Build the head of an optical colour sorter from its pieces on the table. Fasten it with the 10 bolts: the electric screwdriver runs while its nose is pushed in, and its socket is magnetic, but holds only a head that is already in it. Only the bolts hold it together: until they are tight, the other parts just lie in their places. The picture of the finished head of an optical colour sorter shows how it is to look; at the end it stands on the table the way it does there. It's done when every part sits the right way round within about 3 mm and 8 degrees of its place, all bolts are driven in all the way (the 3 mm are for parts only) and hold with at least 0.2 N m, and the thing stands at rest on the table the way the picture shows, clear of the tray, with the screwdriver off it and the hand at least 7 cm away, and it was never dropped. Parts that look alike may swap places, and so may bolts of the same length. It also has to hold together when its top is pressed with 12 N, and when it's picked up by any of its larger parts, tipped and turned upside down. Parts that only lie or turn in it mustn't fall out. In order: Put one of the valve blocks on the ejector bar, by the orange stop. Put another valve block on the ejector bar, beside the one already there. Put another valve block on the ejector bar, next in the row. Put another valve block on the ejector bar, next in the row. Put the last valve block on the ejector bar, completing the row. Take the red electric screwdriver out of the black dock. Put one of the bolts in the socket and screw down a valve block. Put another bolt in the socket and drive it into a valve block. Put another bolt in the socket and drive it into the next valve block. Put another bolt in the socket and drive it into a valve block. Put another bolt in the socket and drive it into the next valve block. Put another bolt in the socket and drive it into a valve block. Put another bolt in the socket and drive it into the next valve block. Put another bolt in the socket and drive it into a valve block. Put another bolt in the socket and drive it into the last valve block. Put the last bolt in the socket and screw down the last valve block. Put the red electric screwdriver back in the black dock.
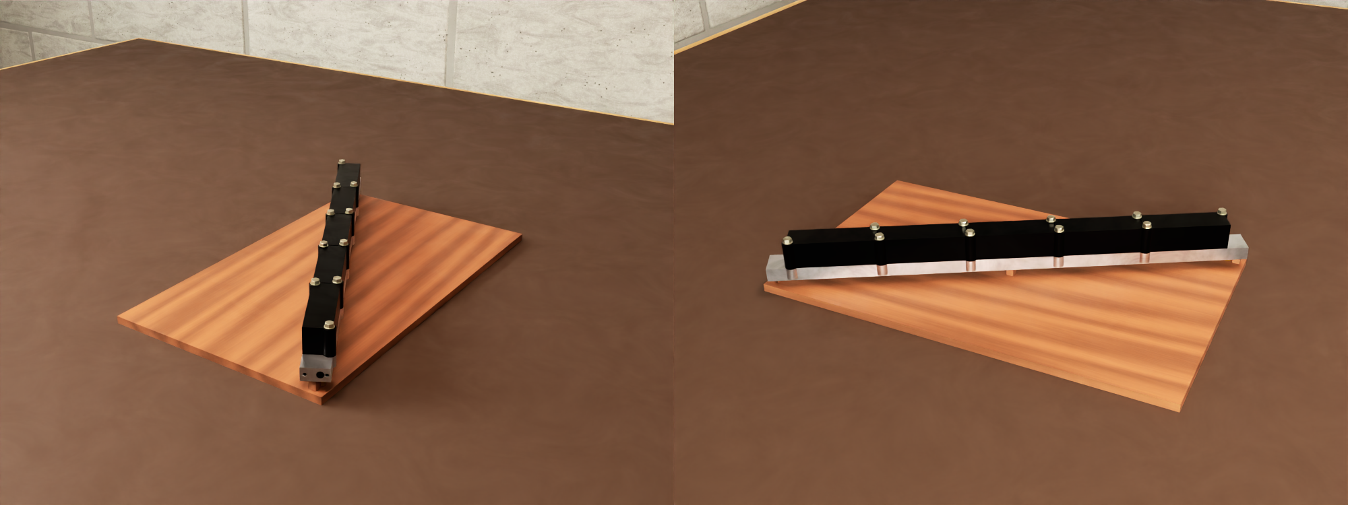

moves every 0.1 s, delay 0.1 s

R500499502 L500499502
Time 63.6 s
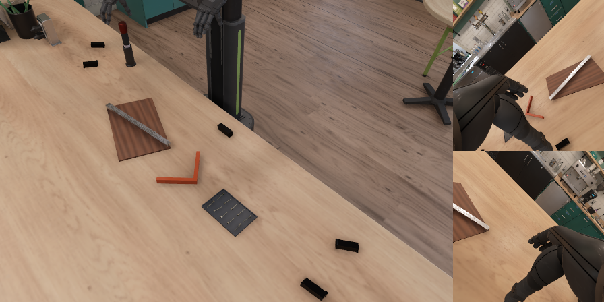C547 R392667579501600501426501433081t513490603i518589604m503589605r489590602l476588586e363608654 L482643513499600501575500566081t513510603i518411604m503410605r489410602l476412586e559620569

hold
hold
hold
R500500501
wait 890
Li501500500r500509501l500502501
Lm501500500r500536496l502520506
Li502500500m502500500r502553473l505545497
Lr502543457l506551473
Lr502519463l503531461
Ll502509469
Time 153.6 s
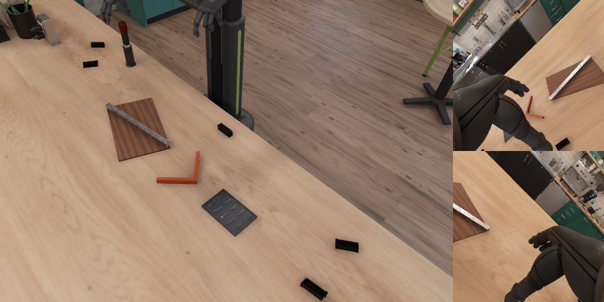C547 R392667579501600501426501433081t513490603i518589604m503589605r489590602l476588586e363608654 L482643513499600501575500566081t513510603i520411604m505410605r491464577l481459582e559620569

Ll500500489
Lr500499496l501500496
Lr500500498
hold
Rr500495501l500499500 Lr500499499l500499499
Ri501500500m501500500r500472498l501485506 Lr500499499
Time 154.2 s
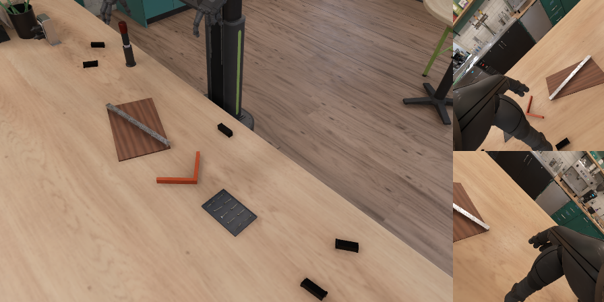C547 R392667579501600501426501433081t513490603i518589604m503589605r489590602l476588586e363608654 L482643513499600501575500566081t513511603i520411604m505410605r492467557l482468551e559620569

Ri502500500m502500500r501448478l504459500
Rr502454460l506448478
Rr500476459l504465462
Rr501494478l502487468
Rr501499493l500500485
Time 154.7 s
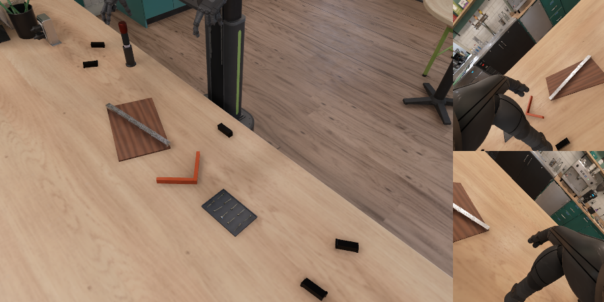C547 R392667579501600501426501433081t513490603i520589604m505589605r491534561l482532560e363608654 L482643513499600501575500566081t513511603i520411604m505410605r492466556l482467550e559620569

Rr501500498l500500495
Rr500500498l500501497
Rr500501497l500500498
hold
Lt500499500i500503501m500501500
L497502502t500494501i500509501m500507500
L493505504500501500500t500488501i500514501m500512500
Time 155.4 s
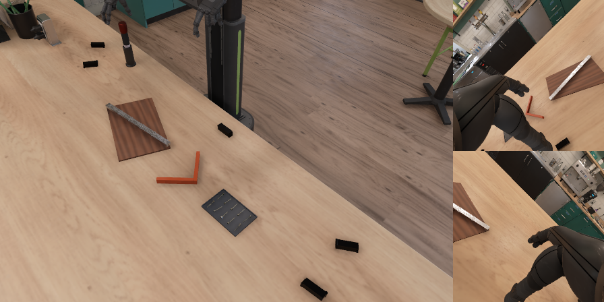C547 R392667579501600501426501433081t513489603i520589604m505589605r492534556l482533550e363608654 L482643513499600501575500566081t513510603i520413605m505411605r492466556l482467550e559620569

L485512507501502501500t500485501i500512500m500512500
L477518510502504501500t500487500i500510500m500512500
L468526513503505502500t500488500i500510500m500512500
L460532516503506502500t500494500i500504500m500505500
L455536518504507502500t500495500i500504500m500505500
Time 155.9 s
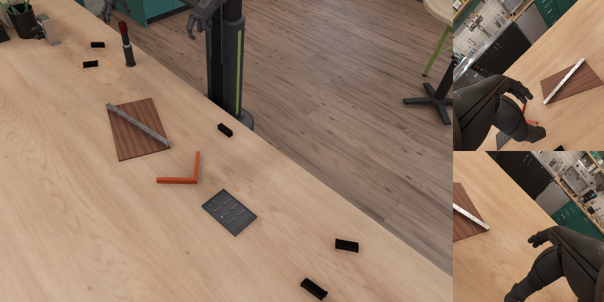C547 R392667579501600501426501433081t513489603i520589604m505589605r492534555l482533550e363608654 L474650516498600504578499563046t513490605i520432606m505431605r492466556l482467550e558621566

L452537519504507503500t500495500
L452537519504507503500t501486498i500507499m500507499r500500498l500500498
L452536519504507503500t500501500i500500499m500501500r500500499l500501500
L452535519504507503500t500504500i500499500r500500501l500500501
L451534518504507503500r500500501
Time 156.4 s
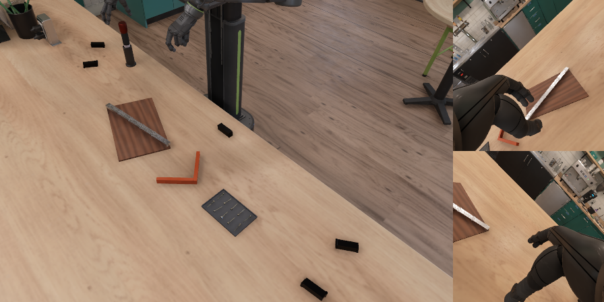C547 R392667579501600501426501433081t513489603i520589604m505589605r492534555l482533550e363607654 L456664523496600509583498555031t513481604i520437605m505436605r492466555l482467549e549629553

L451535517504507503500
L452537516503507503500
L453539517503507502500
L454539518503507502500
L453538519504507502500
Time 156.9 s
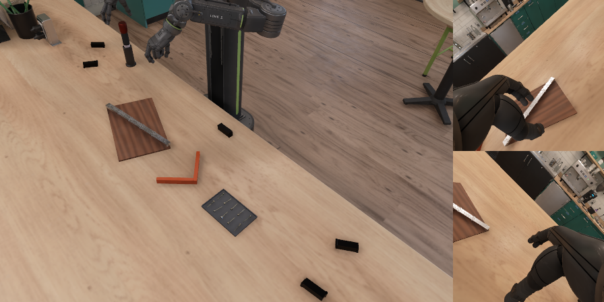C547 R392667579501600501426501433081t513489603i520589604m505589605r492534555l482533550e363607654 L436679529494599515588498547040t513487604i520435605m505434605r492466556l482467550e534648540

L452536519504507503500
L452536519504507503500
L452536519503507503500
L453536519503507503500e456532500
L452537519503507503500
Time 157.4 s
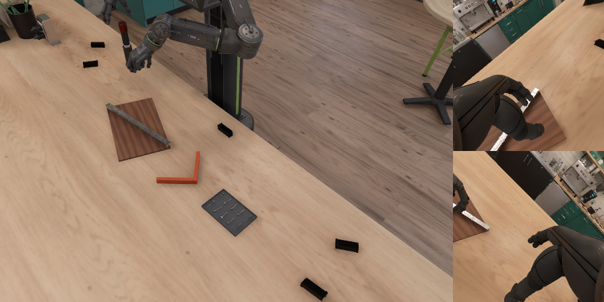C547 R392667579501600501426501433081t513489603i520589604m505589605r492534555l482533550e363607654 L417695537493597522593498537040t513487604i520435605m505434605r492466556l482467550e515666536

L453537519503507503500
L453536518503506503500
L457534516503506502500
L462531514503506502500
L470524511502505502500
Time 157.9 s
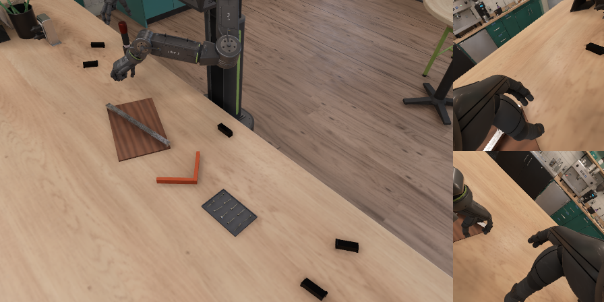C547 R392667579501600501426501433081t513489603i520589604m505589605r492534555l482533550e363607654 L395711545493595529596499527040t513487604i520435605m505434605r492466556l482467550e498678538

L478517508501503502500
L487509505
hold
L498501501
L500500501500500500500
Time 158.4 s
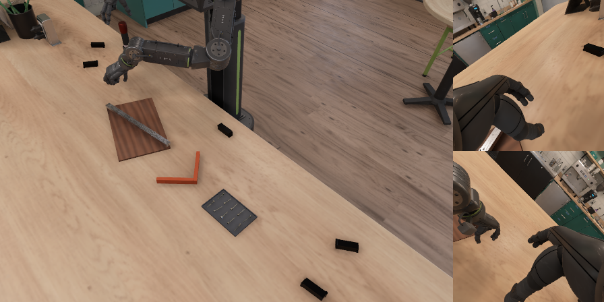C547 R392667579501600501426501433081t513489603i520589604m505589605r492534555l482533550e363607654 L388717547492595531597500523040t513487604i520435605m505434605r492466556l482467550e489682541

hold
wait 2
B500501502
B498510512
R501499501 B494524529
B489539547
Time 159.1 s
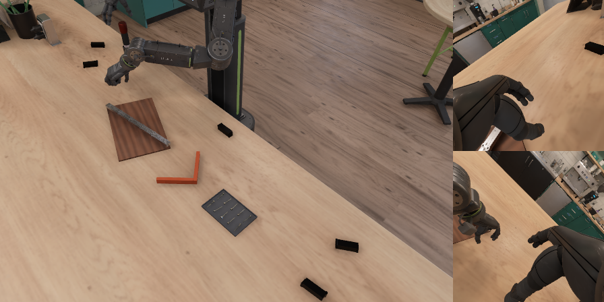C547 R393667578501600501427501432081t513489603i520589604m505589605r492534555l482533550e364607652 L389717546492595531597500524040t513487604i520435605m505434605r492466556l482467550e491682540

B486548559
B485550562
B487545555
B491533541
B496518522
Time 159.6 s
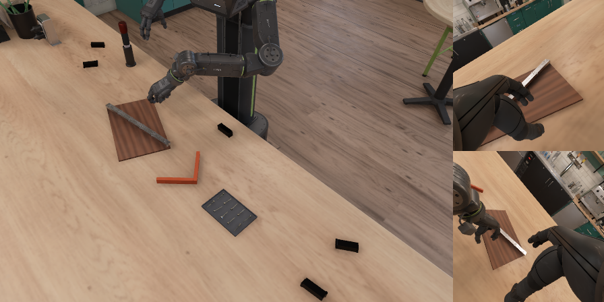C547 R435667551500600501442501418081t513489603i520589604m505589605r492534555l482533550e387607620 L437717518485595529590501544040t513487604i520435605m505434605r492466556l482467550e533682535

B499511514
B500519522
B499533539
B498546553
B498552559
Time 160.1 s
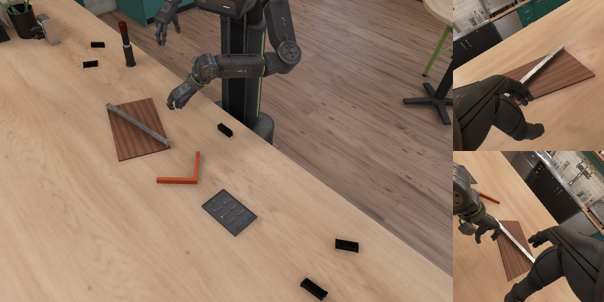C547 R451667540501600501451501413081t513489603i520589604m505589605r492534555l482533550e399607605 L457717508484595527585500552040t513487604i520435605m505434605r492466556l482467550e553682533

B499550557
B499541547
B499526531
B500511513
hold
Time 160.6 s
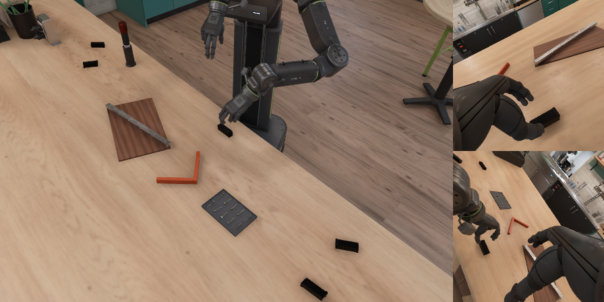C547 R488667523500600501465501406081t513489603i520589604m505589605r492534555l482533550e426607577 L499717492478595524576501565040t513487604i520435605m505434605r492466556l482467550e590682533

hold
hold
hold
hold
hold
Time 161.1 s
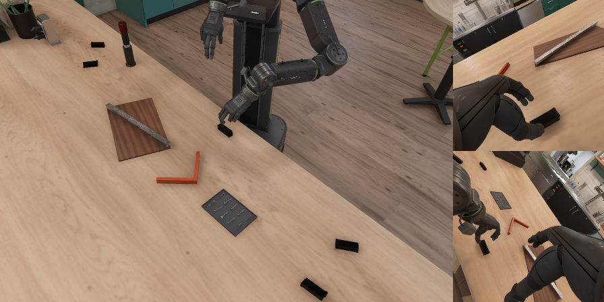C547 R487667523500600501465501406081t513489603i520589604m505589605r492534555l482533550e427607576 L498717493479595524576500565040t513487604i520435605m505434605r492466556l482467550e591682533

L499499501
hold
hold
hold
hold
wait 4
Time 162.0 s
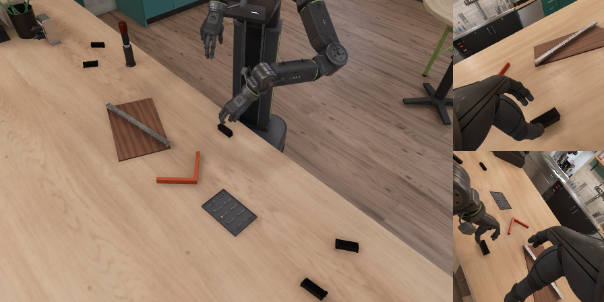C547 R487667523500600501465501406081t513489603i520589604m505589605r492534555l482533550e427607576 L498717493479595524576500565040t513487604i520435605m505434605r492466556l482467550e591682533

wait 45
L499499501499500499500
L499500502498500498500
L497500503495500496500
L496501504492500493500
L494502505488500490500
L493504506485499487500
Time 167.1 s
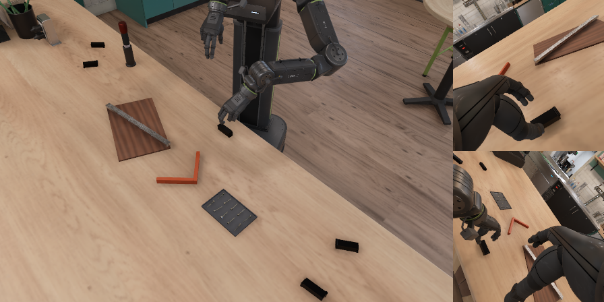C547 R487667523500600501465501406081t513489603i520589604m505589605r492534555l482533550e427607576 L498718493484597518576500565040t513487604i520435605m505434605r492466556l482467550e590682533

L492505508484499486500
L492505508483499485500
L492504508483500485500
L492504507482500484500
L492504507482500484500
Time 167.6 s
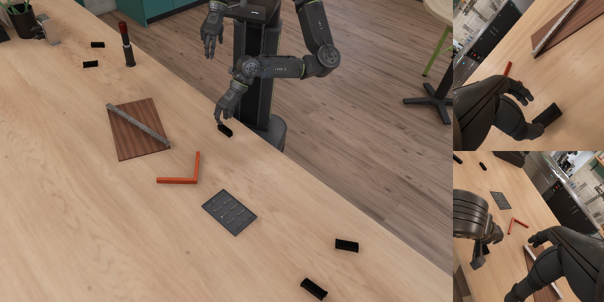C547 R487667523500600501465501406081t513489603i520589604m505589605r492534555l482533550e427607576 L495720495504600496575500566040t513487604i520435605m505434605r492466556l482467550e585683532

L492505508483500485500
L493506507484499486500
L493508507485499487500e479496494
L494510506488500489500e483490491
L496513504491500492500
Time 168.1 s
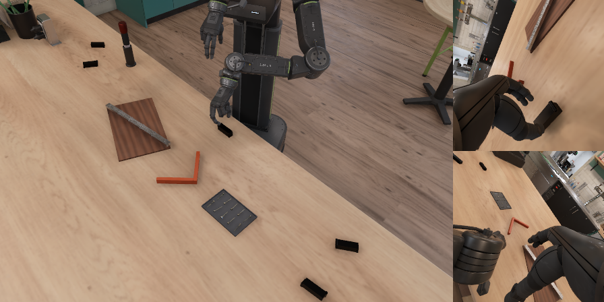C547 R487667523500600501465501406081t513489603i520589604m505589605r492534555l482533550e427607576 L493723496524593473575500567040t513487604i520435605m505434605r492466556l482467550e576684530

L498515503494500495500e491497497
L499517502
L500517501
L500517501
L500514501
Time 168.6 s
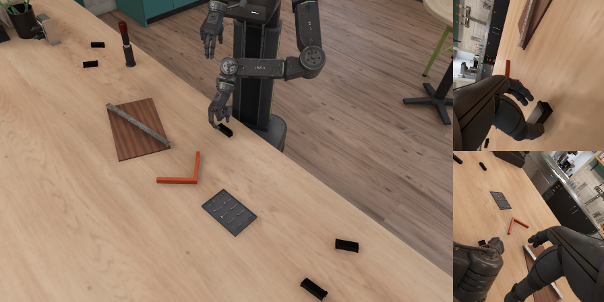C547 R487667523500600501465501406081t513489603i520589604m505589605r492534555l482533550e427607576 L493729496530590467574500567040t513487604i520435605m505434605r492466556l482467550e572683529

L500511501
L500506501
hold
hold
hold
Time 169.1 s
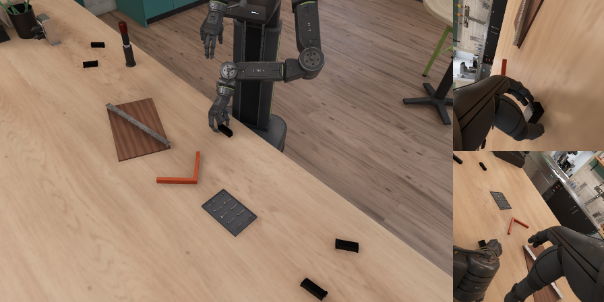C547 R487667523500600501465501406081t513489603i520589604m505589605r492534555l482533550e427607576 L493733496530590467575500567040t513487604i520435605m505434605r492466556l482467550e572685530

Lt500494500i500506500m500506500
Lt500489500i500511500m500511500
Lt500488500i500512500m500512500
Lt500497499i500502499m500502499l500500499
L500500501t500493499i500504499m500503499r500500498l500500498
Lt501489497i499505498m500505498l501500498
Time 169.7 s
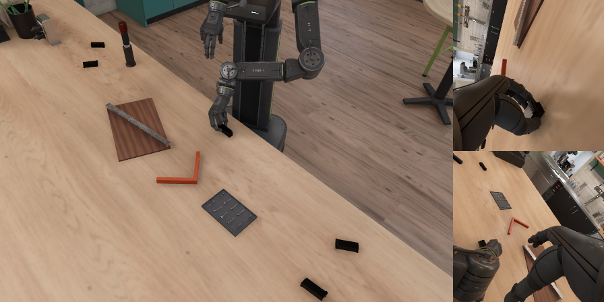C547 R487667523500600501465501406081t513489603i520589604m505589605r492534555l482533550e427607576 L493733496530590467575500567020t513477604i520445605m505444605r492466556l482467550e572685530

Lr500500497l501500498
L500499501i499505499l501500498
Lr500500498
Lr500500498l500500498
Lt501490498i500505499m500505499r500500498
Lr500500498l500500498
Lt501490497r500500498
Lr500499498l500499498
hold
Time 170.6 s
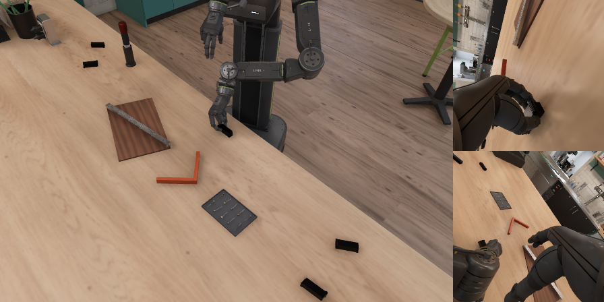C547 R487667523500600501465501406081t513489603i520589604m505589605r492534555l482533550e427607576 L493733496530590467575500567015t513474604i520447605m506446605r492467549l482467545e572685530

Lr500499499
Lr500499499l500499499
hold
hold
Lr499499499
hold
Lm499505498
hold
hold
hold
hold
hold
hold
hold
hold
hold
hold
hold
hold
hold
Li499506498
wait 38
Lt500491498
hold
hold
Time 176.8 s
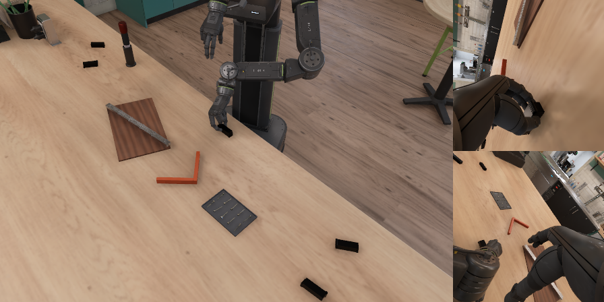C547 R487667523500600501465501406081t513489603i520589604m505589605r492534555l482533550e427607576 L493733496530590467575500567015t513475604i520447605m505446605r491464547l482465543e572685530

Lt501490497i499505499
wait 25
L500496501
L500492501
L501485501t500490497
Rt500503501i500495501m500497500 L501478499501500500500
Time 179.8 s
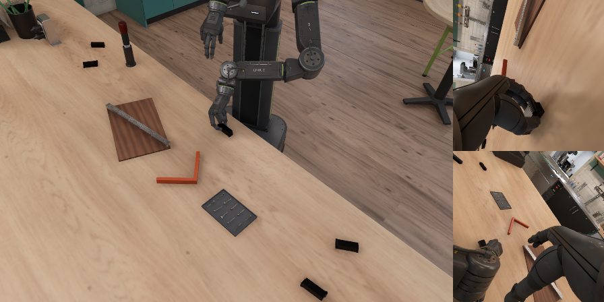C547 R487667523500600501465501406081t513489603i520589604m505589605r492534555l482533550e427607576 L493732496530590467575500567015t513475604i520447605m505446605r491464547l482465543e572684530

R500499499498499499500t500508501i500489501m500492500 L501471494502499502500
R499499497496499497500t500512501i500486501m500488500e497496504 L501466486504498504500e504477487
R498498492493498495500t500512500i500488500m500488500e494495508 L503464474508495507500e506464481
R496497488490497492500t500511500i500489500m500488500 L504463464511494510500e508458480
R495497484487496490500t500512500i500490500m500488500e480514508 L506463454514492513500t501490497
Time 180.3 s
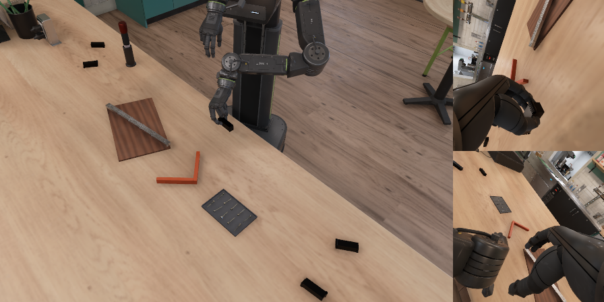C547 R487666521504600496466498406059t513503605i520572606m505576605r492534555l482533550e427606577 L493720491526593473573499569015t512475604i520447605m505446605r491464547l482465543e574678526

R494497480484495488500t500507500i500496500m500490500 L506463448515491515500
R495498478482495486500t500505500i500496500m500495500 L506464444516490515500
R495498478481494486500t500504500m500497500 L506465443516490516500
R495498478481494486500t500502500 L507466444515490516500
R494498478481494486500t501511499i500493499m500493499r500500498l501500498 L508468447515490516500
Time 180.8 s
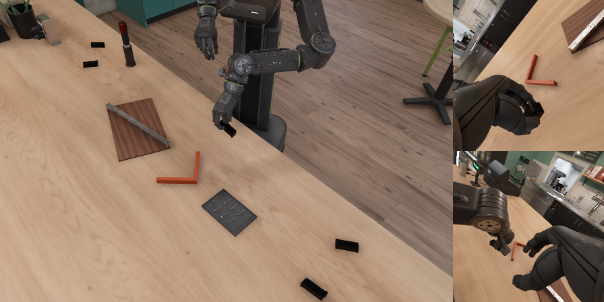C547 R486665512522594475471482406038t513513605i520564606m505564605r492534555l482533550e418614581 L495706470508600497563497577015t512474604i520447605m505446605r491464547l482465543e575666521

R494497478481494486500t501519496i499490498m500490497 L507471454514489516500
R494497478481494485500t500499500i500502500m500501500r500500501l501500500e482533508 L506475462513488516500
R494497477481495485500l500500501 L503480474511487516500
R495499477481495485500i501506501r500500501 L502484484510485516500
R495500477482495486500 L500486491509484516500
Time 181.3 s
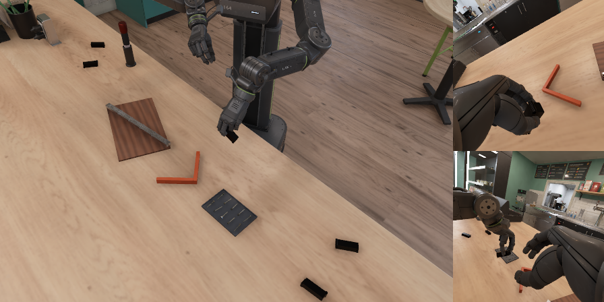C547 R484663501543579455473464411033t513517604i520563605m505562605r492534556l482533550e410626584 L496696454484597517551494586015t512474604i520447605m505446605r491464547l482465543e569660519

R495500476482496486500 L499488494509484516500
R495502474484499486500 L499488495509484516500
R495504472487502486500 L499489496510485516500
R496506470491508486500e512539488 L499490496510484516500
R497507467494512486500 L499490496510484516500
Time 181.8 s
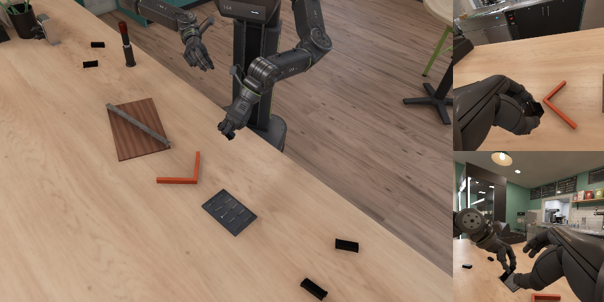C547 R482663490557558442467451419036t513515604i520563605m505563605r492534555l482533550e408644584 L495690451458588523532491594015t512474604i520447605m505446605r491464547l482465543e570662520

R498508464496516485500 L499489496509484516500i499506498
R499508462498518485500 L499489496509485516500
R499509462499519485500e533524474 L499489496509485516500
R499509462500519485500 L499489496510484516500
R499509463500519485500 L499490497510484516500t502490497
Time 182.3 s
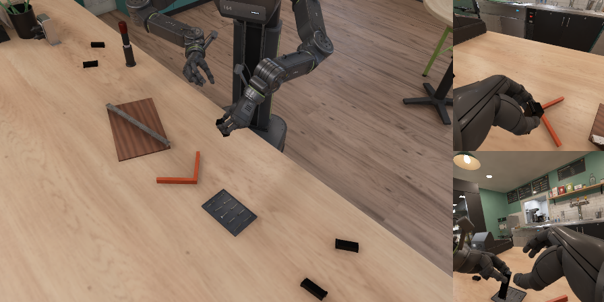C547 R481666476554545429444456429036t513515604i520563605m505563605r492534555l482533550e417656576 L493686449437574522515484597015t512475604i519447605m505446605r491464547l482465543e572664521

R500509463500519485500 L499490497510484516500
R500508466500518487500e542513477 L498490498509485516500
R500508470500516488500 L498489498509485516500
R500506478500513491500 L497489499509485516500
R500504485500509493500 L497489499510484516500
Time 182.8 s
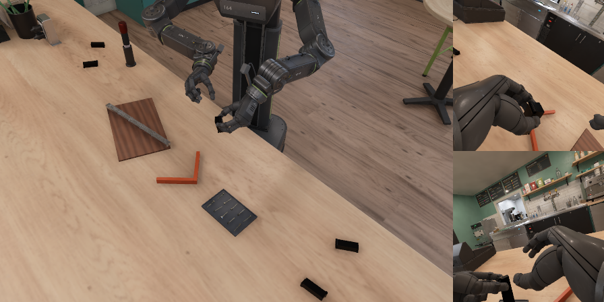C547 R480670459542535417420471447036t513515604i520563605m505563605r492534555l482533550e432663567 L492681446416553514497470595015t513475604i519447605m505446605r491464547l482465543e574668522

R500501492500506496500 L496490499510484516500
L497489499510484516500
L497490499510484516500
L497489499509484516500
L496490498509484516500
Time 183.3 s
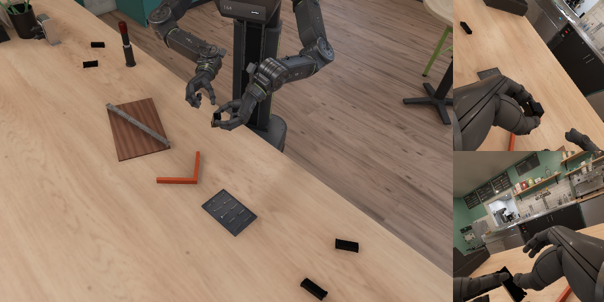C547 R480671456538534414416475453036t513515604i520563605m505563605r492534555l482533550e439664564 L491677445406533501486456589015t513475604i519447605m505447605r491464547l482465543e575672524

L496489498509485516500
L496490499509486515500
L497491500508488513500
L497493500506490510500e496503501
L498495500504493507500
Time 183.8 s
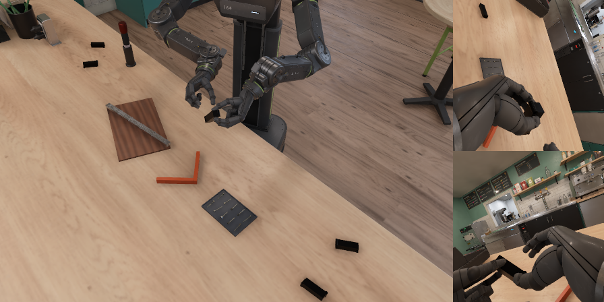C547 R480671456538534414415475453036t513515604i520563605m505563605r492534555l482533550e439664564 L489672443402512483479440578015t513475604i519447605m505447605r491464547l482465543e573676525

hold
hold
L499499502
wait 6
Lt501491497
hold
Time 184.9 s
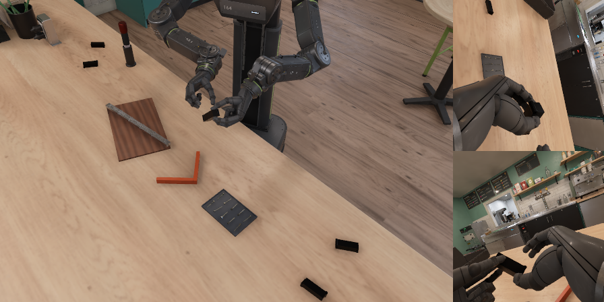C547 R480671456538534414415475453036t513515604i520563605m505563605r492534555l482533550e439664564 L489671442403508478478437575015t513475604i519447605m505447605r491464547l482465543e573676525

hold
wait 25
R500499501
R501500499
R502500495499501501500
R503502491499502501500
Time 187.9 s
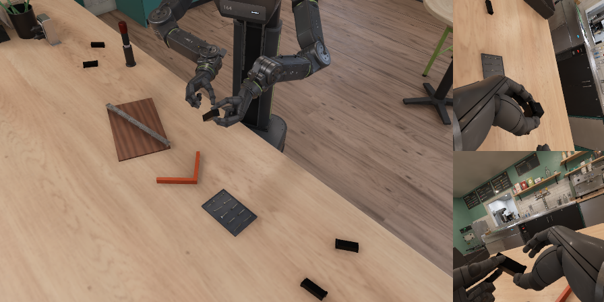C547 R480671456538534414415475453036t513515604i520563605m505563605r492534555l482533550e439664564 L489671442403508478478437575015t512475604i519447605m505447605r491464547l482465543e573676525

R504503488499503501500
R506505486499503501500
R506504486
R505504488
R504503490
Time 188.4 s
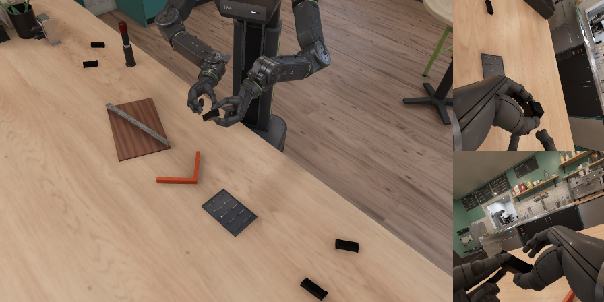C547 R482673450535533412414473456036t513515604i520563605m505563605r492534555l482533550e446664561 L489671442403508478478437575015t512475604i519447605m505447605r491464547l482465543e573676525

R502502493
R501501496
R500500499
hold
hold
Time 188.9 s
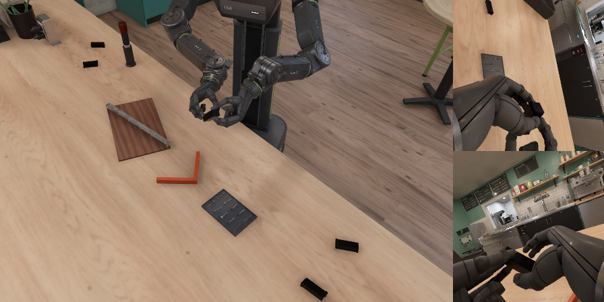C547 R483674447534533412414473456036t513515604i520563605m505563605r492534555l482533550e451664560 L489671442403508478478437575015t512475604i519447605m505447605r491464547l482465543e573676525

Rt500506500i500494500m500495500
Rt500511500i500489500m500489500
Rt500505499i500498499m500498499
Rt500509498i499496499m500496499r500500498l500500498
Rt501512497i499494498m500495498 Lt502491498
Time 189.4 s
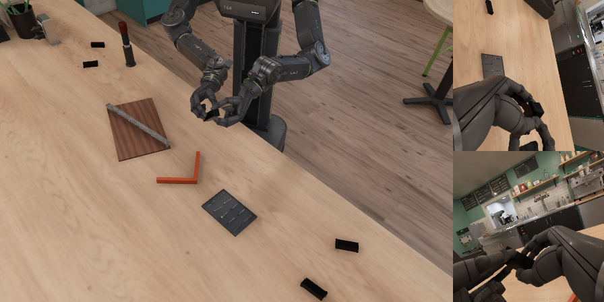C547 R484674447534533412414473456022t513523604i520557605m505557605r492534555l482533550e451664560 L489671442403508478478437575015t512475604i519447605m505447605r491464547l482465543e573676525

Rr500500497l501500498
Rl501501498
Rr500500498
Rr500500498l500500498
Rt500509497r500500498l500500498 Lt501490498
Rr500500498
Rr500500498l500500498
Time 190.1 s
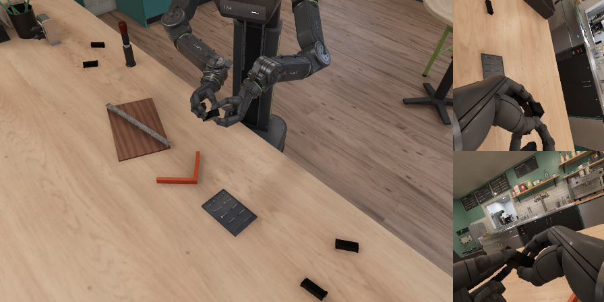C547 R484674447534533412414473456016t513526604i520554605m505555604r492534550l482533545e451664560 L489671442403508478478437575015t513475604i519447605m505447605r491464547l482465543e573676525

Rr500501498l500501498
Rt501509498 Lt501490497
hold
Rr499501499l500501499
hold
hold
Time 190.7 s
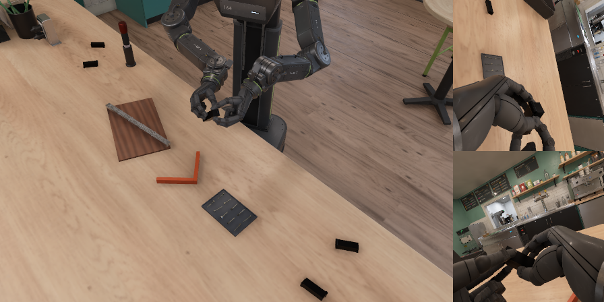C547 R484674447534533412414473456016t513526604i520554605m505555604r492535548l482535543e451664560 L489671442403507478478437575015t513475604i519447605m505447605r491464547l482465543e573676525

Rr500501499
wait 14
Li500505498
hold
hold
hold
Li499505499
hold
hold
hold
hold
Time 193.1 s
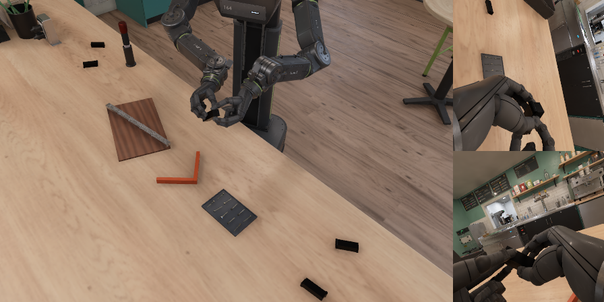C547 R484674447534533412414473456016t513526604i520554605m505555604r491536547l482535542e451664560 L489671442403507478479437575015t513475604i520447605m505447605r491464547l482465543e573676525

Lt500495499i500503499m500502499
L500499501t501500500i500501500m500501500
Rt501510497 Lt500501500i500499500m500499500
L501499501t500501500i500498500m500498500
L503498502t500502500i500497500m500497500
L508498503t500503500i500497500m500497500
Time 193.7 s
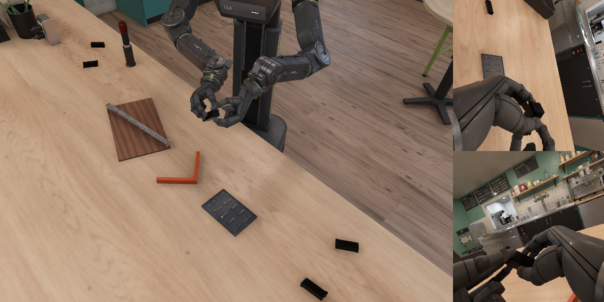C547 R484674447534533412414473456016t513527604i520554605m505555604r491536547l482535542e451664560 L489671442403508478478437575019t513477604i520445605m505445605r491464547l482465543e573676525

L514498505t500508500i500492500m500492500r500500502l500501502
L521497506t500508500i500492500m500492500r500501503l501502503
L526496507499501499500t500503500i500497500m500497500r500501506l501502504
L529495509498502497500t500504500i500496500m500497500
R498500503501500501500 L527495510497505494500
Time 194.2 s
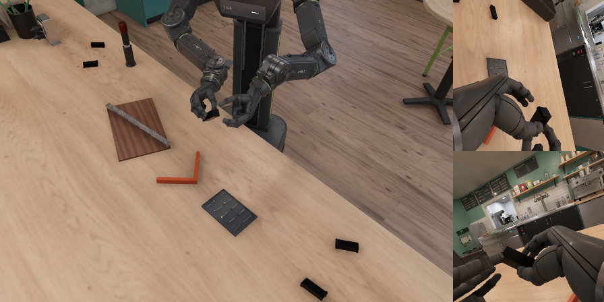C547 R484674447534533412414473456016t513527604i520554605m505555604r491536547l482535542e451664560 L496670444403508478478438575035t512484605i520437605m505437605r491466552l482467546e578677527

R494501505503499501500i500496499 L523494511495508491500r500500502l500500501
R488505510506498503500e483496503 L519494511493511487500l500500501
R479509515509497504500 L515493511492513485500l500500501
R471515520513496505500 L513493511491514483500r500500501l500500501
R465519525517494506500 L512492511490515483500l500500502
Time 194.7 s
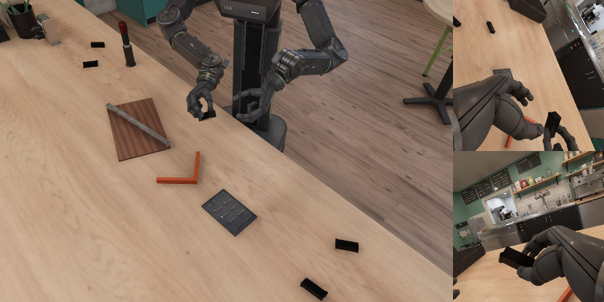C547 R480677450535541415416473453016t513527604i520554605m505555604r492536547l482535542e446663561 L505669448403522489479448583040t512487605i520434605m505435605r491466554l482467548e588674528

R461523528519493507500e456489517 L512492511490515483500r500501501
R459525529521493508500 L512492511490515483500
R458525529521493508500 L512492511490515482500
R458526529521493508500 L512493511490515482500
R458525529521493508500 L511492511490515482500
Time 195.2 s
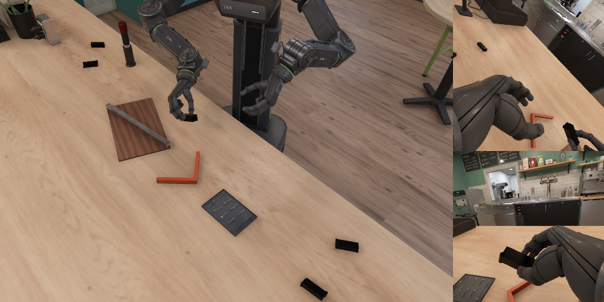C547 R466686459536562431423479440016t513527604i520554605m505555604r492536547l482535542e429660568 L510667452409542503486463592040t512487605i520434605m505435605r491466556l482467550e593668527

R458525530522493508500e472483517 L511493511491515483500
R458524530522493508500 L510493511491515483500
R458524530522493508500i499496499 L511494511491515483500
R460525528520493508500 L512495513490516484500
R463527525519493507500e488490509 L514497517491517485500
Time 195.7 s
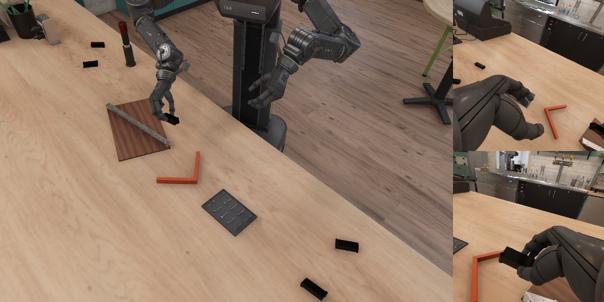C547 R449698471533583456431490429016t513527604i520554605m505555604r491536547l482535542e417654576 L515666456425564513499478598040t512487605i520434605m505435605r491466556l482467550e595663526

R468528521516494506500 L520500521491518489500e518493506
R475530516513496505500 L526503526492520492500
R483529511508498504500 L532505530493522496500
R492529507505499502500t502510497i499495499m500495499 L536508534494523498500
R496524504 L537510536495524500500
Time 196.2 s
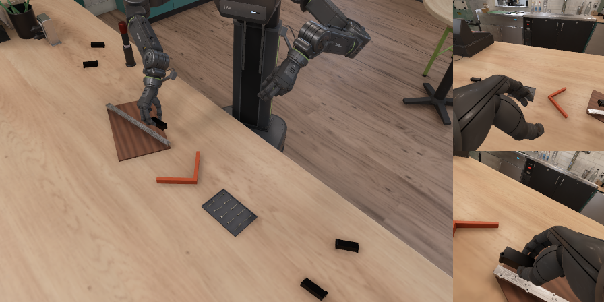C547 R436710480528593477437500422016t513527604i520555605m505555604r491536547l482535542e414652579 L524667465440577522522489597040t512487605i520434605m505435605r491466556l482467550e604660529

R499518502 L538511537495524501500
R499511502t501510497 L538511537496525501500
L538511538496525501500
Rt500510497 L536511537496524501500
L533510534496522501500
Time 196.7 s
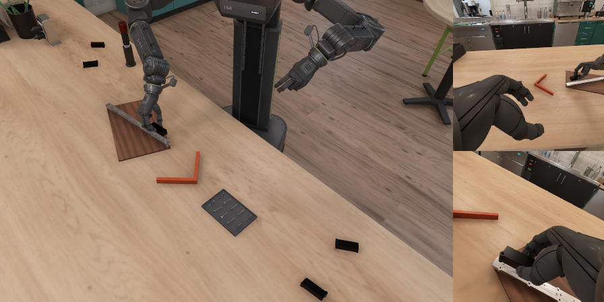C547 R435718481528594479437501422015t514527604i519555605m506555605r491536547l482535542e415656578 L540671480450580534553497585040t512487605i520434605m505435605r491466556l482467550e619660541

L527507527497518500500
Ri500495499 L520505520498513500500
L512503513499508500500
hold
L502500504500502500500
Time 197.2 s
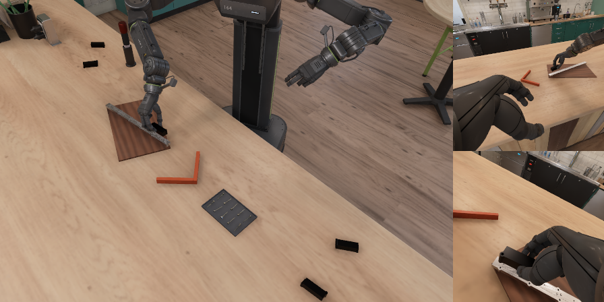C547 R435718481528594479437501422015t513527604i520555605m506555605r491536547l482535542e415656578 L551675491459581541572501570040t512487605i520434605m505435605r491466556l482467550e627657549

hold
hold
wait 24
Rt500510497
hold
hold
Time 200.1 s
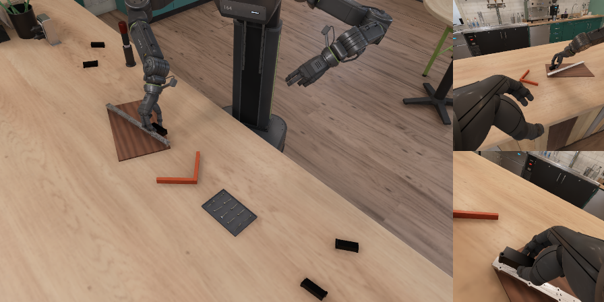C547 R435718481528594479437501422015t513527604i520555605m506555605r491536547l482535542e415656578 L551675491459581542572501569040t512487605i520434605m505435605r491466556l482467550e627657549

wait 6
Rm499495498
hold
hold
hold
hold
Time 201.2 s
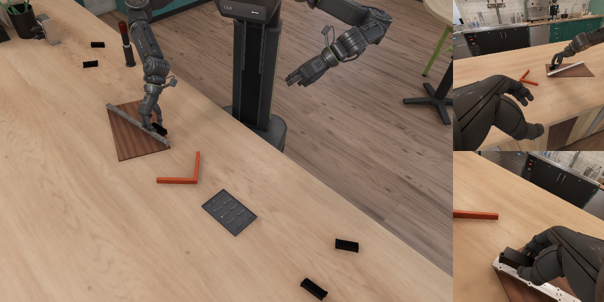C547 R435718481528594479437501422015t513527604i520555605m505555605r491536547l482535542e415656578 L551675491459581542572501569040t512487605i520434605m505435605r491466556l482467550e627657549

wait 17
R499502501499500500500
R499504502498500500500
R499508502496501500500
R499511502495502500500
R498512502495502500500
R499512503
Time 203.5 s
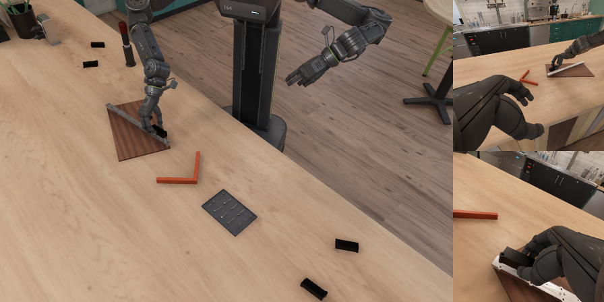C547 R435720480527593476437499423015t513527604i520555605m505555605r491536547l482535542e415658579 L551675491459581542572501569040t512487605i520434605m505435605r491466556l482467550e627657549

R499510502
R499508502
R499505502499500500500
R500503502
R500502503
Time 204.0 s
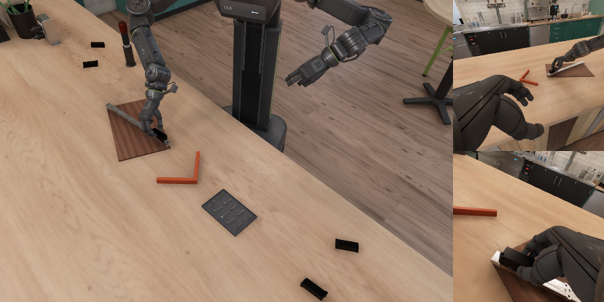C547 R435725481527592473436497423015t513527604i520555605m505555605r491536547l482535542e415661580 L551675491459581542572501569040t512487605i520434605m505435605r491466556l482467550e627657549

R501501503i499494498
hold
R501501502
R499501500i499495499
hold
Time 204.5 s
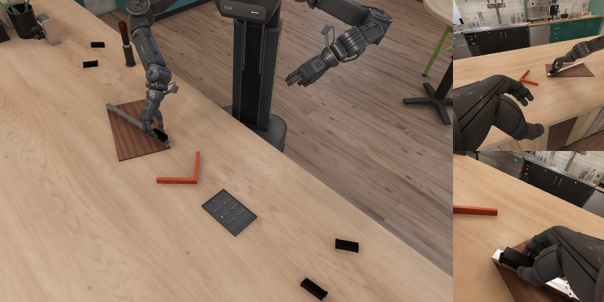C547 R435725481527592473436496423015t513527604i520554605m505555605r491536547l482535542e415662580 L551675492459581542572501569040t512487605i520434605m505435605r491466556l482467550e627657549

R498500499
R499500499
R499500500
hold
R499500502
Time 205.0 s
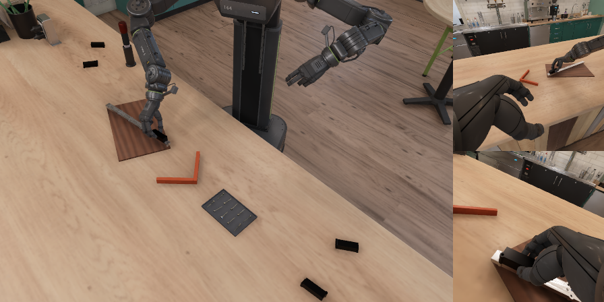C547 R435726481527592473436496423015t513527604i519554605m505554605r492536547l482535542e415662580 L551675492459581542572501569040t512487605i520434605m505435605r491466556l482467550e627657549

R500500503
R501500504
Rt500510497
R500500502
hold
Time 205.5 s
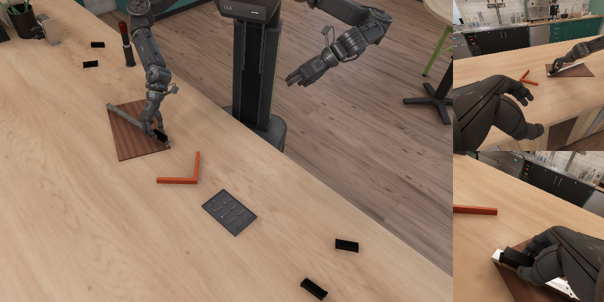C547 R435726481527592473436496423015t513527604i519555605m505555605r492536547l482535542e415662580 L551675491459581542572501569040t512487605i520434605m505435605r491466556l482467550e627657549

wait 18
Rt499509497
hold
hold
hold
hold
hold
hold
hold
hold
hold
hold
hold
Ri500494498
hold
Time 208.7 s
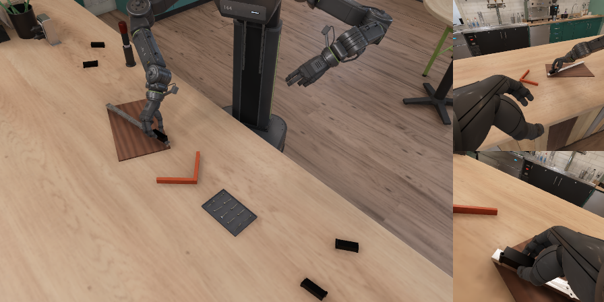C547 R435726481527592473436496423015t513527604i519555605m505555605r491536547l482535542e415662580 L551675491459581542572501569040t512487605i520434605m505435605r491466556l482467550e627657549

hold
hold
hold
hold
hold
hold
hold
hold
hold
hold
Rt500509497
Ri499494498
hold
hold
Rm501495499
hold
hold
hold
Rm499496498
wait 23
Rm500495499
hold
hold
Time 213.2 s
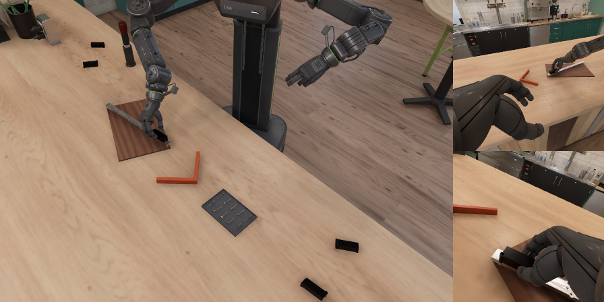C547 R435726481527592473436496423015t513527604i520554605m506555605r491536547l482535542e415662580 L551675492459581542572501569040t512487605i520434605m505435605r491466556l482467550e627657549

hold
Rt500509497
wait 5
Rt501509498
hold
Ri499494499
hold
hold
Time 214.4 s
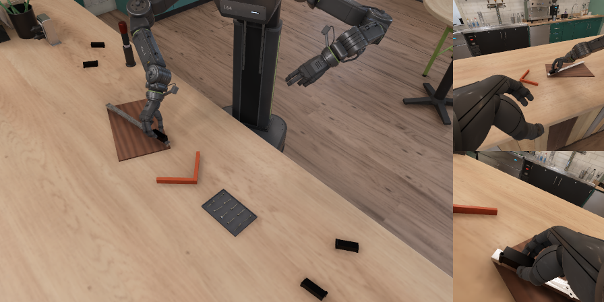C547 R435726481527592473436496423015t513527604i520555605m506555605r491536547l482535542e415662580 L551675492459581542572501569040t512487605i520434605m505435605r491466556l482467550e627657549

Rm500495498
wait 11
Rm499495498
hold
hold
hold
hold
Rt500509497
Rt500504499i500497499m500498499
Rt500499500i500501500m500501500
hold
Rt500498500i500502500m500501500
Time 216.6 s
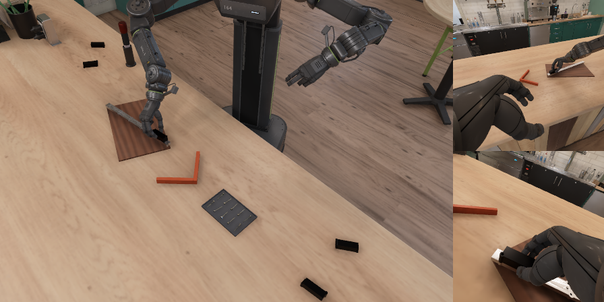C547 R435726481527592473436496423018t513526604i520556605m505556605r492536547l482535542e415662580 L551675492459581542572501569040t512487605i520434605m505435605r491466556l482467550e627657549

Rt500498500i500502500m500502500
Rt500497500i500503500m500503500
Rt500492500i500507500m500507500r500500501l500500502
Rt500492500r500498505l500499503
Rr500499504l501498505
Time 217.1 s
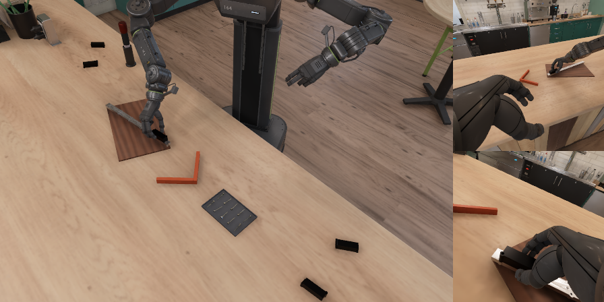C547 R435726481527592473436496423029t513520604i520561605m505561605r492536547l482535543e415662580 L551675492459581542572501569040t512487605i520434605m505435605r491466556l482467550e627657549

Ri500501500r500499505l500499503
Rr500499504l501498503
Rr500499504l500499502
Rr500500502l500499502
Rr500500501
R499496501l500500501
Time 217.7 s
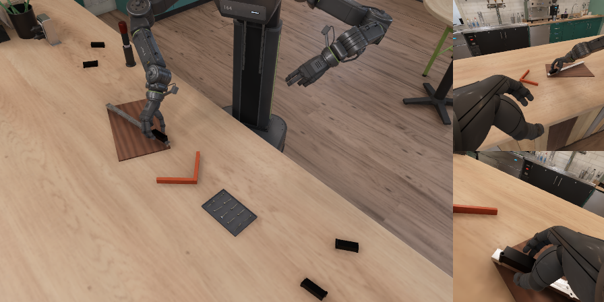C547 R435726481527592473436496423036t513516604i520564605m505564605r492534555l482532549e415662580 L551675492459581542572501569040t512487605i520434605m505435605r491466556l482467550e627657549

R499491501
R499483501
R499476501t500499500e495486500
R498471504500499500500t500497500i500502500m500502500
R498470508500497500500
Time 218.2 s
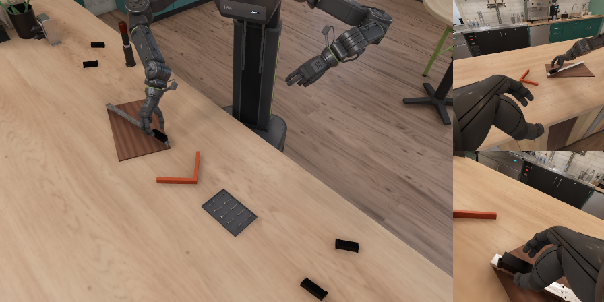C547 R435721481527592472436496423036t513515604i520564605m505564605r492534555l482532550e414660581 L551675492459581542572501569040t512487605i520434605m505435605r491466556l482467550e627657549

R494474515500493501500
R490480522501489501500
R485488529501484501500
R483496535501480500500
R480501540501478501500e476487535
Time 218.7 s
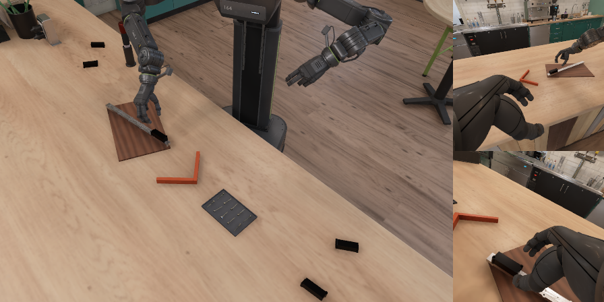C547 R432712487528593476444496417040t513513604i520566605m505566605r492534555l482532550e407654587 L551675492459581542572501569040t512487605i520434605m505435605r491466556l482467550e627657549

R480503542501476501500
R479503543501476501500
R479503543502476501500
R479503543502477501500
R479503543502476501500
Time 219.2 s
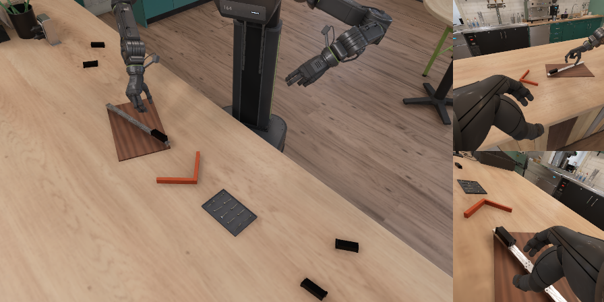C547 R424713503533594487474496404040t513513604i520566605m505566605r492534555l482532550e398648602 L551675492459581542572501569040t512487605i520434605m505435605r491466556l482467550e627657549

R479502542501476500500
R479502543501476500500
R480502542501476500500
R481503542501476501500
R482503542501476501500
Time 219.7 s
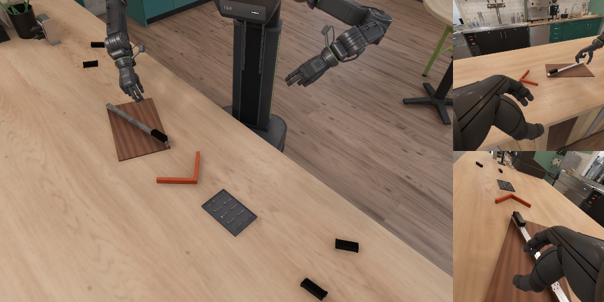C547 R416714522533594501510498400040t513513604i520566605m505566605r492534555l482532550e394650616 L551675492459581542572501569040t512487605i520434605m505435605r491466556l482467550e627657549

R482503542501476501500
R483503540501477501500
R485502537501479500500
R488502530501483500500
R491501523501488500500
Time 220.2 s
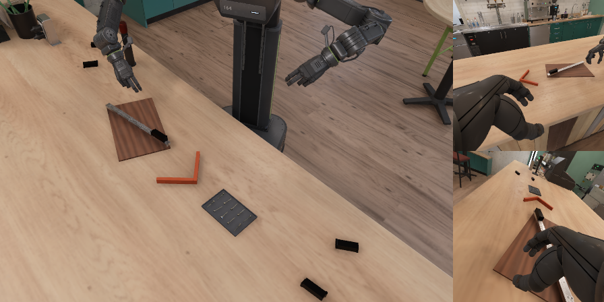C547 R409716537530595511538499408040t513513604i520566605m505566605r492534555l482532550e393652625 L551675492459581542572501569040t512487605i520434605m505435605r491466556l482467550e627657549

R494501514501492500500
hold
hold
hold
hold
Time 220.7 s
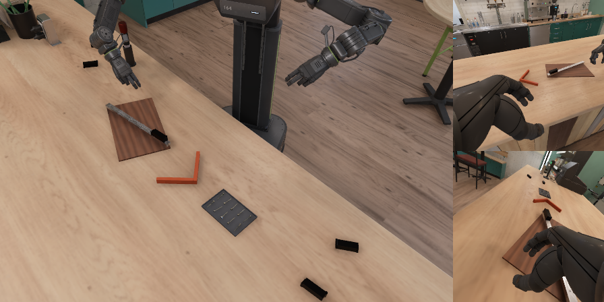C547 R407716543529595515549500413040t513513604i520566605m505566605r492534555l482532550e392652626 L551675492459581542572501569040t512487605i520434605m505435605r491466556l482467550e627657549

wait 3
B500493496
B499481489
B497467481
B496455475
B495445469
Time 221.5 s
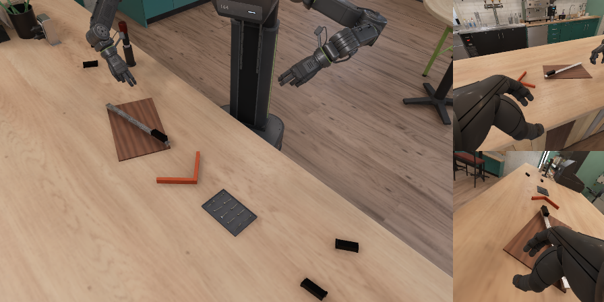C547 R402716547528595515547500412040t513513604i520566605m505566605r492534555l482532550e386652633 L545675492459581543574501568040t512487605i520434605m505435605r491466556l482467550e619657549

R499500502 B494438465
B494434463
B494434463
B494438465
B495444468
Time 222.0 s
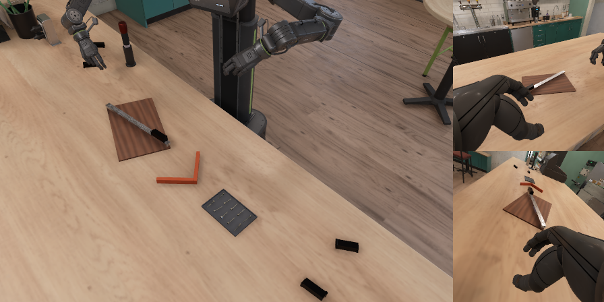C547 R362716580531595511535500406040t513513604i520566605m505566605r492534555l482532550e360652664 L497675507466581548582501558040t512487605i520434605m505435605r491466556l482467550e581657553

B496453473
B497464479
B498478487
hold
hold
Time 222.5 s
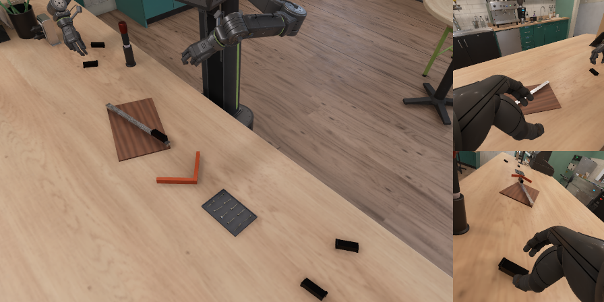C547 R338717605532594508527499404040t513513604i520566605m505566605r492534555l482532550e344652688 L466674521470581550586501550040t512487605i520434605m505435605r491466556l482467550e555657558

hold
hold
hold
hold
hold
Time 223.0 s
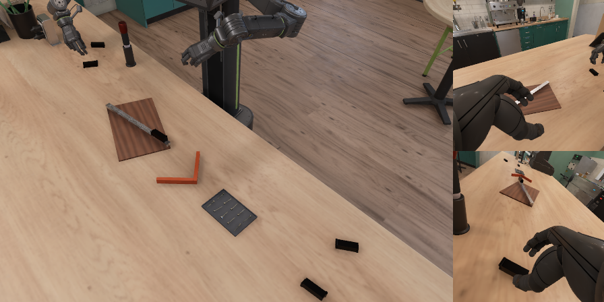C547 R339716604531595509527500404040t513513604i520566605m505566605r492534555l482532550e344652688 L467675520470581550587501550040t512487605i520434605m505435605r491466556l482467550e554657558

hold
hold
hold
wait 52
R501500501500500501500
R502500501499500504500
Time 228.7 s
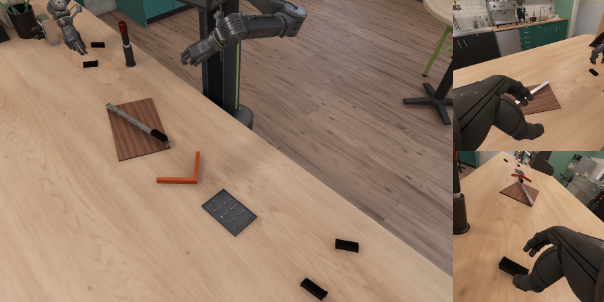C547 R339716604531595508527500404040t513513604i520566605m505566605r492534555l482532550e344652688 L467675520470581550587501550040t512487605i520434605m505435605r491466556l482467550e554657558

R504501501498500508500
R506502501497500512500
R508503500496500516500
R509503501495500519500
R510504500494500521500
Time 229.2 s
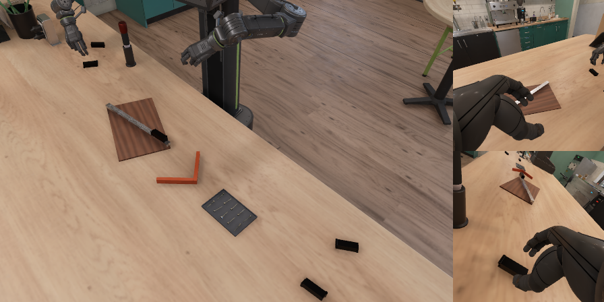C547 R340717604520598506527500404040t513513604i520566605m505566605r492534555l482532550e345651692 L467675520470581550587501550040t512487605i520434605m505435605r491466556l482467550e554657558

R511504500493500522500
R511505499493500522500
R511504500494500522500
R512505500494499522500
R511505500494499523500
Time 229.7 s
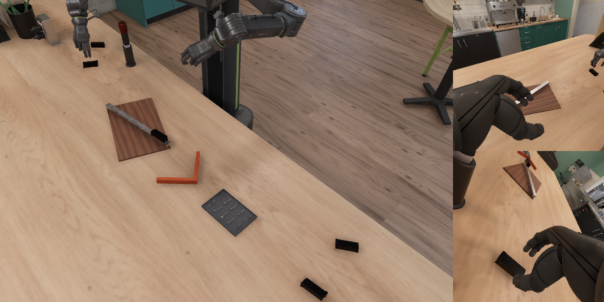C547 R343720604490599498526500403040t513513604i520566605m505566605r492534555l482532550e346649697 L467675520470581550587501550040t512487605i520434605m505435605r491466556l482467550e554657558

R511507500494499521500
R509508499494500519500
R507510499495500515500
R505513499496500512500
R503516500
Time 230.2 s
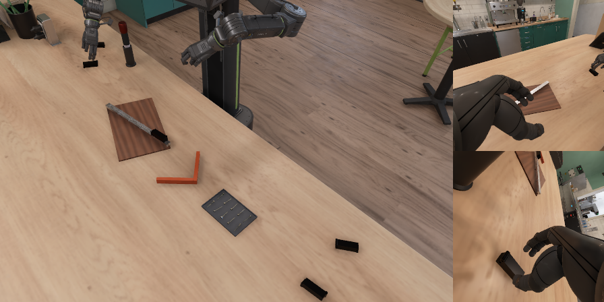C547 R346723603462592490526500404040t513513604i520566605m505566605r492534555l482532550e347652699 L467675520470581550587501550040t512487605i520434605m505435605r491466556l482467550e554657558

R502519501
R501519501
R501517501
R500513501
R500509501
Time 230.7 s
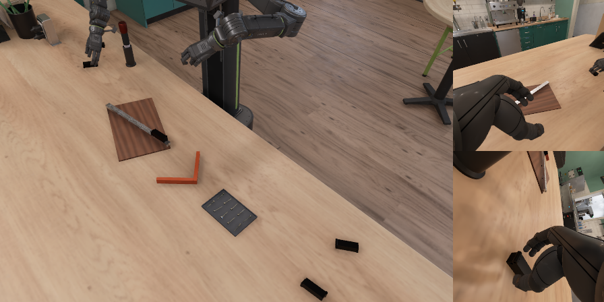C547 R347730603457589488526500404040t513513604i520566605m505566605r492534555l482532550e347656697 L467675520470581550587501550040t512487605i520434605m505435605r491466556l482467550e554657558

R500505500
hold
hold
Rt500501500i500499500m500499500
Rt500507500i500493500m500493500
Rt500512500i500488500m500488500
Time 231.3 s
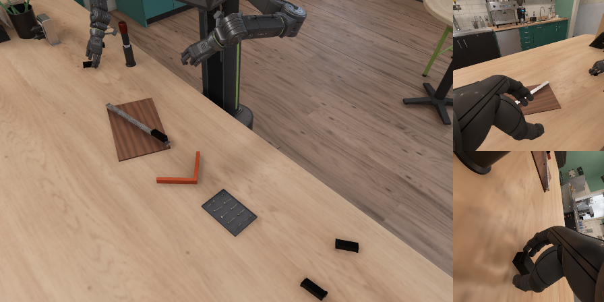C547 R346732603457589488526500404040t513513604i520565605m505566605r492534555l482532550e347657696 L467675520470581550587501550040t512487605i520434605m505435605r491466556l482467550e554657558

Rt500511500i500488500m500489500
Rt500502500i500498500m500499500
Rt500507499i499496499m500497499r500500498l501501499
Rt501511497i499494498m500494498l501500498
Rr500500497l501500498
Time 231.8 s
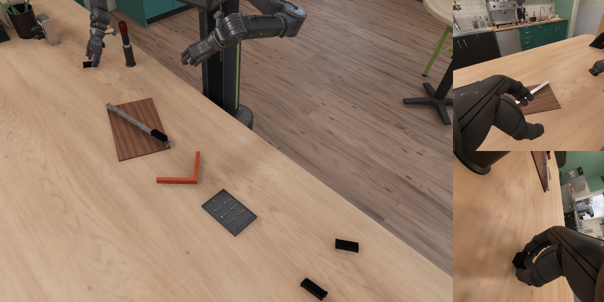C547 R347732603457589488526500404019t513524604i520555605m505556605r492534555l482533549e347657696 L467675520470581550587501550040t512487605i520434605m505435605r491466556l482467550e554657558

Rt501510497i500494498l500500498
Rm499495498r500500498l500500498
Rr500500498l500500498
Rr500500498
Rr500500498l500501498
Rr500500498
Rr500501498l500501498
hold
Rl500501499
Rr500501499
hold
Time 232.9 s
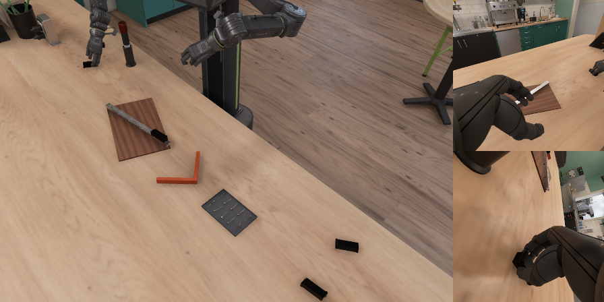C547 R346732603457589488526500404015t513526604i520553605m505554605r492535547l482535543e347657696 L467675520470581550587501550040t512487605i520434605m505435605r491466556l482467550e554657558

hold
Rr499501499
hold
hold
Rr500501500
Rt500510497
hold
hold
hold
hold
hold
hold
hold
hold
Rt501510497
hold
hold
hold
hold
hold
Rm500495498
hold
hold
hold
hold
Ri499495499
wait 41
Ri499494498
hold
hold
hold
hold
hold
hold
hold
hold
hold
hold
hold
hold
Ri499495499
hold
hold
hold
R501499501 Lt500498500i500502500m500502500
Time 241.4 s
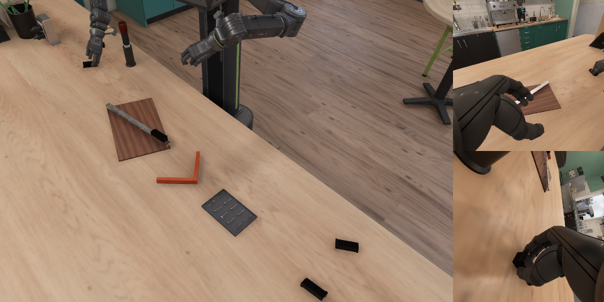C547 R346732603457589488526500404015t513526604i519553605m505554605r491536547l482535543e347657696 L467675520470581550587501550040t512487605i520434605m505435605r491466556l482467550e554657558

R501496501 L497499505501501501500t500495500
R501493501 L493499509501501503500t501491499i500504500m500504499r500500498l500500498
R501485501 L484500518503503507500t500499500i500501500m501500500r501500500l501500500
R501479500 L477500525504504510500t500503500
R504470497500499499500 L468500534506506513500r500500501l500500501
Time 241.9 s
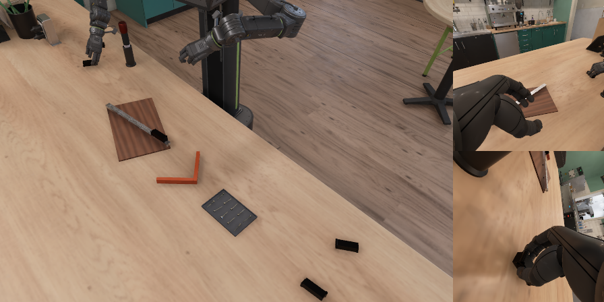C547 R347730603457589488526500404015t513526604i519554605m505554605r491536547l482535543e347656697 L463675524468579552587504548032t513482604i520437605m505437605r492467555l482467549e554658558

R508465494501499496500 L463500540506507515500t500502500
R515460487502498492500e496484494 L458501543507508517500
R522458482504497489500 L456502544508508517500
R531459476505495486500 L455502543508508518500
R538462473505493483500 L455502543508508518500
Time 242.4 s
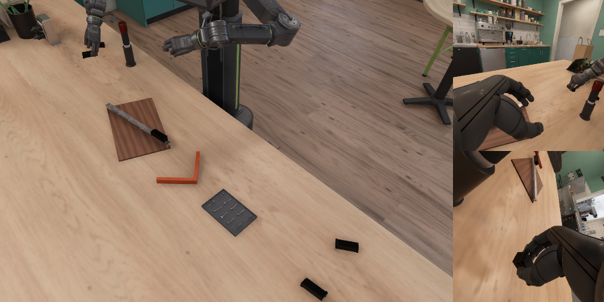C547 R351717600463592489528500404015t513526604i519554605m505554605r491536547l482535543e346651697 L449674538459567562590517541036t513485604i520437605m506436605r492467555l482467550e550667558

R544467473504491481500 L455500543508508518500
R548471475504490480500 L455499542508508518500
R549474477503489479500 L458499540507508516500e465535502
R549474478502489479500e496496469 L463499535506507515500
R547475480501488478500 L471499527505505511500
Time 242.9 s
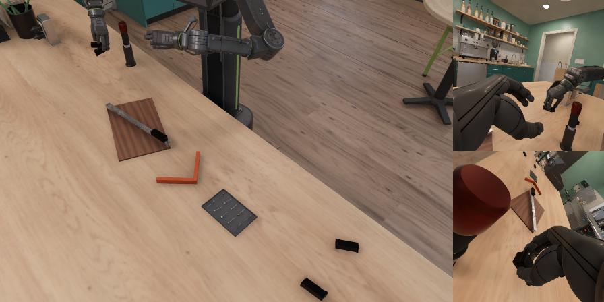C547 R371703588492599493541497409015t513526604i519554605m505554605r491536547l482535543e343648685 L428674557453547574587536533036t513485604i520437605m506436605r492467556l482467550e537682559

R545475481500488479500t500510497 L480500520503503508500
R543474483499488479500 L489500512502502505500
R543473485498488479500 L495500506
R541474488497488479500
R539476489496487479500
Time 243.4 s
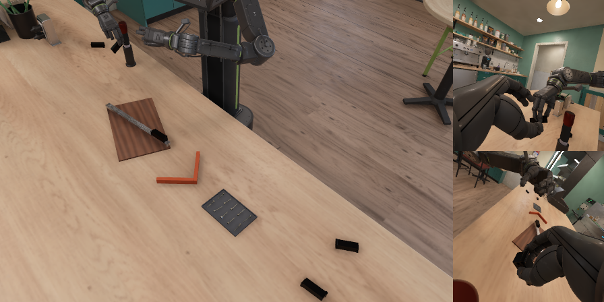C547 R390692581522597495553483417015t513526604i519554605m505554605r491536547l482535543e343648674 L421674564452539578585543530036t513485604i520437605m506436605r492467556l482467550e529689560

R535476491495488479500
R533476492494488479500
R531476494494488480500
R529477496493488480500e506519485
R526479498493488480500
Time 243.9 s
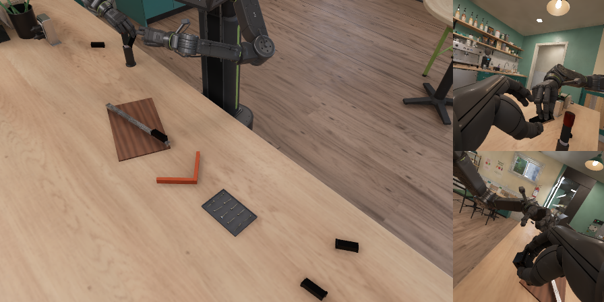C547 R405681578550587495559462429015t512526604i519554605m505554605r491536547l482535543e344654667 L421674564452539578585543530036t513485604i520437605m506436605r492467556l482467550e529690560

R523482499492489480500
R519485500492490481500
R517488500493492483500
R513492501495494487500
R509495501496496491500
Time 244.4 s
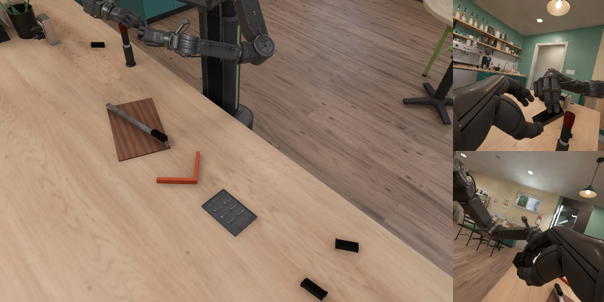C547 R414674577571570495555440443015t512526604i519554605m505554605r491536547l482535543e347664662 L421674564452539578585543531036t513485604i520437605m506436605r492467556l482467550e529689560

R505497502498497494500
hold
Rt501510497
R501499501
hold
hold
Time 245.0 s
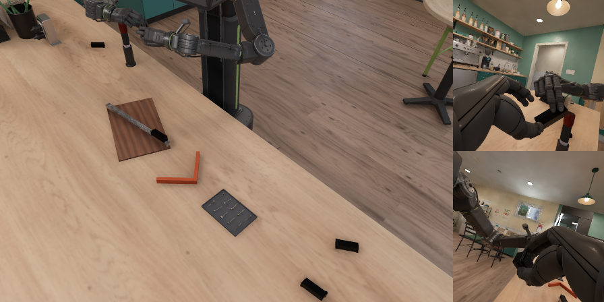C547 R416673577576565496553435446015t513526604i519554605m505554605r491536547l482535543e349668661 L421674564452539578585543531036t513485604i520437605m506436605r492467556l482467550e529689560

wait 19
Ri500494498
hold
hold
hold
hold
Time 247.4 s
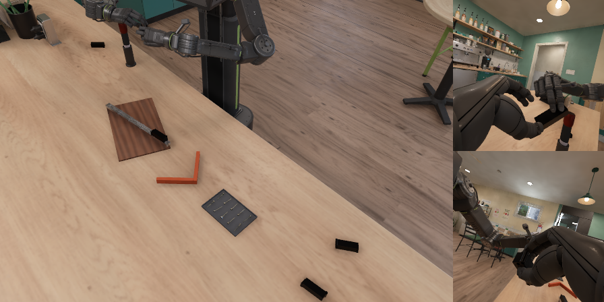C547 R416672577576565496553435446015t513526604i520553605m505554605r491536547l482535543e349668661 L421674564452539578585543531036t513485604i520437605m506436605r492467556l482467550e529689560

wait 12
Rt502510497 L500500503500499500500
L499502505501499500500
L497504509502499500500
L495506512503499500500
L494507515
L493508516502499500500
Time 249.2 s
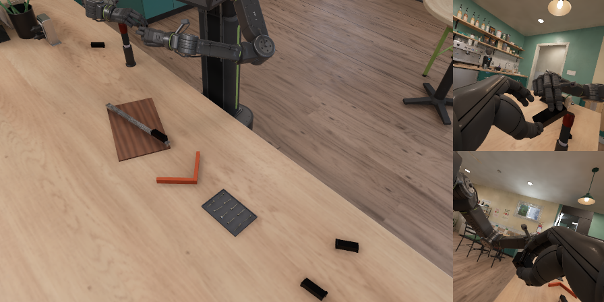C547 R416672577576565496553435446015t513525604i520553605m505553605r491536547l482535543e349668661 L420675566451538578585543532036t513485604i520437605m506436605r492467556l482467550e529690561

Rt500510497m500496499 L493507515
L493506513
L495505510
Rt501510497 L497503508
hold
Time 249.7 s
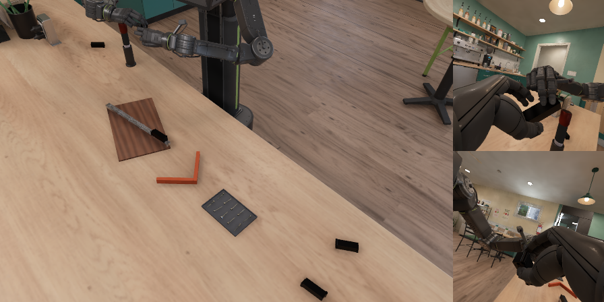C547 R416672577576565496553435446015t513525604i520553605m506554605r491536547l482535543e349668661 L417678571450537579584542534036t513485604i520437605m506436605r492467556l482467550e528692563

L499500503
hold
Lt500497500i500503500m500503500
Lt500492500i500508500m500508500
Lt500496500i500504500m500504500
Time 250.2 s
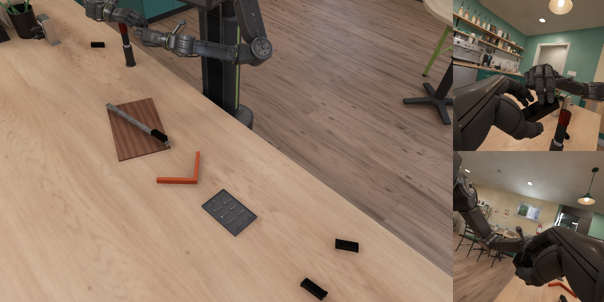C547 R416672577576565496553435446015t513525604i520553605m506554605r491536547l482535543e349668661 L416678572450537579584542534035t513484604i520437605m506437605r492467556l482467550e528692563

Lt500494499i500502499m499502499r500500499l500500499
Lt501490498i499504499m499504499r500500497l501500498
Lt501488497i499506499m500506498
Rm500495498 Lr500500497l501500498
Li500504499m500504499l500500498
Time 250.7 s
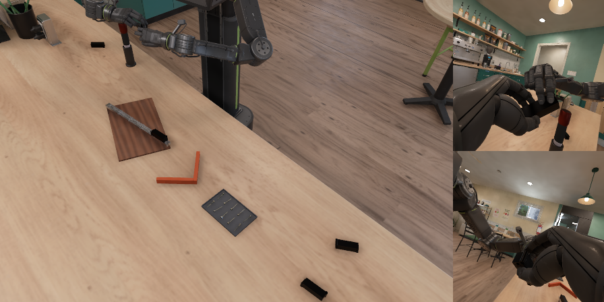C547 R416672577576565496553435446015t513525604i520553605m506554605r491536547l482535543e349668661 L416678572450537579584542534017t513474603i519445605m505444604r492467553l483467548e528692563

Rt502510497 Lt500493498r500500498l500500498
Li500504499r500500498l500500498
Lt501492498m500504499r500500498
Li499504499r500500498l500499498
Lt501491498r500499498
hold
Lr500499499l500499499
Li500505499r500499499
hold
Lm500505498r500499499l500499499
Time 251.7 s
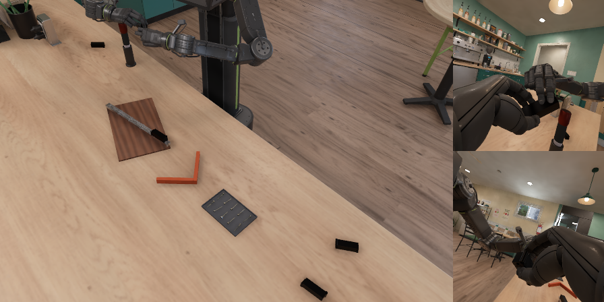C547 R416672577576565496553435446015t513525604i520553605m506553605r491536547l482535543e349668661 L416678572450537579584542534016t513473604i520445605m505445605r492465548l482465543e528692563

hold
Lm499505499r500499499
Rt501505499i499498499m500498499
Rt499500500i500499500m500499500
Rt500499500i500501500m500501500 Lt501490497
R500499501t500499500i500502500m500502500
R498497501t500498500i500503500m500503500
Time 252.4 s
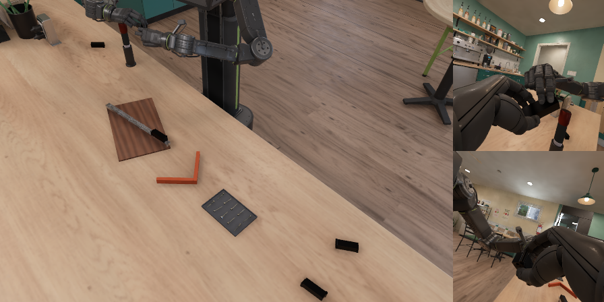C547 R416672577576565496553435446017t513524604i520554605m506554605r491536547l482535543e349668661 L416678572450537579584542534016t513474604i520446605m505445605r492464547l482465542e528692563

R495494502t500497500i500503500m500503500
R490489502t500491500i500508500m500509500r500498502l500500502e499500502
R484485503t500493500i500508500r500499503l500499503
R478483504501501500500t500496500i500504500m499504500r500498506l500498505e498500506
R472483506502503501500t500497500i500503500m499503500
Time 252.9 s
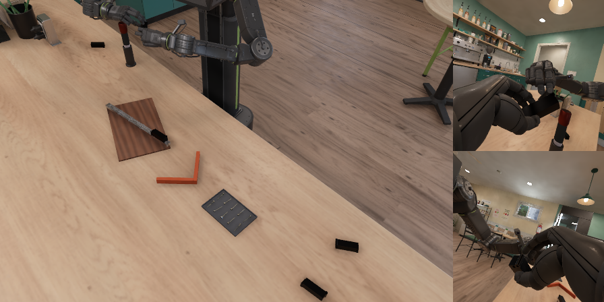C547 R413670578576565496553435446033t513517604i520562605m506563605r491535549l482534545e348667662 L416678572450537579584542534016t513474604i520446605m505445605r492464547l482465542e528693563

R467486510505506501500t500497500i500502500r500500503l500500502 L501501498500499500500
R463491513508510502500r500500502l501500501 L503502493499498498500
R460497517511513502500r500500502l501500501 L504506483497496495500
R457502520513516503500 L505509473496493492500
R455505521514517503500l500500501 L506513462494491489500
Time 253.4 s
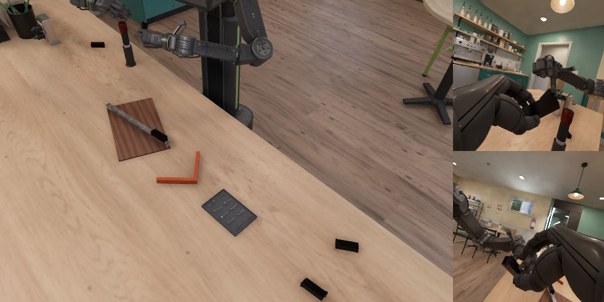C547 R401665580575566494549439438040t513513604i520565605m505566605r492534554l482533548e346663670 L417679570450537578584541535016t513474604i520446605m505445605r492464547l482465542e529692562

R455506522515518503500l500500501 L507515453493488486500
R455506522516518503500e499477538 L508517447492487484500
R455506522516518504500 L509517443491486483500
R455506522516518504500 L509518441491486483500
R456506523515519504500 L507519440491486483500
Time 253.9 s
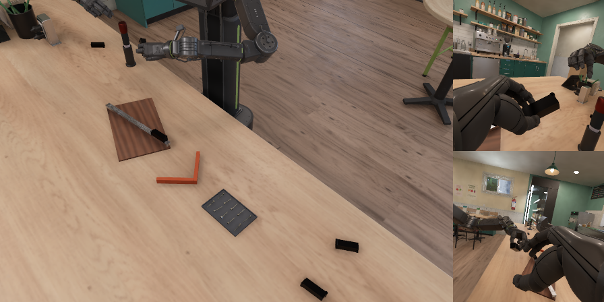C547 R380668589570571491531458415040t513513604i520565605m505566605r492534555l482533550e345655687 L419686550448555565585528545016t513474604i520446605m505445605r492464547l482465542e532684557

R455506523515519504500 L506519440491486483500
R455506523516519504500 L505518441491486482500
R454505523516518503500 L506518441491486482500
R454504523516518503500 L506518442490486482500
R456504522515518503500 L506519442490486483500
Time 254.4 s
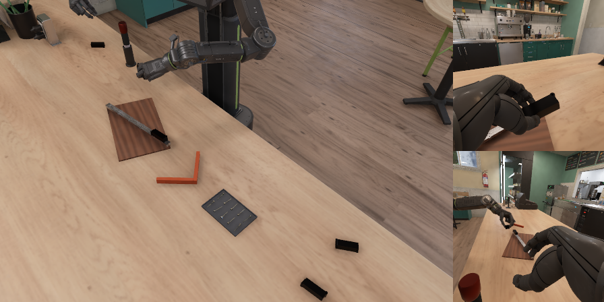C547 R361671598563577489508480402040t513513604i520565605m505566605r492534555l482533550e346648699 L422695525453574548580514558016t513474604i520446605m505445605r492464547l482465542e528677551

R461504520513516504500 L505520441490486483500
R469503516511513503500 L505521442491486483500
R477502512508510503500 L505521447491487484500
R486501507505506502500 L505523455492489486500
R493500504503503501500 L504527464493491489500t500491497
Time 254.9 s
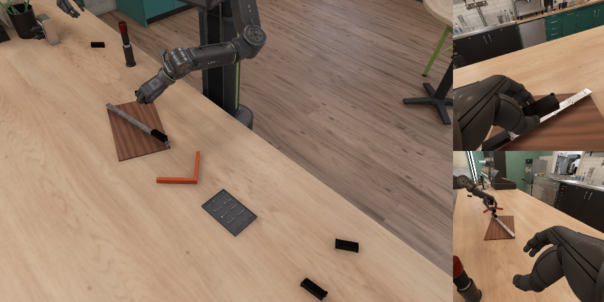C547 R345673605558581491487498401040t513513604i520565605m505566605r492534555l482533550e348645703 L425705500465589530570503571016t513474604i520446605m505445605r492464547l482465542e518673547

L503529476495494492500
L502529486
L501525494
L500518498
L500511500
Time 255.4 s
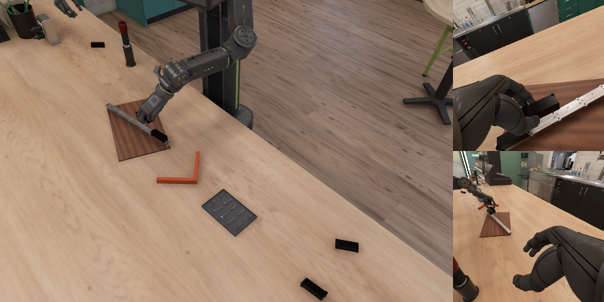C547 R342673606557582491484500401040t513513604i520565605m505566605r492534555l482533550e348645704 L426716489473594522564500577016t513474604i520446605m505445605r492464547l482465542e511674546

hold
hold
L501500501
hold
hold
L501499501m500505498
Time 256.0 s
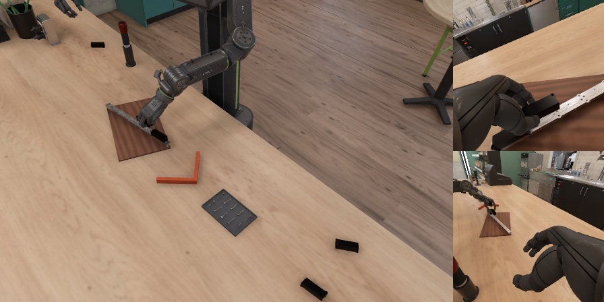C547 R343673606557582491484500401040t513513604i520565605m505566605r492534555l482533550e348645704 L426719489473594522564501577016t513474604i520446605m505445605r492464547l482465542e510675547

hold
Lt501491498
hold
hold
Lt501490497
hold
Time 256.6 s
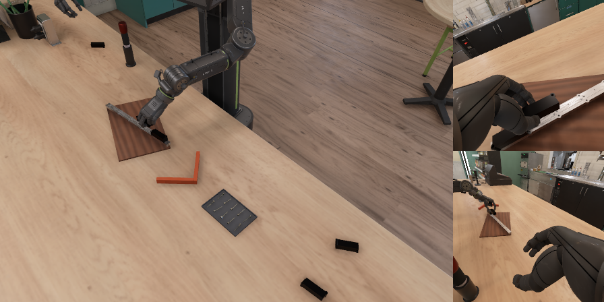C547 R343673606557582491484500401040t513513604i520565605m505566605r492534555l482533550e348645704 L426719489473594522564501577016t513474604i520446605m505446605r492464547l482465542e510675547

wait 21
Li499505499
hold
hold
hold
hold
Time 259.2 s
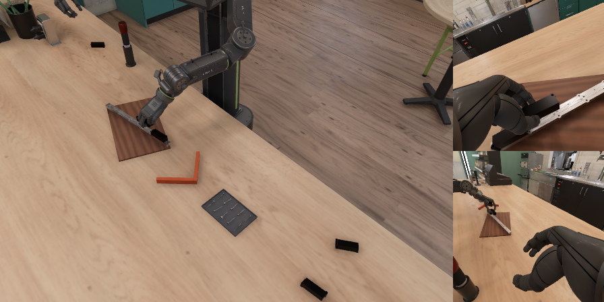C547 R343673606557582491484500401040t513513604i520565605m505566605r492534555l482533550e348645704 L426719489473594522564501577015t513474604i520446605m505446605r492464547l482465542e510675547

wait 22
Lt500490497
hold
hold
hold
hold
hold
hold
hold
hold
L501500501
L501502500501499501500e499499498
L502505500
L503508498502499502500
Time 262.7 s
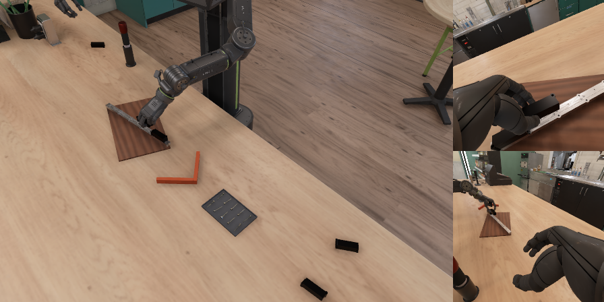C547 R343673606557582491484500401040t513513604i520565605m505566605r492534555l482533550e348645704 L426720489473594522564501577015t513474604i520446605m505446605r492464547l482465542e510675547

L503511498502500503500
L503513498503500503500
L504513499502500503500
L504511499
L503508499
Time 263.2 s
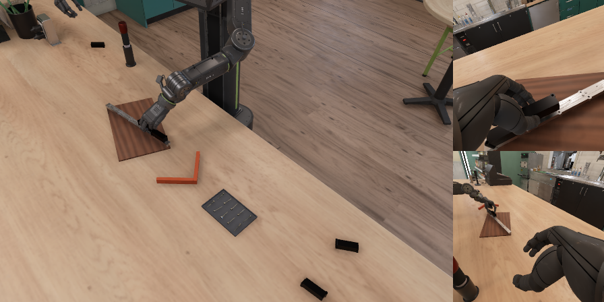C547 R343673606557582491484500401040t513513604i520565605m505566605r492534555l482533550e348646703 L426724488469592525563500577015t513474604i520446605m505446605r492464547l482465542e509676547

hold
L501502500
L502501501
L502501502
hold
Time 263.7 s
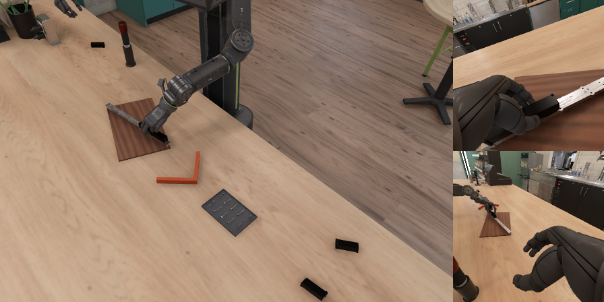C547 R343673606557582491484500401040t513513604i520565605m505566605r492534555l482533550e348646704 L427727488469592525563501577015t513474604i519446605m505446605r492464547l482465542e509677548

L502500501
L501500500
L500501499
L499501498
hold
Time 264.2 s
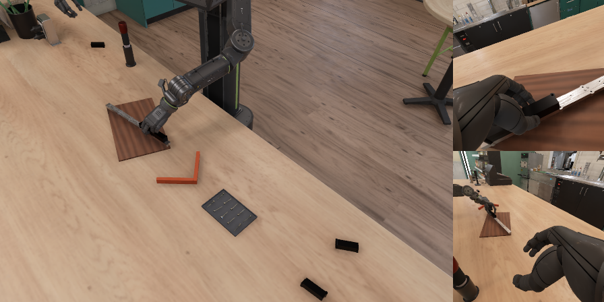C547 R343673606557582491484500401040t513513604i520565605m505566605r492534555l482533550e348646704 L427727488469592525563501577015t513474604i519446605m505446605r492464547l482465542e509678548

L499499499t501490497m501504499
L500500500
L500500501m500503499
L501500502
L502500502
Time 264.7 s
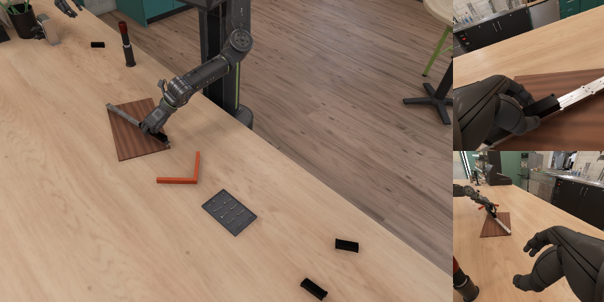C547 R343673606557582491485500401040t513513604i520565605m505566605r492534555l482533550e348646703 L427727487469592525563500577016t513475604i519447605m506446605r492464547l482465542e508678548

hold
hold
L501500500
hold
Lm500504498
hold
hold
hold
hold
hold
hold
hold
hold
hold
hold
hold
hold
hold
hold
hold
hold
Lm500503499
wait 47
Li500504499
hold
hold
Lt501489497
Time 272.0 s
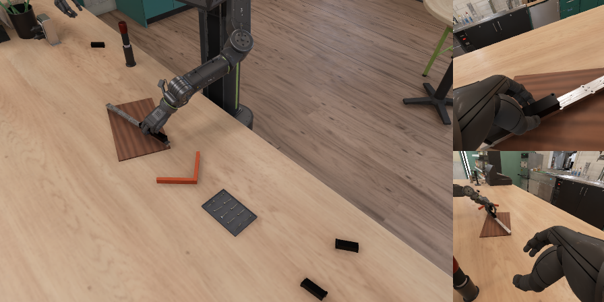C547 R343673606557582491484500401040t513513604i520565605m505566605r492534555l482533550e348646703 L427727487469592525563501577016t513474604i520446605m505445605r492464547l482465542e508678548

hold
hold
hold
hold
hold
hold
hold
hold
hold
hold
hold
hold
hold
hold
hold
Lm499503500
hold
hold
Lm500503499
hold
hold
hold
hold
hold
hold
hold
hold
hold
Lt501490497
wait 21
Lt501491498
Lt500496499i500502499m500501499
Lt500501500i500499500m500499500
Lt500501500
Lt500502500i500498500m500498500
Lt500502500i500497500m500497500
Lt500504500i500495500m500495500
Lt500508500i500493500m500493500r500501501l500501501
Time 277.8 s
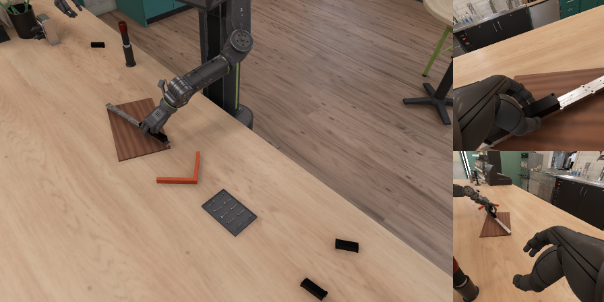C547 R343673606557582491484500401040t513513604i520565605m505566605r492534555l482533550e348646703 L427728487469592525563501577022t513477604i520443605m505442605r492464547l482465542e508678548

Lr500502505l500502505
Lr500501504l500501503
Lt499502500r500501506l501501505
hold
Lr500500504l500501503
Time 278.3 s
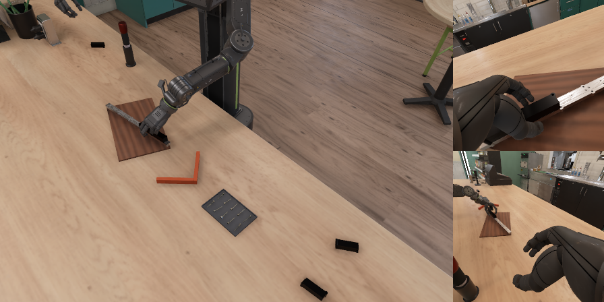C547 R343673606557582491484500401040t513513604i520565605m505566605r492534555l482533550e348646703 L427728487469592525563501577036t513484604i520437605m505436605r492466553l482467548e508678548

hold
Ll500500501
L501495501
L501491501
L501483501
L501476501
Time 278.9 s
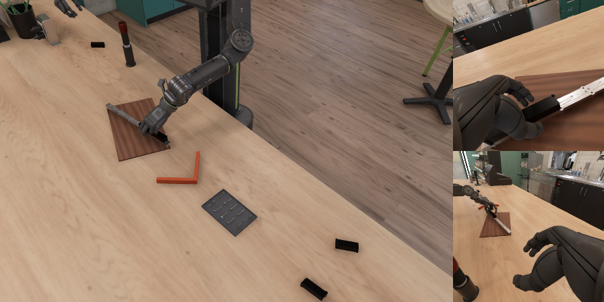C547 R343673606557582491484500401040t513513604i520565605m505566605r492534555l482533550e348646703 L427726487469592525563501577036t512485604i520437605m505436605r492466556l482467550e508677548

L505470500
L510468499499499499500t500502500i500498500m500498500
L520473498498498497500
L531481497498497495500
L542490496497496494500
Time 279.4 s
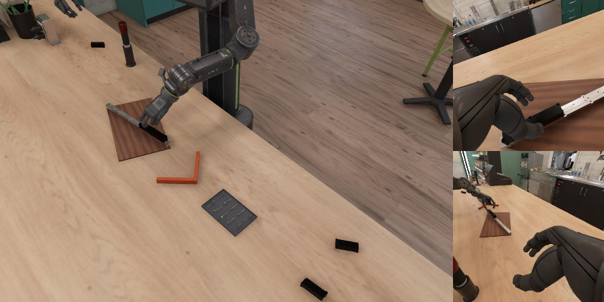C547 R343673606557582491485500401040t513513604i520565605m505566605r492534555l482533550e348646703 L431715487470593523562501578039t512486604i520435605m505434605r492466556l482467550e513674546

L551497494496496493500
L558501493495495492500e540489505
L561502491495495492500
L561503492495494491500
L560504493495495491500
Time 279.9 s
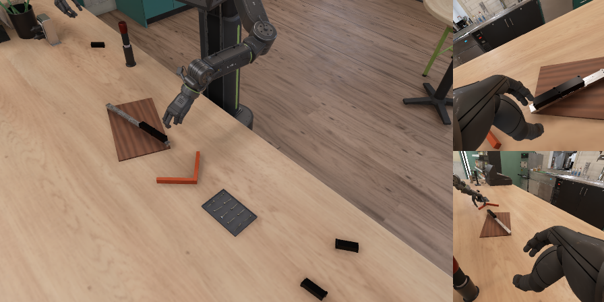C547 R343673606557582491484500401040t513513604i520565605m505566605r492534555l482533550e348646703 L452714484478596515557500582040t512487604i520435605m505434605r492466556l482467550e529670548

L560504493495495491500
L560504493495495492500
L560503493495494492500
L559503493494494491500
L555503494495495491500
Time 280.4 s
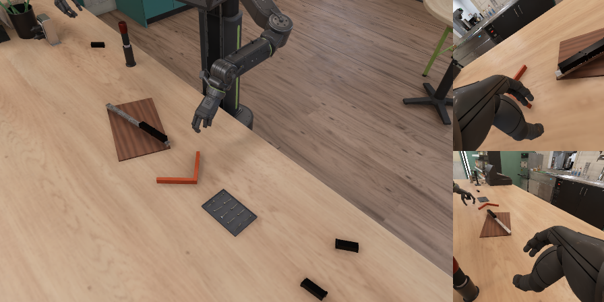C547 R343673606557582491484500401040t513513604i520565605m505566605r492534555l482533550e348646703 L477716480489599507550500587040t512487604i520435605m505434605r492466556l482467550e543665553

L549503495496496492500
L538502496497497494500
L528502497497497496500
L516501498
L508500500
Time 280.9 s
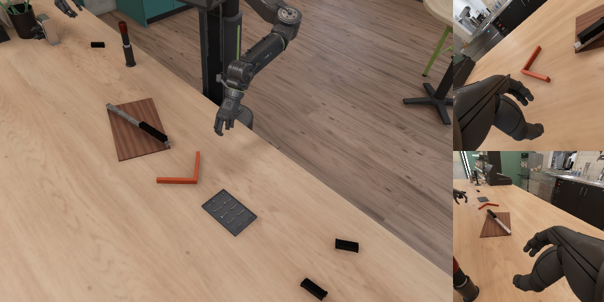C547 R343673606557582491484500401040t513513604i520565605m505566605r492534555l482533550e348646703 L495718478498600501545500589040t512487604i520435605m505434605r492466556l482467550e552660557

hold
hold
hold
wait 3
B501506499
B504515497
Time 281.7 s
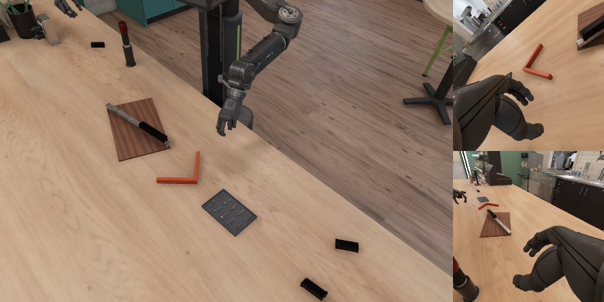C547 R343673606557582491485500401040t513513604i520565605m505566605r492534555l482533550e348646703 L496718477499600500544500590040t512487604i520435605m505434605r492466556l482467550e553660557

B507527494
B509537491
B511547489
B513555487
B515562486
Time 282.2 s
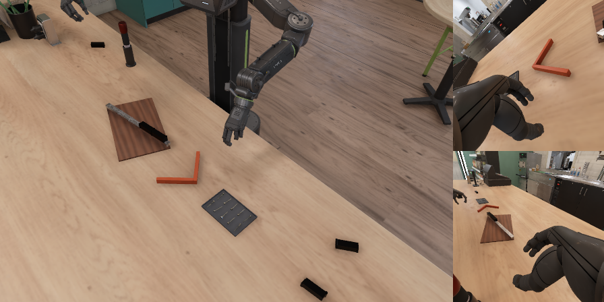C547 R353673596557582490482500402040t513513604i520565605m505566605r492534555l482533550e359646695 L503718464499600500547500588040t512487604i520435605m505434605r492466556l482467550e560660544

B516566485
B517568485
B517569485
B517567485
B515563485
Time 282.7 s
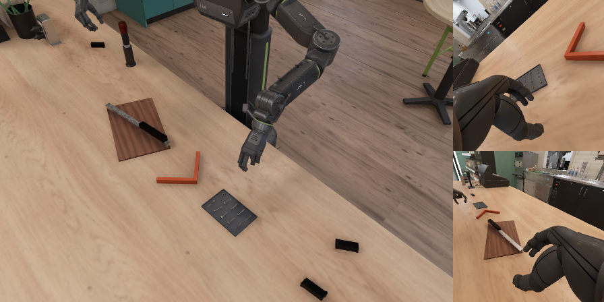C547 R371673578556582487477500403040t513513604i520565605m505566605r492534555l482533550e383646675 L514718438499600500551500586040t512487604i520435605m505434605r492466556l482467550e576660514

B514557487
B512550489
B510541491
B507531493
B505520495
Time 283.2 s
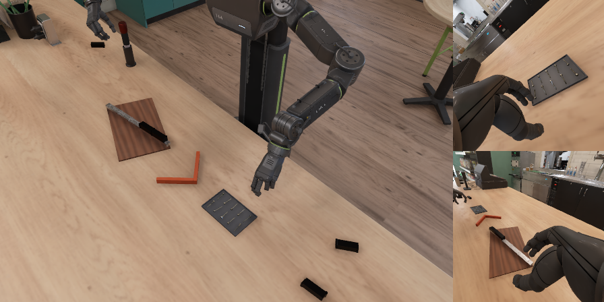C547 R387673560555582485473500404040t513513604i520565605m505566605r492534555l482533550e403646657 L524718413498600501555500583040t512487604i520435605m505434605r492466556l482467550e589660488

B502510498
B501508498
B501514497
B503525495
B504537493
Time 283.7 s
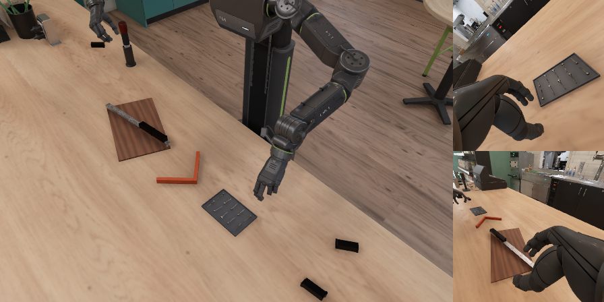C547 R390674557556581483471500404040t513513604i520565605m505566605r492534555l482533550e408646653 L525717409499600500556501583040t512487604i520435605m505434605r492466556l482467550e592660481

B505547491
B506555489
L501500500500500500500 B507561488
B508566487
B508569487
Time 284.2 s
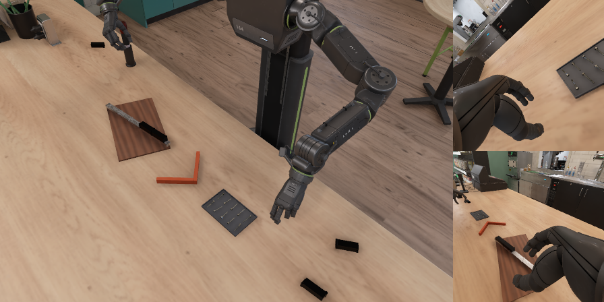C547 R407673541555582482468500405040t513513604i520565605m505566605r492534555l482533550e426646638 L537717388499600500559500581040t512487604i520435605m505434605r492466556l482467550e604660460

B508569486
B508568486
B508565487
L500498502 B507561489
B506554490
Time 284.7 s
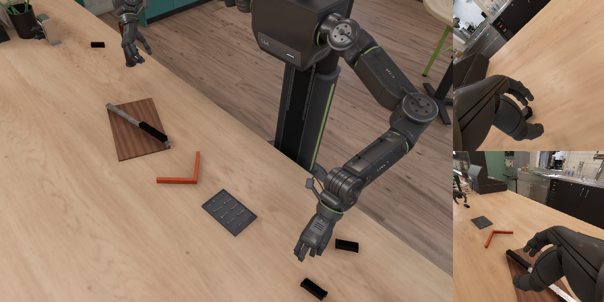C547 R428673520554582479464500407040t513513604i520565605m505566605r492534555l482533550e451646616 L550718361499600501563500578040t512487604i520435605m505434605r492466556l482467550e620660430

R500500502 B505545491
B504536493
B503525495
B502514497
hold
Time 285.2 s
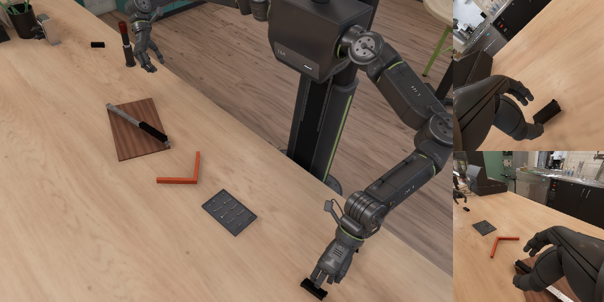C547 R439673508553582478461500408040t513513604i520565605m505566605r492534555l482533550e466646602 L556718346499600501565500576040t512487604i520435605m505434605r492466556l482467550e630660411

hold
hold
hold
hold
hold
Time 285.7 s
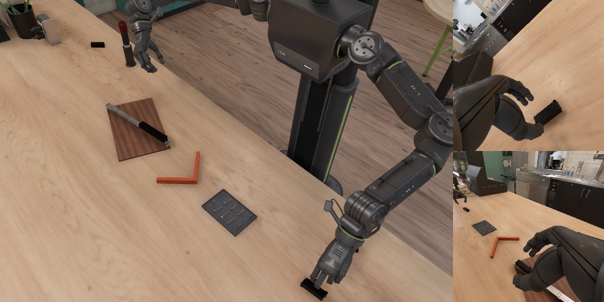C547 R438673508553582478461500408040t513513604i520565605m505566605r492534555l482533550e467646601 L556717346499600500565500576040t512487604i520435605m505434605r492466556l482467550e630660410

hold
hold
hold
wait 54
L500502500
L499505499
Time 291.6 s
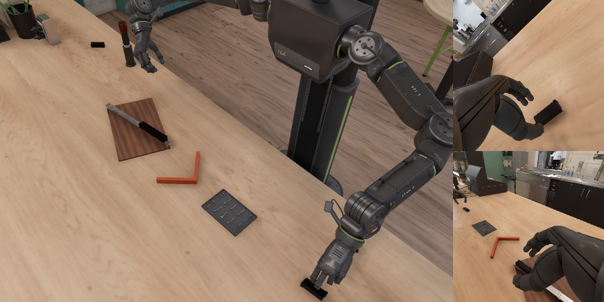C547 R439673508553582478461500408040t513513604i520565605m505566605r492534555l482533550e467646601 L556718346499600501565500576040t512487604i520435605m505434605r492466556l482467550e630660410

L498511497
L497516495
L497521494
L497523494
L498523495
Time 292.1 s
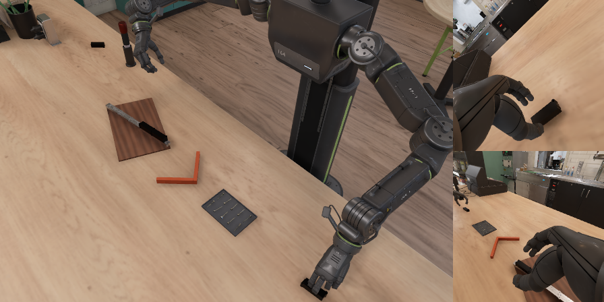C547 R439673508553582478461500408040t513513604i520565605m505566605r492534555l482533550e467646601 L555722344499600501565500576040t512487604i520435605m505434605r492466556l482467550e628663409

L499521497
L500518499499501500500
L500515500
L501511501
L502507500
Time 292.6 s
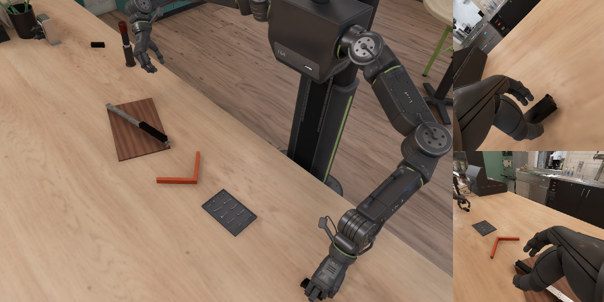C547 R439673508553582478461500408040t513513604i520565605m505566605r492534555l482533550e467646601 L554731343499600501565500576040t512487604i520435605m505434605r492466556l482467550e624667410

hold
L501501501
L500500501
Lt500495500i500504500m500504500
Lt500490500i500510500m500510500
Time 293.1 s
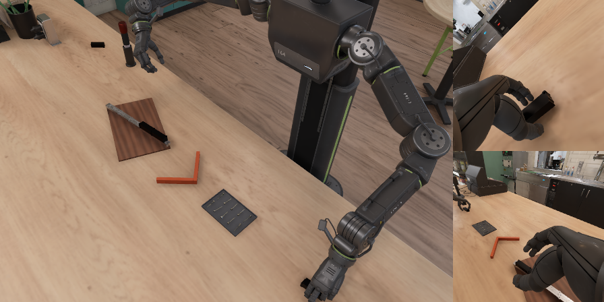C547 R439673508553582478461500408040t513513604i520565605m505566605r492534555l482533550e467646601 L555733343499600500565501576039t512486604i520435605m505434605r492466556l482467550e624668410

Lt500488500i500512500m500512500
Lt500497500i499501500m500501500
Lt501493499i499502500m500503499r500500498l500500499
Lt501489497i499505499m500505498l500500498
Lt501489497r500500497l501500498
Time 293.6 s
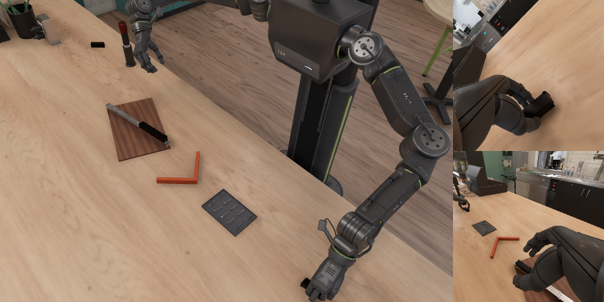C547 R439673508553582478461500408040t513513604i520565605m505566605r492534555l482533550e467646601 L555733343499600500565501576018t513475604i520444605m505444605r492466555l482467549e624668410

Lt501491497i500506498m500505498l501500498
Lr500500498l501500498
Lr500500498l500500498
Lt501491498r500500498l500500498
Li499504499r500500498l500500498
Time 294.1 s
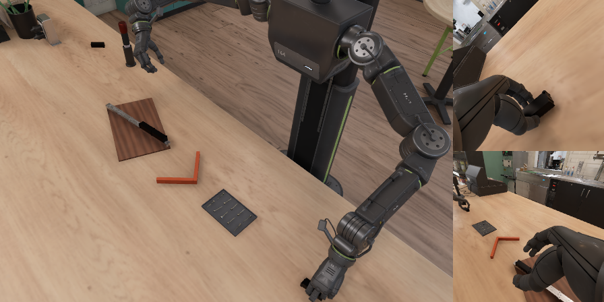C547 R439673508553582478461500408040t513513604i520565605m505566605r492534555l482533550e467646601 L555733343499600500565501576016t513474604i520446605m506445604r492466551l483467546e624668410

Lr500500498
Lt501490497r499500498l500499498
Li499505499m499505499
Lr500499499
Lr500499499l500499499
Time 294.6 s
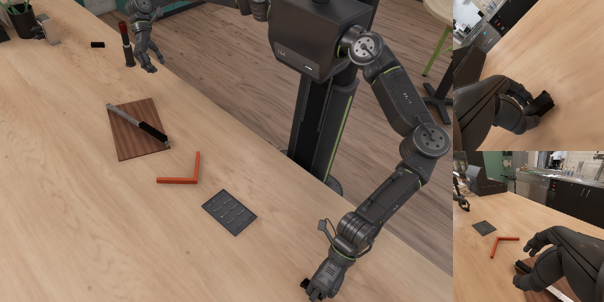C547 R439673508553582478461500408040t513513604i520565605m505566605r492534555l482533550e467646601 L555733343499600500565501576016t513473604i520445605m505445605r491466548l482466544e624668410

hold
Lr500499499
hold
Lr500499499
hold
hold
hold
hold
hold
hold
hold
Lt500490497
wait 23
L501497501
L501494501
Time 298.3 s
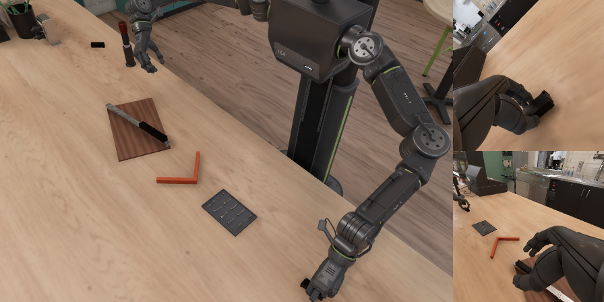C547 R439673508553582478461500408040t513513604i520565605m505566605r492534555l482533550e467646601 L555733343499600500565501576015t513473604i519445605m505445605r492464547l482465543e624668410

L501488501
L501481501
L499476505500502500500
L495474512500505500500
L491478523500509500500
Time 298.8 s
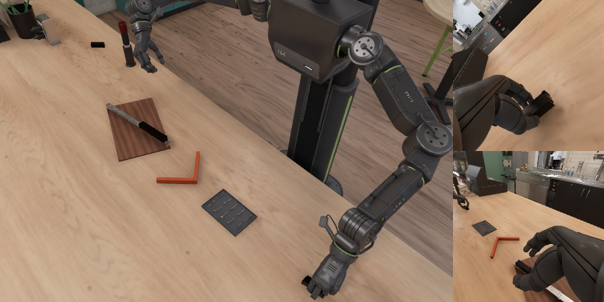C547 R439673508553582478461500408040t513513604i520565605m505566605r492534555l482533550e467646601 L555729343499600500565501576015t512473604i519445605m505445605r492464547l482465543e625666410

L486484534500514501500
L482491544501518501500
L478495552501521500500
L476497556501523500500
L475499559501524500500
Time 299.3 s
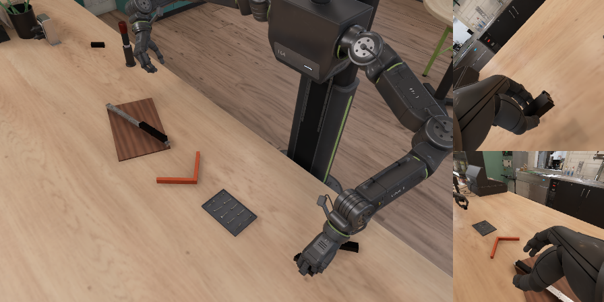C547 R439673508553582478461500408040t513513604i520565605m505566605r492534555l482533550e467646601 L549722356498600500579501561015t512473604i519445605m505445605r492464547l482465543e630662410

L474499560501524501500
L474498561501524501500
L475499560501524500500
L475500560501525500500m500506498e491506498
L475500559501525500500
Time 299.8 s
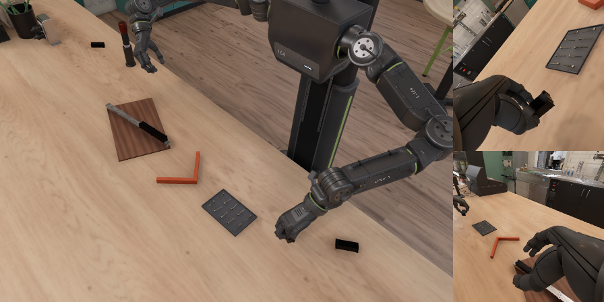C547 R439673508553582478461500408040t513513604i520565605m505566605r492534555l482533550e467646601 L538722380499600500595501532015t512473604i519445605m505445605r492464547l482465543e631663411

L476499559501525501500
L475498560501524501500
L475499560501524501500
L473498560501524500500
L474498558500524500500
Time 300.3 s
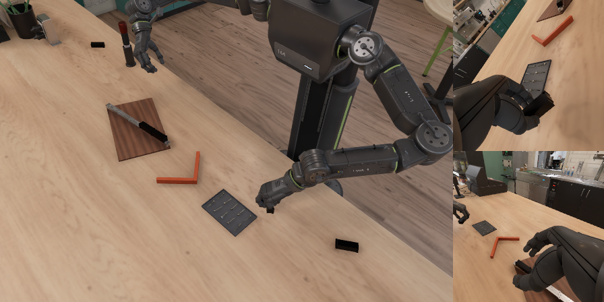C547 R439673508553582478461500408040t513513604i520565605m505566605r492534555l482533550e467646601 L527722405499600501600501498015t512473604i519445605m505446605r492464547l482465543e625667410

L474498558500524500500
L475498557500524501500
L475498558501524501500
L476498558501524500500
L476497559501524500500e456514502
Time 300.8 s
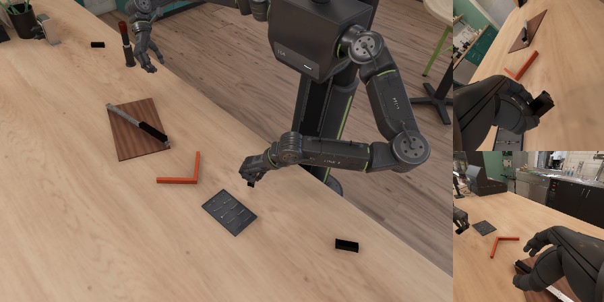C547 R438673508553582478461500408040t513513604i520565605m505566605r492534555l482533550e467646601 L517721426499600501595501468015t512473604i519445605m505446605r492464547l482465543e612675410

L476497560500524500500
L475498559500524501500
L474498558500524501500
L475499557501524501500
L475499557501524500500
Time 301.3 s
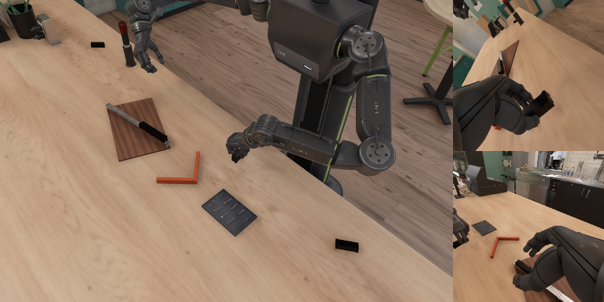C547 R438673508553582478461500408040t513513604i520565605m505566605r492534555l482533550e467646601 L507721451500600502578501438015t512473604i519445605m505446605r492464547l482465543e593681412

L476500557501524500500
L476499556500524501500
L476499556500524501500
L477498556500524501500
L478499556500523501500e447494530
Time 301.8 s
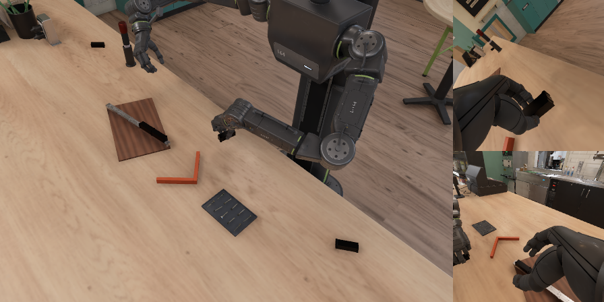C547 R438673508553582478461500408040t513513604i520565605m505566605r492534555l482533550e467646601 L495721476501600502549502413015t512473604i519445605m505446605r492464547l482465543e571684420

L479500554500521501500e450488529
L482505546500518501500
L486511534500514501500
L492516522501509501500
L497519511
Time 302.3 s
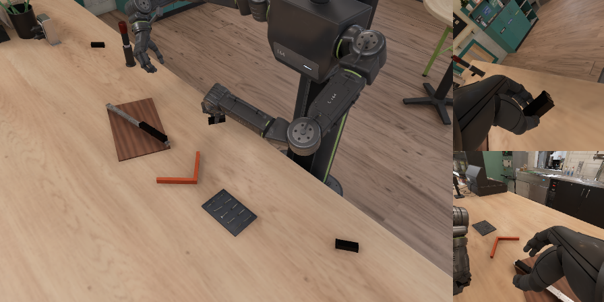C547 R438674508553582478461500408040t513513604i520565605m505566605r492534555l482533550e467646601 L486723497501600502522502403015t512473604i519445605m505446605r492464547l482465543e552682433

L501518504
L502514501
L502509500
hold
hold
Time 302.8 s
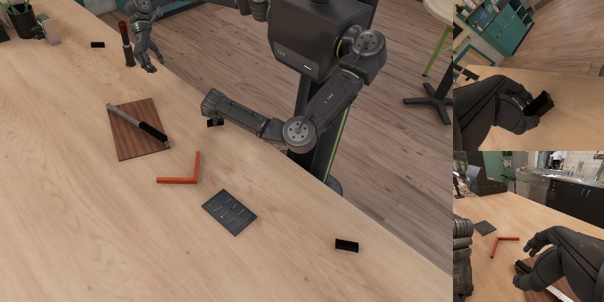C547 R438673508553582478461500408040t513513604i520565605m505566605r492534555l482533550e467646601 L486729500500600503518503402015t512473604i519445605m505446605r492464547l482465543e551684436

hold
hold
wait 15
Lt501491498
hold
Lt501490497m500506497
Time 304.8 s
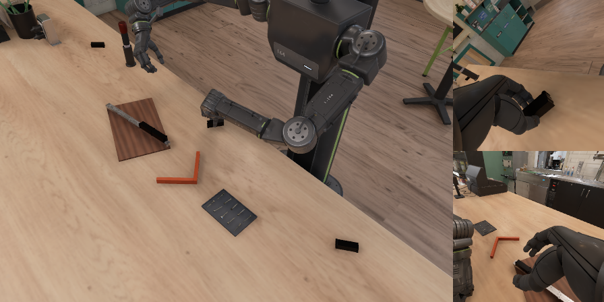C547 R438673508553582478461500408040t513513604i520565605m505566605r492534555l482533550e467646601 L485730500500600503519503402015t512474604i519446605m505446605r492464547l482465543e551685436

hold
Lm500505498
hold
hold
hold
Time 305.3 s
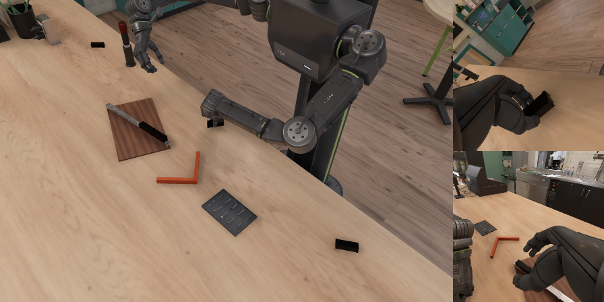C547 R438673508553582478461500408040t513513604i520565605m505566605r492534555l482533550e467646601 L485730500500600503519503402015t513474604i519446605m505446605r492464547l482465543e551685436

L501501500
L501503500
L501504500
L501505500
L501506500
L502507499
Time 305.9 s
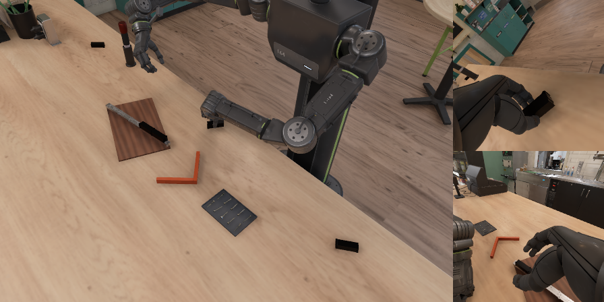C547 R438673508553582478461500408040t513513604i520565605m505566605r492534555l482533550e467646601 L485731500500600503519503402015t513474604i519446605m505446605r492464547l482465543e551685437

L502507499
L502506499t501490497
L501504500
L501499500
hold
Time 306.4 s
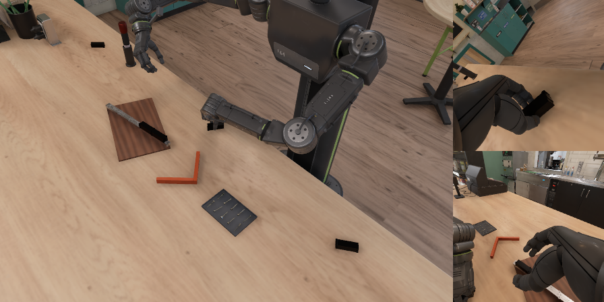C547 R438673508553582478461500408040t513513604i520565605m505566605r492534555l482533550e467646601 L486733500500600503519503402015t513473604i519446605m505446605r492464547l482465543e552686437

hold
hold
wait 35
Lt500493498i500503499m500503499
Lt500498500i500501500m500501500
Lt500501500i500499500m500499500
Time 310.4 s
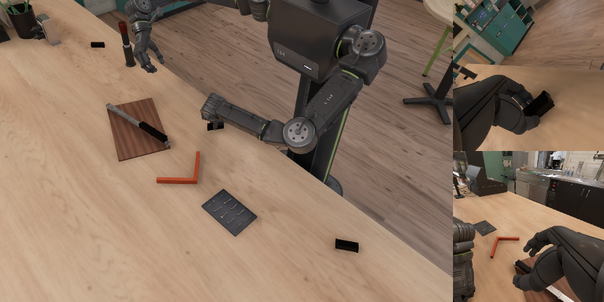C547 R438673508553582478461500408040t513513604i520565605m505566605r492534555l482533550e467646601 L485733500500600503519503402016t513474604i520445605m505446605r492464547l482465543e551686437

Lt500501500i500499500m500499500
Lt500502500i500498500m500498500
Lt500502500i500497500m500497500
Lt500508500i500493500m500493500r500500501l500500501
Lt500508500r500502505l500502504
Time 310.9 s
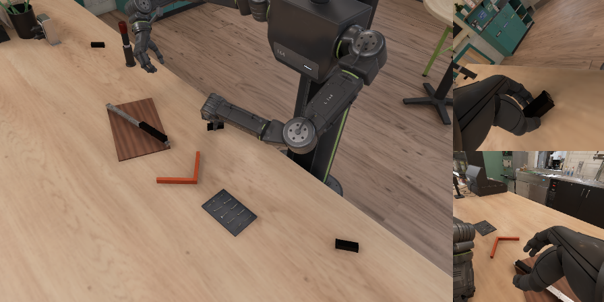C547 R438673508553582478461500408040t513513604i520565605m505566605r492534555l482533550e467646601 L485733500500600503519503402022t512477604i520442605m505442605r492464547l482465543e551686437

Lr500501504l500501504
Lt500503500m500498500l500501502
Li500499500r500500502l500500501
Ll500500501
hold
L501499500r500500503l501501503
R503500500 L501497500r500500502l500500501
R507504499500498501500 L501492500r500500502l500500501
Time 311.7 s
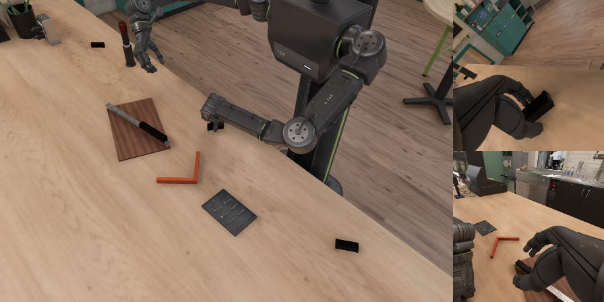C547 R438673508553582478461500408040t513513604i520565605m505566605r492534555l482533550e467646601 L485733500500600503519503402036t512485604i520436605m505437605r492466554l482467549e551686437

R512509498500496501500 L501485499l500500501
R520517496500492502500 L502476499
R528525495500489502500 L503469497500499500500
R538533494500486503500 L507465492501496499500e501483483
R545538493501484503500 L510465484502493498500e507478474
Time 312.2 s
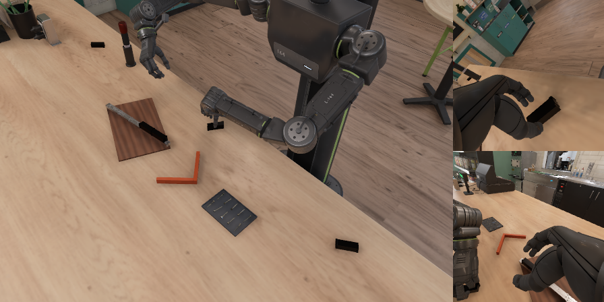C547 R445680507553583482469499405040t513513604i520565605m505566605r492534555l482533550e467647601 L486725499500600503519503402036t512485604i520436605m505436605r492466555l482467550e551684435

R548541492501482503500 L515467473504489497500
R549542491501482503500 L519470463506485496500
R549544492500482503500 L523474454508481495500
R550544493500482504500 L525476450508479495500
R550543494500482504500 L527478448508477494500e551492466
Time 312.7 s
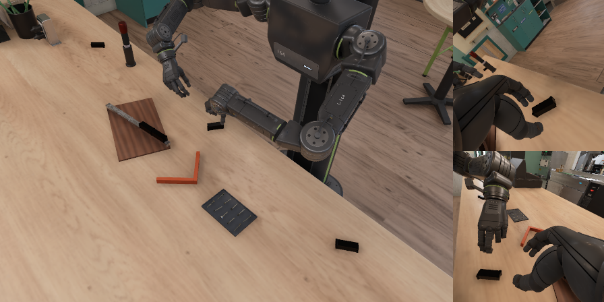C547 R464697504552585496494499400040t513513604i520565605m505566605r492534555l482533550e467651600 L492713486503599510538508408036t512485604i520436605m505436605r492466555l482467550e559678423

R548540494500482504500 L528479448508477494500
R543536494500484503500 L528480447509477494500
R536531494500486503500 L527480447509478494500e554494480
R528523495500490502500 L527480446509478494500
R519515496500493502500 L527479446508478494500
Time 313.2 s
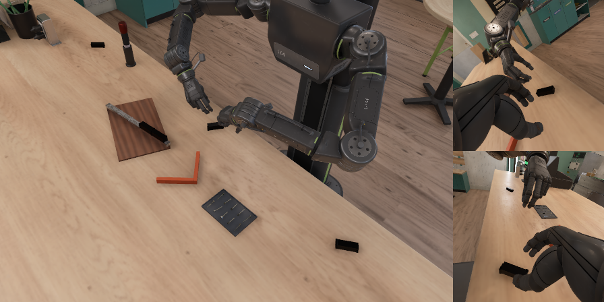C547 R482713502548588508517499401040t513513604i520565605m505566605r492534555l482533550e465658595 L503704465505597523566514426036t512485604i520436605m505436605r492466555l482467550e581674411

R511507498500496501500 L528480447508477494500
L528480448508477494500
L528480448508477494500
R501500501 L528479448508478494500
L528479447508478494500
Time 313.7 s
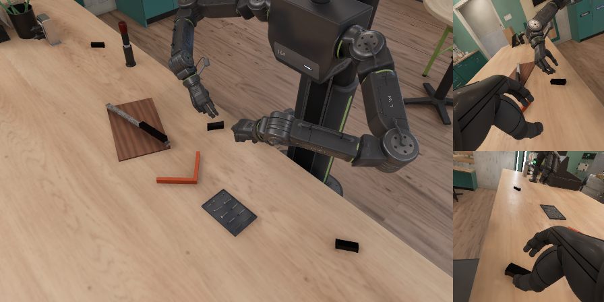C547 R486716501546588510522500402040t513513604i520565605m505566605r492534555l482533550e464661592 L513696446504594535585515450036t512485604i520436605m505436605r492466555l482467550e603669406

L528480447508478494500
L528479447508477494500
L528479448508477494500
L528479448508477494500
L528479448508478495500
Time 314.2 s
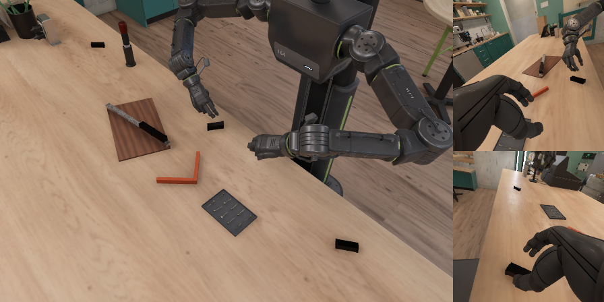C547 R486716501546588510522500402040t513513604i520565605m505566605r492534555l482533550e464661592 L524687424498589546598512482036t512485604i520436605m505436605r492466555l482467550e621660406

L527478447508478495500
L526478448508478495500
L524480452508480495500
L522483460506483496500
L517487470505487497500
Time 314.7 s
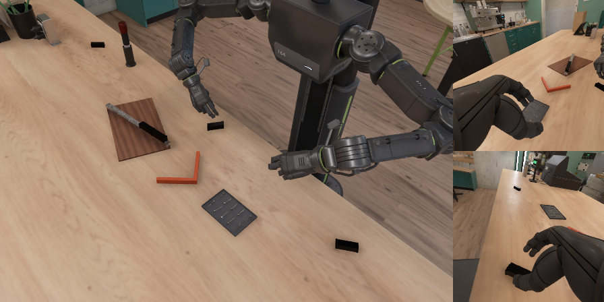C547 R486716501546588510522500402040t513513604i520565605m505566605r492534555l482533550e464661592 L535678401487582555598504517036t512485604i520436605m505436605r492466555l482467550e631653409

L512491480503491497500
L507495490
L503497497500498499500
L501499500
hold
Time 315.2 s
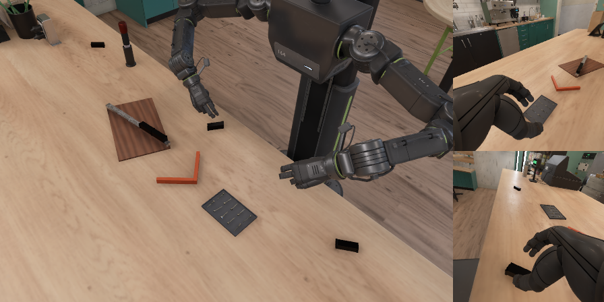C547 R486716501546588510522500402040t513513604i520565605m505566605r492534555l482533550e464661592 L539675394484581557596500527036t512485604i520436605m505436605r492466555l482467550e634650410

hold
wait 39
R500502500
R500505498
R500511496
R501517494
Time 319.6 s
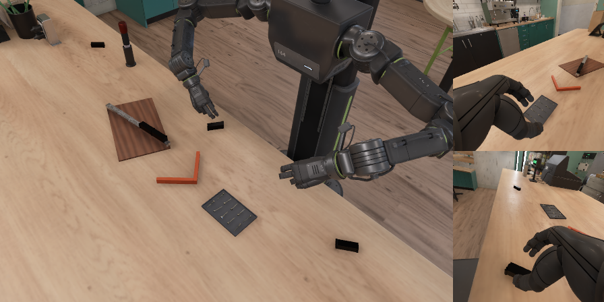C547 R486717501546588510522500402040t513513604i520565605m505566605r492534555l482533550e464661592 L539675394484581556596500527036t512485604i520436605m505436605r492466555l482467550e634650410

R500522494
R500525494
R500525496e499509490
R500522498
R500518500
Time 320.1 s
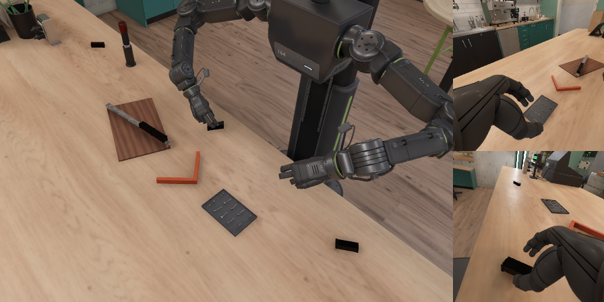C547 R485726498547588510522500402040t513513604i520565605m505566605r492534555l482533550e464666588 L539675394484581556596500527036t512485604i520436605m505436605r492466555l482467550e634650410

R500515501
R501511501
R501508501
hold
hold
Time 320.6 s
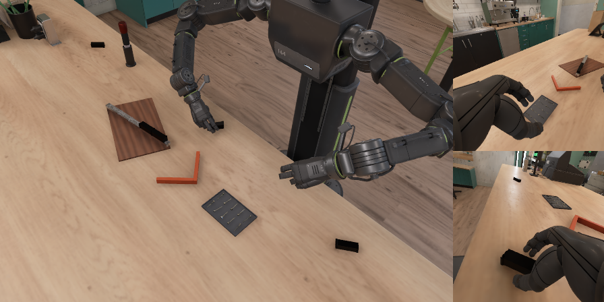C547 R485732498546588510522500402040t513513604i520565605m505566605r492534555l482533550e464668587 L539675394484581556596500527036t512485604i520436605m505436605r492466555l482467550e634650410

hold
Rt500504500i500496500m500496500
Rt500510500i500490500m500490500
Rt500511500i500488500m500488500
Rt500503500i500498500m500498500
Rt500505499i500498499m500498499r500500499l500500499
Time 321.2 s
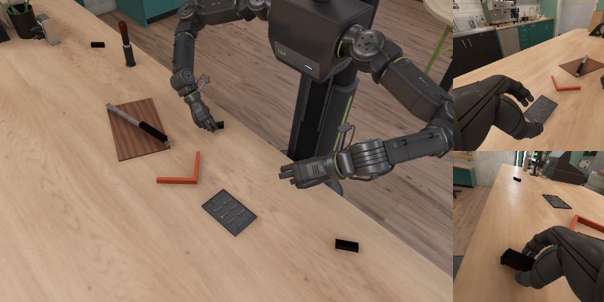C547 R485732498546588510522500402027t513519604i520559605m505559605r492534555l482533550e464668586 L539675394484581556596500527036t512485604i520436605m505436605r492466555l482467550e634650410

Rt500509498i499496499m500496499r500500497l500500498
Rt501511497i499494498m500494498l501500498
Ri499495499l501500498
Rt501508498i500495499m500496499r500500498l501500498
Rr500500498l500500498
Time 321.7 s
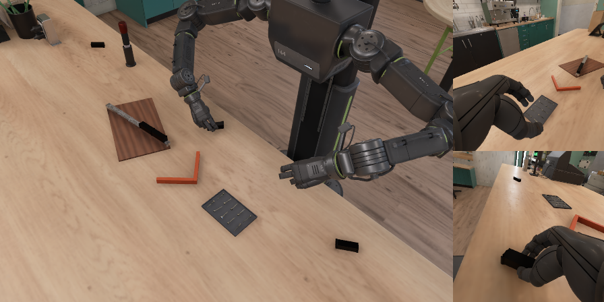C547 R485732498546588510522500402016t513526603i519554605m505554604r492534553l483533548e464668586 L539675394484581556596500527036t512485604i520436605m505436605r492466555l482467550e634650410

Rm500496499r500500498l500500498
Rt501509498i499495499m500495499r500500498l500500498
Rr500500498
Ri499494499r500501498l500501498
Rr500501498
Rt501510497m499495498
Rr500501499l500501499
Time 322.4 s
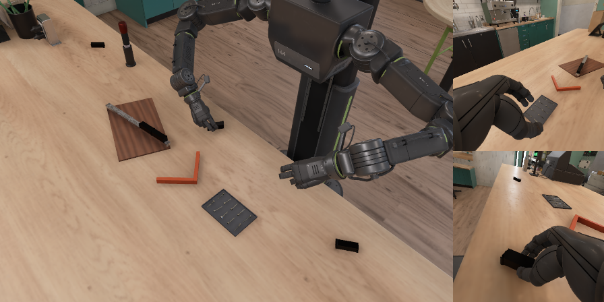C547 R485732498546588510522500402016t513525604i520553605m506554605r492534548l482534544e464668586 L539675394484581556596500527036t512485604i520436605m505436605r492466555l482467550e634650410

hold
hold
Rr500501499
hold
hold
hold
hold
hold
hold
hold
hold
hold
hold
hold
hold
hold
hold
Rt500510497
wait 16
R501496501t501509498
R501492501
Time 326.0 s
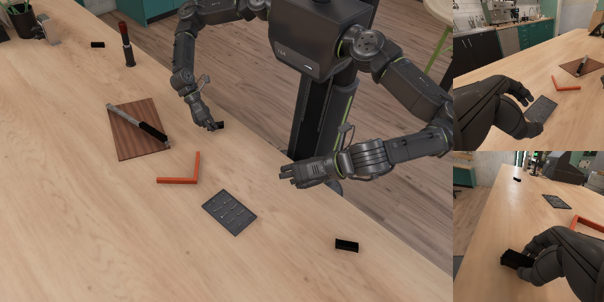C547 R485732498546588510522500402015t512526604i520553605m505554605r492536547l482535543e464668587 L539675394484581556596500527036t512485604i520436605m505436605r492466555l482467550e634650410

R500484501
R498478501499501500500t501510497 L501499501
R492473501499503500500
R484472502499506500500
R471475503500510500500
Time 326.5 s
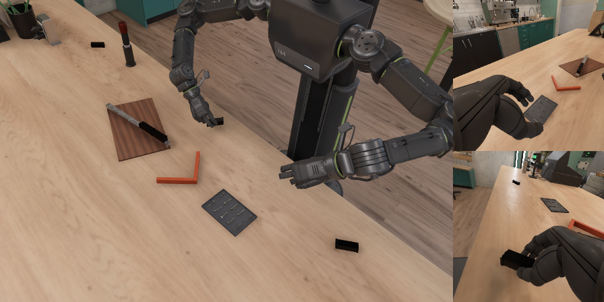C547 R485726498546588509521499402015t512525604i520553605m505553605r492536547l482535543e464665588 L539675394484581556596500527036t512485604i520436605m505436605r492466555l482467550e634650410

R461480503500514500500
R451484504500517500500
R444487504500520500500
R439487504500521500500
R437488503500521500500
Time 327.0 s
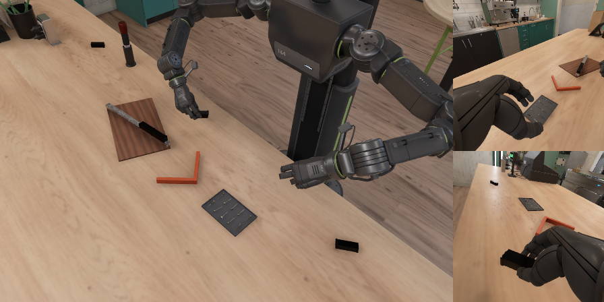C547 R471718499547588501504499400015t512525604i520553605m505553605r492536547l482535543e464660593 L539675394484581556596500527036t512485604i520436605m505436605r492466555l482467550e634650410

R438488503500521500500
R439489503499521500500
R440489504499522500500
R439488505500522501500
R439488506500522501500
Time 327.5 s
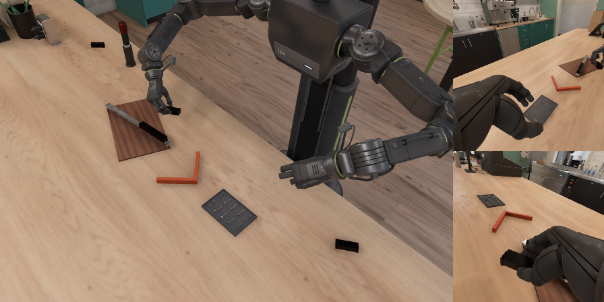C547 R443713499546588486472499404015t512525604i520553605m505553605r492536547l482535543e464659592 L539675394484581556596500527036t512485604i520436605m505436605r492466555l482467550e634650410

R440488505500521501500e493497489
R444491504500520500500 Le499499499
R449495503500518500500
R459503502500515501500
R471512502500511501500
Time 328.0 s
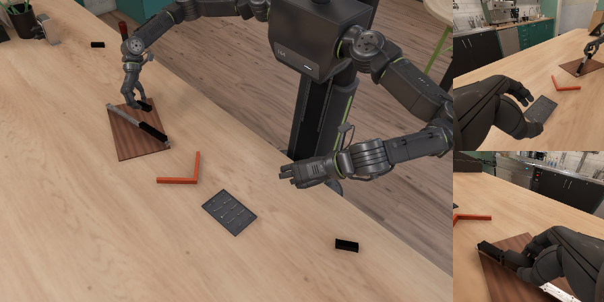C547 R420709500541587474448499415015t512525604i520553605m505553605r492536547l482535543e461658588 L539675394484581556596500527036t512485604i520436605m505436605r492466555l482467550e634650410

R483519502500507501500
R492523501i499494498m500496498
R498521501
R500515500
R501508500t502510497
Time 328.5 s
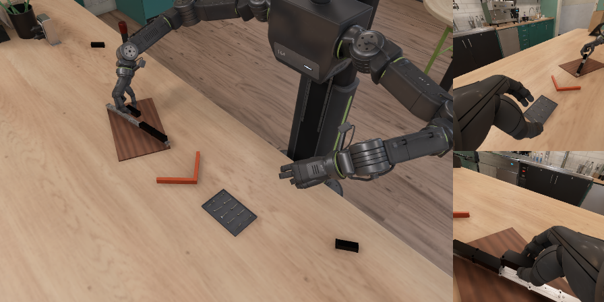C547 R409716501537587469437499422015t512525604i519553605m505553605r492536547l482535543e461661584 L539675394484581556596500527036t512485604i520436605m505436605r492466555l482467550e634649410

Ri500495498
hold
hold
hold
Rm500496499
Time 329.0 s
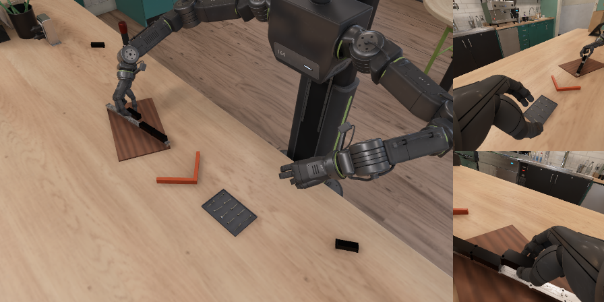C547 R409718501537588469437499422015t513525604i520553605m505553605r492536547l482535543e461662583 L539675394484581556596500527036t512485604i520436605m505436605r492466555l482467550e634649410

hold
hold
Rt501510497
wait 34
Rm500495498
hold
hold
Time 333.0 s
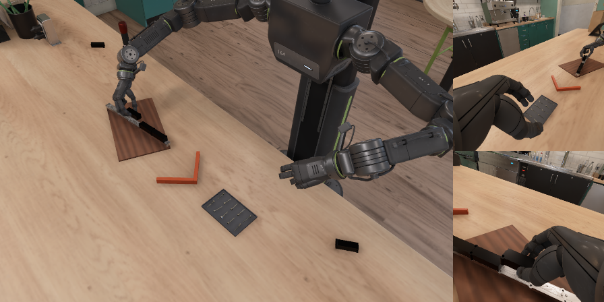C547 R409718501537588469437499422015t513526604i520553605m505554605r492536547l482535543e461662583 L539675394484581556596500527036t512485604i520436605m505436605r492466555l482467550e634649410

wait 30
R501501501
R501503501
R501506501501500501500
R501509501
R502512500
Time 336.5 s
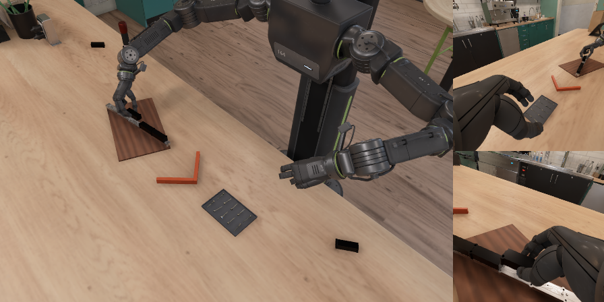C547 R409719501537588469437499422015t513525604i520553605m505553605r492536547l482535543e461663583 L539675394484581556596500527036t512485604i520436605m505436605r492466555l482467550e634649410

R502513500
R503511499
R502508499
R502505500
R502504500
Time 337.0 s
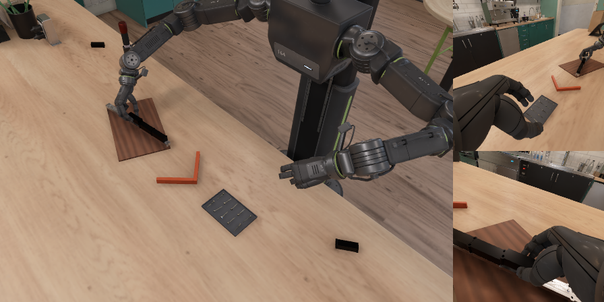C547 R410724501536588470437499422015t513525604i520553605m505553605r492536547l482535543e461665582 L539675394484581556596500527036t512485604i520436605m505436605r492466555l482467550e634649410

hold
R502502501
hold
R502501502
R501500501
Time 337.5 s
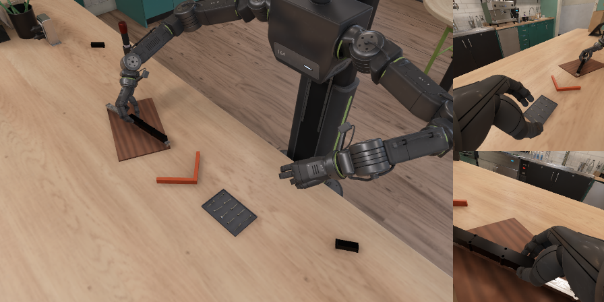C547 R410726500536588470437499422015t513525604i520553605m505553605r492536547l482535543e461666582 L539675394484581556596500527036t512485604i520436605m505436605r492466555l482467550e634649410

R500500500
R499500499i499495499m500495498
R499500498
hold
R500500499t500508498i499496499
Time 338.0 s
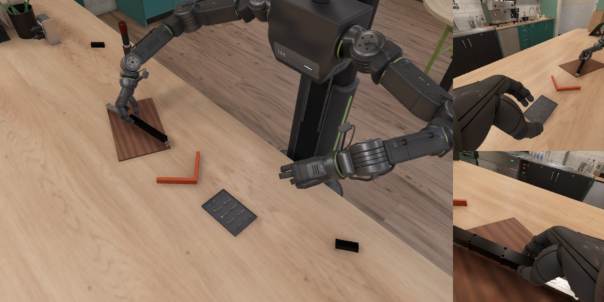C547 R410726500536588470437499422011t513528603i520552605m505552604r492536547l482535543e461666581 L539675394484581556596500527036t512485604i520436605m505436605r492466555l482467550e634649410

R501500501
R501500502
R502500503t500509498i500496499
R502500502
Ri500495499m500496499
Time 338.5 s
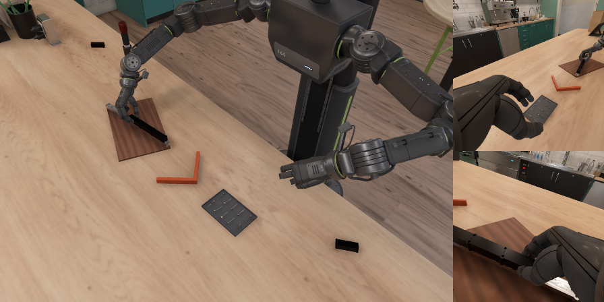C547 R410726500536588470437499422011t513528604i519551605m505551604r492536547l482535543e461666582 L539675394484581556596500527036t512485604i520436605m505436605r492466555l482467550e634649410

R501500501m500494499
R500500500
Ri499495498
Rm499494497
Rm499495497
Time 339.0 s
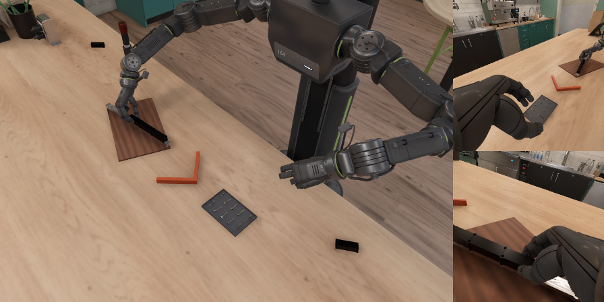C547 R410726500536588470437499422009t513529604i520550605m506551605r492536547l482535543e461666582 L539675394484581556596500527036t512485604i520436605m505436605r492466555l482467550e634649410

Rt500509497
hold
hold
Rm500495498
hold
hold
hold
hold
hold
Ri500496499
hold
hold
Ri499496499
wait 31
Rt501509497
hold
hold
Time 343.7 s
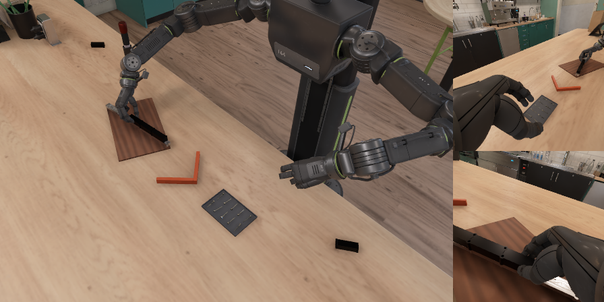C547 R410726500536588470437499422009t513529604i520550605m506551605r492536547l482535543e461666581 L539675394484581556596500527036t512485604i520436605m505436605r492466555l482467550e634649410

hold
hold
hold
hold
hold
hold
Rt500509497
hold
hold
hold
hold
hold
hold
hold
hold
hold
hold
hold
hold
hold
hold
Ri500497499
hold
hold
hold
hold
hold
hold
hold
hold
hold
hold
hold
hold
hold
Ri499496499
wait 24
Rt500508498
hold
hold
Rt500510497i499495499m499493498
hold
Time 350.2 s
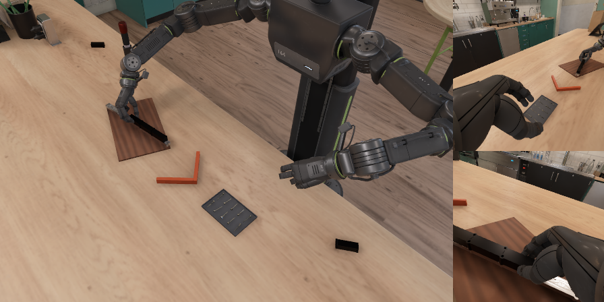C547 R410726500536588470437499422010t513529604i520550605m506551605r492536547l482535543e461666581 L539675394484581556596500527036t512485604i520436605m505436605r492466555l482467550e634649410

R501500501
Rt500509497i500496498m500494497
Rt500508498
Rt500507498i500497499m500495498
Rt500509497m499494497
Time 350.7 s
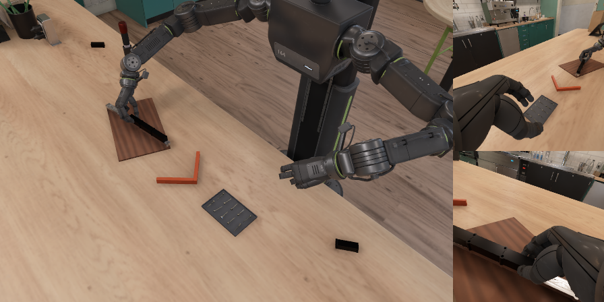C547 R410726500536588470437499422010t513528604i520550605m505551605r492536547l482535543e461666582 L539675394484581556596500527036t512485604i520436605m505436605r492466555l482467550e634649410

Ri499496499
hold
hold
Rt500509497
Rt500510497i499495498
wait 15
Rm500493497
hold
Rt500509497m500494497 Lt500501500m500499500
Rt500504499i500498500m500497499 L502501500500499500500t500502500i500498500m500498500
Rt500499500i500501500m499500500 L505503498499497499500
Rm500501500 L511508495497493498500
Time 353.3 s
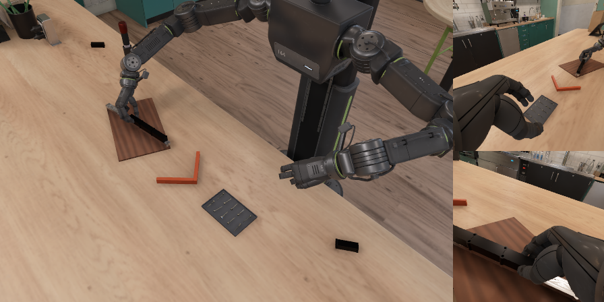C547 R410726500536588470437499422010t513529604i520550605m505551605r492536547l482535543e461666582 L539675394484581556596500527037t512485604i520436605m505436605r492466555l482467550e634649410

Rt500498500i500502500m500502500 L516513491495489496500
R501496500t500498500i500502500m500503500 L523518487494485495500
R501491501t500497500i500503500m500504500 L528522484493482494500
R501483501t500491500i500509500m500509500r500499504l500499503 L532525483492480493500
R500476501t500490500i500510500m501509500r500498505l500498504 L533526483491478493500
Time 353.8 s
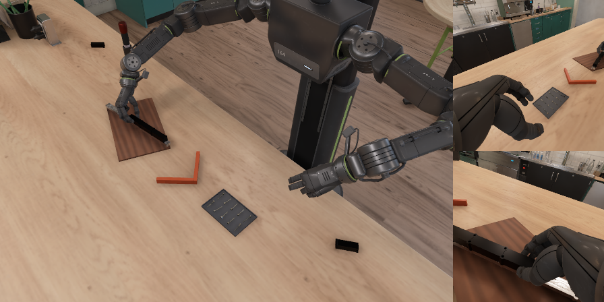C547 R410726500536588470437499422015t513526604i520553605m504554605r492536547l482535543e461666582 L544680390480584550592498540039t512486604i520435605m505435605r492466555l482467550e641645413

R500471501r500498506l500498505 L533527484491478493500
R501469500r500499505l500499504e497483506 L533527485492478493500
R501473501l500500503 L534529487493478494500
R501478501r500500502 L535531490494477495500
R501486501500500500500l500500501 L537534494495476497500
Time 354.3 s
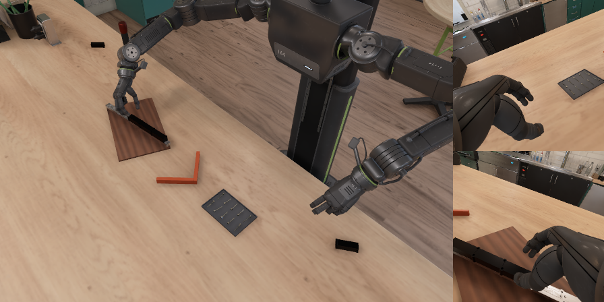C547 R410715500536588470437499422035t513516604i520563605m505563605r492534554l482533549e460660585 L558693381476592531573496568039t512486604i520435605m505435605r492466555l482467550e650636420

L538535498496476498500
L539535501497476499500
L539536502497476499500
L536533502497477500500
L532530500497479500500
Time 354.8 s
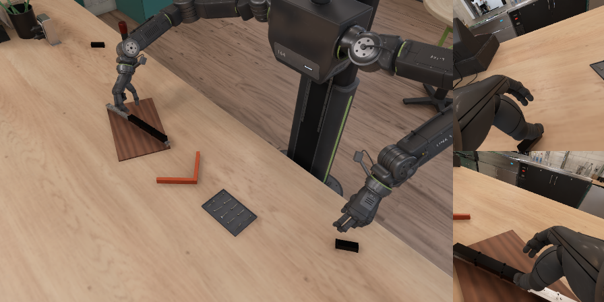C547 R410712501536588470437499422035t513515604i520563605m505563605r492534555l482533550e460659586 L574708379471594517545498589039t512486604i520435605m505435605r492466555l482467550e655629426

L526523499498483500500
L519517499499487500500
L512510499499492500500
hold
L503501500
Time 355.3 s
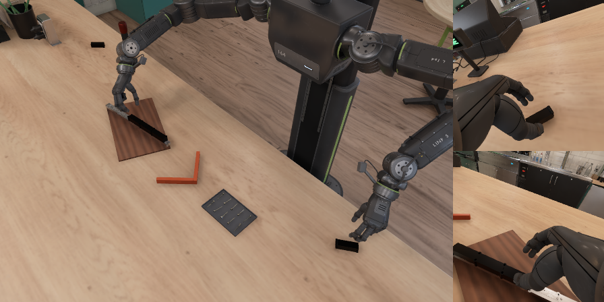C547 R410712501536588470437499422035t513515604i520563605m505563605r492534555l482533550e460659585 L584717378468594508524500597039t512486604i520435605m505435605r492466555l482467550e658632429

hold
hold
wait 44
L501501500
L501504499500500499500
L502509496
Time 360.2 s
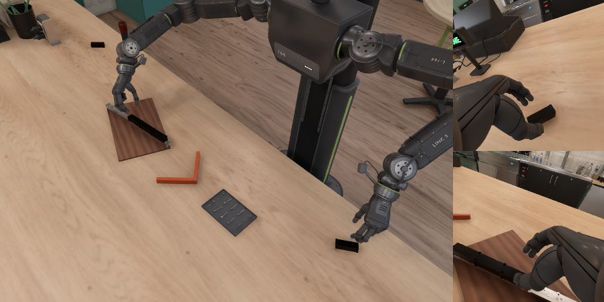C547 R410712501536588470437499422035t513515604i520563605m505563605r492534555l482533550e460659585 L585718378468594507522500597039t512486604i520435605m505435605r492466555l482467550e658632429

L503514493
L503519490500499499500
L503522490
L502522492
L502521495
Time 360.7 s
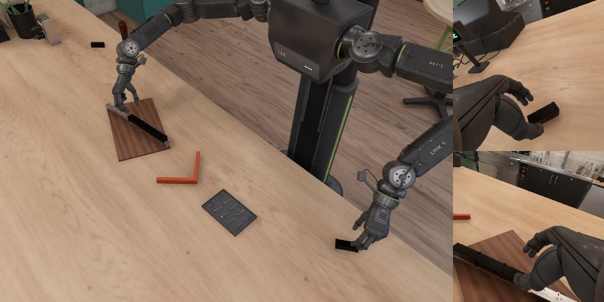C547 R410712501536588470437499422035t513515604i520563605m505563605r492534555l482533550e460659585 L585724375469595508522499598039t512486604i520435605m505435605r492466555l482467550e656635426

L501518498
L500515500499500500500
L500512501
L500509501
hold
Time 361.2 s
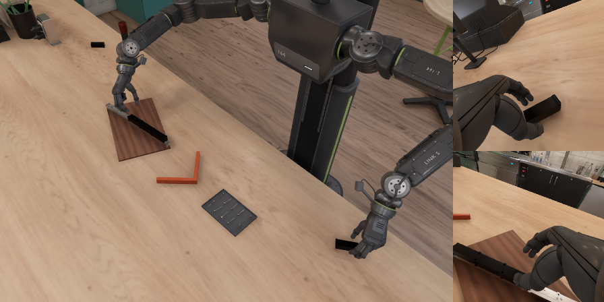C547 R410712501536588470437499422035t513515604i520563605m505563605r492534555l482533550e460659586 L586731374469595507522500598039t512486604i520435605m505435605r492466555l482467550e653640423

hold
hold
hold
Lt500494500i500505500m500505500
Lt500488500i500511500m500511500
Lt500488500i500512500m500512500
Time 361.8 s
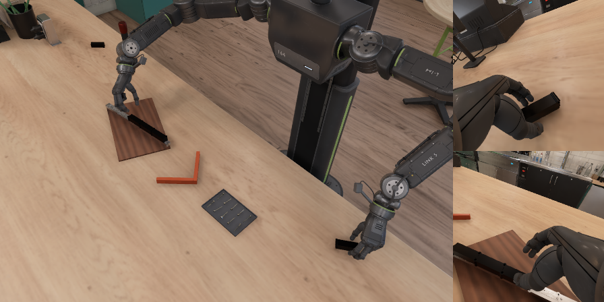C547 R410712501536588470437499422035t513515604i520563605m505563605r492534555l482533550e460659586 L586733374469595507522500598034t512483604i520437605m505437605r492466555l482467550e653640422

Lt501497500i500501500m500501500
Lt501493498i500503499m500503499r500500498l500500499
Lt501489497i499505499m500505498l501500498
Lt501489497i499506499r500500498
Lr500500498l501500498
Lt501490497i500505498m499505498r500500498l500500498
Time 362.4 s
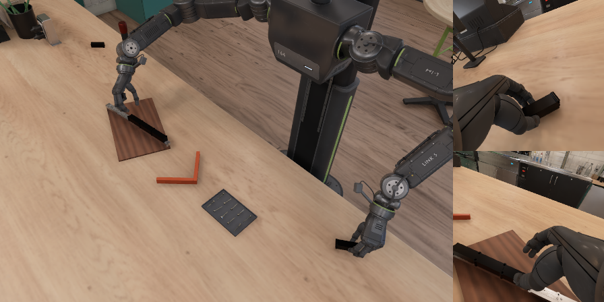C547 R410712501536588470437499422035t513515604i520563605m505563605r492534555l482533550e460659586 L586733374469595507522500598016t513473604i519445605m506445605r492466553l483467548e653640422

Lr500500498l500500498
Lr500500498l500500498
Li499505499r500500498l500500498
Lr500500498
Lr500500498l500499499
Lr500499498l500499499
Lm500505499
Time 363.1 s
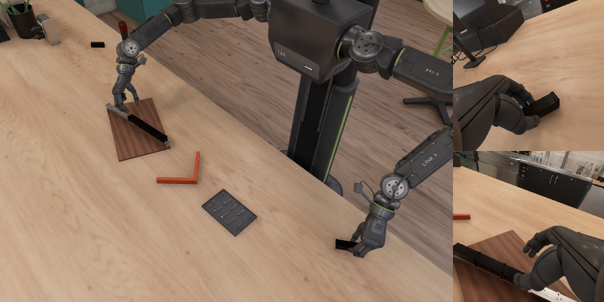C547 R410712501536588470437499422035t513515604i520563605m505563605r492534555l482533550e460659586 L586733374469595507522500598015t513473604i519445605m505445605r492466549l482467544e653640422

Ll500499499
Lr499499499
Lt500490497
hold
hold
Lm500505498
hold
hold
hold
hold
hold
hold
hold
hold
hold
hold
hold
hold
hold
hold
hold
hold
hold
hold
Lt500491497
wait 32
Lt501491498
hold
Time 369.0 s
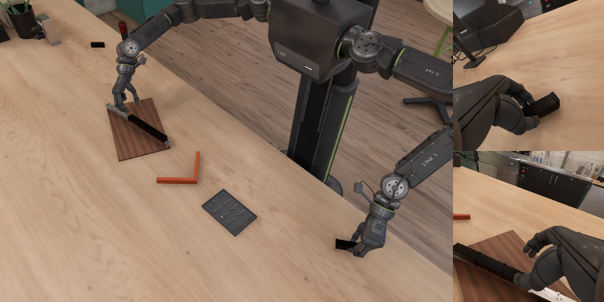C547 R410712501536588470437499422035t513515604i520563605m505563605r492534555l482533550e460659586 L586733374469595507522500598015t512474604i519446605m505446605r491464547l482465543e653640422

hold
Lt501490497
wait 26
R502498499500500501500 L501498501
R506496496499498502500 L500495500
R513493490498496505500 L500489500
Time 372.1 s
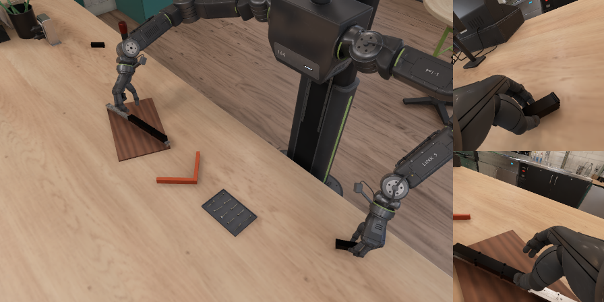C547 R411712500536588470437499422035t513515604i520563605m505563605r492534555l482533550e460659586 L586733374469595507522500598015t513474604i519446605m505446605r491464547l482465543e653640422

R521489483496494508500 L499482501
R530486476495491512500 L496476503501500500500
R538483469494489515500 L490473507503501501500
R543481465493487517500 L481473512505501502500
R545480463492486517500 L470476518508501503500
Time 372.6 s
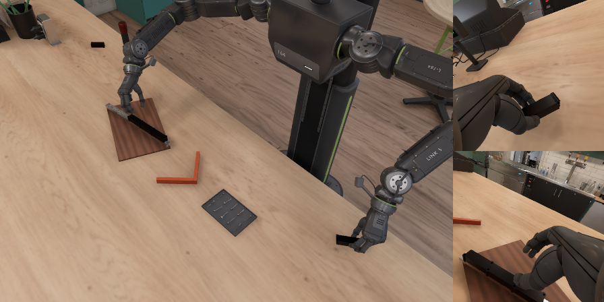C547 R417708494529591469444490418035t513515604i520563605m505563605r492534555l482533550e461658588 L585727374469595507522500598015t513474604i519446605m505446605r491464547l482465543e654637424

R546480463491485517500 L460480524510501504500r500499500
R546480464491485517500 L452484529512502505500
R547479464491485518500 L447487532513502505500
R547479463492486518500 L446488533513502505500
R547479463492486518500e494504483 L446488534513502505500
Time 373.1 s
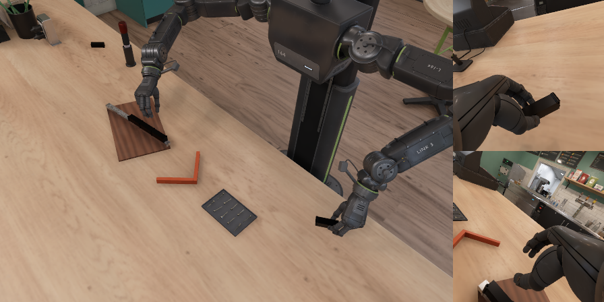C547 R437699478511592462468467411035t513515604i520563605m505563605r492534555l482533550e461658587 L568718384465591521524487596015t513474604i519446605m505446605r491464547l482465543e652638422

R548479462492486517500 L446487534513502505500
R548479463492486517500 L446487535514503505500
R547479463491486517500 L446486535514503505500
R545480466492486517500 L445486535514502505500e465521481
R541483470492487516500 L445487534513502505500
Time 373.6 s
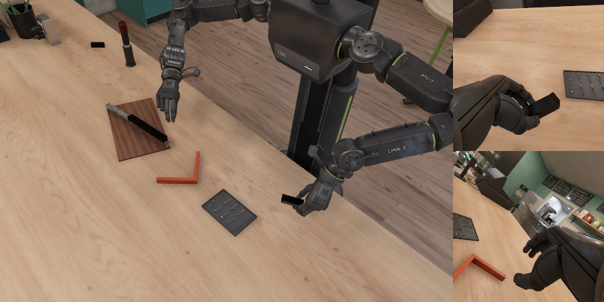C547 R456691462496588453496453412035t513515604i520563605m505563605r492534555l482533550e458661578 L545713399460583539528471591015t513474604i519446605m505446605r491464547l482465543e642648414

R534485475494489513500 L444488533513502505500
R525490482495492510500 L445489533513502506500e456521483
R516492489497495506500 L445488533514502506500
L445488533513502505500
R504496499 L445487534513502505500
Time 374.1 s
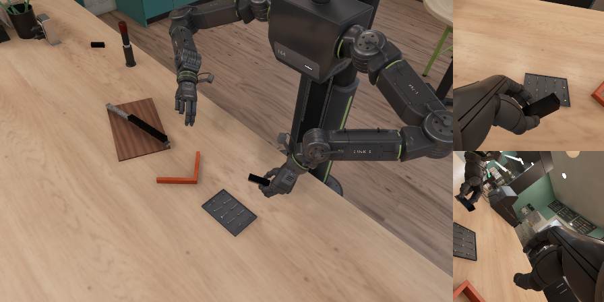C547 R469685451488583445518447417035t513515604i520563605m505563605r492534555l482533550e458665569 L522708413456571555533456583015t513474604i519446605m505446605r491464547l482465543e625656407

L444489535513502505500
R501500501 L445490534513501505500
L445490533514501505500
L445489533514501506500
L446488533514502506500
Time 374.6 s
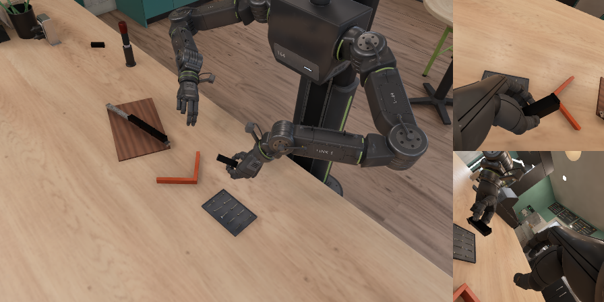C547 R470685451488582444519447417035t513515604i520563605m505563605r492534555l482533550e457666569 L499703427454556569539443573015t513473604i519446605m505446605r491464547l482465543e604664404

L448489532513502506500e451511509
R501499501 L453490529511501505500
L461492524509501504500
L472494518507500503500
L482495511
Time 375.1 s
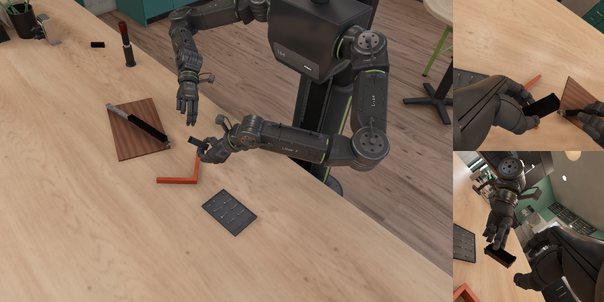C547 R470685451488582444519447417035t513515604i520563605m505563605r492534555l482533550e458665569 L478698440452540579545434560015t513473604i519446605m505446605r491464547l482465543e585669407

L491497506
L497498502501500501500
hold
hold
hold
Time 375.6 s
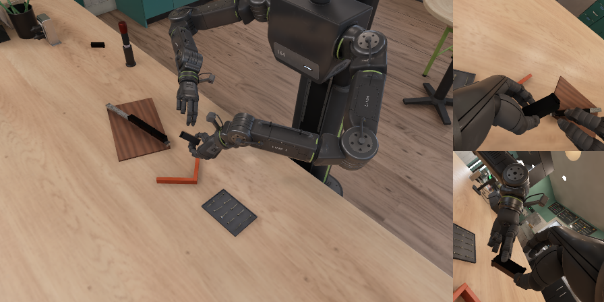C547 R470685451488582444519447417035t513515604i520563605m505563605r492534555l482533550e458665569 L473697443452536580546432557015t513473604i519446605m505446605r491464547l482465543e580670409

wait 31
R501500500
R501502499499501500500
R501505497
R500508494498502499500
R500511492497503499500
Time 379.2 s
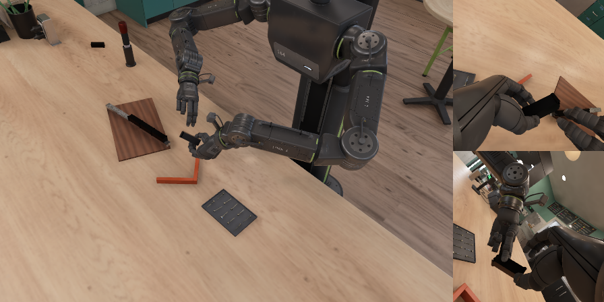C547 R470685450488582444518446418035t513515604i520563605m505563605r492534555l482533550e458666568 L473697442452535580546432557015t513473604i519446605m505446605r491464547l482465543e580670409

R499514490497503499500
R499515490498503499500
R499515490
R499512492
R500509494
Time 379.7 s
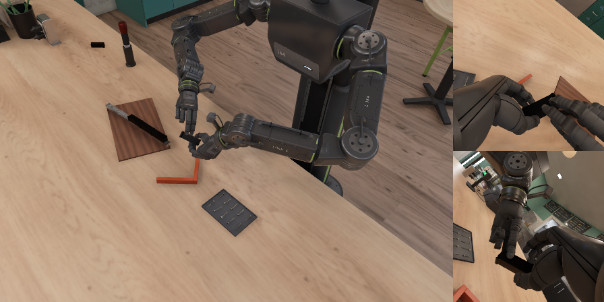C547 R469691446487580442515444419035t513515604i520563605m505563605r492534555l482533550e460673565 L473697442452535580546432557015t513473604i519446605m505446605r491464547l482465543e580670409

R500505496
hold
hold
Lt500491498
Rt500504500i500496500m500496500
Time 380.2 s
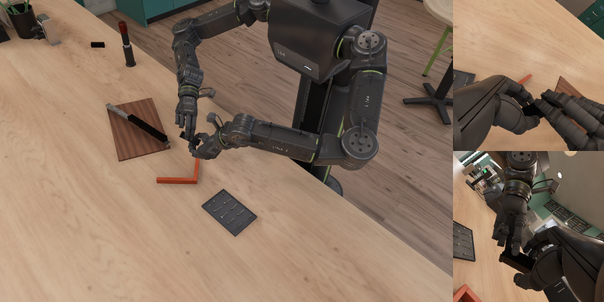C547 R469693444487580442514444419035t513515604i520563605m505563605r492534555l482533550e460674564 L473697442452535580546432557015t513473604i519446605m505446605r491464547l482465543e580670409

Rt500510500i500490500m500490500
Rt500503500i500499500m500499500 Lt501491497
Rt500507499i499497499m500497499r500500499l500500499
Rt501511497i499495499m500495498r500500497l501500498
hold
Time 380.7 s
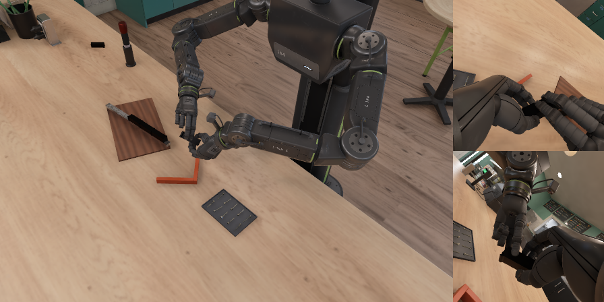C547 R469693444487580442514444419024t513521604i520558605m505558605r492534555l482533550e460674563 L473697442452535580546432557015t512473604i519446605m505446605r491464547l482465543e580670409

Rr500500498l501500498
Rt500508498i500496499r500500498l500500498
Rm499496499r500500498l500500498
Rr500500498l500500498
Rt501508498m500495499r500500498l500500498
Rt501509498i499496499r500500498
Rr500501498l500501499
Ri500495499l500501499
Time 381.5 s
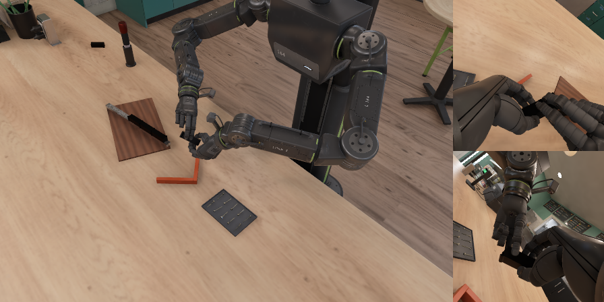C547 R469693444487580442514444419016t513526604i519554605m506555605r492534549l483533544e460674564 L473697442452535580546432557015t512473604i519446605m505446605r491464547l482465543e580670409

hold
Rr499501499l500501499
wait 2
Rr500501499l500501500
hold
Lt501492498
Lt501496499i500502499m500502499
Lt500501500i500499500m500499500
Lt500501500
L501499500t500502500i500498500m500498500
L503498497t500502500i500498500m500498500
L505496493t500504500i500496500m500496500
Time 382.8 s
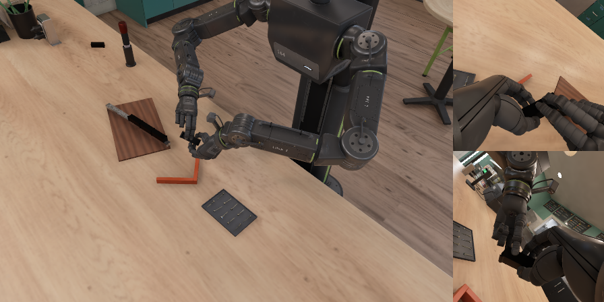C547 R469693444487580442514444419016t513526604i520554605m506555605r492536547l482535543e460674564 L473697442452535580546432557018t512475604i519444605m505444605r491464547l482465543e580670409

L509493487t500509500i500492500m500492500r500502502l500500502
L513490482t500502500i500499500m500499500r500501502l500501503
L518488476498501501500t500506500i500497500m500496500r500502505l500500504
L522487473496503502500t500505500i500496500m500496500r500500504l500501503
R498500503500501499500 L527486471493506503500r500500502l500500502
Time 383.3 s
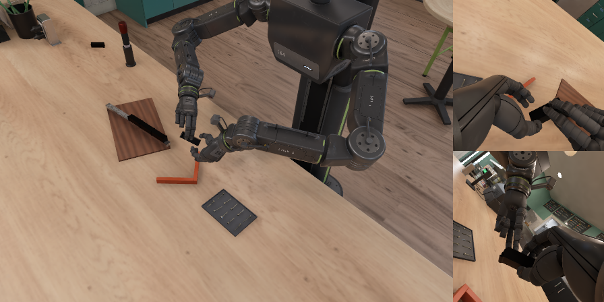C547 R469693444487580442514444419016t513526604i520554605m506555605r492536547l482535543e460674564 L476694437452535580546432557030t512482604i520439605m505439605r491465550l482466546e584668407

R493500508501502498500 L532485472491509504500r500500502
R485502516502504496500 L536485472488512506500l500500501
R477503524504506494500 L540486473486514507500t501501500r500500502l500500501e537487494
R468506532506508491500 L542487473484515508500r500500502l501501502
R461507538507510489500t502510498 L543487474484516508500
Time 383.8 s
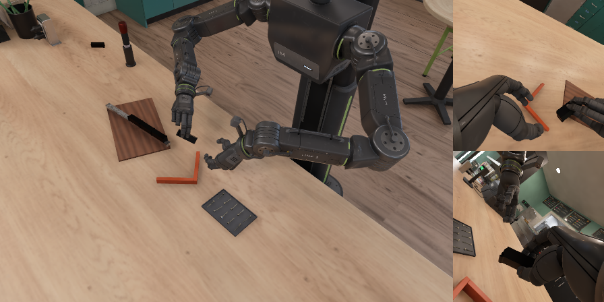C547 R465694448488582444509445417016t513526604i520554605m506555605r492536547l482535543e460673567 L489689425459544580557444560040t512486604i520434605m505434605r491466554l482466548e597664404

R456508542508512487500 L543486474484517508500
R454507543508512486500t502510497 L543485474484517508500
R454506544508512486500t501510497i499495499 L543484474483517509500
R453506544508512487500 L544484474483516509500
R453506545508512487500 L544484474483516508500
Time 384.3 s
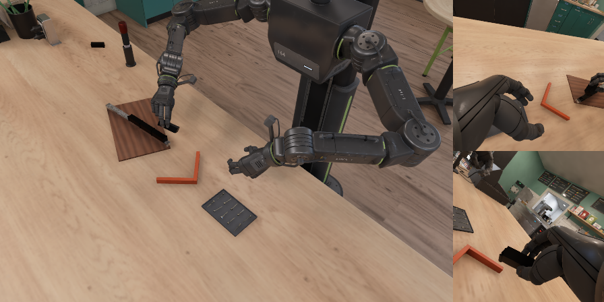C547 R447698465496589455487454412016t514526604i520554605m506555605r492536547l482535543e459663580 L507684414471558576576466555040t513487604i520434605m505434605r492466555l483467550e613659404

R452506545508512487500 L544484474483516508500
R452506545508512487500 L544485474483517508500
R453507543509512487500 L543485474484517508500
R454507543509512487500e501492506 L540486475485516508500
R455508542508512486500 L536488478486514507500
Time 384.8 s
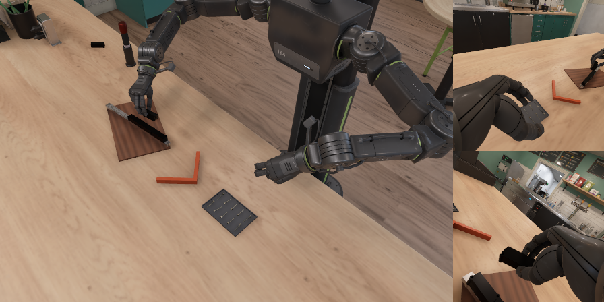C547 R427701483506594465465469412015t514526604i520554605m506555605r492536547l482535543e461656588 L525678402479573565590488542040t513487604i520434605m505434605r492466555l483467550e627654407

R455508543508512486500t500509497 L529491483489511505500
R454509544508512487500 L522494489492508504500
R456509543508511488500 L514496494495505502500
R459510540508511489500
R466515534507509490500
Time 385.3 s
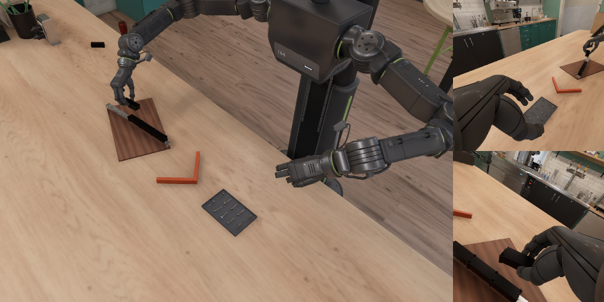C547 R408705500519595474446488417016t513526604i520554605m506555605r492536547l482535543e461655588 L537675395482580557596501529040t513487604i520434605m505434605r492466555l483467550e634650409

R473519526505507493500
R482524518503505495500
R491526509502503498500
R497523504
R500517500
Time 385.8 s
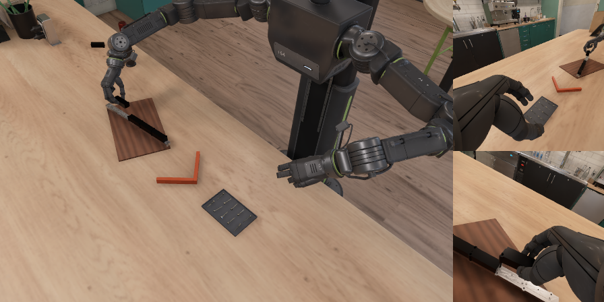C547 R397713511528593478438500422016t513526604i520554605m506555605r492536547l482535543e459659583 L537675395483581556596501528040t513487604i520434605m505434605r492466555l483467550e634650410

R500510500
hold
R501501500
hold
hold
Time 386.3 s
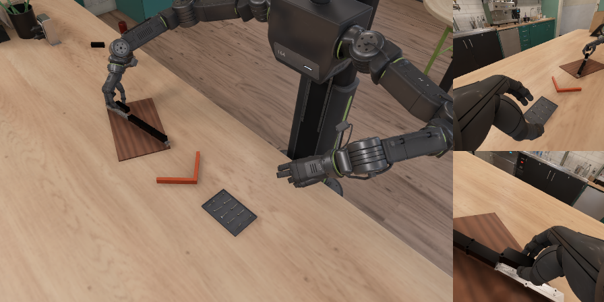C547 R397718511527594478437500422016t513526604i520554605m506555605r492536547l482535543e459661581 L537675395483581556596501528040t513487604i520434605m505434605r492466555l483467550e634650410

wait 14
Ri499495498
hold
Rt501510497m500496499
hold
hold
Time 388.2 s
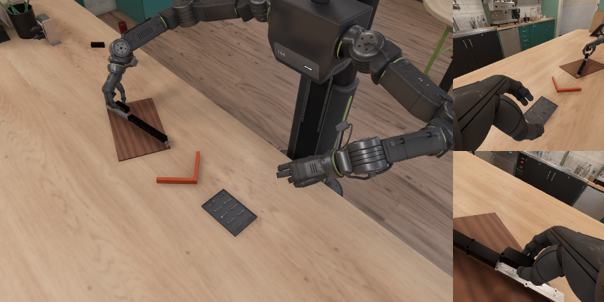C547 R397718511527594478437500422015t513526604i519554605m506554605r492536547l482535543e459661581 L537675395483581556596501528040t513487604i520434605m505434605r492466555l483467550e634650410

hold
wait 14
Rt500510497
hold
hold
Rt501510497
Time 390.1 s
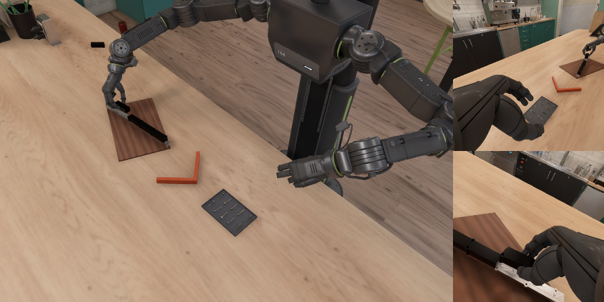C547 R397718511527594478437500422015t513526604i519554605m506555605r492536547l482535543e459661581 L537675395483581556596501528040t513487604i520434605m505434605r492466555l483467550e634650410

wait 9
Ri500496499
hold
hold
Rm499495498
Rt502510497
hold
hold
Rt501510497i499495499
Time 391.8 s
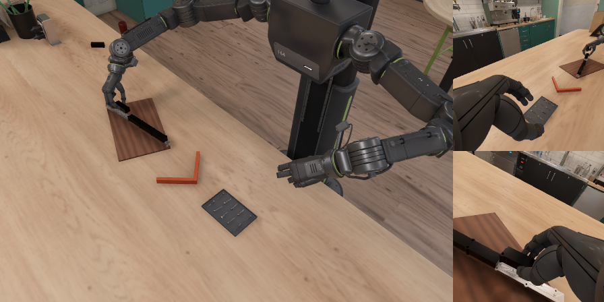C547 R397718511527594478437500422015t514526604i520554605m505554605r492536547l482535543e459661581 L537675395483581556596501528040t513487604i520434605m505434605r492466555l483467550e634650410

Rm500496499
hold
hold
Rt500510497
hold
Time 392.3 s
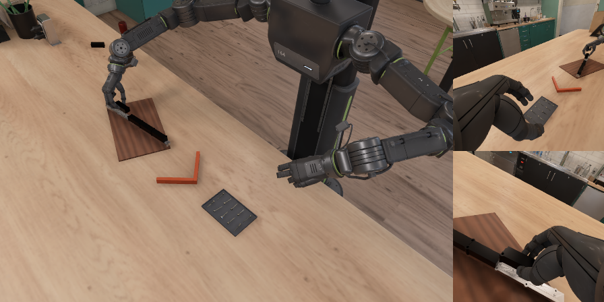C547 R397718511527594478437500422016t514526604i520554605m505554605r492536547l482535543e459661581 L537675395483581556596501528040t513487604i520434605m505434605r492466555l483467550e634650410

hold
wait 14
R501500500
R501502501
R502505501
R502508501499501500500
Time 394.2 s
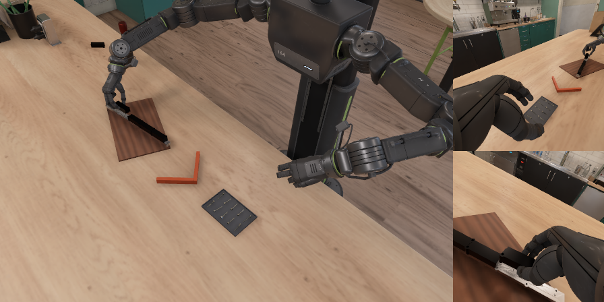C547 R397718511527594478437500422015t513526604i520554605m505555605r492536547l482535543e459661581 L537675395483581556596501528040t513487604i520434605m505434605r492466555l483467550e634650410

R502511501499502500500
R502513501e500503497
R502513501
R502510500
R502508500
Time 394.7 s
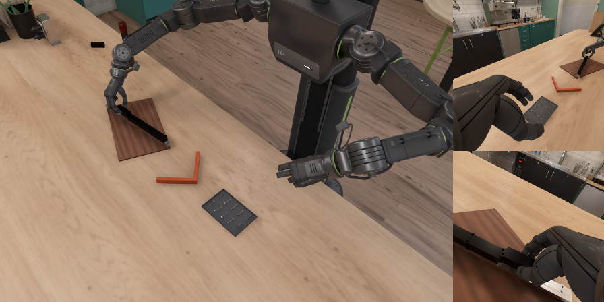C547 R398723511527594477436499423015t513526604i520554605m505555605r492536547l482535543e460662581 L537675395483581556596501528040t513487604i520434605m505434605r492466555l483467550e634650410

hold
R503502500m500495498
R503501501
R503501502t501509497i499495498m500494498
hold
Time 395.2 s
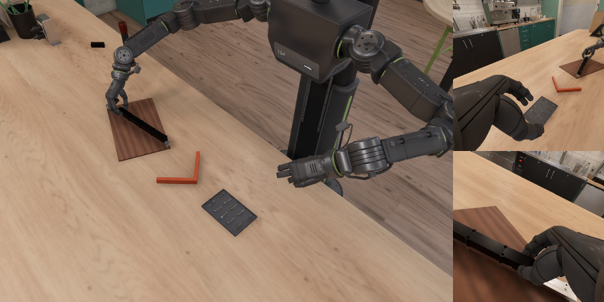C547 R398725511527594477436499423012t513529603i519553605m506553605r492536547l482535543e460663581 L537675395483581556596501528040t513487604i520434605m505434605r492466555l483467550e634650410

R502501501t500507498i500496499
R501501501m499495498
R500501500
R499501499
hold
Ri499495499
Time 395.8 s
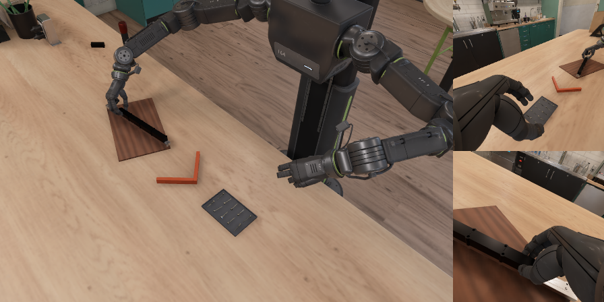C547 R398726511527594477436499423010t513530603i520552605m505553605r491536547l482535543e460663580 L538675395483581556596501528040t513487604i520434605m505434605r492466555l483467550e634650410

hold
R501500501i500496499
R502500502t501508498
R502501502
hold
Ri499496499
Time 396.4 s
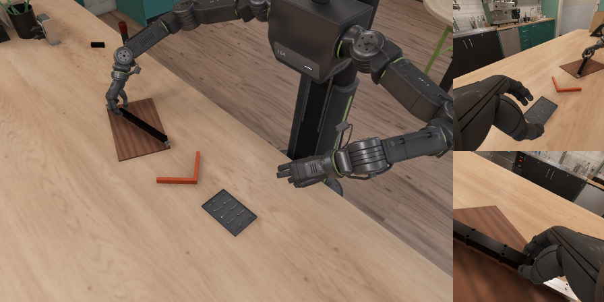C547 R398726511527594477436499423010t513530603i520552605m505553605r491536547l482535543e460663580 L537675395483581556596501528040t513487604i520434605m505434605r492466555l483467550e634650410

R501501500m500495498
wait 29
Rt500508497m500495499
hold
hold
hold
hold
hold
hold
hold
hold
hold
hold
hold
hold
hold
hold
hold
Rm500495498
hold
Rt501508498
hold
hold
hold
hold
hold
hold
hold
hold
hold
hold
Rt501508497
hold
hold
hold
hold
hold
hold
hold
hold
hold
hold
hold
hold
hold
hold
hold
hold
hold
hold
hold
Rm499494497
hold
hold
hold
hold
hold
hold
hold
hold
hold
hold
hold
hold
hold
hold
hold
hold
hold
hold
hold
hold
hold
Rt500508498
hold
hold
Rt501508497
hold
hold
hold
hold
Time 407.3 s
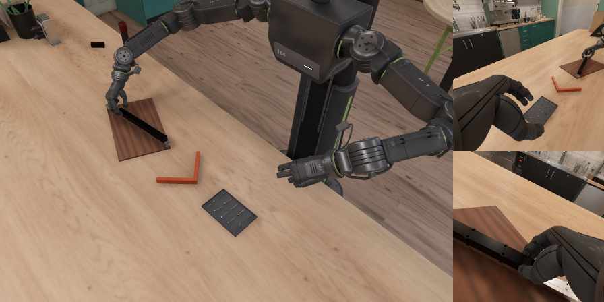C547 R398726511527594477436499423010t513529603i519552605m506552605r491536547l482535543e460664580 L537675395483581556596501528040t513487604i520434605m505434605r492466555l483467550e634650410

hold
hold
hold
hold
hold
hold
Ri499496499
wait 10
Rt500505498i500498499m500496498
Rt500501500i500499500m500499500
Rt500499500i500501500m500501500
R502501501t500499500i500502500m500502500
Rt500498500i500502500m500503500
Rt500497500i500503500m500503500
Rt500492500i500506500m500506500r500499502l500499502
Rt500490501i500508500m500508500r500498505l500498504
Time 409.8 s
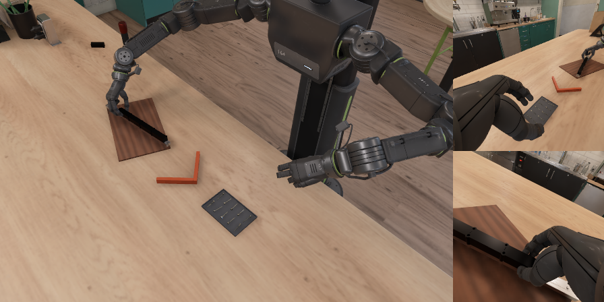C547 R398726511527594477436499423017t513526603i519555605m506556605r491536547l482535543e460664580 L537675395483581556596501528040t513487604i520434605m505434605r492466555l483467550e634650410

Rt500491501i500507500r500498506l500498505
Rr500499505
Rr500500504l500499503
Rl500500502
Rt500499500
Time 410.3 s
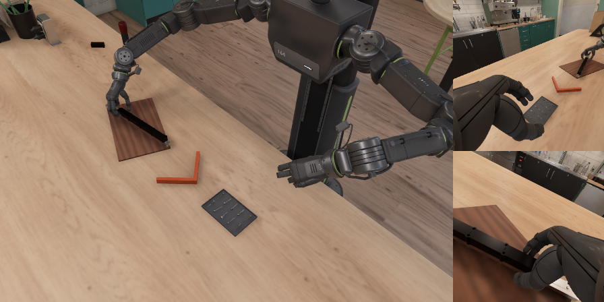C547 R398726511527594477436499423035t513516604i519563605m506563605r492534554l482533549e460664580 L537675395483581556596501528040t513487604i520434605m505434605r492466555l483467550e634650410

R500499500
R500497500
R500492501
R501485501
R501477501
R503470500t500498500i500502500m500502500
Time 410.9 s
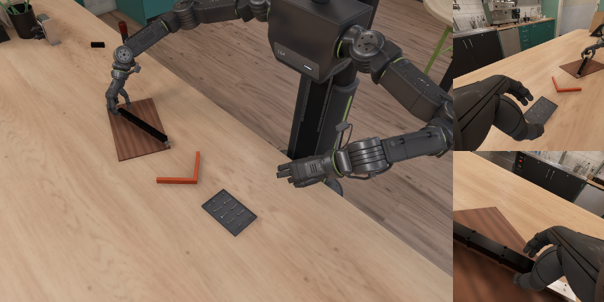C547 R398724511527594477436499423036t513515604i519564605m506563605r492534555l482533550e460663581 L537675395483581556596501528040t513487604i520434605m505434605r492466555l483467550e634650410

R508467498500497500500
R515467495500493500500t500498500
R526472491500488500500
R535478488500484500500
R544483485500480499500
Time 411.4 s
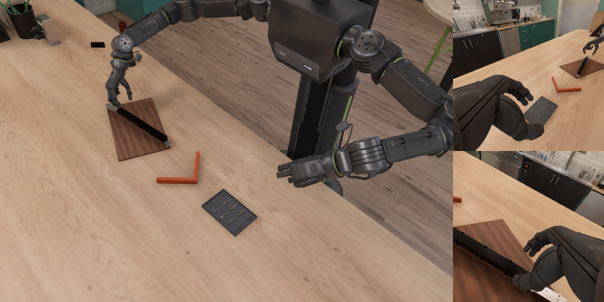C547 R404712509528594479443499418040t513513604i519565605m506565605r492534555l482533550e460658585 L537675395483581556596501528040t513487604i520434605m505434605r492466555l483467550e634650410

R549486483500477499500
R552488482500475499500e500495502
R553488481500475499500
R553488482500475499500
R552488482500476499500
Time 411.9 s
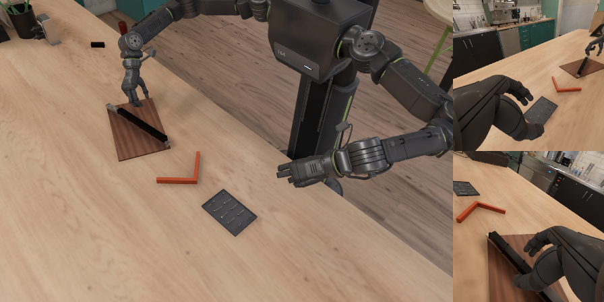C547 R422707503533594489468500405040t513513604i519565605m506565605r492534555l482533550e461655588 L537675395483581556596501528040t513487604i520434605m505434605r492466555l483467550e634650409

R548490484500478499500
R541491486500481499500
R531493490500485500500
R521495493500490500500
R512497497500494500500
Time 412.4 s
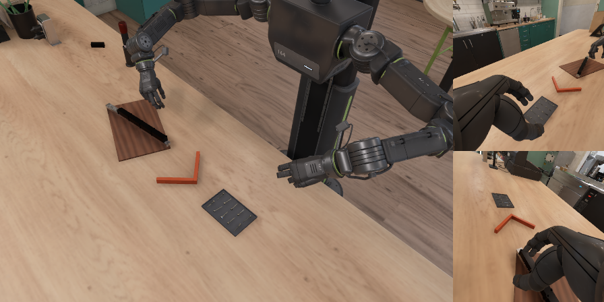C547 R441703497535594499497500400040t513513604i519565605m506565605r492534555l482533550e460655586 L537675395483581556596501528040t513487604i520434605m505434605r492466555l483467550e634650410

hold
hold
R501500501
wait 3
B500499500
B500496500
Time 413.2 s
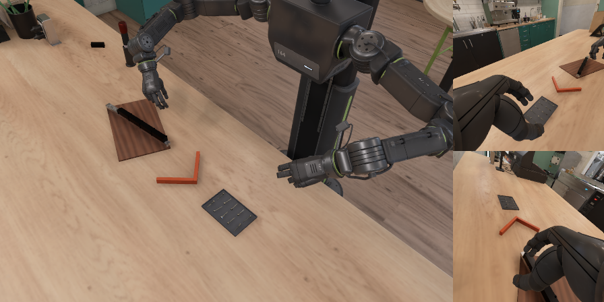C547 R444702496535594501502500400040t513513604i519565605m506565605r492534555l482533550e460655586 L537675395483581556596501528040t513487604i520434605m505434605r492466555l483467550e634650410

B499490500
B498482500
B497475500
B497469500
B496464500
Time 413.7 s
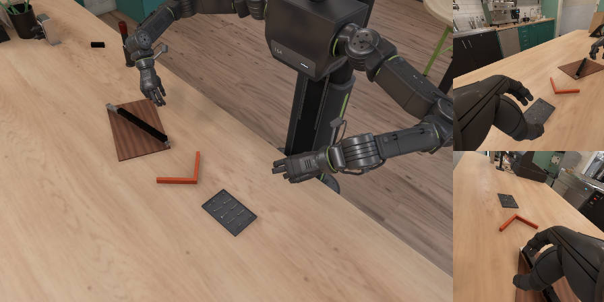C547 R440702501535594501502500400040t513513604i519565605m506565605r492534555l482533550e456655591 L534675400483581556596501528040t513487604i520434605m505434605r492466555l483467550e630650415

B495458500
B495453500
B494447500
B494442500
B493438500
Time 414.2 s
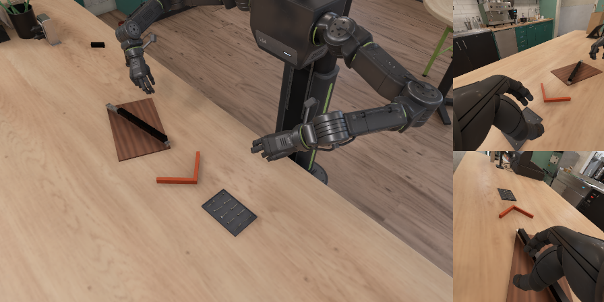C547 R427702519535594501502500400040t513513604i519565605m506565605r492534555l482533550e443655609 L521675418483581556596501528040t513487604i520434605m505434605r492466555l483467550e617650433

L500499502 B493434499
B492431499
B492428500
B492426500
B492424500
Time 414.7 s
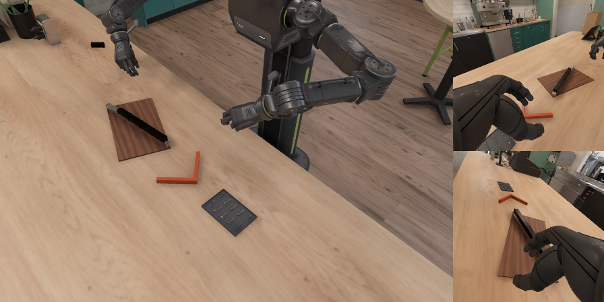C547 R407702547535594501502500400040t513513604i519565605m506565605r492534555l482533550e424655637 L501675446483581556596501528040t513487604i520434605m505434605r492466555l483467550e597650461

B492423500
B492422500
B492422500
B492423500
B492424500
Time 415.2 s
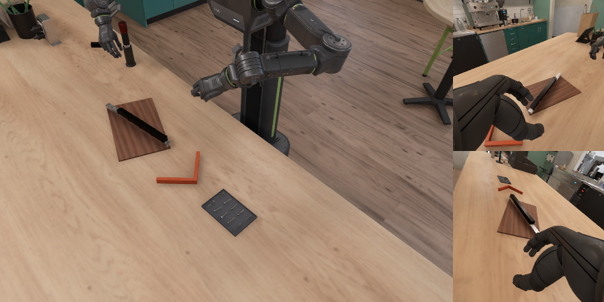C547 R387702577535594501502500400040t513513604i519565605m506565605r492534555l482533550e401655670 L481675475483581556596501528040t513487604i520434605m505434605r492466555l483467550e574650493

B492426499
B492428499
B492431500
B493435500
B493439500
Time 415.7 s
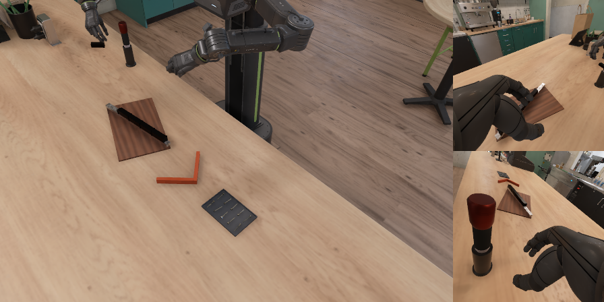C547 R362702611535594501502500400040t513513604i519565605m506565605r492534555l482533550e379655701 L456675510483581556596501528040t513487604i520434605m505434605r492466555l483467550e553650524

B494443500
B494447500
B495452500
B495458500
B496464500
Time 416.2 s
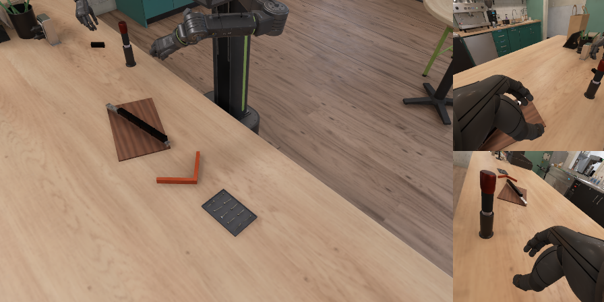C547 R346702635535594501502500400040t513513604i519565605m506565605r492534555l482533550e363655724 L440675533483581556596501528040t513487604i520434605m505434605r492466555l483467550e536650548

B497470500
B498476500
B498483500
B499489500
hold
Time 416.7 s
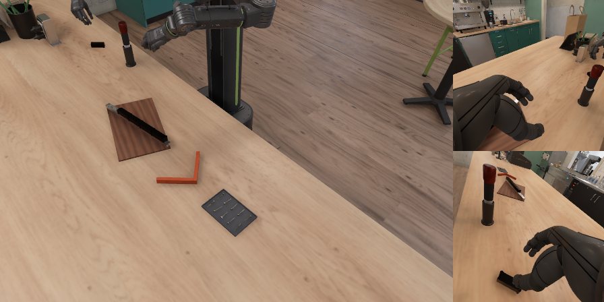C547 R338702646535594501502500400040t513513604i519565605m506565605r492534555l482533550e354655736 L431675545483581556596501528040t513487604i520434605m505434605r492466555l483467550e528650560

hold
hold
hold
hold
hold
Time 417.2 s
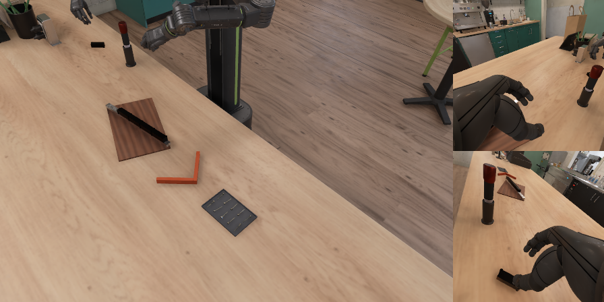C547 R337702647535594501502500400040t513513604i519565605m506565605r492534555l482533550e353655737 L431675546483581556596501528040t513487604i520434605m505434605r492466555l483467550e527650560

hold
hold
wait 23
R500503501
R500508501
R500517500
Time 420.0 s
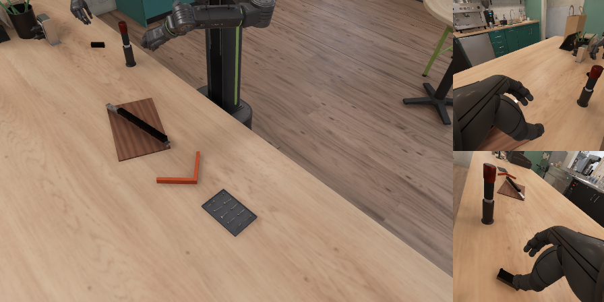C547 R337703647535594501502500400040t513513604i519565605m506565605r492534555l482533550e353655737 L431675546483581556596501528040t513487604i520434605m505434605r492466555l483467550e527650560

R500524500
R500528501
R499529501
R499524501
R499518501
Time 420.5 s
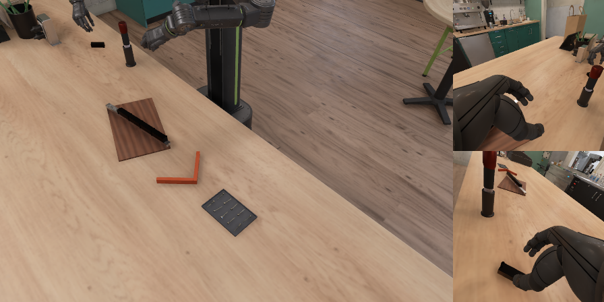C547 R336713647535594501502500400040t513513604i519565605m506565605r492534555l482533550e354659736 L431675546483581556596501528040t513487604i520434605m505434605r492466555l483467550e527650560

R500510501
hold
hold
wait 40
R501500500500500501500
R502500500500500503500
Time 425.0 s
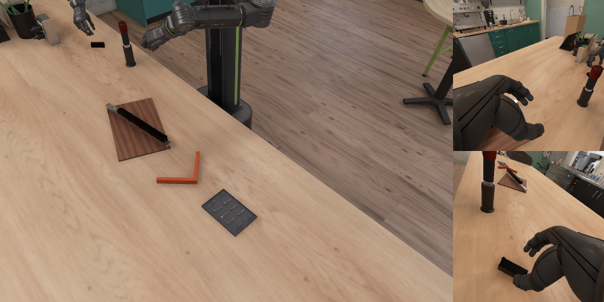C547 R336716647535594501502500400040t513513604i519565605m506565605r492534555l482533550e354661735 L431675546483581556596501528040t513487604i520434605m505434605r492466555l483467550e527650560

R504501499500500507500
R506502499500500512500
R508503499500500516500
R509503499499500520500
R510503499499500522500
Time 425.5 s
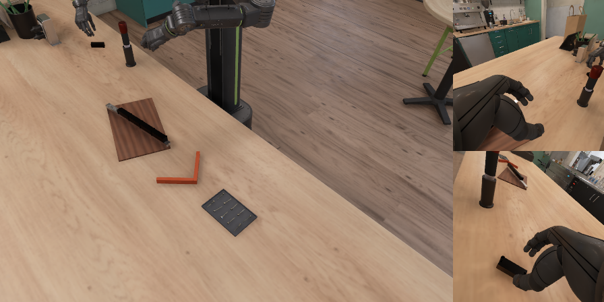C547 R337717647524597501502501400040t513513604i519565605m506565605r492534555l482533550e354660737 L431675546483581556596501528040t513487604i520434605m505434605r492466555l483467550e527650560

R511504498499500523500
R511505498499500523500
R512505498499499523500
R512505498500499523500
R512505498500499523500
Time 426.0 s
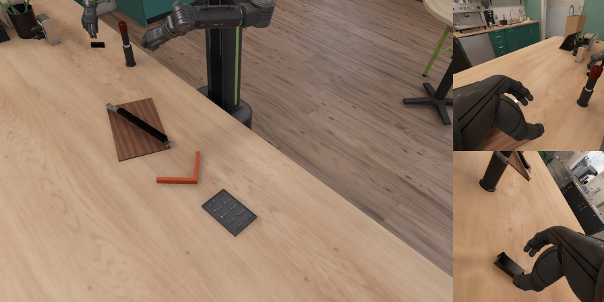C547 R340720646492600500501500400040t513513604i519565605m506565605r492534555l482533550e356658741 L431675546483581556596501528040t513487604i520434605m505434605r492466555l483467550e527650560

R511506498499500522500
R510507499499500520500
R508510499499500517500
R505512499499500512500
R503516499500500508500e500509495
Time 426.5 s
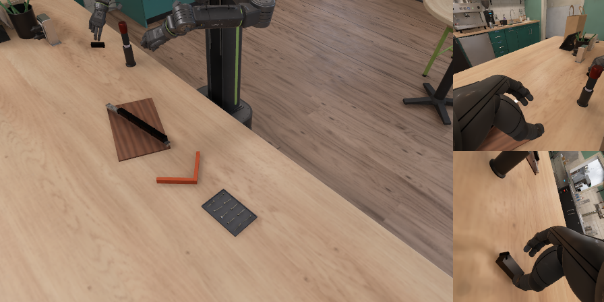C547 R344723645464593500502500400040t513513604i519565605m506565605r492534555l482533550e357662742 L431675546483581556596501528040t513487604i520434605m505434605r492466555l483467550e527650560

R502518500
R501519500
R500517501
R500514502
R500510502
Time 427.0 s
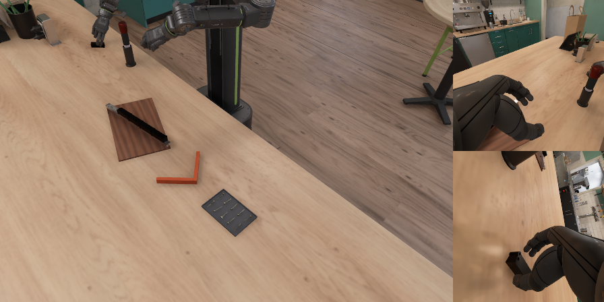C547 R344730645457590500502500400040t513513604i519565605m506565605r492534555l482533550e358665740 L431675546483581556596501528040t513487604i520434605m505434605r492466555l483467550e527650560

R500506501
hold
hold
Rt500501500
Rt500507500i500494500m500494500
Rt500512500i500489500m500489500
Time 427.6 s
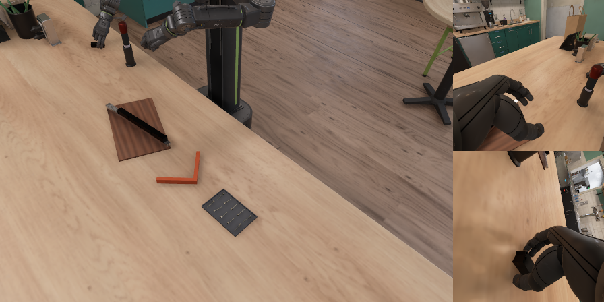C547 R344733645457590500502500400040t513513604i519565605m506565605r492534555l482533550e358667740 L431675546483581556596501528040t513487604i520434605m505434605r492466555l483467550e527650560

Rt500511500i500489500m500489500
Rt500503500i500499500m500499500
Rt501507498i500497499m500497499r500500499l500500498
Rt501512496i500495498m499495498r500500497
Rt501511497i500494499l501500498
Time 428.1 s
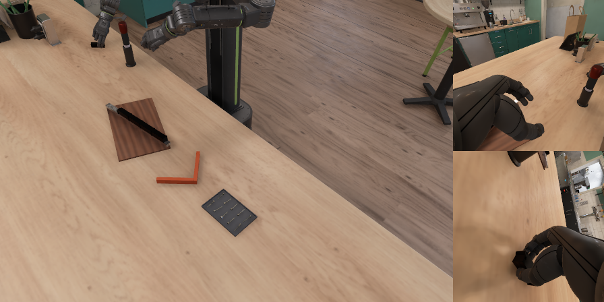C547 R344732645457590500502500400019t513525604i519556605m506556605r492534555l482533550e358667740 L431675546483581556596501528040t513487604i520434605m505434605r492466555l483467550e527650560

Rr500500498l501500498
Rt500508498r500500498
Rt500509498m500495499r500500498l500500498
Ri499495499r500500498l500500498
Rm500494498r500500498
Rt501510497i499494499r500501498l500500498
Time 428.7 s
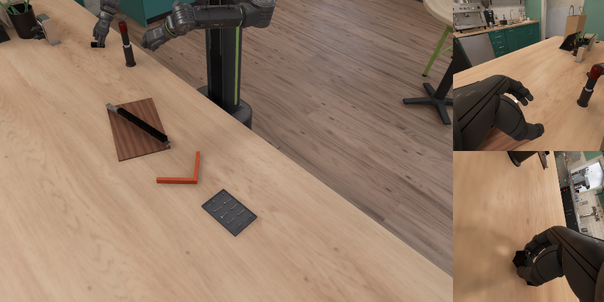C547 R344732645457590500502500400016t513527604i519555605m505555605r492534550l483533545e358667740 L431675546483581556596501528040t513487604i520434605m505434605r492466555l483467550e527650560

Rr500501498
Rl500501499
Rr500501499
Rr500501499
Rl500501499
hold
hold
hold
Rt500510497
hold
Ri500494498
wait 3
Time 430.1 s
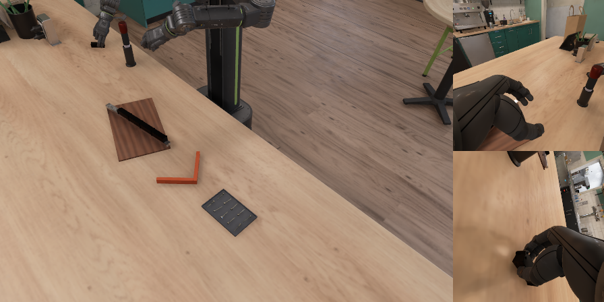C547 R344732645457590500502500400015t513526604i520554605m505554605r492536547l482535543e358667740 L431675546483581556596501528040t513487604i520434605m505434605r492466555l483467550e527650560

hold
hold
hold
hold
hold
Rt501510497
hold
hold
hold
hold
hold
hold
hold
hold
hold
hold
hold
hold
hold
hold
hold
hold
hold
Ri499494498
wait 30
Rm500495498
hold
hold
hold
hold
hold
hold
hold
hold
hold
hold
hold
hold
hold
hold
hold
hold
hold
hold
hold
hold
hold
hold
R501497501 L498500502501499501500t500498500i500501500m500501500
R501494501 L495500504502499502500t500493500i500503500m500503500r500500499l500500499
R501487500 L488501509504497505500t500489499i500505500m500505499r500500497l500500498
R500480500 L481502513506495509500t501488498i500506499m500506498l500500498
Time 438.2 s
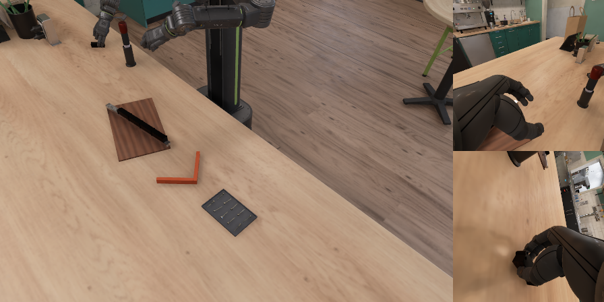C547 R344732645457590500502500400015t513526604i520554605m505554605r492536547l482535543e358666740 L430675546482581557596501528039t513486604i520435605m505435605r492466555l483467550e527650560

R501473498498500498500 L472503518509493512500t500504500i500499500m500499500r500500501l500500501
R501469496497500495500 L465505521511492515500r500500502
R503470491495500491500 L461506524513491516500
R504473486493501487500 L459507524514490517500
R507476481492501483500 L460507525514489518500
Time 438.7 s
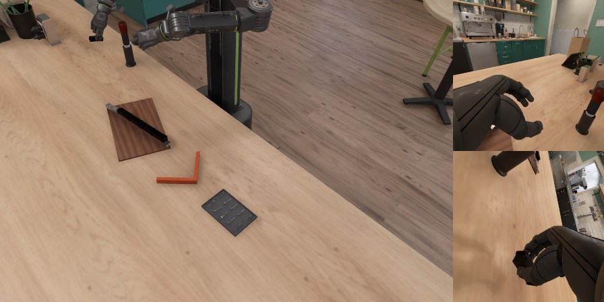C547 R344723644460592498502498400015t513526604i520554605m505554605r492536547l482535543e357662741 L420676552467571563593511536034t513483604i520437605m505437605r492466555l483467550e525654560

R508477479490502480500 L460507524514489518500
R509478477489502478500 L461507525514489518500
R509478476489502478500 L461508526514490518500
R509479477489501478500 L460508527514489518500
R509479477489501478500 L459507528514489518500
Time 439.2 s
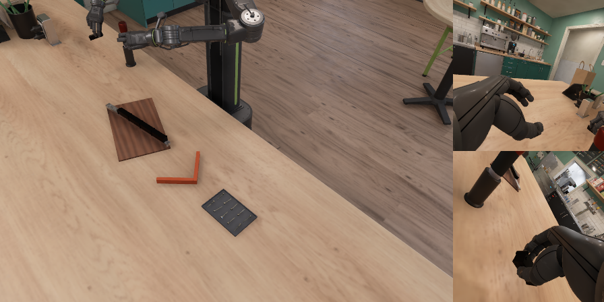C547 R348713634488598485497485401015t513526604i520554605m505554605r492536547l482535543e355660738 L400678563441544568581525554036t513485604i520436605m505436605r492466555l483467550e519666560

R509480477488502478500 L460505526513490517500
R508480476488502477500 L464505523511491515500
R509481476488502478500 L472504518509493512500
R509481475489502478500 L480503514507494509500
R510482475489502478500e497508484 L489502509505496506500
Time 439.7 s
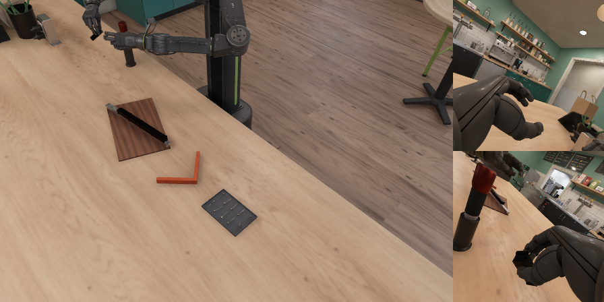C547 R352704624518594470488472405015t513526604i520554605m505554605r492536547l482535543e354661734 L384680572426517565566531568036t513485604i520436605m505436605r492466555l483467550e507684566

R510482475489502478500
R511482476489501478500
R511482476489501478500 L500500501
R511481476488502478500
R511481476488502477500
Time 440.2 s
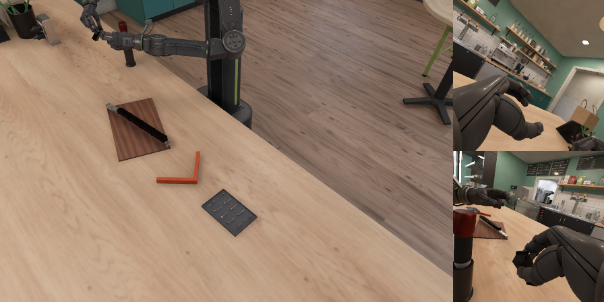C547 R357697614543580458477465409015t513526604i520554605m505554605r492536547l482535543e353666728 L381680574423510563562531572036t513485604i520436605m505436605r492466555l483467550e504689570

R511482477489502477500
R512483477489502478500
R512484477489502478500
R512484476489502478500
R511484476489502478500
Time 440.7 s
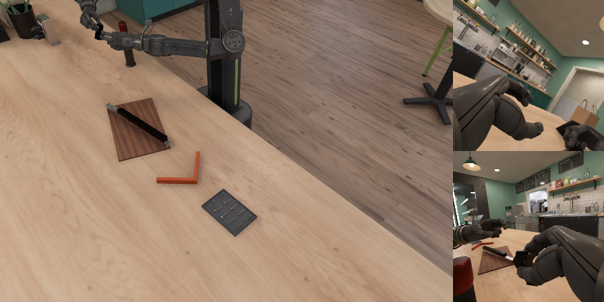C547 R361689604563555446463461416015t513526604i520554605m505554605r492536547l482535543e356676720 L381680574423510563562531572036t513485604i520436605m505436605r492466555l483467550e504689570

R512483475489502478500
R512483475488502478500
R512483476488502477500
R511484477489502479500t502511497e519526474
R510486479491502481500
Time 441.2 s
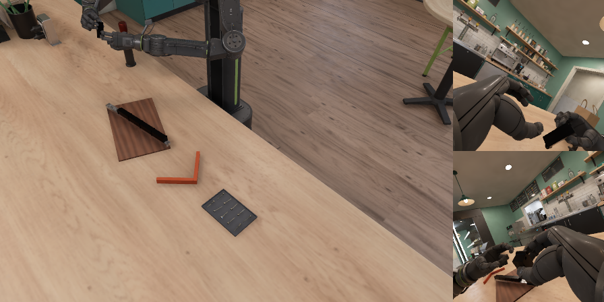C547 R366682593575524438449463423015t513526604i520554605m505554605r492536547l482535543e362688710 L381680574423510563562531572036t513485604i520436605m505436605r492466555l483467550e504689570

R509489483493502485500
R507492488494501488500t501511497
R504495494496501493500
hold
R501498500
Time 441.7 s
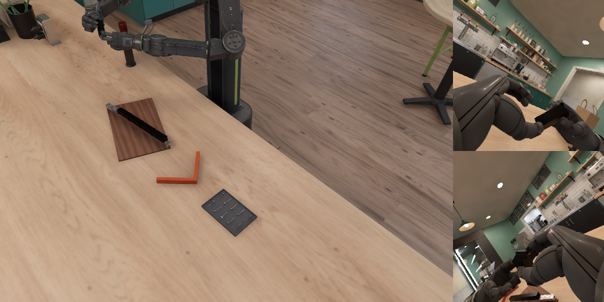C547 R369676585576498436438468428015t513526604i520554605m505554605r492536547l482535543e368695703 L381680574423510563562531572036t513485604i520436605m505436605r492466555l483467550e504689569

hold
hold
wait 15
Ri499495499
hold
hold
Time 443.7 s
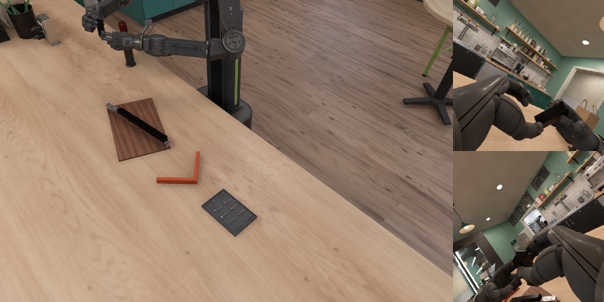C547 R369676585576497435438468429015t513526604i519554605m505554605r492536547l482535543e369696702 L381680574423510563562531572036t513485604i520436605m505436605r492466555l483467550e504689569

hold
hold
Rm500496499
hold
hold
Ri499494498
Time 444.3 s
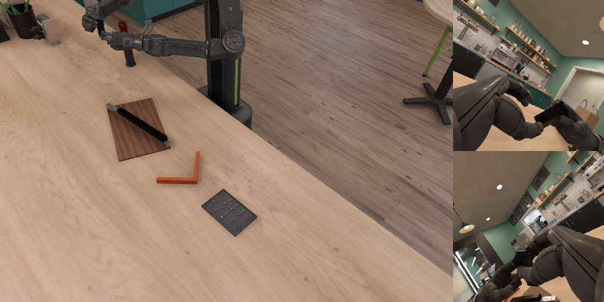C547 R369676585576497435438468429015t513527604i519554605m506554605r492536547l482535543e369696702 L381680574423510563562531572036t513485604i520436605m505436605r492466555l483467550e504689569

Rm500495498
hold
Rt500511497
hold
hold
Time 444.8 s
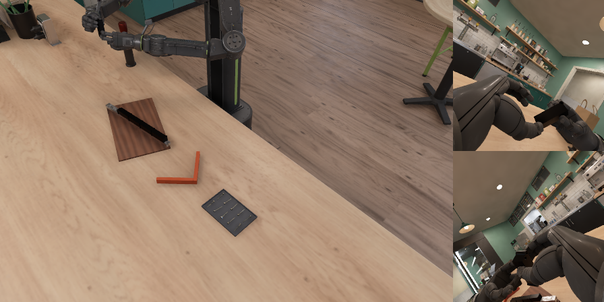C547 R369676585576497435438468429015t513526604i519554605m506554605r492536547l482535543e369696702 L381680574423510563562531572036t513485604i520436605m505436605r492466555l483467550e504689569

Ri500495499
hold
hold
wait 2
Rt502511497
L499500502
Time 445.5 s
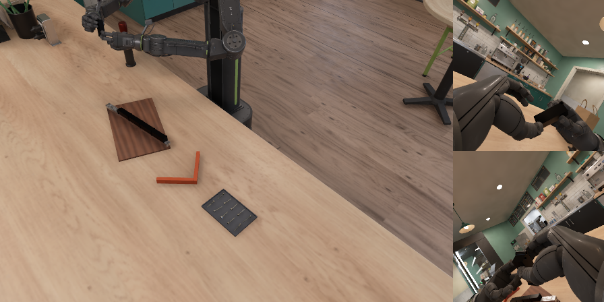C547 R369676585576497435438468429015t512526604i519554605m506554605r492536547l482535543e369696702 L381680574423510563562531572036t513485604i520436605m505436605r492466555l483467550e504689569

L497500504
L493500507
Ri499494498 L491500510499501500500
L488500512
L486501513
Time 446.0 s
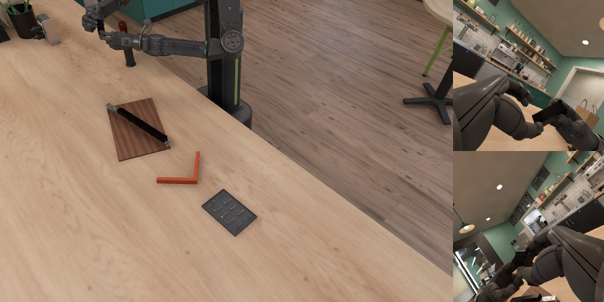C547 R369676585576497435438468429015t513526604i519554605m506554605r492536547l482535543e369696702 L379680575423510563562531572036t513485604i520436605m505436605r492466555l483467550e502689569

L486501513
Rm500496499 L488501511
Ri500495499 L492501509
L495501506
Rt501511496 L497500504
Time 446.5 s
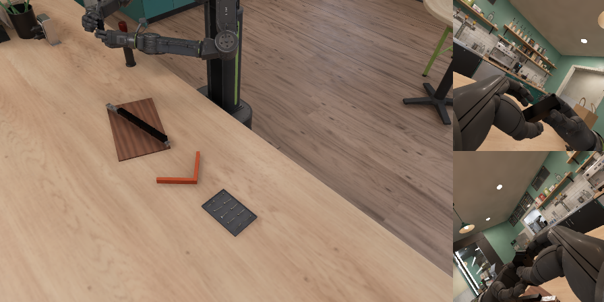C547 R369676585576497435438468429015t513526604i519554605m506554605r492536547l482535543e369696702 L373681580423510563563531571036t513485604i520436605m505436605r492466555l483467550e497689568

Ri499494498m499495498
hold
Lt500497500i500502500m500502500
L501499501t500492500i500508500m500508500
Lt500494500i500507500m500507500
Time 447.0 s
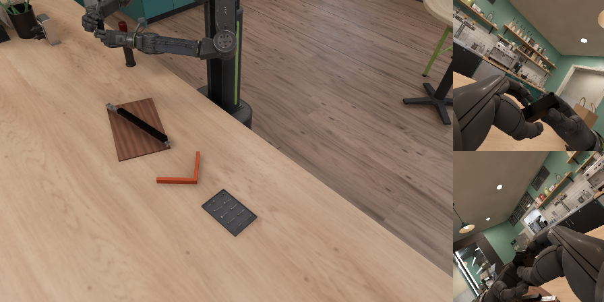C547 R369676585576497435438468429015t513527604i519554605m505554605r492536547l482535543e369696702 L372681581423511563563531571036t513485604i520436605m505436605r492466555l483467550e496688568

Lt500495500i500502500m500502500
Lt500491498i500503499m500503499r500500498l500500498
Lt501489498i500504499m500504499
Lt501491498i500505499m500505499r500500498l500500498
Lt501493498r500500498l500500498
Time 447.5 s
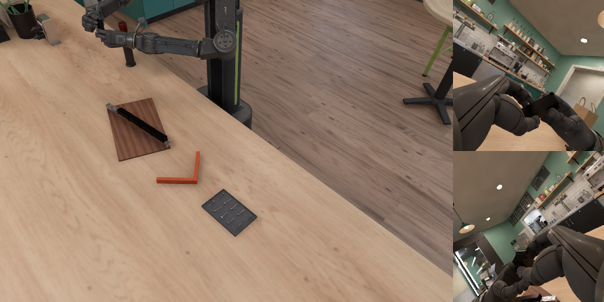C547 R369676585576497435438468429015t513527604i519554605m505554605r492536547l482535543e369696702 L373681581423511563563531571017t513474603i520444605m505444604r492466554l482467548e496688568

Lt501492498i499505499m500505499r500500498
Lr500500498l500500498
Lr500500498
Lt501491497r500500498l500499498
Lr500500498
Lr500499498l500499498
Lr500499498
Ll500499499
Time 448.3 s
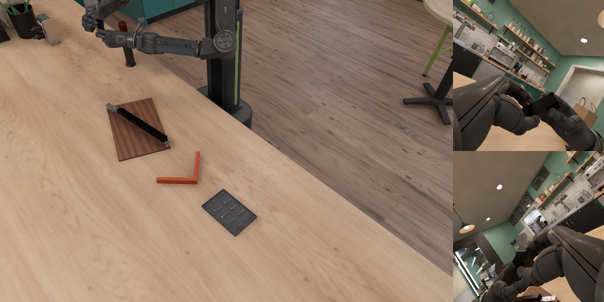C547 R369676585576497435438468429015t513527604i519554605m505554605r492536547l482535543e369696702 L373681581423511563563531571016t513473603i519445605m506445605r492465548l482466544e496688568

Lr500499499
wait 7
Lm499505498
hold
hold
Rt501510497 Lt500491498
hold
hold
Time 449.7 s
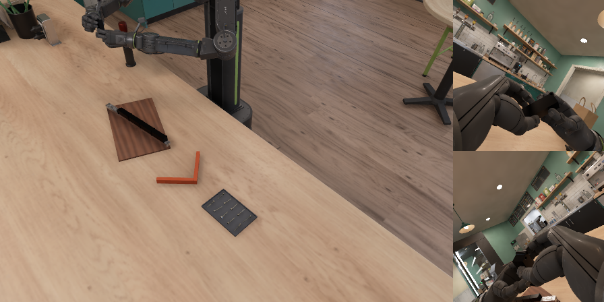C547 R369676585576497435438468429015t513527604i519554605m505554605r492536547l482535543e369696702 L373681581423511563563531571016t513474603i519445605m505445605r492464547l482465543e496688568

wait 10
Lt500490497
hold
Rt501508498i500496499m500496499
R501499501500500499500t500503499i500498499m500498499
Rt500499500i500501500m500501500
Rt500499500i500501500
Rt500499500i500502500m500502500
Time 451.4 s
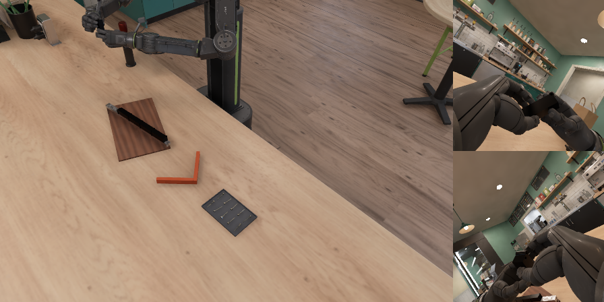C547 R369676585576496435438468429017t512525604i519555605m505555605r492536547l482535543e369696702 L373681581423511563563531571016t512473604i519445605m505445605r492464547l482465543e496688568

R498499504t500498500i500503500m500503500 Lt501490497
R495500507t500494500i500505500m500505500r500500501l500500501
R489500512t500491500i500507500m500507500l500499502
R484500516m500506500r500498505l501498503
R479499521501500501500t501495500i501504500r500499503l500499504e499500512
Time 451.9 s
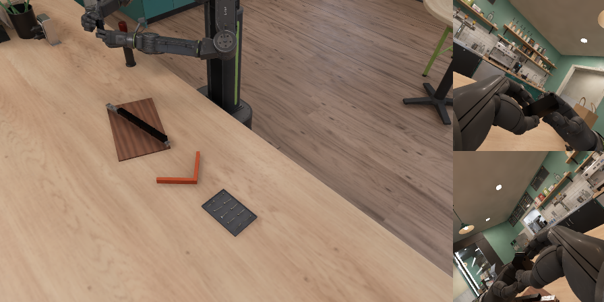C547 R368676586576496435437468429026t512521604i519559605m505560605r492536548l482535543e369696704 L373681581423511563563531571016t512473604i519445605m505445605r492464547l482465543e496688568

R477499526502499502500m500501500l500499503
R477499532505499504500t500497500i500502500m500502500r500500502 L500500499498501499500
R478498537508498507500l500500501 L500500497496501499500
R479497542512498510500m500501500l500500501 L498501493492502497500
R479496545515498513500r500500502l500500501 L496502490488504496500
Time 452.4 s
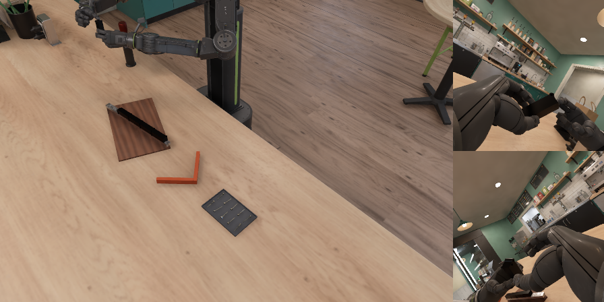C547 R360676596577500436439469427039t513514604i520565605m505565605r492534552l482533548e366693712 L372682580424512564564532570016t512473604i519445605m505445605r492464547l482465543e496688567

R479495548516497514500r500500503l500500502 L495505484484505493500
R479494550517497515500 L495507479482505490500e490470482
R480494550517496515500 L495511472481503487500
R480494549518497515500 L496514467481501485500
R480494549518497515500 L499517462482499483500
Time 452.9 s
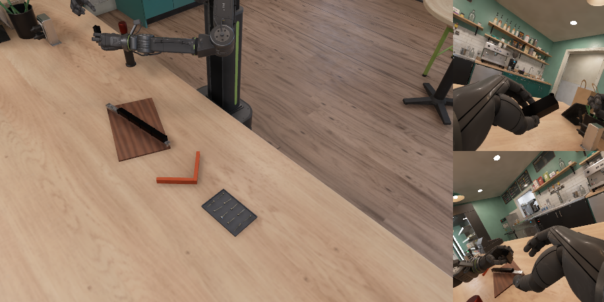C547 R350675617575531442447476419040t512513604i519566605m505566605r492534556l482533550e358676730 L370685574430533563571539559016t512473604i519445605m505445605r492464547l482465543e493679562

R480494550518497515500 L503518458483497482500e490449480
R480494551517496515500 L506519455485495481500
R480494551517496515500e502467524 L509519453487494480500
R479494550517496515500 L512518452489492479500
R480495548518497515500 L516517451490490479500e486447493
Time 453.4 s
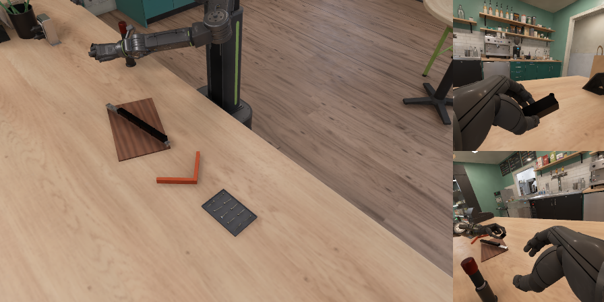C547 R342674635569556454454485412040t512513604i519566605m505566605r492534556l482533550e358661743 L371693559439560552578534553015t512473604i519445605m505445605r492464547l482465543e489660554

R483497545517497514500 L518517451491488479500
R486497540515497513500 L520516451492487479500
R490498531511497510500 L521514453494487479500
R493498522508498507500 L523512454495486480500
R496498512505499504500 L524513458496486481500e491488502
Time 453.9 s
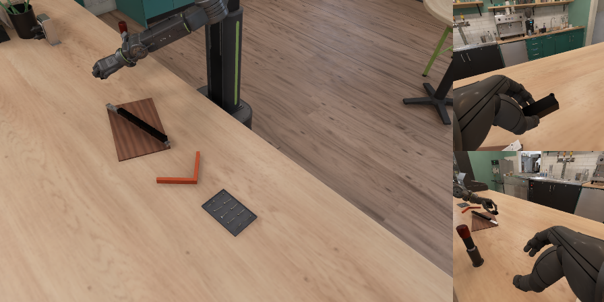C547 R334674654557577472459497409040t512513604i519566605m505566605r492534556l482533550e360652751 L377702538453581536577518561015t512473604i519445605m505445605r492464547l482465543e484641553

Re499499499 L523515462496486482500
R500499502 L520519470497488485500e491504501
L515522478498490489500
L510527488499494493500
L505528495e493521501
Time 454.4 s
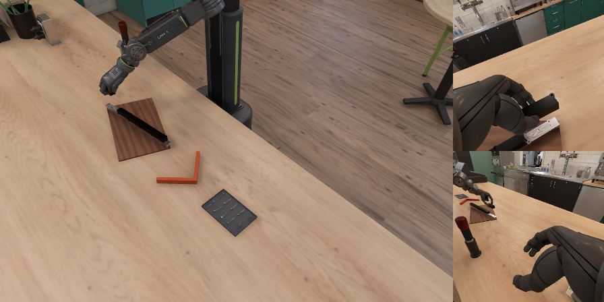C547 R332674658554581477460500408040t512513604i519566605m505566605r492534556l482533550e360651751 L388710520470593524566502575015t512473604i519445605m505445605r492464547l482465543e481638553

Re499500498 L503523499
L502517500e496516501
Re500495499 L501508500
hold
hold
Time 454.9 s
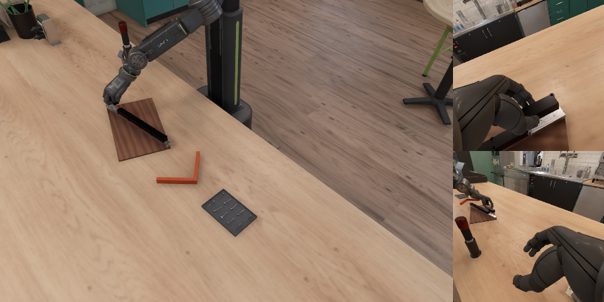C547 R332674658554581477460500408040t512513604i519566605m505566605r492534556l482533550e361649752 L389718519473593523564500576015t512473604i519445605m505445605r492464547l482465543e479644553

hold
hold
Lt502490497
hold
Lt501490497
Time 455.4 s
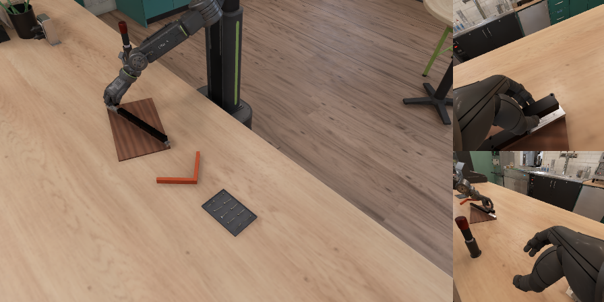C547 R332674658554581477460500408040t512513604i519566605m505566605r492534556l482533550e360650751 L389719519473594523564500577015t512473604i519445605m505445605r492464547l482465543e479645553

Lm500504499
hold
hold
hold
hold
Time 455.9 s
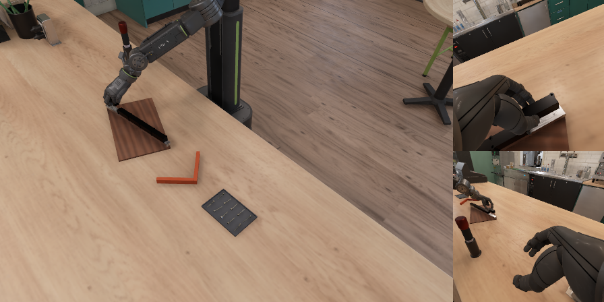C547 R332674658554581477460500408040t512513604i519566605m505566605r492534556l482533550e360650751 L389719519473593523564500577015t513473604i519445605m505445605r492464547l482465543e479645553

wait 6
Lm500505498
hold
hold
hold
hold
hold
Li500504500
hold
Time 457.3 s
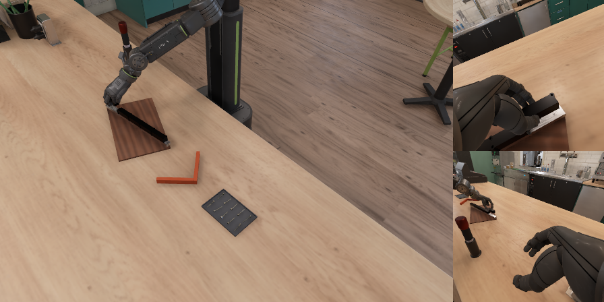C547 R332674658554581477460500408040t512513604i519566605m505566605r492534556l482533550e360650751 L389719519473593523564500577015t513473604i519445605m505445605r492464547l482465543e479645553

Li500504499
hold
hold
hold
hold
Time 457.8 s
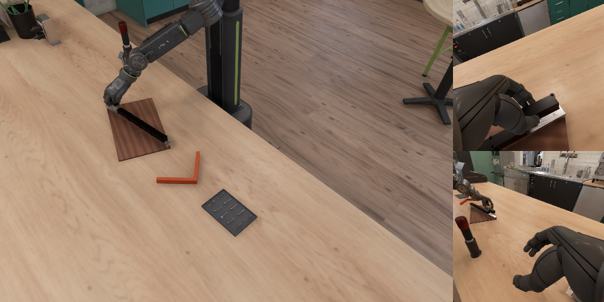C547 R332674658554581477460500408040t512513604i519566605m505566605r492534556l482533550e360650751 L389719519473593523564500577015t513473604i520445605m505445605r492464547l482465543e479645553

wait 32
Lm500504499
hold
hold
Lt501490497i499506499m500506498
hold
hold
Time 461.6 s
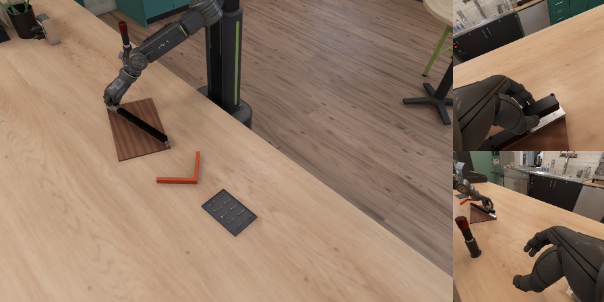C547 R332674658554581477460500408040t512513604i519566605m505566605r492534556l482533550e360650751 L389719519473593523564500577015t513473604i520445605m505445605r492464547l482465543e479645553

hold
Lm500505498
L502500501501499501500
L502501500502499503500
L503504500503499504500
L504506499503500505500
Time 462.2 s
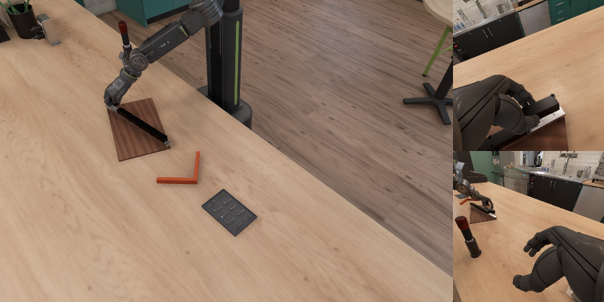C547 R332674658554581477460500408040t512513604i519566605m505566605r492534556l482533550e360650751 L389720519471593524564500577015t513473604i519445605m505445605r492464547l482465543e480646553

L504509499502500504500
L504509499
L503510499501499502500
L502508499
L502507500
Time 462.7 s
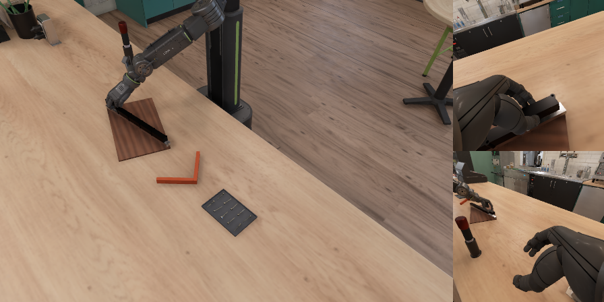C547 R332674658554581477460500408040t512513604i519566605m505566605r492534556l482533550e360650751 L390723518467591526563501577015t513473604i519445605m505445605r492464547l482465543e481649553

L503505500
L503503499
L502502500
L502502501
hold
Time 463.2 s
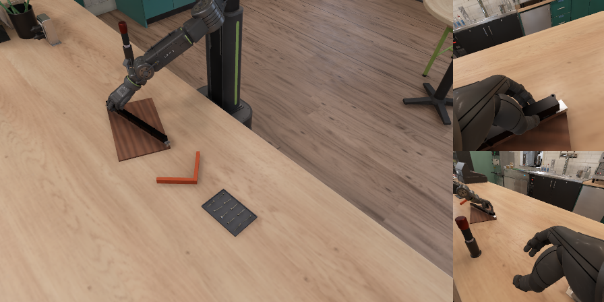C547 R332674658554581477460500408040t512513604i519566605m505566605r492534556l482533550e360650751 L390725518466590526563501578015t513473604i519446605m505445605r492464547l482465543e481651554

L503501502
hold
L501500500
L500500499
L499500498
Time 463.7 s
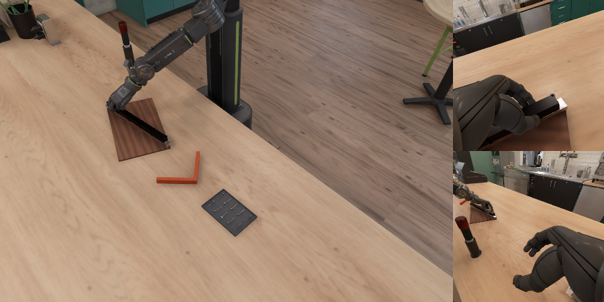C547 R332674658554581477460500408040t512513604i519566605m505566605r492534556l482533550e360650751 L391726518466590526563501578015t513473604i519445606m505445605r492464547l482465543e481652554

L499500499
hold
hold
L501500502m500504499
L502500503t500489497
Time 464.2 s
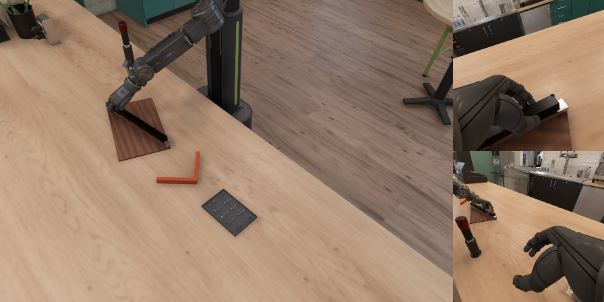C547 R332674658554581477460500408040t512513604i519566605m505566605r492534556l482533550e360650751 L390726517466590526563501578015t513474604i519446605m505446605r492464547l482465543e480653554

hold
L502500502
L501500501
hold
hold
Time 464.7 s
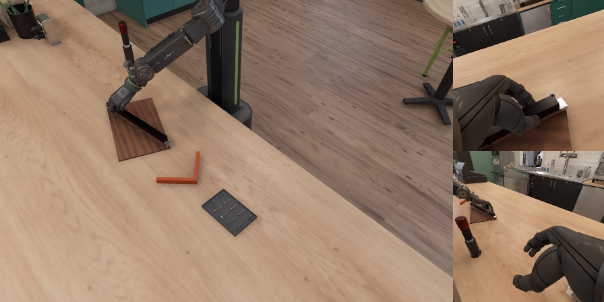C547 R332674658554581477460500408040t512513604i519566605m505566605r492534556l482533550e360650751 L390727518466590526563501578015t513473604i519446606m506445605r492464547l482465543e481652554

hold
hold
hold
hold
hold
hold
hold
Lt501489497
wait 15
Lt502489496
hold
hold
Lt501490497
hold
hold
hold
hold
hold
hold
hold
hold
hold
hold
Lm499505498
hold
hold
hold
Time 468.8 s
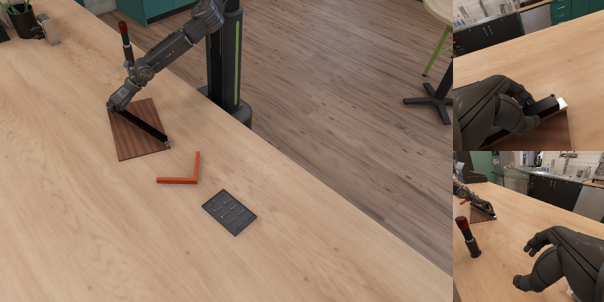C547 R332674658554581477460500408040t512513604i519566605m505566605r492534556l482533550e360650751 L390727518466590526563501578014t513473604i519446605m505446605r492464547l482465543e480652554

L501499500t501491497i500505498
hold
Lm500505499
hold
L501499501
hold
Lt500490497
hold
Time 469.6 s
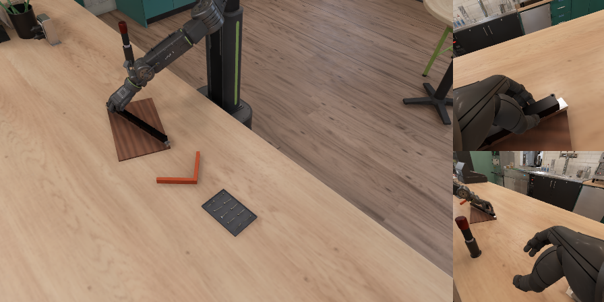C547 R332674658554581477460500408040t512513604i519566605m505566605r492534556l482533550e360650751 L390727517466590526563501578012t513472603i520447605m505447605r492464547l482465543e480653554

hold
hold
Lm500504498
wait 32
Lt500490497
hold
hold
hold
hold
hold
hold
hold
hold
hold
hold
hold
hold
hold
Lt499490497
hold
hold
hold
Lt500490497
hold
hold
hold
hold
hold
hold
hold
hold
hold
hold
hold
hold
hold
hold
hold
hold
hold
hold
Lt501490497
hold
hold
hold
Lt500490497
hold
hold
hold
hold
hold
hold
hold
hold
hold
hold
hold
hold
hold
hold
hold
hold
hold
Rt500497500i500503500m500503500 Lt500492498i499503499m500503499
R501500501499502500500t500492500i500509500m500509500 Lt500497500i500501500m500501500
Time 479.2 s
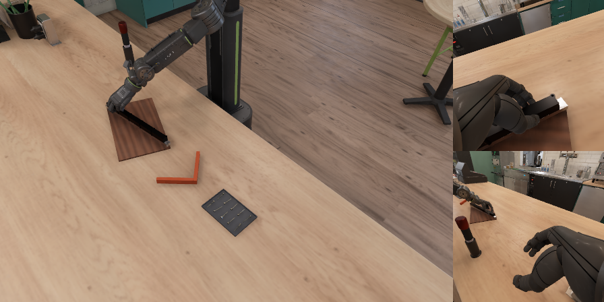C547 R332674658554581477460500408040t512513604i519566605m505566605r492534556l482533550e360650751 L390727517466590526563501578012t513472604i520447605m505447605r492464547l482465543e480653554

R501501502499504500500t500487500i500514500m500514500 Lt500501500i500499500m500499500
R502502504497508499500t500483500i500516500m500516500 Lt500501500i500499500m500499500
R502504506496512499500t500484499i500515499m500515500 L501498501t500502500i500498500m500498500
R503505508494517499500 L501494501t500502500i500497500m500497500
R503506510493520499500 L500489501t500507500i500494500m500494500r500501501l500501501
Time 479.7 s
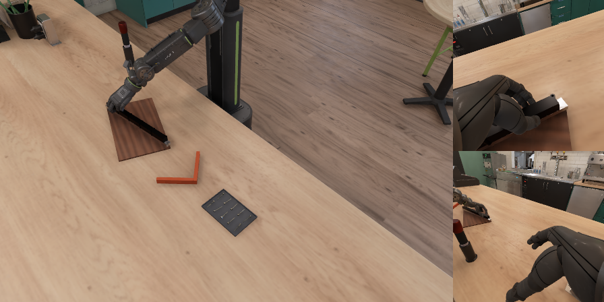C547 R332675659552580471454498411079t512494604i520586605m506585605r492534556l482533550e363648755 L390727517466590526563501578016t513474604i520445605m505445605r492464547l482465543e480653554

R503507511493522499500 L501480501t500509500i500493500m500493500r500501504l500501503e502487498
R503508511493522498500e520474520 L502472501500501500500t500508500m500494500r500502505l500502504
R504508510493522498500 L505465503500502500500t500505500i500497500r500501505l500501504
R504508510493522498500 L509461507501504500500r500501504l500501504e519480496
R504507510493523499500 L517459512502507501500r500500503
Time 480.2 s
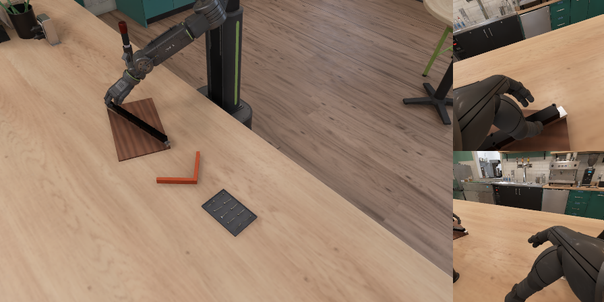C547 R332678663541575448427492432081t512489603i520589604m506589605r492534556l482533550e371637764 L391718518467590526564501577034t513484604i520437605m505437605r492466553l482467548e483648553

R503507511493523499500 L525461516503510502500
R503507511493521499500 L531464519503512502500
R505506508493518499500 L533466520504514502500
R506506505493517499500e490430461 L534467522504515502500
R506507504493518499500 L536466524505516502500
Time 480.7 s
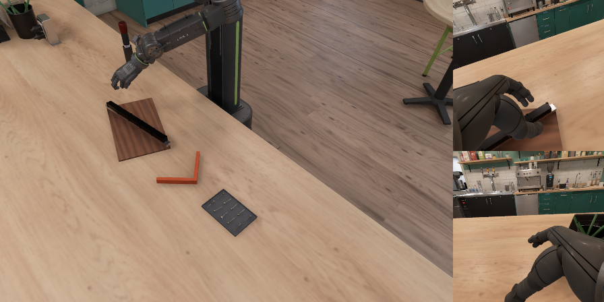C547 R332681667523568431410488458081t512489603i520589604m506589605r492534556l482533550e376621765 L401702525469589534574500567035t513485604i520437605m505436605r492466555l482467550e498642552

R504508506493519498500e487463465 L539464526505517503500
R502510509492519498500 L541462528506518503500
R499510510491516497500 L542459529506519503500
R495512510489511496500 L541459529506519502500
R490513509487504494500 L539461528505518502500
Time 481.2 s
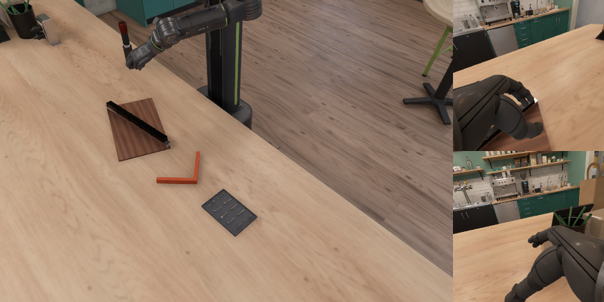C547 R333684669506559420402488483081t512489603i520589604m506589605r492534556l482533550e372606753 L417687536475585546588500548035t513485604i520437605m505436605r492466555l482467550e516641555

R485515508485497493500 L536465525505516502500
R482516508483492492500 L530471520504514502500
R481517507483489492500 L523479515504511501500
R480518507483488491500 L514487510503507501500
R480519507483488491500 L508493505
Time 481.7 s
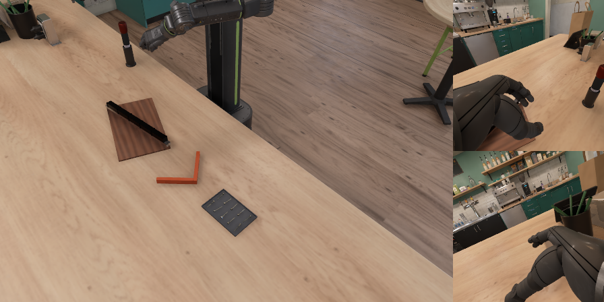C547 R326690671517539409402494479081t512489603i520589604m506589605r492534556l482533550e371624762 L430675545483582554595500530035t513485604i520437605m505436605r492466555l482467550e527640560

R480519507482488491500 L503497502501502500500
R481518507482488491500
R483518507483488491500 L501499501
R484517507485490492500
R487515506488492493500
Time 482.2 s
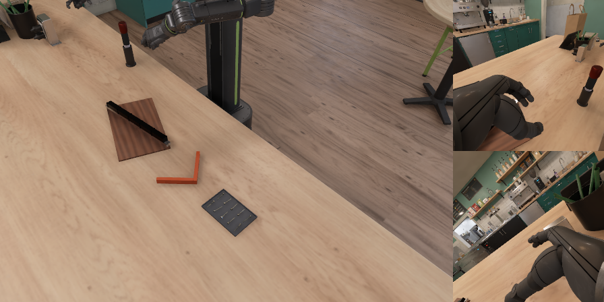C547 R318696674537512408407498463081t512489603i520589604m506589605r492534556l482533550e369646762 L431674546484581556596500528035t513485604i520437605m505436605r492466555l482467550e528640560

R490511504491494495500
R494507502494496497500
hold
hold
hold
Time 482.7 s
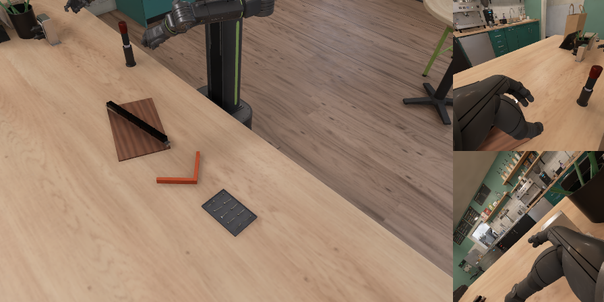C547 R315700675544500410410499456081t512489603i520589604m506589605r492534556l482533550e369661759 L431674546484581556596500528035t513485604i520437605m505436605r492466555l482467550e528640560

R501499501500500500500
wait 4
B500505499
B501516495
B501530491
B502544487
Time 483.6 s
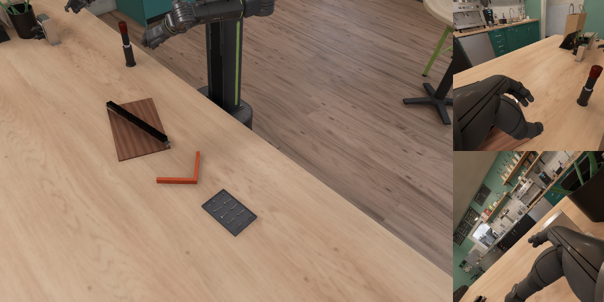C547 R315700675544499410410499456081t512489603i520589604m506589605r492534556l482533550e371661758 L431673545484582556596500527035t513485604i520437605m505436605r492466555l482467550e529640558

B503554484
B503562481
B503565480
R500500501 B503564480
B504559482
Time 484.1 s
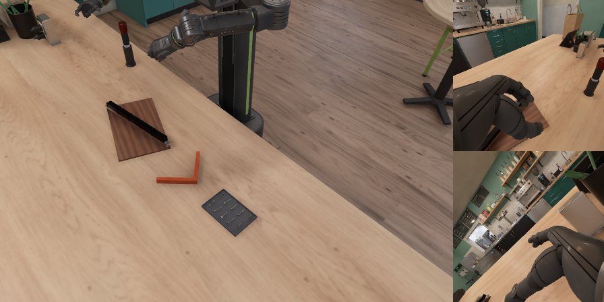C547 R333700661538499407407499462081t512489603i520589604m506589605r492534556l482533550e393661742 L441674525488581557598500522035t513485604i520437605m505436605r492466555l482467550e538640533

B503551485
B502540488
B501526492
B500513496
B499510497
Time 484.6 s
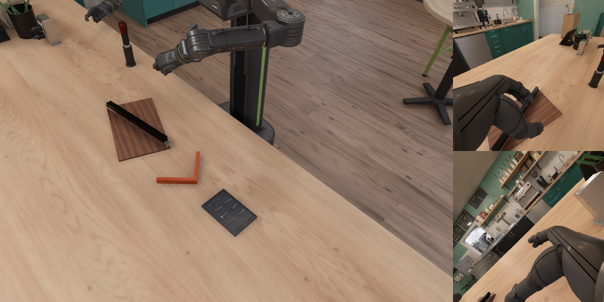C547 R347699649533500406406499467081t512489603i520589604m506589605r492534556l482533550e410661727 L448674508490581558599500517035t513485604i520437605m505436605r492466555l482467550e545640511

B499518494
B498533489
B497547486
B496557483
B496562481
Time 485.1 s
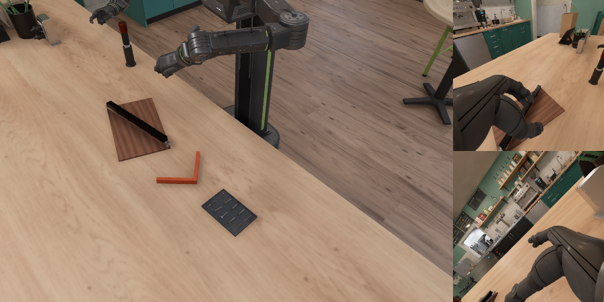C547 R355700644531499405405500469081t512489603i520589604m506589605r492534556l482533550e421661719 L451673500492582557599500514035t513485604i520437605m505436605r492466555l482467550e550640500

B496564480
B496563481
B496558482
B497549485
B498537488
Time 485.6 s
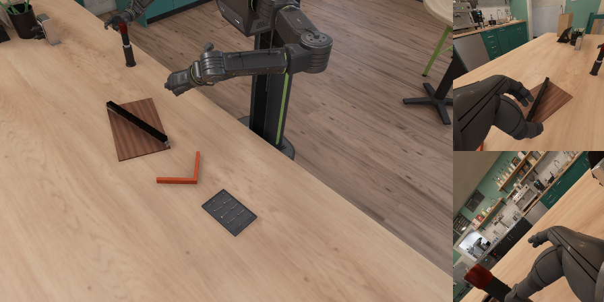C547 R375700628524499403403499476081t512489603i520589604m506589605r492534556l482533550e446661699 L462674478496581558600500507035t513485604i520437605m505436605r492466555l482467550e559640472

B498523493
hold
hold
hold
hold
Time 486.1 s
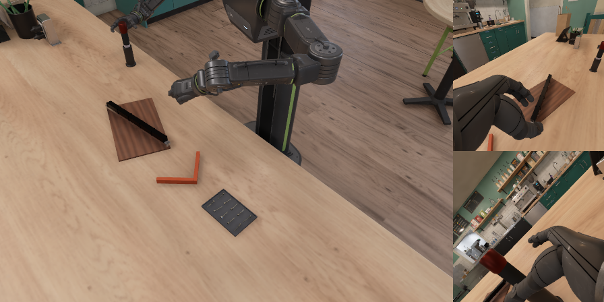C547 R382699622522499402402499478081t512489603i520589604m506589605r492534556l482533550e454661692 L465674470497581558600500505035t513485604i520437605m505436605r492466555l482467550e562640463

hold
hold
hold
hold
hold
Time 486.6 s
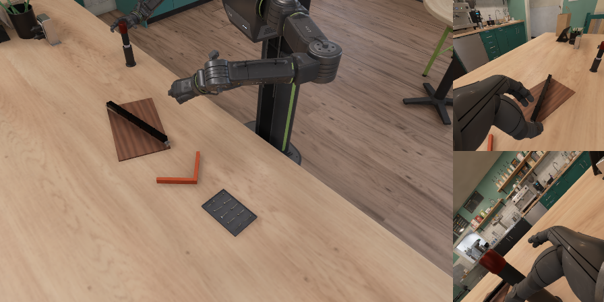C547 R382700623522499402402499478081t512489603i520589604m506589605r492534556l482533550e454661693 L465674471497581558600500505035t513485604i520437605m505436605r492466555l482467550e562640463

hold
hold
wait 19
Rm499500500r500499505l501499502
Ri499500500r499502524l501497514
Ri498500500m498500500r498527543l499511534
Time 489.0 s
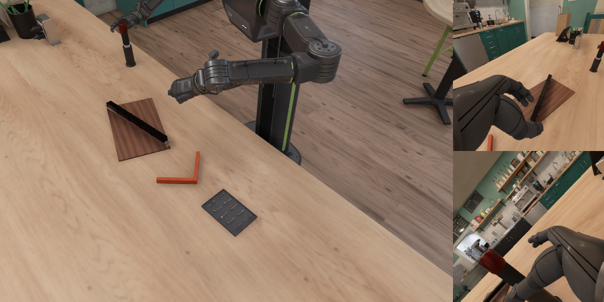C547 R382700623522499402402499478081t512489603i520589604m505589605r492534557l482533550e454661693 L465674471497581558600500505035t513485604i520437605m505436605r492466555l482467550e562640463

Rr497550539l494540537
Rr499547520l492555519
Rr500531502l495539502
Rr500514498l499520494
hold
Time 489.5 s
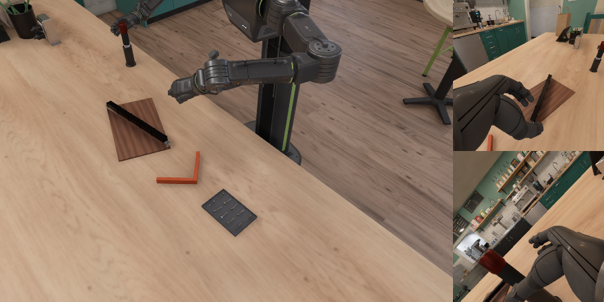C547 R382700623522499402402499478081t512489603i518589604m503589605r489584603l476580589e454661693 L465674471497581558600500505035t513485604i520437605m505436605r492466555l482467550e562640463

hold
hold
hold
Rl500501500
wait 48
R501499499
R502499496
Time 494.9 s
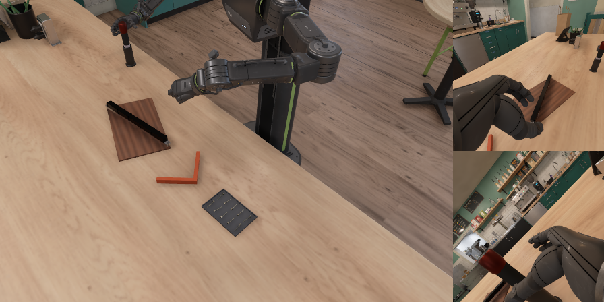C547 R382700623522499402402499478081t512489603i518589604m503589605r489590602l476587586e454661693 L465674471497581558600500505035t513485604i520437605m505436605r492466555l482467550e562640463

R504498491
R505498484
R507498477
R508498470500501500500
R509498467
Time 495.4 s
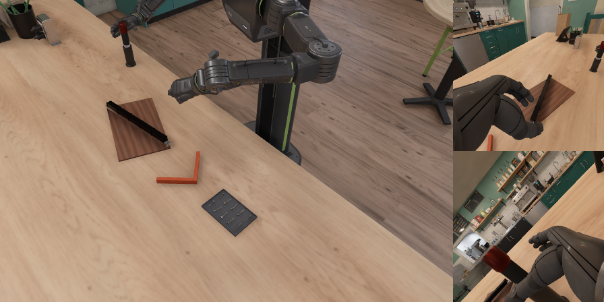C547 R383699618522499402402499478081t512489603i518589604m503589605r489590602l476587586e454662692 L465674471497581558600500505035t513485604i520437605m505436605r492466555l482467550e562640463

R509498466
R508498467
R508498468
R507498470
R507499474
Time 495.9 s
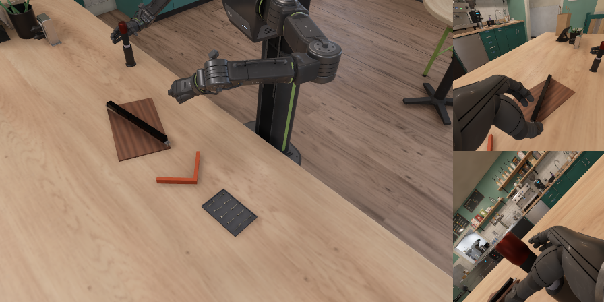C547 R386699603521499402402500479081t512489603i518589604m503589605r489590602l476587586e454666691 L465674471497581558600500505035t513485604i520437605m505436605r492466555l482467550e562640463

R506499478
R505500484
R504500488
R502500493
R502499495
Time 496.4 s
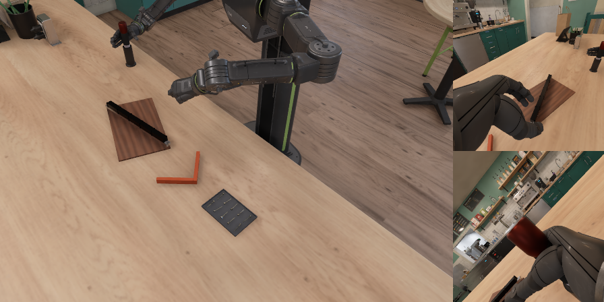C547 R388699596521499402402500479081t512489603i518589604m503589605r489590602l476587586e453670688 L465674471497581558600500505035t513485604i520437605m505436605r492466555l482467550e562640463

hold
hold
hold
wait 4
Rm500497500
Ri498500500m500480498r500487501l500497501
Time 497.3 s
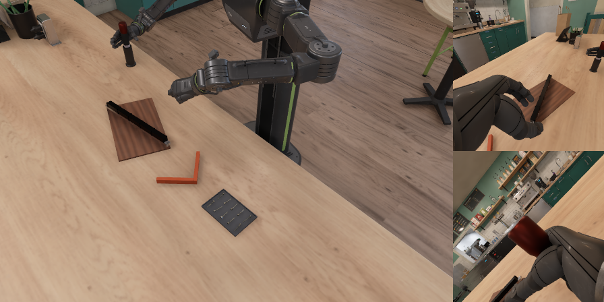C547 R388699595521499402402499479081t512489603i518589604m503589605r489590602l476587586e453671688 L465674471497581558600500505035t513485604i520437605m505436605r492466555l482467550e562640463

Ri496500500m500458483r500463494l502475505
Ri496500500m501454463r502448471l505452492
Rm502472464r502461456l506452468
Rm501490479r502482465l504475460
Rm501498493r501497485l500496470
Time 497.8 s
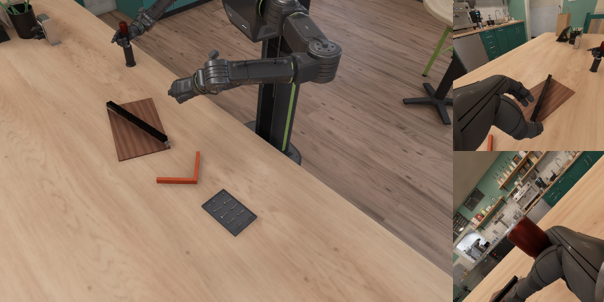C547 R388699594521499402402499479061t512489603i513588604m505538569r491534567l482533569e453671688 L465674471497581558600500505035t513485604i520437605m505436605r492466555l482467550e562640463

Rm500499495r500500494
Rm500500496r500500493l500503485
Ri499498501r500502491l500504485
Ri499495501r500501492l500502488
Rr500501493l500502489
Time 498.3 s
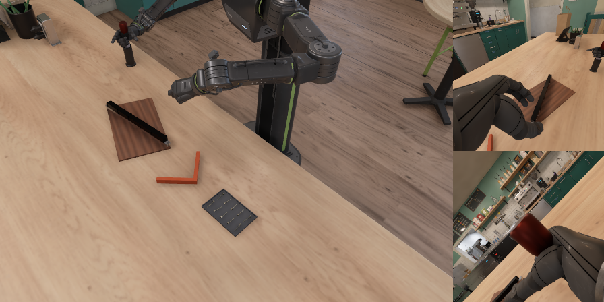C547 R388699594522499402402499478059t512489603i513585605m505537564r492532562l482531561e453672687 L465674470497581558600500505035t513485604i520437605m505436605r492466555l482467550e563640463

Ri500494500
Ri500495500
Ri500495500l501502489
Ri500494500
hold
Ri500495500
Ri500495500
Ri500495500
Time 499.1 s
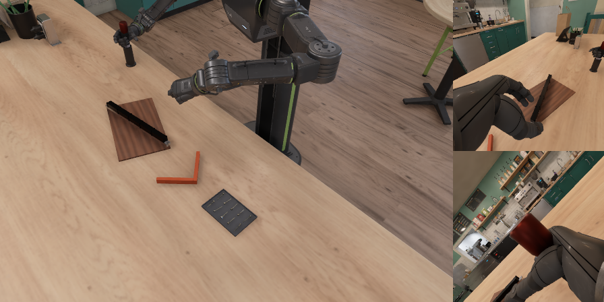C547 R388699594522499402402499478053t512489603i513573605m505537564r492532562l482531561e453672688 L465674471497581558600500505035t513485604i520437605m505436605r492466555l482467550e563640463

Ri500495500
Ri500495500
Ri500495500
Ri500495500
Ri500495500
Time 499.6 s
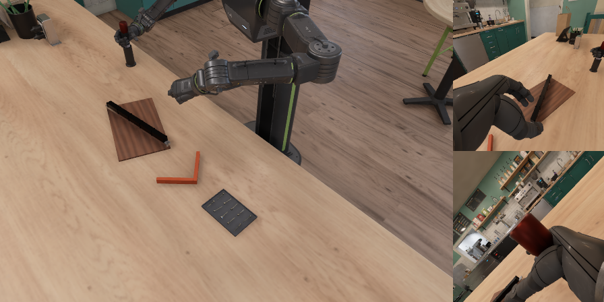C547 R388699594522499402402499478049t512489603i513565605m505536564r492532562l482531561e453672688 L465674471497581558600500505035t513485604i520437605m505436605r492466555l482467550e563640463

Ri500495500
Ri500495500
Ri500495500
Ri500495500
Ri500495500
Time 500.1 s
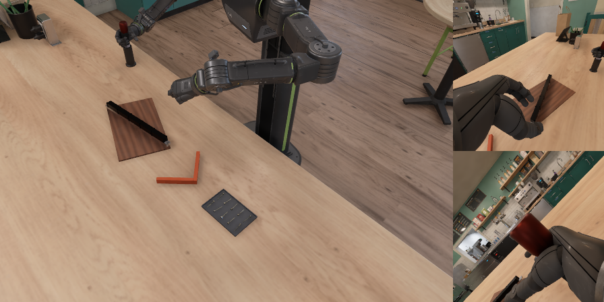C547 R388699594522499402402499478046t512489603i513558605m505536564r492532562l482531561e453672688 L465674471497581558600500505035t513485604i520437605m505436605r492466555l482467550e563640463

Ri500495500
Ri500495500
Ri500495500
Ri500495500
Ri501494500
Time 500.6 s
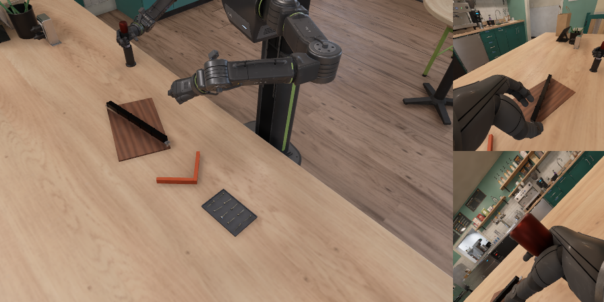C547 R388699594522499402402499478042t512489603i513551606m505536564r492532562l482531561e453672688 L465674471497581558600500505035t513485604i520437605m505436605r492466555l482467550e563640463

Ri501494500
Rt501504501i501495499
Rt500513503i501493497
Rt500526503i503483490m500499497
Rt501538500i505475483
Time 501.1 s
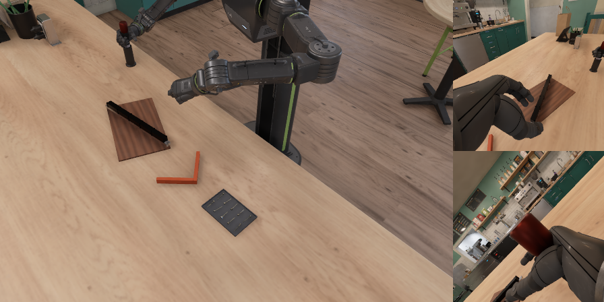C547 R388699594522499402402499478028t513497605i515539603m505536564r492532562l482531561e453672688 L465674471497581558600500505035t513485604i520437605m505436605r492466555l482467550e563640463

Rt502537497i505478483
Rt502528494i503489492
Rt502522494i501494496
Rt503520495
Rt505518496i502492494
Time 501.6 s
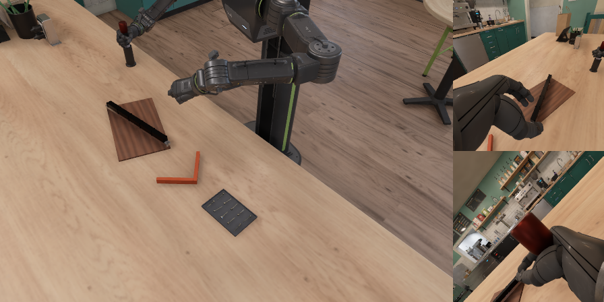C547 R388699594522499402402499478000t509522605i518522594m505536564r492532562l482531561e453672687 L465674471497581558600500505035t513485604i520437605m505436605r492466555l482467550e563640463

Ri502492493
Rt507515496
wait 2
Rt508525490i502488491
Rt509526488
Rt509523490i502488490
Rt509515494i504485485
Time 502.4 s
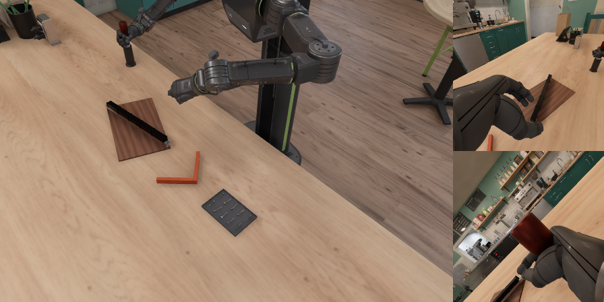C547 R388699594522499402402499478000t509531601i518522595m505536564r492532562l482531561e453672688 L465674471497581558600500505035t513485604i520437605m505436605r492466555l482467550e563640463

Rt508509497i504484483
Rt507507499
Ri503487487
hold
Rt507507499i502489490
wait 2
Rt508506499
Ri502488488
hold
Rt508506500i502487488
hold
Rt509505500i503487487
Ri503486485
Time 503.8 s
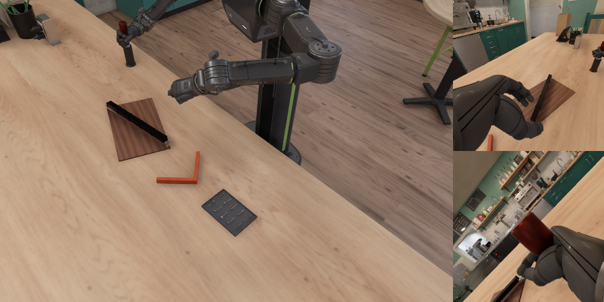C547 R388699594522499402402499478000t511534599i519519592m505536564r492532562l482531561e453671688 L465674471497581558600500505035t513485604i520437605m505436605r492466555l482467550e563640463

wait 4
Rt509506499i502486485
hold
Ri503486485
hold
hold
hold
Lt500501500i500498500
Lt500506501i499493502m499508496
Lt500514501i497484501m499518485
Rt509506500 Lt500521500i494480499m500524469
Lt500520498i495483497m501517465
Li496490498m501508476
Lm500501490
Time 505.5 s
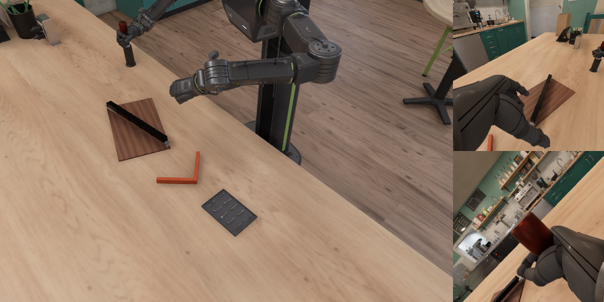C547 R388699594522499402402499478000t511533600i519518592m505536564r492532562l482531561e453671688 L465674471497581558600500505055t512505605i515415605m505462574r492466555l482467550e563640463

Rt509507499 Lm500500496
Lm500500498
hold
hold
hold
Ri502487486
hold
hold
hold
hold
hold
hold
hold
Ri502487486
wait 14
Ri502487487
Lt500498501i500506502
R501498503 L502500500500498500500t500493501i500511497
R501494502i502486486 L503502498500496500500t500490499i500515491
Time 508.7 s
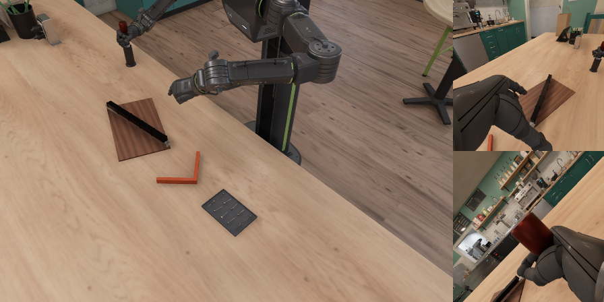C547 R388699594522499402402499478000t511534600i519518591m505536564r492532562l482531561e453671688 L465674471497581558600500505060t512510603i513412604m505463563r492466555l482467550e563640463

R501486502 L506505494499492499500t500488494i500512487
R502477502 L509509490499488498500i500510490
R501469501i503486485 L512513485499483497500t501496495i501510495
R501464501 L513516481499480497500i501510498
R501462501 L514518478499478497500t499504489i501510500
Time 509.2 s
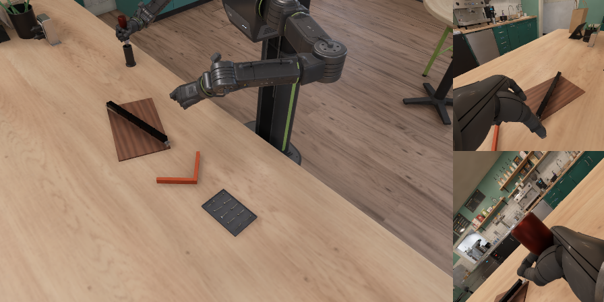C547 R388692594521499402402500479000t511534600i519518591m505536563r492532562l482531561e453668689 L467677467491582556598498520029t513492607i513436592m505463563r492466555l482467550e566641464

R502461501500499501500 L514518478499477497500t499500488i501510500
R502461500 L514517478498477497500t500491492i500505500
R502461498 L514517479498477497500t501489495i501504500
R502463492499500499500 L515517478498477496500t501489498i500502500
R502466484499500497500 L516518478499477496500t501491499
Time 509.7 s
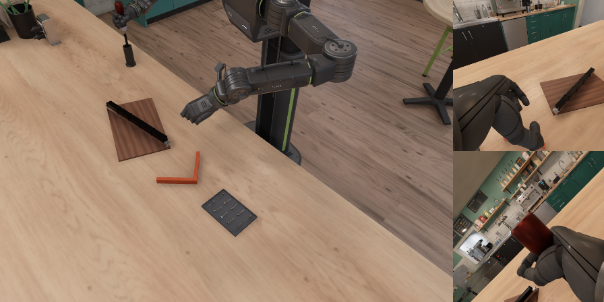C547 R388678594522499402402499478000t511534600i519518591m505536563r492532562l482531561e452658693 L472684458478583551588494547020t513487591i515446592m505463562r492466555l482467550e575642467

R502473471498500495500 L516517478499476496500t501490500
R503480459498500493500 L515518479498476497500t500501499i501502499
R504485448498501491500 L514518479498477497500t500500499i501505498m500500498r500500498l500500499
R505487441498501490500 L513518478498477497500t500498498i501507497m500500497l501500498
R506488437498501490500i502487486 L513519478499477496500r500500497
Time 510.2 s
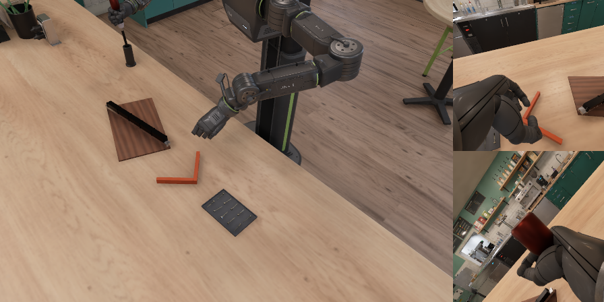C547 R389667582522494403403506478000t511534600i519518591m505536563r492532562l482531560e448660688 L477692448467586540567491574010t514479590i515449591m505463562r492466555l482467549e580643469

R506488435498501489500 L513519478498476496500t500496499m500500497l501500498
R507488435498501489500 L514519479498476496500t500502502i499494503m500500502r500500502l500500501
R507488435498501489500 L515517479498477497500t501499501m500500502r500500502l499500503
R507489435498501489500 L515518480498477497500t500499501
R507489435498502489500e481526437 L514518480499477496500m500500502r500500502l500500501
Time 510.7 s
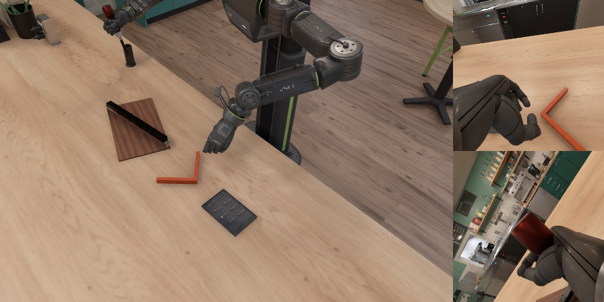C547 R391663556519488403404520478000t511534600i519518591m505536563r492532562l482531560e437672670 L482700438461588527539490592007t514476590i515449591m505464561r492466554l483467549e581643470

R508490436498502490500 L513518480498476496500r500500501
R511490437499502492500i503487486 L513518479498476496500r500500501
R516494439500503496500 L514518479498476496500
R521498440501504500500e502522434 L514518480498477497500
R526501442503505505500i502487486 L513518480498477496500
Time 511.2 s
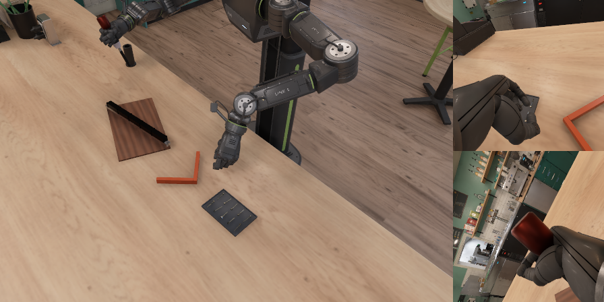C547 R395659527515483403407531480000t511534600i519518591m505536563r492532562l482531560e431682644 L489709428459591510503490599006t514474590i515448592m505464562r492466555l482467550e578643468

R530502444504505508500 L512518480498477496500
R531504444505505510500 L511517480499476496500
R531504443505505511500e520512438 L512517480499476496500
R532504442505505511500e522507438 L512517480498476496500
R532504441505505511500e524502439 L512517480498477496500
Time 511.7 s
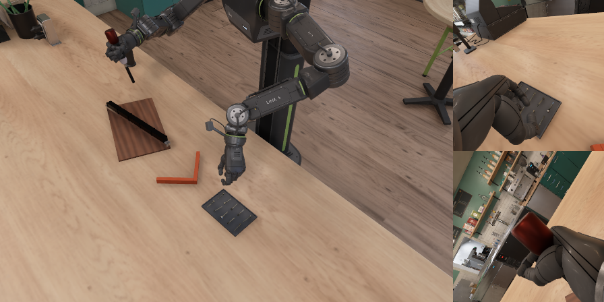C547 R406660503511489401403521487000t511534600i519518591m505536563r492532562l482531560e436690619 L494717418463593496470492595006t514474590i515448592m505464563r492466556l482467550e571645465

R533504442505506511500 L511518480498477496500e472503492
R533503443505506512500m500499497e525493443 L511518480498477496500
R532503447505505511500e517485450 L511516481498478497500
R528503453504504510500e509478458 L510514484498481497500
R522502464503503508500e504477467 L508510488499485498500
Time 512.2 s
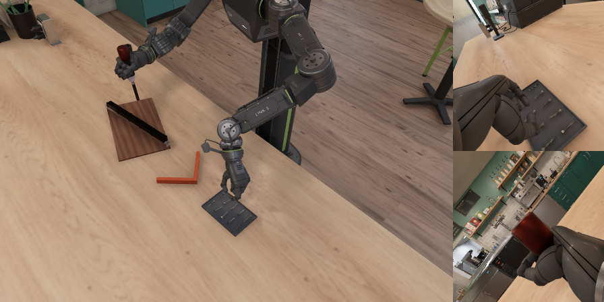C547 R418662479505497400400505495000t511534600i519518591m505536563r492532562l482531560e446689596 L499725409471594484441496580006t514474590i515448592m505464563r492466556l482467550e561647463

R516501475503503506500 L505507492499489498500
R509501486e502487485 L503503495499493499500
R505500494 L502501499
hold
hold
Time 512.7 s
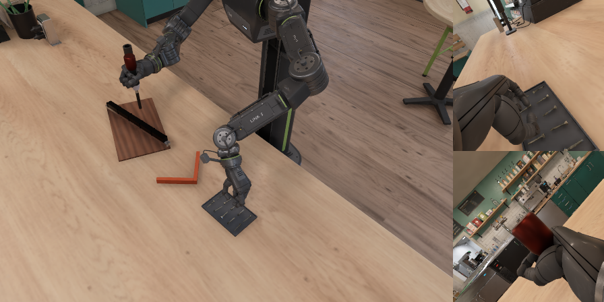C547 R423663470502499400400499498000t511534600i519518591m505536563r492532562l482531560e447683586 L501727406475595479431498572006t514474590i515448592m505464563r492466556l482467550e555649462

hold
hold
hold
hold
Ri502487487
hold
hold
Ri503486485
hold
Rt509506499
hold
hold
hold
hold
hold
hold
hold
hold
hold
hold
hold
Ri503487486
Ri502487486
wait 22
Ri502487487
hold
hold
Ri503486485
hold
hold
hold
hold
hold
hold
Ri502487486
hold
hold
hold
hold
hold
Ri503487486
hold
hold
hold
Ri502487486
hold
hold
hold
hold
hold
hold
hold
hold
hold
hold
Ri502487486
hold
hold
hold
hold
hold
hold
hold
hold
hold
hold
hold
hold
hold
hold
hold
hold
hold
hold
hold
Ri502487487
hold
hold
Ri503486485
hold
hold
hold
hold
hold
Ri502486486
hold
hold
Ri503486484
hold
Ri503486485
hold
hold
hold
hold
hold
hold
Ri502487486
hold
hold
hold
hold
hold
hold
hold
hold
hold
hold
hold
hold
hold
hold
hold
hold
hold
hold
Ri502487487
hold
hold
Ri503486485
hold
hold
hold
Ri502487486
hold
hold
hold
hold
hold
hold
hold
hold
hold
hold
hold
hold
hold
hold
hold
hold
hold
hold
Ri502487487
hold
hold
hold
hold
hold
hold
hold
hold
hold
hold
hold
hold
hold
hold
hold
hold
hold
hold
hold
L500499501500499500500
L498501499500497500500
L495504496500494500500
L491508492500489499500
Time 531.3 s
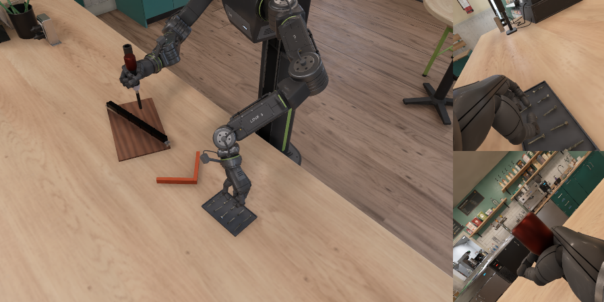C547 R423663470502499400400499498000t511534600i519518591m505536563r492532562l482531560e447682586 L501728406476595479430498571006t514474590i515448592m505464563r492466556l482467550e554649462

L488512490500486499500
L487514490500486500500
L490515493500489500500
L494514496499493500500
Ri502487486 L498513499
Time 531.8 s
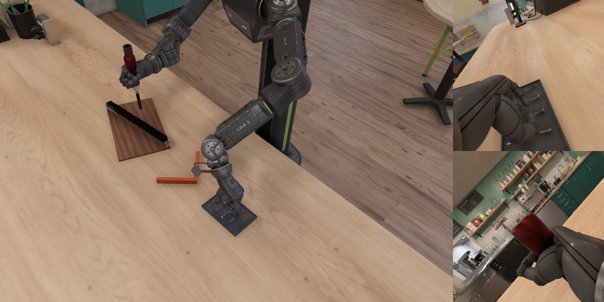C547 R423663470502500400400499498000t511534600i519518591m505536563r492532562l482531560e447682586 L497733401480595476419498559006t514474590i515448592m505464563r492466556l482467550e542653461

L500511500e487505502
L501509501
L501505501500500500500
L501503502
L501503501
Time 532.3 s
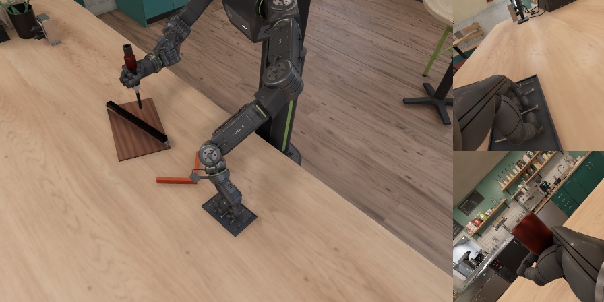C547 R423663470502499400400499498000t511534600i519518591m505536563r492532562l482531560e447682586 L496737400481595475417498556006t514474590i515448591m505464563r492466556l482467550e538655462

hold
Lt500500501
Li499499501
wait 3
Lt500500502i499499502
hold
L501504502
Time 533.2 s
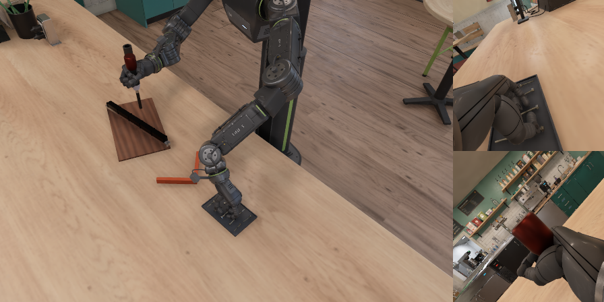C547 R423663470502499400400499498000t511534600i519518591m505536563r492532562l482531560e447682586 L496737400481595475417498556005t515473590i515448591m505464563r492466556l482467550e537655462

Li499498502
Ri502487487
Lt499500501i499500501
Lt500497499i501503499m500500499
Ri503486485 Lt500492496i501508496m500500498r500500498l500500498
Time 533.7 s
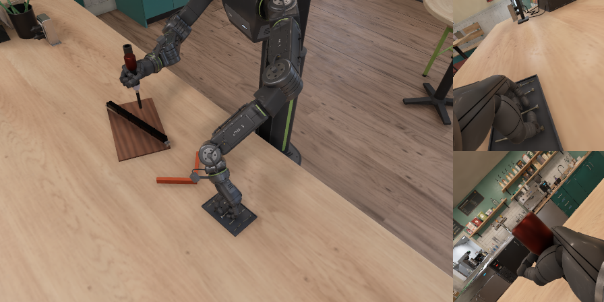C547 R423663470502499400400499498000t511534599i519518591m505536563r492532562l482531560e447682586 L496737401481595475417498556004t515473590i515448591m505464563r492466556l482467550e537655462

L501504501t501488494i502512494m500500497
Lt501488494i502511494m500500497r500500497l501500498
Ri502487486 L501499501t501489495i502510495m500500497l501500498
Lt501488495i502511495m500500497r500500498
L501499501t502486492i502514492r500500498l500500498
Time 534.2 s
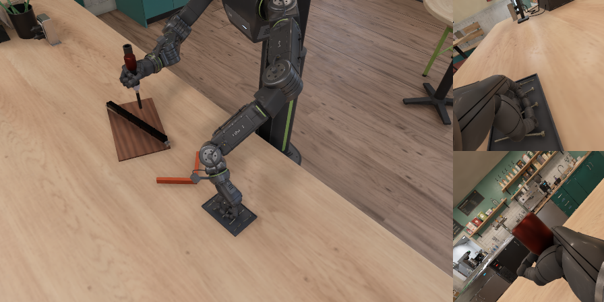C547 R423663470502499400400499498000t511534599i519518591m505536563r492532562l482531560e447682586 L496738401481595475417498556000t516466587i517454589m505464558r492466552l483467547e537656462

Lt502484490i503516490m500500497r500500498l500500498
Lt502483489r500500498
Lm500500498r500500498l500499498
L500503502i504516488m500499498r500500498
Lt503483488r500499498
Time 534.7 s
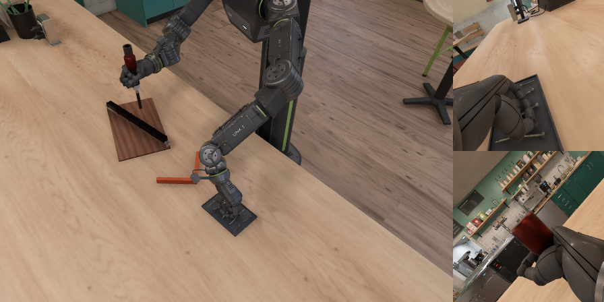C547 R423663470502499400400499498000t511534599i519518591m505536563r492532562l482531560e447682586 L497737400481595475417498556000t515466589i516455590m505464555r492466550l483467545e538655462

Ll500499499
hold
Ri502487486 Lr499499499
Ll500499500
L500502502r500499499
Lr500499499
L500501502
hold
L500500502
hold
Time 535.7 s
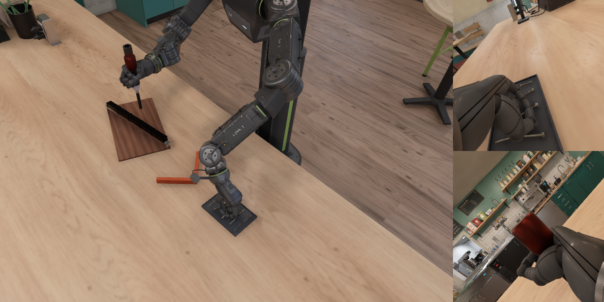C547 R423663470502499400400499498000t511534599i519518591m505536563r492532562l482531560e447682586 L496738400481595475417498556000t515466589i516455590m505463553r492464547l482465543e538656462

hold
L500499502
hold
L500498502
L500496502
L501494502
L501491502
L501489502
Ri502487487 L500488502
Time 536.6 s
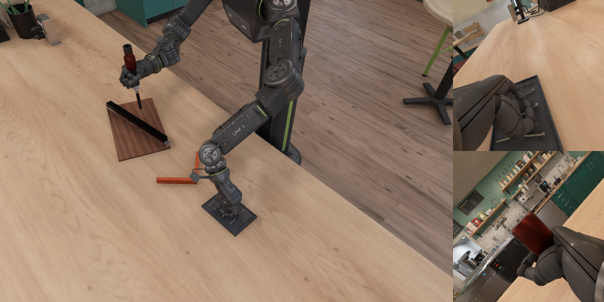C547 R423663470502500400400499498000t512534599i519518591m505536563r492532562l482531560e447682586 L496736401481595475417498556000t515466589i516455590m505463553r492464547l482465543e539655462

L501489501
L501490501
Ri503486485 L500492501
hold
hold
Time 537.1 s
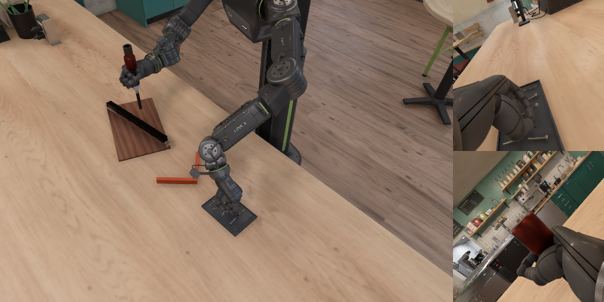C547 R423663470502499400400499498000t511534599i519518591m505536563r492532562l482531560e447683586 L496732401481595475417498556000t515466589i516455590m505463553r492464547l482465543e540653462

Ri502486486
hold
hold
Rt509505500i503486485
hold
hold
hold
hold
hold
hold
hold
Rt509506499
hold
Ri502487486
hold
hold
hold
hold
hold
hold
hold
hold
hold
hold
hold
hold
Ri502487487
hold
hold
Ri503486486
Lt503483488
hold
Rt509505499
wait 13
Ri502487486
hold
hold
hold
hold
hold
hold
hold
hold
hold
Ri502487486
hold
hold
hold
hold
R502498501500499500500 Li504516487
R505498500500497499500e496494500 L500498503
R509497498501493498500e491489501 L500498504500502501500
R515495495501489497500e486483502 L499497506500503501500
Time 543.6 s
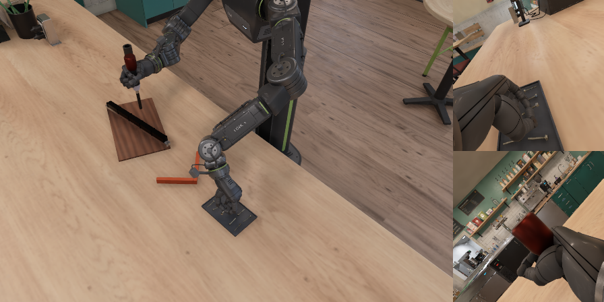C547 R424663470503499400400499497000t511534599i519518591m505536563r492532562l482531560e447682586 L496732401481595475417498556000t515466589i516455590m505463553r492464547l482465543e540653462

R521494492501485496500e483478501 L499496508500504502500
R527493490501482494500e482473500 L498495510499505502500
R530493489501479493500e482471499 L498494511499506503500
R531493491501478492500e485473499 L497494512499508503500
R530496494500478492500e489479500 L497494514500509503500
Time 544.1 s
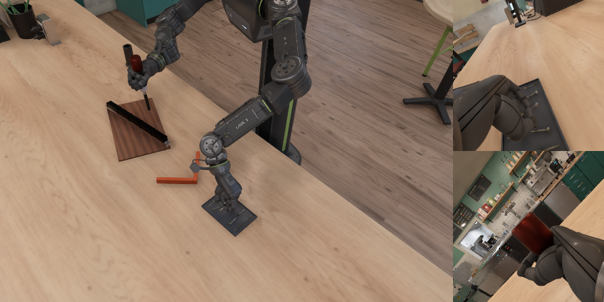C547 R433661466523499403403506477000t511534599i519518591m505535563r492532561l482531560e441674587 L495731404477594476421497561000t515466589i516455590m505463553r492464547l482465543e544651461

R529498497499478492500i502487487 L496494515500510504500
R528500499497479491500 L496493517500510504500
R526500500496479490500 L496493517500511504500
R523499502494480489500i503486486 L496493517500511504500
R520498505493481488500 L496493517499511504500
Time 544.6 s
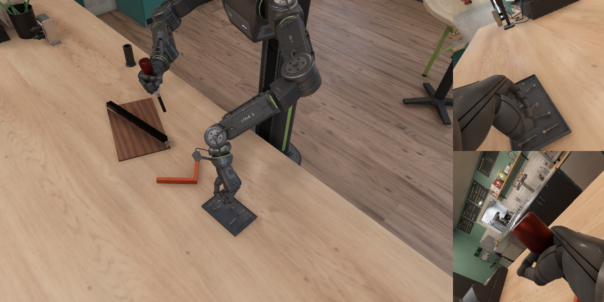C547 R446661463550491414415516449000t511534599i519518591m505535563r492532561l482531560e438670587 L493729409470593479430493571000t515466589i516455590m505463553r492464547l482465543e551649461

R517497508492482488500i503486485 L495494517499511504500
R514495510491484487500 L495494517499511504500
R509495512489485487500 L494494518500511504500
R504494513487487486500e505512501 L495494518500511504500
R500494514486489486500e505511501 L495494518500511504500
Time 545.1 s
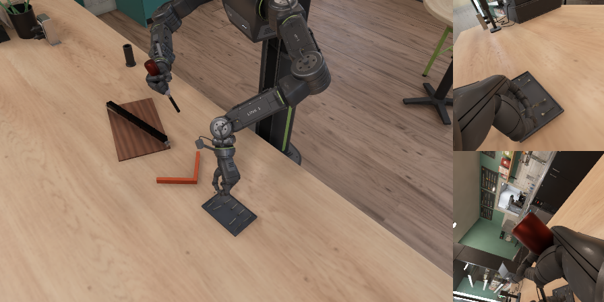C547 R453659466566471430434522428000t512534599i519518591m505535563r492532561l482531560e438672588 L490727416462591483443491581000t515466589i516455590m505463553r492464547l482465543e557648462

R495493516485491486500 L495494517500511505500
R490494517484493486500t508505500e504510502 L495493517500511505500
R485497519483495486500e505510502 L496493516500511504500
R481500521482498486500e505510501 L496493517499510504500
R478504523482500486500i502487486e506509501 L496493516499511504500
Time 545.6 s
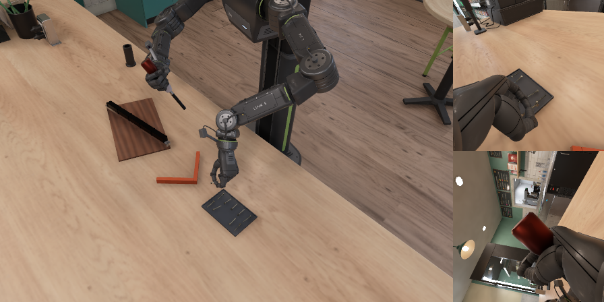C547 R450656472565445448448518416000t511534600i519518591m505535563r492532561l482531560e440677590 L488724423454588490456488589000t516466589i516455590m505463553r492464547l482465543e563647463

R476507523483501487500t509506499e506508499 L496494517499511504500
R475510521484502488500e507506496 L496494517500511504500
R478509518486502491500 L495494518500511504500
R484508514490502493500e505502494 L495493518500511505500
R490505510493502496500 L495493517500511505500
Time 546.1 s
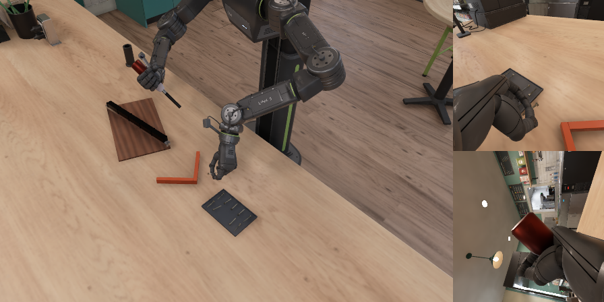C547 R440659481553423463449507414000t511534600i519518591m505535563r492532561l482531560e442681590 L485722429448586496471487595000t516466589i516455590m505463553r492464547l482465543e568646464

L495493517499511504500
L495493517499511504500
R501498502 L495493517499511504500
R501498502 L496493518500511504500
L496493517500511504500
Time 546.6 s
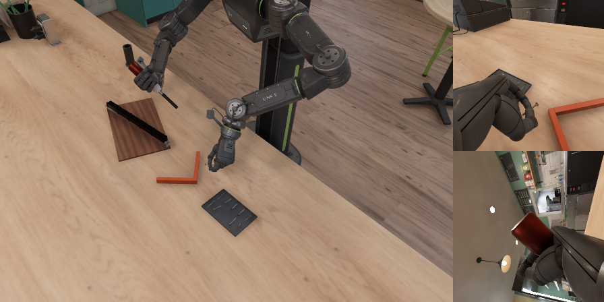C547 R437660483549419467448503415000t511534600i519518591m505535563r492532561l482531560e443681590 L483720436443582504487486598000t516466589i516455590m505463553r492464547l482465543e572646466

L496493517500511504500
Ri502487487 L495494516499510505500
L495494517499510505500
L495494517500511504500
L495493518500511504500
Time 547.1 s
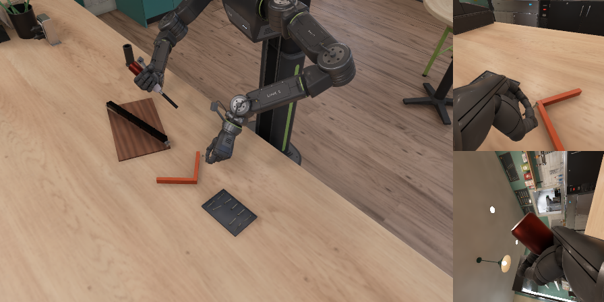C547 R437660483549419467448503415000t511534600i519518591m505535563r492532561l482531560e443681590 L481717442440579511501487599000t516466589i516455590m505463553r492464547l482465543e575645467

L495493517500511504500
L496494517499511504500
L496495517499511504500
L495494517500511504500
L495494516500511504500
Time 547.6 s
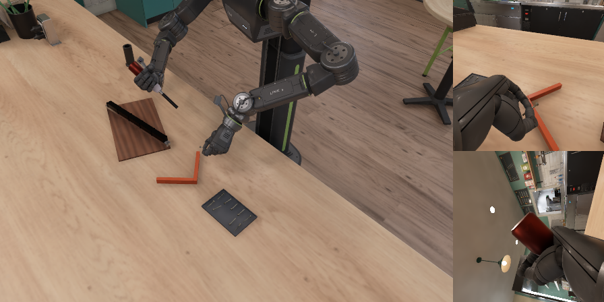C547 R437660483549419467448503415000t511534600i519518591m505535563r492532561l482531560e443681590 L478715450438576521519488597000t516466589i516455590m505463553r492464547l482465543e577644468

L495493516500511504500
L495493517499511505500
L495493518499511505500
L495493518499511504500
L495494517500510504500
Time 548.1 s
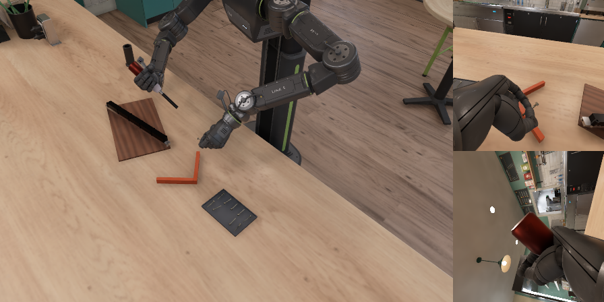C547 R437660483549419467448503415000t511534600i519518591m505535563r492532561l482531560e443681590 L476712457438572530534491593000t516466589i516455590m505463553r492464547l482465543e579644469

L495494515500510504500
L495494514500509504500
Ri502487486 L495495512500508503500
L496495511500507502500
L497496510500506502500
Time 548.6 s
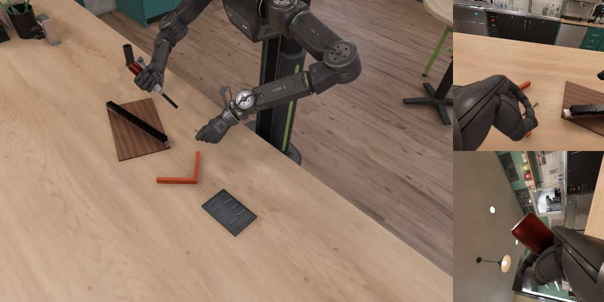C547 R437660483549419467448503415000t511534600i519518591m505535563r492532561l482531560e443681590 L473710463439569538547493588000t516466589i516455590m505463553r492464547l482465543e579644469

L498496508499505502500
L499497506
L499498504500502501500
hold
hold
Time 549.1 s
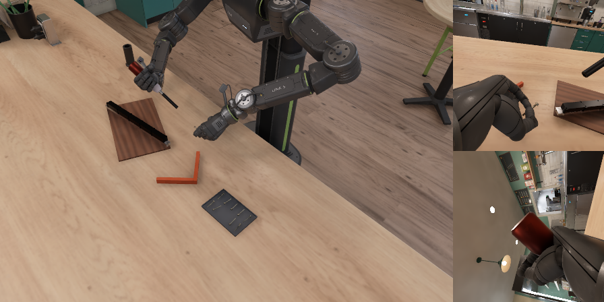C547 R437660483549419467448503415000t511534600i519518591m505535563r492532561l482531560e443681590 L472709466440568542553494585000t516466589i516455590m505463553r492464547l482465543e579644469

Ri502487487
hold
hold
Ri503486486
L501499502499500500500
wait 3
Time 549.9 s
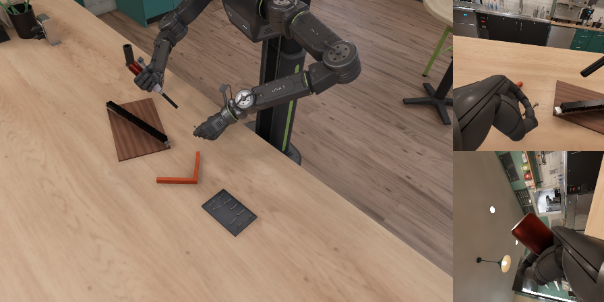C547 R437660483549419467448503415000t511535600i519519592m505535563r492532561l482531560e443681590 L472709466440568542553495584000t516466589i516455590m505463553r492464547l482465543e579644469

hold
hold
hold
hold
hold
hold
hold
hold
hold
hold
hold
hold
Ri502487486
hold
hold
hold
hold
hold
hold
hold
hold
hold
hold
hold
Ri502487487
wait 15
L500498502
hold
L499498502501501500500
L498498502
L498497502
Ri502487487 L498497502500501499500
L498497503500501499500
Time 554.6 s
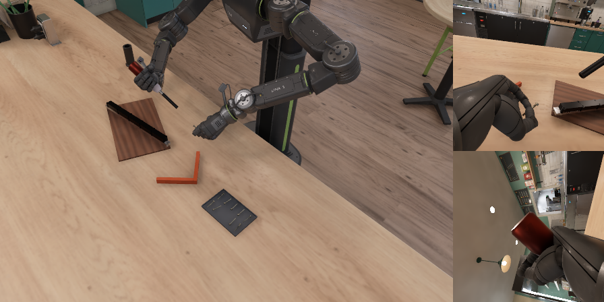C547 R437660483549419467448503415000t511534600i519518591m505535563r492532561l482531560e443681590 L472709466440568543554494584000t516466589i516455590m505463553r492464547l482465543e578644468

L498496503
L498496503501501500500
L498496503501502500500
L498496503501502499500
L497496503501502499500
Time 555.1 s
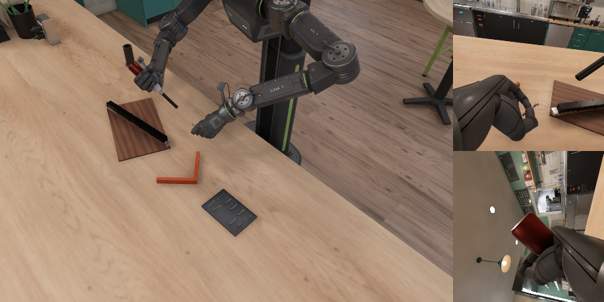C547 R437660483549419467448503415000t511534600i519518591m505535563r492532561l482531560e443681590 L471707467441568544555493583000t516466589i516455590m505463553r492464547l482465543e578644468

L496496503
L496496504501502499500
L496496504
L496495504501502499500
L496495504501502499500
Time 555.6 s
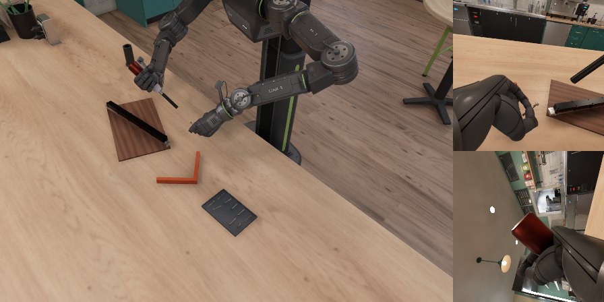C547 R437660483549419467448503415000t511534600i519518591m505535563r492532561l482531560e443681590 L469706468444568547557490581000t516466589i516455590m505463553r492464547l482465543e577644468

L496495504501502499500
L496495504501502499500
Ri502487486 L496495504501502499500
L496494504502502499500
L496493505502502499500
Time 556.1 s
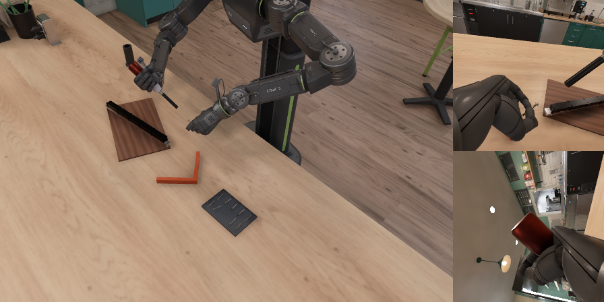C547 R437660483549419467448503415000t511534600i519518591m505535563r492532561l482531560e443681590 L467704469446568550559488580000t516466589i516455590m505463553r492464547l482465543e575644467

L495493505502502499500
L495494505501503499500
L495494505501503499500
L496495505501503499500
L496494505501502499500
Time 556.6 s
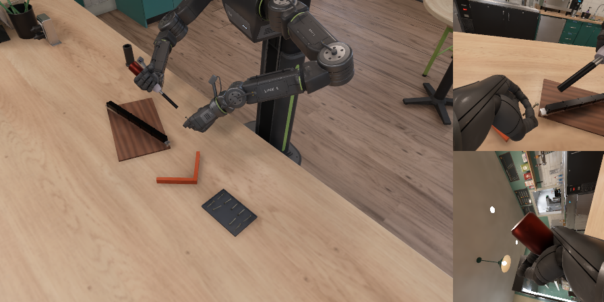C547 R437660483549419467448503415000t511534600i519518591m505535563r492532561l482531560e443681590 L465702470449567553562485577000t516466589i516455590m505463553r492464547l482465543e574644467

L495494505501502499500
L495494504501502499500
Ri502487487 L495495504502502499500
L495495504
L496495505501502499500
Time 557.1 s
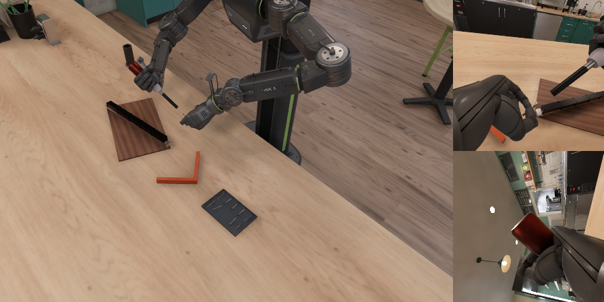C547 R437660483549419467448503415000t511534600i519518591m505535563r492532561l482531560e443681590 L463700472452567556564483575000t516466589i516455590m505463553r492464547l482465543e572644466

Ri503486486 L496495504501502499500
L496495504501502499500
L496495504501502499500
L496494505501502500500
L496494505501502500500
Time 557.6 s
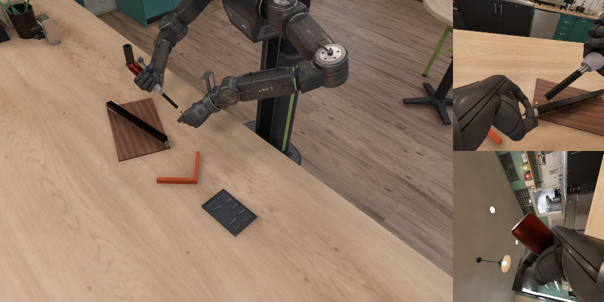C547 R437660483549419467448503415000t511535600i519519592m505535563r492532561l482531560e443681590 L461699473454567559566481573000t516466589i516455590m505463553r492464547l482465543e570644465

L496495504501502500500
L497495503
L498496503
hold
hold
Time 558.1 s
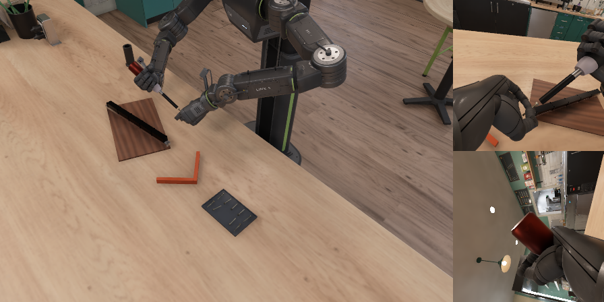C547 R437660483549419467448503415000t511534600i519518591m505535563r492532561l482531560e443681590 L460697474456566561567480571000t516466589i516455590m505463553r492464547l482465543e569644465

hold
hold
hold
hold
hold
hold
hold
Ri502487486
hold
hold
hold
hold
hold
hold
hold
hold
hold
hold
Ri502487487
hold
hold
hold
hold
hold
hold
hold
hold
hold
Lt502483489
hold
hold
hold
Lt502484488
hold
hold
hold
hold
hold
hold
Ri502487487
hold
hold
Ri503486486
hold
hold
hold
hold
hold
hold
hold
hold
hold
hold
hold
hold
hold
hold
hold
Ri502487486
hold
hold
hold
hold
hold
hold
hold
hold
hold
hold
Ri502487487
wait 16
L500500502
hold
L499499502
hold
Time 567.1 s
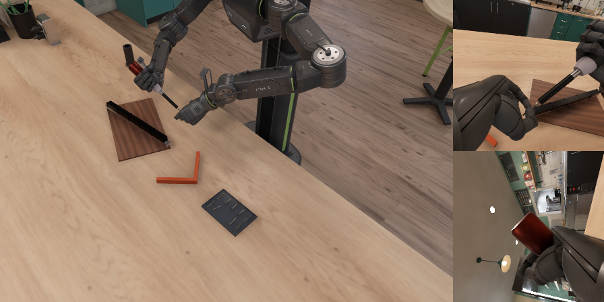C547 R437660483549419467448503415000t511534600i519518591m505535563r492532561l482531560e443681590 L460697474456566561567480571000t516465589i516455590m505463553r492464547l482465543e569644465

Ri502487487 L500497502
L500498502
hold
L499499502
L499499502500500499500
L500499502
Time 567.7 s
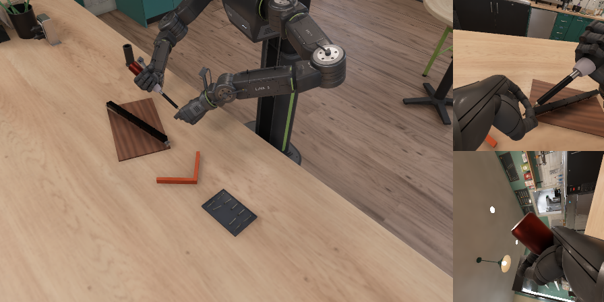C547 R437660483549419467448503415000t511534600i519518591m505535563r492532561l482531560e443681590 L459697474456566561567480571000t516465589i516455590m505463553r492464547l482465543e568644465

L501498502
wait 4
L500499501
hold
hold
hold
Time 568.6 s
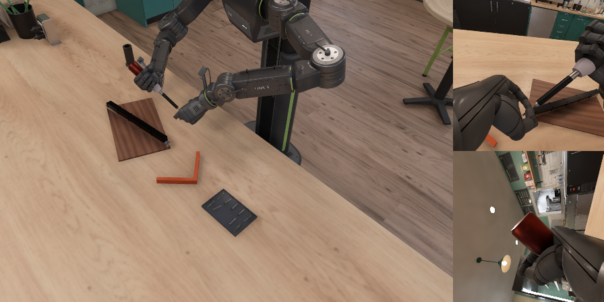C547 R437660483549419467448503415000t511534600i519518591m505535563r492532561l482531560e443681590 L459696474456566561567479571000t516465589i516455590m505463553r492464547l482465543e568644464

hold
hold
hold
hold
hold
Ri502487487
hold
hold
Ri503486486
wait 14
Ri502487486
hold
hold
hold
hold
hold
hold
hold
hold
hold
hold
Ri502487487 L500499502500500501500
hold
L501500503
L501499503
hold
hold
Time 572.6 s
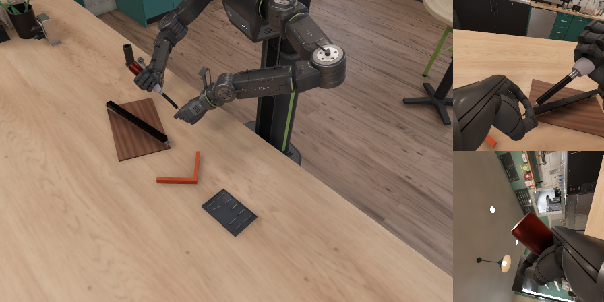C547 R437660483549419467448503415000t511534600i519518591m505535563r492532561l482531560e443681590 L459696475456566561567479571000t516465589i516455590m505463553r492464547l482465543e568645464

hold
hold
hold
hold
hold
hold
hold
hold
hold
hold
hold
hold
hold
hold
Ri502487487
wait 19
Ri502487487
hold
L500499502
hold
hold
L500499502
hold
hold
hold
hold
hold
hold
hold
hold
hold
hold
hold
hold
hold
hold
hold
hold
Ri502487487
hold
hold
hold
Lt501484488
hold
hold
hold
hold
hold
hold
hold
hold
hold
hold
hold
hold
hold
hold
hold
hold
L500500502t501486490i504514489
Ri502487487 Lt500494496i501507496
Lt500501500i500499500
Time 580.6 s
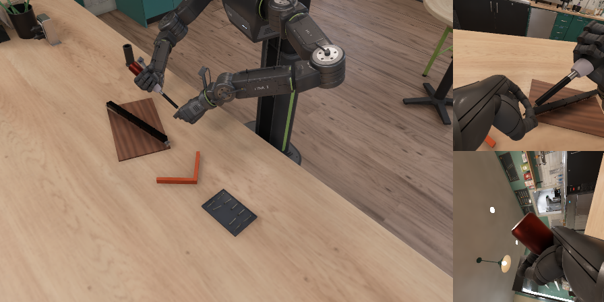C547 R437660483549419467448504415000t511534600i519518591m505535563r492532561l482531560e443681590 L459696475456566561567479571000t516465589i516455590m505463553r492464547l482465543e568645464

Lt500501500
Lt500502500i500498500
Lt500503500i500497500
Lt500505500i499495500r500500501
Lt499505501i499495501m500501504l500500502
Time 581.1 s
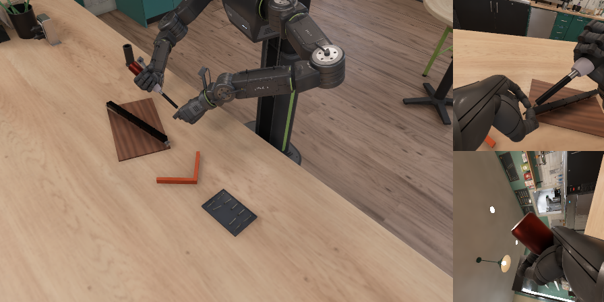C547 R437660483549420467448503415000t511534600i519518591m505535563r492532561l482531560e443681590 L459697475456566561567479571000t516468589i516452590m505463553r492464547l482465543e568645464

Lm500501506r500502505l500502504
Lt499502501m500501506r500501503l500501503
Lm500500505r500502504l500501504
Lt500501500m500500502r500502503l500501503
Lm500500502r500501503
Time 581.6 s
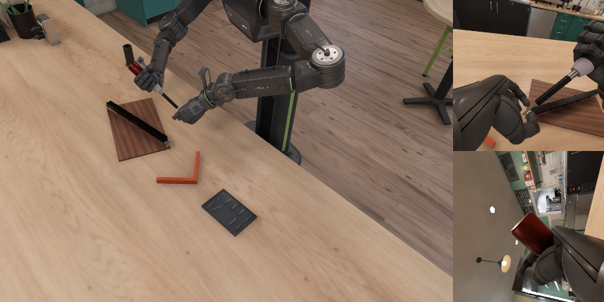C547 R437660483549419467448503415000t511534600i519518591m505535563r492532561l482531560e443681590 L459697475456566561567479571004t515473591i515448591m505464560r492466551l482466547e568645464

hold
Lr500499502l501500501
Lm500499501
hold
hold
hold
hold
hold
hold
hold
Ri502487487
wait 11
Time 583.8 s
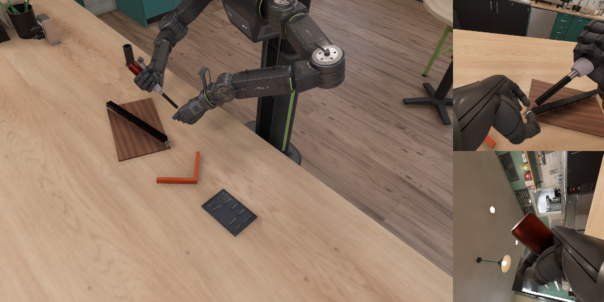C547 R437660483549419467448503415000t511534600i519518591m505535563r492532561l482531560e443681590 L459697475456566561567479571005t515473590i515448591m505463562r492466555l483467550e568645464

hold
hold
hold
hold
hold
hold
hold
hold
hold
Ri502487487
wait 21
Ri502487487
hold
hold
hold
hold
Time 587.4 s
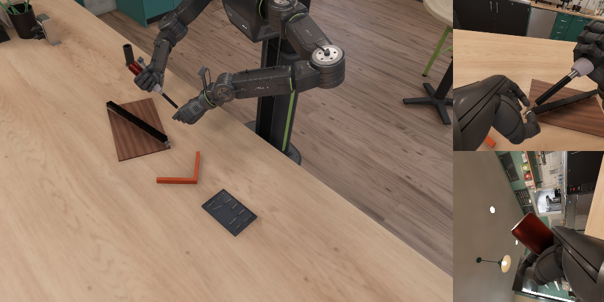C547 R437660483549419467448503415000t511535600i519518591m505535563r492532561l482531560e443681590 L459697475456566561567479571005t515473590i515448591m505463562r492466555l483467550e568645464

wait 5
L501498501
L502496500
L503494498
L505493494500499500500
L507495490500498499500
R502499500501500502500e498495497 L508503486499495498500
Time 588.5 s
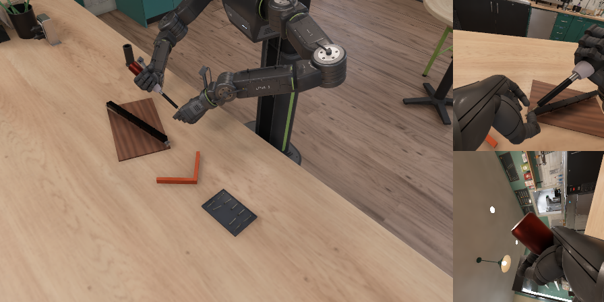C547 R437660483549419467448503415000t511534600i519518591m505535563r492532561l482531560e443681590 L460695474456566561567479571005t515473590i515448591m505463562r492466555l483467550e569644465

R504500499502500504500 L507514484499492496500
R506502497505501508500e492489498 L504529484499488493500
R508504495507501512500 L500542485500485491500
R510505492510502516500 L498547486500484491500e478507494
R511507490511502519500 L498546488500485492500
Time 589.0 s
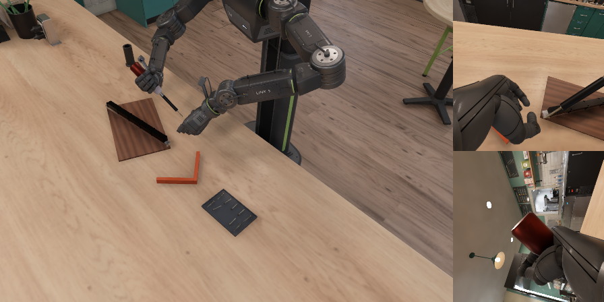C547 R439662481556426462447503415000t511534600i519518591m505535563r492532561l482531560e441679590 L461705466453570554554474580005t515473590i515448591m505463562r492466555l483467550e568645464

R513507488513503521500i502487487 L499536491499488494500
R515508488513503522500e491489500 L500525494499491495500
R515506488513503521500 L501513498499494497500e491504498
R516507488513502521500
R515506488513502521500
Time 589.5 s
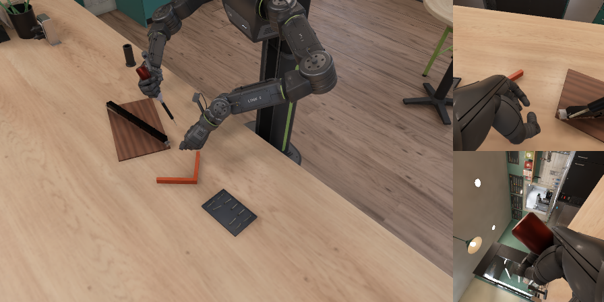C547 R444666476571450450444502418000t511535600i519518591m505535563r492532561l482531560e438674590 L461718463452573548541471586005t515473590i515448591m505463562r492466555l483467550e562649463

R515506488513502522500
R515506488514503522500 L500499501
R515506488513503521500
R514509490512502519500
R512513492510502516500
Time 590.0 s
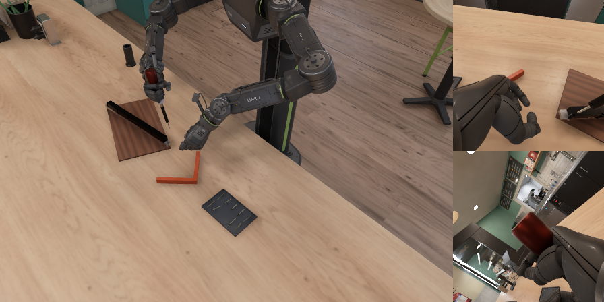C547 R451671470579485441440500420000t511534600i519518591m505535563r492532561l482531560e436666588 L461718462451574547540471587005t515473590i515448591m505463562r492466555l483467550e561648463

R509515495507501512500
R505517497505501508500
R502515499
R501512501
R501507502
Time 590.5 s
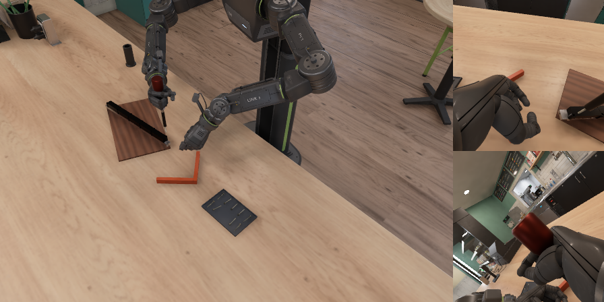C547 R454678467579501439439498421000t511534600i519518591m505535563r492532561l482531560e436664586 L461718462451574547540471587005t515473590i515448591m505463562r492466555l483467550e561648463

R501504502
hold
hold
hold
hold
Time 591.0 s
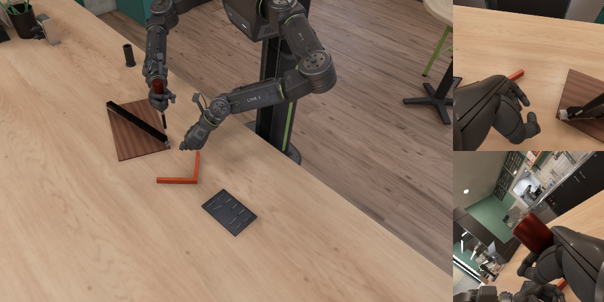C547 R454680467579501439439498421000t511534600i519518591m505535563r492532561l482531560e437665586 L461718462451574547540471587005t515473590i515448591m505463562r492466555l483467550e561648463

hold
Ri502487487
hold
hold
hold
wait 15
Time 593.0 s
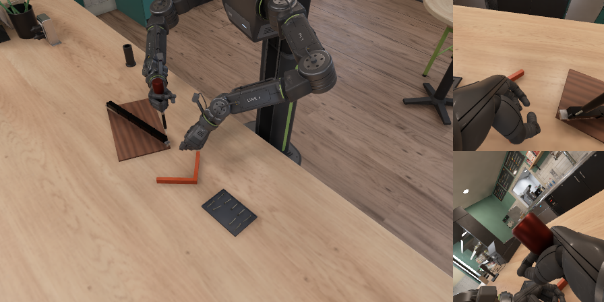C547 R454680467579501439439498421000t511534600i519518591m505535563r492532561l482531560e437665586 L461718462451574547540471587005t515473590i515448591m505463562r492466555l483467550e561648463

hold
hold
Ri502487487
hold
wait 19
Ri502487487
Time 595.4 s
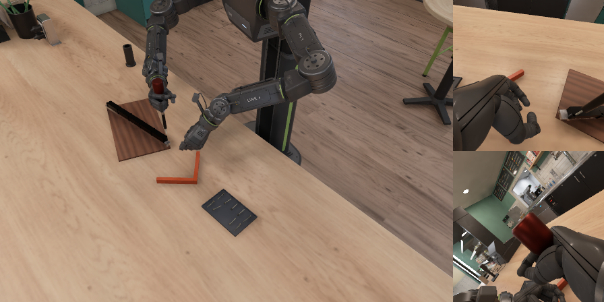C547 R454680467579501439439498421000t511534600i519518591m505535563r492532561l482531560e437665586 L461718462451574547540471587005t515473590i515448591m505463562r492466555l483467550e561648463

hold
hold
hold
hold
hold
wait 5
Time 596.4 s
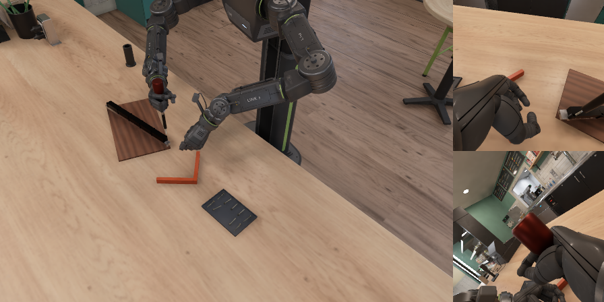C547 R454680467579501439439498421000t511534600i519518591m505535563r492532561l482531560e437665586 L461718462451574547540471587005t515473590i515448591m505463562r492466555l483467550e561648463

hold
hold
hold
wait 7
Ri502487487
hold
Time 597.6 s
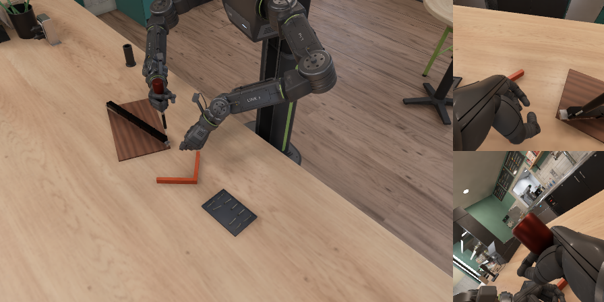C547 R454680467579501439439498421000t511534600i519518591m505535563r492532561l482531560e437665586 L461718462451574547540471587005t515473590i515448591m505463562r492466555l483467550e561648463

hold
hold
hold
hold
hold
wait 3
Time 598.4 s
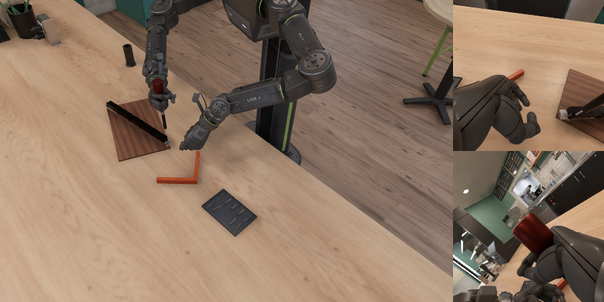C547 R454680467579501439439498421000t511534600i519518591m505535563r492532561l482531560e437665586 L461718462451574547540471587005t515473590i515448591m505463562r492466555l483467550e561648463

hold
hold
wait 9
Ri502487487
hold
hold
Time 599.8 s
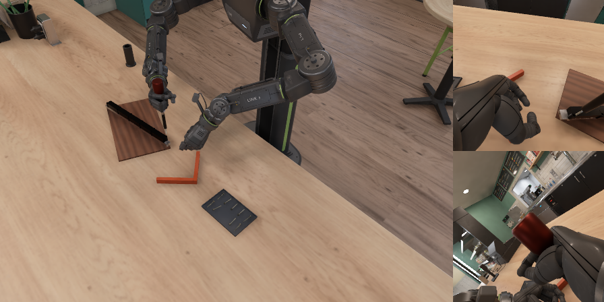C547 R454680467579501439439498421000t511534600i519518591m505535563r492532561l482531560e437665586 L461718462451574547540471587005t515473590i515448591m505463562r492466555l483467550e561648463

hold
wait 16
Ri502487487
hold
hold
hold
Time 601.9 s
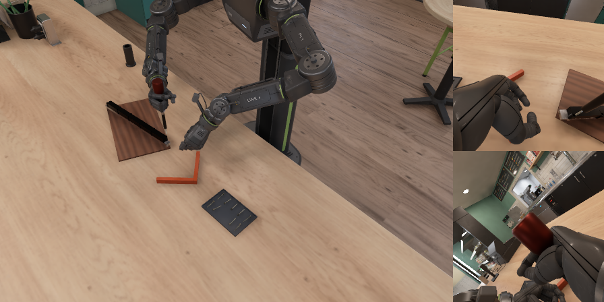C547 R454680467579501439439498421000t511535600i519518591m505535563r492532561l482531560e437665586 L461718462451574547540471587005t515473590i515448591m505463562r492466555l483467550e561648463

hold
R500499502
R500500502
R499501502
R499503501
R499503501
R500503501
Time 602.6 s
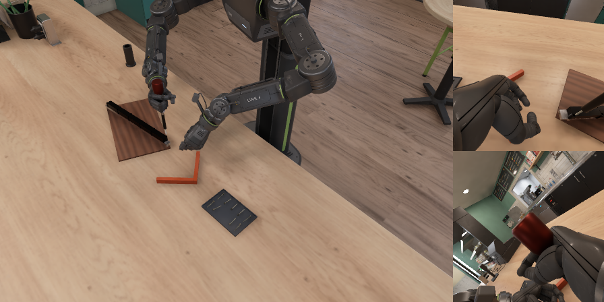C547 R454680467579501439439498421000t511534600i519518591m505535563r492532561l482531560e437665585 L461718462451574547540471587005t515473590i515448591m505463562r492466555l483467550e561648463

R501503502
R501502502
R501502502
R500502502
R500502502
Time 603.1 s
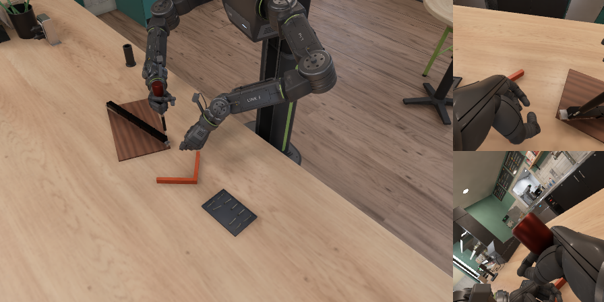C547 R453682467579501439439498421000t511534600i519518591m505535563r492532561l482531560e438666585 L461718462451574547540471587005t515473590i515448591m505463562r492466555l483467550e561648463

R500502502
R501503502
R501504501
R501504501
R501504501
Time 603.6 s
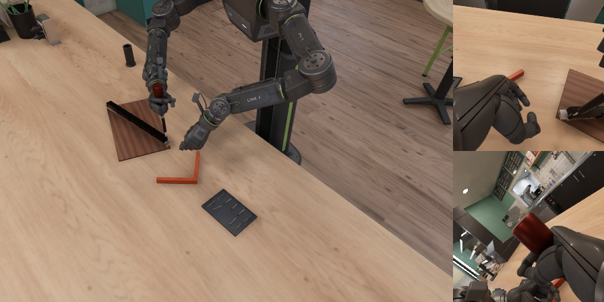C547 R453684467579501439439498421000t511534600i519518591m505535563r492532561l482531560e439667585 L461718462451574547540471587005t515473590i515448591m505463562r492466555l483467550e561648463

R501504502i502487487
R501505502
R501505502
R501505502
R501504502
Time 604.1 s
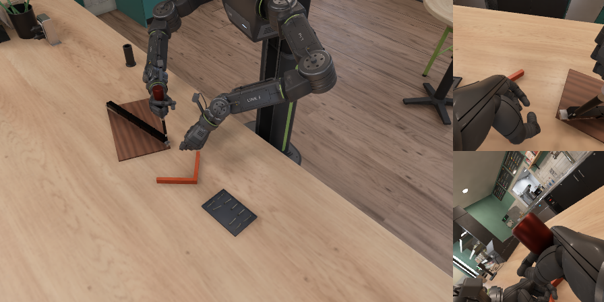C547 R453686467579501439439498421000t511535600i519518591m505535563r492532561l482531560e440668584 L461718462451574547540471587005t515473590i515448591m505463562r492466555l483467550e561648463

R501504502
R501504502
R501498502
hold
hold
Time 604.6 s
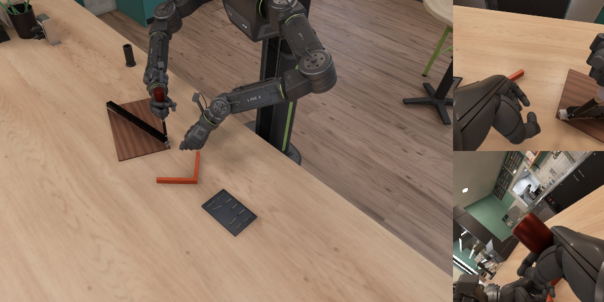C547 R454688467579502439439498421000t511534600i519518591m505535563r492532561l482531560e440668584 L461718463451574547540471587005t515473590i515448591m505463562r492466555l483467550e561648463

hold
hold
hold
hold
hold
hold
hold
hold
hold
hold
Ri502487487
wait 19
R501500501
R501502501i502487487
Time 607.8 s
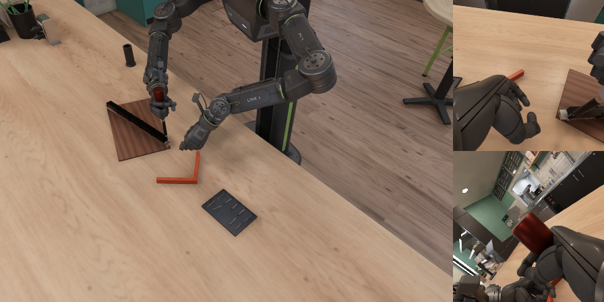C547 R453688467579501439439498421000t511534600i519518591m505535563r492532561l482531560e440668584 L461718462451574547540471587005t515473590i515448591m505463562r492466555l483467550e561648463

R501503501
R501504501
R501504501
hold
hold
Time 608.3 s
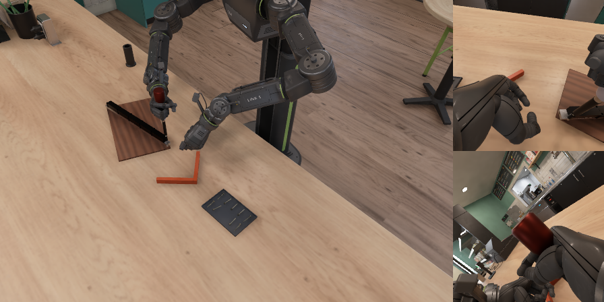C547 R454688467579502439439498421000t511535600i519518591m505535563r492532561l482531560e441668583 L461718463451574547540471587005t515473590i515448591m505463562r492466555l483467550e561648463

hold
hold
hold
hold
hold
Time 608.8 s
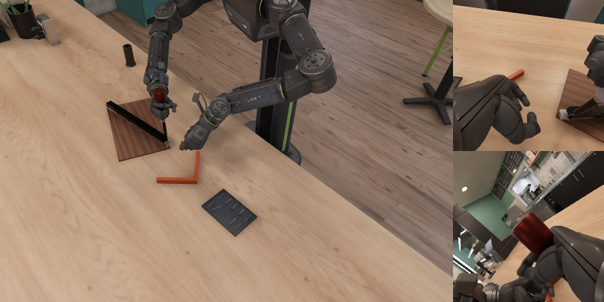C547 R454689467579503439439498421000t511534600i519518591m505535563r492532561l482531560e441668583 L461718463451574547540471587005t515473590i515448591m505463562r492466555l483467550e561648463

hold
R500502502
L501499498500498499500
R500503502 L503500493500495497500
L506501487500491495500
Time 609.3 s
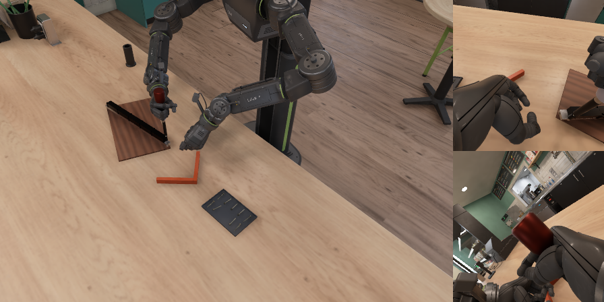C547 R454689467579503439439498421000t511534600i519518591m505535563r492532561l482531560e441668583 L461718462451574547539471587005t515473590i515448591m505463562r492466555l483467550e561648463

L509502481500488492500
L512503475500484490500
R500503502 L515504470500481489500
L517506467499479488500
L518507466498478488500
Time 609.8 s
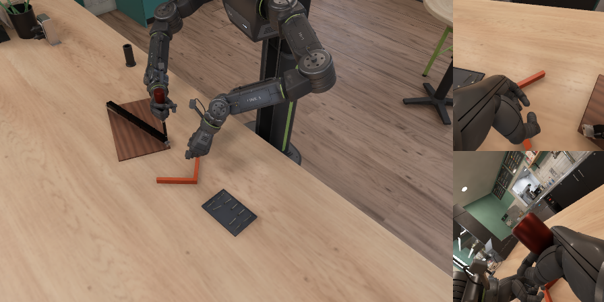C547 R454689467579503439439498421000t512534600i519518591m505535563r492532561l482531560e441669583 L465720452452579537517467593005t515473590i515448591m505463562r492466555l483467550e561648463

L519508466497478489500
L520509466497478489500
L522508467496478490500
R500503501 L523506467495478490500
L524504466494478490500
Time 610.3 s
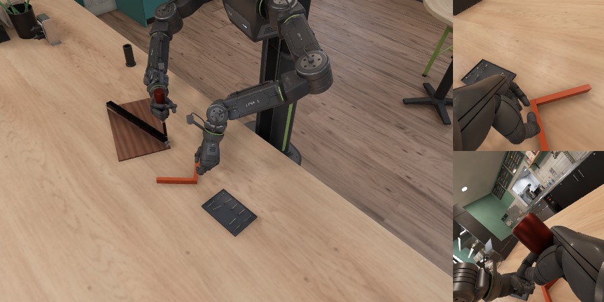C547 R454689467579503439439498421000t512534600i519517590m505535563r492532561l482531560e441669583 L474723437456587520483469594005t515473590i515448591m505463562r492466555l483467550e559648462

L524503466493478490500
R500502502i502488488 L525504466493477491500e488500498
R500502502 L526505467492478491500
L526505468491478492500
R500503502i502487487 L526504470490478492500
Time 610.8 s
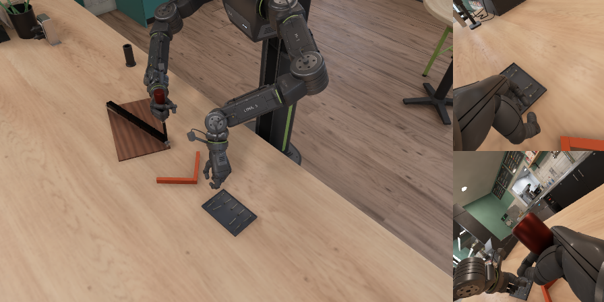C547 R454690467579503439439498421000t512534600i519518591m505535563r492532561l482531560e441669583 L485726422464593500451482585005t515473590i515448591m505463562r492466555l483467550e555649462

L524504473490480493500
L521503476491483494500
L516503482493487495500
L511502488495491497500
L506501494
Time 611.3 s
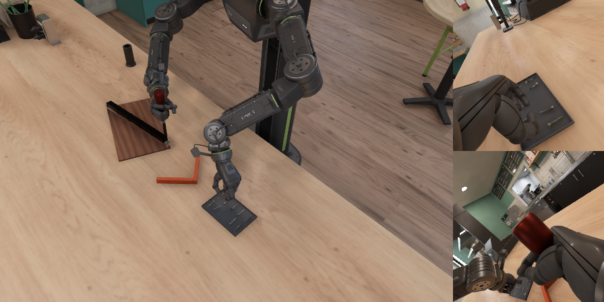C547 R454690467579503439439498421000t512535600i519518591m505535563r492532561l482531560e441669583 L494727411475595481430496572005t515473590i515448591m505463562r492466555l483467550e551650461

hold
R500503502
hold
hold
hold
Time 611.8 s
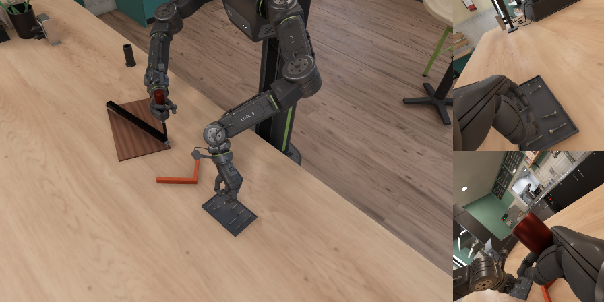C547 R454690467579503439439498421000t512535600i519518591m505535563r492532561l482531560e441669583 L495728410476595479428498570005t515473590i515448591m505463562r492466555l483467550e550651461

hold
hold
hold
R500503502
hold
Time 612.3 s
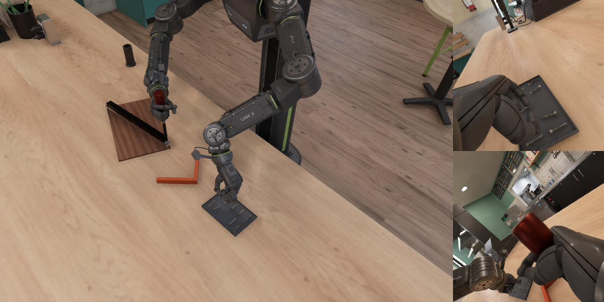C547 R454690467579503439439498421000t512534600i519518591m505535563r492532561l482531560e441669583 L495728410476595479428498570005t515473590i515448591m505463562r492466555l483467550e550651461

hold
hold
hold
R500503502i502487487
hold
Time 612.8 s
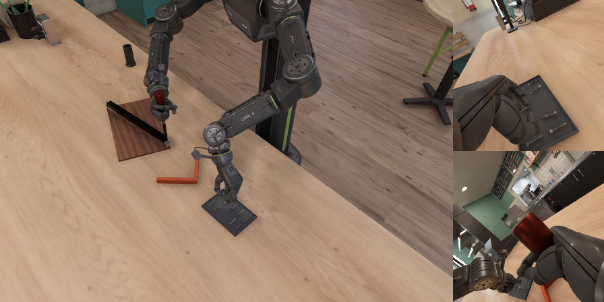C547 R454690467579503439439498421000t512534600i519518591m505535563r492532561l482531560e441669583 L495728410476595479428498570005t515473590i515448591m505463562r492466555l483467550e550651462

hold
hold
hold
R500503501
hold
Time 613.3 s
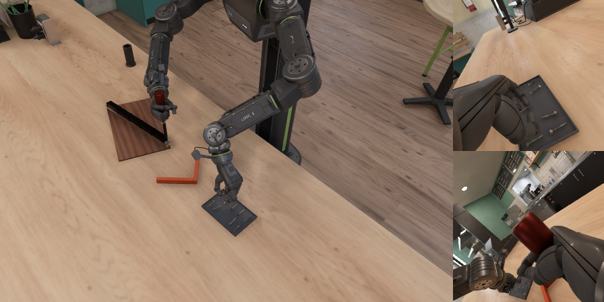C547 R454691467580503439439498420000t512535600i519518591m505535563r492532561l482531560e441669583 L495728410476595479428498570005t515473590i515448591m505463562r492466555l483467550e550651462

hold
hold
hold
hold
hold
hold
hold
hold
hold
hold
hold
Ri502487487
hold
hold
hold
hold
hold
hold
hold
hold
hold
hold
hold
hold
hold
hold
hold
hold
hold
Ri502487487
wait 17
Ri502487487
hold
hold
hold
hold
hold
hold
hold
hold
hold
hold
hold
hold
Ri502487486
hold
hold
hold
hold
hold
Ri502487487
hold
hold
hold
hold
hold
hold
hold
hold
hold
hold
hold
hold
Ri502487486
hold
hold
hold
hold
hold
hold
Ri502487487
hold
hold
hold
hold
hold
hold
L498502499500501500500
L494504497500502500500
L489509494499504500500
L485514493499506500500
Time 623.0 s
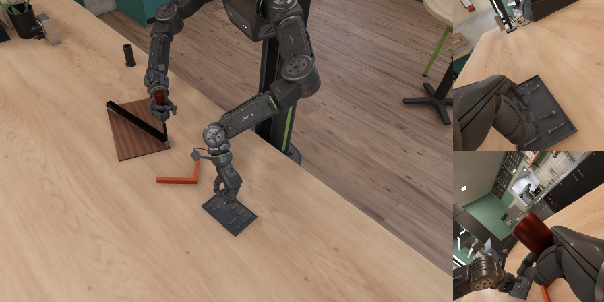C547 R454691467579503439439498421000t512535600i519518591m505535563r492532561l482531560e441669583 L495728409476595479429498570005t515473590i515448591m505463562r492466555l483467550e550651461

L486517493499506500500
L490517495500505500500
Ri502487486 L495515497500503500500
L498512499
L499509500
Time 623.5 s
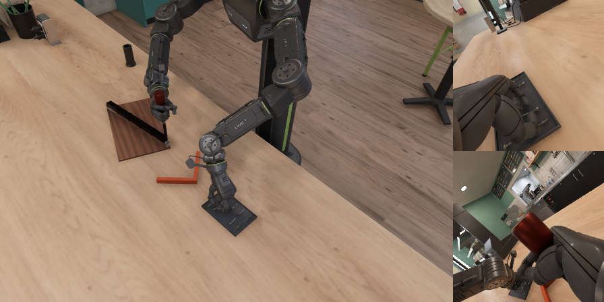C547 R454691466579503439439498421000t512535600i519518591m505535563r492532561l482531560e441669583 L490735406475595481434498575005t515473590i515448591m505463562r492466555l483467550e544655462

L500506501
hold
Lt499500500
hold
Ri502487487 Li500499501
hold
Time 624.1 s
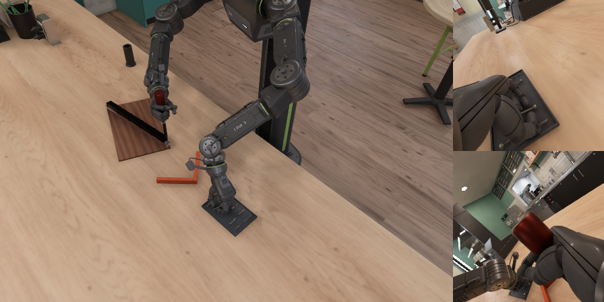C547 R454691467579503439439498421000t512534600i519518591m505535563r492532561l482531560e442669583 L489737406475595481434498575005t515473590i515448591m505463562r492466555l483467550e543656462

R500503502 Lt499501501
Ri502487486
L500502501i499499501
L500504500
L500505500t498501501i499498501
L500506500
hold
Li499498502
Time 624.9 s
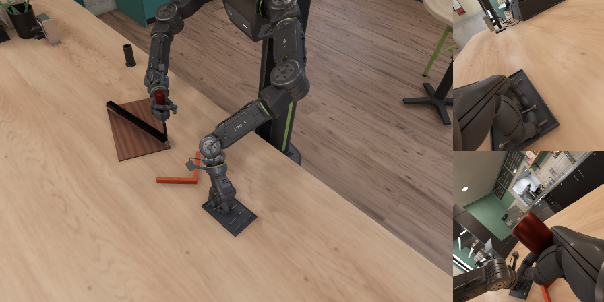C547 R454691467579503439439497420000t512534600i519518591m505535563r492532561l482531560e442670583 L489737406475595480434498575005t515473590i515448591m505463562r492466555l483467550e542656462

R499504500 Lt500499500i500501500
Lt500493497i501506497m500500498r500500498l500500499
Lt501488494i502511494m500500497l500500498
Lt501488494i502511495r500500497
Lt501488494i502511495m500500497l500500498
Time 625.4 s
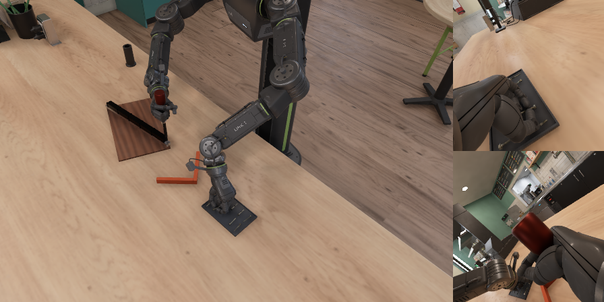C547 R454691467579503439439497420000t512534600i519518590m505535563r492532561l482531560e442669583 L489738406474595481434498575000t516469588i516452589m506463561r492466554l482467549e542657462

L500500501t501488495r500500498l500500498
Ri502488487 Lt502486492i503513493m500500497r500500498
L500501501t502486491i503513491r500500498l501499498
Lt502483490i503516490m500500497r500500498
L500504501r500500498l500500498
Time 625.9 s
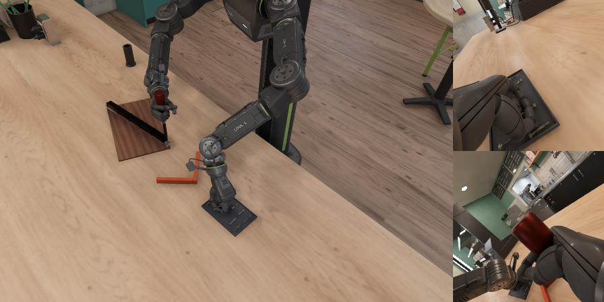C547 R454691467579503439439498421000t512534600i519517590m505535563r492532561l482531560e442669583 L490738406475595480434498575000t516466588i516454589m506463557r492466551l482467546e542657462

R500503502 Lm500500498r500499498l500500498
Lm500499498
Li503516489r500499499l500499499
Ri502488488 Lr500499499
hold
Ll500499499
Ri502487487 Lr499499499
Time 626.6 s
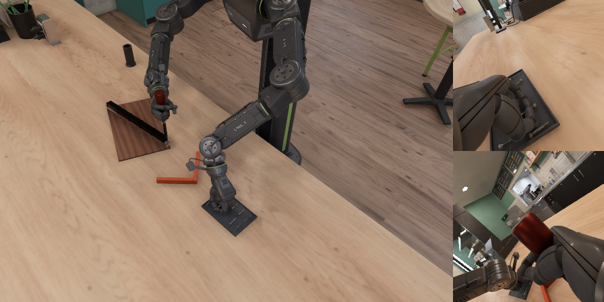C547 R454691467579503439439497420000t512534600i519518591m505535563r492532561l482531560e442670583 L490738406475595480434498575000t516466588i516454590m506462553r492465548l482465543e542657462

L500503500
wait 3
L500502501
R499503501
L500501501
hold
L500500501
L500498500
L500496500i503516488
L500493500t502484488
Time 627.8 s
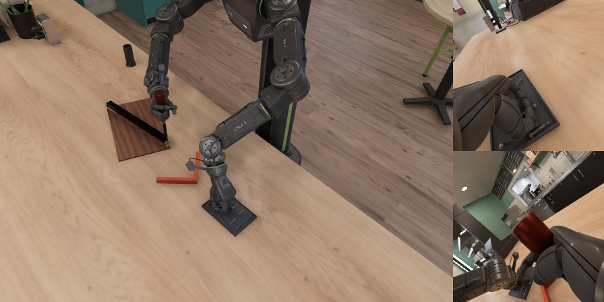C547 R454691467579503439439498421000t512535600i519518591m505535563r492532561l482531560e442669583 L490737406475595480434498575000t516465589i516454590m506462553r491464547l482465542e543656462

L500491501i504516487
L500489501
L500489501
L500490501e501494499
L501492501
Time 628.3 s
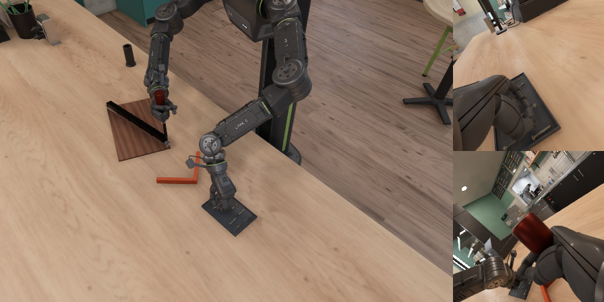C547 R454691467579503439439498421000t512534600i519518591m505535563r492532561l482531560e441669583 L490735406475595480434498575000t515465589i516455590m506462553r491464547l482465542e544655462

hold
Ri502487487
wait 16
Ri502487487
hold
hold
hold
hold
hold
hold
hold
hold
Lt502484489
hold
hold
hold
hold
hold
hold
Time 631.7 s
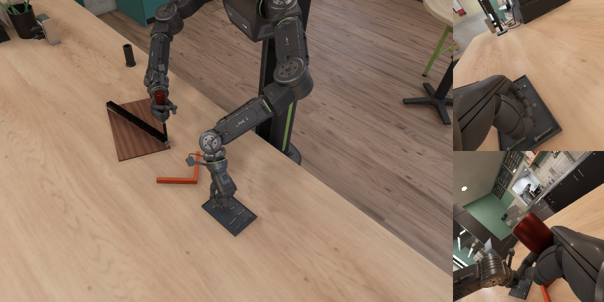C547 R454691467579503439439498421000t512535600i519518591m505535563r492532561l482531560e441669583 L490732406475595481434498575000t515465589i516455590m506462553r491464547l482465542e545654462

hold
hold
Ri502487487
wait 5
R500502502 L499499501
R500501502 L499498502500501500500
R500498501 L499498504500502501500
R499495501 L500497506500503501500
R500490501 L499496508499504502500
R500485502 L498496510500505502500
R499479503498500498500i502487486 L498495512500507503500
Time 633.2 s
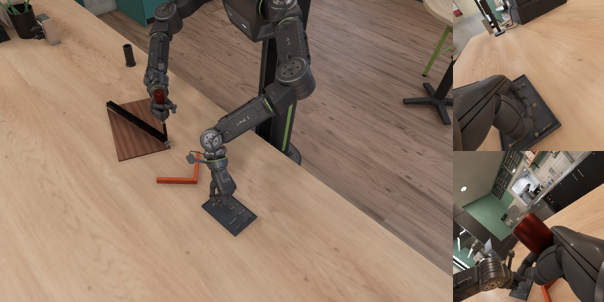C547 R454689466579502439439498421000t512535600i519518591m505535563r492532561l482531560e441669583 L489732408473594481437497578000t515465589i516455590m506462553r491464547l482465542e546653462

R499475505498500497500 L498494514500508503500
R497475507496499494500 L498493516500509504500
R494476509493499490500 L498493517500509504500i504516486
R490479512491498486500 L497493517500510505500
R488481514489498483500 L497493517500510505500
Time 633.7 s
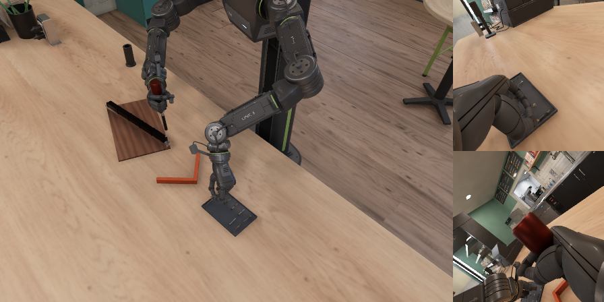C547 R452680468579492440439499420000t512535600i519518591m505535563r492532561l482531560e438667586 L488730413467593485446495584000t515465589i516455590m506462553r491464547l482465542e552651462

R488482515488497481500 L497493518500510505500
R487483515487498481500 L497493519500510504500
R487483515487498480500i502487487 L497493519500510504500
R487483515487498480500 L496493518500511505500
R487484515488497480500 L497492517500511505500
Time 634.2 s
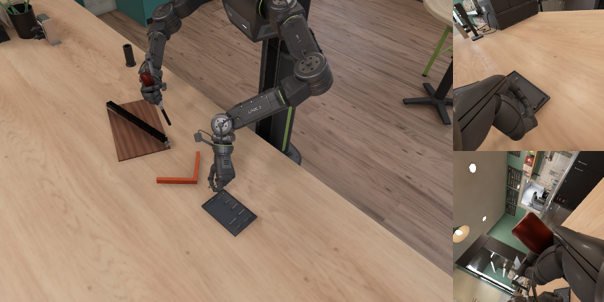C547 R446672474575461446442501418000t512535600i519518591m505535563r492532561l482531560e438672588 L486727421459591490459492591000t515465589i516455590m506462553r491464547l482465542e559650462

R488484515488497480500 L497492518500511505500
R488483515487497480500 L497492518500510504500
R488482515487498479500 L496493518500510504500
R489483515488498480500 L496493518501510505500
R490485514489498482500e505505499 L496492518501510505500
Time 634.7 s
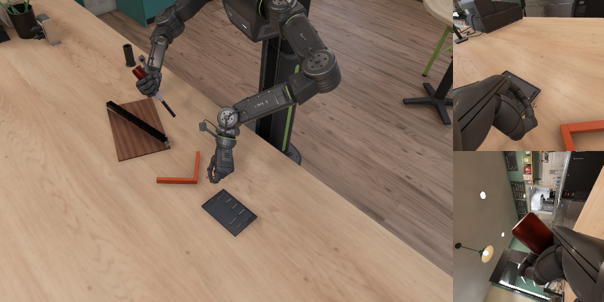C547 R440664479561433458446503416000t512535600i519518591m505535563r492532561l482531560e441676589 L484724428452588496474490596000t515465589i516455590m506462553r491464547l482465542e564648464

R493488511491498486500 L496491518500511505500t503484489
R495491508493499490500 L495491518500511505500
L496492518500511505500
L496492518500510505500
L496493518500510504500
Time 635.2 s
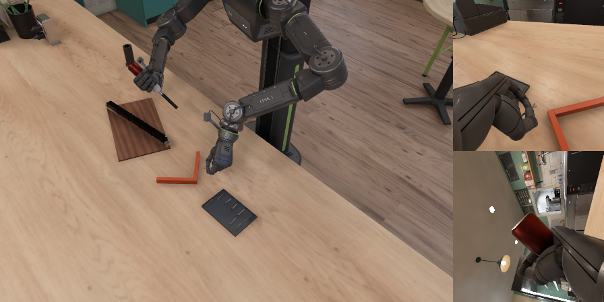C547 R437660483549420467448503415000t512535600i519518591m505535563r492532561l482531560e442678589 L481721435446584504490488599000t516465589i516455590m506462553r491464547l482465542e569646465

L497493517500510504500
L497493518500510504500
L497492518500511505500
L497492518500511505500
R501498502 L497493517500510505500
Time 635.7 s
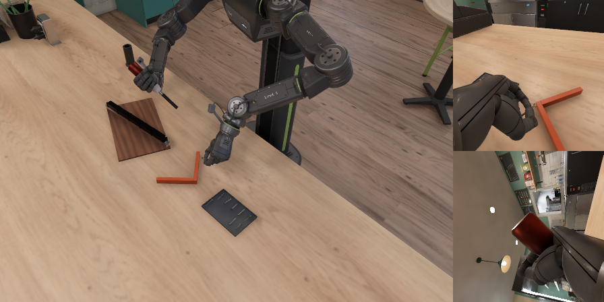C547 R437660483549419467448503415000t512535600i519518591m505535563r492532561l482531560e442679589 L479718442443581512504488599000t516465589i516455590m506462553r491464547l482465542e572645466

L497493517500510505500
Ri502487487 L497493517500510504500
L497493518500511504500
L496493518500511504500
L496494518500510505500
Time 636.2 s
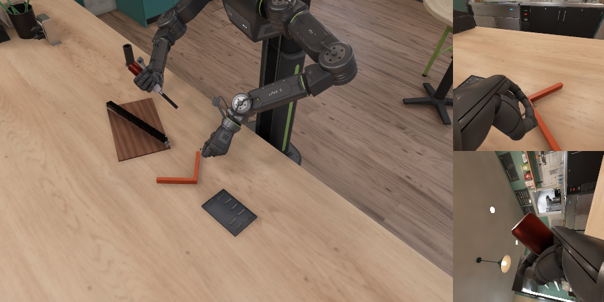C547 R437660483549420467448503415000t512535600i519518591m505535563r492532561l482531560e442679589 L478716449440577521520489597000t516465589i516455590m506462553r491464547l482465542e576644467

L496494518500510505500
L496494518501510505500
L496493517500511505500
L496493517500511505500
L496493517500510505500
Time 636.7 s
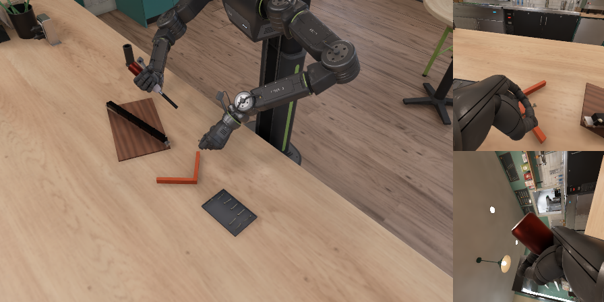C547 R437660483549420467448503415000t512535600i519518591m505535563r492532561l482531560e442679589 L476713456439573530534491593000t516465589i516455590m506462553r491464547l482465542e577643468

L496493517500510504500
L497492516500509504500
L498492515500508503500
L498493513500507503500
L498495512500506503500
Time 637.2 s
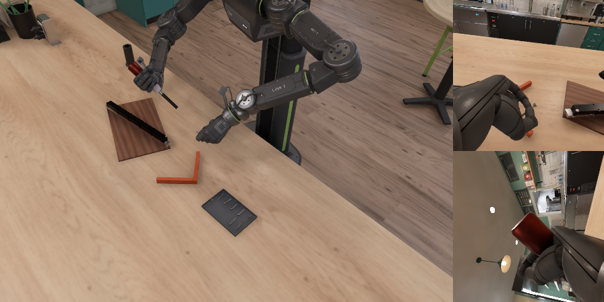C547 R437660483549420467448503415000t512535600i519518591m505535563r492532561l482531560e442679589 L474710463439570538547493588000t516465589i516455590m506462553r491464547l482465542e579643469

L498496510500506503500
Ri502487486 L499497508
L499497506500503501500
L500498504500502501500
L500498503
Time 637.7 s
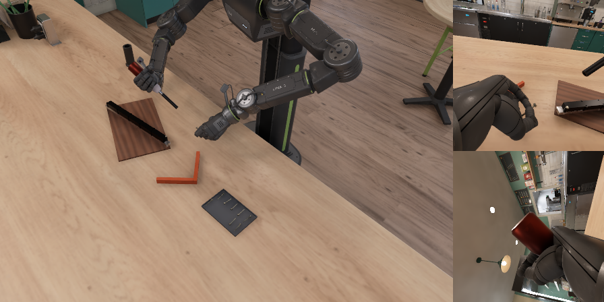C547 R437660483549420467448503415000t512535600i519518591m505535563r492532561l482531560e442679589 L473709466440568541552495585000t516465589i516455590m506462553r491464547l482465542e579643469

hold
hold
hold
hold
Ri502487487
Lt502485489
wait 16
Li504517486
hold
Ri502487487
hold
hold
hold
hold
hold
hold
hold
hold
hold
hold
Lt501485490
hold
hold
hold
hold
hold
hold
hold
hold
Ri502487487
hold
hold
hold
hold
hold
L500498502
hold
L499498502501501499500i504516485
hold
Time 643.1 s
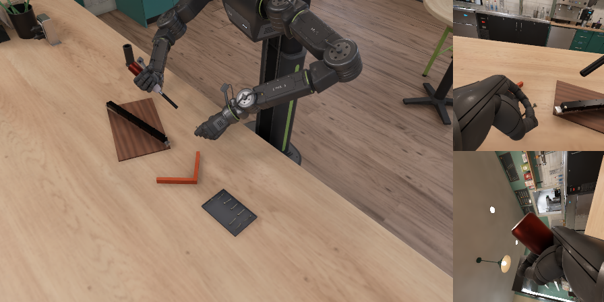C547 R437660483549420467448503415000t512535600i519518591m505535563r492532561l482531560e442679589 L473709466440568542553495584000t516465589i516455590m506462553r491464547l482465542e579643469

L499498502
L499498502501501500500
L499498503
L499498502501501500500
L499498502
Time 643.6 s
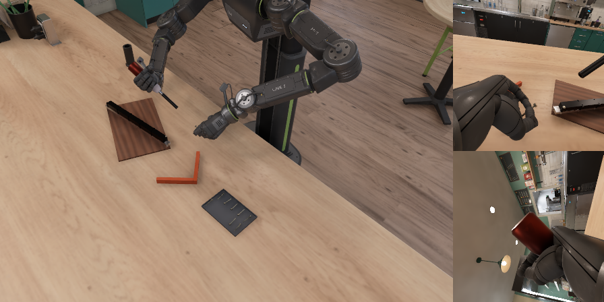C547 R437660483549420467448503415000t512535600i519518591m505535563r492532561l482531560e442679589 L472708467441567544554493584000t516465589i516455590m506462553r491464547l482465542e579643469

L499498502501501499500
L499498502
L498498502501502499500
L498498503
Ri502487487 L498497503501502500500
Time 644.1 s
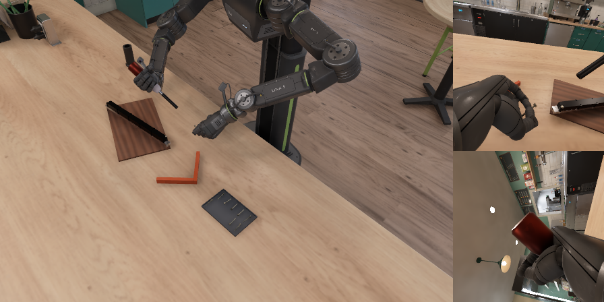C547 R437660483549420467448503415000t512534600i519518591m505535563r492532561l482531560e442679589 L472708467442567546555491583000t516465589i516455590m506462553r491464547l482465542e578643468

L498497503
L498497503501501500500
Ri503487486 L498497503501501499500
L498497502501502499500
L498497502501502499500
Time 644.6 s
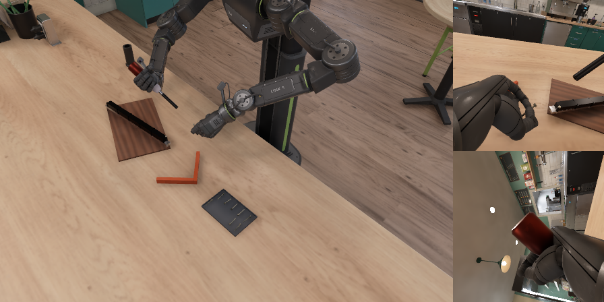C547 R437660483549420467448503415000t512535600i519518591m505535563r492532561l482531560e442679589 L471707468443567548557490582000t516465589i516455590m506462553r491464547l482465542e578643468

L498497503501502500500
Ri502487487 L498497503502502500500
L499497503
L499497503502501499500
Ri502487486 L498497503501502499500
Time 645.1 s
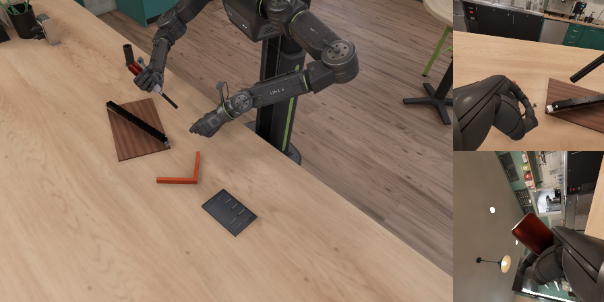C547 R437660483549420467448503415000t512535600i519518591m505535563r492532561l482531560e442679589 L470706468445566551559488580000t516465589i516455590m506462553r491464547l482465542e577643468

L497497503501502499500
L497497503501502499500
L498497503501502499500i504517485
L498497503502502499500
L498497503
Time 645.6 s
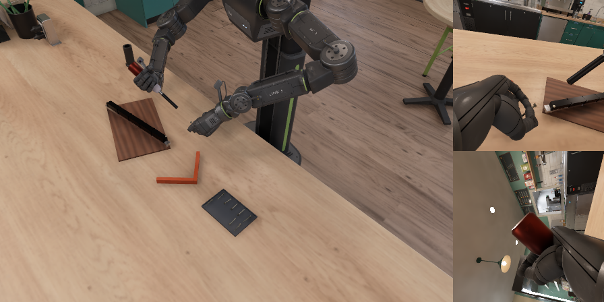C547 R437660483549420467448503415000t512535600i519518591m505535563r492532561l482531560e442679589 L469705469448566554561485578000t516465589i516455590m506462553r491464547l482465542e576643467

L498497503502502499500
L498497503
L497496503501502499500
L497496503501502500500
L497496503502502500500
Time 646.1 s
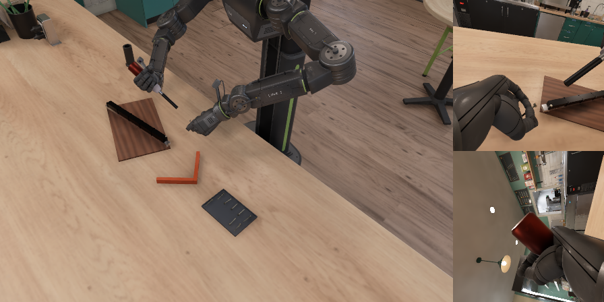C547 R437660483549420467448503415000t512534600i519518590m505535563r492532561l482531560e442679589 L468704469450565556563483576000t516465589i516455590m506462553r491464547l482465542e575643467

L497497503502502499500
L497497503502502499500
Ri502488487 L497497504501502499500
L497497504501502499500
L497497503501502499500
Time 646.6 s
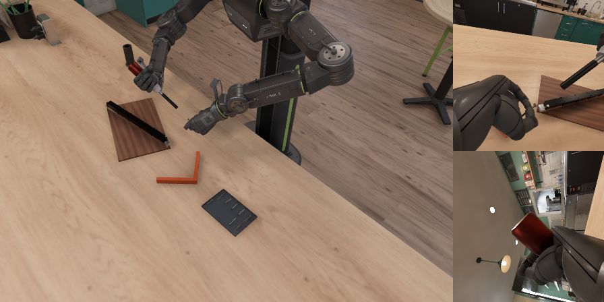C547 R437660483549420467448503415000t512534600i519517590m505535563r492532561l482531560e442679589 L466703470452564560565480574000t516465589i516455590m506462553r491464547l482465542e574644467

L496496503502502499500
L496496503502503499500
Ri502488488 L497496504502503499500
L497496504502503499500
L497496504502502499500
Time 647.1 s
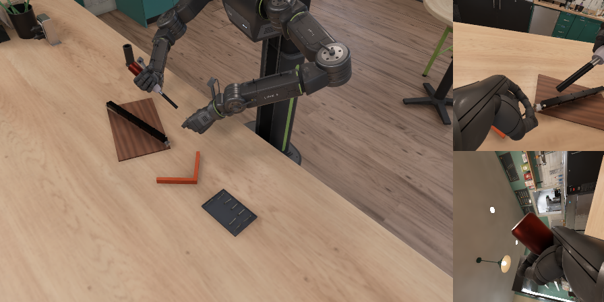C547 R437660483549420467448503415000t512534600i519518590m505535563r492532561l482531560e442679589 L465702471455564563567477571000t516465589i516455590m506462553r491464547l482465542e572644466

Ri502487487 L497495504502502499500
L497495504502503499500
L496495504502503499500
L496495504502503499500
L495495504503503499500
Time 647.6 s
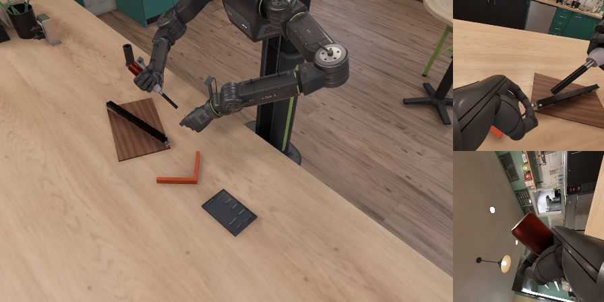C547 R437660483549420467448503415000t512535600i519518591m505535563r492532561l482531560e442679589 L464701472459562566569474567000t516465589i516455590m506462553r491464547l482465542e570645465

L495495504503503499500
L495495504503503499500
L495495504502503499500
L494495505503504498500
L494494505503504498500
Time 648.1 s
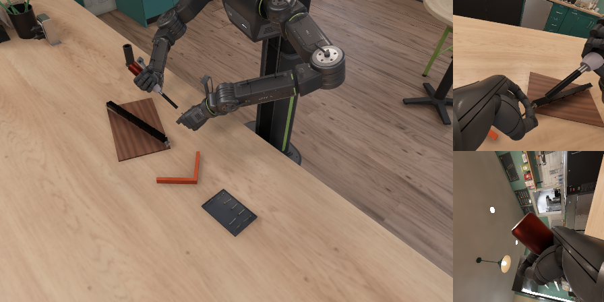C547 R437660483549420467448503415000t512535600i519518591m505535563r492532561l482531560e442679589 L462699473462560571571470563000t516465589i516455590m506462553r491464547l482465542e568645464

L494494505503503498500
L495495504502503499500
L496496504
L498496503
hold
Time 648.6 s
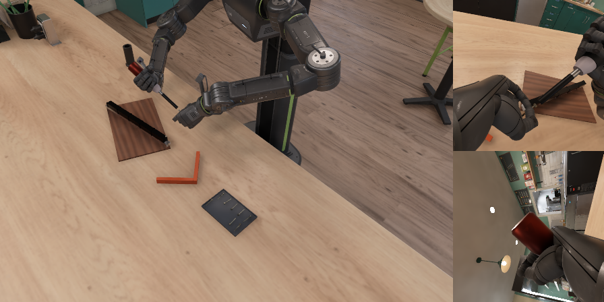C547 R437660483549420467448503415000t512535600i519518591m505535563r492532561l482531560e442679589 L459697475467558574574466559000t516465589i516455590m506462553r491464547l482465542e565646464

L500497502501500500500
hold
hold
Ri502487487
hold
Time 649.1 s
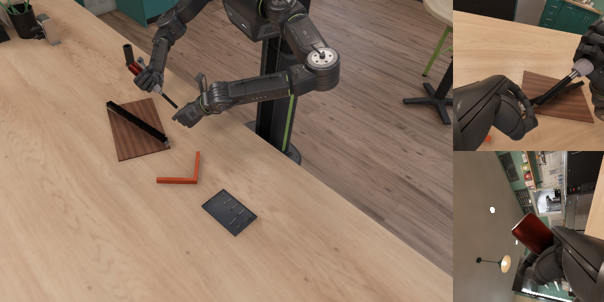C547 R437660483549420467448503415000t512534600i519518591m505535563r492532561l482531560e442679589 L459697475468557575574466558000t516465589i516455590m506462553r491464547l482465542e564646463

hold
hold
hold
hold
hold
hold
hold
hold
hold
hold
hold
hold
hold
hold
Li504517484
Ri502487487
hold
hold
hold
hold
hold
Lt500485490
hold
hold
hold
hold
hold
hold
hold
hold
hold
hold
hold
Ri502487487
hold
hold
hold
hold
hold
hold
hold
hold
hold
hold
hold
hold
Ri502487486
hold
hold
Lt500485491
hold
hold
hold
Ri502487487
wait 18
Ri502487487
hold
hold
hold
hold
hold
hold
hold
hold
hold
hold
L500498502
hold
L499497503
Le496497499
hold
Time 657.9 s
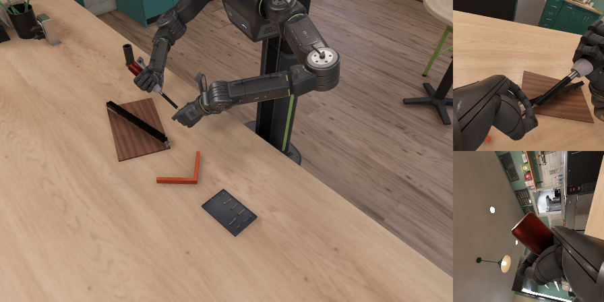C547 R437660483549420467448503415000t512535600i519518591m505535563r492532561l482531560e442679589 L459696475468557575574466558000t516465589i516455590m506462553r491464547l482465542e564646463

L500498502
L500499503
hold
Ri502487487 L500499502
L500499501
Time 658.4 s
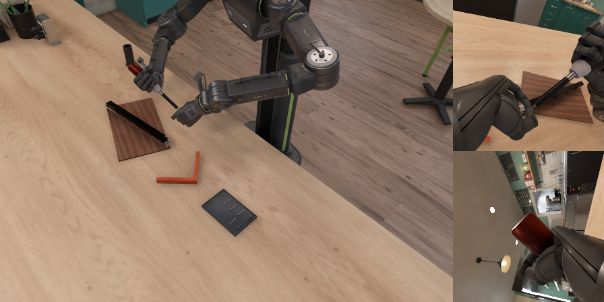C547 R437660483549420467448503415000t512534600i519518591m505535563r492532561l482531560e443678589 L458696475468557575574466558000t516465589i516455590m506462553r491464547l482465542e564645463

hold
L500498501
L501498502
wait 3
L500499501
hold
hold
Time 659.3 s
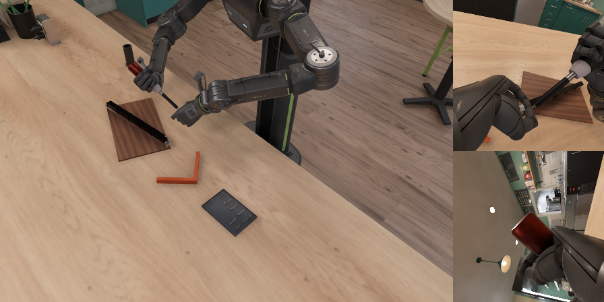C547 R437660483549419467448503415000t512535600i519518591m505535563r492532561l482531560e443678589 L458696475468557575574466558000t516465589i516455590m506462553r491464547l482465542e564645463

hold
hold
hold
hold
hold
hold
hold
hold
Ri502487487
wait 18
Ri502487487
hold
hold
hold
hold
hold
hold
hold
hold
hold
hold
L500499502
hold
hold
hold
hold
hold
hold
hold
Ri502487487
hold
hold
hold
hold
hold
hold
hold
hold
Li504517483
hold
hold
hold
hold
hold
hold
hold
hold
hold
Ri502487487
hold
hold
hold
hold
hold
hold
hold
hold
hold
hold
hold
Lt500489494i503513489
Lt500497498i501504497
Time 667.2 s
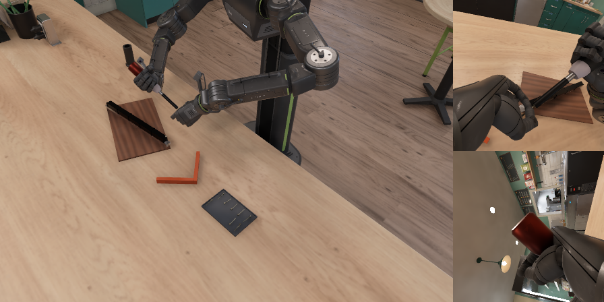C547 R437660483549419467448503415000t512535600i519518591m505535563r492532561l482531560e443678589 L458696475468557575574466558000t516465589i516455590m506462553r491464547l482465542e564645463

Lt500501500i500499500
Lt500502500i500498500
Lt500502500i500497500
Lt500503500i500497500
Lt499505500i499496500m500501502r500500501l500501501
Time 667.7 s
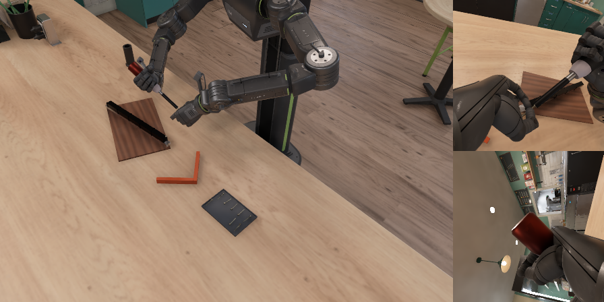C547 R437660483549420467448503415000t512534600i519518591m505535563r492532561l482531560e443678589 L458696475468557575574466558000t516467589i516453590m506462553r491464547l482465542e564645463

Ri502487487 Lt499505501i499496501m500501505r501503503l501503503
Lm500502506r500502505l500501504
Lm500501506r500501503l500501503
Lm500500504r500500502l500500504
Lt500501500m500499503r500500502
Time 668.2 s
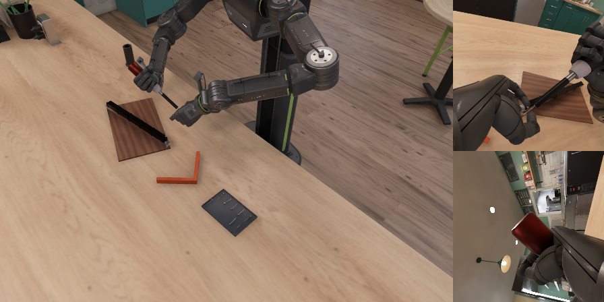C547 R437660483549420467448503415000t512535600i519518591m505535563r492532561l482531560e443678589 L458696475468557575574466558004t515473590i515448591m506464560r491466551l482467547e564645463

Ll501501502
Lr500500502l500500501
Lr500500502l500500501
hold
Lr500500502
Lr500500501
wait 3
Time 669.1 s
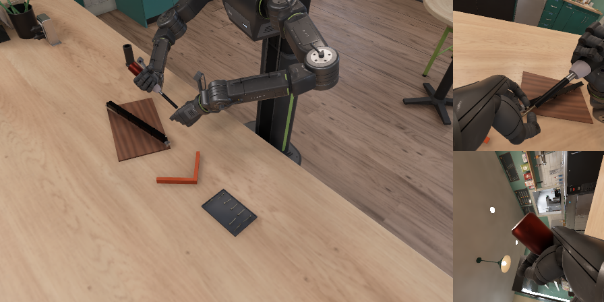C547 R437660483549420467448503415000t512535600i519518591m505535563r492532561l482531560e443678589 L458696475468557575574466558005t515474590i515448591m506463562r492467555l482467550e564645463

hold
hold
hold
hold
hold
Ri502487487
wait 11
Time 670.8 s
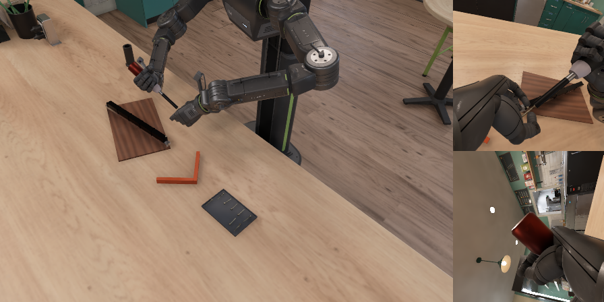C547 R437660483549420467448503415000t512535600i519518591m505535563r492532561l482531560e443678589 L458696475468557575574466558005t515474590i515448591m506463562r492467555l482467550e564645463

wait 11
Ri502488487
hold
hold
hold
hold
Ri502488488
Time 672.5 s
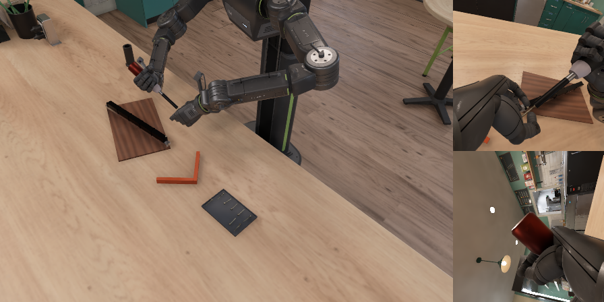C547 R437660483549420467448503415000t512534600i519517590m505535563r492532561l482531560e443678589 L458696475468557575574466558005t515474590i515448591m506463562r492467555l482467550e564645463

hold
hold
Ri502487487
hold
hold
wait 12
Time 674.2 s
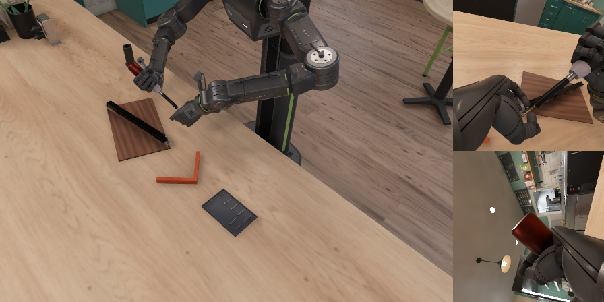C547 R437660483549420467448503415000t512535600i519518591m505535563r492532561l482531560e443678589 L458696475468557575574466558005t515474590i515448591m506463562r492467555l482467550e564645463

hold
hold
hold
Ri502487487
hold
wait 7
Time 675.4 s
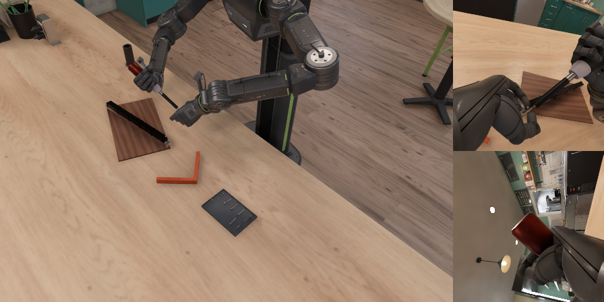C547 R437660483549420467448503415000t512535600i519518591m505535563r492532561l482531560e443678589 L458696475468557575574466558005t515474590i515448591m506463562r492467555l482467550e564645463

L501498501
L501497498
L503494494499500499500
L505492488
L507491480498498497500
R501499501502500502500 L509491470497496495500
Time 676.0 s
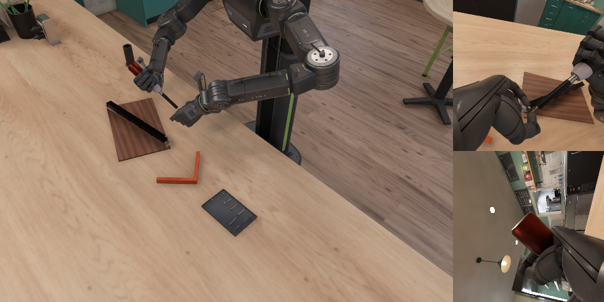C547 R437660483549420467448503415000t512535600i519518591m505535563r492532561l482531560e443678589 L459695474468558575574465558005t515474590i515448591m506463562r492467555l482467550e564645463

R501501500504501506500 L509494460496494492500
R501503499506502510500 L509498450494492488500
R500504497508502514500i502487487 L507502445493490485500
R500505495510503517500 L507504441492488484500
R500506494512503519500 L507506441492487483500
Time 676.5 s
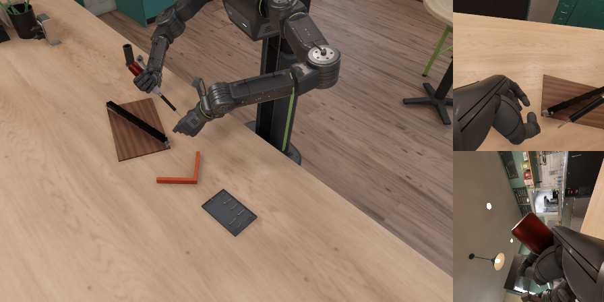C547 R437662482555426462446504416000t512535600i519518591m505535563r492532561l482531560e441676590 L462694456470566569564461566005t515474590i515448591m506463562r492467555l482467550e563644463

R501507495513503520500 L509508443491486484500
R502506495513503521500 L511509448491485485500
R502506495514504522500 L514511457491484487500
R502506494514504522500 L518513467491481489500
R502506494514504522500 L522514479491479491500
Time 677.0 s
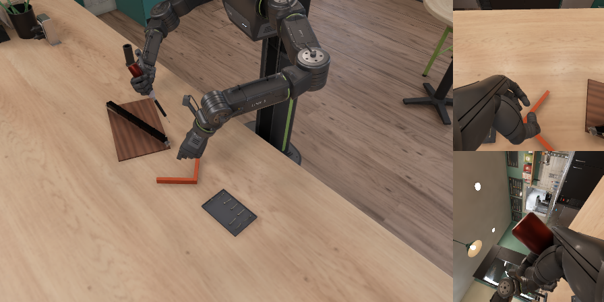C547 R438666479571452448442502419000t512535600i519518591m505535563r492532561l482531560e436670592 L466698433473578556541457580005t515474590i515448591m506463562r492467555l482467550e556645462

R502506494513503521500 L525515486491478493500
R504506494513503521500 L526516491492478495500
R503508494512503520500 L526516492492477496500
R503510495511503518500 L526517493492477496500
R502514496509502514500 L526517493492477495500
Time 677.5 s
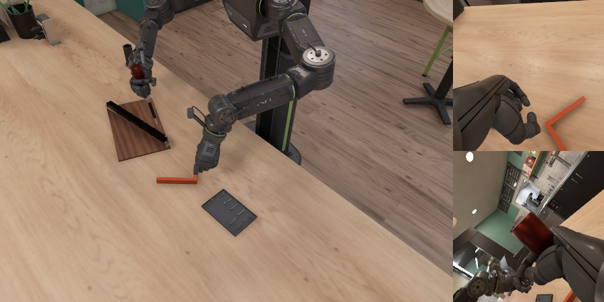C547 R439670475577485439438499422000t512535600i519518591m505535563r492532561l482531560e432662593 L476705424467587538510463593005t515474590i515448591m506463562r492467555l482467550e561645463

R502516498507502510500 L526517494492477495500
R501516500504501506500 L525517494492477495500
R501514501 L525517495492477496500
R501511502501500502500 L526517494492477495500
R502506502 L526517495492477495500
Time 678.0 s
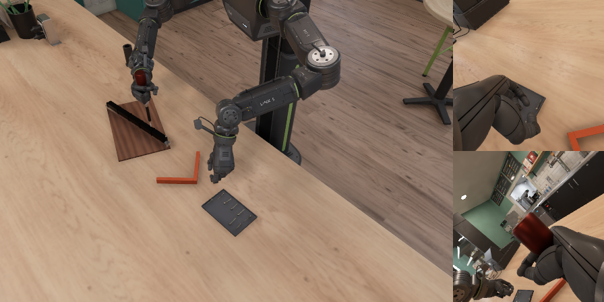C547 R439677473577501436436497423000t512534600i519518591m505535563r492532561l482531560e432661592 L486712420464592516477474594005t515474590i515448591m506463562r492467555l482467550e565645464

R501503502i502487487 L526518494492477495500
L525518494492477496500e493503498
L525518494492477496500
L525517493492477496500
L525516494493478495500
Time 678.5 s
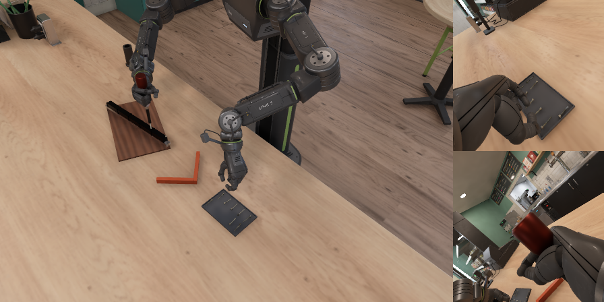C547 R439680473577501436436497423000t512535600i519518591m505535563r492532561l482531560e433662591 L497720416468595495446486583005t515474590i515448591m506463562r492467555l482467550e564646463

L522515494493480495500
L518512496494483496500
R501498502 L513508497495488497500
L509505499497492498500
L506502500
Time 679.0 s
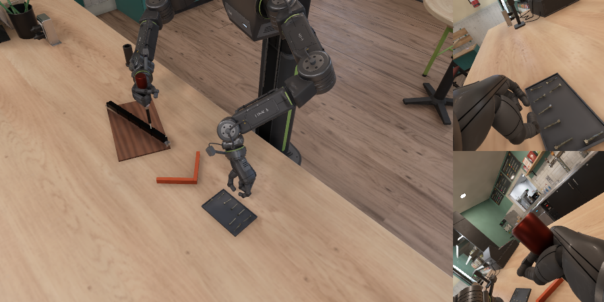C547 R439680473577501436436497423000t512535600i519518591m505535563r492532561l482531560e433662591 L505726413477595480426496567005t515474590i515448591m506463562r492467555l482467550e561649463

hold
L501499501
hold
hold
hold
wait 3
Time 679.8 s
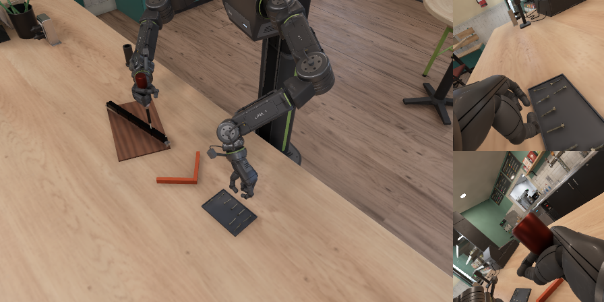C547 R439680473577501436436497423000t512534600i519518591m505535563r492532561l482531560e433662591 L507727413479595477423498563005t515474590i515448591m506463562r492467555l482467550e560649463

Ri502487487
hold
hold
hold
hold
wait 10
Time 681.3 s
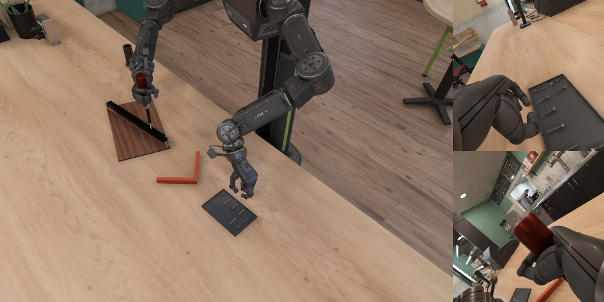C547 R439680473577501436436497423000t512535600i519518591m505535563r492532561l482531560e433662591 L507727413479595477423498563005t515474590i515448591m506463562r492467555l482467550e560649463

hold
hold
hold
Ri502487487
hold
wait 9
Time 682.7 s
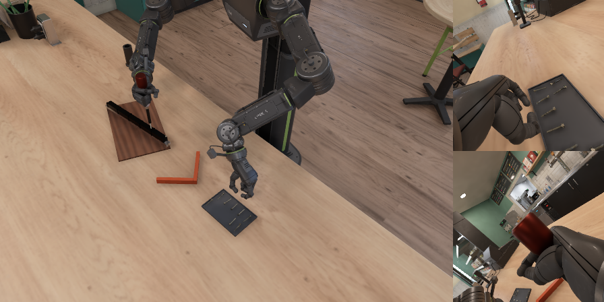C547 R439680473577501436436497423000t512535600i519518591m505535563r492532561l482531560e433662591 L507727413479595477423498563005t515474590i515448591m506463562r492467555l482467550e560649463

hold
hold
hold
hold
hold
hold
hold
Ri502487487
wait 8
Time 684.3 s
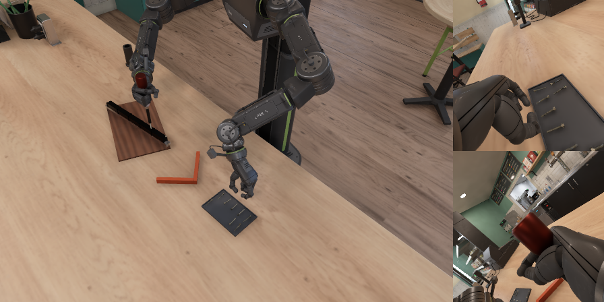C547 R439680473577501436436497423000t512535600i519518591m505535563r492532561l482531560e433662591 L507727413479595477423498563005t515474590i515448591m506463562r492467555l482467550e560649463

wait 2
R501500501
R501501501
R500502501
R500503501
R500503501
R500503502
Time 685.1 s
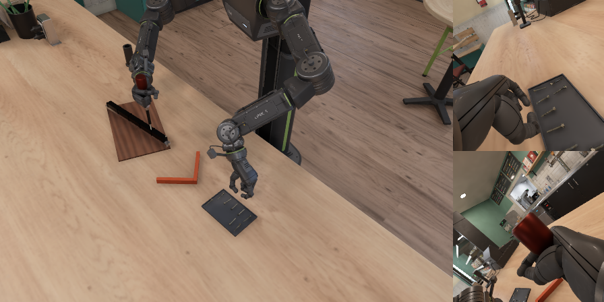C547 R439680473577501436436497423000t512535600i519518591m505535563r492532561l482531560e433662591 L507727413479595477423498563005t515474590i515448591m506463562r492467555l482467550e560649463

R500503502
R500502502i502487487
R500502501
R501502501
R501502501
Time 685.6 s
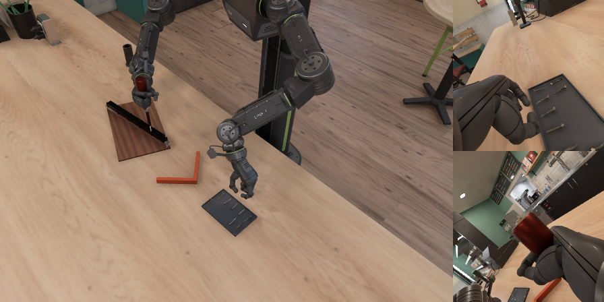C547 R439682473577501436436497423000t512535600i519518591m505535563r492532561l482531560e434663590 L507727413479595477423498563005t515474590i515448591m506463562r492467555l482467550e560649463

R501502502
R501503502
R501504502
R501505502
R501505502
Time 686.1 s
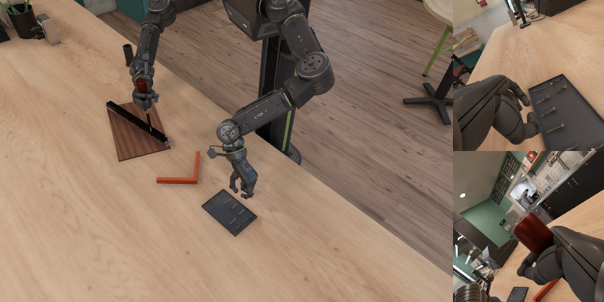C547 R439684473577501436436497423000t512535600i519518591m505535563r492532561l482531560e434664590 L507727413479595477423498563005t515474590i515448591m506463562r492467555l482467550e560649463

R501505502
R501504502
R501504502
R501504502
R501504502
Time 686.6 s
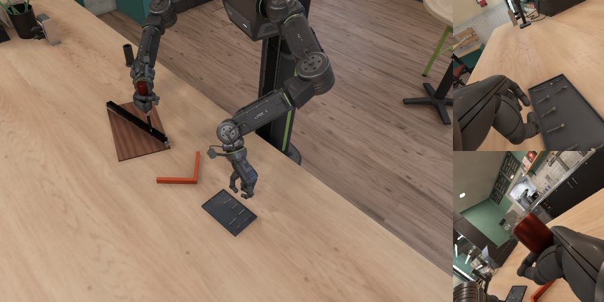C547 R439687473577501436436497423000t512535600i519518591m505535563r492532561l482531560e435665589 L507727413479595477423498563005t515474590i515448591m506463562r492467555l482467550e560649463

R500505502
R500504502
R501498502
hold
Ri502487487
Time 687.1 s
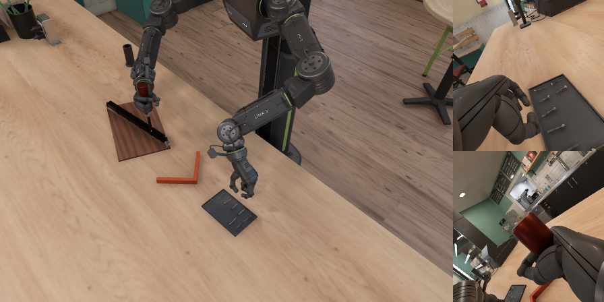C547 R439688473577502436436497423000t512534600i519518591m505535563r492532561l482531560e436666589 L507727413479595477423498563005t515474590i515448591m506463562r492467555l482467550e560649463

R500498502
hold
hold
hold
hold
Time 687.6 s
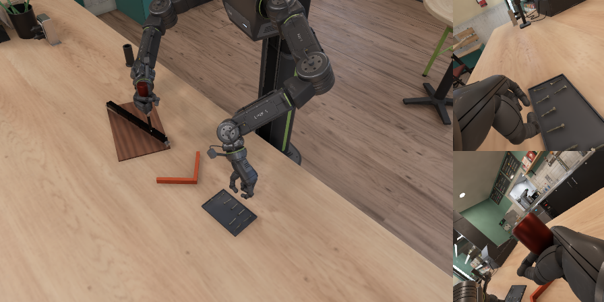C547 R439687473577501436436497423000t512535600i519518591m505535563r492532561l482531560e436666589 L507727413479595477423498563005t515474590i515448591m506463562r492467555l482467550e560649463

hold
hold
hold
hold
hold
hold
hold
hold
hold
hold
hold
hold
Ri502487487
hold
hold
hold
hold
hold
hold
hold
hold
hold
hold
hold
hold
hold
hold
hold
hold
hold
Ri502487487
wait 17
Ri502487487
hold
hold
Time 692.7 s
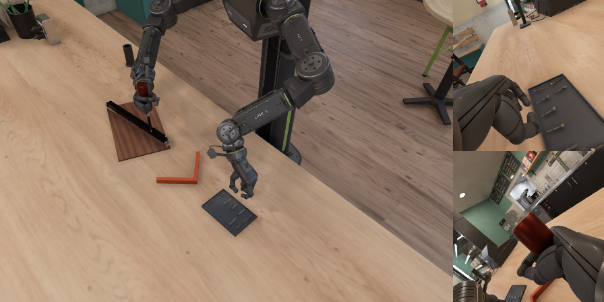C547 R439688473577501436436497423000t512535600i519518591m505535563r492532561l482531560e436666589 L507727413479595477423498563005t515474590i515448591m506463562r492467555l482467550e560649463

hold
hold
hold
hold
hold
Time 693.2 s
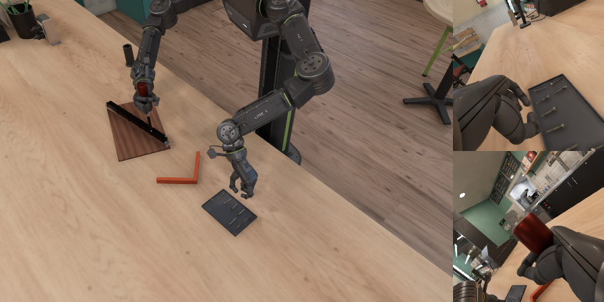C547 R439688473577501436436497423000t512535600i519518591m505535563r492532561l482531560e436666589 L507727413479595477423498563005t515474590i515448591m506463562r492467555l482467550e560649463

hold
hold
hold
hold
hold
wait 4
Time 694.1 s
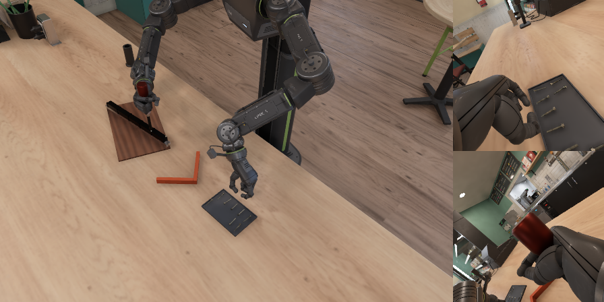C547 R439688473577501436436497423000t512535600i519518591m505535563r492532561l482531560e436666589 L507727413479595477423498563005t515474590i515448591m506463562r492467555l482467550e560649463

hold
Ri502487487
hold
hold
hold
hold
hold
hold
hold
hold
hold
hold
hold
hold
hold
hold
hold
hold
hold
Ri502487487
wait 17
Ri502487487
hold
hold
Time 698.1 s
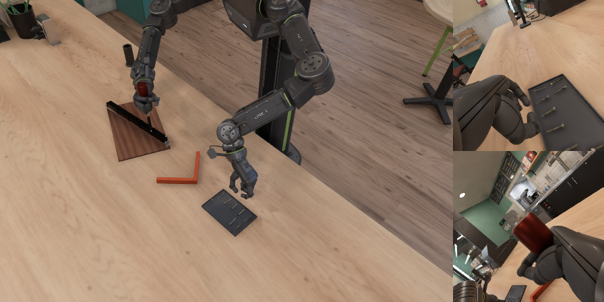C547 R439688473577501436436497423000t512535600i519518591m505535563r492532561l482531560e436666589 L507727413479595477423498563005t515474590i515448591m506463562r492467555l482467550e560649463

R501500502
R501501502
R501503501
R501504501
R501505501
hold
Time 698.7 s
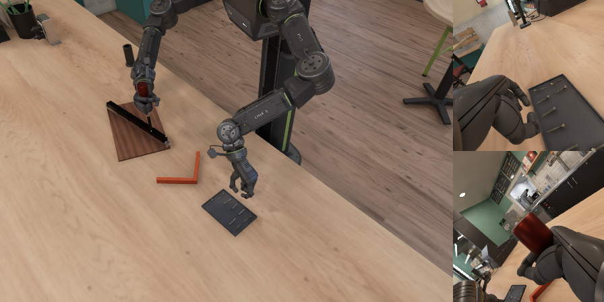C547 R439688473577502436436497423000t512535600i519518591m505535563r492532561l482531560e436666589 L507727413479595477423498563005t515474590i515448591m506463562r492467555l482467550e560649463

hold
R500501502
hold
hold
hold
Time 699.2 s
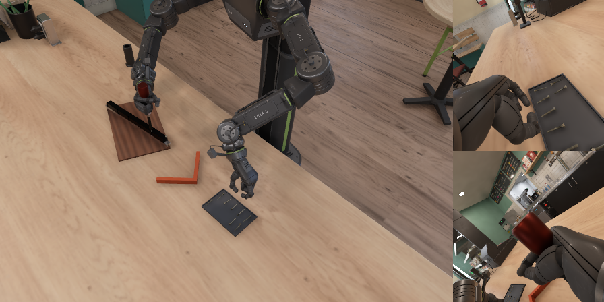C547 R440688473577502436436497423000t512535600i519518591m505535563r492532561l482531560e436666589 L507727413479595477423498563005t515474590i515448591m506463562r492467555l482467550e560649463

hold
R500502502
R500503502
L499501500
Ri502487487 L497503497
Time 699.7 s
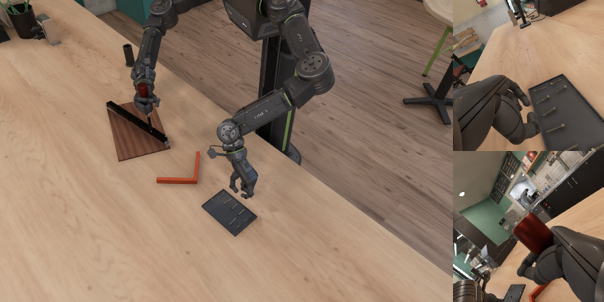C547 R439689473577502436436497423000t512534600i519518591m505535563r492532561l482531560e436666589 L507727413479595477423498563005t515474590i515448591m506463562r492467555l482467550e560649463

R500503502 L493509493
L490513489
L490517488
R500503501 L492517490499500501500
L495516494
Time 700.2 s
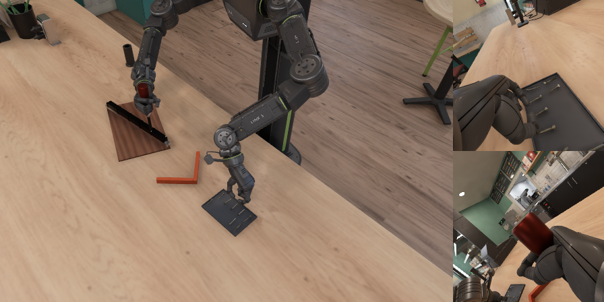C547 R439689473577502436436497423000t512535600i519518591m505535563r492532561l482531560e436667588 L505731410479595477423498563005t515474590i515448591m506463562r492467555l482467550e555652462

L498514498
L499511501
L499507501
R500503502
L500501501i499499501
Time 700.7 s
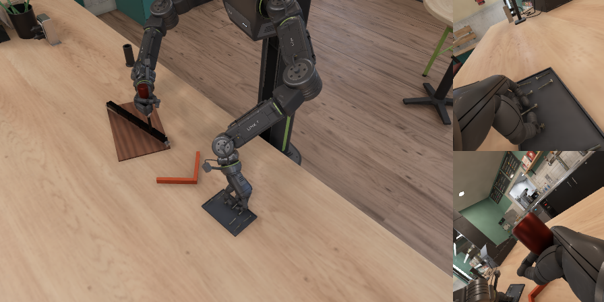C547 R439689473577502436436497423000t512535600i519518591m505535563r492532561l482531560e436667588 L503737408478595477423498563005t515473590i515448591m506463562r492467555l482467550e551655462

hold
Lt499500501
hold
R500503502
hold
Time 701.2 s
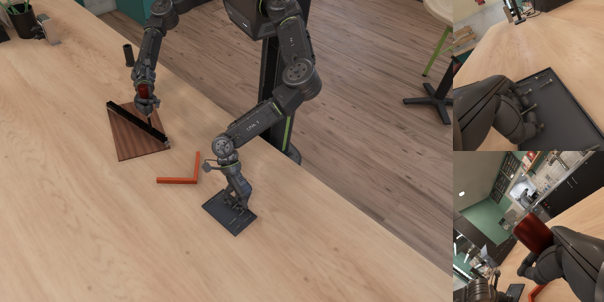C547 R440689473577502436436497423000t512535600i519518591m505535563r492532561l482531560e437667588 L503737408478595476423498563005t515473590i515448591m506463562r492467555l482467550e551655462

Lt499501501
L501503501
Ri502487487 L501505501i499499502
hold
R500503501 L501506501
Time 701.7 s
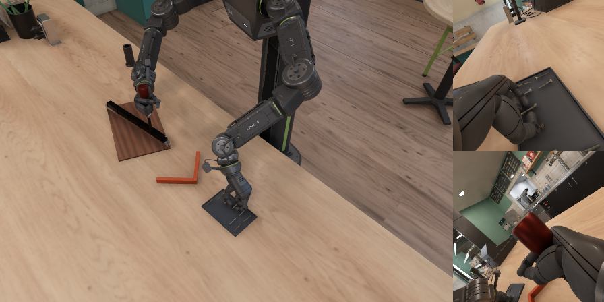C547 R440690473577502436436497423000t512535600i519518591m505535563r492532561l482531560e437667588 L503737408478595476423498563005t515473590i515448591m506463562r492467555l482467550e551655462

Lt499501501i499498502
Lt499499501i500501501
R499504501 Lt500495498i501504498m500500499r500500499
Lt501490496i502509496m500500497r500500498l501500498
Lt501487494i502512494r500500497
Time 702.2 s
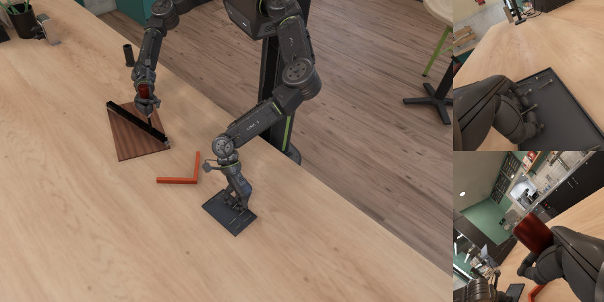C547 R440690473577502436436496423000t512535600i519518591m505535563r492532561l482531560e437667588 L503737408478595476423498563003t515472590i515449590m506463562r492466555l482467550e551655463

Lt501487494i502511494m500500497
L500501502i502510495m500500497r500500498l500500498
Lt501487494i502512494r500500498
Lt502486492i503513492m500500497r500500498l500500498
Lt502484490i503515490r500500498l501499498
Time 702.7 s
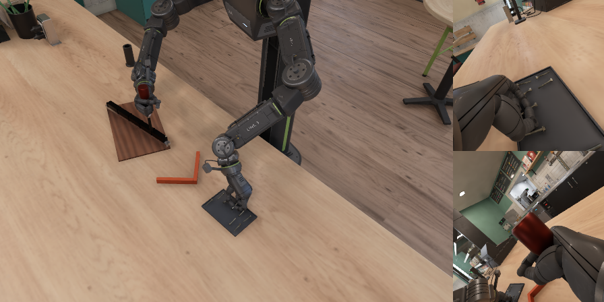C547 R440690473577502436436497423000t512535600i519518591m505535563r492532561l482531560e437667588 L503738408478595476423498563000t516466588i516455589m506463557r492467552l482467547e551655463

R500503501 Li503516490m500500498r500500498
Lm500500498r500500498l500500498
Lt502483489r500499498l500500498
Lm500499498
Ll500499499
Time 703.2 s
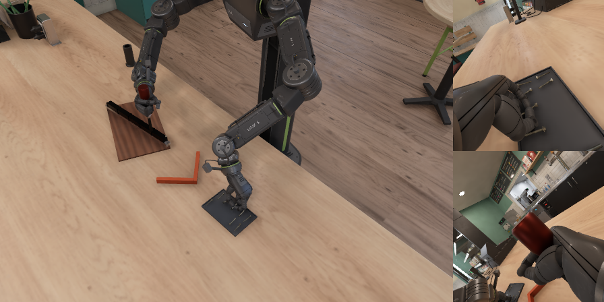C547 R440690473577503436436497423000t512535600i519518591m505535563r492532561l482531560e437667588 L503738408478595476423498563000t516466589i516455590m506463554r492466549l482466544e551655463

Ri502487487 Lr500499499
R499503501
L500502501l500499500
L499501501r499499499
hold
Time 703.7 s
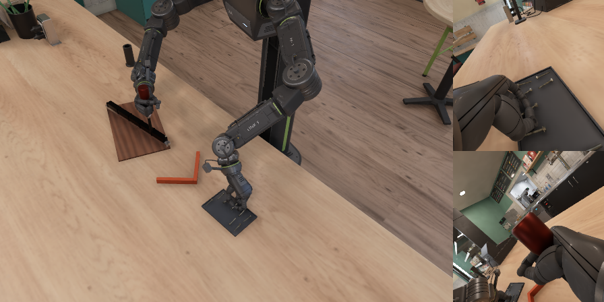C547 R440690473578503437437496422000t512535600i519518591m505535563r492532561l482531560e437667587 L503738408478595476423498563000t516466589i516455590m506462553r492465547l482465543e551655463

R499503502500501499500
L500501501i503516488r500499500
L500500501
hold
hold
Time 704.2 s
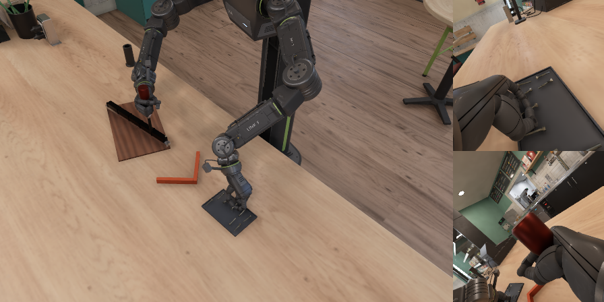C547 R440691473577503436436497423000t512535600i519518591m505535563r492532561l482531560e437667588 L503737408478595477423498563000t516466589i516455590m506462553r491464547l482465543e551655463

L500499501
hold
L500497500
L500498500
L500496500
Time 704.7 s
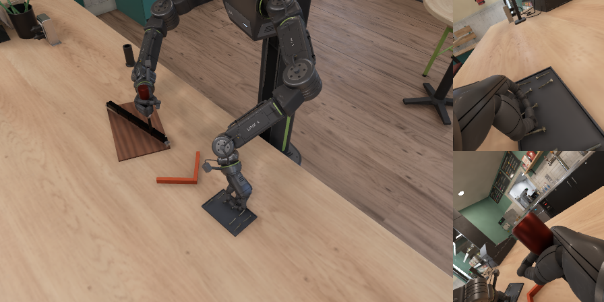C547 R440691473577503436436497423000t512535600i519518591m505535563r492532561l482531560e437667588 L503737408478595477423498563000t516465589i516455590m506462553r491464547l482465543e551655463

L500493500
L500490500
L500489500
Ri502487487 L500490501
L500491501
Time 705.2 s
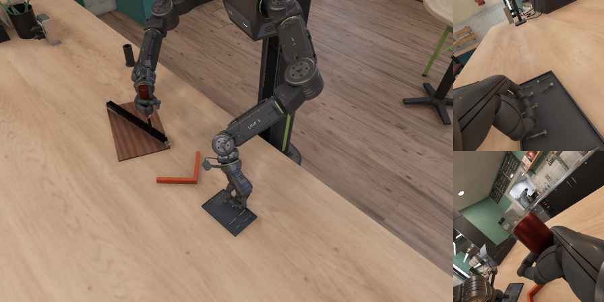C547 R440691473577503436436497423000t512535600i519518591m505535563r492532561l482531560e437667588 L503735408478595477423498563000t516465589i516455590m506462553r491464547l482465543e552654462

R500503502 L500493501
L500496501
hold
hold
hold
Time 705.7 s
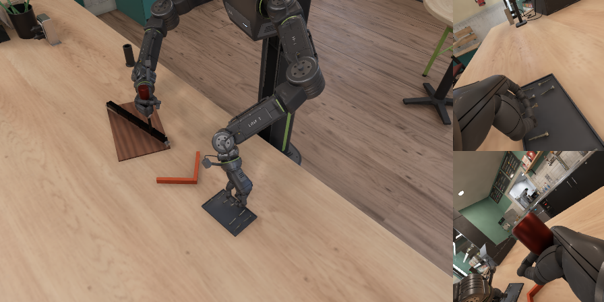C547 R440691473577503436436497423000t512535600i519518591m505535563r492532561l482531560e437667588 L503732408478595477423498563000t516465589i516455590m506462553r491464547l482465543e553653462

hold
hold
hold
hold
hold
hold
hold
hold
hold
hold
hold
Ri502487487
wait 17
Ri502487487
hold
hold
hold
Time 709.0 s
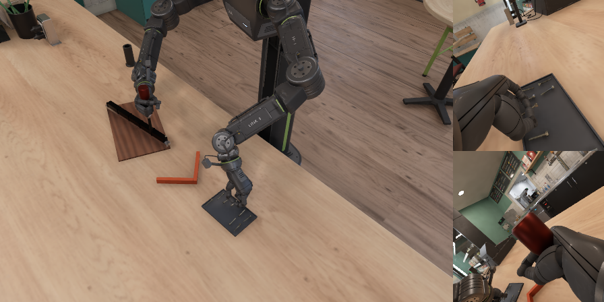C547 R440691473577503436436497423000t512535600i519518591m505535563r492532561l482531560e437667588 L503732408478595477423498563000t516465589i516455590m506462553r491464547l482465543e553653462

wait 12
R499501502 L500499502
R499500502 L499498503500501500500
R499497502i502487487 L498498505500502501500
R499494502 L497497506500504501500
R499488502 L497496508500505502500
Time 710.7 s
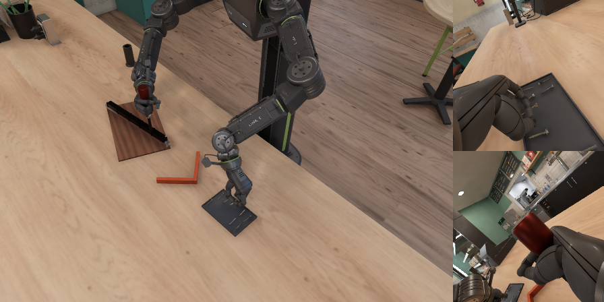C547 R440690473577503436436497423000t512535600i519518591m505535563r492532561l482531560e437667588 L503732408478595477423498564000t516465589i516455590m506462553r491464547l482465543e554653462

R500483502 L496496510500506502500
R500476503498500498500 L496494512499507503500
R501473505497499496500 L496493514499508503500
R501472506495498492500 L496493515499509504500
R501475507493498489500 L495494516500510504500
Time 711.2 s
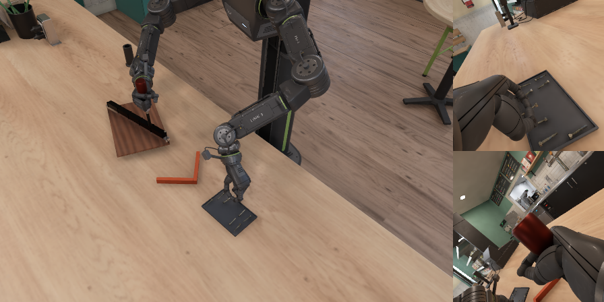C547 R439683474577498436436498423000t512535600i519518591m505535563r492532561l482531560e434665590 L501731412472594479430496571000t516465589i516455590m506462553r491464547l482465543e557652463

R500478508491497485500 L494494516500510504500
R499483509489497483500 L494493516500511504500
R499484510488497481500 L494493516500511504500
R499484510487497480500 L494493516500511504500
R499484510487497480500 L494493516500511505500
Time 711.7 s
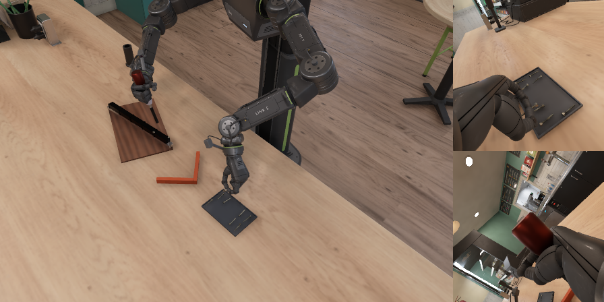C547 R438674476576472441439501421000t512535600i519518591m505535563r492532561l482531560e435667591 L498728419464592483442492581000t516465589i516455590m506462553r491464547l482465543e563649463

R499484510487497479500 L495493516500510505500
R500484510487496480500 L494493516500510505500
R500483510487496480500 L494493516499510504500
R500483510487497480500 L493493516499511504500
R500483509487497480500 L493493517499511504500
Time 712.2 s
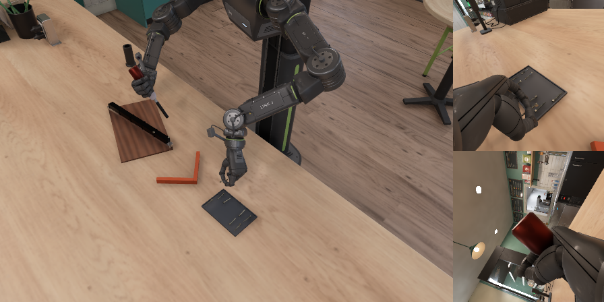C547 R437667480566442453444503417000t512535600i519518591m505535563r492532561l482531560e438673591 L495726425457589488455490589000t516465589i516455590m506462553r491464547l482465543e567647465

R500484508488497481500i502487487 L493493517500511504500
R501485507490497484500 L493493517500511504500
R501488506492498488500e506503494 L494493516500511504500
R501492505495499492500 L494493516500511504500
L494493516500511505500
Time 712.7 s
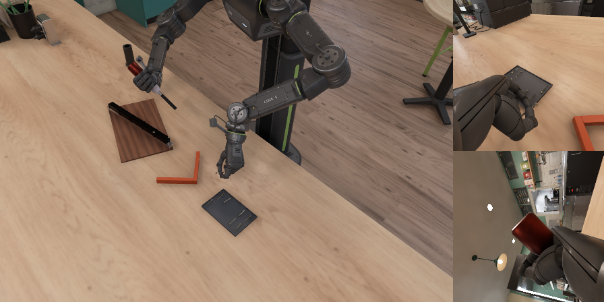C547 R437661483551422465448504415000t512535600i519518591m505535563r492532561l482531560e442677590 L491723431450587495470488595000t516465589i516455590m506462553r491464547l482465543e571646466

R501497502499500498500 L494494516500510505500
R501498502499500499500 L494494516499510504500
L493494517500510504500
L493493516500511504500
L493492516500511504500
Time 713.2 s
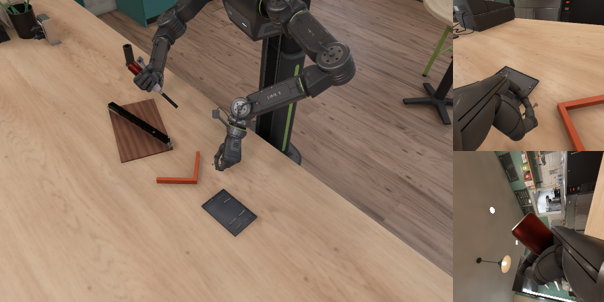C547 R437660483549419467448504415000t512535600i519518591m505535563r492532561l482531560e442678589 L488721437446584502483487598000t516465589i516455590m506462553r491464547l482465543e574644467

L493492516499511505500
L494493516499511505500
L494493516500511505500
L494493515500511504500
L493493515500511504500
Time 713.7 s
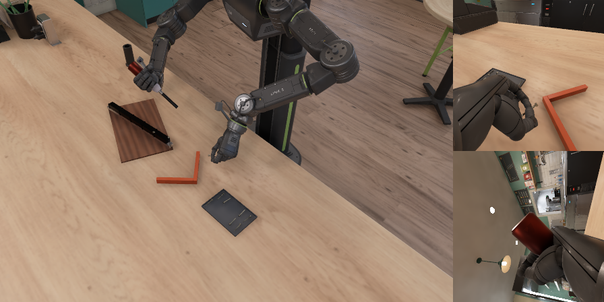C547 R437660483549419467448504415000t512535600i519518591m505535563r492532561l482531560e442678589 L485718444441580510499487599000t516465589i516455590m506462553r491464547l482465543e576643468

L493493516500510504500
L492493516500510504500
L493493516499510504500
Ri502487487 L493493516499511504500
L493493516499511505500
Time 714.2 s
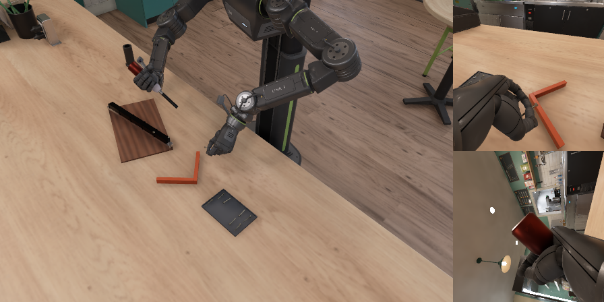C547 R437660483549419467448504415000t512535600i519518591m505535563r492532561l482531560e442678589 L481715451439577519516488598000t516465589i516455590m506462553r491464547l482465543e578642468

L493493516500511505500
L494493516500511504500
L494493516500511504500
L493493516500511504500
L493493516500510504500
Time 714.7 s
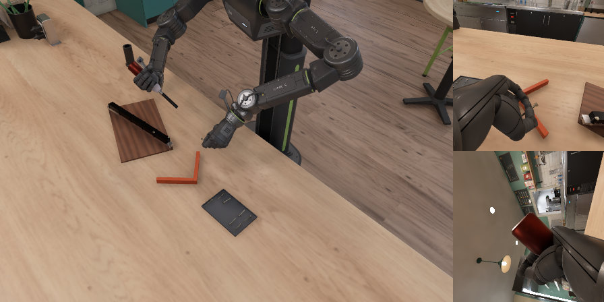C547 R437660483549419467448504415000t512535600i519518591m505535563r492532561l482531560e442678589 L479713456438574528530490595000t516465589i516455590m506462553r491464547l482465543e579641469

L493494516499510504500
L494494515499510504500
L494495514500510504500
L495495513500508504500t503483488
L495495511500507503500
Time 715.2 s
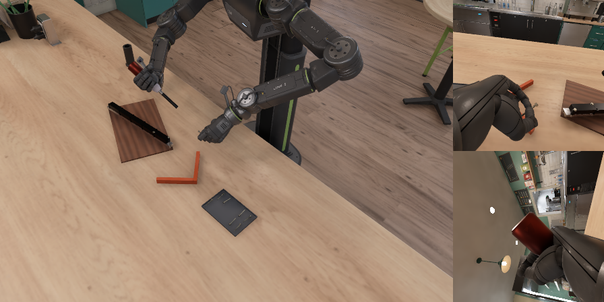C547 R437660483549419467448504415000t512535600i519518591m505535563r492532561l482531560e442678589 L476711463439571536544493589000t516465589i516455590m506462553r491464547l482465543e579641469

L496496510500506503500
L496496508500505502500
L498497506500504502500
L499497504
L500498503
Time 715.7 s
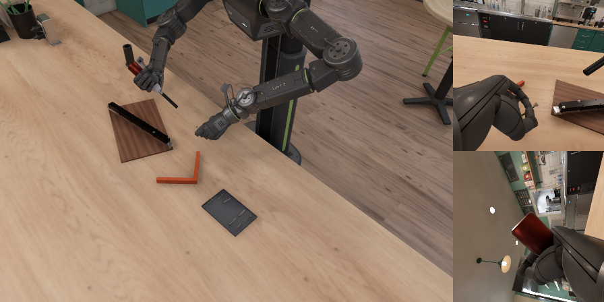C547 R437660483549419467448504415000t512535600i519518591m505535563r492532561l482531560e442678589 L474709466440568542552494585000t516465589i516455590m506462553r491464547l482465543e578641469

hold
Ri502487487
hold
hold
hold
hold
hold
hold
hold
hold
hold
hold
hold
hold
hold
hold
hold
hold
hold
Ri502487487
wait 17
Ri502487487
hold
hold
hold
hold
hold
hold
hold
hold
hold
hold
hold
hold
hold
hold
L500498502
L499497502499500500500
L497495504
Ri502487487 L494494505498500500500
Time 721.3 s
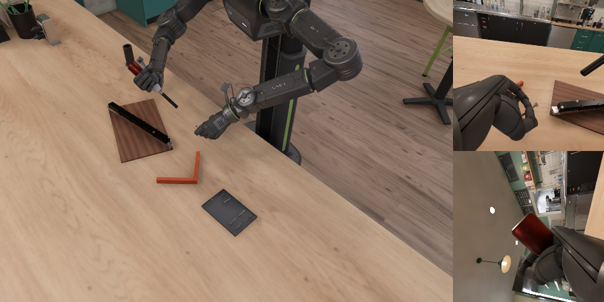C547 R437660483549419467448504415000t512534600i519518591m505535563r492532561l482531560e442678589 L473709467440568542553495585000t516465589i516455590m506462553r491464547l482465543e578641469

L491492507497499500500
L489490508497499500500
L486488510496498500500
L484485511496498500500
L483484511496498500500
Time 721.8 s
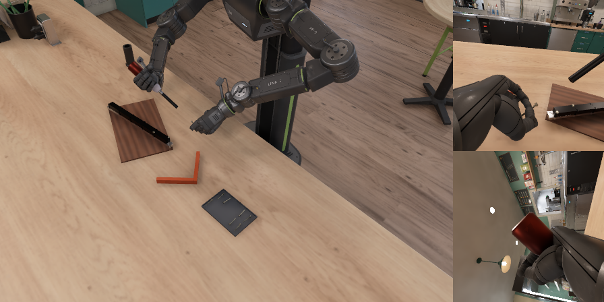C547 R437660483549419467448504415000t512535600i519518591m505535563r492532561l482531560e442678589 L469705469439570538552498586000t516465589i516455590m506462553r491464547l482465543e577642468

L482483511496498500500
L483484511496499501500
L485486511496499501500
L488489509497499500500
L491490507497499500500
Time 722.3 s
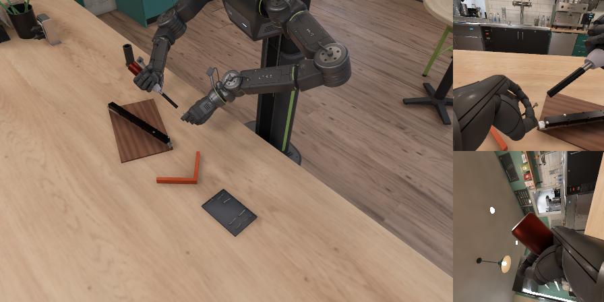C547 R437660483549419467448504415000t512535600i519518591m505535563r492532561l482531560e442678589 L462699473438572533550503587000t516465589i516455590m506462553r491464547l482465543e572644466

L493492506
L495494505
hold
hold
L500498502
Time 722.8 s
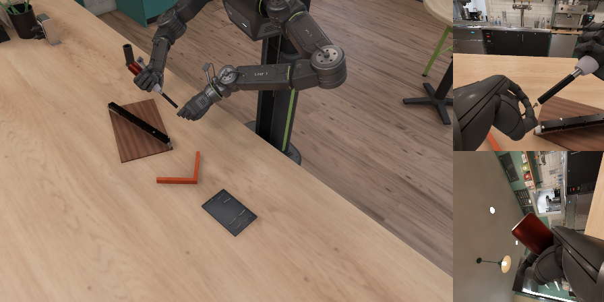C547 R437660483549419467448504415000t512535600i519518591m505535563r492532561l482531560e442678589 L459697474438572531549505587000t516465589i516455590m506462553r491464547l482465543e569645465

hold
hold
Ri502487487
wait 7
Li504516487
hold
hold
hold
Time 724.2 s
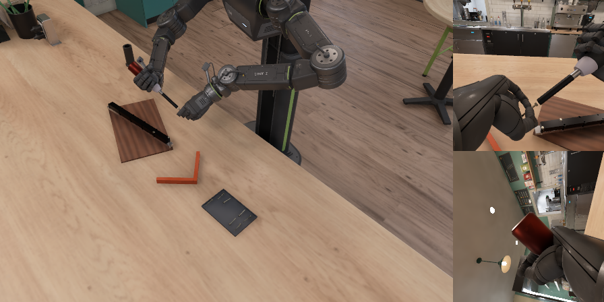C547 R437660483549419467448504415000t512534600i519518590m505535563r492532561l482531560e442678589 L459697474438572531549505587000t516465589i516455590m506462552r491464547l482465543e569645465

hold
hold
hold
hold
hold
hold
Ri502487487
hold
hold
hold
hold
hold
hold
hold
hold
hold
hold
hold
hold
hold
hold
hold
hold
hold
Ri502487487
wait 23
Ri502488488
hold
hold
Ri502487487
hold
hold
hold
hold
hold
hold
hold
hold
hold
hold
hold
hold
Li504516487
hold
hold
hold
hold
Lt502484488
hold
L501499501498499502500
L501499501494498504500
L501499502491497506500
L500499502490497508500
Ri502488488 L500499503491498507500
hold
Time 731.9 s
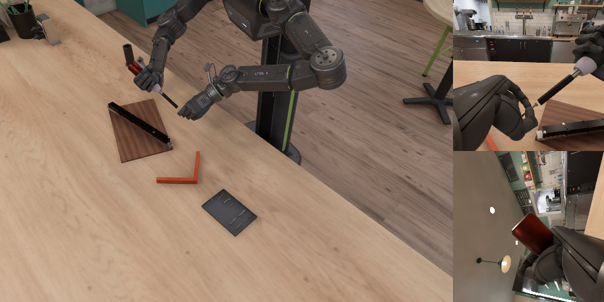C547 R437660483549419467448504415000t512534600i519517590m505535563r492532561l482531560e442678589 L459697474435571525547512588000t516465589i516455590m506462552r491464547l482465543e568646465

L499499502
Ri502487487
L499498501
L500498502
hold
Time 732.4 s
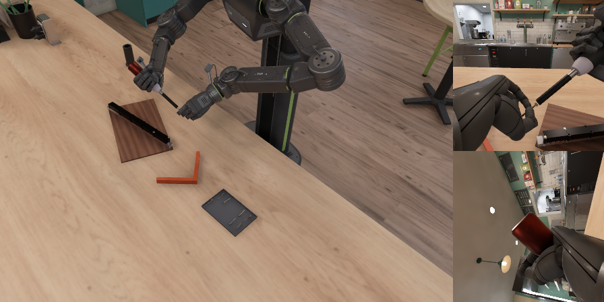C547 R437660483549419467448504415000t512535600i519518591m505535563r492532561l482531560e442678589 L458697474431569520545520587000t516465589i516455590m506462552r491464547l482465543e568647465

L500499503
hold
L499499501
L500498501
hold
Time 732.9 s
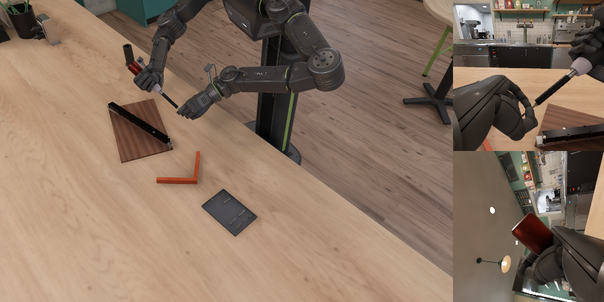C547 R437660483549419467448504415000t512535600i519518591m505535563r492532561l482531560e442678589 L458696474431569520545520587000t516465589i516455590m506462552r491464547l482465543e568647465

hold
L501498503
L501499502
hold
L500499501
hold
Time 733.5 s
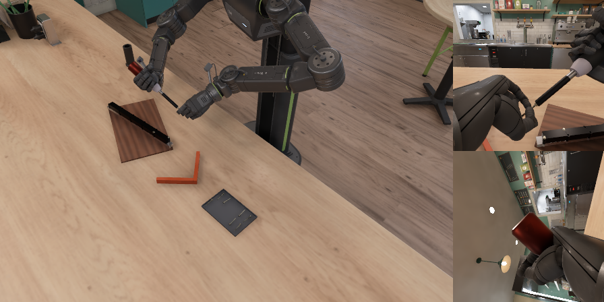C547 R437660483549419467448504415000t512535600i519518591m505535563r492532561l482531560e442678589 L458696474431569520545520587000t516465589i516455590m506462552r491464547l482465543e568647465

hold
hold
hold
hold
hold
hold
hold
hold
Ri502488488
hold
hold
Ri502487487
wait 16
Ri502487487
hold
hold
hold
hold
hold
hold
hold
hold
hold
hold
hold
L500498502
hold
L499498501
R501498501
hold
Ri502487487 L500499502
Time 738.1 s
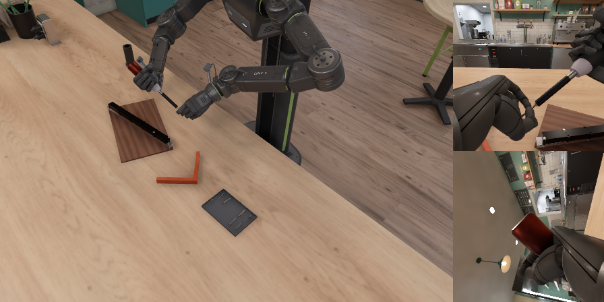C547 R436660483549419467448504415000t512534600i519518591m505535563r492532561l482531560e442678589 L458696474431569520545520587000t516465589i516455590m506462552r491464547l482465543e567647465

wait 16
Ri502487487
hold
hold
hold
hold
hold
Li504516488
hold
hold
hold
Lt502483487
hold
hold
hold
L501499502499500501500
L501499502498499502500
L501499502496497502500
Ri502487487 L501499502495496503500
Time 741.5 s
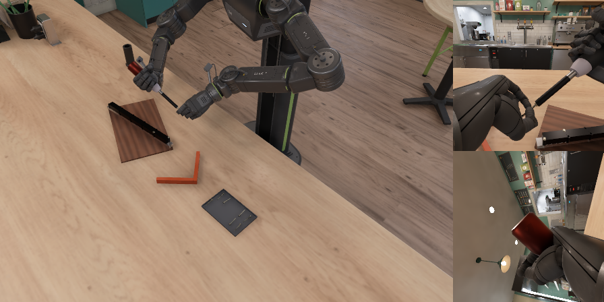C547 R437660483549420467448504415000t512534600i519518591m505535563r492532561l482531560e442677589 L458696474430569519544522587000t516465589i516455590m506462552r491464547l482465543e567647465

hold
L500499502500500500500
L500499501504503498500t501483487
L500498501506505497500
L500499501507506496500
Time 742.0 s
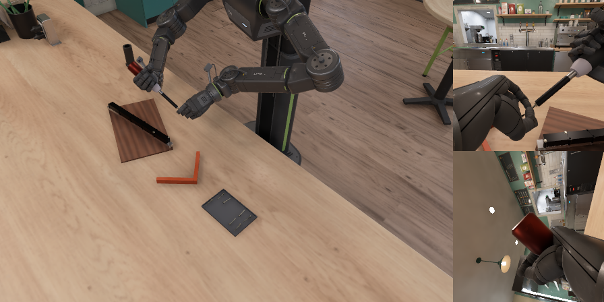C547 R436660483549420467448504415000t512535600i519518591m505535563r492532561l482531560e442678589 L458696474429569517543523587000t516465590i516455590m506462552r491464547l482465543e567648464

L501499501507506496500
L500498501506505497500
L501498501504503498500
hold
hold
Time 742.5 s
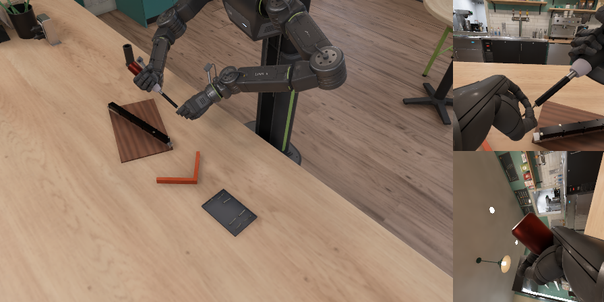C547 R437660483549419467448504415000t512535600i519518591m505535563r492532561l482531560e442678589 L458696475434570528550513586000t515465590i516455590m506462552r491464547l482465543e569646465

hold
hold
hold
hold
L500499502
hold
Ri502487487
hold
hold
hold
hold
hold
hold
hold
hold
hold
hold
hold
hold
hold
hold
hold
hold
Ri502487487
hold
hold
hold
hold
hold
hold
hold
hold
hold
hold
hold
hold
hold
hold
hold
hold
Ri502487487
hold
L500499502
hold
hold
hold
hold
hold
hold
hold
hold
hold
hold
hold
hold
hold
hold
Ri502487487
Lt503483486
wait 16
Ri502487487
hold
hold
hold
L501499501
L502500501
L503501500
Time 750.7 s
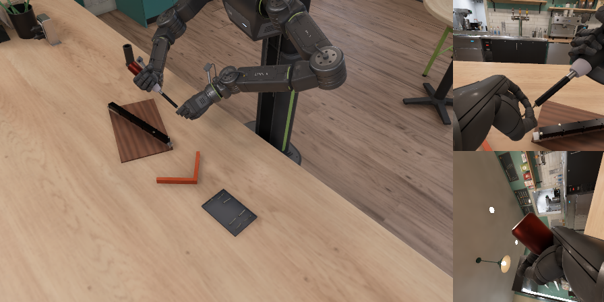C547 R436660483549420467448504414000t512535600i519518591m505535563r492532561l482531560e442677589 L458696475434570528550513586000t515465590i516455590m506462552r491464547l482465543e569646465

L504502500
hold
hold
hold
hold
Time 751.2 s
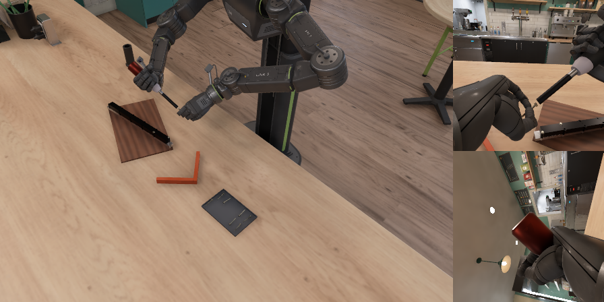C547 R437660483549419467448504415000t512535600i519518591m505535563r492532561l482531560e442678589 L459697474434570528550513586000t515465590i516455590m506462552r491464547l482465543e569646465

hold
hold
hold
hold
hold
hold
hold
hold
hold
hold
hold
Ri502488488
hold
hold
Ri502487487
hold
hold
hold
hold
hold
Li504516488
hold
hold
hold
hold
hold
hold
hold
hold
hold
hold
hold
hold
hold
hold
hold
hold
Ri502488488
hold
hold
Ri502487487
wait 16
Ri502487487
hold
hold
hold
hold
hold
hold
hold
hold
hold
hold
hold
hold
hold
hold
Li504515489
hold
Ri502487487
hold
L501499501500501500500
L501499501502502498500
L500499501504504496500
L500498501506505495500
L499498500506506494500
L500497500506506494500
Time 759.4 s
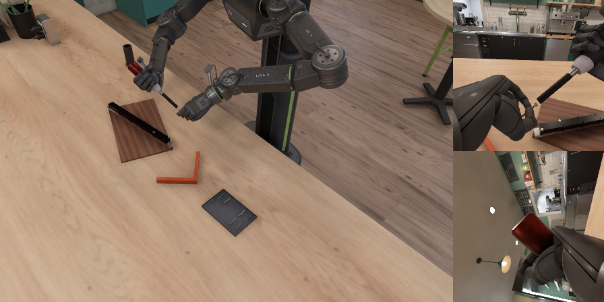C547 R437660483549419467448504415000t512535600i519518591m505535563r492532561l482531560e442678589 L459697474437571532552509585000t515465590i516455590m506462552r491464547l482465543e570645465

L500498500506506495500
L500497502
L500498502502503498500
L499498502501501499500
L499498502
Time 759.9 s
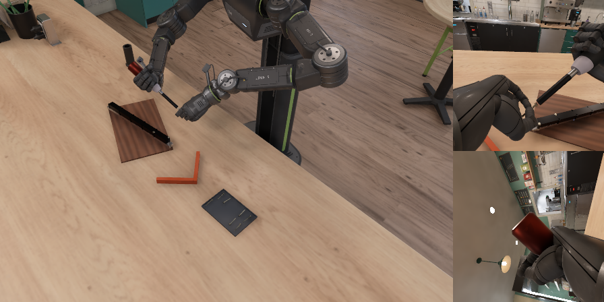C547 R437660483549419467448504415000t512535600i519518591m505535563r492532561l482531560e442678589 L459697474444572542559499581000t515465590i516455590m506462552r491464547l482465543e570644465

L499498502
hold
L500499503
hold
Ri502487487 L499499502
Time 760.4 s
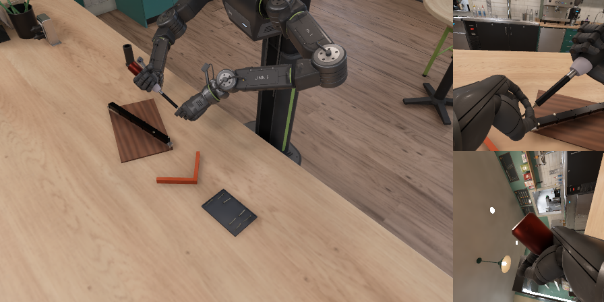C547 R437660483549419467448504415000t512535600i519518591m505535563r492532561l482531560e442678589 L458696475445572543559498580000t515465590i516455590m506462552r491464547l482465543e569645465

hold
L500498500
L502498501
hold
hold
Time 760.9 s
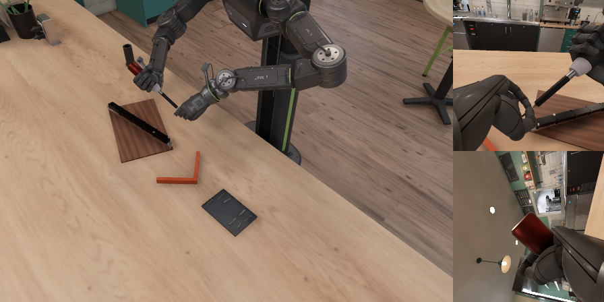C547 R436660483549419467448504415000t512535600i519518591m505535563r492532561l482531560e442678589 L458696475445572543559498580000t515465590i516455590m506462552r491464547l482465543e569645465

hold
L500499502
hold
L500499501
hold
hold
hold
hold
hold
hold
Lt502483485
Ri502487487
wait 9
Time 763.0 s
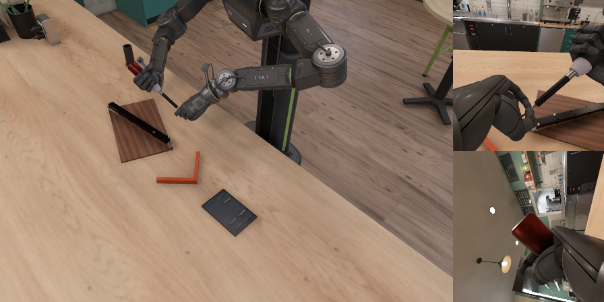C547 R437660483549419467448504415000t512534600i519518591m505535563r492532561l482531560e442678589 L458696475445572543559498580000t515465589i516455590m506462552r491464547l482465543e569645465

hold
hold
hold
hold
hold
hold
hold
Ri502487487
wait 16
Ri502487487
L500500502498498501500
L500500502496497502500
L500500503494496502500
L500499503494496503500
L500499502494496503500
L500499502495496503500
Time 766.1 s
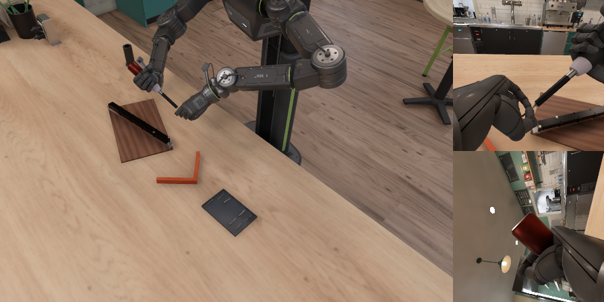C547 R436660483549419467448504415000t512535600i519518591m505535563r492532561l482531560e442678589 L458696475442573537556503583000t515465589i516455590m506462552r491464547l482465543e569645465

L500499501499499501500
L500499501502502499500
L500499501505504497500
L500499501506505497500
L500499501507505496500
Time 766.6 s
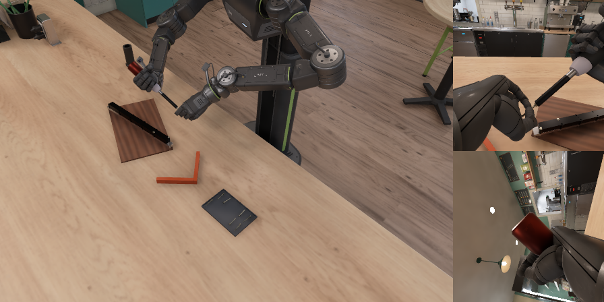C547 R436660483549419467448504415000t512535600i519518591m505535563r492532561l482531560e442678589 L458696475441573536556504583000t515465589i516455590m506462552r491464547l482465543e569645465

L500499501507505497500
L500499501506505496500
L500499501506505497500
L500499501506506497500
L500499501506505497500
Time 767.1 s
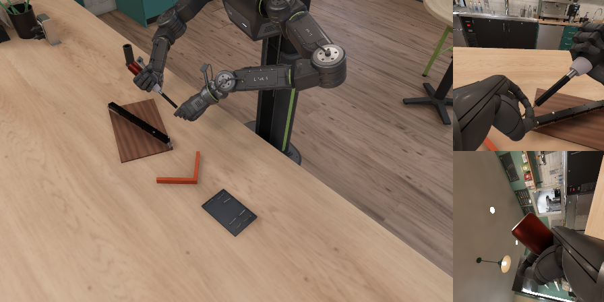C547 R436660483549420467448503415000t512535600i519518591m505535563r492532561l482531560e442678589 L458696475448571546561494579000t515465589i516455590m506462552r491464547l482465543e569645465

Ri502487487
L500498502502502499500
L500499502
hold
L500499502500500500500
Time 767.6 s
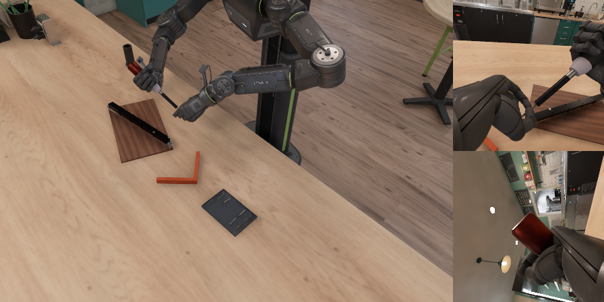C547 R436660483549419467448503415000t512535600i519518591m505535563r492532561l482531560e442678589 L458696475452570553565488575000t515465589i516455590m506462552r491464547l482465543e568644465

hold
hold
hold
hold
hold
hold
hold
hold
hold
hold
hold
hold
Ri502487487
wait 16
Ri502487487
hold
hold
hold
hold
hold
hold
L500499501502501499500
L500499501504502498500
L501499501505504497500
L501499501505504497500
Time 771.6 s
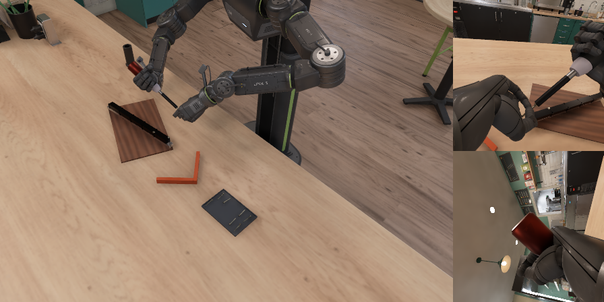C547 R436660483549420467448503415000t512535600i519518591m505535563r492532561l482531560e442677589 L458696475453569555565486574000t515465589i516455590m506462552r491464547l482465543e568644464

L501499501502502499500
L501499502498498501500
L501499502494496503500
L501499502493495503500
L500499502493495504500
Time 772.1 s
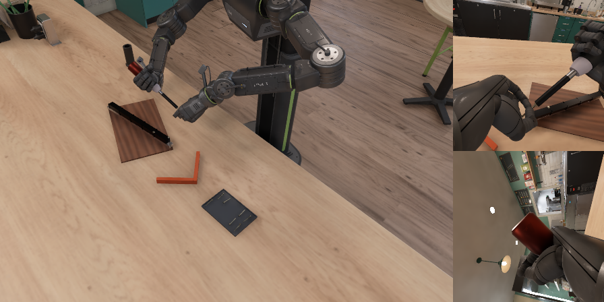C547 R437660483549419467448504415000t512535600i519518591m505535563r492532561l482531560e442678589 L458696475453569555566485574000t515465589i516455590m506462552r491464547l482465543e568644464

L500499503493494504500
Ri502487487 L501499502493494504500
L501498502493494504500
R501498502 L501498502493495503500
L501498502493495503500
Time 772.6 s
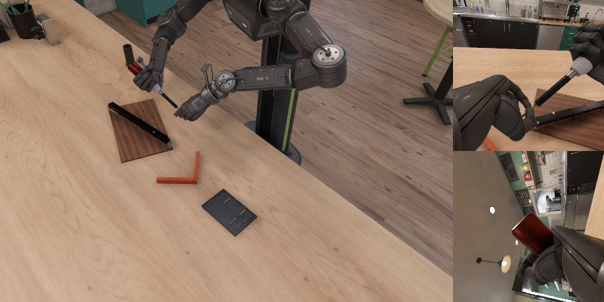C547 R437660483549419467448504415000t512535600i519518591m505535563r492532561l482531560e442678589 L458696475446572544560496580000t515465589i516455590m506462552r491464547l482465543e569645465

L501499502493495503500
L501499503493494504500
L501499503493494504500
L501499503493494504500
L501499502493495504500
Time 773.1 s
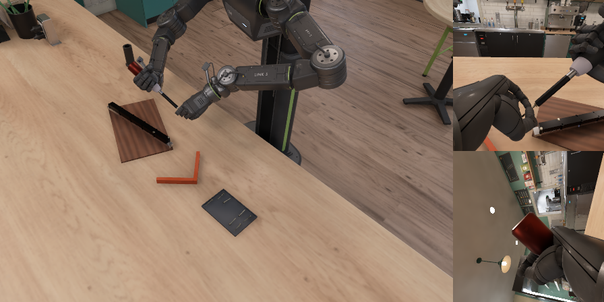C547 R437660483549419467448504415000t512535600i519518591m505535563r492532561l482531560e442678589 L458696475439573532553507584000t515465589i516455590m506462552r491464547l482465543e569645465

L500499502493495504500
hold
hold
hold
hold
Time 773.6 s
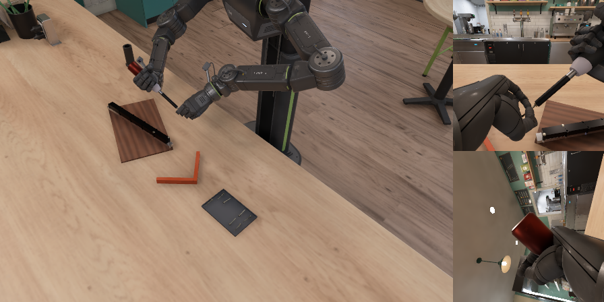C547 R436660483549419467448504415000t512535600i519518591m505535563r492532561l482531560e442678589 L458696474435572524548515586000t515465589i516455590m506462552r491464547l482465543e568647465

hold
hold
hold
Ri502487487
hold
hold
hold
hold
hold
hold
hold
hold
hold
hold
hold
hold
hold
hold
hold
hold
Ri502487487
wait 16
Ri502487487
L502500501
hold
L503501501
hold
L502500501
hold
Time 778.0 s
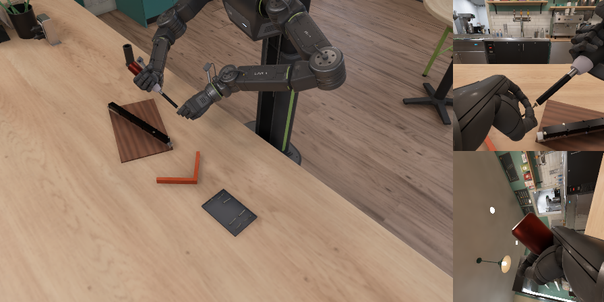C547 R437660483549419467448504415000t512535600i519518591m505535563r492532561l482531560e442678589 L459696474435572524548515586000t515465589i516455590m506462552r491464547l482465543e568647465

hold
hold
hold
hold
hold
hold
hold
hold
hold
hold
Ri502487487
hold
hold
hold
hold
hold
hold
hold
hold
hold
hold
hold
hold
hold
hold
hold
hold
Ri502487487
hold
hold
hold
hold
hold
hold
hold
hold
hold
hold
hold
hold
hold
hold
hold
hold
Ri502487487
hold
hold
hold
hold
hold
hold
hold
hold
hold
hold
hold
hold
hold
hold
hold
hold
Ri502487487
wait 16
Ri502487487 L500500501501501500500
L500500501504503499500
L500500501506506497500
L500499501508507497500
L500499501509508497500
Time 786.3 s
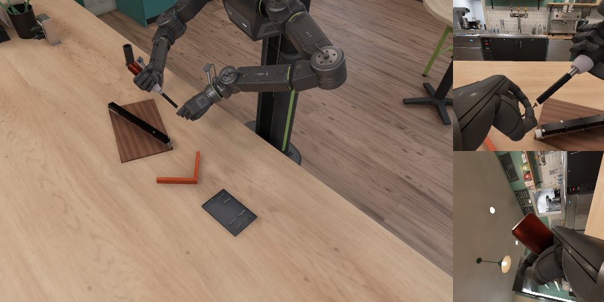C547 R436660483549419467448504415000t512535600i519518591m505535563r492532561l482531560e442678589 L459697474438572530552510585000t516465589i516455590m506462552r491464547l482465543e569646465

L500499501509508497500
L500499500509508497500
L500498500509508497500
L500498500507507498500
L499497500
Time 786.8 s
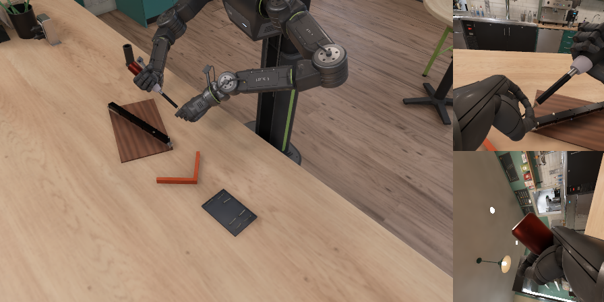C547 R437660483549419467448504415000t512535600i519518591m505535563r492532561l482531560e442678589 L459697475444570544561498579000t516465589i516455590m506462552r491464547l482465543e570645465

hold
L499498502
hold
L500498503
hold
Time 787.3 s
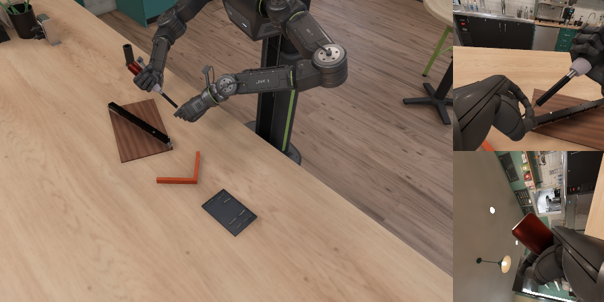C547 R436660483549419467448504415000t512535600i519518591m505535563r492532561l482531560e442678589 L458696475446569549564495577000t516465589i516455590m506462552r491464547l482465543e570645465

L500499502
hold
Ri502487487
L500499501
L501498501
L501498502
hold
L500499503
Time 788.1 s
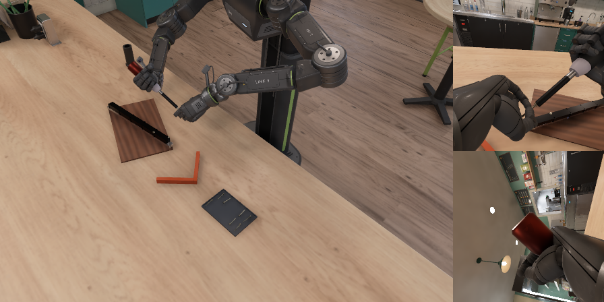C547 R436660483549419467448504415000t512535600i519518591m505535563r492532561l482531560e442678589 L458696475446569549564495577000t516465589i516455590m506462552r491464547l482465543e570644465

hold
hold
hold
hold
L500499501
hold
hold
hold
hold
hold
hold
Ri502487487
hold
hold
hold
hold
hold
hold
hold
hold
hold
hold
hold
hold
hold
hold
hold
hold
Ri502487487
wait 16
Ri502487487 L501500502
L502500502
L503501501
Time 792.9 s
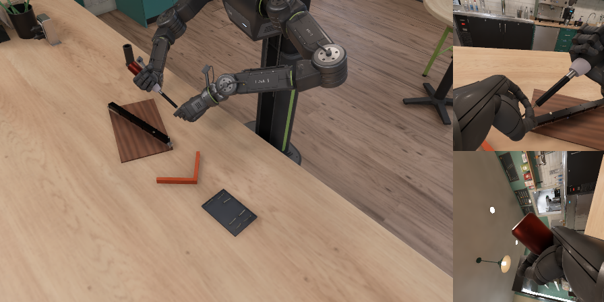C547 R436660483549420467448504415000t512535600i519518591m505535563r492532561l482531560e442678589 L458696475446569549564495577000t516465589i516455590m506462552r491464547l482465543e569645465

hold
Lt501483485
hold
hold
hold
hold
hold
hold
hold
hold
hold
hold
hold
hold
Ri502487487
hold
hold
hold
hold
hold
hold
hold
hold
hold
hold
hold
hold
hold
hold
hold
hold
Ri502487487
hold
hold
hold
hold
hold
hold
hold
hold
hold
hold
hold
hold
hold
hold
hold
hold
Ri502487487
hold
hold
hold
hold
hold
hold
hold
hold
hold
hold
hold
hold
hold
hold
hold
hold
Ri502487487
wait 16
Ri502487487 L501499502
L501498502
L500498502
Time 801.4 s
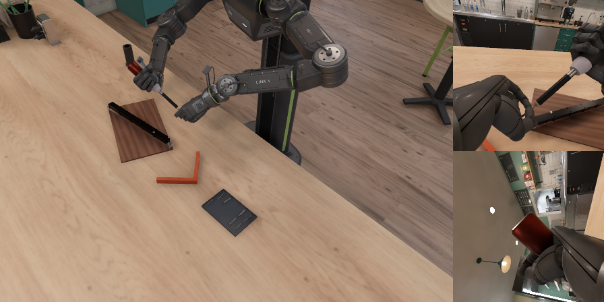C547 R437660483549419467448504415000t512535600i519518591m505535563r492532561l482531560e442678589 L459697475446569549564495577000t515465589i516455590m506462552r491464547l482465543e570644465

L500497502
hold
L500498503
hold
L500500502
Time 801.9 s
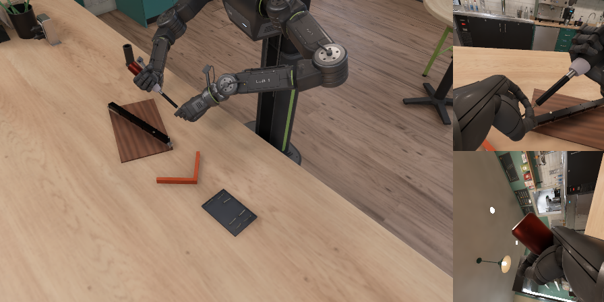C547 R436660483549419467448504415000t512535600i519518591m505535563r492532561l482531560e442678589 L458696475446569549564495577000t515465589i516455590m506462552r491464547l482465543e570644465

L500500501
L500500500
hold
L501498501
L501498502
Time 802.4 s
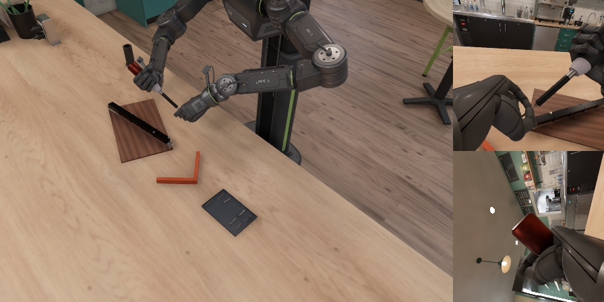C547 R436660483549419467448504415000t512535600i519518591m505535563r492532561l482531560e442678589 L458696475446569549564495577000t515465589i516455590m506462552r491464547l482465543e570645465

hold
hold
hold
hold
Ri502487487
hold
hold
hold
hold
hold
hold
hold
hold
hold
hold
hold
hold
hold
hold
hold
hold
Ri502487487
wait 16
Ri502487487
hold
L500499502
hold
L499499502
hold
hold
hold
hold
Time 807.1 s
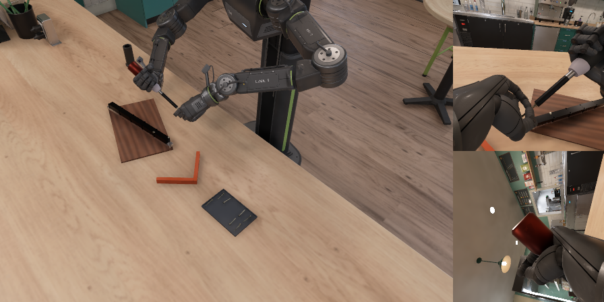C547 R436660483549419467448504415000t512535600i519518591m505535563r492532561l482531560e442678589 L458696475446569549564495577000t515465589i516455590m506462552r491464547l482465543e570645465

hold
hold
hold
hold
hold
hold
hold
hold
Ri502487487
hold
hold
hold
hold
hold
hold
hold
Li504516489
hold
hold
hold
hold
hold
hold
hold
hold
Ri502487487
hold
hold
hold
hold
hold
hold
hold
hold
hold
L500499502
hold
hold
L500498502
hold
hold
hold
Ri502487487
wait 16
Ri502487487
hold
hold
hold
hold
hold
hold
hold
Li504516488
hold
hold
hold
hold
hold
hold
hold
hold
Ri502487487 L500500502t501486490i503512492
Lt500495497i501505498
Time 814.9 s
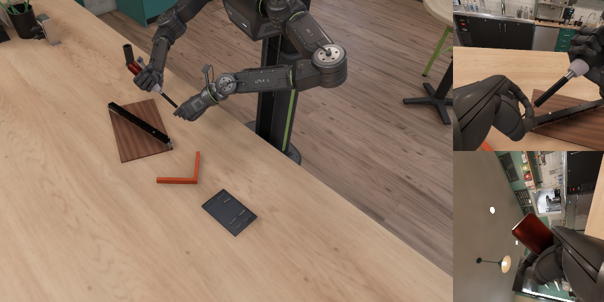C547 R436660483549419467448504415000t512535600i519518591m505535563r492532561l482531560e442678589 L458696475446569549564495577000t515465589i516455590m506462552r491464547l482465543e569645465

Lt500501500i500499500
Lt500502500
Lt500502500i499497500
L501499501t500503500i499497500
Lt500506500i499494500m500500502r500501501l500501501
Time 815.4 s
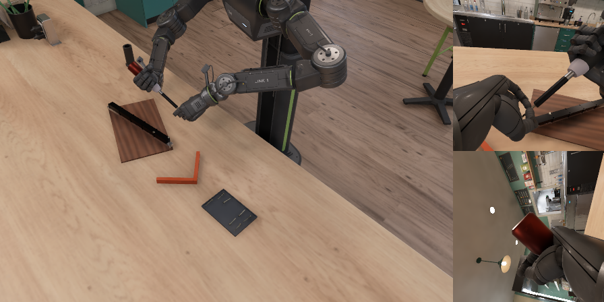C547 R436660483549419467448504415000t512535600i519518591m505535563r492532561l482531560e442678589 L458696475446569549564495577000t515467590i516454590m506462552r491464547l482465543e569645465

Li499496501m500501505r500500503l500500502
Lt499504501i499497501r500501504l500501503
Lm500500505l501503503
Lm499500505r500502504l501502504
Li500499500r500501504
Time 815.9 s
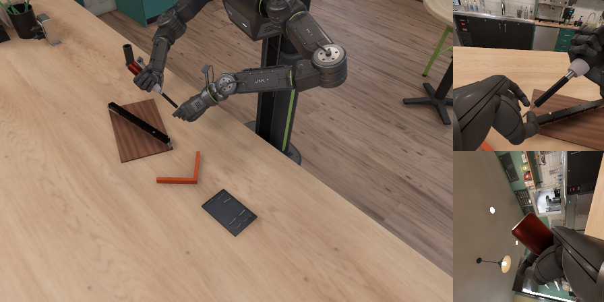C547 R437660483549419467448504415000t512535600i519518591m505535563r492532561l482531560e442678589 L458696475446569549564495577005t515473590i515448591m506463558r491465551l482466546e569645465

Lr500501503l500500502
Lm500500501r500500502l500500501
Lm500500501l500500501
hold
hold
Ri502487487
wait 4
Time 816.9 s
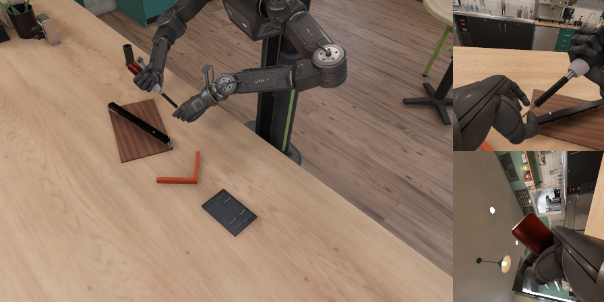C547 R437660483549419467448504415000t512535600i519518591m505535563r492532561l482531560e442678589 L458696475446569549564495577006t514473591i515447591m505463562r492466555l482467550e569645465

hold
hold
hold
hold
hold
hold
hold
hold
hold
hold
hold
hold
Ri502487487
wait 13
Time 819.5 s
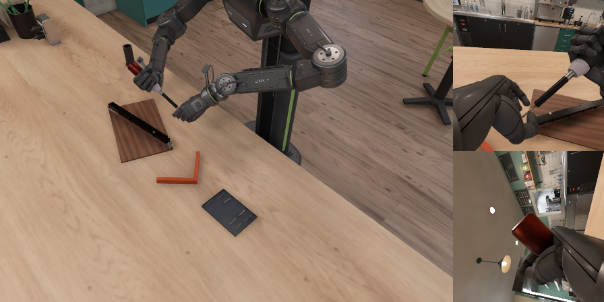C547 R437660483549419467448504415000t512535600i519518591m505535563r492532561l482531560e442678589 L458696475446569549564495577006t514473591i515447591m505463562r492466555l482467550e569645465

hold
hold
hold
Ri502487487
hold
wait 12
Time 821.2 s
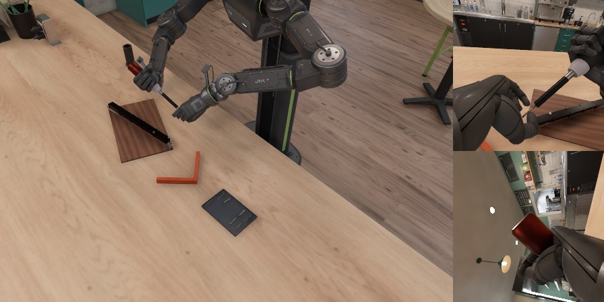C547 R437660483549419467448504415000t512535600i519518591m505535563r492532561l482531560e442678589 L458696475446569549564495577006t514473591i515447591m505463562r492466555l482467550e569645465

hold
hold
hold
Ri502487487
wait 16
Ri502487487
hold
hold
hold
hold
hold
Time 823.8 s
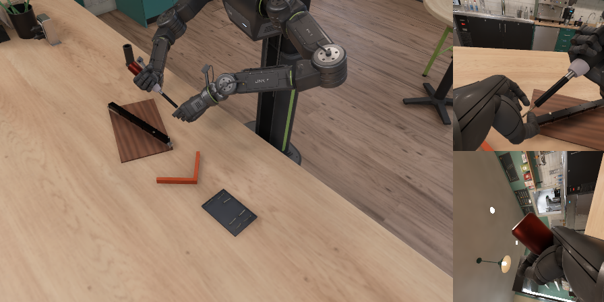C547 R437660483549419467448504415000t512535600i519518591m505535563r492532561l482531560e442678589 L458696475446569549564495577006t514473591i515447591m505463562r492466555l482467550e569645465

hold
hold
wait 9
Ri502487487
hold
hold
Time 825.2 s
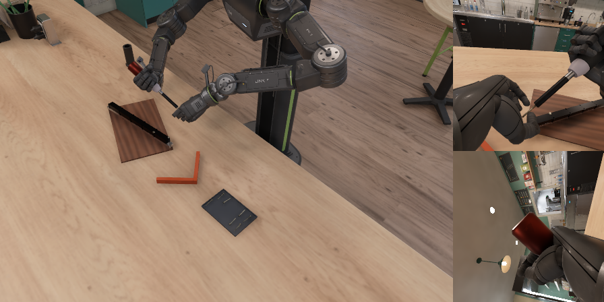C547 R437660483549419467448504415000t512535600i519518591m505535563r492532561l482531560e442678589 L458696475446569549564495577006t514473591i515447591m505463562r492466555l482467550e569645465

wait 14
Ri502487487
hold
hold
hold
hold
hold
hold
hold
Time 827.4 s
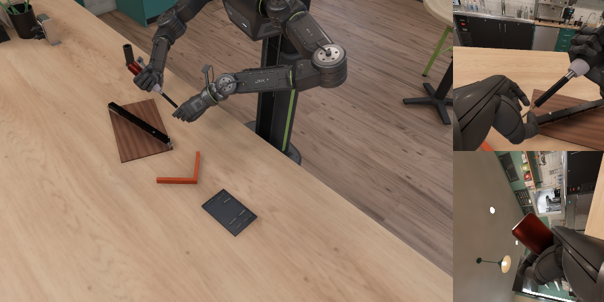C547 R437660483549419467448504415000t512535600i519518591m505535563r492532561l482531560e442678589 L458696475446569549564495577006t514473591i515447591m505463562r492466555l482467550e569645465

hold
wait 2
L502497501
L505495499
L509491495500499499500
L512490491500497499500
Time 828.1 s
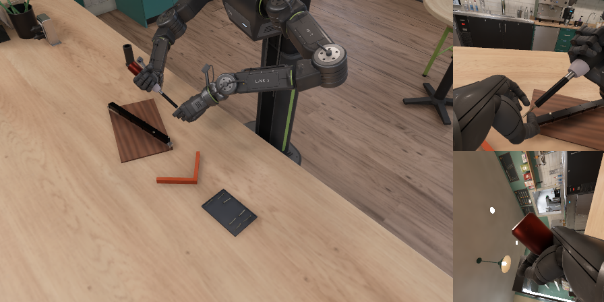C547 R436660483549419467448504415000t512535600i519518591m505535563r492532561l482531560e442678589 L458695475446569549564495577006t514473591i515447591m505463562r492466555l482467550e570644465

R501499501501500502500 L515492486500494497500
R502500500503501504500 L518497481500490496500
R502502499505501508500i502487487 L521504477500485494500
R503503499507502511500 L523511475500481493500
R503505498509503515500 L524516474499479492500
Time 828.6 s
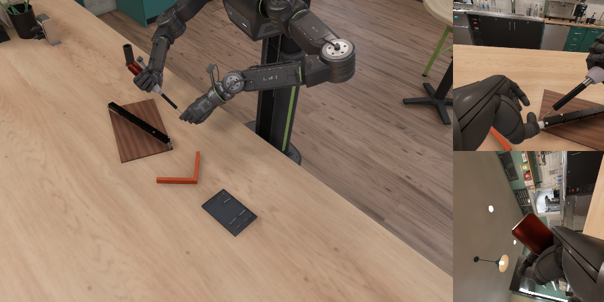C547 R437661483551422465447504415000t512535600i519518591m505535563r492532561l482531560e442677589 L464694468445571544555492583006t514473591i515447591m505463562r492466555l482467550e575641467

R504505497511504517500 L524519474499478492500
R505506496512504518500 L524519473499477491500
R505506496512504519500 L524519472499477491500
R505505496512504519500 L524519472499476491500
R505505497512504519500 L523520471499476491500
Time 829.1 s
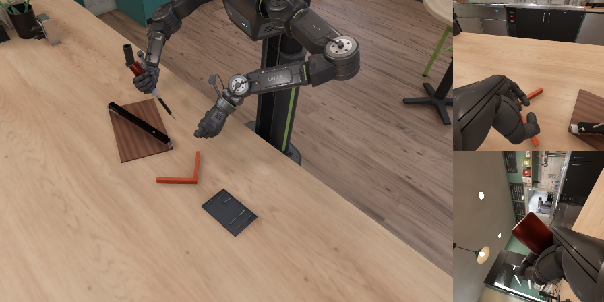C547 R439664480565441452443504418000t512535600i519518591m505535563r492532561l482531560e437674593 L474701456443578526526487596006t514473591i515447591m505463562r492466555l482467550e578640468

R504505497512504519500 L523520472499477491500
R505505497512503519500 L523519472499477491500
R505505496512503519500 L522519472499477491500
R506505496512503519500 L522519471499476491500
R505505496512504519500 L521520471500476491500
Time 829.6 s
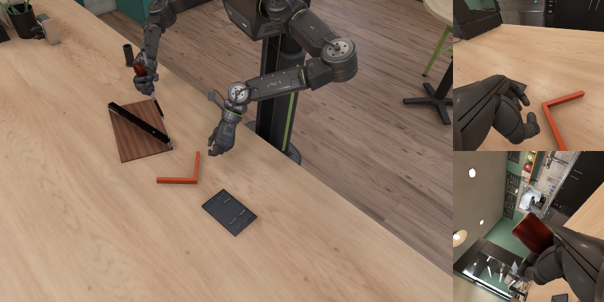C547 R441668478574466441438501422000t512535600i519518591m505535563r492532561l482531560e433668595 L483709444447584509496487599006t514473591i515447591m505463562r492466555l482467550e576642467

R505507496512504518500 L521519472500477491500
R504510497510503516500 L521519472499477491500
R504513498508502512500 L521520473499477491500e479509493
R503515499505501508500 L521520472499476491500
R503516500503501505500i502487487 L521519472499477491500
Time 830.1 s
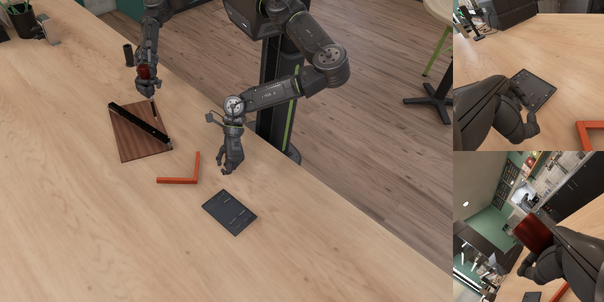C547 R442672476575494435434498425000t512535600i519518591m505535563r492532561l482531560e430663596 L492718431457590493462489592006t514473591i515447591m505463562r492466555l482467550e570646465

R502514501 L519517474499479491500
R502510502 L517515478500482492500
R501506502501500501500 L513511484500486494500
R501503502 L509507489500490496500
hold
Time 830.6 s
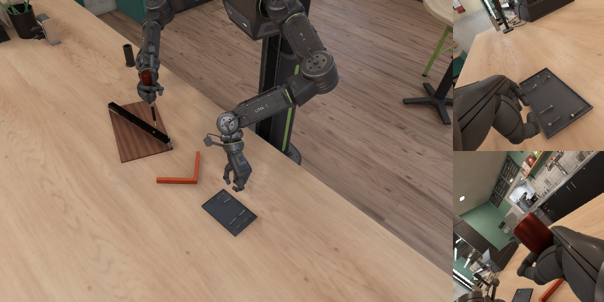C547 R443679475575501434434497425000t512535600i519518591m505535563r492532561l482531560e432665595 L502726419473595482434496575006t514473591i515447591m505463562r492466555l482467550e562649463

hold
hold
L501499501
hold
hold
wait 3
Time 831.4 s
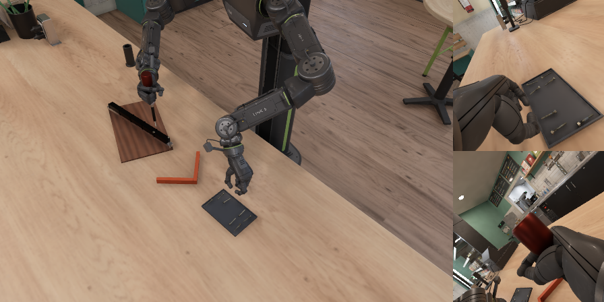C547 R443679475575501434434497425000t512535600i519518591m505535563r492532561l482531560e432665595 L503728417476595480431497572006t514473591i515447591m505463562r492466555l482467550e561650463

hold
hold
hold
Ri502487487
hold
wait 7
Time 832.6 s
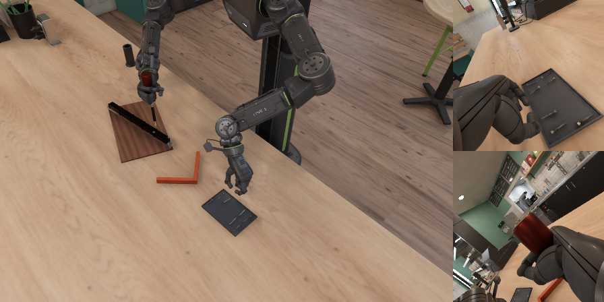C547 R443679475575501434434497425000t512535600i519518591m505535563r492532561l482531560e432665595 L503727417476595480431497572006t514473591i515447591m505463562r492466555l482467550e561650463

hold
hold
hold
hold
hold
hold
hold
hold
Ri502487487
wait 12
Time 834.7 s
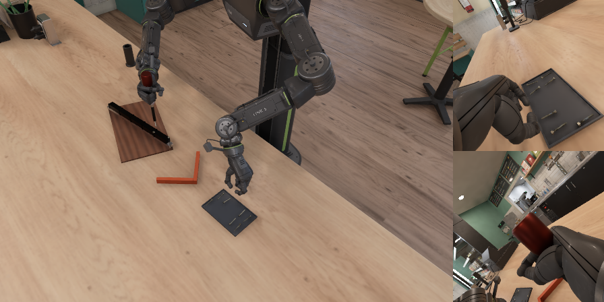C547 R443679475575501434434497425000t512535600i519518591m505535563r492532561l482531560e432665595 L503727417476595480431497572006t514473591i515447591m505463562r492466555l482467550e561650463

hold
hold
hold
hold
Ri502487487
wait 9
R501500501
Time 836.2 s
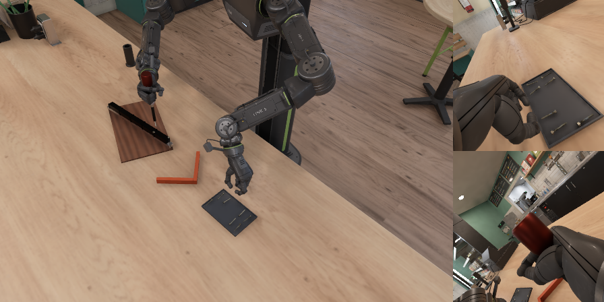C547 R443679475575501434434497425000t512535600i519518591m505535563r492532561l482531560e432665595 L503727417476595480431497572006t514473591i515447591m505463562r492466555l482467550e561650463

R500501501
R500503501
R500504501
R500505501
R501504501
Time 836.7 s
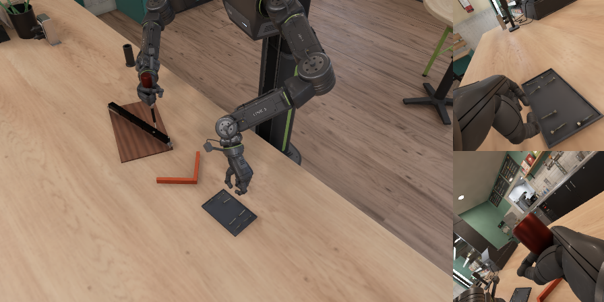C547 R443680475575501434434497425000t512535600i519518591m505535563r492532561l482531560e432665595 L503727417476595480431497572006t514473591i515447591m505463562r492466555l482467550e561650463

R501503501
R501502502i502487487
R500502502
R500502502
R500502502
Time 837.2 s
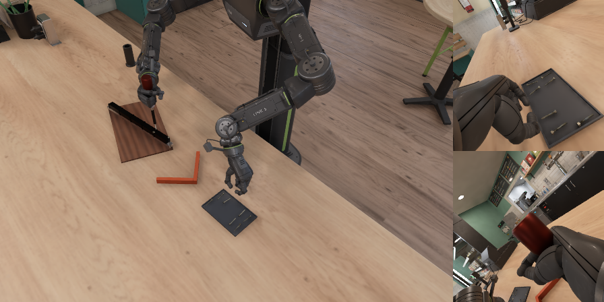C547 R443682475575501434434497425000t512535600i519518591m505535563r492532561l482531560e433666594 L503727417476595480431497572006t514473591i515447591m505463562r492466555l482467550e561650463

R501503502
R501498502
hold
hold
hold
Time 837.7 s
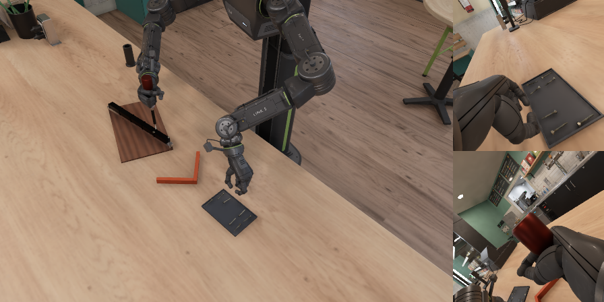C547 R443683475575502434434497425000t512535600i519518591m505535563r492532561l482531560e433666594 L503728417476595480431497572006t514473591i515447591m505463562r492466555l482467550e561650463

hold
hold
hold
hold
hold
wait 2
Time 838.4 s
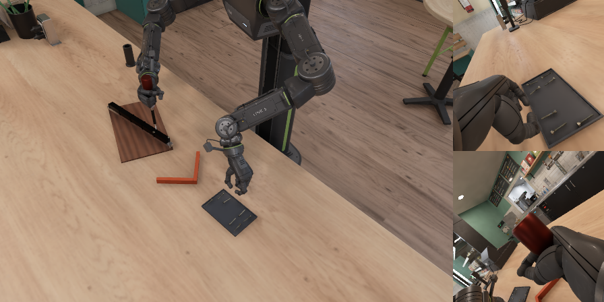C547 R443682475575501434434497425000t512535600i519518591m505535563r492532561l482531560e433666594 L503727417476595480431497572006t514473591i515447591m505463562r492466555l482467550e561650463

hold
Ri502487487
hold
hold
hold
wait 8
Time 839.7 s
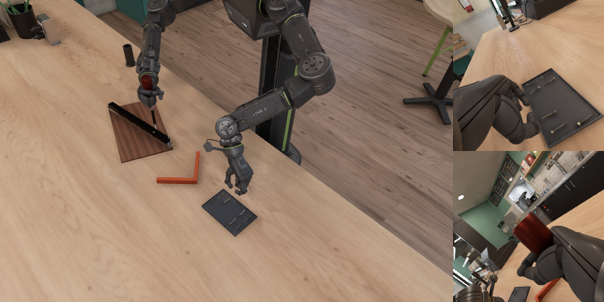C547 R443682475575501434434497425000t512535600i519518591m505535563r492532561l482531560e433666594 L503727417476595480431497572006t514473591i515447591m505463562r492466555l482467550e561650463

hold
hold
hold
hold
hold
Ri502487487
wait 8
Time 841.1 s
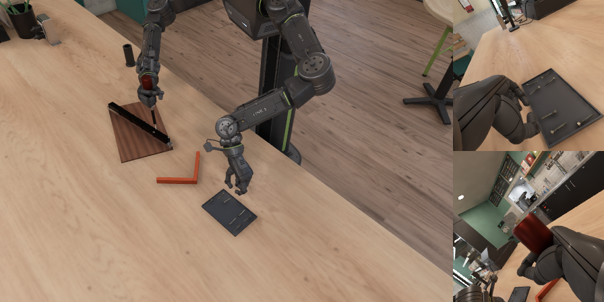C547 R443682475575501434434497425000t512535600i519518591m505535563r492532561l482531560e433666594 L503727417476595480431497572006t514473591i515447591m505463562r492466555l482467550e561650463

hold
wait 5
R501497502
R501496501
R501496500i502487487
R501497499
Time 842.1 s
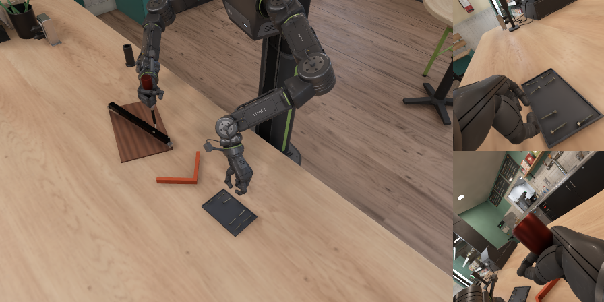C547 R443682475575501434434497425000t512535600i519518591m505535563r492532561l482531560e433666594 L503727417476595480431497572006t514473591i515447591m505463562r492466555l482467550e561650463

R501499500
R501501500
R501502501
R501502501
R501502502
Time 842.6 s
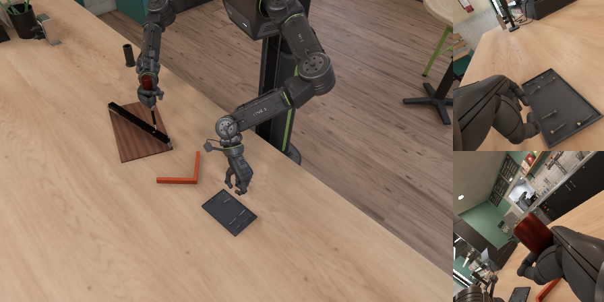C547 R443682474575501434434497425000t512535600i519518591m505535563r492532561l482531560e433666593 L503727417476595480431497572006t514473591i515447591m505463562r492466555l482467550e561650463

R500503502
R500498502
hold
hold
hold
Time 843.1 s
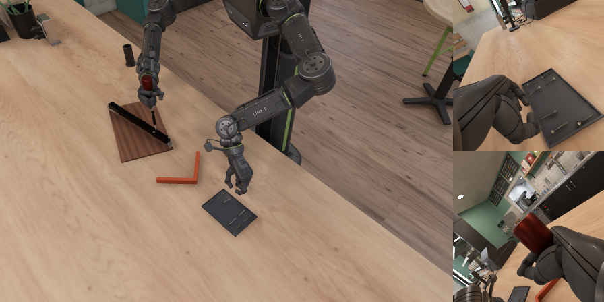C547 R443683474575502434434497425000t512535600i519518591m505535563r492532561l482531560e433666593 L503727417476595480431497572006t514473591i515447591m505463562r492466555l482467550e561650463

R501498502
hold
hold
hold
hold
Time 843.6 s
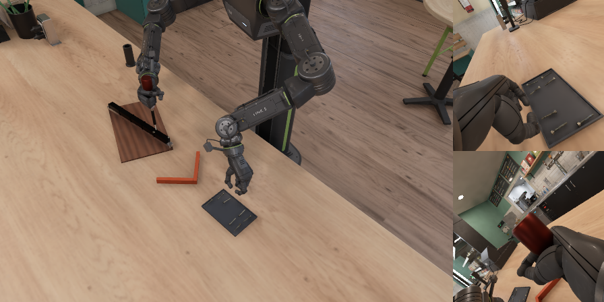C547 R443682474575501434434497425000t512535600i519518591m505535563r492532561l482531560e433666594 L503727417476595480431497572006t514473591i515447591m505463562r492466555l482467550e561650463

Ri502487487
hold
hold
hold
hold
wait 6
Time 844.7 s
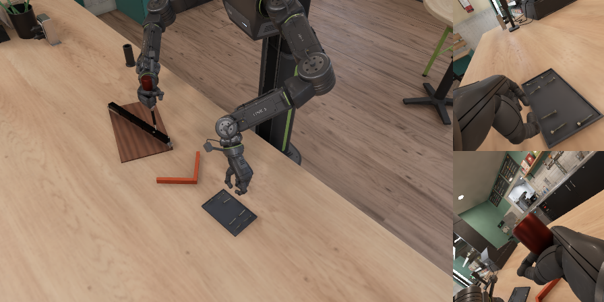C547 R443683474575501434434497425000t512535600i519518591m505535563r492532561l482531560e433666594 L503727417476595480431497572006t514473591i515447591m505463562r492466555l482467550e561650463

hold
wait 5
Ri502487487
hold
hold
hold
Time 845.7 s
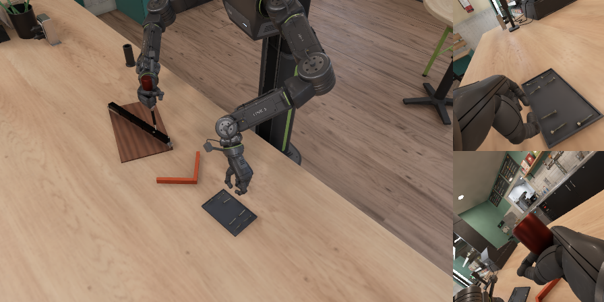C547 R443683474575501434434497425000t512535600i519518591m505535563r492532561l482531560e433666594 L503727417476595480431497572006t514473591i515447591m505463562r492466555l482467550e561650463

hold
hold
hold
hold
hold
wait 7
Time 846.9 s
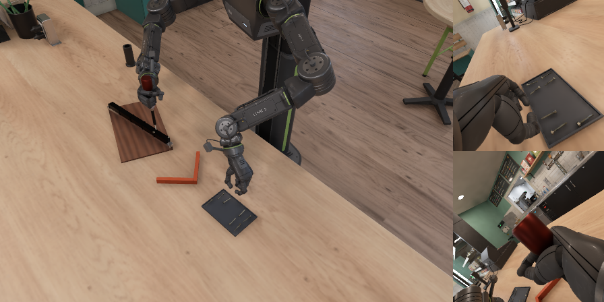C547 R443683474575501434434497425000t512535600i519518591m505535563r492532561l482531560e433666594 L503727417476595480431497572006t514473591i515447591m505463562r492466555l482467550e561650463

hold
Ri502487487
R501497502
R501496502
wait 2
R501499502
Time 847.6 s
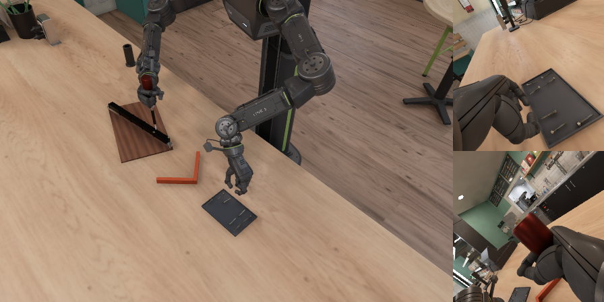C547 R443682474575501434434497425000t512535600i519518591m505535563r492532561l482531560e433666594 L503727417476595480431497572006t514473591i515447591m505463562r492466555l482467550e561650463

R501501502
R501502502
R501502502
R501502502
R501503502
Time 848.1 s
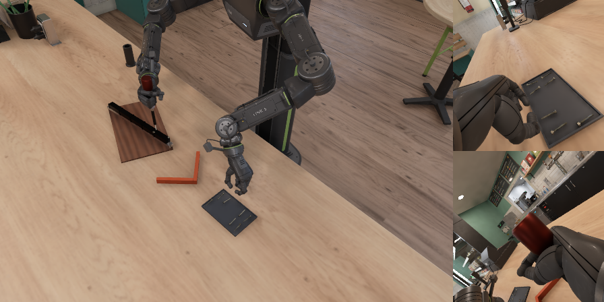C547 R443683474575501434434497425000t512535600i519518591m505535563r492532561l482531560e433666594 L503727417476595480431497572006t514473591i515447591m505463562r492466555l482467550e561650463

R501503502
R501504502
R501504502
R501505502
R501505502
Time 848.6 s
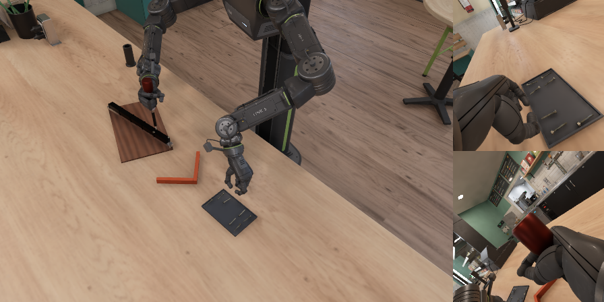C547 R443685475575501434434497425000t512535600i519518591m505535563r492532561l482531560e434667594 L503727417476595480431497572006t514473591i515447591m505463562r492466555l482467550e561650463

R501505502
R501505501i502487487
R501505501
R501505501
R500504501
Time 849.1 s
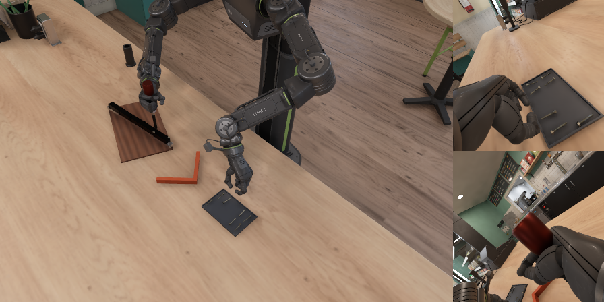C547 R443688475575501434434497425000t512535600i519518591m505535563r492532561l482531560e435669593 L503727417476595480431497572006t514473591i515447591m505463562r492466555l482467550e561650463

R501498502
hold
hold
R500498501
hold
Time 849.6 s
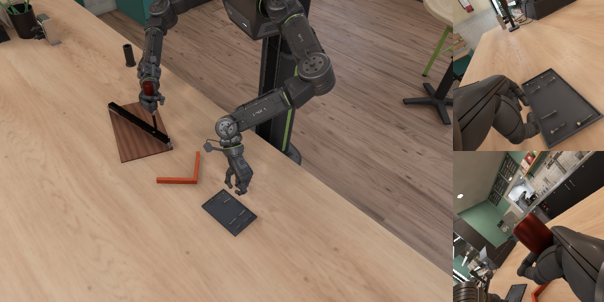C547 R443688474575502434434497425000t512535600i519518591m505535563r492532561l482531560e435669593 L503728417476595480431497572006t514473591i515447591m505463562r492466555l482467550e561650463

hold
hold
hold
hold
hold
hold
hold
hold
Ri502487487
hold
hold
hold
hold
hold
hold
hold
hold
hold
hold
hold
hold
hold
hold
hold
hold
Ri502487487
hold
hold
hold
hold
hold
hold
hold
hold
hold
hold
hold
hold
hold
hold
hold
hold
Ri502487487
hold
hold
hold
hold
hold
hold
hold
hold
hold
hold
hold
hold
hold
hold
hold
hold
Ri502487487
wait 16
Ri502487487
hold
hold
hold
hold
hold
hold
hold
hold
hold
hold
R501500502
R501502501
R501503501
R501505501
R501504501
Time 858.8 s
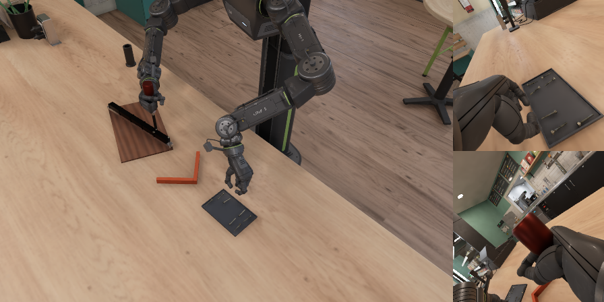C547 R443688474575502434434497425000t512535600i519518591m505535563r492532561l482531560e435669592 L503727417476595480431497572006t514473591i515447591m505463562r492466555l482467550e561650463

hold
Ri502487487
R500501502
hold
hold
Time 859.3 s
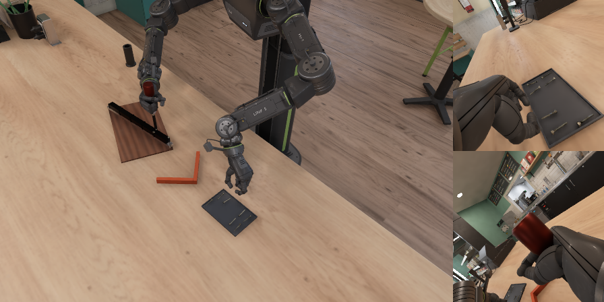C547 R443688474575503434434497425000t512535600i519518591m505535563r492532561l482531560e435669592 L503727417476595480431497572006t514473591i515447591m505463562r492466555l482467550e561650463

hold
hold
R500502502
R500503502 L500499501
L497502499500501500500
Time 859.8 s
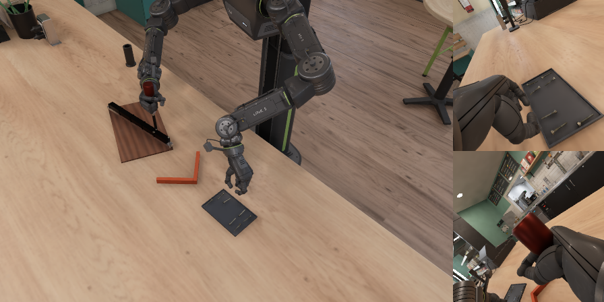C547 R443688474575503434434497425000t512535600i519518591m505535563r492532561l482531560e435669592 L503727417476595480431497572006t514473591i515447591m505463562r492466555l482467550e561650463

L493506497500502500500
R500503501 L489511493499504500500
L486516491499505500500
R500504502 L488518492499505500500
R500503502 L491518495499504500500
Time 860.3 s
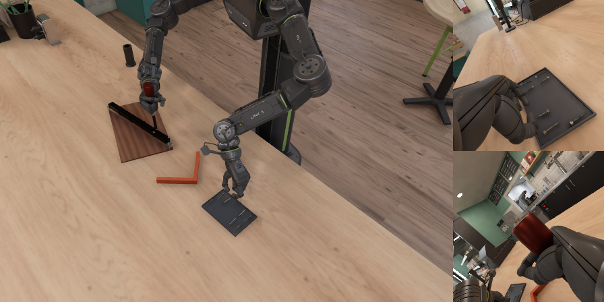C547 R443689474575503434434497425000t512535600i519518591m505535563r492532561l482531560e435669592 L500731415475595481433498575006t514473591i515447591m505463562r492466555l482467550e558652463

R500503502 L495515498
L498512500
R500503502 L499508501
Ri502487487 L500505501
hold
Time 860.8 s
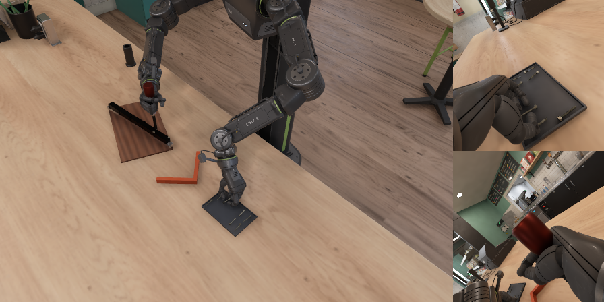C547 R443689474575503434434497425000t512535600i519518590m505535563r492532561l482531560e435669592 L497737413474595481436498577005t515473590i515447591m505463562r492466555l482467550e554656463

R500504501
hold
Lt499501501
hold
hold
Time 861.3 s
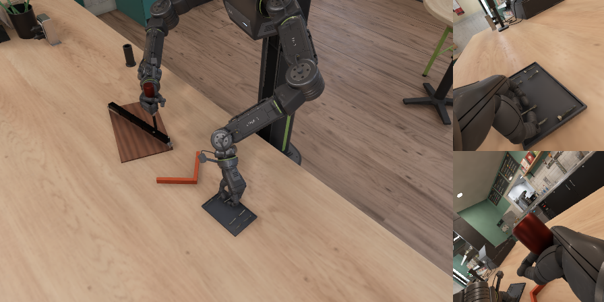C547 R443689474575503434434496425000t512535600i519518591m505535563r492532561l482531560e436669592 L497737413474595481436498577005t515473590i515447591m505463562r492466555l482467550e554656463

R500504502 Li500500501
L500502501
L500504501
R500503501 L500505501t498502501i499500501
hold
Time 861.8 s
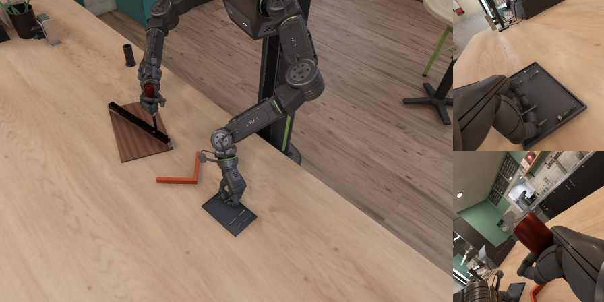C547 R444690474575503434434496425000t512535600i519518591m505535563r492532561l482531560e436669592 L497737413474595481436498577005t515473590i515448591m505463562r492466555l482467550e554656463

L501506502
R500504501
Lt499498499i500502499
Lt500493497i501507497m500500498r500500498l500499499
Lt501488495i502511495m500500497l501500498
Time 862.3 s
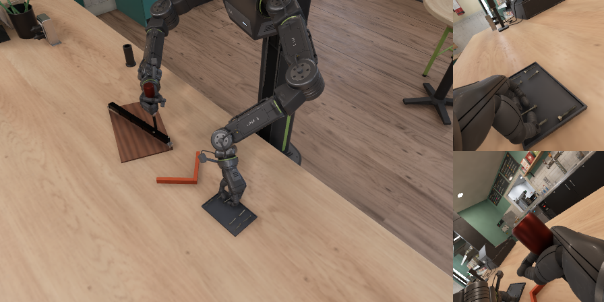C547 R444690474575503434434496425000t512535600i519518591m505535563r492532561l482531560e436669592 L497737413474595481436498577005t515473590i515448591m505463562r492466555l482467550e554656463

R499504501i502487487 L500505501t500489495i502511495r500500497l501500498
Lt500490496i502508496m500500497l501500498
R500504501 Lt499493497i501507497r500500498l500500498
Lt501486492i503512493m500500497r500500498l500500498
Lt501485491i503513492r500500498l500500498
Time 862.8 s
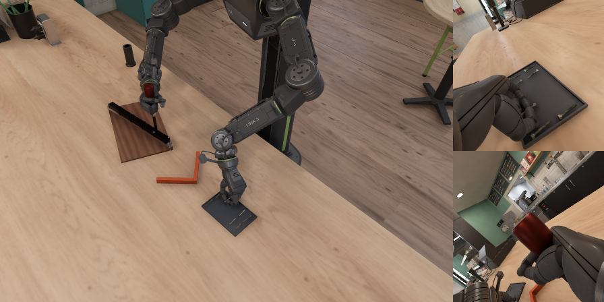C547 R443690474575503434434496425000t512535600i519518591m505535563r492532561l482531560e436669591 L497738414474595481436498577000t516466588i516455588m505463558r492466552l483467547e553656463

Lt501484490i503515491m500500498r500500498
Lm500500498r500500498l500499498
R500504501 Lm500500498r500499498
Lm500499498
Lt501483489r500499499l500499499
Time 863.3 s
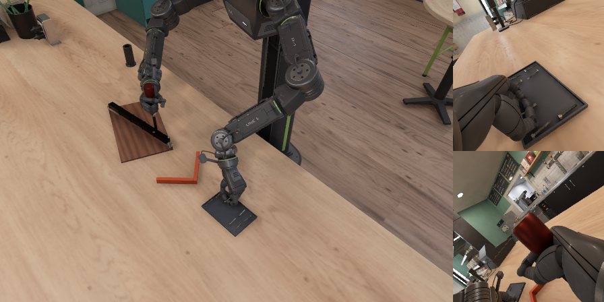C547 R444690474575503434434496425000t512535600i519518591m505535563r492532561l482531560e436670591 L498738414474595481436498577000t516466588i516455589m505463554r492466549l482466544e553656463

R500504501 Lr500499499
hold
Lr500499499
R500504501 L500503500
hold
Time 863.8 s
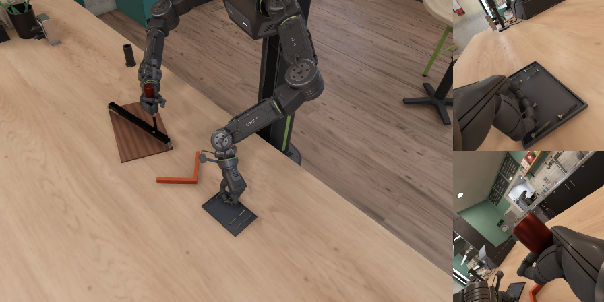C547 R444690474575503434434496425000t512535600i519518591m505535563r492532561l482531560e436670591 L497738414474595481436498577000t516466588i516455589m505462553r492465547l482465543e553656463

hold
R500504500 L500502500
Ri502487487
L500501501
hold
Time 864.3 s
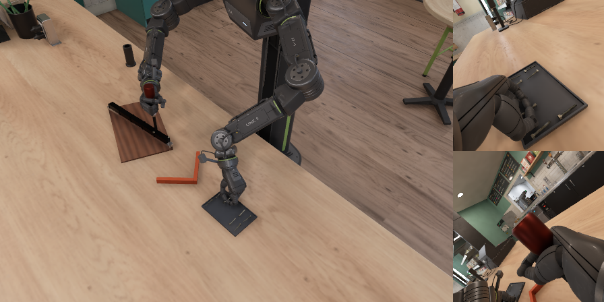C547 R444690474575503434434496425000t512535600i519518591m505535563r492532561l482531560e436670591 L497738414474595481436498577000t516465588i516455589m505462553r492464547l482465543e553656463

L500500501
Lt502484488
L500499500
L500498500
L501495500
L501492500
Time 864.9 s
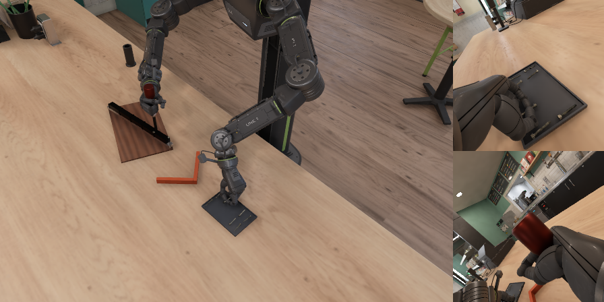C547 R443691474575503434434497425000t512535600i519518591m505535563r492532561l482531560e436670591 L497737413474595481436498577000t516465589i516455590m505462553r492464547l482465543e554656463

L501490501t502483487
L500489501
L499489502
L499491501
L500493501
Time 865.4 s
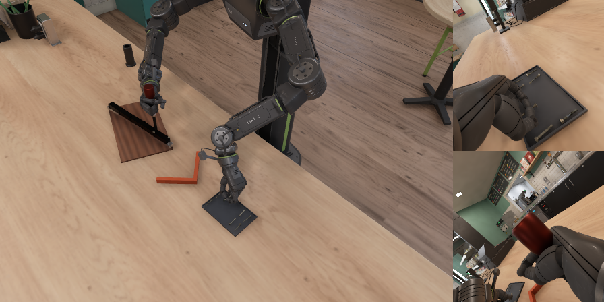C547 R443691474575503434434497425000t512535600i519518591m505535563r492532561l482531560e436670592 L498734413474595481436498577000t516465589i516455590m505462553r492464547l482465543e555654463

hold
hold
hold
Ri502487487
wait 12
Lt502483486
hold
hold
hold
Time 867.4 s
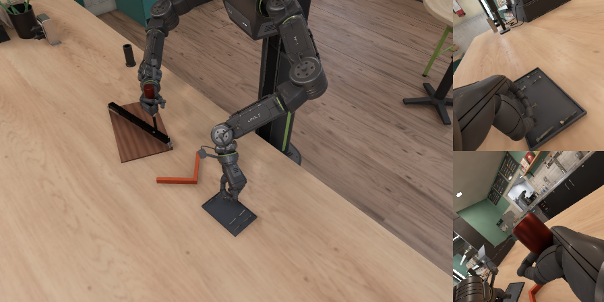C547 R443691474575503434434497425000t512535600i519518591m505535563r492532561l482531560e436670592 L498732413474595481436498577000t516465589i516455590m505462553r492464547l482465543e556654463

Ri502487487
hold
hold
hold
hold
Li503515490
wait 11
Ri502487487
hold
Lt503483485
hold
hold
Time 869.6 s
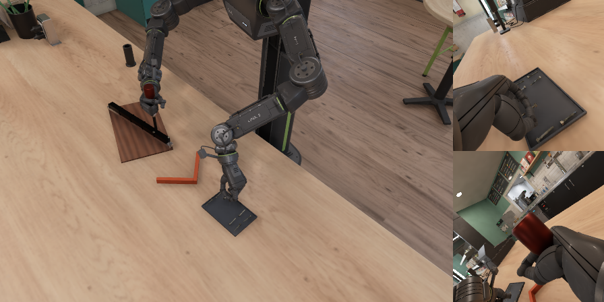C547 R443691474575503434434497425000t512535600i519518591m505535563r492532561l482531560e436670592 L498732413474595481436498577000t516465589i516455590m505462553r492464547l482465543e556654463

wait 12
Ri502487487
hold
hold
hold
hold
R500503502
hold
R500502502
R500501502
R500499502 Li503514491
R500497502
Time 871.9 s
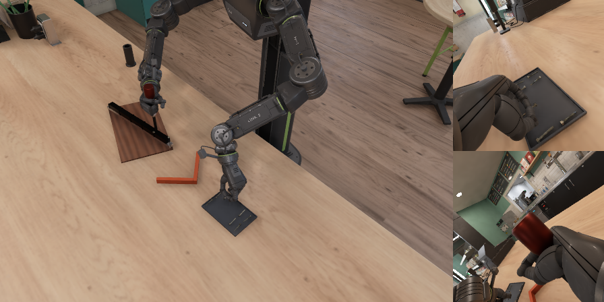C547 R443690474575503434434497425000t512535600i519518591m505535563r492532561l482531560e436670592 L498732413474595481436498577000t517465589i516455590m505462553r492464547l482465543e556654463

R500496502
R500495502
R500494502
R501492502
R501491502
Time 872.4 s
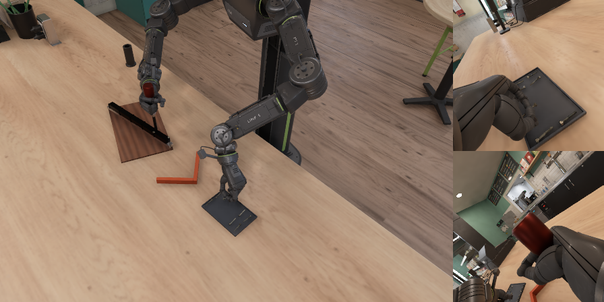C547 R443689474575502434434497425000t512535600i519518591m505535563r492532561l482531560e435669592 L497733413474595481436498577000t517465589i516455590m505462553r492464547l482465543e556654463

R502493502
R501495502i502487487
L500499501
hold
hold
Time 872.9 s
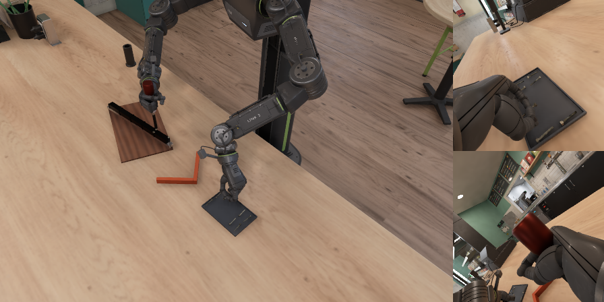C547 R443687474575501434434497425000t512535600i519518591m505535563r492532561l482531560e435669593 L497733413474595481436498577000t517465589i516455590m505462553r492464547l482465543e556654463

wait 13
Ri502487487
hold
hold
hold
hold
hold
hold
hold
hold
hold
hold
hold
Lt502483484
hold
hold
hold
hold
Ri502487487
hold
hold
hold
hold
hold
R501496501 L500498502500501500500
R500493501 L500498503
R500488502500500500500 L500498505500502501500
R500484502499500499500 L499497506500503502500
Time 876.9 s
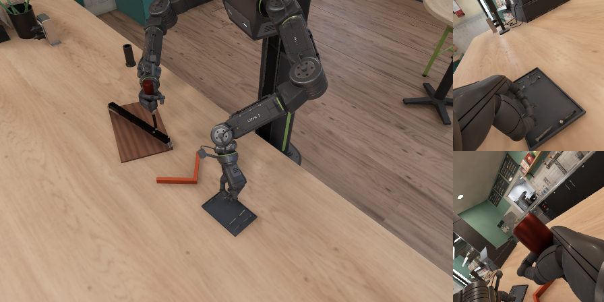C547 R443686474575501434434497425000t512535600i519518591m505535563r492532561l482531560e435668593 L497732414474595481437498577000t517465589i516455590m505462553r492464547l482465543e556654463

R500480503498499497500 L498496508500504502500
R499478504496499495500 L497495509500505502500
R498479505494498491500 L497495510500507503500
R497481506491497487500 L496494512500508504500
R497483507489497484500 L496493514500509504500
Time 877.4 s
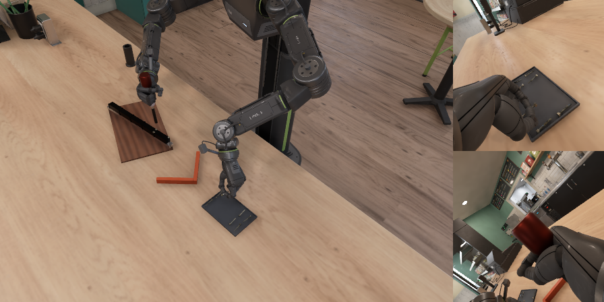C547 R442678475575493435435498424000t512535600i519518591m505535563r492532561l482531560e433667594 L496731416470594483442496582000t517465589i516455590m505462553r492464547l482465543e558653463

R497485508488496483500 L495492515500510504500
R496486509488496482500 L495492516500510504500
R496486509488496482500i502487487 L494492517500510505500
R497486508488496481500 L494492517500510505500
R497486508488497481500 L494492518501511505500
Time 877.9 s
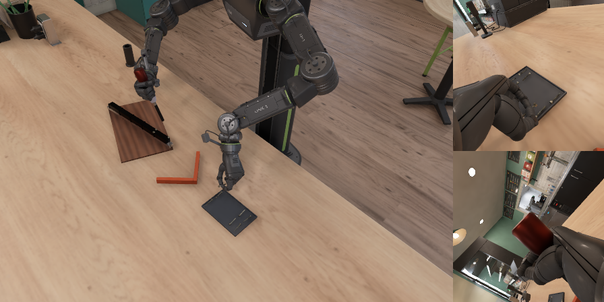C547 R440672478573464443439501421000t512535600i519518591m505535563r492532561l482531560e435670593 L493728423462592488454493589000t517465589i516455590m505462553r492464547l482465543e563650464

R497485508488497481500 L495492518500511505500
R496485509488497482500 L495491518500511505500
R497484508488496482500 L495491517500511505500
R497484508488496482500m501500497 L494491517500511505500
R497486506489496483500 L495492516500511505500
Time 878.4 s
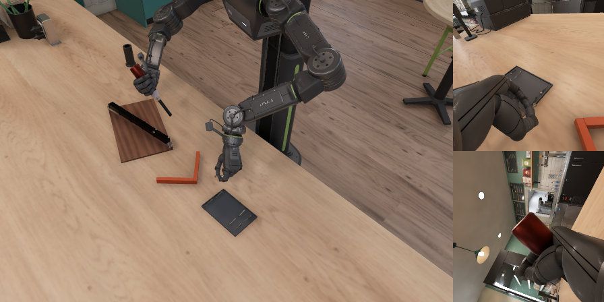C547 R439666481564439453443503418000t512535600i519518591m505535563r492532561l482531560e439675592 L491725429456589493467491594000t517465589i516455590m505462553r492464547l482465543e568647465

R497487506490497484500 L495492516500510505500
R499489505491498487500 L495492516501510505500
R499492505494499491500 L494492516501510505500
R500495504496499495500 L494492516500511505500
L494492516500511505500
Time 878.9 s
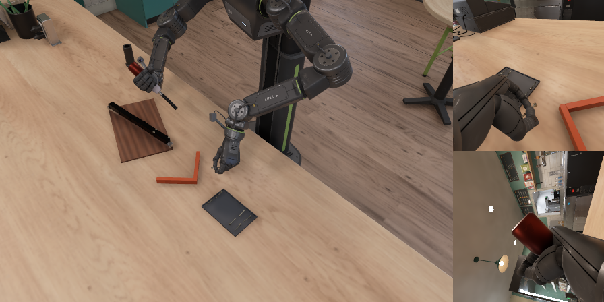C547 R437661483550421465447504415000t512535600i519518591m506535563r492532561l482531560e443677589 L487722436449586502484488598000t517465589i516455590m505462553r492464547l482465543e572645466

R501497502 L494492517500511505500
L494492518500511505500
R501498502500500499500 L494492517500511505500
L494492516500511504500
Ri502487487 L494492516500510504500i503514492
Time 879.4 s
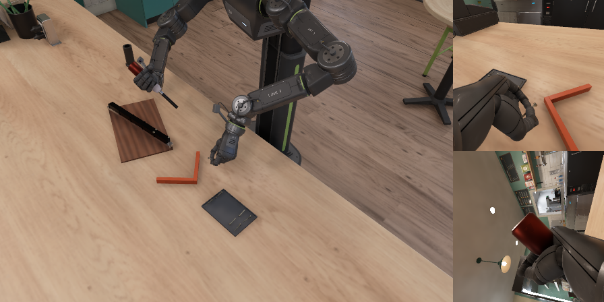C547 R437660483549419467448504415000t512535600i519518591m506535563r492532561l482531560e443678589 L484719443444582510500488599000t517465589i516455590m505462553r492464547l482465543e575643467

L493492517500510505500
L493493517500511505500
L493493517500511505500
L493492517500511505500
L493492516500510505500
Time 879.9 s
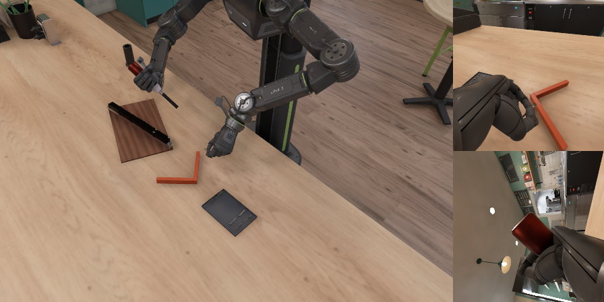C547 R437660483548419467448504415000t512535600i519518591m506535563r492532561l482531560e443678589 L481716449441578518516489598000t517465589i516455590m505462553r492464547l482465543e576642468

L493492516500510505500
L494493516500511505500
L494493517500511505500
L495493517500511505500
L494492517500511505500
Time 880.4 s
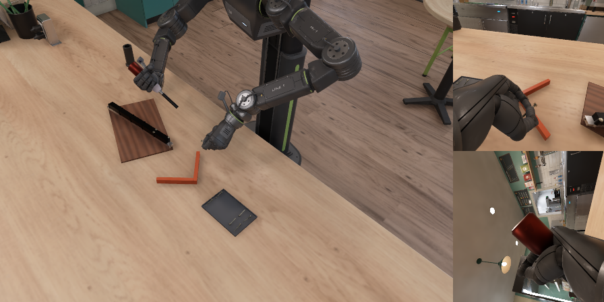C547 R437660483548419467448504415000t512535600i519518591m506535563r492532561l482531560e443678589 L478714455439575527529490595000t517465589i516455590m505462553r492464547l482465543e578641468

L495493516500511505500
L494493515500510504500t501482483
L495493515501509504500
L495493514500508504500
L496493513500508504500
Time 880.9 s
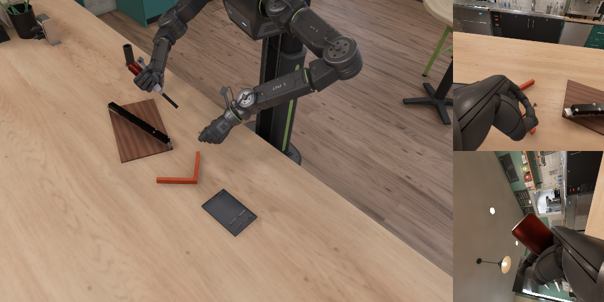C547 R437660483548419467448504415000t512535600i519518591m506535563r492532561l482531560e443678589 L476711462439571536544492590000t517465589i516455590m505462553r492464547l482465543e578641468

L497495511500507503500
Ri502487487 L497495509500506502500
L498497508500504502500
L499497506
L500498504500502501500
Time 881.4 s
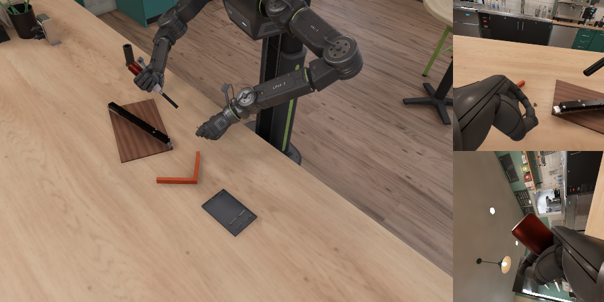C547 R437660483548419467448504415000t512535600i519518591m506535563r492532561l482531560e443678589 L474709466440568541552494585000t517465589i516455590m505462553r492464547l482465543e578640469

L500498503
hold
hold
hold
hold
hold
hold
hold
hold
hold
hold
hold
hold
Ri502487487
hold
hold
hold
hold
hold
hold
hold
hold
hold
hold
hold
hold
hold
hold
hold
hold
Ri502487487
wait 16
Ri502487487
hold
hold
hold
hold
R501498502499500501500
R501498502499499501500 L499498502
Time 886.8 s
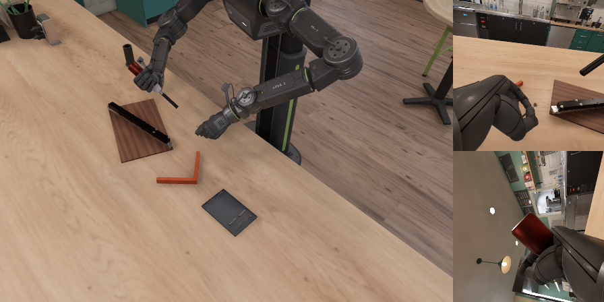C547 R437660483548419467448504415000t512535600i519518591m506535563r492532561l482531560e443678589 L474709467440568543554494584000t517465589i516455590m505462553r492464547l482465543e578640469

R502498502
R501498502499499501500 L498498502
R501498503498498501500 L498498502500501500500
R501498503497498502500 L498497503
R502498503497498502500 L498496503500501499500
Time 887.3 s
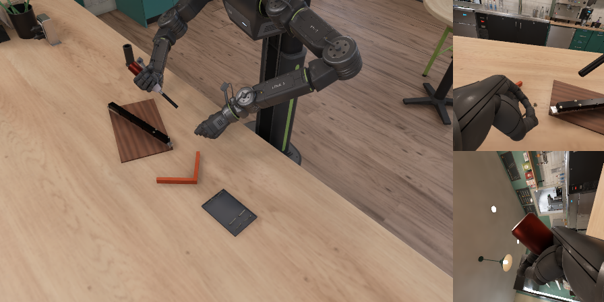C547 R437660484550419469449501414000t512535600i519518591m506535563r492532561l482531560e443677588 L473708467440568543554494584000t517465589i516455590m505462553r492464547l482465543e578641468

R502498503497498502500 L498496503500501499500
R502498503497497501500 L498496503500501499500
R502498503497497501500 L497496504500502499500
R502499503497498502500 L497496504
R502498503497498502500 L496496504500502499500
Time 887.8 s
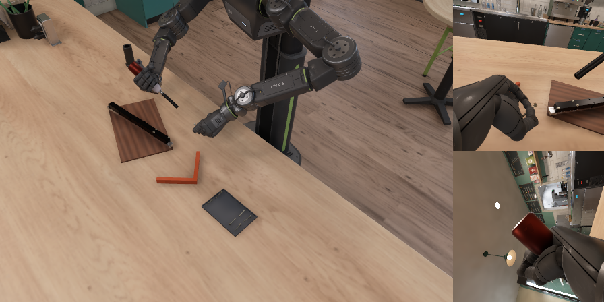C547 R437660484553419474452497412000t512535600i519518591m506535563r492532561l482531560e445676586 L472707468442569544555493583000t517465589i516455590m505462553r492464547l482465543e578641468

R502498503497498502500i502487487 L496495504
R502498503497498501500 L496495504500502499500
L496494504
R502498502498499501500 L496495505501502499500
R502498502 L495494505501502499500t501482482
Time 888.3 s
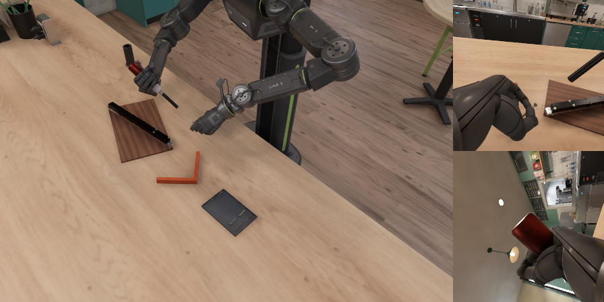C547 R438660485555419479454493411000t512535600i519518591m506535562r492532561l482531560e446676583 L470705469444569545557493582000t517465589i516455590m505462553r492464547l482465543e577641468

R502498502499499501500 L494494505500502499500
L494494504500502499500
L494494505500502499500
L494494505500502499500
L494494505500503499500
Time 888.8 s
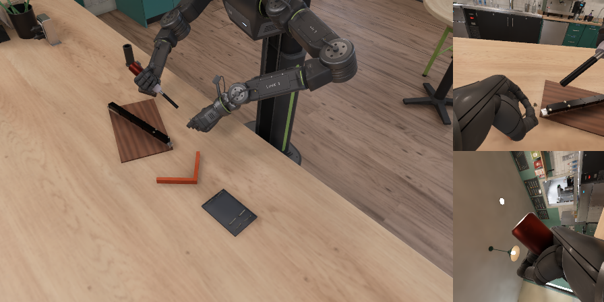C547 R438660485555419480455491411000t512535600i519518591m506535562r492532561l482531560e447675582 L468703470446570548559491580000t517465589i516455590m505462553r492464547l482465543e575642467

R501498503499500500500 L493493505500503499500
L493493505501503499500
L494493505
L494493505500502499500
L494493505500502499500
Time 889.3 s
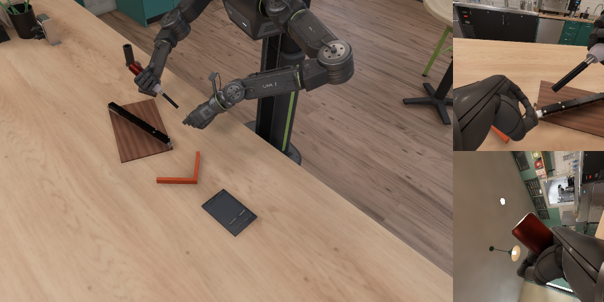C547 R438660485555419481455491411000t512535600i519518591m506535562r492532561l482531560e447675582 L465701472449570550562489578000t517465589i516455590m505462553r492464547l482465543e573643466

L493493505500502499500
L493494505500502499500
Ri502487487 L493494505500502499500
L494494505500502499500
L494494505500502499500
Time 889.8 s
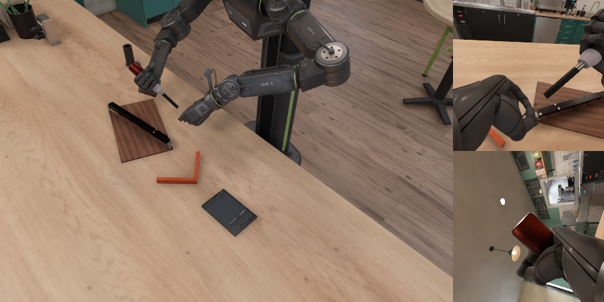C547 R438660485555419481455491411000t512535600i519518591m506535562r492532561l482531560e447675582 L462699473452571552564488576000t517465589i516455590m505462553r492464547l482465543e571644466

L494494505500502499500
L494494505500502499500
L496494504
hold
hold
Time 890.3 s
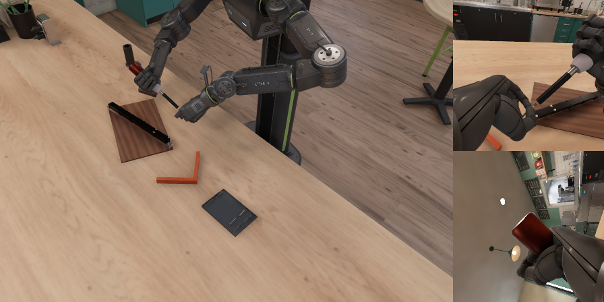C547 R438660485555419481455491411000t512535600i519518591m506535562r492532561l482531560e447675582 L460697475454571553566487574000t517465589i516455590m505462553r492464547l482465543e569644465

hold
hold
L500499501
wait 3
Lt500482482
hold
hold
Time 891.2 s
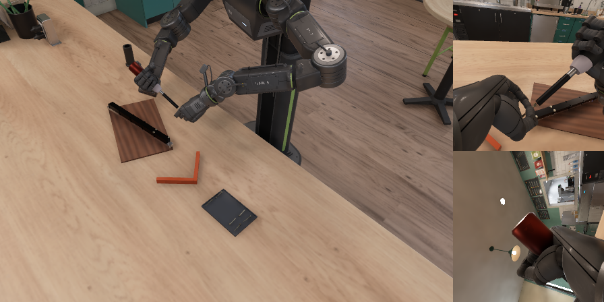C547 R438660485555419481455491411000t512535600i519518591m506535562r492532561l482531560e447675582 L459696475454571553566487574000t516465589i516455590m505462553r492464547l482465543e569644465

Ri502487487
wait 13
Lt502482482
hold
hold
Ri502487487
hold
hold
hold
hold
hold
hold
Li503514492
hold
Lt503482482
hold
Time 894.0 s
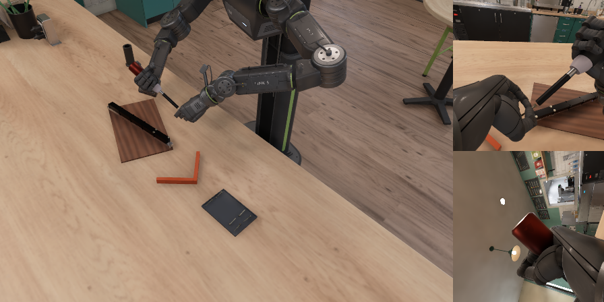C547 R438660485555419481455491411000t512535600i519518591m506535562r492532561l482531560e447675582 L459696475454571553566487574000t515465589i516455591m505462553r492464547l482465543e569644465

hold
hold
hold
hold
hold
hold
Ri502487487
hold
hold
hold
Li503513492
hold
hold
hold
hold
hold
hold
hold
hold
hold
hold
hold
hold
Ri502487487
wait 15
Li503513493
Ri502487487
hold
Lt504482481
hold
hold
hold
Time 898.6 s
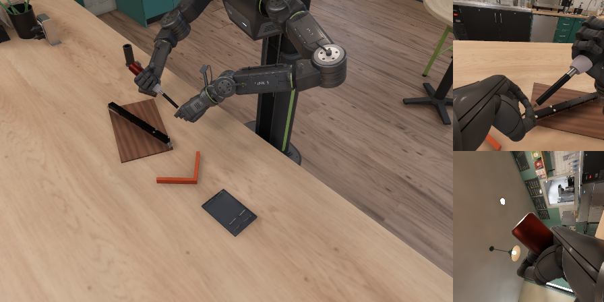C547 R438660485555419481455491411000t512535600i519518591m506535562r492532561l482531560e447675582 L459696475454571553566487574000t516465589i516455591m505462553r492464547l482465543e569644465

hold
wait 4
L501499502503499500500
L501499502506498501500
L501500502508496501500
L501500501508496501500
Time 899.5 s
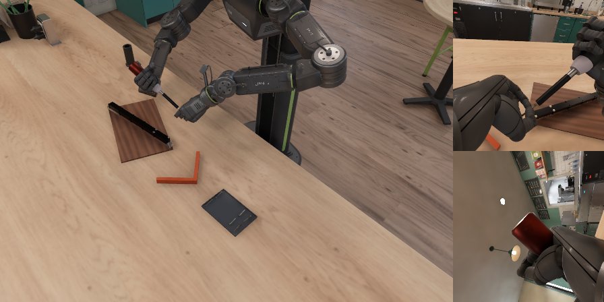C547 R438660485555419481455491411000t512535600i519518591m506535562r492532561l482531560e447675582 L459696475454571554566486574000t516465589i516455590m505462553r492464547l482465543e569644465

L500500502
hold
L499498502
hold
hold
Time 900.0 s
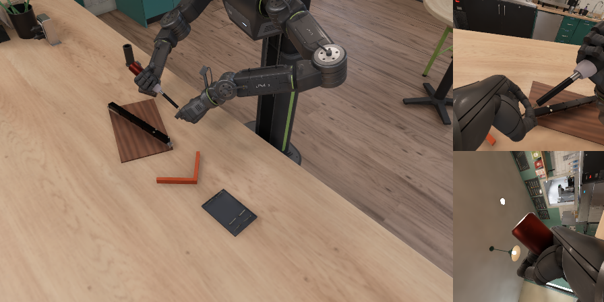C547 R438660485555419481455491411000t512535600i519518590m506535562r492532561l482531560e447675582 L459696475451566558563480575000t516465589i516455590m505462553r492464547l482465543e569645465

L500498502
L500499503
hold
Ri502488488 L500500502
L500499501
hold
Ri502487487 L501498501
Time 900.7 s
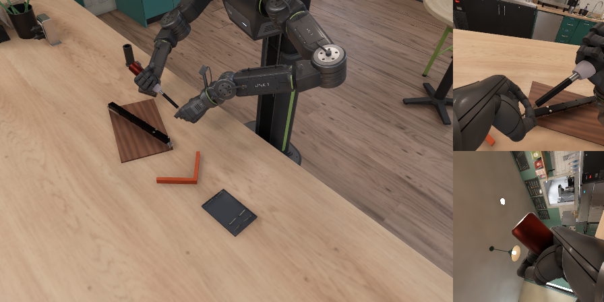C547 R438660485555419481455491411000t512535600i519518591m506535562r492532561l482531560e447675582 L459696475451566558563480575000t516465589i516455590m505462553r492464547l482465543e569645465

hold
L501498502
hold
L500499502
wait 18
Ri502488488
hold
hold
Ri502487487
hold
hold
hold
hold
hold
hold
hold
hold
hold
hold
hold
hold
hold
hold
hold
hold
L500498502
hold
L499498503
hold
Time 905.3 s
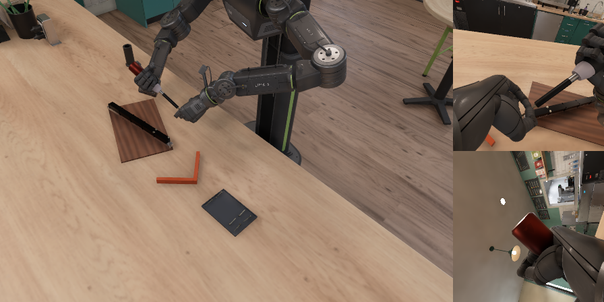C547 R438660485555419481455491411000t512535600i519518590m506535562r492532561l482531560e447675582 L459696475451566558563480575000t516465589i516455590m505462553r492464547l482465543e569645465

L500499502
Ri502488488
hold
Li502512494
Ri502487487
hold
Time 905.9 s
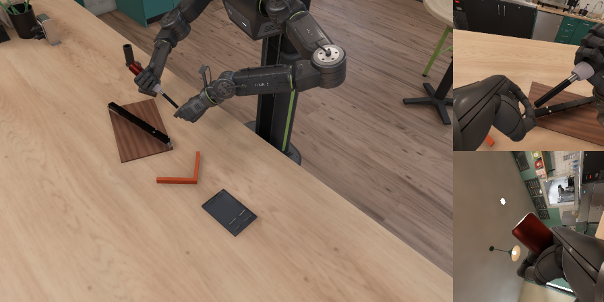C547 R438660485555419481455491411000t512535600i519518591m506535562r492532561l482531560e447675582 L458696475451566558563480575000t516465589i516455590m505462553r492464547l482465543e569645465

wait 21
Ri502488488 Lt503481481
hold
hold
Ri502487487
hold
hold
hold
Lt502490493i501506498
Lt500501500i500501500
Li500499500
Lt500502500i499498500
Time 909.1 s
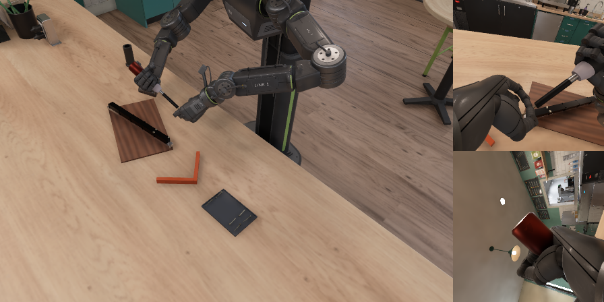C547 R438660485555419481455491411000t512535600i519518591m506535562r492532561l482531560e447675582 L458696475451566558563480575000t517465590i517455591m505462553r492464547l482465543e569645465

Lt500502500i500497500
Lt499506500i499494500m500501502r500500501l500500501
Lt499506501m500500505r500501504l501502502
Lt499505501i499496501m500500505r500501503l500502504
Lm500500505r500501505l500501503
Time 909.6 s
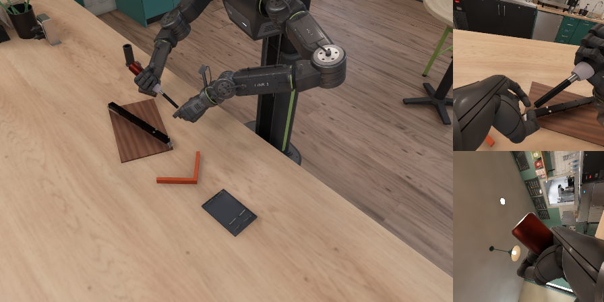C547 R438660485555419481455491411000t512535600i519518591m506535562r492532561l482531560e447675582 L458696475451566558563480575001t516470590i516450591m505463554r492464548l482465543e569645465

Lt499501500i499499501m500500504r500501504
Lm500500504r500501504l500500501
Lm500500502l500500501
Ll500500501
Ll500500501
Ll500500501
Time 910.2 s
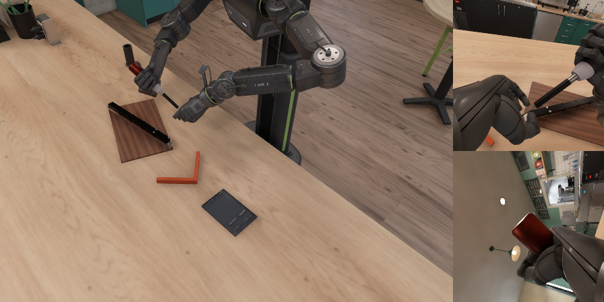C547 R438660485555419481455491411000t512535600i519518591m506535562r492532561l482531560e447675582 L458696475451566558563480575006t515474590i515447592m505463562r492466555l482467548e569645465

Ll501500502
hold
hold
Ri502488488
hold
hold
Ri502487487
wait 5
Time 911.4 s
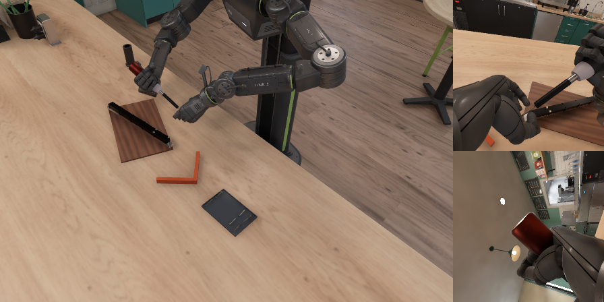C547 R438660485555419481455491411000t512535600i519518591m506535562r492532561l482531560e447675582 L458696475451566558563480575006t515474590i515447592m505463562r492466555l483467550e569645465

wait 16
Ri502488488
hold
hold
Ri502487487
hold
hold
hold
hold
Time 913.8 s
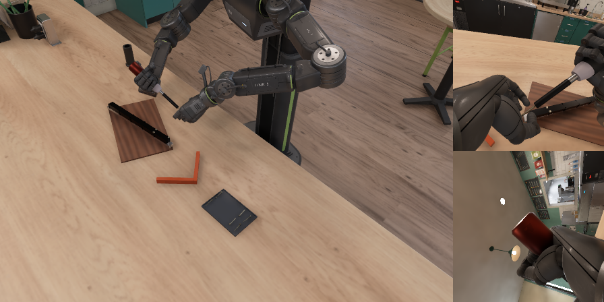C547 R438660485555419481455491411000t512535600i519518591m506535562r492532561l482531560e447675582 L458696475451566558563480575006t515474590i515447592m505463562r492466555l483467550e569645465

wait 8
L501498501
L503496499
L506493495500499500500
R501498502500500501500 L510491491500498500500
R500499501501500502500 L515492485500496499500
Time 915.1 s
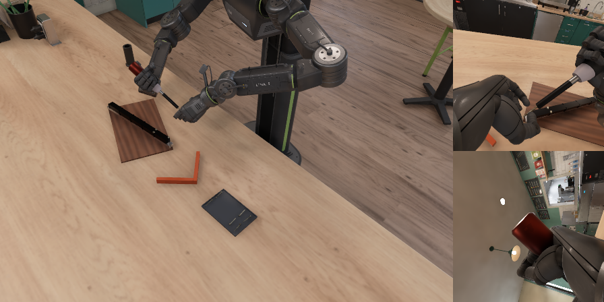C547 R438660485555419481455491411000t512535600i519518591m506535562r492532561l482531560e447675582 L459695474451566558562480576006t515474590i515447592m505463562r492466555l483467550e569644465

R499500501502501503500 L519495480499493497500
R498501501505503506500 L523502474498488495500
R496502502507504509500 L526508470497484493500
R494504502510506513500 L528514468497481492500
R493505501512507515500i502488488e480488515 L529516467497479491500
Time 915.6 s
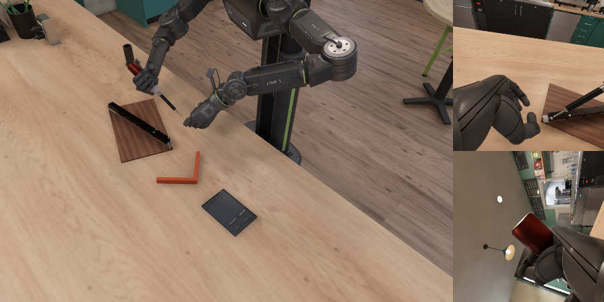C547 R437661485560424475453492412000t512534600i519517590m506535562r492532561l482531560e445675584 L468695464447569549550478584006t515474590i515447592m505463562r492466555l483467550e575640467

R493505501513507517500 L529518467497479491500e509498504
R493505500514507518500 L529518466496478491500
R492506501514508518500i502487487 L530519466496478490500
R492506500514508518500 L530518465496478490500
R493505500514508518500 L530519466496478490500
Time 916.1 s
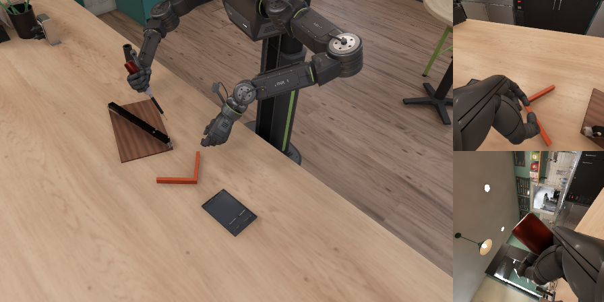C547 R434665484572447455445497416000t512535600i519518591m506535562r492532561l482531560e436671591 L480703448445578530519478596006t515474590i515447592m505463562r492466555l483467550e580638469

R494505500514507518500 L529519466496479491500
R494504500514508518500 L529520466496478491500
R494505500514508518500 L529520466497478491500
R494505499513508518500 L529521466497478491500
R493506499513507517500 L529521467496478490500
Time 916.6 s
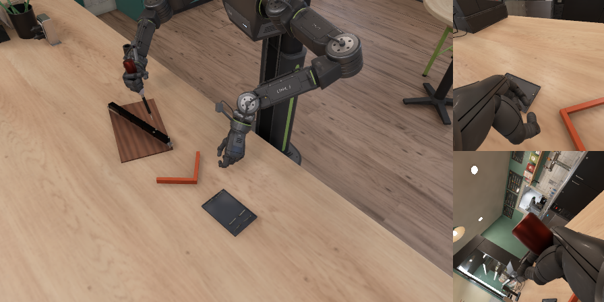C547 R431669482576476439437498422000t512535600i519518591m506535562r492532561l482531560e430665598 L492712433449586510487481597006t515474590i515447592m505463562r492466555l483467550e579639469

R495509499512506515500 L529521467496479490500
R496512500510505513500 L529520467496478490500
R498515500507504509500 L529519466496478490500
R499516500505503506500 L528519467496478491500e481511493
R500515501 L526518469497480491500
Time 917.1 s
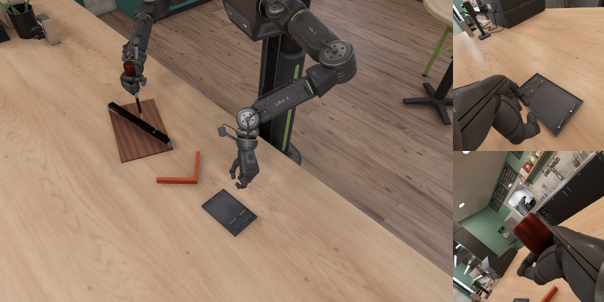C547 R429675481573499432432496427000t512535600i519518591m506535562r492532561l482531560e427660600 L505721418461592492456490589006t515474590i515447592m505463562r492466555l483467550e575643467

R500512501502500502500 L523517473497482492500
R500509502 L518514479498486493500
L513510484498490495500
L507505490499494497500
hold
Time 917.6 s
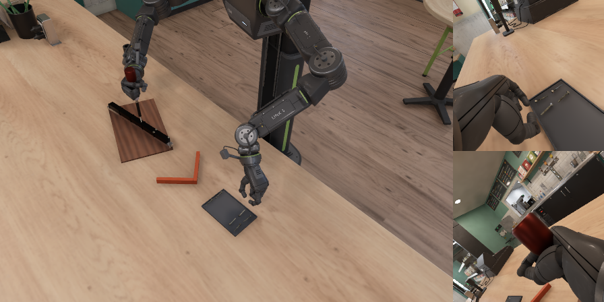C547 R429679481573501431431497427000t512535600i519518591m506535562r492532561l482531560e429661599 L513727407473595482437497578006t515474590i515447592m505463562r492466555l483467550e569647465

L501499500
hold
hold
hold
hold
Ri502488488
hold
hold
Ri502487487
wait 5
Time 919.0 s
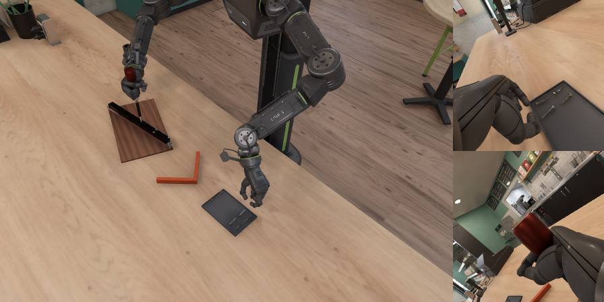C547 R429679481573501431431497427000t512535600i519518591m506535562r492532561l482531560e429661599 L514728406474595481436498577006t515474590i515447592m505463562r492466555l483467550e568648465

hold
hold
hold
hold
hold
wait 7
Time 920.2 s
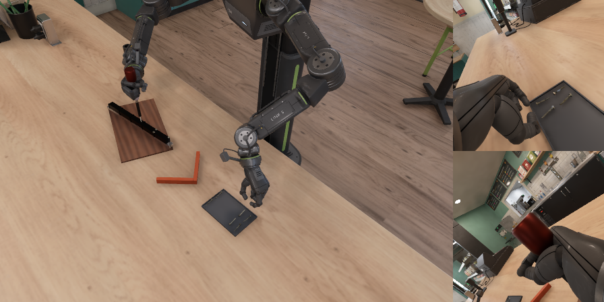C547 R429679481573501431431497427000t512535600i519518591m506535562r492532561l482531560e429661599 L514728406474595481436498577006t515474590i515447592m505463562r492466555l483467550e568648465

hold
hold
hold
hold
Ri502488488
hold
hold
Ri502487487
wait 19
R501499502
R500501501
R500502501
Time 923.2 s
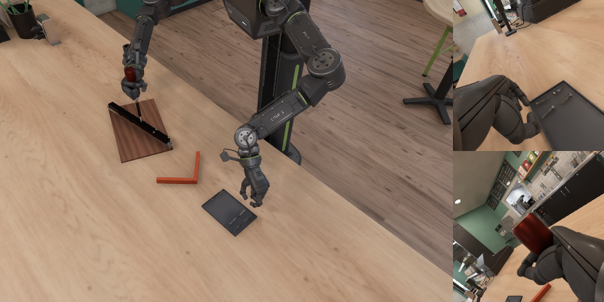C547 R429679481573501431431496427000t512535600i519517590m506535562r492532561l482531560e429661599 L514728406474595481436498577006t515474590i515447592m505463562r492466555l483467550e568648465

R501504500i502488488
R501504501
R501504501
R501503501i502487487
R501503501
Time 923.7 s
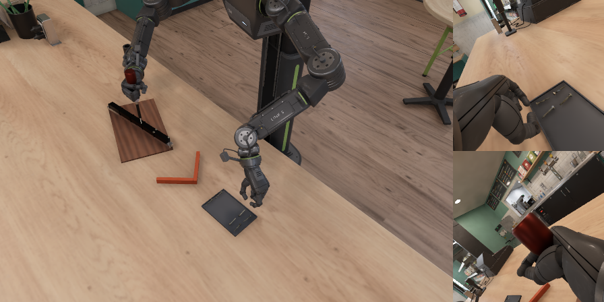C547 R429681481573501431431496427000t512535600i519518591m506535562r492532561l482531560e429662598 L514728406474595481436498577006t515474590i515447592m505463562r492466555l483467550e568648465

R501503501
R501503502
R501502502
R501502502
R501502502
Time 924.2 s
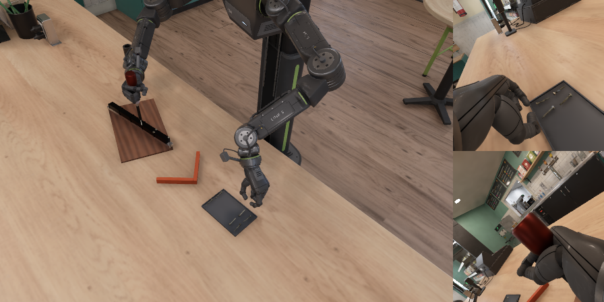C547 R429683481573501431431496427000t512535600i519518591m506535562r492532561l482531560e430663598 L514728406474595481436498577006t515474590i515447592m505463562r492466555l483467550e568648465

R501503502
R501504502
R501504502
R501505502
R501505502
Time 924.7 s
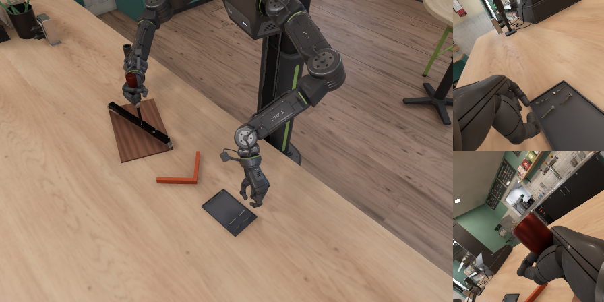C547 R429684481573501431431496427000t512535600i519518591m506535562r492532561l482531560e430664598 L514728406474595481436498577006t515474590i515447592m505463562r492466555l483467550e568648465

R501505501
R501505501
R501505501
R501505502
R501504502
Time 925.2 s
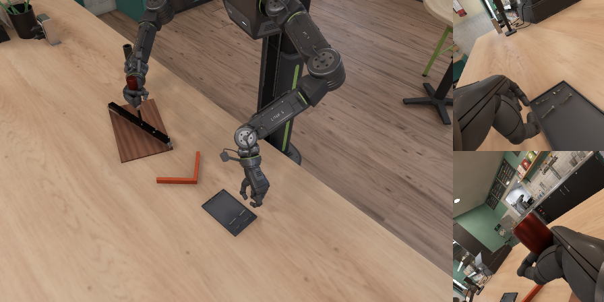C547 R429687481573501431431496427000t512535600i519518591m506535562r492532561l482531560e431665597 L514728406474595481436498577006t515474590i515447592m505463562r492466555l483467550e568648465

R501498502
Ri502487486
hold
Ri502487487
hold
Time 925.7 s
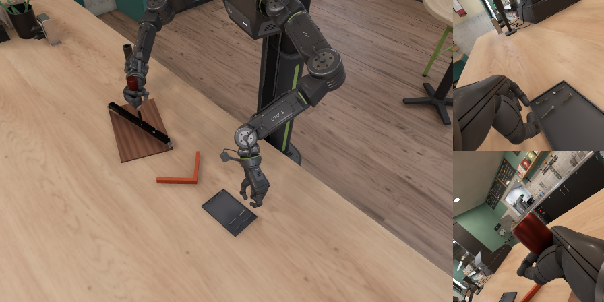C547 R429688481573502431431496427000t512535600i519518590m506535562r492532561l482531560e431666597 L514728406474595481436498577006t515474590i515447592m505463562r492466555l483467550e568648465

hold
hold
hold
hold
hold
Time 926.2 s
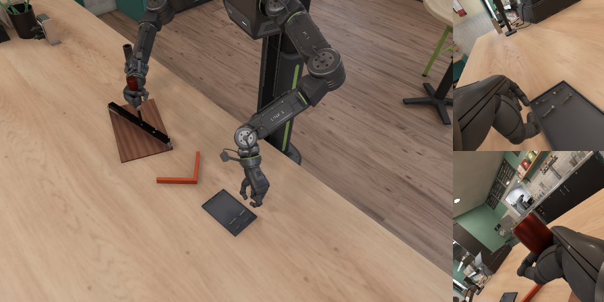C547 R429688481573501431431496427000t512535600i519518591m506535562r492532561l482531560e431666597 L514728406474595481436498577006t515474590i515447592m505463562r492466555l483467550e568648465

hold
hold
hold
hold
hold
hold
hold
hold
hold
hold
hold
hold
hold
Ri502488487
hold
hold
hold
Ri502488488
hold
hold
Ri502487487
hold
hold
hold
hold
hold
hold
hold
hold
hold
hold
hold
hold
hold
hold
hold
hold
Ri502487487
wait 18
R500499502
R500501502
R501503501
R501505501
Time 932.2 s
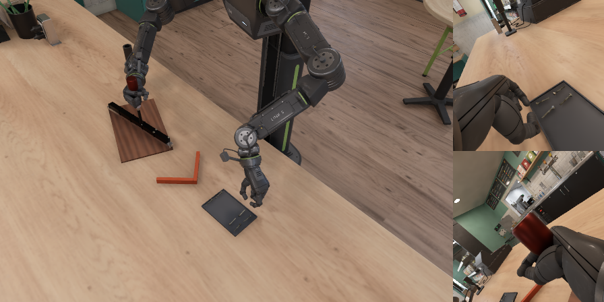C547 R429688481573501431431496427000t512535600i519517590m506535562r492532561l482531560e431666597 L514728406474595481436498577006t515474590i515447592m505463562r492466555l483467550e568648465

R501506501
R500504501
hold
hold
Ri502488488
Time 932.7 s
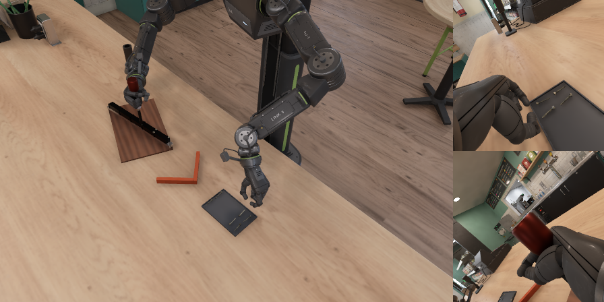C547 R429689480573502431432496427000t512534600i519517590m506535562r492532561l482531560e432666596 L514728406474595481436498577006t515474590i515447592m505463562r492466555l483467550e568648465

hold
hold
hold
hold
R500502502
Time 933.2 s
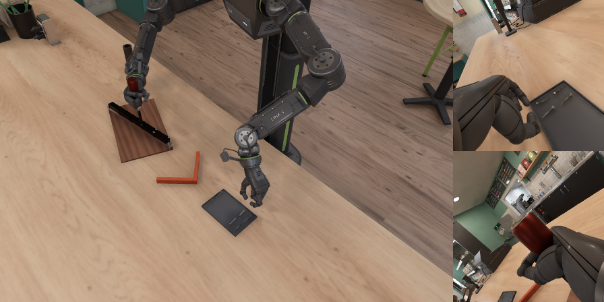C547 R429689480573503431432496427000t512535600i519518591m506535562r492532561l482531560e432666596 L514728406474595481436498577006t515474590i515447592m505463562r492466555l483467550e568648465

R500503502
L500499501500501500500
L498501499500503500500
R500503502 L496503497500506500500
L492507494500510500500
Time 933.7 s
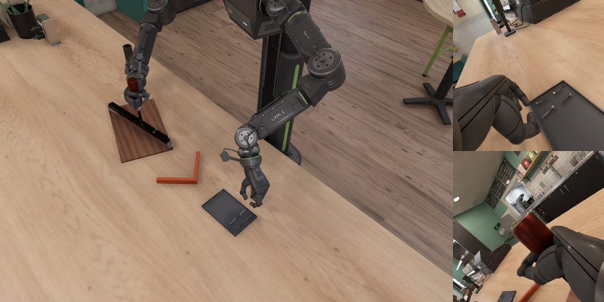C547 R429689480573503431432496427000t512535600i519518590m506535562r492532561l482531560e432666596 L514728406474595481437498577006t515474590i515447592m505463562r492466555l483467550e568648465

L490509492500513500500
R499503502 L489512492500514500500
Ri502487487 L490513494499512500500
R500503502 L494514497499508500500
R500503502 L497513499
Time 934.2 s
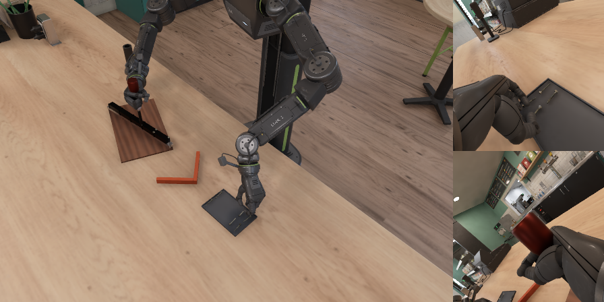C547 R429689480573503431432496427000t512535600i519518591m506535562r492532561l482531560e432666596 L510732403471595486450498587006t515474590i515447592m505463562r492466555l483467550e565650465

L499511500500502500500
L500508501
L500505501
R500503502 L500503501
hold
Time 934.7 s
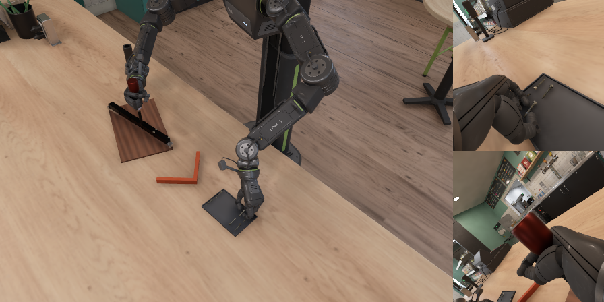C547 R429689480573503431432496427000t512535600i519518591m506535562r492532561l482531560e432666596 L509737403471595487454498589006t515474590i515447592m505463562r492466555l483467550e564653464

hold
hold
R499503502
R499503502
hold
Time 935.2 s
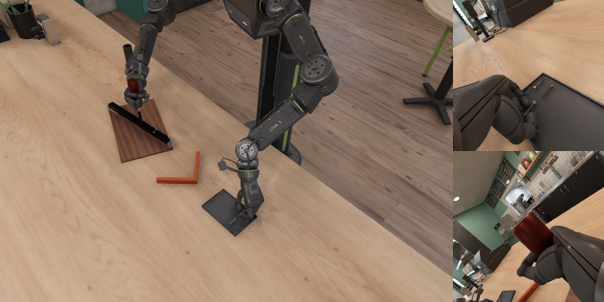C547 R429690480573503431432496427000t512535600i519518591m506535562r492532561l482531560e432666596 L509737403471595487454498589006t515474590i515448592m505463562r492466555l483467550e563653464

Ri502487486
R500503502
hold
L500501501
L500502501
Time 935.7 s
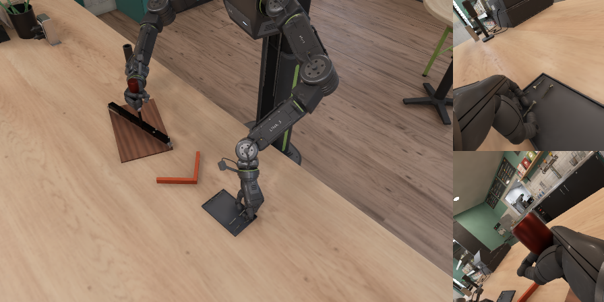C547 R429690480573503431432496427000t512535600i519518591m506535562r492532561l482531560e432666596 L509737403471595487454498589006t515474590i515448592m505463562r492466555l483467550e563653464

hold
R500503502i502487486
hold
R499504501
hold
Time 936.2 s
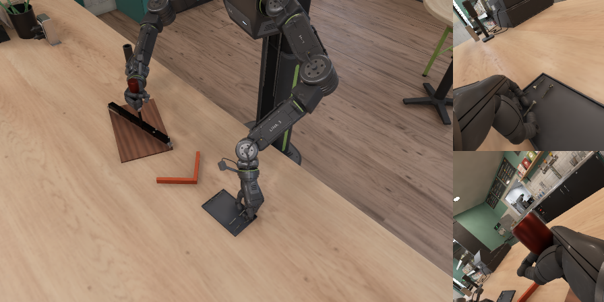C547 R429690481573503431432496427000t512535600i519518591m506535562r492532561l482531560e433667595 L509737403471595487454498589005t515473590i515448591m505463562r492466555l483467550e563653464

Lt500500501
R500503502i502487487
hold
hold
Lt499500501i499499501
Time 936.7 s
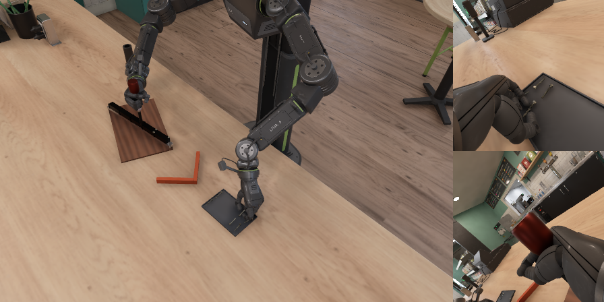C547 R429690481573503431432496427000t512535600i519518591m506535562r492532561l482531560e433667595 L509737403471595487454498589005t515473590i515448591m505463562r492466555l483467550e563653464

R500504501
L500502501t499501501
Rm500500497 L500504500
L500505500
L500506501
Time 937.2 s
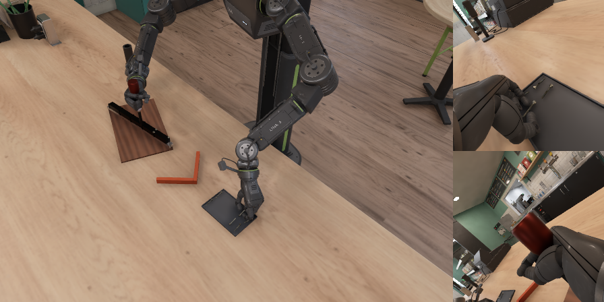C547 R429691481573503432432496427000t512535600i519518591m506535562r492532561l482531560e433667595 L509737403471595487454498589005t515473590i515448591m505463562r492466555l483467550e563653464

R499503501 L500506501
hold
R500504501 Lt500501501
R500504501 L500506501t501495498i501505498m500500499r500500499l500500499
Lt501488495i502511495m500500497r500500498l500500498
Lt502483492i503515492r500500497
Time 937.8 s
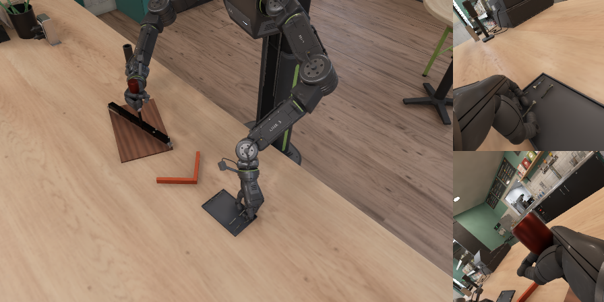C547 R429691481573503431432496427000t512535600i519518591m506534562r492532561l482531560e433667595 L509737402471595486454498589004t515473590i515449590m505463562r492466555l483467550e563653464

Lt502484492i503513493m500500497l500500498
Lt501488494i502510495m500500497r500500498l500500498
Lt501487493i502512493r500500498
Ri502487487 Lt502486492i503513492m500500497r500500498l501500498
Lt502484491i503515491r500500498
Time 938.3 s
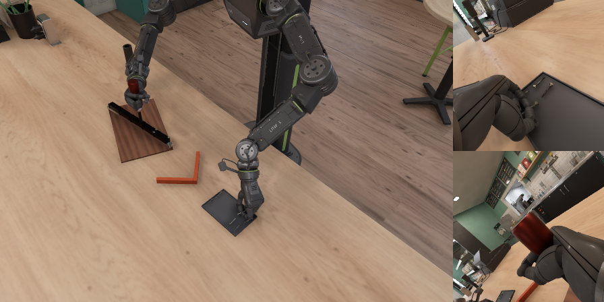C547 R429691481573503431432496427000t512535600i519517590m506534562r492532561l482531560e433667595 L509738403471595487454498589000t516466587i516454588m505463557r492467551l482467546e563654464

Lm500500498r500500498l500499498
Lm500499498r500499498
Lt502484490
Ll500499499
Lr499499499
Ll500499499
hold
Lr500499499
L499503501
hold
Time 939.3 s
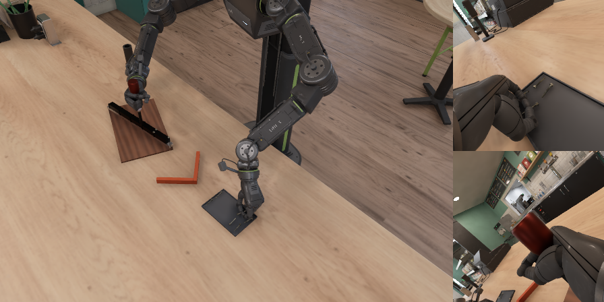C547 R429691481573503431432496427000t512535600i519518591m506534562r492532561l482531560e433667595 L509738403471595487454498589000t516466588i516455589m505462553r492464547l482465543e563654464

hold
L499502501
hold
L499501501
hold
Lt502484489
L499500500
L499499500
L499497500
Ri502488488 L499494501
L500491501i504515489
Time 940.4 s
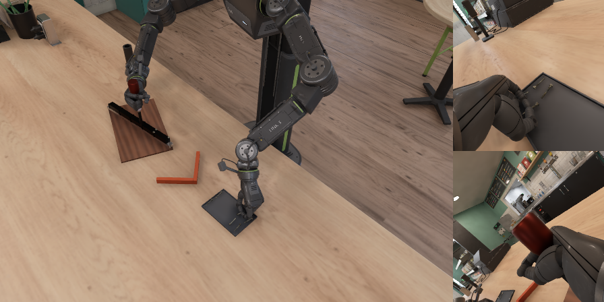C547 R429691480573503431432496427000t512535600i519517590m506534562r492532561l482531560e433667595 L509737402471595487454498589000t516466589i516455590m505462553r492464547l482465543e563653464

L500489501
R499503502i502487487 L500489501
L500490501
L499492502
hold
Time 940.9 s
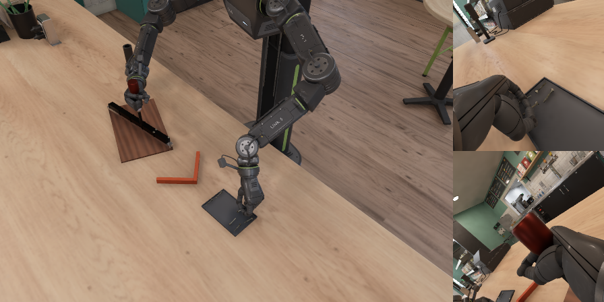C547 R429691480573503431431496427000t512535600i519518591m506534562r492532561l482531560e433667595 L509734403471595487454498589000t516465589i516455590m505462553r492464547l482465543e565651465

L500497501
L500498501
R500503502
hold
hold
hold
hold
hold
hold
hold
hold
hold
hold
hold
hold
hold
hold
hold
Ri502488488
hold
hold
Ri502487487
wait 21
Ri502488488
hold
hold
Ri502487487
R500502502
R500501502
R500499502
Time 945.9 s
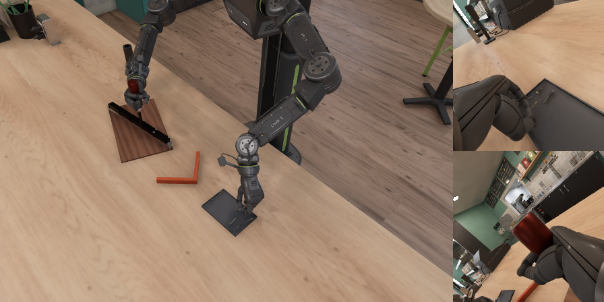C547 R429691480573503431431496427000t512535600i519518591m506534562r492532561l482531560e433667595 L509732403471595487454498589000t516465589i516455590m505462553r492464547l482465543e565651465

R500497502
R500496502
R500494502
R500493502
R500491502
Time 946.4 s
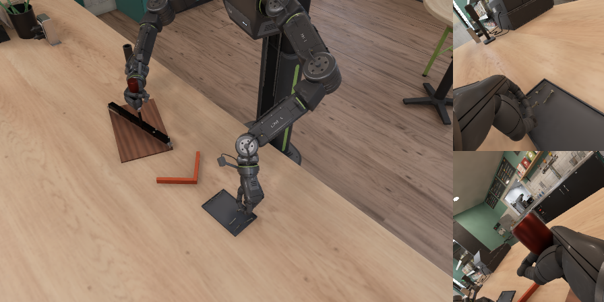C547 R429689480573503431431496427000t512535600i519518591m506534562r492532561l482531560e432666596 L509733403471595487454498589000t516465589i516455590m505462553r492464547l482465543e565651465

R501489502
hold
R501494502 Li504515488
hold
hold
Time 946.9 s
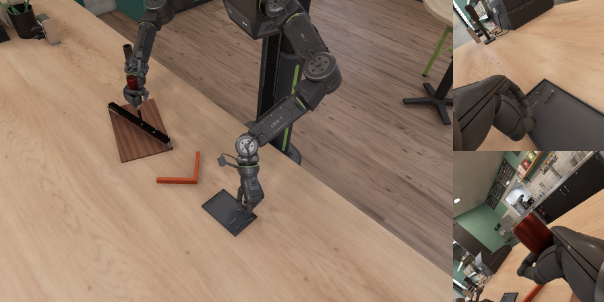C547 R429687480573502431431496427000t512535600i519518591m506534562r492532561l482531560e431665597 L509733403471595487454498589000t516465589i516455590m505462553r492464547l482465543e565651465

hold
hold
hold
hold
hold
hold
hold
hold
hold
Ri502488488
hold
hold
Ri502487487
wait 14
R501496502 L500498502
R502492502 L500498503500501501500
R502487502500500500500 L499497505500502501500
R501483502499500499500 L498497507500503502500
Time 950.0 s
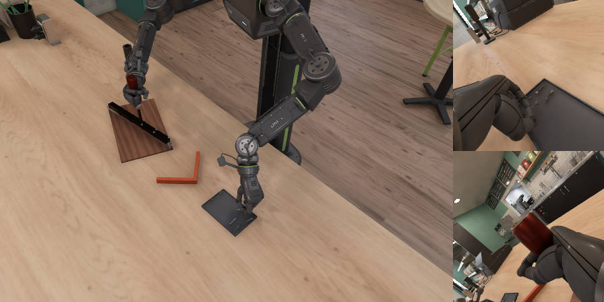C547 R429686480573501431431496427000t512535600i519518590m506534562r492532561l482531560e431665597 L508733403471595487454498589000t516465589i516455590m505462553r492464547l482465543e565651465

R502480502497499496500 L496496510500504502500
R502478503495498493500 L495495512500505503500
R504480503492497489500 L493494514500506503500
R505482503490497486500i502488488 L493494516500507504500
R507485503489496484500 L492493518501508504500
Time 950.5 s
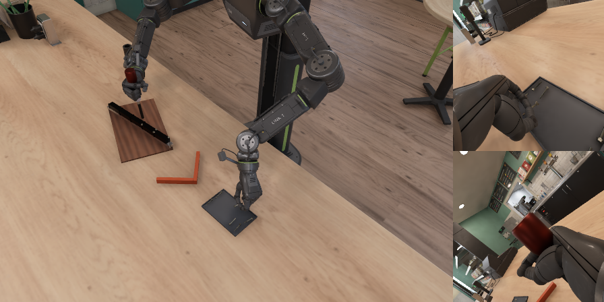C547 R430679481573495432432498427000t512535600i519517590m506534562r492532561l482531560e430663598 L507731406468594489458497591000t516465589i516455590m505462553r492464547l482465543e568649465

R508485504488496483500 L491493520501509504500
R508485504488495482500i502487487 L491491521501509505500
R507485503488496482500 L490491521500509505500
R507485503488495482500 L490491522501509505500
R507486503488496482500 L490492522501509505500
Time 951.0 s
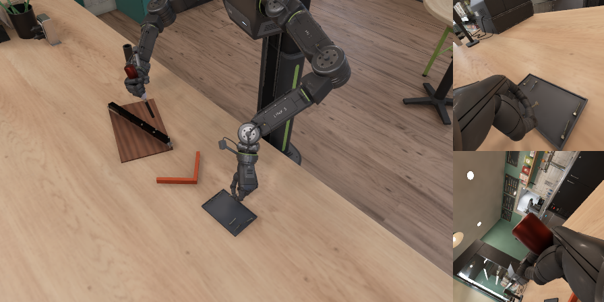C547 R432672482572465440437502423000t512535600i519518591m506534562r492532561l482531560e433669596 L502728414460592494471494595000t516465589i516455590m505462553r492464547l482465543e571646466

R508486503488496482500 L490492522501510505500
R509485502487496481500 L491492522500510505500
R509485503487496482500 L491491522500510505500
R509486503488495482500 L491491522501509505500
R509487503489496484500 L491491521501509505500
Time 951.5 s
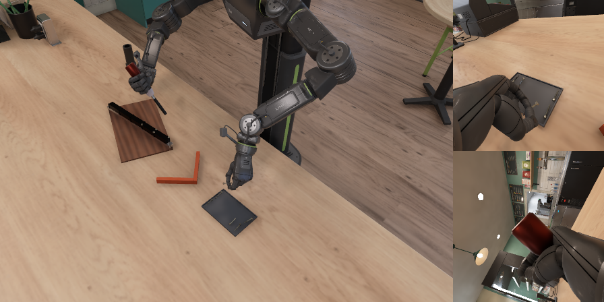C547 R435665483562437453442504418000t512535600i519518591m506534562r492532561l482531560e438674593 L498725423454589500484492598000t516465589i516455590m505462553r492464547l482465543e574643467

R508488503490496485500 L490491520501509505500
R506490502492497489500e509503491 L490492520501509505500
R504493502495498492500 L491492521501509505500
R502495502497499496500 L491492521500510505500
L491492521500510505500
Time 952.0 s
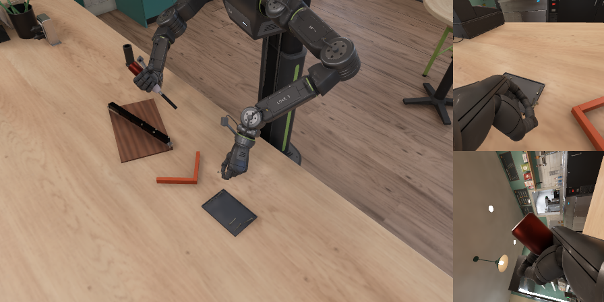C547 R437661483550421465447504415000t512535600i519518591m506534562r492532561l482531560e442677589 L493722431449585507497490599000t516465589i516455590m505462553r492464547l482465543e577641468

L491492521501510505500
L491492521501509505500
L491492522501509505500
L490492522501509505500
L490492522501509505500
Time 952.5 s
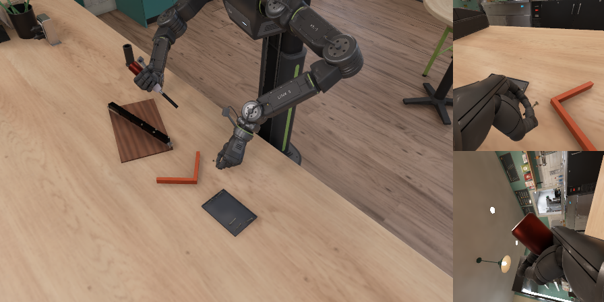C547 R437660484549420467448503415000t512535600i519518590m506534562r492532561l482531560e443677589 L489719439445582514510489599000t516465589i516455590m505462553r492464547l482465543e578639468

L490492522500509505500
L490492522500510505500
L490492521500510505500
L490492521501510505500
Ri502488488 L490492520501509505500
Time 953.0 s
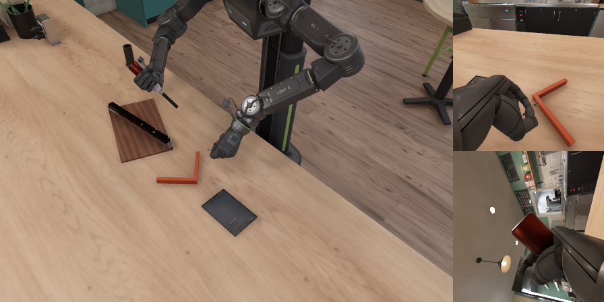C547 R437660484549420467448503415000t512535600i519517590m506534562r492532561l482531560e443677589 L484716448442578523525490596000t516465589i516455590m505462553r492464547l482465543e579638469

L490492520501509505500
L490492521501509505500
Ri502487487 L489492521500509505500
L490492521500509505500
L490492520500509505500
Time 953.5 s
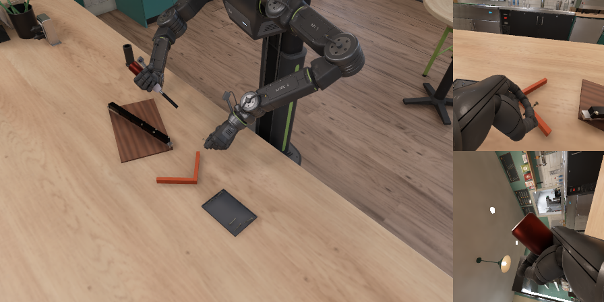C547 R437660484549420467448503415000t512535600i519518591m506534562r492532561l482531560e443677589 L480713457440573532538491592000t516465589i516455590m505462553r492464547l482465543e579638469

L490493519501509505500
L491493517501508504500t501485489
L493494515501506504500
L495495513500505503500
L496496511500504502500
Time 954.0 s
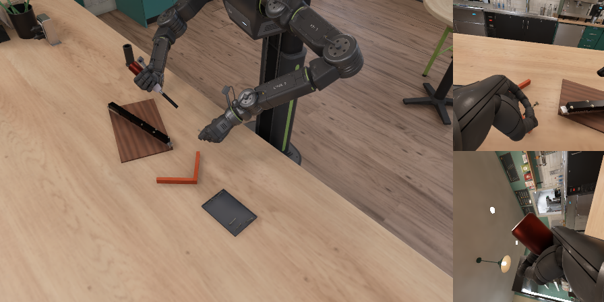C547 R437660484549420467448503415000t512535600i519518591m506534562r492532561l482531560e443677589 L476710463440570539548493587000t516465589i516455590m505462553r492464547l482465543e578639468

L497497508500503502500
L497497506
L499498504500502501500
hold
hold
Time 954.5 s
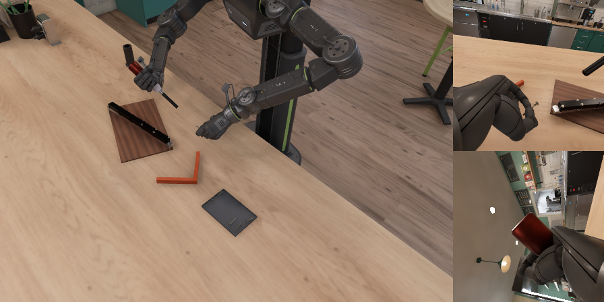C547 R437660484549420467448503415000t512535600i519518591m506534562r492532561l482531560e443677589 L474709467440568542553494585000t516465589i516455590m505462553r492464547l482465543e578640468

hold
hold
hold
hold
hold
hold
hold
hold
hold
Ri502488488
hold
hold
Ri502487487
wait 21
Ri502488488
hold
hold
Ri502487487
hold
hold
hold
hold
hold
hold
hold
hold
hold
hold
hold
L500498502
hold
L500497502
L500498502501501500500
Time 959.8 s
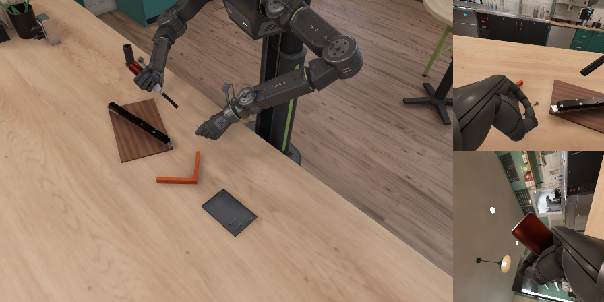C547 R437660484549420467448503415000t512535600i519518591m506534562r492532561l482531560e443677589 L474709467440568542553494584000t516465589i516455590m505462553r492464547l482465543e578640468

L499498502
L498498502501501499500
L498498502
L498498502
L499498502500501500500
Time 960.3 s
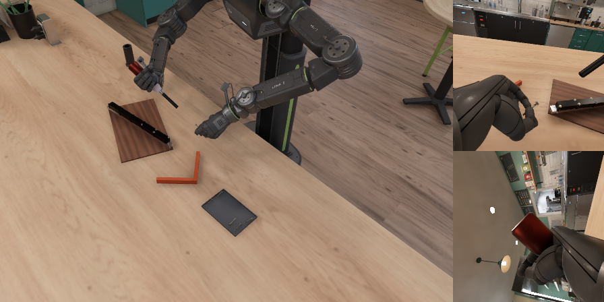C547 R437660484549420467448503415000t512535600i519517590m506534562r492532561l482531560e443677589 L473708467441568544554493584000t516465589i516455590m505462553r492464547l482465543e578640468

L499498502501501500500
Ri502488488 L499498503
L499498503501501499500
L499497503
Ri502487487 L499497503501502499500
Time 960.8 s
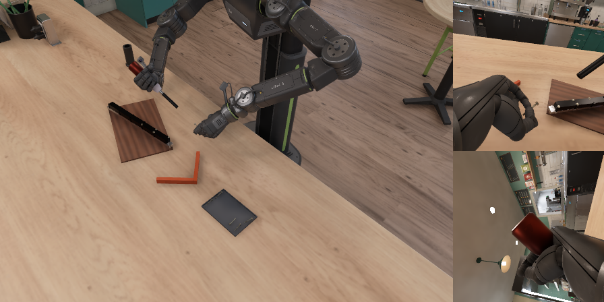C547 R437660484549420467448503415000t512535600i519518591m506534562r492532561l482531560e443677589 L472708468441567545555492583000t516465589i516455590m505462553r492464547l482465543e577640468

L498497503
L498497503501502500500
L498498502
L498497502501501500500
L498497502501501500500
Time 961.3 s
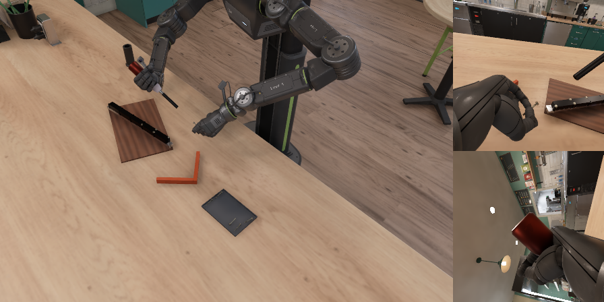C547 R437660484549420467448503415000t512535600i519518591m506534562r492532561l482531560e443677589 L472707469443567547557491582000t516465589i516455590m505462553r492464547l482465543e577640468

L497497503501501499500
L497497503501502499500
L497497504501502499500
L498497503
L498497504501502500500
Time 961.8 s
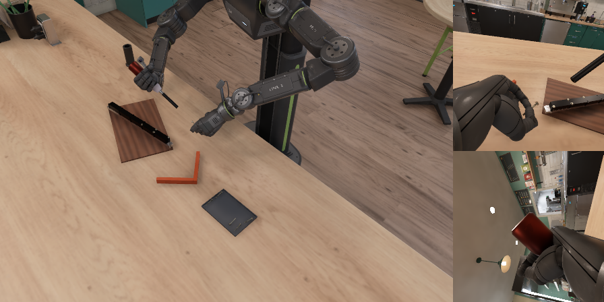C547 R437660484549420467448503415000t512535600i519518591m506534562r492532561l482531560e443677589 L470706469445567550558488580000t516465589i516455590m505462553r492464547l482465543e576640467

L498497503501502499500
L498497504501502499500
L498497503501502499500
L497496503501502499500
L497496503502502499500
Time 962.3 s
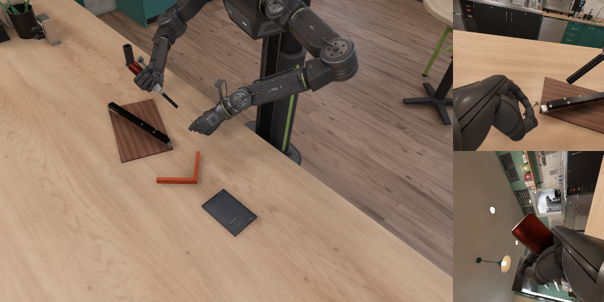C547 R437660484549420467448503415000t512535600i519518591m506534562r492532561l482531560e443677589 L469705470447567552560487579000t516465589i516455590m505462553r492464547l482465543e576641467

L497496503
L497496503502502500500
L497496504501502500500
L497496504501502499500
L497497504501502499500
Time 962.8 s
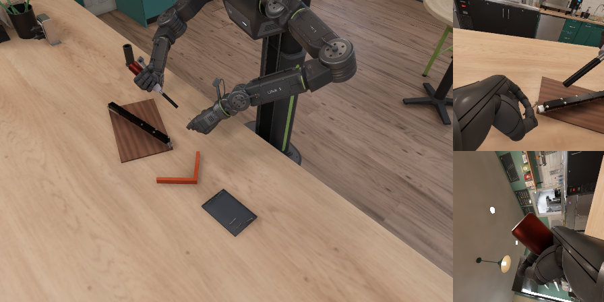C547 R437660484549420467448503415000t512535600i519517590m506534562r492532561l482531560e443677589 L468704470449566555562484577000t516465589i516455590m505462553r492464547l482465543e575642467

L497497504502502499500
Ri502488488 L497496504502502499500
L497496504502502499500
L497496504501502499500
Ri502487487 L496496503501502499500
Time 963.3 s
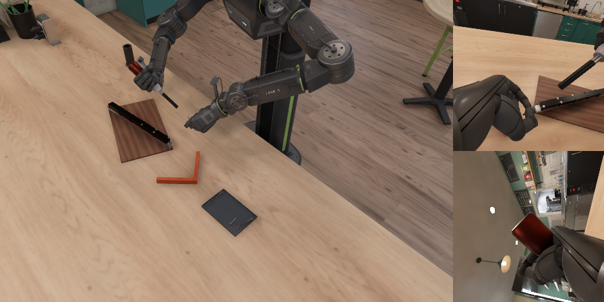C547 R437660484549420467448503415000t512535600i519518591m506534562r492532561l482531560e443677589 L467703472452565558564481574000t516465589i516455590m505462553r492464547l482465543e574642466

L496496503501502499500
L496496503502502499500
L497496504502502499500
L497496504
L497496504501502500500
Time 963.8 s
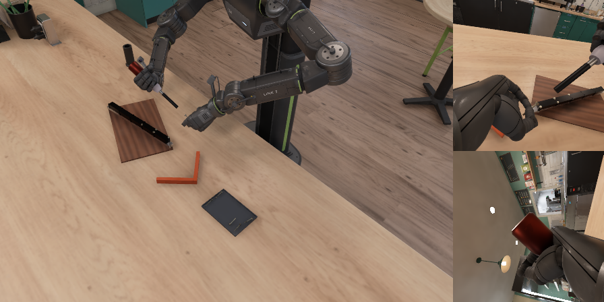C547 R437660484549420467448503415000t512535600i519518591m506534562r492532561l482531560e443677589 L465702472454565561566479572000t516465589i516455590m505462553r492464547l482465543e572643466

L496496504501502499500
L496496504502502499500
L496496504502502499500
L496496504501502499500
L496496504501503499500
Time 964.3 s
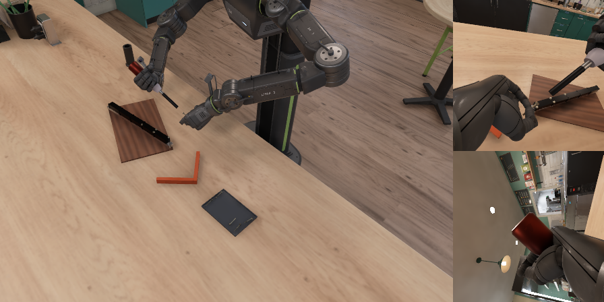C547 R437660484549420467448503415000t512535600i519518591m506534562r492532561l482531560e443677589 L464701473457564563567476570000t516465589i516455590m505462553r492464547l482465543e571644466

L496495504501503499500
L496495504502502499500
L495495504502502499500
L495495504502502499500
L495495503502502499500
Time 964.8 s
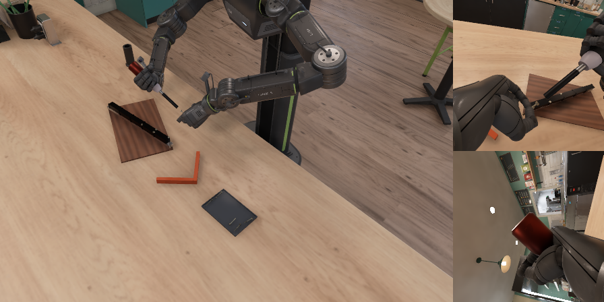C547 R437660484549420467448503415000t512535600i519518591m506534562r492532561l482531560e443677589 L462699475460563567570473567000t516465589i516455590m505462553r492464547l482465543e569645465

L495495503501502499500e493500498
L496495503
L498497503500501500500
L499498503
hold
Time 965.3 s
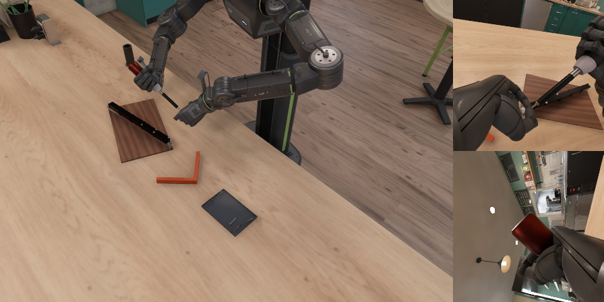C547 R437660484549420467448503415000t512535600i519517590m506534562r492532561l482531560e443676589 L460697475463562569571472565000t516465589i516455590m505462553r492464547l482465543e567646464

hold
Ri502488488
hold
hold
Ri502487487
hold
hold
hold
hold
hold
hold
hold
hold
hold
hold
hold
hold
hold
hold
hold
hold
hold
hold
hold
hold
hold
Ri502488488
hold
hold
Ri502487487
hold
hold
hold
hold
hold
hold
hold
hold
hold
hold
hold
hold
hold
hold
hold
hold
hold
hold
hold
hold
hold
Ri502488488
hold
hold
Ri502487487
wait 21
Ri502488488
hold
hold
Ri502487487
hold
hold
hold
hold
hold
hold
L501500501502501499500
L501500501504502498500
Li504515487
L501499502502502499500
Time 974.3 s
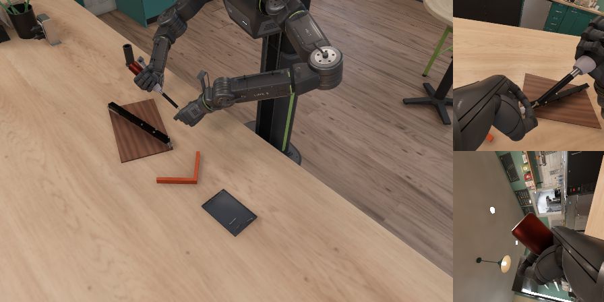C547 R437660484549420467448503415000t512535600i519518591m506534562r492532561l482531560e443676589 L460697476463562570571471564000t516465589i516455590m505462553r492464547l482465543e566646464

hold
hold
L500498502
L500498503
hold
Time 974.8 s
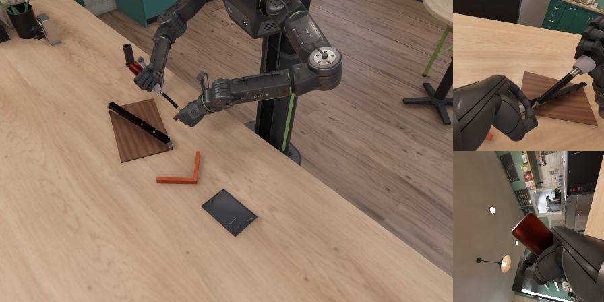C547 R437660484549420467448503415000t512535600i519518591m506534562r492532561l482531560e443676589 L460697476465560572572468561000t516465589i516455590m505462553r492464547l482465543e566646464

L500499503
hold
L499499501
hold
L500498501
hold
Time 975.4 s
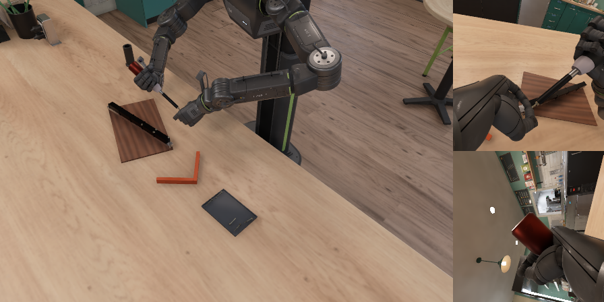C547 R437660484549420467448503415000t512535600i519517590m506534562r492532561l482531560e443676589 L459697476465560572572468561000t516465589i516455590m505462553r492464547l482465543e566646464

Ri502488488 L501498502
hold
hold
Ri502487487
hold
hold
hold
hold
hold
hold
hold
hold
hold
hold
hold
hold
hold
hold
hold
hold
hold
hold
hold
hold
hold
Ri502488488
hold
hold
Ri502487487
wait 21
Ri502488488
hold
hold
Ri502487487
hold
hold
hold
hold
hold
hold
hold
hold
hold
hold
hold
hold
hold
Lt502485490
hold
hold
hold
hold
hold
hold
hold
Ri502488488
hold
hold
Ri502487487
L500499502
hold
hold
hold
hold
hold
hold
hold
hold
hold
hold
hold
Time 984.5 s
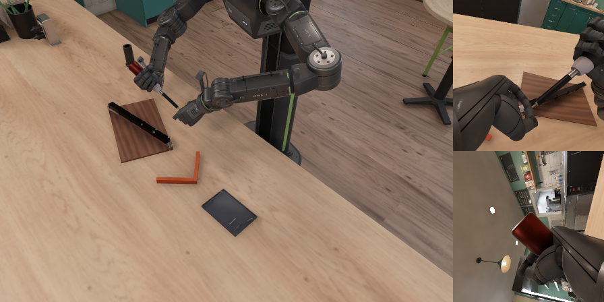C547 R437660484549420467448503415000t512535600i519518590m506534562r492532561l482531560e443676589 L459697476465560572572468561000t516465589i516455590m505462553r492464547l482465543e566646464

hold
hold
hold
hold
hold
hold
hold
hold
hold
Ri502488488
hold
hold
Ri502487487
hold
hold
hold
hold
hold
hold
hold
hold
hold
hold
hold
hold
hold
hold
hold
hold
L500498502
hold
hold
L500499501
hold
Ri502488488
hold
hold
Ri502487487
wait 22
Ri502488488
hold
hold
Ri502487487
hold
hold
hold
hold
hold
hold
L500500502t501489493i503512491
Lt500497498i501504498
Lt500501500i500499500
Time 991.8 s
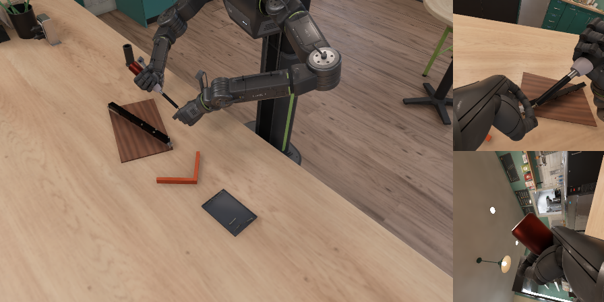C547 R437660484549419467448503415000t512535600i519518591m506534562r492532561l482531560e443676589 L459697476465560572572468561000t516465589i516455590m505462553r492464547l482465543e565646464

Lt500502500
Lt500502500i500497500
Lt500503500i499497500
Lt500504500i499496500
Lt499504501i499496501m500501504r500502502l500500502
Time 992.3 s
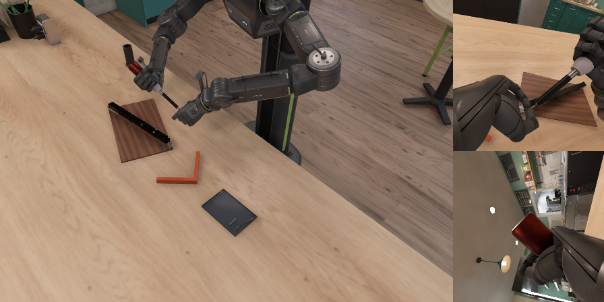C547 R437660484549420467448503415000t512535600i519518591m506534562r492532561l482531560e443676589 L459697476465560572572468561000t516468589i516453590m505462553r492464547l482465543e565647464

Lt499504501m500502506r500502505l500502504
Lm500501506r500501504l500501503
Li500499501m500500505l500502504
Lm500499503r500500502
Lm500500502l501501502
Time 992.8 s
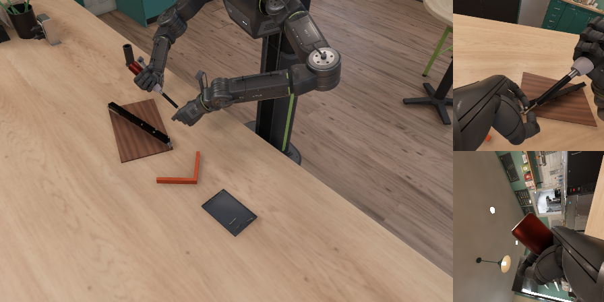C547 R437660484549420467448503415000t512535600i519518590m506534562r492532561l482531560e443676589 L459697476465560572572468561004t515473590i515448591m505464560r492466551l482466547e565647464

Lr500500502l501500501
Lm500500501r500500502l500500501
Ri502488488 Ll500500501
Lr500500502
hold
Ri502487487
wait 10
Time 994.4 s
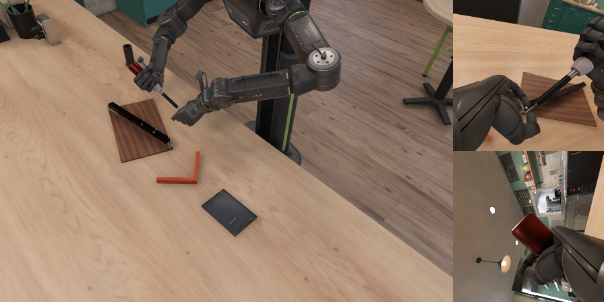C547 R437660484549420467448503415000t512535600i519518591m506534562r492532561l482531560e443676589 L459697476465560572572468561005t515473590i515448591m505463562r492466556l482467550e565647464

hold
hold
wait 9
Ri502488488
hold
hold
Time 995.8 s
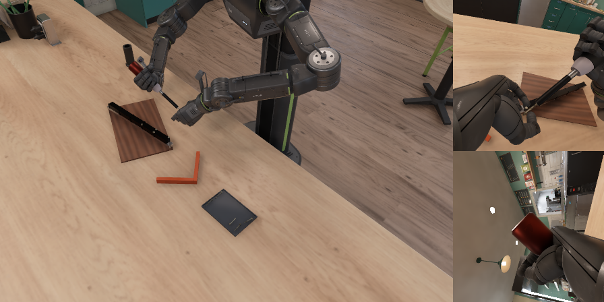C547 R437660484549420467448503415000t512535600i519517590m506534562r492532561l482531560e443676589 L459697476465560572572468561005t515473590i515448591m505463562r492466556l482467550e565647464

Ri502487487
hold
hold
hold
hold
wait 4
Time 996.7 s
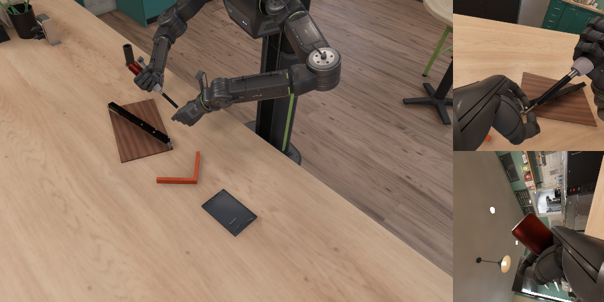C547 R437660484549420467448503415000t512535600i519518591m506534562r492532561l482531560e443676589 L459697476465560572572468561005t515473590i515448591m505463562r492466556l482467550e565647464

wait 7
L502497500
L503496498
L505493494
L507492489500499500500
L510492483499496499500
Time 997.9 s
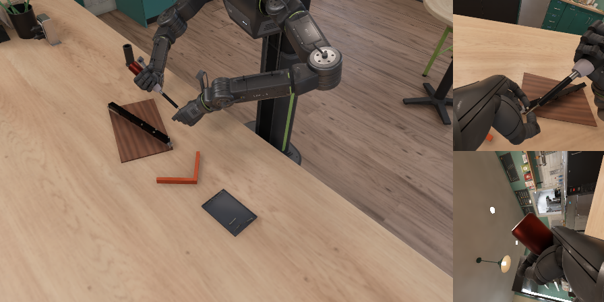C547 R437660484549420467448503415000t512535600i519517590m506534562r492532561l482531560e443676589 L459696475465560572572468561005t515473590i515448591m505463562r492466556l482467550e566646464

R500499502502501502500 L514495478498493497500
R499500502504502505500i502488488 L518500473497489495500
R498502503506503509500 L521506470496485494500
R496503503508504513500 L522511468495482493500
R494505504510505516500i502487487 L523515466494480492500
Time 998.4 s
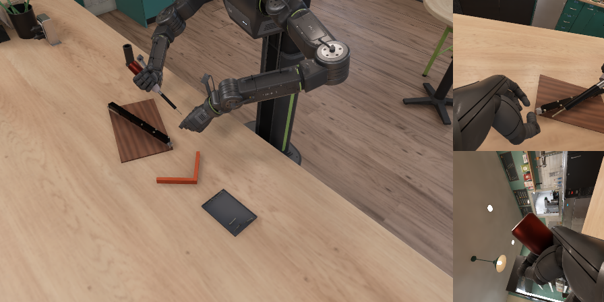C547 R437661484552423463446504416000t512535600i519518591m506534562r492532561l482531560e442676590 L465696465461563566564467570005t515473590i515448591m505463562r492466556l482467550e571642465

R494505504512505517500 L523516465494479491500
R494506504513505518500 L523517464494479491500
R494505503513505518500 L524516465494478491500
R494505503513505519500 L525517466494478491500
R495505503512505519500 L525516466493478491500
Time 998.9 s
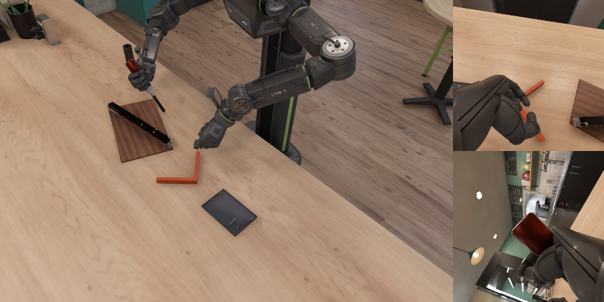C547 R434665484566446447439504421000t512535600i519518591m506534562r492532561l482531560e435672597 L475703448451574547533467588005t515473590i515448591m505463562r492466556l482467550e575639467

R494506504512505518500 L524517466493479491500
R494506504512505518500 L524516466493479491500
R495506504513505518500 L524516466494479491500
R495506503513505518500 L524515465494478491500
R495506503512505518500 L523516466494478491500
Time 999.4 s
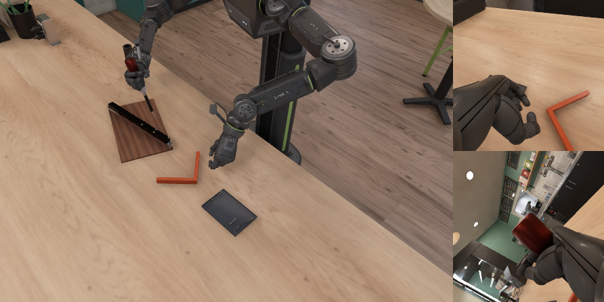C547 R432668484571471436433501426000t512535600i519518591m506534562r492532561l482531560e430667602 L484710434450582527505471596005t515473590i515448591m505463562r492466556l482467550e575639467

R495508502511505516500 L522517466493478491500
R497511502509504514500 L522517466493478491500
R498514502507503510500i502487486 L522517466493478491500
R499516502504502507500 L521517467494478491500
R500515502 L521517466494479491500
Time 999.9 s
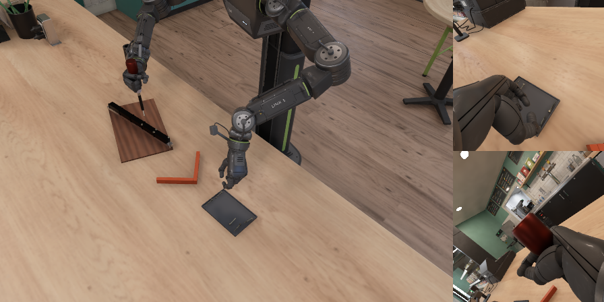C547 R430673484570497429429496430000t512535600i519518591m506534562r492532561l482531560e427663605 L494718419456590505472481594005t515473590i515448591m505463562r492466556l482467550e571644466

R501513502501500502500 L522517465494479491500
R501508502 L522516467494480491500e477517495
R501505502 L520514470494481492500
R501502502501500500500 L516510476495485494500
L512507483496489495500
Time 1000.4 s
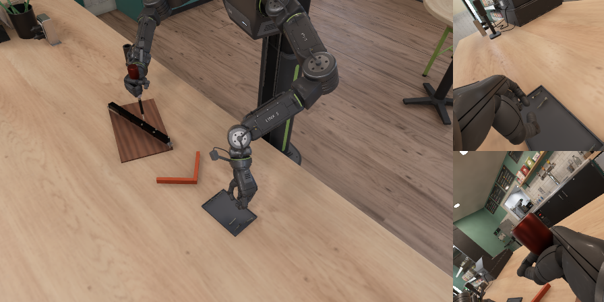C547 R430679484570500428428495430000t512535600i519518590m506534562r492532561l482531560e428666605 L504726402469594486443493582005t515473590i515448591m505463562r492466556l482467550e564650464

Ri502487487 L507504490498493497500
hold
L502500500499498499500
hold
hold
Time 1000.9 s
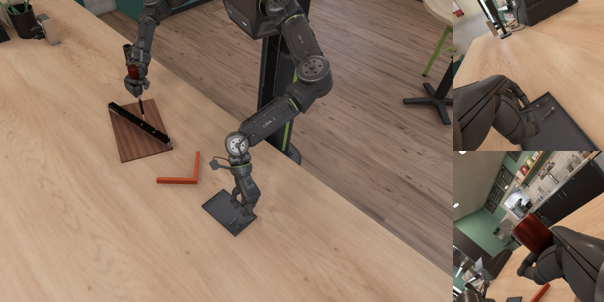C547 R430679485570500428428496430000t512535600i519518591m506534562r492532561l482531560e428666605 L507727398474595481436498577005t515473590i515448591m505463562r492466556l482467550e560653464

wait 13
Ri502487487
hold
hold
hold
hold
hold
hold
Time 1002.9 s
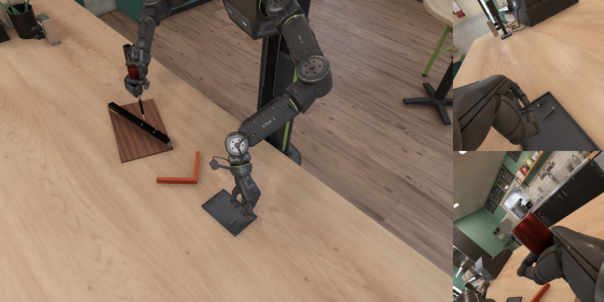C547 R430679484570500428428496430000t512535600i519518591m506534562r492532561l482531560e428666605 L507727398474595481436498577005t515473590i515448591m505463562r492466556l482467550e560653464

hold
hold
hold
hold
hold
hold
hold
hold
hold
hold
hold
Ri502487487
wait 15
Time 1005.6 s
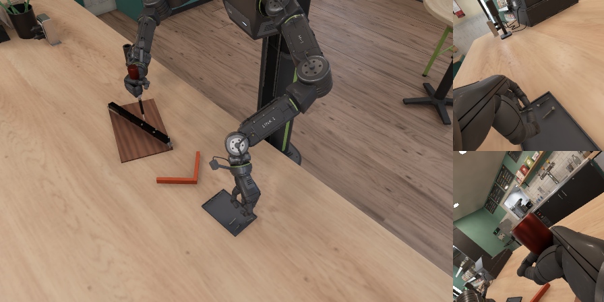C547 R430679484570500428428496430000t512535600i519518591m506534562r492532561l482531560e428666605 L507727398474595481436498577005t515473590i515448591m505463562r492466556l482467550e560653464

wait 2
Ri502487487
hold
R500500501
R500501501
R500503501
R500503502
R500504502
R500503502
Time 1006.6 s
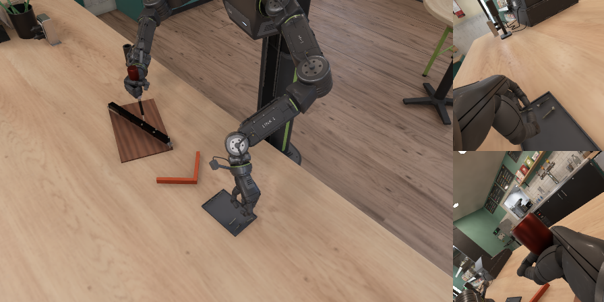C547 R430680484570500428428496430000t512535600i519518591m506534562r492532561l482531560e428666604 L507727398474595481436498577005t515473590i515448591m505463562r492466556l482467550e560653464

R501503501
R501502501
R501503501
R500503502
hold
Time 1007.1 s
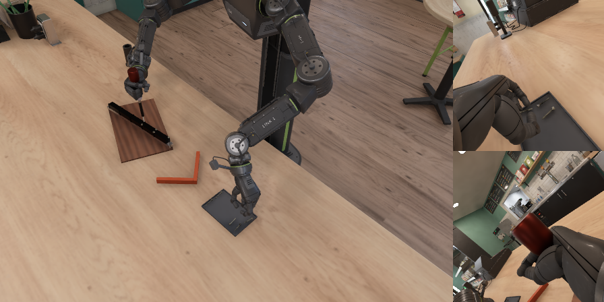C547 R430682484570500428428496430000t512535600i519518591m506534562r492532561l482531560e428667604 L507727398474595481436498577005t515473590i515448591m505463562r492466556l482467550e560653464

R501502502
R501503501i502487486
R501504501
R501504501
R501504502
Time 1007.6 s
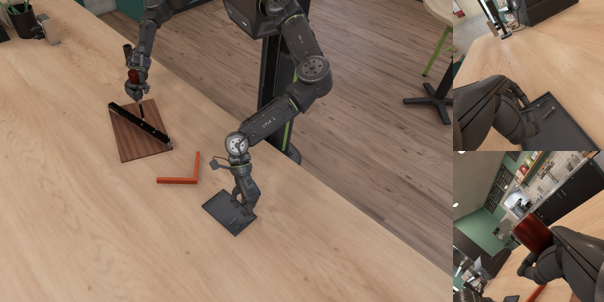C547 R429684484570500428428496430000t512535600i519518591m506534562r492532561l482531560e429667603 L507727398474595481436498577005t515473590i515448591m505463562r492466556l482467550e560653464

R501504502e501499496
R501504502
R501505501
R501505501
R501505501i502487487
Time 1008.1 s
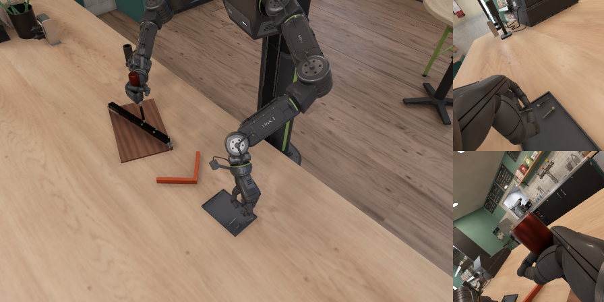C547 R430686484570500428428496430000t512535600i519518590m506534562r492532561l482531560e430668603 L507727398474595481436498577005t515473590i515448591m505463562r492466556l482467550e560653464

R500505502
R500504502
R501498502
hold
Ri502486485
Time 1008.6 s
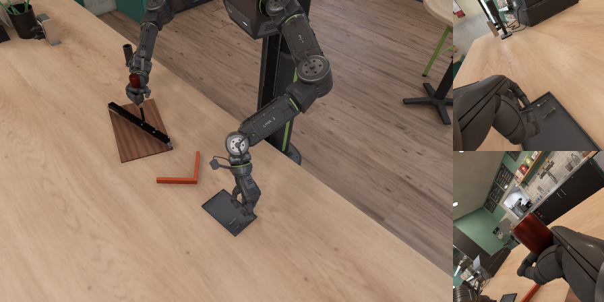C547 R430688484570500428428496430000t512535600i519518591m506534562r492532561l482531560e430668602 L507727398474595481436498577005t515473590i515448591m505463562r492466556l482467550e560653464

Ri502487486
hold
hold
hold
hold
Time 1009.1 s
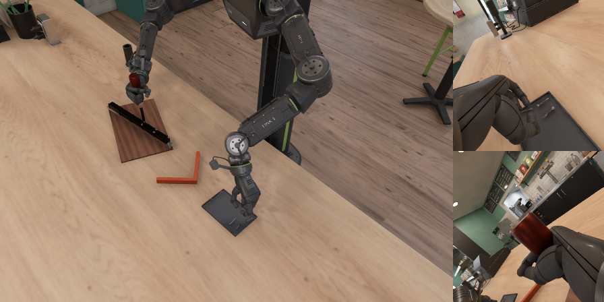C547 R430687484570500428428496430000t512535600i519518591m506534562r492532561l482531560e430668603 L507727398474595481436498577005t515473590i515448591m505463562r492466556l482467550e560653464

Ri502487486
hold
hold
hold
hold
hold
hold
hold
hold
hold
Ri502487487
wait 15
Ri502487486
hold
hold
hold
hold
hold
hold
hold
Ri502487487
hold
hold
hold
hold
hold
hold
hold
hold
hold
hold
hold
hold
hold
Ri502487486
hold
hold
hold
hold
hold
hold
hold
hold
hold
R500499501i502487487
R500501501
R501503501
R501504501
R501505501
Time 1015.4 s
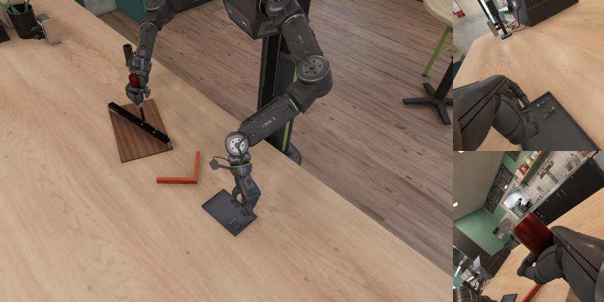C547 R430687484570500428428496430000t512535600i519518591m506534562r492532561l482531560e430668602 L507727398474595481436498577005t515473590i515448591m505463562r492466556l482467550e560653464

hold
hold
hold
hold
hold
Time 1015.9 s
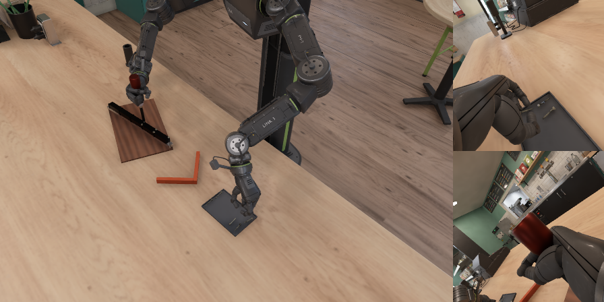C547 R430688484570501428428496430000t512535600i519518591m506534562r492532561l482531560e430668602 L507727398474595481436498577005t515473590i515448591m505463562r492466556l482467550e560653464

hold
hold
hold
Ri502487486
R501503502 L499500500500501500500
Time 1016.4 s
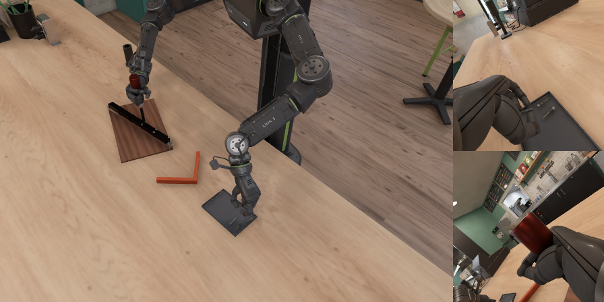C547 R430688484570501428428496430000t512535600i519518591m506534562r492532561l482531560e430668602 L507727398474595481436498577005t515473590i515448591m505463562r492466556l482467550e560653464

L498502499500503500500
L495506497500507500500
R500503502i502486485 L492510494500512500500
L489513492500514500500
Ri502487486 L489514492500514500500
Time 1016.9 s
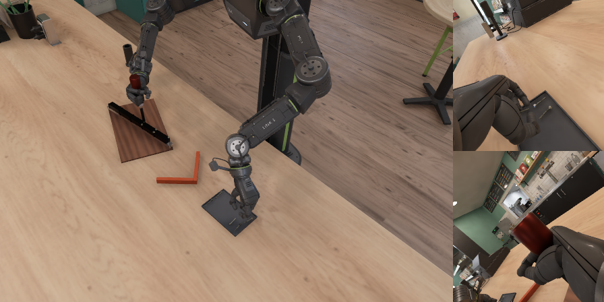C547 R430689484570501428428496430000t512535600i519518591m506534562r492532561l482531560e430669602 L506729398473595482439498580005t515473590i515448591m505463562r492466556l482467550e559654464

R500503502 L491514494499511500500
L495514496499507500500
L498512499
R500503502i502486485 L499511500
L500508501
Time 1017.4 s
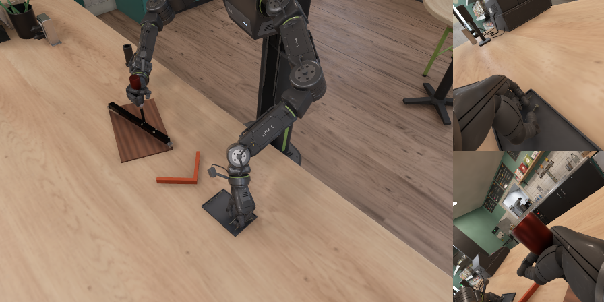C547 R430689484570501428428496430000t512535600i519518591m506534562r492532561l482531560e430669602 L502735395471595487453498588005t515473590i515448591m505463562r492466556l482467550e556657464

hold
R500503501
L500503501i499499501
R500504501
Ri502486486
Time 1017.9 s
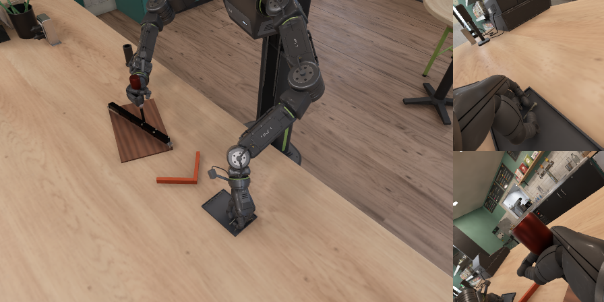C547 R430689484570501428428496430000t512535600i519518591m506534562r492532561l482531560e431669601 L502737394471595486453499588005t515473590i515449591m505463562r492466556l482467550e555658464

hold
R500503501
Rt508504499 Li499498501
R500503501 L500503502
Ri503486484 L500504502i499498502
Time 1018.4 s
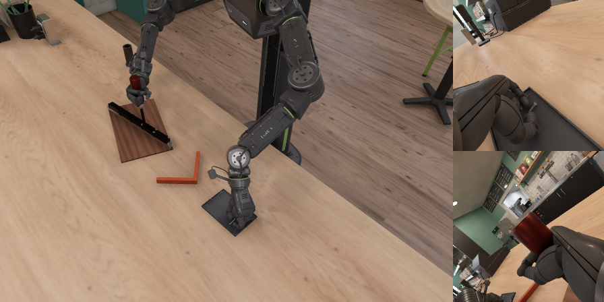C547 R430689484570501428428496430000t512535600i519518591m506534562r492532561l482531560e431669601 L502737394471595486453499588005t515473590i515448591m505463562r492466556l482467550e555659464

R500504501i503485484
Ri503485483 L500505501
hold
R500503501 L500506501
Ri503486484 Lt500498501i500501501
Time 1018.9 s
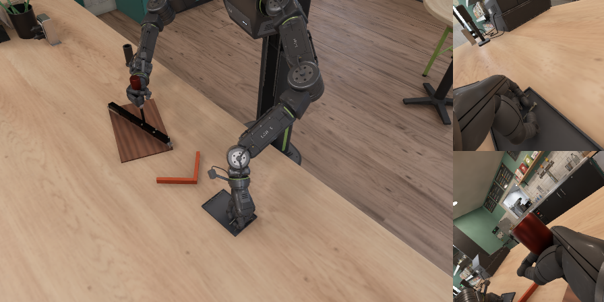C547 R430690484570501428428496430000t512535600i519518591m506534562r492532561l482531560e431669601 L502737394471595485453499588005t515473590i515448592m505463562r492466556l482467550e555659464

R500503501 Lt500497499i500503499r500500499
R500504501 Lt500492497i501507497m500500498r500500498l500500498
Ri502486485 Lt501488494i502511494m500500497r500500497l501500498
Li502509496l501500498
Lt502490495i502509496m500500497r500500498l501500498
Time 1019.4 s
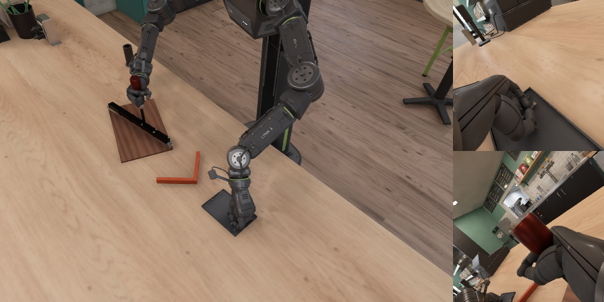C547 R430690484570501428429496430000t512535600i519517590m506534562r492532561l482531560e431669601 L502737394471595485453499588000t515466587i516455588m505463560r492466554l482467548e555659464

Li501509497r500500498l500500498
L499504502t501490495i501510496m500500497r500500498l500500498
Lt502488494i502511495r500500498l500500498
R500504501 Lt502487493i502512494m500500497r500500498l500499498
Lt502486492i502513493r500499498
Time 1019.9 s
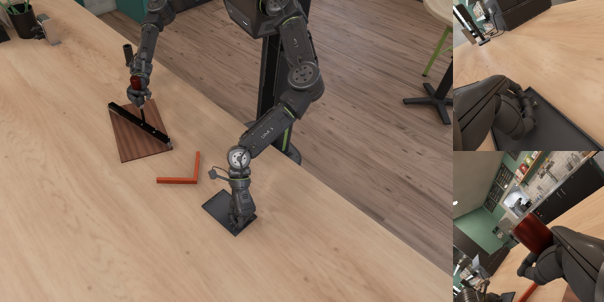C547 R430690484570501428429496430000t512535600i519517590m506534562r492532561l482531560e431669601 L502737394471595486453499588000t516464588i517456588m505463556r492466551l482467545e555659464

hold
Lm500499499r500499499l500499499
hold
Rm500500497 Lr500499499
R499504500i502487485
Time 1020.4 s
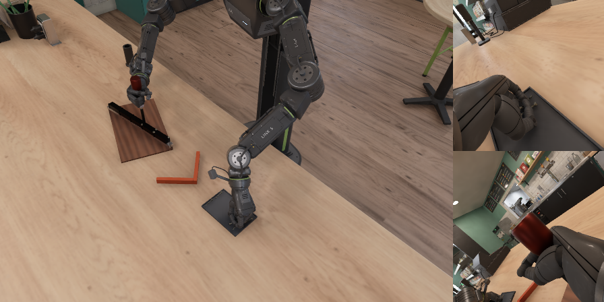C547 R430690484570501429429495430000t512535600i519517590m506534562r492532561l482531560e431669601 L502737394471595486453499588000t515464588i516456588m505463554r492465548l482466544e555659464

Rt508505499 Lt502489493i502511494m500500501r499500500l500500501
Ri502487486 Lt500498498i500502499m500502503r499500503l501501502
Lt500507502i499494503m500501508r500501503l500500504
Lt499509503i498491504r500501506l500501503
Li498490505
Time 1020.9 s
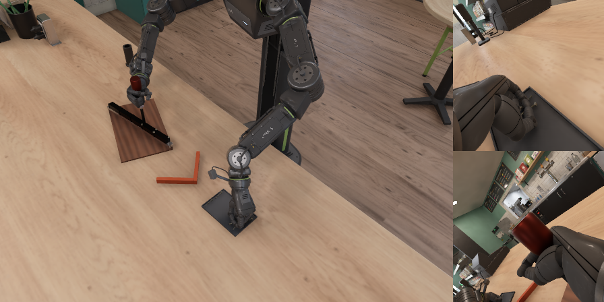C547 R430690484570501428429496430000t512535600i519517590m506534562r492532561l482531560e431669601 L502737394471595486453499588000t515465587i516456588m506464556r491465550l482466545e555659464

Li498489505r500500504l500500501
Li498490505m500500501l500500501
Lt500502501i498491505l500500501
Li498492505l500500501
Ri502487486 Li498492505l500500501
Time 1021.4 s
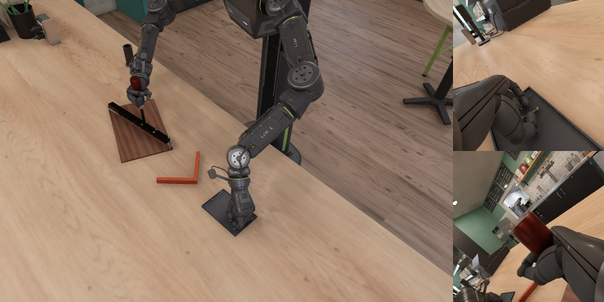C547 R430690484570501428429496430000t512535600i519517590m506534562r492532561l482531560e431669601 L502737395471595486453499588004t514473590i515449590m506464562r492466556l482467548e555659464

Li498492505l500500501
Lt500501500l501501501
hold
Lt500499500i498493505
Lt500499500
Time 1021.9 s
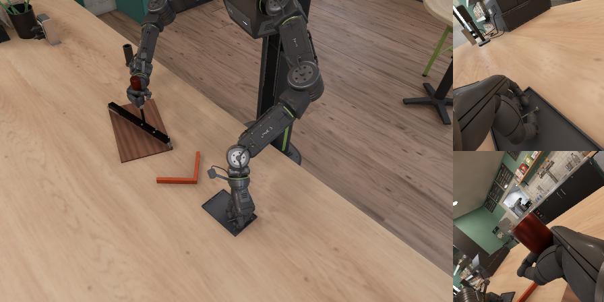C547 R430690484570501428429496430000t512535600i519517590m506534562r492532561l482531560e431669601 L502737395471595485453499588006t515474591i515448591m506464562r492466556l482467550e555659464

hold
hold
Li498494503
hold
L500505500i498495503
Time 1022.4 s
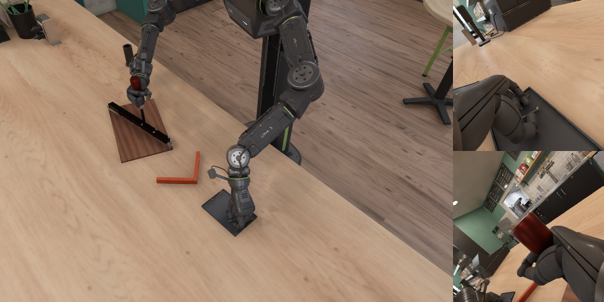C547 R430690484570501428429496430000t512535600i519517590m506534562r492532561l482531560e431669601 L502737395471595485453500588006t515473591i515447592m506464562r492466556l483467550e555659464

L501503500
L502499501
Ri502487487 L504492502
L508485503i498496502
Ri502488488 L511478505502500500500i499498501
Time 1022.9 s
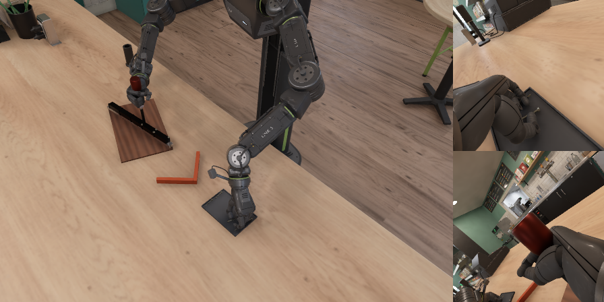C547 R430690484570502428428496430000t512535600i519517590m506534562r492532561l482531560e431669601 L502736395471595486454499589007t515473591i514445594m506464562r492466556l483467550e556658464

R500503503i502487486 L512477507i501503498
R500502503 L511480508i501505497
L509486506
R500503502i502486485 L506492504
Li500501499
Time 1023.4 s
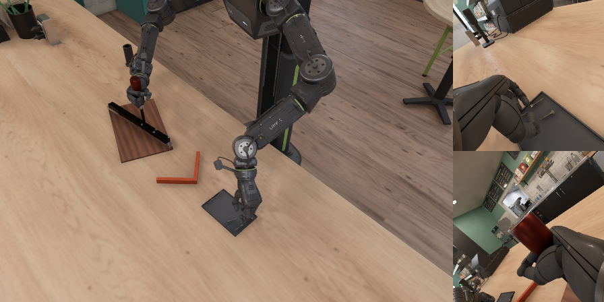C547 R430690484570502428428496430000t512535599i519518591m506534562r492532561l482531560e431669601 L507729397471595487453498588006t515473591i515447592m506464562r492466556l483467550e563652464

hold
Ri502487486
hold
Ri502486485
hold
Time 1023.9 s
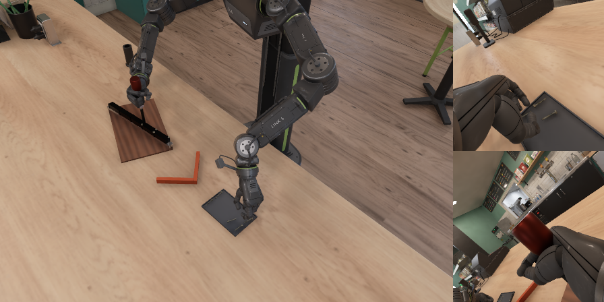C547 R430690484570501428428496430000t512535599i519518591m506534562r492532561l482531560e431669601 L507728397471595488453497588005t515473591i515447592m506464562r492466556l483467550e564651464

hold
hold
hold
hold
hold
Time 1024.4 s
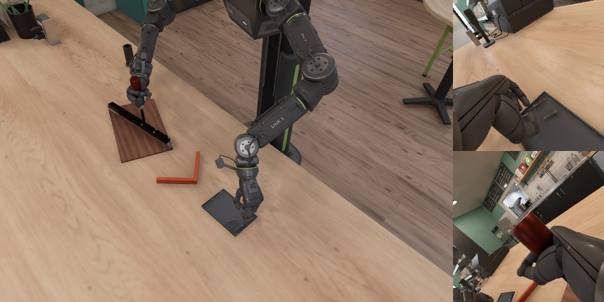C547 R430690484570502428428496430000t512535599i519518591m506534562r492532561l482531560e431669601 L507728397471595488454497588005t515473591i515447592m506464562r492466556l483467550e564651464

hold
hold
hold
hold
hold
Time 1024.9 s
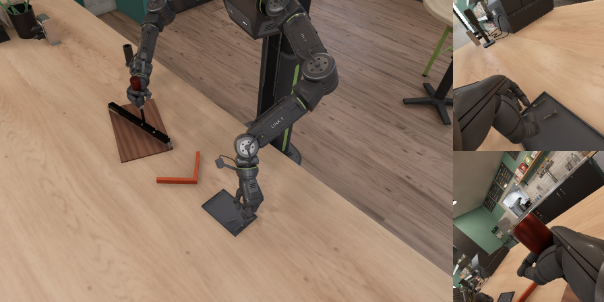C547 R430690484570502428428496430000t512535599i519517590m506534562r492532561l482531560e431669601 L507728397471595488454497589005t515473591i515447592m506464562r492466556l483467550e564651464

hold
hold
hold
Ri502487486
hold
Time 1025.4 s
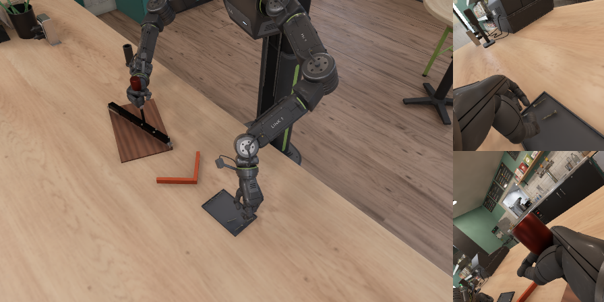C547 R430690484570502428428496430000t512535600i519517590m506534562r492532561l482531560e431669601 L507728397471595488454497589005t515473591i515447592m506464562r492466556l483467550e564651464

hold
hold
hold
hold
hold
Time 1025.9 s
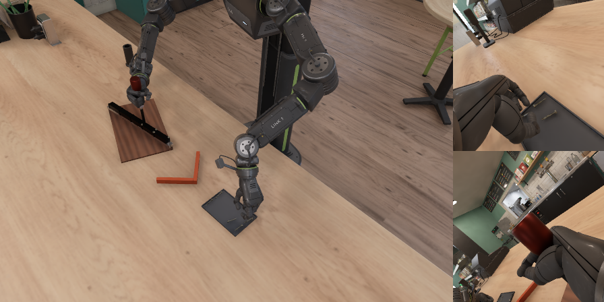C547 R430690484570502428428496430000t512535600i519517590m506534562r492532561l482531560e431669601 L507728397471595488454497589005t515473591i515447592m506464562r492466556l483467550e564651464

hold
hold
hold
hold
hold
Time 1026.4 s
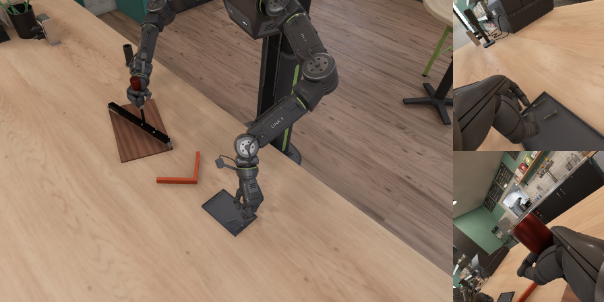C547 R430690484570502428428496430000t512535600i519517590m506534562r492532561l482531560e431669601 L507728397471595488454497589005t515473591i515447592m506464562r492466556l483467550e564651464

Ri502487486
hold
hold
Ri502487486
hold
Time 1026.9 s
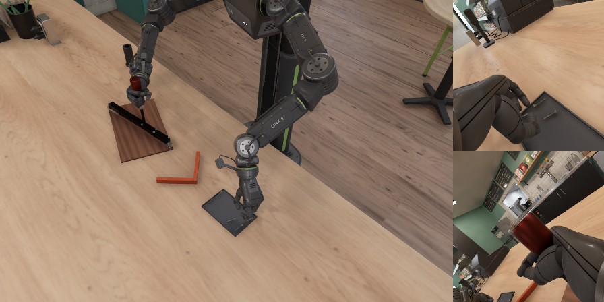C547 R430690484570502428428496430000t512535600i519517590m506534562r492532561l482531560e431669601 L507728397471595488454497589005t515473591i515447592m506464562r492466556l483467550e564651464

hold
hold
hold
hold
hold
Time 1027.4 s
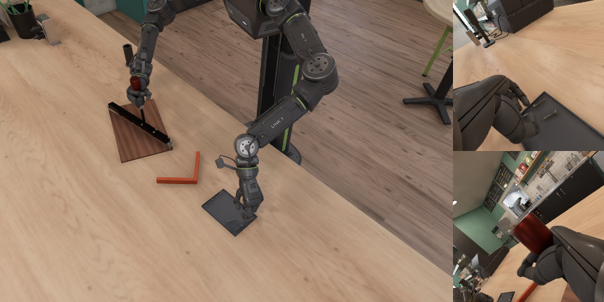C547 R430690484570502428428496430000t512535600i519517590m506534562r492532561l482531560e431669601 L507728397471595488454497589005t515473591i515447592m506464562r492466556l483467550e564651464

hold
hold
hold
hold
hold
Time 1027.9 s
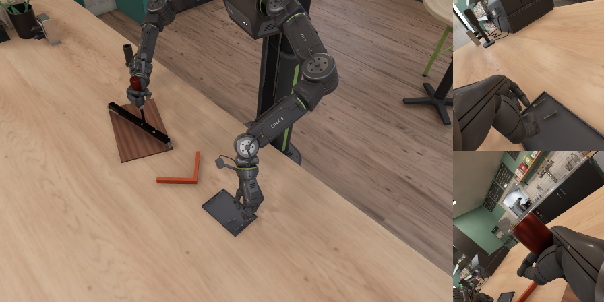C547 R430690484570502428428496430000t512535600i519517590m506534562r492532561l482531560e431669601 L507728397471595488454497589005t515473591i515447592m506464562r492466556l483467550e564651464

hold
hold
hold
hold
hold
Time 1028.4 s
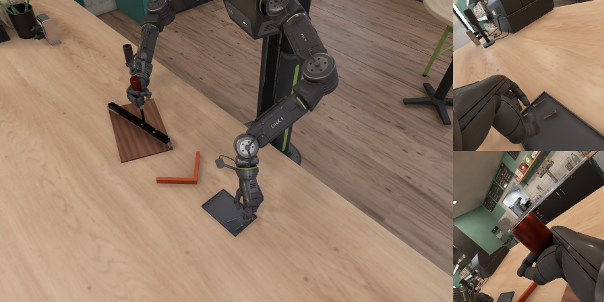C547 R430690484570502428428496430000t512535600i519517590m506534562r492532561l482531560e431669601 L507728397471595488454497589005t515473591i515447592m506464562r492466556l483467550e564651464

Ri502487487
hold
hold
hold
hold
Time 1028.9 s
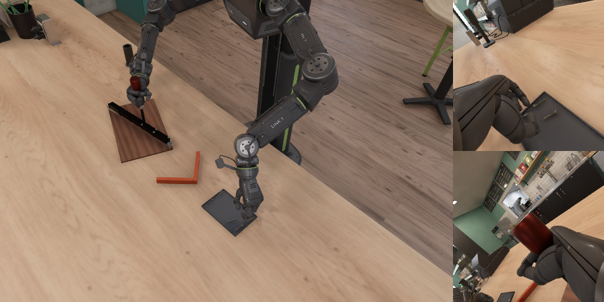C547 R430690484570502428428496430000t512535599i519518591m506534562r492532561l482531560e431669601 L507728397471595488454497589005t515473591i515447592m506464562r492466556l483467550e564651464

hold
hold
hold
hold
Ri503486485
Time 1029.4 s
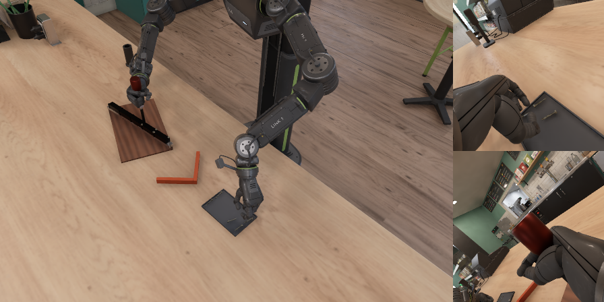C547 R430690484570502428428496430000t512535599i519518591m506534562r492532561l482531560e431669601 L507728397471595488454497589005t515473591i515447592m506464562r492466556l483467550e564651464

hold
hold
hold
hold
hold
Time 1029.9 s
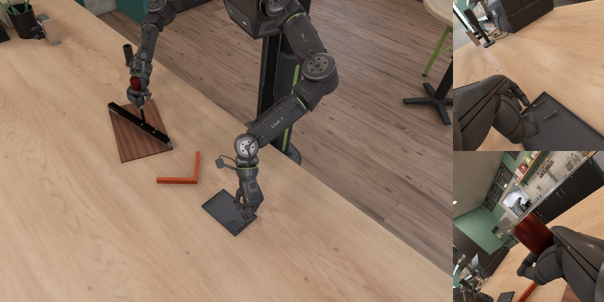C547 R430690484570502428428496430000t512535599i519518591m506534562r492532561l482531560e431669601 L507728397471595488454497589005t515473591i515447592m506464562r492466556l483467550e564651464

hold
Ri502486485
hold
hold
hold
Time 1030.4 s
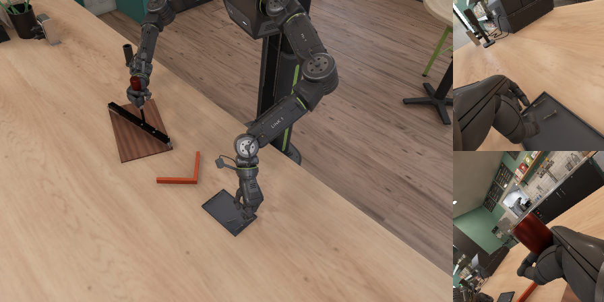C547 R430690484570502428428496430000t512535599i519518591m506534562r492532561l482531560e431669601 L507728397471595488454497589005t515473591i515447592m506464562r492466556l483467550e564651464

hold
hold
hold
hold
hold
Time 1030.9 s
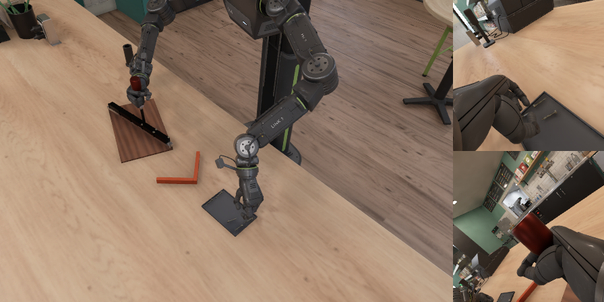C547 R430690484570502428428496430000t512535599i519518590m506534562r492532561l482531560e431669601 L507728397471595488454497589005t515473591i515447592m506464562r492466556l483467550e564651464

hold
hold
hold
hold
hold
Ri502487486
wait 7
L499500501
Ri502487486 L496502500500501500500
L493506499
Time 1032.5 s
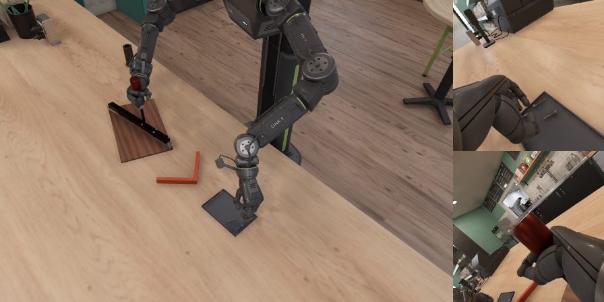C547 R430690484570502428428496430000t512535600i519517590m506534562r492532561l482531560e431669601 L507728397471595488454497588005t515473591i515447592m506464562r492466556l483467550e564651464

L488511498499503501500
L484516498499503501500
L485518499499503501500
L489518500499502500500
L495515500
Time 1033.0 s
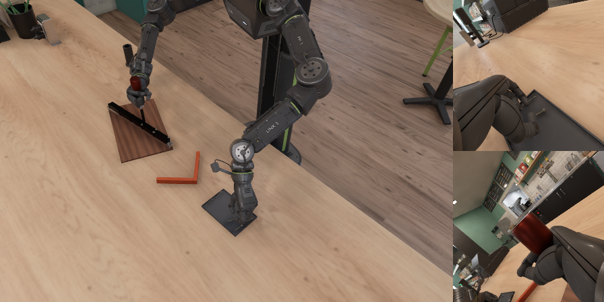C547 R430690484570502428428496430000t512535600i519517590m506534562r492532561l482531560e431669601 L503732396470595488456497590005t515473591i515447592m506464562r492466556l483467550e559655464

L498512501
L499508501
Ri502487486 L500505501
hold
hold
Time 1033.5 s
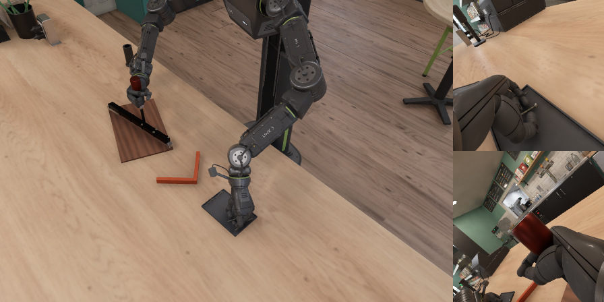C547 R430690484570501428428496430000t512535600i519517590m506534562r492532561l482531560e431669601 L501737396470595488457498590005t515473590i515448591m506464562r492466556l483467550e556658464

Lt500498499i500503499m500500499r500500499
Lt500495498i501505498m500500497r500500497l500500498
R500504501 Lt500494498i501507498
Li500504499m500500497l501500498
Lt500499501i500500501m500500497r500500498l501500498
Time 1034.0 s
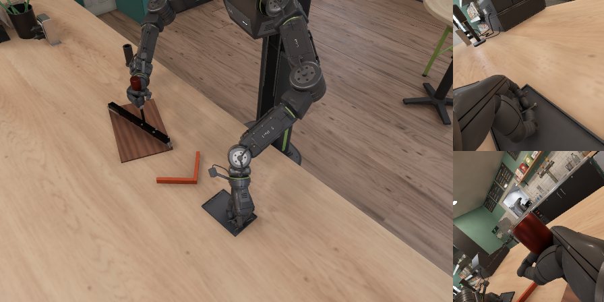C547 R430690484570501428429496430000t512535600i519517590m506534562r492532561l482531560e431669601 L501738396470595488457498590000t515470588i516451589m506464560r492466554l482467549e556659464

Ri502487486 Lt499502502i499497502r500500498
R499503502 L501503501t499504502i499496502m500500498r500500498l500500498
Li499496502r500499498l500499499
L501504500t499504502i499496502m500500501r500499499l499499500
R500503501i502486485 Lt499504503i499496503r500500501l500499501
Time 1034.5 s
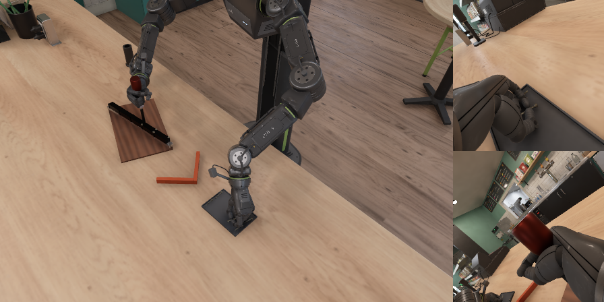C547 R430690484570502428429496430000t512535600i519517590m506534562r492532561l482531560e431669601 L501738396470595488457498590000t515468588i516453589m506464557r492466551l483467546e556659464

R500503501 Lm500500502l500500501
L500504501m500500502r500500502l500500501
Lt499502503i499497503m500500505r500501504l500501504
Lt500499501i500499502
Lt500494499i501504500m499500500r499500500l500500501
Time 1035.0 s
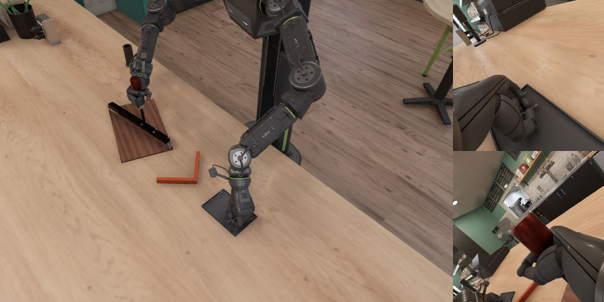C547 R430690484570501428429496430000t512535599i519517590m506534562r492532561l482531560e431669601 L501738396470595488457498590000t515468588i516453589m506464561r492466554l482467549e556659464

R500504501 Lt501490496i502509497m500500497r500500497l501500498
Lt501490495i502509496
Lt500490495i500509495m500500497r500500498l501500498
R499504501 Lt501489495i498511494m500500497r500500498l500500498
Lt502489495i497511493r500500498l500500498
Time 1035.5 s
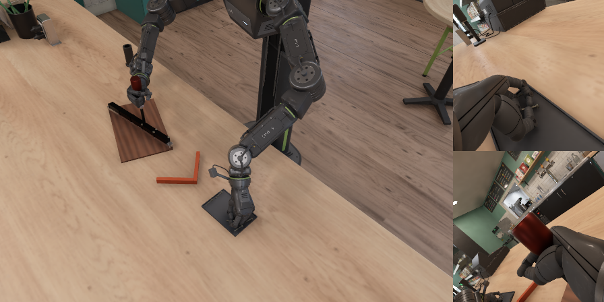C547 R430690484570502428429495430000t512535600i519517590m506534562r492532561l482531560e431669601 L501738396470594488457498590000t515465587i520454590m505464558r492466552l483467547e556659464

L501505501t503491497m500500498r500499498
Lt501495500i501508496m500499498l500499499
R499503501 Lt501498501i501505498m500499499
Ri502487486 Lt501501503i500502500m500500501r500499500l500499500
Lt500502503i499501500m500500502r500500501l500500501
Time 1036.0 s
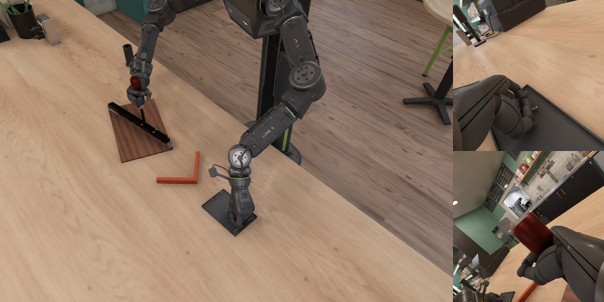C547 R430690484570501428429496430000t512535600i519517590m506534562r492532561l482532560e431669601 L501738396470595487457498590000t515463586i517454590m505463555r492466550l482466545e556659464

Lm500500503r500500502l500500502
R500504501 Li500501500
Lm500500502
Ri502486485 Lr500500501
hold
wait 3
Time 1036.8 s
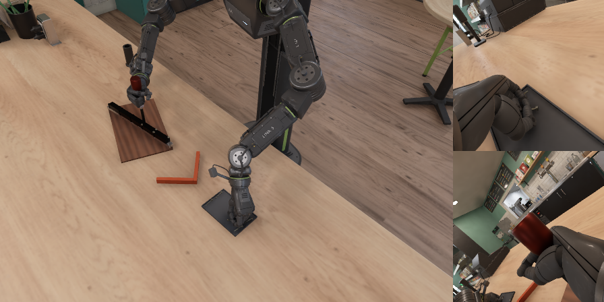C547 R430690484570501428429495430000t512535599i519517590m506534562r492532561l482532560e431669601 L501738396470595487457498590000t515463586i516454590m506463559r492466552l482466547e556659464

hold
hold
hold
hold
hold
hold
Ri502486485
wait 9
L500505501t500502503m500500501l500501501
Ri502486485 Lt500505504i499498501m500500502r500500501l500500501
L500504501t500509505i499495502m500500503r500500502l500500501
Lt500510505i499494502l500500501
Lt500511505i499493502r500500502l500500501
Lt499508503i498492503r500501502l501501502
Lt499508504
L500504501i499493504
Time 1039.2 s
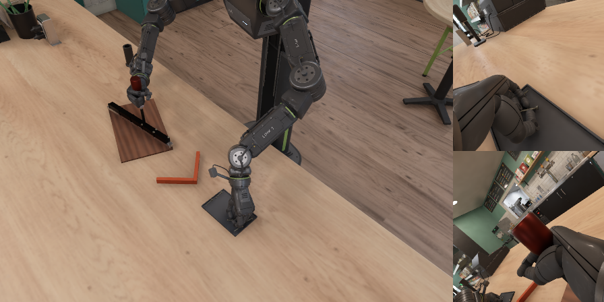C547 R430690484570502428429496430000t512535599i519517590m506534562r492532561l482531560e431669601 L501738396470595488457498590001t515471588i516451589m506463562r492466555l482467549e556659464

Lt499507504i499494504
Lt499501501i500500501r500500499
Lt499497499i500504499m500500498r500500498l500500498
Lt500494498i501506498m500500497r500500497
Ll501500498
Ri502486485 Li500501500m500500497r500500497l501500498
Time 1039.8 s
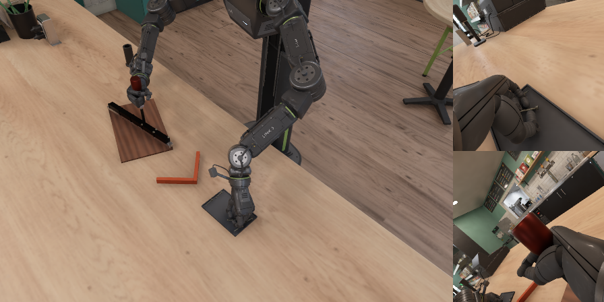C547 R430690484570501428429495430000t512535600i519517590m506534562r492532561l482531560e431669601 L501738396470595488457498590000t516471588i516452589m506463560r492467554l482468549e556659464

Lt499501502i499498502
L500500501t499503502i499496502m500500497r500500498l500500498
L501497501i499496503r500499498
L504491502t499504503i499495503m500500499r500499499l500499499
Ri502486485 L507485503m500500502r499499500l500499500
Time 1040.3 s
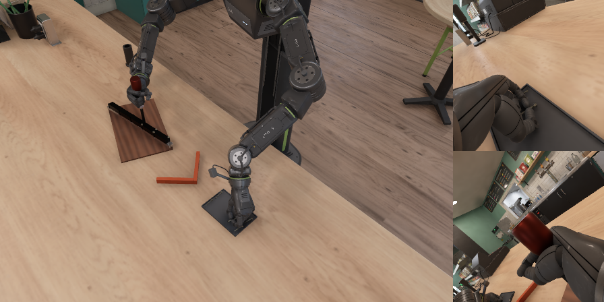C547 R430690484570502428429496430000t512535599i519517590m506534562r492532561l482531560e431669601 L501738396470595488457498590000t516468588i516453589m506463556r492467551l483467546e556659464

R500503502i502487486 L510478505t499504502i499497502m500500505r499500504l500500503
L511476506501501500500i500498501m500500505
L497504500500500500500m500500504l500500503
Ri503486485 Lr500500502
Ll500500501
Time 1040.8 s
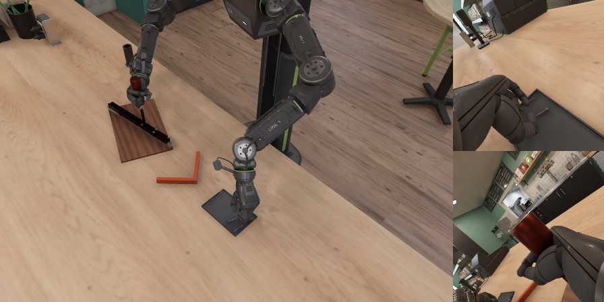C547 R430690484570502428429496430000t512535599i519517590m506534562r492532561l482531560e431669601 L505731397470595488458498591005t515473591i515448592m506463561r491466554l482467548e562654464

L498504500
Ri502487486
hold
Ri502486485 L500501501
L498504500
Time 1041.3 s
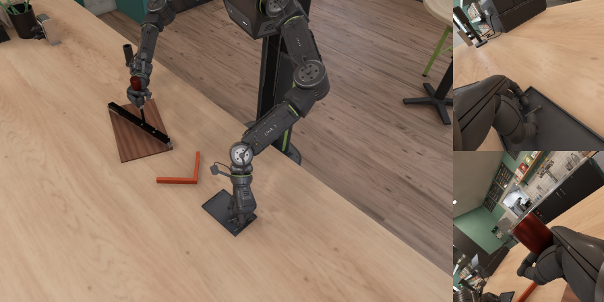C547 R430690484570502428428496430000t512535599i519517590m506534562r492532561l482531560e431669601 L503735396470595488457498590006t514474591i515448592m506463562r491466555l482467550e558657464

hold
L501496501
L505486503
R500502502 L510478505
R500503502 L512476506
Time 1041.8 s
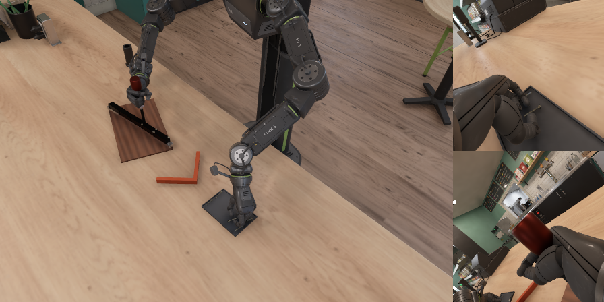C547 R430690484570502428428496430000t512535599i519517590m506534562r492532561l482531560e431669601 L503735396470595488457498590006t514474591i515448592m506463562r491466555l482467550e559657464

L512479506
L510484505
L506491504
hold
L501498501
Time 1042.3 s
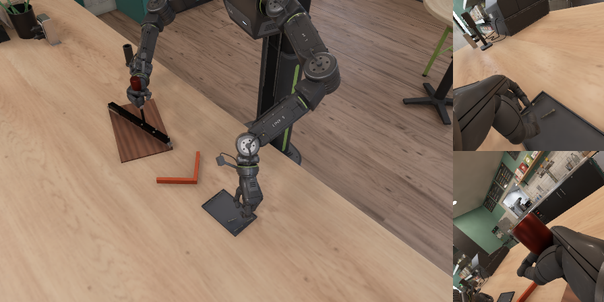C547 R430690484570502428428496430000t512535600i519517590m506534562r492532561l482531560e431669601 L507727398470595488457498590006t514474591i515448592m506463562r491466555l482467550e565651465

hold
hold
hold
hold
Ri502487486
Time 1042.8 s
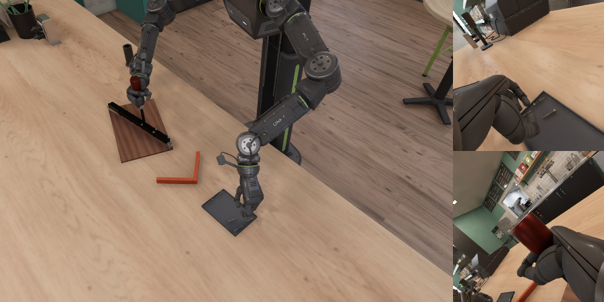C547 R430690484570502428428496430000t512535600i519517590m506534562r492532561l482531560e431669601 L507727398470595488457498590006t514474591i515448592m506463562r491466555l482467550e566650465

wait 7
Ri502487486
hold
hold
hold
hold
hold
hold
Ri502487486
hold
hold
hold
hold
hold
hold
Ri502487486
hold
hold
hold
hold
hold
hold
Ri502487486
hold
hold
hold
hold
hold
Ri502487486
hold
hold
hold
hold
hold
Ri502487486
hold
hold
hold
hold
hold
Ri502487486
hold
hold
hold
hold
hold
Ri502487486
hold
hold
hold
hold
hold
Ri502487486
hold
L498502500
L495505499
L490510498
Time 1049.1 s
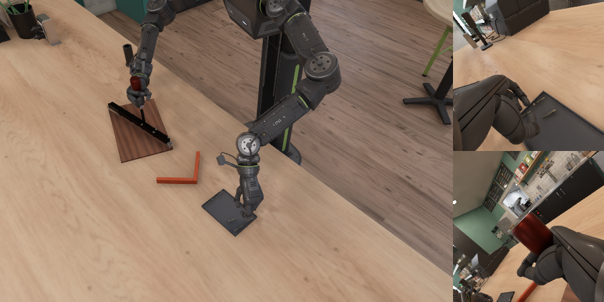C547 R430690484570502428428496430000t512535600i519517590m506534562r492532561l482531560e431669601 L507727398470595488457498590006t514474591i515448592m506463562r491466555l482467550e565651465

L485514496
Ri502487486 L485517496
L488519497
L493518499
L497515500
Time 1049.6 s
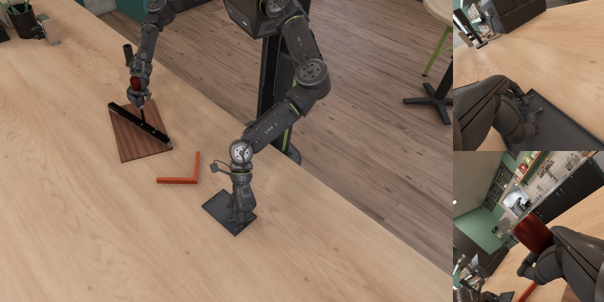C547 R430690484570502428428496430000t512535600i519517590m506534562r492532561l482531560e431669601 L502733396470595488457498590006t514474591i515448592m506463562r491466555l482467550e559656464

L499510500500500499500
L499506501
Ri502487486 L500503501
L500503501500500500500
Li499500500
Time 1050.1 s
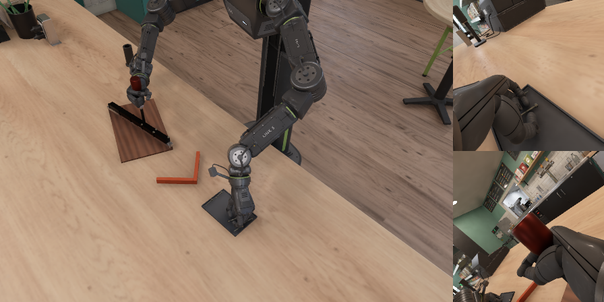C547 R430690484570501428428496430000t512535600i519517590m506534562r492532561l482531560e431669601 L502737396471595488457498590005t515474590i515448591m506463562r491466555l482467550e557659464

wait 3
Ri502487486
Lt500500501
hold
L500504501i500499501
hold
L500505501i499499502
Ri502487486
Lt500498501i500502501
Lt500496499i501504499
Lt501490495i502510495m500500498r500500498l500500498
R499504501 L500504501t501486493i502513493m500500497l501500498
Lt501485493i502513493r500500498
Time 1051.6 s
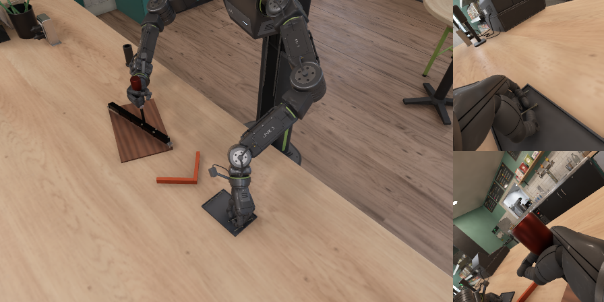C547 R430690484570501428429496430000t512535600i519517590m506534562r492532561l482531560e431669601 L502738396471595488457498590000t516469588i516453589m506463562r491466555l482467549e556659465

Ri502487486 Lt501488495i501510495m500500497r500500498l501499498
Lt502485492i501513492r500500498
Lt502485491i502514491m500500497r500500498l500500498
Li503514490r500500498l500500498
Lm500500497r500500498
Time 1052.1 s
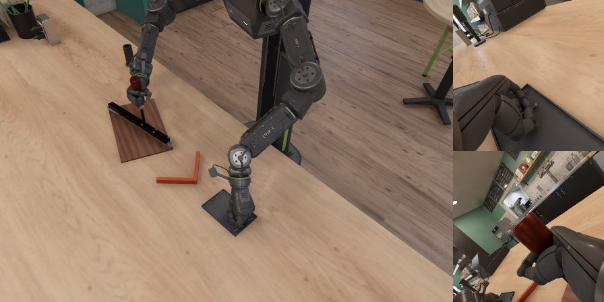C547 R430690484570501428429496430000t512535600i519517590m506534562r492532561l482531560e431669601 L502738396470595488457498590000t515466588i516455589m506463558r492466552l483466546e556659465

Lt503485490r500500498l500500498
Ri502487486 Lm500500498r500499498l500499498
Lm500499498
Lr500499499
Lr500499499l500499499
hold
Lr500499499
Ri502487486
L500502501
hold
L500501501
hold
L500500501
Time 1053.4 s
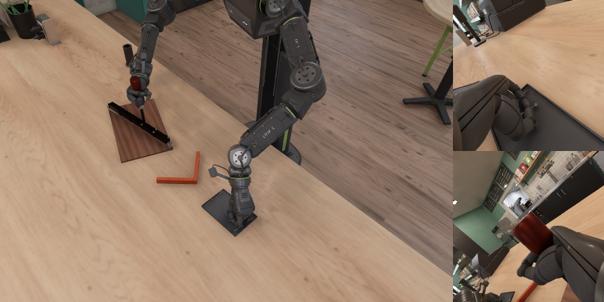C547 R430690484570502428429496430000t512535600i519517590m506534562r492532561l482531560e431669601 L502738396471595488457498590000t515466588i516455589m506462553r492464547l482465542e556659465

R500503502i502487486
L500499501
hold
L500498501
L500497500
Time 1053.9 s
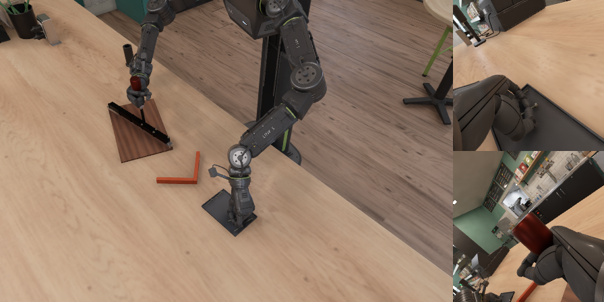C547 R430690484570502428428496430000t512535600i519517590m506534562r492532561l482531560e431669601 L502738396471595488457498590000t515466588i516455589m506462553r492464547l482465542e557659465

L500494500
Ri502487486 L500492500
L500489501
L500489501
L500489501
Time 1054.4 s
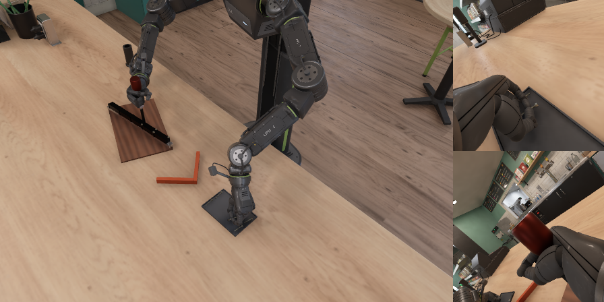C547 R430690484570502428428496430000t512535600i519517590m506534562r492532561l482531560e431669601 L502735396471595488457498590000t515466588i516455589m506462553r492464547l482465542e557658464

L500491501
L500493501
Ri502487486 L500496501
hold
hold
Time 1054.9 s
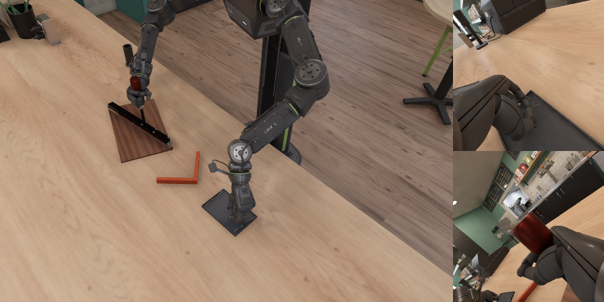C547 R430690484570502428428496430000t512535600i519517590m506534562r492532561l482531560e431669601 L502732396471595488457498590000t515466589i516455589m506462553r492464547l482465542e559656464

hold
hold
hold
Ri502487486
hold
hold
hold
hold
hold
Ri502487486
hold
hold
hold
hold
hold
Ri502487486
hold
hold
hold
hold
hold
Ri502487486
hold
hold
hold
hold
hold
Ri502487486
hold
hold
hold
hold
hold
Ri502487486
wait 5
Ri502487486
R500502502
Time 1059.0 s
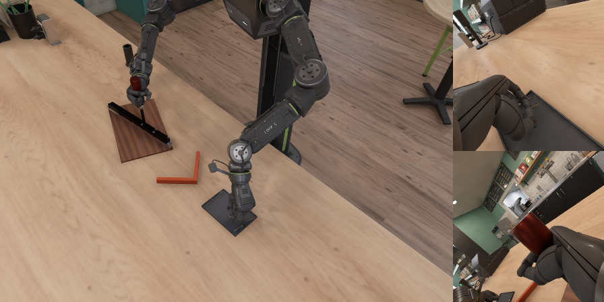C547 R430690484570502428428496430000t512535600i519517590m506534562r492532561l482531560e431669601 L502732396471595488457498590000t515466589i516455589m506462553r492464547l482465542e559656464

R500501502
R500499502
R500497502
R500495502
R500494502i502487486
R500494502
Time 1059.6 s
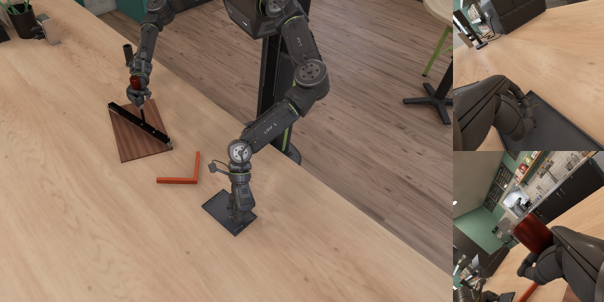C547 R430689484570501428428496430000t512535600i519517590m506534562r492532561l482531560e431669602 L501732396471595488457498590000t515466589i516455589m506462553r492464547l482465542e559656464

R501493502
Ri502487487
hold
hold
hold
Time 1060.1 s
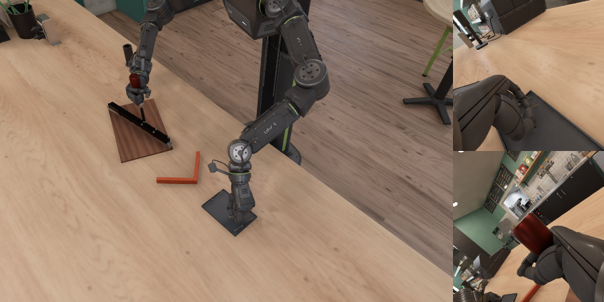C547 R430688484570500428428496430000t512535599i519518591m506534562r492532561l482531560e430669602 L502732396471595488457498590000t516466589i516455589m506462553r492464547l482465542e559656464

hold
hold
Ri502486485
hold
hold
Ri503486485
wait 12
Ri502487486
hold
hold
hold
hold
R501496501 L501499502
R501493501 L500498504500501501500
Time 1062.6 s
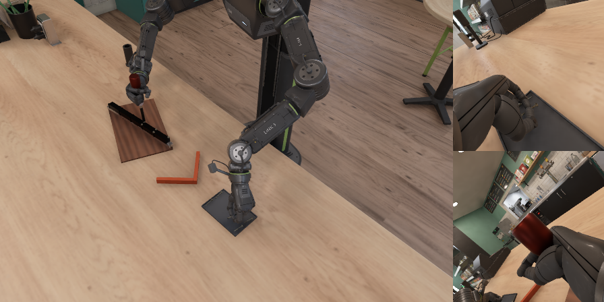C547 R430688484570500428428496430000t512535600i519517590m506534562r492532561l482531560e430669602 L501732396471595488457498590000t516466589i516455589m506462553r492464547l482465542e559656464

R501488501 L499497506500502501500
R502483502499500500500i502487486 L498496508500503502500
R502479502498499497500 L498495511500504502500
R503477501496498495500 L497495513500504503500
R504478501493497491500 L496494516500505503500
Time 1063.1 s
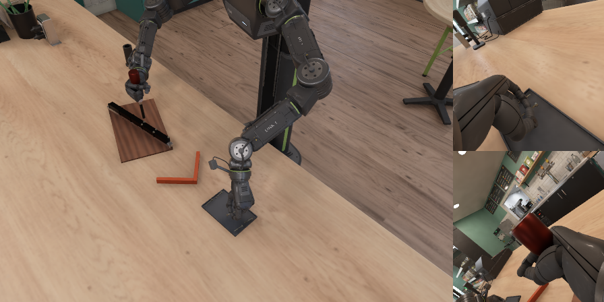C547 R430682484570498429429496430000t512535600i519517590m506534562r492532561l482531560e429667603 L501732398468594489461497592000t516466589i516455589m506462553r492464547l482465542e561655464

R505481500491496487500 L495493518501506504500
R506483501489495484500 L494492520501508504500
R506484500488495483500 L493492522501509505500
R506484500487495482500 L493492524501509505500
R506484500487495482500i502487486 L493492524501509505500
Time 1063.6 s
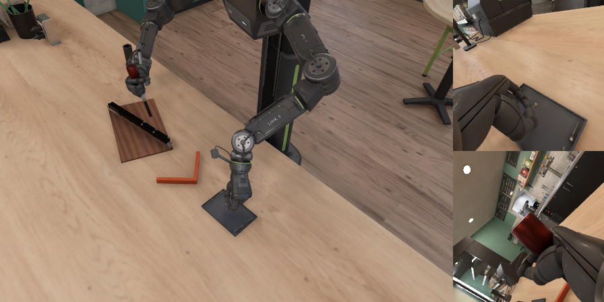C547 R432674484571475435433500426000t512535600i519517590m506534562r492532561l482531560e430668601 L498729406462592493470495595000t516466589i516455589m506462553r492464547l482465542e565652465

R506485501487494482500 L493492524501509505500
R507485501488494482500 L492492524501509505500
R507486501488494482500 L492492524501509505500
R508485500487495482500 L492492524501509505500
R508485500487495482500 L493492524501509505500
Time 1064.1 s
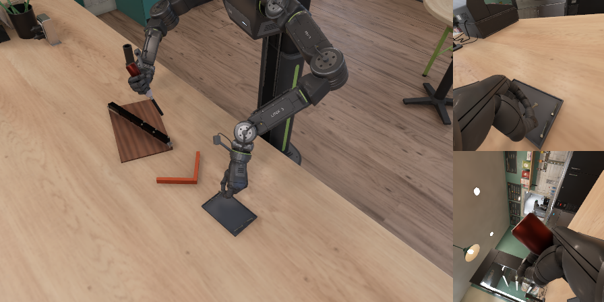C547 R434669484567448446439503421000t512535600i519517590m506534562r492532561l482531560e435672596 L494726414456590499481492598000t516466589i516455589m506462553r492464547l482465542e570648466

R508486499487495482500 L493492524501509505500
R508486499488495483500 L493491523500509505500
R507488500490496485500i502487485 L493492523500509505500
R505489501492497489500 L493492523501509505500
R504492501495497492500i502487486 L492493523501509505500
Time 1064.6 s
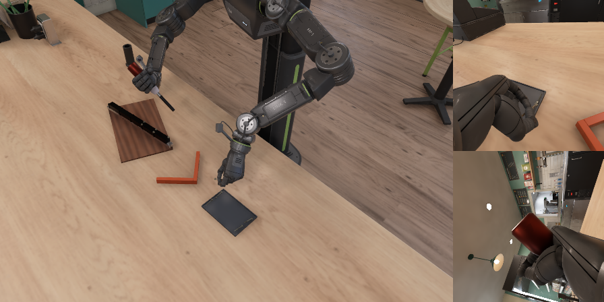C547 R436663483554425462445503416000t512535600i519517590m506534562r492532561l482531560e441676590 L491723424451587505494491599000t516466589i516455589m506462553r492464547l482465542e573644466

R502494502497498495500 L492493524501509505500
L492493524501509505500
R501497502499500499500 L492492524501509505500
L492492524501509505500
L492491524501509505500
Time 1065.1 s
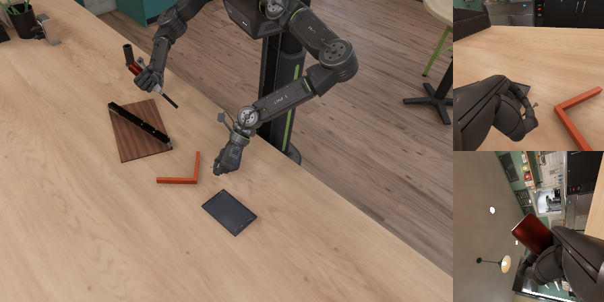C547 R437661483549419467448504415000t512535600i519517590m506534562r492532561l482531560e443677589 L487720434445583514509490599000t516466589i516455589m506462553r492464547l482465542e575642467

L493491523500509505500
L493491523500509505500
Ri502487486 L493491523501509505500
L492491524501509505500
L492491524501509505500
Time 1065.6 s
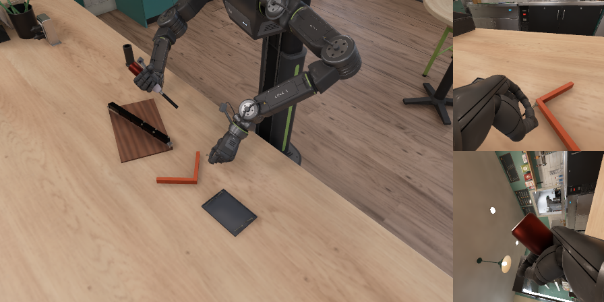C547 R437661483549419467448503415000t512535600i519517590m506534562r492532561l482531560e443677589 L483717444442579521522490597000t516466589i516455589m506462553r492464547l482465542e577640468

L492492524501509505500
L492492523501509505500
L492492522501509505500
L492492522500509505500t501485489
L492493523500509505500
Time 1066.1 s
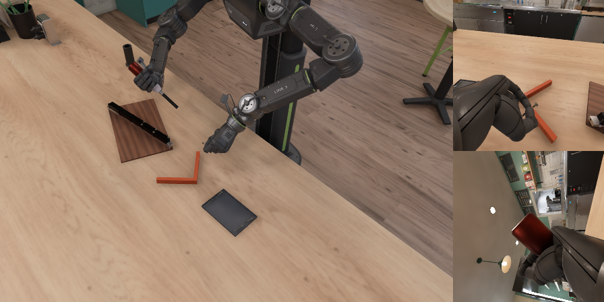C547 R437661483549419467448503415000t512535600i519517590m506534562r492532561l482531560e443677589 L479714453440574530535491593000t516466589i516455589m506462553r492464547l482465542e578639468

L492493523500509505500
L492494523501509505500
L493494521501508504500
L494494519501507504500
L496494517500506503500
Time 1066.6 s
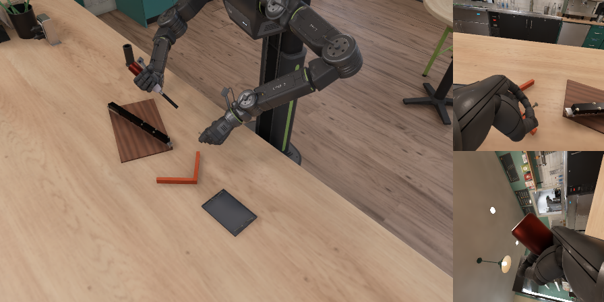C547 R437661483549419467448503415000t512535600i519517590m506534562r492532561l482531560e443677589 L476711462439570537546493588000t516466589i516455589m506462553r492464547l482465542e578639468

L496495514500505503500
Ri502487487 L497496512500505503500
L497496509
L498497507
Ri503486485 L499497504500501501500
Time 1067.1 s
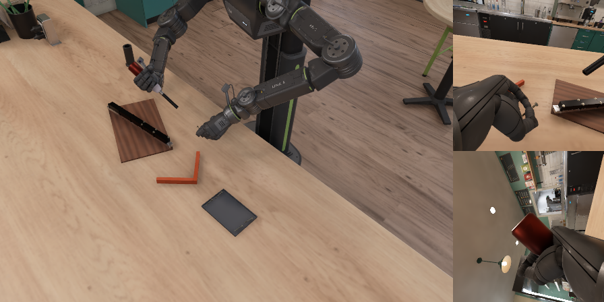C547 R437661483549419467448503415000t512535599i519518591m506534562r492532561l482531560e443677589 L474709467439568542552495585000t516466589i516455589m506462553r492464547l482465542e577639468

L500498503
hold
hold
hold
hold
hold
Ri502486485
hold
hold
hold
hold
hold
hold
Ri503486484
hold
hold
Ri502486485
Ri502487486
hold
hold
hold
hold
Ri502486485
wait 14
Ri502487486
hold
hold
hold
hold
hold
hold
hold
hold
Ri502487486
hold
hold
hold
R501499501501501500500 L499498502
R501499500503503499500 L498497503
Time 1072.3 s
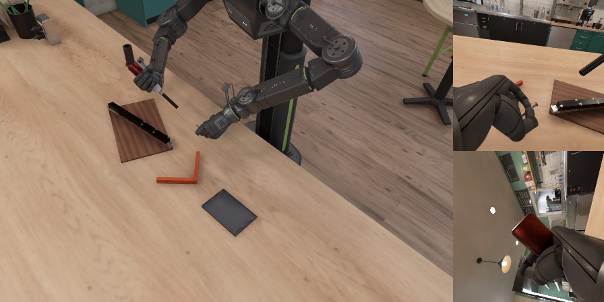C547 R437661483549419467448503415000t512535600i519517590m506534562r492532561l482531560e443677589 L474709468439567542553495585000t516466589i516455589m506462553r492464547l482465542e577639468

R500499499505504498500 L497496504
R499499499506505497500e495501507 L496495504499501499500
R498499499507506496500i502487486 L495495504
R498500499508507496500 L494494504
R498500498510507495500 L493493505
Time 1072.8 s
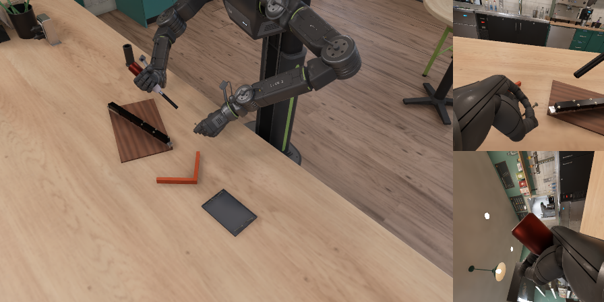C547 R436661482543420458443511419000t512535600i519517590m506534562r492532561l482531560e442678591 L472708469440568542553495584000t516466589i516455589m506462553r492464547l482465542e577640468

R498500498510508495500e500509510 L492492505499501500500
R498500498510508495500 L491492506
R499500498510507495500 L490492507
R498500497509507496500 L489490507499501500500
R498500498508506496500i502487486 L489490508498501499500
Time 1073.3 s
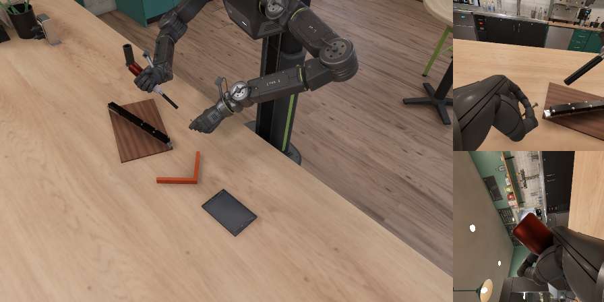C547 R434662480533425443436527428000t512535600i519517590m506534562r492532561l482531560e442682595 L468705470441569542554495584000t516466589i516455589m506462553r492464547l482465542e575641467

R499499499506505497500 L490490508
R499499500505504498500 L490490508498501499500
R499498501503503498500 L490489507
R500498501502502499500 L490490507499501499500
R500498501501501499500 L490490507499501500500
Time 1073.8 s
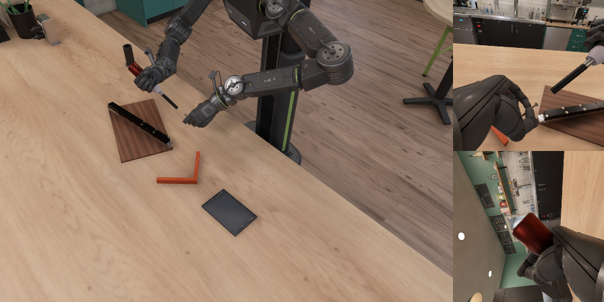C547 R433663479527428436433534434000t512535600i519517590m506534562r492532561l482531560e447688597 L464702472442570541555497583000t516466589i516455589m506462553r492464547l482465542e573643466

L491490507499501500500
Ri502487486 L492491506499501500500
L493493505
L495495504
L497496503
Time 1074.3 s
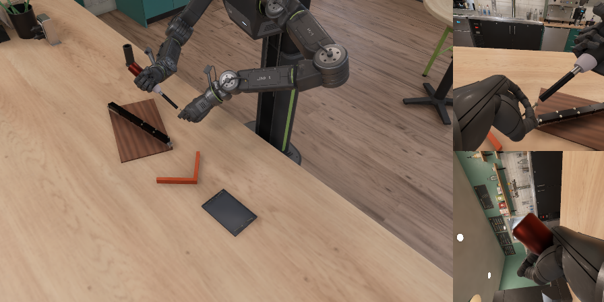C547 R433663479525429435432535435000t512535600i519517590m506534562r492532561l482531560e448689596 L460698475443571541556497583000t516466589i516455589m506462553r492464547l482465542e571645466

hold
hold
hold
Ri502487486
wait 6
Ri502487486
hold
Lt500485488
hold
hold
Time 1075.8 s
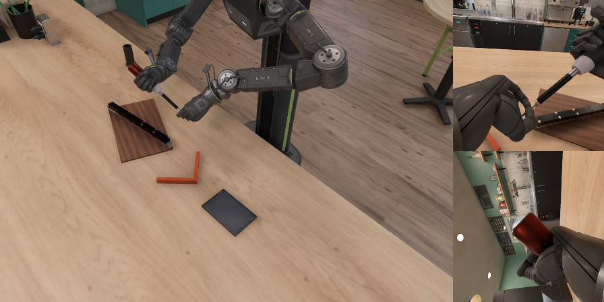C547 R433663479525429435432535435000t512535600i519517590m506534562r492532561l482531560e448689596 L459697475443571541556497583000t516466589i516455589m506462553r492464547l482465542e570646465

hold
hold
Ri502487486
hold
hold
hold
hold
hold
hold
Ri502487486
hold
hold
hold
hold
hold
hold
Ri502487486
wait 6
Ri502487486 Li503514490
hold
hold
hold
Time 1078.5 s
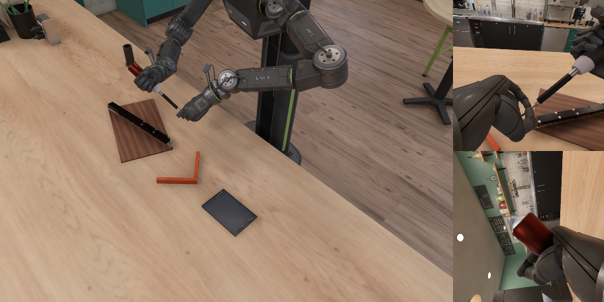C547 R433663479525429435432535435000t512535600i519517590m506534562r492532561l482531560e448689596 L459697475443571541556497583000t515466589i516455589m506462553r492464547l482465542e570646465

Lt501485488
hold
hold
Ri502487486
hold
hold
hold
hold
hold
hold
Ri502487486
hold
hold
hold
hold
hold
Ri502487486
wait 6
Ri502487486
hold
hold
hold
hold
hold
Ri502487486
hold
hold
hold
hold
hold
Ri502487486
hold
hold
hold
hold
hold
Ri502487486
hold
hold
hold
hold
hold
Ri502487486 L500499501
L498499500
Lt502485488
L498499501
L499498502
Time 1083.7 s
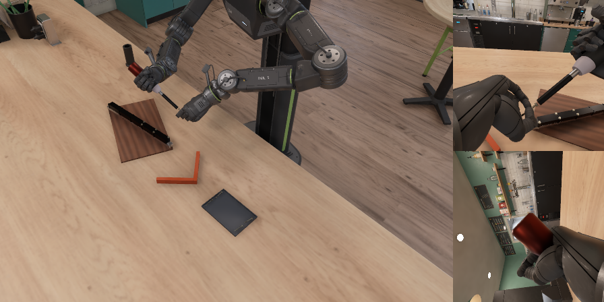C547 R433663479525429435432535435000t512535600i519517590m506534562r492532561l482531560e448689596 L459697475443571541556497583000t515466589i516455589m506462553r492464547l482465542e570646465

hold
Ri502487486 L499498503
L499499503
hold
L499500501
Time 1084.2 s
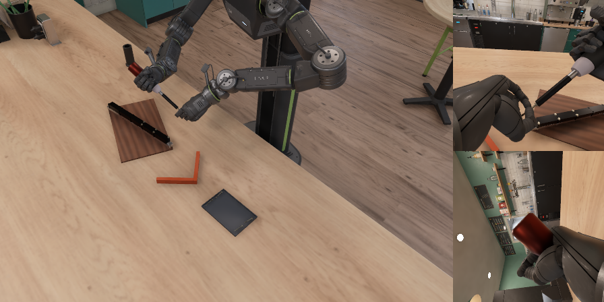C547 R433663479525429435432535435000t512535600i519517590m506534562r492532561l482531560e448689596 L458697475443571541556497583000t515466589i516455589m506462553r492464547l482465542e569646465

L500499501
L501498501
Ri502487486
L502499502
hold
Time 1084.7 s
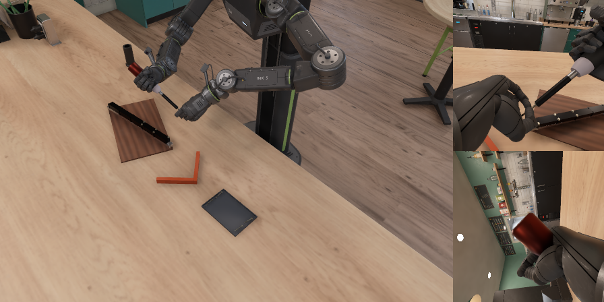C547 R433663479525429435432535435000t512535600i519517590m506534562r492532561l482531560e448689596 L458697475443571541556497583000t515466589i516455589m506462553r492464547l482465542e569646465

hold
L500499501
hold
L500499501
Ri502487486
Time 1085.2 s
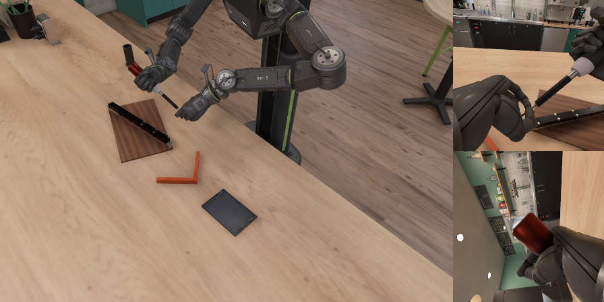C547 R433663479525429435432535435000t512535600i519517590m506534562r492532561l482531560e448689596 L458697475443571541556497583000t515466589i516455589m506462553r492464547l482465542e569646465

hold
hold
hold
hold
hold
Ri502487486
hold
hold
hold
hold
hold
Ri502487486
hold
hold
hold
hold
Li503513491
Ri502487486
hold
hold
hold
hold
hold
Ri502487486
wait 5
Ri502487486
hold
hold
hold
hold
L500499502
Ri502487486
L500498502
L500498502
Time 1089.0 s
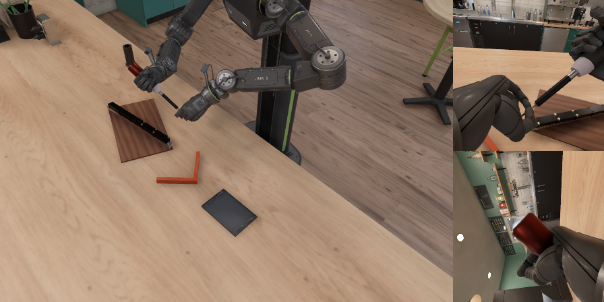C547 R433663479525429435432535435000t512535600i519517590m506534562r492532561l482531560e448689596 L458697475443571541556497583000t515466589i516455589m506462553r492464547l482465542e569647465

hold
hold
R501498502501500500500
Ri502487486
hold
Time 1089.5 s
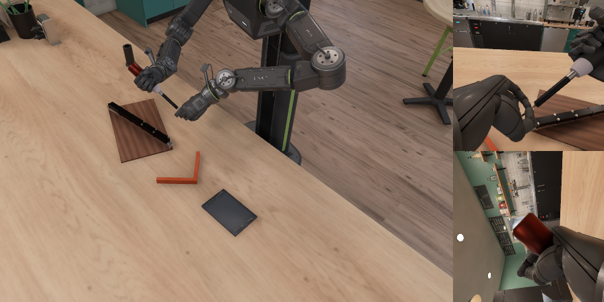C547 R433663479525429435432535435000t512535600i519517590m506534562r492532561l482531560e448689596 L458697475443571541556497583000t515466589i516455589m506462553r492464547l482465542e569647465

hold
hold
hold
hold
Ri502487486
hold
hold
hold
hold
hold
Ri502487486
hold
hold
hold
hold
hold
Ri502487486
hold
hold
hold
hold
hold
Ri502487486
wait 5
Ri502487486
hold
Lt501489493i502509495
Lt500497498i500502499
Lt500501500i500499500
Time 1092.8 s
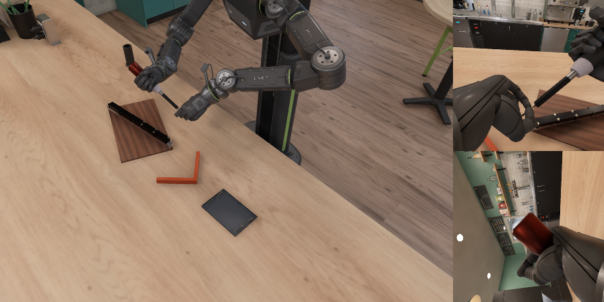C547 R433663479525429434432535436000t512535600i519517590m506534562r492532561l482531560e449690597 L458697475443571541556497583000t515466589i516455590m506462553r492464547l482465542e569647465

Lt500502500i500498500
Ri502487486 Lt500502500i500497500
Lt500503500
L500500502t500505500i499497500m500500501r500500501l500500501
Lt500505501i499497501m500501505r500500503l500501503
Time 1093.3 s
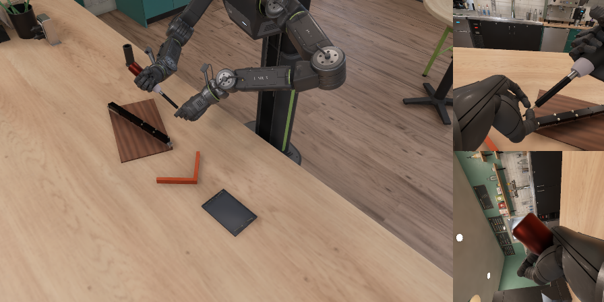C547 R433663479525429434432536436000t512535600i519517590m506534562r492532561l482531560e449690597 L458697475443571541556497583000t515469589i516452590m506462553r492464547l482465542e569647465

Li499497501r500501503l501502505
L501499501t499502501i499498501m500500505r500502505l500501503
Ri502487486 Li500498501m499500505r500501504l501502503
Ll501501502
Lr500500502l501501502
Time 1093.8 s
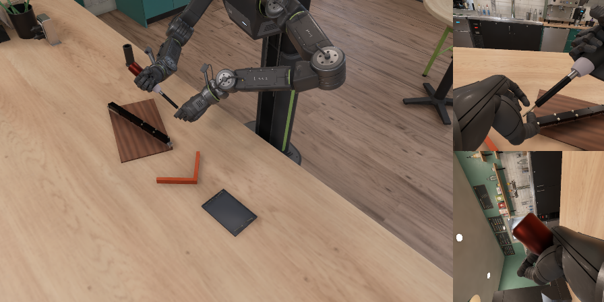C547 R433663479525429434432536436000t512535600i519517590m506534562r492532561l482531560e449690597 L458697475443571541556497583005t514473590i515448591m505463560r492466553l482467548e569647465

Lm500500501r500500502
Lm500500501l500500501
Lr500500501
Ri502487486
Ll500500501
hold
hold
hold
hold
Ri502487486
hold
hold
hold
hold
hold
Ri502487486
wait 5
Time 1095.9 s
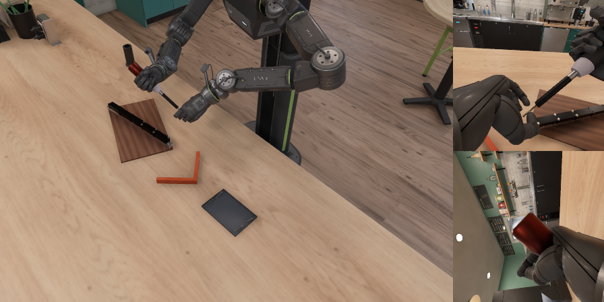C547 R433663479525429434432536436000t512535600i519517590m506534562r492532561l482531560e449690597 L458697475443571541556497583006t514474590i515448591m505464562r492466555l482468550e569647465

Ri502487486
hold
hold
hold
hold
hold
Ri502487486
hold
hold
hold
hold
hold
Ri502487486
hold
hold
hold
hold
hold
Ri502487486
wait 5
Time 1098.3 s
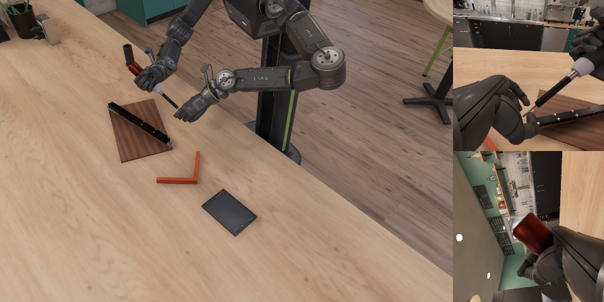C547 R433663479525429434432536436000t512535600i519517590m506534562r492532561l482531560e449690597 L458697475443571541556497583006t514474590i515448591m505464562r492466555l482468550e569647465

Ri502487486
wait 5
Ri502487486
hold
hold
hold
L502497501
L504495499
Ri502487486 L508491496
R500499502 L511489493499499499500t500504500i499496500
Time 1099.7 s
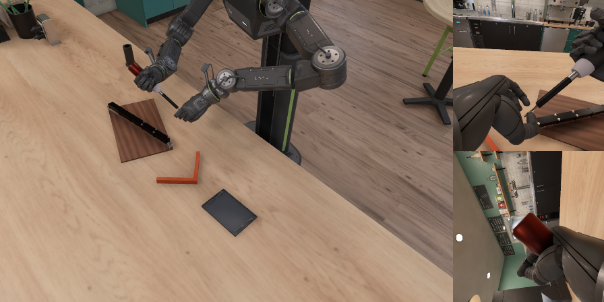C547 R433663479525429434432536436000t512535600i519517590m506534562r492532561l482531560e449690597 L458697475443571541556497583006t514474590i515448591m505464562r492466555l482468550e569646465

R498499503501500502500 L515491488499496497500t499509500i498491500
R496500504502500505500 L519496484500493495500t499514501i498486500
R493501506504499509500 L523504479500488493500t498514504i498484504
R490503508506498513500 L525511476500485492500t499516509i499483510
R487504510508497517500i502487486 L525517473500482490500t500515512i500486513
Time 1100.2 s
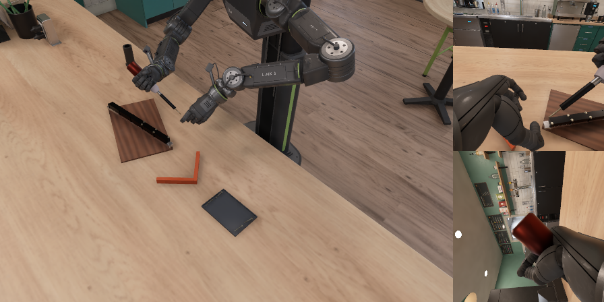C547 R432663480528431433431534436000t512535600i519517590m506534562r492532561l482531560e446688598 L465695469444574537550495586026t513487592i513433593m505463562r492466555l482468550e574641467

R484504512509497520500 L525520472500481489500t501513510
R483504513509497522500 L526522471500480489500t501507505i500497503
R483505513509497523500 L527522471500480489500t500502501i500498500
R483505513510497523500 L527522471500480488500t499501500
R483505513510497523500 L527522471500481488500
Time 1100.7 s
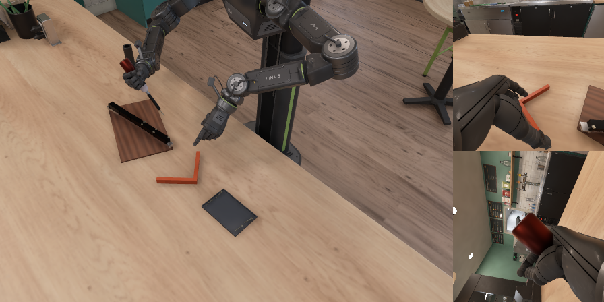C547 R426666484549452427425520436000t512535600i519517590m506534562r492532561l482531560e434678604 L476704455448582522522488597051t513504605i513417605m505463562r492466555l482468550e576639467

R483504513510497523500i502487486 L526523471500481488500
R483504512510497523500 L527523471500481488500
R484504512510497523500 L527524470500480488500
R484506511510497522500 L526523471500480489500
R487508510509497519500 L523521473499482490500
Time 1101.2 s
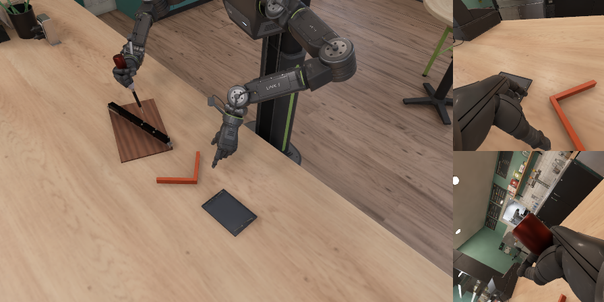C547 R420669488562478425424506435000t512535600i519517590m506534562r492532561l482531560e426663608 L487713443457589511496486599053t512505605i513416605m505463562r492466555l482468550e575641467

R489511508507497516500 L519517477499485491500
R493514507505498511500i502487486 L515512483500488493500
R496516505504499508500 L510507489500492495500
R499515504 L506503495500495497500
R500513502
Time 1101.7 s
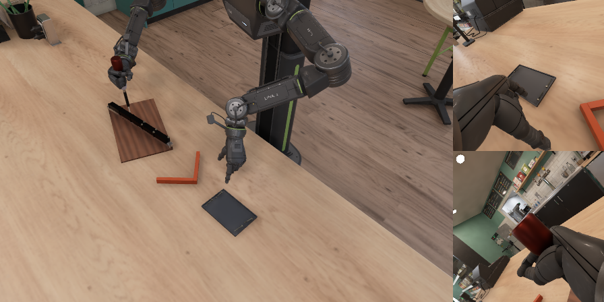C547 R416675491567498426426496433000t512535600i519517590m506534562r492532561l482531560e424656608 L495721433466594503474487596053t512505605i513416605m505463562r492466555l482468550e572645466

R501508502
R502504501
Ri502487486
L501499501
R501499502
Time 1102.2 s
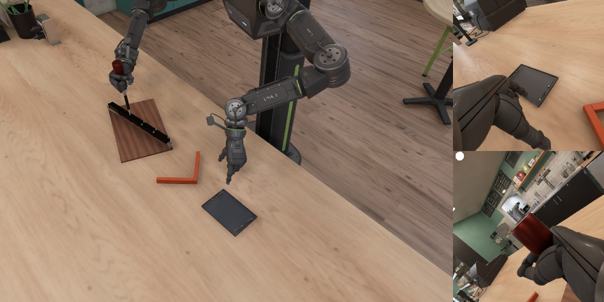C547 R416679491567500426426495433000t512535600i519517590m506534562r492532561l482531560e424658607 L495721433467594502472488595053t512505605i513416605m505463562r492466555l482468550e572645466

hold
hold
hold
Ri502487486
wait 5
Ri502487486
hold
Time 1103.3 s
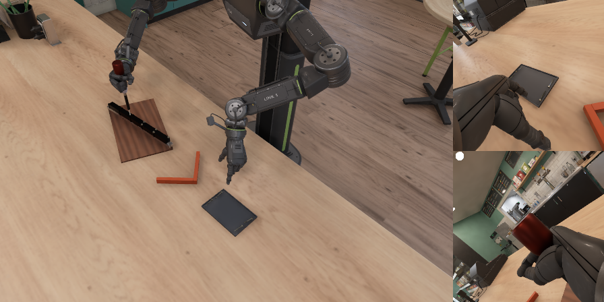C547 R416679491567500426426495433000t512535600i519517590m506534562r492532561l482531560e424658607 L496721433467594502472488595053t512505605i513416605m505463562r492466555l482468550e572645466

hold
Rt509505499
hold
hold
Ri502487486
hold
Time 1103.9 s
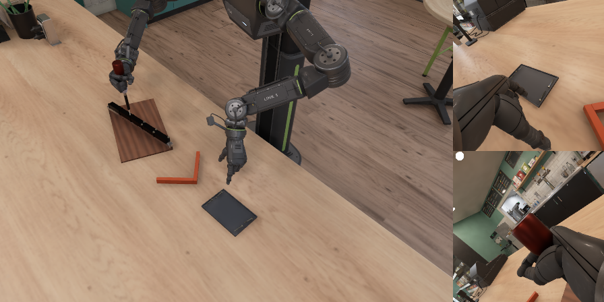C547 R416679491567500426426495433000t512535600i519517590m506534562r492532561l482531560e424658607 L496721433467594502472488595053t512505605i513416605m505463562r492466555l482468550e572645466

hold
hold
hold
hold
hold
Ri502487486
hold
hold
hold
hold
hold
hold
hold
Ri502487486
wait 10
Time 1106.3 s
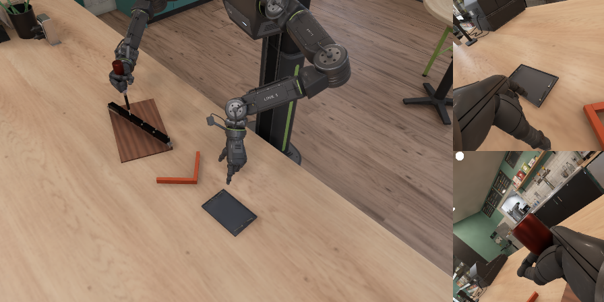C547 R416679491567500426426495433000t512534600i519517590m506534562r492532561l482531560e424658607 L496721433467594502472488595053t512505605i513416605m505463562r492466555l482468550e572645466

hold
hold
Ri502487487
Rt509506499
Ri502487486
Rt509505499
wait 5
R501499501
R500500501
R500502500
R500503500i502487486
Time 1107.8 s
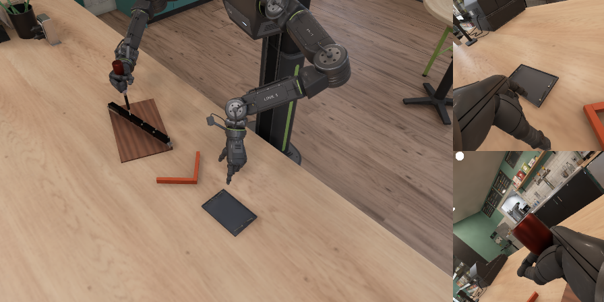C547 R416680491567500426426495433000t512535600i519517590m506534562r492532561l482531560e424658607 L496721433467594502472488595053t512505605i513416605m505463562r492466555l482468550e572645466

R501504500
R501503501
R501503502
R500502502
R500502502
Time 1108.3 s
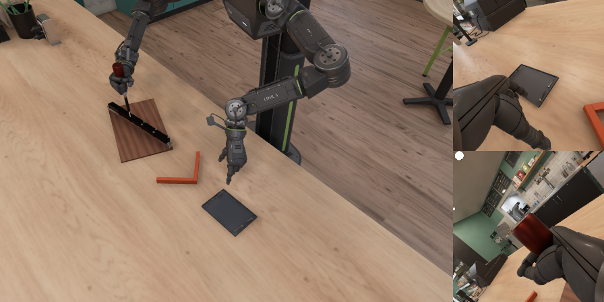C547 R416681490567500426426495433000t512535600i519517590m506534562r492532561l482531560e425659606 L496721433467594502472488595053t512505605i513416605m505463562r492466555l482468550e572645466

R500502502i502487486
R501502502
R501502502
R502503501t508505499
R501504501
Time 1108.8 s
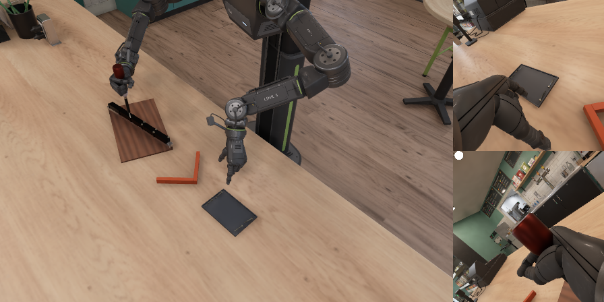C547 R415683490567500426426495433000t512535600i519517590m506534562r492532561l482531560e425660606 L496721433467594502472488595053t512505605i513416605m505463562r492466555l482468550e572645466

R501504501
R501504502i502487486
R501505502
R501505502
R501505502
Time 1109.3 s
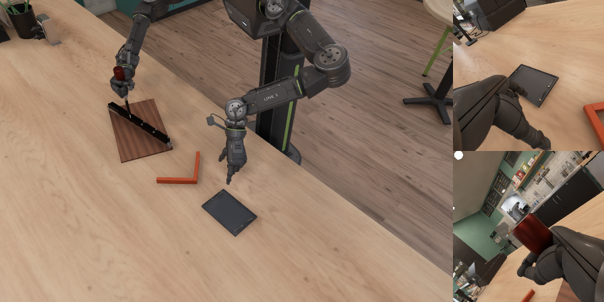C547 R416685490567500426426495433000t512535600i519517590m506534562r492532561l482531560e426661605 L496721433467594502472488595053t512505605i513416605m505463562r492466555l482468550e572645466

R501505501
R501504501i502486485
R501504501
R500504502i502487486
R500498502
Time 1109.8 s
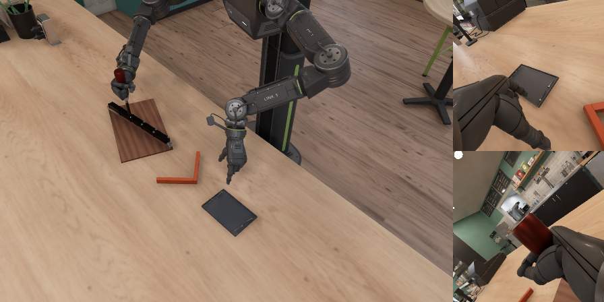C547 R416687490567500426426495433000t512535600i519517590m506534562r492532561l482531560e427662604 L496721433467594502472488595053t512505605i513416605m505463562r492466555l482468550e572645466

Ri502486485
hold
hold
hold
hold
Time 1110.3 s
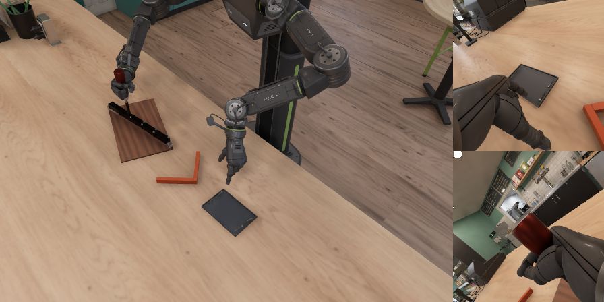C547 R415687490567500426426496433000t512535600i519518590m506534562r492532561l482532560e427662604 L495721432467594502472488595053t512505605i513416605m505463562r492466555l482468550e572645466

hold
hold
hold
hold
hold
hold
hold
hold
hold
hold
hold
Ri502487486
hold
hold
hold
hold
hold
hold
hold
hold
hold
hold
hold
hold
hold
hold
hold
Ri502487487
hold
hold
Ri503486485
hold
hold
hold
hold
hold
hold
hold
Ri502486485
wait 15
Ri502487486
hold
hold
hold
hold
hold
hold
hold
hold
hold
hold
hold
hold
hold
hold
Ri502487487
hold
hold
Ri503486484
hold
hold
Ri502486486
Ri502487486
hold
hold
Ri503486484
hold
hold
Ri502487486
hold
hold
R501500501
R501502501
R502504501
R501505501
R501505501i502487486
hold
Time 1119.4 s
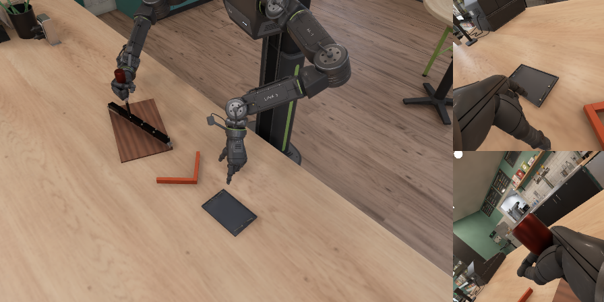C547 R416687490567500426426495433000t512535600i519517590m506534562r492532561l482532560e427662604 L496721433467594502472488595053t512505605i513416605m505463562r492466555l482468550e572645466

hold
hold
hold
R500501502
Ri502487486
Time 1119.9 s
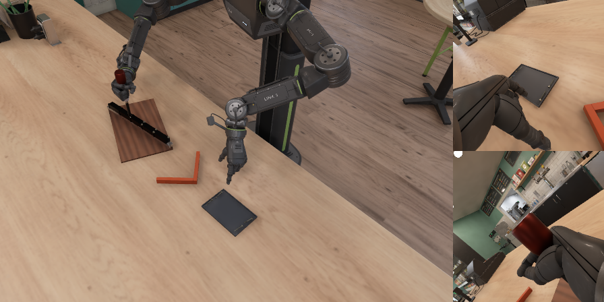C547 R416688490567501426426495433000t512535600i519517590m506534562r492532561l482532560e427663604 L496721433467594502472488595053t512505605i513416605m505463562r492466555l482468550e572646466

hold
R500502502e503508500
R500503502
hold
hold
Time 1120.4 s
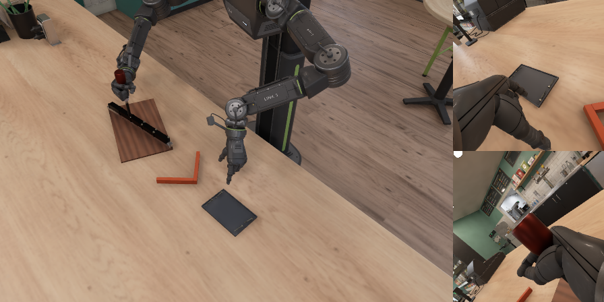C547 R416688490567501426426495433000t512535600i519517590m506534562r492532561l482532560e427664604 L496721433467594502472488595053t512505605i513416605m505463562r492466555l482468550e572645466

R500503502i502487486 L496502501500501500500
L491505502500503500500
R500503502 L484510502500505500500
R500503502 L480514503499506500500
L482517503499506500500
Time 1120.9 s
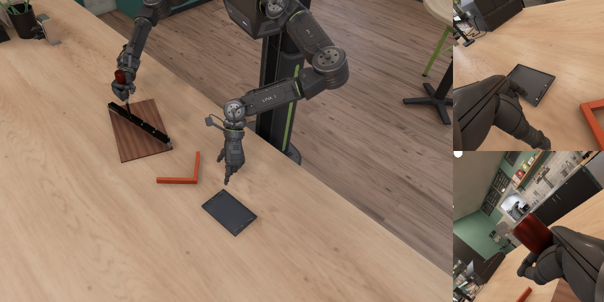C547 R416688490567501426426495433000t512535600i519517590m506534562r492532561l482532560e428664604 L493723433467594503474488596053t512505605i513416605m505463562r492466555l482468550e570647466

L488518503
R500503502i502487486 L495516502
L499512501
L501508501
L502505500
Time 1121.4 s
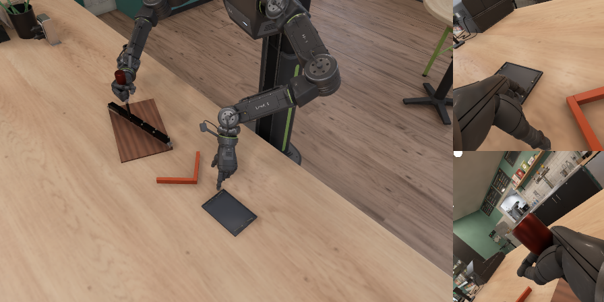C547 R416689490567501426426495433000t512535600i519517590m506534562r492532561l482532560e428664604 L489729433468595504479488597053t512505605i513416605m505463562r492466555l482468550e566653465

R500503502 L504502499
L504501498
Ri502487486 L504500498
L504500498
R500503502 L505501498
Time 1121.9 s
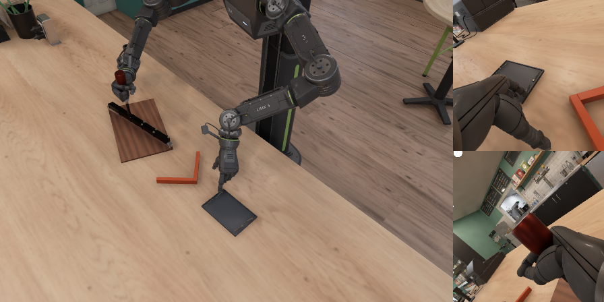C547 R416689490567501426426495433000t512535600i519517590m506534562r492532561l482532560e428664604 L490731433467594504479489597053t512505605i513416605m505463562r492466555l482468550e566653465

L505502497
L505502497
L505502497
R500503502i502487486 L505501496
L505500495
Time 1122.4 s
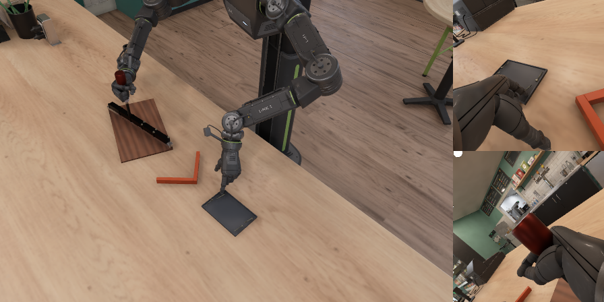C547 R416689490567501426426495433000t512535600i519517590m506534562r492532561l482532560e428664604 L492732431467594504479488597053t512505605i513416605m505463562r492466555l482468550e567652465

R501503502 L505499494
L505499494
R501503502 L504499494
R500503502 L503499494
Ri502487486 L503498494
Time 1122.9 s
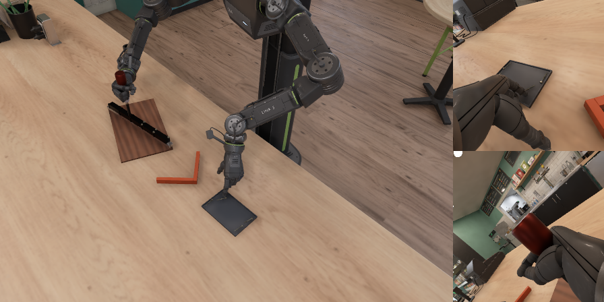C547 R416689490567501426426495433000t512535600i519517590m506534562r492532561l482532560e428665604 L494733429467594504479488597053t512505605i513416605m505463562r492466555l482468550e568652465

R500503502 L502498494
L501495496
L501491498t500499500i500502500
R500503502 L502488497499501500500t500495498i500508493
L504488493498502500500t500491493i500513487
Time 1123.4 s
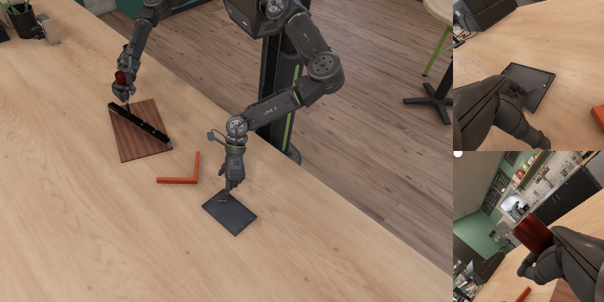C547 R416690490567501426426495433000t512535600i519517590m506534562r492532561l482532560e428665604 L494731426467594504479488597052t512505605i513417605m505463562r492466555l482468550e568651465

Ri502487486 L507490487497503499500t500489487i500511487
R501503502 L508493482496504499500t500490488i501509493
L509496479495504499500t500490492i501510498
L510497478494504499500t501490497i501511500
R500503502 L510498480495504499500t501490499i501512500
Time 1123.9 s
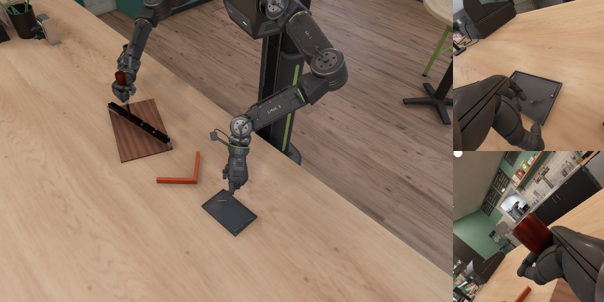C547 R416690490567501426426495433000t512535600i519517590m506534562r492532561l482532560e428665604 L497728421468595502483492598027t513489591i513436592m505463562r492466555l482468550e570648466

L508498485496503499500t502490500i501505500
Ri502487486 L505499491497502499500t501493500i501505500
R500503502t509505499 L502499496t501495500
Lt499502500i500503499
Lt500497498i501508496m500500499r500500499l500499498
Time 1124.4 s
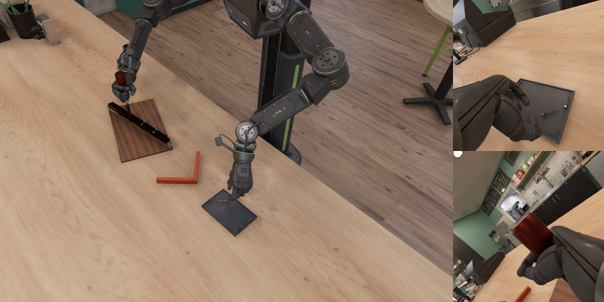C547 R416690490567501426426495433000t512535600i519517590m506534562r492532561l482532560e428665604 L500728414470595498487498599008t515476591i515447592m505464562r492466555l482468550e571648466

R501504502 Lt501489494i503514492m500500497r500500497l500500498
Lt502486493i503513492l501500498
Ri502487487 Lt500501502i499493504m500500502r500500501l500500501
Lt499505503m500500502
Lt499505503m500500502
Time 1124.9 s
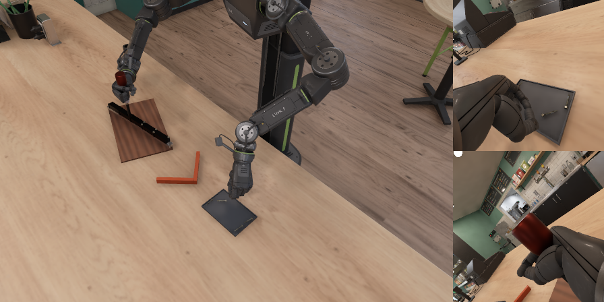C547 R416690490567501426426495433000t512535600i519517590m506534562r492532561l482532560e428665603 L500728414470595498487498599000t515468587i517457587m505464560r492466553l483467548e571648466

Lm500500501
Lt500501501
hold
Ri502486485
hold
hold
Rt508505499
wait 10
Ri502487486
hold
hold
hold
hold
hold
hold
Ri502487486
hold
hold
hold
hold
hold
hold
Ri502487486
hold
hold
hold
hold
hold
hold
Ri502487486
hold
hold
hold
hold
hold
hold
hold
Ri502487486
hold
hold
hold
hold
hold
hold
hold
Ri502487486
hold
hold
hold
hold
hold
hold
hold
Ri502487486
hold
hold
hold
hold
hold
hold
hold
hold
Ri502487486
hold
hold
hold
hold
hold
hold
hold
hold
Ri502487486
hold
hold
hold
hold
hold
hold
hold
hold
Ri502487486
hold
hold
L498500501500502500500
L495503500500504500500
L490507500500509500500
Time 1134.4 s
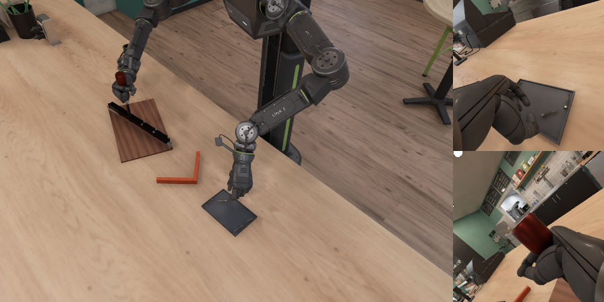C547 R416690490567501426426495433000t512535600i519517590m506534562r492532561l482532560e428665604 L499728414470595498488498599005t514473591i515448592m505464562r492466555l482467550e570648466

L485512499500513500500
L483515500500514500500
L485517500500512500500
Ri502487486 L490516501500509500500
L496515501
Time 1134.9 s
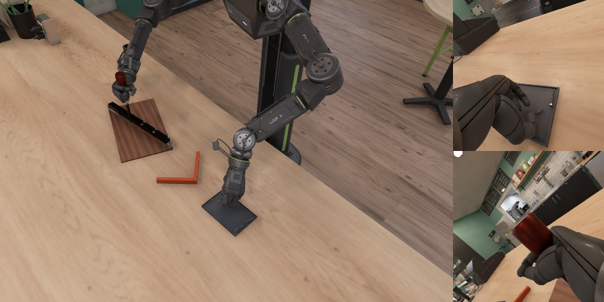C547 R416690490567501426426495433000t512535600i519517590m506534562r492532561l482532560e428665604 L494733414470595503504498600005t514473591i515448592m505464562r492466555l482467550e567652465

L499512501
L500508501
L500504501
hold
hold
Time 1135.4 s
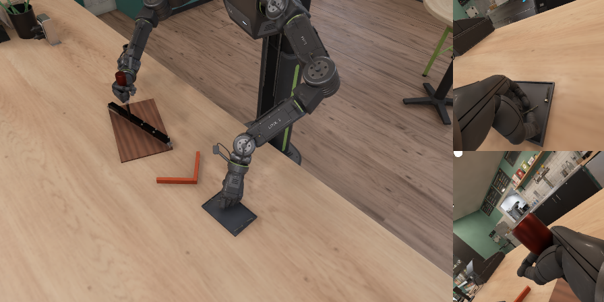C547 R416690490567501426426495433000t512535600i519517590m506534562r492532561l482532560e428665604 L493737414470595504508498600005t515473590i515448592m505464562r492466555l482467550e566655466

Ri502487486 L500502501i499499500
hold
R500504501
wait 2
Lt500501501
hold
L500503501i499499501
Ri502487486
L500504501
L500505502
Li499499502
Lt500498501i500501501
Lt501495498i501505498m500500499
Lt501489495i502511495m500500497r500500497l500500498
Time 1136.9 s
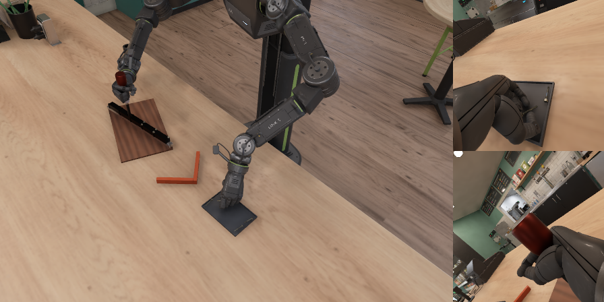C547 R416690490567501426426495433000t512535600i519517590m506534562r492532561l482532560e428665603 L493737414470595504508499600005t515473590i515448591m505464562r492466555l482467550e565655466

Lt502486493i503514493l501500498
L500503501t501490496i502509496m500500497
Lt501490496m500500497r500500498l501500498
Ri502487486 Lr500500498
Lt501487493i502511494m500500497r500500498l500500498
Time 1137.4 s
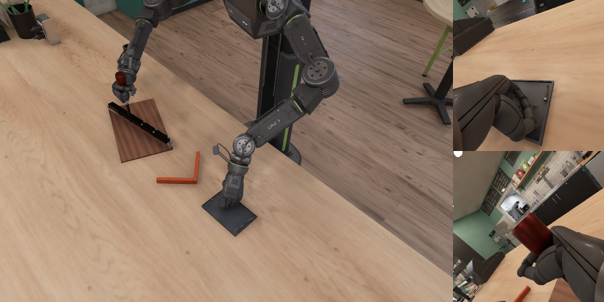C547 R416690490567501426426495433000t512535600i519517590m506534562r492532561l482532560e428665603 L493738414470595504508498600000t516466588i516455588m505464558r492466552l483467547e565656466

Lt502485491i503514492r500500498l500500498
Lt502484490i503514491m500500497r500500498
R500504501 Lt502483490i503515490r500500498l500499498
Lm500499498r499499498
hold
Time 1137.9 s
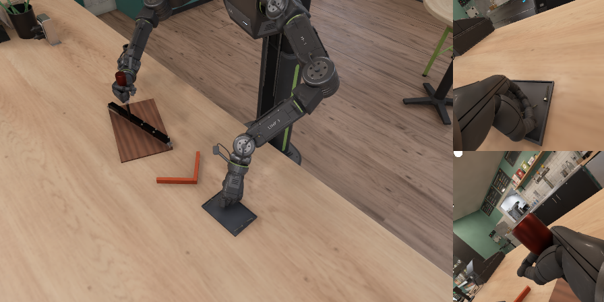C547 R416690490567501426426495433000t512535600i519517590m506534562r492532561l482532560e428665603 L493738414470595504508498600000t516466588i516455589m505464554r492466549l483467545e565656466

Lm500499499l500499499
Ri502487486 Lr500499499
Lt502484489
Lr500499499
L500503501
Lr500499500
L500502501
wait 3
Ri502487486 L500501500
hold
L500500501
L500500501
R500504502 L500498501
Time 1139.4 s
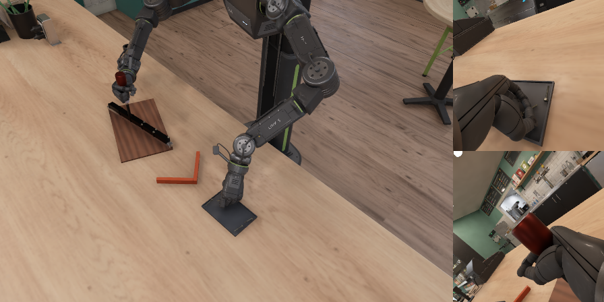C547 R416690490567501426426495433000t512535600i519517590m506534562r492532561l482532560e428665603 L493738414470595504508498600000t516466588i516455589m505462553r492464547l482465543e565655466

Ri502487486 L500497501
L500494501
L500492501
L500490501
L500488501
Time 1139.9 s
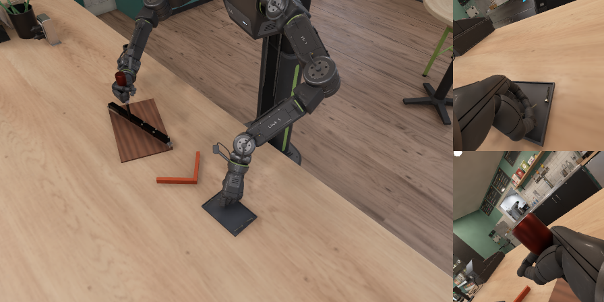C547 R416690490567501426426495433000t512535600i519517590m506534562r492532561l482532560e428665603 L493736414470595504508498600000t516465589i516455590m505462553r492464547l482465543e566655466

L500489501
L500490501
hold
Ri502487486 L500496500
hold
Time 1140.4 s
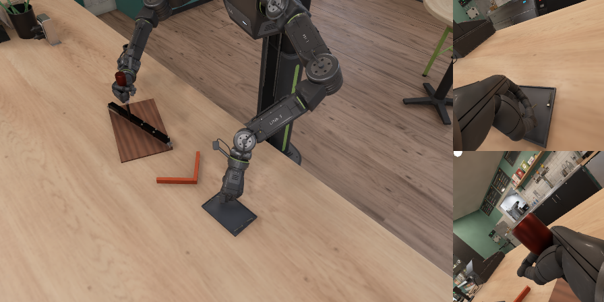C547 R416690490567501426426495433000t512535600i519517590m506534562r492532561l482532560e428665603 L493732414470595504508498600000t516465589i516455590m505462553r492464547l482465543e567652465

hold
hold
hold
hold
R500503502
hold
Ri502487486
hold
hold
hold
hold
hold
hold
hold
hold
Ri502487486
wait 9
Ri502487486
hold
hold
hold
hold
hold
hold
hold
hold
Li503515488
hold
Ri502487486
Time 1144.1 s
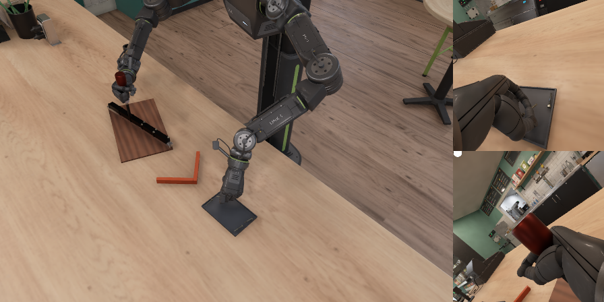C547 R416690490567501426426495433000t512535600i519517590m506534562r492532561l482532560e428665603 L493732414470595504508498600000t516465589i516455590m505462553r492464547l482465543e567652465

hold
hold
Ri502487486
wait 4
R501502502
R501500502
R500498502
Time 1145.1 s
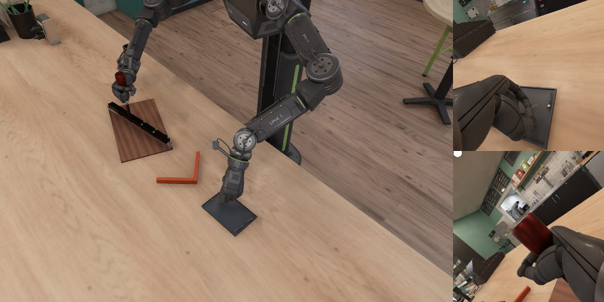C547 R416690490567501426426495433000t512535600i519517590m506534562r492532561l482532560e428665603 L493732414470595504508498600000t516465589i516455590m505462553r492464547l482465543e567652465

R500495502i502487486
R500494502
R501492502
R500491502
R501490502i502488487
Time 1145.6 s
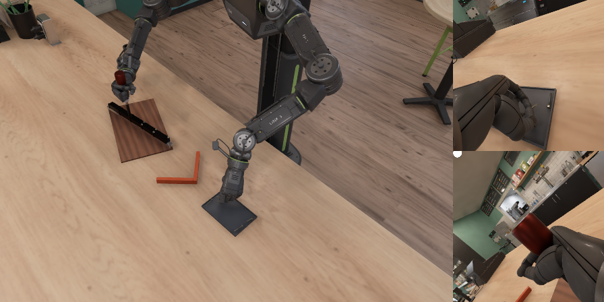C547 R416689490567500426426496433000t512535600i519517590m506534562r492532561l482532560e428665604 L493732413470595504508498600000t516465589i516455590m505462553r492464547l482465543e567652465

hold
hold
hold
hold
Ri502488487
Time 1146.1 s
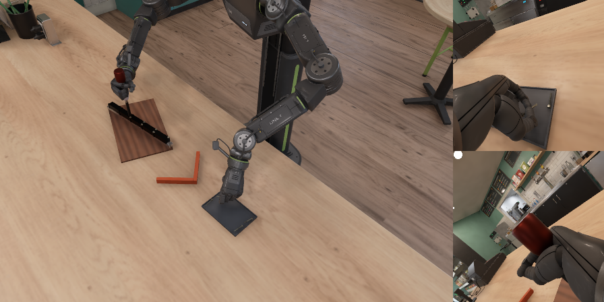C547 R416687490567500426426495433000t512535600i519517590m506534562r492532561l482532560e427664605 L493732413470595504508498600000t516465589i516455590m505462553r492464547l482465543e567652465

hold
hold
hold
hold
hold
hold
Ri502488487
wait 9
Ri502488488
Lt503484488
hold
hold
Li503515488
hold
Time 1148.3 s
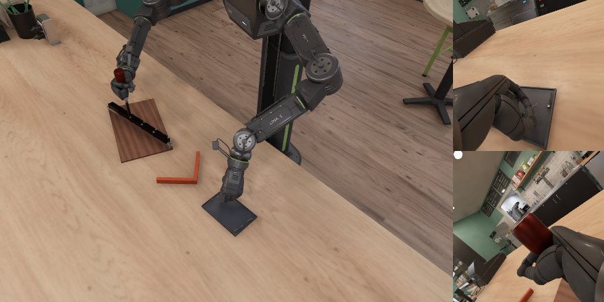C547 R416687490567500426426495433000t512535600i519518591m506534562r492532561l482532560e427664605 L493732413470595504508498600000t516465589i516455590m505462553r492464547l482465543e567652465

hold
hold
hold
hold
Ri502487486
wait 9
Ri502487487
hold
hold
hold
hold
hold
Rt508504499
hold
Ri503486485
hold
Rt508504500
hold
hold
Ri502487486
Rt508505499
hold
hold
Ri502487486
hold
hold
hold
hold
hold
R501497502
R501495502i502487486 L500498503501499501500
R501491502500500501500 L499498504
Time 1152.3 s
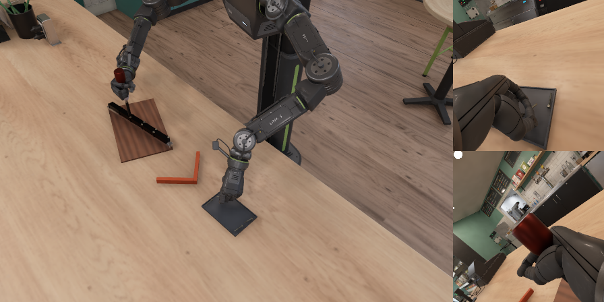C547 R416687490567500426426495433000t512535600i519517590m506534562r492532561l482532560e427664605 L493732413470595504508498600000t516465589i516455590m505462553r492464547l482465543e567652465

R503486501499499502500 L499497505503498501500
R509483501499498503500 L499497506504498500500
R519484502497496506500 L499496508505498500500
R529488503495495510500 L499496509506497500500
R541493505493493514500 L498495511507496501500
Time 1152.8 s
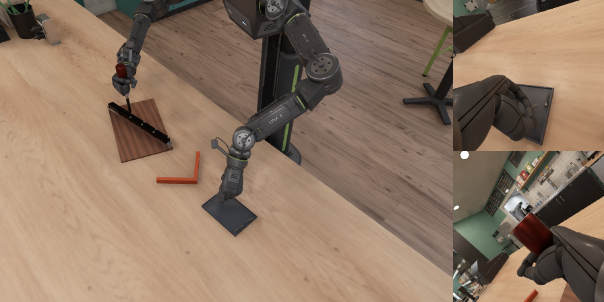C547 R418682490568501427427492432000t512535600i519517590m506534562r492532561l482532560e426662606 L492732415469595508505494600000t516465589i516455590m505462553r492464547l482465543e567652465

R550498506491491516500 L497494512508495501500
R556501506491490518500 L497494513509495501500t502484489
R558502507490489519500 L497494514510495501500
R559503507490489520500i502487486 L497494515510495501500
R559503506489489520500 L496493515510495501500
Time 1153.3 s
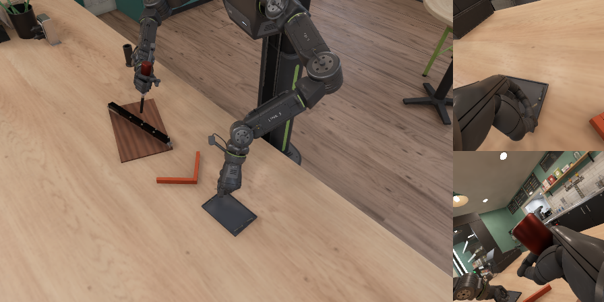C547 R438681492575509435440469426000t512535600i519517590m506534562r492532561l482532560e427668609 L491730420467593516499482598000t516465589i516455590m505462553r492464547l482465543e567651465

R559504505490488520500 L496493515510495501500
R559503505490488519500 L497493515511495501500
R558503505490488519500 L497493515511495501500
R558504505490489519500 L497493515511494501500
R559504504490489520500 L497493515511494501500
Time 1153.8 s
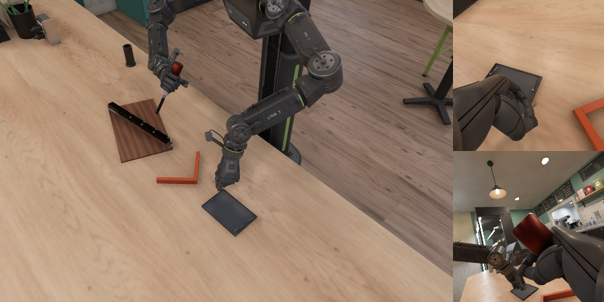C547 R464684494581523446466443426000t512535600i519517590m506534562r492532561l482532560e430673608 L489727427464589528491466594000t516465589i516455590m505462553r492464547l482465543e567650465

R561503503490489520500 L497493514511495501500
R561502502490489520500 L497492514510495501500
R562502502489489520500 L497492514510495501500
R560503503490489520500 L498492515510494501500
R558503505490489519500 L498493515511494501500
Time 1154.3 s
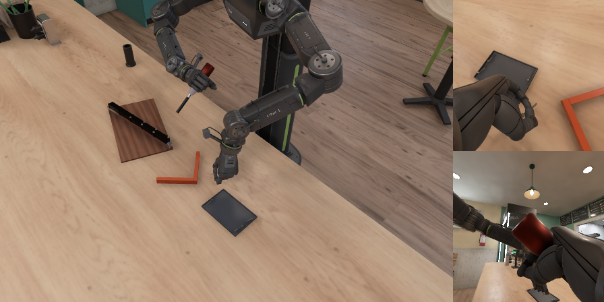C547 R487685495580536452492428431000t512535600i519517590m506534562r492532561l482532560e434675602 L488725432461584537485454588000t516465589i516455590m505462553r492464547l482465543e567649465

R552503505491490518500 L497493515511495501500
R544502505492492515500i502487487 L497494515511495501500
R533501504494494511500 L497494515511495501500
R521500503497496508500 L497494515511494501500
L497494515510494501500
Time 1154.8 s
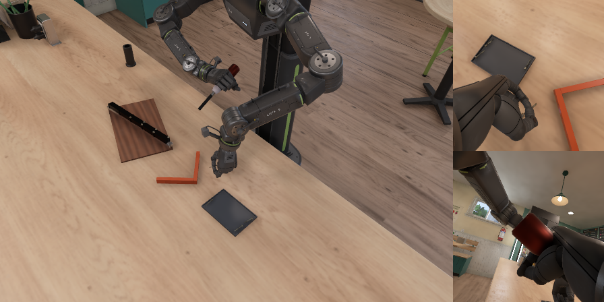C547 R509688497576549457519420443000t512535600i519518591m506534562r492532561l482532560e438675594 L486722439456576547479440577000t516465589i516455590m505462553r492464547l482465543e567649465

R504499502 L497494515510495501500
L497494515510495501500
L497494515511495501500
L497494515511494501500
L497494515511495501500
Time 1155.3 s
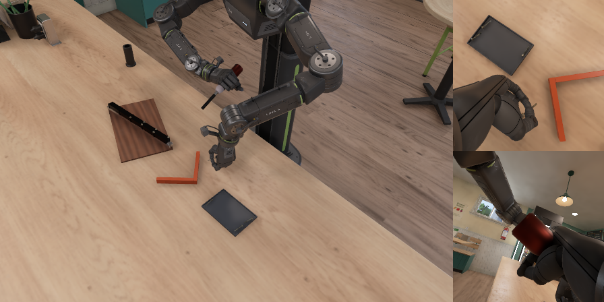C547 R510688497575551458522421443000t512535600i519518591m506534562r492532561l482532560e438674593 L485720444451569554475430567000t516465589i516455590m505462553r492464547l482465543e567649465

R500498501499500501500 L497494515510495501500
L497493515510495501500
L498493514510494501500
R501499502 L498493514511494501500
R501499502500500500500 L498494514511494501500
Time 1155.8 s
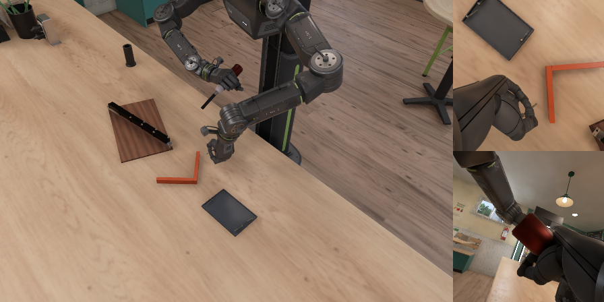C547 R510688497575551458522420444000t512535600i519518591m506534562r492532561l482532560e438674593 L483717450445559559470420552000t516465589i516455590m505462553r492464547l482465543e567649465

Ri502486485 L497494515511495501500
L497494515511495501500
Ri502487486 L497494515510495501500
L497494515510495501500
L497493515510495501500
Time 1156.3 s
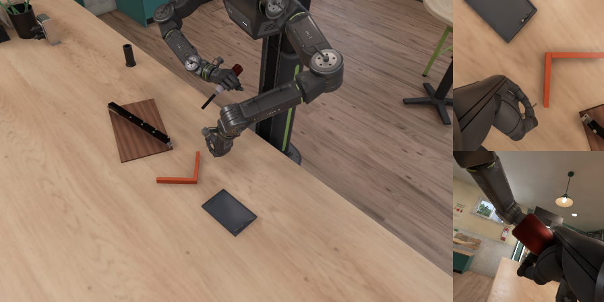C547 R511688497575550458521420444000t512535600i519518591m506534562r492532561l482532560e438674593 L482715456439549563468413536000t516465589i516455590m505462553r492464547l482465543e568649465

L497493515511494501500
L497493515511494501500
L497494515511494501500
L497494515510495501500
Ri502487486 L497494516510495501500
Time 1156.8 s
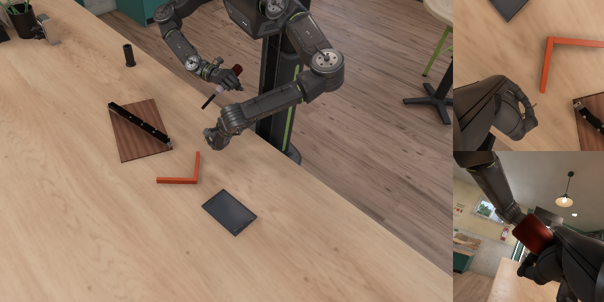C547 R511688497575550458521420444000t512535600i519517590m506534562r492532561l482532560e438674593 L480712462433538564467408520000t516465589i516455590m505462553r492464547l482465543e568648465

L497494516510495501500
L497495516511495501500
L497495516511494501500
L497495516511494501500
L498494515510494501500
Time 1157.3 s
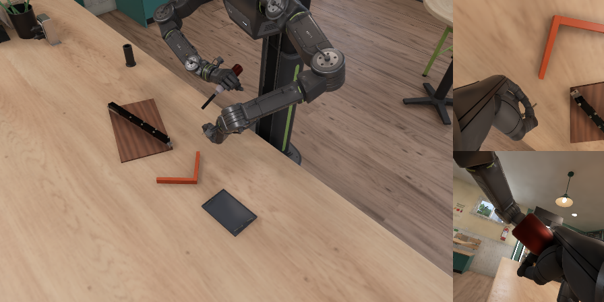C547 R511688497575550458521420444000t512535600i519517590m506534562r492532561l482532560e438674593 L478710468429528564467406505000t516465589i516455590m505462553r492464547l482465543e569648465

L499494514510495501500
L499495513509496501500
L499496512508496501500
L498496511506497501500
Ri502487486 L498496509505497501500
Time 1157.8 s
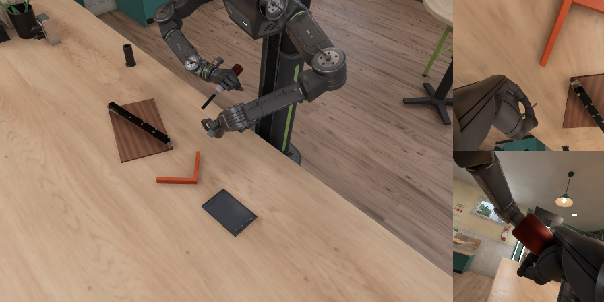C547 R511688497575550458521420444000t512535600i519517590m506534562r492532561l482532560e438674593 L477708473424519562468406490000t516465589i516455590m505462553r492464547l482465543e570648466

L499497508504498501500
L499498506504498501500
L500499505
hold
hold
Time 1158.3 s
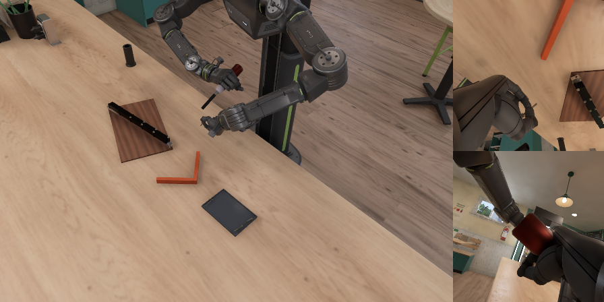C547 R511688497575550458521420444000t512535600i519517590m506534562r492532561l482532560e438674593 L476707476421514560470406482000t516465589i516455590m505462553r492464547l482465543e570648466

hold
hold
hold
hold
hold
hold
hold
Ri502487487
hold
hold
hold
hold
hold
hold
hold
Ri503486485
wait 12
Ri502487486
hold
hold
hold
hold
hold
hold
hold
hold
Ri502487486
hold
hold
Ri502487486
hold
hold
hold
hold
hold
hold
L500498502
L499497502
L498495502499500500500
L497493502
L496491503499501501500
L496489503498501501500
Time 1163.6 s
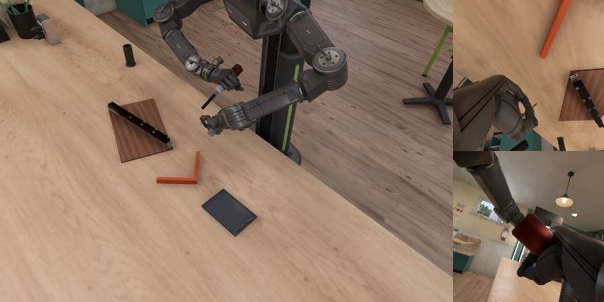C547 R511688497575550458521420444000t512535600i519517590m506534562r492532561l482532560e438674593 L476706476421514560470406483000t516465589i516455590m505462553r492464547l482465543e570647466

L495488504498501502500
L495487504
Ri502487487 L495487504498501501500
L496488504498501501500
L497490504
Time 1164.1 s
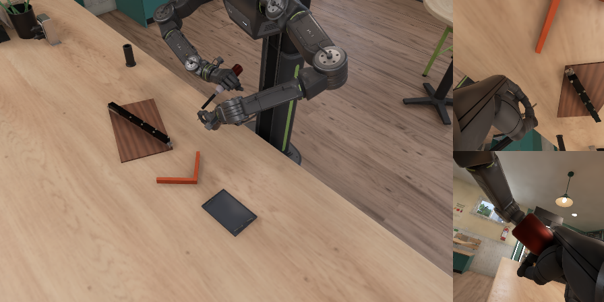C547 R511688497575550458521420444000t512535600i519517590m506534562r492532561l482531560e438674593 L474702477422514561471405485000t516465589i516455590m505462553r492464547l482465543e570647466

L498492504
L499493504
L500495503500500501500
hold
hold
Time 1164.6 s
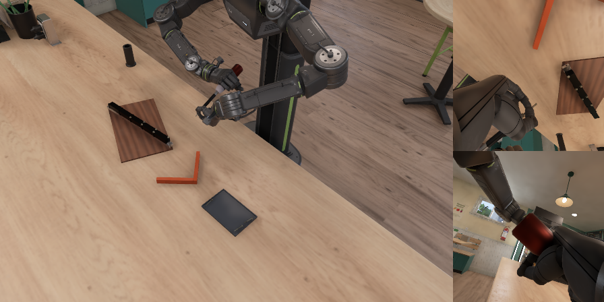C547 R511688497575550458521420444000t512535600i519518591m506534562r492532561l482532560e438674593 L472699478422514561472405487000t516465589i516455590m505462553r492464547l482465543e570646466

hold
hold
hold
Ri502486485
hold
hold
hold
Ri503486485
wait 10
Ri502487486
hold
hold
Li504516487
hold
hold
Ri502487486
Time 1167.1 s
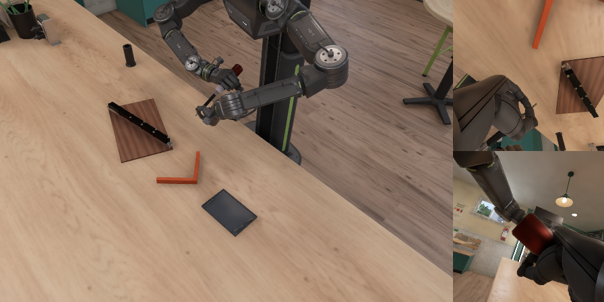C547 R511688497575550458521420444000t512535600i519517590m506534562r492532561l482532560e438674593 L472698478422514561473405486000t516465589i516455590m505462553r492464547l482465543e570646466

hold
hold
hold
hold
hold
hold
hold
Ri502487486
hold
hold
hold
hold
hold
hold
hold
hold
Ri502487486
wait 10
Ri502487486
hold
hold
Ri502487486
hold
hold
hold
hold
hold
hold
hold
hold
hold
Ri502487486
hold
hold
Ri502487486
hold
hold
hold
hold
hold
hold
hold
Lt501484489
hold
hold
hold
hold
hold
hold
L501499502
Ri502487487
L501498502
L501498502
L502498502
hold
L502500502
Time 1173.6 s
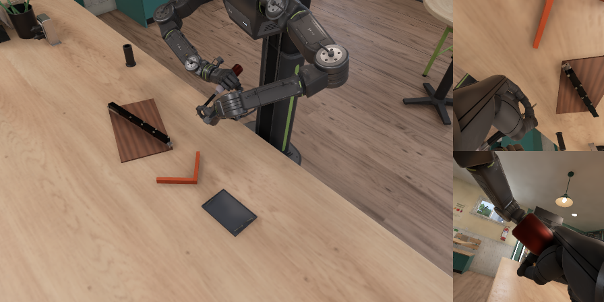C547 R511688497575550458521420444000t512535600i519518591m506534562r492532561l482532560e438674593 L473698478422514561473405486000t516465589i516455590m505462553r492464547l482465543e571645466

L501500503
L500499503
Ri503486485
L500497501
hold
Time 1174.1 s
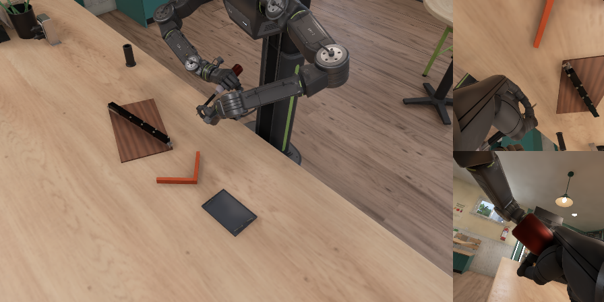C547 R511688497575550458521420444000t512535600i519518591m506534562r492532561l482531560e438674593 L473698478422514561473405486000t516465589i516455590m505462553r492464547l482465543e571645466

L502499500
hold
hold
L500499502
L500499502
hold
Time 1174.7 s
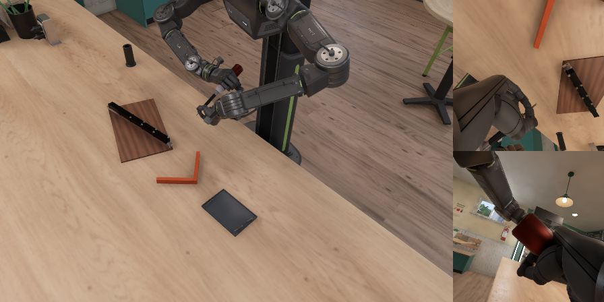C547 R511688497575550458522420444000t512535600i519518591m506534562r492532561l482532560e438674593 L473698478422514561473405486000t516465589i516455590m505462553r492464547l482465543e571645466

hold
hold
hold
Ri502487486
hold
hold
hold
hold
hold
Ri502487486
hold
hold
hold
hold
hold
hold
Ri502487486
hold
hold
hold
hold
hold
hold
hold
Ri502487486
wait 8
Ri502487486
hold
hold
hold
hold
L501499502
hold
L502499503
hold
hold
hold
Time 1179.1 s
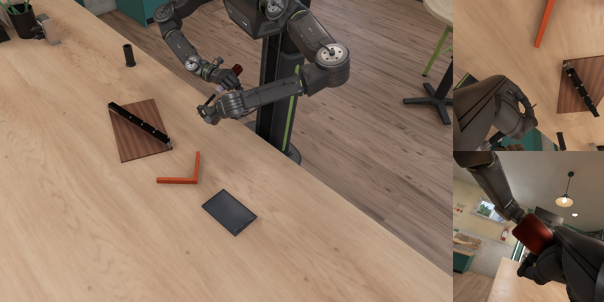C547 R511688497576550458521420444000t512535600i519517590m506534562r492532561l482531560e438674593 L473698479422514561473405486000t516465589i516455590m505462553r492464547l482465543e571645466

hold
hold
hold
hold
Ri502487487
hold
Rt509505499
hold
hold
hold
hold
hold
Rt508505499
hold
hold
Ri502486485
hold
hold
Ri503486485
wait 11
Ri502487486
hold
hold
hold
hold
hold
Lt501489493i503512491
Ri502487486 Lt500497498i501504498
Lt500501500i500499500
Lt500502500
Lt500502500i500497500
Lt500503500i499497500
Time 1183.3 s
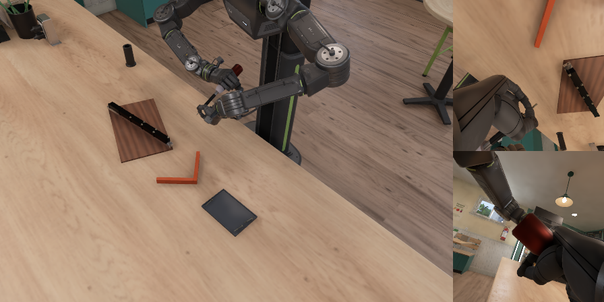C547 R511688497575550458521420444000t512535600i519517590m506534562r492532561l482531560e438674593 L473698479422514561473405486000t516466589i516455590m505462553r492464547l482465543e571645466

Lt499505501i499495501m500501504r500500502l500502502
Lt499505501i499496501m500502506r500502505l500502504
Lt499504501i499497501m500501506r500501503l500501504
Li500498501m500500505r500501505
Lm500500502r500501504
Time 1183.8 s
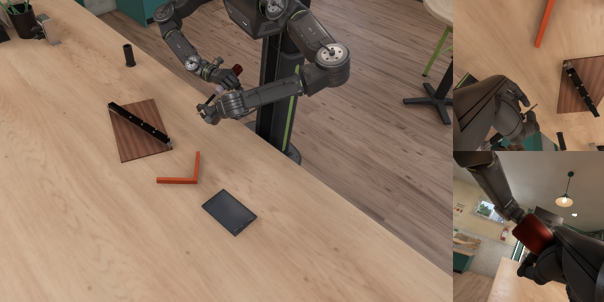C547 R511688497575550458521420444000t512535600i519517590m506534562r492532561l482532560e438674593 L473698479422514561473405486003t515472590i515449591m505464558r492465551l482467546e571645466

Ri502487486 Lm500500502l500500501
Lm500499502l500500501
Lr500500501l500500501
Ri502487486 Ll501500502
hold
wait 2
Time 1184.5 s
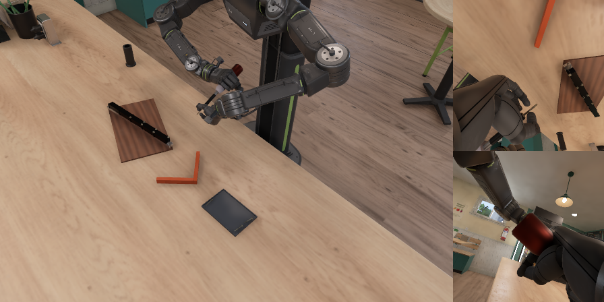C547 R511688497575550458521420444000t512535600i519518591m506534562r492532561l482532560e438674593 L473698479422514561473405486005t515473590i515448592m505463562r492466555l482467550e571645466

hold
hold
hold
hold
hold
hold
hold
hold
hold
hold
hold
Ri502487487
hold
hold
hold
hold
hold
hold
hold
hold
hold
hold
Ri502486485
hold
hold
Ri503486485
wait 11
Ri502487486
hold
hold
hold
hold
hold
hold
Ri502487486
hold
hold
hold
hold
hold
hold
hold
hold
Ri502487486
hold
hold
hold
hold
hold
hold
hold
hold
hold
hold
Ri502487486
hold
hold
Ri502487486
hold
hold
L501499501
L502499499
L505498497499500500500
L509498493
R499499501 L514499490498500499500t500504500i499497500
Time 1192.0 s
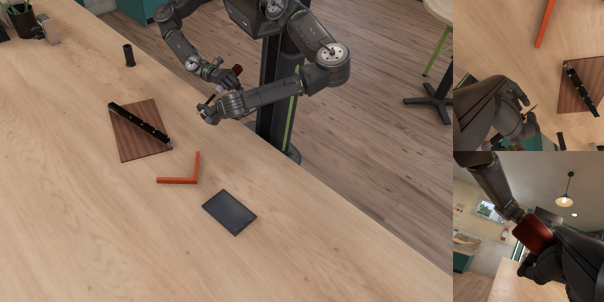C547 R511688497575550458521420444000t512535600i519517590m506534562r492532561l482532560e438674593 L474698478422514561473405486005t515473590i515448592m505463562r492466555l482467550e572644466

R495498502501501499500 L518500485495501497500t499509500i498491500
R488497502502502497500 L520503481492501494500t499514501i498486500
R476495502504504493500 L520507477488502491500t498514503i498484503
R465493501506506489500 L520512474485502489500t499516508i499483509
R455492501508508486500 L520516472482502488500t500515512i500483513
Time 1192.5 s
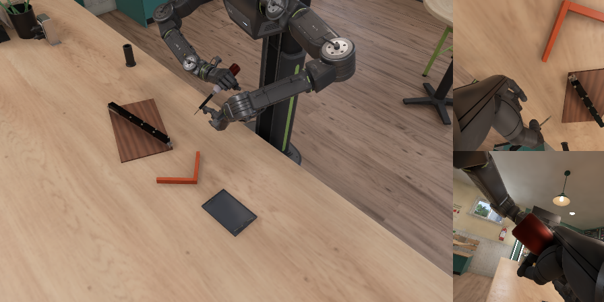C547 R507687497576548457518421442000t512535600i519517590m506534562r492532561l482532560e437674594 L481699471424522560468406494026t513487592i513434593m505463562r492466555l482467550e574640467

R448490501509510483500 L520518470481502487500t502513510
R445490501509510482500 L520519468480501486500t501508505
R444490501510511481500i502487487 L520519466480501486500t499503501
R444489501510511481500 L520519465480500486500t499501500
R444489501510511481500 L520519464480500487500t499501500
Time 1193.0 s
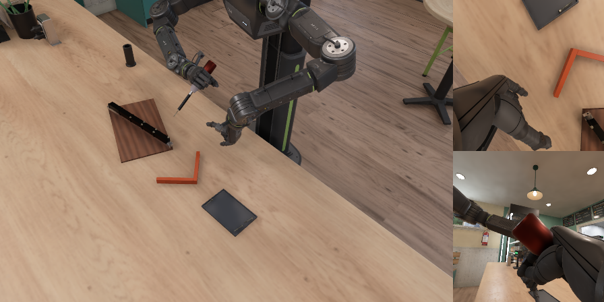C547 R486683496581536453491428431000t512535600i519517590m506534562r492532561l482532560e433674603 L489708458432550553451415518052t514504604i513416606m505463562r492466555l482467550e574640467

R443489501510511482500 L520517464480500487500
R443489501510510482500 L519515463479500487500
R442488501509510482500 L518511462479500487500
R442488501509511481500 L517509462479500487500
R443488502510511482500 L517506461479500487500
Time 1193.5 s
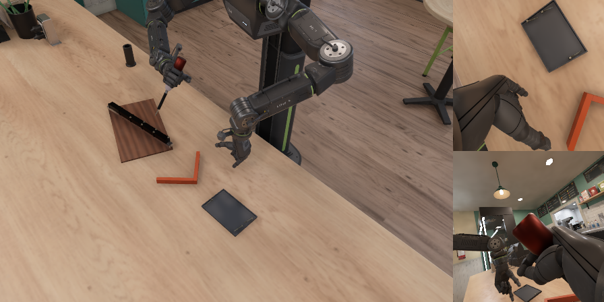C547 R465679496581523446466443425000t512535600i519518591m506534562r492532561l482532560e429671610 L497715443442572538439431538053t513505604i513417606m505463562r492466555l482467550e573642466

R444489502510511481500 L518505462478499488500
R445489502510511482500 L518504461478499488500
R445489500510511482500 L518505462478499489500
R445489500510511482500 L517504461478500489500
R446491501510510482500i502486485 L516503462478500490500e492507498
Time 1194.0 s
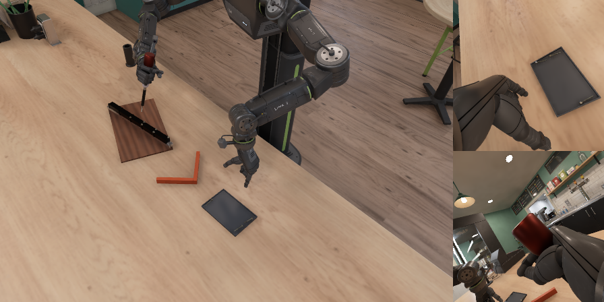C547 R438675495576508435440469426000t512535600i519518591m506534562r492532561l482532560e425665613 L506719424458590512428459556053t513505604i513417606m505463562r492466555l482467550e571645466

R452496501508509485500 L514502466480500491500
R461501501507508488500 L511501471482500492500
R474508500505506492500i503486485 L509501479486500494500
R485512500503504495500 L506501485490500496500
R493513501 L503501493494500498500
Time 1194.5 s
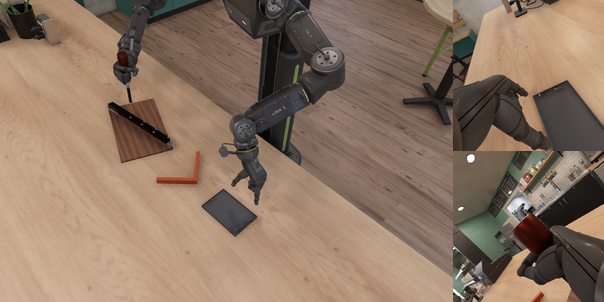C547 R419674494568500427427491432000t512535600i519518591m506534562r492532561l482532560e423659613 L512720409470594488424484563053t513505604i513417606m505463562r492466555l482467550e569648465

R498511502501501499500
R500507502
R501504502 L501498501
hold
hold
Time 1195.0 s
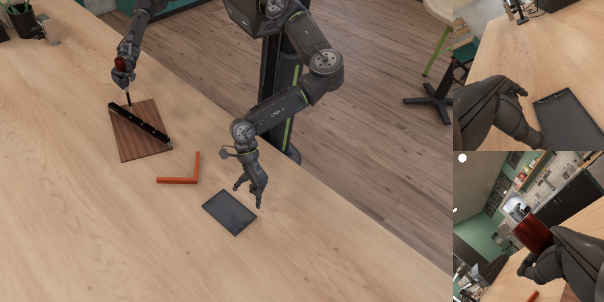C547 R417678494567500426426494433000t512535600i519518591m506534562r492532561l482532560e424660612 L513721407471594483424488564053t513505604i513417606m505463562r492466555l482467550e568648465

hold
hold
hold
hold
Ri502487486
hold
hold
hold
hold
hold
hold
Ri502487486
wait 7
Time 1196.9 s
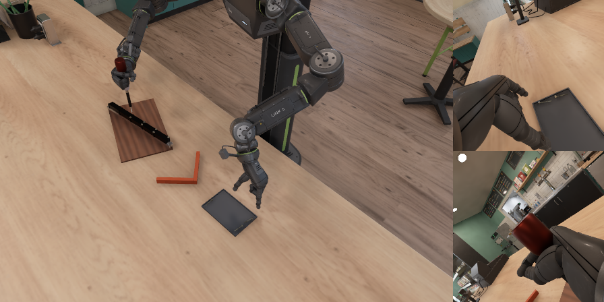C547 R417679494567500426426494433000t512535600i519517590m506534562r492532561l482532560e424661612 L513721406471594483424488564053t513505604i513417606m505463562r492466555l482467550e568648465

hold
Ri502487486
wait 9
Ri502487486
hold
hold
hold
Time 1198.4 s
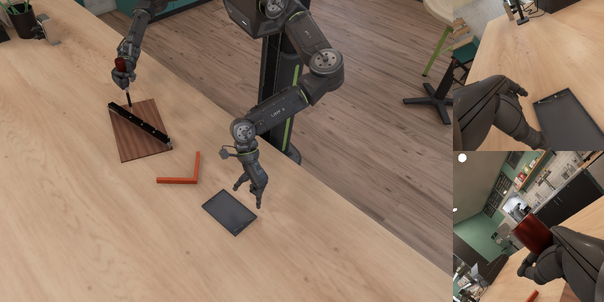C547 R417679494567500426426494433000t512535600i519517590m506534562r492532561l482532560e424661612 L513721406471594483424488564053t513505604i513417606m505463562r492466555l482467550e568648465

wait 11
Ri502487487
hold
hold
hold
hold
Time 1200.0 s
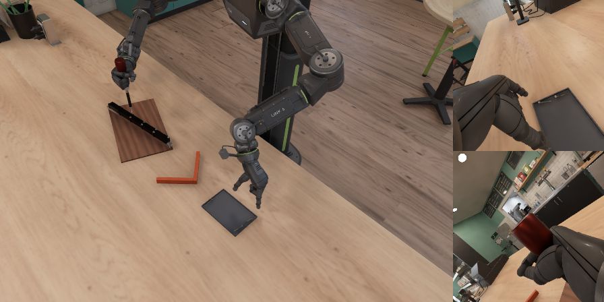C547 R417679494567500426426494433000t512535600i519518591m506534562r492532561l482532560e424661612 L513721406471594483424488564053t513505604i513417606m505463562r492466555l482467550e568648465

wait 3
R501500502i503486485
R501501502
R501502502
R501503501
R501504501
R501504501
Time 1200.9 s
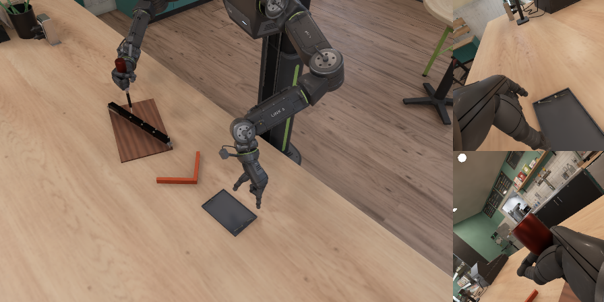C547 R417680494567500426426494433000t512535600i519518591m506534562r492532561l482532560e424661612 L513721406471594483424488564053t513505604i513417606m505463562r492466555l482467550e568648465

R501503501
R501502502
R501502502
R501502502
R501502501
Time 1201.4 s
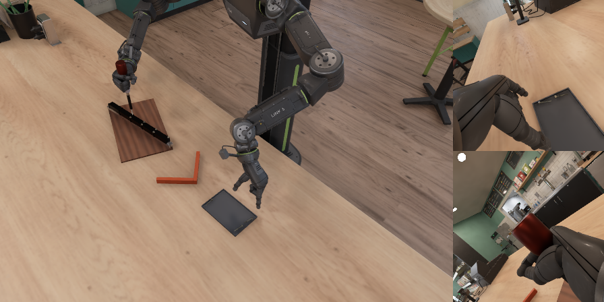C547 R417682494567500426426494433000t512535600i519517590m506534562r492532561l482532560e425662611 L513721406471594483424488564053t513505604i513417606m505463562r492466555l482467550e568648465

R501502501
R501503501i502487486
R500504502
R500505502
R501505502
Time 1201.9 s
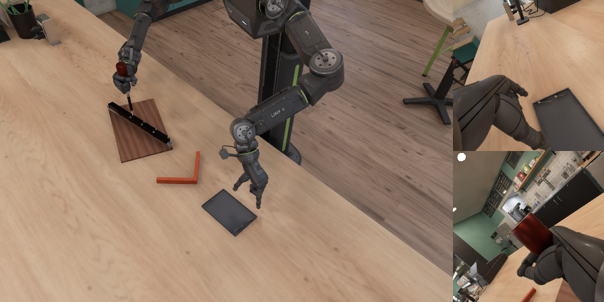C547 R417683494567500426426494433000t512535600i519517590m506534562r492532561l482532560e425663611 L513721406471594483424488564053t513505604i513417606m505463562r492466555l482467550e568648465

R501505501
R501505501
R501505501
R501506502
R501505502i502487486
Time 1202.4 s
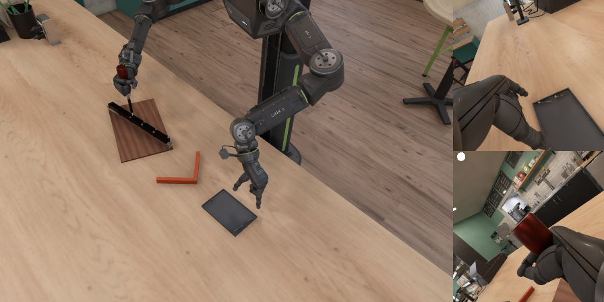C547 R417686494567500426426494433000t512535600i519517590m506534562r492532561l482532560e426664610 L513721406471594483424488564053t513505604i513417606m505463562r492466555l482467550e568648465

R501505502
R501504501
R501498502
Ri502486485
R499497502
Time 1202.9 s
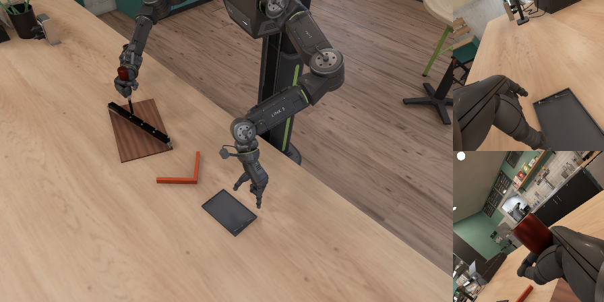C547 R418688494567500426426494433000t512535600i519517590m506534562r492532561l482532560e426665609 L513721407471594483424488564053t513505604i513417606m505463562r492466555l482467550e568648465

hold
Ri502487486
hold
hold
hold
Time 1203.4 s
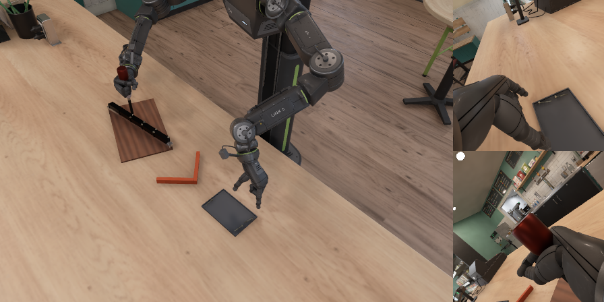C547 R417687494567500426426494433000t512535600i519517590m506534562r492532561l482532560e426665610 L513721406471594483424488564053t513505604i513417606m505463562r492466555l482467550e568648465

Ri502486485
hold
hold
Ri502487485
hold
Ri502486485
Ri502487486
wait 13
Ri502487486
hold
hold
Ri502487486
hold
hold
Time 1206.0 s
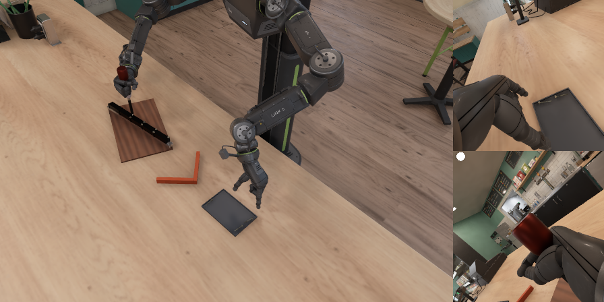C547 R417687494567500426426494433000t512535600i519517590m506534562r492532561l482532560e426665610 L513721406471594483424488564053t513505604i513417606m505463562r492466555l482467550e568648465

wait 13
Ri502487487
hold
hold
hold
Ri503486485
hold
hold
hold
hold
hold
hold
hold
hold
hold
hold
hold
hold
Ri502487486
hold
hold
hold
hold
hold
hold
hold
Ri502487486
hold
hold
hold
hold
hold
hold
hold
hold
Ri502487486
hold
hold
hold
hold
hold
hold
hold
hold
hold
hold
Ri502487486
hold
R501499501
R501501501i502487486
R501502501
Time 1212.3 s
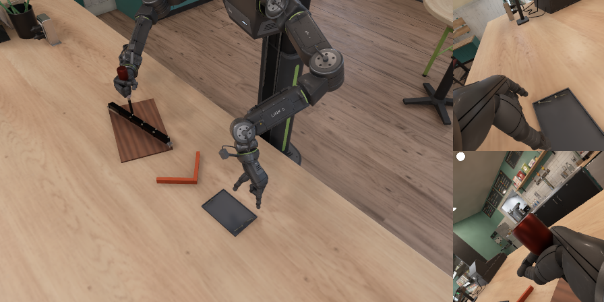C547 R417687494567500426426494433000t512535600i519517590m506534562r492532561l482532560e426665610 L513721406471594483424488564053t513505604i513417606m505463562r492466555l482467550e568648465

R501504501i502487487
R501505501i502487486
hold
hold
hold
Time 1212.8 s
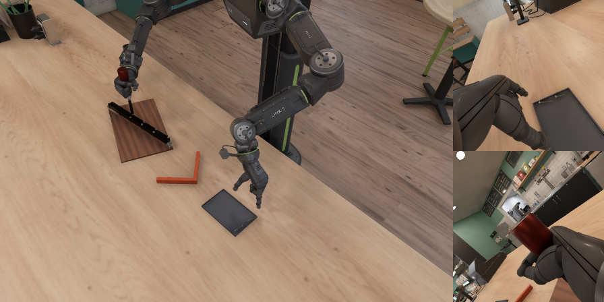C547 R417688494567500426426494433000t512535600i519518591m506534562r492532561l482532560e426665609 L513721407471594483424488564053t513505604i513417606m505463562r492466555l482467550e568648465

Ri502486485
hold
hold
hold
Ri503486485
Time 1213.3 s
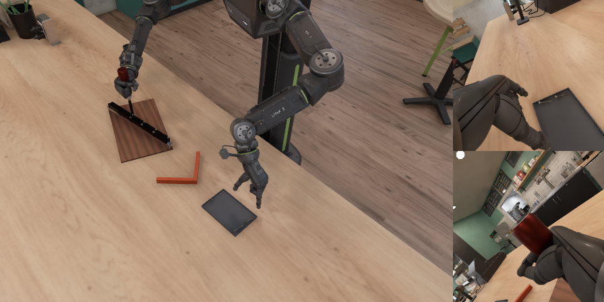C547 R418688494567501426426494433000t512535600i519518591m506534562r492532561l482532560e426665609 L513721407471594483424488564053t513505604i513417606m505463562r492466555l482467550e568649465

R500502502
R500503502
hold
L500499501
R500503502 L497502498
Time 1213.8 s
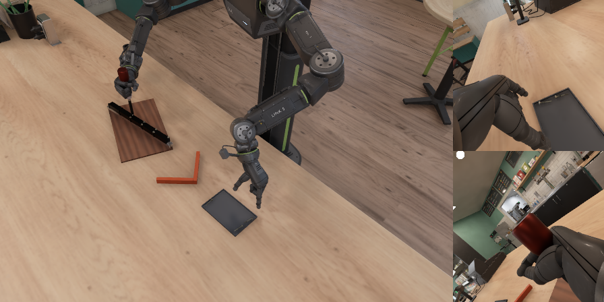C547 R417688494567501426426494433000t512535600i519518591m506534562r492532561l482532560e426665609 L513721407471594483424488564053t513505604i513417606m505463562r492466555l482467550e568649465

R500504502 L494506495
L491512491
Ri502486485 L489517488
L492519490
L495519494
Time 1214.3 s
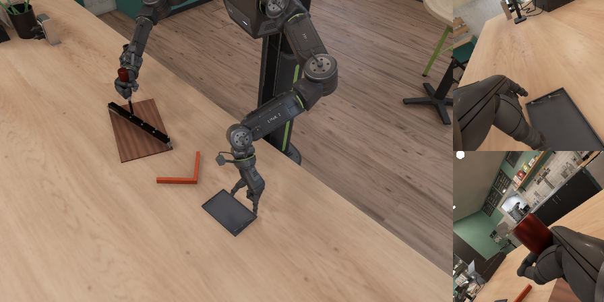C547 R418689494567501426426494433000t512535600i519518590m506534562r492532561l482532560e427665609 L511724404471594483424488564053t513505604i513417606m505463562r492466555l482467550e564652465

R500503502 L498515498
L500511501
L500506502
L500503503
R500503502 L499501504
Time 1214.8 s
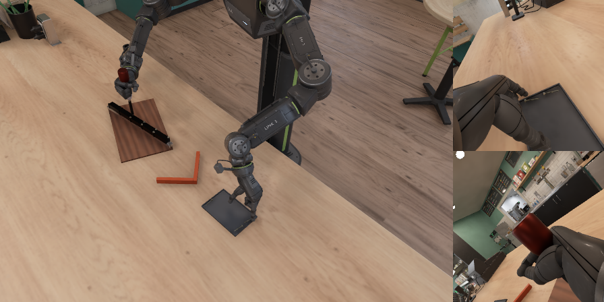C547 R418689494567501426426494433000t512535600i519517590m506534562r492532561l482532560e427666609 L509731402471594483424488564053t513505604i513417606m505463562r492466555l482467550e561657465

L499500505
R500504502 L498500506
L498500506
L497501506
L497502506
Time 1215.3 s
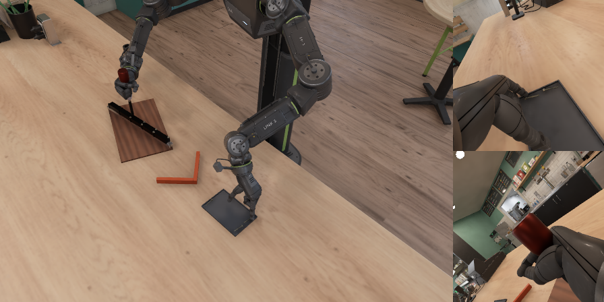C547 R418689494567501426426494433000t512535600i519517590m506534562r492532561l482532560e427666609 L509731404471594483424488564053t513505604i513417606m505463562r492466555l482467550e561657465

L496502506
R500503502 L495501507
L494500507
R500504502i502487486 L494499507
L494499506
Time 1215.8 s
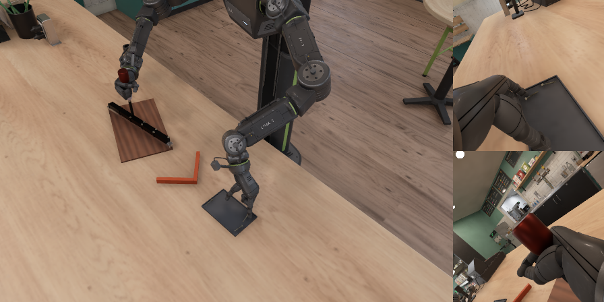C547 R418689494567501426426494433000t512535600i519517590m506534562r492532561l482532560e427666609 L507732406471594483424488564053t513505604i513417606m505463562r492466555l482467550e561658465

L494499506
L494499505
L494499505
L494498505
L495497504
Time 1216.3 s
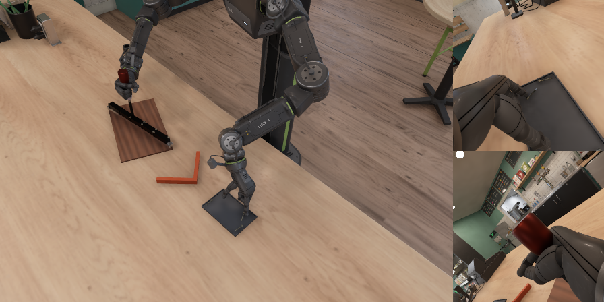C547 R417690494567501426426494433000t512535600i519517590m506534562r492532561l482532560e427666608 L504732408471594483424488564053t513505604i513417606m505463562r492466555l482467550e560658465

L497493503
R500504502i502487486 L500489501500500499500t500498500
L505487498499498498500t500494497i500505496
L511488495498495497500t500490491i500510490
L516492492497492495500t500488487i500510487
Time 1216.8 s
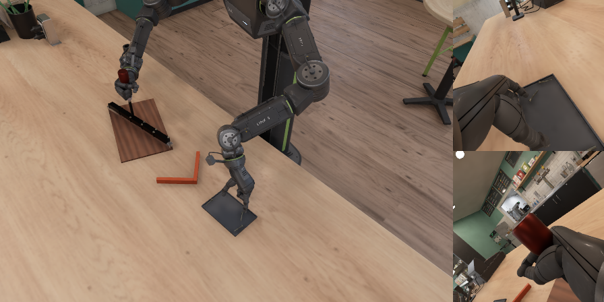C547 R417690494567501426426494433000t512535600i519517590m506534562r492532561l482532560e427666608 L504729408472594482423489563045t513500603i513422605m505463562r492466555l482467550e560658465

L519495490497491494500t500490489i500509489
L518498491497491495500t501490494i501510495e496499499
L515498494498493496500t501490498i501510498
R501503502i502487486m500500497 L510498497498495497500t501488499i501511499
Ri502488487 Li501511500
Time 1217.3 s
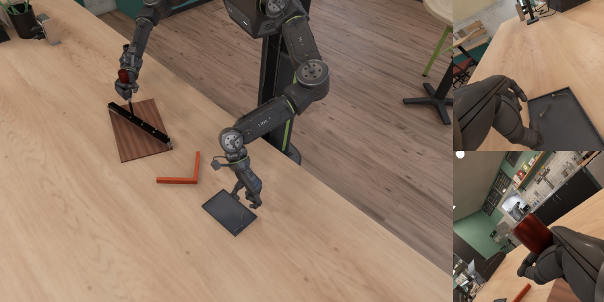C547 R417690494567501426426494433000t512535600i519517590m506534562r492532561l482532560e427666608 L511727404481595476416497554020t514483591i514439592m505463562r492466555l482467550e559657465

Ri502488488 L502499500i501505500
R500504502 Lt500497500i500504500
Lt500502500i500502499
Ri502487487 Lt500498498i501509496m500500499r500500499l500500499
Lt501489494i503515492m500500497r500500497l500500498
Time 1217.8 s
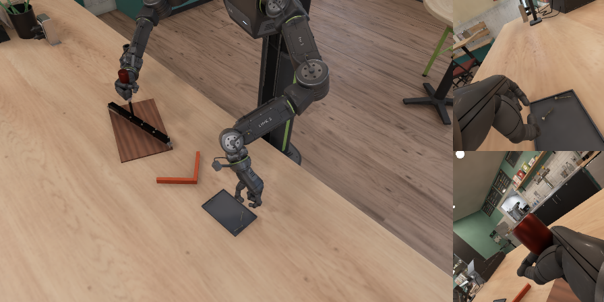C547 R417690494567501426426494433000t512535600i519518591m506534562r492532561l482532560e427666608 L512727404482595475415498553008t514476590i515448591m505463562r492466555l482467550e559657465

Rt508504499i502487486 Lt502484492i503516491
Lt500501502i498493504m500500501r500500501l500500501
Ri503486485 Li498489506r500500502
Ri503486485
Lm500500501r500500501
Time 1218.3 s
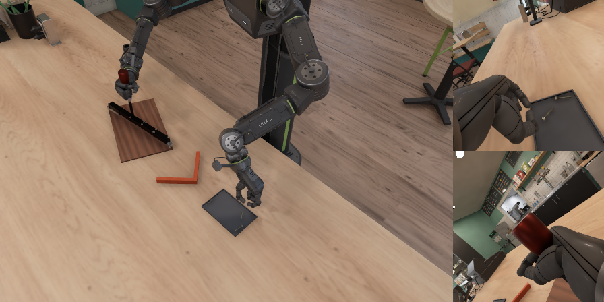C547 R418690494567501426426494433000t512535600i519518591m506534562r492532561l482532560e427666608 L512727404482595475415498553001t515471589i516451590m505463561r492466554l482467549e559657465

hold
hold
hold
hold
hold
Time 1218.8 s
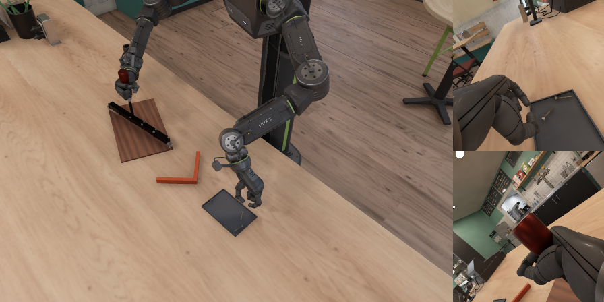C547 R418690494567501426426494433000t512535600i519518591m506534562r492532561l482532560e427666608 L512727404482595475415498553005t514473590i515448592m505463562r492466555l482467550e559657465

hold
Ri502486485
hold
hold
hold
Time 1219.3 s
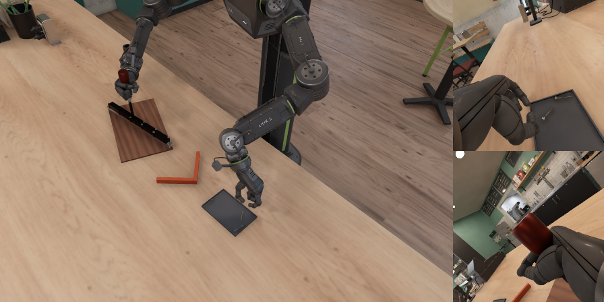C547 R418690494567501426426494433000t512535599i519518591m506534562r492532561l482532560e427666608 L512727404482595475415498553005t514473590i515448592m505463562r492466555l482467550e559657465

hold
hold
hold
hold
hold
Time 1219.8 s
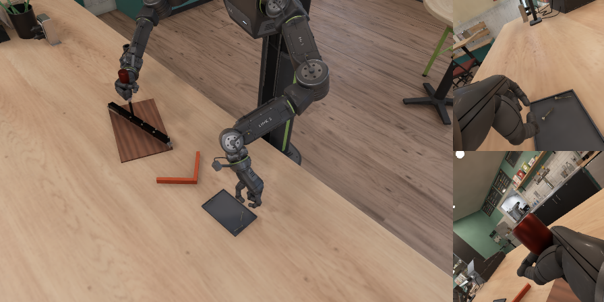C547 R418690494567501426426494433000t512535600i519517590m506534562r492532561l482532560e427666608 L512727404482595475415498553005t514473590i515448592m505463562r492466555l482467550e559657465

hold
Ri503486485
hold
hold
Ri502486485
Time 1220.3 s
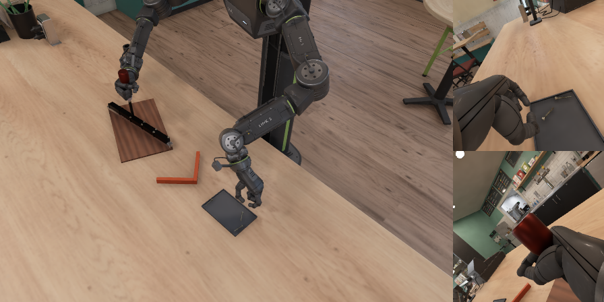C547 R418690494567501426426494433000t512535600i519518590m506534562r492532561l482532560e427666608 L512727404482595475415498553005t514473590i515448592m505463562r492466555l482467550e559657465

hold
hold
hold
hold
hold
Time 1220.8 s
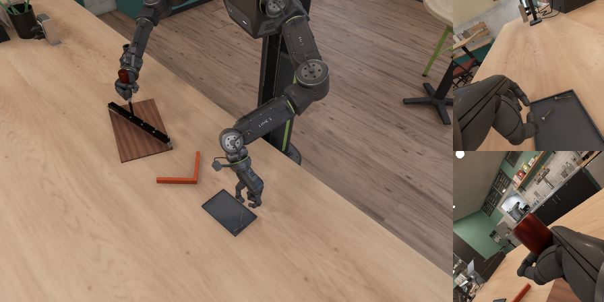C547 R418690494567501426426494433000t512535599i519517590m506534562r492532561l482532560e427666608 L512727404482595475415498553005t514473590i515448592m505463562r492466555l482467550e559657465

hold
hold
hold
hold
hold
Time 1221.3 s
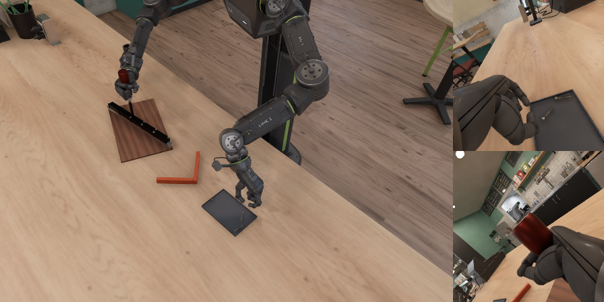C547 R418690494567501426426494433000t512535600i519517590m506534562r492532561l482532560e427666608 L512727404482595475415498553005t514473590i515448592m505463562r492466555l482467550e559657465

Ri502486485
hold
hold
hold
hold
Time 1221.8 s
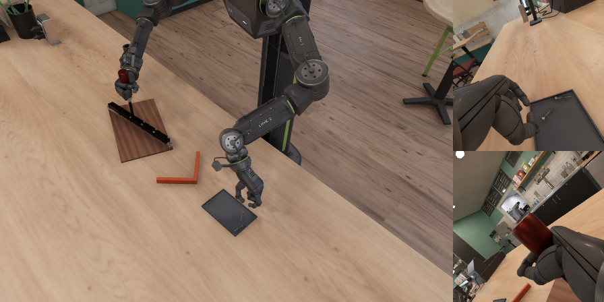C547 R418690494567501426426494433000t512535599i519517590m506534562r492532561l482532560e427666608 L512727404482595475415498553005t514473590i515448592m505463562r492466555l482467550e559657465

hold
hold
hold
hold
hold
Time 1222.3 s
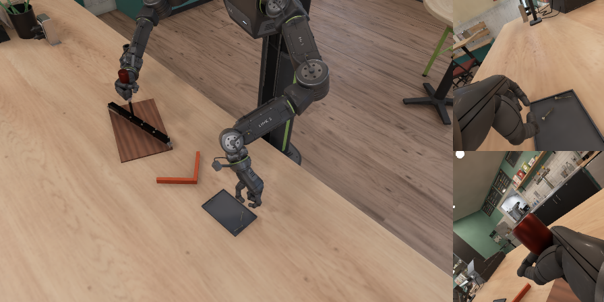C547 R418690494567501426426494433000t512535600i519517590m506534562r492532561l482532560e427666608 L512727404482595475415498553005t514473590i515448592m505463562r492466555l482467550e559657465

hold
hold
hold
hold
hold
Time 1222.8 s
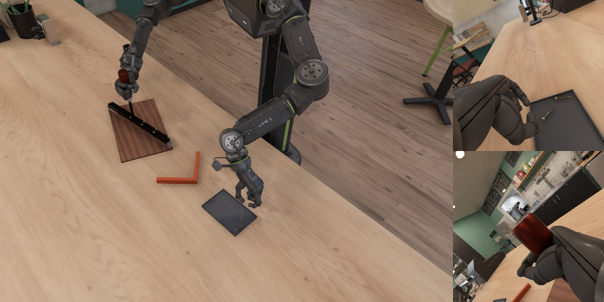C547 R418690494567501426426494433000t512535600i519517590m506534562r492532561l482532560e427666608 L512727404482595475415498553005t514473590i515448592m505463562r492466555l482467550e559657465

hold
Ri502487486
hold
hold
hold
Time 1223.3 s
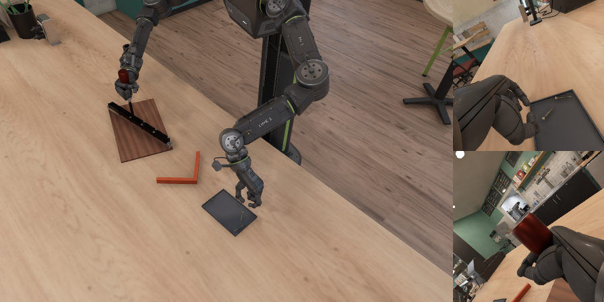C547 R418690494567501426426494433000t512535600i519517590m506534562r492532561l482532560e427666608 L512727404482595475415498553005t514473590i515448592m505463562r492466555l482467550e559657465

hold
hold
hold
hold
Ri502487486
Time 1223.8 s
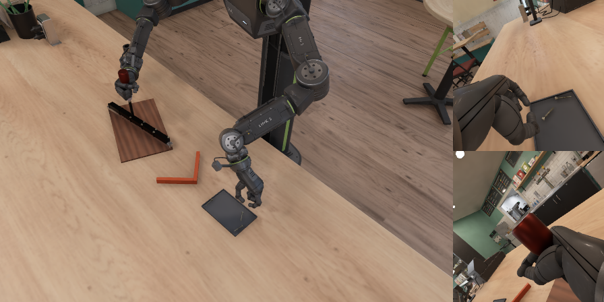C547 R418690494567501426426494433000t512535600i519517590m506534562r492532561l482532560e427666608 L512727404482595475415498553005t514473590i515448592m505463562r492466555l482467550e559657465

hold
hold
hold
hold
Ri502486485
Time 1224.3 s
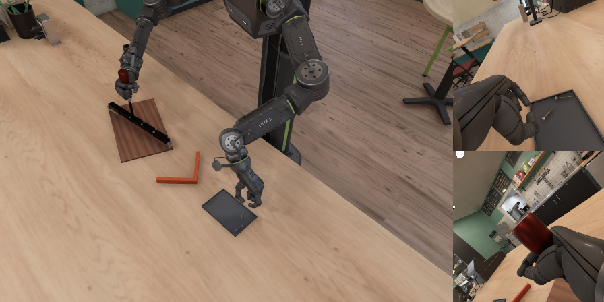C547 R418690494567501426426494433000t512535600i519517590m506534562r492532561l482532560e427666608 L512727404482595475415498553005t514473590i515448592m505463562r492466555l482467550e559657465

hold
hold
hold
hold
hold
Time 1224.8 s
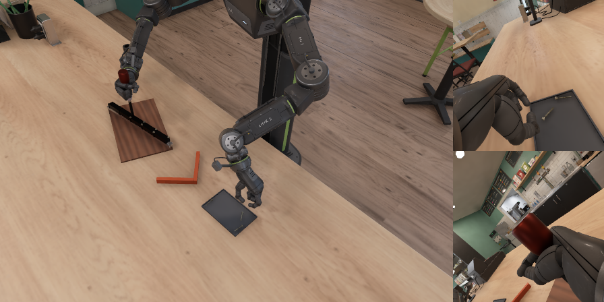C547 R418690494567501426426494433000t512535599i519517590m506534562r492532561l482532560e427666608 L512727404482595475415498553005t514473590i515448592m505463562r492466555l482467550e559657465

hold
hold
hold
hold
hold
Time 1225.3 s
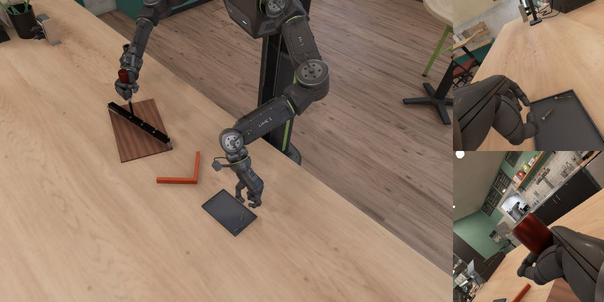C547 R418690494567501426426494433000t512535600i519517590m506534562r492532561l482532560e427666608 L512727404482595475415498553005t514473590i515448592m505463562r492466555l482467550e559657465

hold
hold
Ri502486485
Ri502487486
hold
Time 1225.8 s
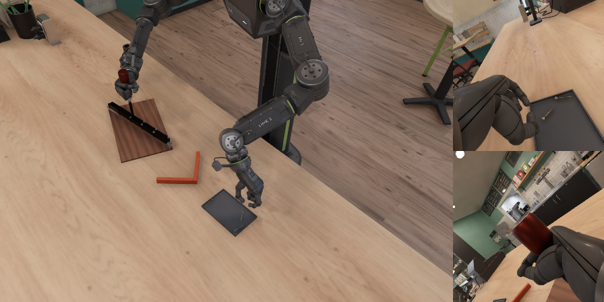C547 R418690494567501426426494433000t512535599i519517590m506534562r492532561l482532560e427666608 L512727404482595475415498553005t514473590i515448592m505463562r492466555l482467550e559657465

hold
Ri503486485
hold
hold
Ri502486485
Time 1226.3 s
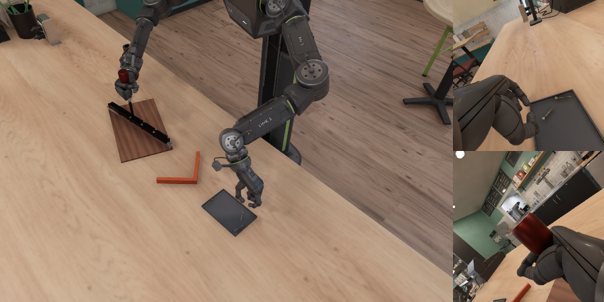C547 R417690494567501426426494433000t512535599i519517590m506534562r492532561l482532560e427666608 L512727404482595475415498553005t514473590i515448592m505463562r492466555l482467550e559657465

hold
hold
hold
hold
hold
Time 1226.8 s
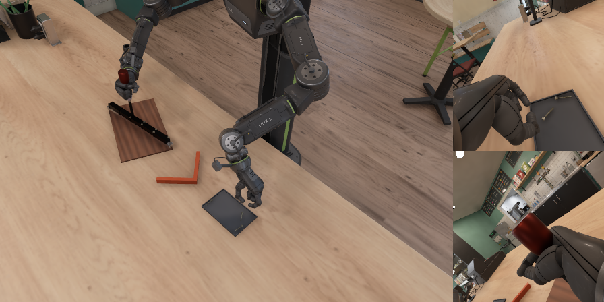C547 R417690494567501426426494433000t512535599i519517590m506534562r492532561l482532560e427666608 L512727404482595475415498553005t514473590i515448592m505463562r492466555l482467550e559657465

L499501500500501500500
L497503497500502500500
L495506494500504500500
L491510489500505500500
L490514488500506500500e484509500
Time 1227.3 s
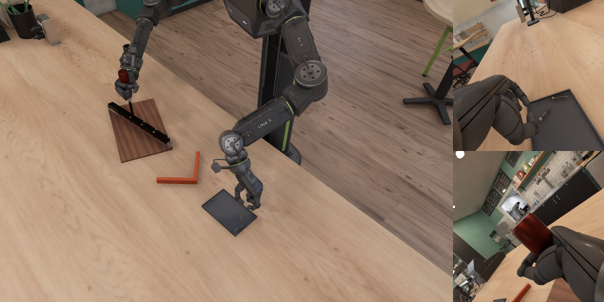C547 R417690494567501426426494433000t512535600i519517590m506534562r492532561l482532560e427666608 L512728403482595476416498555005t514473590i515448592m505463562r492466555l482467550e558658465

L491517490500505500500
L495516494
L498514497
L500511500
L500507501
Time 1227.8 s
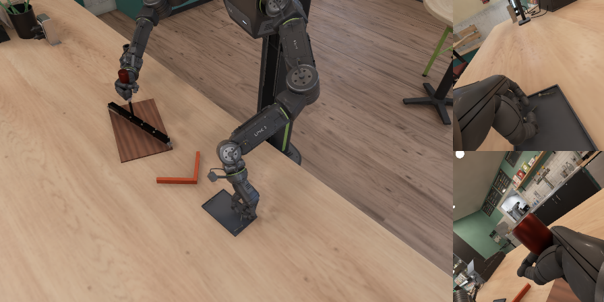C547 R417690494567501426426494433000t512535600i519517590m506534562r492532561l482532560e427666608 L509735399481595477420498560005t514473590i515448592m505463562r492466555l482467550e553661465

Ri502487486 L500504501
hold
hold
hold
hold
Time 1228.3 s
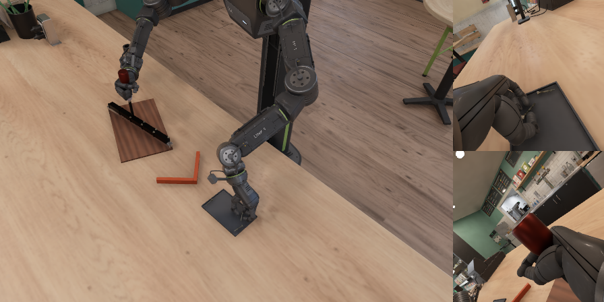C547 R417690494567501426426494433000t512535600i519517590m506534562r492532561l482532560e427666608 L509737399481595477420498560005t514473590i515448592m505463562r492466555l482467550e552662465

hold
hold
hold
Ri502487486 L500500501
L499501501
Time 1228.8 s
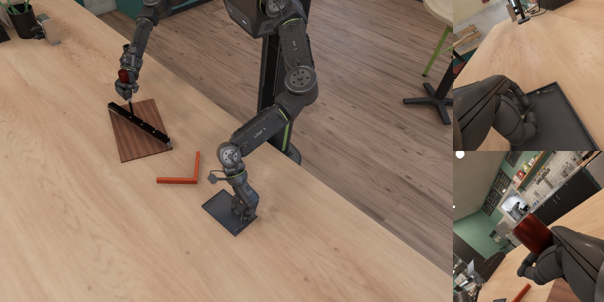C547 R417690494567501426426494433000t512535600i519517590m506534562r492532561l482532560e427666608 L509737399481595477420498560005t514473590i515448592m505463562r492466555l482467550e552662465

hold
L499501501
hold
L500501501
Li499500500
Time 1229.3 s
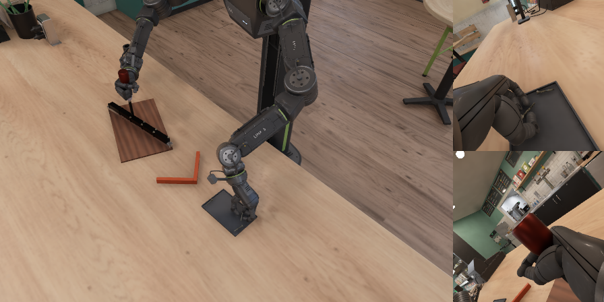C547 R418690494567501426426494433000t512535600i519517590m506534562r492532561l482532560e427666608 L509737399481595477420498560005t514473590i515448591m505463562r492466555l482467550e552663465

Ri502487486
Lt500501501
L500501501
L500503501i499500501
L500504501
Ri502486485 L500505501
L500506501500501500500
hold
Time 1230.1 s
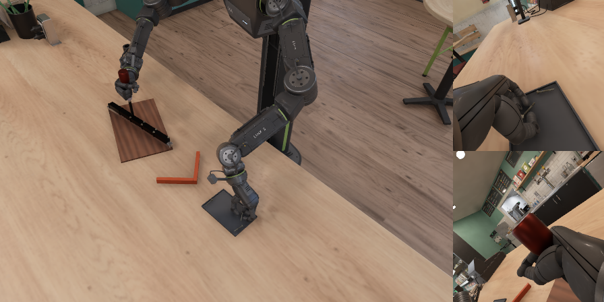C547 R418690494567501426426494433000t512535600i519517590m506534562r492532561l482532560e427666608 L509737399481595477420498560005t515473590i515448591m505463562r492466555l482467550e552663465

R500504501 Lt500498500i500502500
Lt501491497i502508497m500500498r500500498l500500499
Lt502485493i503513493m500500497l500500498
Lt501486493i502513493r500500497
R500504501500500499500 Lt501487494i501511494m500500497l501500498
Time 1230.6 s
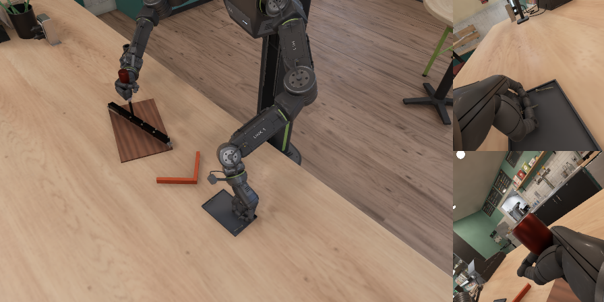C547 R418690494567501426426494433000t512535600i519517590m506534562r492532561l482532560e427666608 L508738399480595477420498560000t516466587i519454588m505463560r492466554l482467548e552663465

Lt501488495i499511494r500500498l501500498
Lt502486493i501514491m500500497r500500498
Lt503486491i503514491r500500498l500500498
Lt503484490i503516490m500500497r500500498
Ri502486485 Lr500500498l500500498
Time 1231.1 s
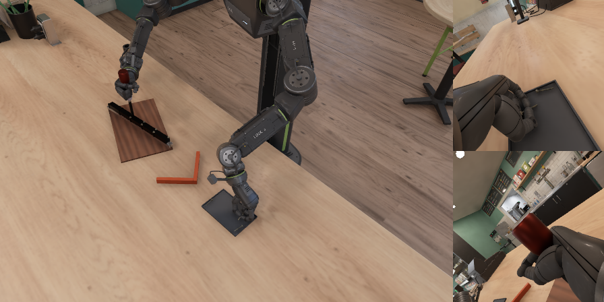C547 R418690494567501426426494433000t512535600i519517590m506534562r492532561l482532560e427666608 L508738399480595477420498560000t515466588i516454589m505463556r492466551l483467546e552663465

Lm500500498r500499498
Lm500499498l500499499
Ll500499499
Lr499499499
Ll500499499
hold
Lr500499499
L500503501
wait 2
L501502501
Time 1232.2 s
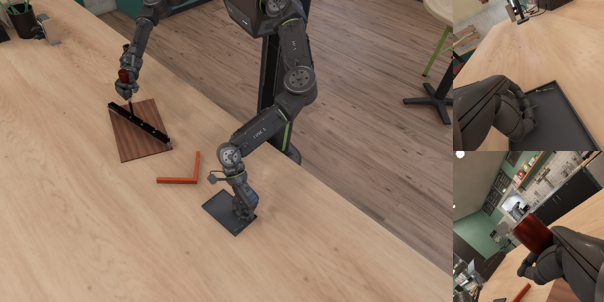C547 R418690494567501426426494433000t512535600i519517590m506534562r492532561l482532560e427666608 L508738399480595477420498560000t515466588i516455589m505462553r491464547l482465543e552663465

Ri502486485
hold
R500504502 L500501501
hold
L500500501
L500499502
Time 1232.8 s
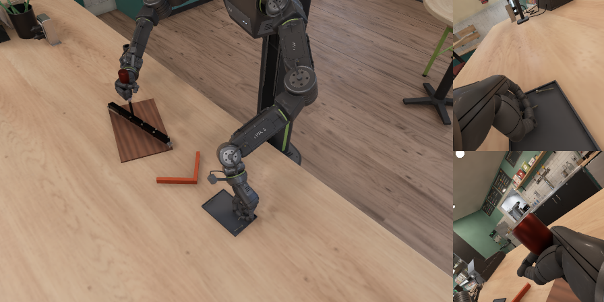C547 R418690494567501426426494433000t512535599i519517590m506534562r492532561l482532560e427666608 L508738399481595477420498560000t515466588i516455590m505462553r491464547l482465543e552663465

L500497502i503515488
L500493502
R500503502 L500490501
L500489501
L501489500
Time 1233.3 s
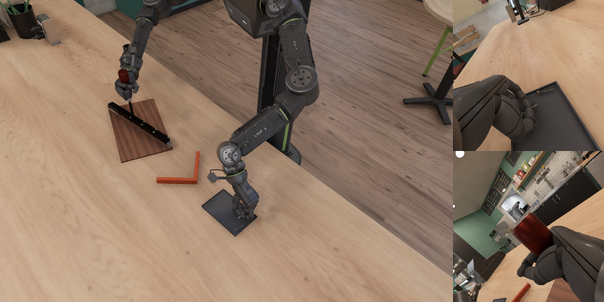C547 R418690494567501426426494433000t512535600i519517590m506534562r492532561l482532560e427666608 L508736399480595477420498560000t515466589i516455590m505462553r491464547l482465543e553662465

L500490500
Ri502486485 L500491500
hold
L500497501
hold
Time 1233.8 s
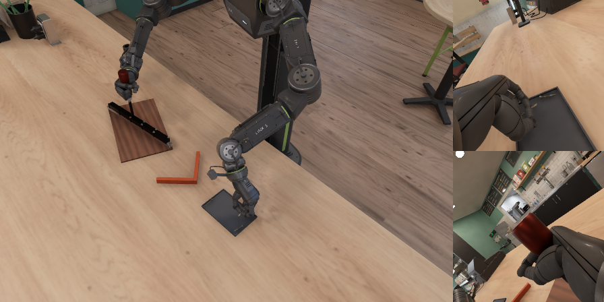C547 R417690494567501426426494433000t512535599i519517590m506534562r492532561l482532560e427666608 L509732399480595477420498560000t515465589i516455590m505462553r491464547l482465543e554660465

hold
hold
hold
hold
hold
hold
hold
hold
Ri502486485
hold
hold
hold
hold
hold
hold
hold
hold
hold
hold
hold
Ri502486485
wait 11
Ri502486485
hold
hold
hold
hold
hold
hold
hold
hold
hold
R500502502
R500501502 Li503516487
R501499502i502486485
R501496502
R501494502
R501492502
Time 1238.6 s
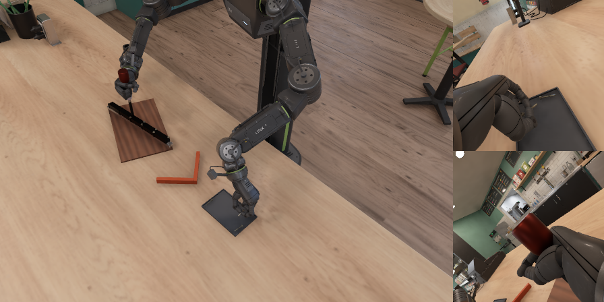C547 R418689494567501426426494433000t512535599i519517590m506534562r492532561l482532560e427666609 L508732399480595477420498560000t515465589i516455590m505462553r491464547l482465543e554660465

R501492502
R501491502i503486485
hold
hold
R500498501i502486485
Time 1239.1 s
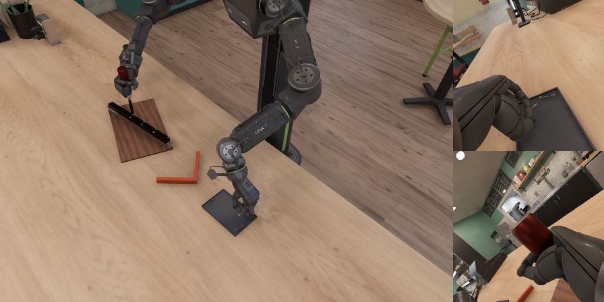C547 R418687494567500426426494433000t512535599i519517590m506534562r492532561l482532560e426665610 L509732399480595477420498560000t515465589i516455590m505462553r491464547l482465543e555660465

hold
hold
hold
hold
hold
hold
hold
hold
hold
Ri503486485
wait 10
Lt503484490
hold
Ri502487486
R501495502 L500498503
R502492502 L499498504501500501500
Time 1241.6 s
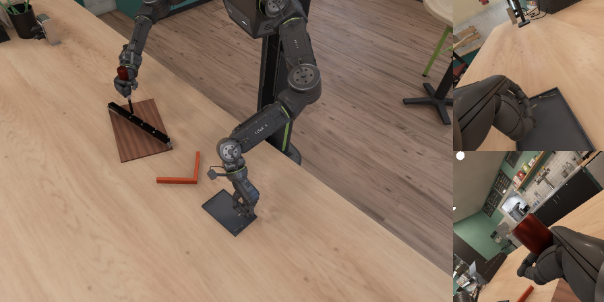C547 R417687494567500426426495433000t512535600i519517590m506534562r492532561l482532560e426665610 L508733399481595477420498560000t515465589i516455590m505462553r491464547l482465543e555660465

R504487502500499502500 L499497506502500502500
R509484501499499503500 L498497507503500502500
R517484501497497506500 L498495509504500503500
R526486502495495509500 L497495511505499503500
R537492503493493513500i502487485 L496494513506499504500
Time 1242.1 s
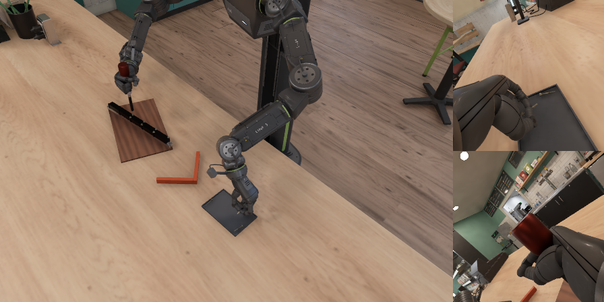C547 R419683494568501426427493432000t512535600i519517590m506534562r492532561l482532560e425663611 L508732401479596479420495560000t515465589i516455590m505462553r491464547l482465543e555659465

R546497503492491516500 L495494515507500505500
R553502503491490518500i502487486 L494493517508500506500
R557504504490489519500 L494493518509500506500
R559504504490489519500 L494493519509500506500
R559503503490489519500 L494493519510500506500
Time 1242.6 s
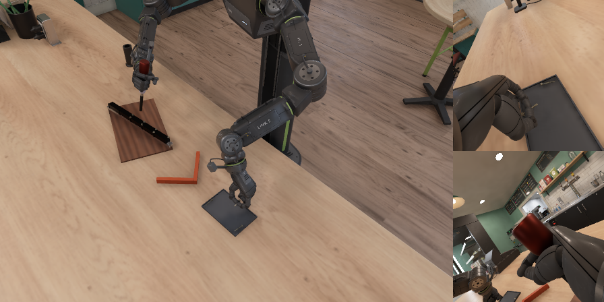C547 R436681494574507434438472427000t512535600i519517590m506534562r492532561l482531560e427669612 L505730406473595488421485559000t515465589i516455590m505462553r491464547l482465543e558657464

R559502502490489519500 L493493520510500506500
R559502501490489519500 L493493520510500506500
R559501501490489519500i502487486 L493493520509500506500
R559501501490489520500 L494492520509500506500
R558500502490489520500 L494492520509499507500
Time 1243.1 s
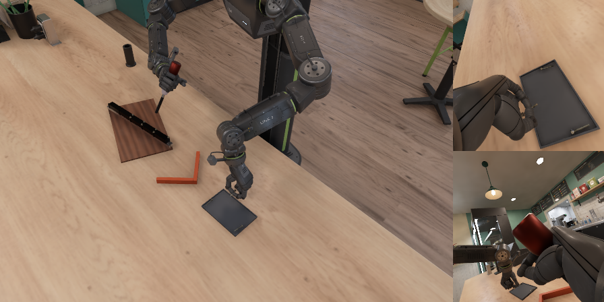C547 R463683495580521444462445426000t512535600i519517590m506534562r492532561l482531560e431674609 L502728415464593502423469555000t515465589i516455590m505462553r491464547l482465543e561655464

R557501503490489520500 L494493520510500507500
R556502504490489520500 L495493519510500506500
R555503504490489519500 L494492519509500506500
R556503504490489519500 L494492519509500506500
R555502503490490519500 L493492519509500506500
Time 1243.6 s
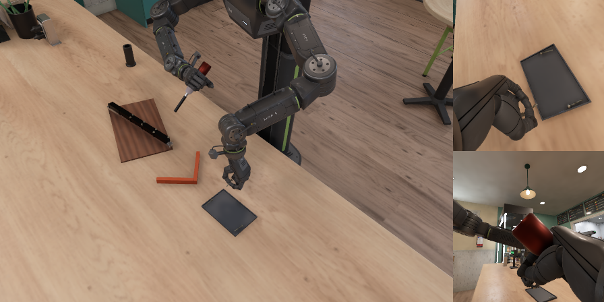C547 R484685496581534451488429430000t512535600i519517590m506534562r492532561l482531560e434675603 L499725422456589513425456550000t515465589i516455590m505462553r491464547l482465543e564652465

R551502503491490518500 L493493519510500506500
R544502502492492516500i502487486 L493493519510500506500
R534502502494493512500 L493493519510500507500
R524501502496496509500 L493493519509500507500
R513499502 L494493519509499506500
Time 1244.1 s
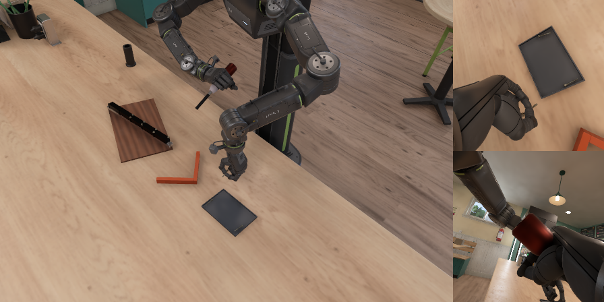C547 R507687497577548457517420442000t512535600i519517590m506534562r492532561l482531560e438674595 L495722431448582525430443543000t515465589i516455590m505462553r491464547l482465543e566650465

L494492519509499506500
R502498502500499501500 L494492519509500506500
L493493519509500507500
L493493519509500506500
Ri502487486 L493493520510500506500
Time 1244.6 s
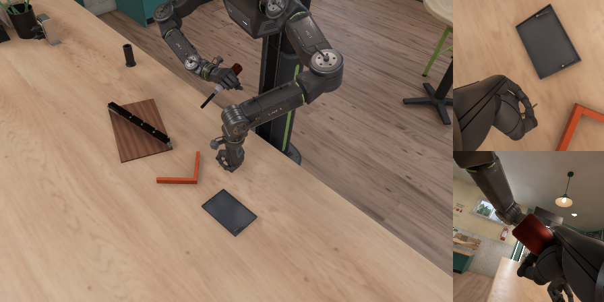C547 R510687497575550458521420443000t512535600i519517590m506534562r492532561l482531560e438674593 L492719439441573534435432534000t515465589i516455590m505462553r491464547l482465543e567648465

L493493520510500506500
L493493520510500506500
L493493520509500507500
L493492520509500507500
L493493520509500507500
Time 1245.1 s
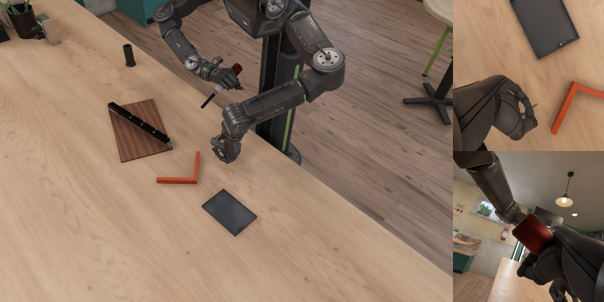C547 R510687497576550458521420443000t512535600i519517590m506534562r492532561l482531560e438674593 L488716447435563543442423524000t515465589i516455590m505462553r491464547l482465543e569647465

L493493520509500506500
Ri502487486 L494493519509500506500
L494493520509500506500
L494494520510500506500
L494494520510500506500
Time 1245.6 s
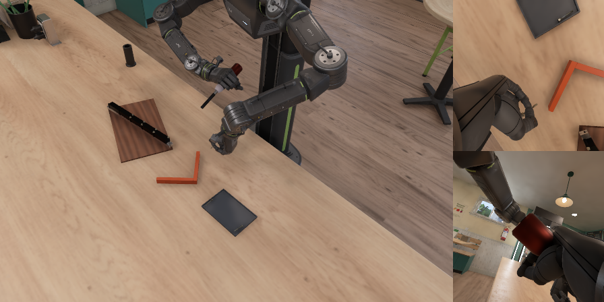C547 R510687497576550458521420443000t512535600i519517590m506534562r492532561l482531560e438674593 L486714454430552549448416515000t515465589i516455590m505462553r491464547l482465543e570646466

L493494520510500506500
L493494520509499507500
Ri502487486 L492494520509500507500
L493494520509500506500
L493494520509500506500
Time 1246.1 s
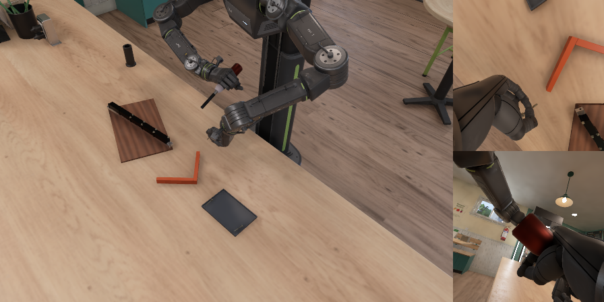C547 R510687497576550458521420443000t512535600i519517590m506534562r492532561l482531560e438674593 L482711463425537555457410502000t515465589i516455590m505462553r491464547l482465543e571646466

L493494520509500506500t502485489
L493494519509499506500
L494494519508500506500
Ri502487486 L495495516507500505500
L496496514506500504500
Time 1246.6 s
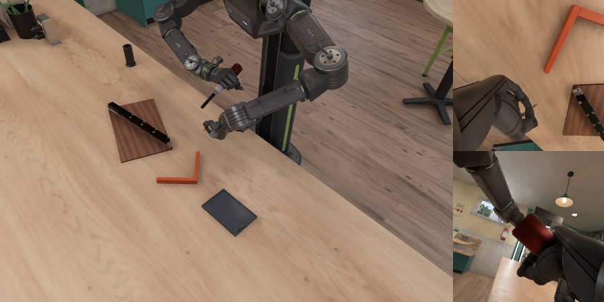C547 R510687497576550458521420443000t512535600i519517590m506534562r492532561l482531560e438674593 L479708471423523559464407490000t515465589i516455590m505462553r491464547l482465543e571647466

L497497512505500504500
L497497510504500503500
L498497508503500502500
L499498506502500501500
Ri502487486 L499499504501500501500
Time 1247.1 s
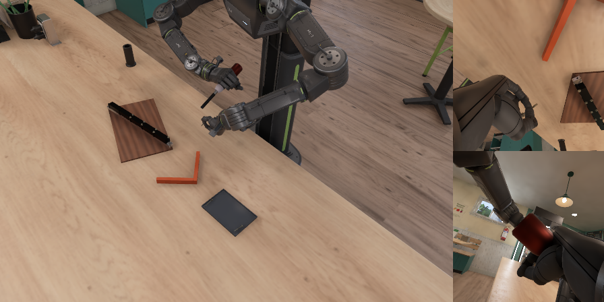C547 R510687497576550458521420443000t512535600i519517590m506534562r492532561l482531560e438674593 L477707475422515560469406483000t515465589i516455590m505462553r491464547l482465543e571647466

L500499502
hold
hold
hold
hold
Ri502487486
hold
hold
hold
hold
hold
Ri502487486
hold
hold
hold
hold
hold
hold
Ri502487486
hold
hold
hold
hold
hold
Ri502487486
hold
hold
hold
hold
hold
hold
Ri502487486
hold
hold
hold
hold
hold
Ri502487486
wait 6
Ri502487486
hold
hold
hold
hold
R500499502500500501500 L500498502
R500500502502499503500i502487486 L499497502
R499500503504498505500 L498495502
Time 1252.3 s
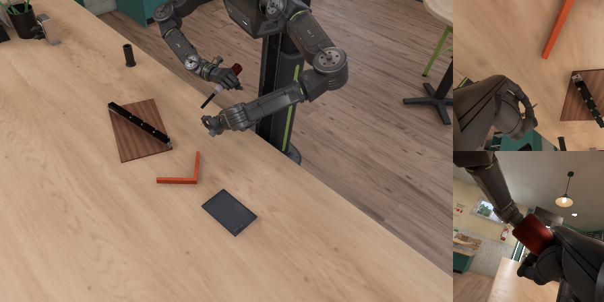C547 R510687497576550458521420443000t512535600i519517590m506534562r492532561l482531560e438674593 L477707476421514560470406482000t515465589i516455590m505462553r491464547l482465543e571647466

R499501504506496508500 L497493502
R499501505509495510500 L496491503
R498502506511493512500e491457485 L494489504499499500500
R498503506513493513500 L493487504
R497504506513492514500 L493487504499499501500
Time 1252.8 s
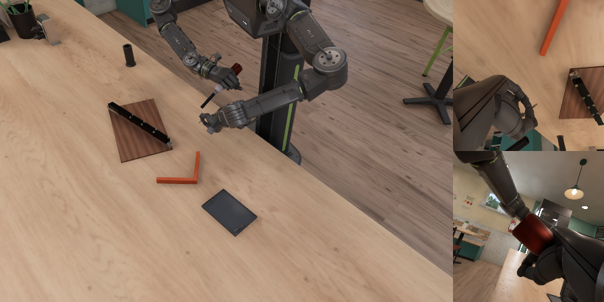C547 R510688498572561467532428438000t512535600i519517590m506534562r492532561l482531560e435663590 L475704476421514560470406482000t515465589i516455590m505462553r491464547l482465543e570647466

R497504506512493514500i502487486e500454482 L494487504
R498503506511493513500 L495488504
R499502505509495511500e504470487 L497489504499499500500
R500501504507496509500 L497490504e499496499
L498493504
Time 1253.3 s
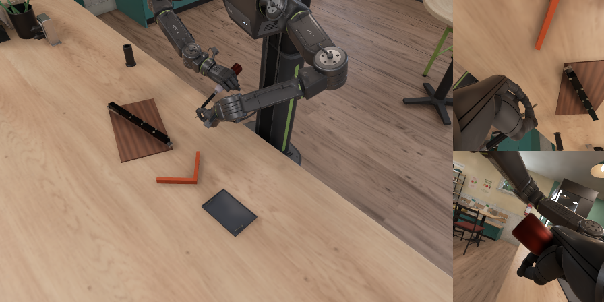C547 R509691501563577485550446432000t512535600i519517590m506534562r492532561l482532560e435646583 L472699477421514559471406483000t515465589i516455590m505462553r491464547l482465543e570647466

R500499503 L499495504
Ri502487486
hold
Lt502484488
hold
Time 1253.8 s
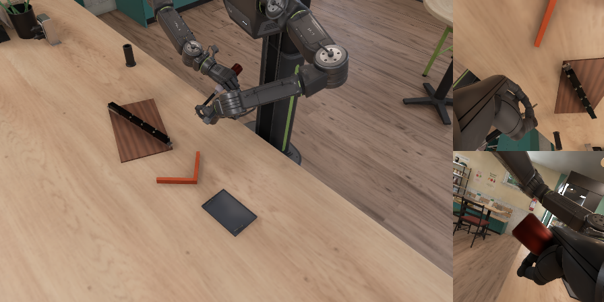C547 R509692501559580489553451431000t512535600i519517590m506534562r492532561l482532560e435643582 L472698478420514559471406483000t515465589i516455590m505462553r491464547l482465543e570645466

hold
hold
hold
Ri502487486
hold
hold
hold
hold
hold
Ri502487486
hold
hold
hold
hold
hold
Ri502487486
hold
hold
hold
hold
hold
hold
Ri502487486
hold
hold
hold
hold
hold
Ri502487486
hold
hold
hold
hold
hold
Ri502487486
hold
hold
hold
hold
hold
Ri502487486
hold
hold
hold
hold
hold
Ri502487486
hold
hold
hold
Lt501485488
hold
Ri502487486
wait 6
Ri502487486
hold
hold
hold
hold
hold
Ri502487486
hold
hold
hold
hold
hold
Ri502487486
hold
hold
hold
hold
hold
Ri502487486
hold
hold
hold
hold
hold
Ri502487486
hold
hold
hold
hold
hold
Ri502487486
hold
hold
hold
hold
hold
Ri502487486
hold
hold
hold
hold
hold
Ri502487486
hold
hold
hold
hold
hold
Ri502487486
hold
hold
hold
hold
hold
Ri502487486
hold
hold
hold
hold
hold
Ri502487486
hold
hold
hold
hold
hold
Ri502487486
hold
hold
hold
hold
hold
Ri502487486
hold
hold
hold
hold
hold
Ri502487486
hold
hold
hold
hold
hold
Ri502487486
L501499502
L502499503
L502499504
hold
L502498503
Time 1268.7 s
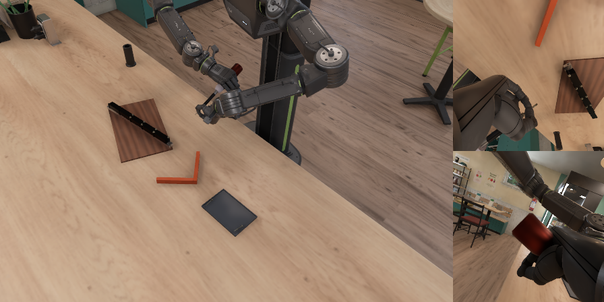C547 R509692501559580489553451431000t512535600i519517590m506534562r492532561l482532560e435643582 L472698479420514559471406483000t515465589i516455590m505462553r491464547l482465543e571645466

Ri502487486
Rt508505499 L502499502
R500499501 L501500502
hold
L500499502
L500498502
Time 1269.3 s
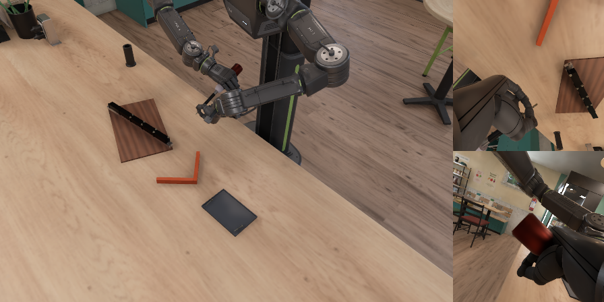C547 R509692501559580489553451431000t512535600i519517590m506534562r492532561l482531560e435643582 L473698479420514559471406483000t515465589i516455590m505462553r491464547l482465543e571645466

Ri502487486 L500497502
L501498501
R500498502500499501500
hold
hold
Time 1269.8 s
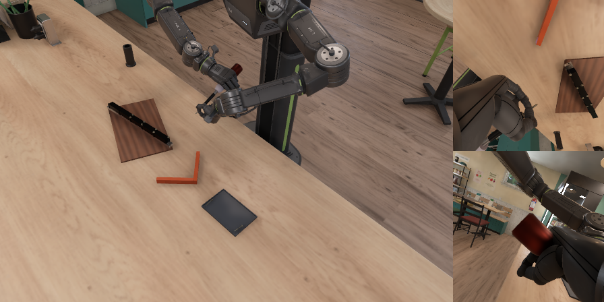C547 R508692501559580489553451431000t512535600i519517590m506534562r492532561l482532560e435642582 L473697479420514559471406483000t515465589i516455590m505462553r491464547l482465543e571644466

R501499501500500500500
Ri502487486 L500499502
hold
hold
hold
hold
hold
hold
Ri502487486
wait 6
Ri502487486
hold
hold
hold
hold
Li503515488
hold
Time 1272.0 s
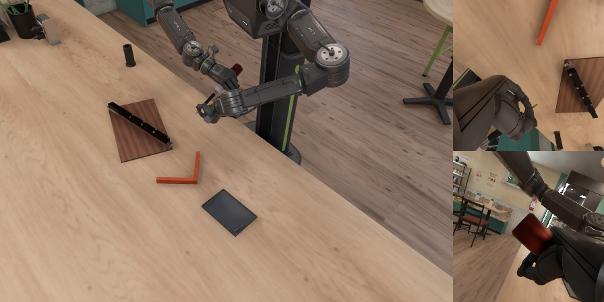C547 R509692501559580489553451431000t512535600i519517590m506534562r492532561l482531560e435642582 L473697479420514559471406483000t515465589i516455590m505462553r491464547l482465543e571645466

Ri502487486
hold
hold
hold
hold
hold
hold
Ri502487486
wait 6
Ri502487486
hold
hold
Lt501491494i502509494
Lt500499500i500501500
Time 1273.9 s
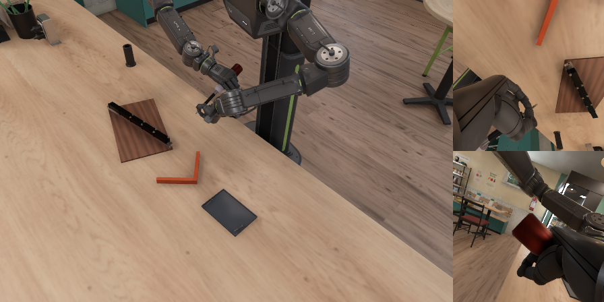C547 R509692501559580489553451431000t512535600i519517590m506534562r492532561l482532560e435642582 L473697479420514559471406483000t515465589i516455590m505462553r491464547l482465543e571645466

Lt500501500i500499500
Lt500502500i500498500
Ri502487486 Lt500503500i500497500
Lt500503500i500497500
Lt500505500i499495500m500501503r500501502l500501501
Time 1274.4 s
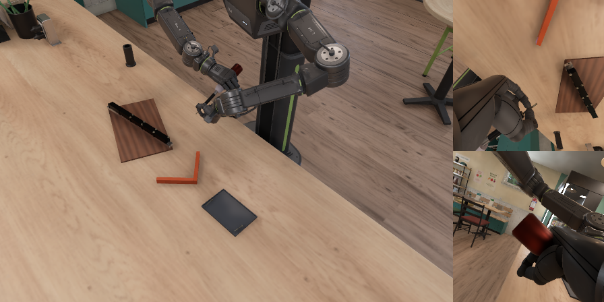C547 R509692501559580490553451431000t512535600i519517590m506534562r492532561l482532560e436642582 L473697479420514559471406483000t515467589i516453590m505462553r491464547l482465543e571645466

Lt500505501i499496501m500501506r500502505l500502505
Lm500502506r500500504l500501504
Lm500500505r500500502
Lm500500504r500500502l500500501
Ri502487486 Ll500500501
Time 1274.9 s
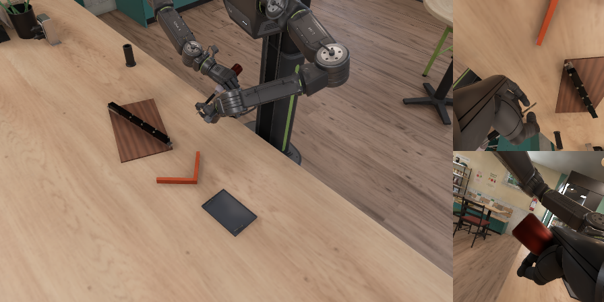C547 R509692501559580490553451431000t512535600i519517590m506534562r492532561l482532560e436643582 L473697479420514559471406483005t515473590i515448591m505464560r492465551l482466547e571645466

Ll500500501
Lr500500502l500500501
Ll500500501
Lm500500501r500501502l501501502
hold
hold
hold
Ri502487486
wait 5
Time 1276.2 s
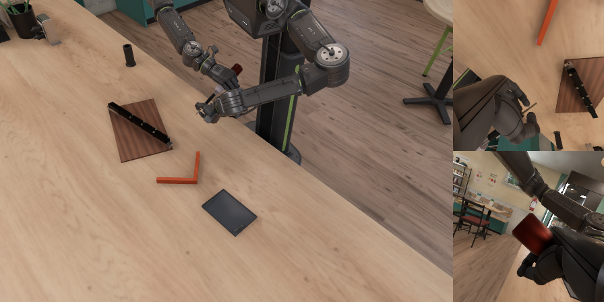C547 R509692501559580490553451431000t512535600i519517590m506534562r492532561l482532560e436643582 L473697479420514559471406483005t515473590i515448591m506464562r492467555l482468550e571645466

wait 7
Ri502487487
hold
Ri502487486
Ri503486484
hold
hold
Ri502487486
hold
hold
hold
hold
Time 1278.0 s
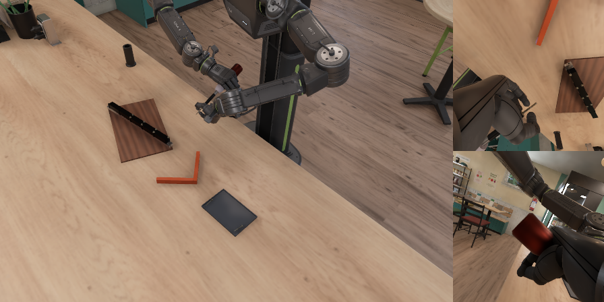C547 R509692501559580490553451431000t512535600i519517590m506534562r492532561l482532560e436643582 L473697479420514559471406483005t515473590i515448591m506464562r492467555l482468550e571645466

hold
Ri502487486
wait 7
Ri502487486
hold
hold
hold
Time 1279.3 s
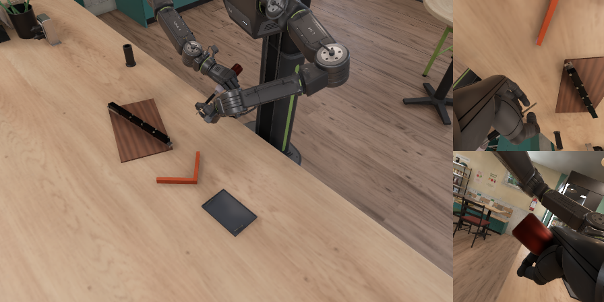C547 R509692501559580490553451431000t512535600i519517590m506534562r492532561l482532560e436643582 L473697479420514559471406483005t515473590i515448591m506464562r492467555l482468550e571645466

hold
hold
hold
hold
Ri502487486
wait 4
L501499500
L503499499
L507499496
L512499492499500500500
R498498502500501500500i502487486 L516499486497501499500t499506500i499494500
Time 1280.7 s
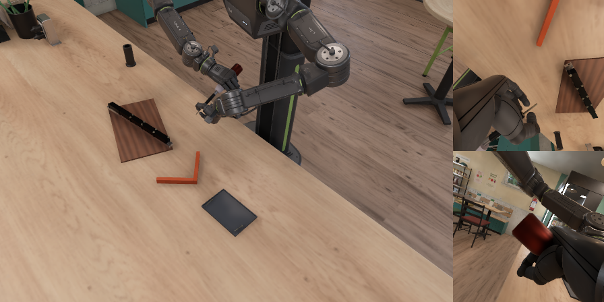C547 R509692501559580490553451431000t512535600i519517590m506534562r492532561l482532560e436643582 L473697479420514559471406483005t515473590i515448591m506464562r492467555l482468550e571644466

R493497502500502498500e496507506 L519500480493501497500t499511500i499489500
R485495502501504496500 L520502473490502495500t499515501i498485500
R475494502502506492500 L519506468486503493500t499514505i498483506
R465492502503509489500e486518524 L517508463482503491500t499515510i499483512
R456491502503512486500 L516509461480503490500t499515512i500487512
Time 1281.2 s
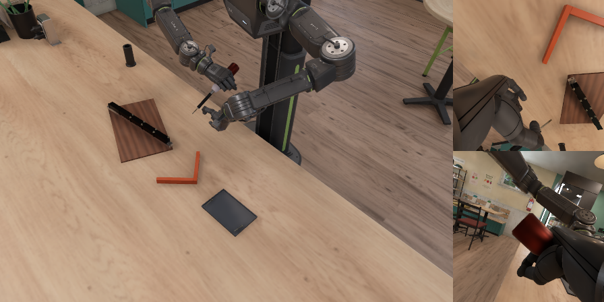C547 R505691501562577488549450428000t512535600i519517590m506534562r492532561l482532560e433645585 L481699469422523558466406493028t513488592i513432593m506464563r492467555l482468550e574640467

R450491502504514484500 L516509460479503490500t502512508
R447491503504514483500 L515510459478503490500t500507503i500497502
R445491503504514482500 L515510460478504489500
R444492503504515482500i502487486 L515510460478504489500
R444492503504515482500 L516510461478503489500
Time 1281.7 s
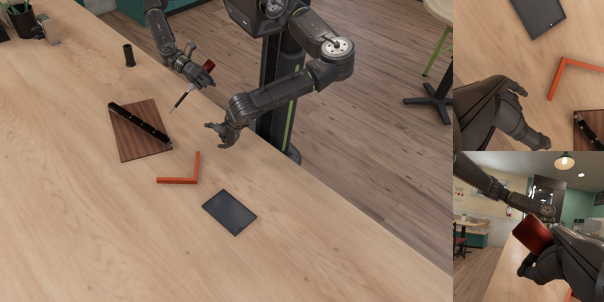C547 R485687501575563480523446419000t512535600i519517590m506534562r492532561l482532560e427653597 L487704452430550552454414521052t513505604i512417605m506464563r492467555l482468550e573640466

R445491503504515482500 L516510461478503490500
R446490503504515483500 L516511462478503490500
R446489502504515483500 L516511461478503489500
R447489502504515483500 L516511461477503489500
R448489503504514482500 L516512461477503489500
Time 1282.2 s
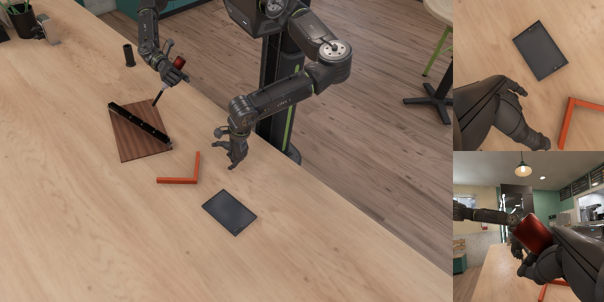C547 R462683501583544466491450414000t512535600i519517590m506534562r492532561l482532560e424658608 L495710435442573537444432547052t513505604i512417605m506464563r492467555l482468550e572642466

R448489504505515482500 L516512461477504490500
R448489504505515482500 L516513461478504490500
R448489503504515482500i502487486 L515512460478503490500
R447489502504515483500 L514513461478503489500
R448489502504515483500 L514513462478503490500
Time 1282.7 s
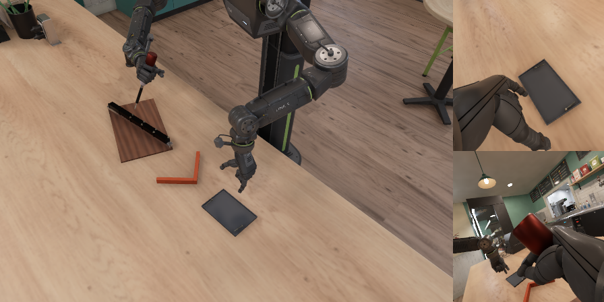C547 R439678501584524451462462416000t512535600i519517590m506534562r492532561l482532560e423659613 L502716417455588515439458567052t513505604i512417605m506464563r492467555l482468550e570646465

R448488503505515483500 L513512467480503491500
R448488503504515482500 L511510472483503493500
R448488502504515483500 L508507480487502494500
R452492501504514484500 L505504487491501496500
R459498500504512487500 L503501494
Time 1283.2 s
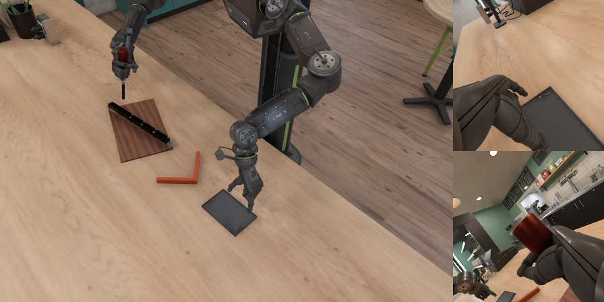C547 R419674501577509437440478423000t512535600i519517590m506534562r492532561l482532560e422658616 L507720403466594495438482577052t513505604i512417605m506464563r492467555l482468550e567650465

R469504501503509489500
R481510501502506493500i502487486 L501499501
R490513502501504496500
R497513501
R499510501
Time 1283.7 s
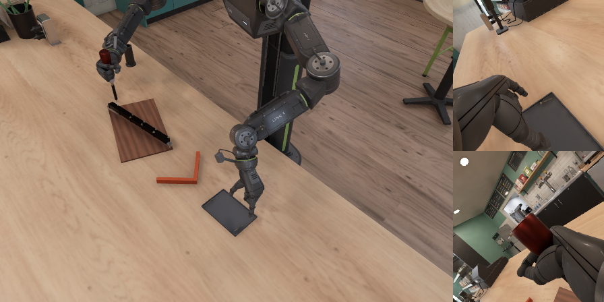C547 R404676501568499427427493432000t512535600i519517590m506534562r492532561l482532560e423659614 L508721400468594489438488578052t513505604i512417605m506464563r492467555l482468550e566651465

R500506501
hold
hold
hold
hold
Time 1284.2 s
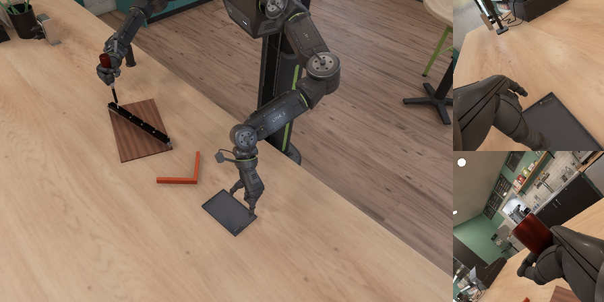C547 R403679500567499426426494433000t512535600i519517590m506534562r492532561l482532560e424661613 L508721400468594489438488578052t513505604i512417605m506464563r492467555l482468550e566651465

Ri502487486
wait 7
Ri502487486
hold
hold
hold
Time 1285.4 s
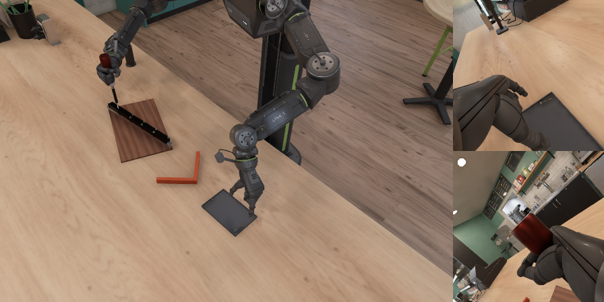C547 R403679500567499426426494433000t512535600i519517590m506534562r492532561l482532560e424661613 L508721400468594489438488578052t513505604i512417605m506464563r492467555l482468550e566651465

hold
hold
hold
hold
Ri502487486
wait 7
Ri502487486
hold
hold
hold
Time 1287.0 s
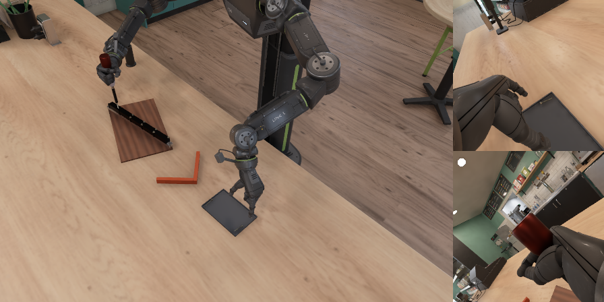C547 R403679500567499426426494433000t512535600i519517590m506534562r492532561l482532560e424661613 L508721400468594489438488578052t513505604i512417605m506464563r492467555l482468550e566651465

hold
hold
hold
hold
Ri502487486
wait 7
Ri502487486
hold
hold
hold
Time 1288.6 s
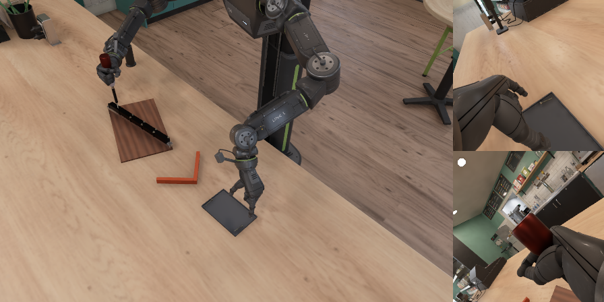C547 R403679500567499426426494433000t512535600i519517590m506534562r492532561l482532560e424661613 L508721400468594489438488578052t513505604i512417605m506464563r492467555l482468550e566651465

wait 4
Ri502487486
hold
hold
hold
R501500502
R502501502
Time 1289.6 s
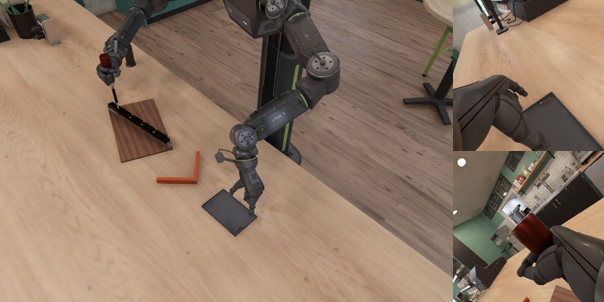C547 R403679500567499426426494433000t512535600i519517590m506534562r492532561l482532560e424661613 L508721400468594489438488578052t513505604i512417605m506464563r492467555l482468550e566651465

R502502502501500500500
R502503502
R502503502i502487486
R502503501
R501502501
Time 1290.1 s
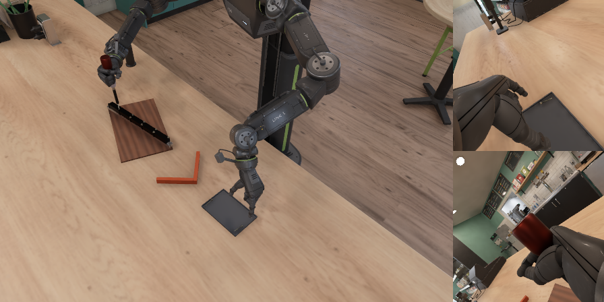C547 R403681501567499426426494433000t512535600i519517590m506534562r492532561l482532560e424661613 L508721400468594489438488578052t513505604i512417605m506464563r492467555l482468550e566651465

R501502501
R500503502
R500503502
R501503502
Ri502487486
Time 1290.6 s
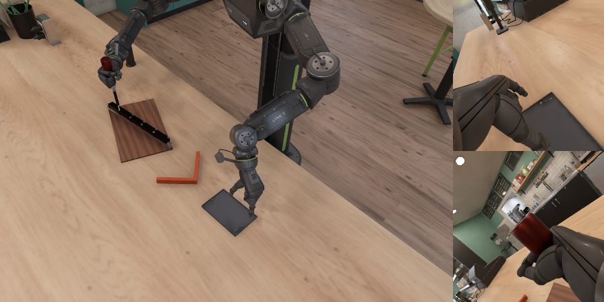C547 R403682501567499426426494433000t512535600i519517590m506534562r492532561l482532560e424662612 L508721400468594489438488578052t513505604i512417605m506464563r492467555l482468550e566651465

R502502501
R501503501
R501505502
R501505502
R501505502
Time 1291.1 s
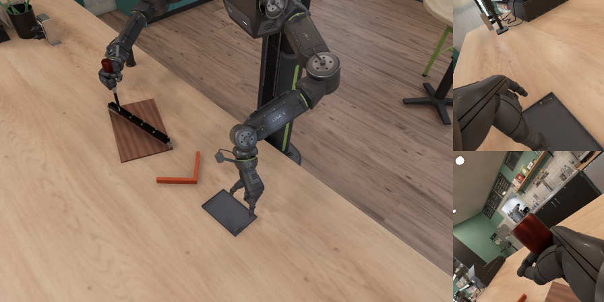C547 R404684501567499426426494433000t512535600i519517590m506534562r492532561l482532560e425663612 L508721400468594489438488578052t513505604i512417605m506464563r492467555l482468550e566651465

R501504502
R501504502i502487486
R501504501
R501504501
R501505501
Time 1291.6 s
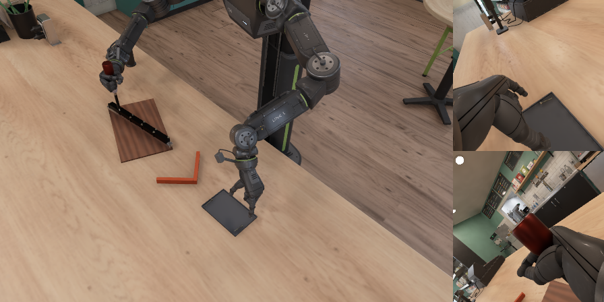C547 R404686501567499426426494433000t512535600i519517590m506534562r492532561l482532559e426665611 L508721400468594489438488578052t513505604i512417605m506464563r492467555l482468550e566651465

R501504501
R501498502
hold
R500498501i502487486
hold
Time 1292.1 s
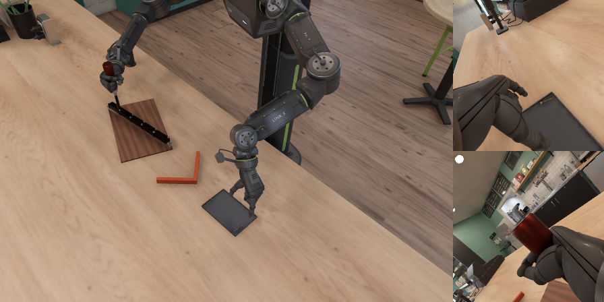C547 R404687501567500426426494433000t512535600i519517590m506534562r492532561l482532560e426665611 L508721400468594489438488578052t513505604i512417605m506464563r492467555l482468550e566651465

hold
hold
hold
hold
hold
Ri502487486
hold
hold
hold
hold
hold
hold
Ri502487486
hold
hold
hold
hold
hold
hold
Ri502487486
hold
hold
hold
hold
hold
hold
Ri502487486
hold
hold
hold
hold
hold
hold
Ri502487486
hold
hold
hold
hold
hold
hold
Ri502487486
hold
hold
hold
hold
hold
hold
Ri502487486
hold
hold
hold
hold
hold
hold
Ri502487486
hold
hold
hold
hold
hold
hold
Ri502487486
hold
hold
hold
hold
hold
hold
Ri502487486
hold
hold
hold
hold
hold
Ri502487486
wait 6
Ri502487486
hold
hold
R501500502
R501502501
R501503501
R501505501i502487486
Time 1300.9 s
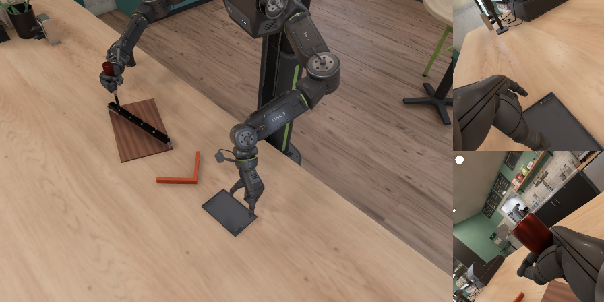C547 R404687500567499426426494433000t512535600i519517590m506534562r492532561l482532560e426665610 L508721400468594489438488578052t513505604i512417605m506464563r492467555l482468550e566651465

R501504501
hold
hold
hold
hold
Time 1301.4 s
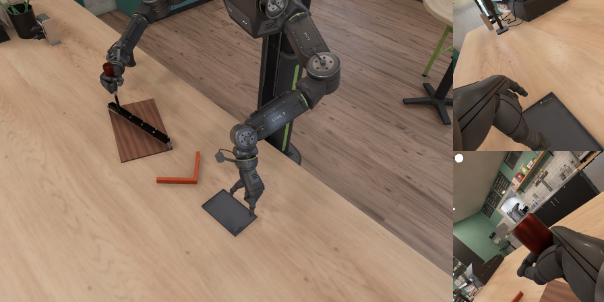C547 R404688500567501426426494433000t512535600i519517590m506534562r492532561l482532559e426665610 L508721400468594489438488578052t513505604i512417605m506464563r492467555l482468550e566651465

hold
Ri502487486
hold
hold
R501502502
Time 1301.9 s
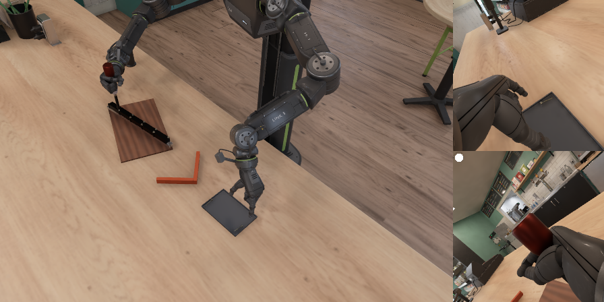C547 R404688500567501426426494433000t512535600i519517590m506534562r492532561l482532560e426665610 L508721400468594489438488578052t513505604i512417605m506464563r492467555l482468550e566651465

R501503502
hold
Ri502487486 L497501499500497500500
L493503496500494500500
R500503501 L487508491500488500500
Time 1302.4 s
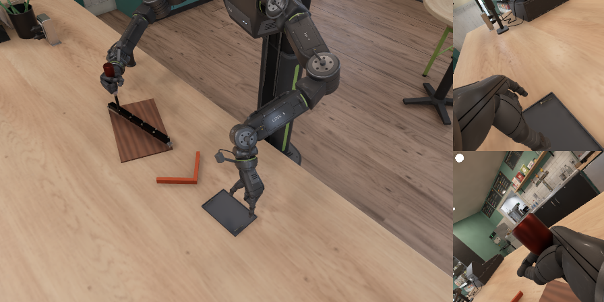C547 R404688500567501426426494433000t512535600i519517590m506534562r492532561l482532560e426665610 L508721400468594489437488577052t513505604i512417605m506464563r492467555l482468550e566651465

L483511488500484500500
R500503502 L483515489499484500500
R500503502 L486517492499488499500
L491517496
Ri502487486 L496514499
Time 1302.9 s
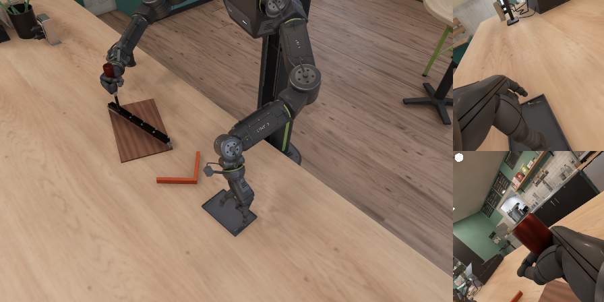C547 R404688500567501426426494433000t512535600i519517590m506534562r492532561l482532560e426665609 L502727395471594484424488564052t513505604i512417605m506464563r492467555l482468550e554661465

L499510501
L500507502
R501503502 L499503504
L499501505
L498500506
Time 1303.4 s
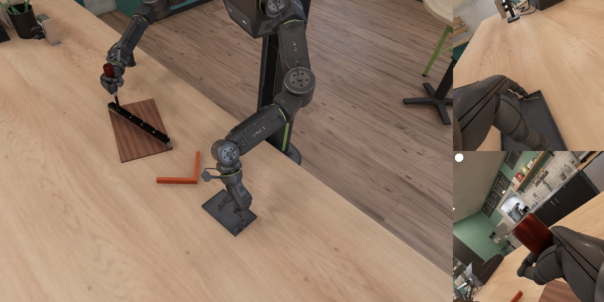C547 R404689500567501426426494433000t512535600i519517590m506534562r492532561l482532560e426665609 L501731395472594483423489563052t513505604i512417605m506464563r492467555l482468550e550664466

Ri502487486 L498500506
L498501506
R500503502 L498502506
L497502506
L496501507
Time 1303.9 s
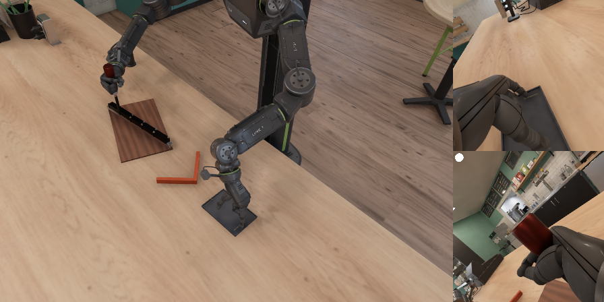C547 R404689500567501426426494433000t512535600i519517590m506534562r492532561l482532560e427665609 L500732397472594483423489563052t513505604i512417605m506464563r492467555l482468550e551664466

L495500507
Ri502487486 L495499507
R501503502 L494499506
L494499506
L493499505
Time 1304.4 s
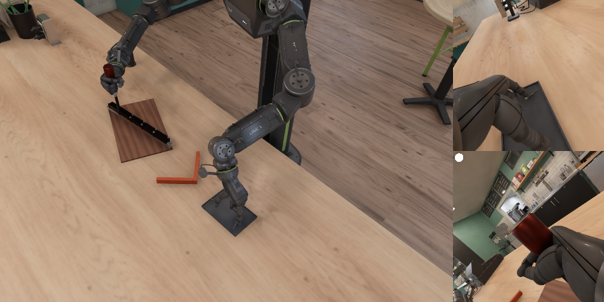C547 R404689500567501426426494433000t512535600i519517590m506534562r492532561l482532560e427666609 L498732400472594483423489563052t513505604i512417605m506464563r492467555l482468550e550665466

R500503502 L494499505
L495498504
Ri502487486 L496497504
L498493503
L500489502500499500500t500499500i500501500
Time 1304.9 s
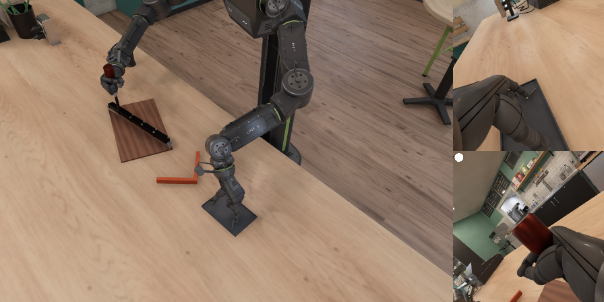C547 R404689500567501426426494433000t512535600i519517590m506534562r492532561l482532560e427666609 L496732401472594483423489563052t513505604i512417605m506464563r492467555l482468550e549665466

R501503502 L505487499499498499500t500495497i500507494
L511489496498496497500t500489492i500513487
L516492494497495496500t500487487i501511487
Ri502487486 L520495492497494494500t500489489i501509492
L519496492497494495500t500490494i501510498
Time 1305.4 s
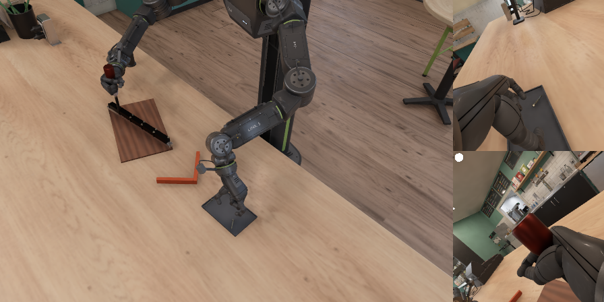C547 R404690500567501426426494433000t512535600i519517590m506534562r492532561l482532560e427666609 L500728400475595480420492560032t513492594i513431593m506464563r492467555l482468550e551664466

L516497493498495495500t501490498i501511500
R500503502 L510498496498496497500t501489500i501512500
L505499498499498498500i501505500
Lt501495500i501505500
Lt501496500
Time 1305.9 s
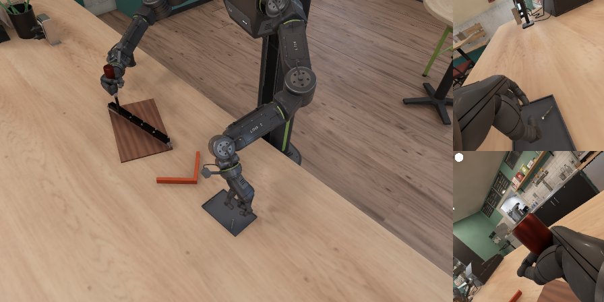C547 R404690500567501426426494433000t512535600i519517590m506534562r492532561l482532560e427666609 L505727397482595476417498555010t514477591i515445592m506464563r492467555l482468550e551663465

Ri502487486 Lt500503498i501505498m500500499
R501503502 Lt501494496i502511494m500500498r500499498l500499499
Lt501487493i503515491m500500497r500500497l500500498
Lt501487495i502511494m500500497l501500498
Lt499506503i498490505m500500499r500500499l501500500
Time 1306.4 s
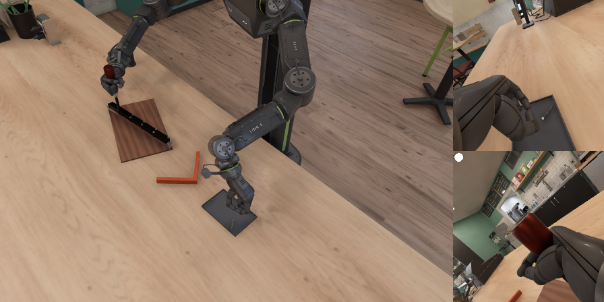C547 R404690500567501426426494433000t512535600i519517590m506534562r492532561l482532559e427666609 L505727397482595476417498555000t515470587i517458586m506464561r492466554l482467549e550663465

Lt499505504m500500502r500500502l500500502
Ri502487486 L501499501r500500502
Lr500500502
R500503502 Lm500500501
hold
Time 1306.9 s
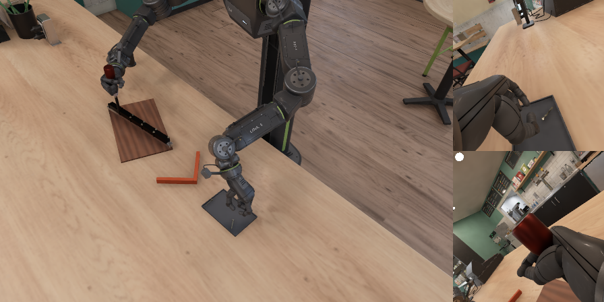C547 R404690500568501426427494432000t512535600i519517590m506534562r492532561l482532560e427666609 L505727397482595476417498555005t514473591i515448591m506464561r492466555l482467550e551663465

hold
hold
Ri502487486
hold
hold
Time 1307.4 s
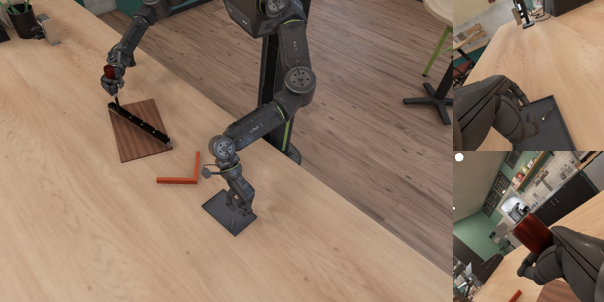C547 R404690500567501426426494433000t512535600i519517590m506534562r492532561l482532560e427666609 L505727397482595476417498555005t514473591i515448591m506464562r492466555l482467550e551663465

hold
hold
hold
Ri502487486
hold
hold
hold
hold
hold
Ri502487486
hold
hold
hold
hold
hold
Ri502487486
hold
hold
hold
hold
hold
Ri502487486
hold
hold
hold
hold
hold
Ri502487486
hold
hold
hold
hold
hold
Ri502487486
hold
hold
hold
hold
hold
Ri502487486
hold
hold
hold
hold
hold
Ri502487486
hold
hold
hold
hold
hold
Ri502487486
hold
hold
hold
hold
hold
Ri502487486
hold
hold
hold
hold
hold
Ri502487486
hold
hold
hold
hold
hold
Ri502487486
hold
hold
hold
hold
hold
Ri502487486
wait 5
Ri502487486
hold
hold
hold
L498502499
L497505497500501500500
Ri502487486 L494511493500502500500
L492515490500503500500
L492518490500503500500
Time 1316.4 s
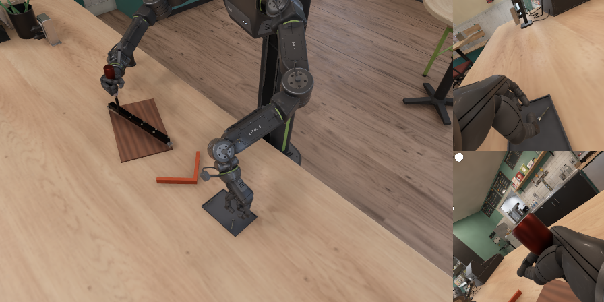C547 R404690500567501426426494433000t512535600i519517590m506534562r492532561l482532560e427666609 L504730395482595476417498556005t514473591i515448591m506464562r492466555l482467550e549665466

L494519493
R501503502 L497516496499501500500
L499513499
Ri502487486 L499509500
L500506501
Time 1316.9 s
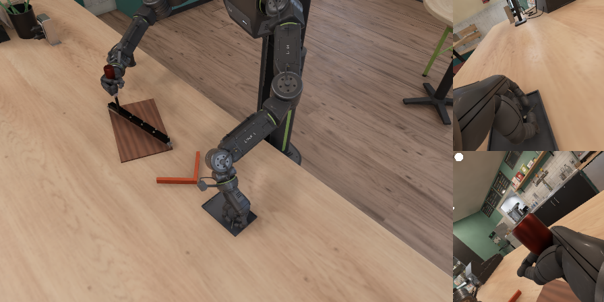C547 R404690500567501426426494433000t512535600i519517590m506534562r492532561l482532560e427666609 L502737392481595477419498558005t514473591i515448591m506464562r492466555l482467550e542669467

hold
R500503501
Lt500501501i500500501
hold
Ri502487486
hold
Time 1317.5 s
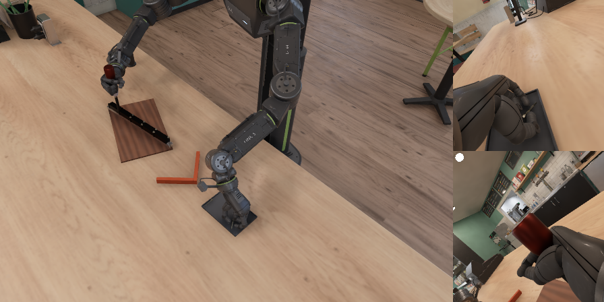C547 R404690500567501426426493433000t512535600i519517590m506534562r492532561l482532560e427666608 L502737392481595476419498558005t515473590i515448591m506464562r492466555l482467550e541669468

hold
L500503501
L500504501
L500505501
Ri502487486 L499506501i499499502
Lt499501502
Li499498502
Lt500501501i500499501
Lt501495498i501505498m500500499r500500499l500500499
L500506501t501489495i502511495m500500498r500500498l500500498
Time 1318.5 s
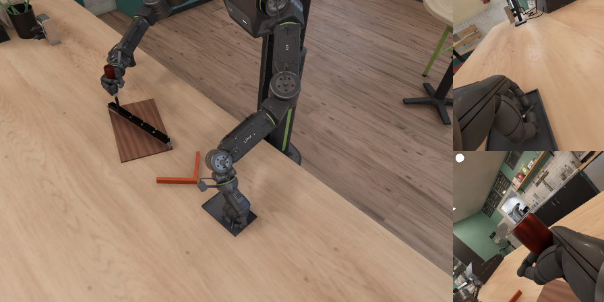C547 R404690500567501426426493433000t512535600i519517590m506534562r492532561l482532560e427666608 L502737392481595476419499558005t515473590i515448591m506464562r492466555l482467550e541670468

Ri502487486 Lt502484492i503515492m500500497r500500497
R500504501 Lt502485492i503513492m500500497l501500498
Lt501487494i502511494m500500497r500500498l501499498
R501503501 Lt501486493i502512494m500500497r500500498
Lt502484491i503514492r500500498l500500498
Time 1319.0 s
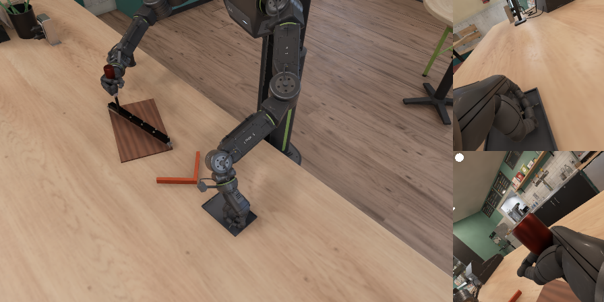C547 R404690500567501426426493433000t512535600i519517590m506534562r492532561l482532560e427666608 L502738393481595476419498558000t516466587i516455588m506464558r492466552l483467547e540670468

Li503515491m500500497r500500498l500500498
R500503501i502487486 Lt502483489r500500498
Li503515490r500499498l500500498
Lt502483489m500499499l500499498
Lm500499499r500499499
Lr500499499
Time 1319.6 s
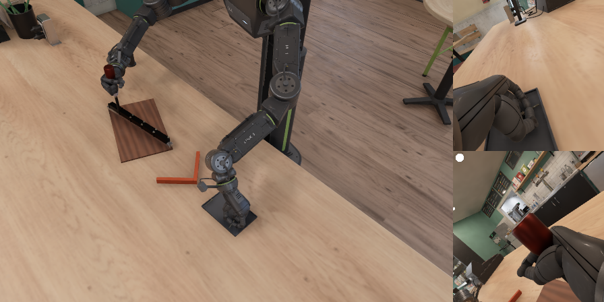C547 R404690500567501426426493433000t512535600i519517590m506534562r492532561l482532560e427666608 L502738393481595476419498558000t516466588i516455589m506463554r492466548l482466543e541670468

Lm500499499l500499500
Ri502487486 Lr499499499
hold
L500503500
hold
L501502500
hold
Ri502487486 L501501500
hold
L500501501
hold
L499500501
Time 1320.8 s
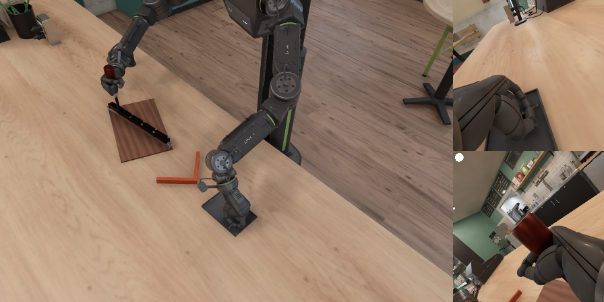C547 R404690500567501426426494433000t512535600i519517590m506534562r492532561l482532560e427666608 L502738392481595476419498558000t516466589i516455589m506462553r491464547l482465543e541669468

L499499501i503515489
Ri502487486 L499497501
L500494501
L501490501t502483488
L501489501
L500488501
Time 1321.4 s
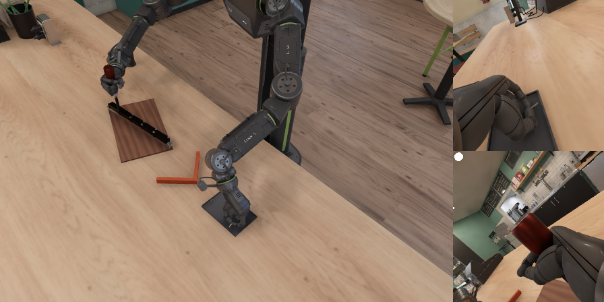C547 R404690500567501426426494433000t512535600i519517590m506534562r492532561l482532560e427666609 L502736392481595476419498558000t516466589i516455590m506462553r491464547l482465543e542669467

L500490501
Ri502487486 L500492501e501494497
L500495501
hold
Li504516488
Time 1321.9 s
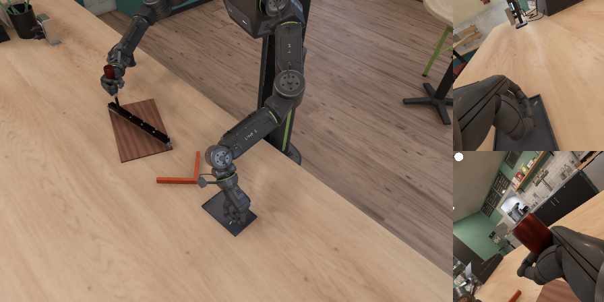C547 R404690500567501426426494433000t512535600i519517590m506534562r492532561l482532560e427666609 L502733392481595476419498558000t516465589i516455590m506462553r491464547l482465543e543667466

Lt502484489i504516489
Li503515491
Ri502487486 Lt502483489i503515490
Lt503482487i504516488
Lt503481486i504517486
Li504518486
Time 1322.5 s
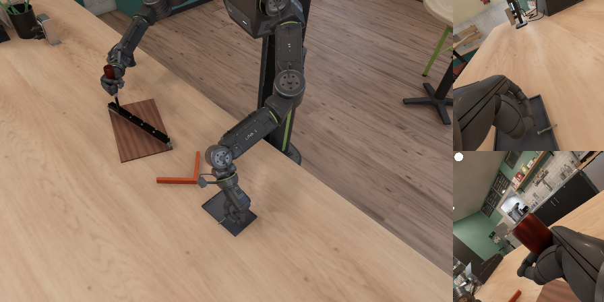C547 R404690500567501426426494433000t512535600i519517590m506534562r492532561l482532560e427666609 L502733392481595476419498558000t516464590i516458591m506462553r491464547l482465543e543666466

Lt503481485
Lt503480485i504518485
Ri502487486 Lt503481485i504517485
Lt503482487i504516487
Lt502483487m500500501
hold
Lt502483488i504515488r500500501
hold
Ri502487486
Lt502485489i503515489
Li503514489m500501501l500501501
hold
hold
hold
Ri502487486
hold
hold
hold
hold
hold
Ri502487486
hold
hold
hold
hold
hold
Ri502487486
hold
hold
hold
hold
hold
Ri502487486
hold
hold
hold
hold
hold
Ri502487486
hold
hold
hold
hold
hold
Ri502487486
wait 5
Ri502487486
hold
hold
hold
hold
L500501501
Ri502487486 L500499501
hold
hold
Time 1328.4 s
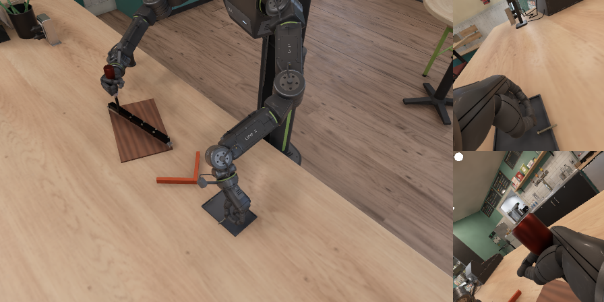C547 R404690500567501426426494433000t512535600i519517590m506534562r492532561l482532560e427666609 L502733392481595476419498558000t516464591i516457592m506463554r491464548l481466544e543667466

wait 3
Ri502487486
hold
Lt501487491i502512491m500500501r500500501l501500501
Lt500497496i501503496m500500504r500501504l501501503
Lt499507500i499493500m499500505r500501503
Lt499510501i499490500m499500505r500501505l501502503
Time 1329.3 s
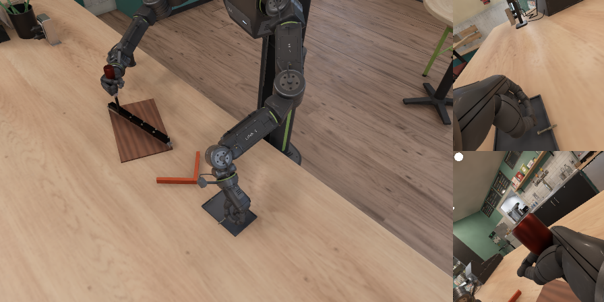C547 R404690500567501426426494433000t512535600i519517590m506534562r492532561l482532560e427666609 L502733392481595476419498558000t516464591i517457591m506463556r491465550l482466545e543666466

Ri502487486 Lt499509501m500500505l500501502
Li499496501m500500503r500501503
Ll500500501
Ll500500501
hold
hold
Ri502487486 Ll500499501
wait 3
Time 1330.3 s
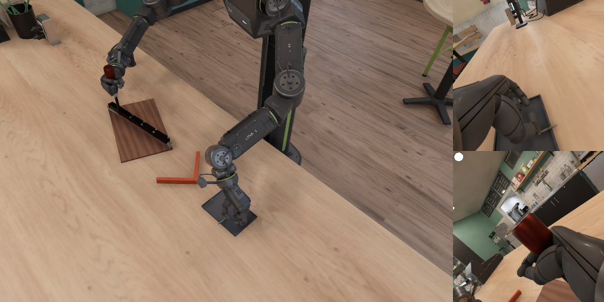C547 R404690500567501426426494433000t512535600i519517590m506534562r492532561l482532560e427666609 L502733392481595476419498558006t515474591i515448592m505463562r491467555l482467550e543666466

hold
hold
Ri502487486
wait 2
L501498502
L502496504
L504493507
Ri502487486 L506489510
L508487511
L509487511
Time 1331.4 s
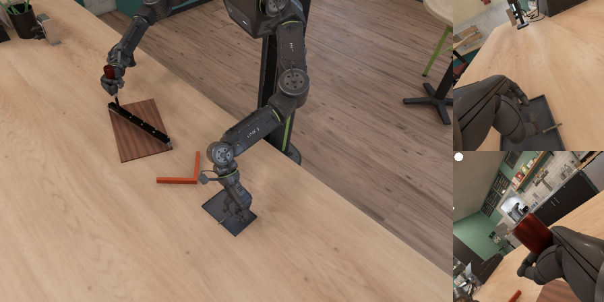C547 R404690500567501426426494433000t512535600i519517590m506534562r492532561l482532560e427666609 L503730394481595476419498558006t515474591i515448592m505463562r491467555l482467550e546665466

L507489509
L505493506
hold
Ri502487486
hold
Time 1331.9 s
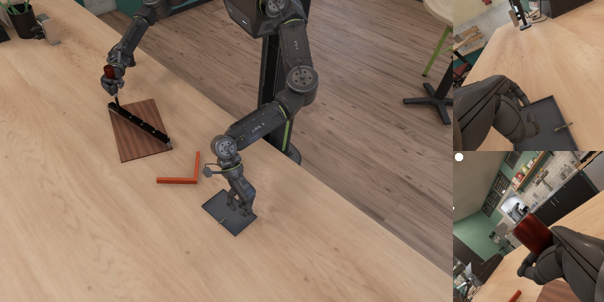C547 R404690500567501426426494433000t512535600i519517590m506534562r492532561l482532560e427666609 L506727397481595476419498558006t515474591i515448592m505463562r491467555l482467550e552662465

hold
hold
hold
hold
Ri502487486
hold
hold
hold
hold
hold
Ri502487486
hold
hold
hold
hold
hold
Ri502487486
hold
hold
hold
hold
hold
Ri502487486
hold
hold
hold
hold
hold
Ri502487486
hold
hold
hold
hold
hold
Ri502487486
hold
hold
hold
hold
hold
Ri502487486
hold
hold
hold
hold
hold
Ri502487486
hold
hold
hold
hold
hold
Ri502487486
hold
hold
hold
hold
hold
Ri502487486
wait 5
Ri502487486 L499498502t500502500i500497500
L497496505500501499500t499508501i499492500e498495498
L494494510500503496500t498513500i498487499e497489496
L490490516501504493500t498516502i498484502e492476492
L488488521501506491500t499516507i499483508e486464490
L486485525501507490500t500515511i500483513e482456490
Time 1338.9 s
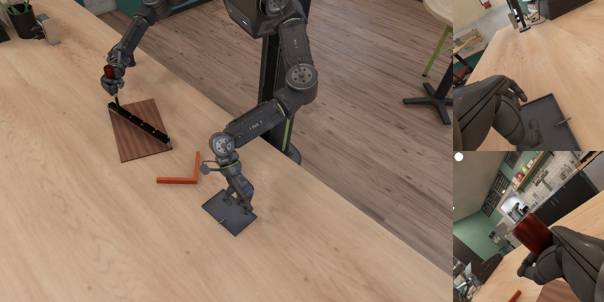C547 R404690500567501426426494433000t512535600i519517590m506534562r492532561l482532560e427666609 L504726399484596477420501560025t513486592i513435592m505463562r491467555l482467550e551659464

Ri502487486 L484484531502509491500t500514510i500491510e482455492
R501504502 L482485535503512494500t501508506e487462494
L479489536504514499500t500503502i500499501
R501503502 L478494535505516505500t500501501i500498500
L476498534506517510500t499501500
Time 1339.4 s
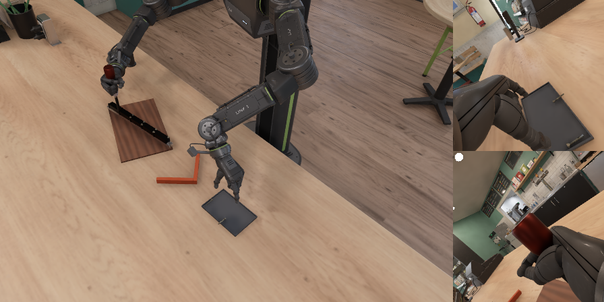C547 R404690500567501426426494433000t512535600i519517590m506534562r492532561l482532560e427666609 L497720411490598481430507571051t513504604i513418606m505463562r491467555l482467550e547643461

L476500532506517513500
Ri502487486 L477501529505516513500
L481501524505514512500
L485501518504511509500
L491500512503507506500
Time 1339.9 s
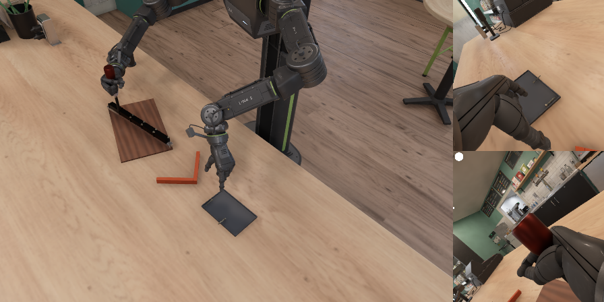C547 R404690500567501426426494433000t512535600i519517590m506534562r492532561l482532560e427666609 L487721424472596492448492585053t512505605i513417605m505463562r491467555l482467550e553642461

hold
hold
Ri502487486
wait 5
Ri502487486
hold
hold
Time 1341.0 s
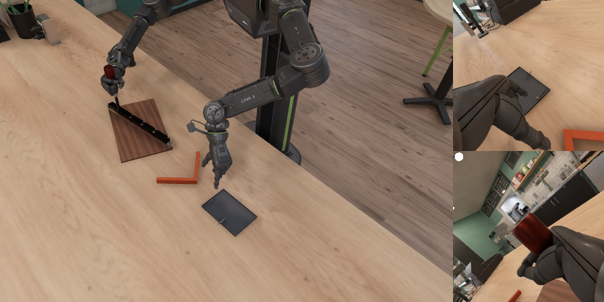C547 R404690500567501426426494433000t512535600i519517590m506534562r492532561l482532560e427666609 L485721427467594496454487588053t512505604i513417605m505463562r491467555l482467550e554642461

hold
hold
hold
Ri502487486
hold
hold
hold
hold
hold
Ri502487486
hold
hold
hold
hold
hold
Ri502487486
hold
hold
hold
hold
hold
Ri502487486
hold
hold
hold
hold
hold
Ri502487486
hold
hold
hold
hold
hold
Ri502487486
hold
hold
hold
hold
hold
Ri502487486
hold
hold
hold
hold
hold
Ri502487486
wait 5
Ri502487486
L501500499t500497499i500503498
L503501494499498500500t500493495i500509491
L507503487498495499500t500489490i500512487
L511505476497490498500t500489487i500510488e491499499
L516507467497487497500t501489490i501510494
Ri502487486 L521508458496483497500t501490495i501510498
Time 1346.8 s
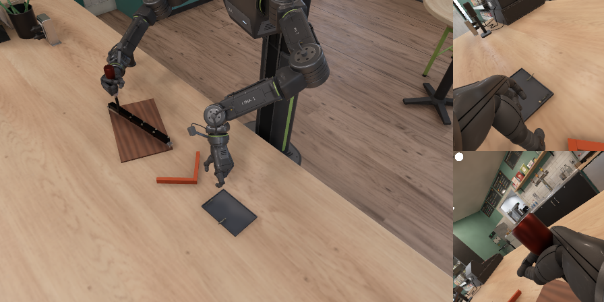C547 R404690500567501426426494433000t512535600i519517590m506534562r492532561l482532560e427666609 L486722423468595493450489586034t513493595i513431593m505463562r491467555l482467550e554642461

L525510454496481496500t501490499i501511500
L524510455495481496500t501489500i501511500
L521509461496484497500i501505500
L515506470496488497500i501504500
L510503480498492498500t500497500i500501500
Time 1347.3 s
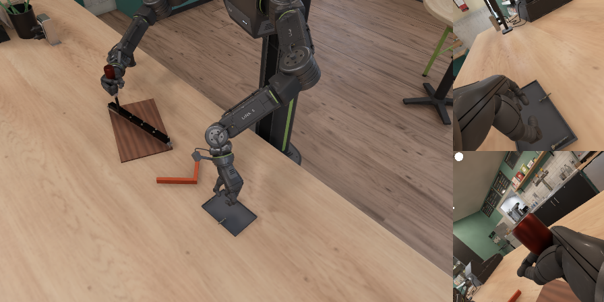C547 R404690500567501426426494433000t512535600i519517590m506534562r492532561l482532560e427666609 L496726405476595482430496571011t514478591i515446592m505463562r491467555l482467550e547645461

Ri502487486 L505501490498495499500t500502499i501506498m500500499l500500499
Lt501493496i502512494m500500497r500500498l500500498
L500499500t501486492i503517490l501500498
Lt501487494i502510494m500500497r500500497l501500498
Lt500504502i498490505m500500502r500500502l500500501
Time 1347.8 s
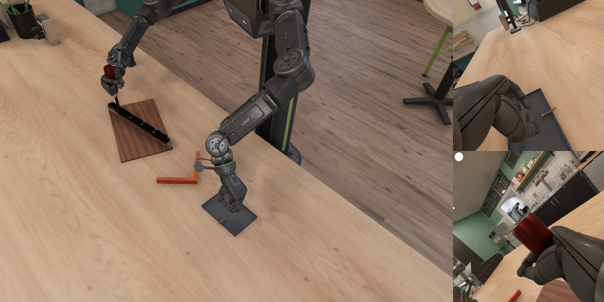C547 R404690500567501426426494433000t512535600i519517590m506534562r492532561l482532560e427666609 L498727399478595478425498566000t515469587i517458586m505463560r491467554l482467549e544646461

Lm500500502r500500502
Ri502487486 Lt499506504i498491505
Lm500500502l500500501
Lt500501501
hold
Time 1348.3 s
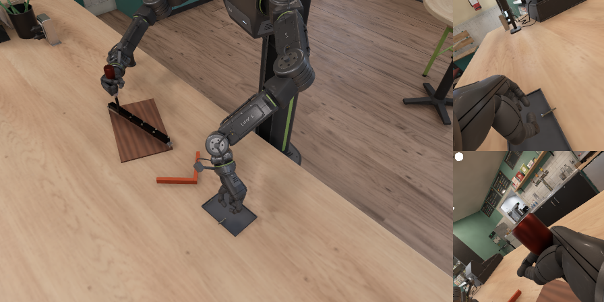C547 R404690500567501426426494433000t512535600i519517590m506534562r492532561l482532560e427666609 L498727399478595478425498566005t514473590i515448592m505463562r491467555l482467550e544646461

hold
hold
Ri502487486
hold
hold
hold
hold
hold
Ri502487486
hold
hold
hold
hold
hold
Ri502487486
hold
hold
hold
hold
hold
Ri502487486
hold
hold
hold
hold
hold
Ri502487486
hold
hold
hold
hold
hold
Ri502487486
hold
hold
hold
hold
hold
Ri502487486
hold
hold
hold
hold
hold
Ri502487486
hold
hold
hold
hold
hold
Ri502487486
hold
hold
hold
hold
hold
Ri502487486
hold
hold
hold
hold
hold
Ri502487486
hold
hold
hold
hold
hold
Ri502487486
hold
hold
hold
hold
hold
Ri502487486
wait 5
Ri502487486
hold
hold
L499502499500501500500
L497505496500503500500
L494510492500505499500
Ri502487486 L490515489500507499500
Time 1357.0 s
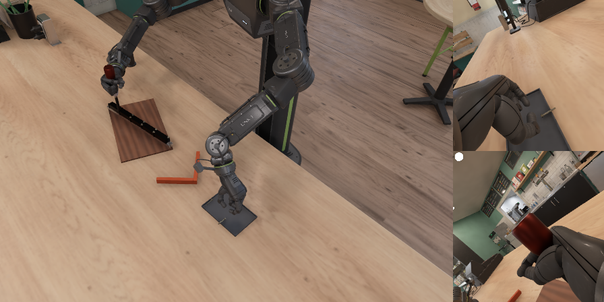C547 R404690500567501426426494433000t512535600i519517590m506534562r492532561l482532560e427666609 L498728399478595478425498567005t515473590i515448592m505463562r491467555l482467550e543647461

L490518489500507500500e478511503
L492519491500506500500
L496517495500504500500
L498514498
L499510501
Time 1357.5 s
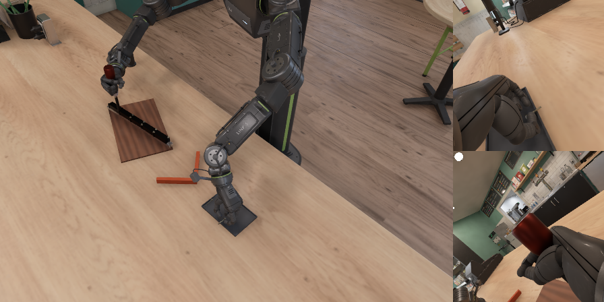C547 R404690500567501426426494433000t512535600i519517590m506534562r492532561l482532560e427666609 L495735394477595481431498573005t515473590i515448592m505463562r491467555l482467550e536651462

Ri502487486 L499506501
L499504501
hold
hold
Lt499501502
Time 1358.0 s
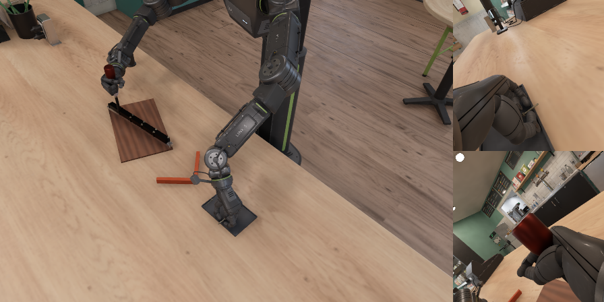C547 R404690500567501426426493433000t512535600i519517590m506534562r492532561l482532560e427666608 L495737395477595481432498573005t515473589i515448591m505463562r491467555l482467550e535653463

hold
Ri502487486 Lt499502502i500499500
R500504500
Lt499502503
L500504500t498502503i500500501
L499505500t498503503
R500503501
Ri502487486 Lt498503504
Lt498504504
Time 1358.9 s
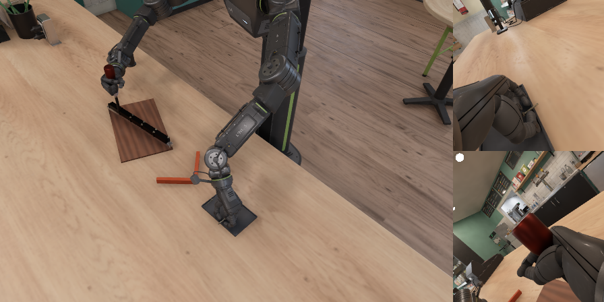C547 R404690500567501426426493433000t512535600i519517590m506534562r492532561l482532560e427666608 L495737395477595480432498573004t515472589i515448591m505463563r491467555l482467550e535653463

R500504500 Lt499502502
Lt500497499i501505498m500500499l501500499
Lt501490496i502511495m500500497r500500498l501500498
L499505500t501485493i503515491
Ri502487486 Lt501487494i502513493m500500497r500500497l500500498
Li502510496m500500497l500500498
Lt501492497i501508498r500500498
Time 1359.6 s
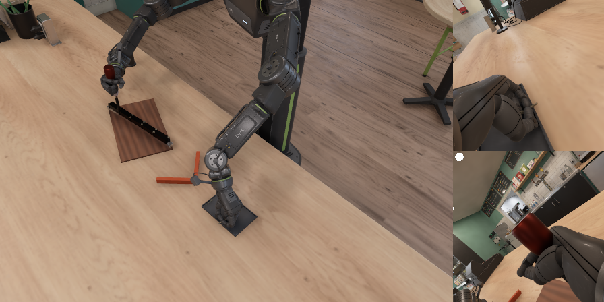C547 R404690500567501426426493433000t512535600i519517590m506534562r492532561l482532560e427666608 L495738394477595481432498573000t515466586i517455587m505463559r491467553l482467548e534653463

R500503501 Lt501493497i501507498m500500497r500500498l500500498
hold
Lr500499498l500499498
Ri502487486 Lt501492497i500507498
Lt501495498i499505499l500499500
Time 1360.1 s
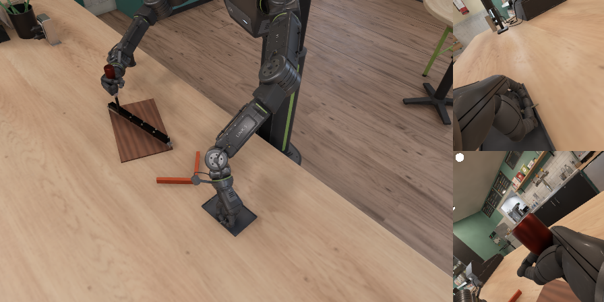C547 R404690500567501426426493433000t512535600i519517590m506534562r492532561l482532560e427666608 L495738395477595480431498573000t515466587i518455588m505463556r492467550l482467545e535653463

R500504500 Li499504499m500500501r500499500
Lt501496499i499503500r500499501
Lt501498500i500501501m500500502l500501501
Lr500500501
R500504501i502487486 Lr500500501l501501501
hold
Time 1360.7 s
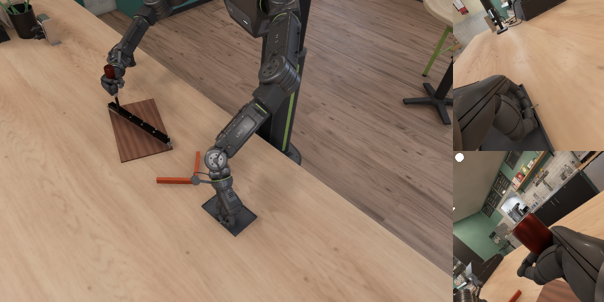C547 R404690500567501426426493433000t512535600i519517590m506534562r492532561l482532560e427666608 L495738394477595480432498573000t515466588i516455589m505463557r492465551l482467546e534653463

Lr500500501
hold
hold
hold
Ri502487486
Lm500500501
hold
hold
hold
hold
Ri502487486
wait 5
Ri502487486
hold
Lt502497499
hold
hold
Lt501498500i500501501
Ri502487486 Lt500499500i500501500
L498502501t500501500i500499500
Lt500502500i500498500
Lt500503501i500497501
Lt500503501
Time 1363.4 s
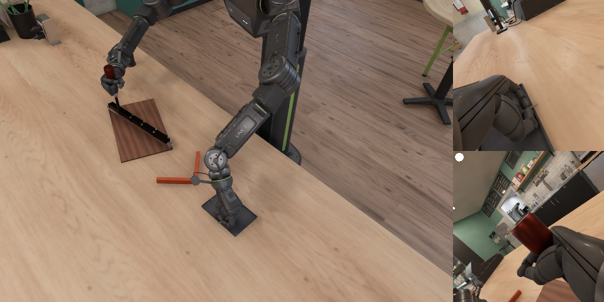C547 R404690500567501426426493433000t512535600i519517590m506534562r492532561l482532560e427666608 L495738394477595481432498573000t515467587i517454588m505463558r492465551l482467546e534653463

R500503501 Lt500503501i499497501
Ri502487486 Lt500504502i499497502
Li499497502
Lt500504502i500497502
Li500496503
Lt500504502
Li499496503
Ri502487486
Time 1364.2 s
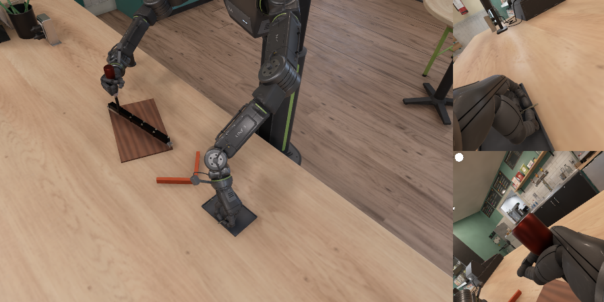C547 R404690500567501426426494433000t512535600i519517590m506534562r492532561l482532560e427666608 L495738395477595481432498573000t515470587i516452588m505463558r492465551l482467546e535653463

hold
L499500500
L499498500
L501492501t499502502
L504486504i500497502
Ri502487486 L508480507
R501503503 L510476509t500499500m500500501r500500501l500500501
L510477509t501500500i499500500m500500503r500500502
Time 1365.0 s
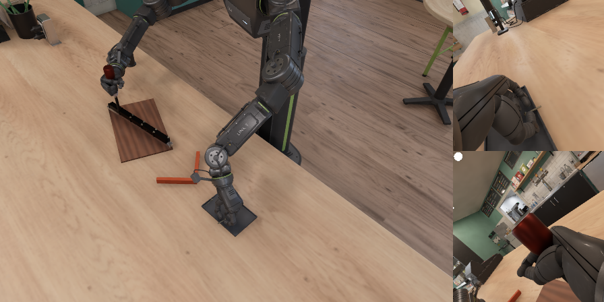C547 R404690500567501426426494433000t512535600i519517590m506534562r492532561l482532560e427666608 L495735395477595481432498573004t514472589i516449591m505463558r492465551l482467546e538650462

L509482508501500501500t500501501l500500503
L506489506i499499501m500500502r500500502l500500501
Lm500500502l500500501
Ri502487486 Lr500500501l500500501
hold
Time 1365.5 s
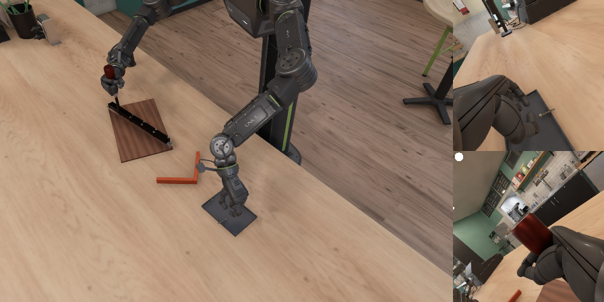C547 R404690500567501426426494433000t512535600i519517590m506534562r492532561l482532560e427666609 L499728398476595481432497573005t514473590i515448592m505464562r492465554l482467548e546646461

Lr500501501l500500501
hold
hold
hold
Ri502487486
hold
hold
hold
hold
hold
Ri502487486
hold
hold
hold
hold
hold
Ri502487486
hold
hold
hold
hold
hold
Ri502487486
hold
hold
hold
hold
hold
Ri502487486
hold
hold
hold
hold
hold
Ri502487486
hold
hold
hold
hold
hold
Ri502487486
hold
hold
hold
hold
hold
Ri502487486
hold
hold
hold
hold
hold
Ri502487486
hold
hold
hold
hold
hold
Ri502487486
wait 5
Ri502487486 L500498502t500504500i500497500
L498497507500502500500t499509500i499491500
L494495513500504500500t499514501i498486500
L488493524501506501500t499514503i498484503
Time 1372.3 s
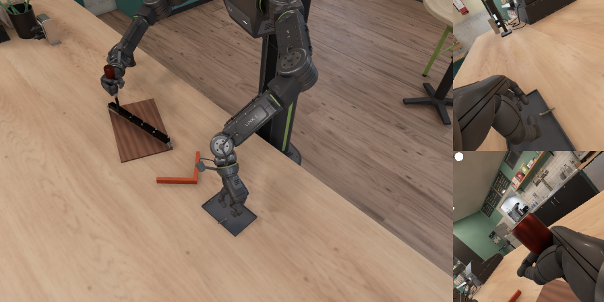C547 R404690500567501426426494433000t512535600i519517590m506534562r492532561l482532560e427666609 L498728398476595482432497573011t514477590i515444592m505464563r492466555l482467550e546646461

L483490534502509502500t499516508i499483509
L479488545503512503500t500515511i500483512e514490500
Ri502487486 L478487551504513503500t500513510i500489509
L477487551504513503500t501508506
L479489546504512503500t499503502
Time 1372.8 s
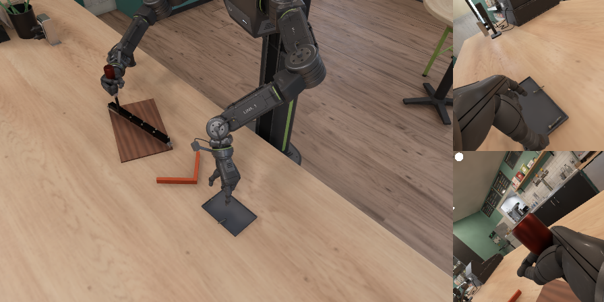C547 R404690500567501426426494433000t512535600i519517590m506534562r492532561l482532560e427666608 L492724412471595487442494581049t513501603i512416604m505464563r492466555l482467550e551643461

L483491535503510502500t499501500
L488494525502507502500
L493497515
Ri502487486
hold
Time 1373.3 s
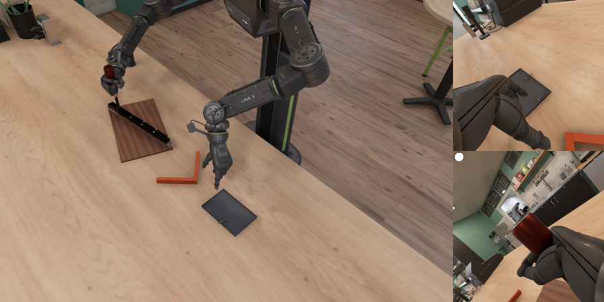C547 R404690500567501426426494433000t512535600i519517590m506534562r492532561l482532560e427666608 L485721426467594494453489588052t512505605i512417605m505464563r492466555l482467550e554642461

hold
hold
hold
hold
Ri502487486
hold
hold
hold
hold
hold
Ri502487486
hold
hold
hold
hold
hold
Ri502487486
hold
hold
hold
hold
hold
Ri502487486
hold
hold
hold
hold
hold
Ri502487486
hold
hold
hold
hold
hold
Ri502487486
hold
hold
hold
hold
hold
Ri502487486
hold
hold
hold
hold
hold
Ri502487486
hold
hold
hold
hold
hold
Ri502487486
hold
hold
hold
hold
hold
Ri502487486
hold
hold
hold
hold
hold
Ri502487486
hold
hold
hold
hold
hold
Ri502487486
hold
hold
hold
hold
hold
Ri502487486
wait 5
Ri502487486
hold
hold
hold
L497501500
L493505499
Ri502487486 L488510497
L483515496
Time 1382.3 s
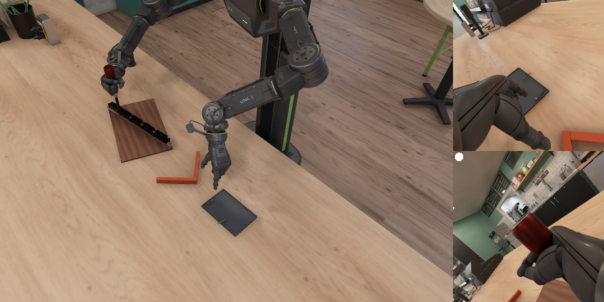C547 R404690500567501426426494433000t512535600i519517590m506534562r492532561l482532560e427666608 L483722426467594495454489588052t512505604i512417605m505464563r492466555l482467550e553642461

L483518496
L489519498e478506499
L495517500500500500500
L499513501
R500502502i502487486 L500508501
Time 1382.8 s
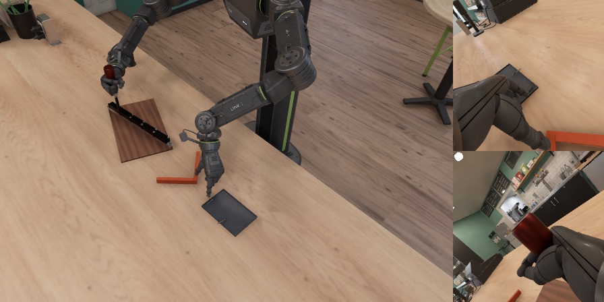C547 R404690500567501426426494433000t512535600i519517590m506534562r492532561l482532560e427666609 L479729425467594495454489588052t512505604i512417605m505464563r492466555l482467550e545645461

L502505500
L503502500
L504500499
R501503502 L504500498
L504501497
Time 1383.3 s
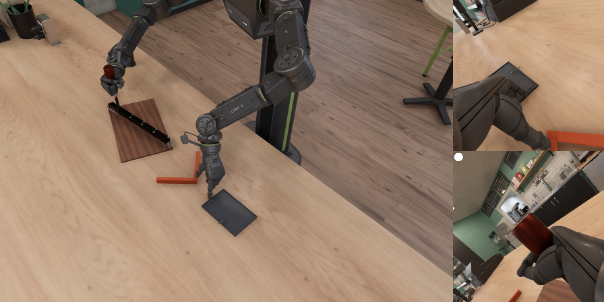C547 R404690500567501426426494433000t512535600i519517590m506534562r492532561l482532560e427667609 L479731425467594495454488588053t513505604i512417605m505464563r492466555l482467550e544645461

Ri502487486 L505501496
L505501496
L505501496
L505501495
L505500495
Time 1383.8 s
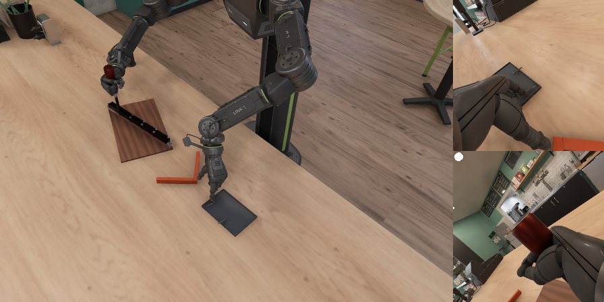C547 R404690500567501426426494433000t512535600i519517590m506534562r492532561l482532560e427667609 L481732423467594495454488588053t512505604i512417606m505464563r492466555l482467550e546645461

L505499494
Ri502487486 L505499495
L504499494
L503497496
L502494497
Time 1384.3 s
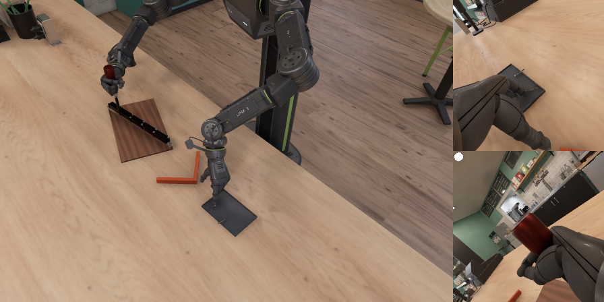C547 R404690500567501426426494433000t512535600i519517590m506534562r492532561l482532560e427667609 L483732420467594495454488588053t512505604i512417605m505464563r492466555l482467550e547646461

L502491498t500496499i500503498
L504488496499501499500t500492495i500510491
Ri502487486 L507488492498503498500t500488488i500511487
L511491487497505498500t500489487i500510488
L513495484496507497500t501490491i501509494
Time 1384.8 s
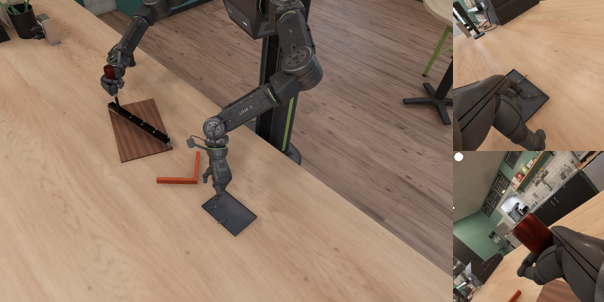C547 R404690500567501426426494433000t512535600i519517590m506534562r492532561l482532560e427667609 L485728418468595495455490589035t513494597i513429595m505464563r492466555l482467550e549644461

L515497481495507497500t501490496i501510498
L515498482495507497500t501490499i501511500
L513499484496506498500t501489500i501511500e505497501
Ri502487486 L510499489497504499500i501505500
Li501504500
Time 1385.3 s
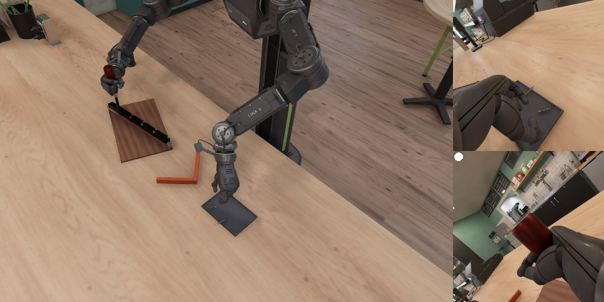C547 R404690500567501426426494433000t512535600i519517590m506534562r492532561l482532560e427666609 L490727411471595492463496593014t514480591i514443592m505464563r492466555l482467550e554644461

Lt500498500i500501500
Lt500502499i501506498m500500499
Lt501493496i502513494m500500497r500500498l500500498
Lt502485492i504517490
Ri502487486 Lt501487494i502510494m500500497r500500497l501500498
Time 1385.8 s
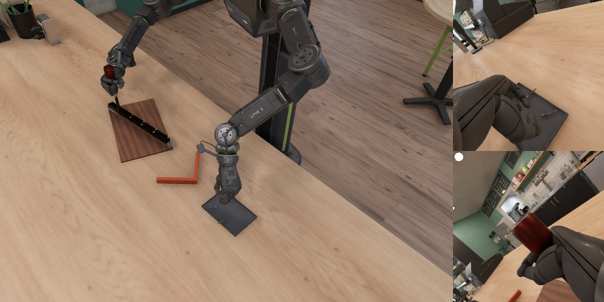C547 R404690500567501426426494433000t512535600i519517590m506534562r492532561l482532560e427666608 L492727409471595491464498593004t514475590i516452590m505464561r492466555l482467549e554643462

Lt499505503i498489505m500500502r500500502l500500501
Lm500500502r500500502
Lm500500503
Lr500500501l500500501
hold
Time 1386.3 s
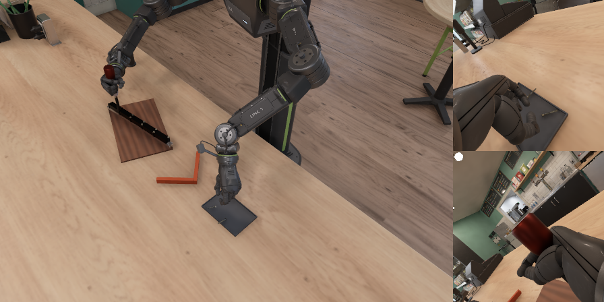C547 R404690500567501426426494433000t512535600i519517590m506534562r492532561l482532560e427666608 L492727409471595491464498593005t514473590i515448591m505464562r492466555l482467549e554643462

Ri502487486
hold
hold
hold
hold
hold
Ri502487486
hold
hold
hold
hold
hold
Ri502487486
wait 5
Ri502487486
hold
hold
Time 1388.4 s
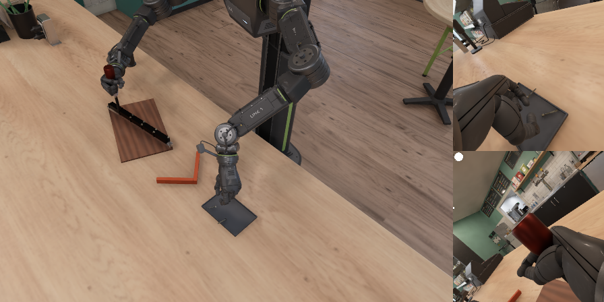C547 R404690500567501426426494433000t512535600i519517590m506534562r492532561l482532560e427666608 L492727409471595491464498593006t514474590i515448591m505464562r492466556l482467550e554643462

hold
hold
hold
Ri502487486
hold
hold
hold
hold
hold
Ri502487486
hold
hold
hold
hold
hold
Ri502487486
hold
hold
hold
hold
hold
Ri502487486
hold
hold
hold
hold
hold
Ri502487486
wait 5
Ri502487486
hold
hold
L497501500
L494504499500501500500
L488510497
Ri502487486 L485515496
L485518497
L488519498499501500500
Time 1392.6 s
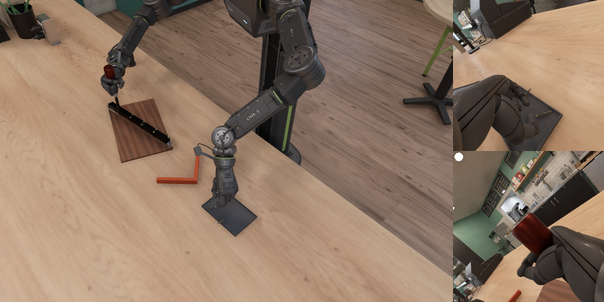C547 R404690500567501426426494433000t512535600i519517590m506534562r492532561l482532560e427666608 L489730408471595492465498594006t514474590i515448591m505464562r492466556l482467550e550645461

L493517499
L497513500
L499509501
Ri502487486 L500505501
L500503501
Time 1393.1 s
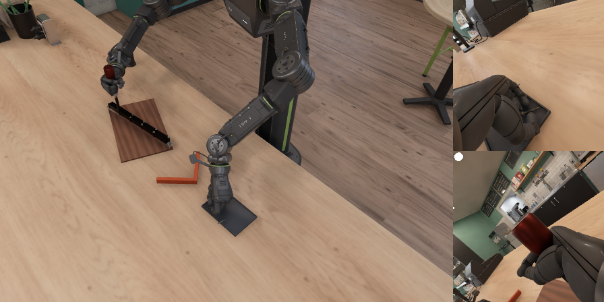C547 R404690500567501426426494433000t512535600i519517590m506534562r492532561l482532560e427666608 L486737407471595491466498594006t514474590i515448591m505464562r492466556l482467550e544649462

hold
Lt500500501i500500501
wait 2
Ri502487486 Lt500500501
hold
Li499500501
L499502501
L499503501
L499504502
Ri502487486 L499505502
hold
R500504501
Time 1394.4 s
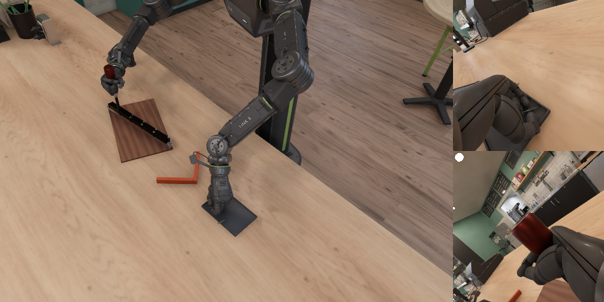C547 R404690500567501426426493433000t512535600i519517590m506534562r492532561l482532560e428666608 L486737407471595491466499594005t515473590i515448592m505464562r492466556l482467550e543649462

Li500501500
Lt501494498i501506498m500500499r500500499l500500499
Lt501489495i502511495m500500497r500500497l500500498
Ri502487486 Lt501487494i502512494l501500498
Lt501487494i502511494m500500497r500500497l501499498
Lt500491496i501507497m500500497l501499498
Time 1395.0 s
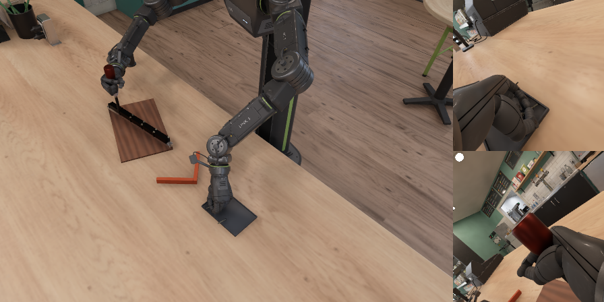C547 R404690500567501426426493433000t512535600i519517590m506534562r492532561l482532560e428666608 L485738408471595492466498594000t516467588i516455588m506464560r492466553l482467548e543649462

R500503501 Lt501489494i502509495r500500498l500500498
Lt502485490i503513491m500500497r500500498l500500498
Lt502484490r500500498l500500498
Ri502487486 Lt502482489i503515490m500500497r500500498
Lr500499498l500499498
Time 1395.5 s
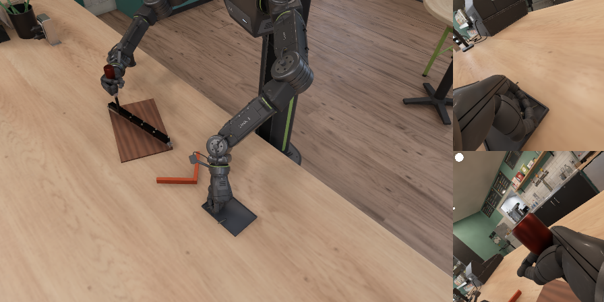C547 R404690500567501426426494433000t512535600i519517590m506534562r492532561l482532560e428666608 L485738408471595491466498594000t516466588i516455589m506463556r492466550l482466545e543649462

Lm500499498
Li503516489
Lr499499499
hold
Ri502487486
Lr500499499
hold
L501503500
L501502499
hold
Ri502487486 L501501499
hold
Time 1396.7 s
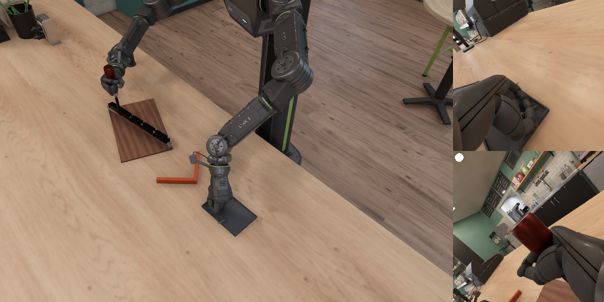C547 R404690500567501426426494433000t512535600i519517590m506534562r492532561l482532560e428666608 L485737407471595491466498594000t516466589i516455590m506463553r491464547l482465543e543649462

L500500500
hold
L500500501
L501499501
Ri502487486 L501497501
L501494500
L500491500i504516487
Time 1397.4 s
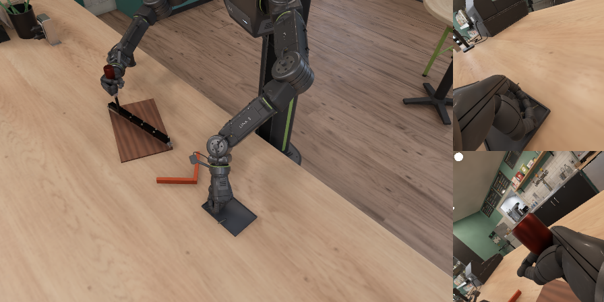C547 R404690500567501426426494433000t512535600i519517590m506534562r492532561l482532560e427666608 L486737407471595491466498594000t516466589i516455590m506463553r491464547l482465543e544649462

L500489500t503483487
L500489501
L500490501
Ri502487486 L500492501
hold
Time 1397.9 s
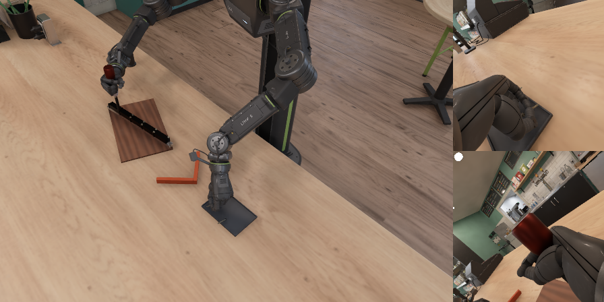C547 R404690500567501426426494433000t512535600i519517590m506534562r492532561l482532560e427666608 L486733407471595491466498594000t516466590i516455590m506463553r491464547l482465543e546647461

L500497501
hold
hold
hold
Ri502487486
hold
hold
hold
hold
hold
Ri502487486
hold
hold
hold
hold
hold
Ri502487486
hold
hold
hold
hold
hold
Ri502487486
hold
hold
hold
hold
hold
Ri502487486
hold
hold
hold
hold
hold
Ri502487486
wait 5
Ri502487486
hold
hold
R501501502
R501499502
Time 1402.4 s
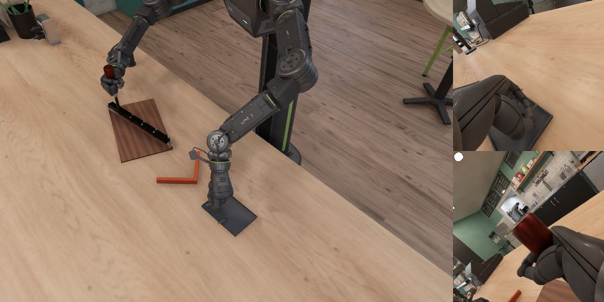C547 R404690500567501426426494433000t512535600i519517590m506534562r492532561l482532560e427666608 L486732407471595491466498594000t516466590i516455590m506463553r491464547l482465543e546647461

R501496502
R500494502i502487486
R501492502
R501491502
R501490502
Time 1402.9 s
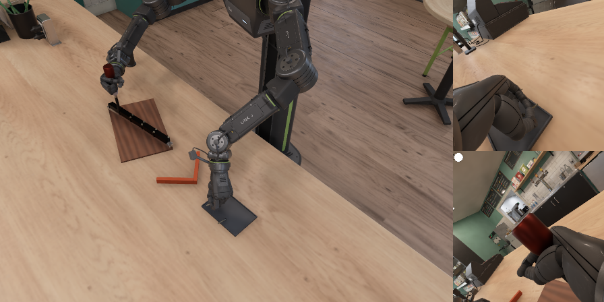C547 R404689500567501426426494433000t512535600i519517590m506534562r492532561l482532560e427665609 L485733407471595491466498594000t516466590i516455590m506463553r491464547l482465543e546647461

R502491502
hold
Ri502487486
hold
hold
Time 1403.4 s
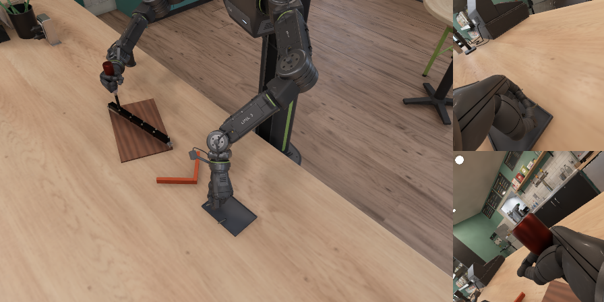C547 R404687500567499426426494433000t512535600i519517590m506534562r492532561l482532560e426664610 L486732407471595491466498594000t516466590i516455590m506463553r491464547l482465543e547647461

hold
hold
hold
Ri502487486
hold
hold
hold
hold
hold
Ri502487486
hold
hold
hold
hold
hold
Ri502487486
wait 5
Ri502487486
R501498502
R501495502 L500498502501499500500
R501492502500500501500 L500498503
R504487501500499502500 L500497505502499501500
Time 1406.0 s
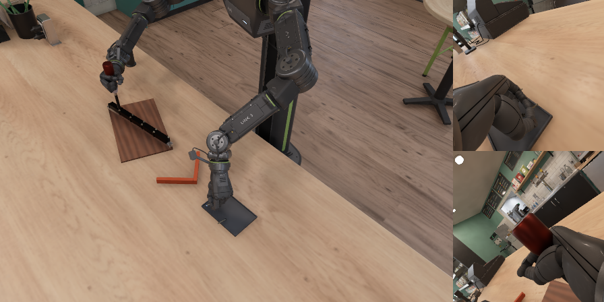C547 R404686500567499426426494433000t512535600i519517590m506534562r492532561l482532560e426664611 L485732407471595492466498594000t516466590i516455590m506463553r491464547l482465543e547647461

R509483501499499503500 L500497507503499501500
R519483501497497506500i502487486 L500496509505499501500
R530485502495495509500 L500495510506498502500
R544491501493493513500 L499494512507498502500
R555496500492491516500 L499494513508497503500
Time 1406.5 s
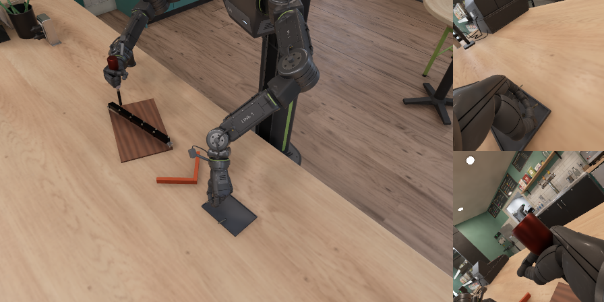C547 R409681500569501428428488431000t512535600i519517590m506534562r492532561l482532560e425663614 L485732410470595496464493593000t516466590i516455590m506463553r491464547l482465543e548646461

R562500498491490518500 L499493515509497503500
R565503497490489519500 L499493516510497503500e503494499
R566504497490489519500i502487486 L499493517511497503500
R566504497490489519500 L499492517511496503500
R566502497490489519500 L499492517511496503500
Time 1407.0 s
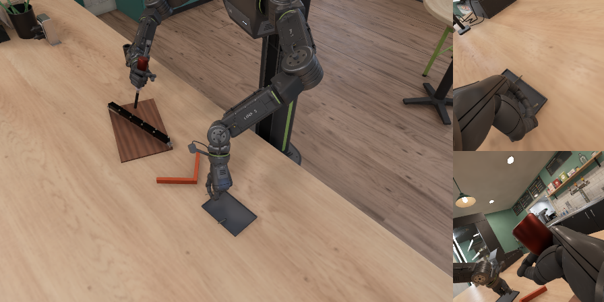C547 R436682499577511437445461426000t512535600i519517590m506534562r492532561l482532560e427671615 L484729416465594508461478589000t516466590i516455590m506463553r491464547l482465543e550644461

R566502497490489520500 L499492517511496503500
R566503498490489520500 L499493517511497504500i504516488
R565504499490489520500 L499493518511497504500
R564504499490489519500i502487486 L499492518511497503500
R565504498490489519500 L498491518511496503500
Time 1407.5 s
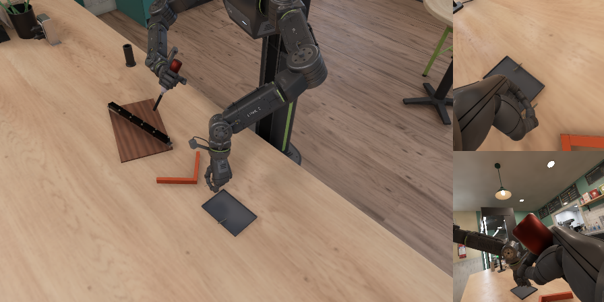C547 R463684498581525447470439427000t512535600i519517590m506534562r492532561l482532560e431676612 L483727423460589520457463582000t516466590i516456590m506463553r491464547l482465543e553643461

R566503497490489519500 L498491517511496503500t501482486
R566503497490490520500 L498492517511497504500
R567502498490490520500 L499493517510497504500
R566503499491490519500 L499493517510497504500
R561502500491490518500i502487486 L499493517511496503500
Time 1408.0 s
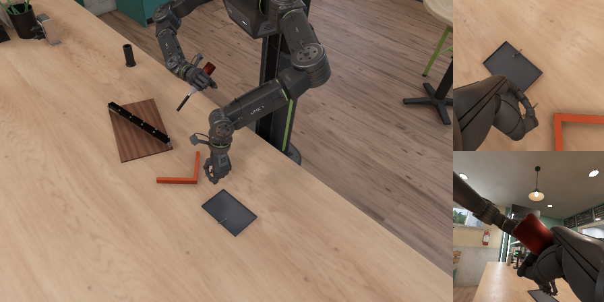C547 R491686497580539454499424435000t512535600i519517590m506534562r492532561l482532560e436679604 L482724431454583531456449573000t516466590i516456590m506463553r491464547l482465543e555642461

R553502500492491516500 L499493518511496503500
R540501501494493513500 L498493518511496503500
R528500502496495509500 L499493518511497503500
R515499502 L499493518511497503500
L499493518511497503500
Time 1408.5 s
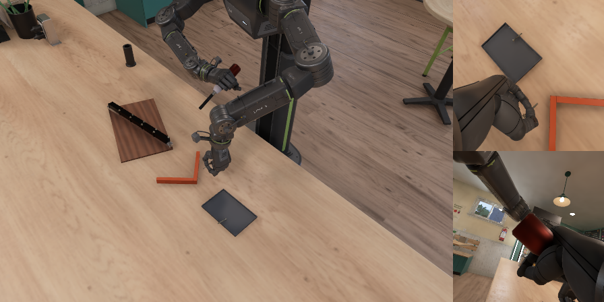C547 R509687497576549457519420443000t512535600i519517590m506534562r492532561l482532560e440678595 L481721437449577540454437563000t516466590i516456590m506463553r491464547l482465543e557642462

Ri502487486 L499493518511497504500
R501499501500500501500 L499493518511496504500
L499493518511496504500
L499494518511496503500
R500498502 L499494518511497503500
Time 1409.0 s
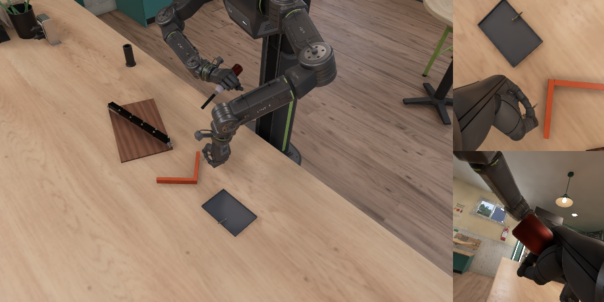C547 R510687497576550458521420444000t512535600i519517590m506534562r492532561l482532560e440677594 L481718445443566549455425549000t516466590i516456590m506463553r491464547l482465543e560642462

L499493518511497503500
Ri502487486 L499493518510497504500
L499493518510497504500
L499494517511496504500
L499494517511496503500t502482487i504516488
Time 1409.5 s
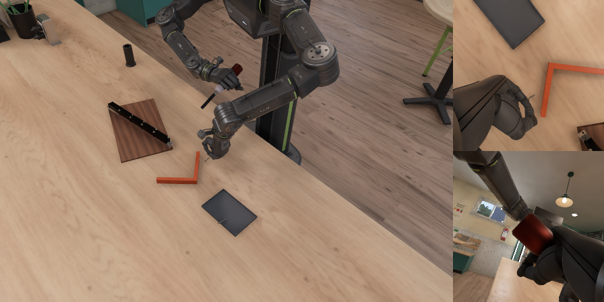C547 R510687497576550458521420444000t512535600i519517590m506534562r492532561l482532560e440677594 L480715452438556555457417535000t516464589i516457590m506463553r491464547l482465543e562642463

L499494517511496503500
L501500498498501499500i504517488
Ri502487486 L501501493494502499500t502481485i504518486
Lt503481485
Lt502482487i504516487
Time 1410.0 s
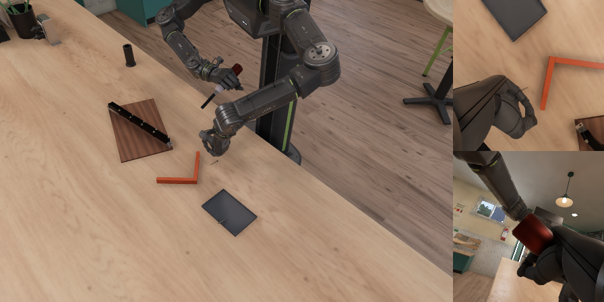C547 R510687497576550458521420444000t512535600i519517590m506534562r492532561l482532560e440677594 L479715454436552556457415531000t516463590i516458591m506463553r491464547l482465543e563642463

Lt502484488i504515488r500500501
Lt501484489i503515489m500500501
Lt501486490i503514490l500500501
Ri502487486 Lt501492494i502507494m500500503r500500501l501501502
Lt499504498i500496499m500501503r500501503l501501504
Lt499510500i499490500m500501507r500502506l500501506
Ll500501505
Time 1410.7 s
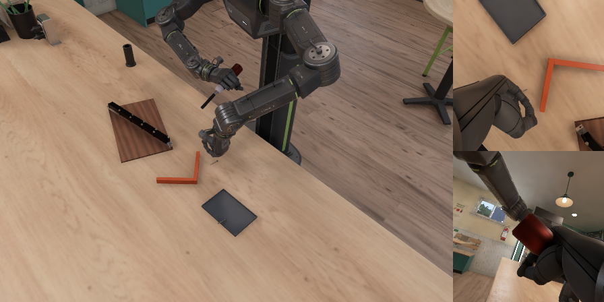C547 R510687497576550458521420444000t512535600i519517590m506534562r492532561l482532560e440677594 L479715453436553556457415532000t516463590i516457590m506463556r492465549l482466545e563642463

Lm499500505r500501504
hold
Ri502487486
hold
hold
hold
hold
hold
Ri502487486
hold
hold
hold
hold
hold
Ri502487486
hold
hold
hold
hold
hold
Ri502487486
hold
hold
hold
hold
hold
Ri502487486
hold
hold
hold
hold
hold
Ri502487486
hold
hold
hold
hold
hold
Ri502487486
hold
hold
hold
hold
hold
Ri502487486
hold
hold
hold
hold
hold
Ri502487486
hold
hold
hold
hold
hold
Ri502487486
hold
hold
hold
hold
hold
Ri502487486
hold
hold
hold
hold
hold
Ri502487486
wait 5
Ri502487486
hold
hold
L501499501
L501499498498501499500
L501499494495502498500
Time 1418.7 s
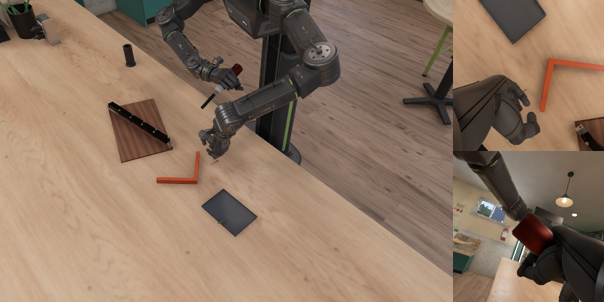C547 R510687497576550458521420444000t512535600i519517590m506534562r492532561l482532560e440677594 L479715453436553556457415532005t515473591i515448591m505464562r492467555l482467550e563642463

Ri502487486 L502499488491503497500
L502500481487504496500
L502500474483505495500
L502501470480506494500
L502501468479507493500
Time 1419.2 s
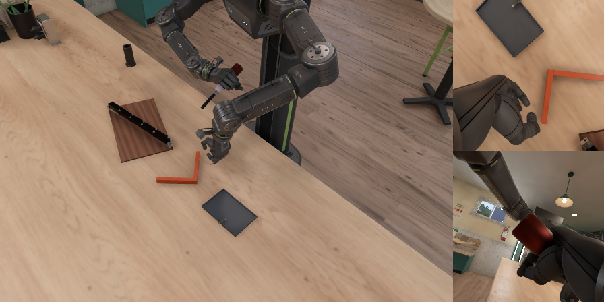C547 R510687497576550458521420444000t512535600i519517590m506534562r492532561l482532560e440677594 L480716447441563551456422544005t515473591i515448591m505464562r492467555l482467550e561642463

L502502467478507493500
Ri502487486 L502502466478507493500
L503502466478507493500
L503502466478506493500
L503503467477506493500
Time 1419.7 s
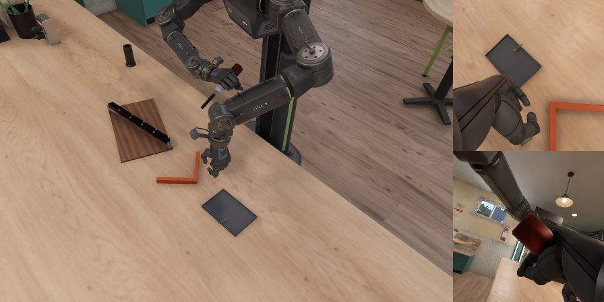C547 R510687497576550458521420444000t512535600i519517590m506534562r492532561l482532560e440677594 L482717432452581535455443569005t515473591i515448591m505464562r492467555l482467550e557642462

L503503467477506493500
L503504467477507493500e487500498
Ri502487486 L503504467477507493500
L503503467478507493500
L503502470480507494500
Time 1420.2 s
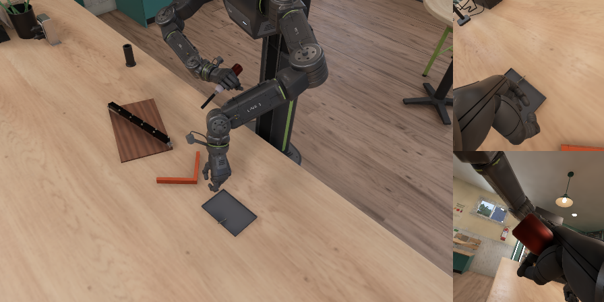C547 R510687497575550458521420444000t512535600i519517590m506534562r492532561l482532560e440677594 L483719418462591515458469585005t515473591i515448591m505464562r492467555l482467550e553642461

L503501473482506495500
L502501480486504496500
L501500487490503497500
Ri502487486 L501500494
hold
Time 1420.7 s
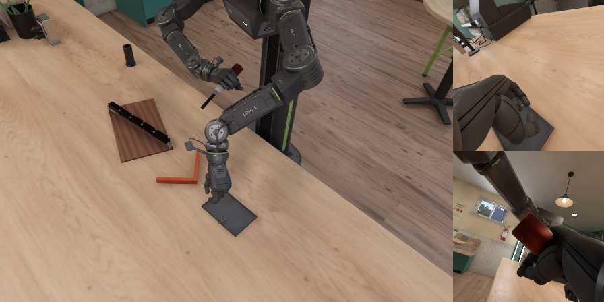C547 R510687497575550458521420444000t512535600i519517590m506534562r492532561l482532560e440677594 L484721405471595493464495593005t515473591i515448591m505464562r492467555l482467550e550643461

hold
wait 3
Ri502487486
B500497502
B500488506
B499475512
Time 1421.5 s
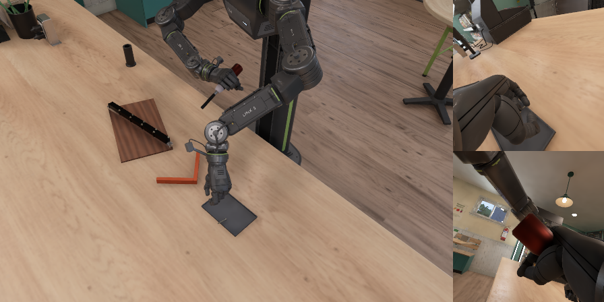C547 R510687497576550458522420444000t512535600i519517590m506534562r492532561l482532560e440677594 L485721404471595492464498593005t515473591i515448591m505464562r492467555l482467550e549644461

L499496504499500500500 B499462518
B499451524
Ri502487486 L500497503 B499442529
B499436532
B499433533
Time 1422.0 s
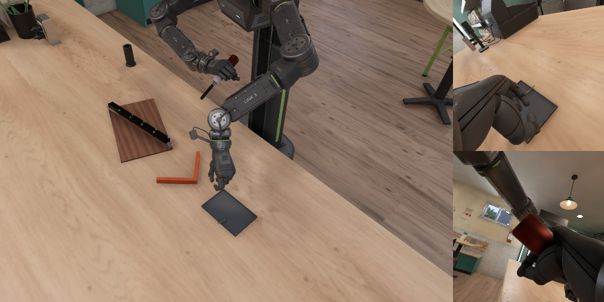C547 R508687513578550463525420445000t512535600i519517590m506534562r492532561l482532560e430677606 L488721420472595489458498591005t515473591i515448591m505464562r492467555l482467550e549643480

B499432533
B499433533
B500437531
Ri502487486 B500445528
B499454523
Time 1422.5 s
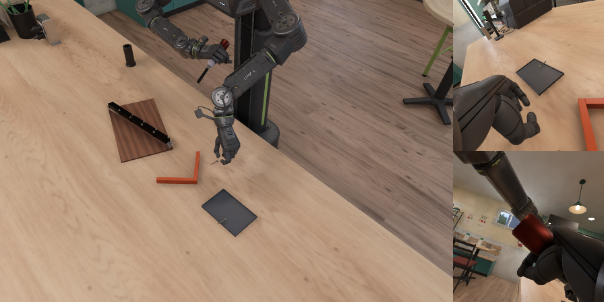C547 R501687541582550472531420449000t512535600i519517590m506534562r492532561l482532560e413677623 L492721445473595486448498585005t515473591i515448591m505464562r492467555l482467550e546644512

B499465517
B499477511
hold
L501500500
Ri502487486
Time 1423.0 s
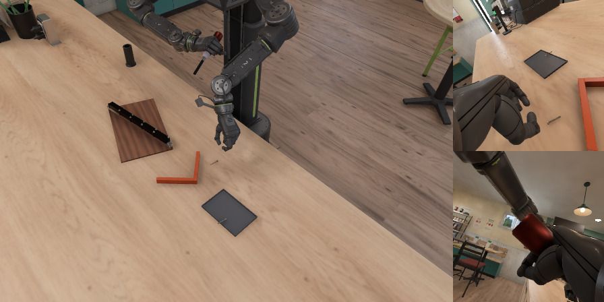C547 R496687553584550477534420451000t512535600i519517590m506534562r492532561l482532560e405677630 L493721457474595484443498582005t515473591i515448591m505464562r492467555l482467550e543644527

hold
hold
hold
hold
hold
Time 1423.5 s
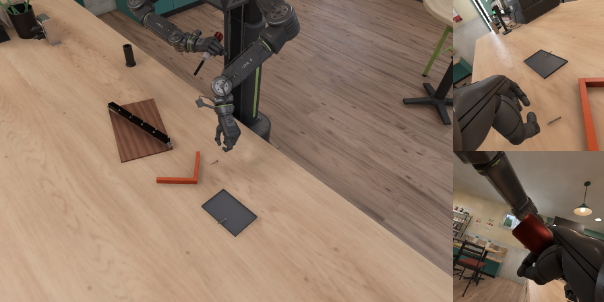C547 R496687552583550477534420450000t512535600i519517590m506534562r492532561l482532560e405677630 L493721457474595484443498582005t515473591i515448591m505464562r492467555l482467550e543644527

Ri502487486
hold
hold
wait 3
Ri502487486
hold
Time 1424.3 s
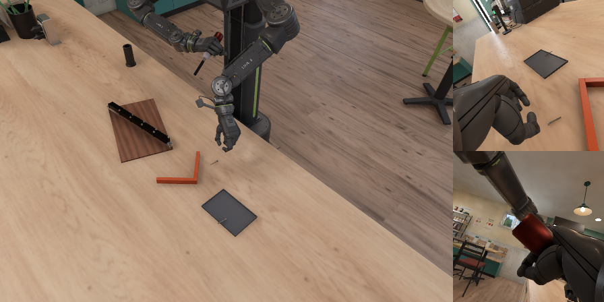C547 R496687552583550477534420450000t512535600i519517590m506534562r492532561l482532560e405677630 L493721456474595485443498582005t515473591i515448591m505464562r492467555l482467550e543644527

hold
hold
hold
hold
Ri502487486
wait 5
Ri502487486
hold
hold
hold
L500500502
L499503502
Ri502487486 L497508503
L496512503
L495514504
L496514504
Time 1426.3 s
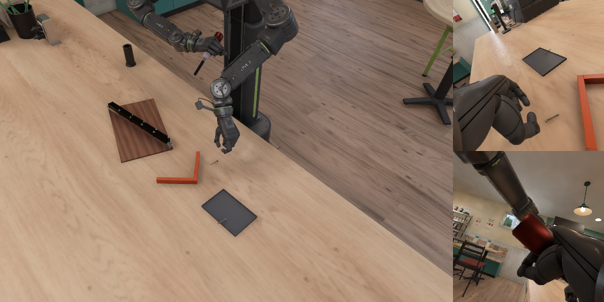C547 R496687552583550477534420450000t512535600i519517590m506534562r492532561l482532560e405677630 L492724457474595485443498582005t515473591i515448591m505464562r492467555l482467550e542645527

L497511503
L499506503
Ri502487486 L500502502
hold
hold
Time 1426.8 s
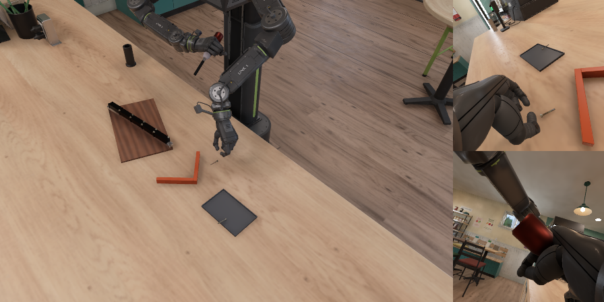C547 R496687552583550477534420450000t512535600i519517590m506534562r492532561l482532560e405677630 L491728457474595485443498582005t515473591i515448591m505464562r492467555l482467550e540646526

hold
hold
hold
Ri502487486
hold
hold
hold
hold
hold
Ri502487486
hold
hold
hold
hold
hold
Ri502487486
hold
hold
hold
hold
hold
Ri502487486
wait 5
Ri502487486
hold
hold
hold
L499500501
L496502499
Ri502487486 L492507496500501500500
L488512493500502500500
L487516493
L490517494500502500500
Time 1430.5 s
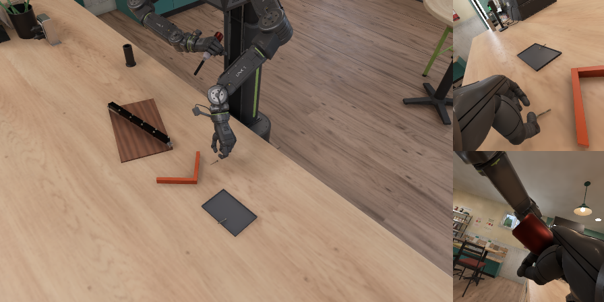C547 R496687552583550477534420450000t512535600i519517590m506534562r492532561l482532560e405677630 L490729456474595485444498583005t515473591i515448591m505464562r492467555l482467550e536648526

L494516497
L497514499
Ri502487486 L499511501
L500507501
L500504501
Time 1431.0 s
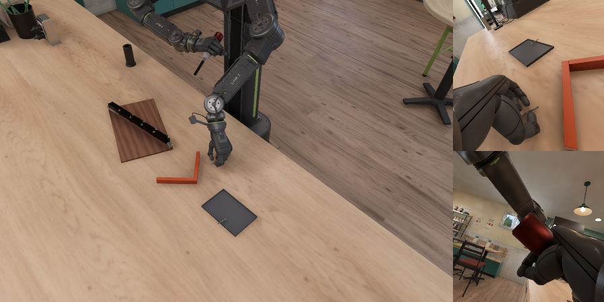C547 R496687552583550477534420450000t512535600i519517590m506534562r492532561l482532560e405677630 L486737454474595486446497584005t515473591i515448591m505464562r492467555l482467550e530652525

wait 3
Ri502487486
Li499500501
Lt499501501
hold
L500502502
hold
Ri502487486 L500503502
L500504502
hold
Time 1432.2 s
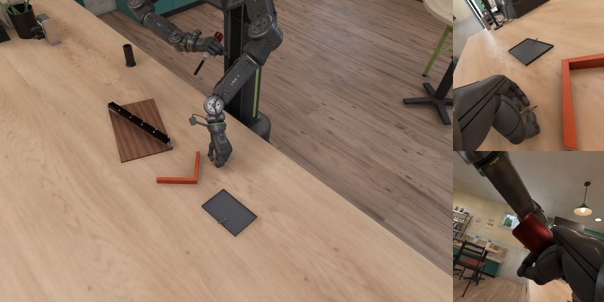C547 R496687553583550477534420450000t512535600i519517590m506534562r492532561l482532560e405677630 L486738454474595485445498584005t515473590i515448591m505464562r492467555l482467550e529653525

Lt500499501i500502501
Lt501495498i501505498m500500499l500500499
Lt501489495i502510495m501500497r500500498l500500498
Ri502487486 Lt502485492i503514492
Lt501489495i502510496m500500497r500500497l501500498
Lt501494498i501506498m500500497l501500498
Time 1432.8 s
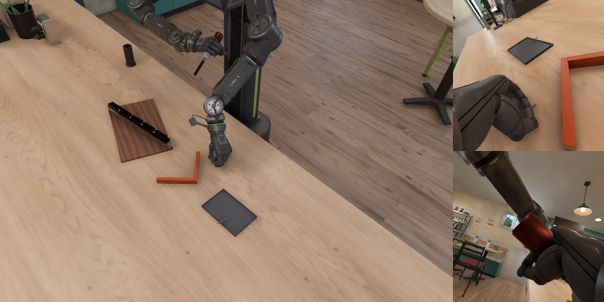C547 R496687552583550477534420450000t512535600i519517590m506534562r492532561l482532560e405677630 L486739454474595485445498584000t516466587i516454588m506464560r492467553l482467548e529653525

Lt500495499i501504499r500500498
Lt500495498i501505498m500500497r500500498l500500498
Lt500493497i501507497r500500498l500500498
Ri502487486 Lt501487492i502512492m500500497r500500498
Lt502486491i503513491r500499498l500499498
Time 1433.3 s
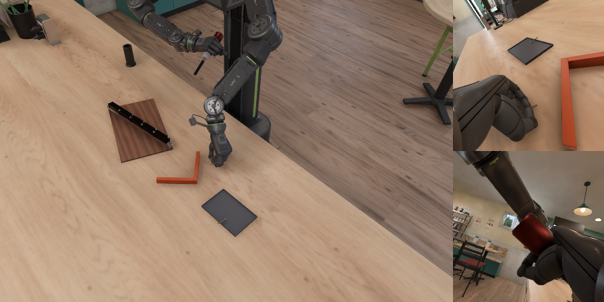C547 R496687552583550477534420450000t512535600i519517590m506534562r492532561l482532560e405677630 L486738454474595485445498584000t515466588i516454589m506464555r492467550l483467545e529653525

Lt502484490i503515490m500499498
Li503516490
Lm500499499r500499499l500499499
Lt502483489
Ri502487486
Lr499499499
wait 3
L501501501r500499500
Ri502487486
L501500501
hold
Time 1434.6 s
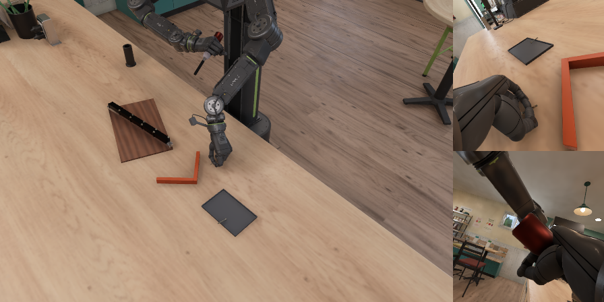C547 R496687552583550477534420450000t512535600i519517590m506534562r492532561l482532560e405677630 L486738454474595485445498584000t515466589i516455590m506462553r491464547l482465543e529653525

hold
L500499501
hold
Ri502487486 L501498502
L501497502i503516488
L500495501
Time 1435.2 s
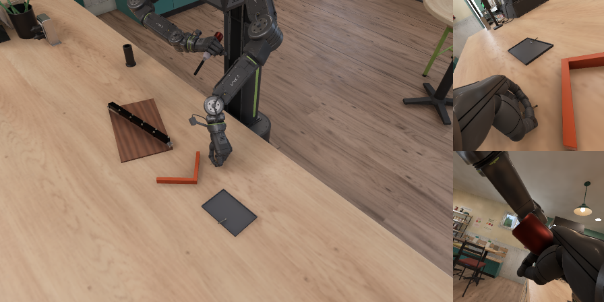C547 R496687552583550477534420450000t512535600i519517590m506534562r492532561l482532560e405677630 L486738454474595486445498584000t515466589i516455590m506462553r491464547l482465543e530653525

L500493501
L500490501
L500486501e502492499
Ri502487486 L500482501
L500478501
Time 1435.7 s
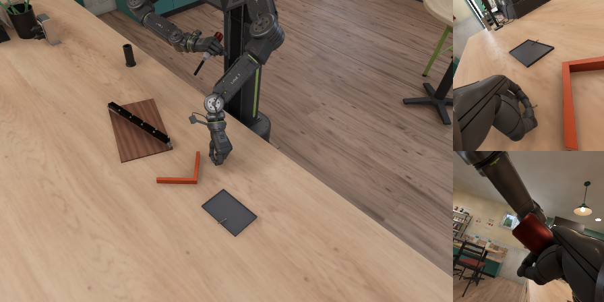C547 R496687552583550477534420450000t512535600i519517590m506534562r492532561l482532560e405677630 L486736454474595485445498584000t515466589i516455590m506462553r491464547l482465543e531651525

L501476501
L500475501
L501474502
L500475502
Ri502487486 L501477502
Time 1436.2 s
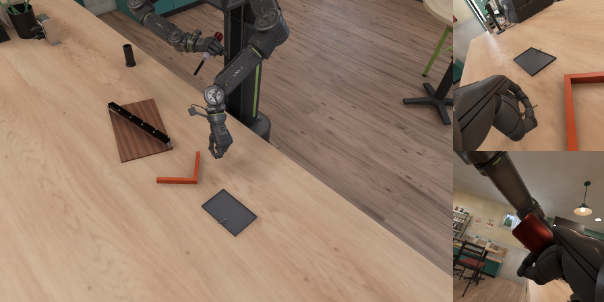C547 R496687552583550477534420450000t512535600i519517590m506534562r492532561l482532560e405677630 L486727454474595485445498584000t515466589i516455590m506462553r491464547l482465543e535647525

L501480501t503483488
L500484502
L500487501
L499490502
hold
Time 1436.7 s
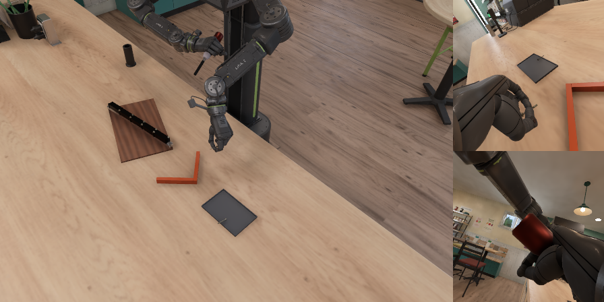C547 R496687552583550477534420450000t512535600i519517590m506534562r492532561l482532560e405677630 L487719454474595485445498584000t515465589i516455590m506462553r491464547l482465543e538644526

Ri502487486 L500496502
hold
hold
hold
hold
hold
Ri502487486
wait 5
Ri502487486 Li503516487
hold
hold
hold
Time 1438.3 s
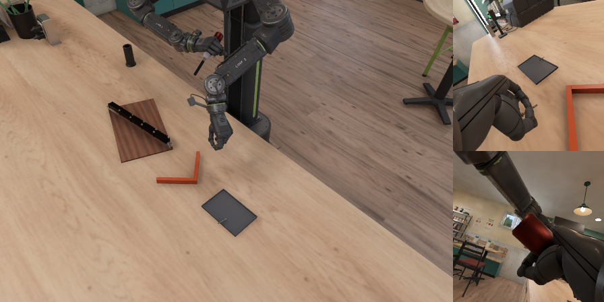C547 R496687552583550477534420450000t512535600i519517590m506534562r492532561l482532560e405677630 L487718454474595486445498584000t515465589i516455590m506462553r491464547l482465543e538644526

hold
hold
Ri502487486
hold
hold
hold
hold
hold
Ri502487486
hold
hold
hold
hold
hold
Ri502487486
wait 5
Ri502487486
hold
hold
B500504498
B501513493
B501524488
Ri502487486 B502534483
B503542478
L501500500 B504549474
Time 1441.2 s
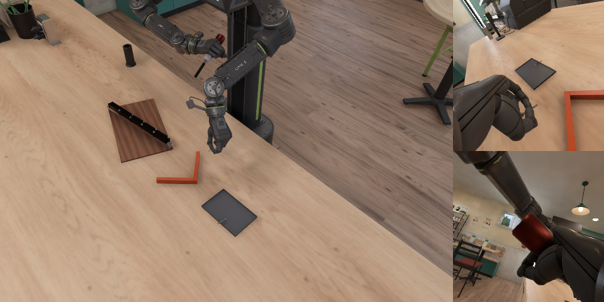C547 R498687546583550474533420449000t512535600i519517590m506534562r492532561l482532560e410677626 L486717448473595486448498585000t515465589i516455590m506462553r491464547l482465543e540644518

Li504516487 B504555471
B504559469
B505561468
Ri502487486 Li504516487 B505561468
B505559469
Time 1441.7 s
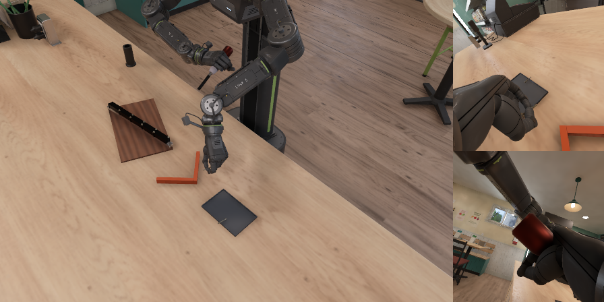C547 R504687526580550467528420447000t512535600i519517590m506534562r492532561l482532560e424677613 L482718430472595489456498590000t515465589i516455590m506462553r491464547l482465543e542644492

B504555471
B503550475
B503543478
B502534482
Ri502487486 B502524487
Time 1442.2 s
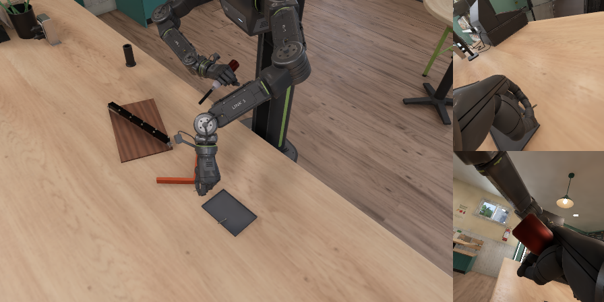C547 R508687503576550459522420444000t512535600i519517590m506534562r492532561l482532560e436677598 L476718409471595492465498594000t515465589i516455590m506462553r491464547l482465543e543644466

B501514493
Lt504484488
hold
hold
hold
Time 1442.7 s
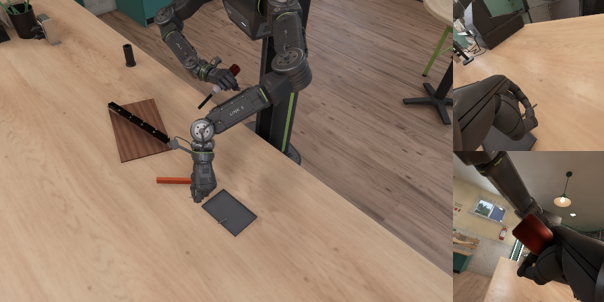C547 R508687496575550457521420443000t512535600i519517590m506534562r492532561l482532560e439677595 L474718403471595493468498595000t516466589i516455590m506462553r491464547l482465543e542644460

Ri502487486 Lt502483488
hold
hold
hold
hold
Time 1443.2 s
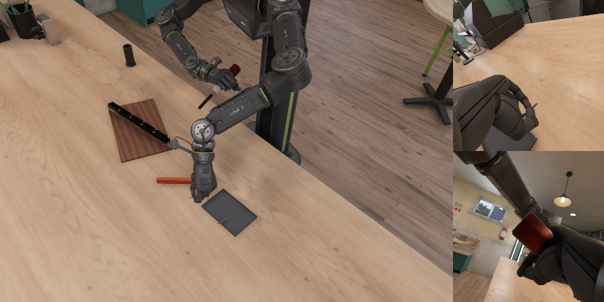C547 R508687496575550457521420443000t512535600i519517590m506534562r492532561l482532560e439677594 L474718403471595493468498595000t517466589i516455590m506462553r491464547l482465543e542644460

hold
Ri502487486
hold
hold
hold
hold
hold
Ri502487486
hold
hold
hold
hold
hold
Ri502487486
hold
hold
hold
hold
hold
Ri502487486 Lt501483488
hold
hold
hold
hold
hold
Ri502487486
hold
hold
hold
hold
hold
Ri502487486
hold
Lt501484488
hold
hold
hold
Ri502487486
hold
Li504516486
hold
hold
Lt500484488
Ri502487486
hold
hold
hold
hold
hold
Ri502487486
hold
hold
hold
hold
hold
Ri502487486
hold
hold
hold
hold
hold
Ri502487486
hold
hold
hold
hold
hold
Ri502487486
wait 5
Ri502487486
hold
hold
hold
hold
Lt499484488
Ri502487486
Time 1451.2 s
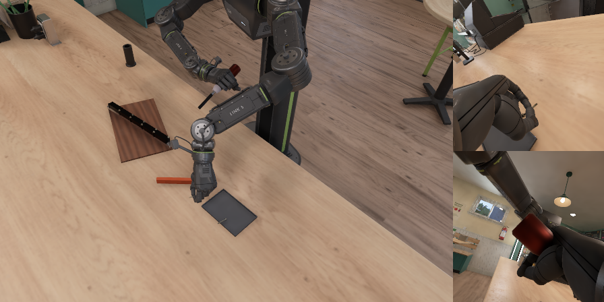C547 R508687496575550457521420443000t512535600i519517590m506534562r492532561l482532560e439677594 L474718403471595493468498595000t516466589i516455590m506462553r491464547l482465543e542644460

hold
R501499502
R503499503 L501498503501500500500
R504499503 L501498505502499501500
R504499504500499500500 L501498508504499501500
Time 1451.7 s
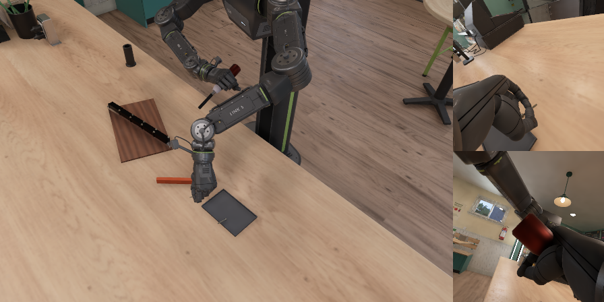C547 R508687496575550457521420443000t512535600i519517590m506534562r492532561l482532560e439678594 L474718403471595493468498595000t515466589i516455590m506462553r491464547l482465543e542644460

R504499503i502487486 L501497509505498502500
R503499503 L501497511506498502500
L501497513507497502500
L502497515508497502500
L502496516509497503500
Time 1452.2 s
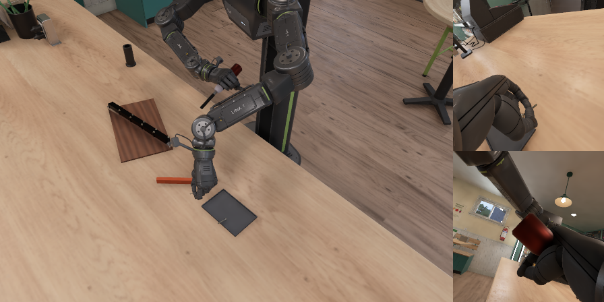C547 R510687497576550457521420443000t512535600i519517590m506534562r492532561l482532560e440678594 L474717407469595499466490594000t515466589i516455590m506462553r491464547l482465543e544643460

L502495517510497503500
Ri502487486 L501495518511497503500
L502495518511496503500
L501496518511496503500
L502496519511496503500
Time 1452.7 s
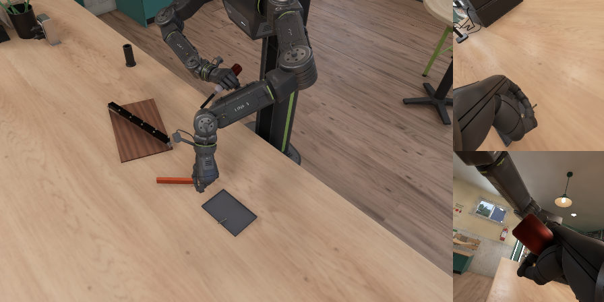C547 R510687497576550457521420443000t512535600i519517590m506534562r492532561l482532560e440678594 L474716413465593509463477590000t515466589i516455590m506462553r491464547l482465543e547642460

L502496518511496503500
L502497518511496503500
Ri502487486 L501497518511497503500
L501497518511497503500
L501497518511497503500
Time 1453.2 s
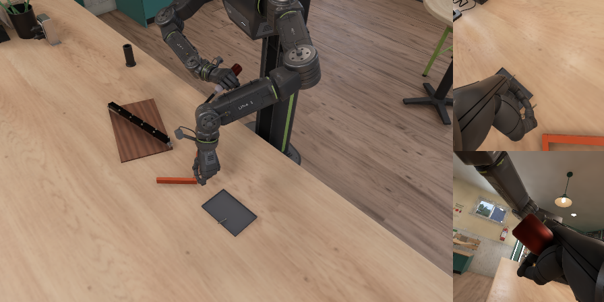C547 R510687497576550457521420444000t512535600i519517590m506534562r492532561l482532560e440678594 L475715421460589521459462583000t515466589i516455590m506462553r491464547l482465543e549642460

L502497518511496503500
L502496518511496503500
L502495518510496503500
Ri502487486 L502496518510497504500
L502496519511497504500
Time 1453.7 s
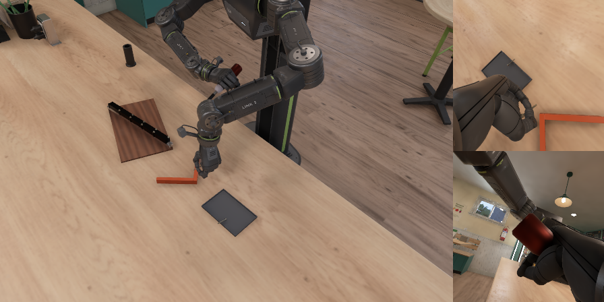C547 R510687497576550457521420443000t512535600i519517590m506534562r492532561l482532560e440678594 L475714429454583533457447573000t515466589i516455590m506462553r491464547l482465543e552642460

L502497519511496503500
L502497519511496503500
L502497518511496503500
L502497519511497503500t502484489
Ri502487486 L502497519511497503500
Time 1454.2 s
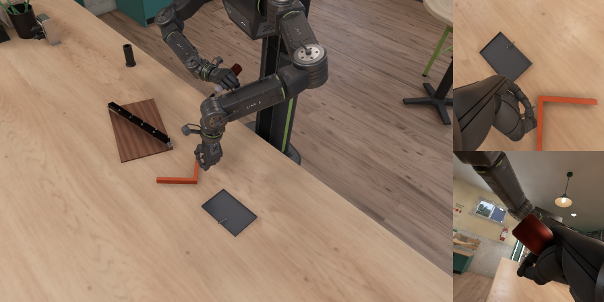C547 R510687497576550457521420443000t512535600i519517590m506534562r492532561l482532560e440678594 L475713437448575542456435561000t515466589i516455590m506462553r491464547l482465543e555642460

L502497519511497503500
L502497518511496503500
L502497518511496503500
L502498518511496503500
L501498519511496504500
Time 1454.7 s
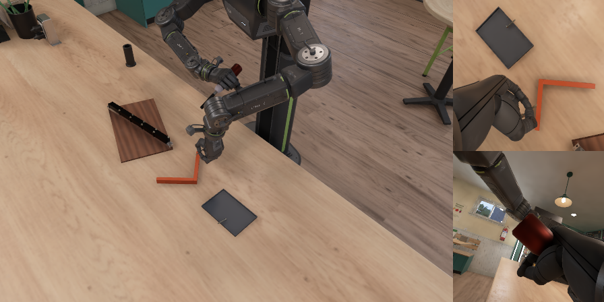C547 R510687497576550457521420443000t512535600i519517590m506534562r492532561l482532560e440678594 L475712443444566550456425550000t515466589i516455590m506462553r491464547l482465543e558642461

Ri502487486 L501498519510496504500
L502498519510497504500
L503497519511497503500
L503497519511497503500
L502497519511496503500
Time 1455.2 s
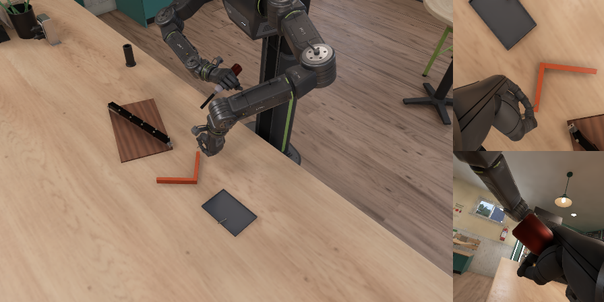C547 R510687497576550457521420444000t512535600i519517590m506534562r492532561l482532560e440678594 L476711452437554556458416534000t515466589i516455590m506462553r491464547l482465543e561642462

L502498519511496503500
Ri502487486 L503498519511496503500
L503497519511497503500
L502497519511497504500t502484488
L502496520511497504500
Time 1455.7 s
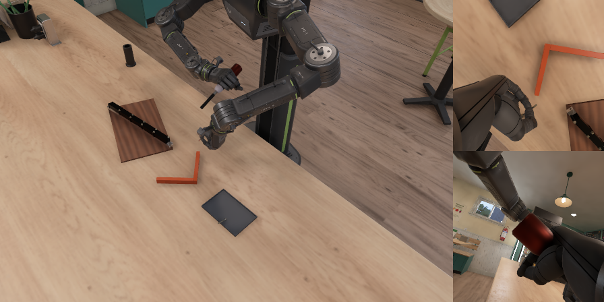C547 R510687497576550457521420443000t512535600i519517590m506534562r492532561l482532560e440678594 L476710459432542560460410518000t515466589i516455590m506462553r491464547l482465543e563642462

L502497520511496503500
L501497520510496503500
Ri502487486 L501497519510496503500
L501497519511497503500
L501497517510497503500
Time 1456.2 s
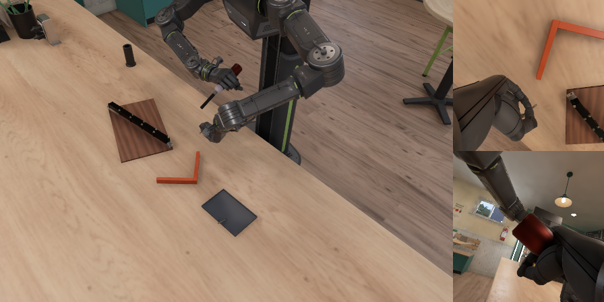C547 R510687497576550457521420444000t512535600i519517590m506534562r492532561l482532560e440678594 L476708467427530561464407502000t515466589i516455590m506462553r491464547l482465543e566642463

L501497516510497503500
L501498514508497503500
L501498514507497502500
Ri502487486 L501498512506498502500
L501499510505499502500
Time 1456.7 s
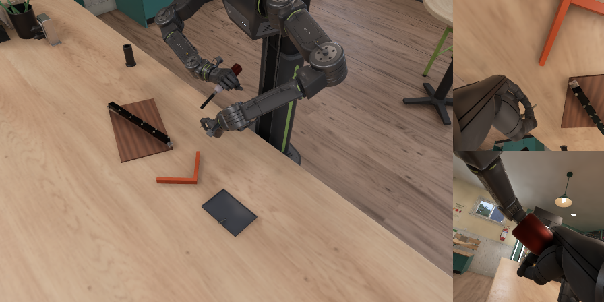C547 R510687497576550457521420443000t512535600i519517590m506534562r492532561l482532560e440678594 L476707473423519561468406488000t515466589i516455590m506462553r491464547l482465543e568643464

L501499508504499501500
L501499506
hold
L501499503
Ri502487486 L501499502500500501500
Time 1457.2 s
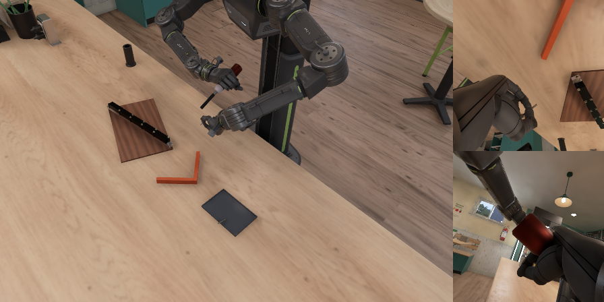C547 R510687497576550457521420443000t512535600i519517590m506534562r492532561l482532560e440678594 L476707476422514560469406483000t515466589i516455590m506462553r491464547l482465543e568643464

hold
hold
hold
hold
hold
Ri502487486
hold
hold
hold
hold
hold
Ri502487486
hold
hold
hold
hold
hold
Ri502487486
hold
hold
hold
hold
hold
Ri502487486 Lt503484488
hold
hold
hold
hold
hold
Ri502487486
hold
hold
hold
hold
hold
Ri502487486
hold
hold
hold
hold
hold
Ri502487486
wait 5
R500499502501499502500i502487486 L499498502
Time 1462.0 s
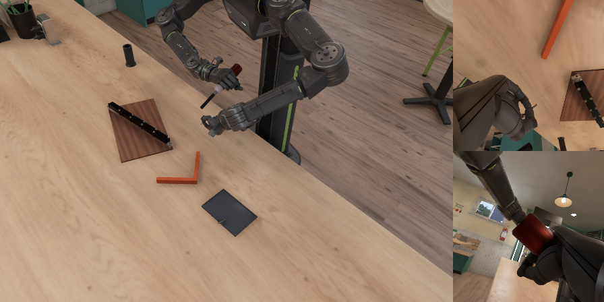C547 R510687497576550457521420443000t512535600i519517590m506534562r492532561l482532560e440678594 L476707476422514560470406482000t515466589i516455590m506462553r491464547l482465543e569643464

R500500502503498503500 L499496502
R500501503505497506500 L497494502499500500500
R499503504507496508500 L496492502499499500500
R499503505509494510500 L495490503499499501500
R499503506511494512500 L494489504499499501500
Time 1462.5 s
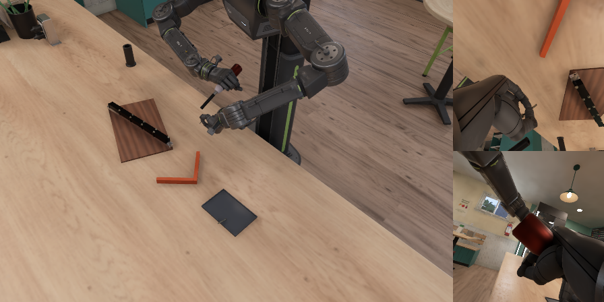C547 R510688497574555462526424441000t512535600i519517590m506534562r492532561l482532560e437673593 L475705476421514560470406483000t515466589i516455590m506462553r491464547l482465543e569642464

R499503506511494512500i502487486 L494488504498499501500
R499502505510495511500e495464486 L494488504
R499501504507495509500 L494488504498499501500
R500500503505496506500 L494489504
L495491504499499501500
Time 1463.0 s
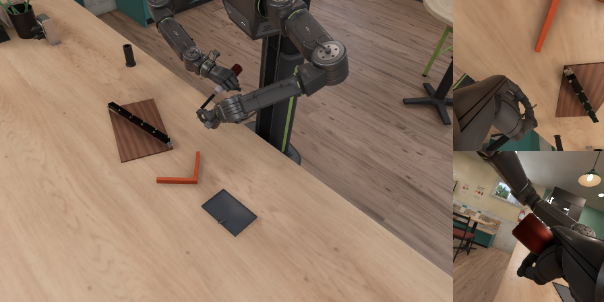C547 R509691499567570477542438433000t512535600i519517590m506534562r492532561l482532560e434658587 L473701477420515559471405485000t515466589i516455590m506462553r491464547l482465543e569642464

L497493503
Ri502487486 L499494503
R500499502500500501500
hold
hold
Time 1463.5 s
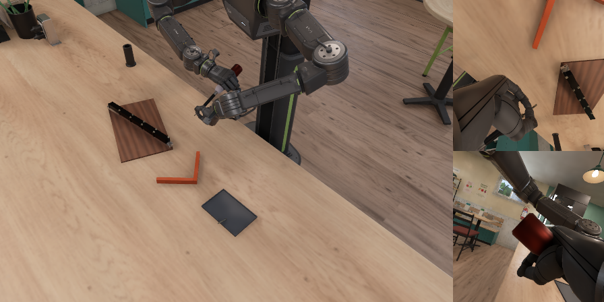C547 R509691500566572479544440433000t512535600i519517590m506534562r492532561l482532560e434656586 L471698478420514558472405485000t515466589i516455590m506462553r491464547l482465543e569641464

hold
Lt503483488
Ri502487486
hold
hold
hold
hold
hold
Ri502487486
hold
hold
hold
hold
hold
Ri502487486
hold
hold
hold
hold
hold
Ri502487486
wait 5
Ri502487486
hold
Lt504483488
hold
hold
Li504516487
Ri502487486
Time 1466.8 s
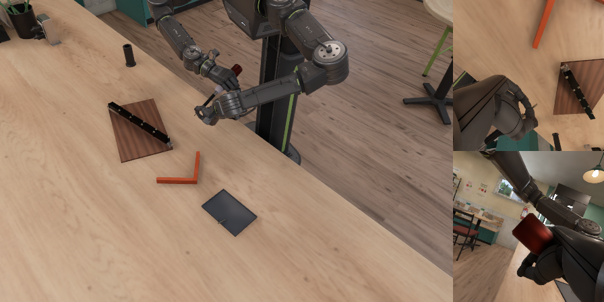C547 R509691500566572479544440433000t512535600i519517590m506534562r492532561l482532560e434655586 L471698478420514558472405485000t516466589i516455590m506462553r491464547l482465543e569641464

hold
hold
hold
hold
hold
Ri502487486
hold
hold
Lt502483488
hold
hold
Ri502487486
hold
hold
hold
hold
hold
Ri502487486
hold
hold
hold
hold
hold
Ri502487486
hold
hold
hold
hold
hold
Ri502487486
hold
hold
hold
hold
hold
Ri502487486
hold
hold
hold
hold
hold
Ri502487486
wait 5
Ri502487486
hold
hold
L501499502
L503500503
L504500503
Ri502487486 L504500503
hold
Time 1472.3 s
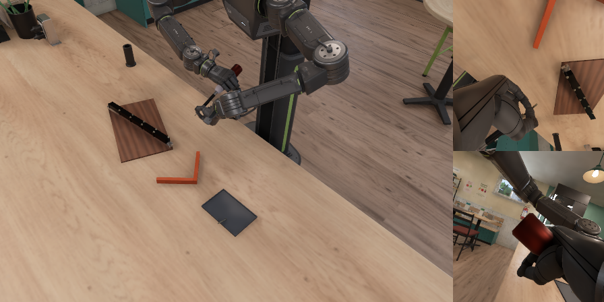C547 R509691500566572479544440433000t512535600i519517590m506534562r492532561l482532560e434655586 L472698478420514558472405485000t516466589i516455590m506462553r491464547l482465543e570641464

L502499502
hold
L501499503
hold
Ri502487486 L500499503
hold
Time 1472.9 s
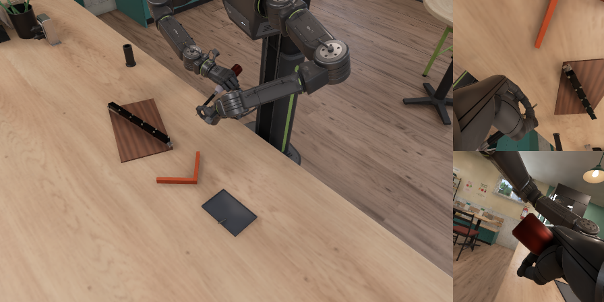C547 R509691500566572479544440433000t512535600i519517590m506534562r492532561l482532560e434655586 L473699479420514558472405485000t516466589i516455590m506462553r491464547l482465543e570641465

L500498502
L500498501
hold
L501499501
Ri502487486
hold
L500499502
hold
hold
Lt501483488
Ri502487486
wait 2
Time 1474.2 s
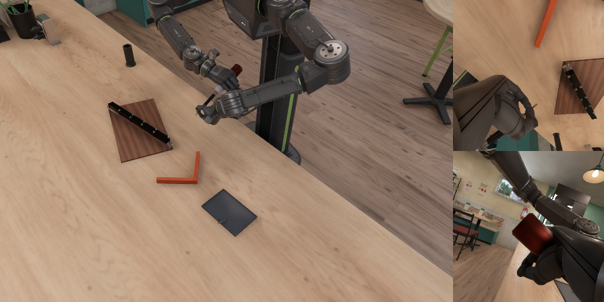C547 R509691500566572479544440433000t512535600i519517590m506534562r492532561l482532559e434655586 L472698479420514558472405485000t516466589i516455590m506462553r491464547l482465543e570641465

hold
hold
hold
Ri502487486
hold
hold
hold
hold
hold
Ri502487486
hold
hold
hold
hold
hold
Ri502487486
hold
hold
hold
hold
hold
Ri502487486
hold
hold
hold
hold
hold
Ri502487486
hold
hold
hold
hold
hold
Ri502487486
L501498502
L502498502
hold
hold
Li504516486
Ri502487486
hold
hold
hold
hold
hold
Ri502487486
hold
hold
hold
hold
hold
Ri502487486
hold
hold
hold
hold
hold
Ri502487486
hold
hold
hold
hold
hold
Ri502487486
hold
hold
hold
hold
hold
Ri502487486
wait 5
Ri502487486 Lt500489493i502511492
Lt500497498i501503498
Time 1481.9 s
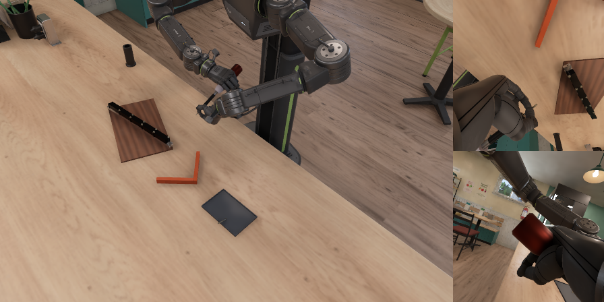C547 R509691500566572479544440433000t512535600i519517590m506534562r492532561l482532559e434655586 L473698479420514558472405485000t516466589i516455590m506462553r491464547l482465543e571641465

Lt500501500i500499500
Lt500502500i499498500
Lt500503500i499497500
Lt500505500i499496500m500500502r500501501l500500501
Ri502487486 Lt499505501i499495501m500501505r500500503l501502502
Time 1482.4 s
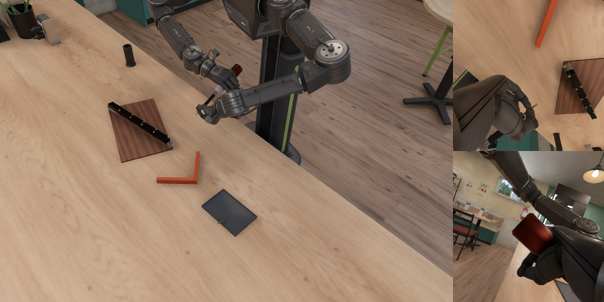C547 R509691500566572479544440433000t512535600i519517590m506534562r492532561l482532560e434655586 L473698479420514558472405485000t516468589i516453590m506462553r491464547l482465543e571641465

Lt499504501m500502506r500502505l500502504
Lm500501506r500501503l500501503
Lm500500505r500502503
Lt500501500r500501503l500500501
Ll500500501
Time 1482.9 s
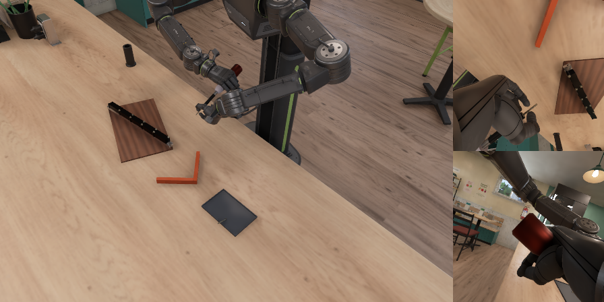C547 R509691500566572479544440433000t512535600i519517590m506534562r492532561l482532560e434655586 L473698479420514558472405485004t515473590i515448591m506464560r491466552l482467547e571641465

Ri502487486 Ll500500501
Lr500500501l500500501
Ll501500501
Ll501500501
Ll500500501
Ll500500502
Ri502487486
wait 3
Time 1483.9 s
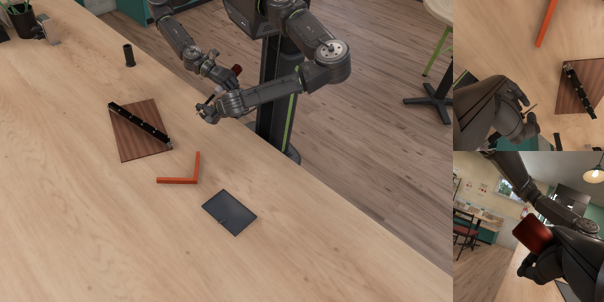C547 R509691500566572479544440433000t512535600i519517590m506534562r492532561l482532560e434655586 L473698479420514558472405485005t515474590i515448591m506464562r491467555l482467550e571641465

hold
hold
Ri502487486
hold
hold
hold
hold
hold
Ri502487486
hold
hold
hold
hold
hold
Ri502487486
hold
hold
hold
hold
hold
Ri502487486
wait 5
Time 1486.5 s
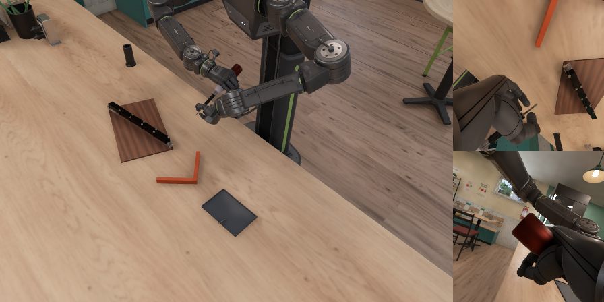C547 R509691500566572479544440433000t512535600i519517590m506534562r492532561l482532560e434655586 L473698479420514558472405485005t515474590i515448591m506464562r491467555l482467550e571641465

Ri502487486
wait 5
Ri502487486
hold
hold
hold
L501499501
L504499499
Ri502487486 L507498496499500500500
L511497491498500499500
R499498501500501500500 L514498486497500498500
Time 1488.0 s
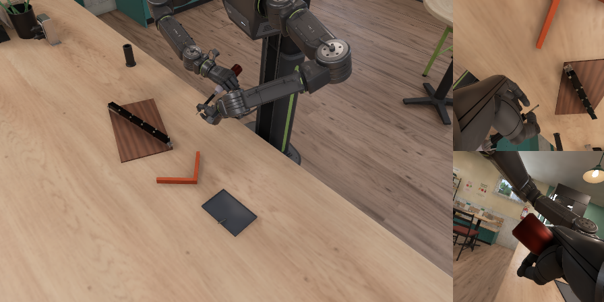C547 R509691500566572479544440433000t512535600i519517590m506534562r492532561l482532560e434655586 L474698478420515558472405485005t515474590i515448591m506464562r491467555l482467550e571641465

R494497502500502498500 L516501479494501496500
R485496502501504496500 L517504473490501494500
R473495503502506492500 L516508467486501491500
R462493503504508489500i502487486 L513511463482501489500
R452492504505511485500 L511513461480501487500
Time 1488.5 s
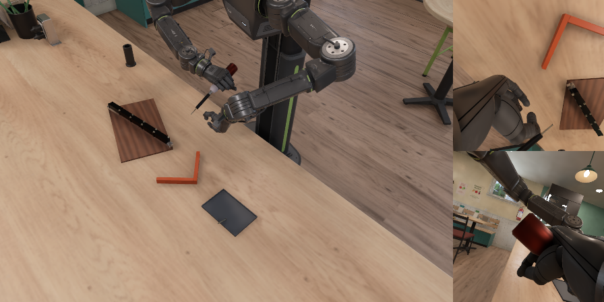C547 R504690500569568477537439430000t512535600i519517590m506534562r492532561l482532560e432657589 L481700467422527556465406497005t515474590i515448591m506464562r491467555l482467550e574640466

R446490504506513483500 L510513459479501487500
R444490504506514482500 L510513459479501486500
R443489504506514482500 L510514459479501486500
R443490505506514482500 L509514460478501486500
R442489506506514481500i502487486 L509514460478501486500
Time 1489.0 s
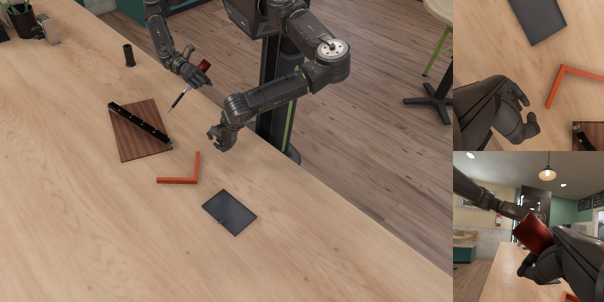C547 R481686500579552469508440420000t512535600i519517590m506534562r492532561l482532559e427662601 L485707450431556546448417523005t515474590i515448591m506464562r491467555l482467550e570640465

R442490506506514481500 L510513460478502486500e484501495
R442490506505514481500 L510513461478502486500
R443490506505514482500 L510514461478501486500
R443491507506514482500 L510515461478501487500
R443490506506514482500 L510515461478501487500e480504495
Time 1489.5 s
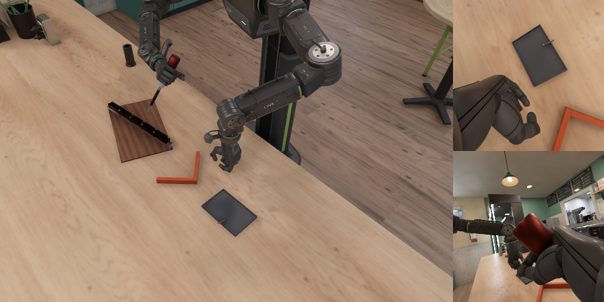C547 R457681502584533456477449417000t512535600i519517590m506534562r492532561l482532559e425664612 L490714432446579528435439546005t515474590i515448591m506464562r491467555l482467550e564641463

R443489505506514482500i502487486e496501513 L509516461478501487500
R442489505506514481500 L509516461478501486500e476505495
R442489506506514481500 L508516462478502486500
R443488507506514482500 L509514461478502486500
R445489507506514482500 L509514463479502487500
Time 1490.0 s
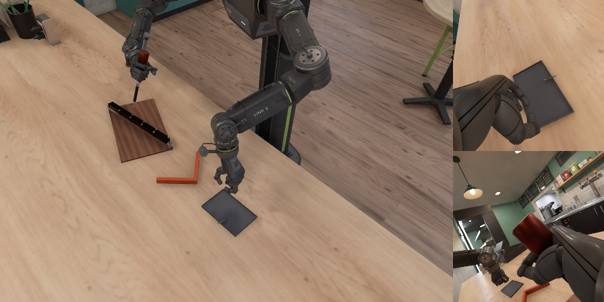C547 R432677503580515442449467421000t512535600i519517590m506534562r492532561l482532559e423663618 L495722414463593503427469561005t515474590i515448591m506464562r491467555l482467550e557644461

R446490506506514482500 L508513466480501488500
R448492505506514483500i502487486 L506511471483501490500
R455496503505512485500 L504509479487501492500
R464501503504510488500 L503506486491501495500
R476507502503507492500
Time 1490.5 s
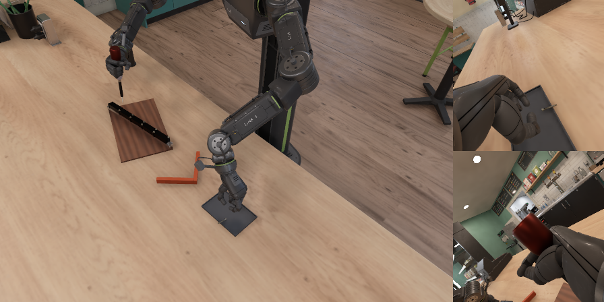C547 R412674504571503430431486429000t512535600i519517590m506534562r492532561l482532559e422660620 L498727401476596483426493567005t515474590i515448591m506464562r491467555l482467550e548647460

R486511502502504496500 L501500498497500499500
R495511502
R499510502
R500506502i502487486
R500503501
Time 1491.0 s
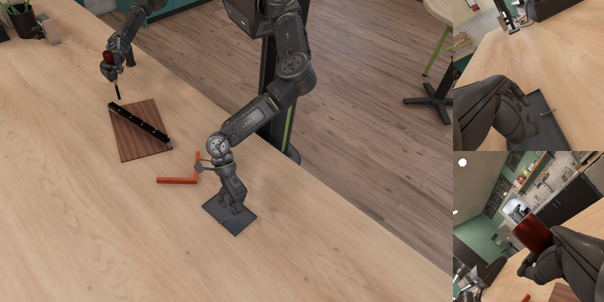C547 R405678504567499426426494433000t512535600i519517590m506534562r492532561l482532559e423661618 L499728399478595479426498567005t515474590i515448591m506464562r491467555l482467550e546648460

hold
R501500501501500500500
hold
hold
hold
Ri502487486
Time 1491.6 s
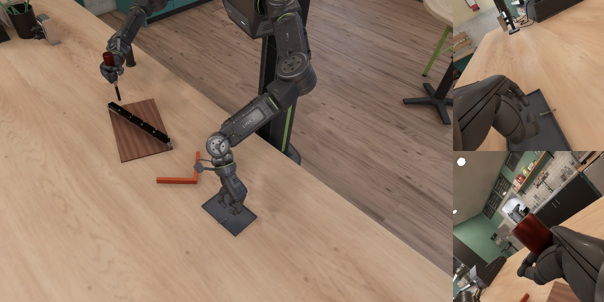C547 R405679504567499426426494433000t512535600i519517590m506534562r492532561l482532559e423662618 L498728399478595479426498567005t515474590i515448591m506464562r491467555l482467550e546648460

hold
hold
hold
hold
hold
Ri502487486
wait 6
Ri502487486
hold
hold
hold
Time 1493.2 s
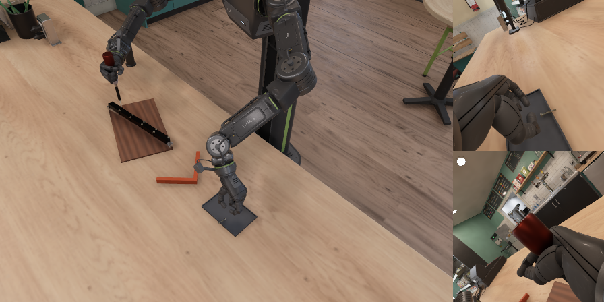C547 R405679504567499426426494433000t512535600i519517590m506534562r492532561l482532559e423662618 L498728399478595479426498567005t515474590i515448591m506464562r491467555l482467550e546648460

hold
hold
Ri502487486
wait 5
Ri502487486
hold
hold
hold
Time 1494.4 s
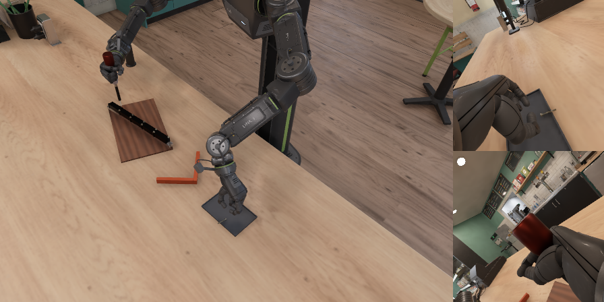C547 R405679504567499426426494433000t512535600i519517590m506534562r492532561l482532559e423662618 L498728399478595479426498567005t515474590i515448591m506464562r491467555l482467550e546648460

hold
hold
hold
Ri502487486
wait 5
Ri502487486
hold
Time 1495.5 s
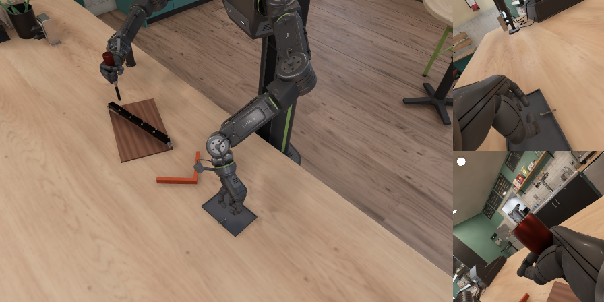C547 R405679504567499426426494433000t512535600i519517590m506534562r492532561l482532559e423662618 L498728399478595479426498567005t515474590i515448591m506464562r491467555l482467550e546648460

hold
hold
hold
hold
Ri502487486
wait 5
R501499502
R501500502i502487486
R500502502
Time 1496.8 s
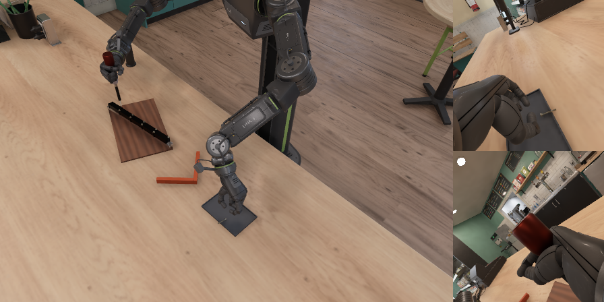C547 R405679504567499426426494433000t512535600i519517590m506534562r492532561l482532559e423662618 L498728399478595479426498567005t515474590i515448591m506464562r491467555l482467550e546648460

R500504501
R501504501
R501504501
hold
R501502502i502487486
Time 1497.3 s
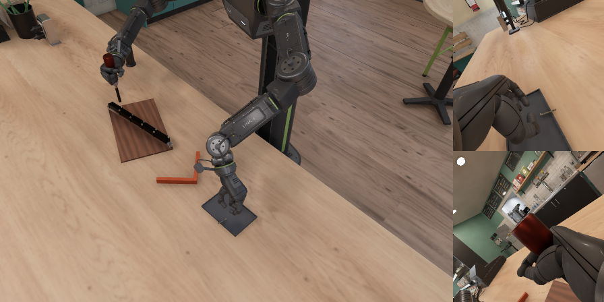C547 R405681504567499426426494433000t512535600i519517590m506534562r492532561l482532559e423663617 L498728399478595479426498567005t515474590i515448591m506464562r491467555l482467550e546648460

R501502501
R501502501
R501502501
R501503502
R501504502
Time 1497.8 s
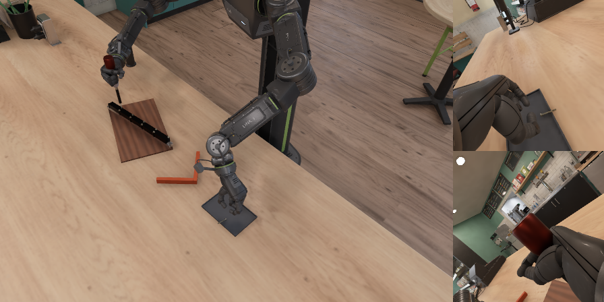C547 R405683504567499426426494433000t512535600i519517590m506534562r492532561l482532559e424663617 L498728399478595479426498567005t515474590i515448591m506464562r491467555l482467550e546648460

R501505502i502487486
R501505502
R501505502
R501505502
R501506501
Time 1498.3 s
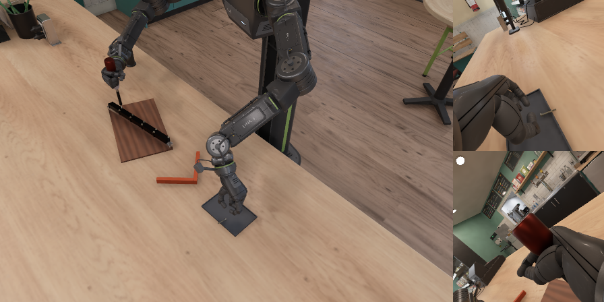C547 R405685504567499426426494433000t512535600i519517590m506534562r492532561l482532559e424665616 L498728399478595479426498567005t515474590i515448591m506464562r491467555l482467550e546648460

R501506501
R501506502
R501504502i502487486
R501498502
hold
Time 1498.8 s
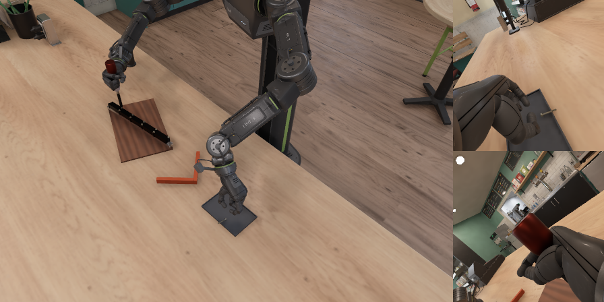C547 R405687504567499426426494433000t512535600i519517590m506534562r492532561l482532560e425666616 L499727399478595479426498567005t515474590i515448591m506464562r491467555l482467550e546648460

hold
hold
hold
Ri502487486
hold
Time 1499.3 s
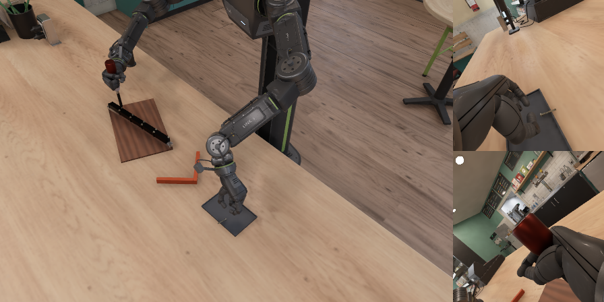C547 R405687504567499426426494433000t512535600i519517590m506534562r492532561l482532559e425666616 L498728399478595479426498567005t515474590i515448591m506464562r491467555l482467550e546648460

hold
R501500501
R501501501
R501503501
R501505501i502487486
hold
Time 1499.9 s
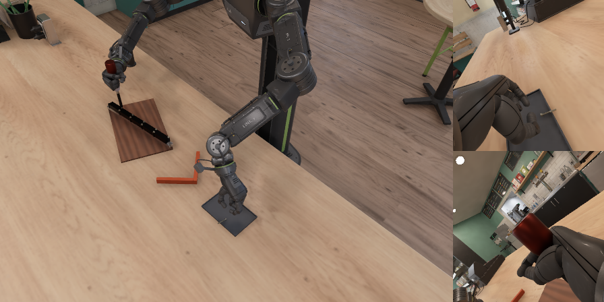C547 R405687504567499426426494433000t512535600i519517590m506534562r492532561l482532559e425666616 L499727399478595479426498567005t515474590i515448591m506464562r491467555l482467550e546648460

hold
hold
R500502502
hold
hold
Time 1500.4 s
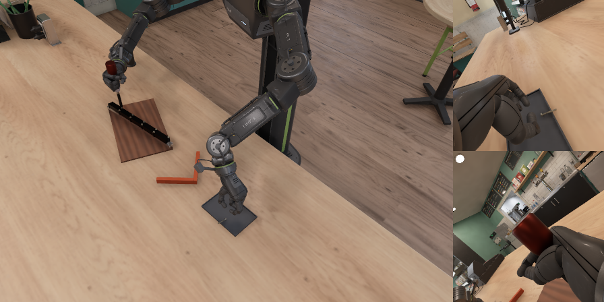C547 R405688504567500426426494433000t512535600i519517590m506534562r492532561l482532560e425666615 L499728399478595479426498567005t515474590i515448591m506464562r491467555l482467550e546649460

Ri502487486
hold
hold
R500502502
R500503502
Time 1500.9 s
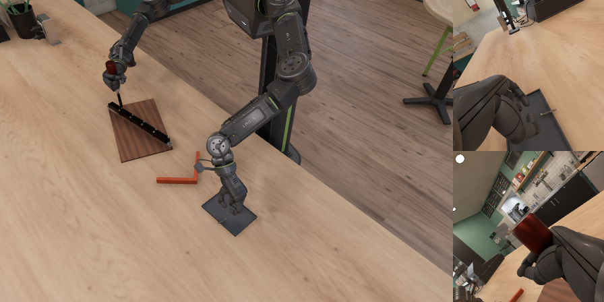C547 R405688504567500426426494433000t512535600i519517590m506534562r492532561l482532560e425666615 L499728399478595479426498567005t515474590i515448591m506464562r491467555l482467550e546649460

hold
R500503502
R500503502i502487486
hold
R500503502
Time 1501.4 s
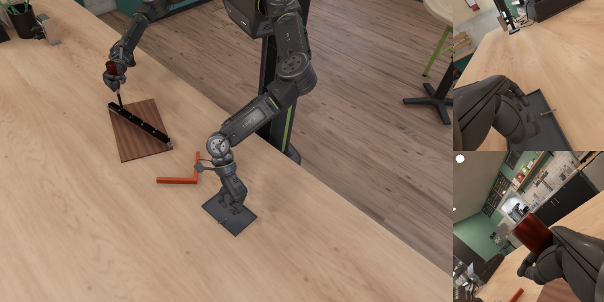C547 R405688504567500426426494433000t512535600i519517590m506534562r492532561l482532560e425666615 L499727399478595479426498567005t515474590i515448591m506464562r491467555l482467550e546649460

R500503502
R500504502
hold
hold
Ri502487486
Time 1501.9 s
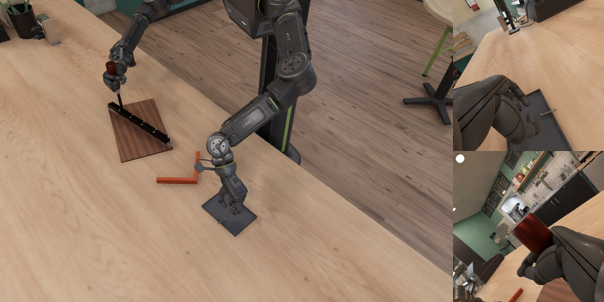C547 R405689504567500426426494433000t512535600i519517590m506534562r492532561l482532560e425667615 L499727399478595479426498567005t515474590i515448591m506464562r491467555l482467550e546649460

hold
R500503502
hold
R500503502
hold
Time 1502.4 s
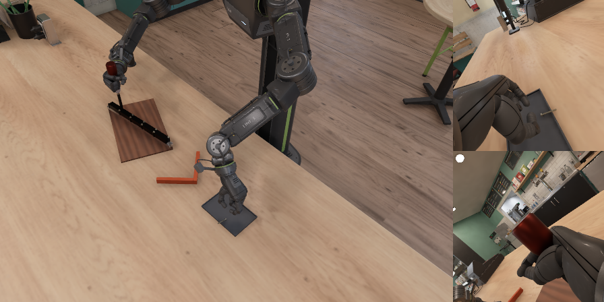C547 R405689504567500426426494433000t512535600i519517590m506534562r492532561l482532560e425667615 L499727399478595479426498567005t515474590i515448591m506464562r491467555l482467550e546649460

R500504502
Ri502487486
hold
hold
hold
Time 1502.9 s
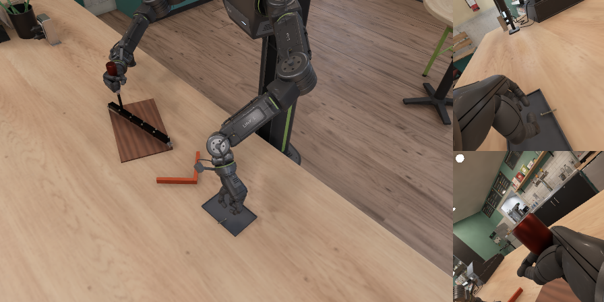C547 R405689504567501426426494433000t512535600i519517590m506534562r492532561l482532560e425667615 L499727399478595479426498567005t515474590i515448591m506464562r491467555l482467550e546649460

hold
R500503502
hold
R500504502i502487486
hold
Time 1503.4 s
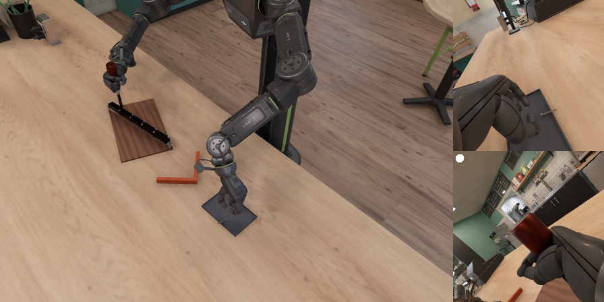C547 R405689504567501426426494433000t512535600i519517590m506534562r492532561l482532560e425667615 L499727399478595479426498567005t515474590i515448591m506464562r491467555l482467550e546649460

hold
hold
hold
hold
R500503502
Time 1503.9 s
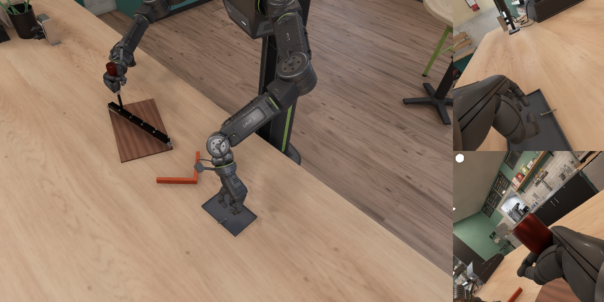C547 R405690504567501426426494433000t512535600i519517590m506534562r492532561l482532560e426667614 L499727399478595479426498567005t515474590i515448591m506464562r491467555l482467550e546649460

R500504502i502487486
hold
hold
hold
hold
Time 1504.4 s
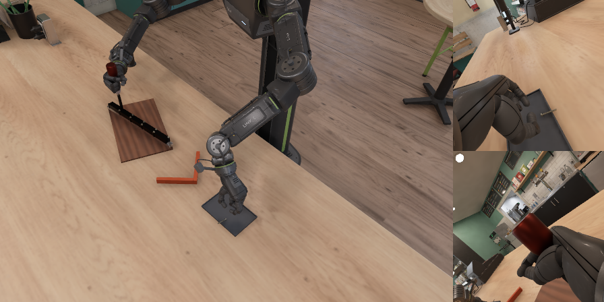C547 R405690504567501426426494433000t512535600i519517590m506534562r492532561l482532560e426667614 L499727399478595479426498567005t515474590i515448591m506464562r491467555l482467550e546649460

hold
hold
R500504502i502487486
hold
hold
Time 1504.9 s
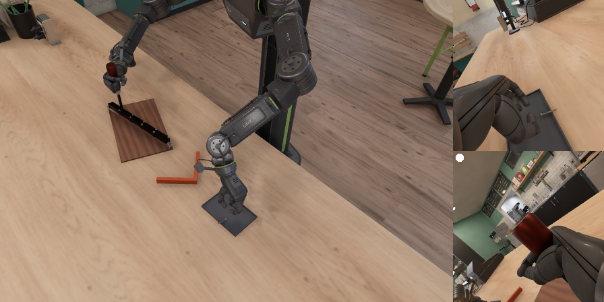C547 R405690504567501426426494433000t512535600i519517590m506534562r492532561l482532560e426667614 L499727399478595479426498567005t515474590i515448591m506464562r491467555l482467550e546649460

hold
hold
hold
hold
Ri502487486
hold
hold
hold
hold
hold
hold
Ri502487486
hold
hold
hold
hold
hold
hold
Ri502487486
hold
hold
hold
hold
hold
hold
Ri502487486
hold
hold
hold
hold
hold
hold
Ri502487486
hold
hold
hold
hold
hold
hold
Ri502487486
hold
hold
hold
hold
hold
hold
Ri502487486
hold
hold
hold
hold
hold
hold
Ri502487486
hold
hold
hold
hold
hold
hold
Ri502487486
hold
hold
hold
hold
hold
hold
Ri502487486
hold
hold
hold
hold
hold
hold
Ri502487486
hold
hold
hold
hold
hold
hold
Ri502487486
hold
hold
hold
hold
hold
hold
Ri502487486
hold
hold
hold
hold
hold
hold
Ri502487486
hold
hold
hold
hold
hold
hold
Ri502487486
hold
hold
hold
hold
hold
hold
Ri502487486
hold
hold
hold
hold
hold
hold
Ri502487486
hold
hold
hold
hold
hold
hold
Ri502487486
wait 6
Ri502487486
L499500500500501500500
L498502499500504500500
L497505497500508500500
L495509494500512500500
L494512492500515500500
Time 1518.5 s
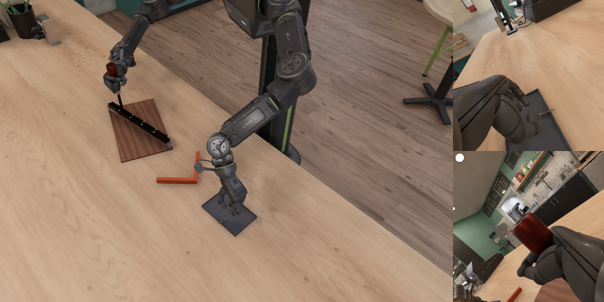C547 R405690504567501426426494433000t512535600i519517590m506534562r492532561l482532560e426667614 L498728398478595480428498570005t515474590i515448591m506464562r491467555l482467550e546649460

L494514492500515500500
Ri502487486 L496514494500512500500
L497513497500508500500
L498512499
L499510501
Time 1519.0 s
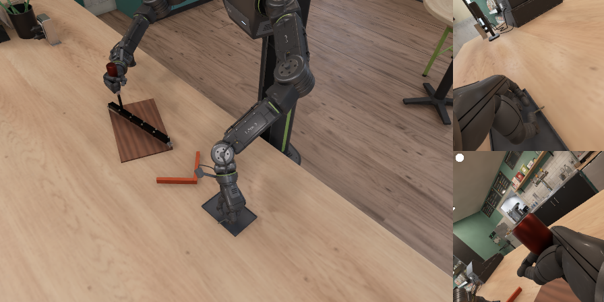C547 R405690504567501426426494433000t512535600i519517590m506534562r492532561l482532560e426667614 L496734395475595484442498581005t515474590i515448591m506464562r491467555l482467550e545651461

L500507501
L500505501
L500502501
Ri502487486
hold
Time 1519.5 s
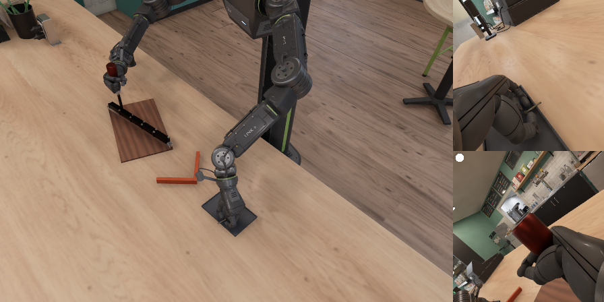C547 R405690504567501426426494433000t512535600i519517590m506534562r492532561l482532560e426667614 L496737395474595485443498582005t515473590i515448591m506464562r491467555l482467550e543653461

Lt500496500i501504500
hold
Lt500496500i501504500
Lt500502500i499500500
Lt500500499i500502499m500500499r500499499l500500499
Ri502487486 Lt500499499m500500498r500500498l500500498
Lm500500497r500500498
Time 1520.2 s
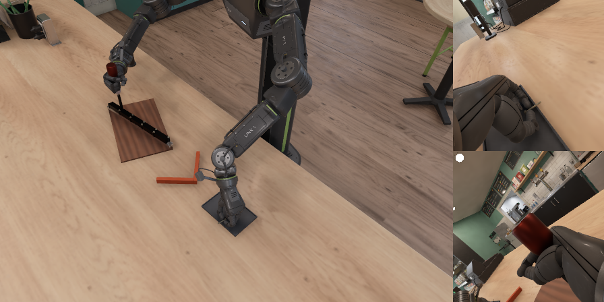C547 R405690504567501426426494433000t512535600i519517590m506534562r492532561l482532560e426667614 L496737395474595485443498582000t515470590i515452591m506464562r491467555l482467550e543653461

Li500501500r500500498l501500498
Lt500499500m500500498r500499498l501500498
hold
Li500501500r500499499l500499499
Lt500499500m500500499
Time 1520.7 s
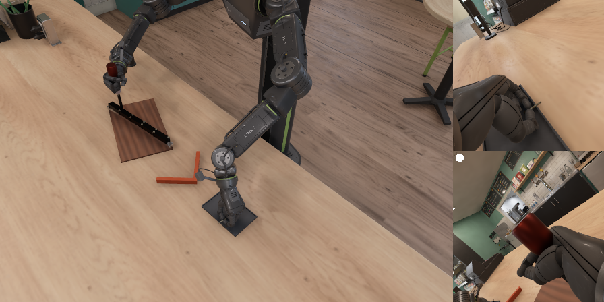C547 R405690504567501426426494433000t512535600i519517590m506534562r492532561l482532560e426667614 L496737395474595485443498582000t515469589i516454590m506464558r492466552l482467547e543653461

Ri502487486
Li500501500
Lt500499500
hold
hold
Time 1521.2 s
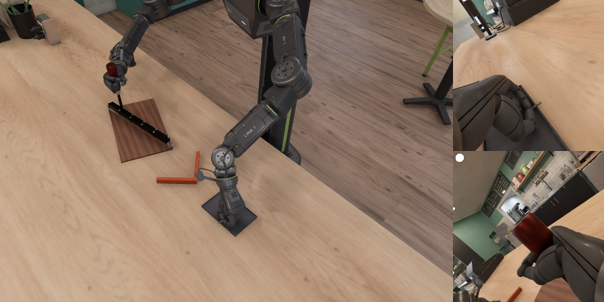C547 R405690504567501426426494433000t512535600i519517590m506534562r492532561l482532560e426667614 L496737395474595485443498582000t515468589i516455591m506464557r492465551l482466547e543653461

Lt500499500i500501500
L501499502
Ri502487486 L502499502
L504499503
L505499505m500500501
L506499506r500500501l500501501
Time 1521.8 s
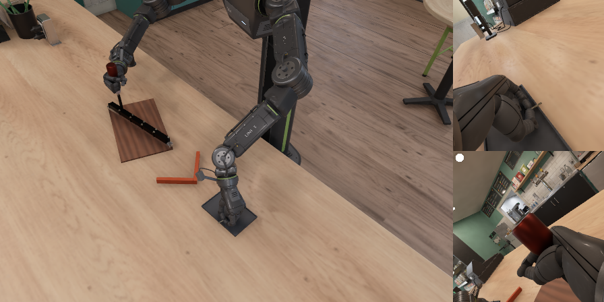C547 R405690504567501426426494433000t512535600i519517590m506534562r492532561l482532560e426667614 L496737395474595485443498582000t515468590i516455591m506464557r492465551l482466547e544653461

L507498506t500500501m500500502
L508498506i500500501r500501502
L507499506m500500502l500500501
Ri502487486 L507499507i500498500
L507499506r500500501
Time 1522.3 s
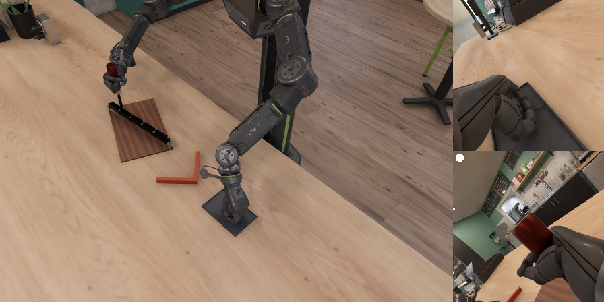C547 R405690504567501426426494433000t512535600i519517590m506534562r492532561l482532560e426667614 L499737398474595485443498582000t515468590i516455592m506464560r492466553l482467548e548652461

L506499506
Lm499500502r500500502l500500501
L502500503
L499499500l500500501
L499499500l501500501
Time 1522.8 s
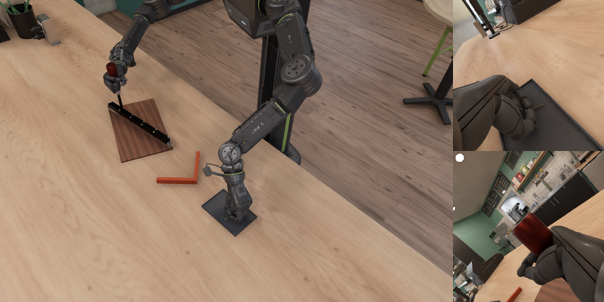C547 R405690504567501426426494433000t512535600i519517590m506534562r492532561l482532560e426667614 L501737399474595485443498582000t515468591i516453591m505464562r492466555l482467549e550651461

Ri502487486
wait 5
L501499501
Ri502487486 L502499502
hold
hold
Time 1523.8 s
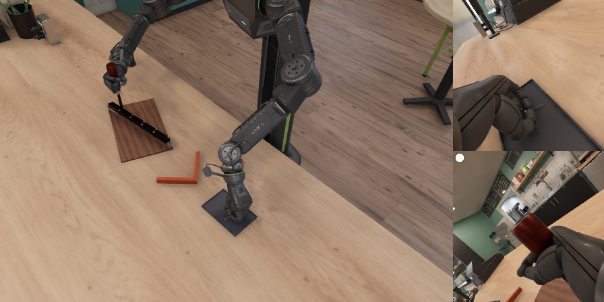C547 R405690504567501426426494433000t512535600i519517590m506534562r492532561l482532560e426667614 L501737399474595485443498582000t515468591i516453591m505464562r492466556l482467550e550651461

hold
L500500501
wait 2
Ri502487486
hold
Lt499503500i499498500
Lt499507500i499494500
Lt499508500
Lt500507500
hold
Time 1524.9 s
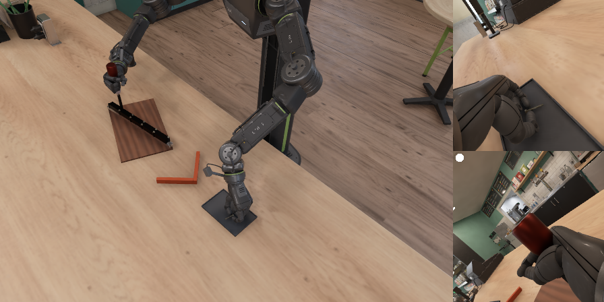C547 R405690504567501426426494433000t512535600i519517590m506534562r492532561l482532560e426667614 L501737399474595485443498582004t514473590i515449591m505464562r492466556l482467550e550651461

Ri502487486 L500497501
L501495501t500496499i500503499r500500499
L502490502500500501500t501491497i501508497m500500498r500500497l500500498
L503486503t501487495i502511495m501500497
L505481505t500501501i499497501m500499501r500500501l500500501
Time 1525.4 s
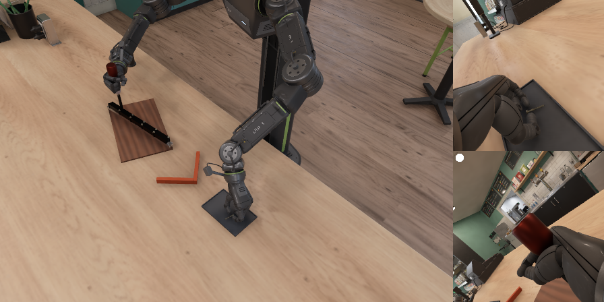C547 R405690504567501426426494433000t512535600i519517590m506534562r492532561l482532560e426667614 L501736399474595485443498582006t514475590i515449591m505464562r492466555l482467550e551650461

L508479506i499493503m500500502r500500502
L509480507m500500502
Ri502487486 L508484506
L505490504
hold
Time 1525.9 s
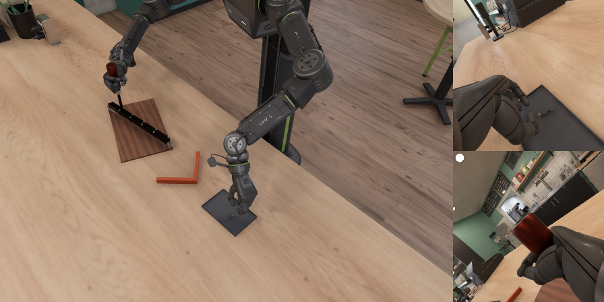C547 R405690504567501426426494433000t512535600i519517590m506534562r492532561l482532560e426667614 L504729401473595485443497582005t515473590i515448591m505464562r492466555l482467550e558647462

hold
hold
hold
hold
Ri502487486
hold
hold
hold
hold
hold
hold
Ri502487486
hold
hold
hold
hold
hold
hold
Ri502487486
hold
hold
hold
hold
hold
hold
Ri502487486
hold
hold
hold
hold
hold
hold
Ri502487486
hold
hold
hold
hold
hold
hold
Ri502487486
hold
hold
hold
hold
hold
hold
Ri502487486
hold
hold
hold
hold
hold
hold
Ri502487486
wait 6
Ri502487486
hold
hold
hold
R500503502
R500502502
R500500502
R500498502i502487486
R500497502
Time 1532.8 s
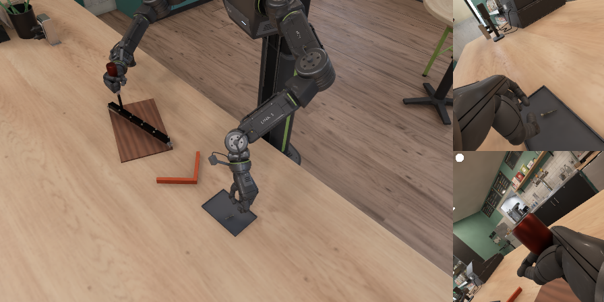C547 R405690504567501426426494433000t512535600i519517590m506534562r492532561l482532560e426667614 L505728402473595485443497582005t515474590i515448591m505464562r492466555l482467550e559646462

R500496502
R500495502
R500495502
R500495502
R501495502
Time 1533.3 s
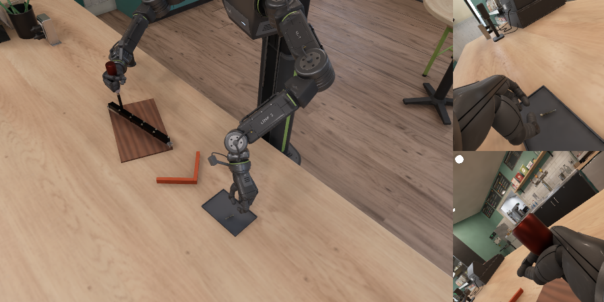C547 R405689504567500426426494433000t512535600i519517590m506534562r492532561l482532559e425667615 L505728402474595485443497582005t515474590i515448591m505464562r492466555l482467550e559646462

Ri502487486
hold
hold
hold
hold
hold
hold
Ri502487486
hold
hold
hold
hold
hold
hold
Ri502487486
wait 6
Ri502487486
hold
hold
hold
hold
hold
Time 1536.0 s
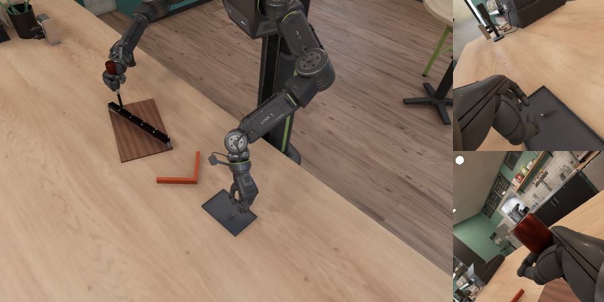C547 R405688504567499426426494433000t512535600i519517590m506534562r492532561l482532559e425666615 L505728402474595485443497582005t515474590i515448591m505464562r492466555l482467550e559646462

hold
Ri502487486
hold
hold
hold
hold
hold
hold
Ri502487486
hold
hold
hold
hold
hold
hold
Ri502487486
hold
hold
hold
hold
hold
hold
Ri502487486
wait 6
Ri502487486
hold
hold
hold
L499500501499501500500
L497502499499503500500
L493507496499505500500
Ri502487486 L489511493500508500500
L488515493500508500500
L489517495500507500500
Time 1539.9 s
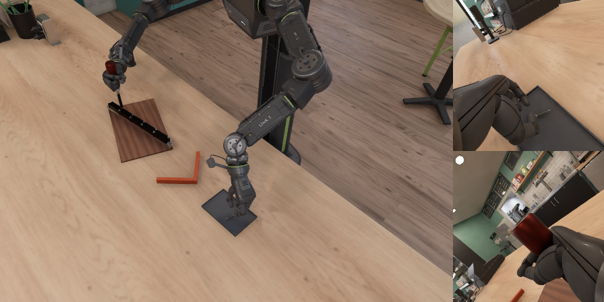C547 R405688504567499426426494433000t512535600i519517590m506534562r492532561l482532559e425666615 L503730400473595485447498585005t515474590i515448591m505464562r492466555l482467550e557647461

L493516497
L497514499499502500500
L499510500
L500506501
Ri502487486 L500502501
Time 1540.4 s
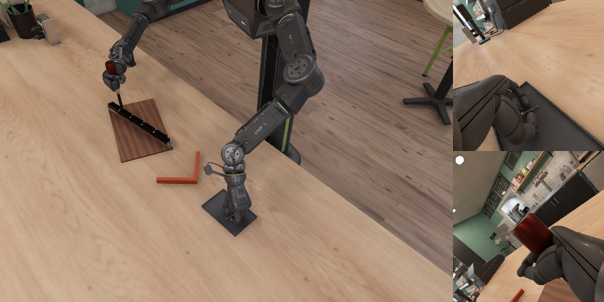C547 R405688504567499426426494433000t512535600i519517590m506534562r492532561l482532559e425666615 L499737398472595487453498588005t515474590i515448591m505464562r492466555l482467550e552651461

hold
hold
Lt500500501
Li499500501
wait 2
Ri502487486 L500501501
L500502501
L500503501
L500504501
L500505501
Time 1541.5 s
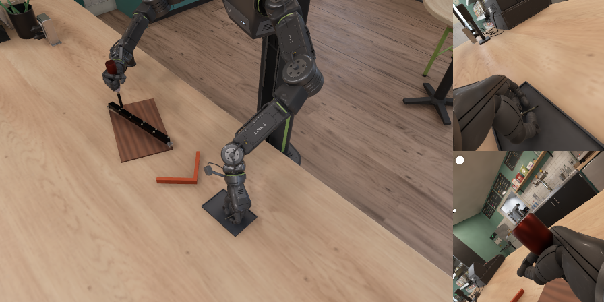C547 R405688504567499426426494433000t512535600i519517590m506534562r492532561l482532559e425666615 L499737398472595487453498588005t515473590i515448591m505464562r492466555l482467550e551651461

hold
Lt500499501i500501501
Ri502487486 Lt500498499i500503499
Lt501492496i502508496m500500498r500500498l500500498
Lt501486493i502513493m500500497
Lt502485493i503513493r500500497
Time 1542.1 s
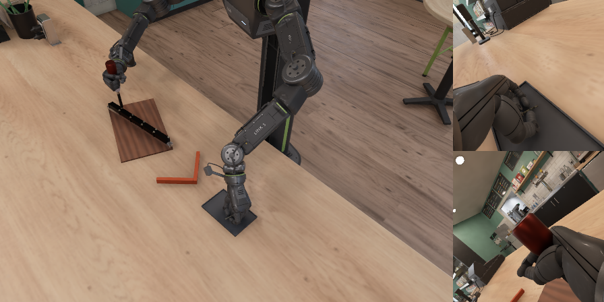C547 R405688504567499426426494433000t512535600i519517590m506534562r492532561l482532559e425666615 L499738398472595487453498588000t515471588i516451589m505464562r492466555l482467550e551652461

Lt502487494i501511494m500500497l501500498
Lt502487494i500512493r500500498
Lt502486492i502513492m500500497r500500498l501500498
Ri502487486 Lt502484491i503515491r500500498l500500498
Lt502483490m500500497r500500498l500500498
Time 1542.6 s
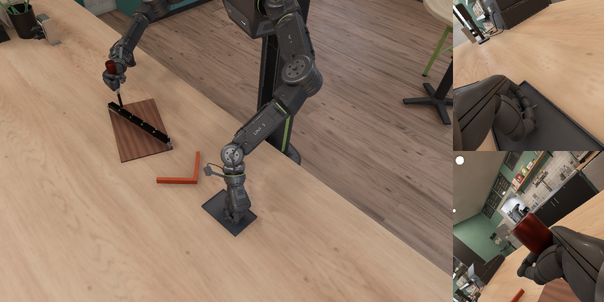C547 R405688504567499426426494433000t512535600i519517590m506534562r492532561l482532559e425666615 L499738398472595487453498588000t515466588i516455589m505464557r492466551l483467547e551652461

Lr500500498l500500498
Li503516489m500500498r500499498
Lm500499498l500499499
Ll500499499
Lm500499499r499499499
Ri502487486 Ll500499499
hold
Lr500499499
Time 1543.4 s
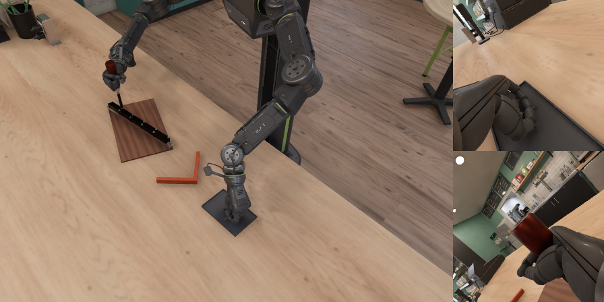C547 R405688504567499426426494433000t512535600i519517590m506534562r492532561l482532559e425666615 L499738398472595487453498588000t515466589i516455590m505462553r491464547l482465543e551652461

L501502501
hold
L501501501
hold
Ri502487486 L501500501t502483488
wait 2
L501499501
L501498501
L501497501
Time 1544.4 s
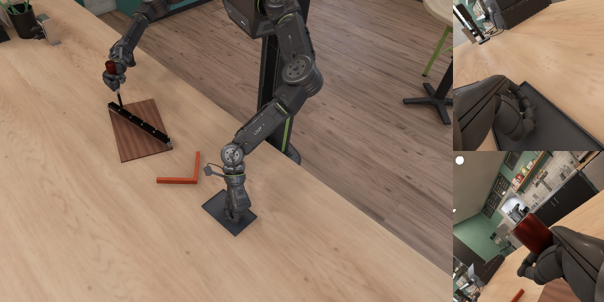C547 R405688504567499426426494433000t512535600i519517590m506534562r492532561l482532559e425666615 L499737398472595487453498588000t515466589i516455590m505462553r491464547l482465543e551651461

L500494501
Ri502487486 L500491501
L500489502
L500488502
L501489502
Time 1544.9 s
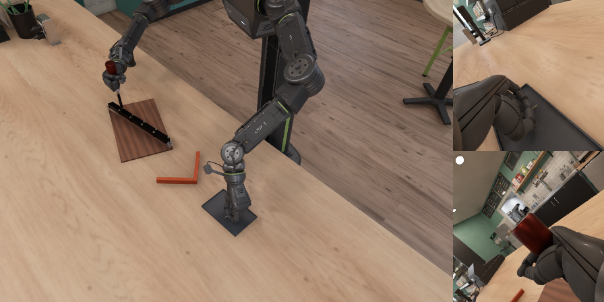C547 R405688504567499426426494433000t512535600i519517590m506534562r492532561l482532559e425666615 L499736398472595487453498588000t515466589i516456590m505462553r491464547l482465543e552651461

L500490501
L501493501
hold
Ri502487486
hold
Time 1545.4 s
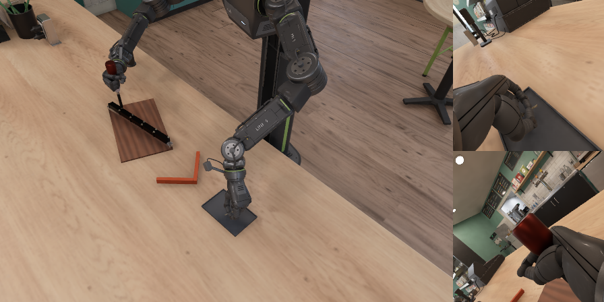C547 R405688504567499426426494433000t512535600i519517590m506534562r492532561l482532559e425666615 L499732398472595487453498588000t515466589i516456590m505462553r491464547l482465543e554649461

hold
hold
hold
hold
hold
Ri502487486
hold
hold
hold
hold
hold
hold
Ri502487486
hold
hold
hold
hold
hold
hold
Ri502487486
hold
hold
hold
hold
hold
hold
Ri502487486
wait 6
Ri502487486
hold
hold
hold
hold
hold
L500500501
Ri502487486 L500503502
L500507502
L501510502
L501510502t503483488
hold
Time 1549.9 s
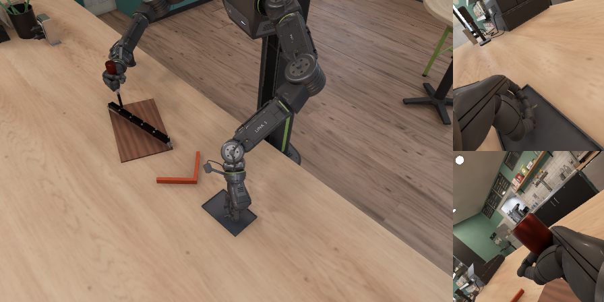C547 R405688504567499426426494433000t512535600i519517590m506534562r492532561l482532559e425666615 L499735398472595487453498588000t515466589i516456590m505462553r491464547l482465543e553650461

L501502501
hold
Ri502487486
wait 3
Lt502490494i502509494
Lt500499500i500501500
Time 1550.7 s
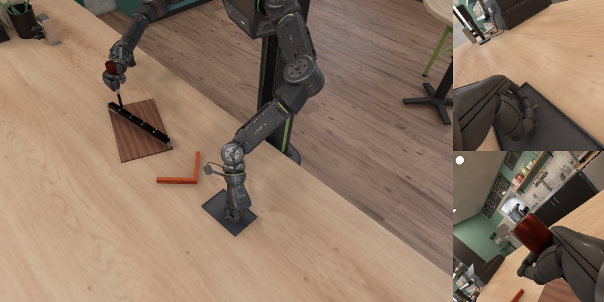C547 R405688504567499426426494433000t512535600i519517590m506534562r492532561l482532559e425666615 L499736398472595487453498588000t515466589i516455590m505462553r491464547l482465543e552651461

Lt500501500i500499500
Ri502487486 Lt500502500i500498500
Lt500503500i500497500
Lt500505500i499495500m500501502r500500501l500500501
Lt500505501i499495501m500501506r500503503l501502502
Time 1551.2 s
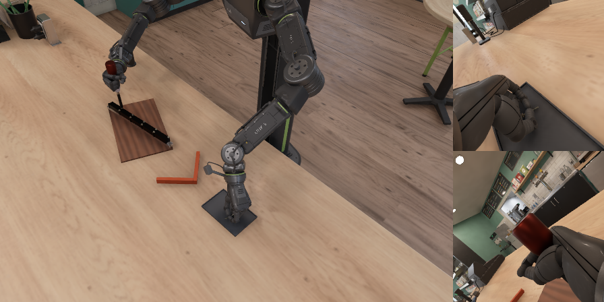C547 R405688504567499426426494433000t512535600i519517590m506534562r492532561l482532559e425666615 L499736398472595487453498588000t515467589i516454590m505462553r491464547l482465543e552651461

Li499496501m500502506r500502505l500502504
Lm500500505r500501503l500501503
Lm500500504r500500502
Ri502487486 Lt500501500m500499503r500500502l500500501
Lm500500502l500500501
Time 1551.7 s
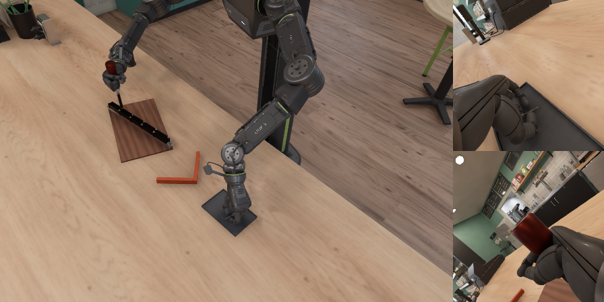C547 R405688504567499426426494433000t512535600i519517590m506534562r492532561l482532559e425666615 L499736398472595487453498588004t515473590i515448591m506464559r492466551l482467546e552651461

Lr500500502l500500501
Lm500500501r500500503l501500503
hold
hold
hold
Ri502487486
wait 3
L500498502
L500496501
L502491502
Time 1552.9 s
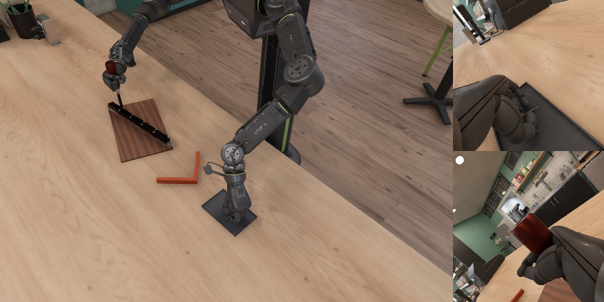C547 R405688504567499426426494433000t512535600i519517590m506534562r492532561l482532559e425666615 L499736398472595487453498588005t515474590i515448591m506464562r492466556l482467550e552651461

Ri502487486 L505486503
L509482506
L511479507
L512479507501500500500
L511483507
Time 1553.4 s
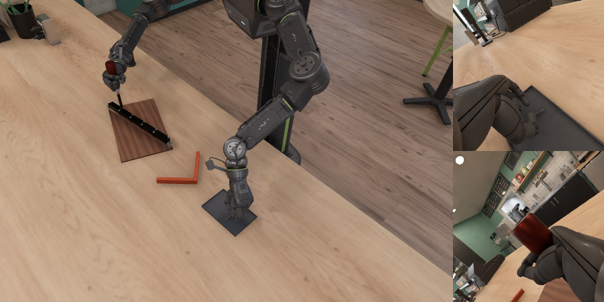C547 R405688504567499426426494433000t512535600i519517590m506534562r492532561l482532559e425666615 L501731399472595487453498588005t515474590i515448591m506464562r492466556l482467550e557648461

L508488506
hold
Ri502487486 L502496502
hold
hold
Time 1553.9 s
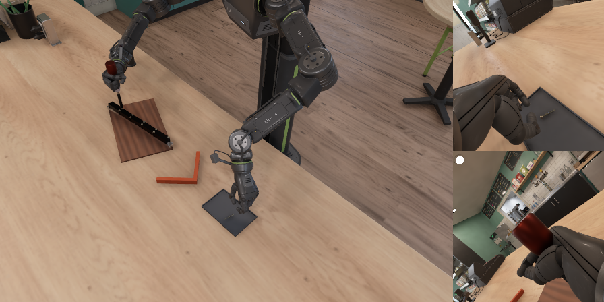C547 R405688504567499426426494433000t512535600i519517590m506534562r492532561l482532559e425666615 L504727401472595488453498588005t515474590i515448591m506464562r492466556l482467550e561646462

hold
hold
hold
hold
Ri502487486
hold
hold
hold
hold
hold
hold
Ri502487486
hold
hold
hold
hold
hold
hold
Ri502487486
hold
hold
hold
hold
hold
hold
Ri502487486
hold
hold
hold
hold
hold
hold
Ri502487486
hold
hold
hold
hold
hold
hold
Ri502487486
hold
hold
hold
hold
hold
hold
Ri502487486
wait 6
Ri502487486
hold
hold
hold
hold
hold
L499500501
Ri502487486 L497503500
L493507498
L489513496499499500500e478507496
L487517495
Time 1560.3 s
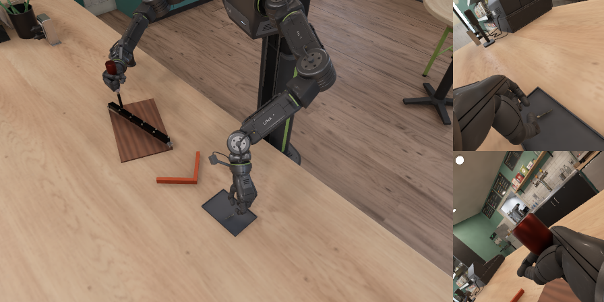C547 R405688504567499426426494433000t512535600i519517590m506534562r492532561l482532559e425666615 L503728401472595488453497588005t515474590i515448591m506464562r492466556l482467550e560646462

L488518495
L493517497
L497515500
Ri502487486 L500512502
L501507502
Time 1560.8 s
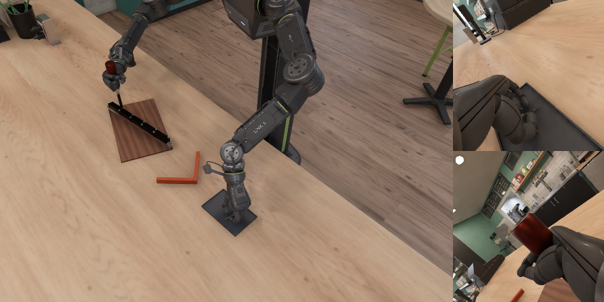C547 R405688504567499426426494433000t512535600i519517590m506534562r492532561l482532559e425667616 L499736399472595487452498588005t515474590i515448591m506464562r492466556l482467550e552650461

hold
hold
Li500499501
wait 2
Ri502487486 L500501501
Lt499500501
hold
L500502501
L500504501i499498501
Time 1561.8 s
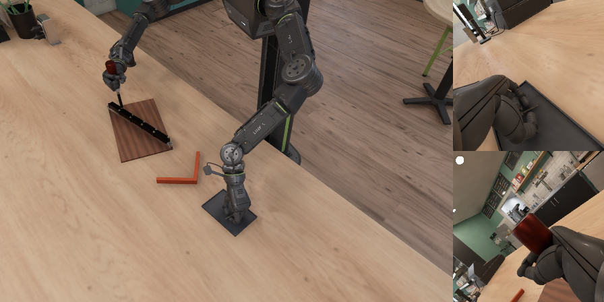C547 R405688504567499426426494433000t512535600i519517590m506534562r492532561l482532559e425667615 L499737399472595487452498588005t515473590i515448591m506464562r492466556l482467550e551651461

hold
L501505501
Ri502487486 L501505500
Lt500499501i500501501
Lt500497500i500502500
Lt501491496i502509496m500500498r500500498l500500498
Lt502485492i503514492m500500497
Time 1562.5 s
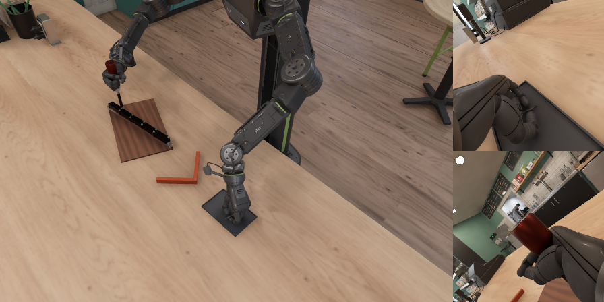C547 R405688504567499426426494433000t512535600i519517590m506534562r492532561l482532559e425667615 L499737399472595486452499588004t515473590i515448591m506464562r492466556l482467550e550651461

Lt502484492i503514492r500500497l500500498
Lt501486494i502511495m500500497l500500498
Ri502487486 Lt502486493i503512494r500500498
Lt502486492i503513492m500500497r500500498l500500498
L501503501t502486491r500500498
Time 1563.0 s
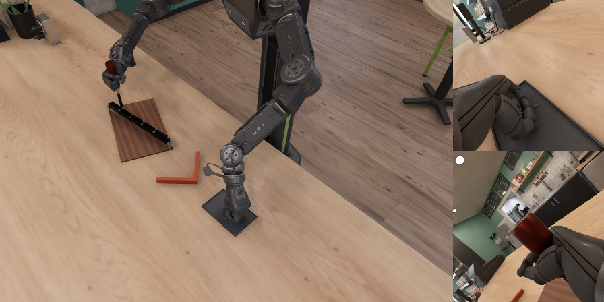C547 R405688504567499426426494433000t512535600i519517590m506534562r492532561l482532559e425667615 L499738399472595487452498588000t515466588i516454589m506464558r492467552l482467547e550651461

Lm500500497r500500498l500499498
Lr500500498
Lm500500498r500499498l500499498
Lm500499498r500499498
Ri502487486
Lr500499499l500499499
hold
Lr500499499
hold
L501502501r500499499
hold
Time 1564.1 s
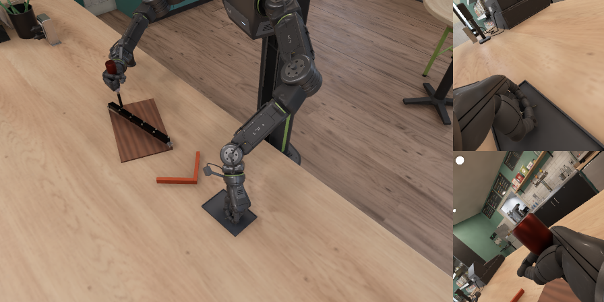C547 R405688504567499426426494433000t512535600i519517590m506534562r492532561l482532559e425667615 L499738399472595487452498588000t515466588i516454589m506463553r492464547l482464543e550651461

Ri502487486
L501501501
hold
L501500501
hold
L501499501
L501498501
Ri502487486 L501496501
L500493501t502486490
L500491501i503513490
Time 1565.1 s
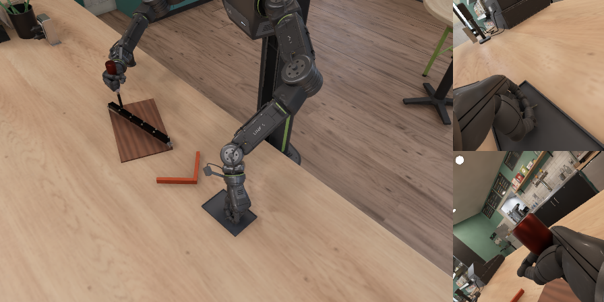C547 R405688504567499426426494433000t512535600i519517590m506534562r492532561l482532559e425667616 L499738398473595487452498588000t515465588i516455589m506463553r492464547l482464543e551651461

L500489501
L501489502
L501490502
L500491502
Ri502487486 L500493501
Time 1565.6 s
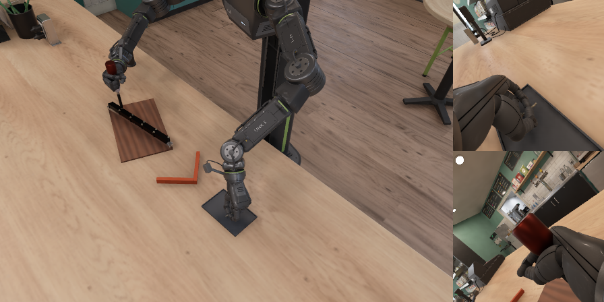C547 R405688504567499426426494433000t512535600i519517590m506534562r492532561l482532559e425667616 L499734399473595487452498588000t516465588i516455589m506463553r492464547l482464543e553649461

hold
Li503513491
hold
hold
hold
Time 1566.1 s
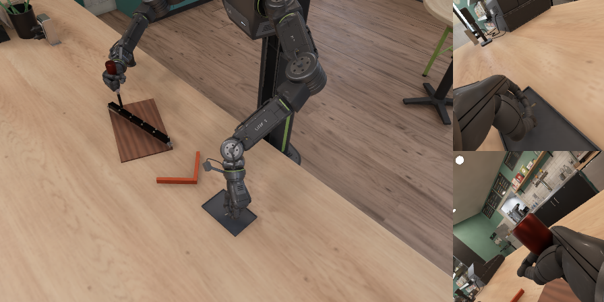C547 R405688504567499426426494433000t512535600i519517590m506534562r492532561l482532559e425667616 L499733398472595487452498588000t516465588i516455589m506463553r492464547l482464543e553649461

hold
Ri502487486
hold
hold
hold
hold
hold
hold
Ri502487486
hold
hold
hold
hold
hold
hold
Ri502487486
hold
hold
hold
hold
hold
hold
Ri502487486
hold
hold
hold
Lt501487491
hold
hold
Ri502487486
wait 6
R501498502i502487486
R501495502 L500498502
R501491501 L500497503501500500500
R503486501500500501500 L500497505502499501500
R507483501499499502500 L499496507504499501500
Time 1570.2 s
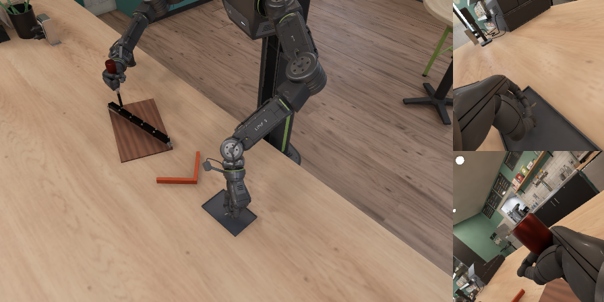C547 R405687504567499426426494433000t512535600i519517590m506534562r492532561l482532559e425666616 L499732399472595487452498588000t516465588i516455589m506463553r492464547l482464543e553649461

R517483501498498505500 L499496509505499502500
R527486500496496509500 L498495511506499502500
R541492499494493513500i502487486 L498494513506498503500
R551497498492491516500 L496494515507498503500
R558501497491490518500 L496494517508498504500
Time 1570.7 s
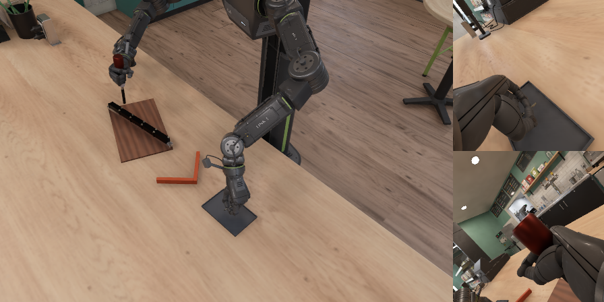C547 R415682503571503429431483430000t512535600i519517590m506534562r492532561l482532559e424666619 L498731403470595494450490586000t516465588i516455589m506463553r492464547l482464543e555648461

R561503496490490519500 L495493517510498504500
R563503496489489519500 L496493518510498504500
R565503496489489519500 L495493518510497504500
R567501496490489519500 L496493519510497504500
R568501496490489520500i502487486 L496493518510497504500
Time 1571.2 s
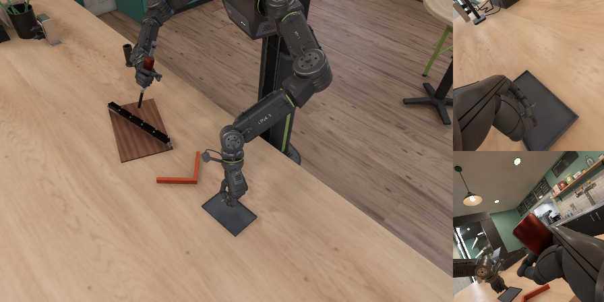C547 R441683501578513439449457426000t512535600i519517590m506534562r492532561l482532559e428674618 L496729410464593505448476582000t516465588i516455589m506463553r492464547l482464543e557646461

R569502495490489520500 L496492518510498504500
R568504495490489520500 L496492518510498504500
R568504495490489520500 L495492519510498504500
R567503496490489520500 L496493520511498504500i503513490
R567502496490489520500 L495493520511498504500
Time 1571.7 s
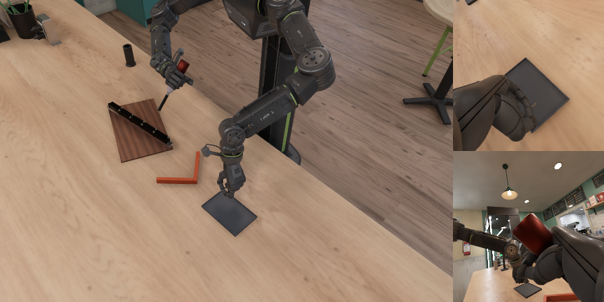C547 R466685500581525447472437427000t512535600i519517590m506534562r492532561l482532559e432679612 L494726417459590515447463577000t515465588i516455589m506463553r492464547l482464543e560645462

R567501497490489520500 L495493519510497504500
R567502497490489520500i502487486 L495493518510497504500
R564502498491489519500 L496493518510497504500
R559502498491490518500 L496493518510498504500
R551501499493492516500 L496493519510498504500
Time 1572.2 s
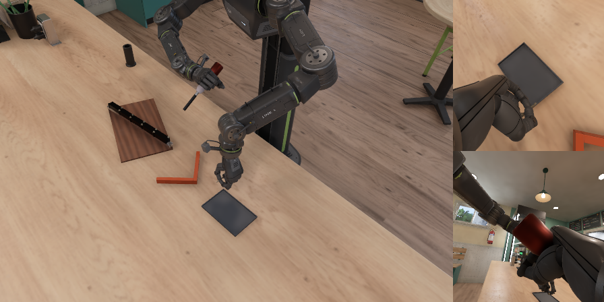C547 R497687498579542455505423437000t512535600i519517590m506534562r492532561l482532559e437680603 L491724425453584527447448567000t515465588i516455589m506463553r492464547l482464543e561644462

R540500499494494513500 L495493520510498504500
R528500500496495509500 L495492520510498504500
R515500501 L495492519510497504500
Ri502487486 L496493519510497504500
R502499502 L495493519510497504500
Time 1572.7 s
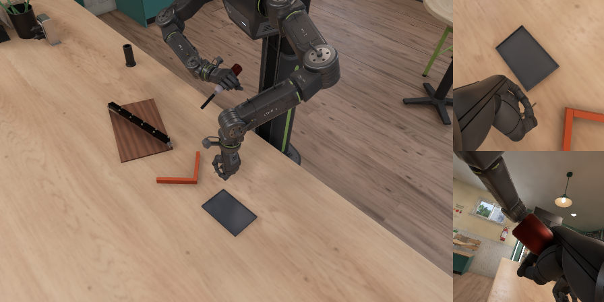C547 R510688497576549458521420444000t512535600i519517590m506534562r492532561l482532559e440679595 L489721432448577536448438558000t515465588i516455589m506463553r492464547l482464543e563643462

L495493519510498504500
L496493519510498504500
L496494519510498504500
R500499501 L496494519510498504500
L496494519510498504500
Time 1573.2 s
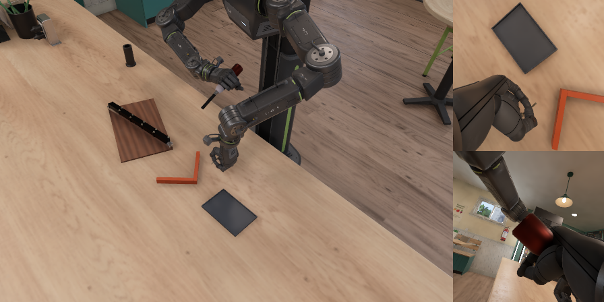C547 R511688497576550458521420444000t512535600i519517590m506534562r492532561l482532559e440679595 L487718441442568545450426546000t515465588i516455589m506463553r492464547l482464543e564643463

Ri502487486 L496494519510497504500
L496493519510497504500
L496493519510497504500
L496493519510498504500
L495493520510498504500
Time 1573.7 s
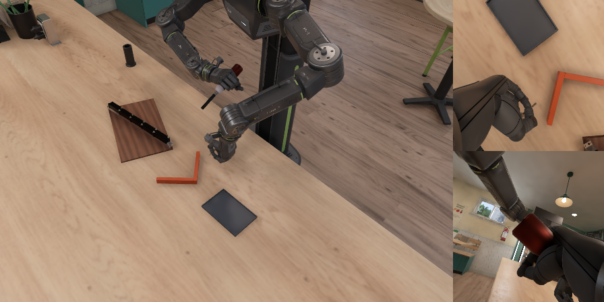C547 R510688497576550458521420444000t512535600i519517590m506534562r492532561l482532559e440679595 L484716449436557551453418533000t515465588i516455589m506463553r492464547l482464543e566643463

L495494520510498504500
L495494520511498504500
Ri502487486 L496495519511498504500
L496494519510497504500
L496494519510497504500
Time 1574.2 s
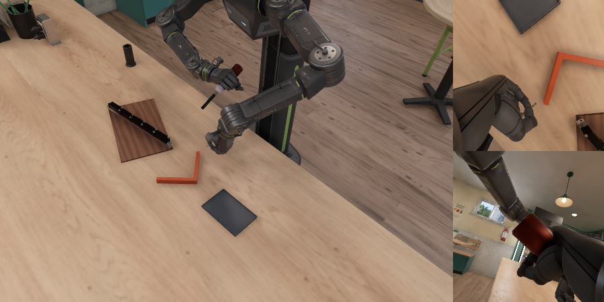C547 R510688497576550458521420444000t512535600i519517590m506534562r492532561l482532559e440679595 L482713456432547557456412520000t515465588i516455589m506463553r492464547l482464543e567643463

L496494519510497504500
L495494520510498505500
L495494520510498505500
L495494520510498504500
Ri502487486 L496494520510498504500
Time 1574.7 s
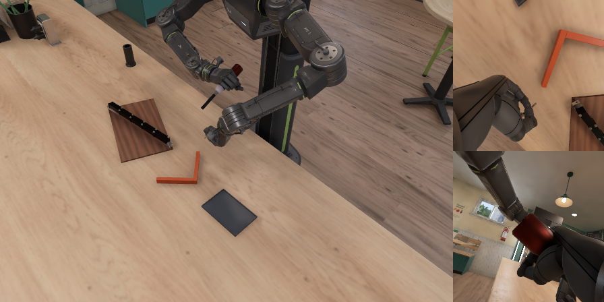C547 R510688497576550458521420444000t512535600i519517590m506534562r492532561l482532559e440679595 L480711464427533560462408504000t515465588i516455589m506463553r492464547l482464543e568643464

L496494520510498504500
L496494519509498504500
L496494517508498503500
L496495515507498503500
L497495514507498503500
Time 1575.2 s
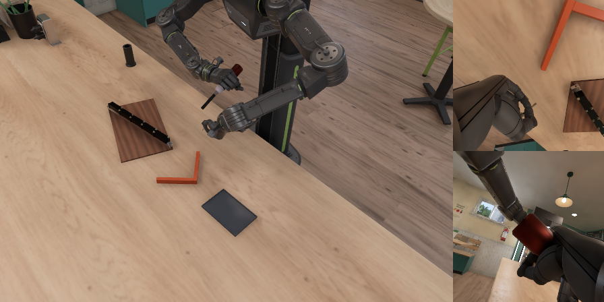C547 R510688497576550458521420444000t512535600i519517590m506534562r492532561l482532559e440679595 L477708472424521561467406491000t515465588i516455589m506463553r492464547l482464543e568643464

L498496512506498503500
Ri502487486 L499497510505499502500
L499498507
L500498506502500501500
L500499504
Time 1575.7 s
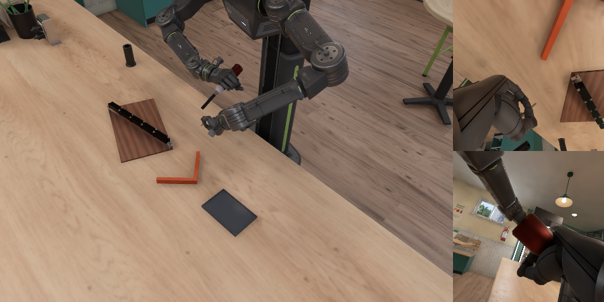C547 R510688497576550458521420444000t512535600i519517590m506534562r492532561l482532559e440679595 L476707475422515561470406483000t515465588i516455589m506463553r492464547l482464543e569643464

hold
hold
hold
Ri502487486
hold
hold
hold
hold
hold
hold
Ri502487486
hold
hold
hold
hold
hold
hold
Ri502487486
hold
hold
hold
hold
hold
hold
Ri502487486
Lt502487491
hold
hold
hold
hold
hold
Ri502487486
hold
hold
hold
hold
hold
hold
Ri502487486
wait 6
Ri502487486
hold
hold
L500498501
L499496502
L497494502
L496492503499500500500
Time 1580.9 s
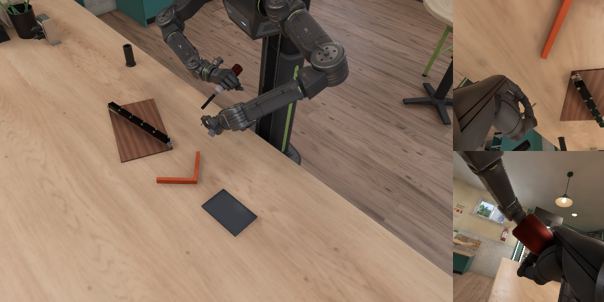C547 R510688497576550458521420444000t512535600i519517590m506534562r492532561l482532559e440679595 L476706476422514561470406483000t515465588i516455589m506463553r492464547l482464543e569643464

Ri502487486 L495490504
L495489505
L495488505499501500500
L495489505
L495489505498501501500
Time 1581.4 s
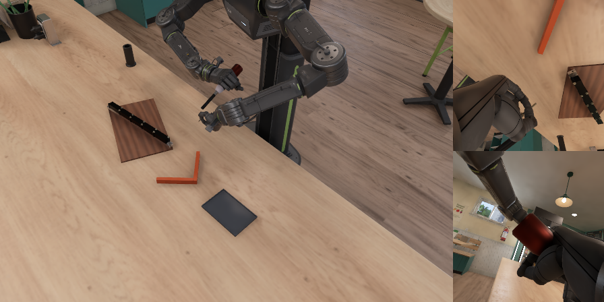C547 R510688497576550458521420444000t512535600i519517590m506534562r492532561l482532559e440679595 L474703477422514561470406483000t515465588i516455589m506463553r492464547l482464543e569642464

L495489505
L496490505
Ri502487486 L497493504
L499495503
hold
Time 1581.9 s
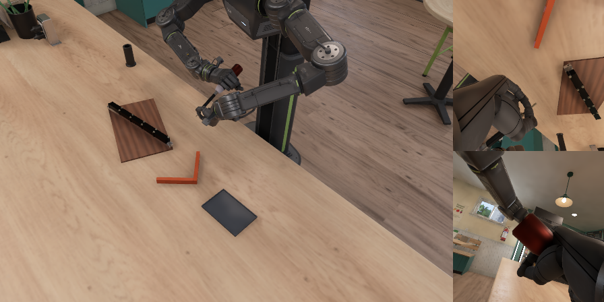C547 R510688497576550458521420444000t512535600i519517590m506534562r492532561l482532559e440679595 L472699478422515561471406485000t515465588i516455589m506463553r492464547l482464543e568642464

L501498502
hold
hold
hold
Ri502487486
hold
hold
hold
hold
hold
hold
Ri502487486
hold
hold
hold
hold
hold
hold
Ri502487486
hold
hold
hold
hold
hold
hold
Ri502487486
hold
hold
hold
hold
hold
hold
Ri502487486
hold
hold
hold
hold
hold
hold
Ri502487486
hold
hold
hold
hold
hold
hold
Ri502487486
hold
hold
hold
hold
hold
hold
Ri502487486
hold
hold
hold
hold
hold
hold
Ri502487486
hold
hold
hold
hold
hold
hold
Ri502487486
hold
hold
hold
hold
hold
hold
Ri502487486
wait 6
Ri502487486
hold
L500500502
hold
L500499503
L501498502
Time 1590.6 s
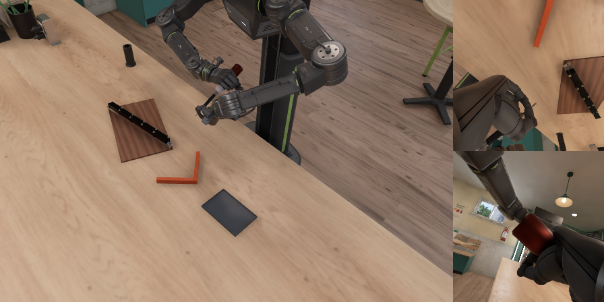C547 R510688497576550458521420444000t512535600i519517590m506534562r492532561l482532559e440679595 L472699479422515561471406485000t515465588i516455589m506463553r492464547l482464543e568642464

L502498502
Ri502487486
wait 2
L500499502
L500498502
L500497502
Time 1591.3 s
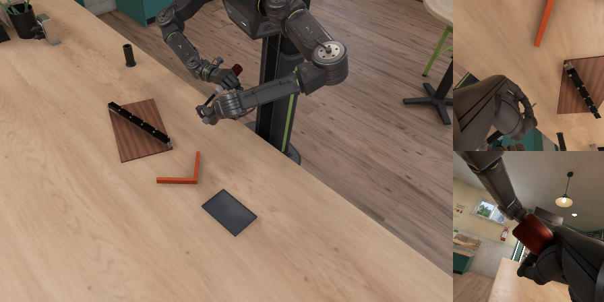C547 R510688497576550458521420444000t512535600i519517590m506534562r492532561l482532559e440679595 L472699479422515561471406485000t515465588i516455589m506463553r492464547l482464543e569642464

L501497502
Ri502487486
L501499502
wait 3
L501499501
hold
Ri502487486
hold
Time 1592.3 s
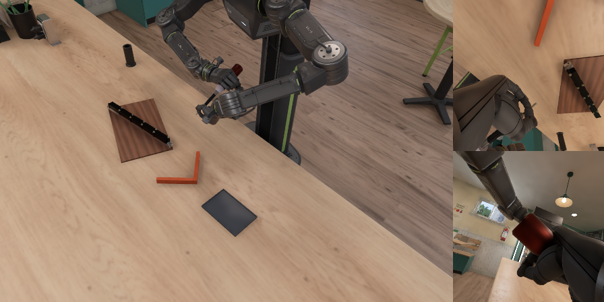C547 R510688497576550458521420444000t512535600i519517590m506534562r492532561l482532559e440679595 L472698479422515561471406485000t515465588i516455589m506463553r492464547l482464543e569642464

hold
hold
hold
hold
hold
Ri502487486
hold
hold
hold
hold
hold
Lt503487491
Ri502487486
hold
hold
Lt502487491
hold
hold
hold
Ri502487486
hold
hold
hold
hold
hold
hold
Ri502487486
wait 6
Ri502487486
L500500501
L499500501
L498500500
L498500500
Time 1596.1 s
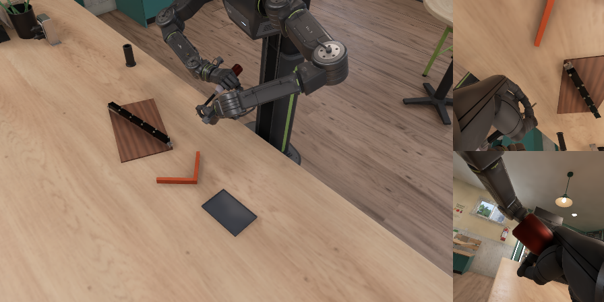C547 R510688497576550458521420444000t512535600i519517590m506534562r492532561l482532559e440679595 L472698479422515561471406485000t516465588i516455589m506463553r492464547l482464543e569642464

hold
hold
Ri502487486
hold
hold
hold
hold
hold
hold
Ri502487486
hold
hold
hold
hold
hold
hold
Ri502487486
hold
hold
hold
hold
hold
hold
Ri502487486
hold
hold
hold
hold
hold
hold
Ri502487486
hold
hold
hold
hold
hold
hold
Ri502487486
hold
hold
hold
hold
hold
hold
Ri502487486
hold
hold
hold
hold
hold
hold
Ri502487486
hold
hold
hold
hold
hold
hold
Ri502487486
hold
hold
hold
hold
hold
hold
Ri502487486
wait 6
Ri502487486
hold
hold
hold
hold
L501499502
L502500502
Ri502487486 L502499503
hold
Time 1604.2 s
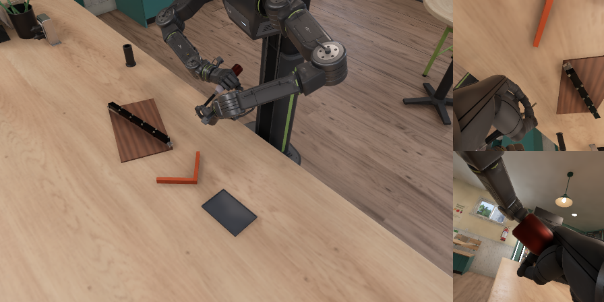C547 R510688497576550458521420444000t512535600i519517590m506534562r492532561l482532559e440679595 L472699479422515561471406485000t516465588i516455589m506463553r492464547l482464543e568642464

L502498502
L502499502
hold
L501500503
hold
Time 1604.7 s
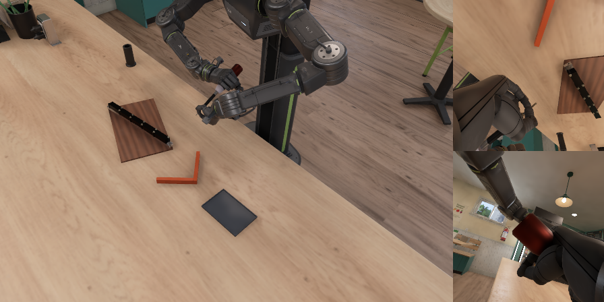C547 R510688497576550458521420444000t512535600i519517590m506534562r492532561l482532559e440679595 L472699479422515561471406485000t516465588i516455589m506463553r492464547l482464543e569642464

Ri502487486 L500499503
L501498502
L501498501
hold
L501499501
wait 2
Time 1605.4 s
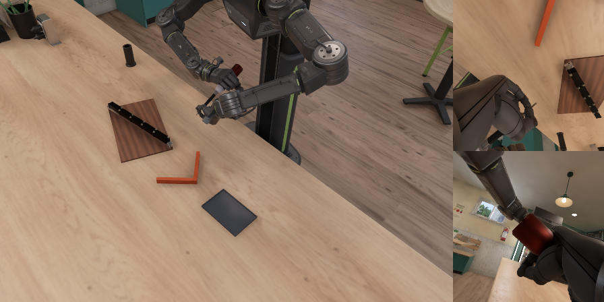C547 R510688497576550458521420444000t512535600i519517590m506534562r492532561l482532559e440679595 L473699479422515561471406485000t516465588i516455589m506463553r492464547l482464543e569642464

Ri502487486
hold
hold
hold
hold
hold
hold
Ri502487486
hold
hold
hold
hold
hold
hold
Ri502487486
hold
hold
hold
hold
hold
hold
Ri502487486
hold
hold
hold
hold
hold
hold
Ri502487486
hold
hold
hold
hold
hold
hold
Ri502487486
hold
hold
hold
hold
hold
L501499502
Ri502487486
hold
L501499502
hold
hold
hold
hold
Ri502487486
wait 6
Ri502487486
R500499501499500501500
hold
hold
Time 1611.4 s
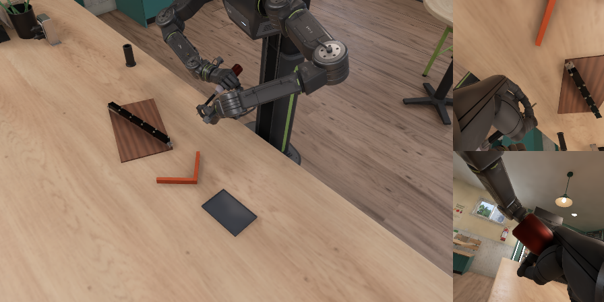C547 R510688497576550458521420444000t512535600i519517590m506534562r492532561l482532559e440679595 L473698480422515561471406485000t516465588i516455589m506463553r492464547l482464543e569642464

R500498502500500501500
hold
hold
Ri502487486
hold
hold
hold
hold
hold
hold
Ri502487486
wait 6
Ri502487486
hold
hold
hold
hold
hold
Lt501490493i502510493
Ri502487486 Lt500496498i500504498
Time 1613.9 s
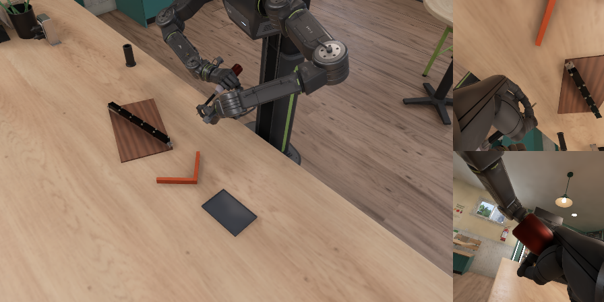C547 R510688497576550458521420444000t512535600i519517590m506534562r492532561l482532560e440679595 L473698480422515561471406485000t516465588i516455589m506463553r492464547l482464543e569642464

Lt500501500i500499500
hold
Lt500502500i500498500
Lt500503500i500497500
R501499501 Lt500504500
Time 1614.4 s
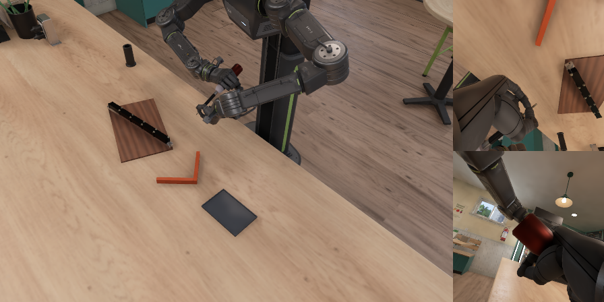C547 R510688497576550458521420444000t512535600i519517590m506534562r492532561l482532559e440679595 L473698480422515561471406485000t516467588i516454589m506463553r492464547l482464543e569642464

Lt500504500i500498500
Ri502487486 Lt499503501i499497501m500501504r500501501l500500502
Lt499503502i499497502m500501506r500502505l500502504
Li499497502m500501506r500501504l501502505
Lm500500505r500501506l500501503
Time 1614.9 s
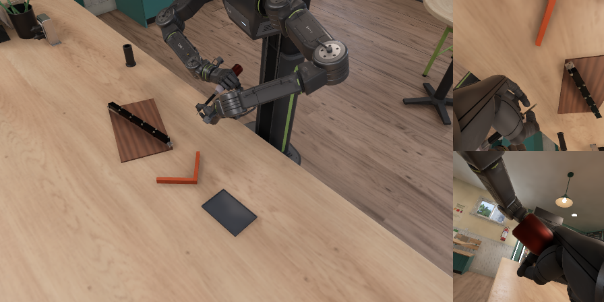C547 R510688497576550458521420444000t512535600i519517590m506534562r492532561l482532559e440679594 L473698480422515561471406485003t515472589i515449590m506464558r492466550l482466546e569642464

hold
Lm499499502r500500504l500500501
Ll501501502
Ri502487486 Lm500500501
Ll500500501
Ll500500501
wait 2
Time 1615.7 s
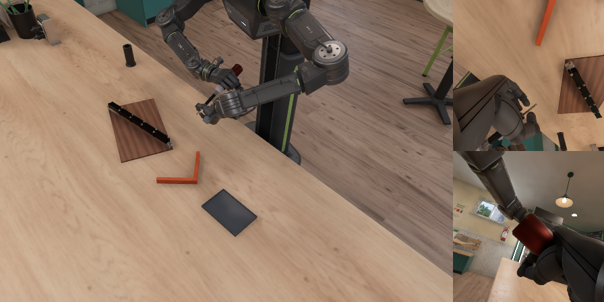C547 R511688497576550458521420444000t512535600i519517590m506534562r492532561l482532559e440679594 L473698480422515561471406485005t515473590i515448591m505464562r492466556l482467550e569642464

hold
hold
Ri502487486
hold
hold
hold
hold
hold
hold
Ri502487486
hold
hold
hold
hold
hold
hold
Ri502487486
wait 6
Ri502487486
hold
hold
hold
L501499501
L503499499
L505498497499501500500
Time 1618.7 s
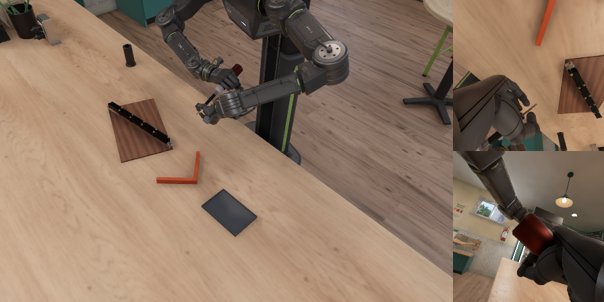C547 R511688497576550458521420444000t512535600i519517590m506534562r492532561l482532559e440679594 L473698480422515561471406485005t515473590i515448591m505464562r492466556l482467550e569642464

Ri502487486 L509497494
R499499502 L512496492498502501500
R494498502501501499500 L512494490496504503500
R487497503502502497500 L510493490494507506500
R475496504503504494500 L504491493491510509500
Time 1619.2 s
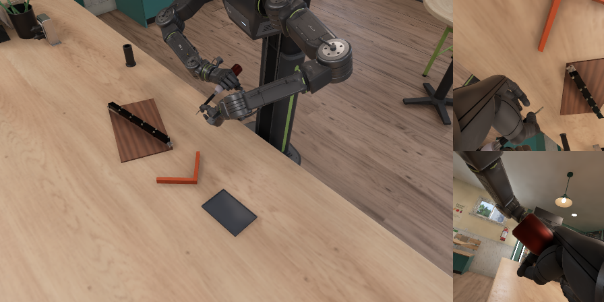C547 R510688497576550458521420444000t512535600i519517590m506534562r492532561l482532559e440679595 L476698477423515563471405488005t515473590i515448591m505464562r492466556l482467550e572640465

R463495505505505491500 L499491496489513511500
R452493506506507488500 L496490498488515512500
R445491507507508486500i502487486 L495490498487516513500
R442491508508508485500 L494490498487516513500
R440490508508508485500 L494490499487516514500
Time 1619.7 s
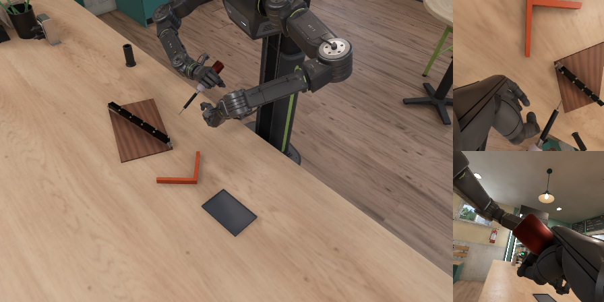C547 R492685499579541454503423436000t512535600i519517590m506534562r492532561l482532559e436679602 L477694474435515574487401508005t515473590i515448591m505464562r492466556l482467550e572640465

R439490509508508485500 L494489499487515514500
R438490510508509485500 L494489499486515514500
R438490511508509485500 L494489499486515513500
R439491511508509485500 L494489499486516513500
R439491510508509485500i502487486 L494490499487516513500
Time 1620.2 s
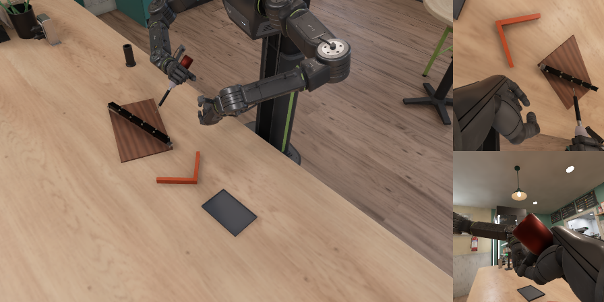C547 R467681502581529449479433428000t512535600i519517590m506534562r492532561l482532559e430676612 L474690474450519584510404528005t515473590i515448591m505464562r492466556l482467550e570640465

R438492509508509485500 L494489499487516514500
R439492509508509484500 L493489499487516514500
R439492509508509484500 L494489499486516514500e494497498
R440492510508509485500 L494490500486515513500
R440491511508509485500 L494489500487515513500
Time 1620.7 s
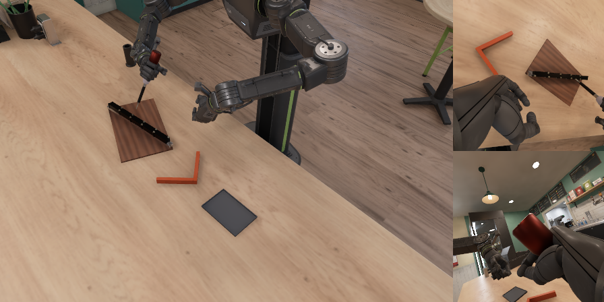C547 R441678505580517442456450426000t512535600i519517590m506534562r492532561l482532559e426670619 L472686473465528590536415540005t515473590i515448591m505464562r492466556l482467550e568640464

R440491511508509485500 L494489501487516513500
R439490509508509485500i502487486 L494488500487516514500
R439490508509509485500 L494489500486516514500
R439491509509509485500 L495489500487515514500
R441492509509509485500 L495489501487516513500
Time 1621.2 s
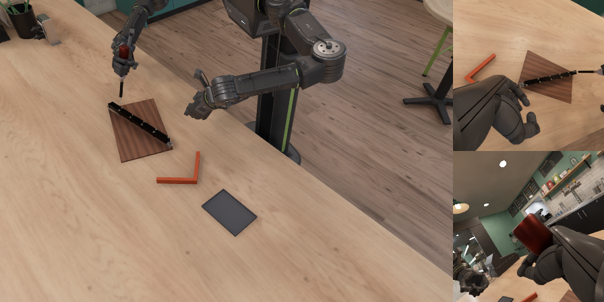C547 R415675508575507434438470427000t512535600i519517590m506534562r492532561l482532559e423663621 L470683472479540589560433544005t515473590i515448591m505464562r492466556l482467550e566640463

R444493508508508486500 L494489501487516513500
R452497507507507488500 L494489501486516513500
R461502506506506490500 L493489500486515514500
R474509505504505493500i502487486 L494489500487515514500
R485512504 L495489500487516514500
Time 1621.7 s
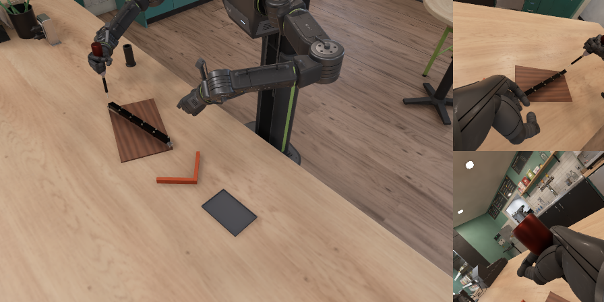C547 R394674510569500427428490432000t512535600i519517590m506534562r492532561l482532559e421656618 L467679472490554584580454539005t515473590i515448591m505464562r492466556l482467550e565640463

R494513502 L496489501487516513500
R498511502501501500500 L496489501487516513500e494497498
R500507502e502507496 L496489501487516513500
R501504502 L495489501487516514500e493497498
L495489502486516514500
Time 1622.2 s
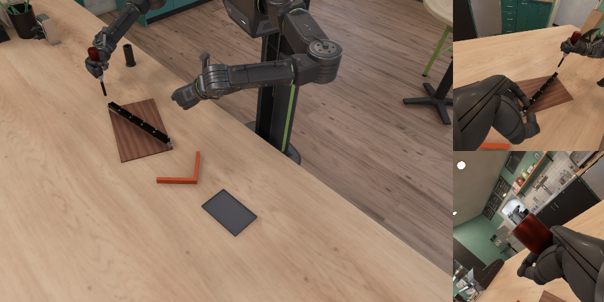C547 R391679510567500426426493433000t512535600i519517590m506534562r492532561l482532559e423658615 L466676471496566575593475527005t515473590i515448591m505464562r492466556l482467550e563639462

Ri502487486 L495488501487515513500
L496490501488514512500
L497491501490512510500
L498493502492509508500
L499494502494506506500
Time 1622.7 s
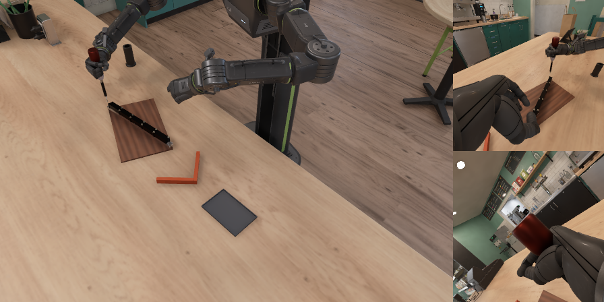C547 R391679510567500426426493433000t512535600i519517590m506534562r492532561l482532559e423659615 L463672470498579562600497508005t515473590i515448591m505464562r492466556l482467550e561639462

hold
hold
Ri502487486
L501499501500501500500
hold
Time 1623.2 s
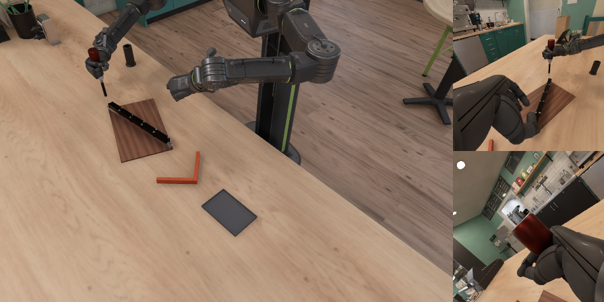C547 R391679510567500426426493433000t512535600i519517590m506534562r492532561l482532559e423659615 L463671470497581558600501504005t515473590i515448591m505464562r492466556l482467550e561639462

hold
hold
hold
hold
Ri502487486
hold
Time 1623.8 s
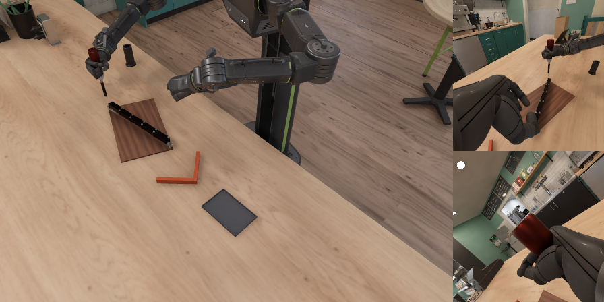C547 R391679510567500426426493433000t512535600i519517590m506534562r492532561l482532559e423659615 L463671470497581559600501503005t515473590i515448591m505464562r492466556l482467550e561639462

hold
hold
hold
hold
hold
Ri502487486
hold
hold
hold
hold
hold
hold
Ri502487486
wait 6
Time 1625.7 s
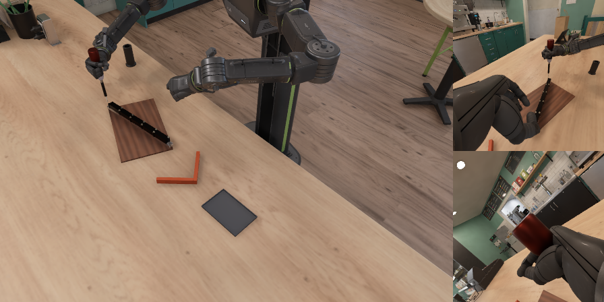C547 R391679510567500426426493433000t512535600i519517590m506534562r492532561l482532559e423659615 L463671470497581559600501503005t515473590i515448591m505464562r492466556l482467550e561639462

Ri502487486
hold
hold
hold
hold
hold
hold
Ri502487486
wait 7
Ri502487486
hold
hold
hold
hold
hold
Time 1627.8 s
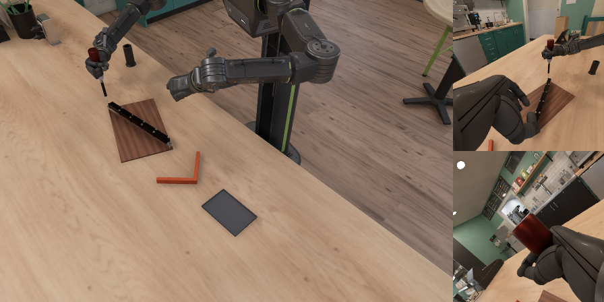C547 R391679510567500426426493433000t512535600i519517590m506534562r492532561l482532559e423659615 L463671470497581559600501503005t515473590i515448591m505464562r492466556l482467550e561639462

hold
Ri502487486
hold
hold
hold
hold
hold
hold
Ri502487486
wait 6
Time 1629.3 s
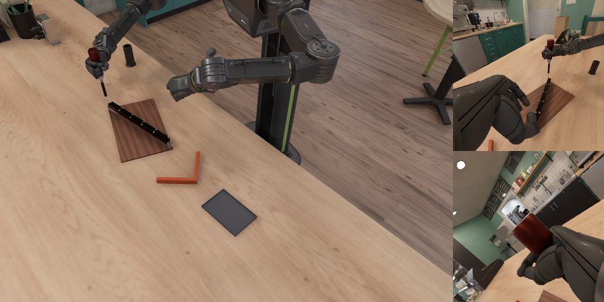C547 R391679510567500426426493433000t512535600i519517590m506534562r492532561l482532559e423659615 L463671470497581559600501503005t515473590i515448591m505464562r492466556l482467550e561639462

Ri502487486
hold
hold
hold
hold
hold
hold
Ri502487486
hold
hold
hold
hold
hold
hold
Ri502487486
hold
hold
hold
hold
hold
hold
Ri502487486
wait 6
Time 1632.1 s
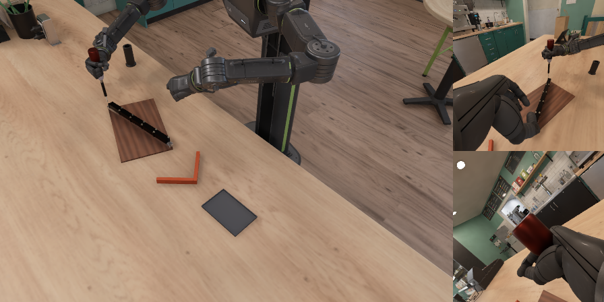C547 R391679510567500426426493433000t512535600i519517590m506534562r492532561l482532559e423659615 L463671470497581559600501503005t515473590i515448591m505464562r492466556l482467550e561639462

Ri502487486
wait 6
Ri502487486
hold
hold
hold
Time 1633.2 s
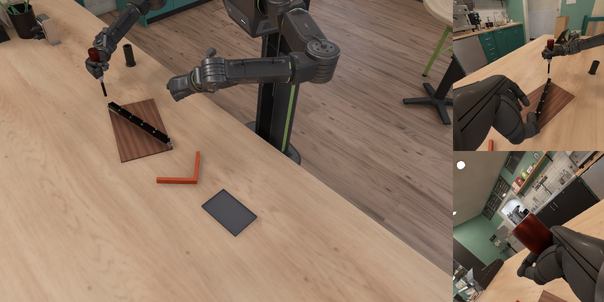C547 R391679510567500426426493433000t512535600i519517590m506534562r492532561l482532559e423659615 L463671470497581559600501503005t515473590i515448591m505464562r492466556l482467550e561639462

hold
hold
hold
Ri502487486
hold
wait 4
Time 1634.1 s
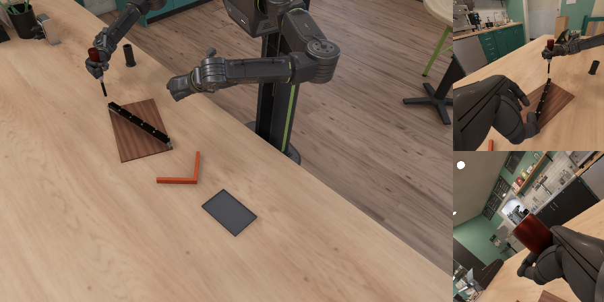C547 R391679510567500426426493433000t512535600i519517590m506534562r492532561l482532559e423659615 L463671470497581559600501503005t515473590i515448591m505464562r492466556l482467550e561639462

hold
Ri502487486
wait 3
R501499501
R502500502
R503502502
R503503502i502487486
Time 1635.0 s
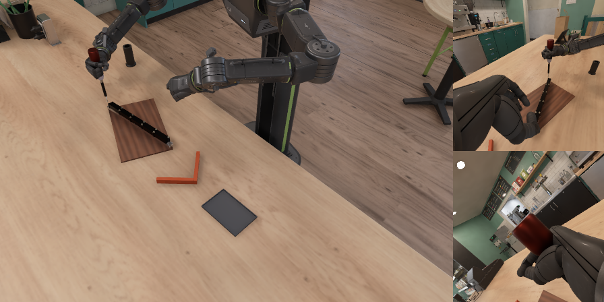C547 R391679510567500426426493433000t512535600i519517590m506534562r492532561l482532559e423659615 L463671470497581559600501503005t515473590i515448591m505464562r492466556l482467550e561639462

R502503502
R501503502
R501502502
R502502502
R502501502
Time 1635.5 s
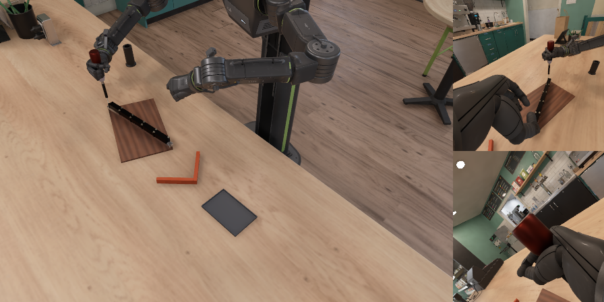C547 R391681510567500426426493433000t512535600i519517590m506534562r492532561l482532559e423660615 L463671470497581559600501503005t515473590i515448591m505464562r492466556l482467550e561639462

R501502502
R501502502i502487486
R501502501
R501502501
R501503501
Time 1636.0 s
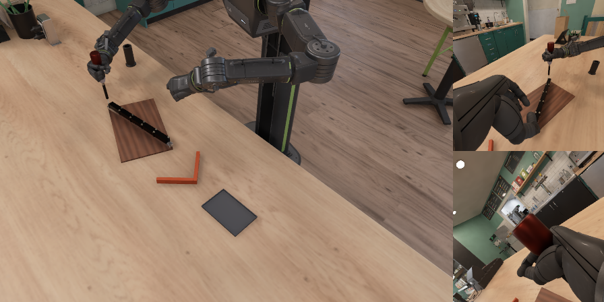C547 R391683511567500426426493433000t512535600i519517590m506534562r492532561l482532559e424661614 L463671470497581559600501503005t515473590i515448591m505464562r492466556l482467550e561639462

R501504502
R502505502
R502505502
R502505502i502487486
R501504502
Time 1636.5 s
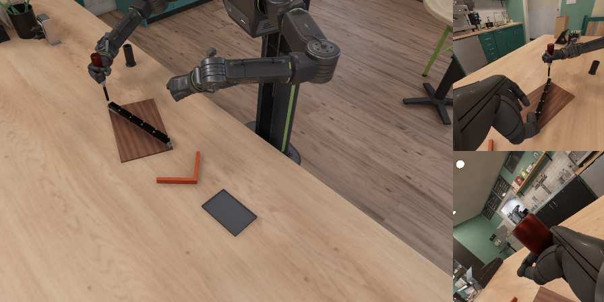C547 R391685511567500426426493433000t512535600i519517590m506534562r492532561l482532559e424662613 L463671470497581559600501503005t515473590i515448591m505464562r492466556l482467550e561639462

R501504501
R501504501
R501504501
R501503502
R501503502
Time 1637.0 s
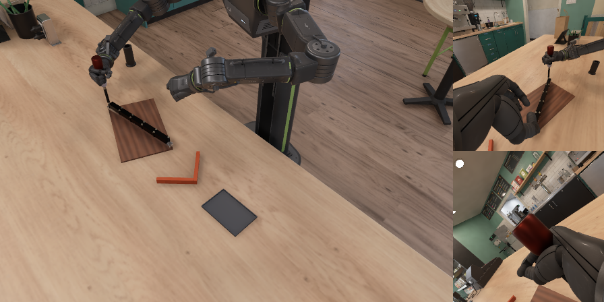C547 R392687510567500426426493433000t512535600i519517590m506534562r492532561l482532559e425663612 L463671470497581559600501503005t515473590i515448591m505464562r492466556l482467550e561639462

R501498502i502487486
hold
hold
hold
hold
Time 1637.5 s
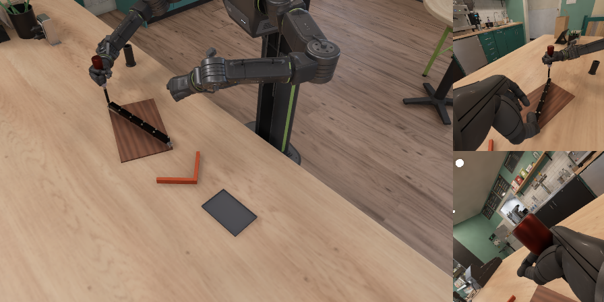C547 R392687510567500426426493433000t512535600i519517590m506534562r492532561l482532559e425663612 L463671470497581559600501503005t515473590i515448591m505464562r492466556l482467550e561639462

hold
hold
R501499501i502487486
R501501501
R501503501
R502505501
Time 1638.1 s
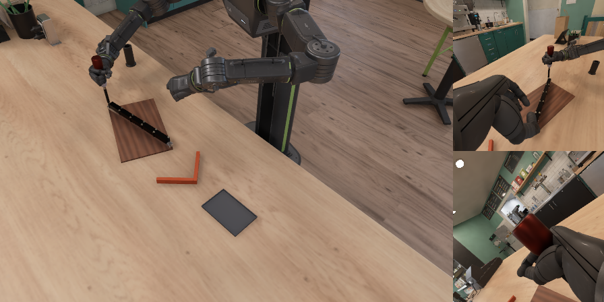C547 R391687510567500426426493433000t512535600i519517590m506534562r492532561l482532559e425663612 L463671470497581559600501503005t515473590i515448591m505464562r492466556l482467550e561639462

hold
hold
hold
hold
Ri502487486
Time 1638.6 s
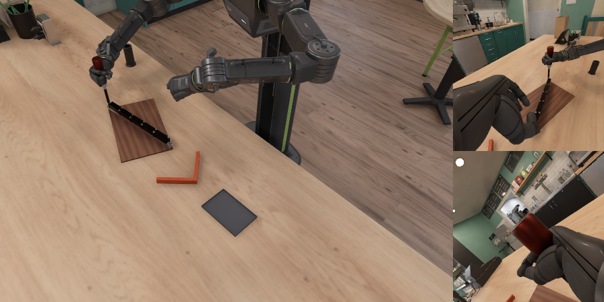C547 R392688510567501426426493433000t512535600i519517590m506534562r492532561l482532559e426664611 L463671470497581559600501503005t515473590i515448591m505464562r492466556l482467550e561639462

hold
hold
hold
hold
hold
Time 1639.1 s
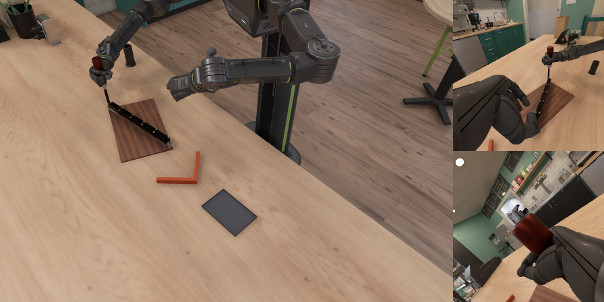C547 R392688510567501426426493433000t512535600i519517590m506534562r492532561l482532559e426664611 L463671470497581559600501503005t515473590i515448591m505464562r492466556l482467550e561639462

R500503502
hold
Ri502487486
R501503502
hold
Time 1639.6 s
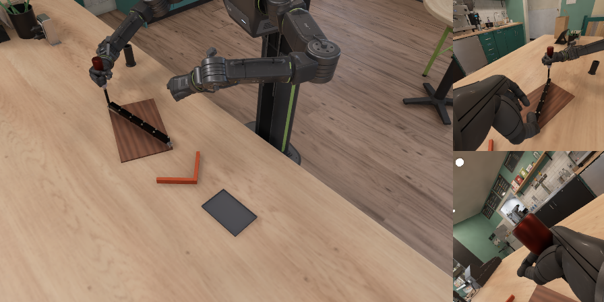C547 R392688510567501426426493433000t512535600i519517590m506534562r492532561l482532559e426664611 L463671470497581559600501503005t515473590i515448591m505464562r492466556l482467550e561639462

R501504502
hold
hold
hold
hold
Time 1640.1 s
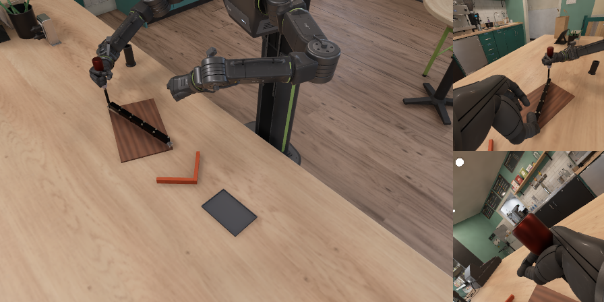C547 R392689510567501426426493433000t512535600i519517590m506534562r492532561l482532559e426664611 L463671470497581559600501503005t515473590i515448591m505464562r492466556l482467550e561639462

R501503501i502487486
hold
R501504502
hold
hold
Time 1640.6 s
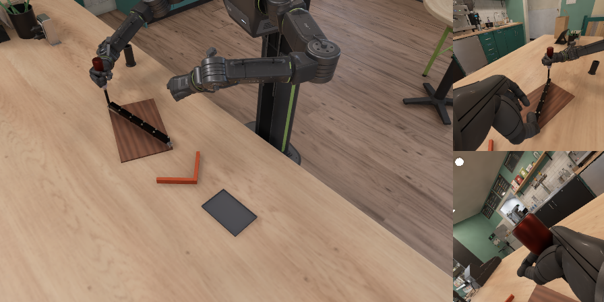C547 R392689510567501426426493433000t512535600i519517590m506534562r492532561l482532559e426664610 L463671470497581559600501503005t515473590i515448591m505464562r492466556l482467550e560639462

hold
hold
hold
R501503502i502487486
hold
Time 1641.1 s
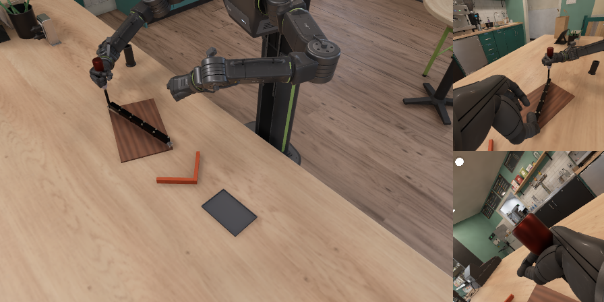C547 R392689510567501426426493433000t512535600i519517590m506534562r492532561l482532559e426664610 L463671470497581559600501503005t515473590i515448591m505464562r492466556l482467550e560639462

hold
R500503502
hold
hold
R501503502
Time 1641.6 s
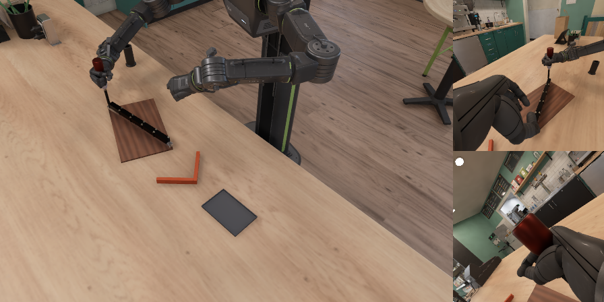C547 R392689510567501426426493433000t512535600i519517590m506534562r492532561l482532559e426664610 L463671470497581559600501503005t515473590i515448591m505464562r492466556l482467550e561639462

R501504502
Ri502487486
hold
hold
hold
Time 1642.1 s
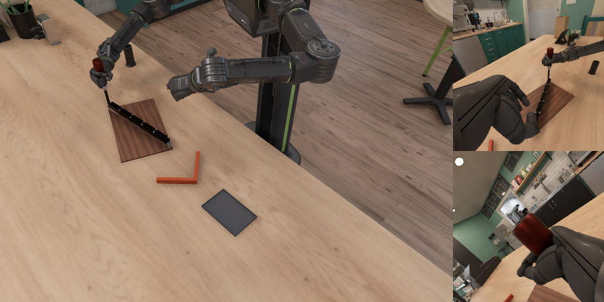C547 R392690510567501426426493433000t512535600i519517590m506534562r492532561l482532559e426665610 L463671470497581559600501503005t515473590i515448591m505464562r492466556l482467550e560639462

hold
hold
R501503502
hold
Ri502487486
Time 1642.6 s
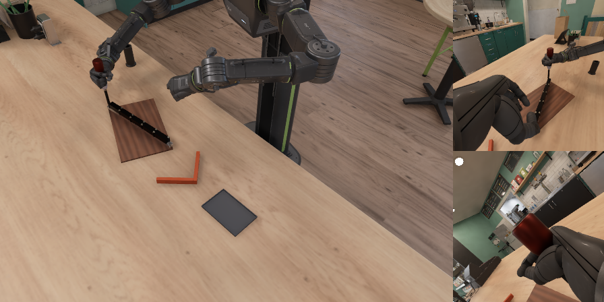C547 R392690510567501426426493433000t512535600i519517590m506534562r492532561l482532559e426665610 L463671470497581559600501503005t515473590i515448591m505464562r492466556l482467550e560639462

R501503502
hold
hold
hold
R500503502
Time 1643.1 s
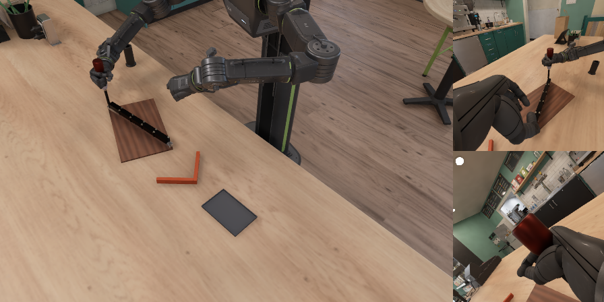C547 R392690510567501426426493433000t512535600i519517590m506534562r492532561l482532559e426665610 L463671470497581559600501503005t515473590i515448591m505464562r492466556l482467550e560639462

hold
hold
R501503502i502487486
hold
hold
hold
hold
hold
hold
hold
Ri502487486
hold
hold
hold
hold
hold
hold
hold
Ri502487486
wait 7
Ri502487486
hold
hold
hold
hold
hold
R500501502
R500499502
R501496503i502487486
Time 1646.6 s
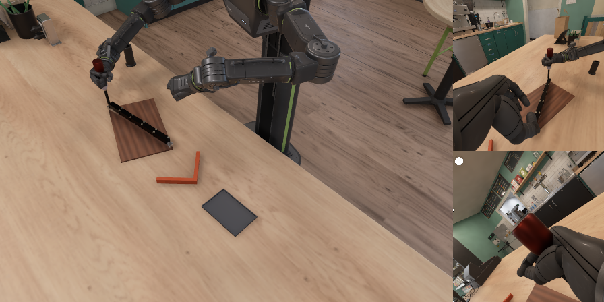C547 R392690510567501426426493433000t512535600i519517590m506534562r492532561l482532559e426665610 L463671470497581559600501503005t515473590i515448591m505464562r492466556l482467550e560639462

R501494503
R501493503
R501492502
R501491502
R502492502
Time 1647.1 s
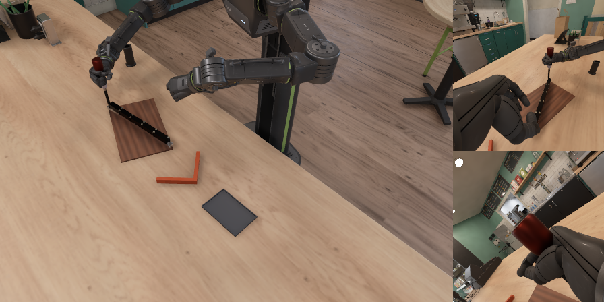C547 R391688510567500426426493433000t512535600i519517590m506534562r492532561l482532559e426664612 L463671470497581559600501503005t515473590i515448591m505464562r492466556l482467550e561639462

hold
hold
Ri502487486
hold
R501498501
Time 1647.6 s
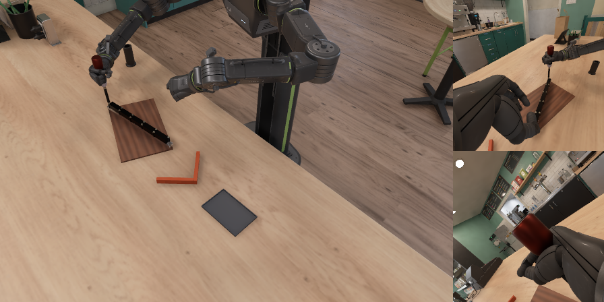C547 R392687510567500426426493433000t512535600i519517590m506534562r492532561l482532559e425663612 L463671470497581559600501503005t515473590i515448591m505464562r492466556l482467550e561639462

hold
hold
hold
hold
hold
Ri502487486
hold
hold
hold
hold
hold
hold
hold
Ri502487486
hold
hold
hold
hold
hold
hold
hold
Ri502487486
hold
hold
hold
hold
hold
hold
hold
Ri502487486
hold
hold
hold
hold
hold
hold
hold
Ri502487486
hold
hold
hold
hold
hold
hold
hold
Ri502487486
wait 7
R501497502i502487486
R501494502
R501489504
R501484506500500501500
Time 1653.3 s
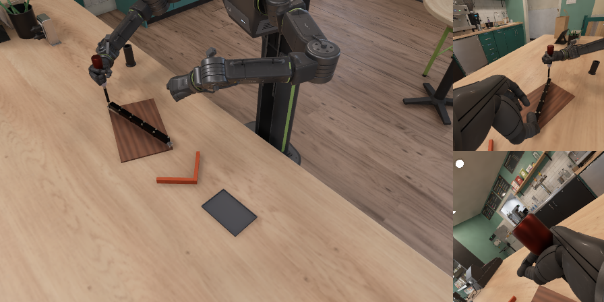C547 R392686510567500426426493433000t512535600i519517590m506534562r492532561l482532559e425663612 L463671470497581559600501503005t515473590i515448591m505464562r492466556l482467550e561639462

R501479512500501504500
R501476522500502507500
R500475534499503511500e492492546
R500476547499504514500
R499477556498505516500i502487486
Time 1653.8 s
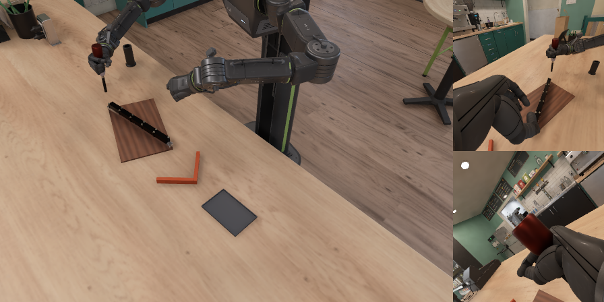C547 R391678517565505424425487435000t512535600i519517590m506534562r492532561l482532559e422659623 L463671470497581559600501503005t515473590i515448591m505464562r492466556l482467550e561639462

R499478560498505518500
R499478562498505519500
R500479562499505520500
R499480562499505519500
R499482562498505517500
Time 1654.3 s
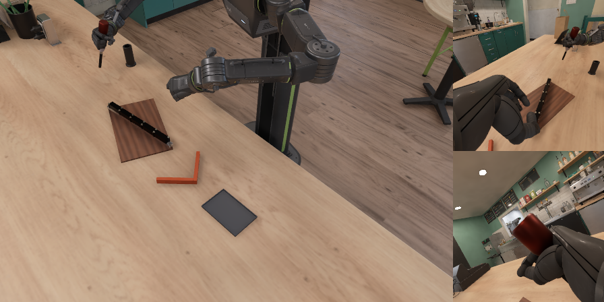C547 R390670541555518418426466442000t512535600i519517590m506534562r492532561l482532559e423656649 L463671470497581559600501503005t515473590i515448591m505464562r492466556l482467550e561639462

R498486562498506512500
R498491562498506507500
R497497562498507500500i502487486
R496501563497508493500
R496505563497509488500
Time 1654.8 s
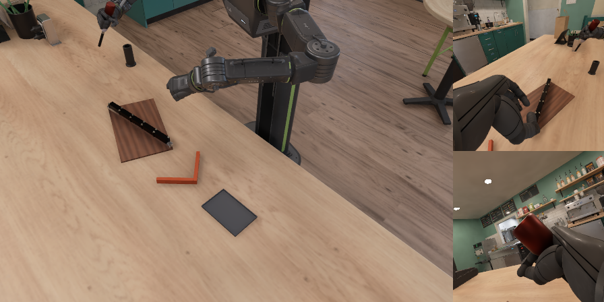C547 R389666566544522413425456451000t512535600i519517590m506534562r492532561l482532559e432653671 L463671470497581559600501503005t515473590i515448591m505464562r492466556l482467550e561639462

R496506563497510485500
R495507563497510484500
R494509564497510483500
R494510564497509483500
R495510564497510483500
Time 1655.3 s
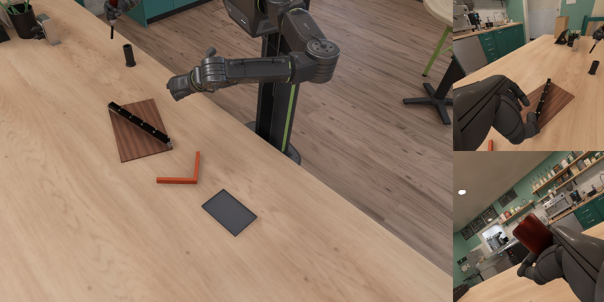C547 R386668592534510407411472464000t512535600i519517590m506534562r492532561l482532559e444648686 L463671471497581559600501503005t515473590i515448591m505464562r492466556l482467550e561639462

R496509560497509484500i502487486
R497508555498509486500
R498507545498507489500
R499505534499505492500
R500503522499503494500
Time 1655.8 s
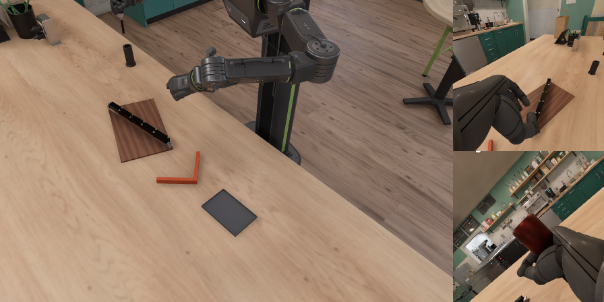C547 R383672614523500403403490477000t512535600i519517590m506534562r492532561l482532559e453641694 L463671471497581559600501503005t515473590i515448591m505464562r492466556l482467550e560639462

R500501512500502497500
hold
R501499501
Ri502487486
hold
hold
hold
hold
hold
hold
hold
Ri502487486
hold
hold
hold
hold
hold
hold
hold
Ri502487486
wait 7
Ri502487486
hold
hold
hold
R502499498
R503499494
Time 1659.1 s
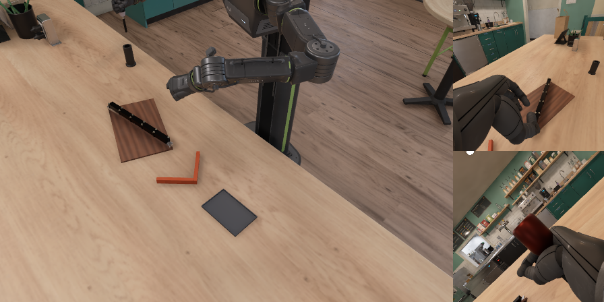C547 R383673618521499402402494479000t512535600i519517590m506534562r492532561l482532559e455640696 L463671471497581559600501503005t515473590i515448591m505464562r492466556l482467550e560639462

R504499485
R506499476
R508499466i502487486
R510499458501500500500
R511500456
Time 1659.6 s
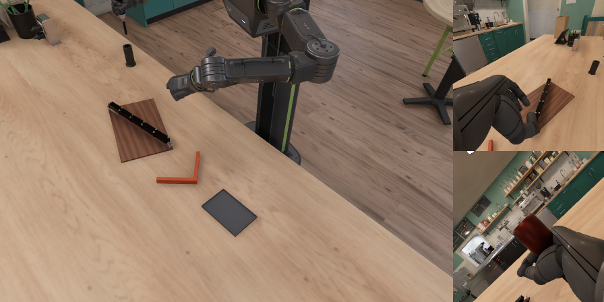C547 R384673612521499402402494479000t512535600i519517590m506534562r492532561l482532559e453641695 L463671471497581558600501503005t515473590i515448591m505464562r492466556l482467550e560639462

R510502458
R509507466
R506512475
R504518485
R502524493
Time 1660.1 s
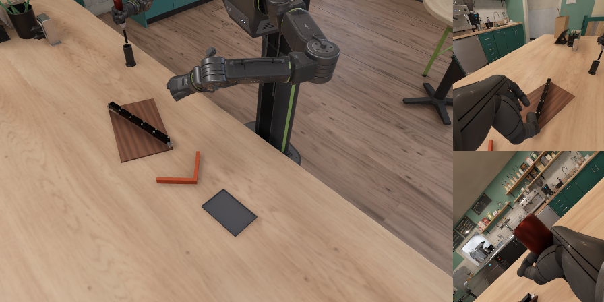C547 R388675596521499402402494479000t512535600i519517590m506534562r492532561l482532559e449646691 L463671470497581559600501503005t515473590i515448591m505464562r492466556l482467550e560639462

R501529499i502487486
R501531500e492512490
R501530501501500500500
R501528500
R501523500
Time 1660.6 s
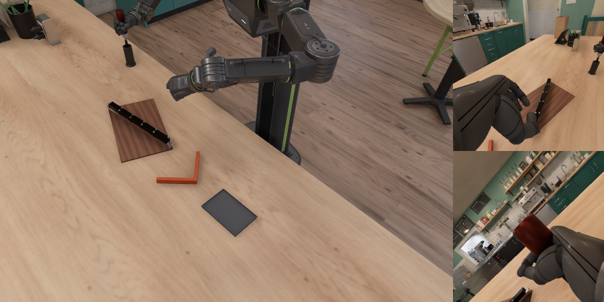C547 R388686594521499402402494479000t512535600i519517590m506534562r492532561l482532559e446652687 L463671471497581558600501503005t515473590i515448591m505464562r492466556l482467550e560639462

R501517500
R501510500
hold
Ri502487486
hold
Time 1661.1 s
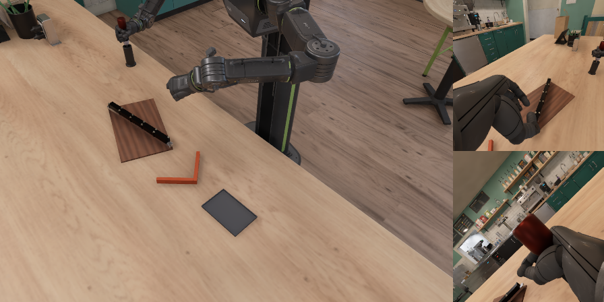C547 R388694594521499402402494479000t512535600i519517590m506534562r492532561l482532559e445655685 L463671470497581559600501503005t515473590i515448591m505464562r492466556l482467550e561639462

R501499500
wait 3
R501500501
R501501500
R501503500i502487486
R501504500
R501505501
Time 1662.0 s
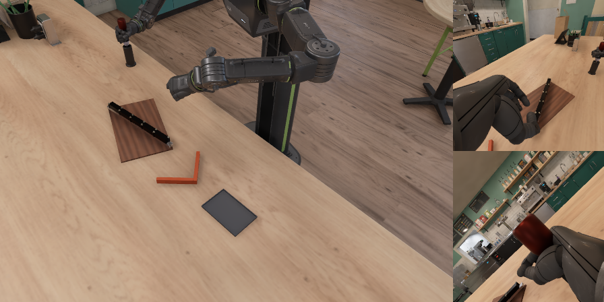C547 R388695594521499402402494479000t512535600i519517590m506534562r492532561l482532559e444656685 L463671470497581559600501503005t515473590i515448591m505464562r492466556l482467550e560639462

R501506501
R502506501
R502506500
R501506500
R501507500
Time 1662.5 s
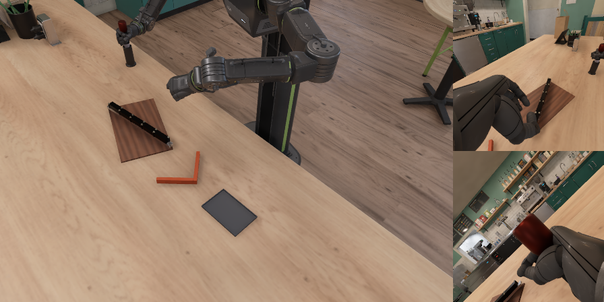C547 R388697594521499402402494479000t512535600i519517590m506534562r492532561l482532559e444657684 L463671470497581559600501503005t515473590i515448591m505464562r492466556l482467550e560639462

R501507501i502487486
R501498501
hold
hold
hold
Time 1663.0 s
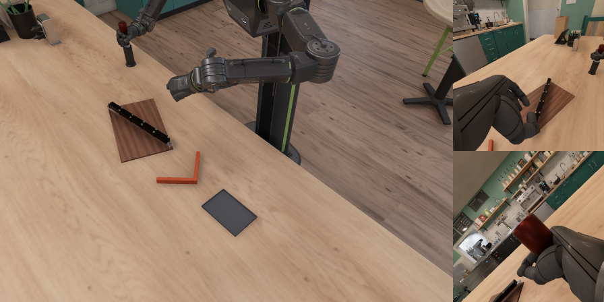C547 R388698593521500402402494479000t512535600i519517590m506534562r492532561l482532559e444658683 L463671470497581559600501503005t515473590i515448591m505464562r492466556l482467550e560639462

R501498502
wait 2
R501499501500500500500t507505499i502489489m500500497r500500496l501501493
Rt506501501i500497498m500499500r500500497
Rt503488506i497518513m499501514r500500506l501500497
Rt500470506i495549518m498522536r498511528l501502512
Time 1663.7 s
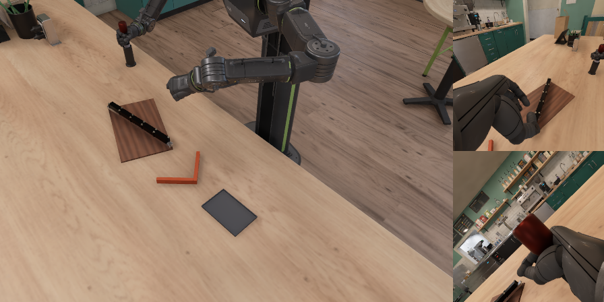C547 R388698594521499402402494479000t512535600i519518591m505533563r492532562l482532560e444658684 L463671470497581559600501503005t515473590i515448591m505464562r492466556l482467550e561639462

Rt503459504i497565514m498550540r496539540l498520529
R501499500t504468499i499553503r497556531l493546527
Rt501483498i503528497l494548513
Rt500490498i503513497m500515500r502517500l498530499
Rt500496499m500509499r501507498l501513495
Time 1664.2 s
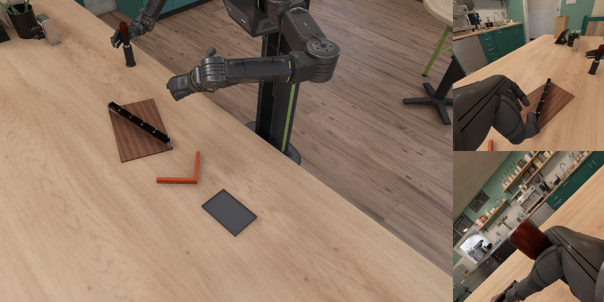C547 R388698594521499402402494479079t513492604i516585606m503582606r488586603l476578591e444658684 L463671471497581559600501503005t515473590i515448591m505464562r492466556l482467550e560639462

Rl501507496
hold
R500499504
R500499508
R498500515l500501500
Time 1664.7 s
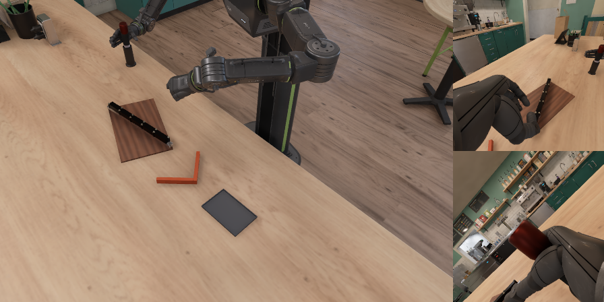C547 R388698594521499402402494479081t513489603i518589604m503589605r489590602l477587586e444658684 L463671470497581559600501503005t515473590i515448591m505464562r492466556l482467550e560639462

R497500522
R495500531
R494500537
R493501541
R492501541
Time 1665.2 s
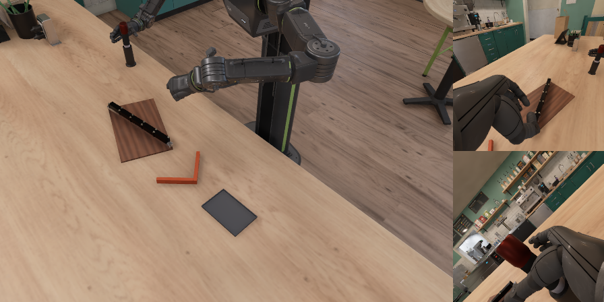C547 R386698605521499402402494479081t513489603i518589604m503589605r489590602l476588586e446655686 L463671470497581559600501503005t515473590i515448591m505464562r492466556l482467550e560639462

R492500538
R493500535
R495499528
R497499521
R499499512
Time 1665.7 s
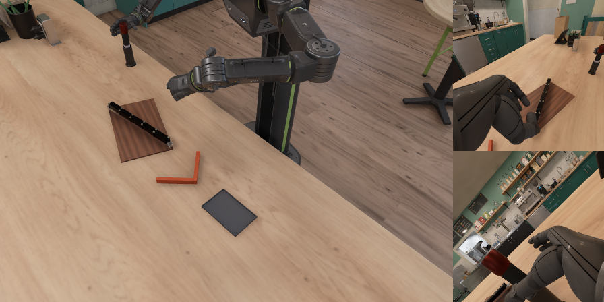C547 R382698619521499402402494479081t513489603i518589604m503589605r489590602l476588586e447653688 L463671471497581559600501503005t515473590i515448591m505464562r492466556l482467550e560639462

R500499506
hold
hold
hold
hold
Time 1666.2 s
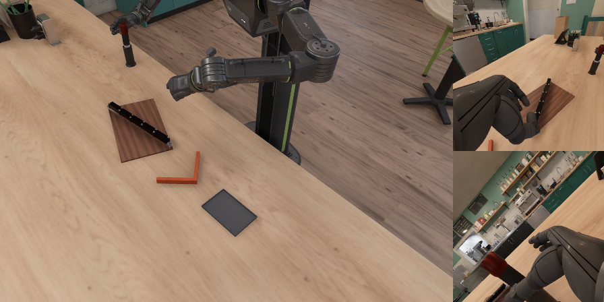C547 R382698621521499402402494479081t513489603i518589604m503589605r489590602l476588586e448652689 L463671470497581559600501503005t515473590i515448591m505464562r492466556l482467550e560639462

hold
hold
hold
hold
hold
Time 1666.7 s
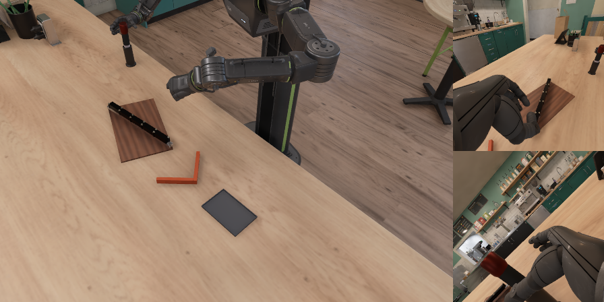C547 R382698621521499402402494479081t513489603i518589604m503589605r489590602l476588586e448652689 L463671471497581559600501503005t515473590i515448591m505464562r492466556l482467550e560639462

done
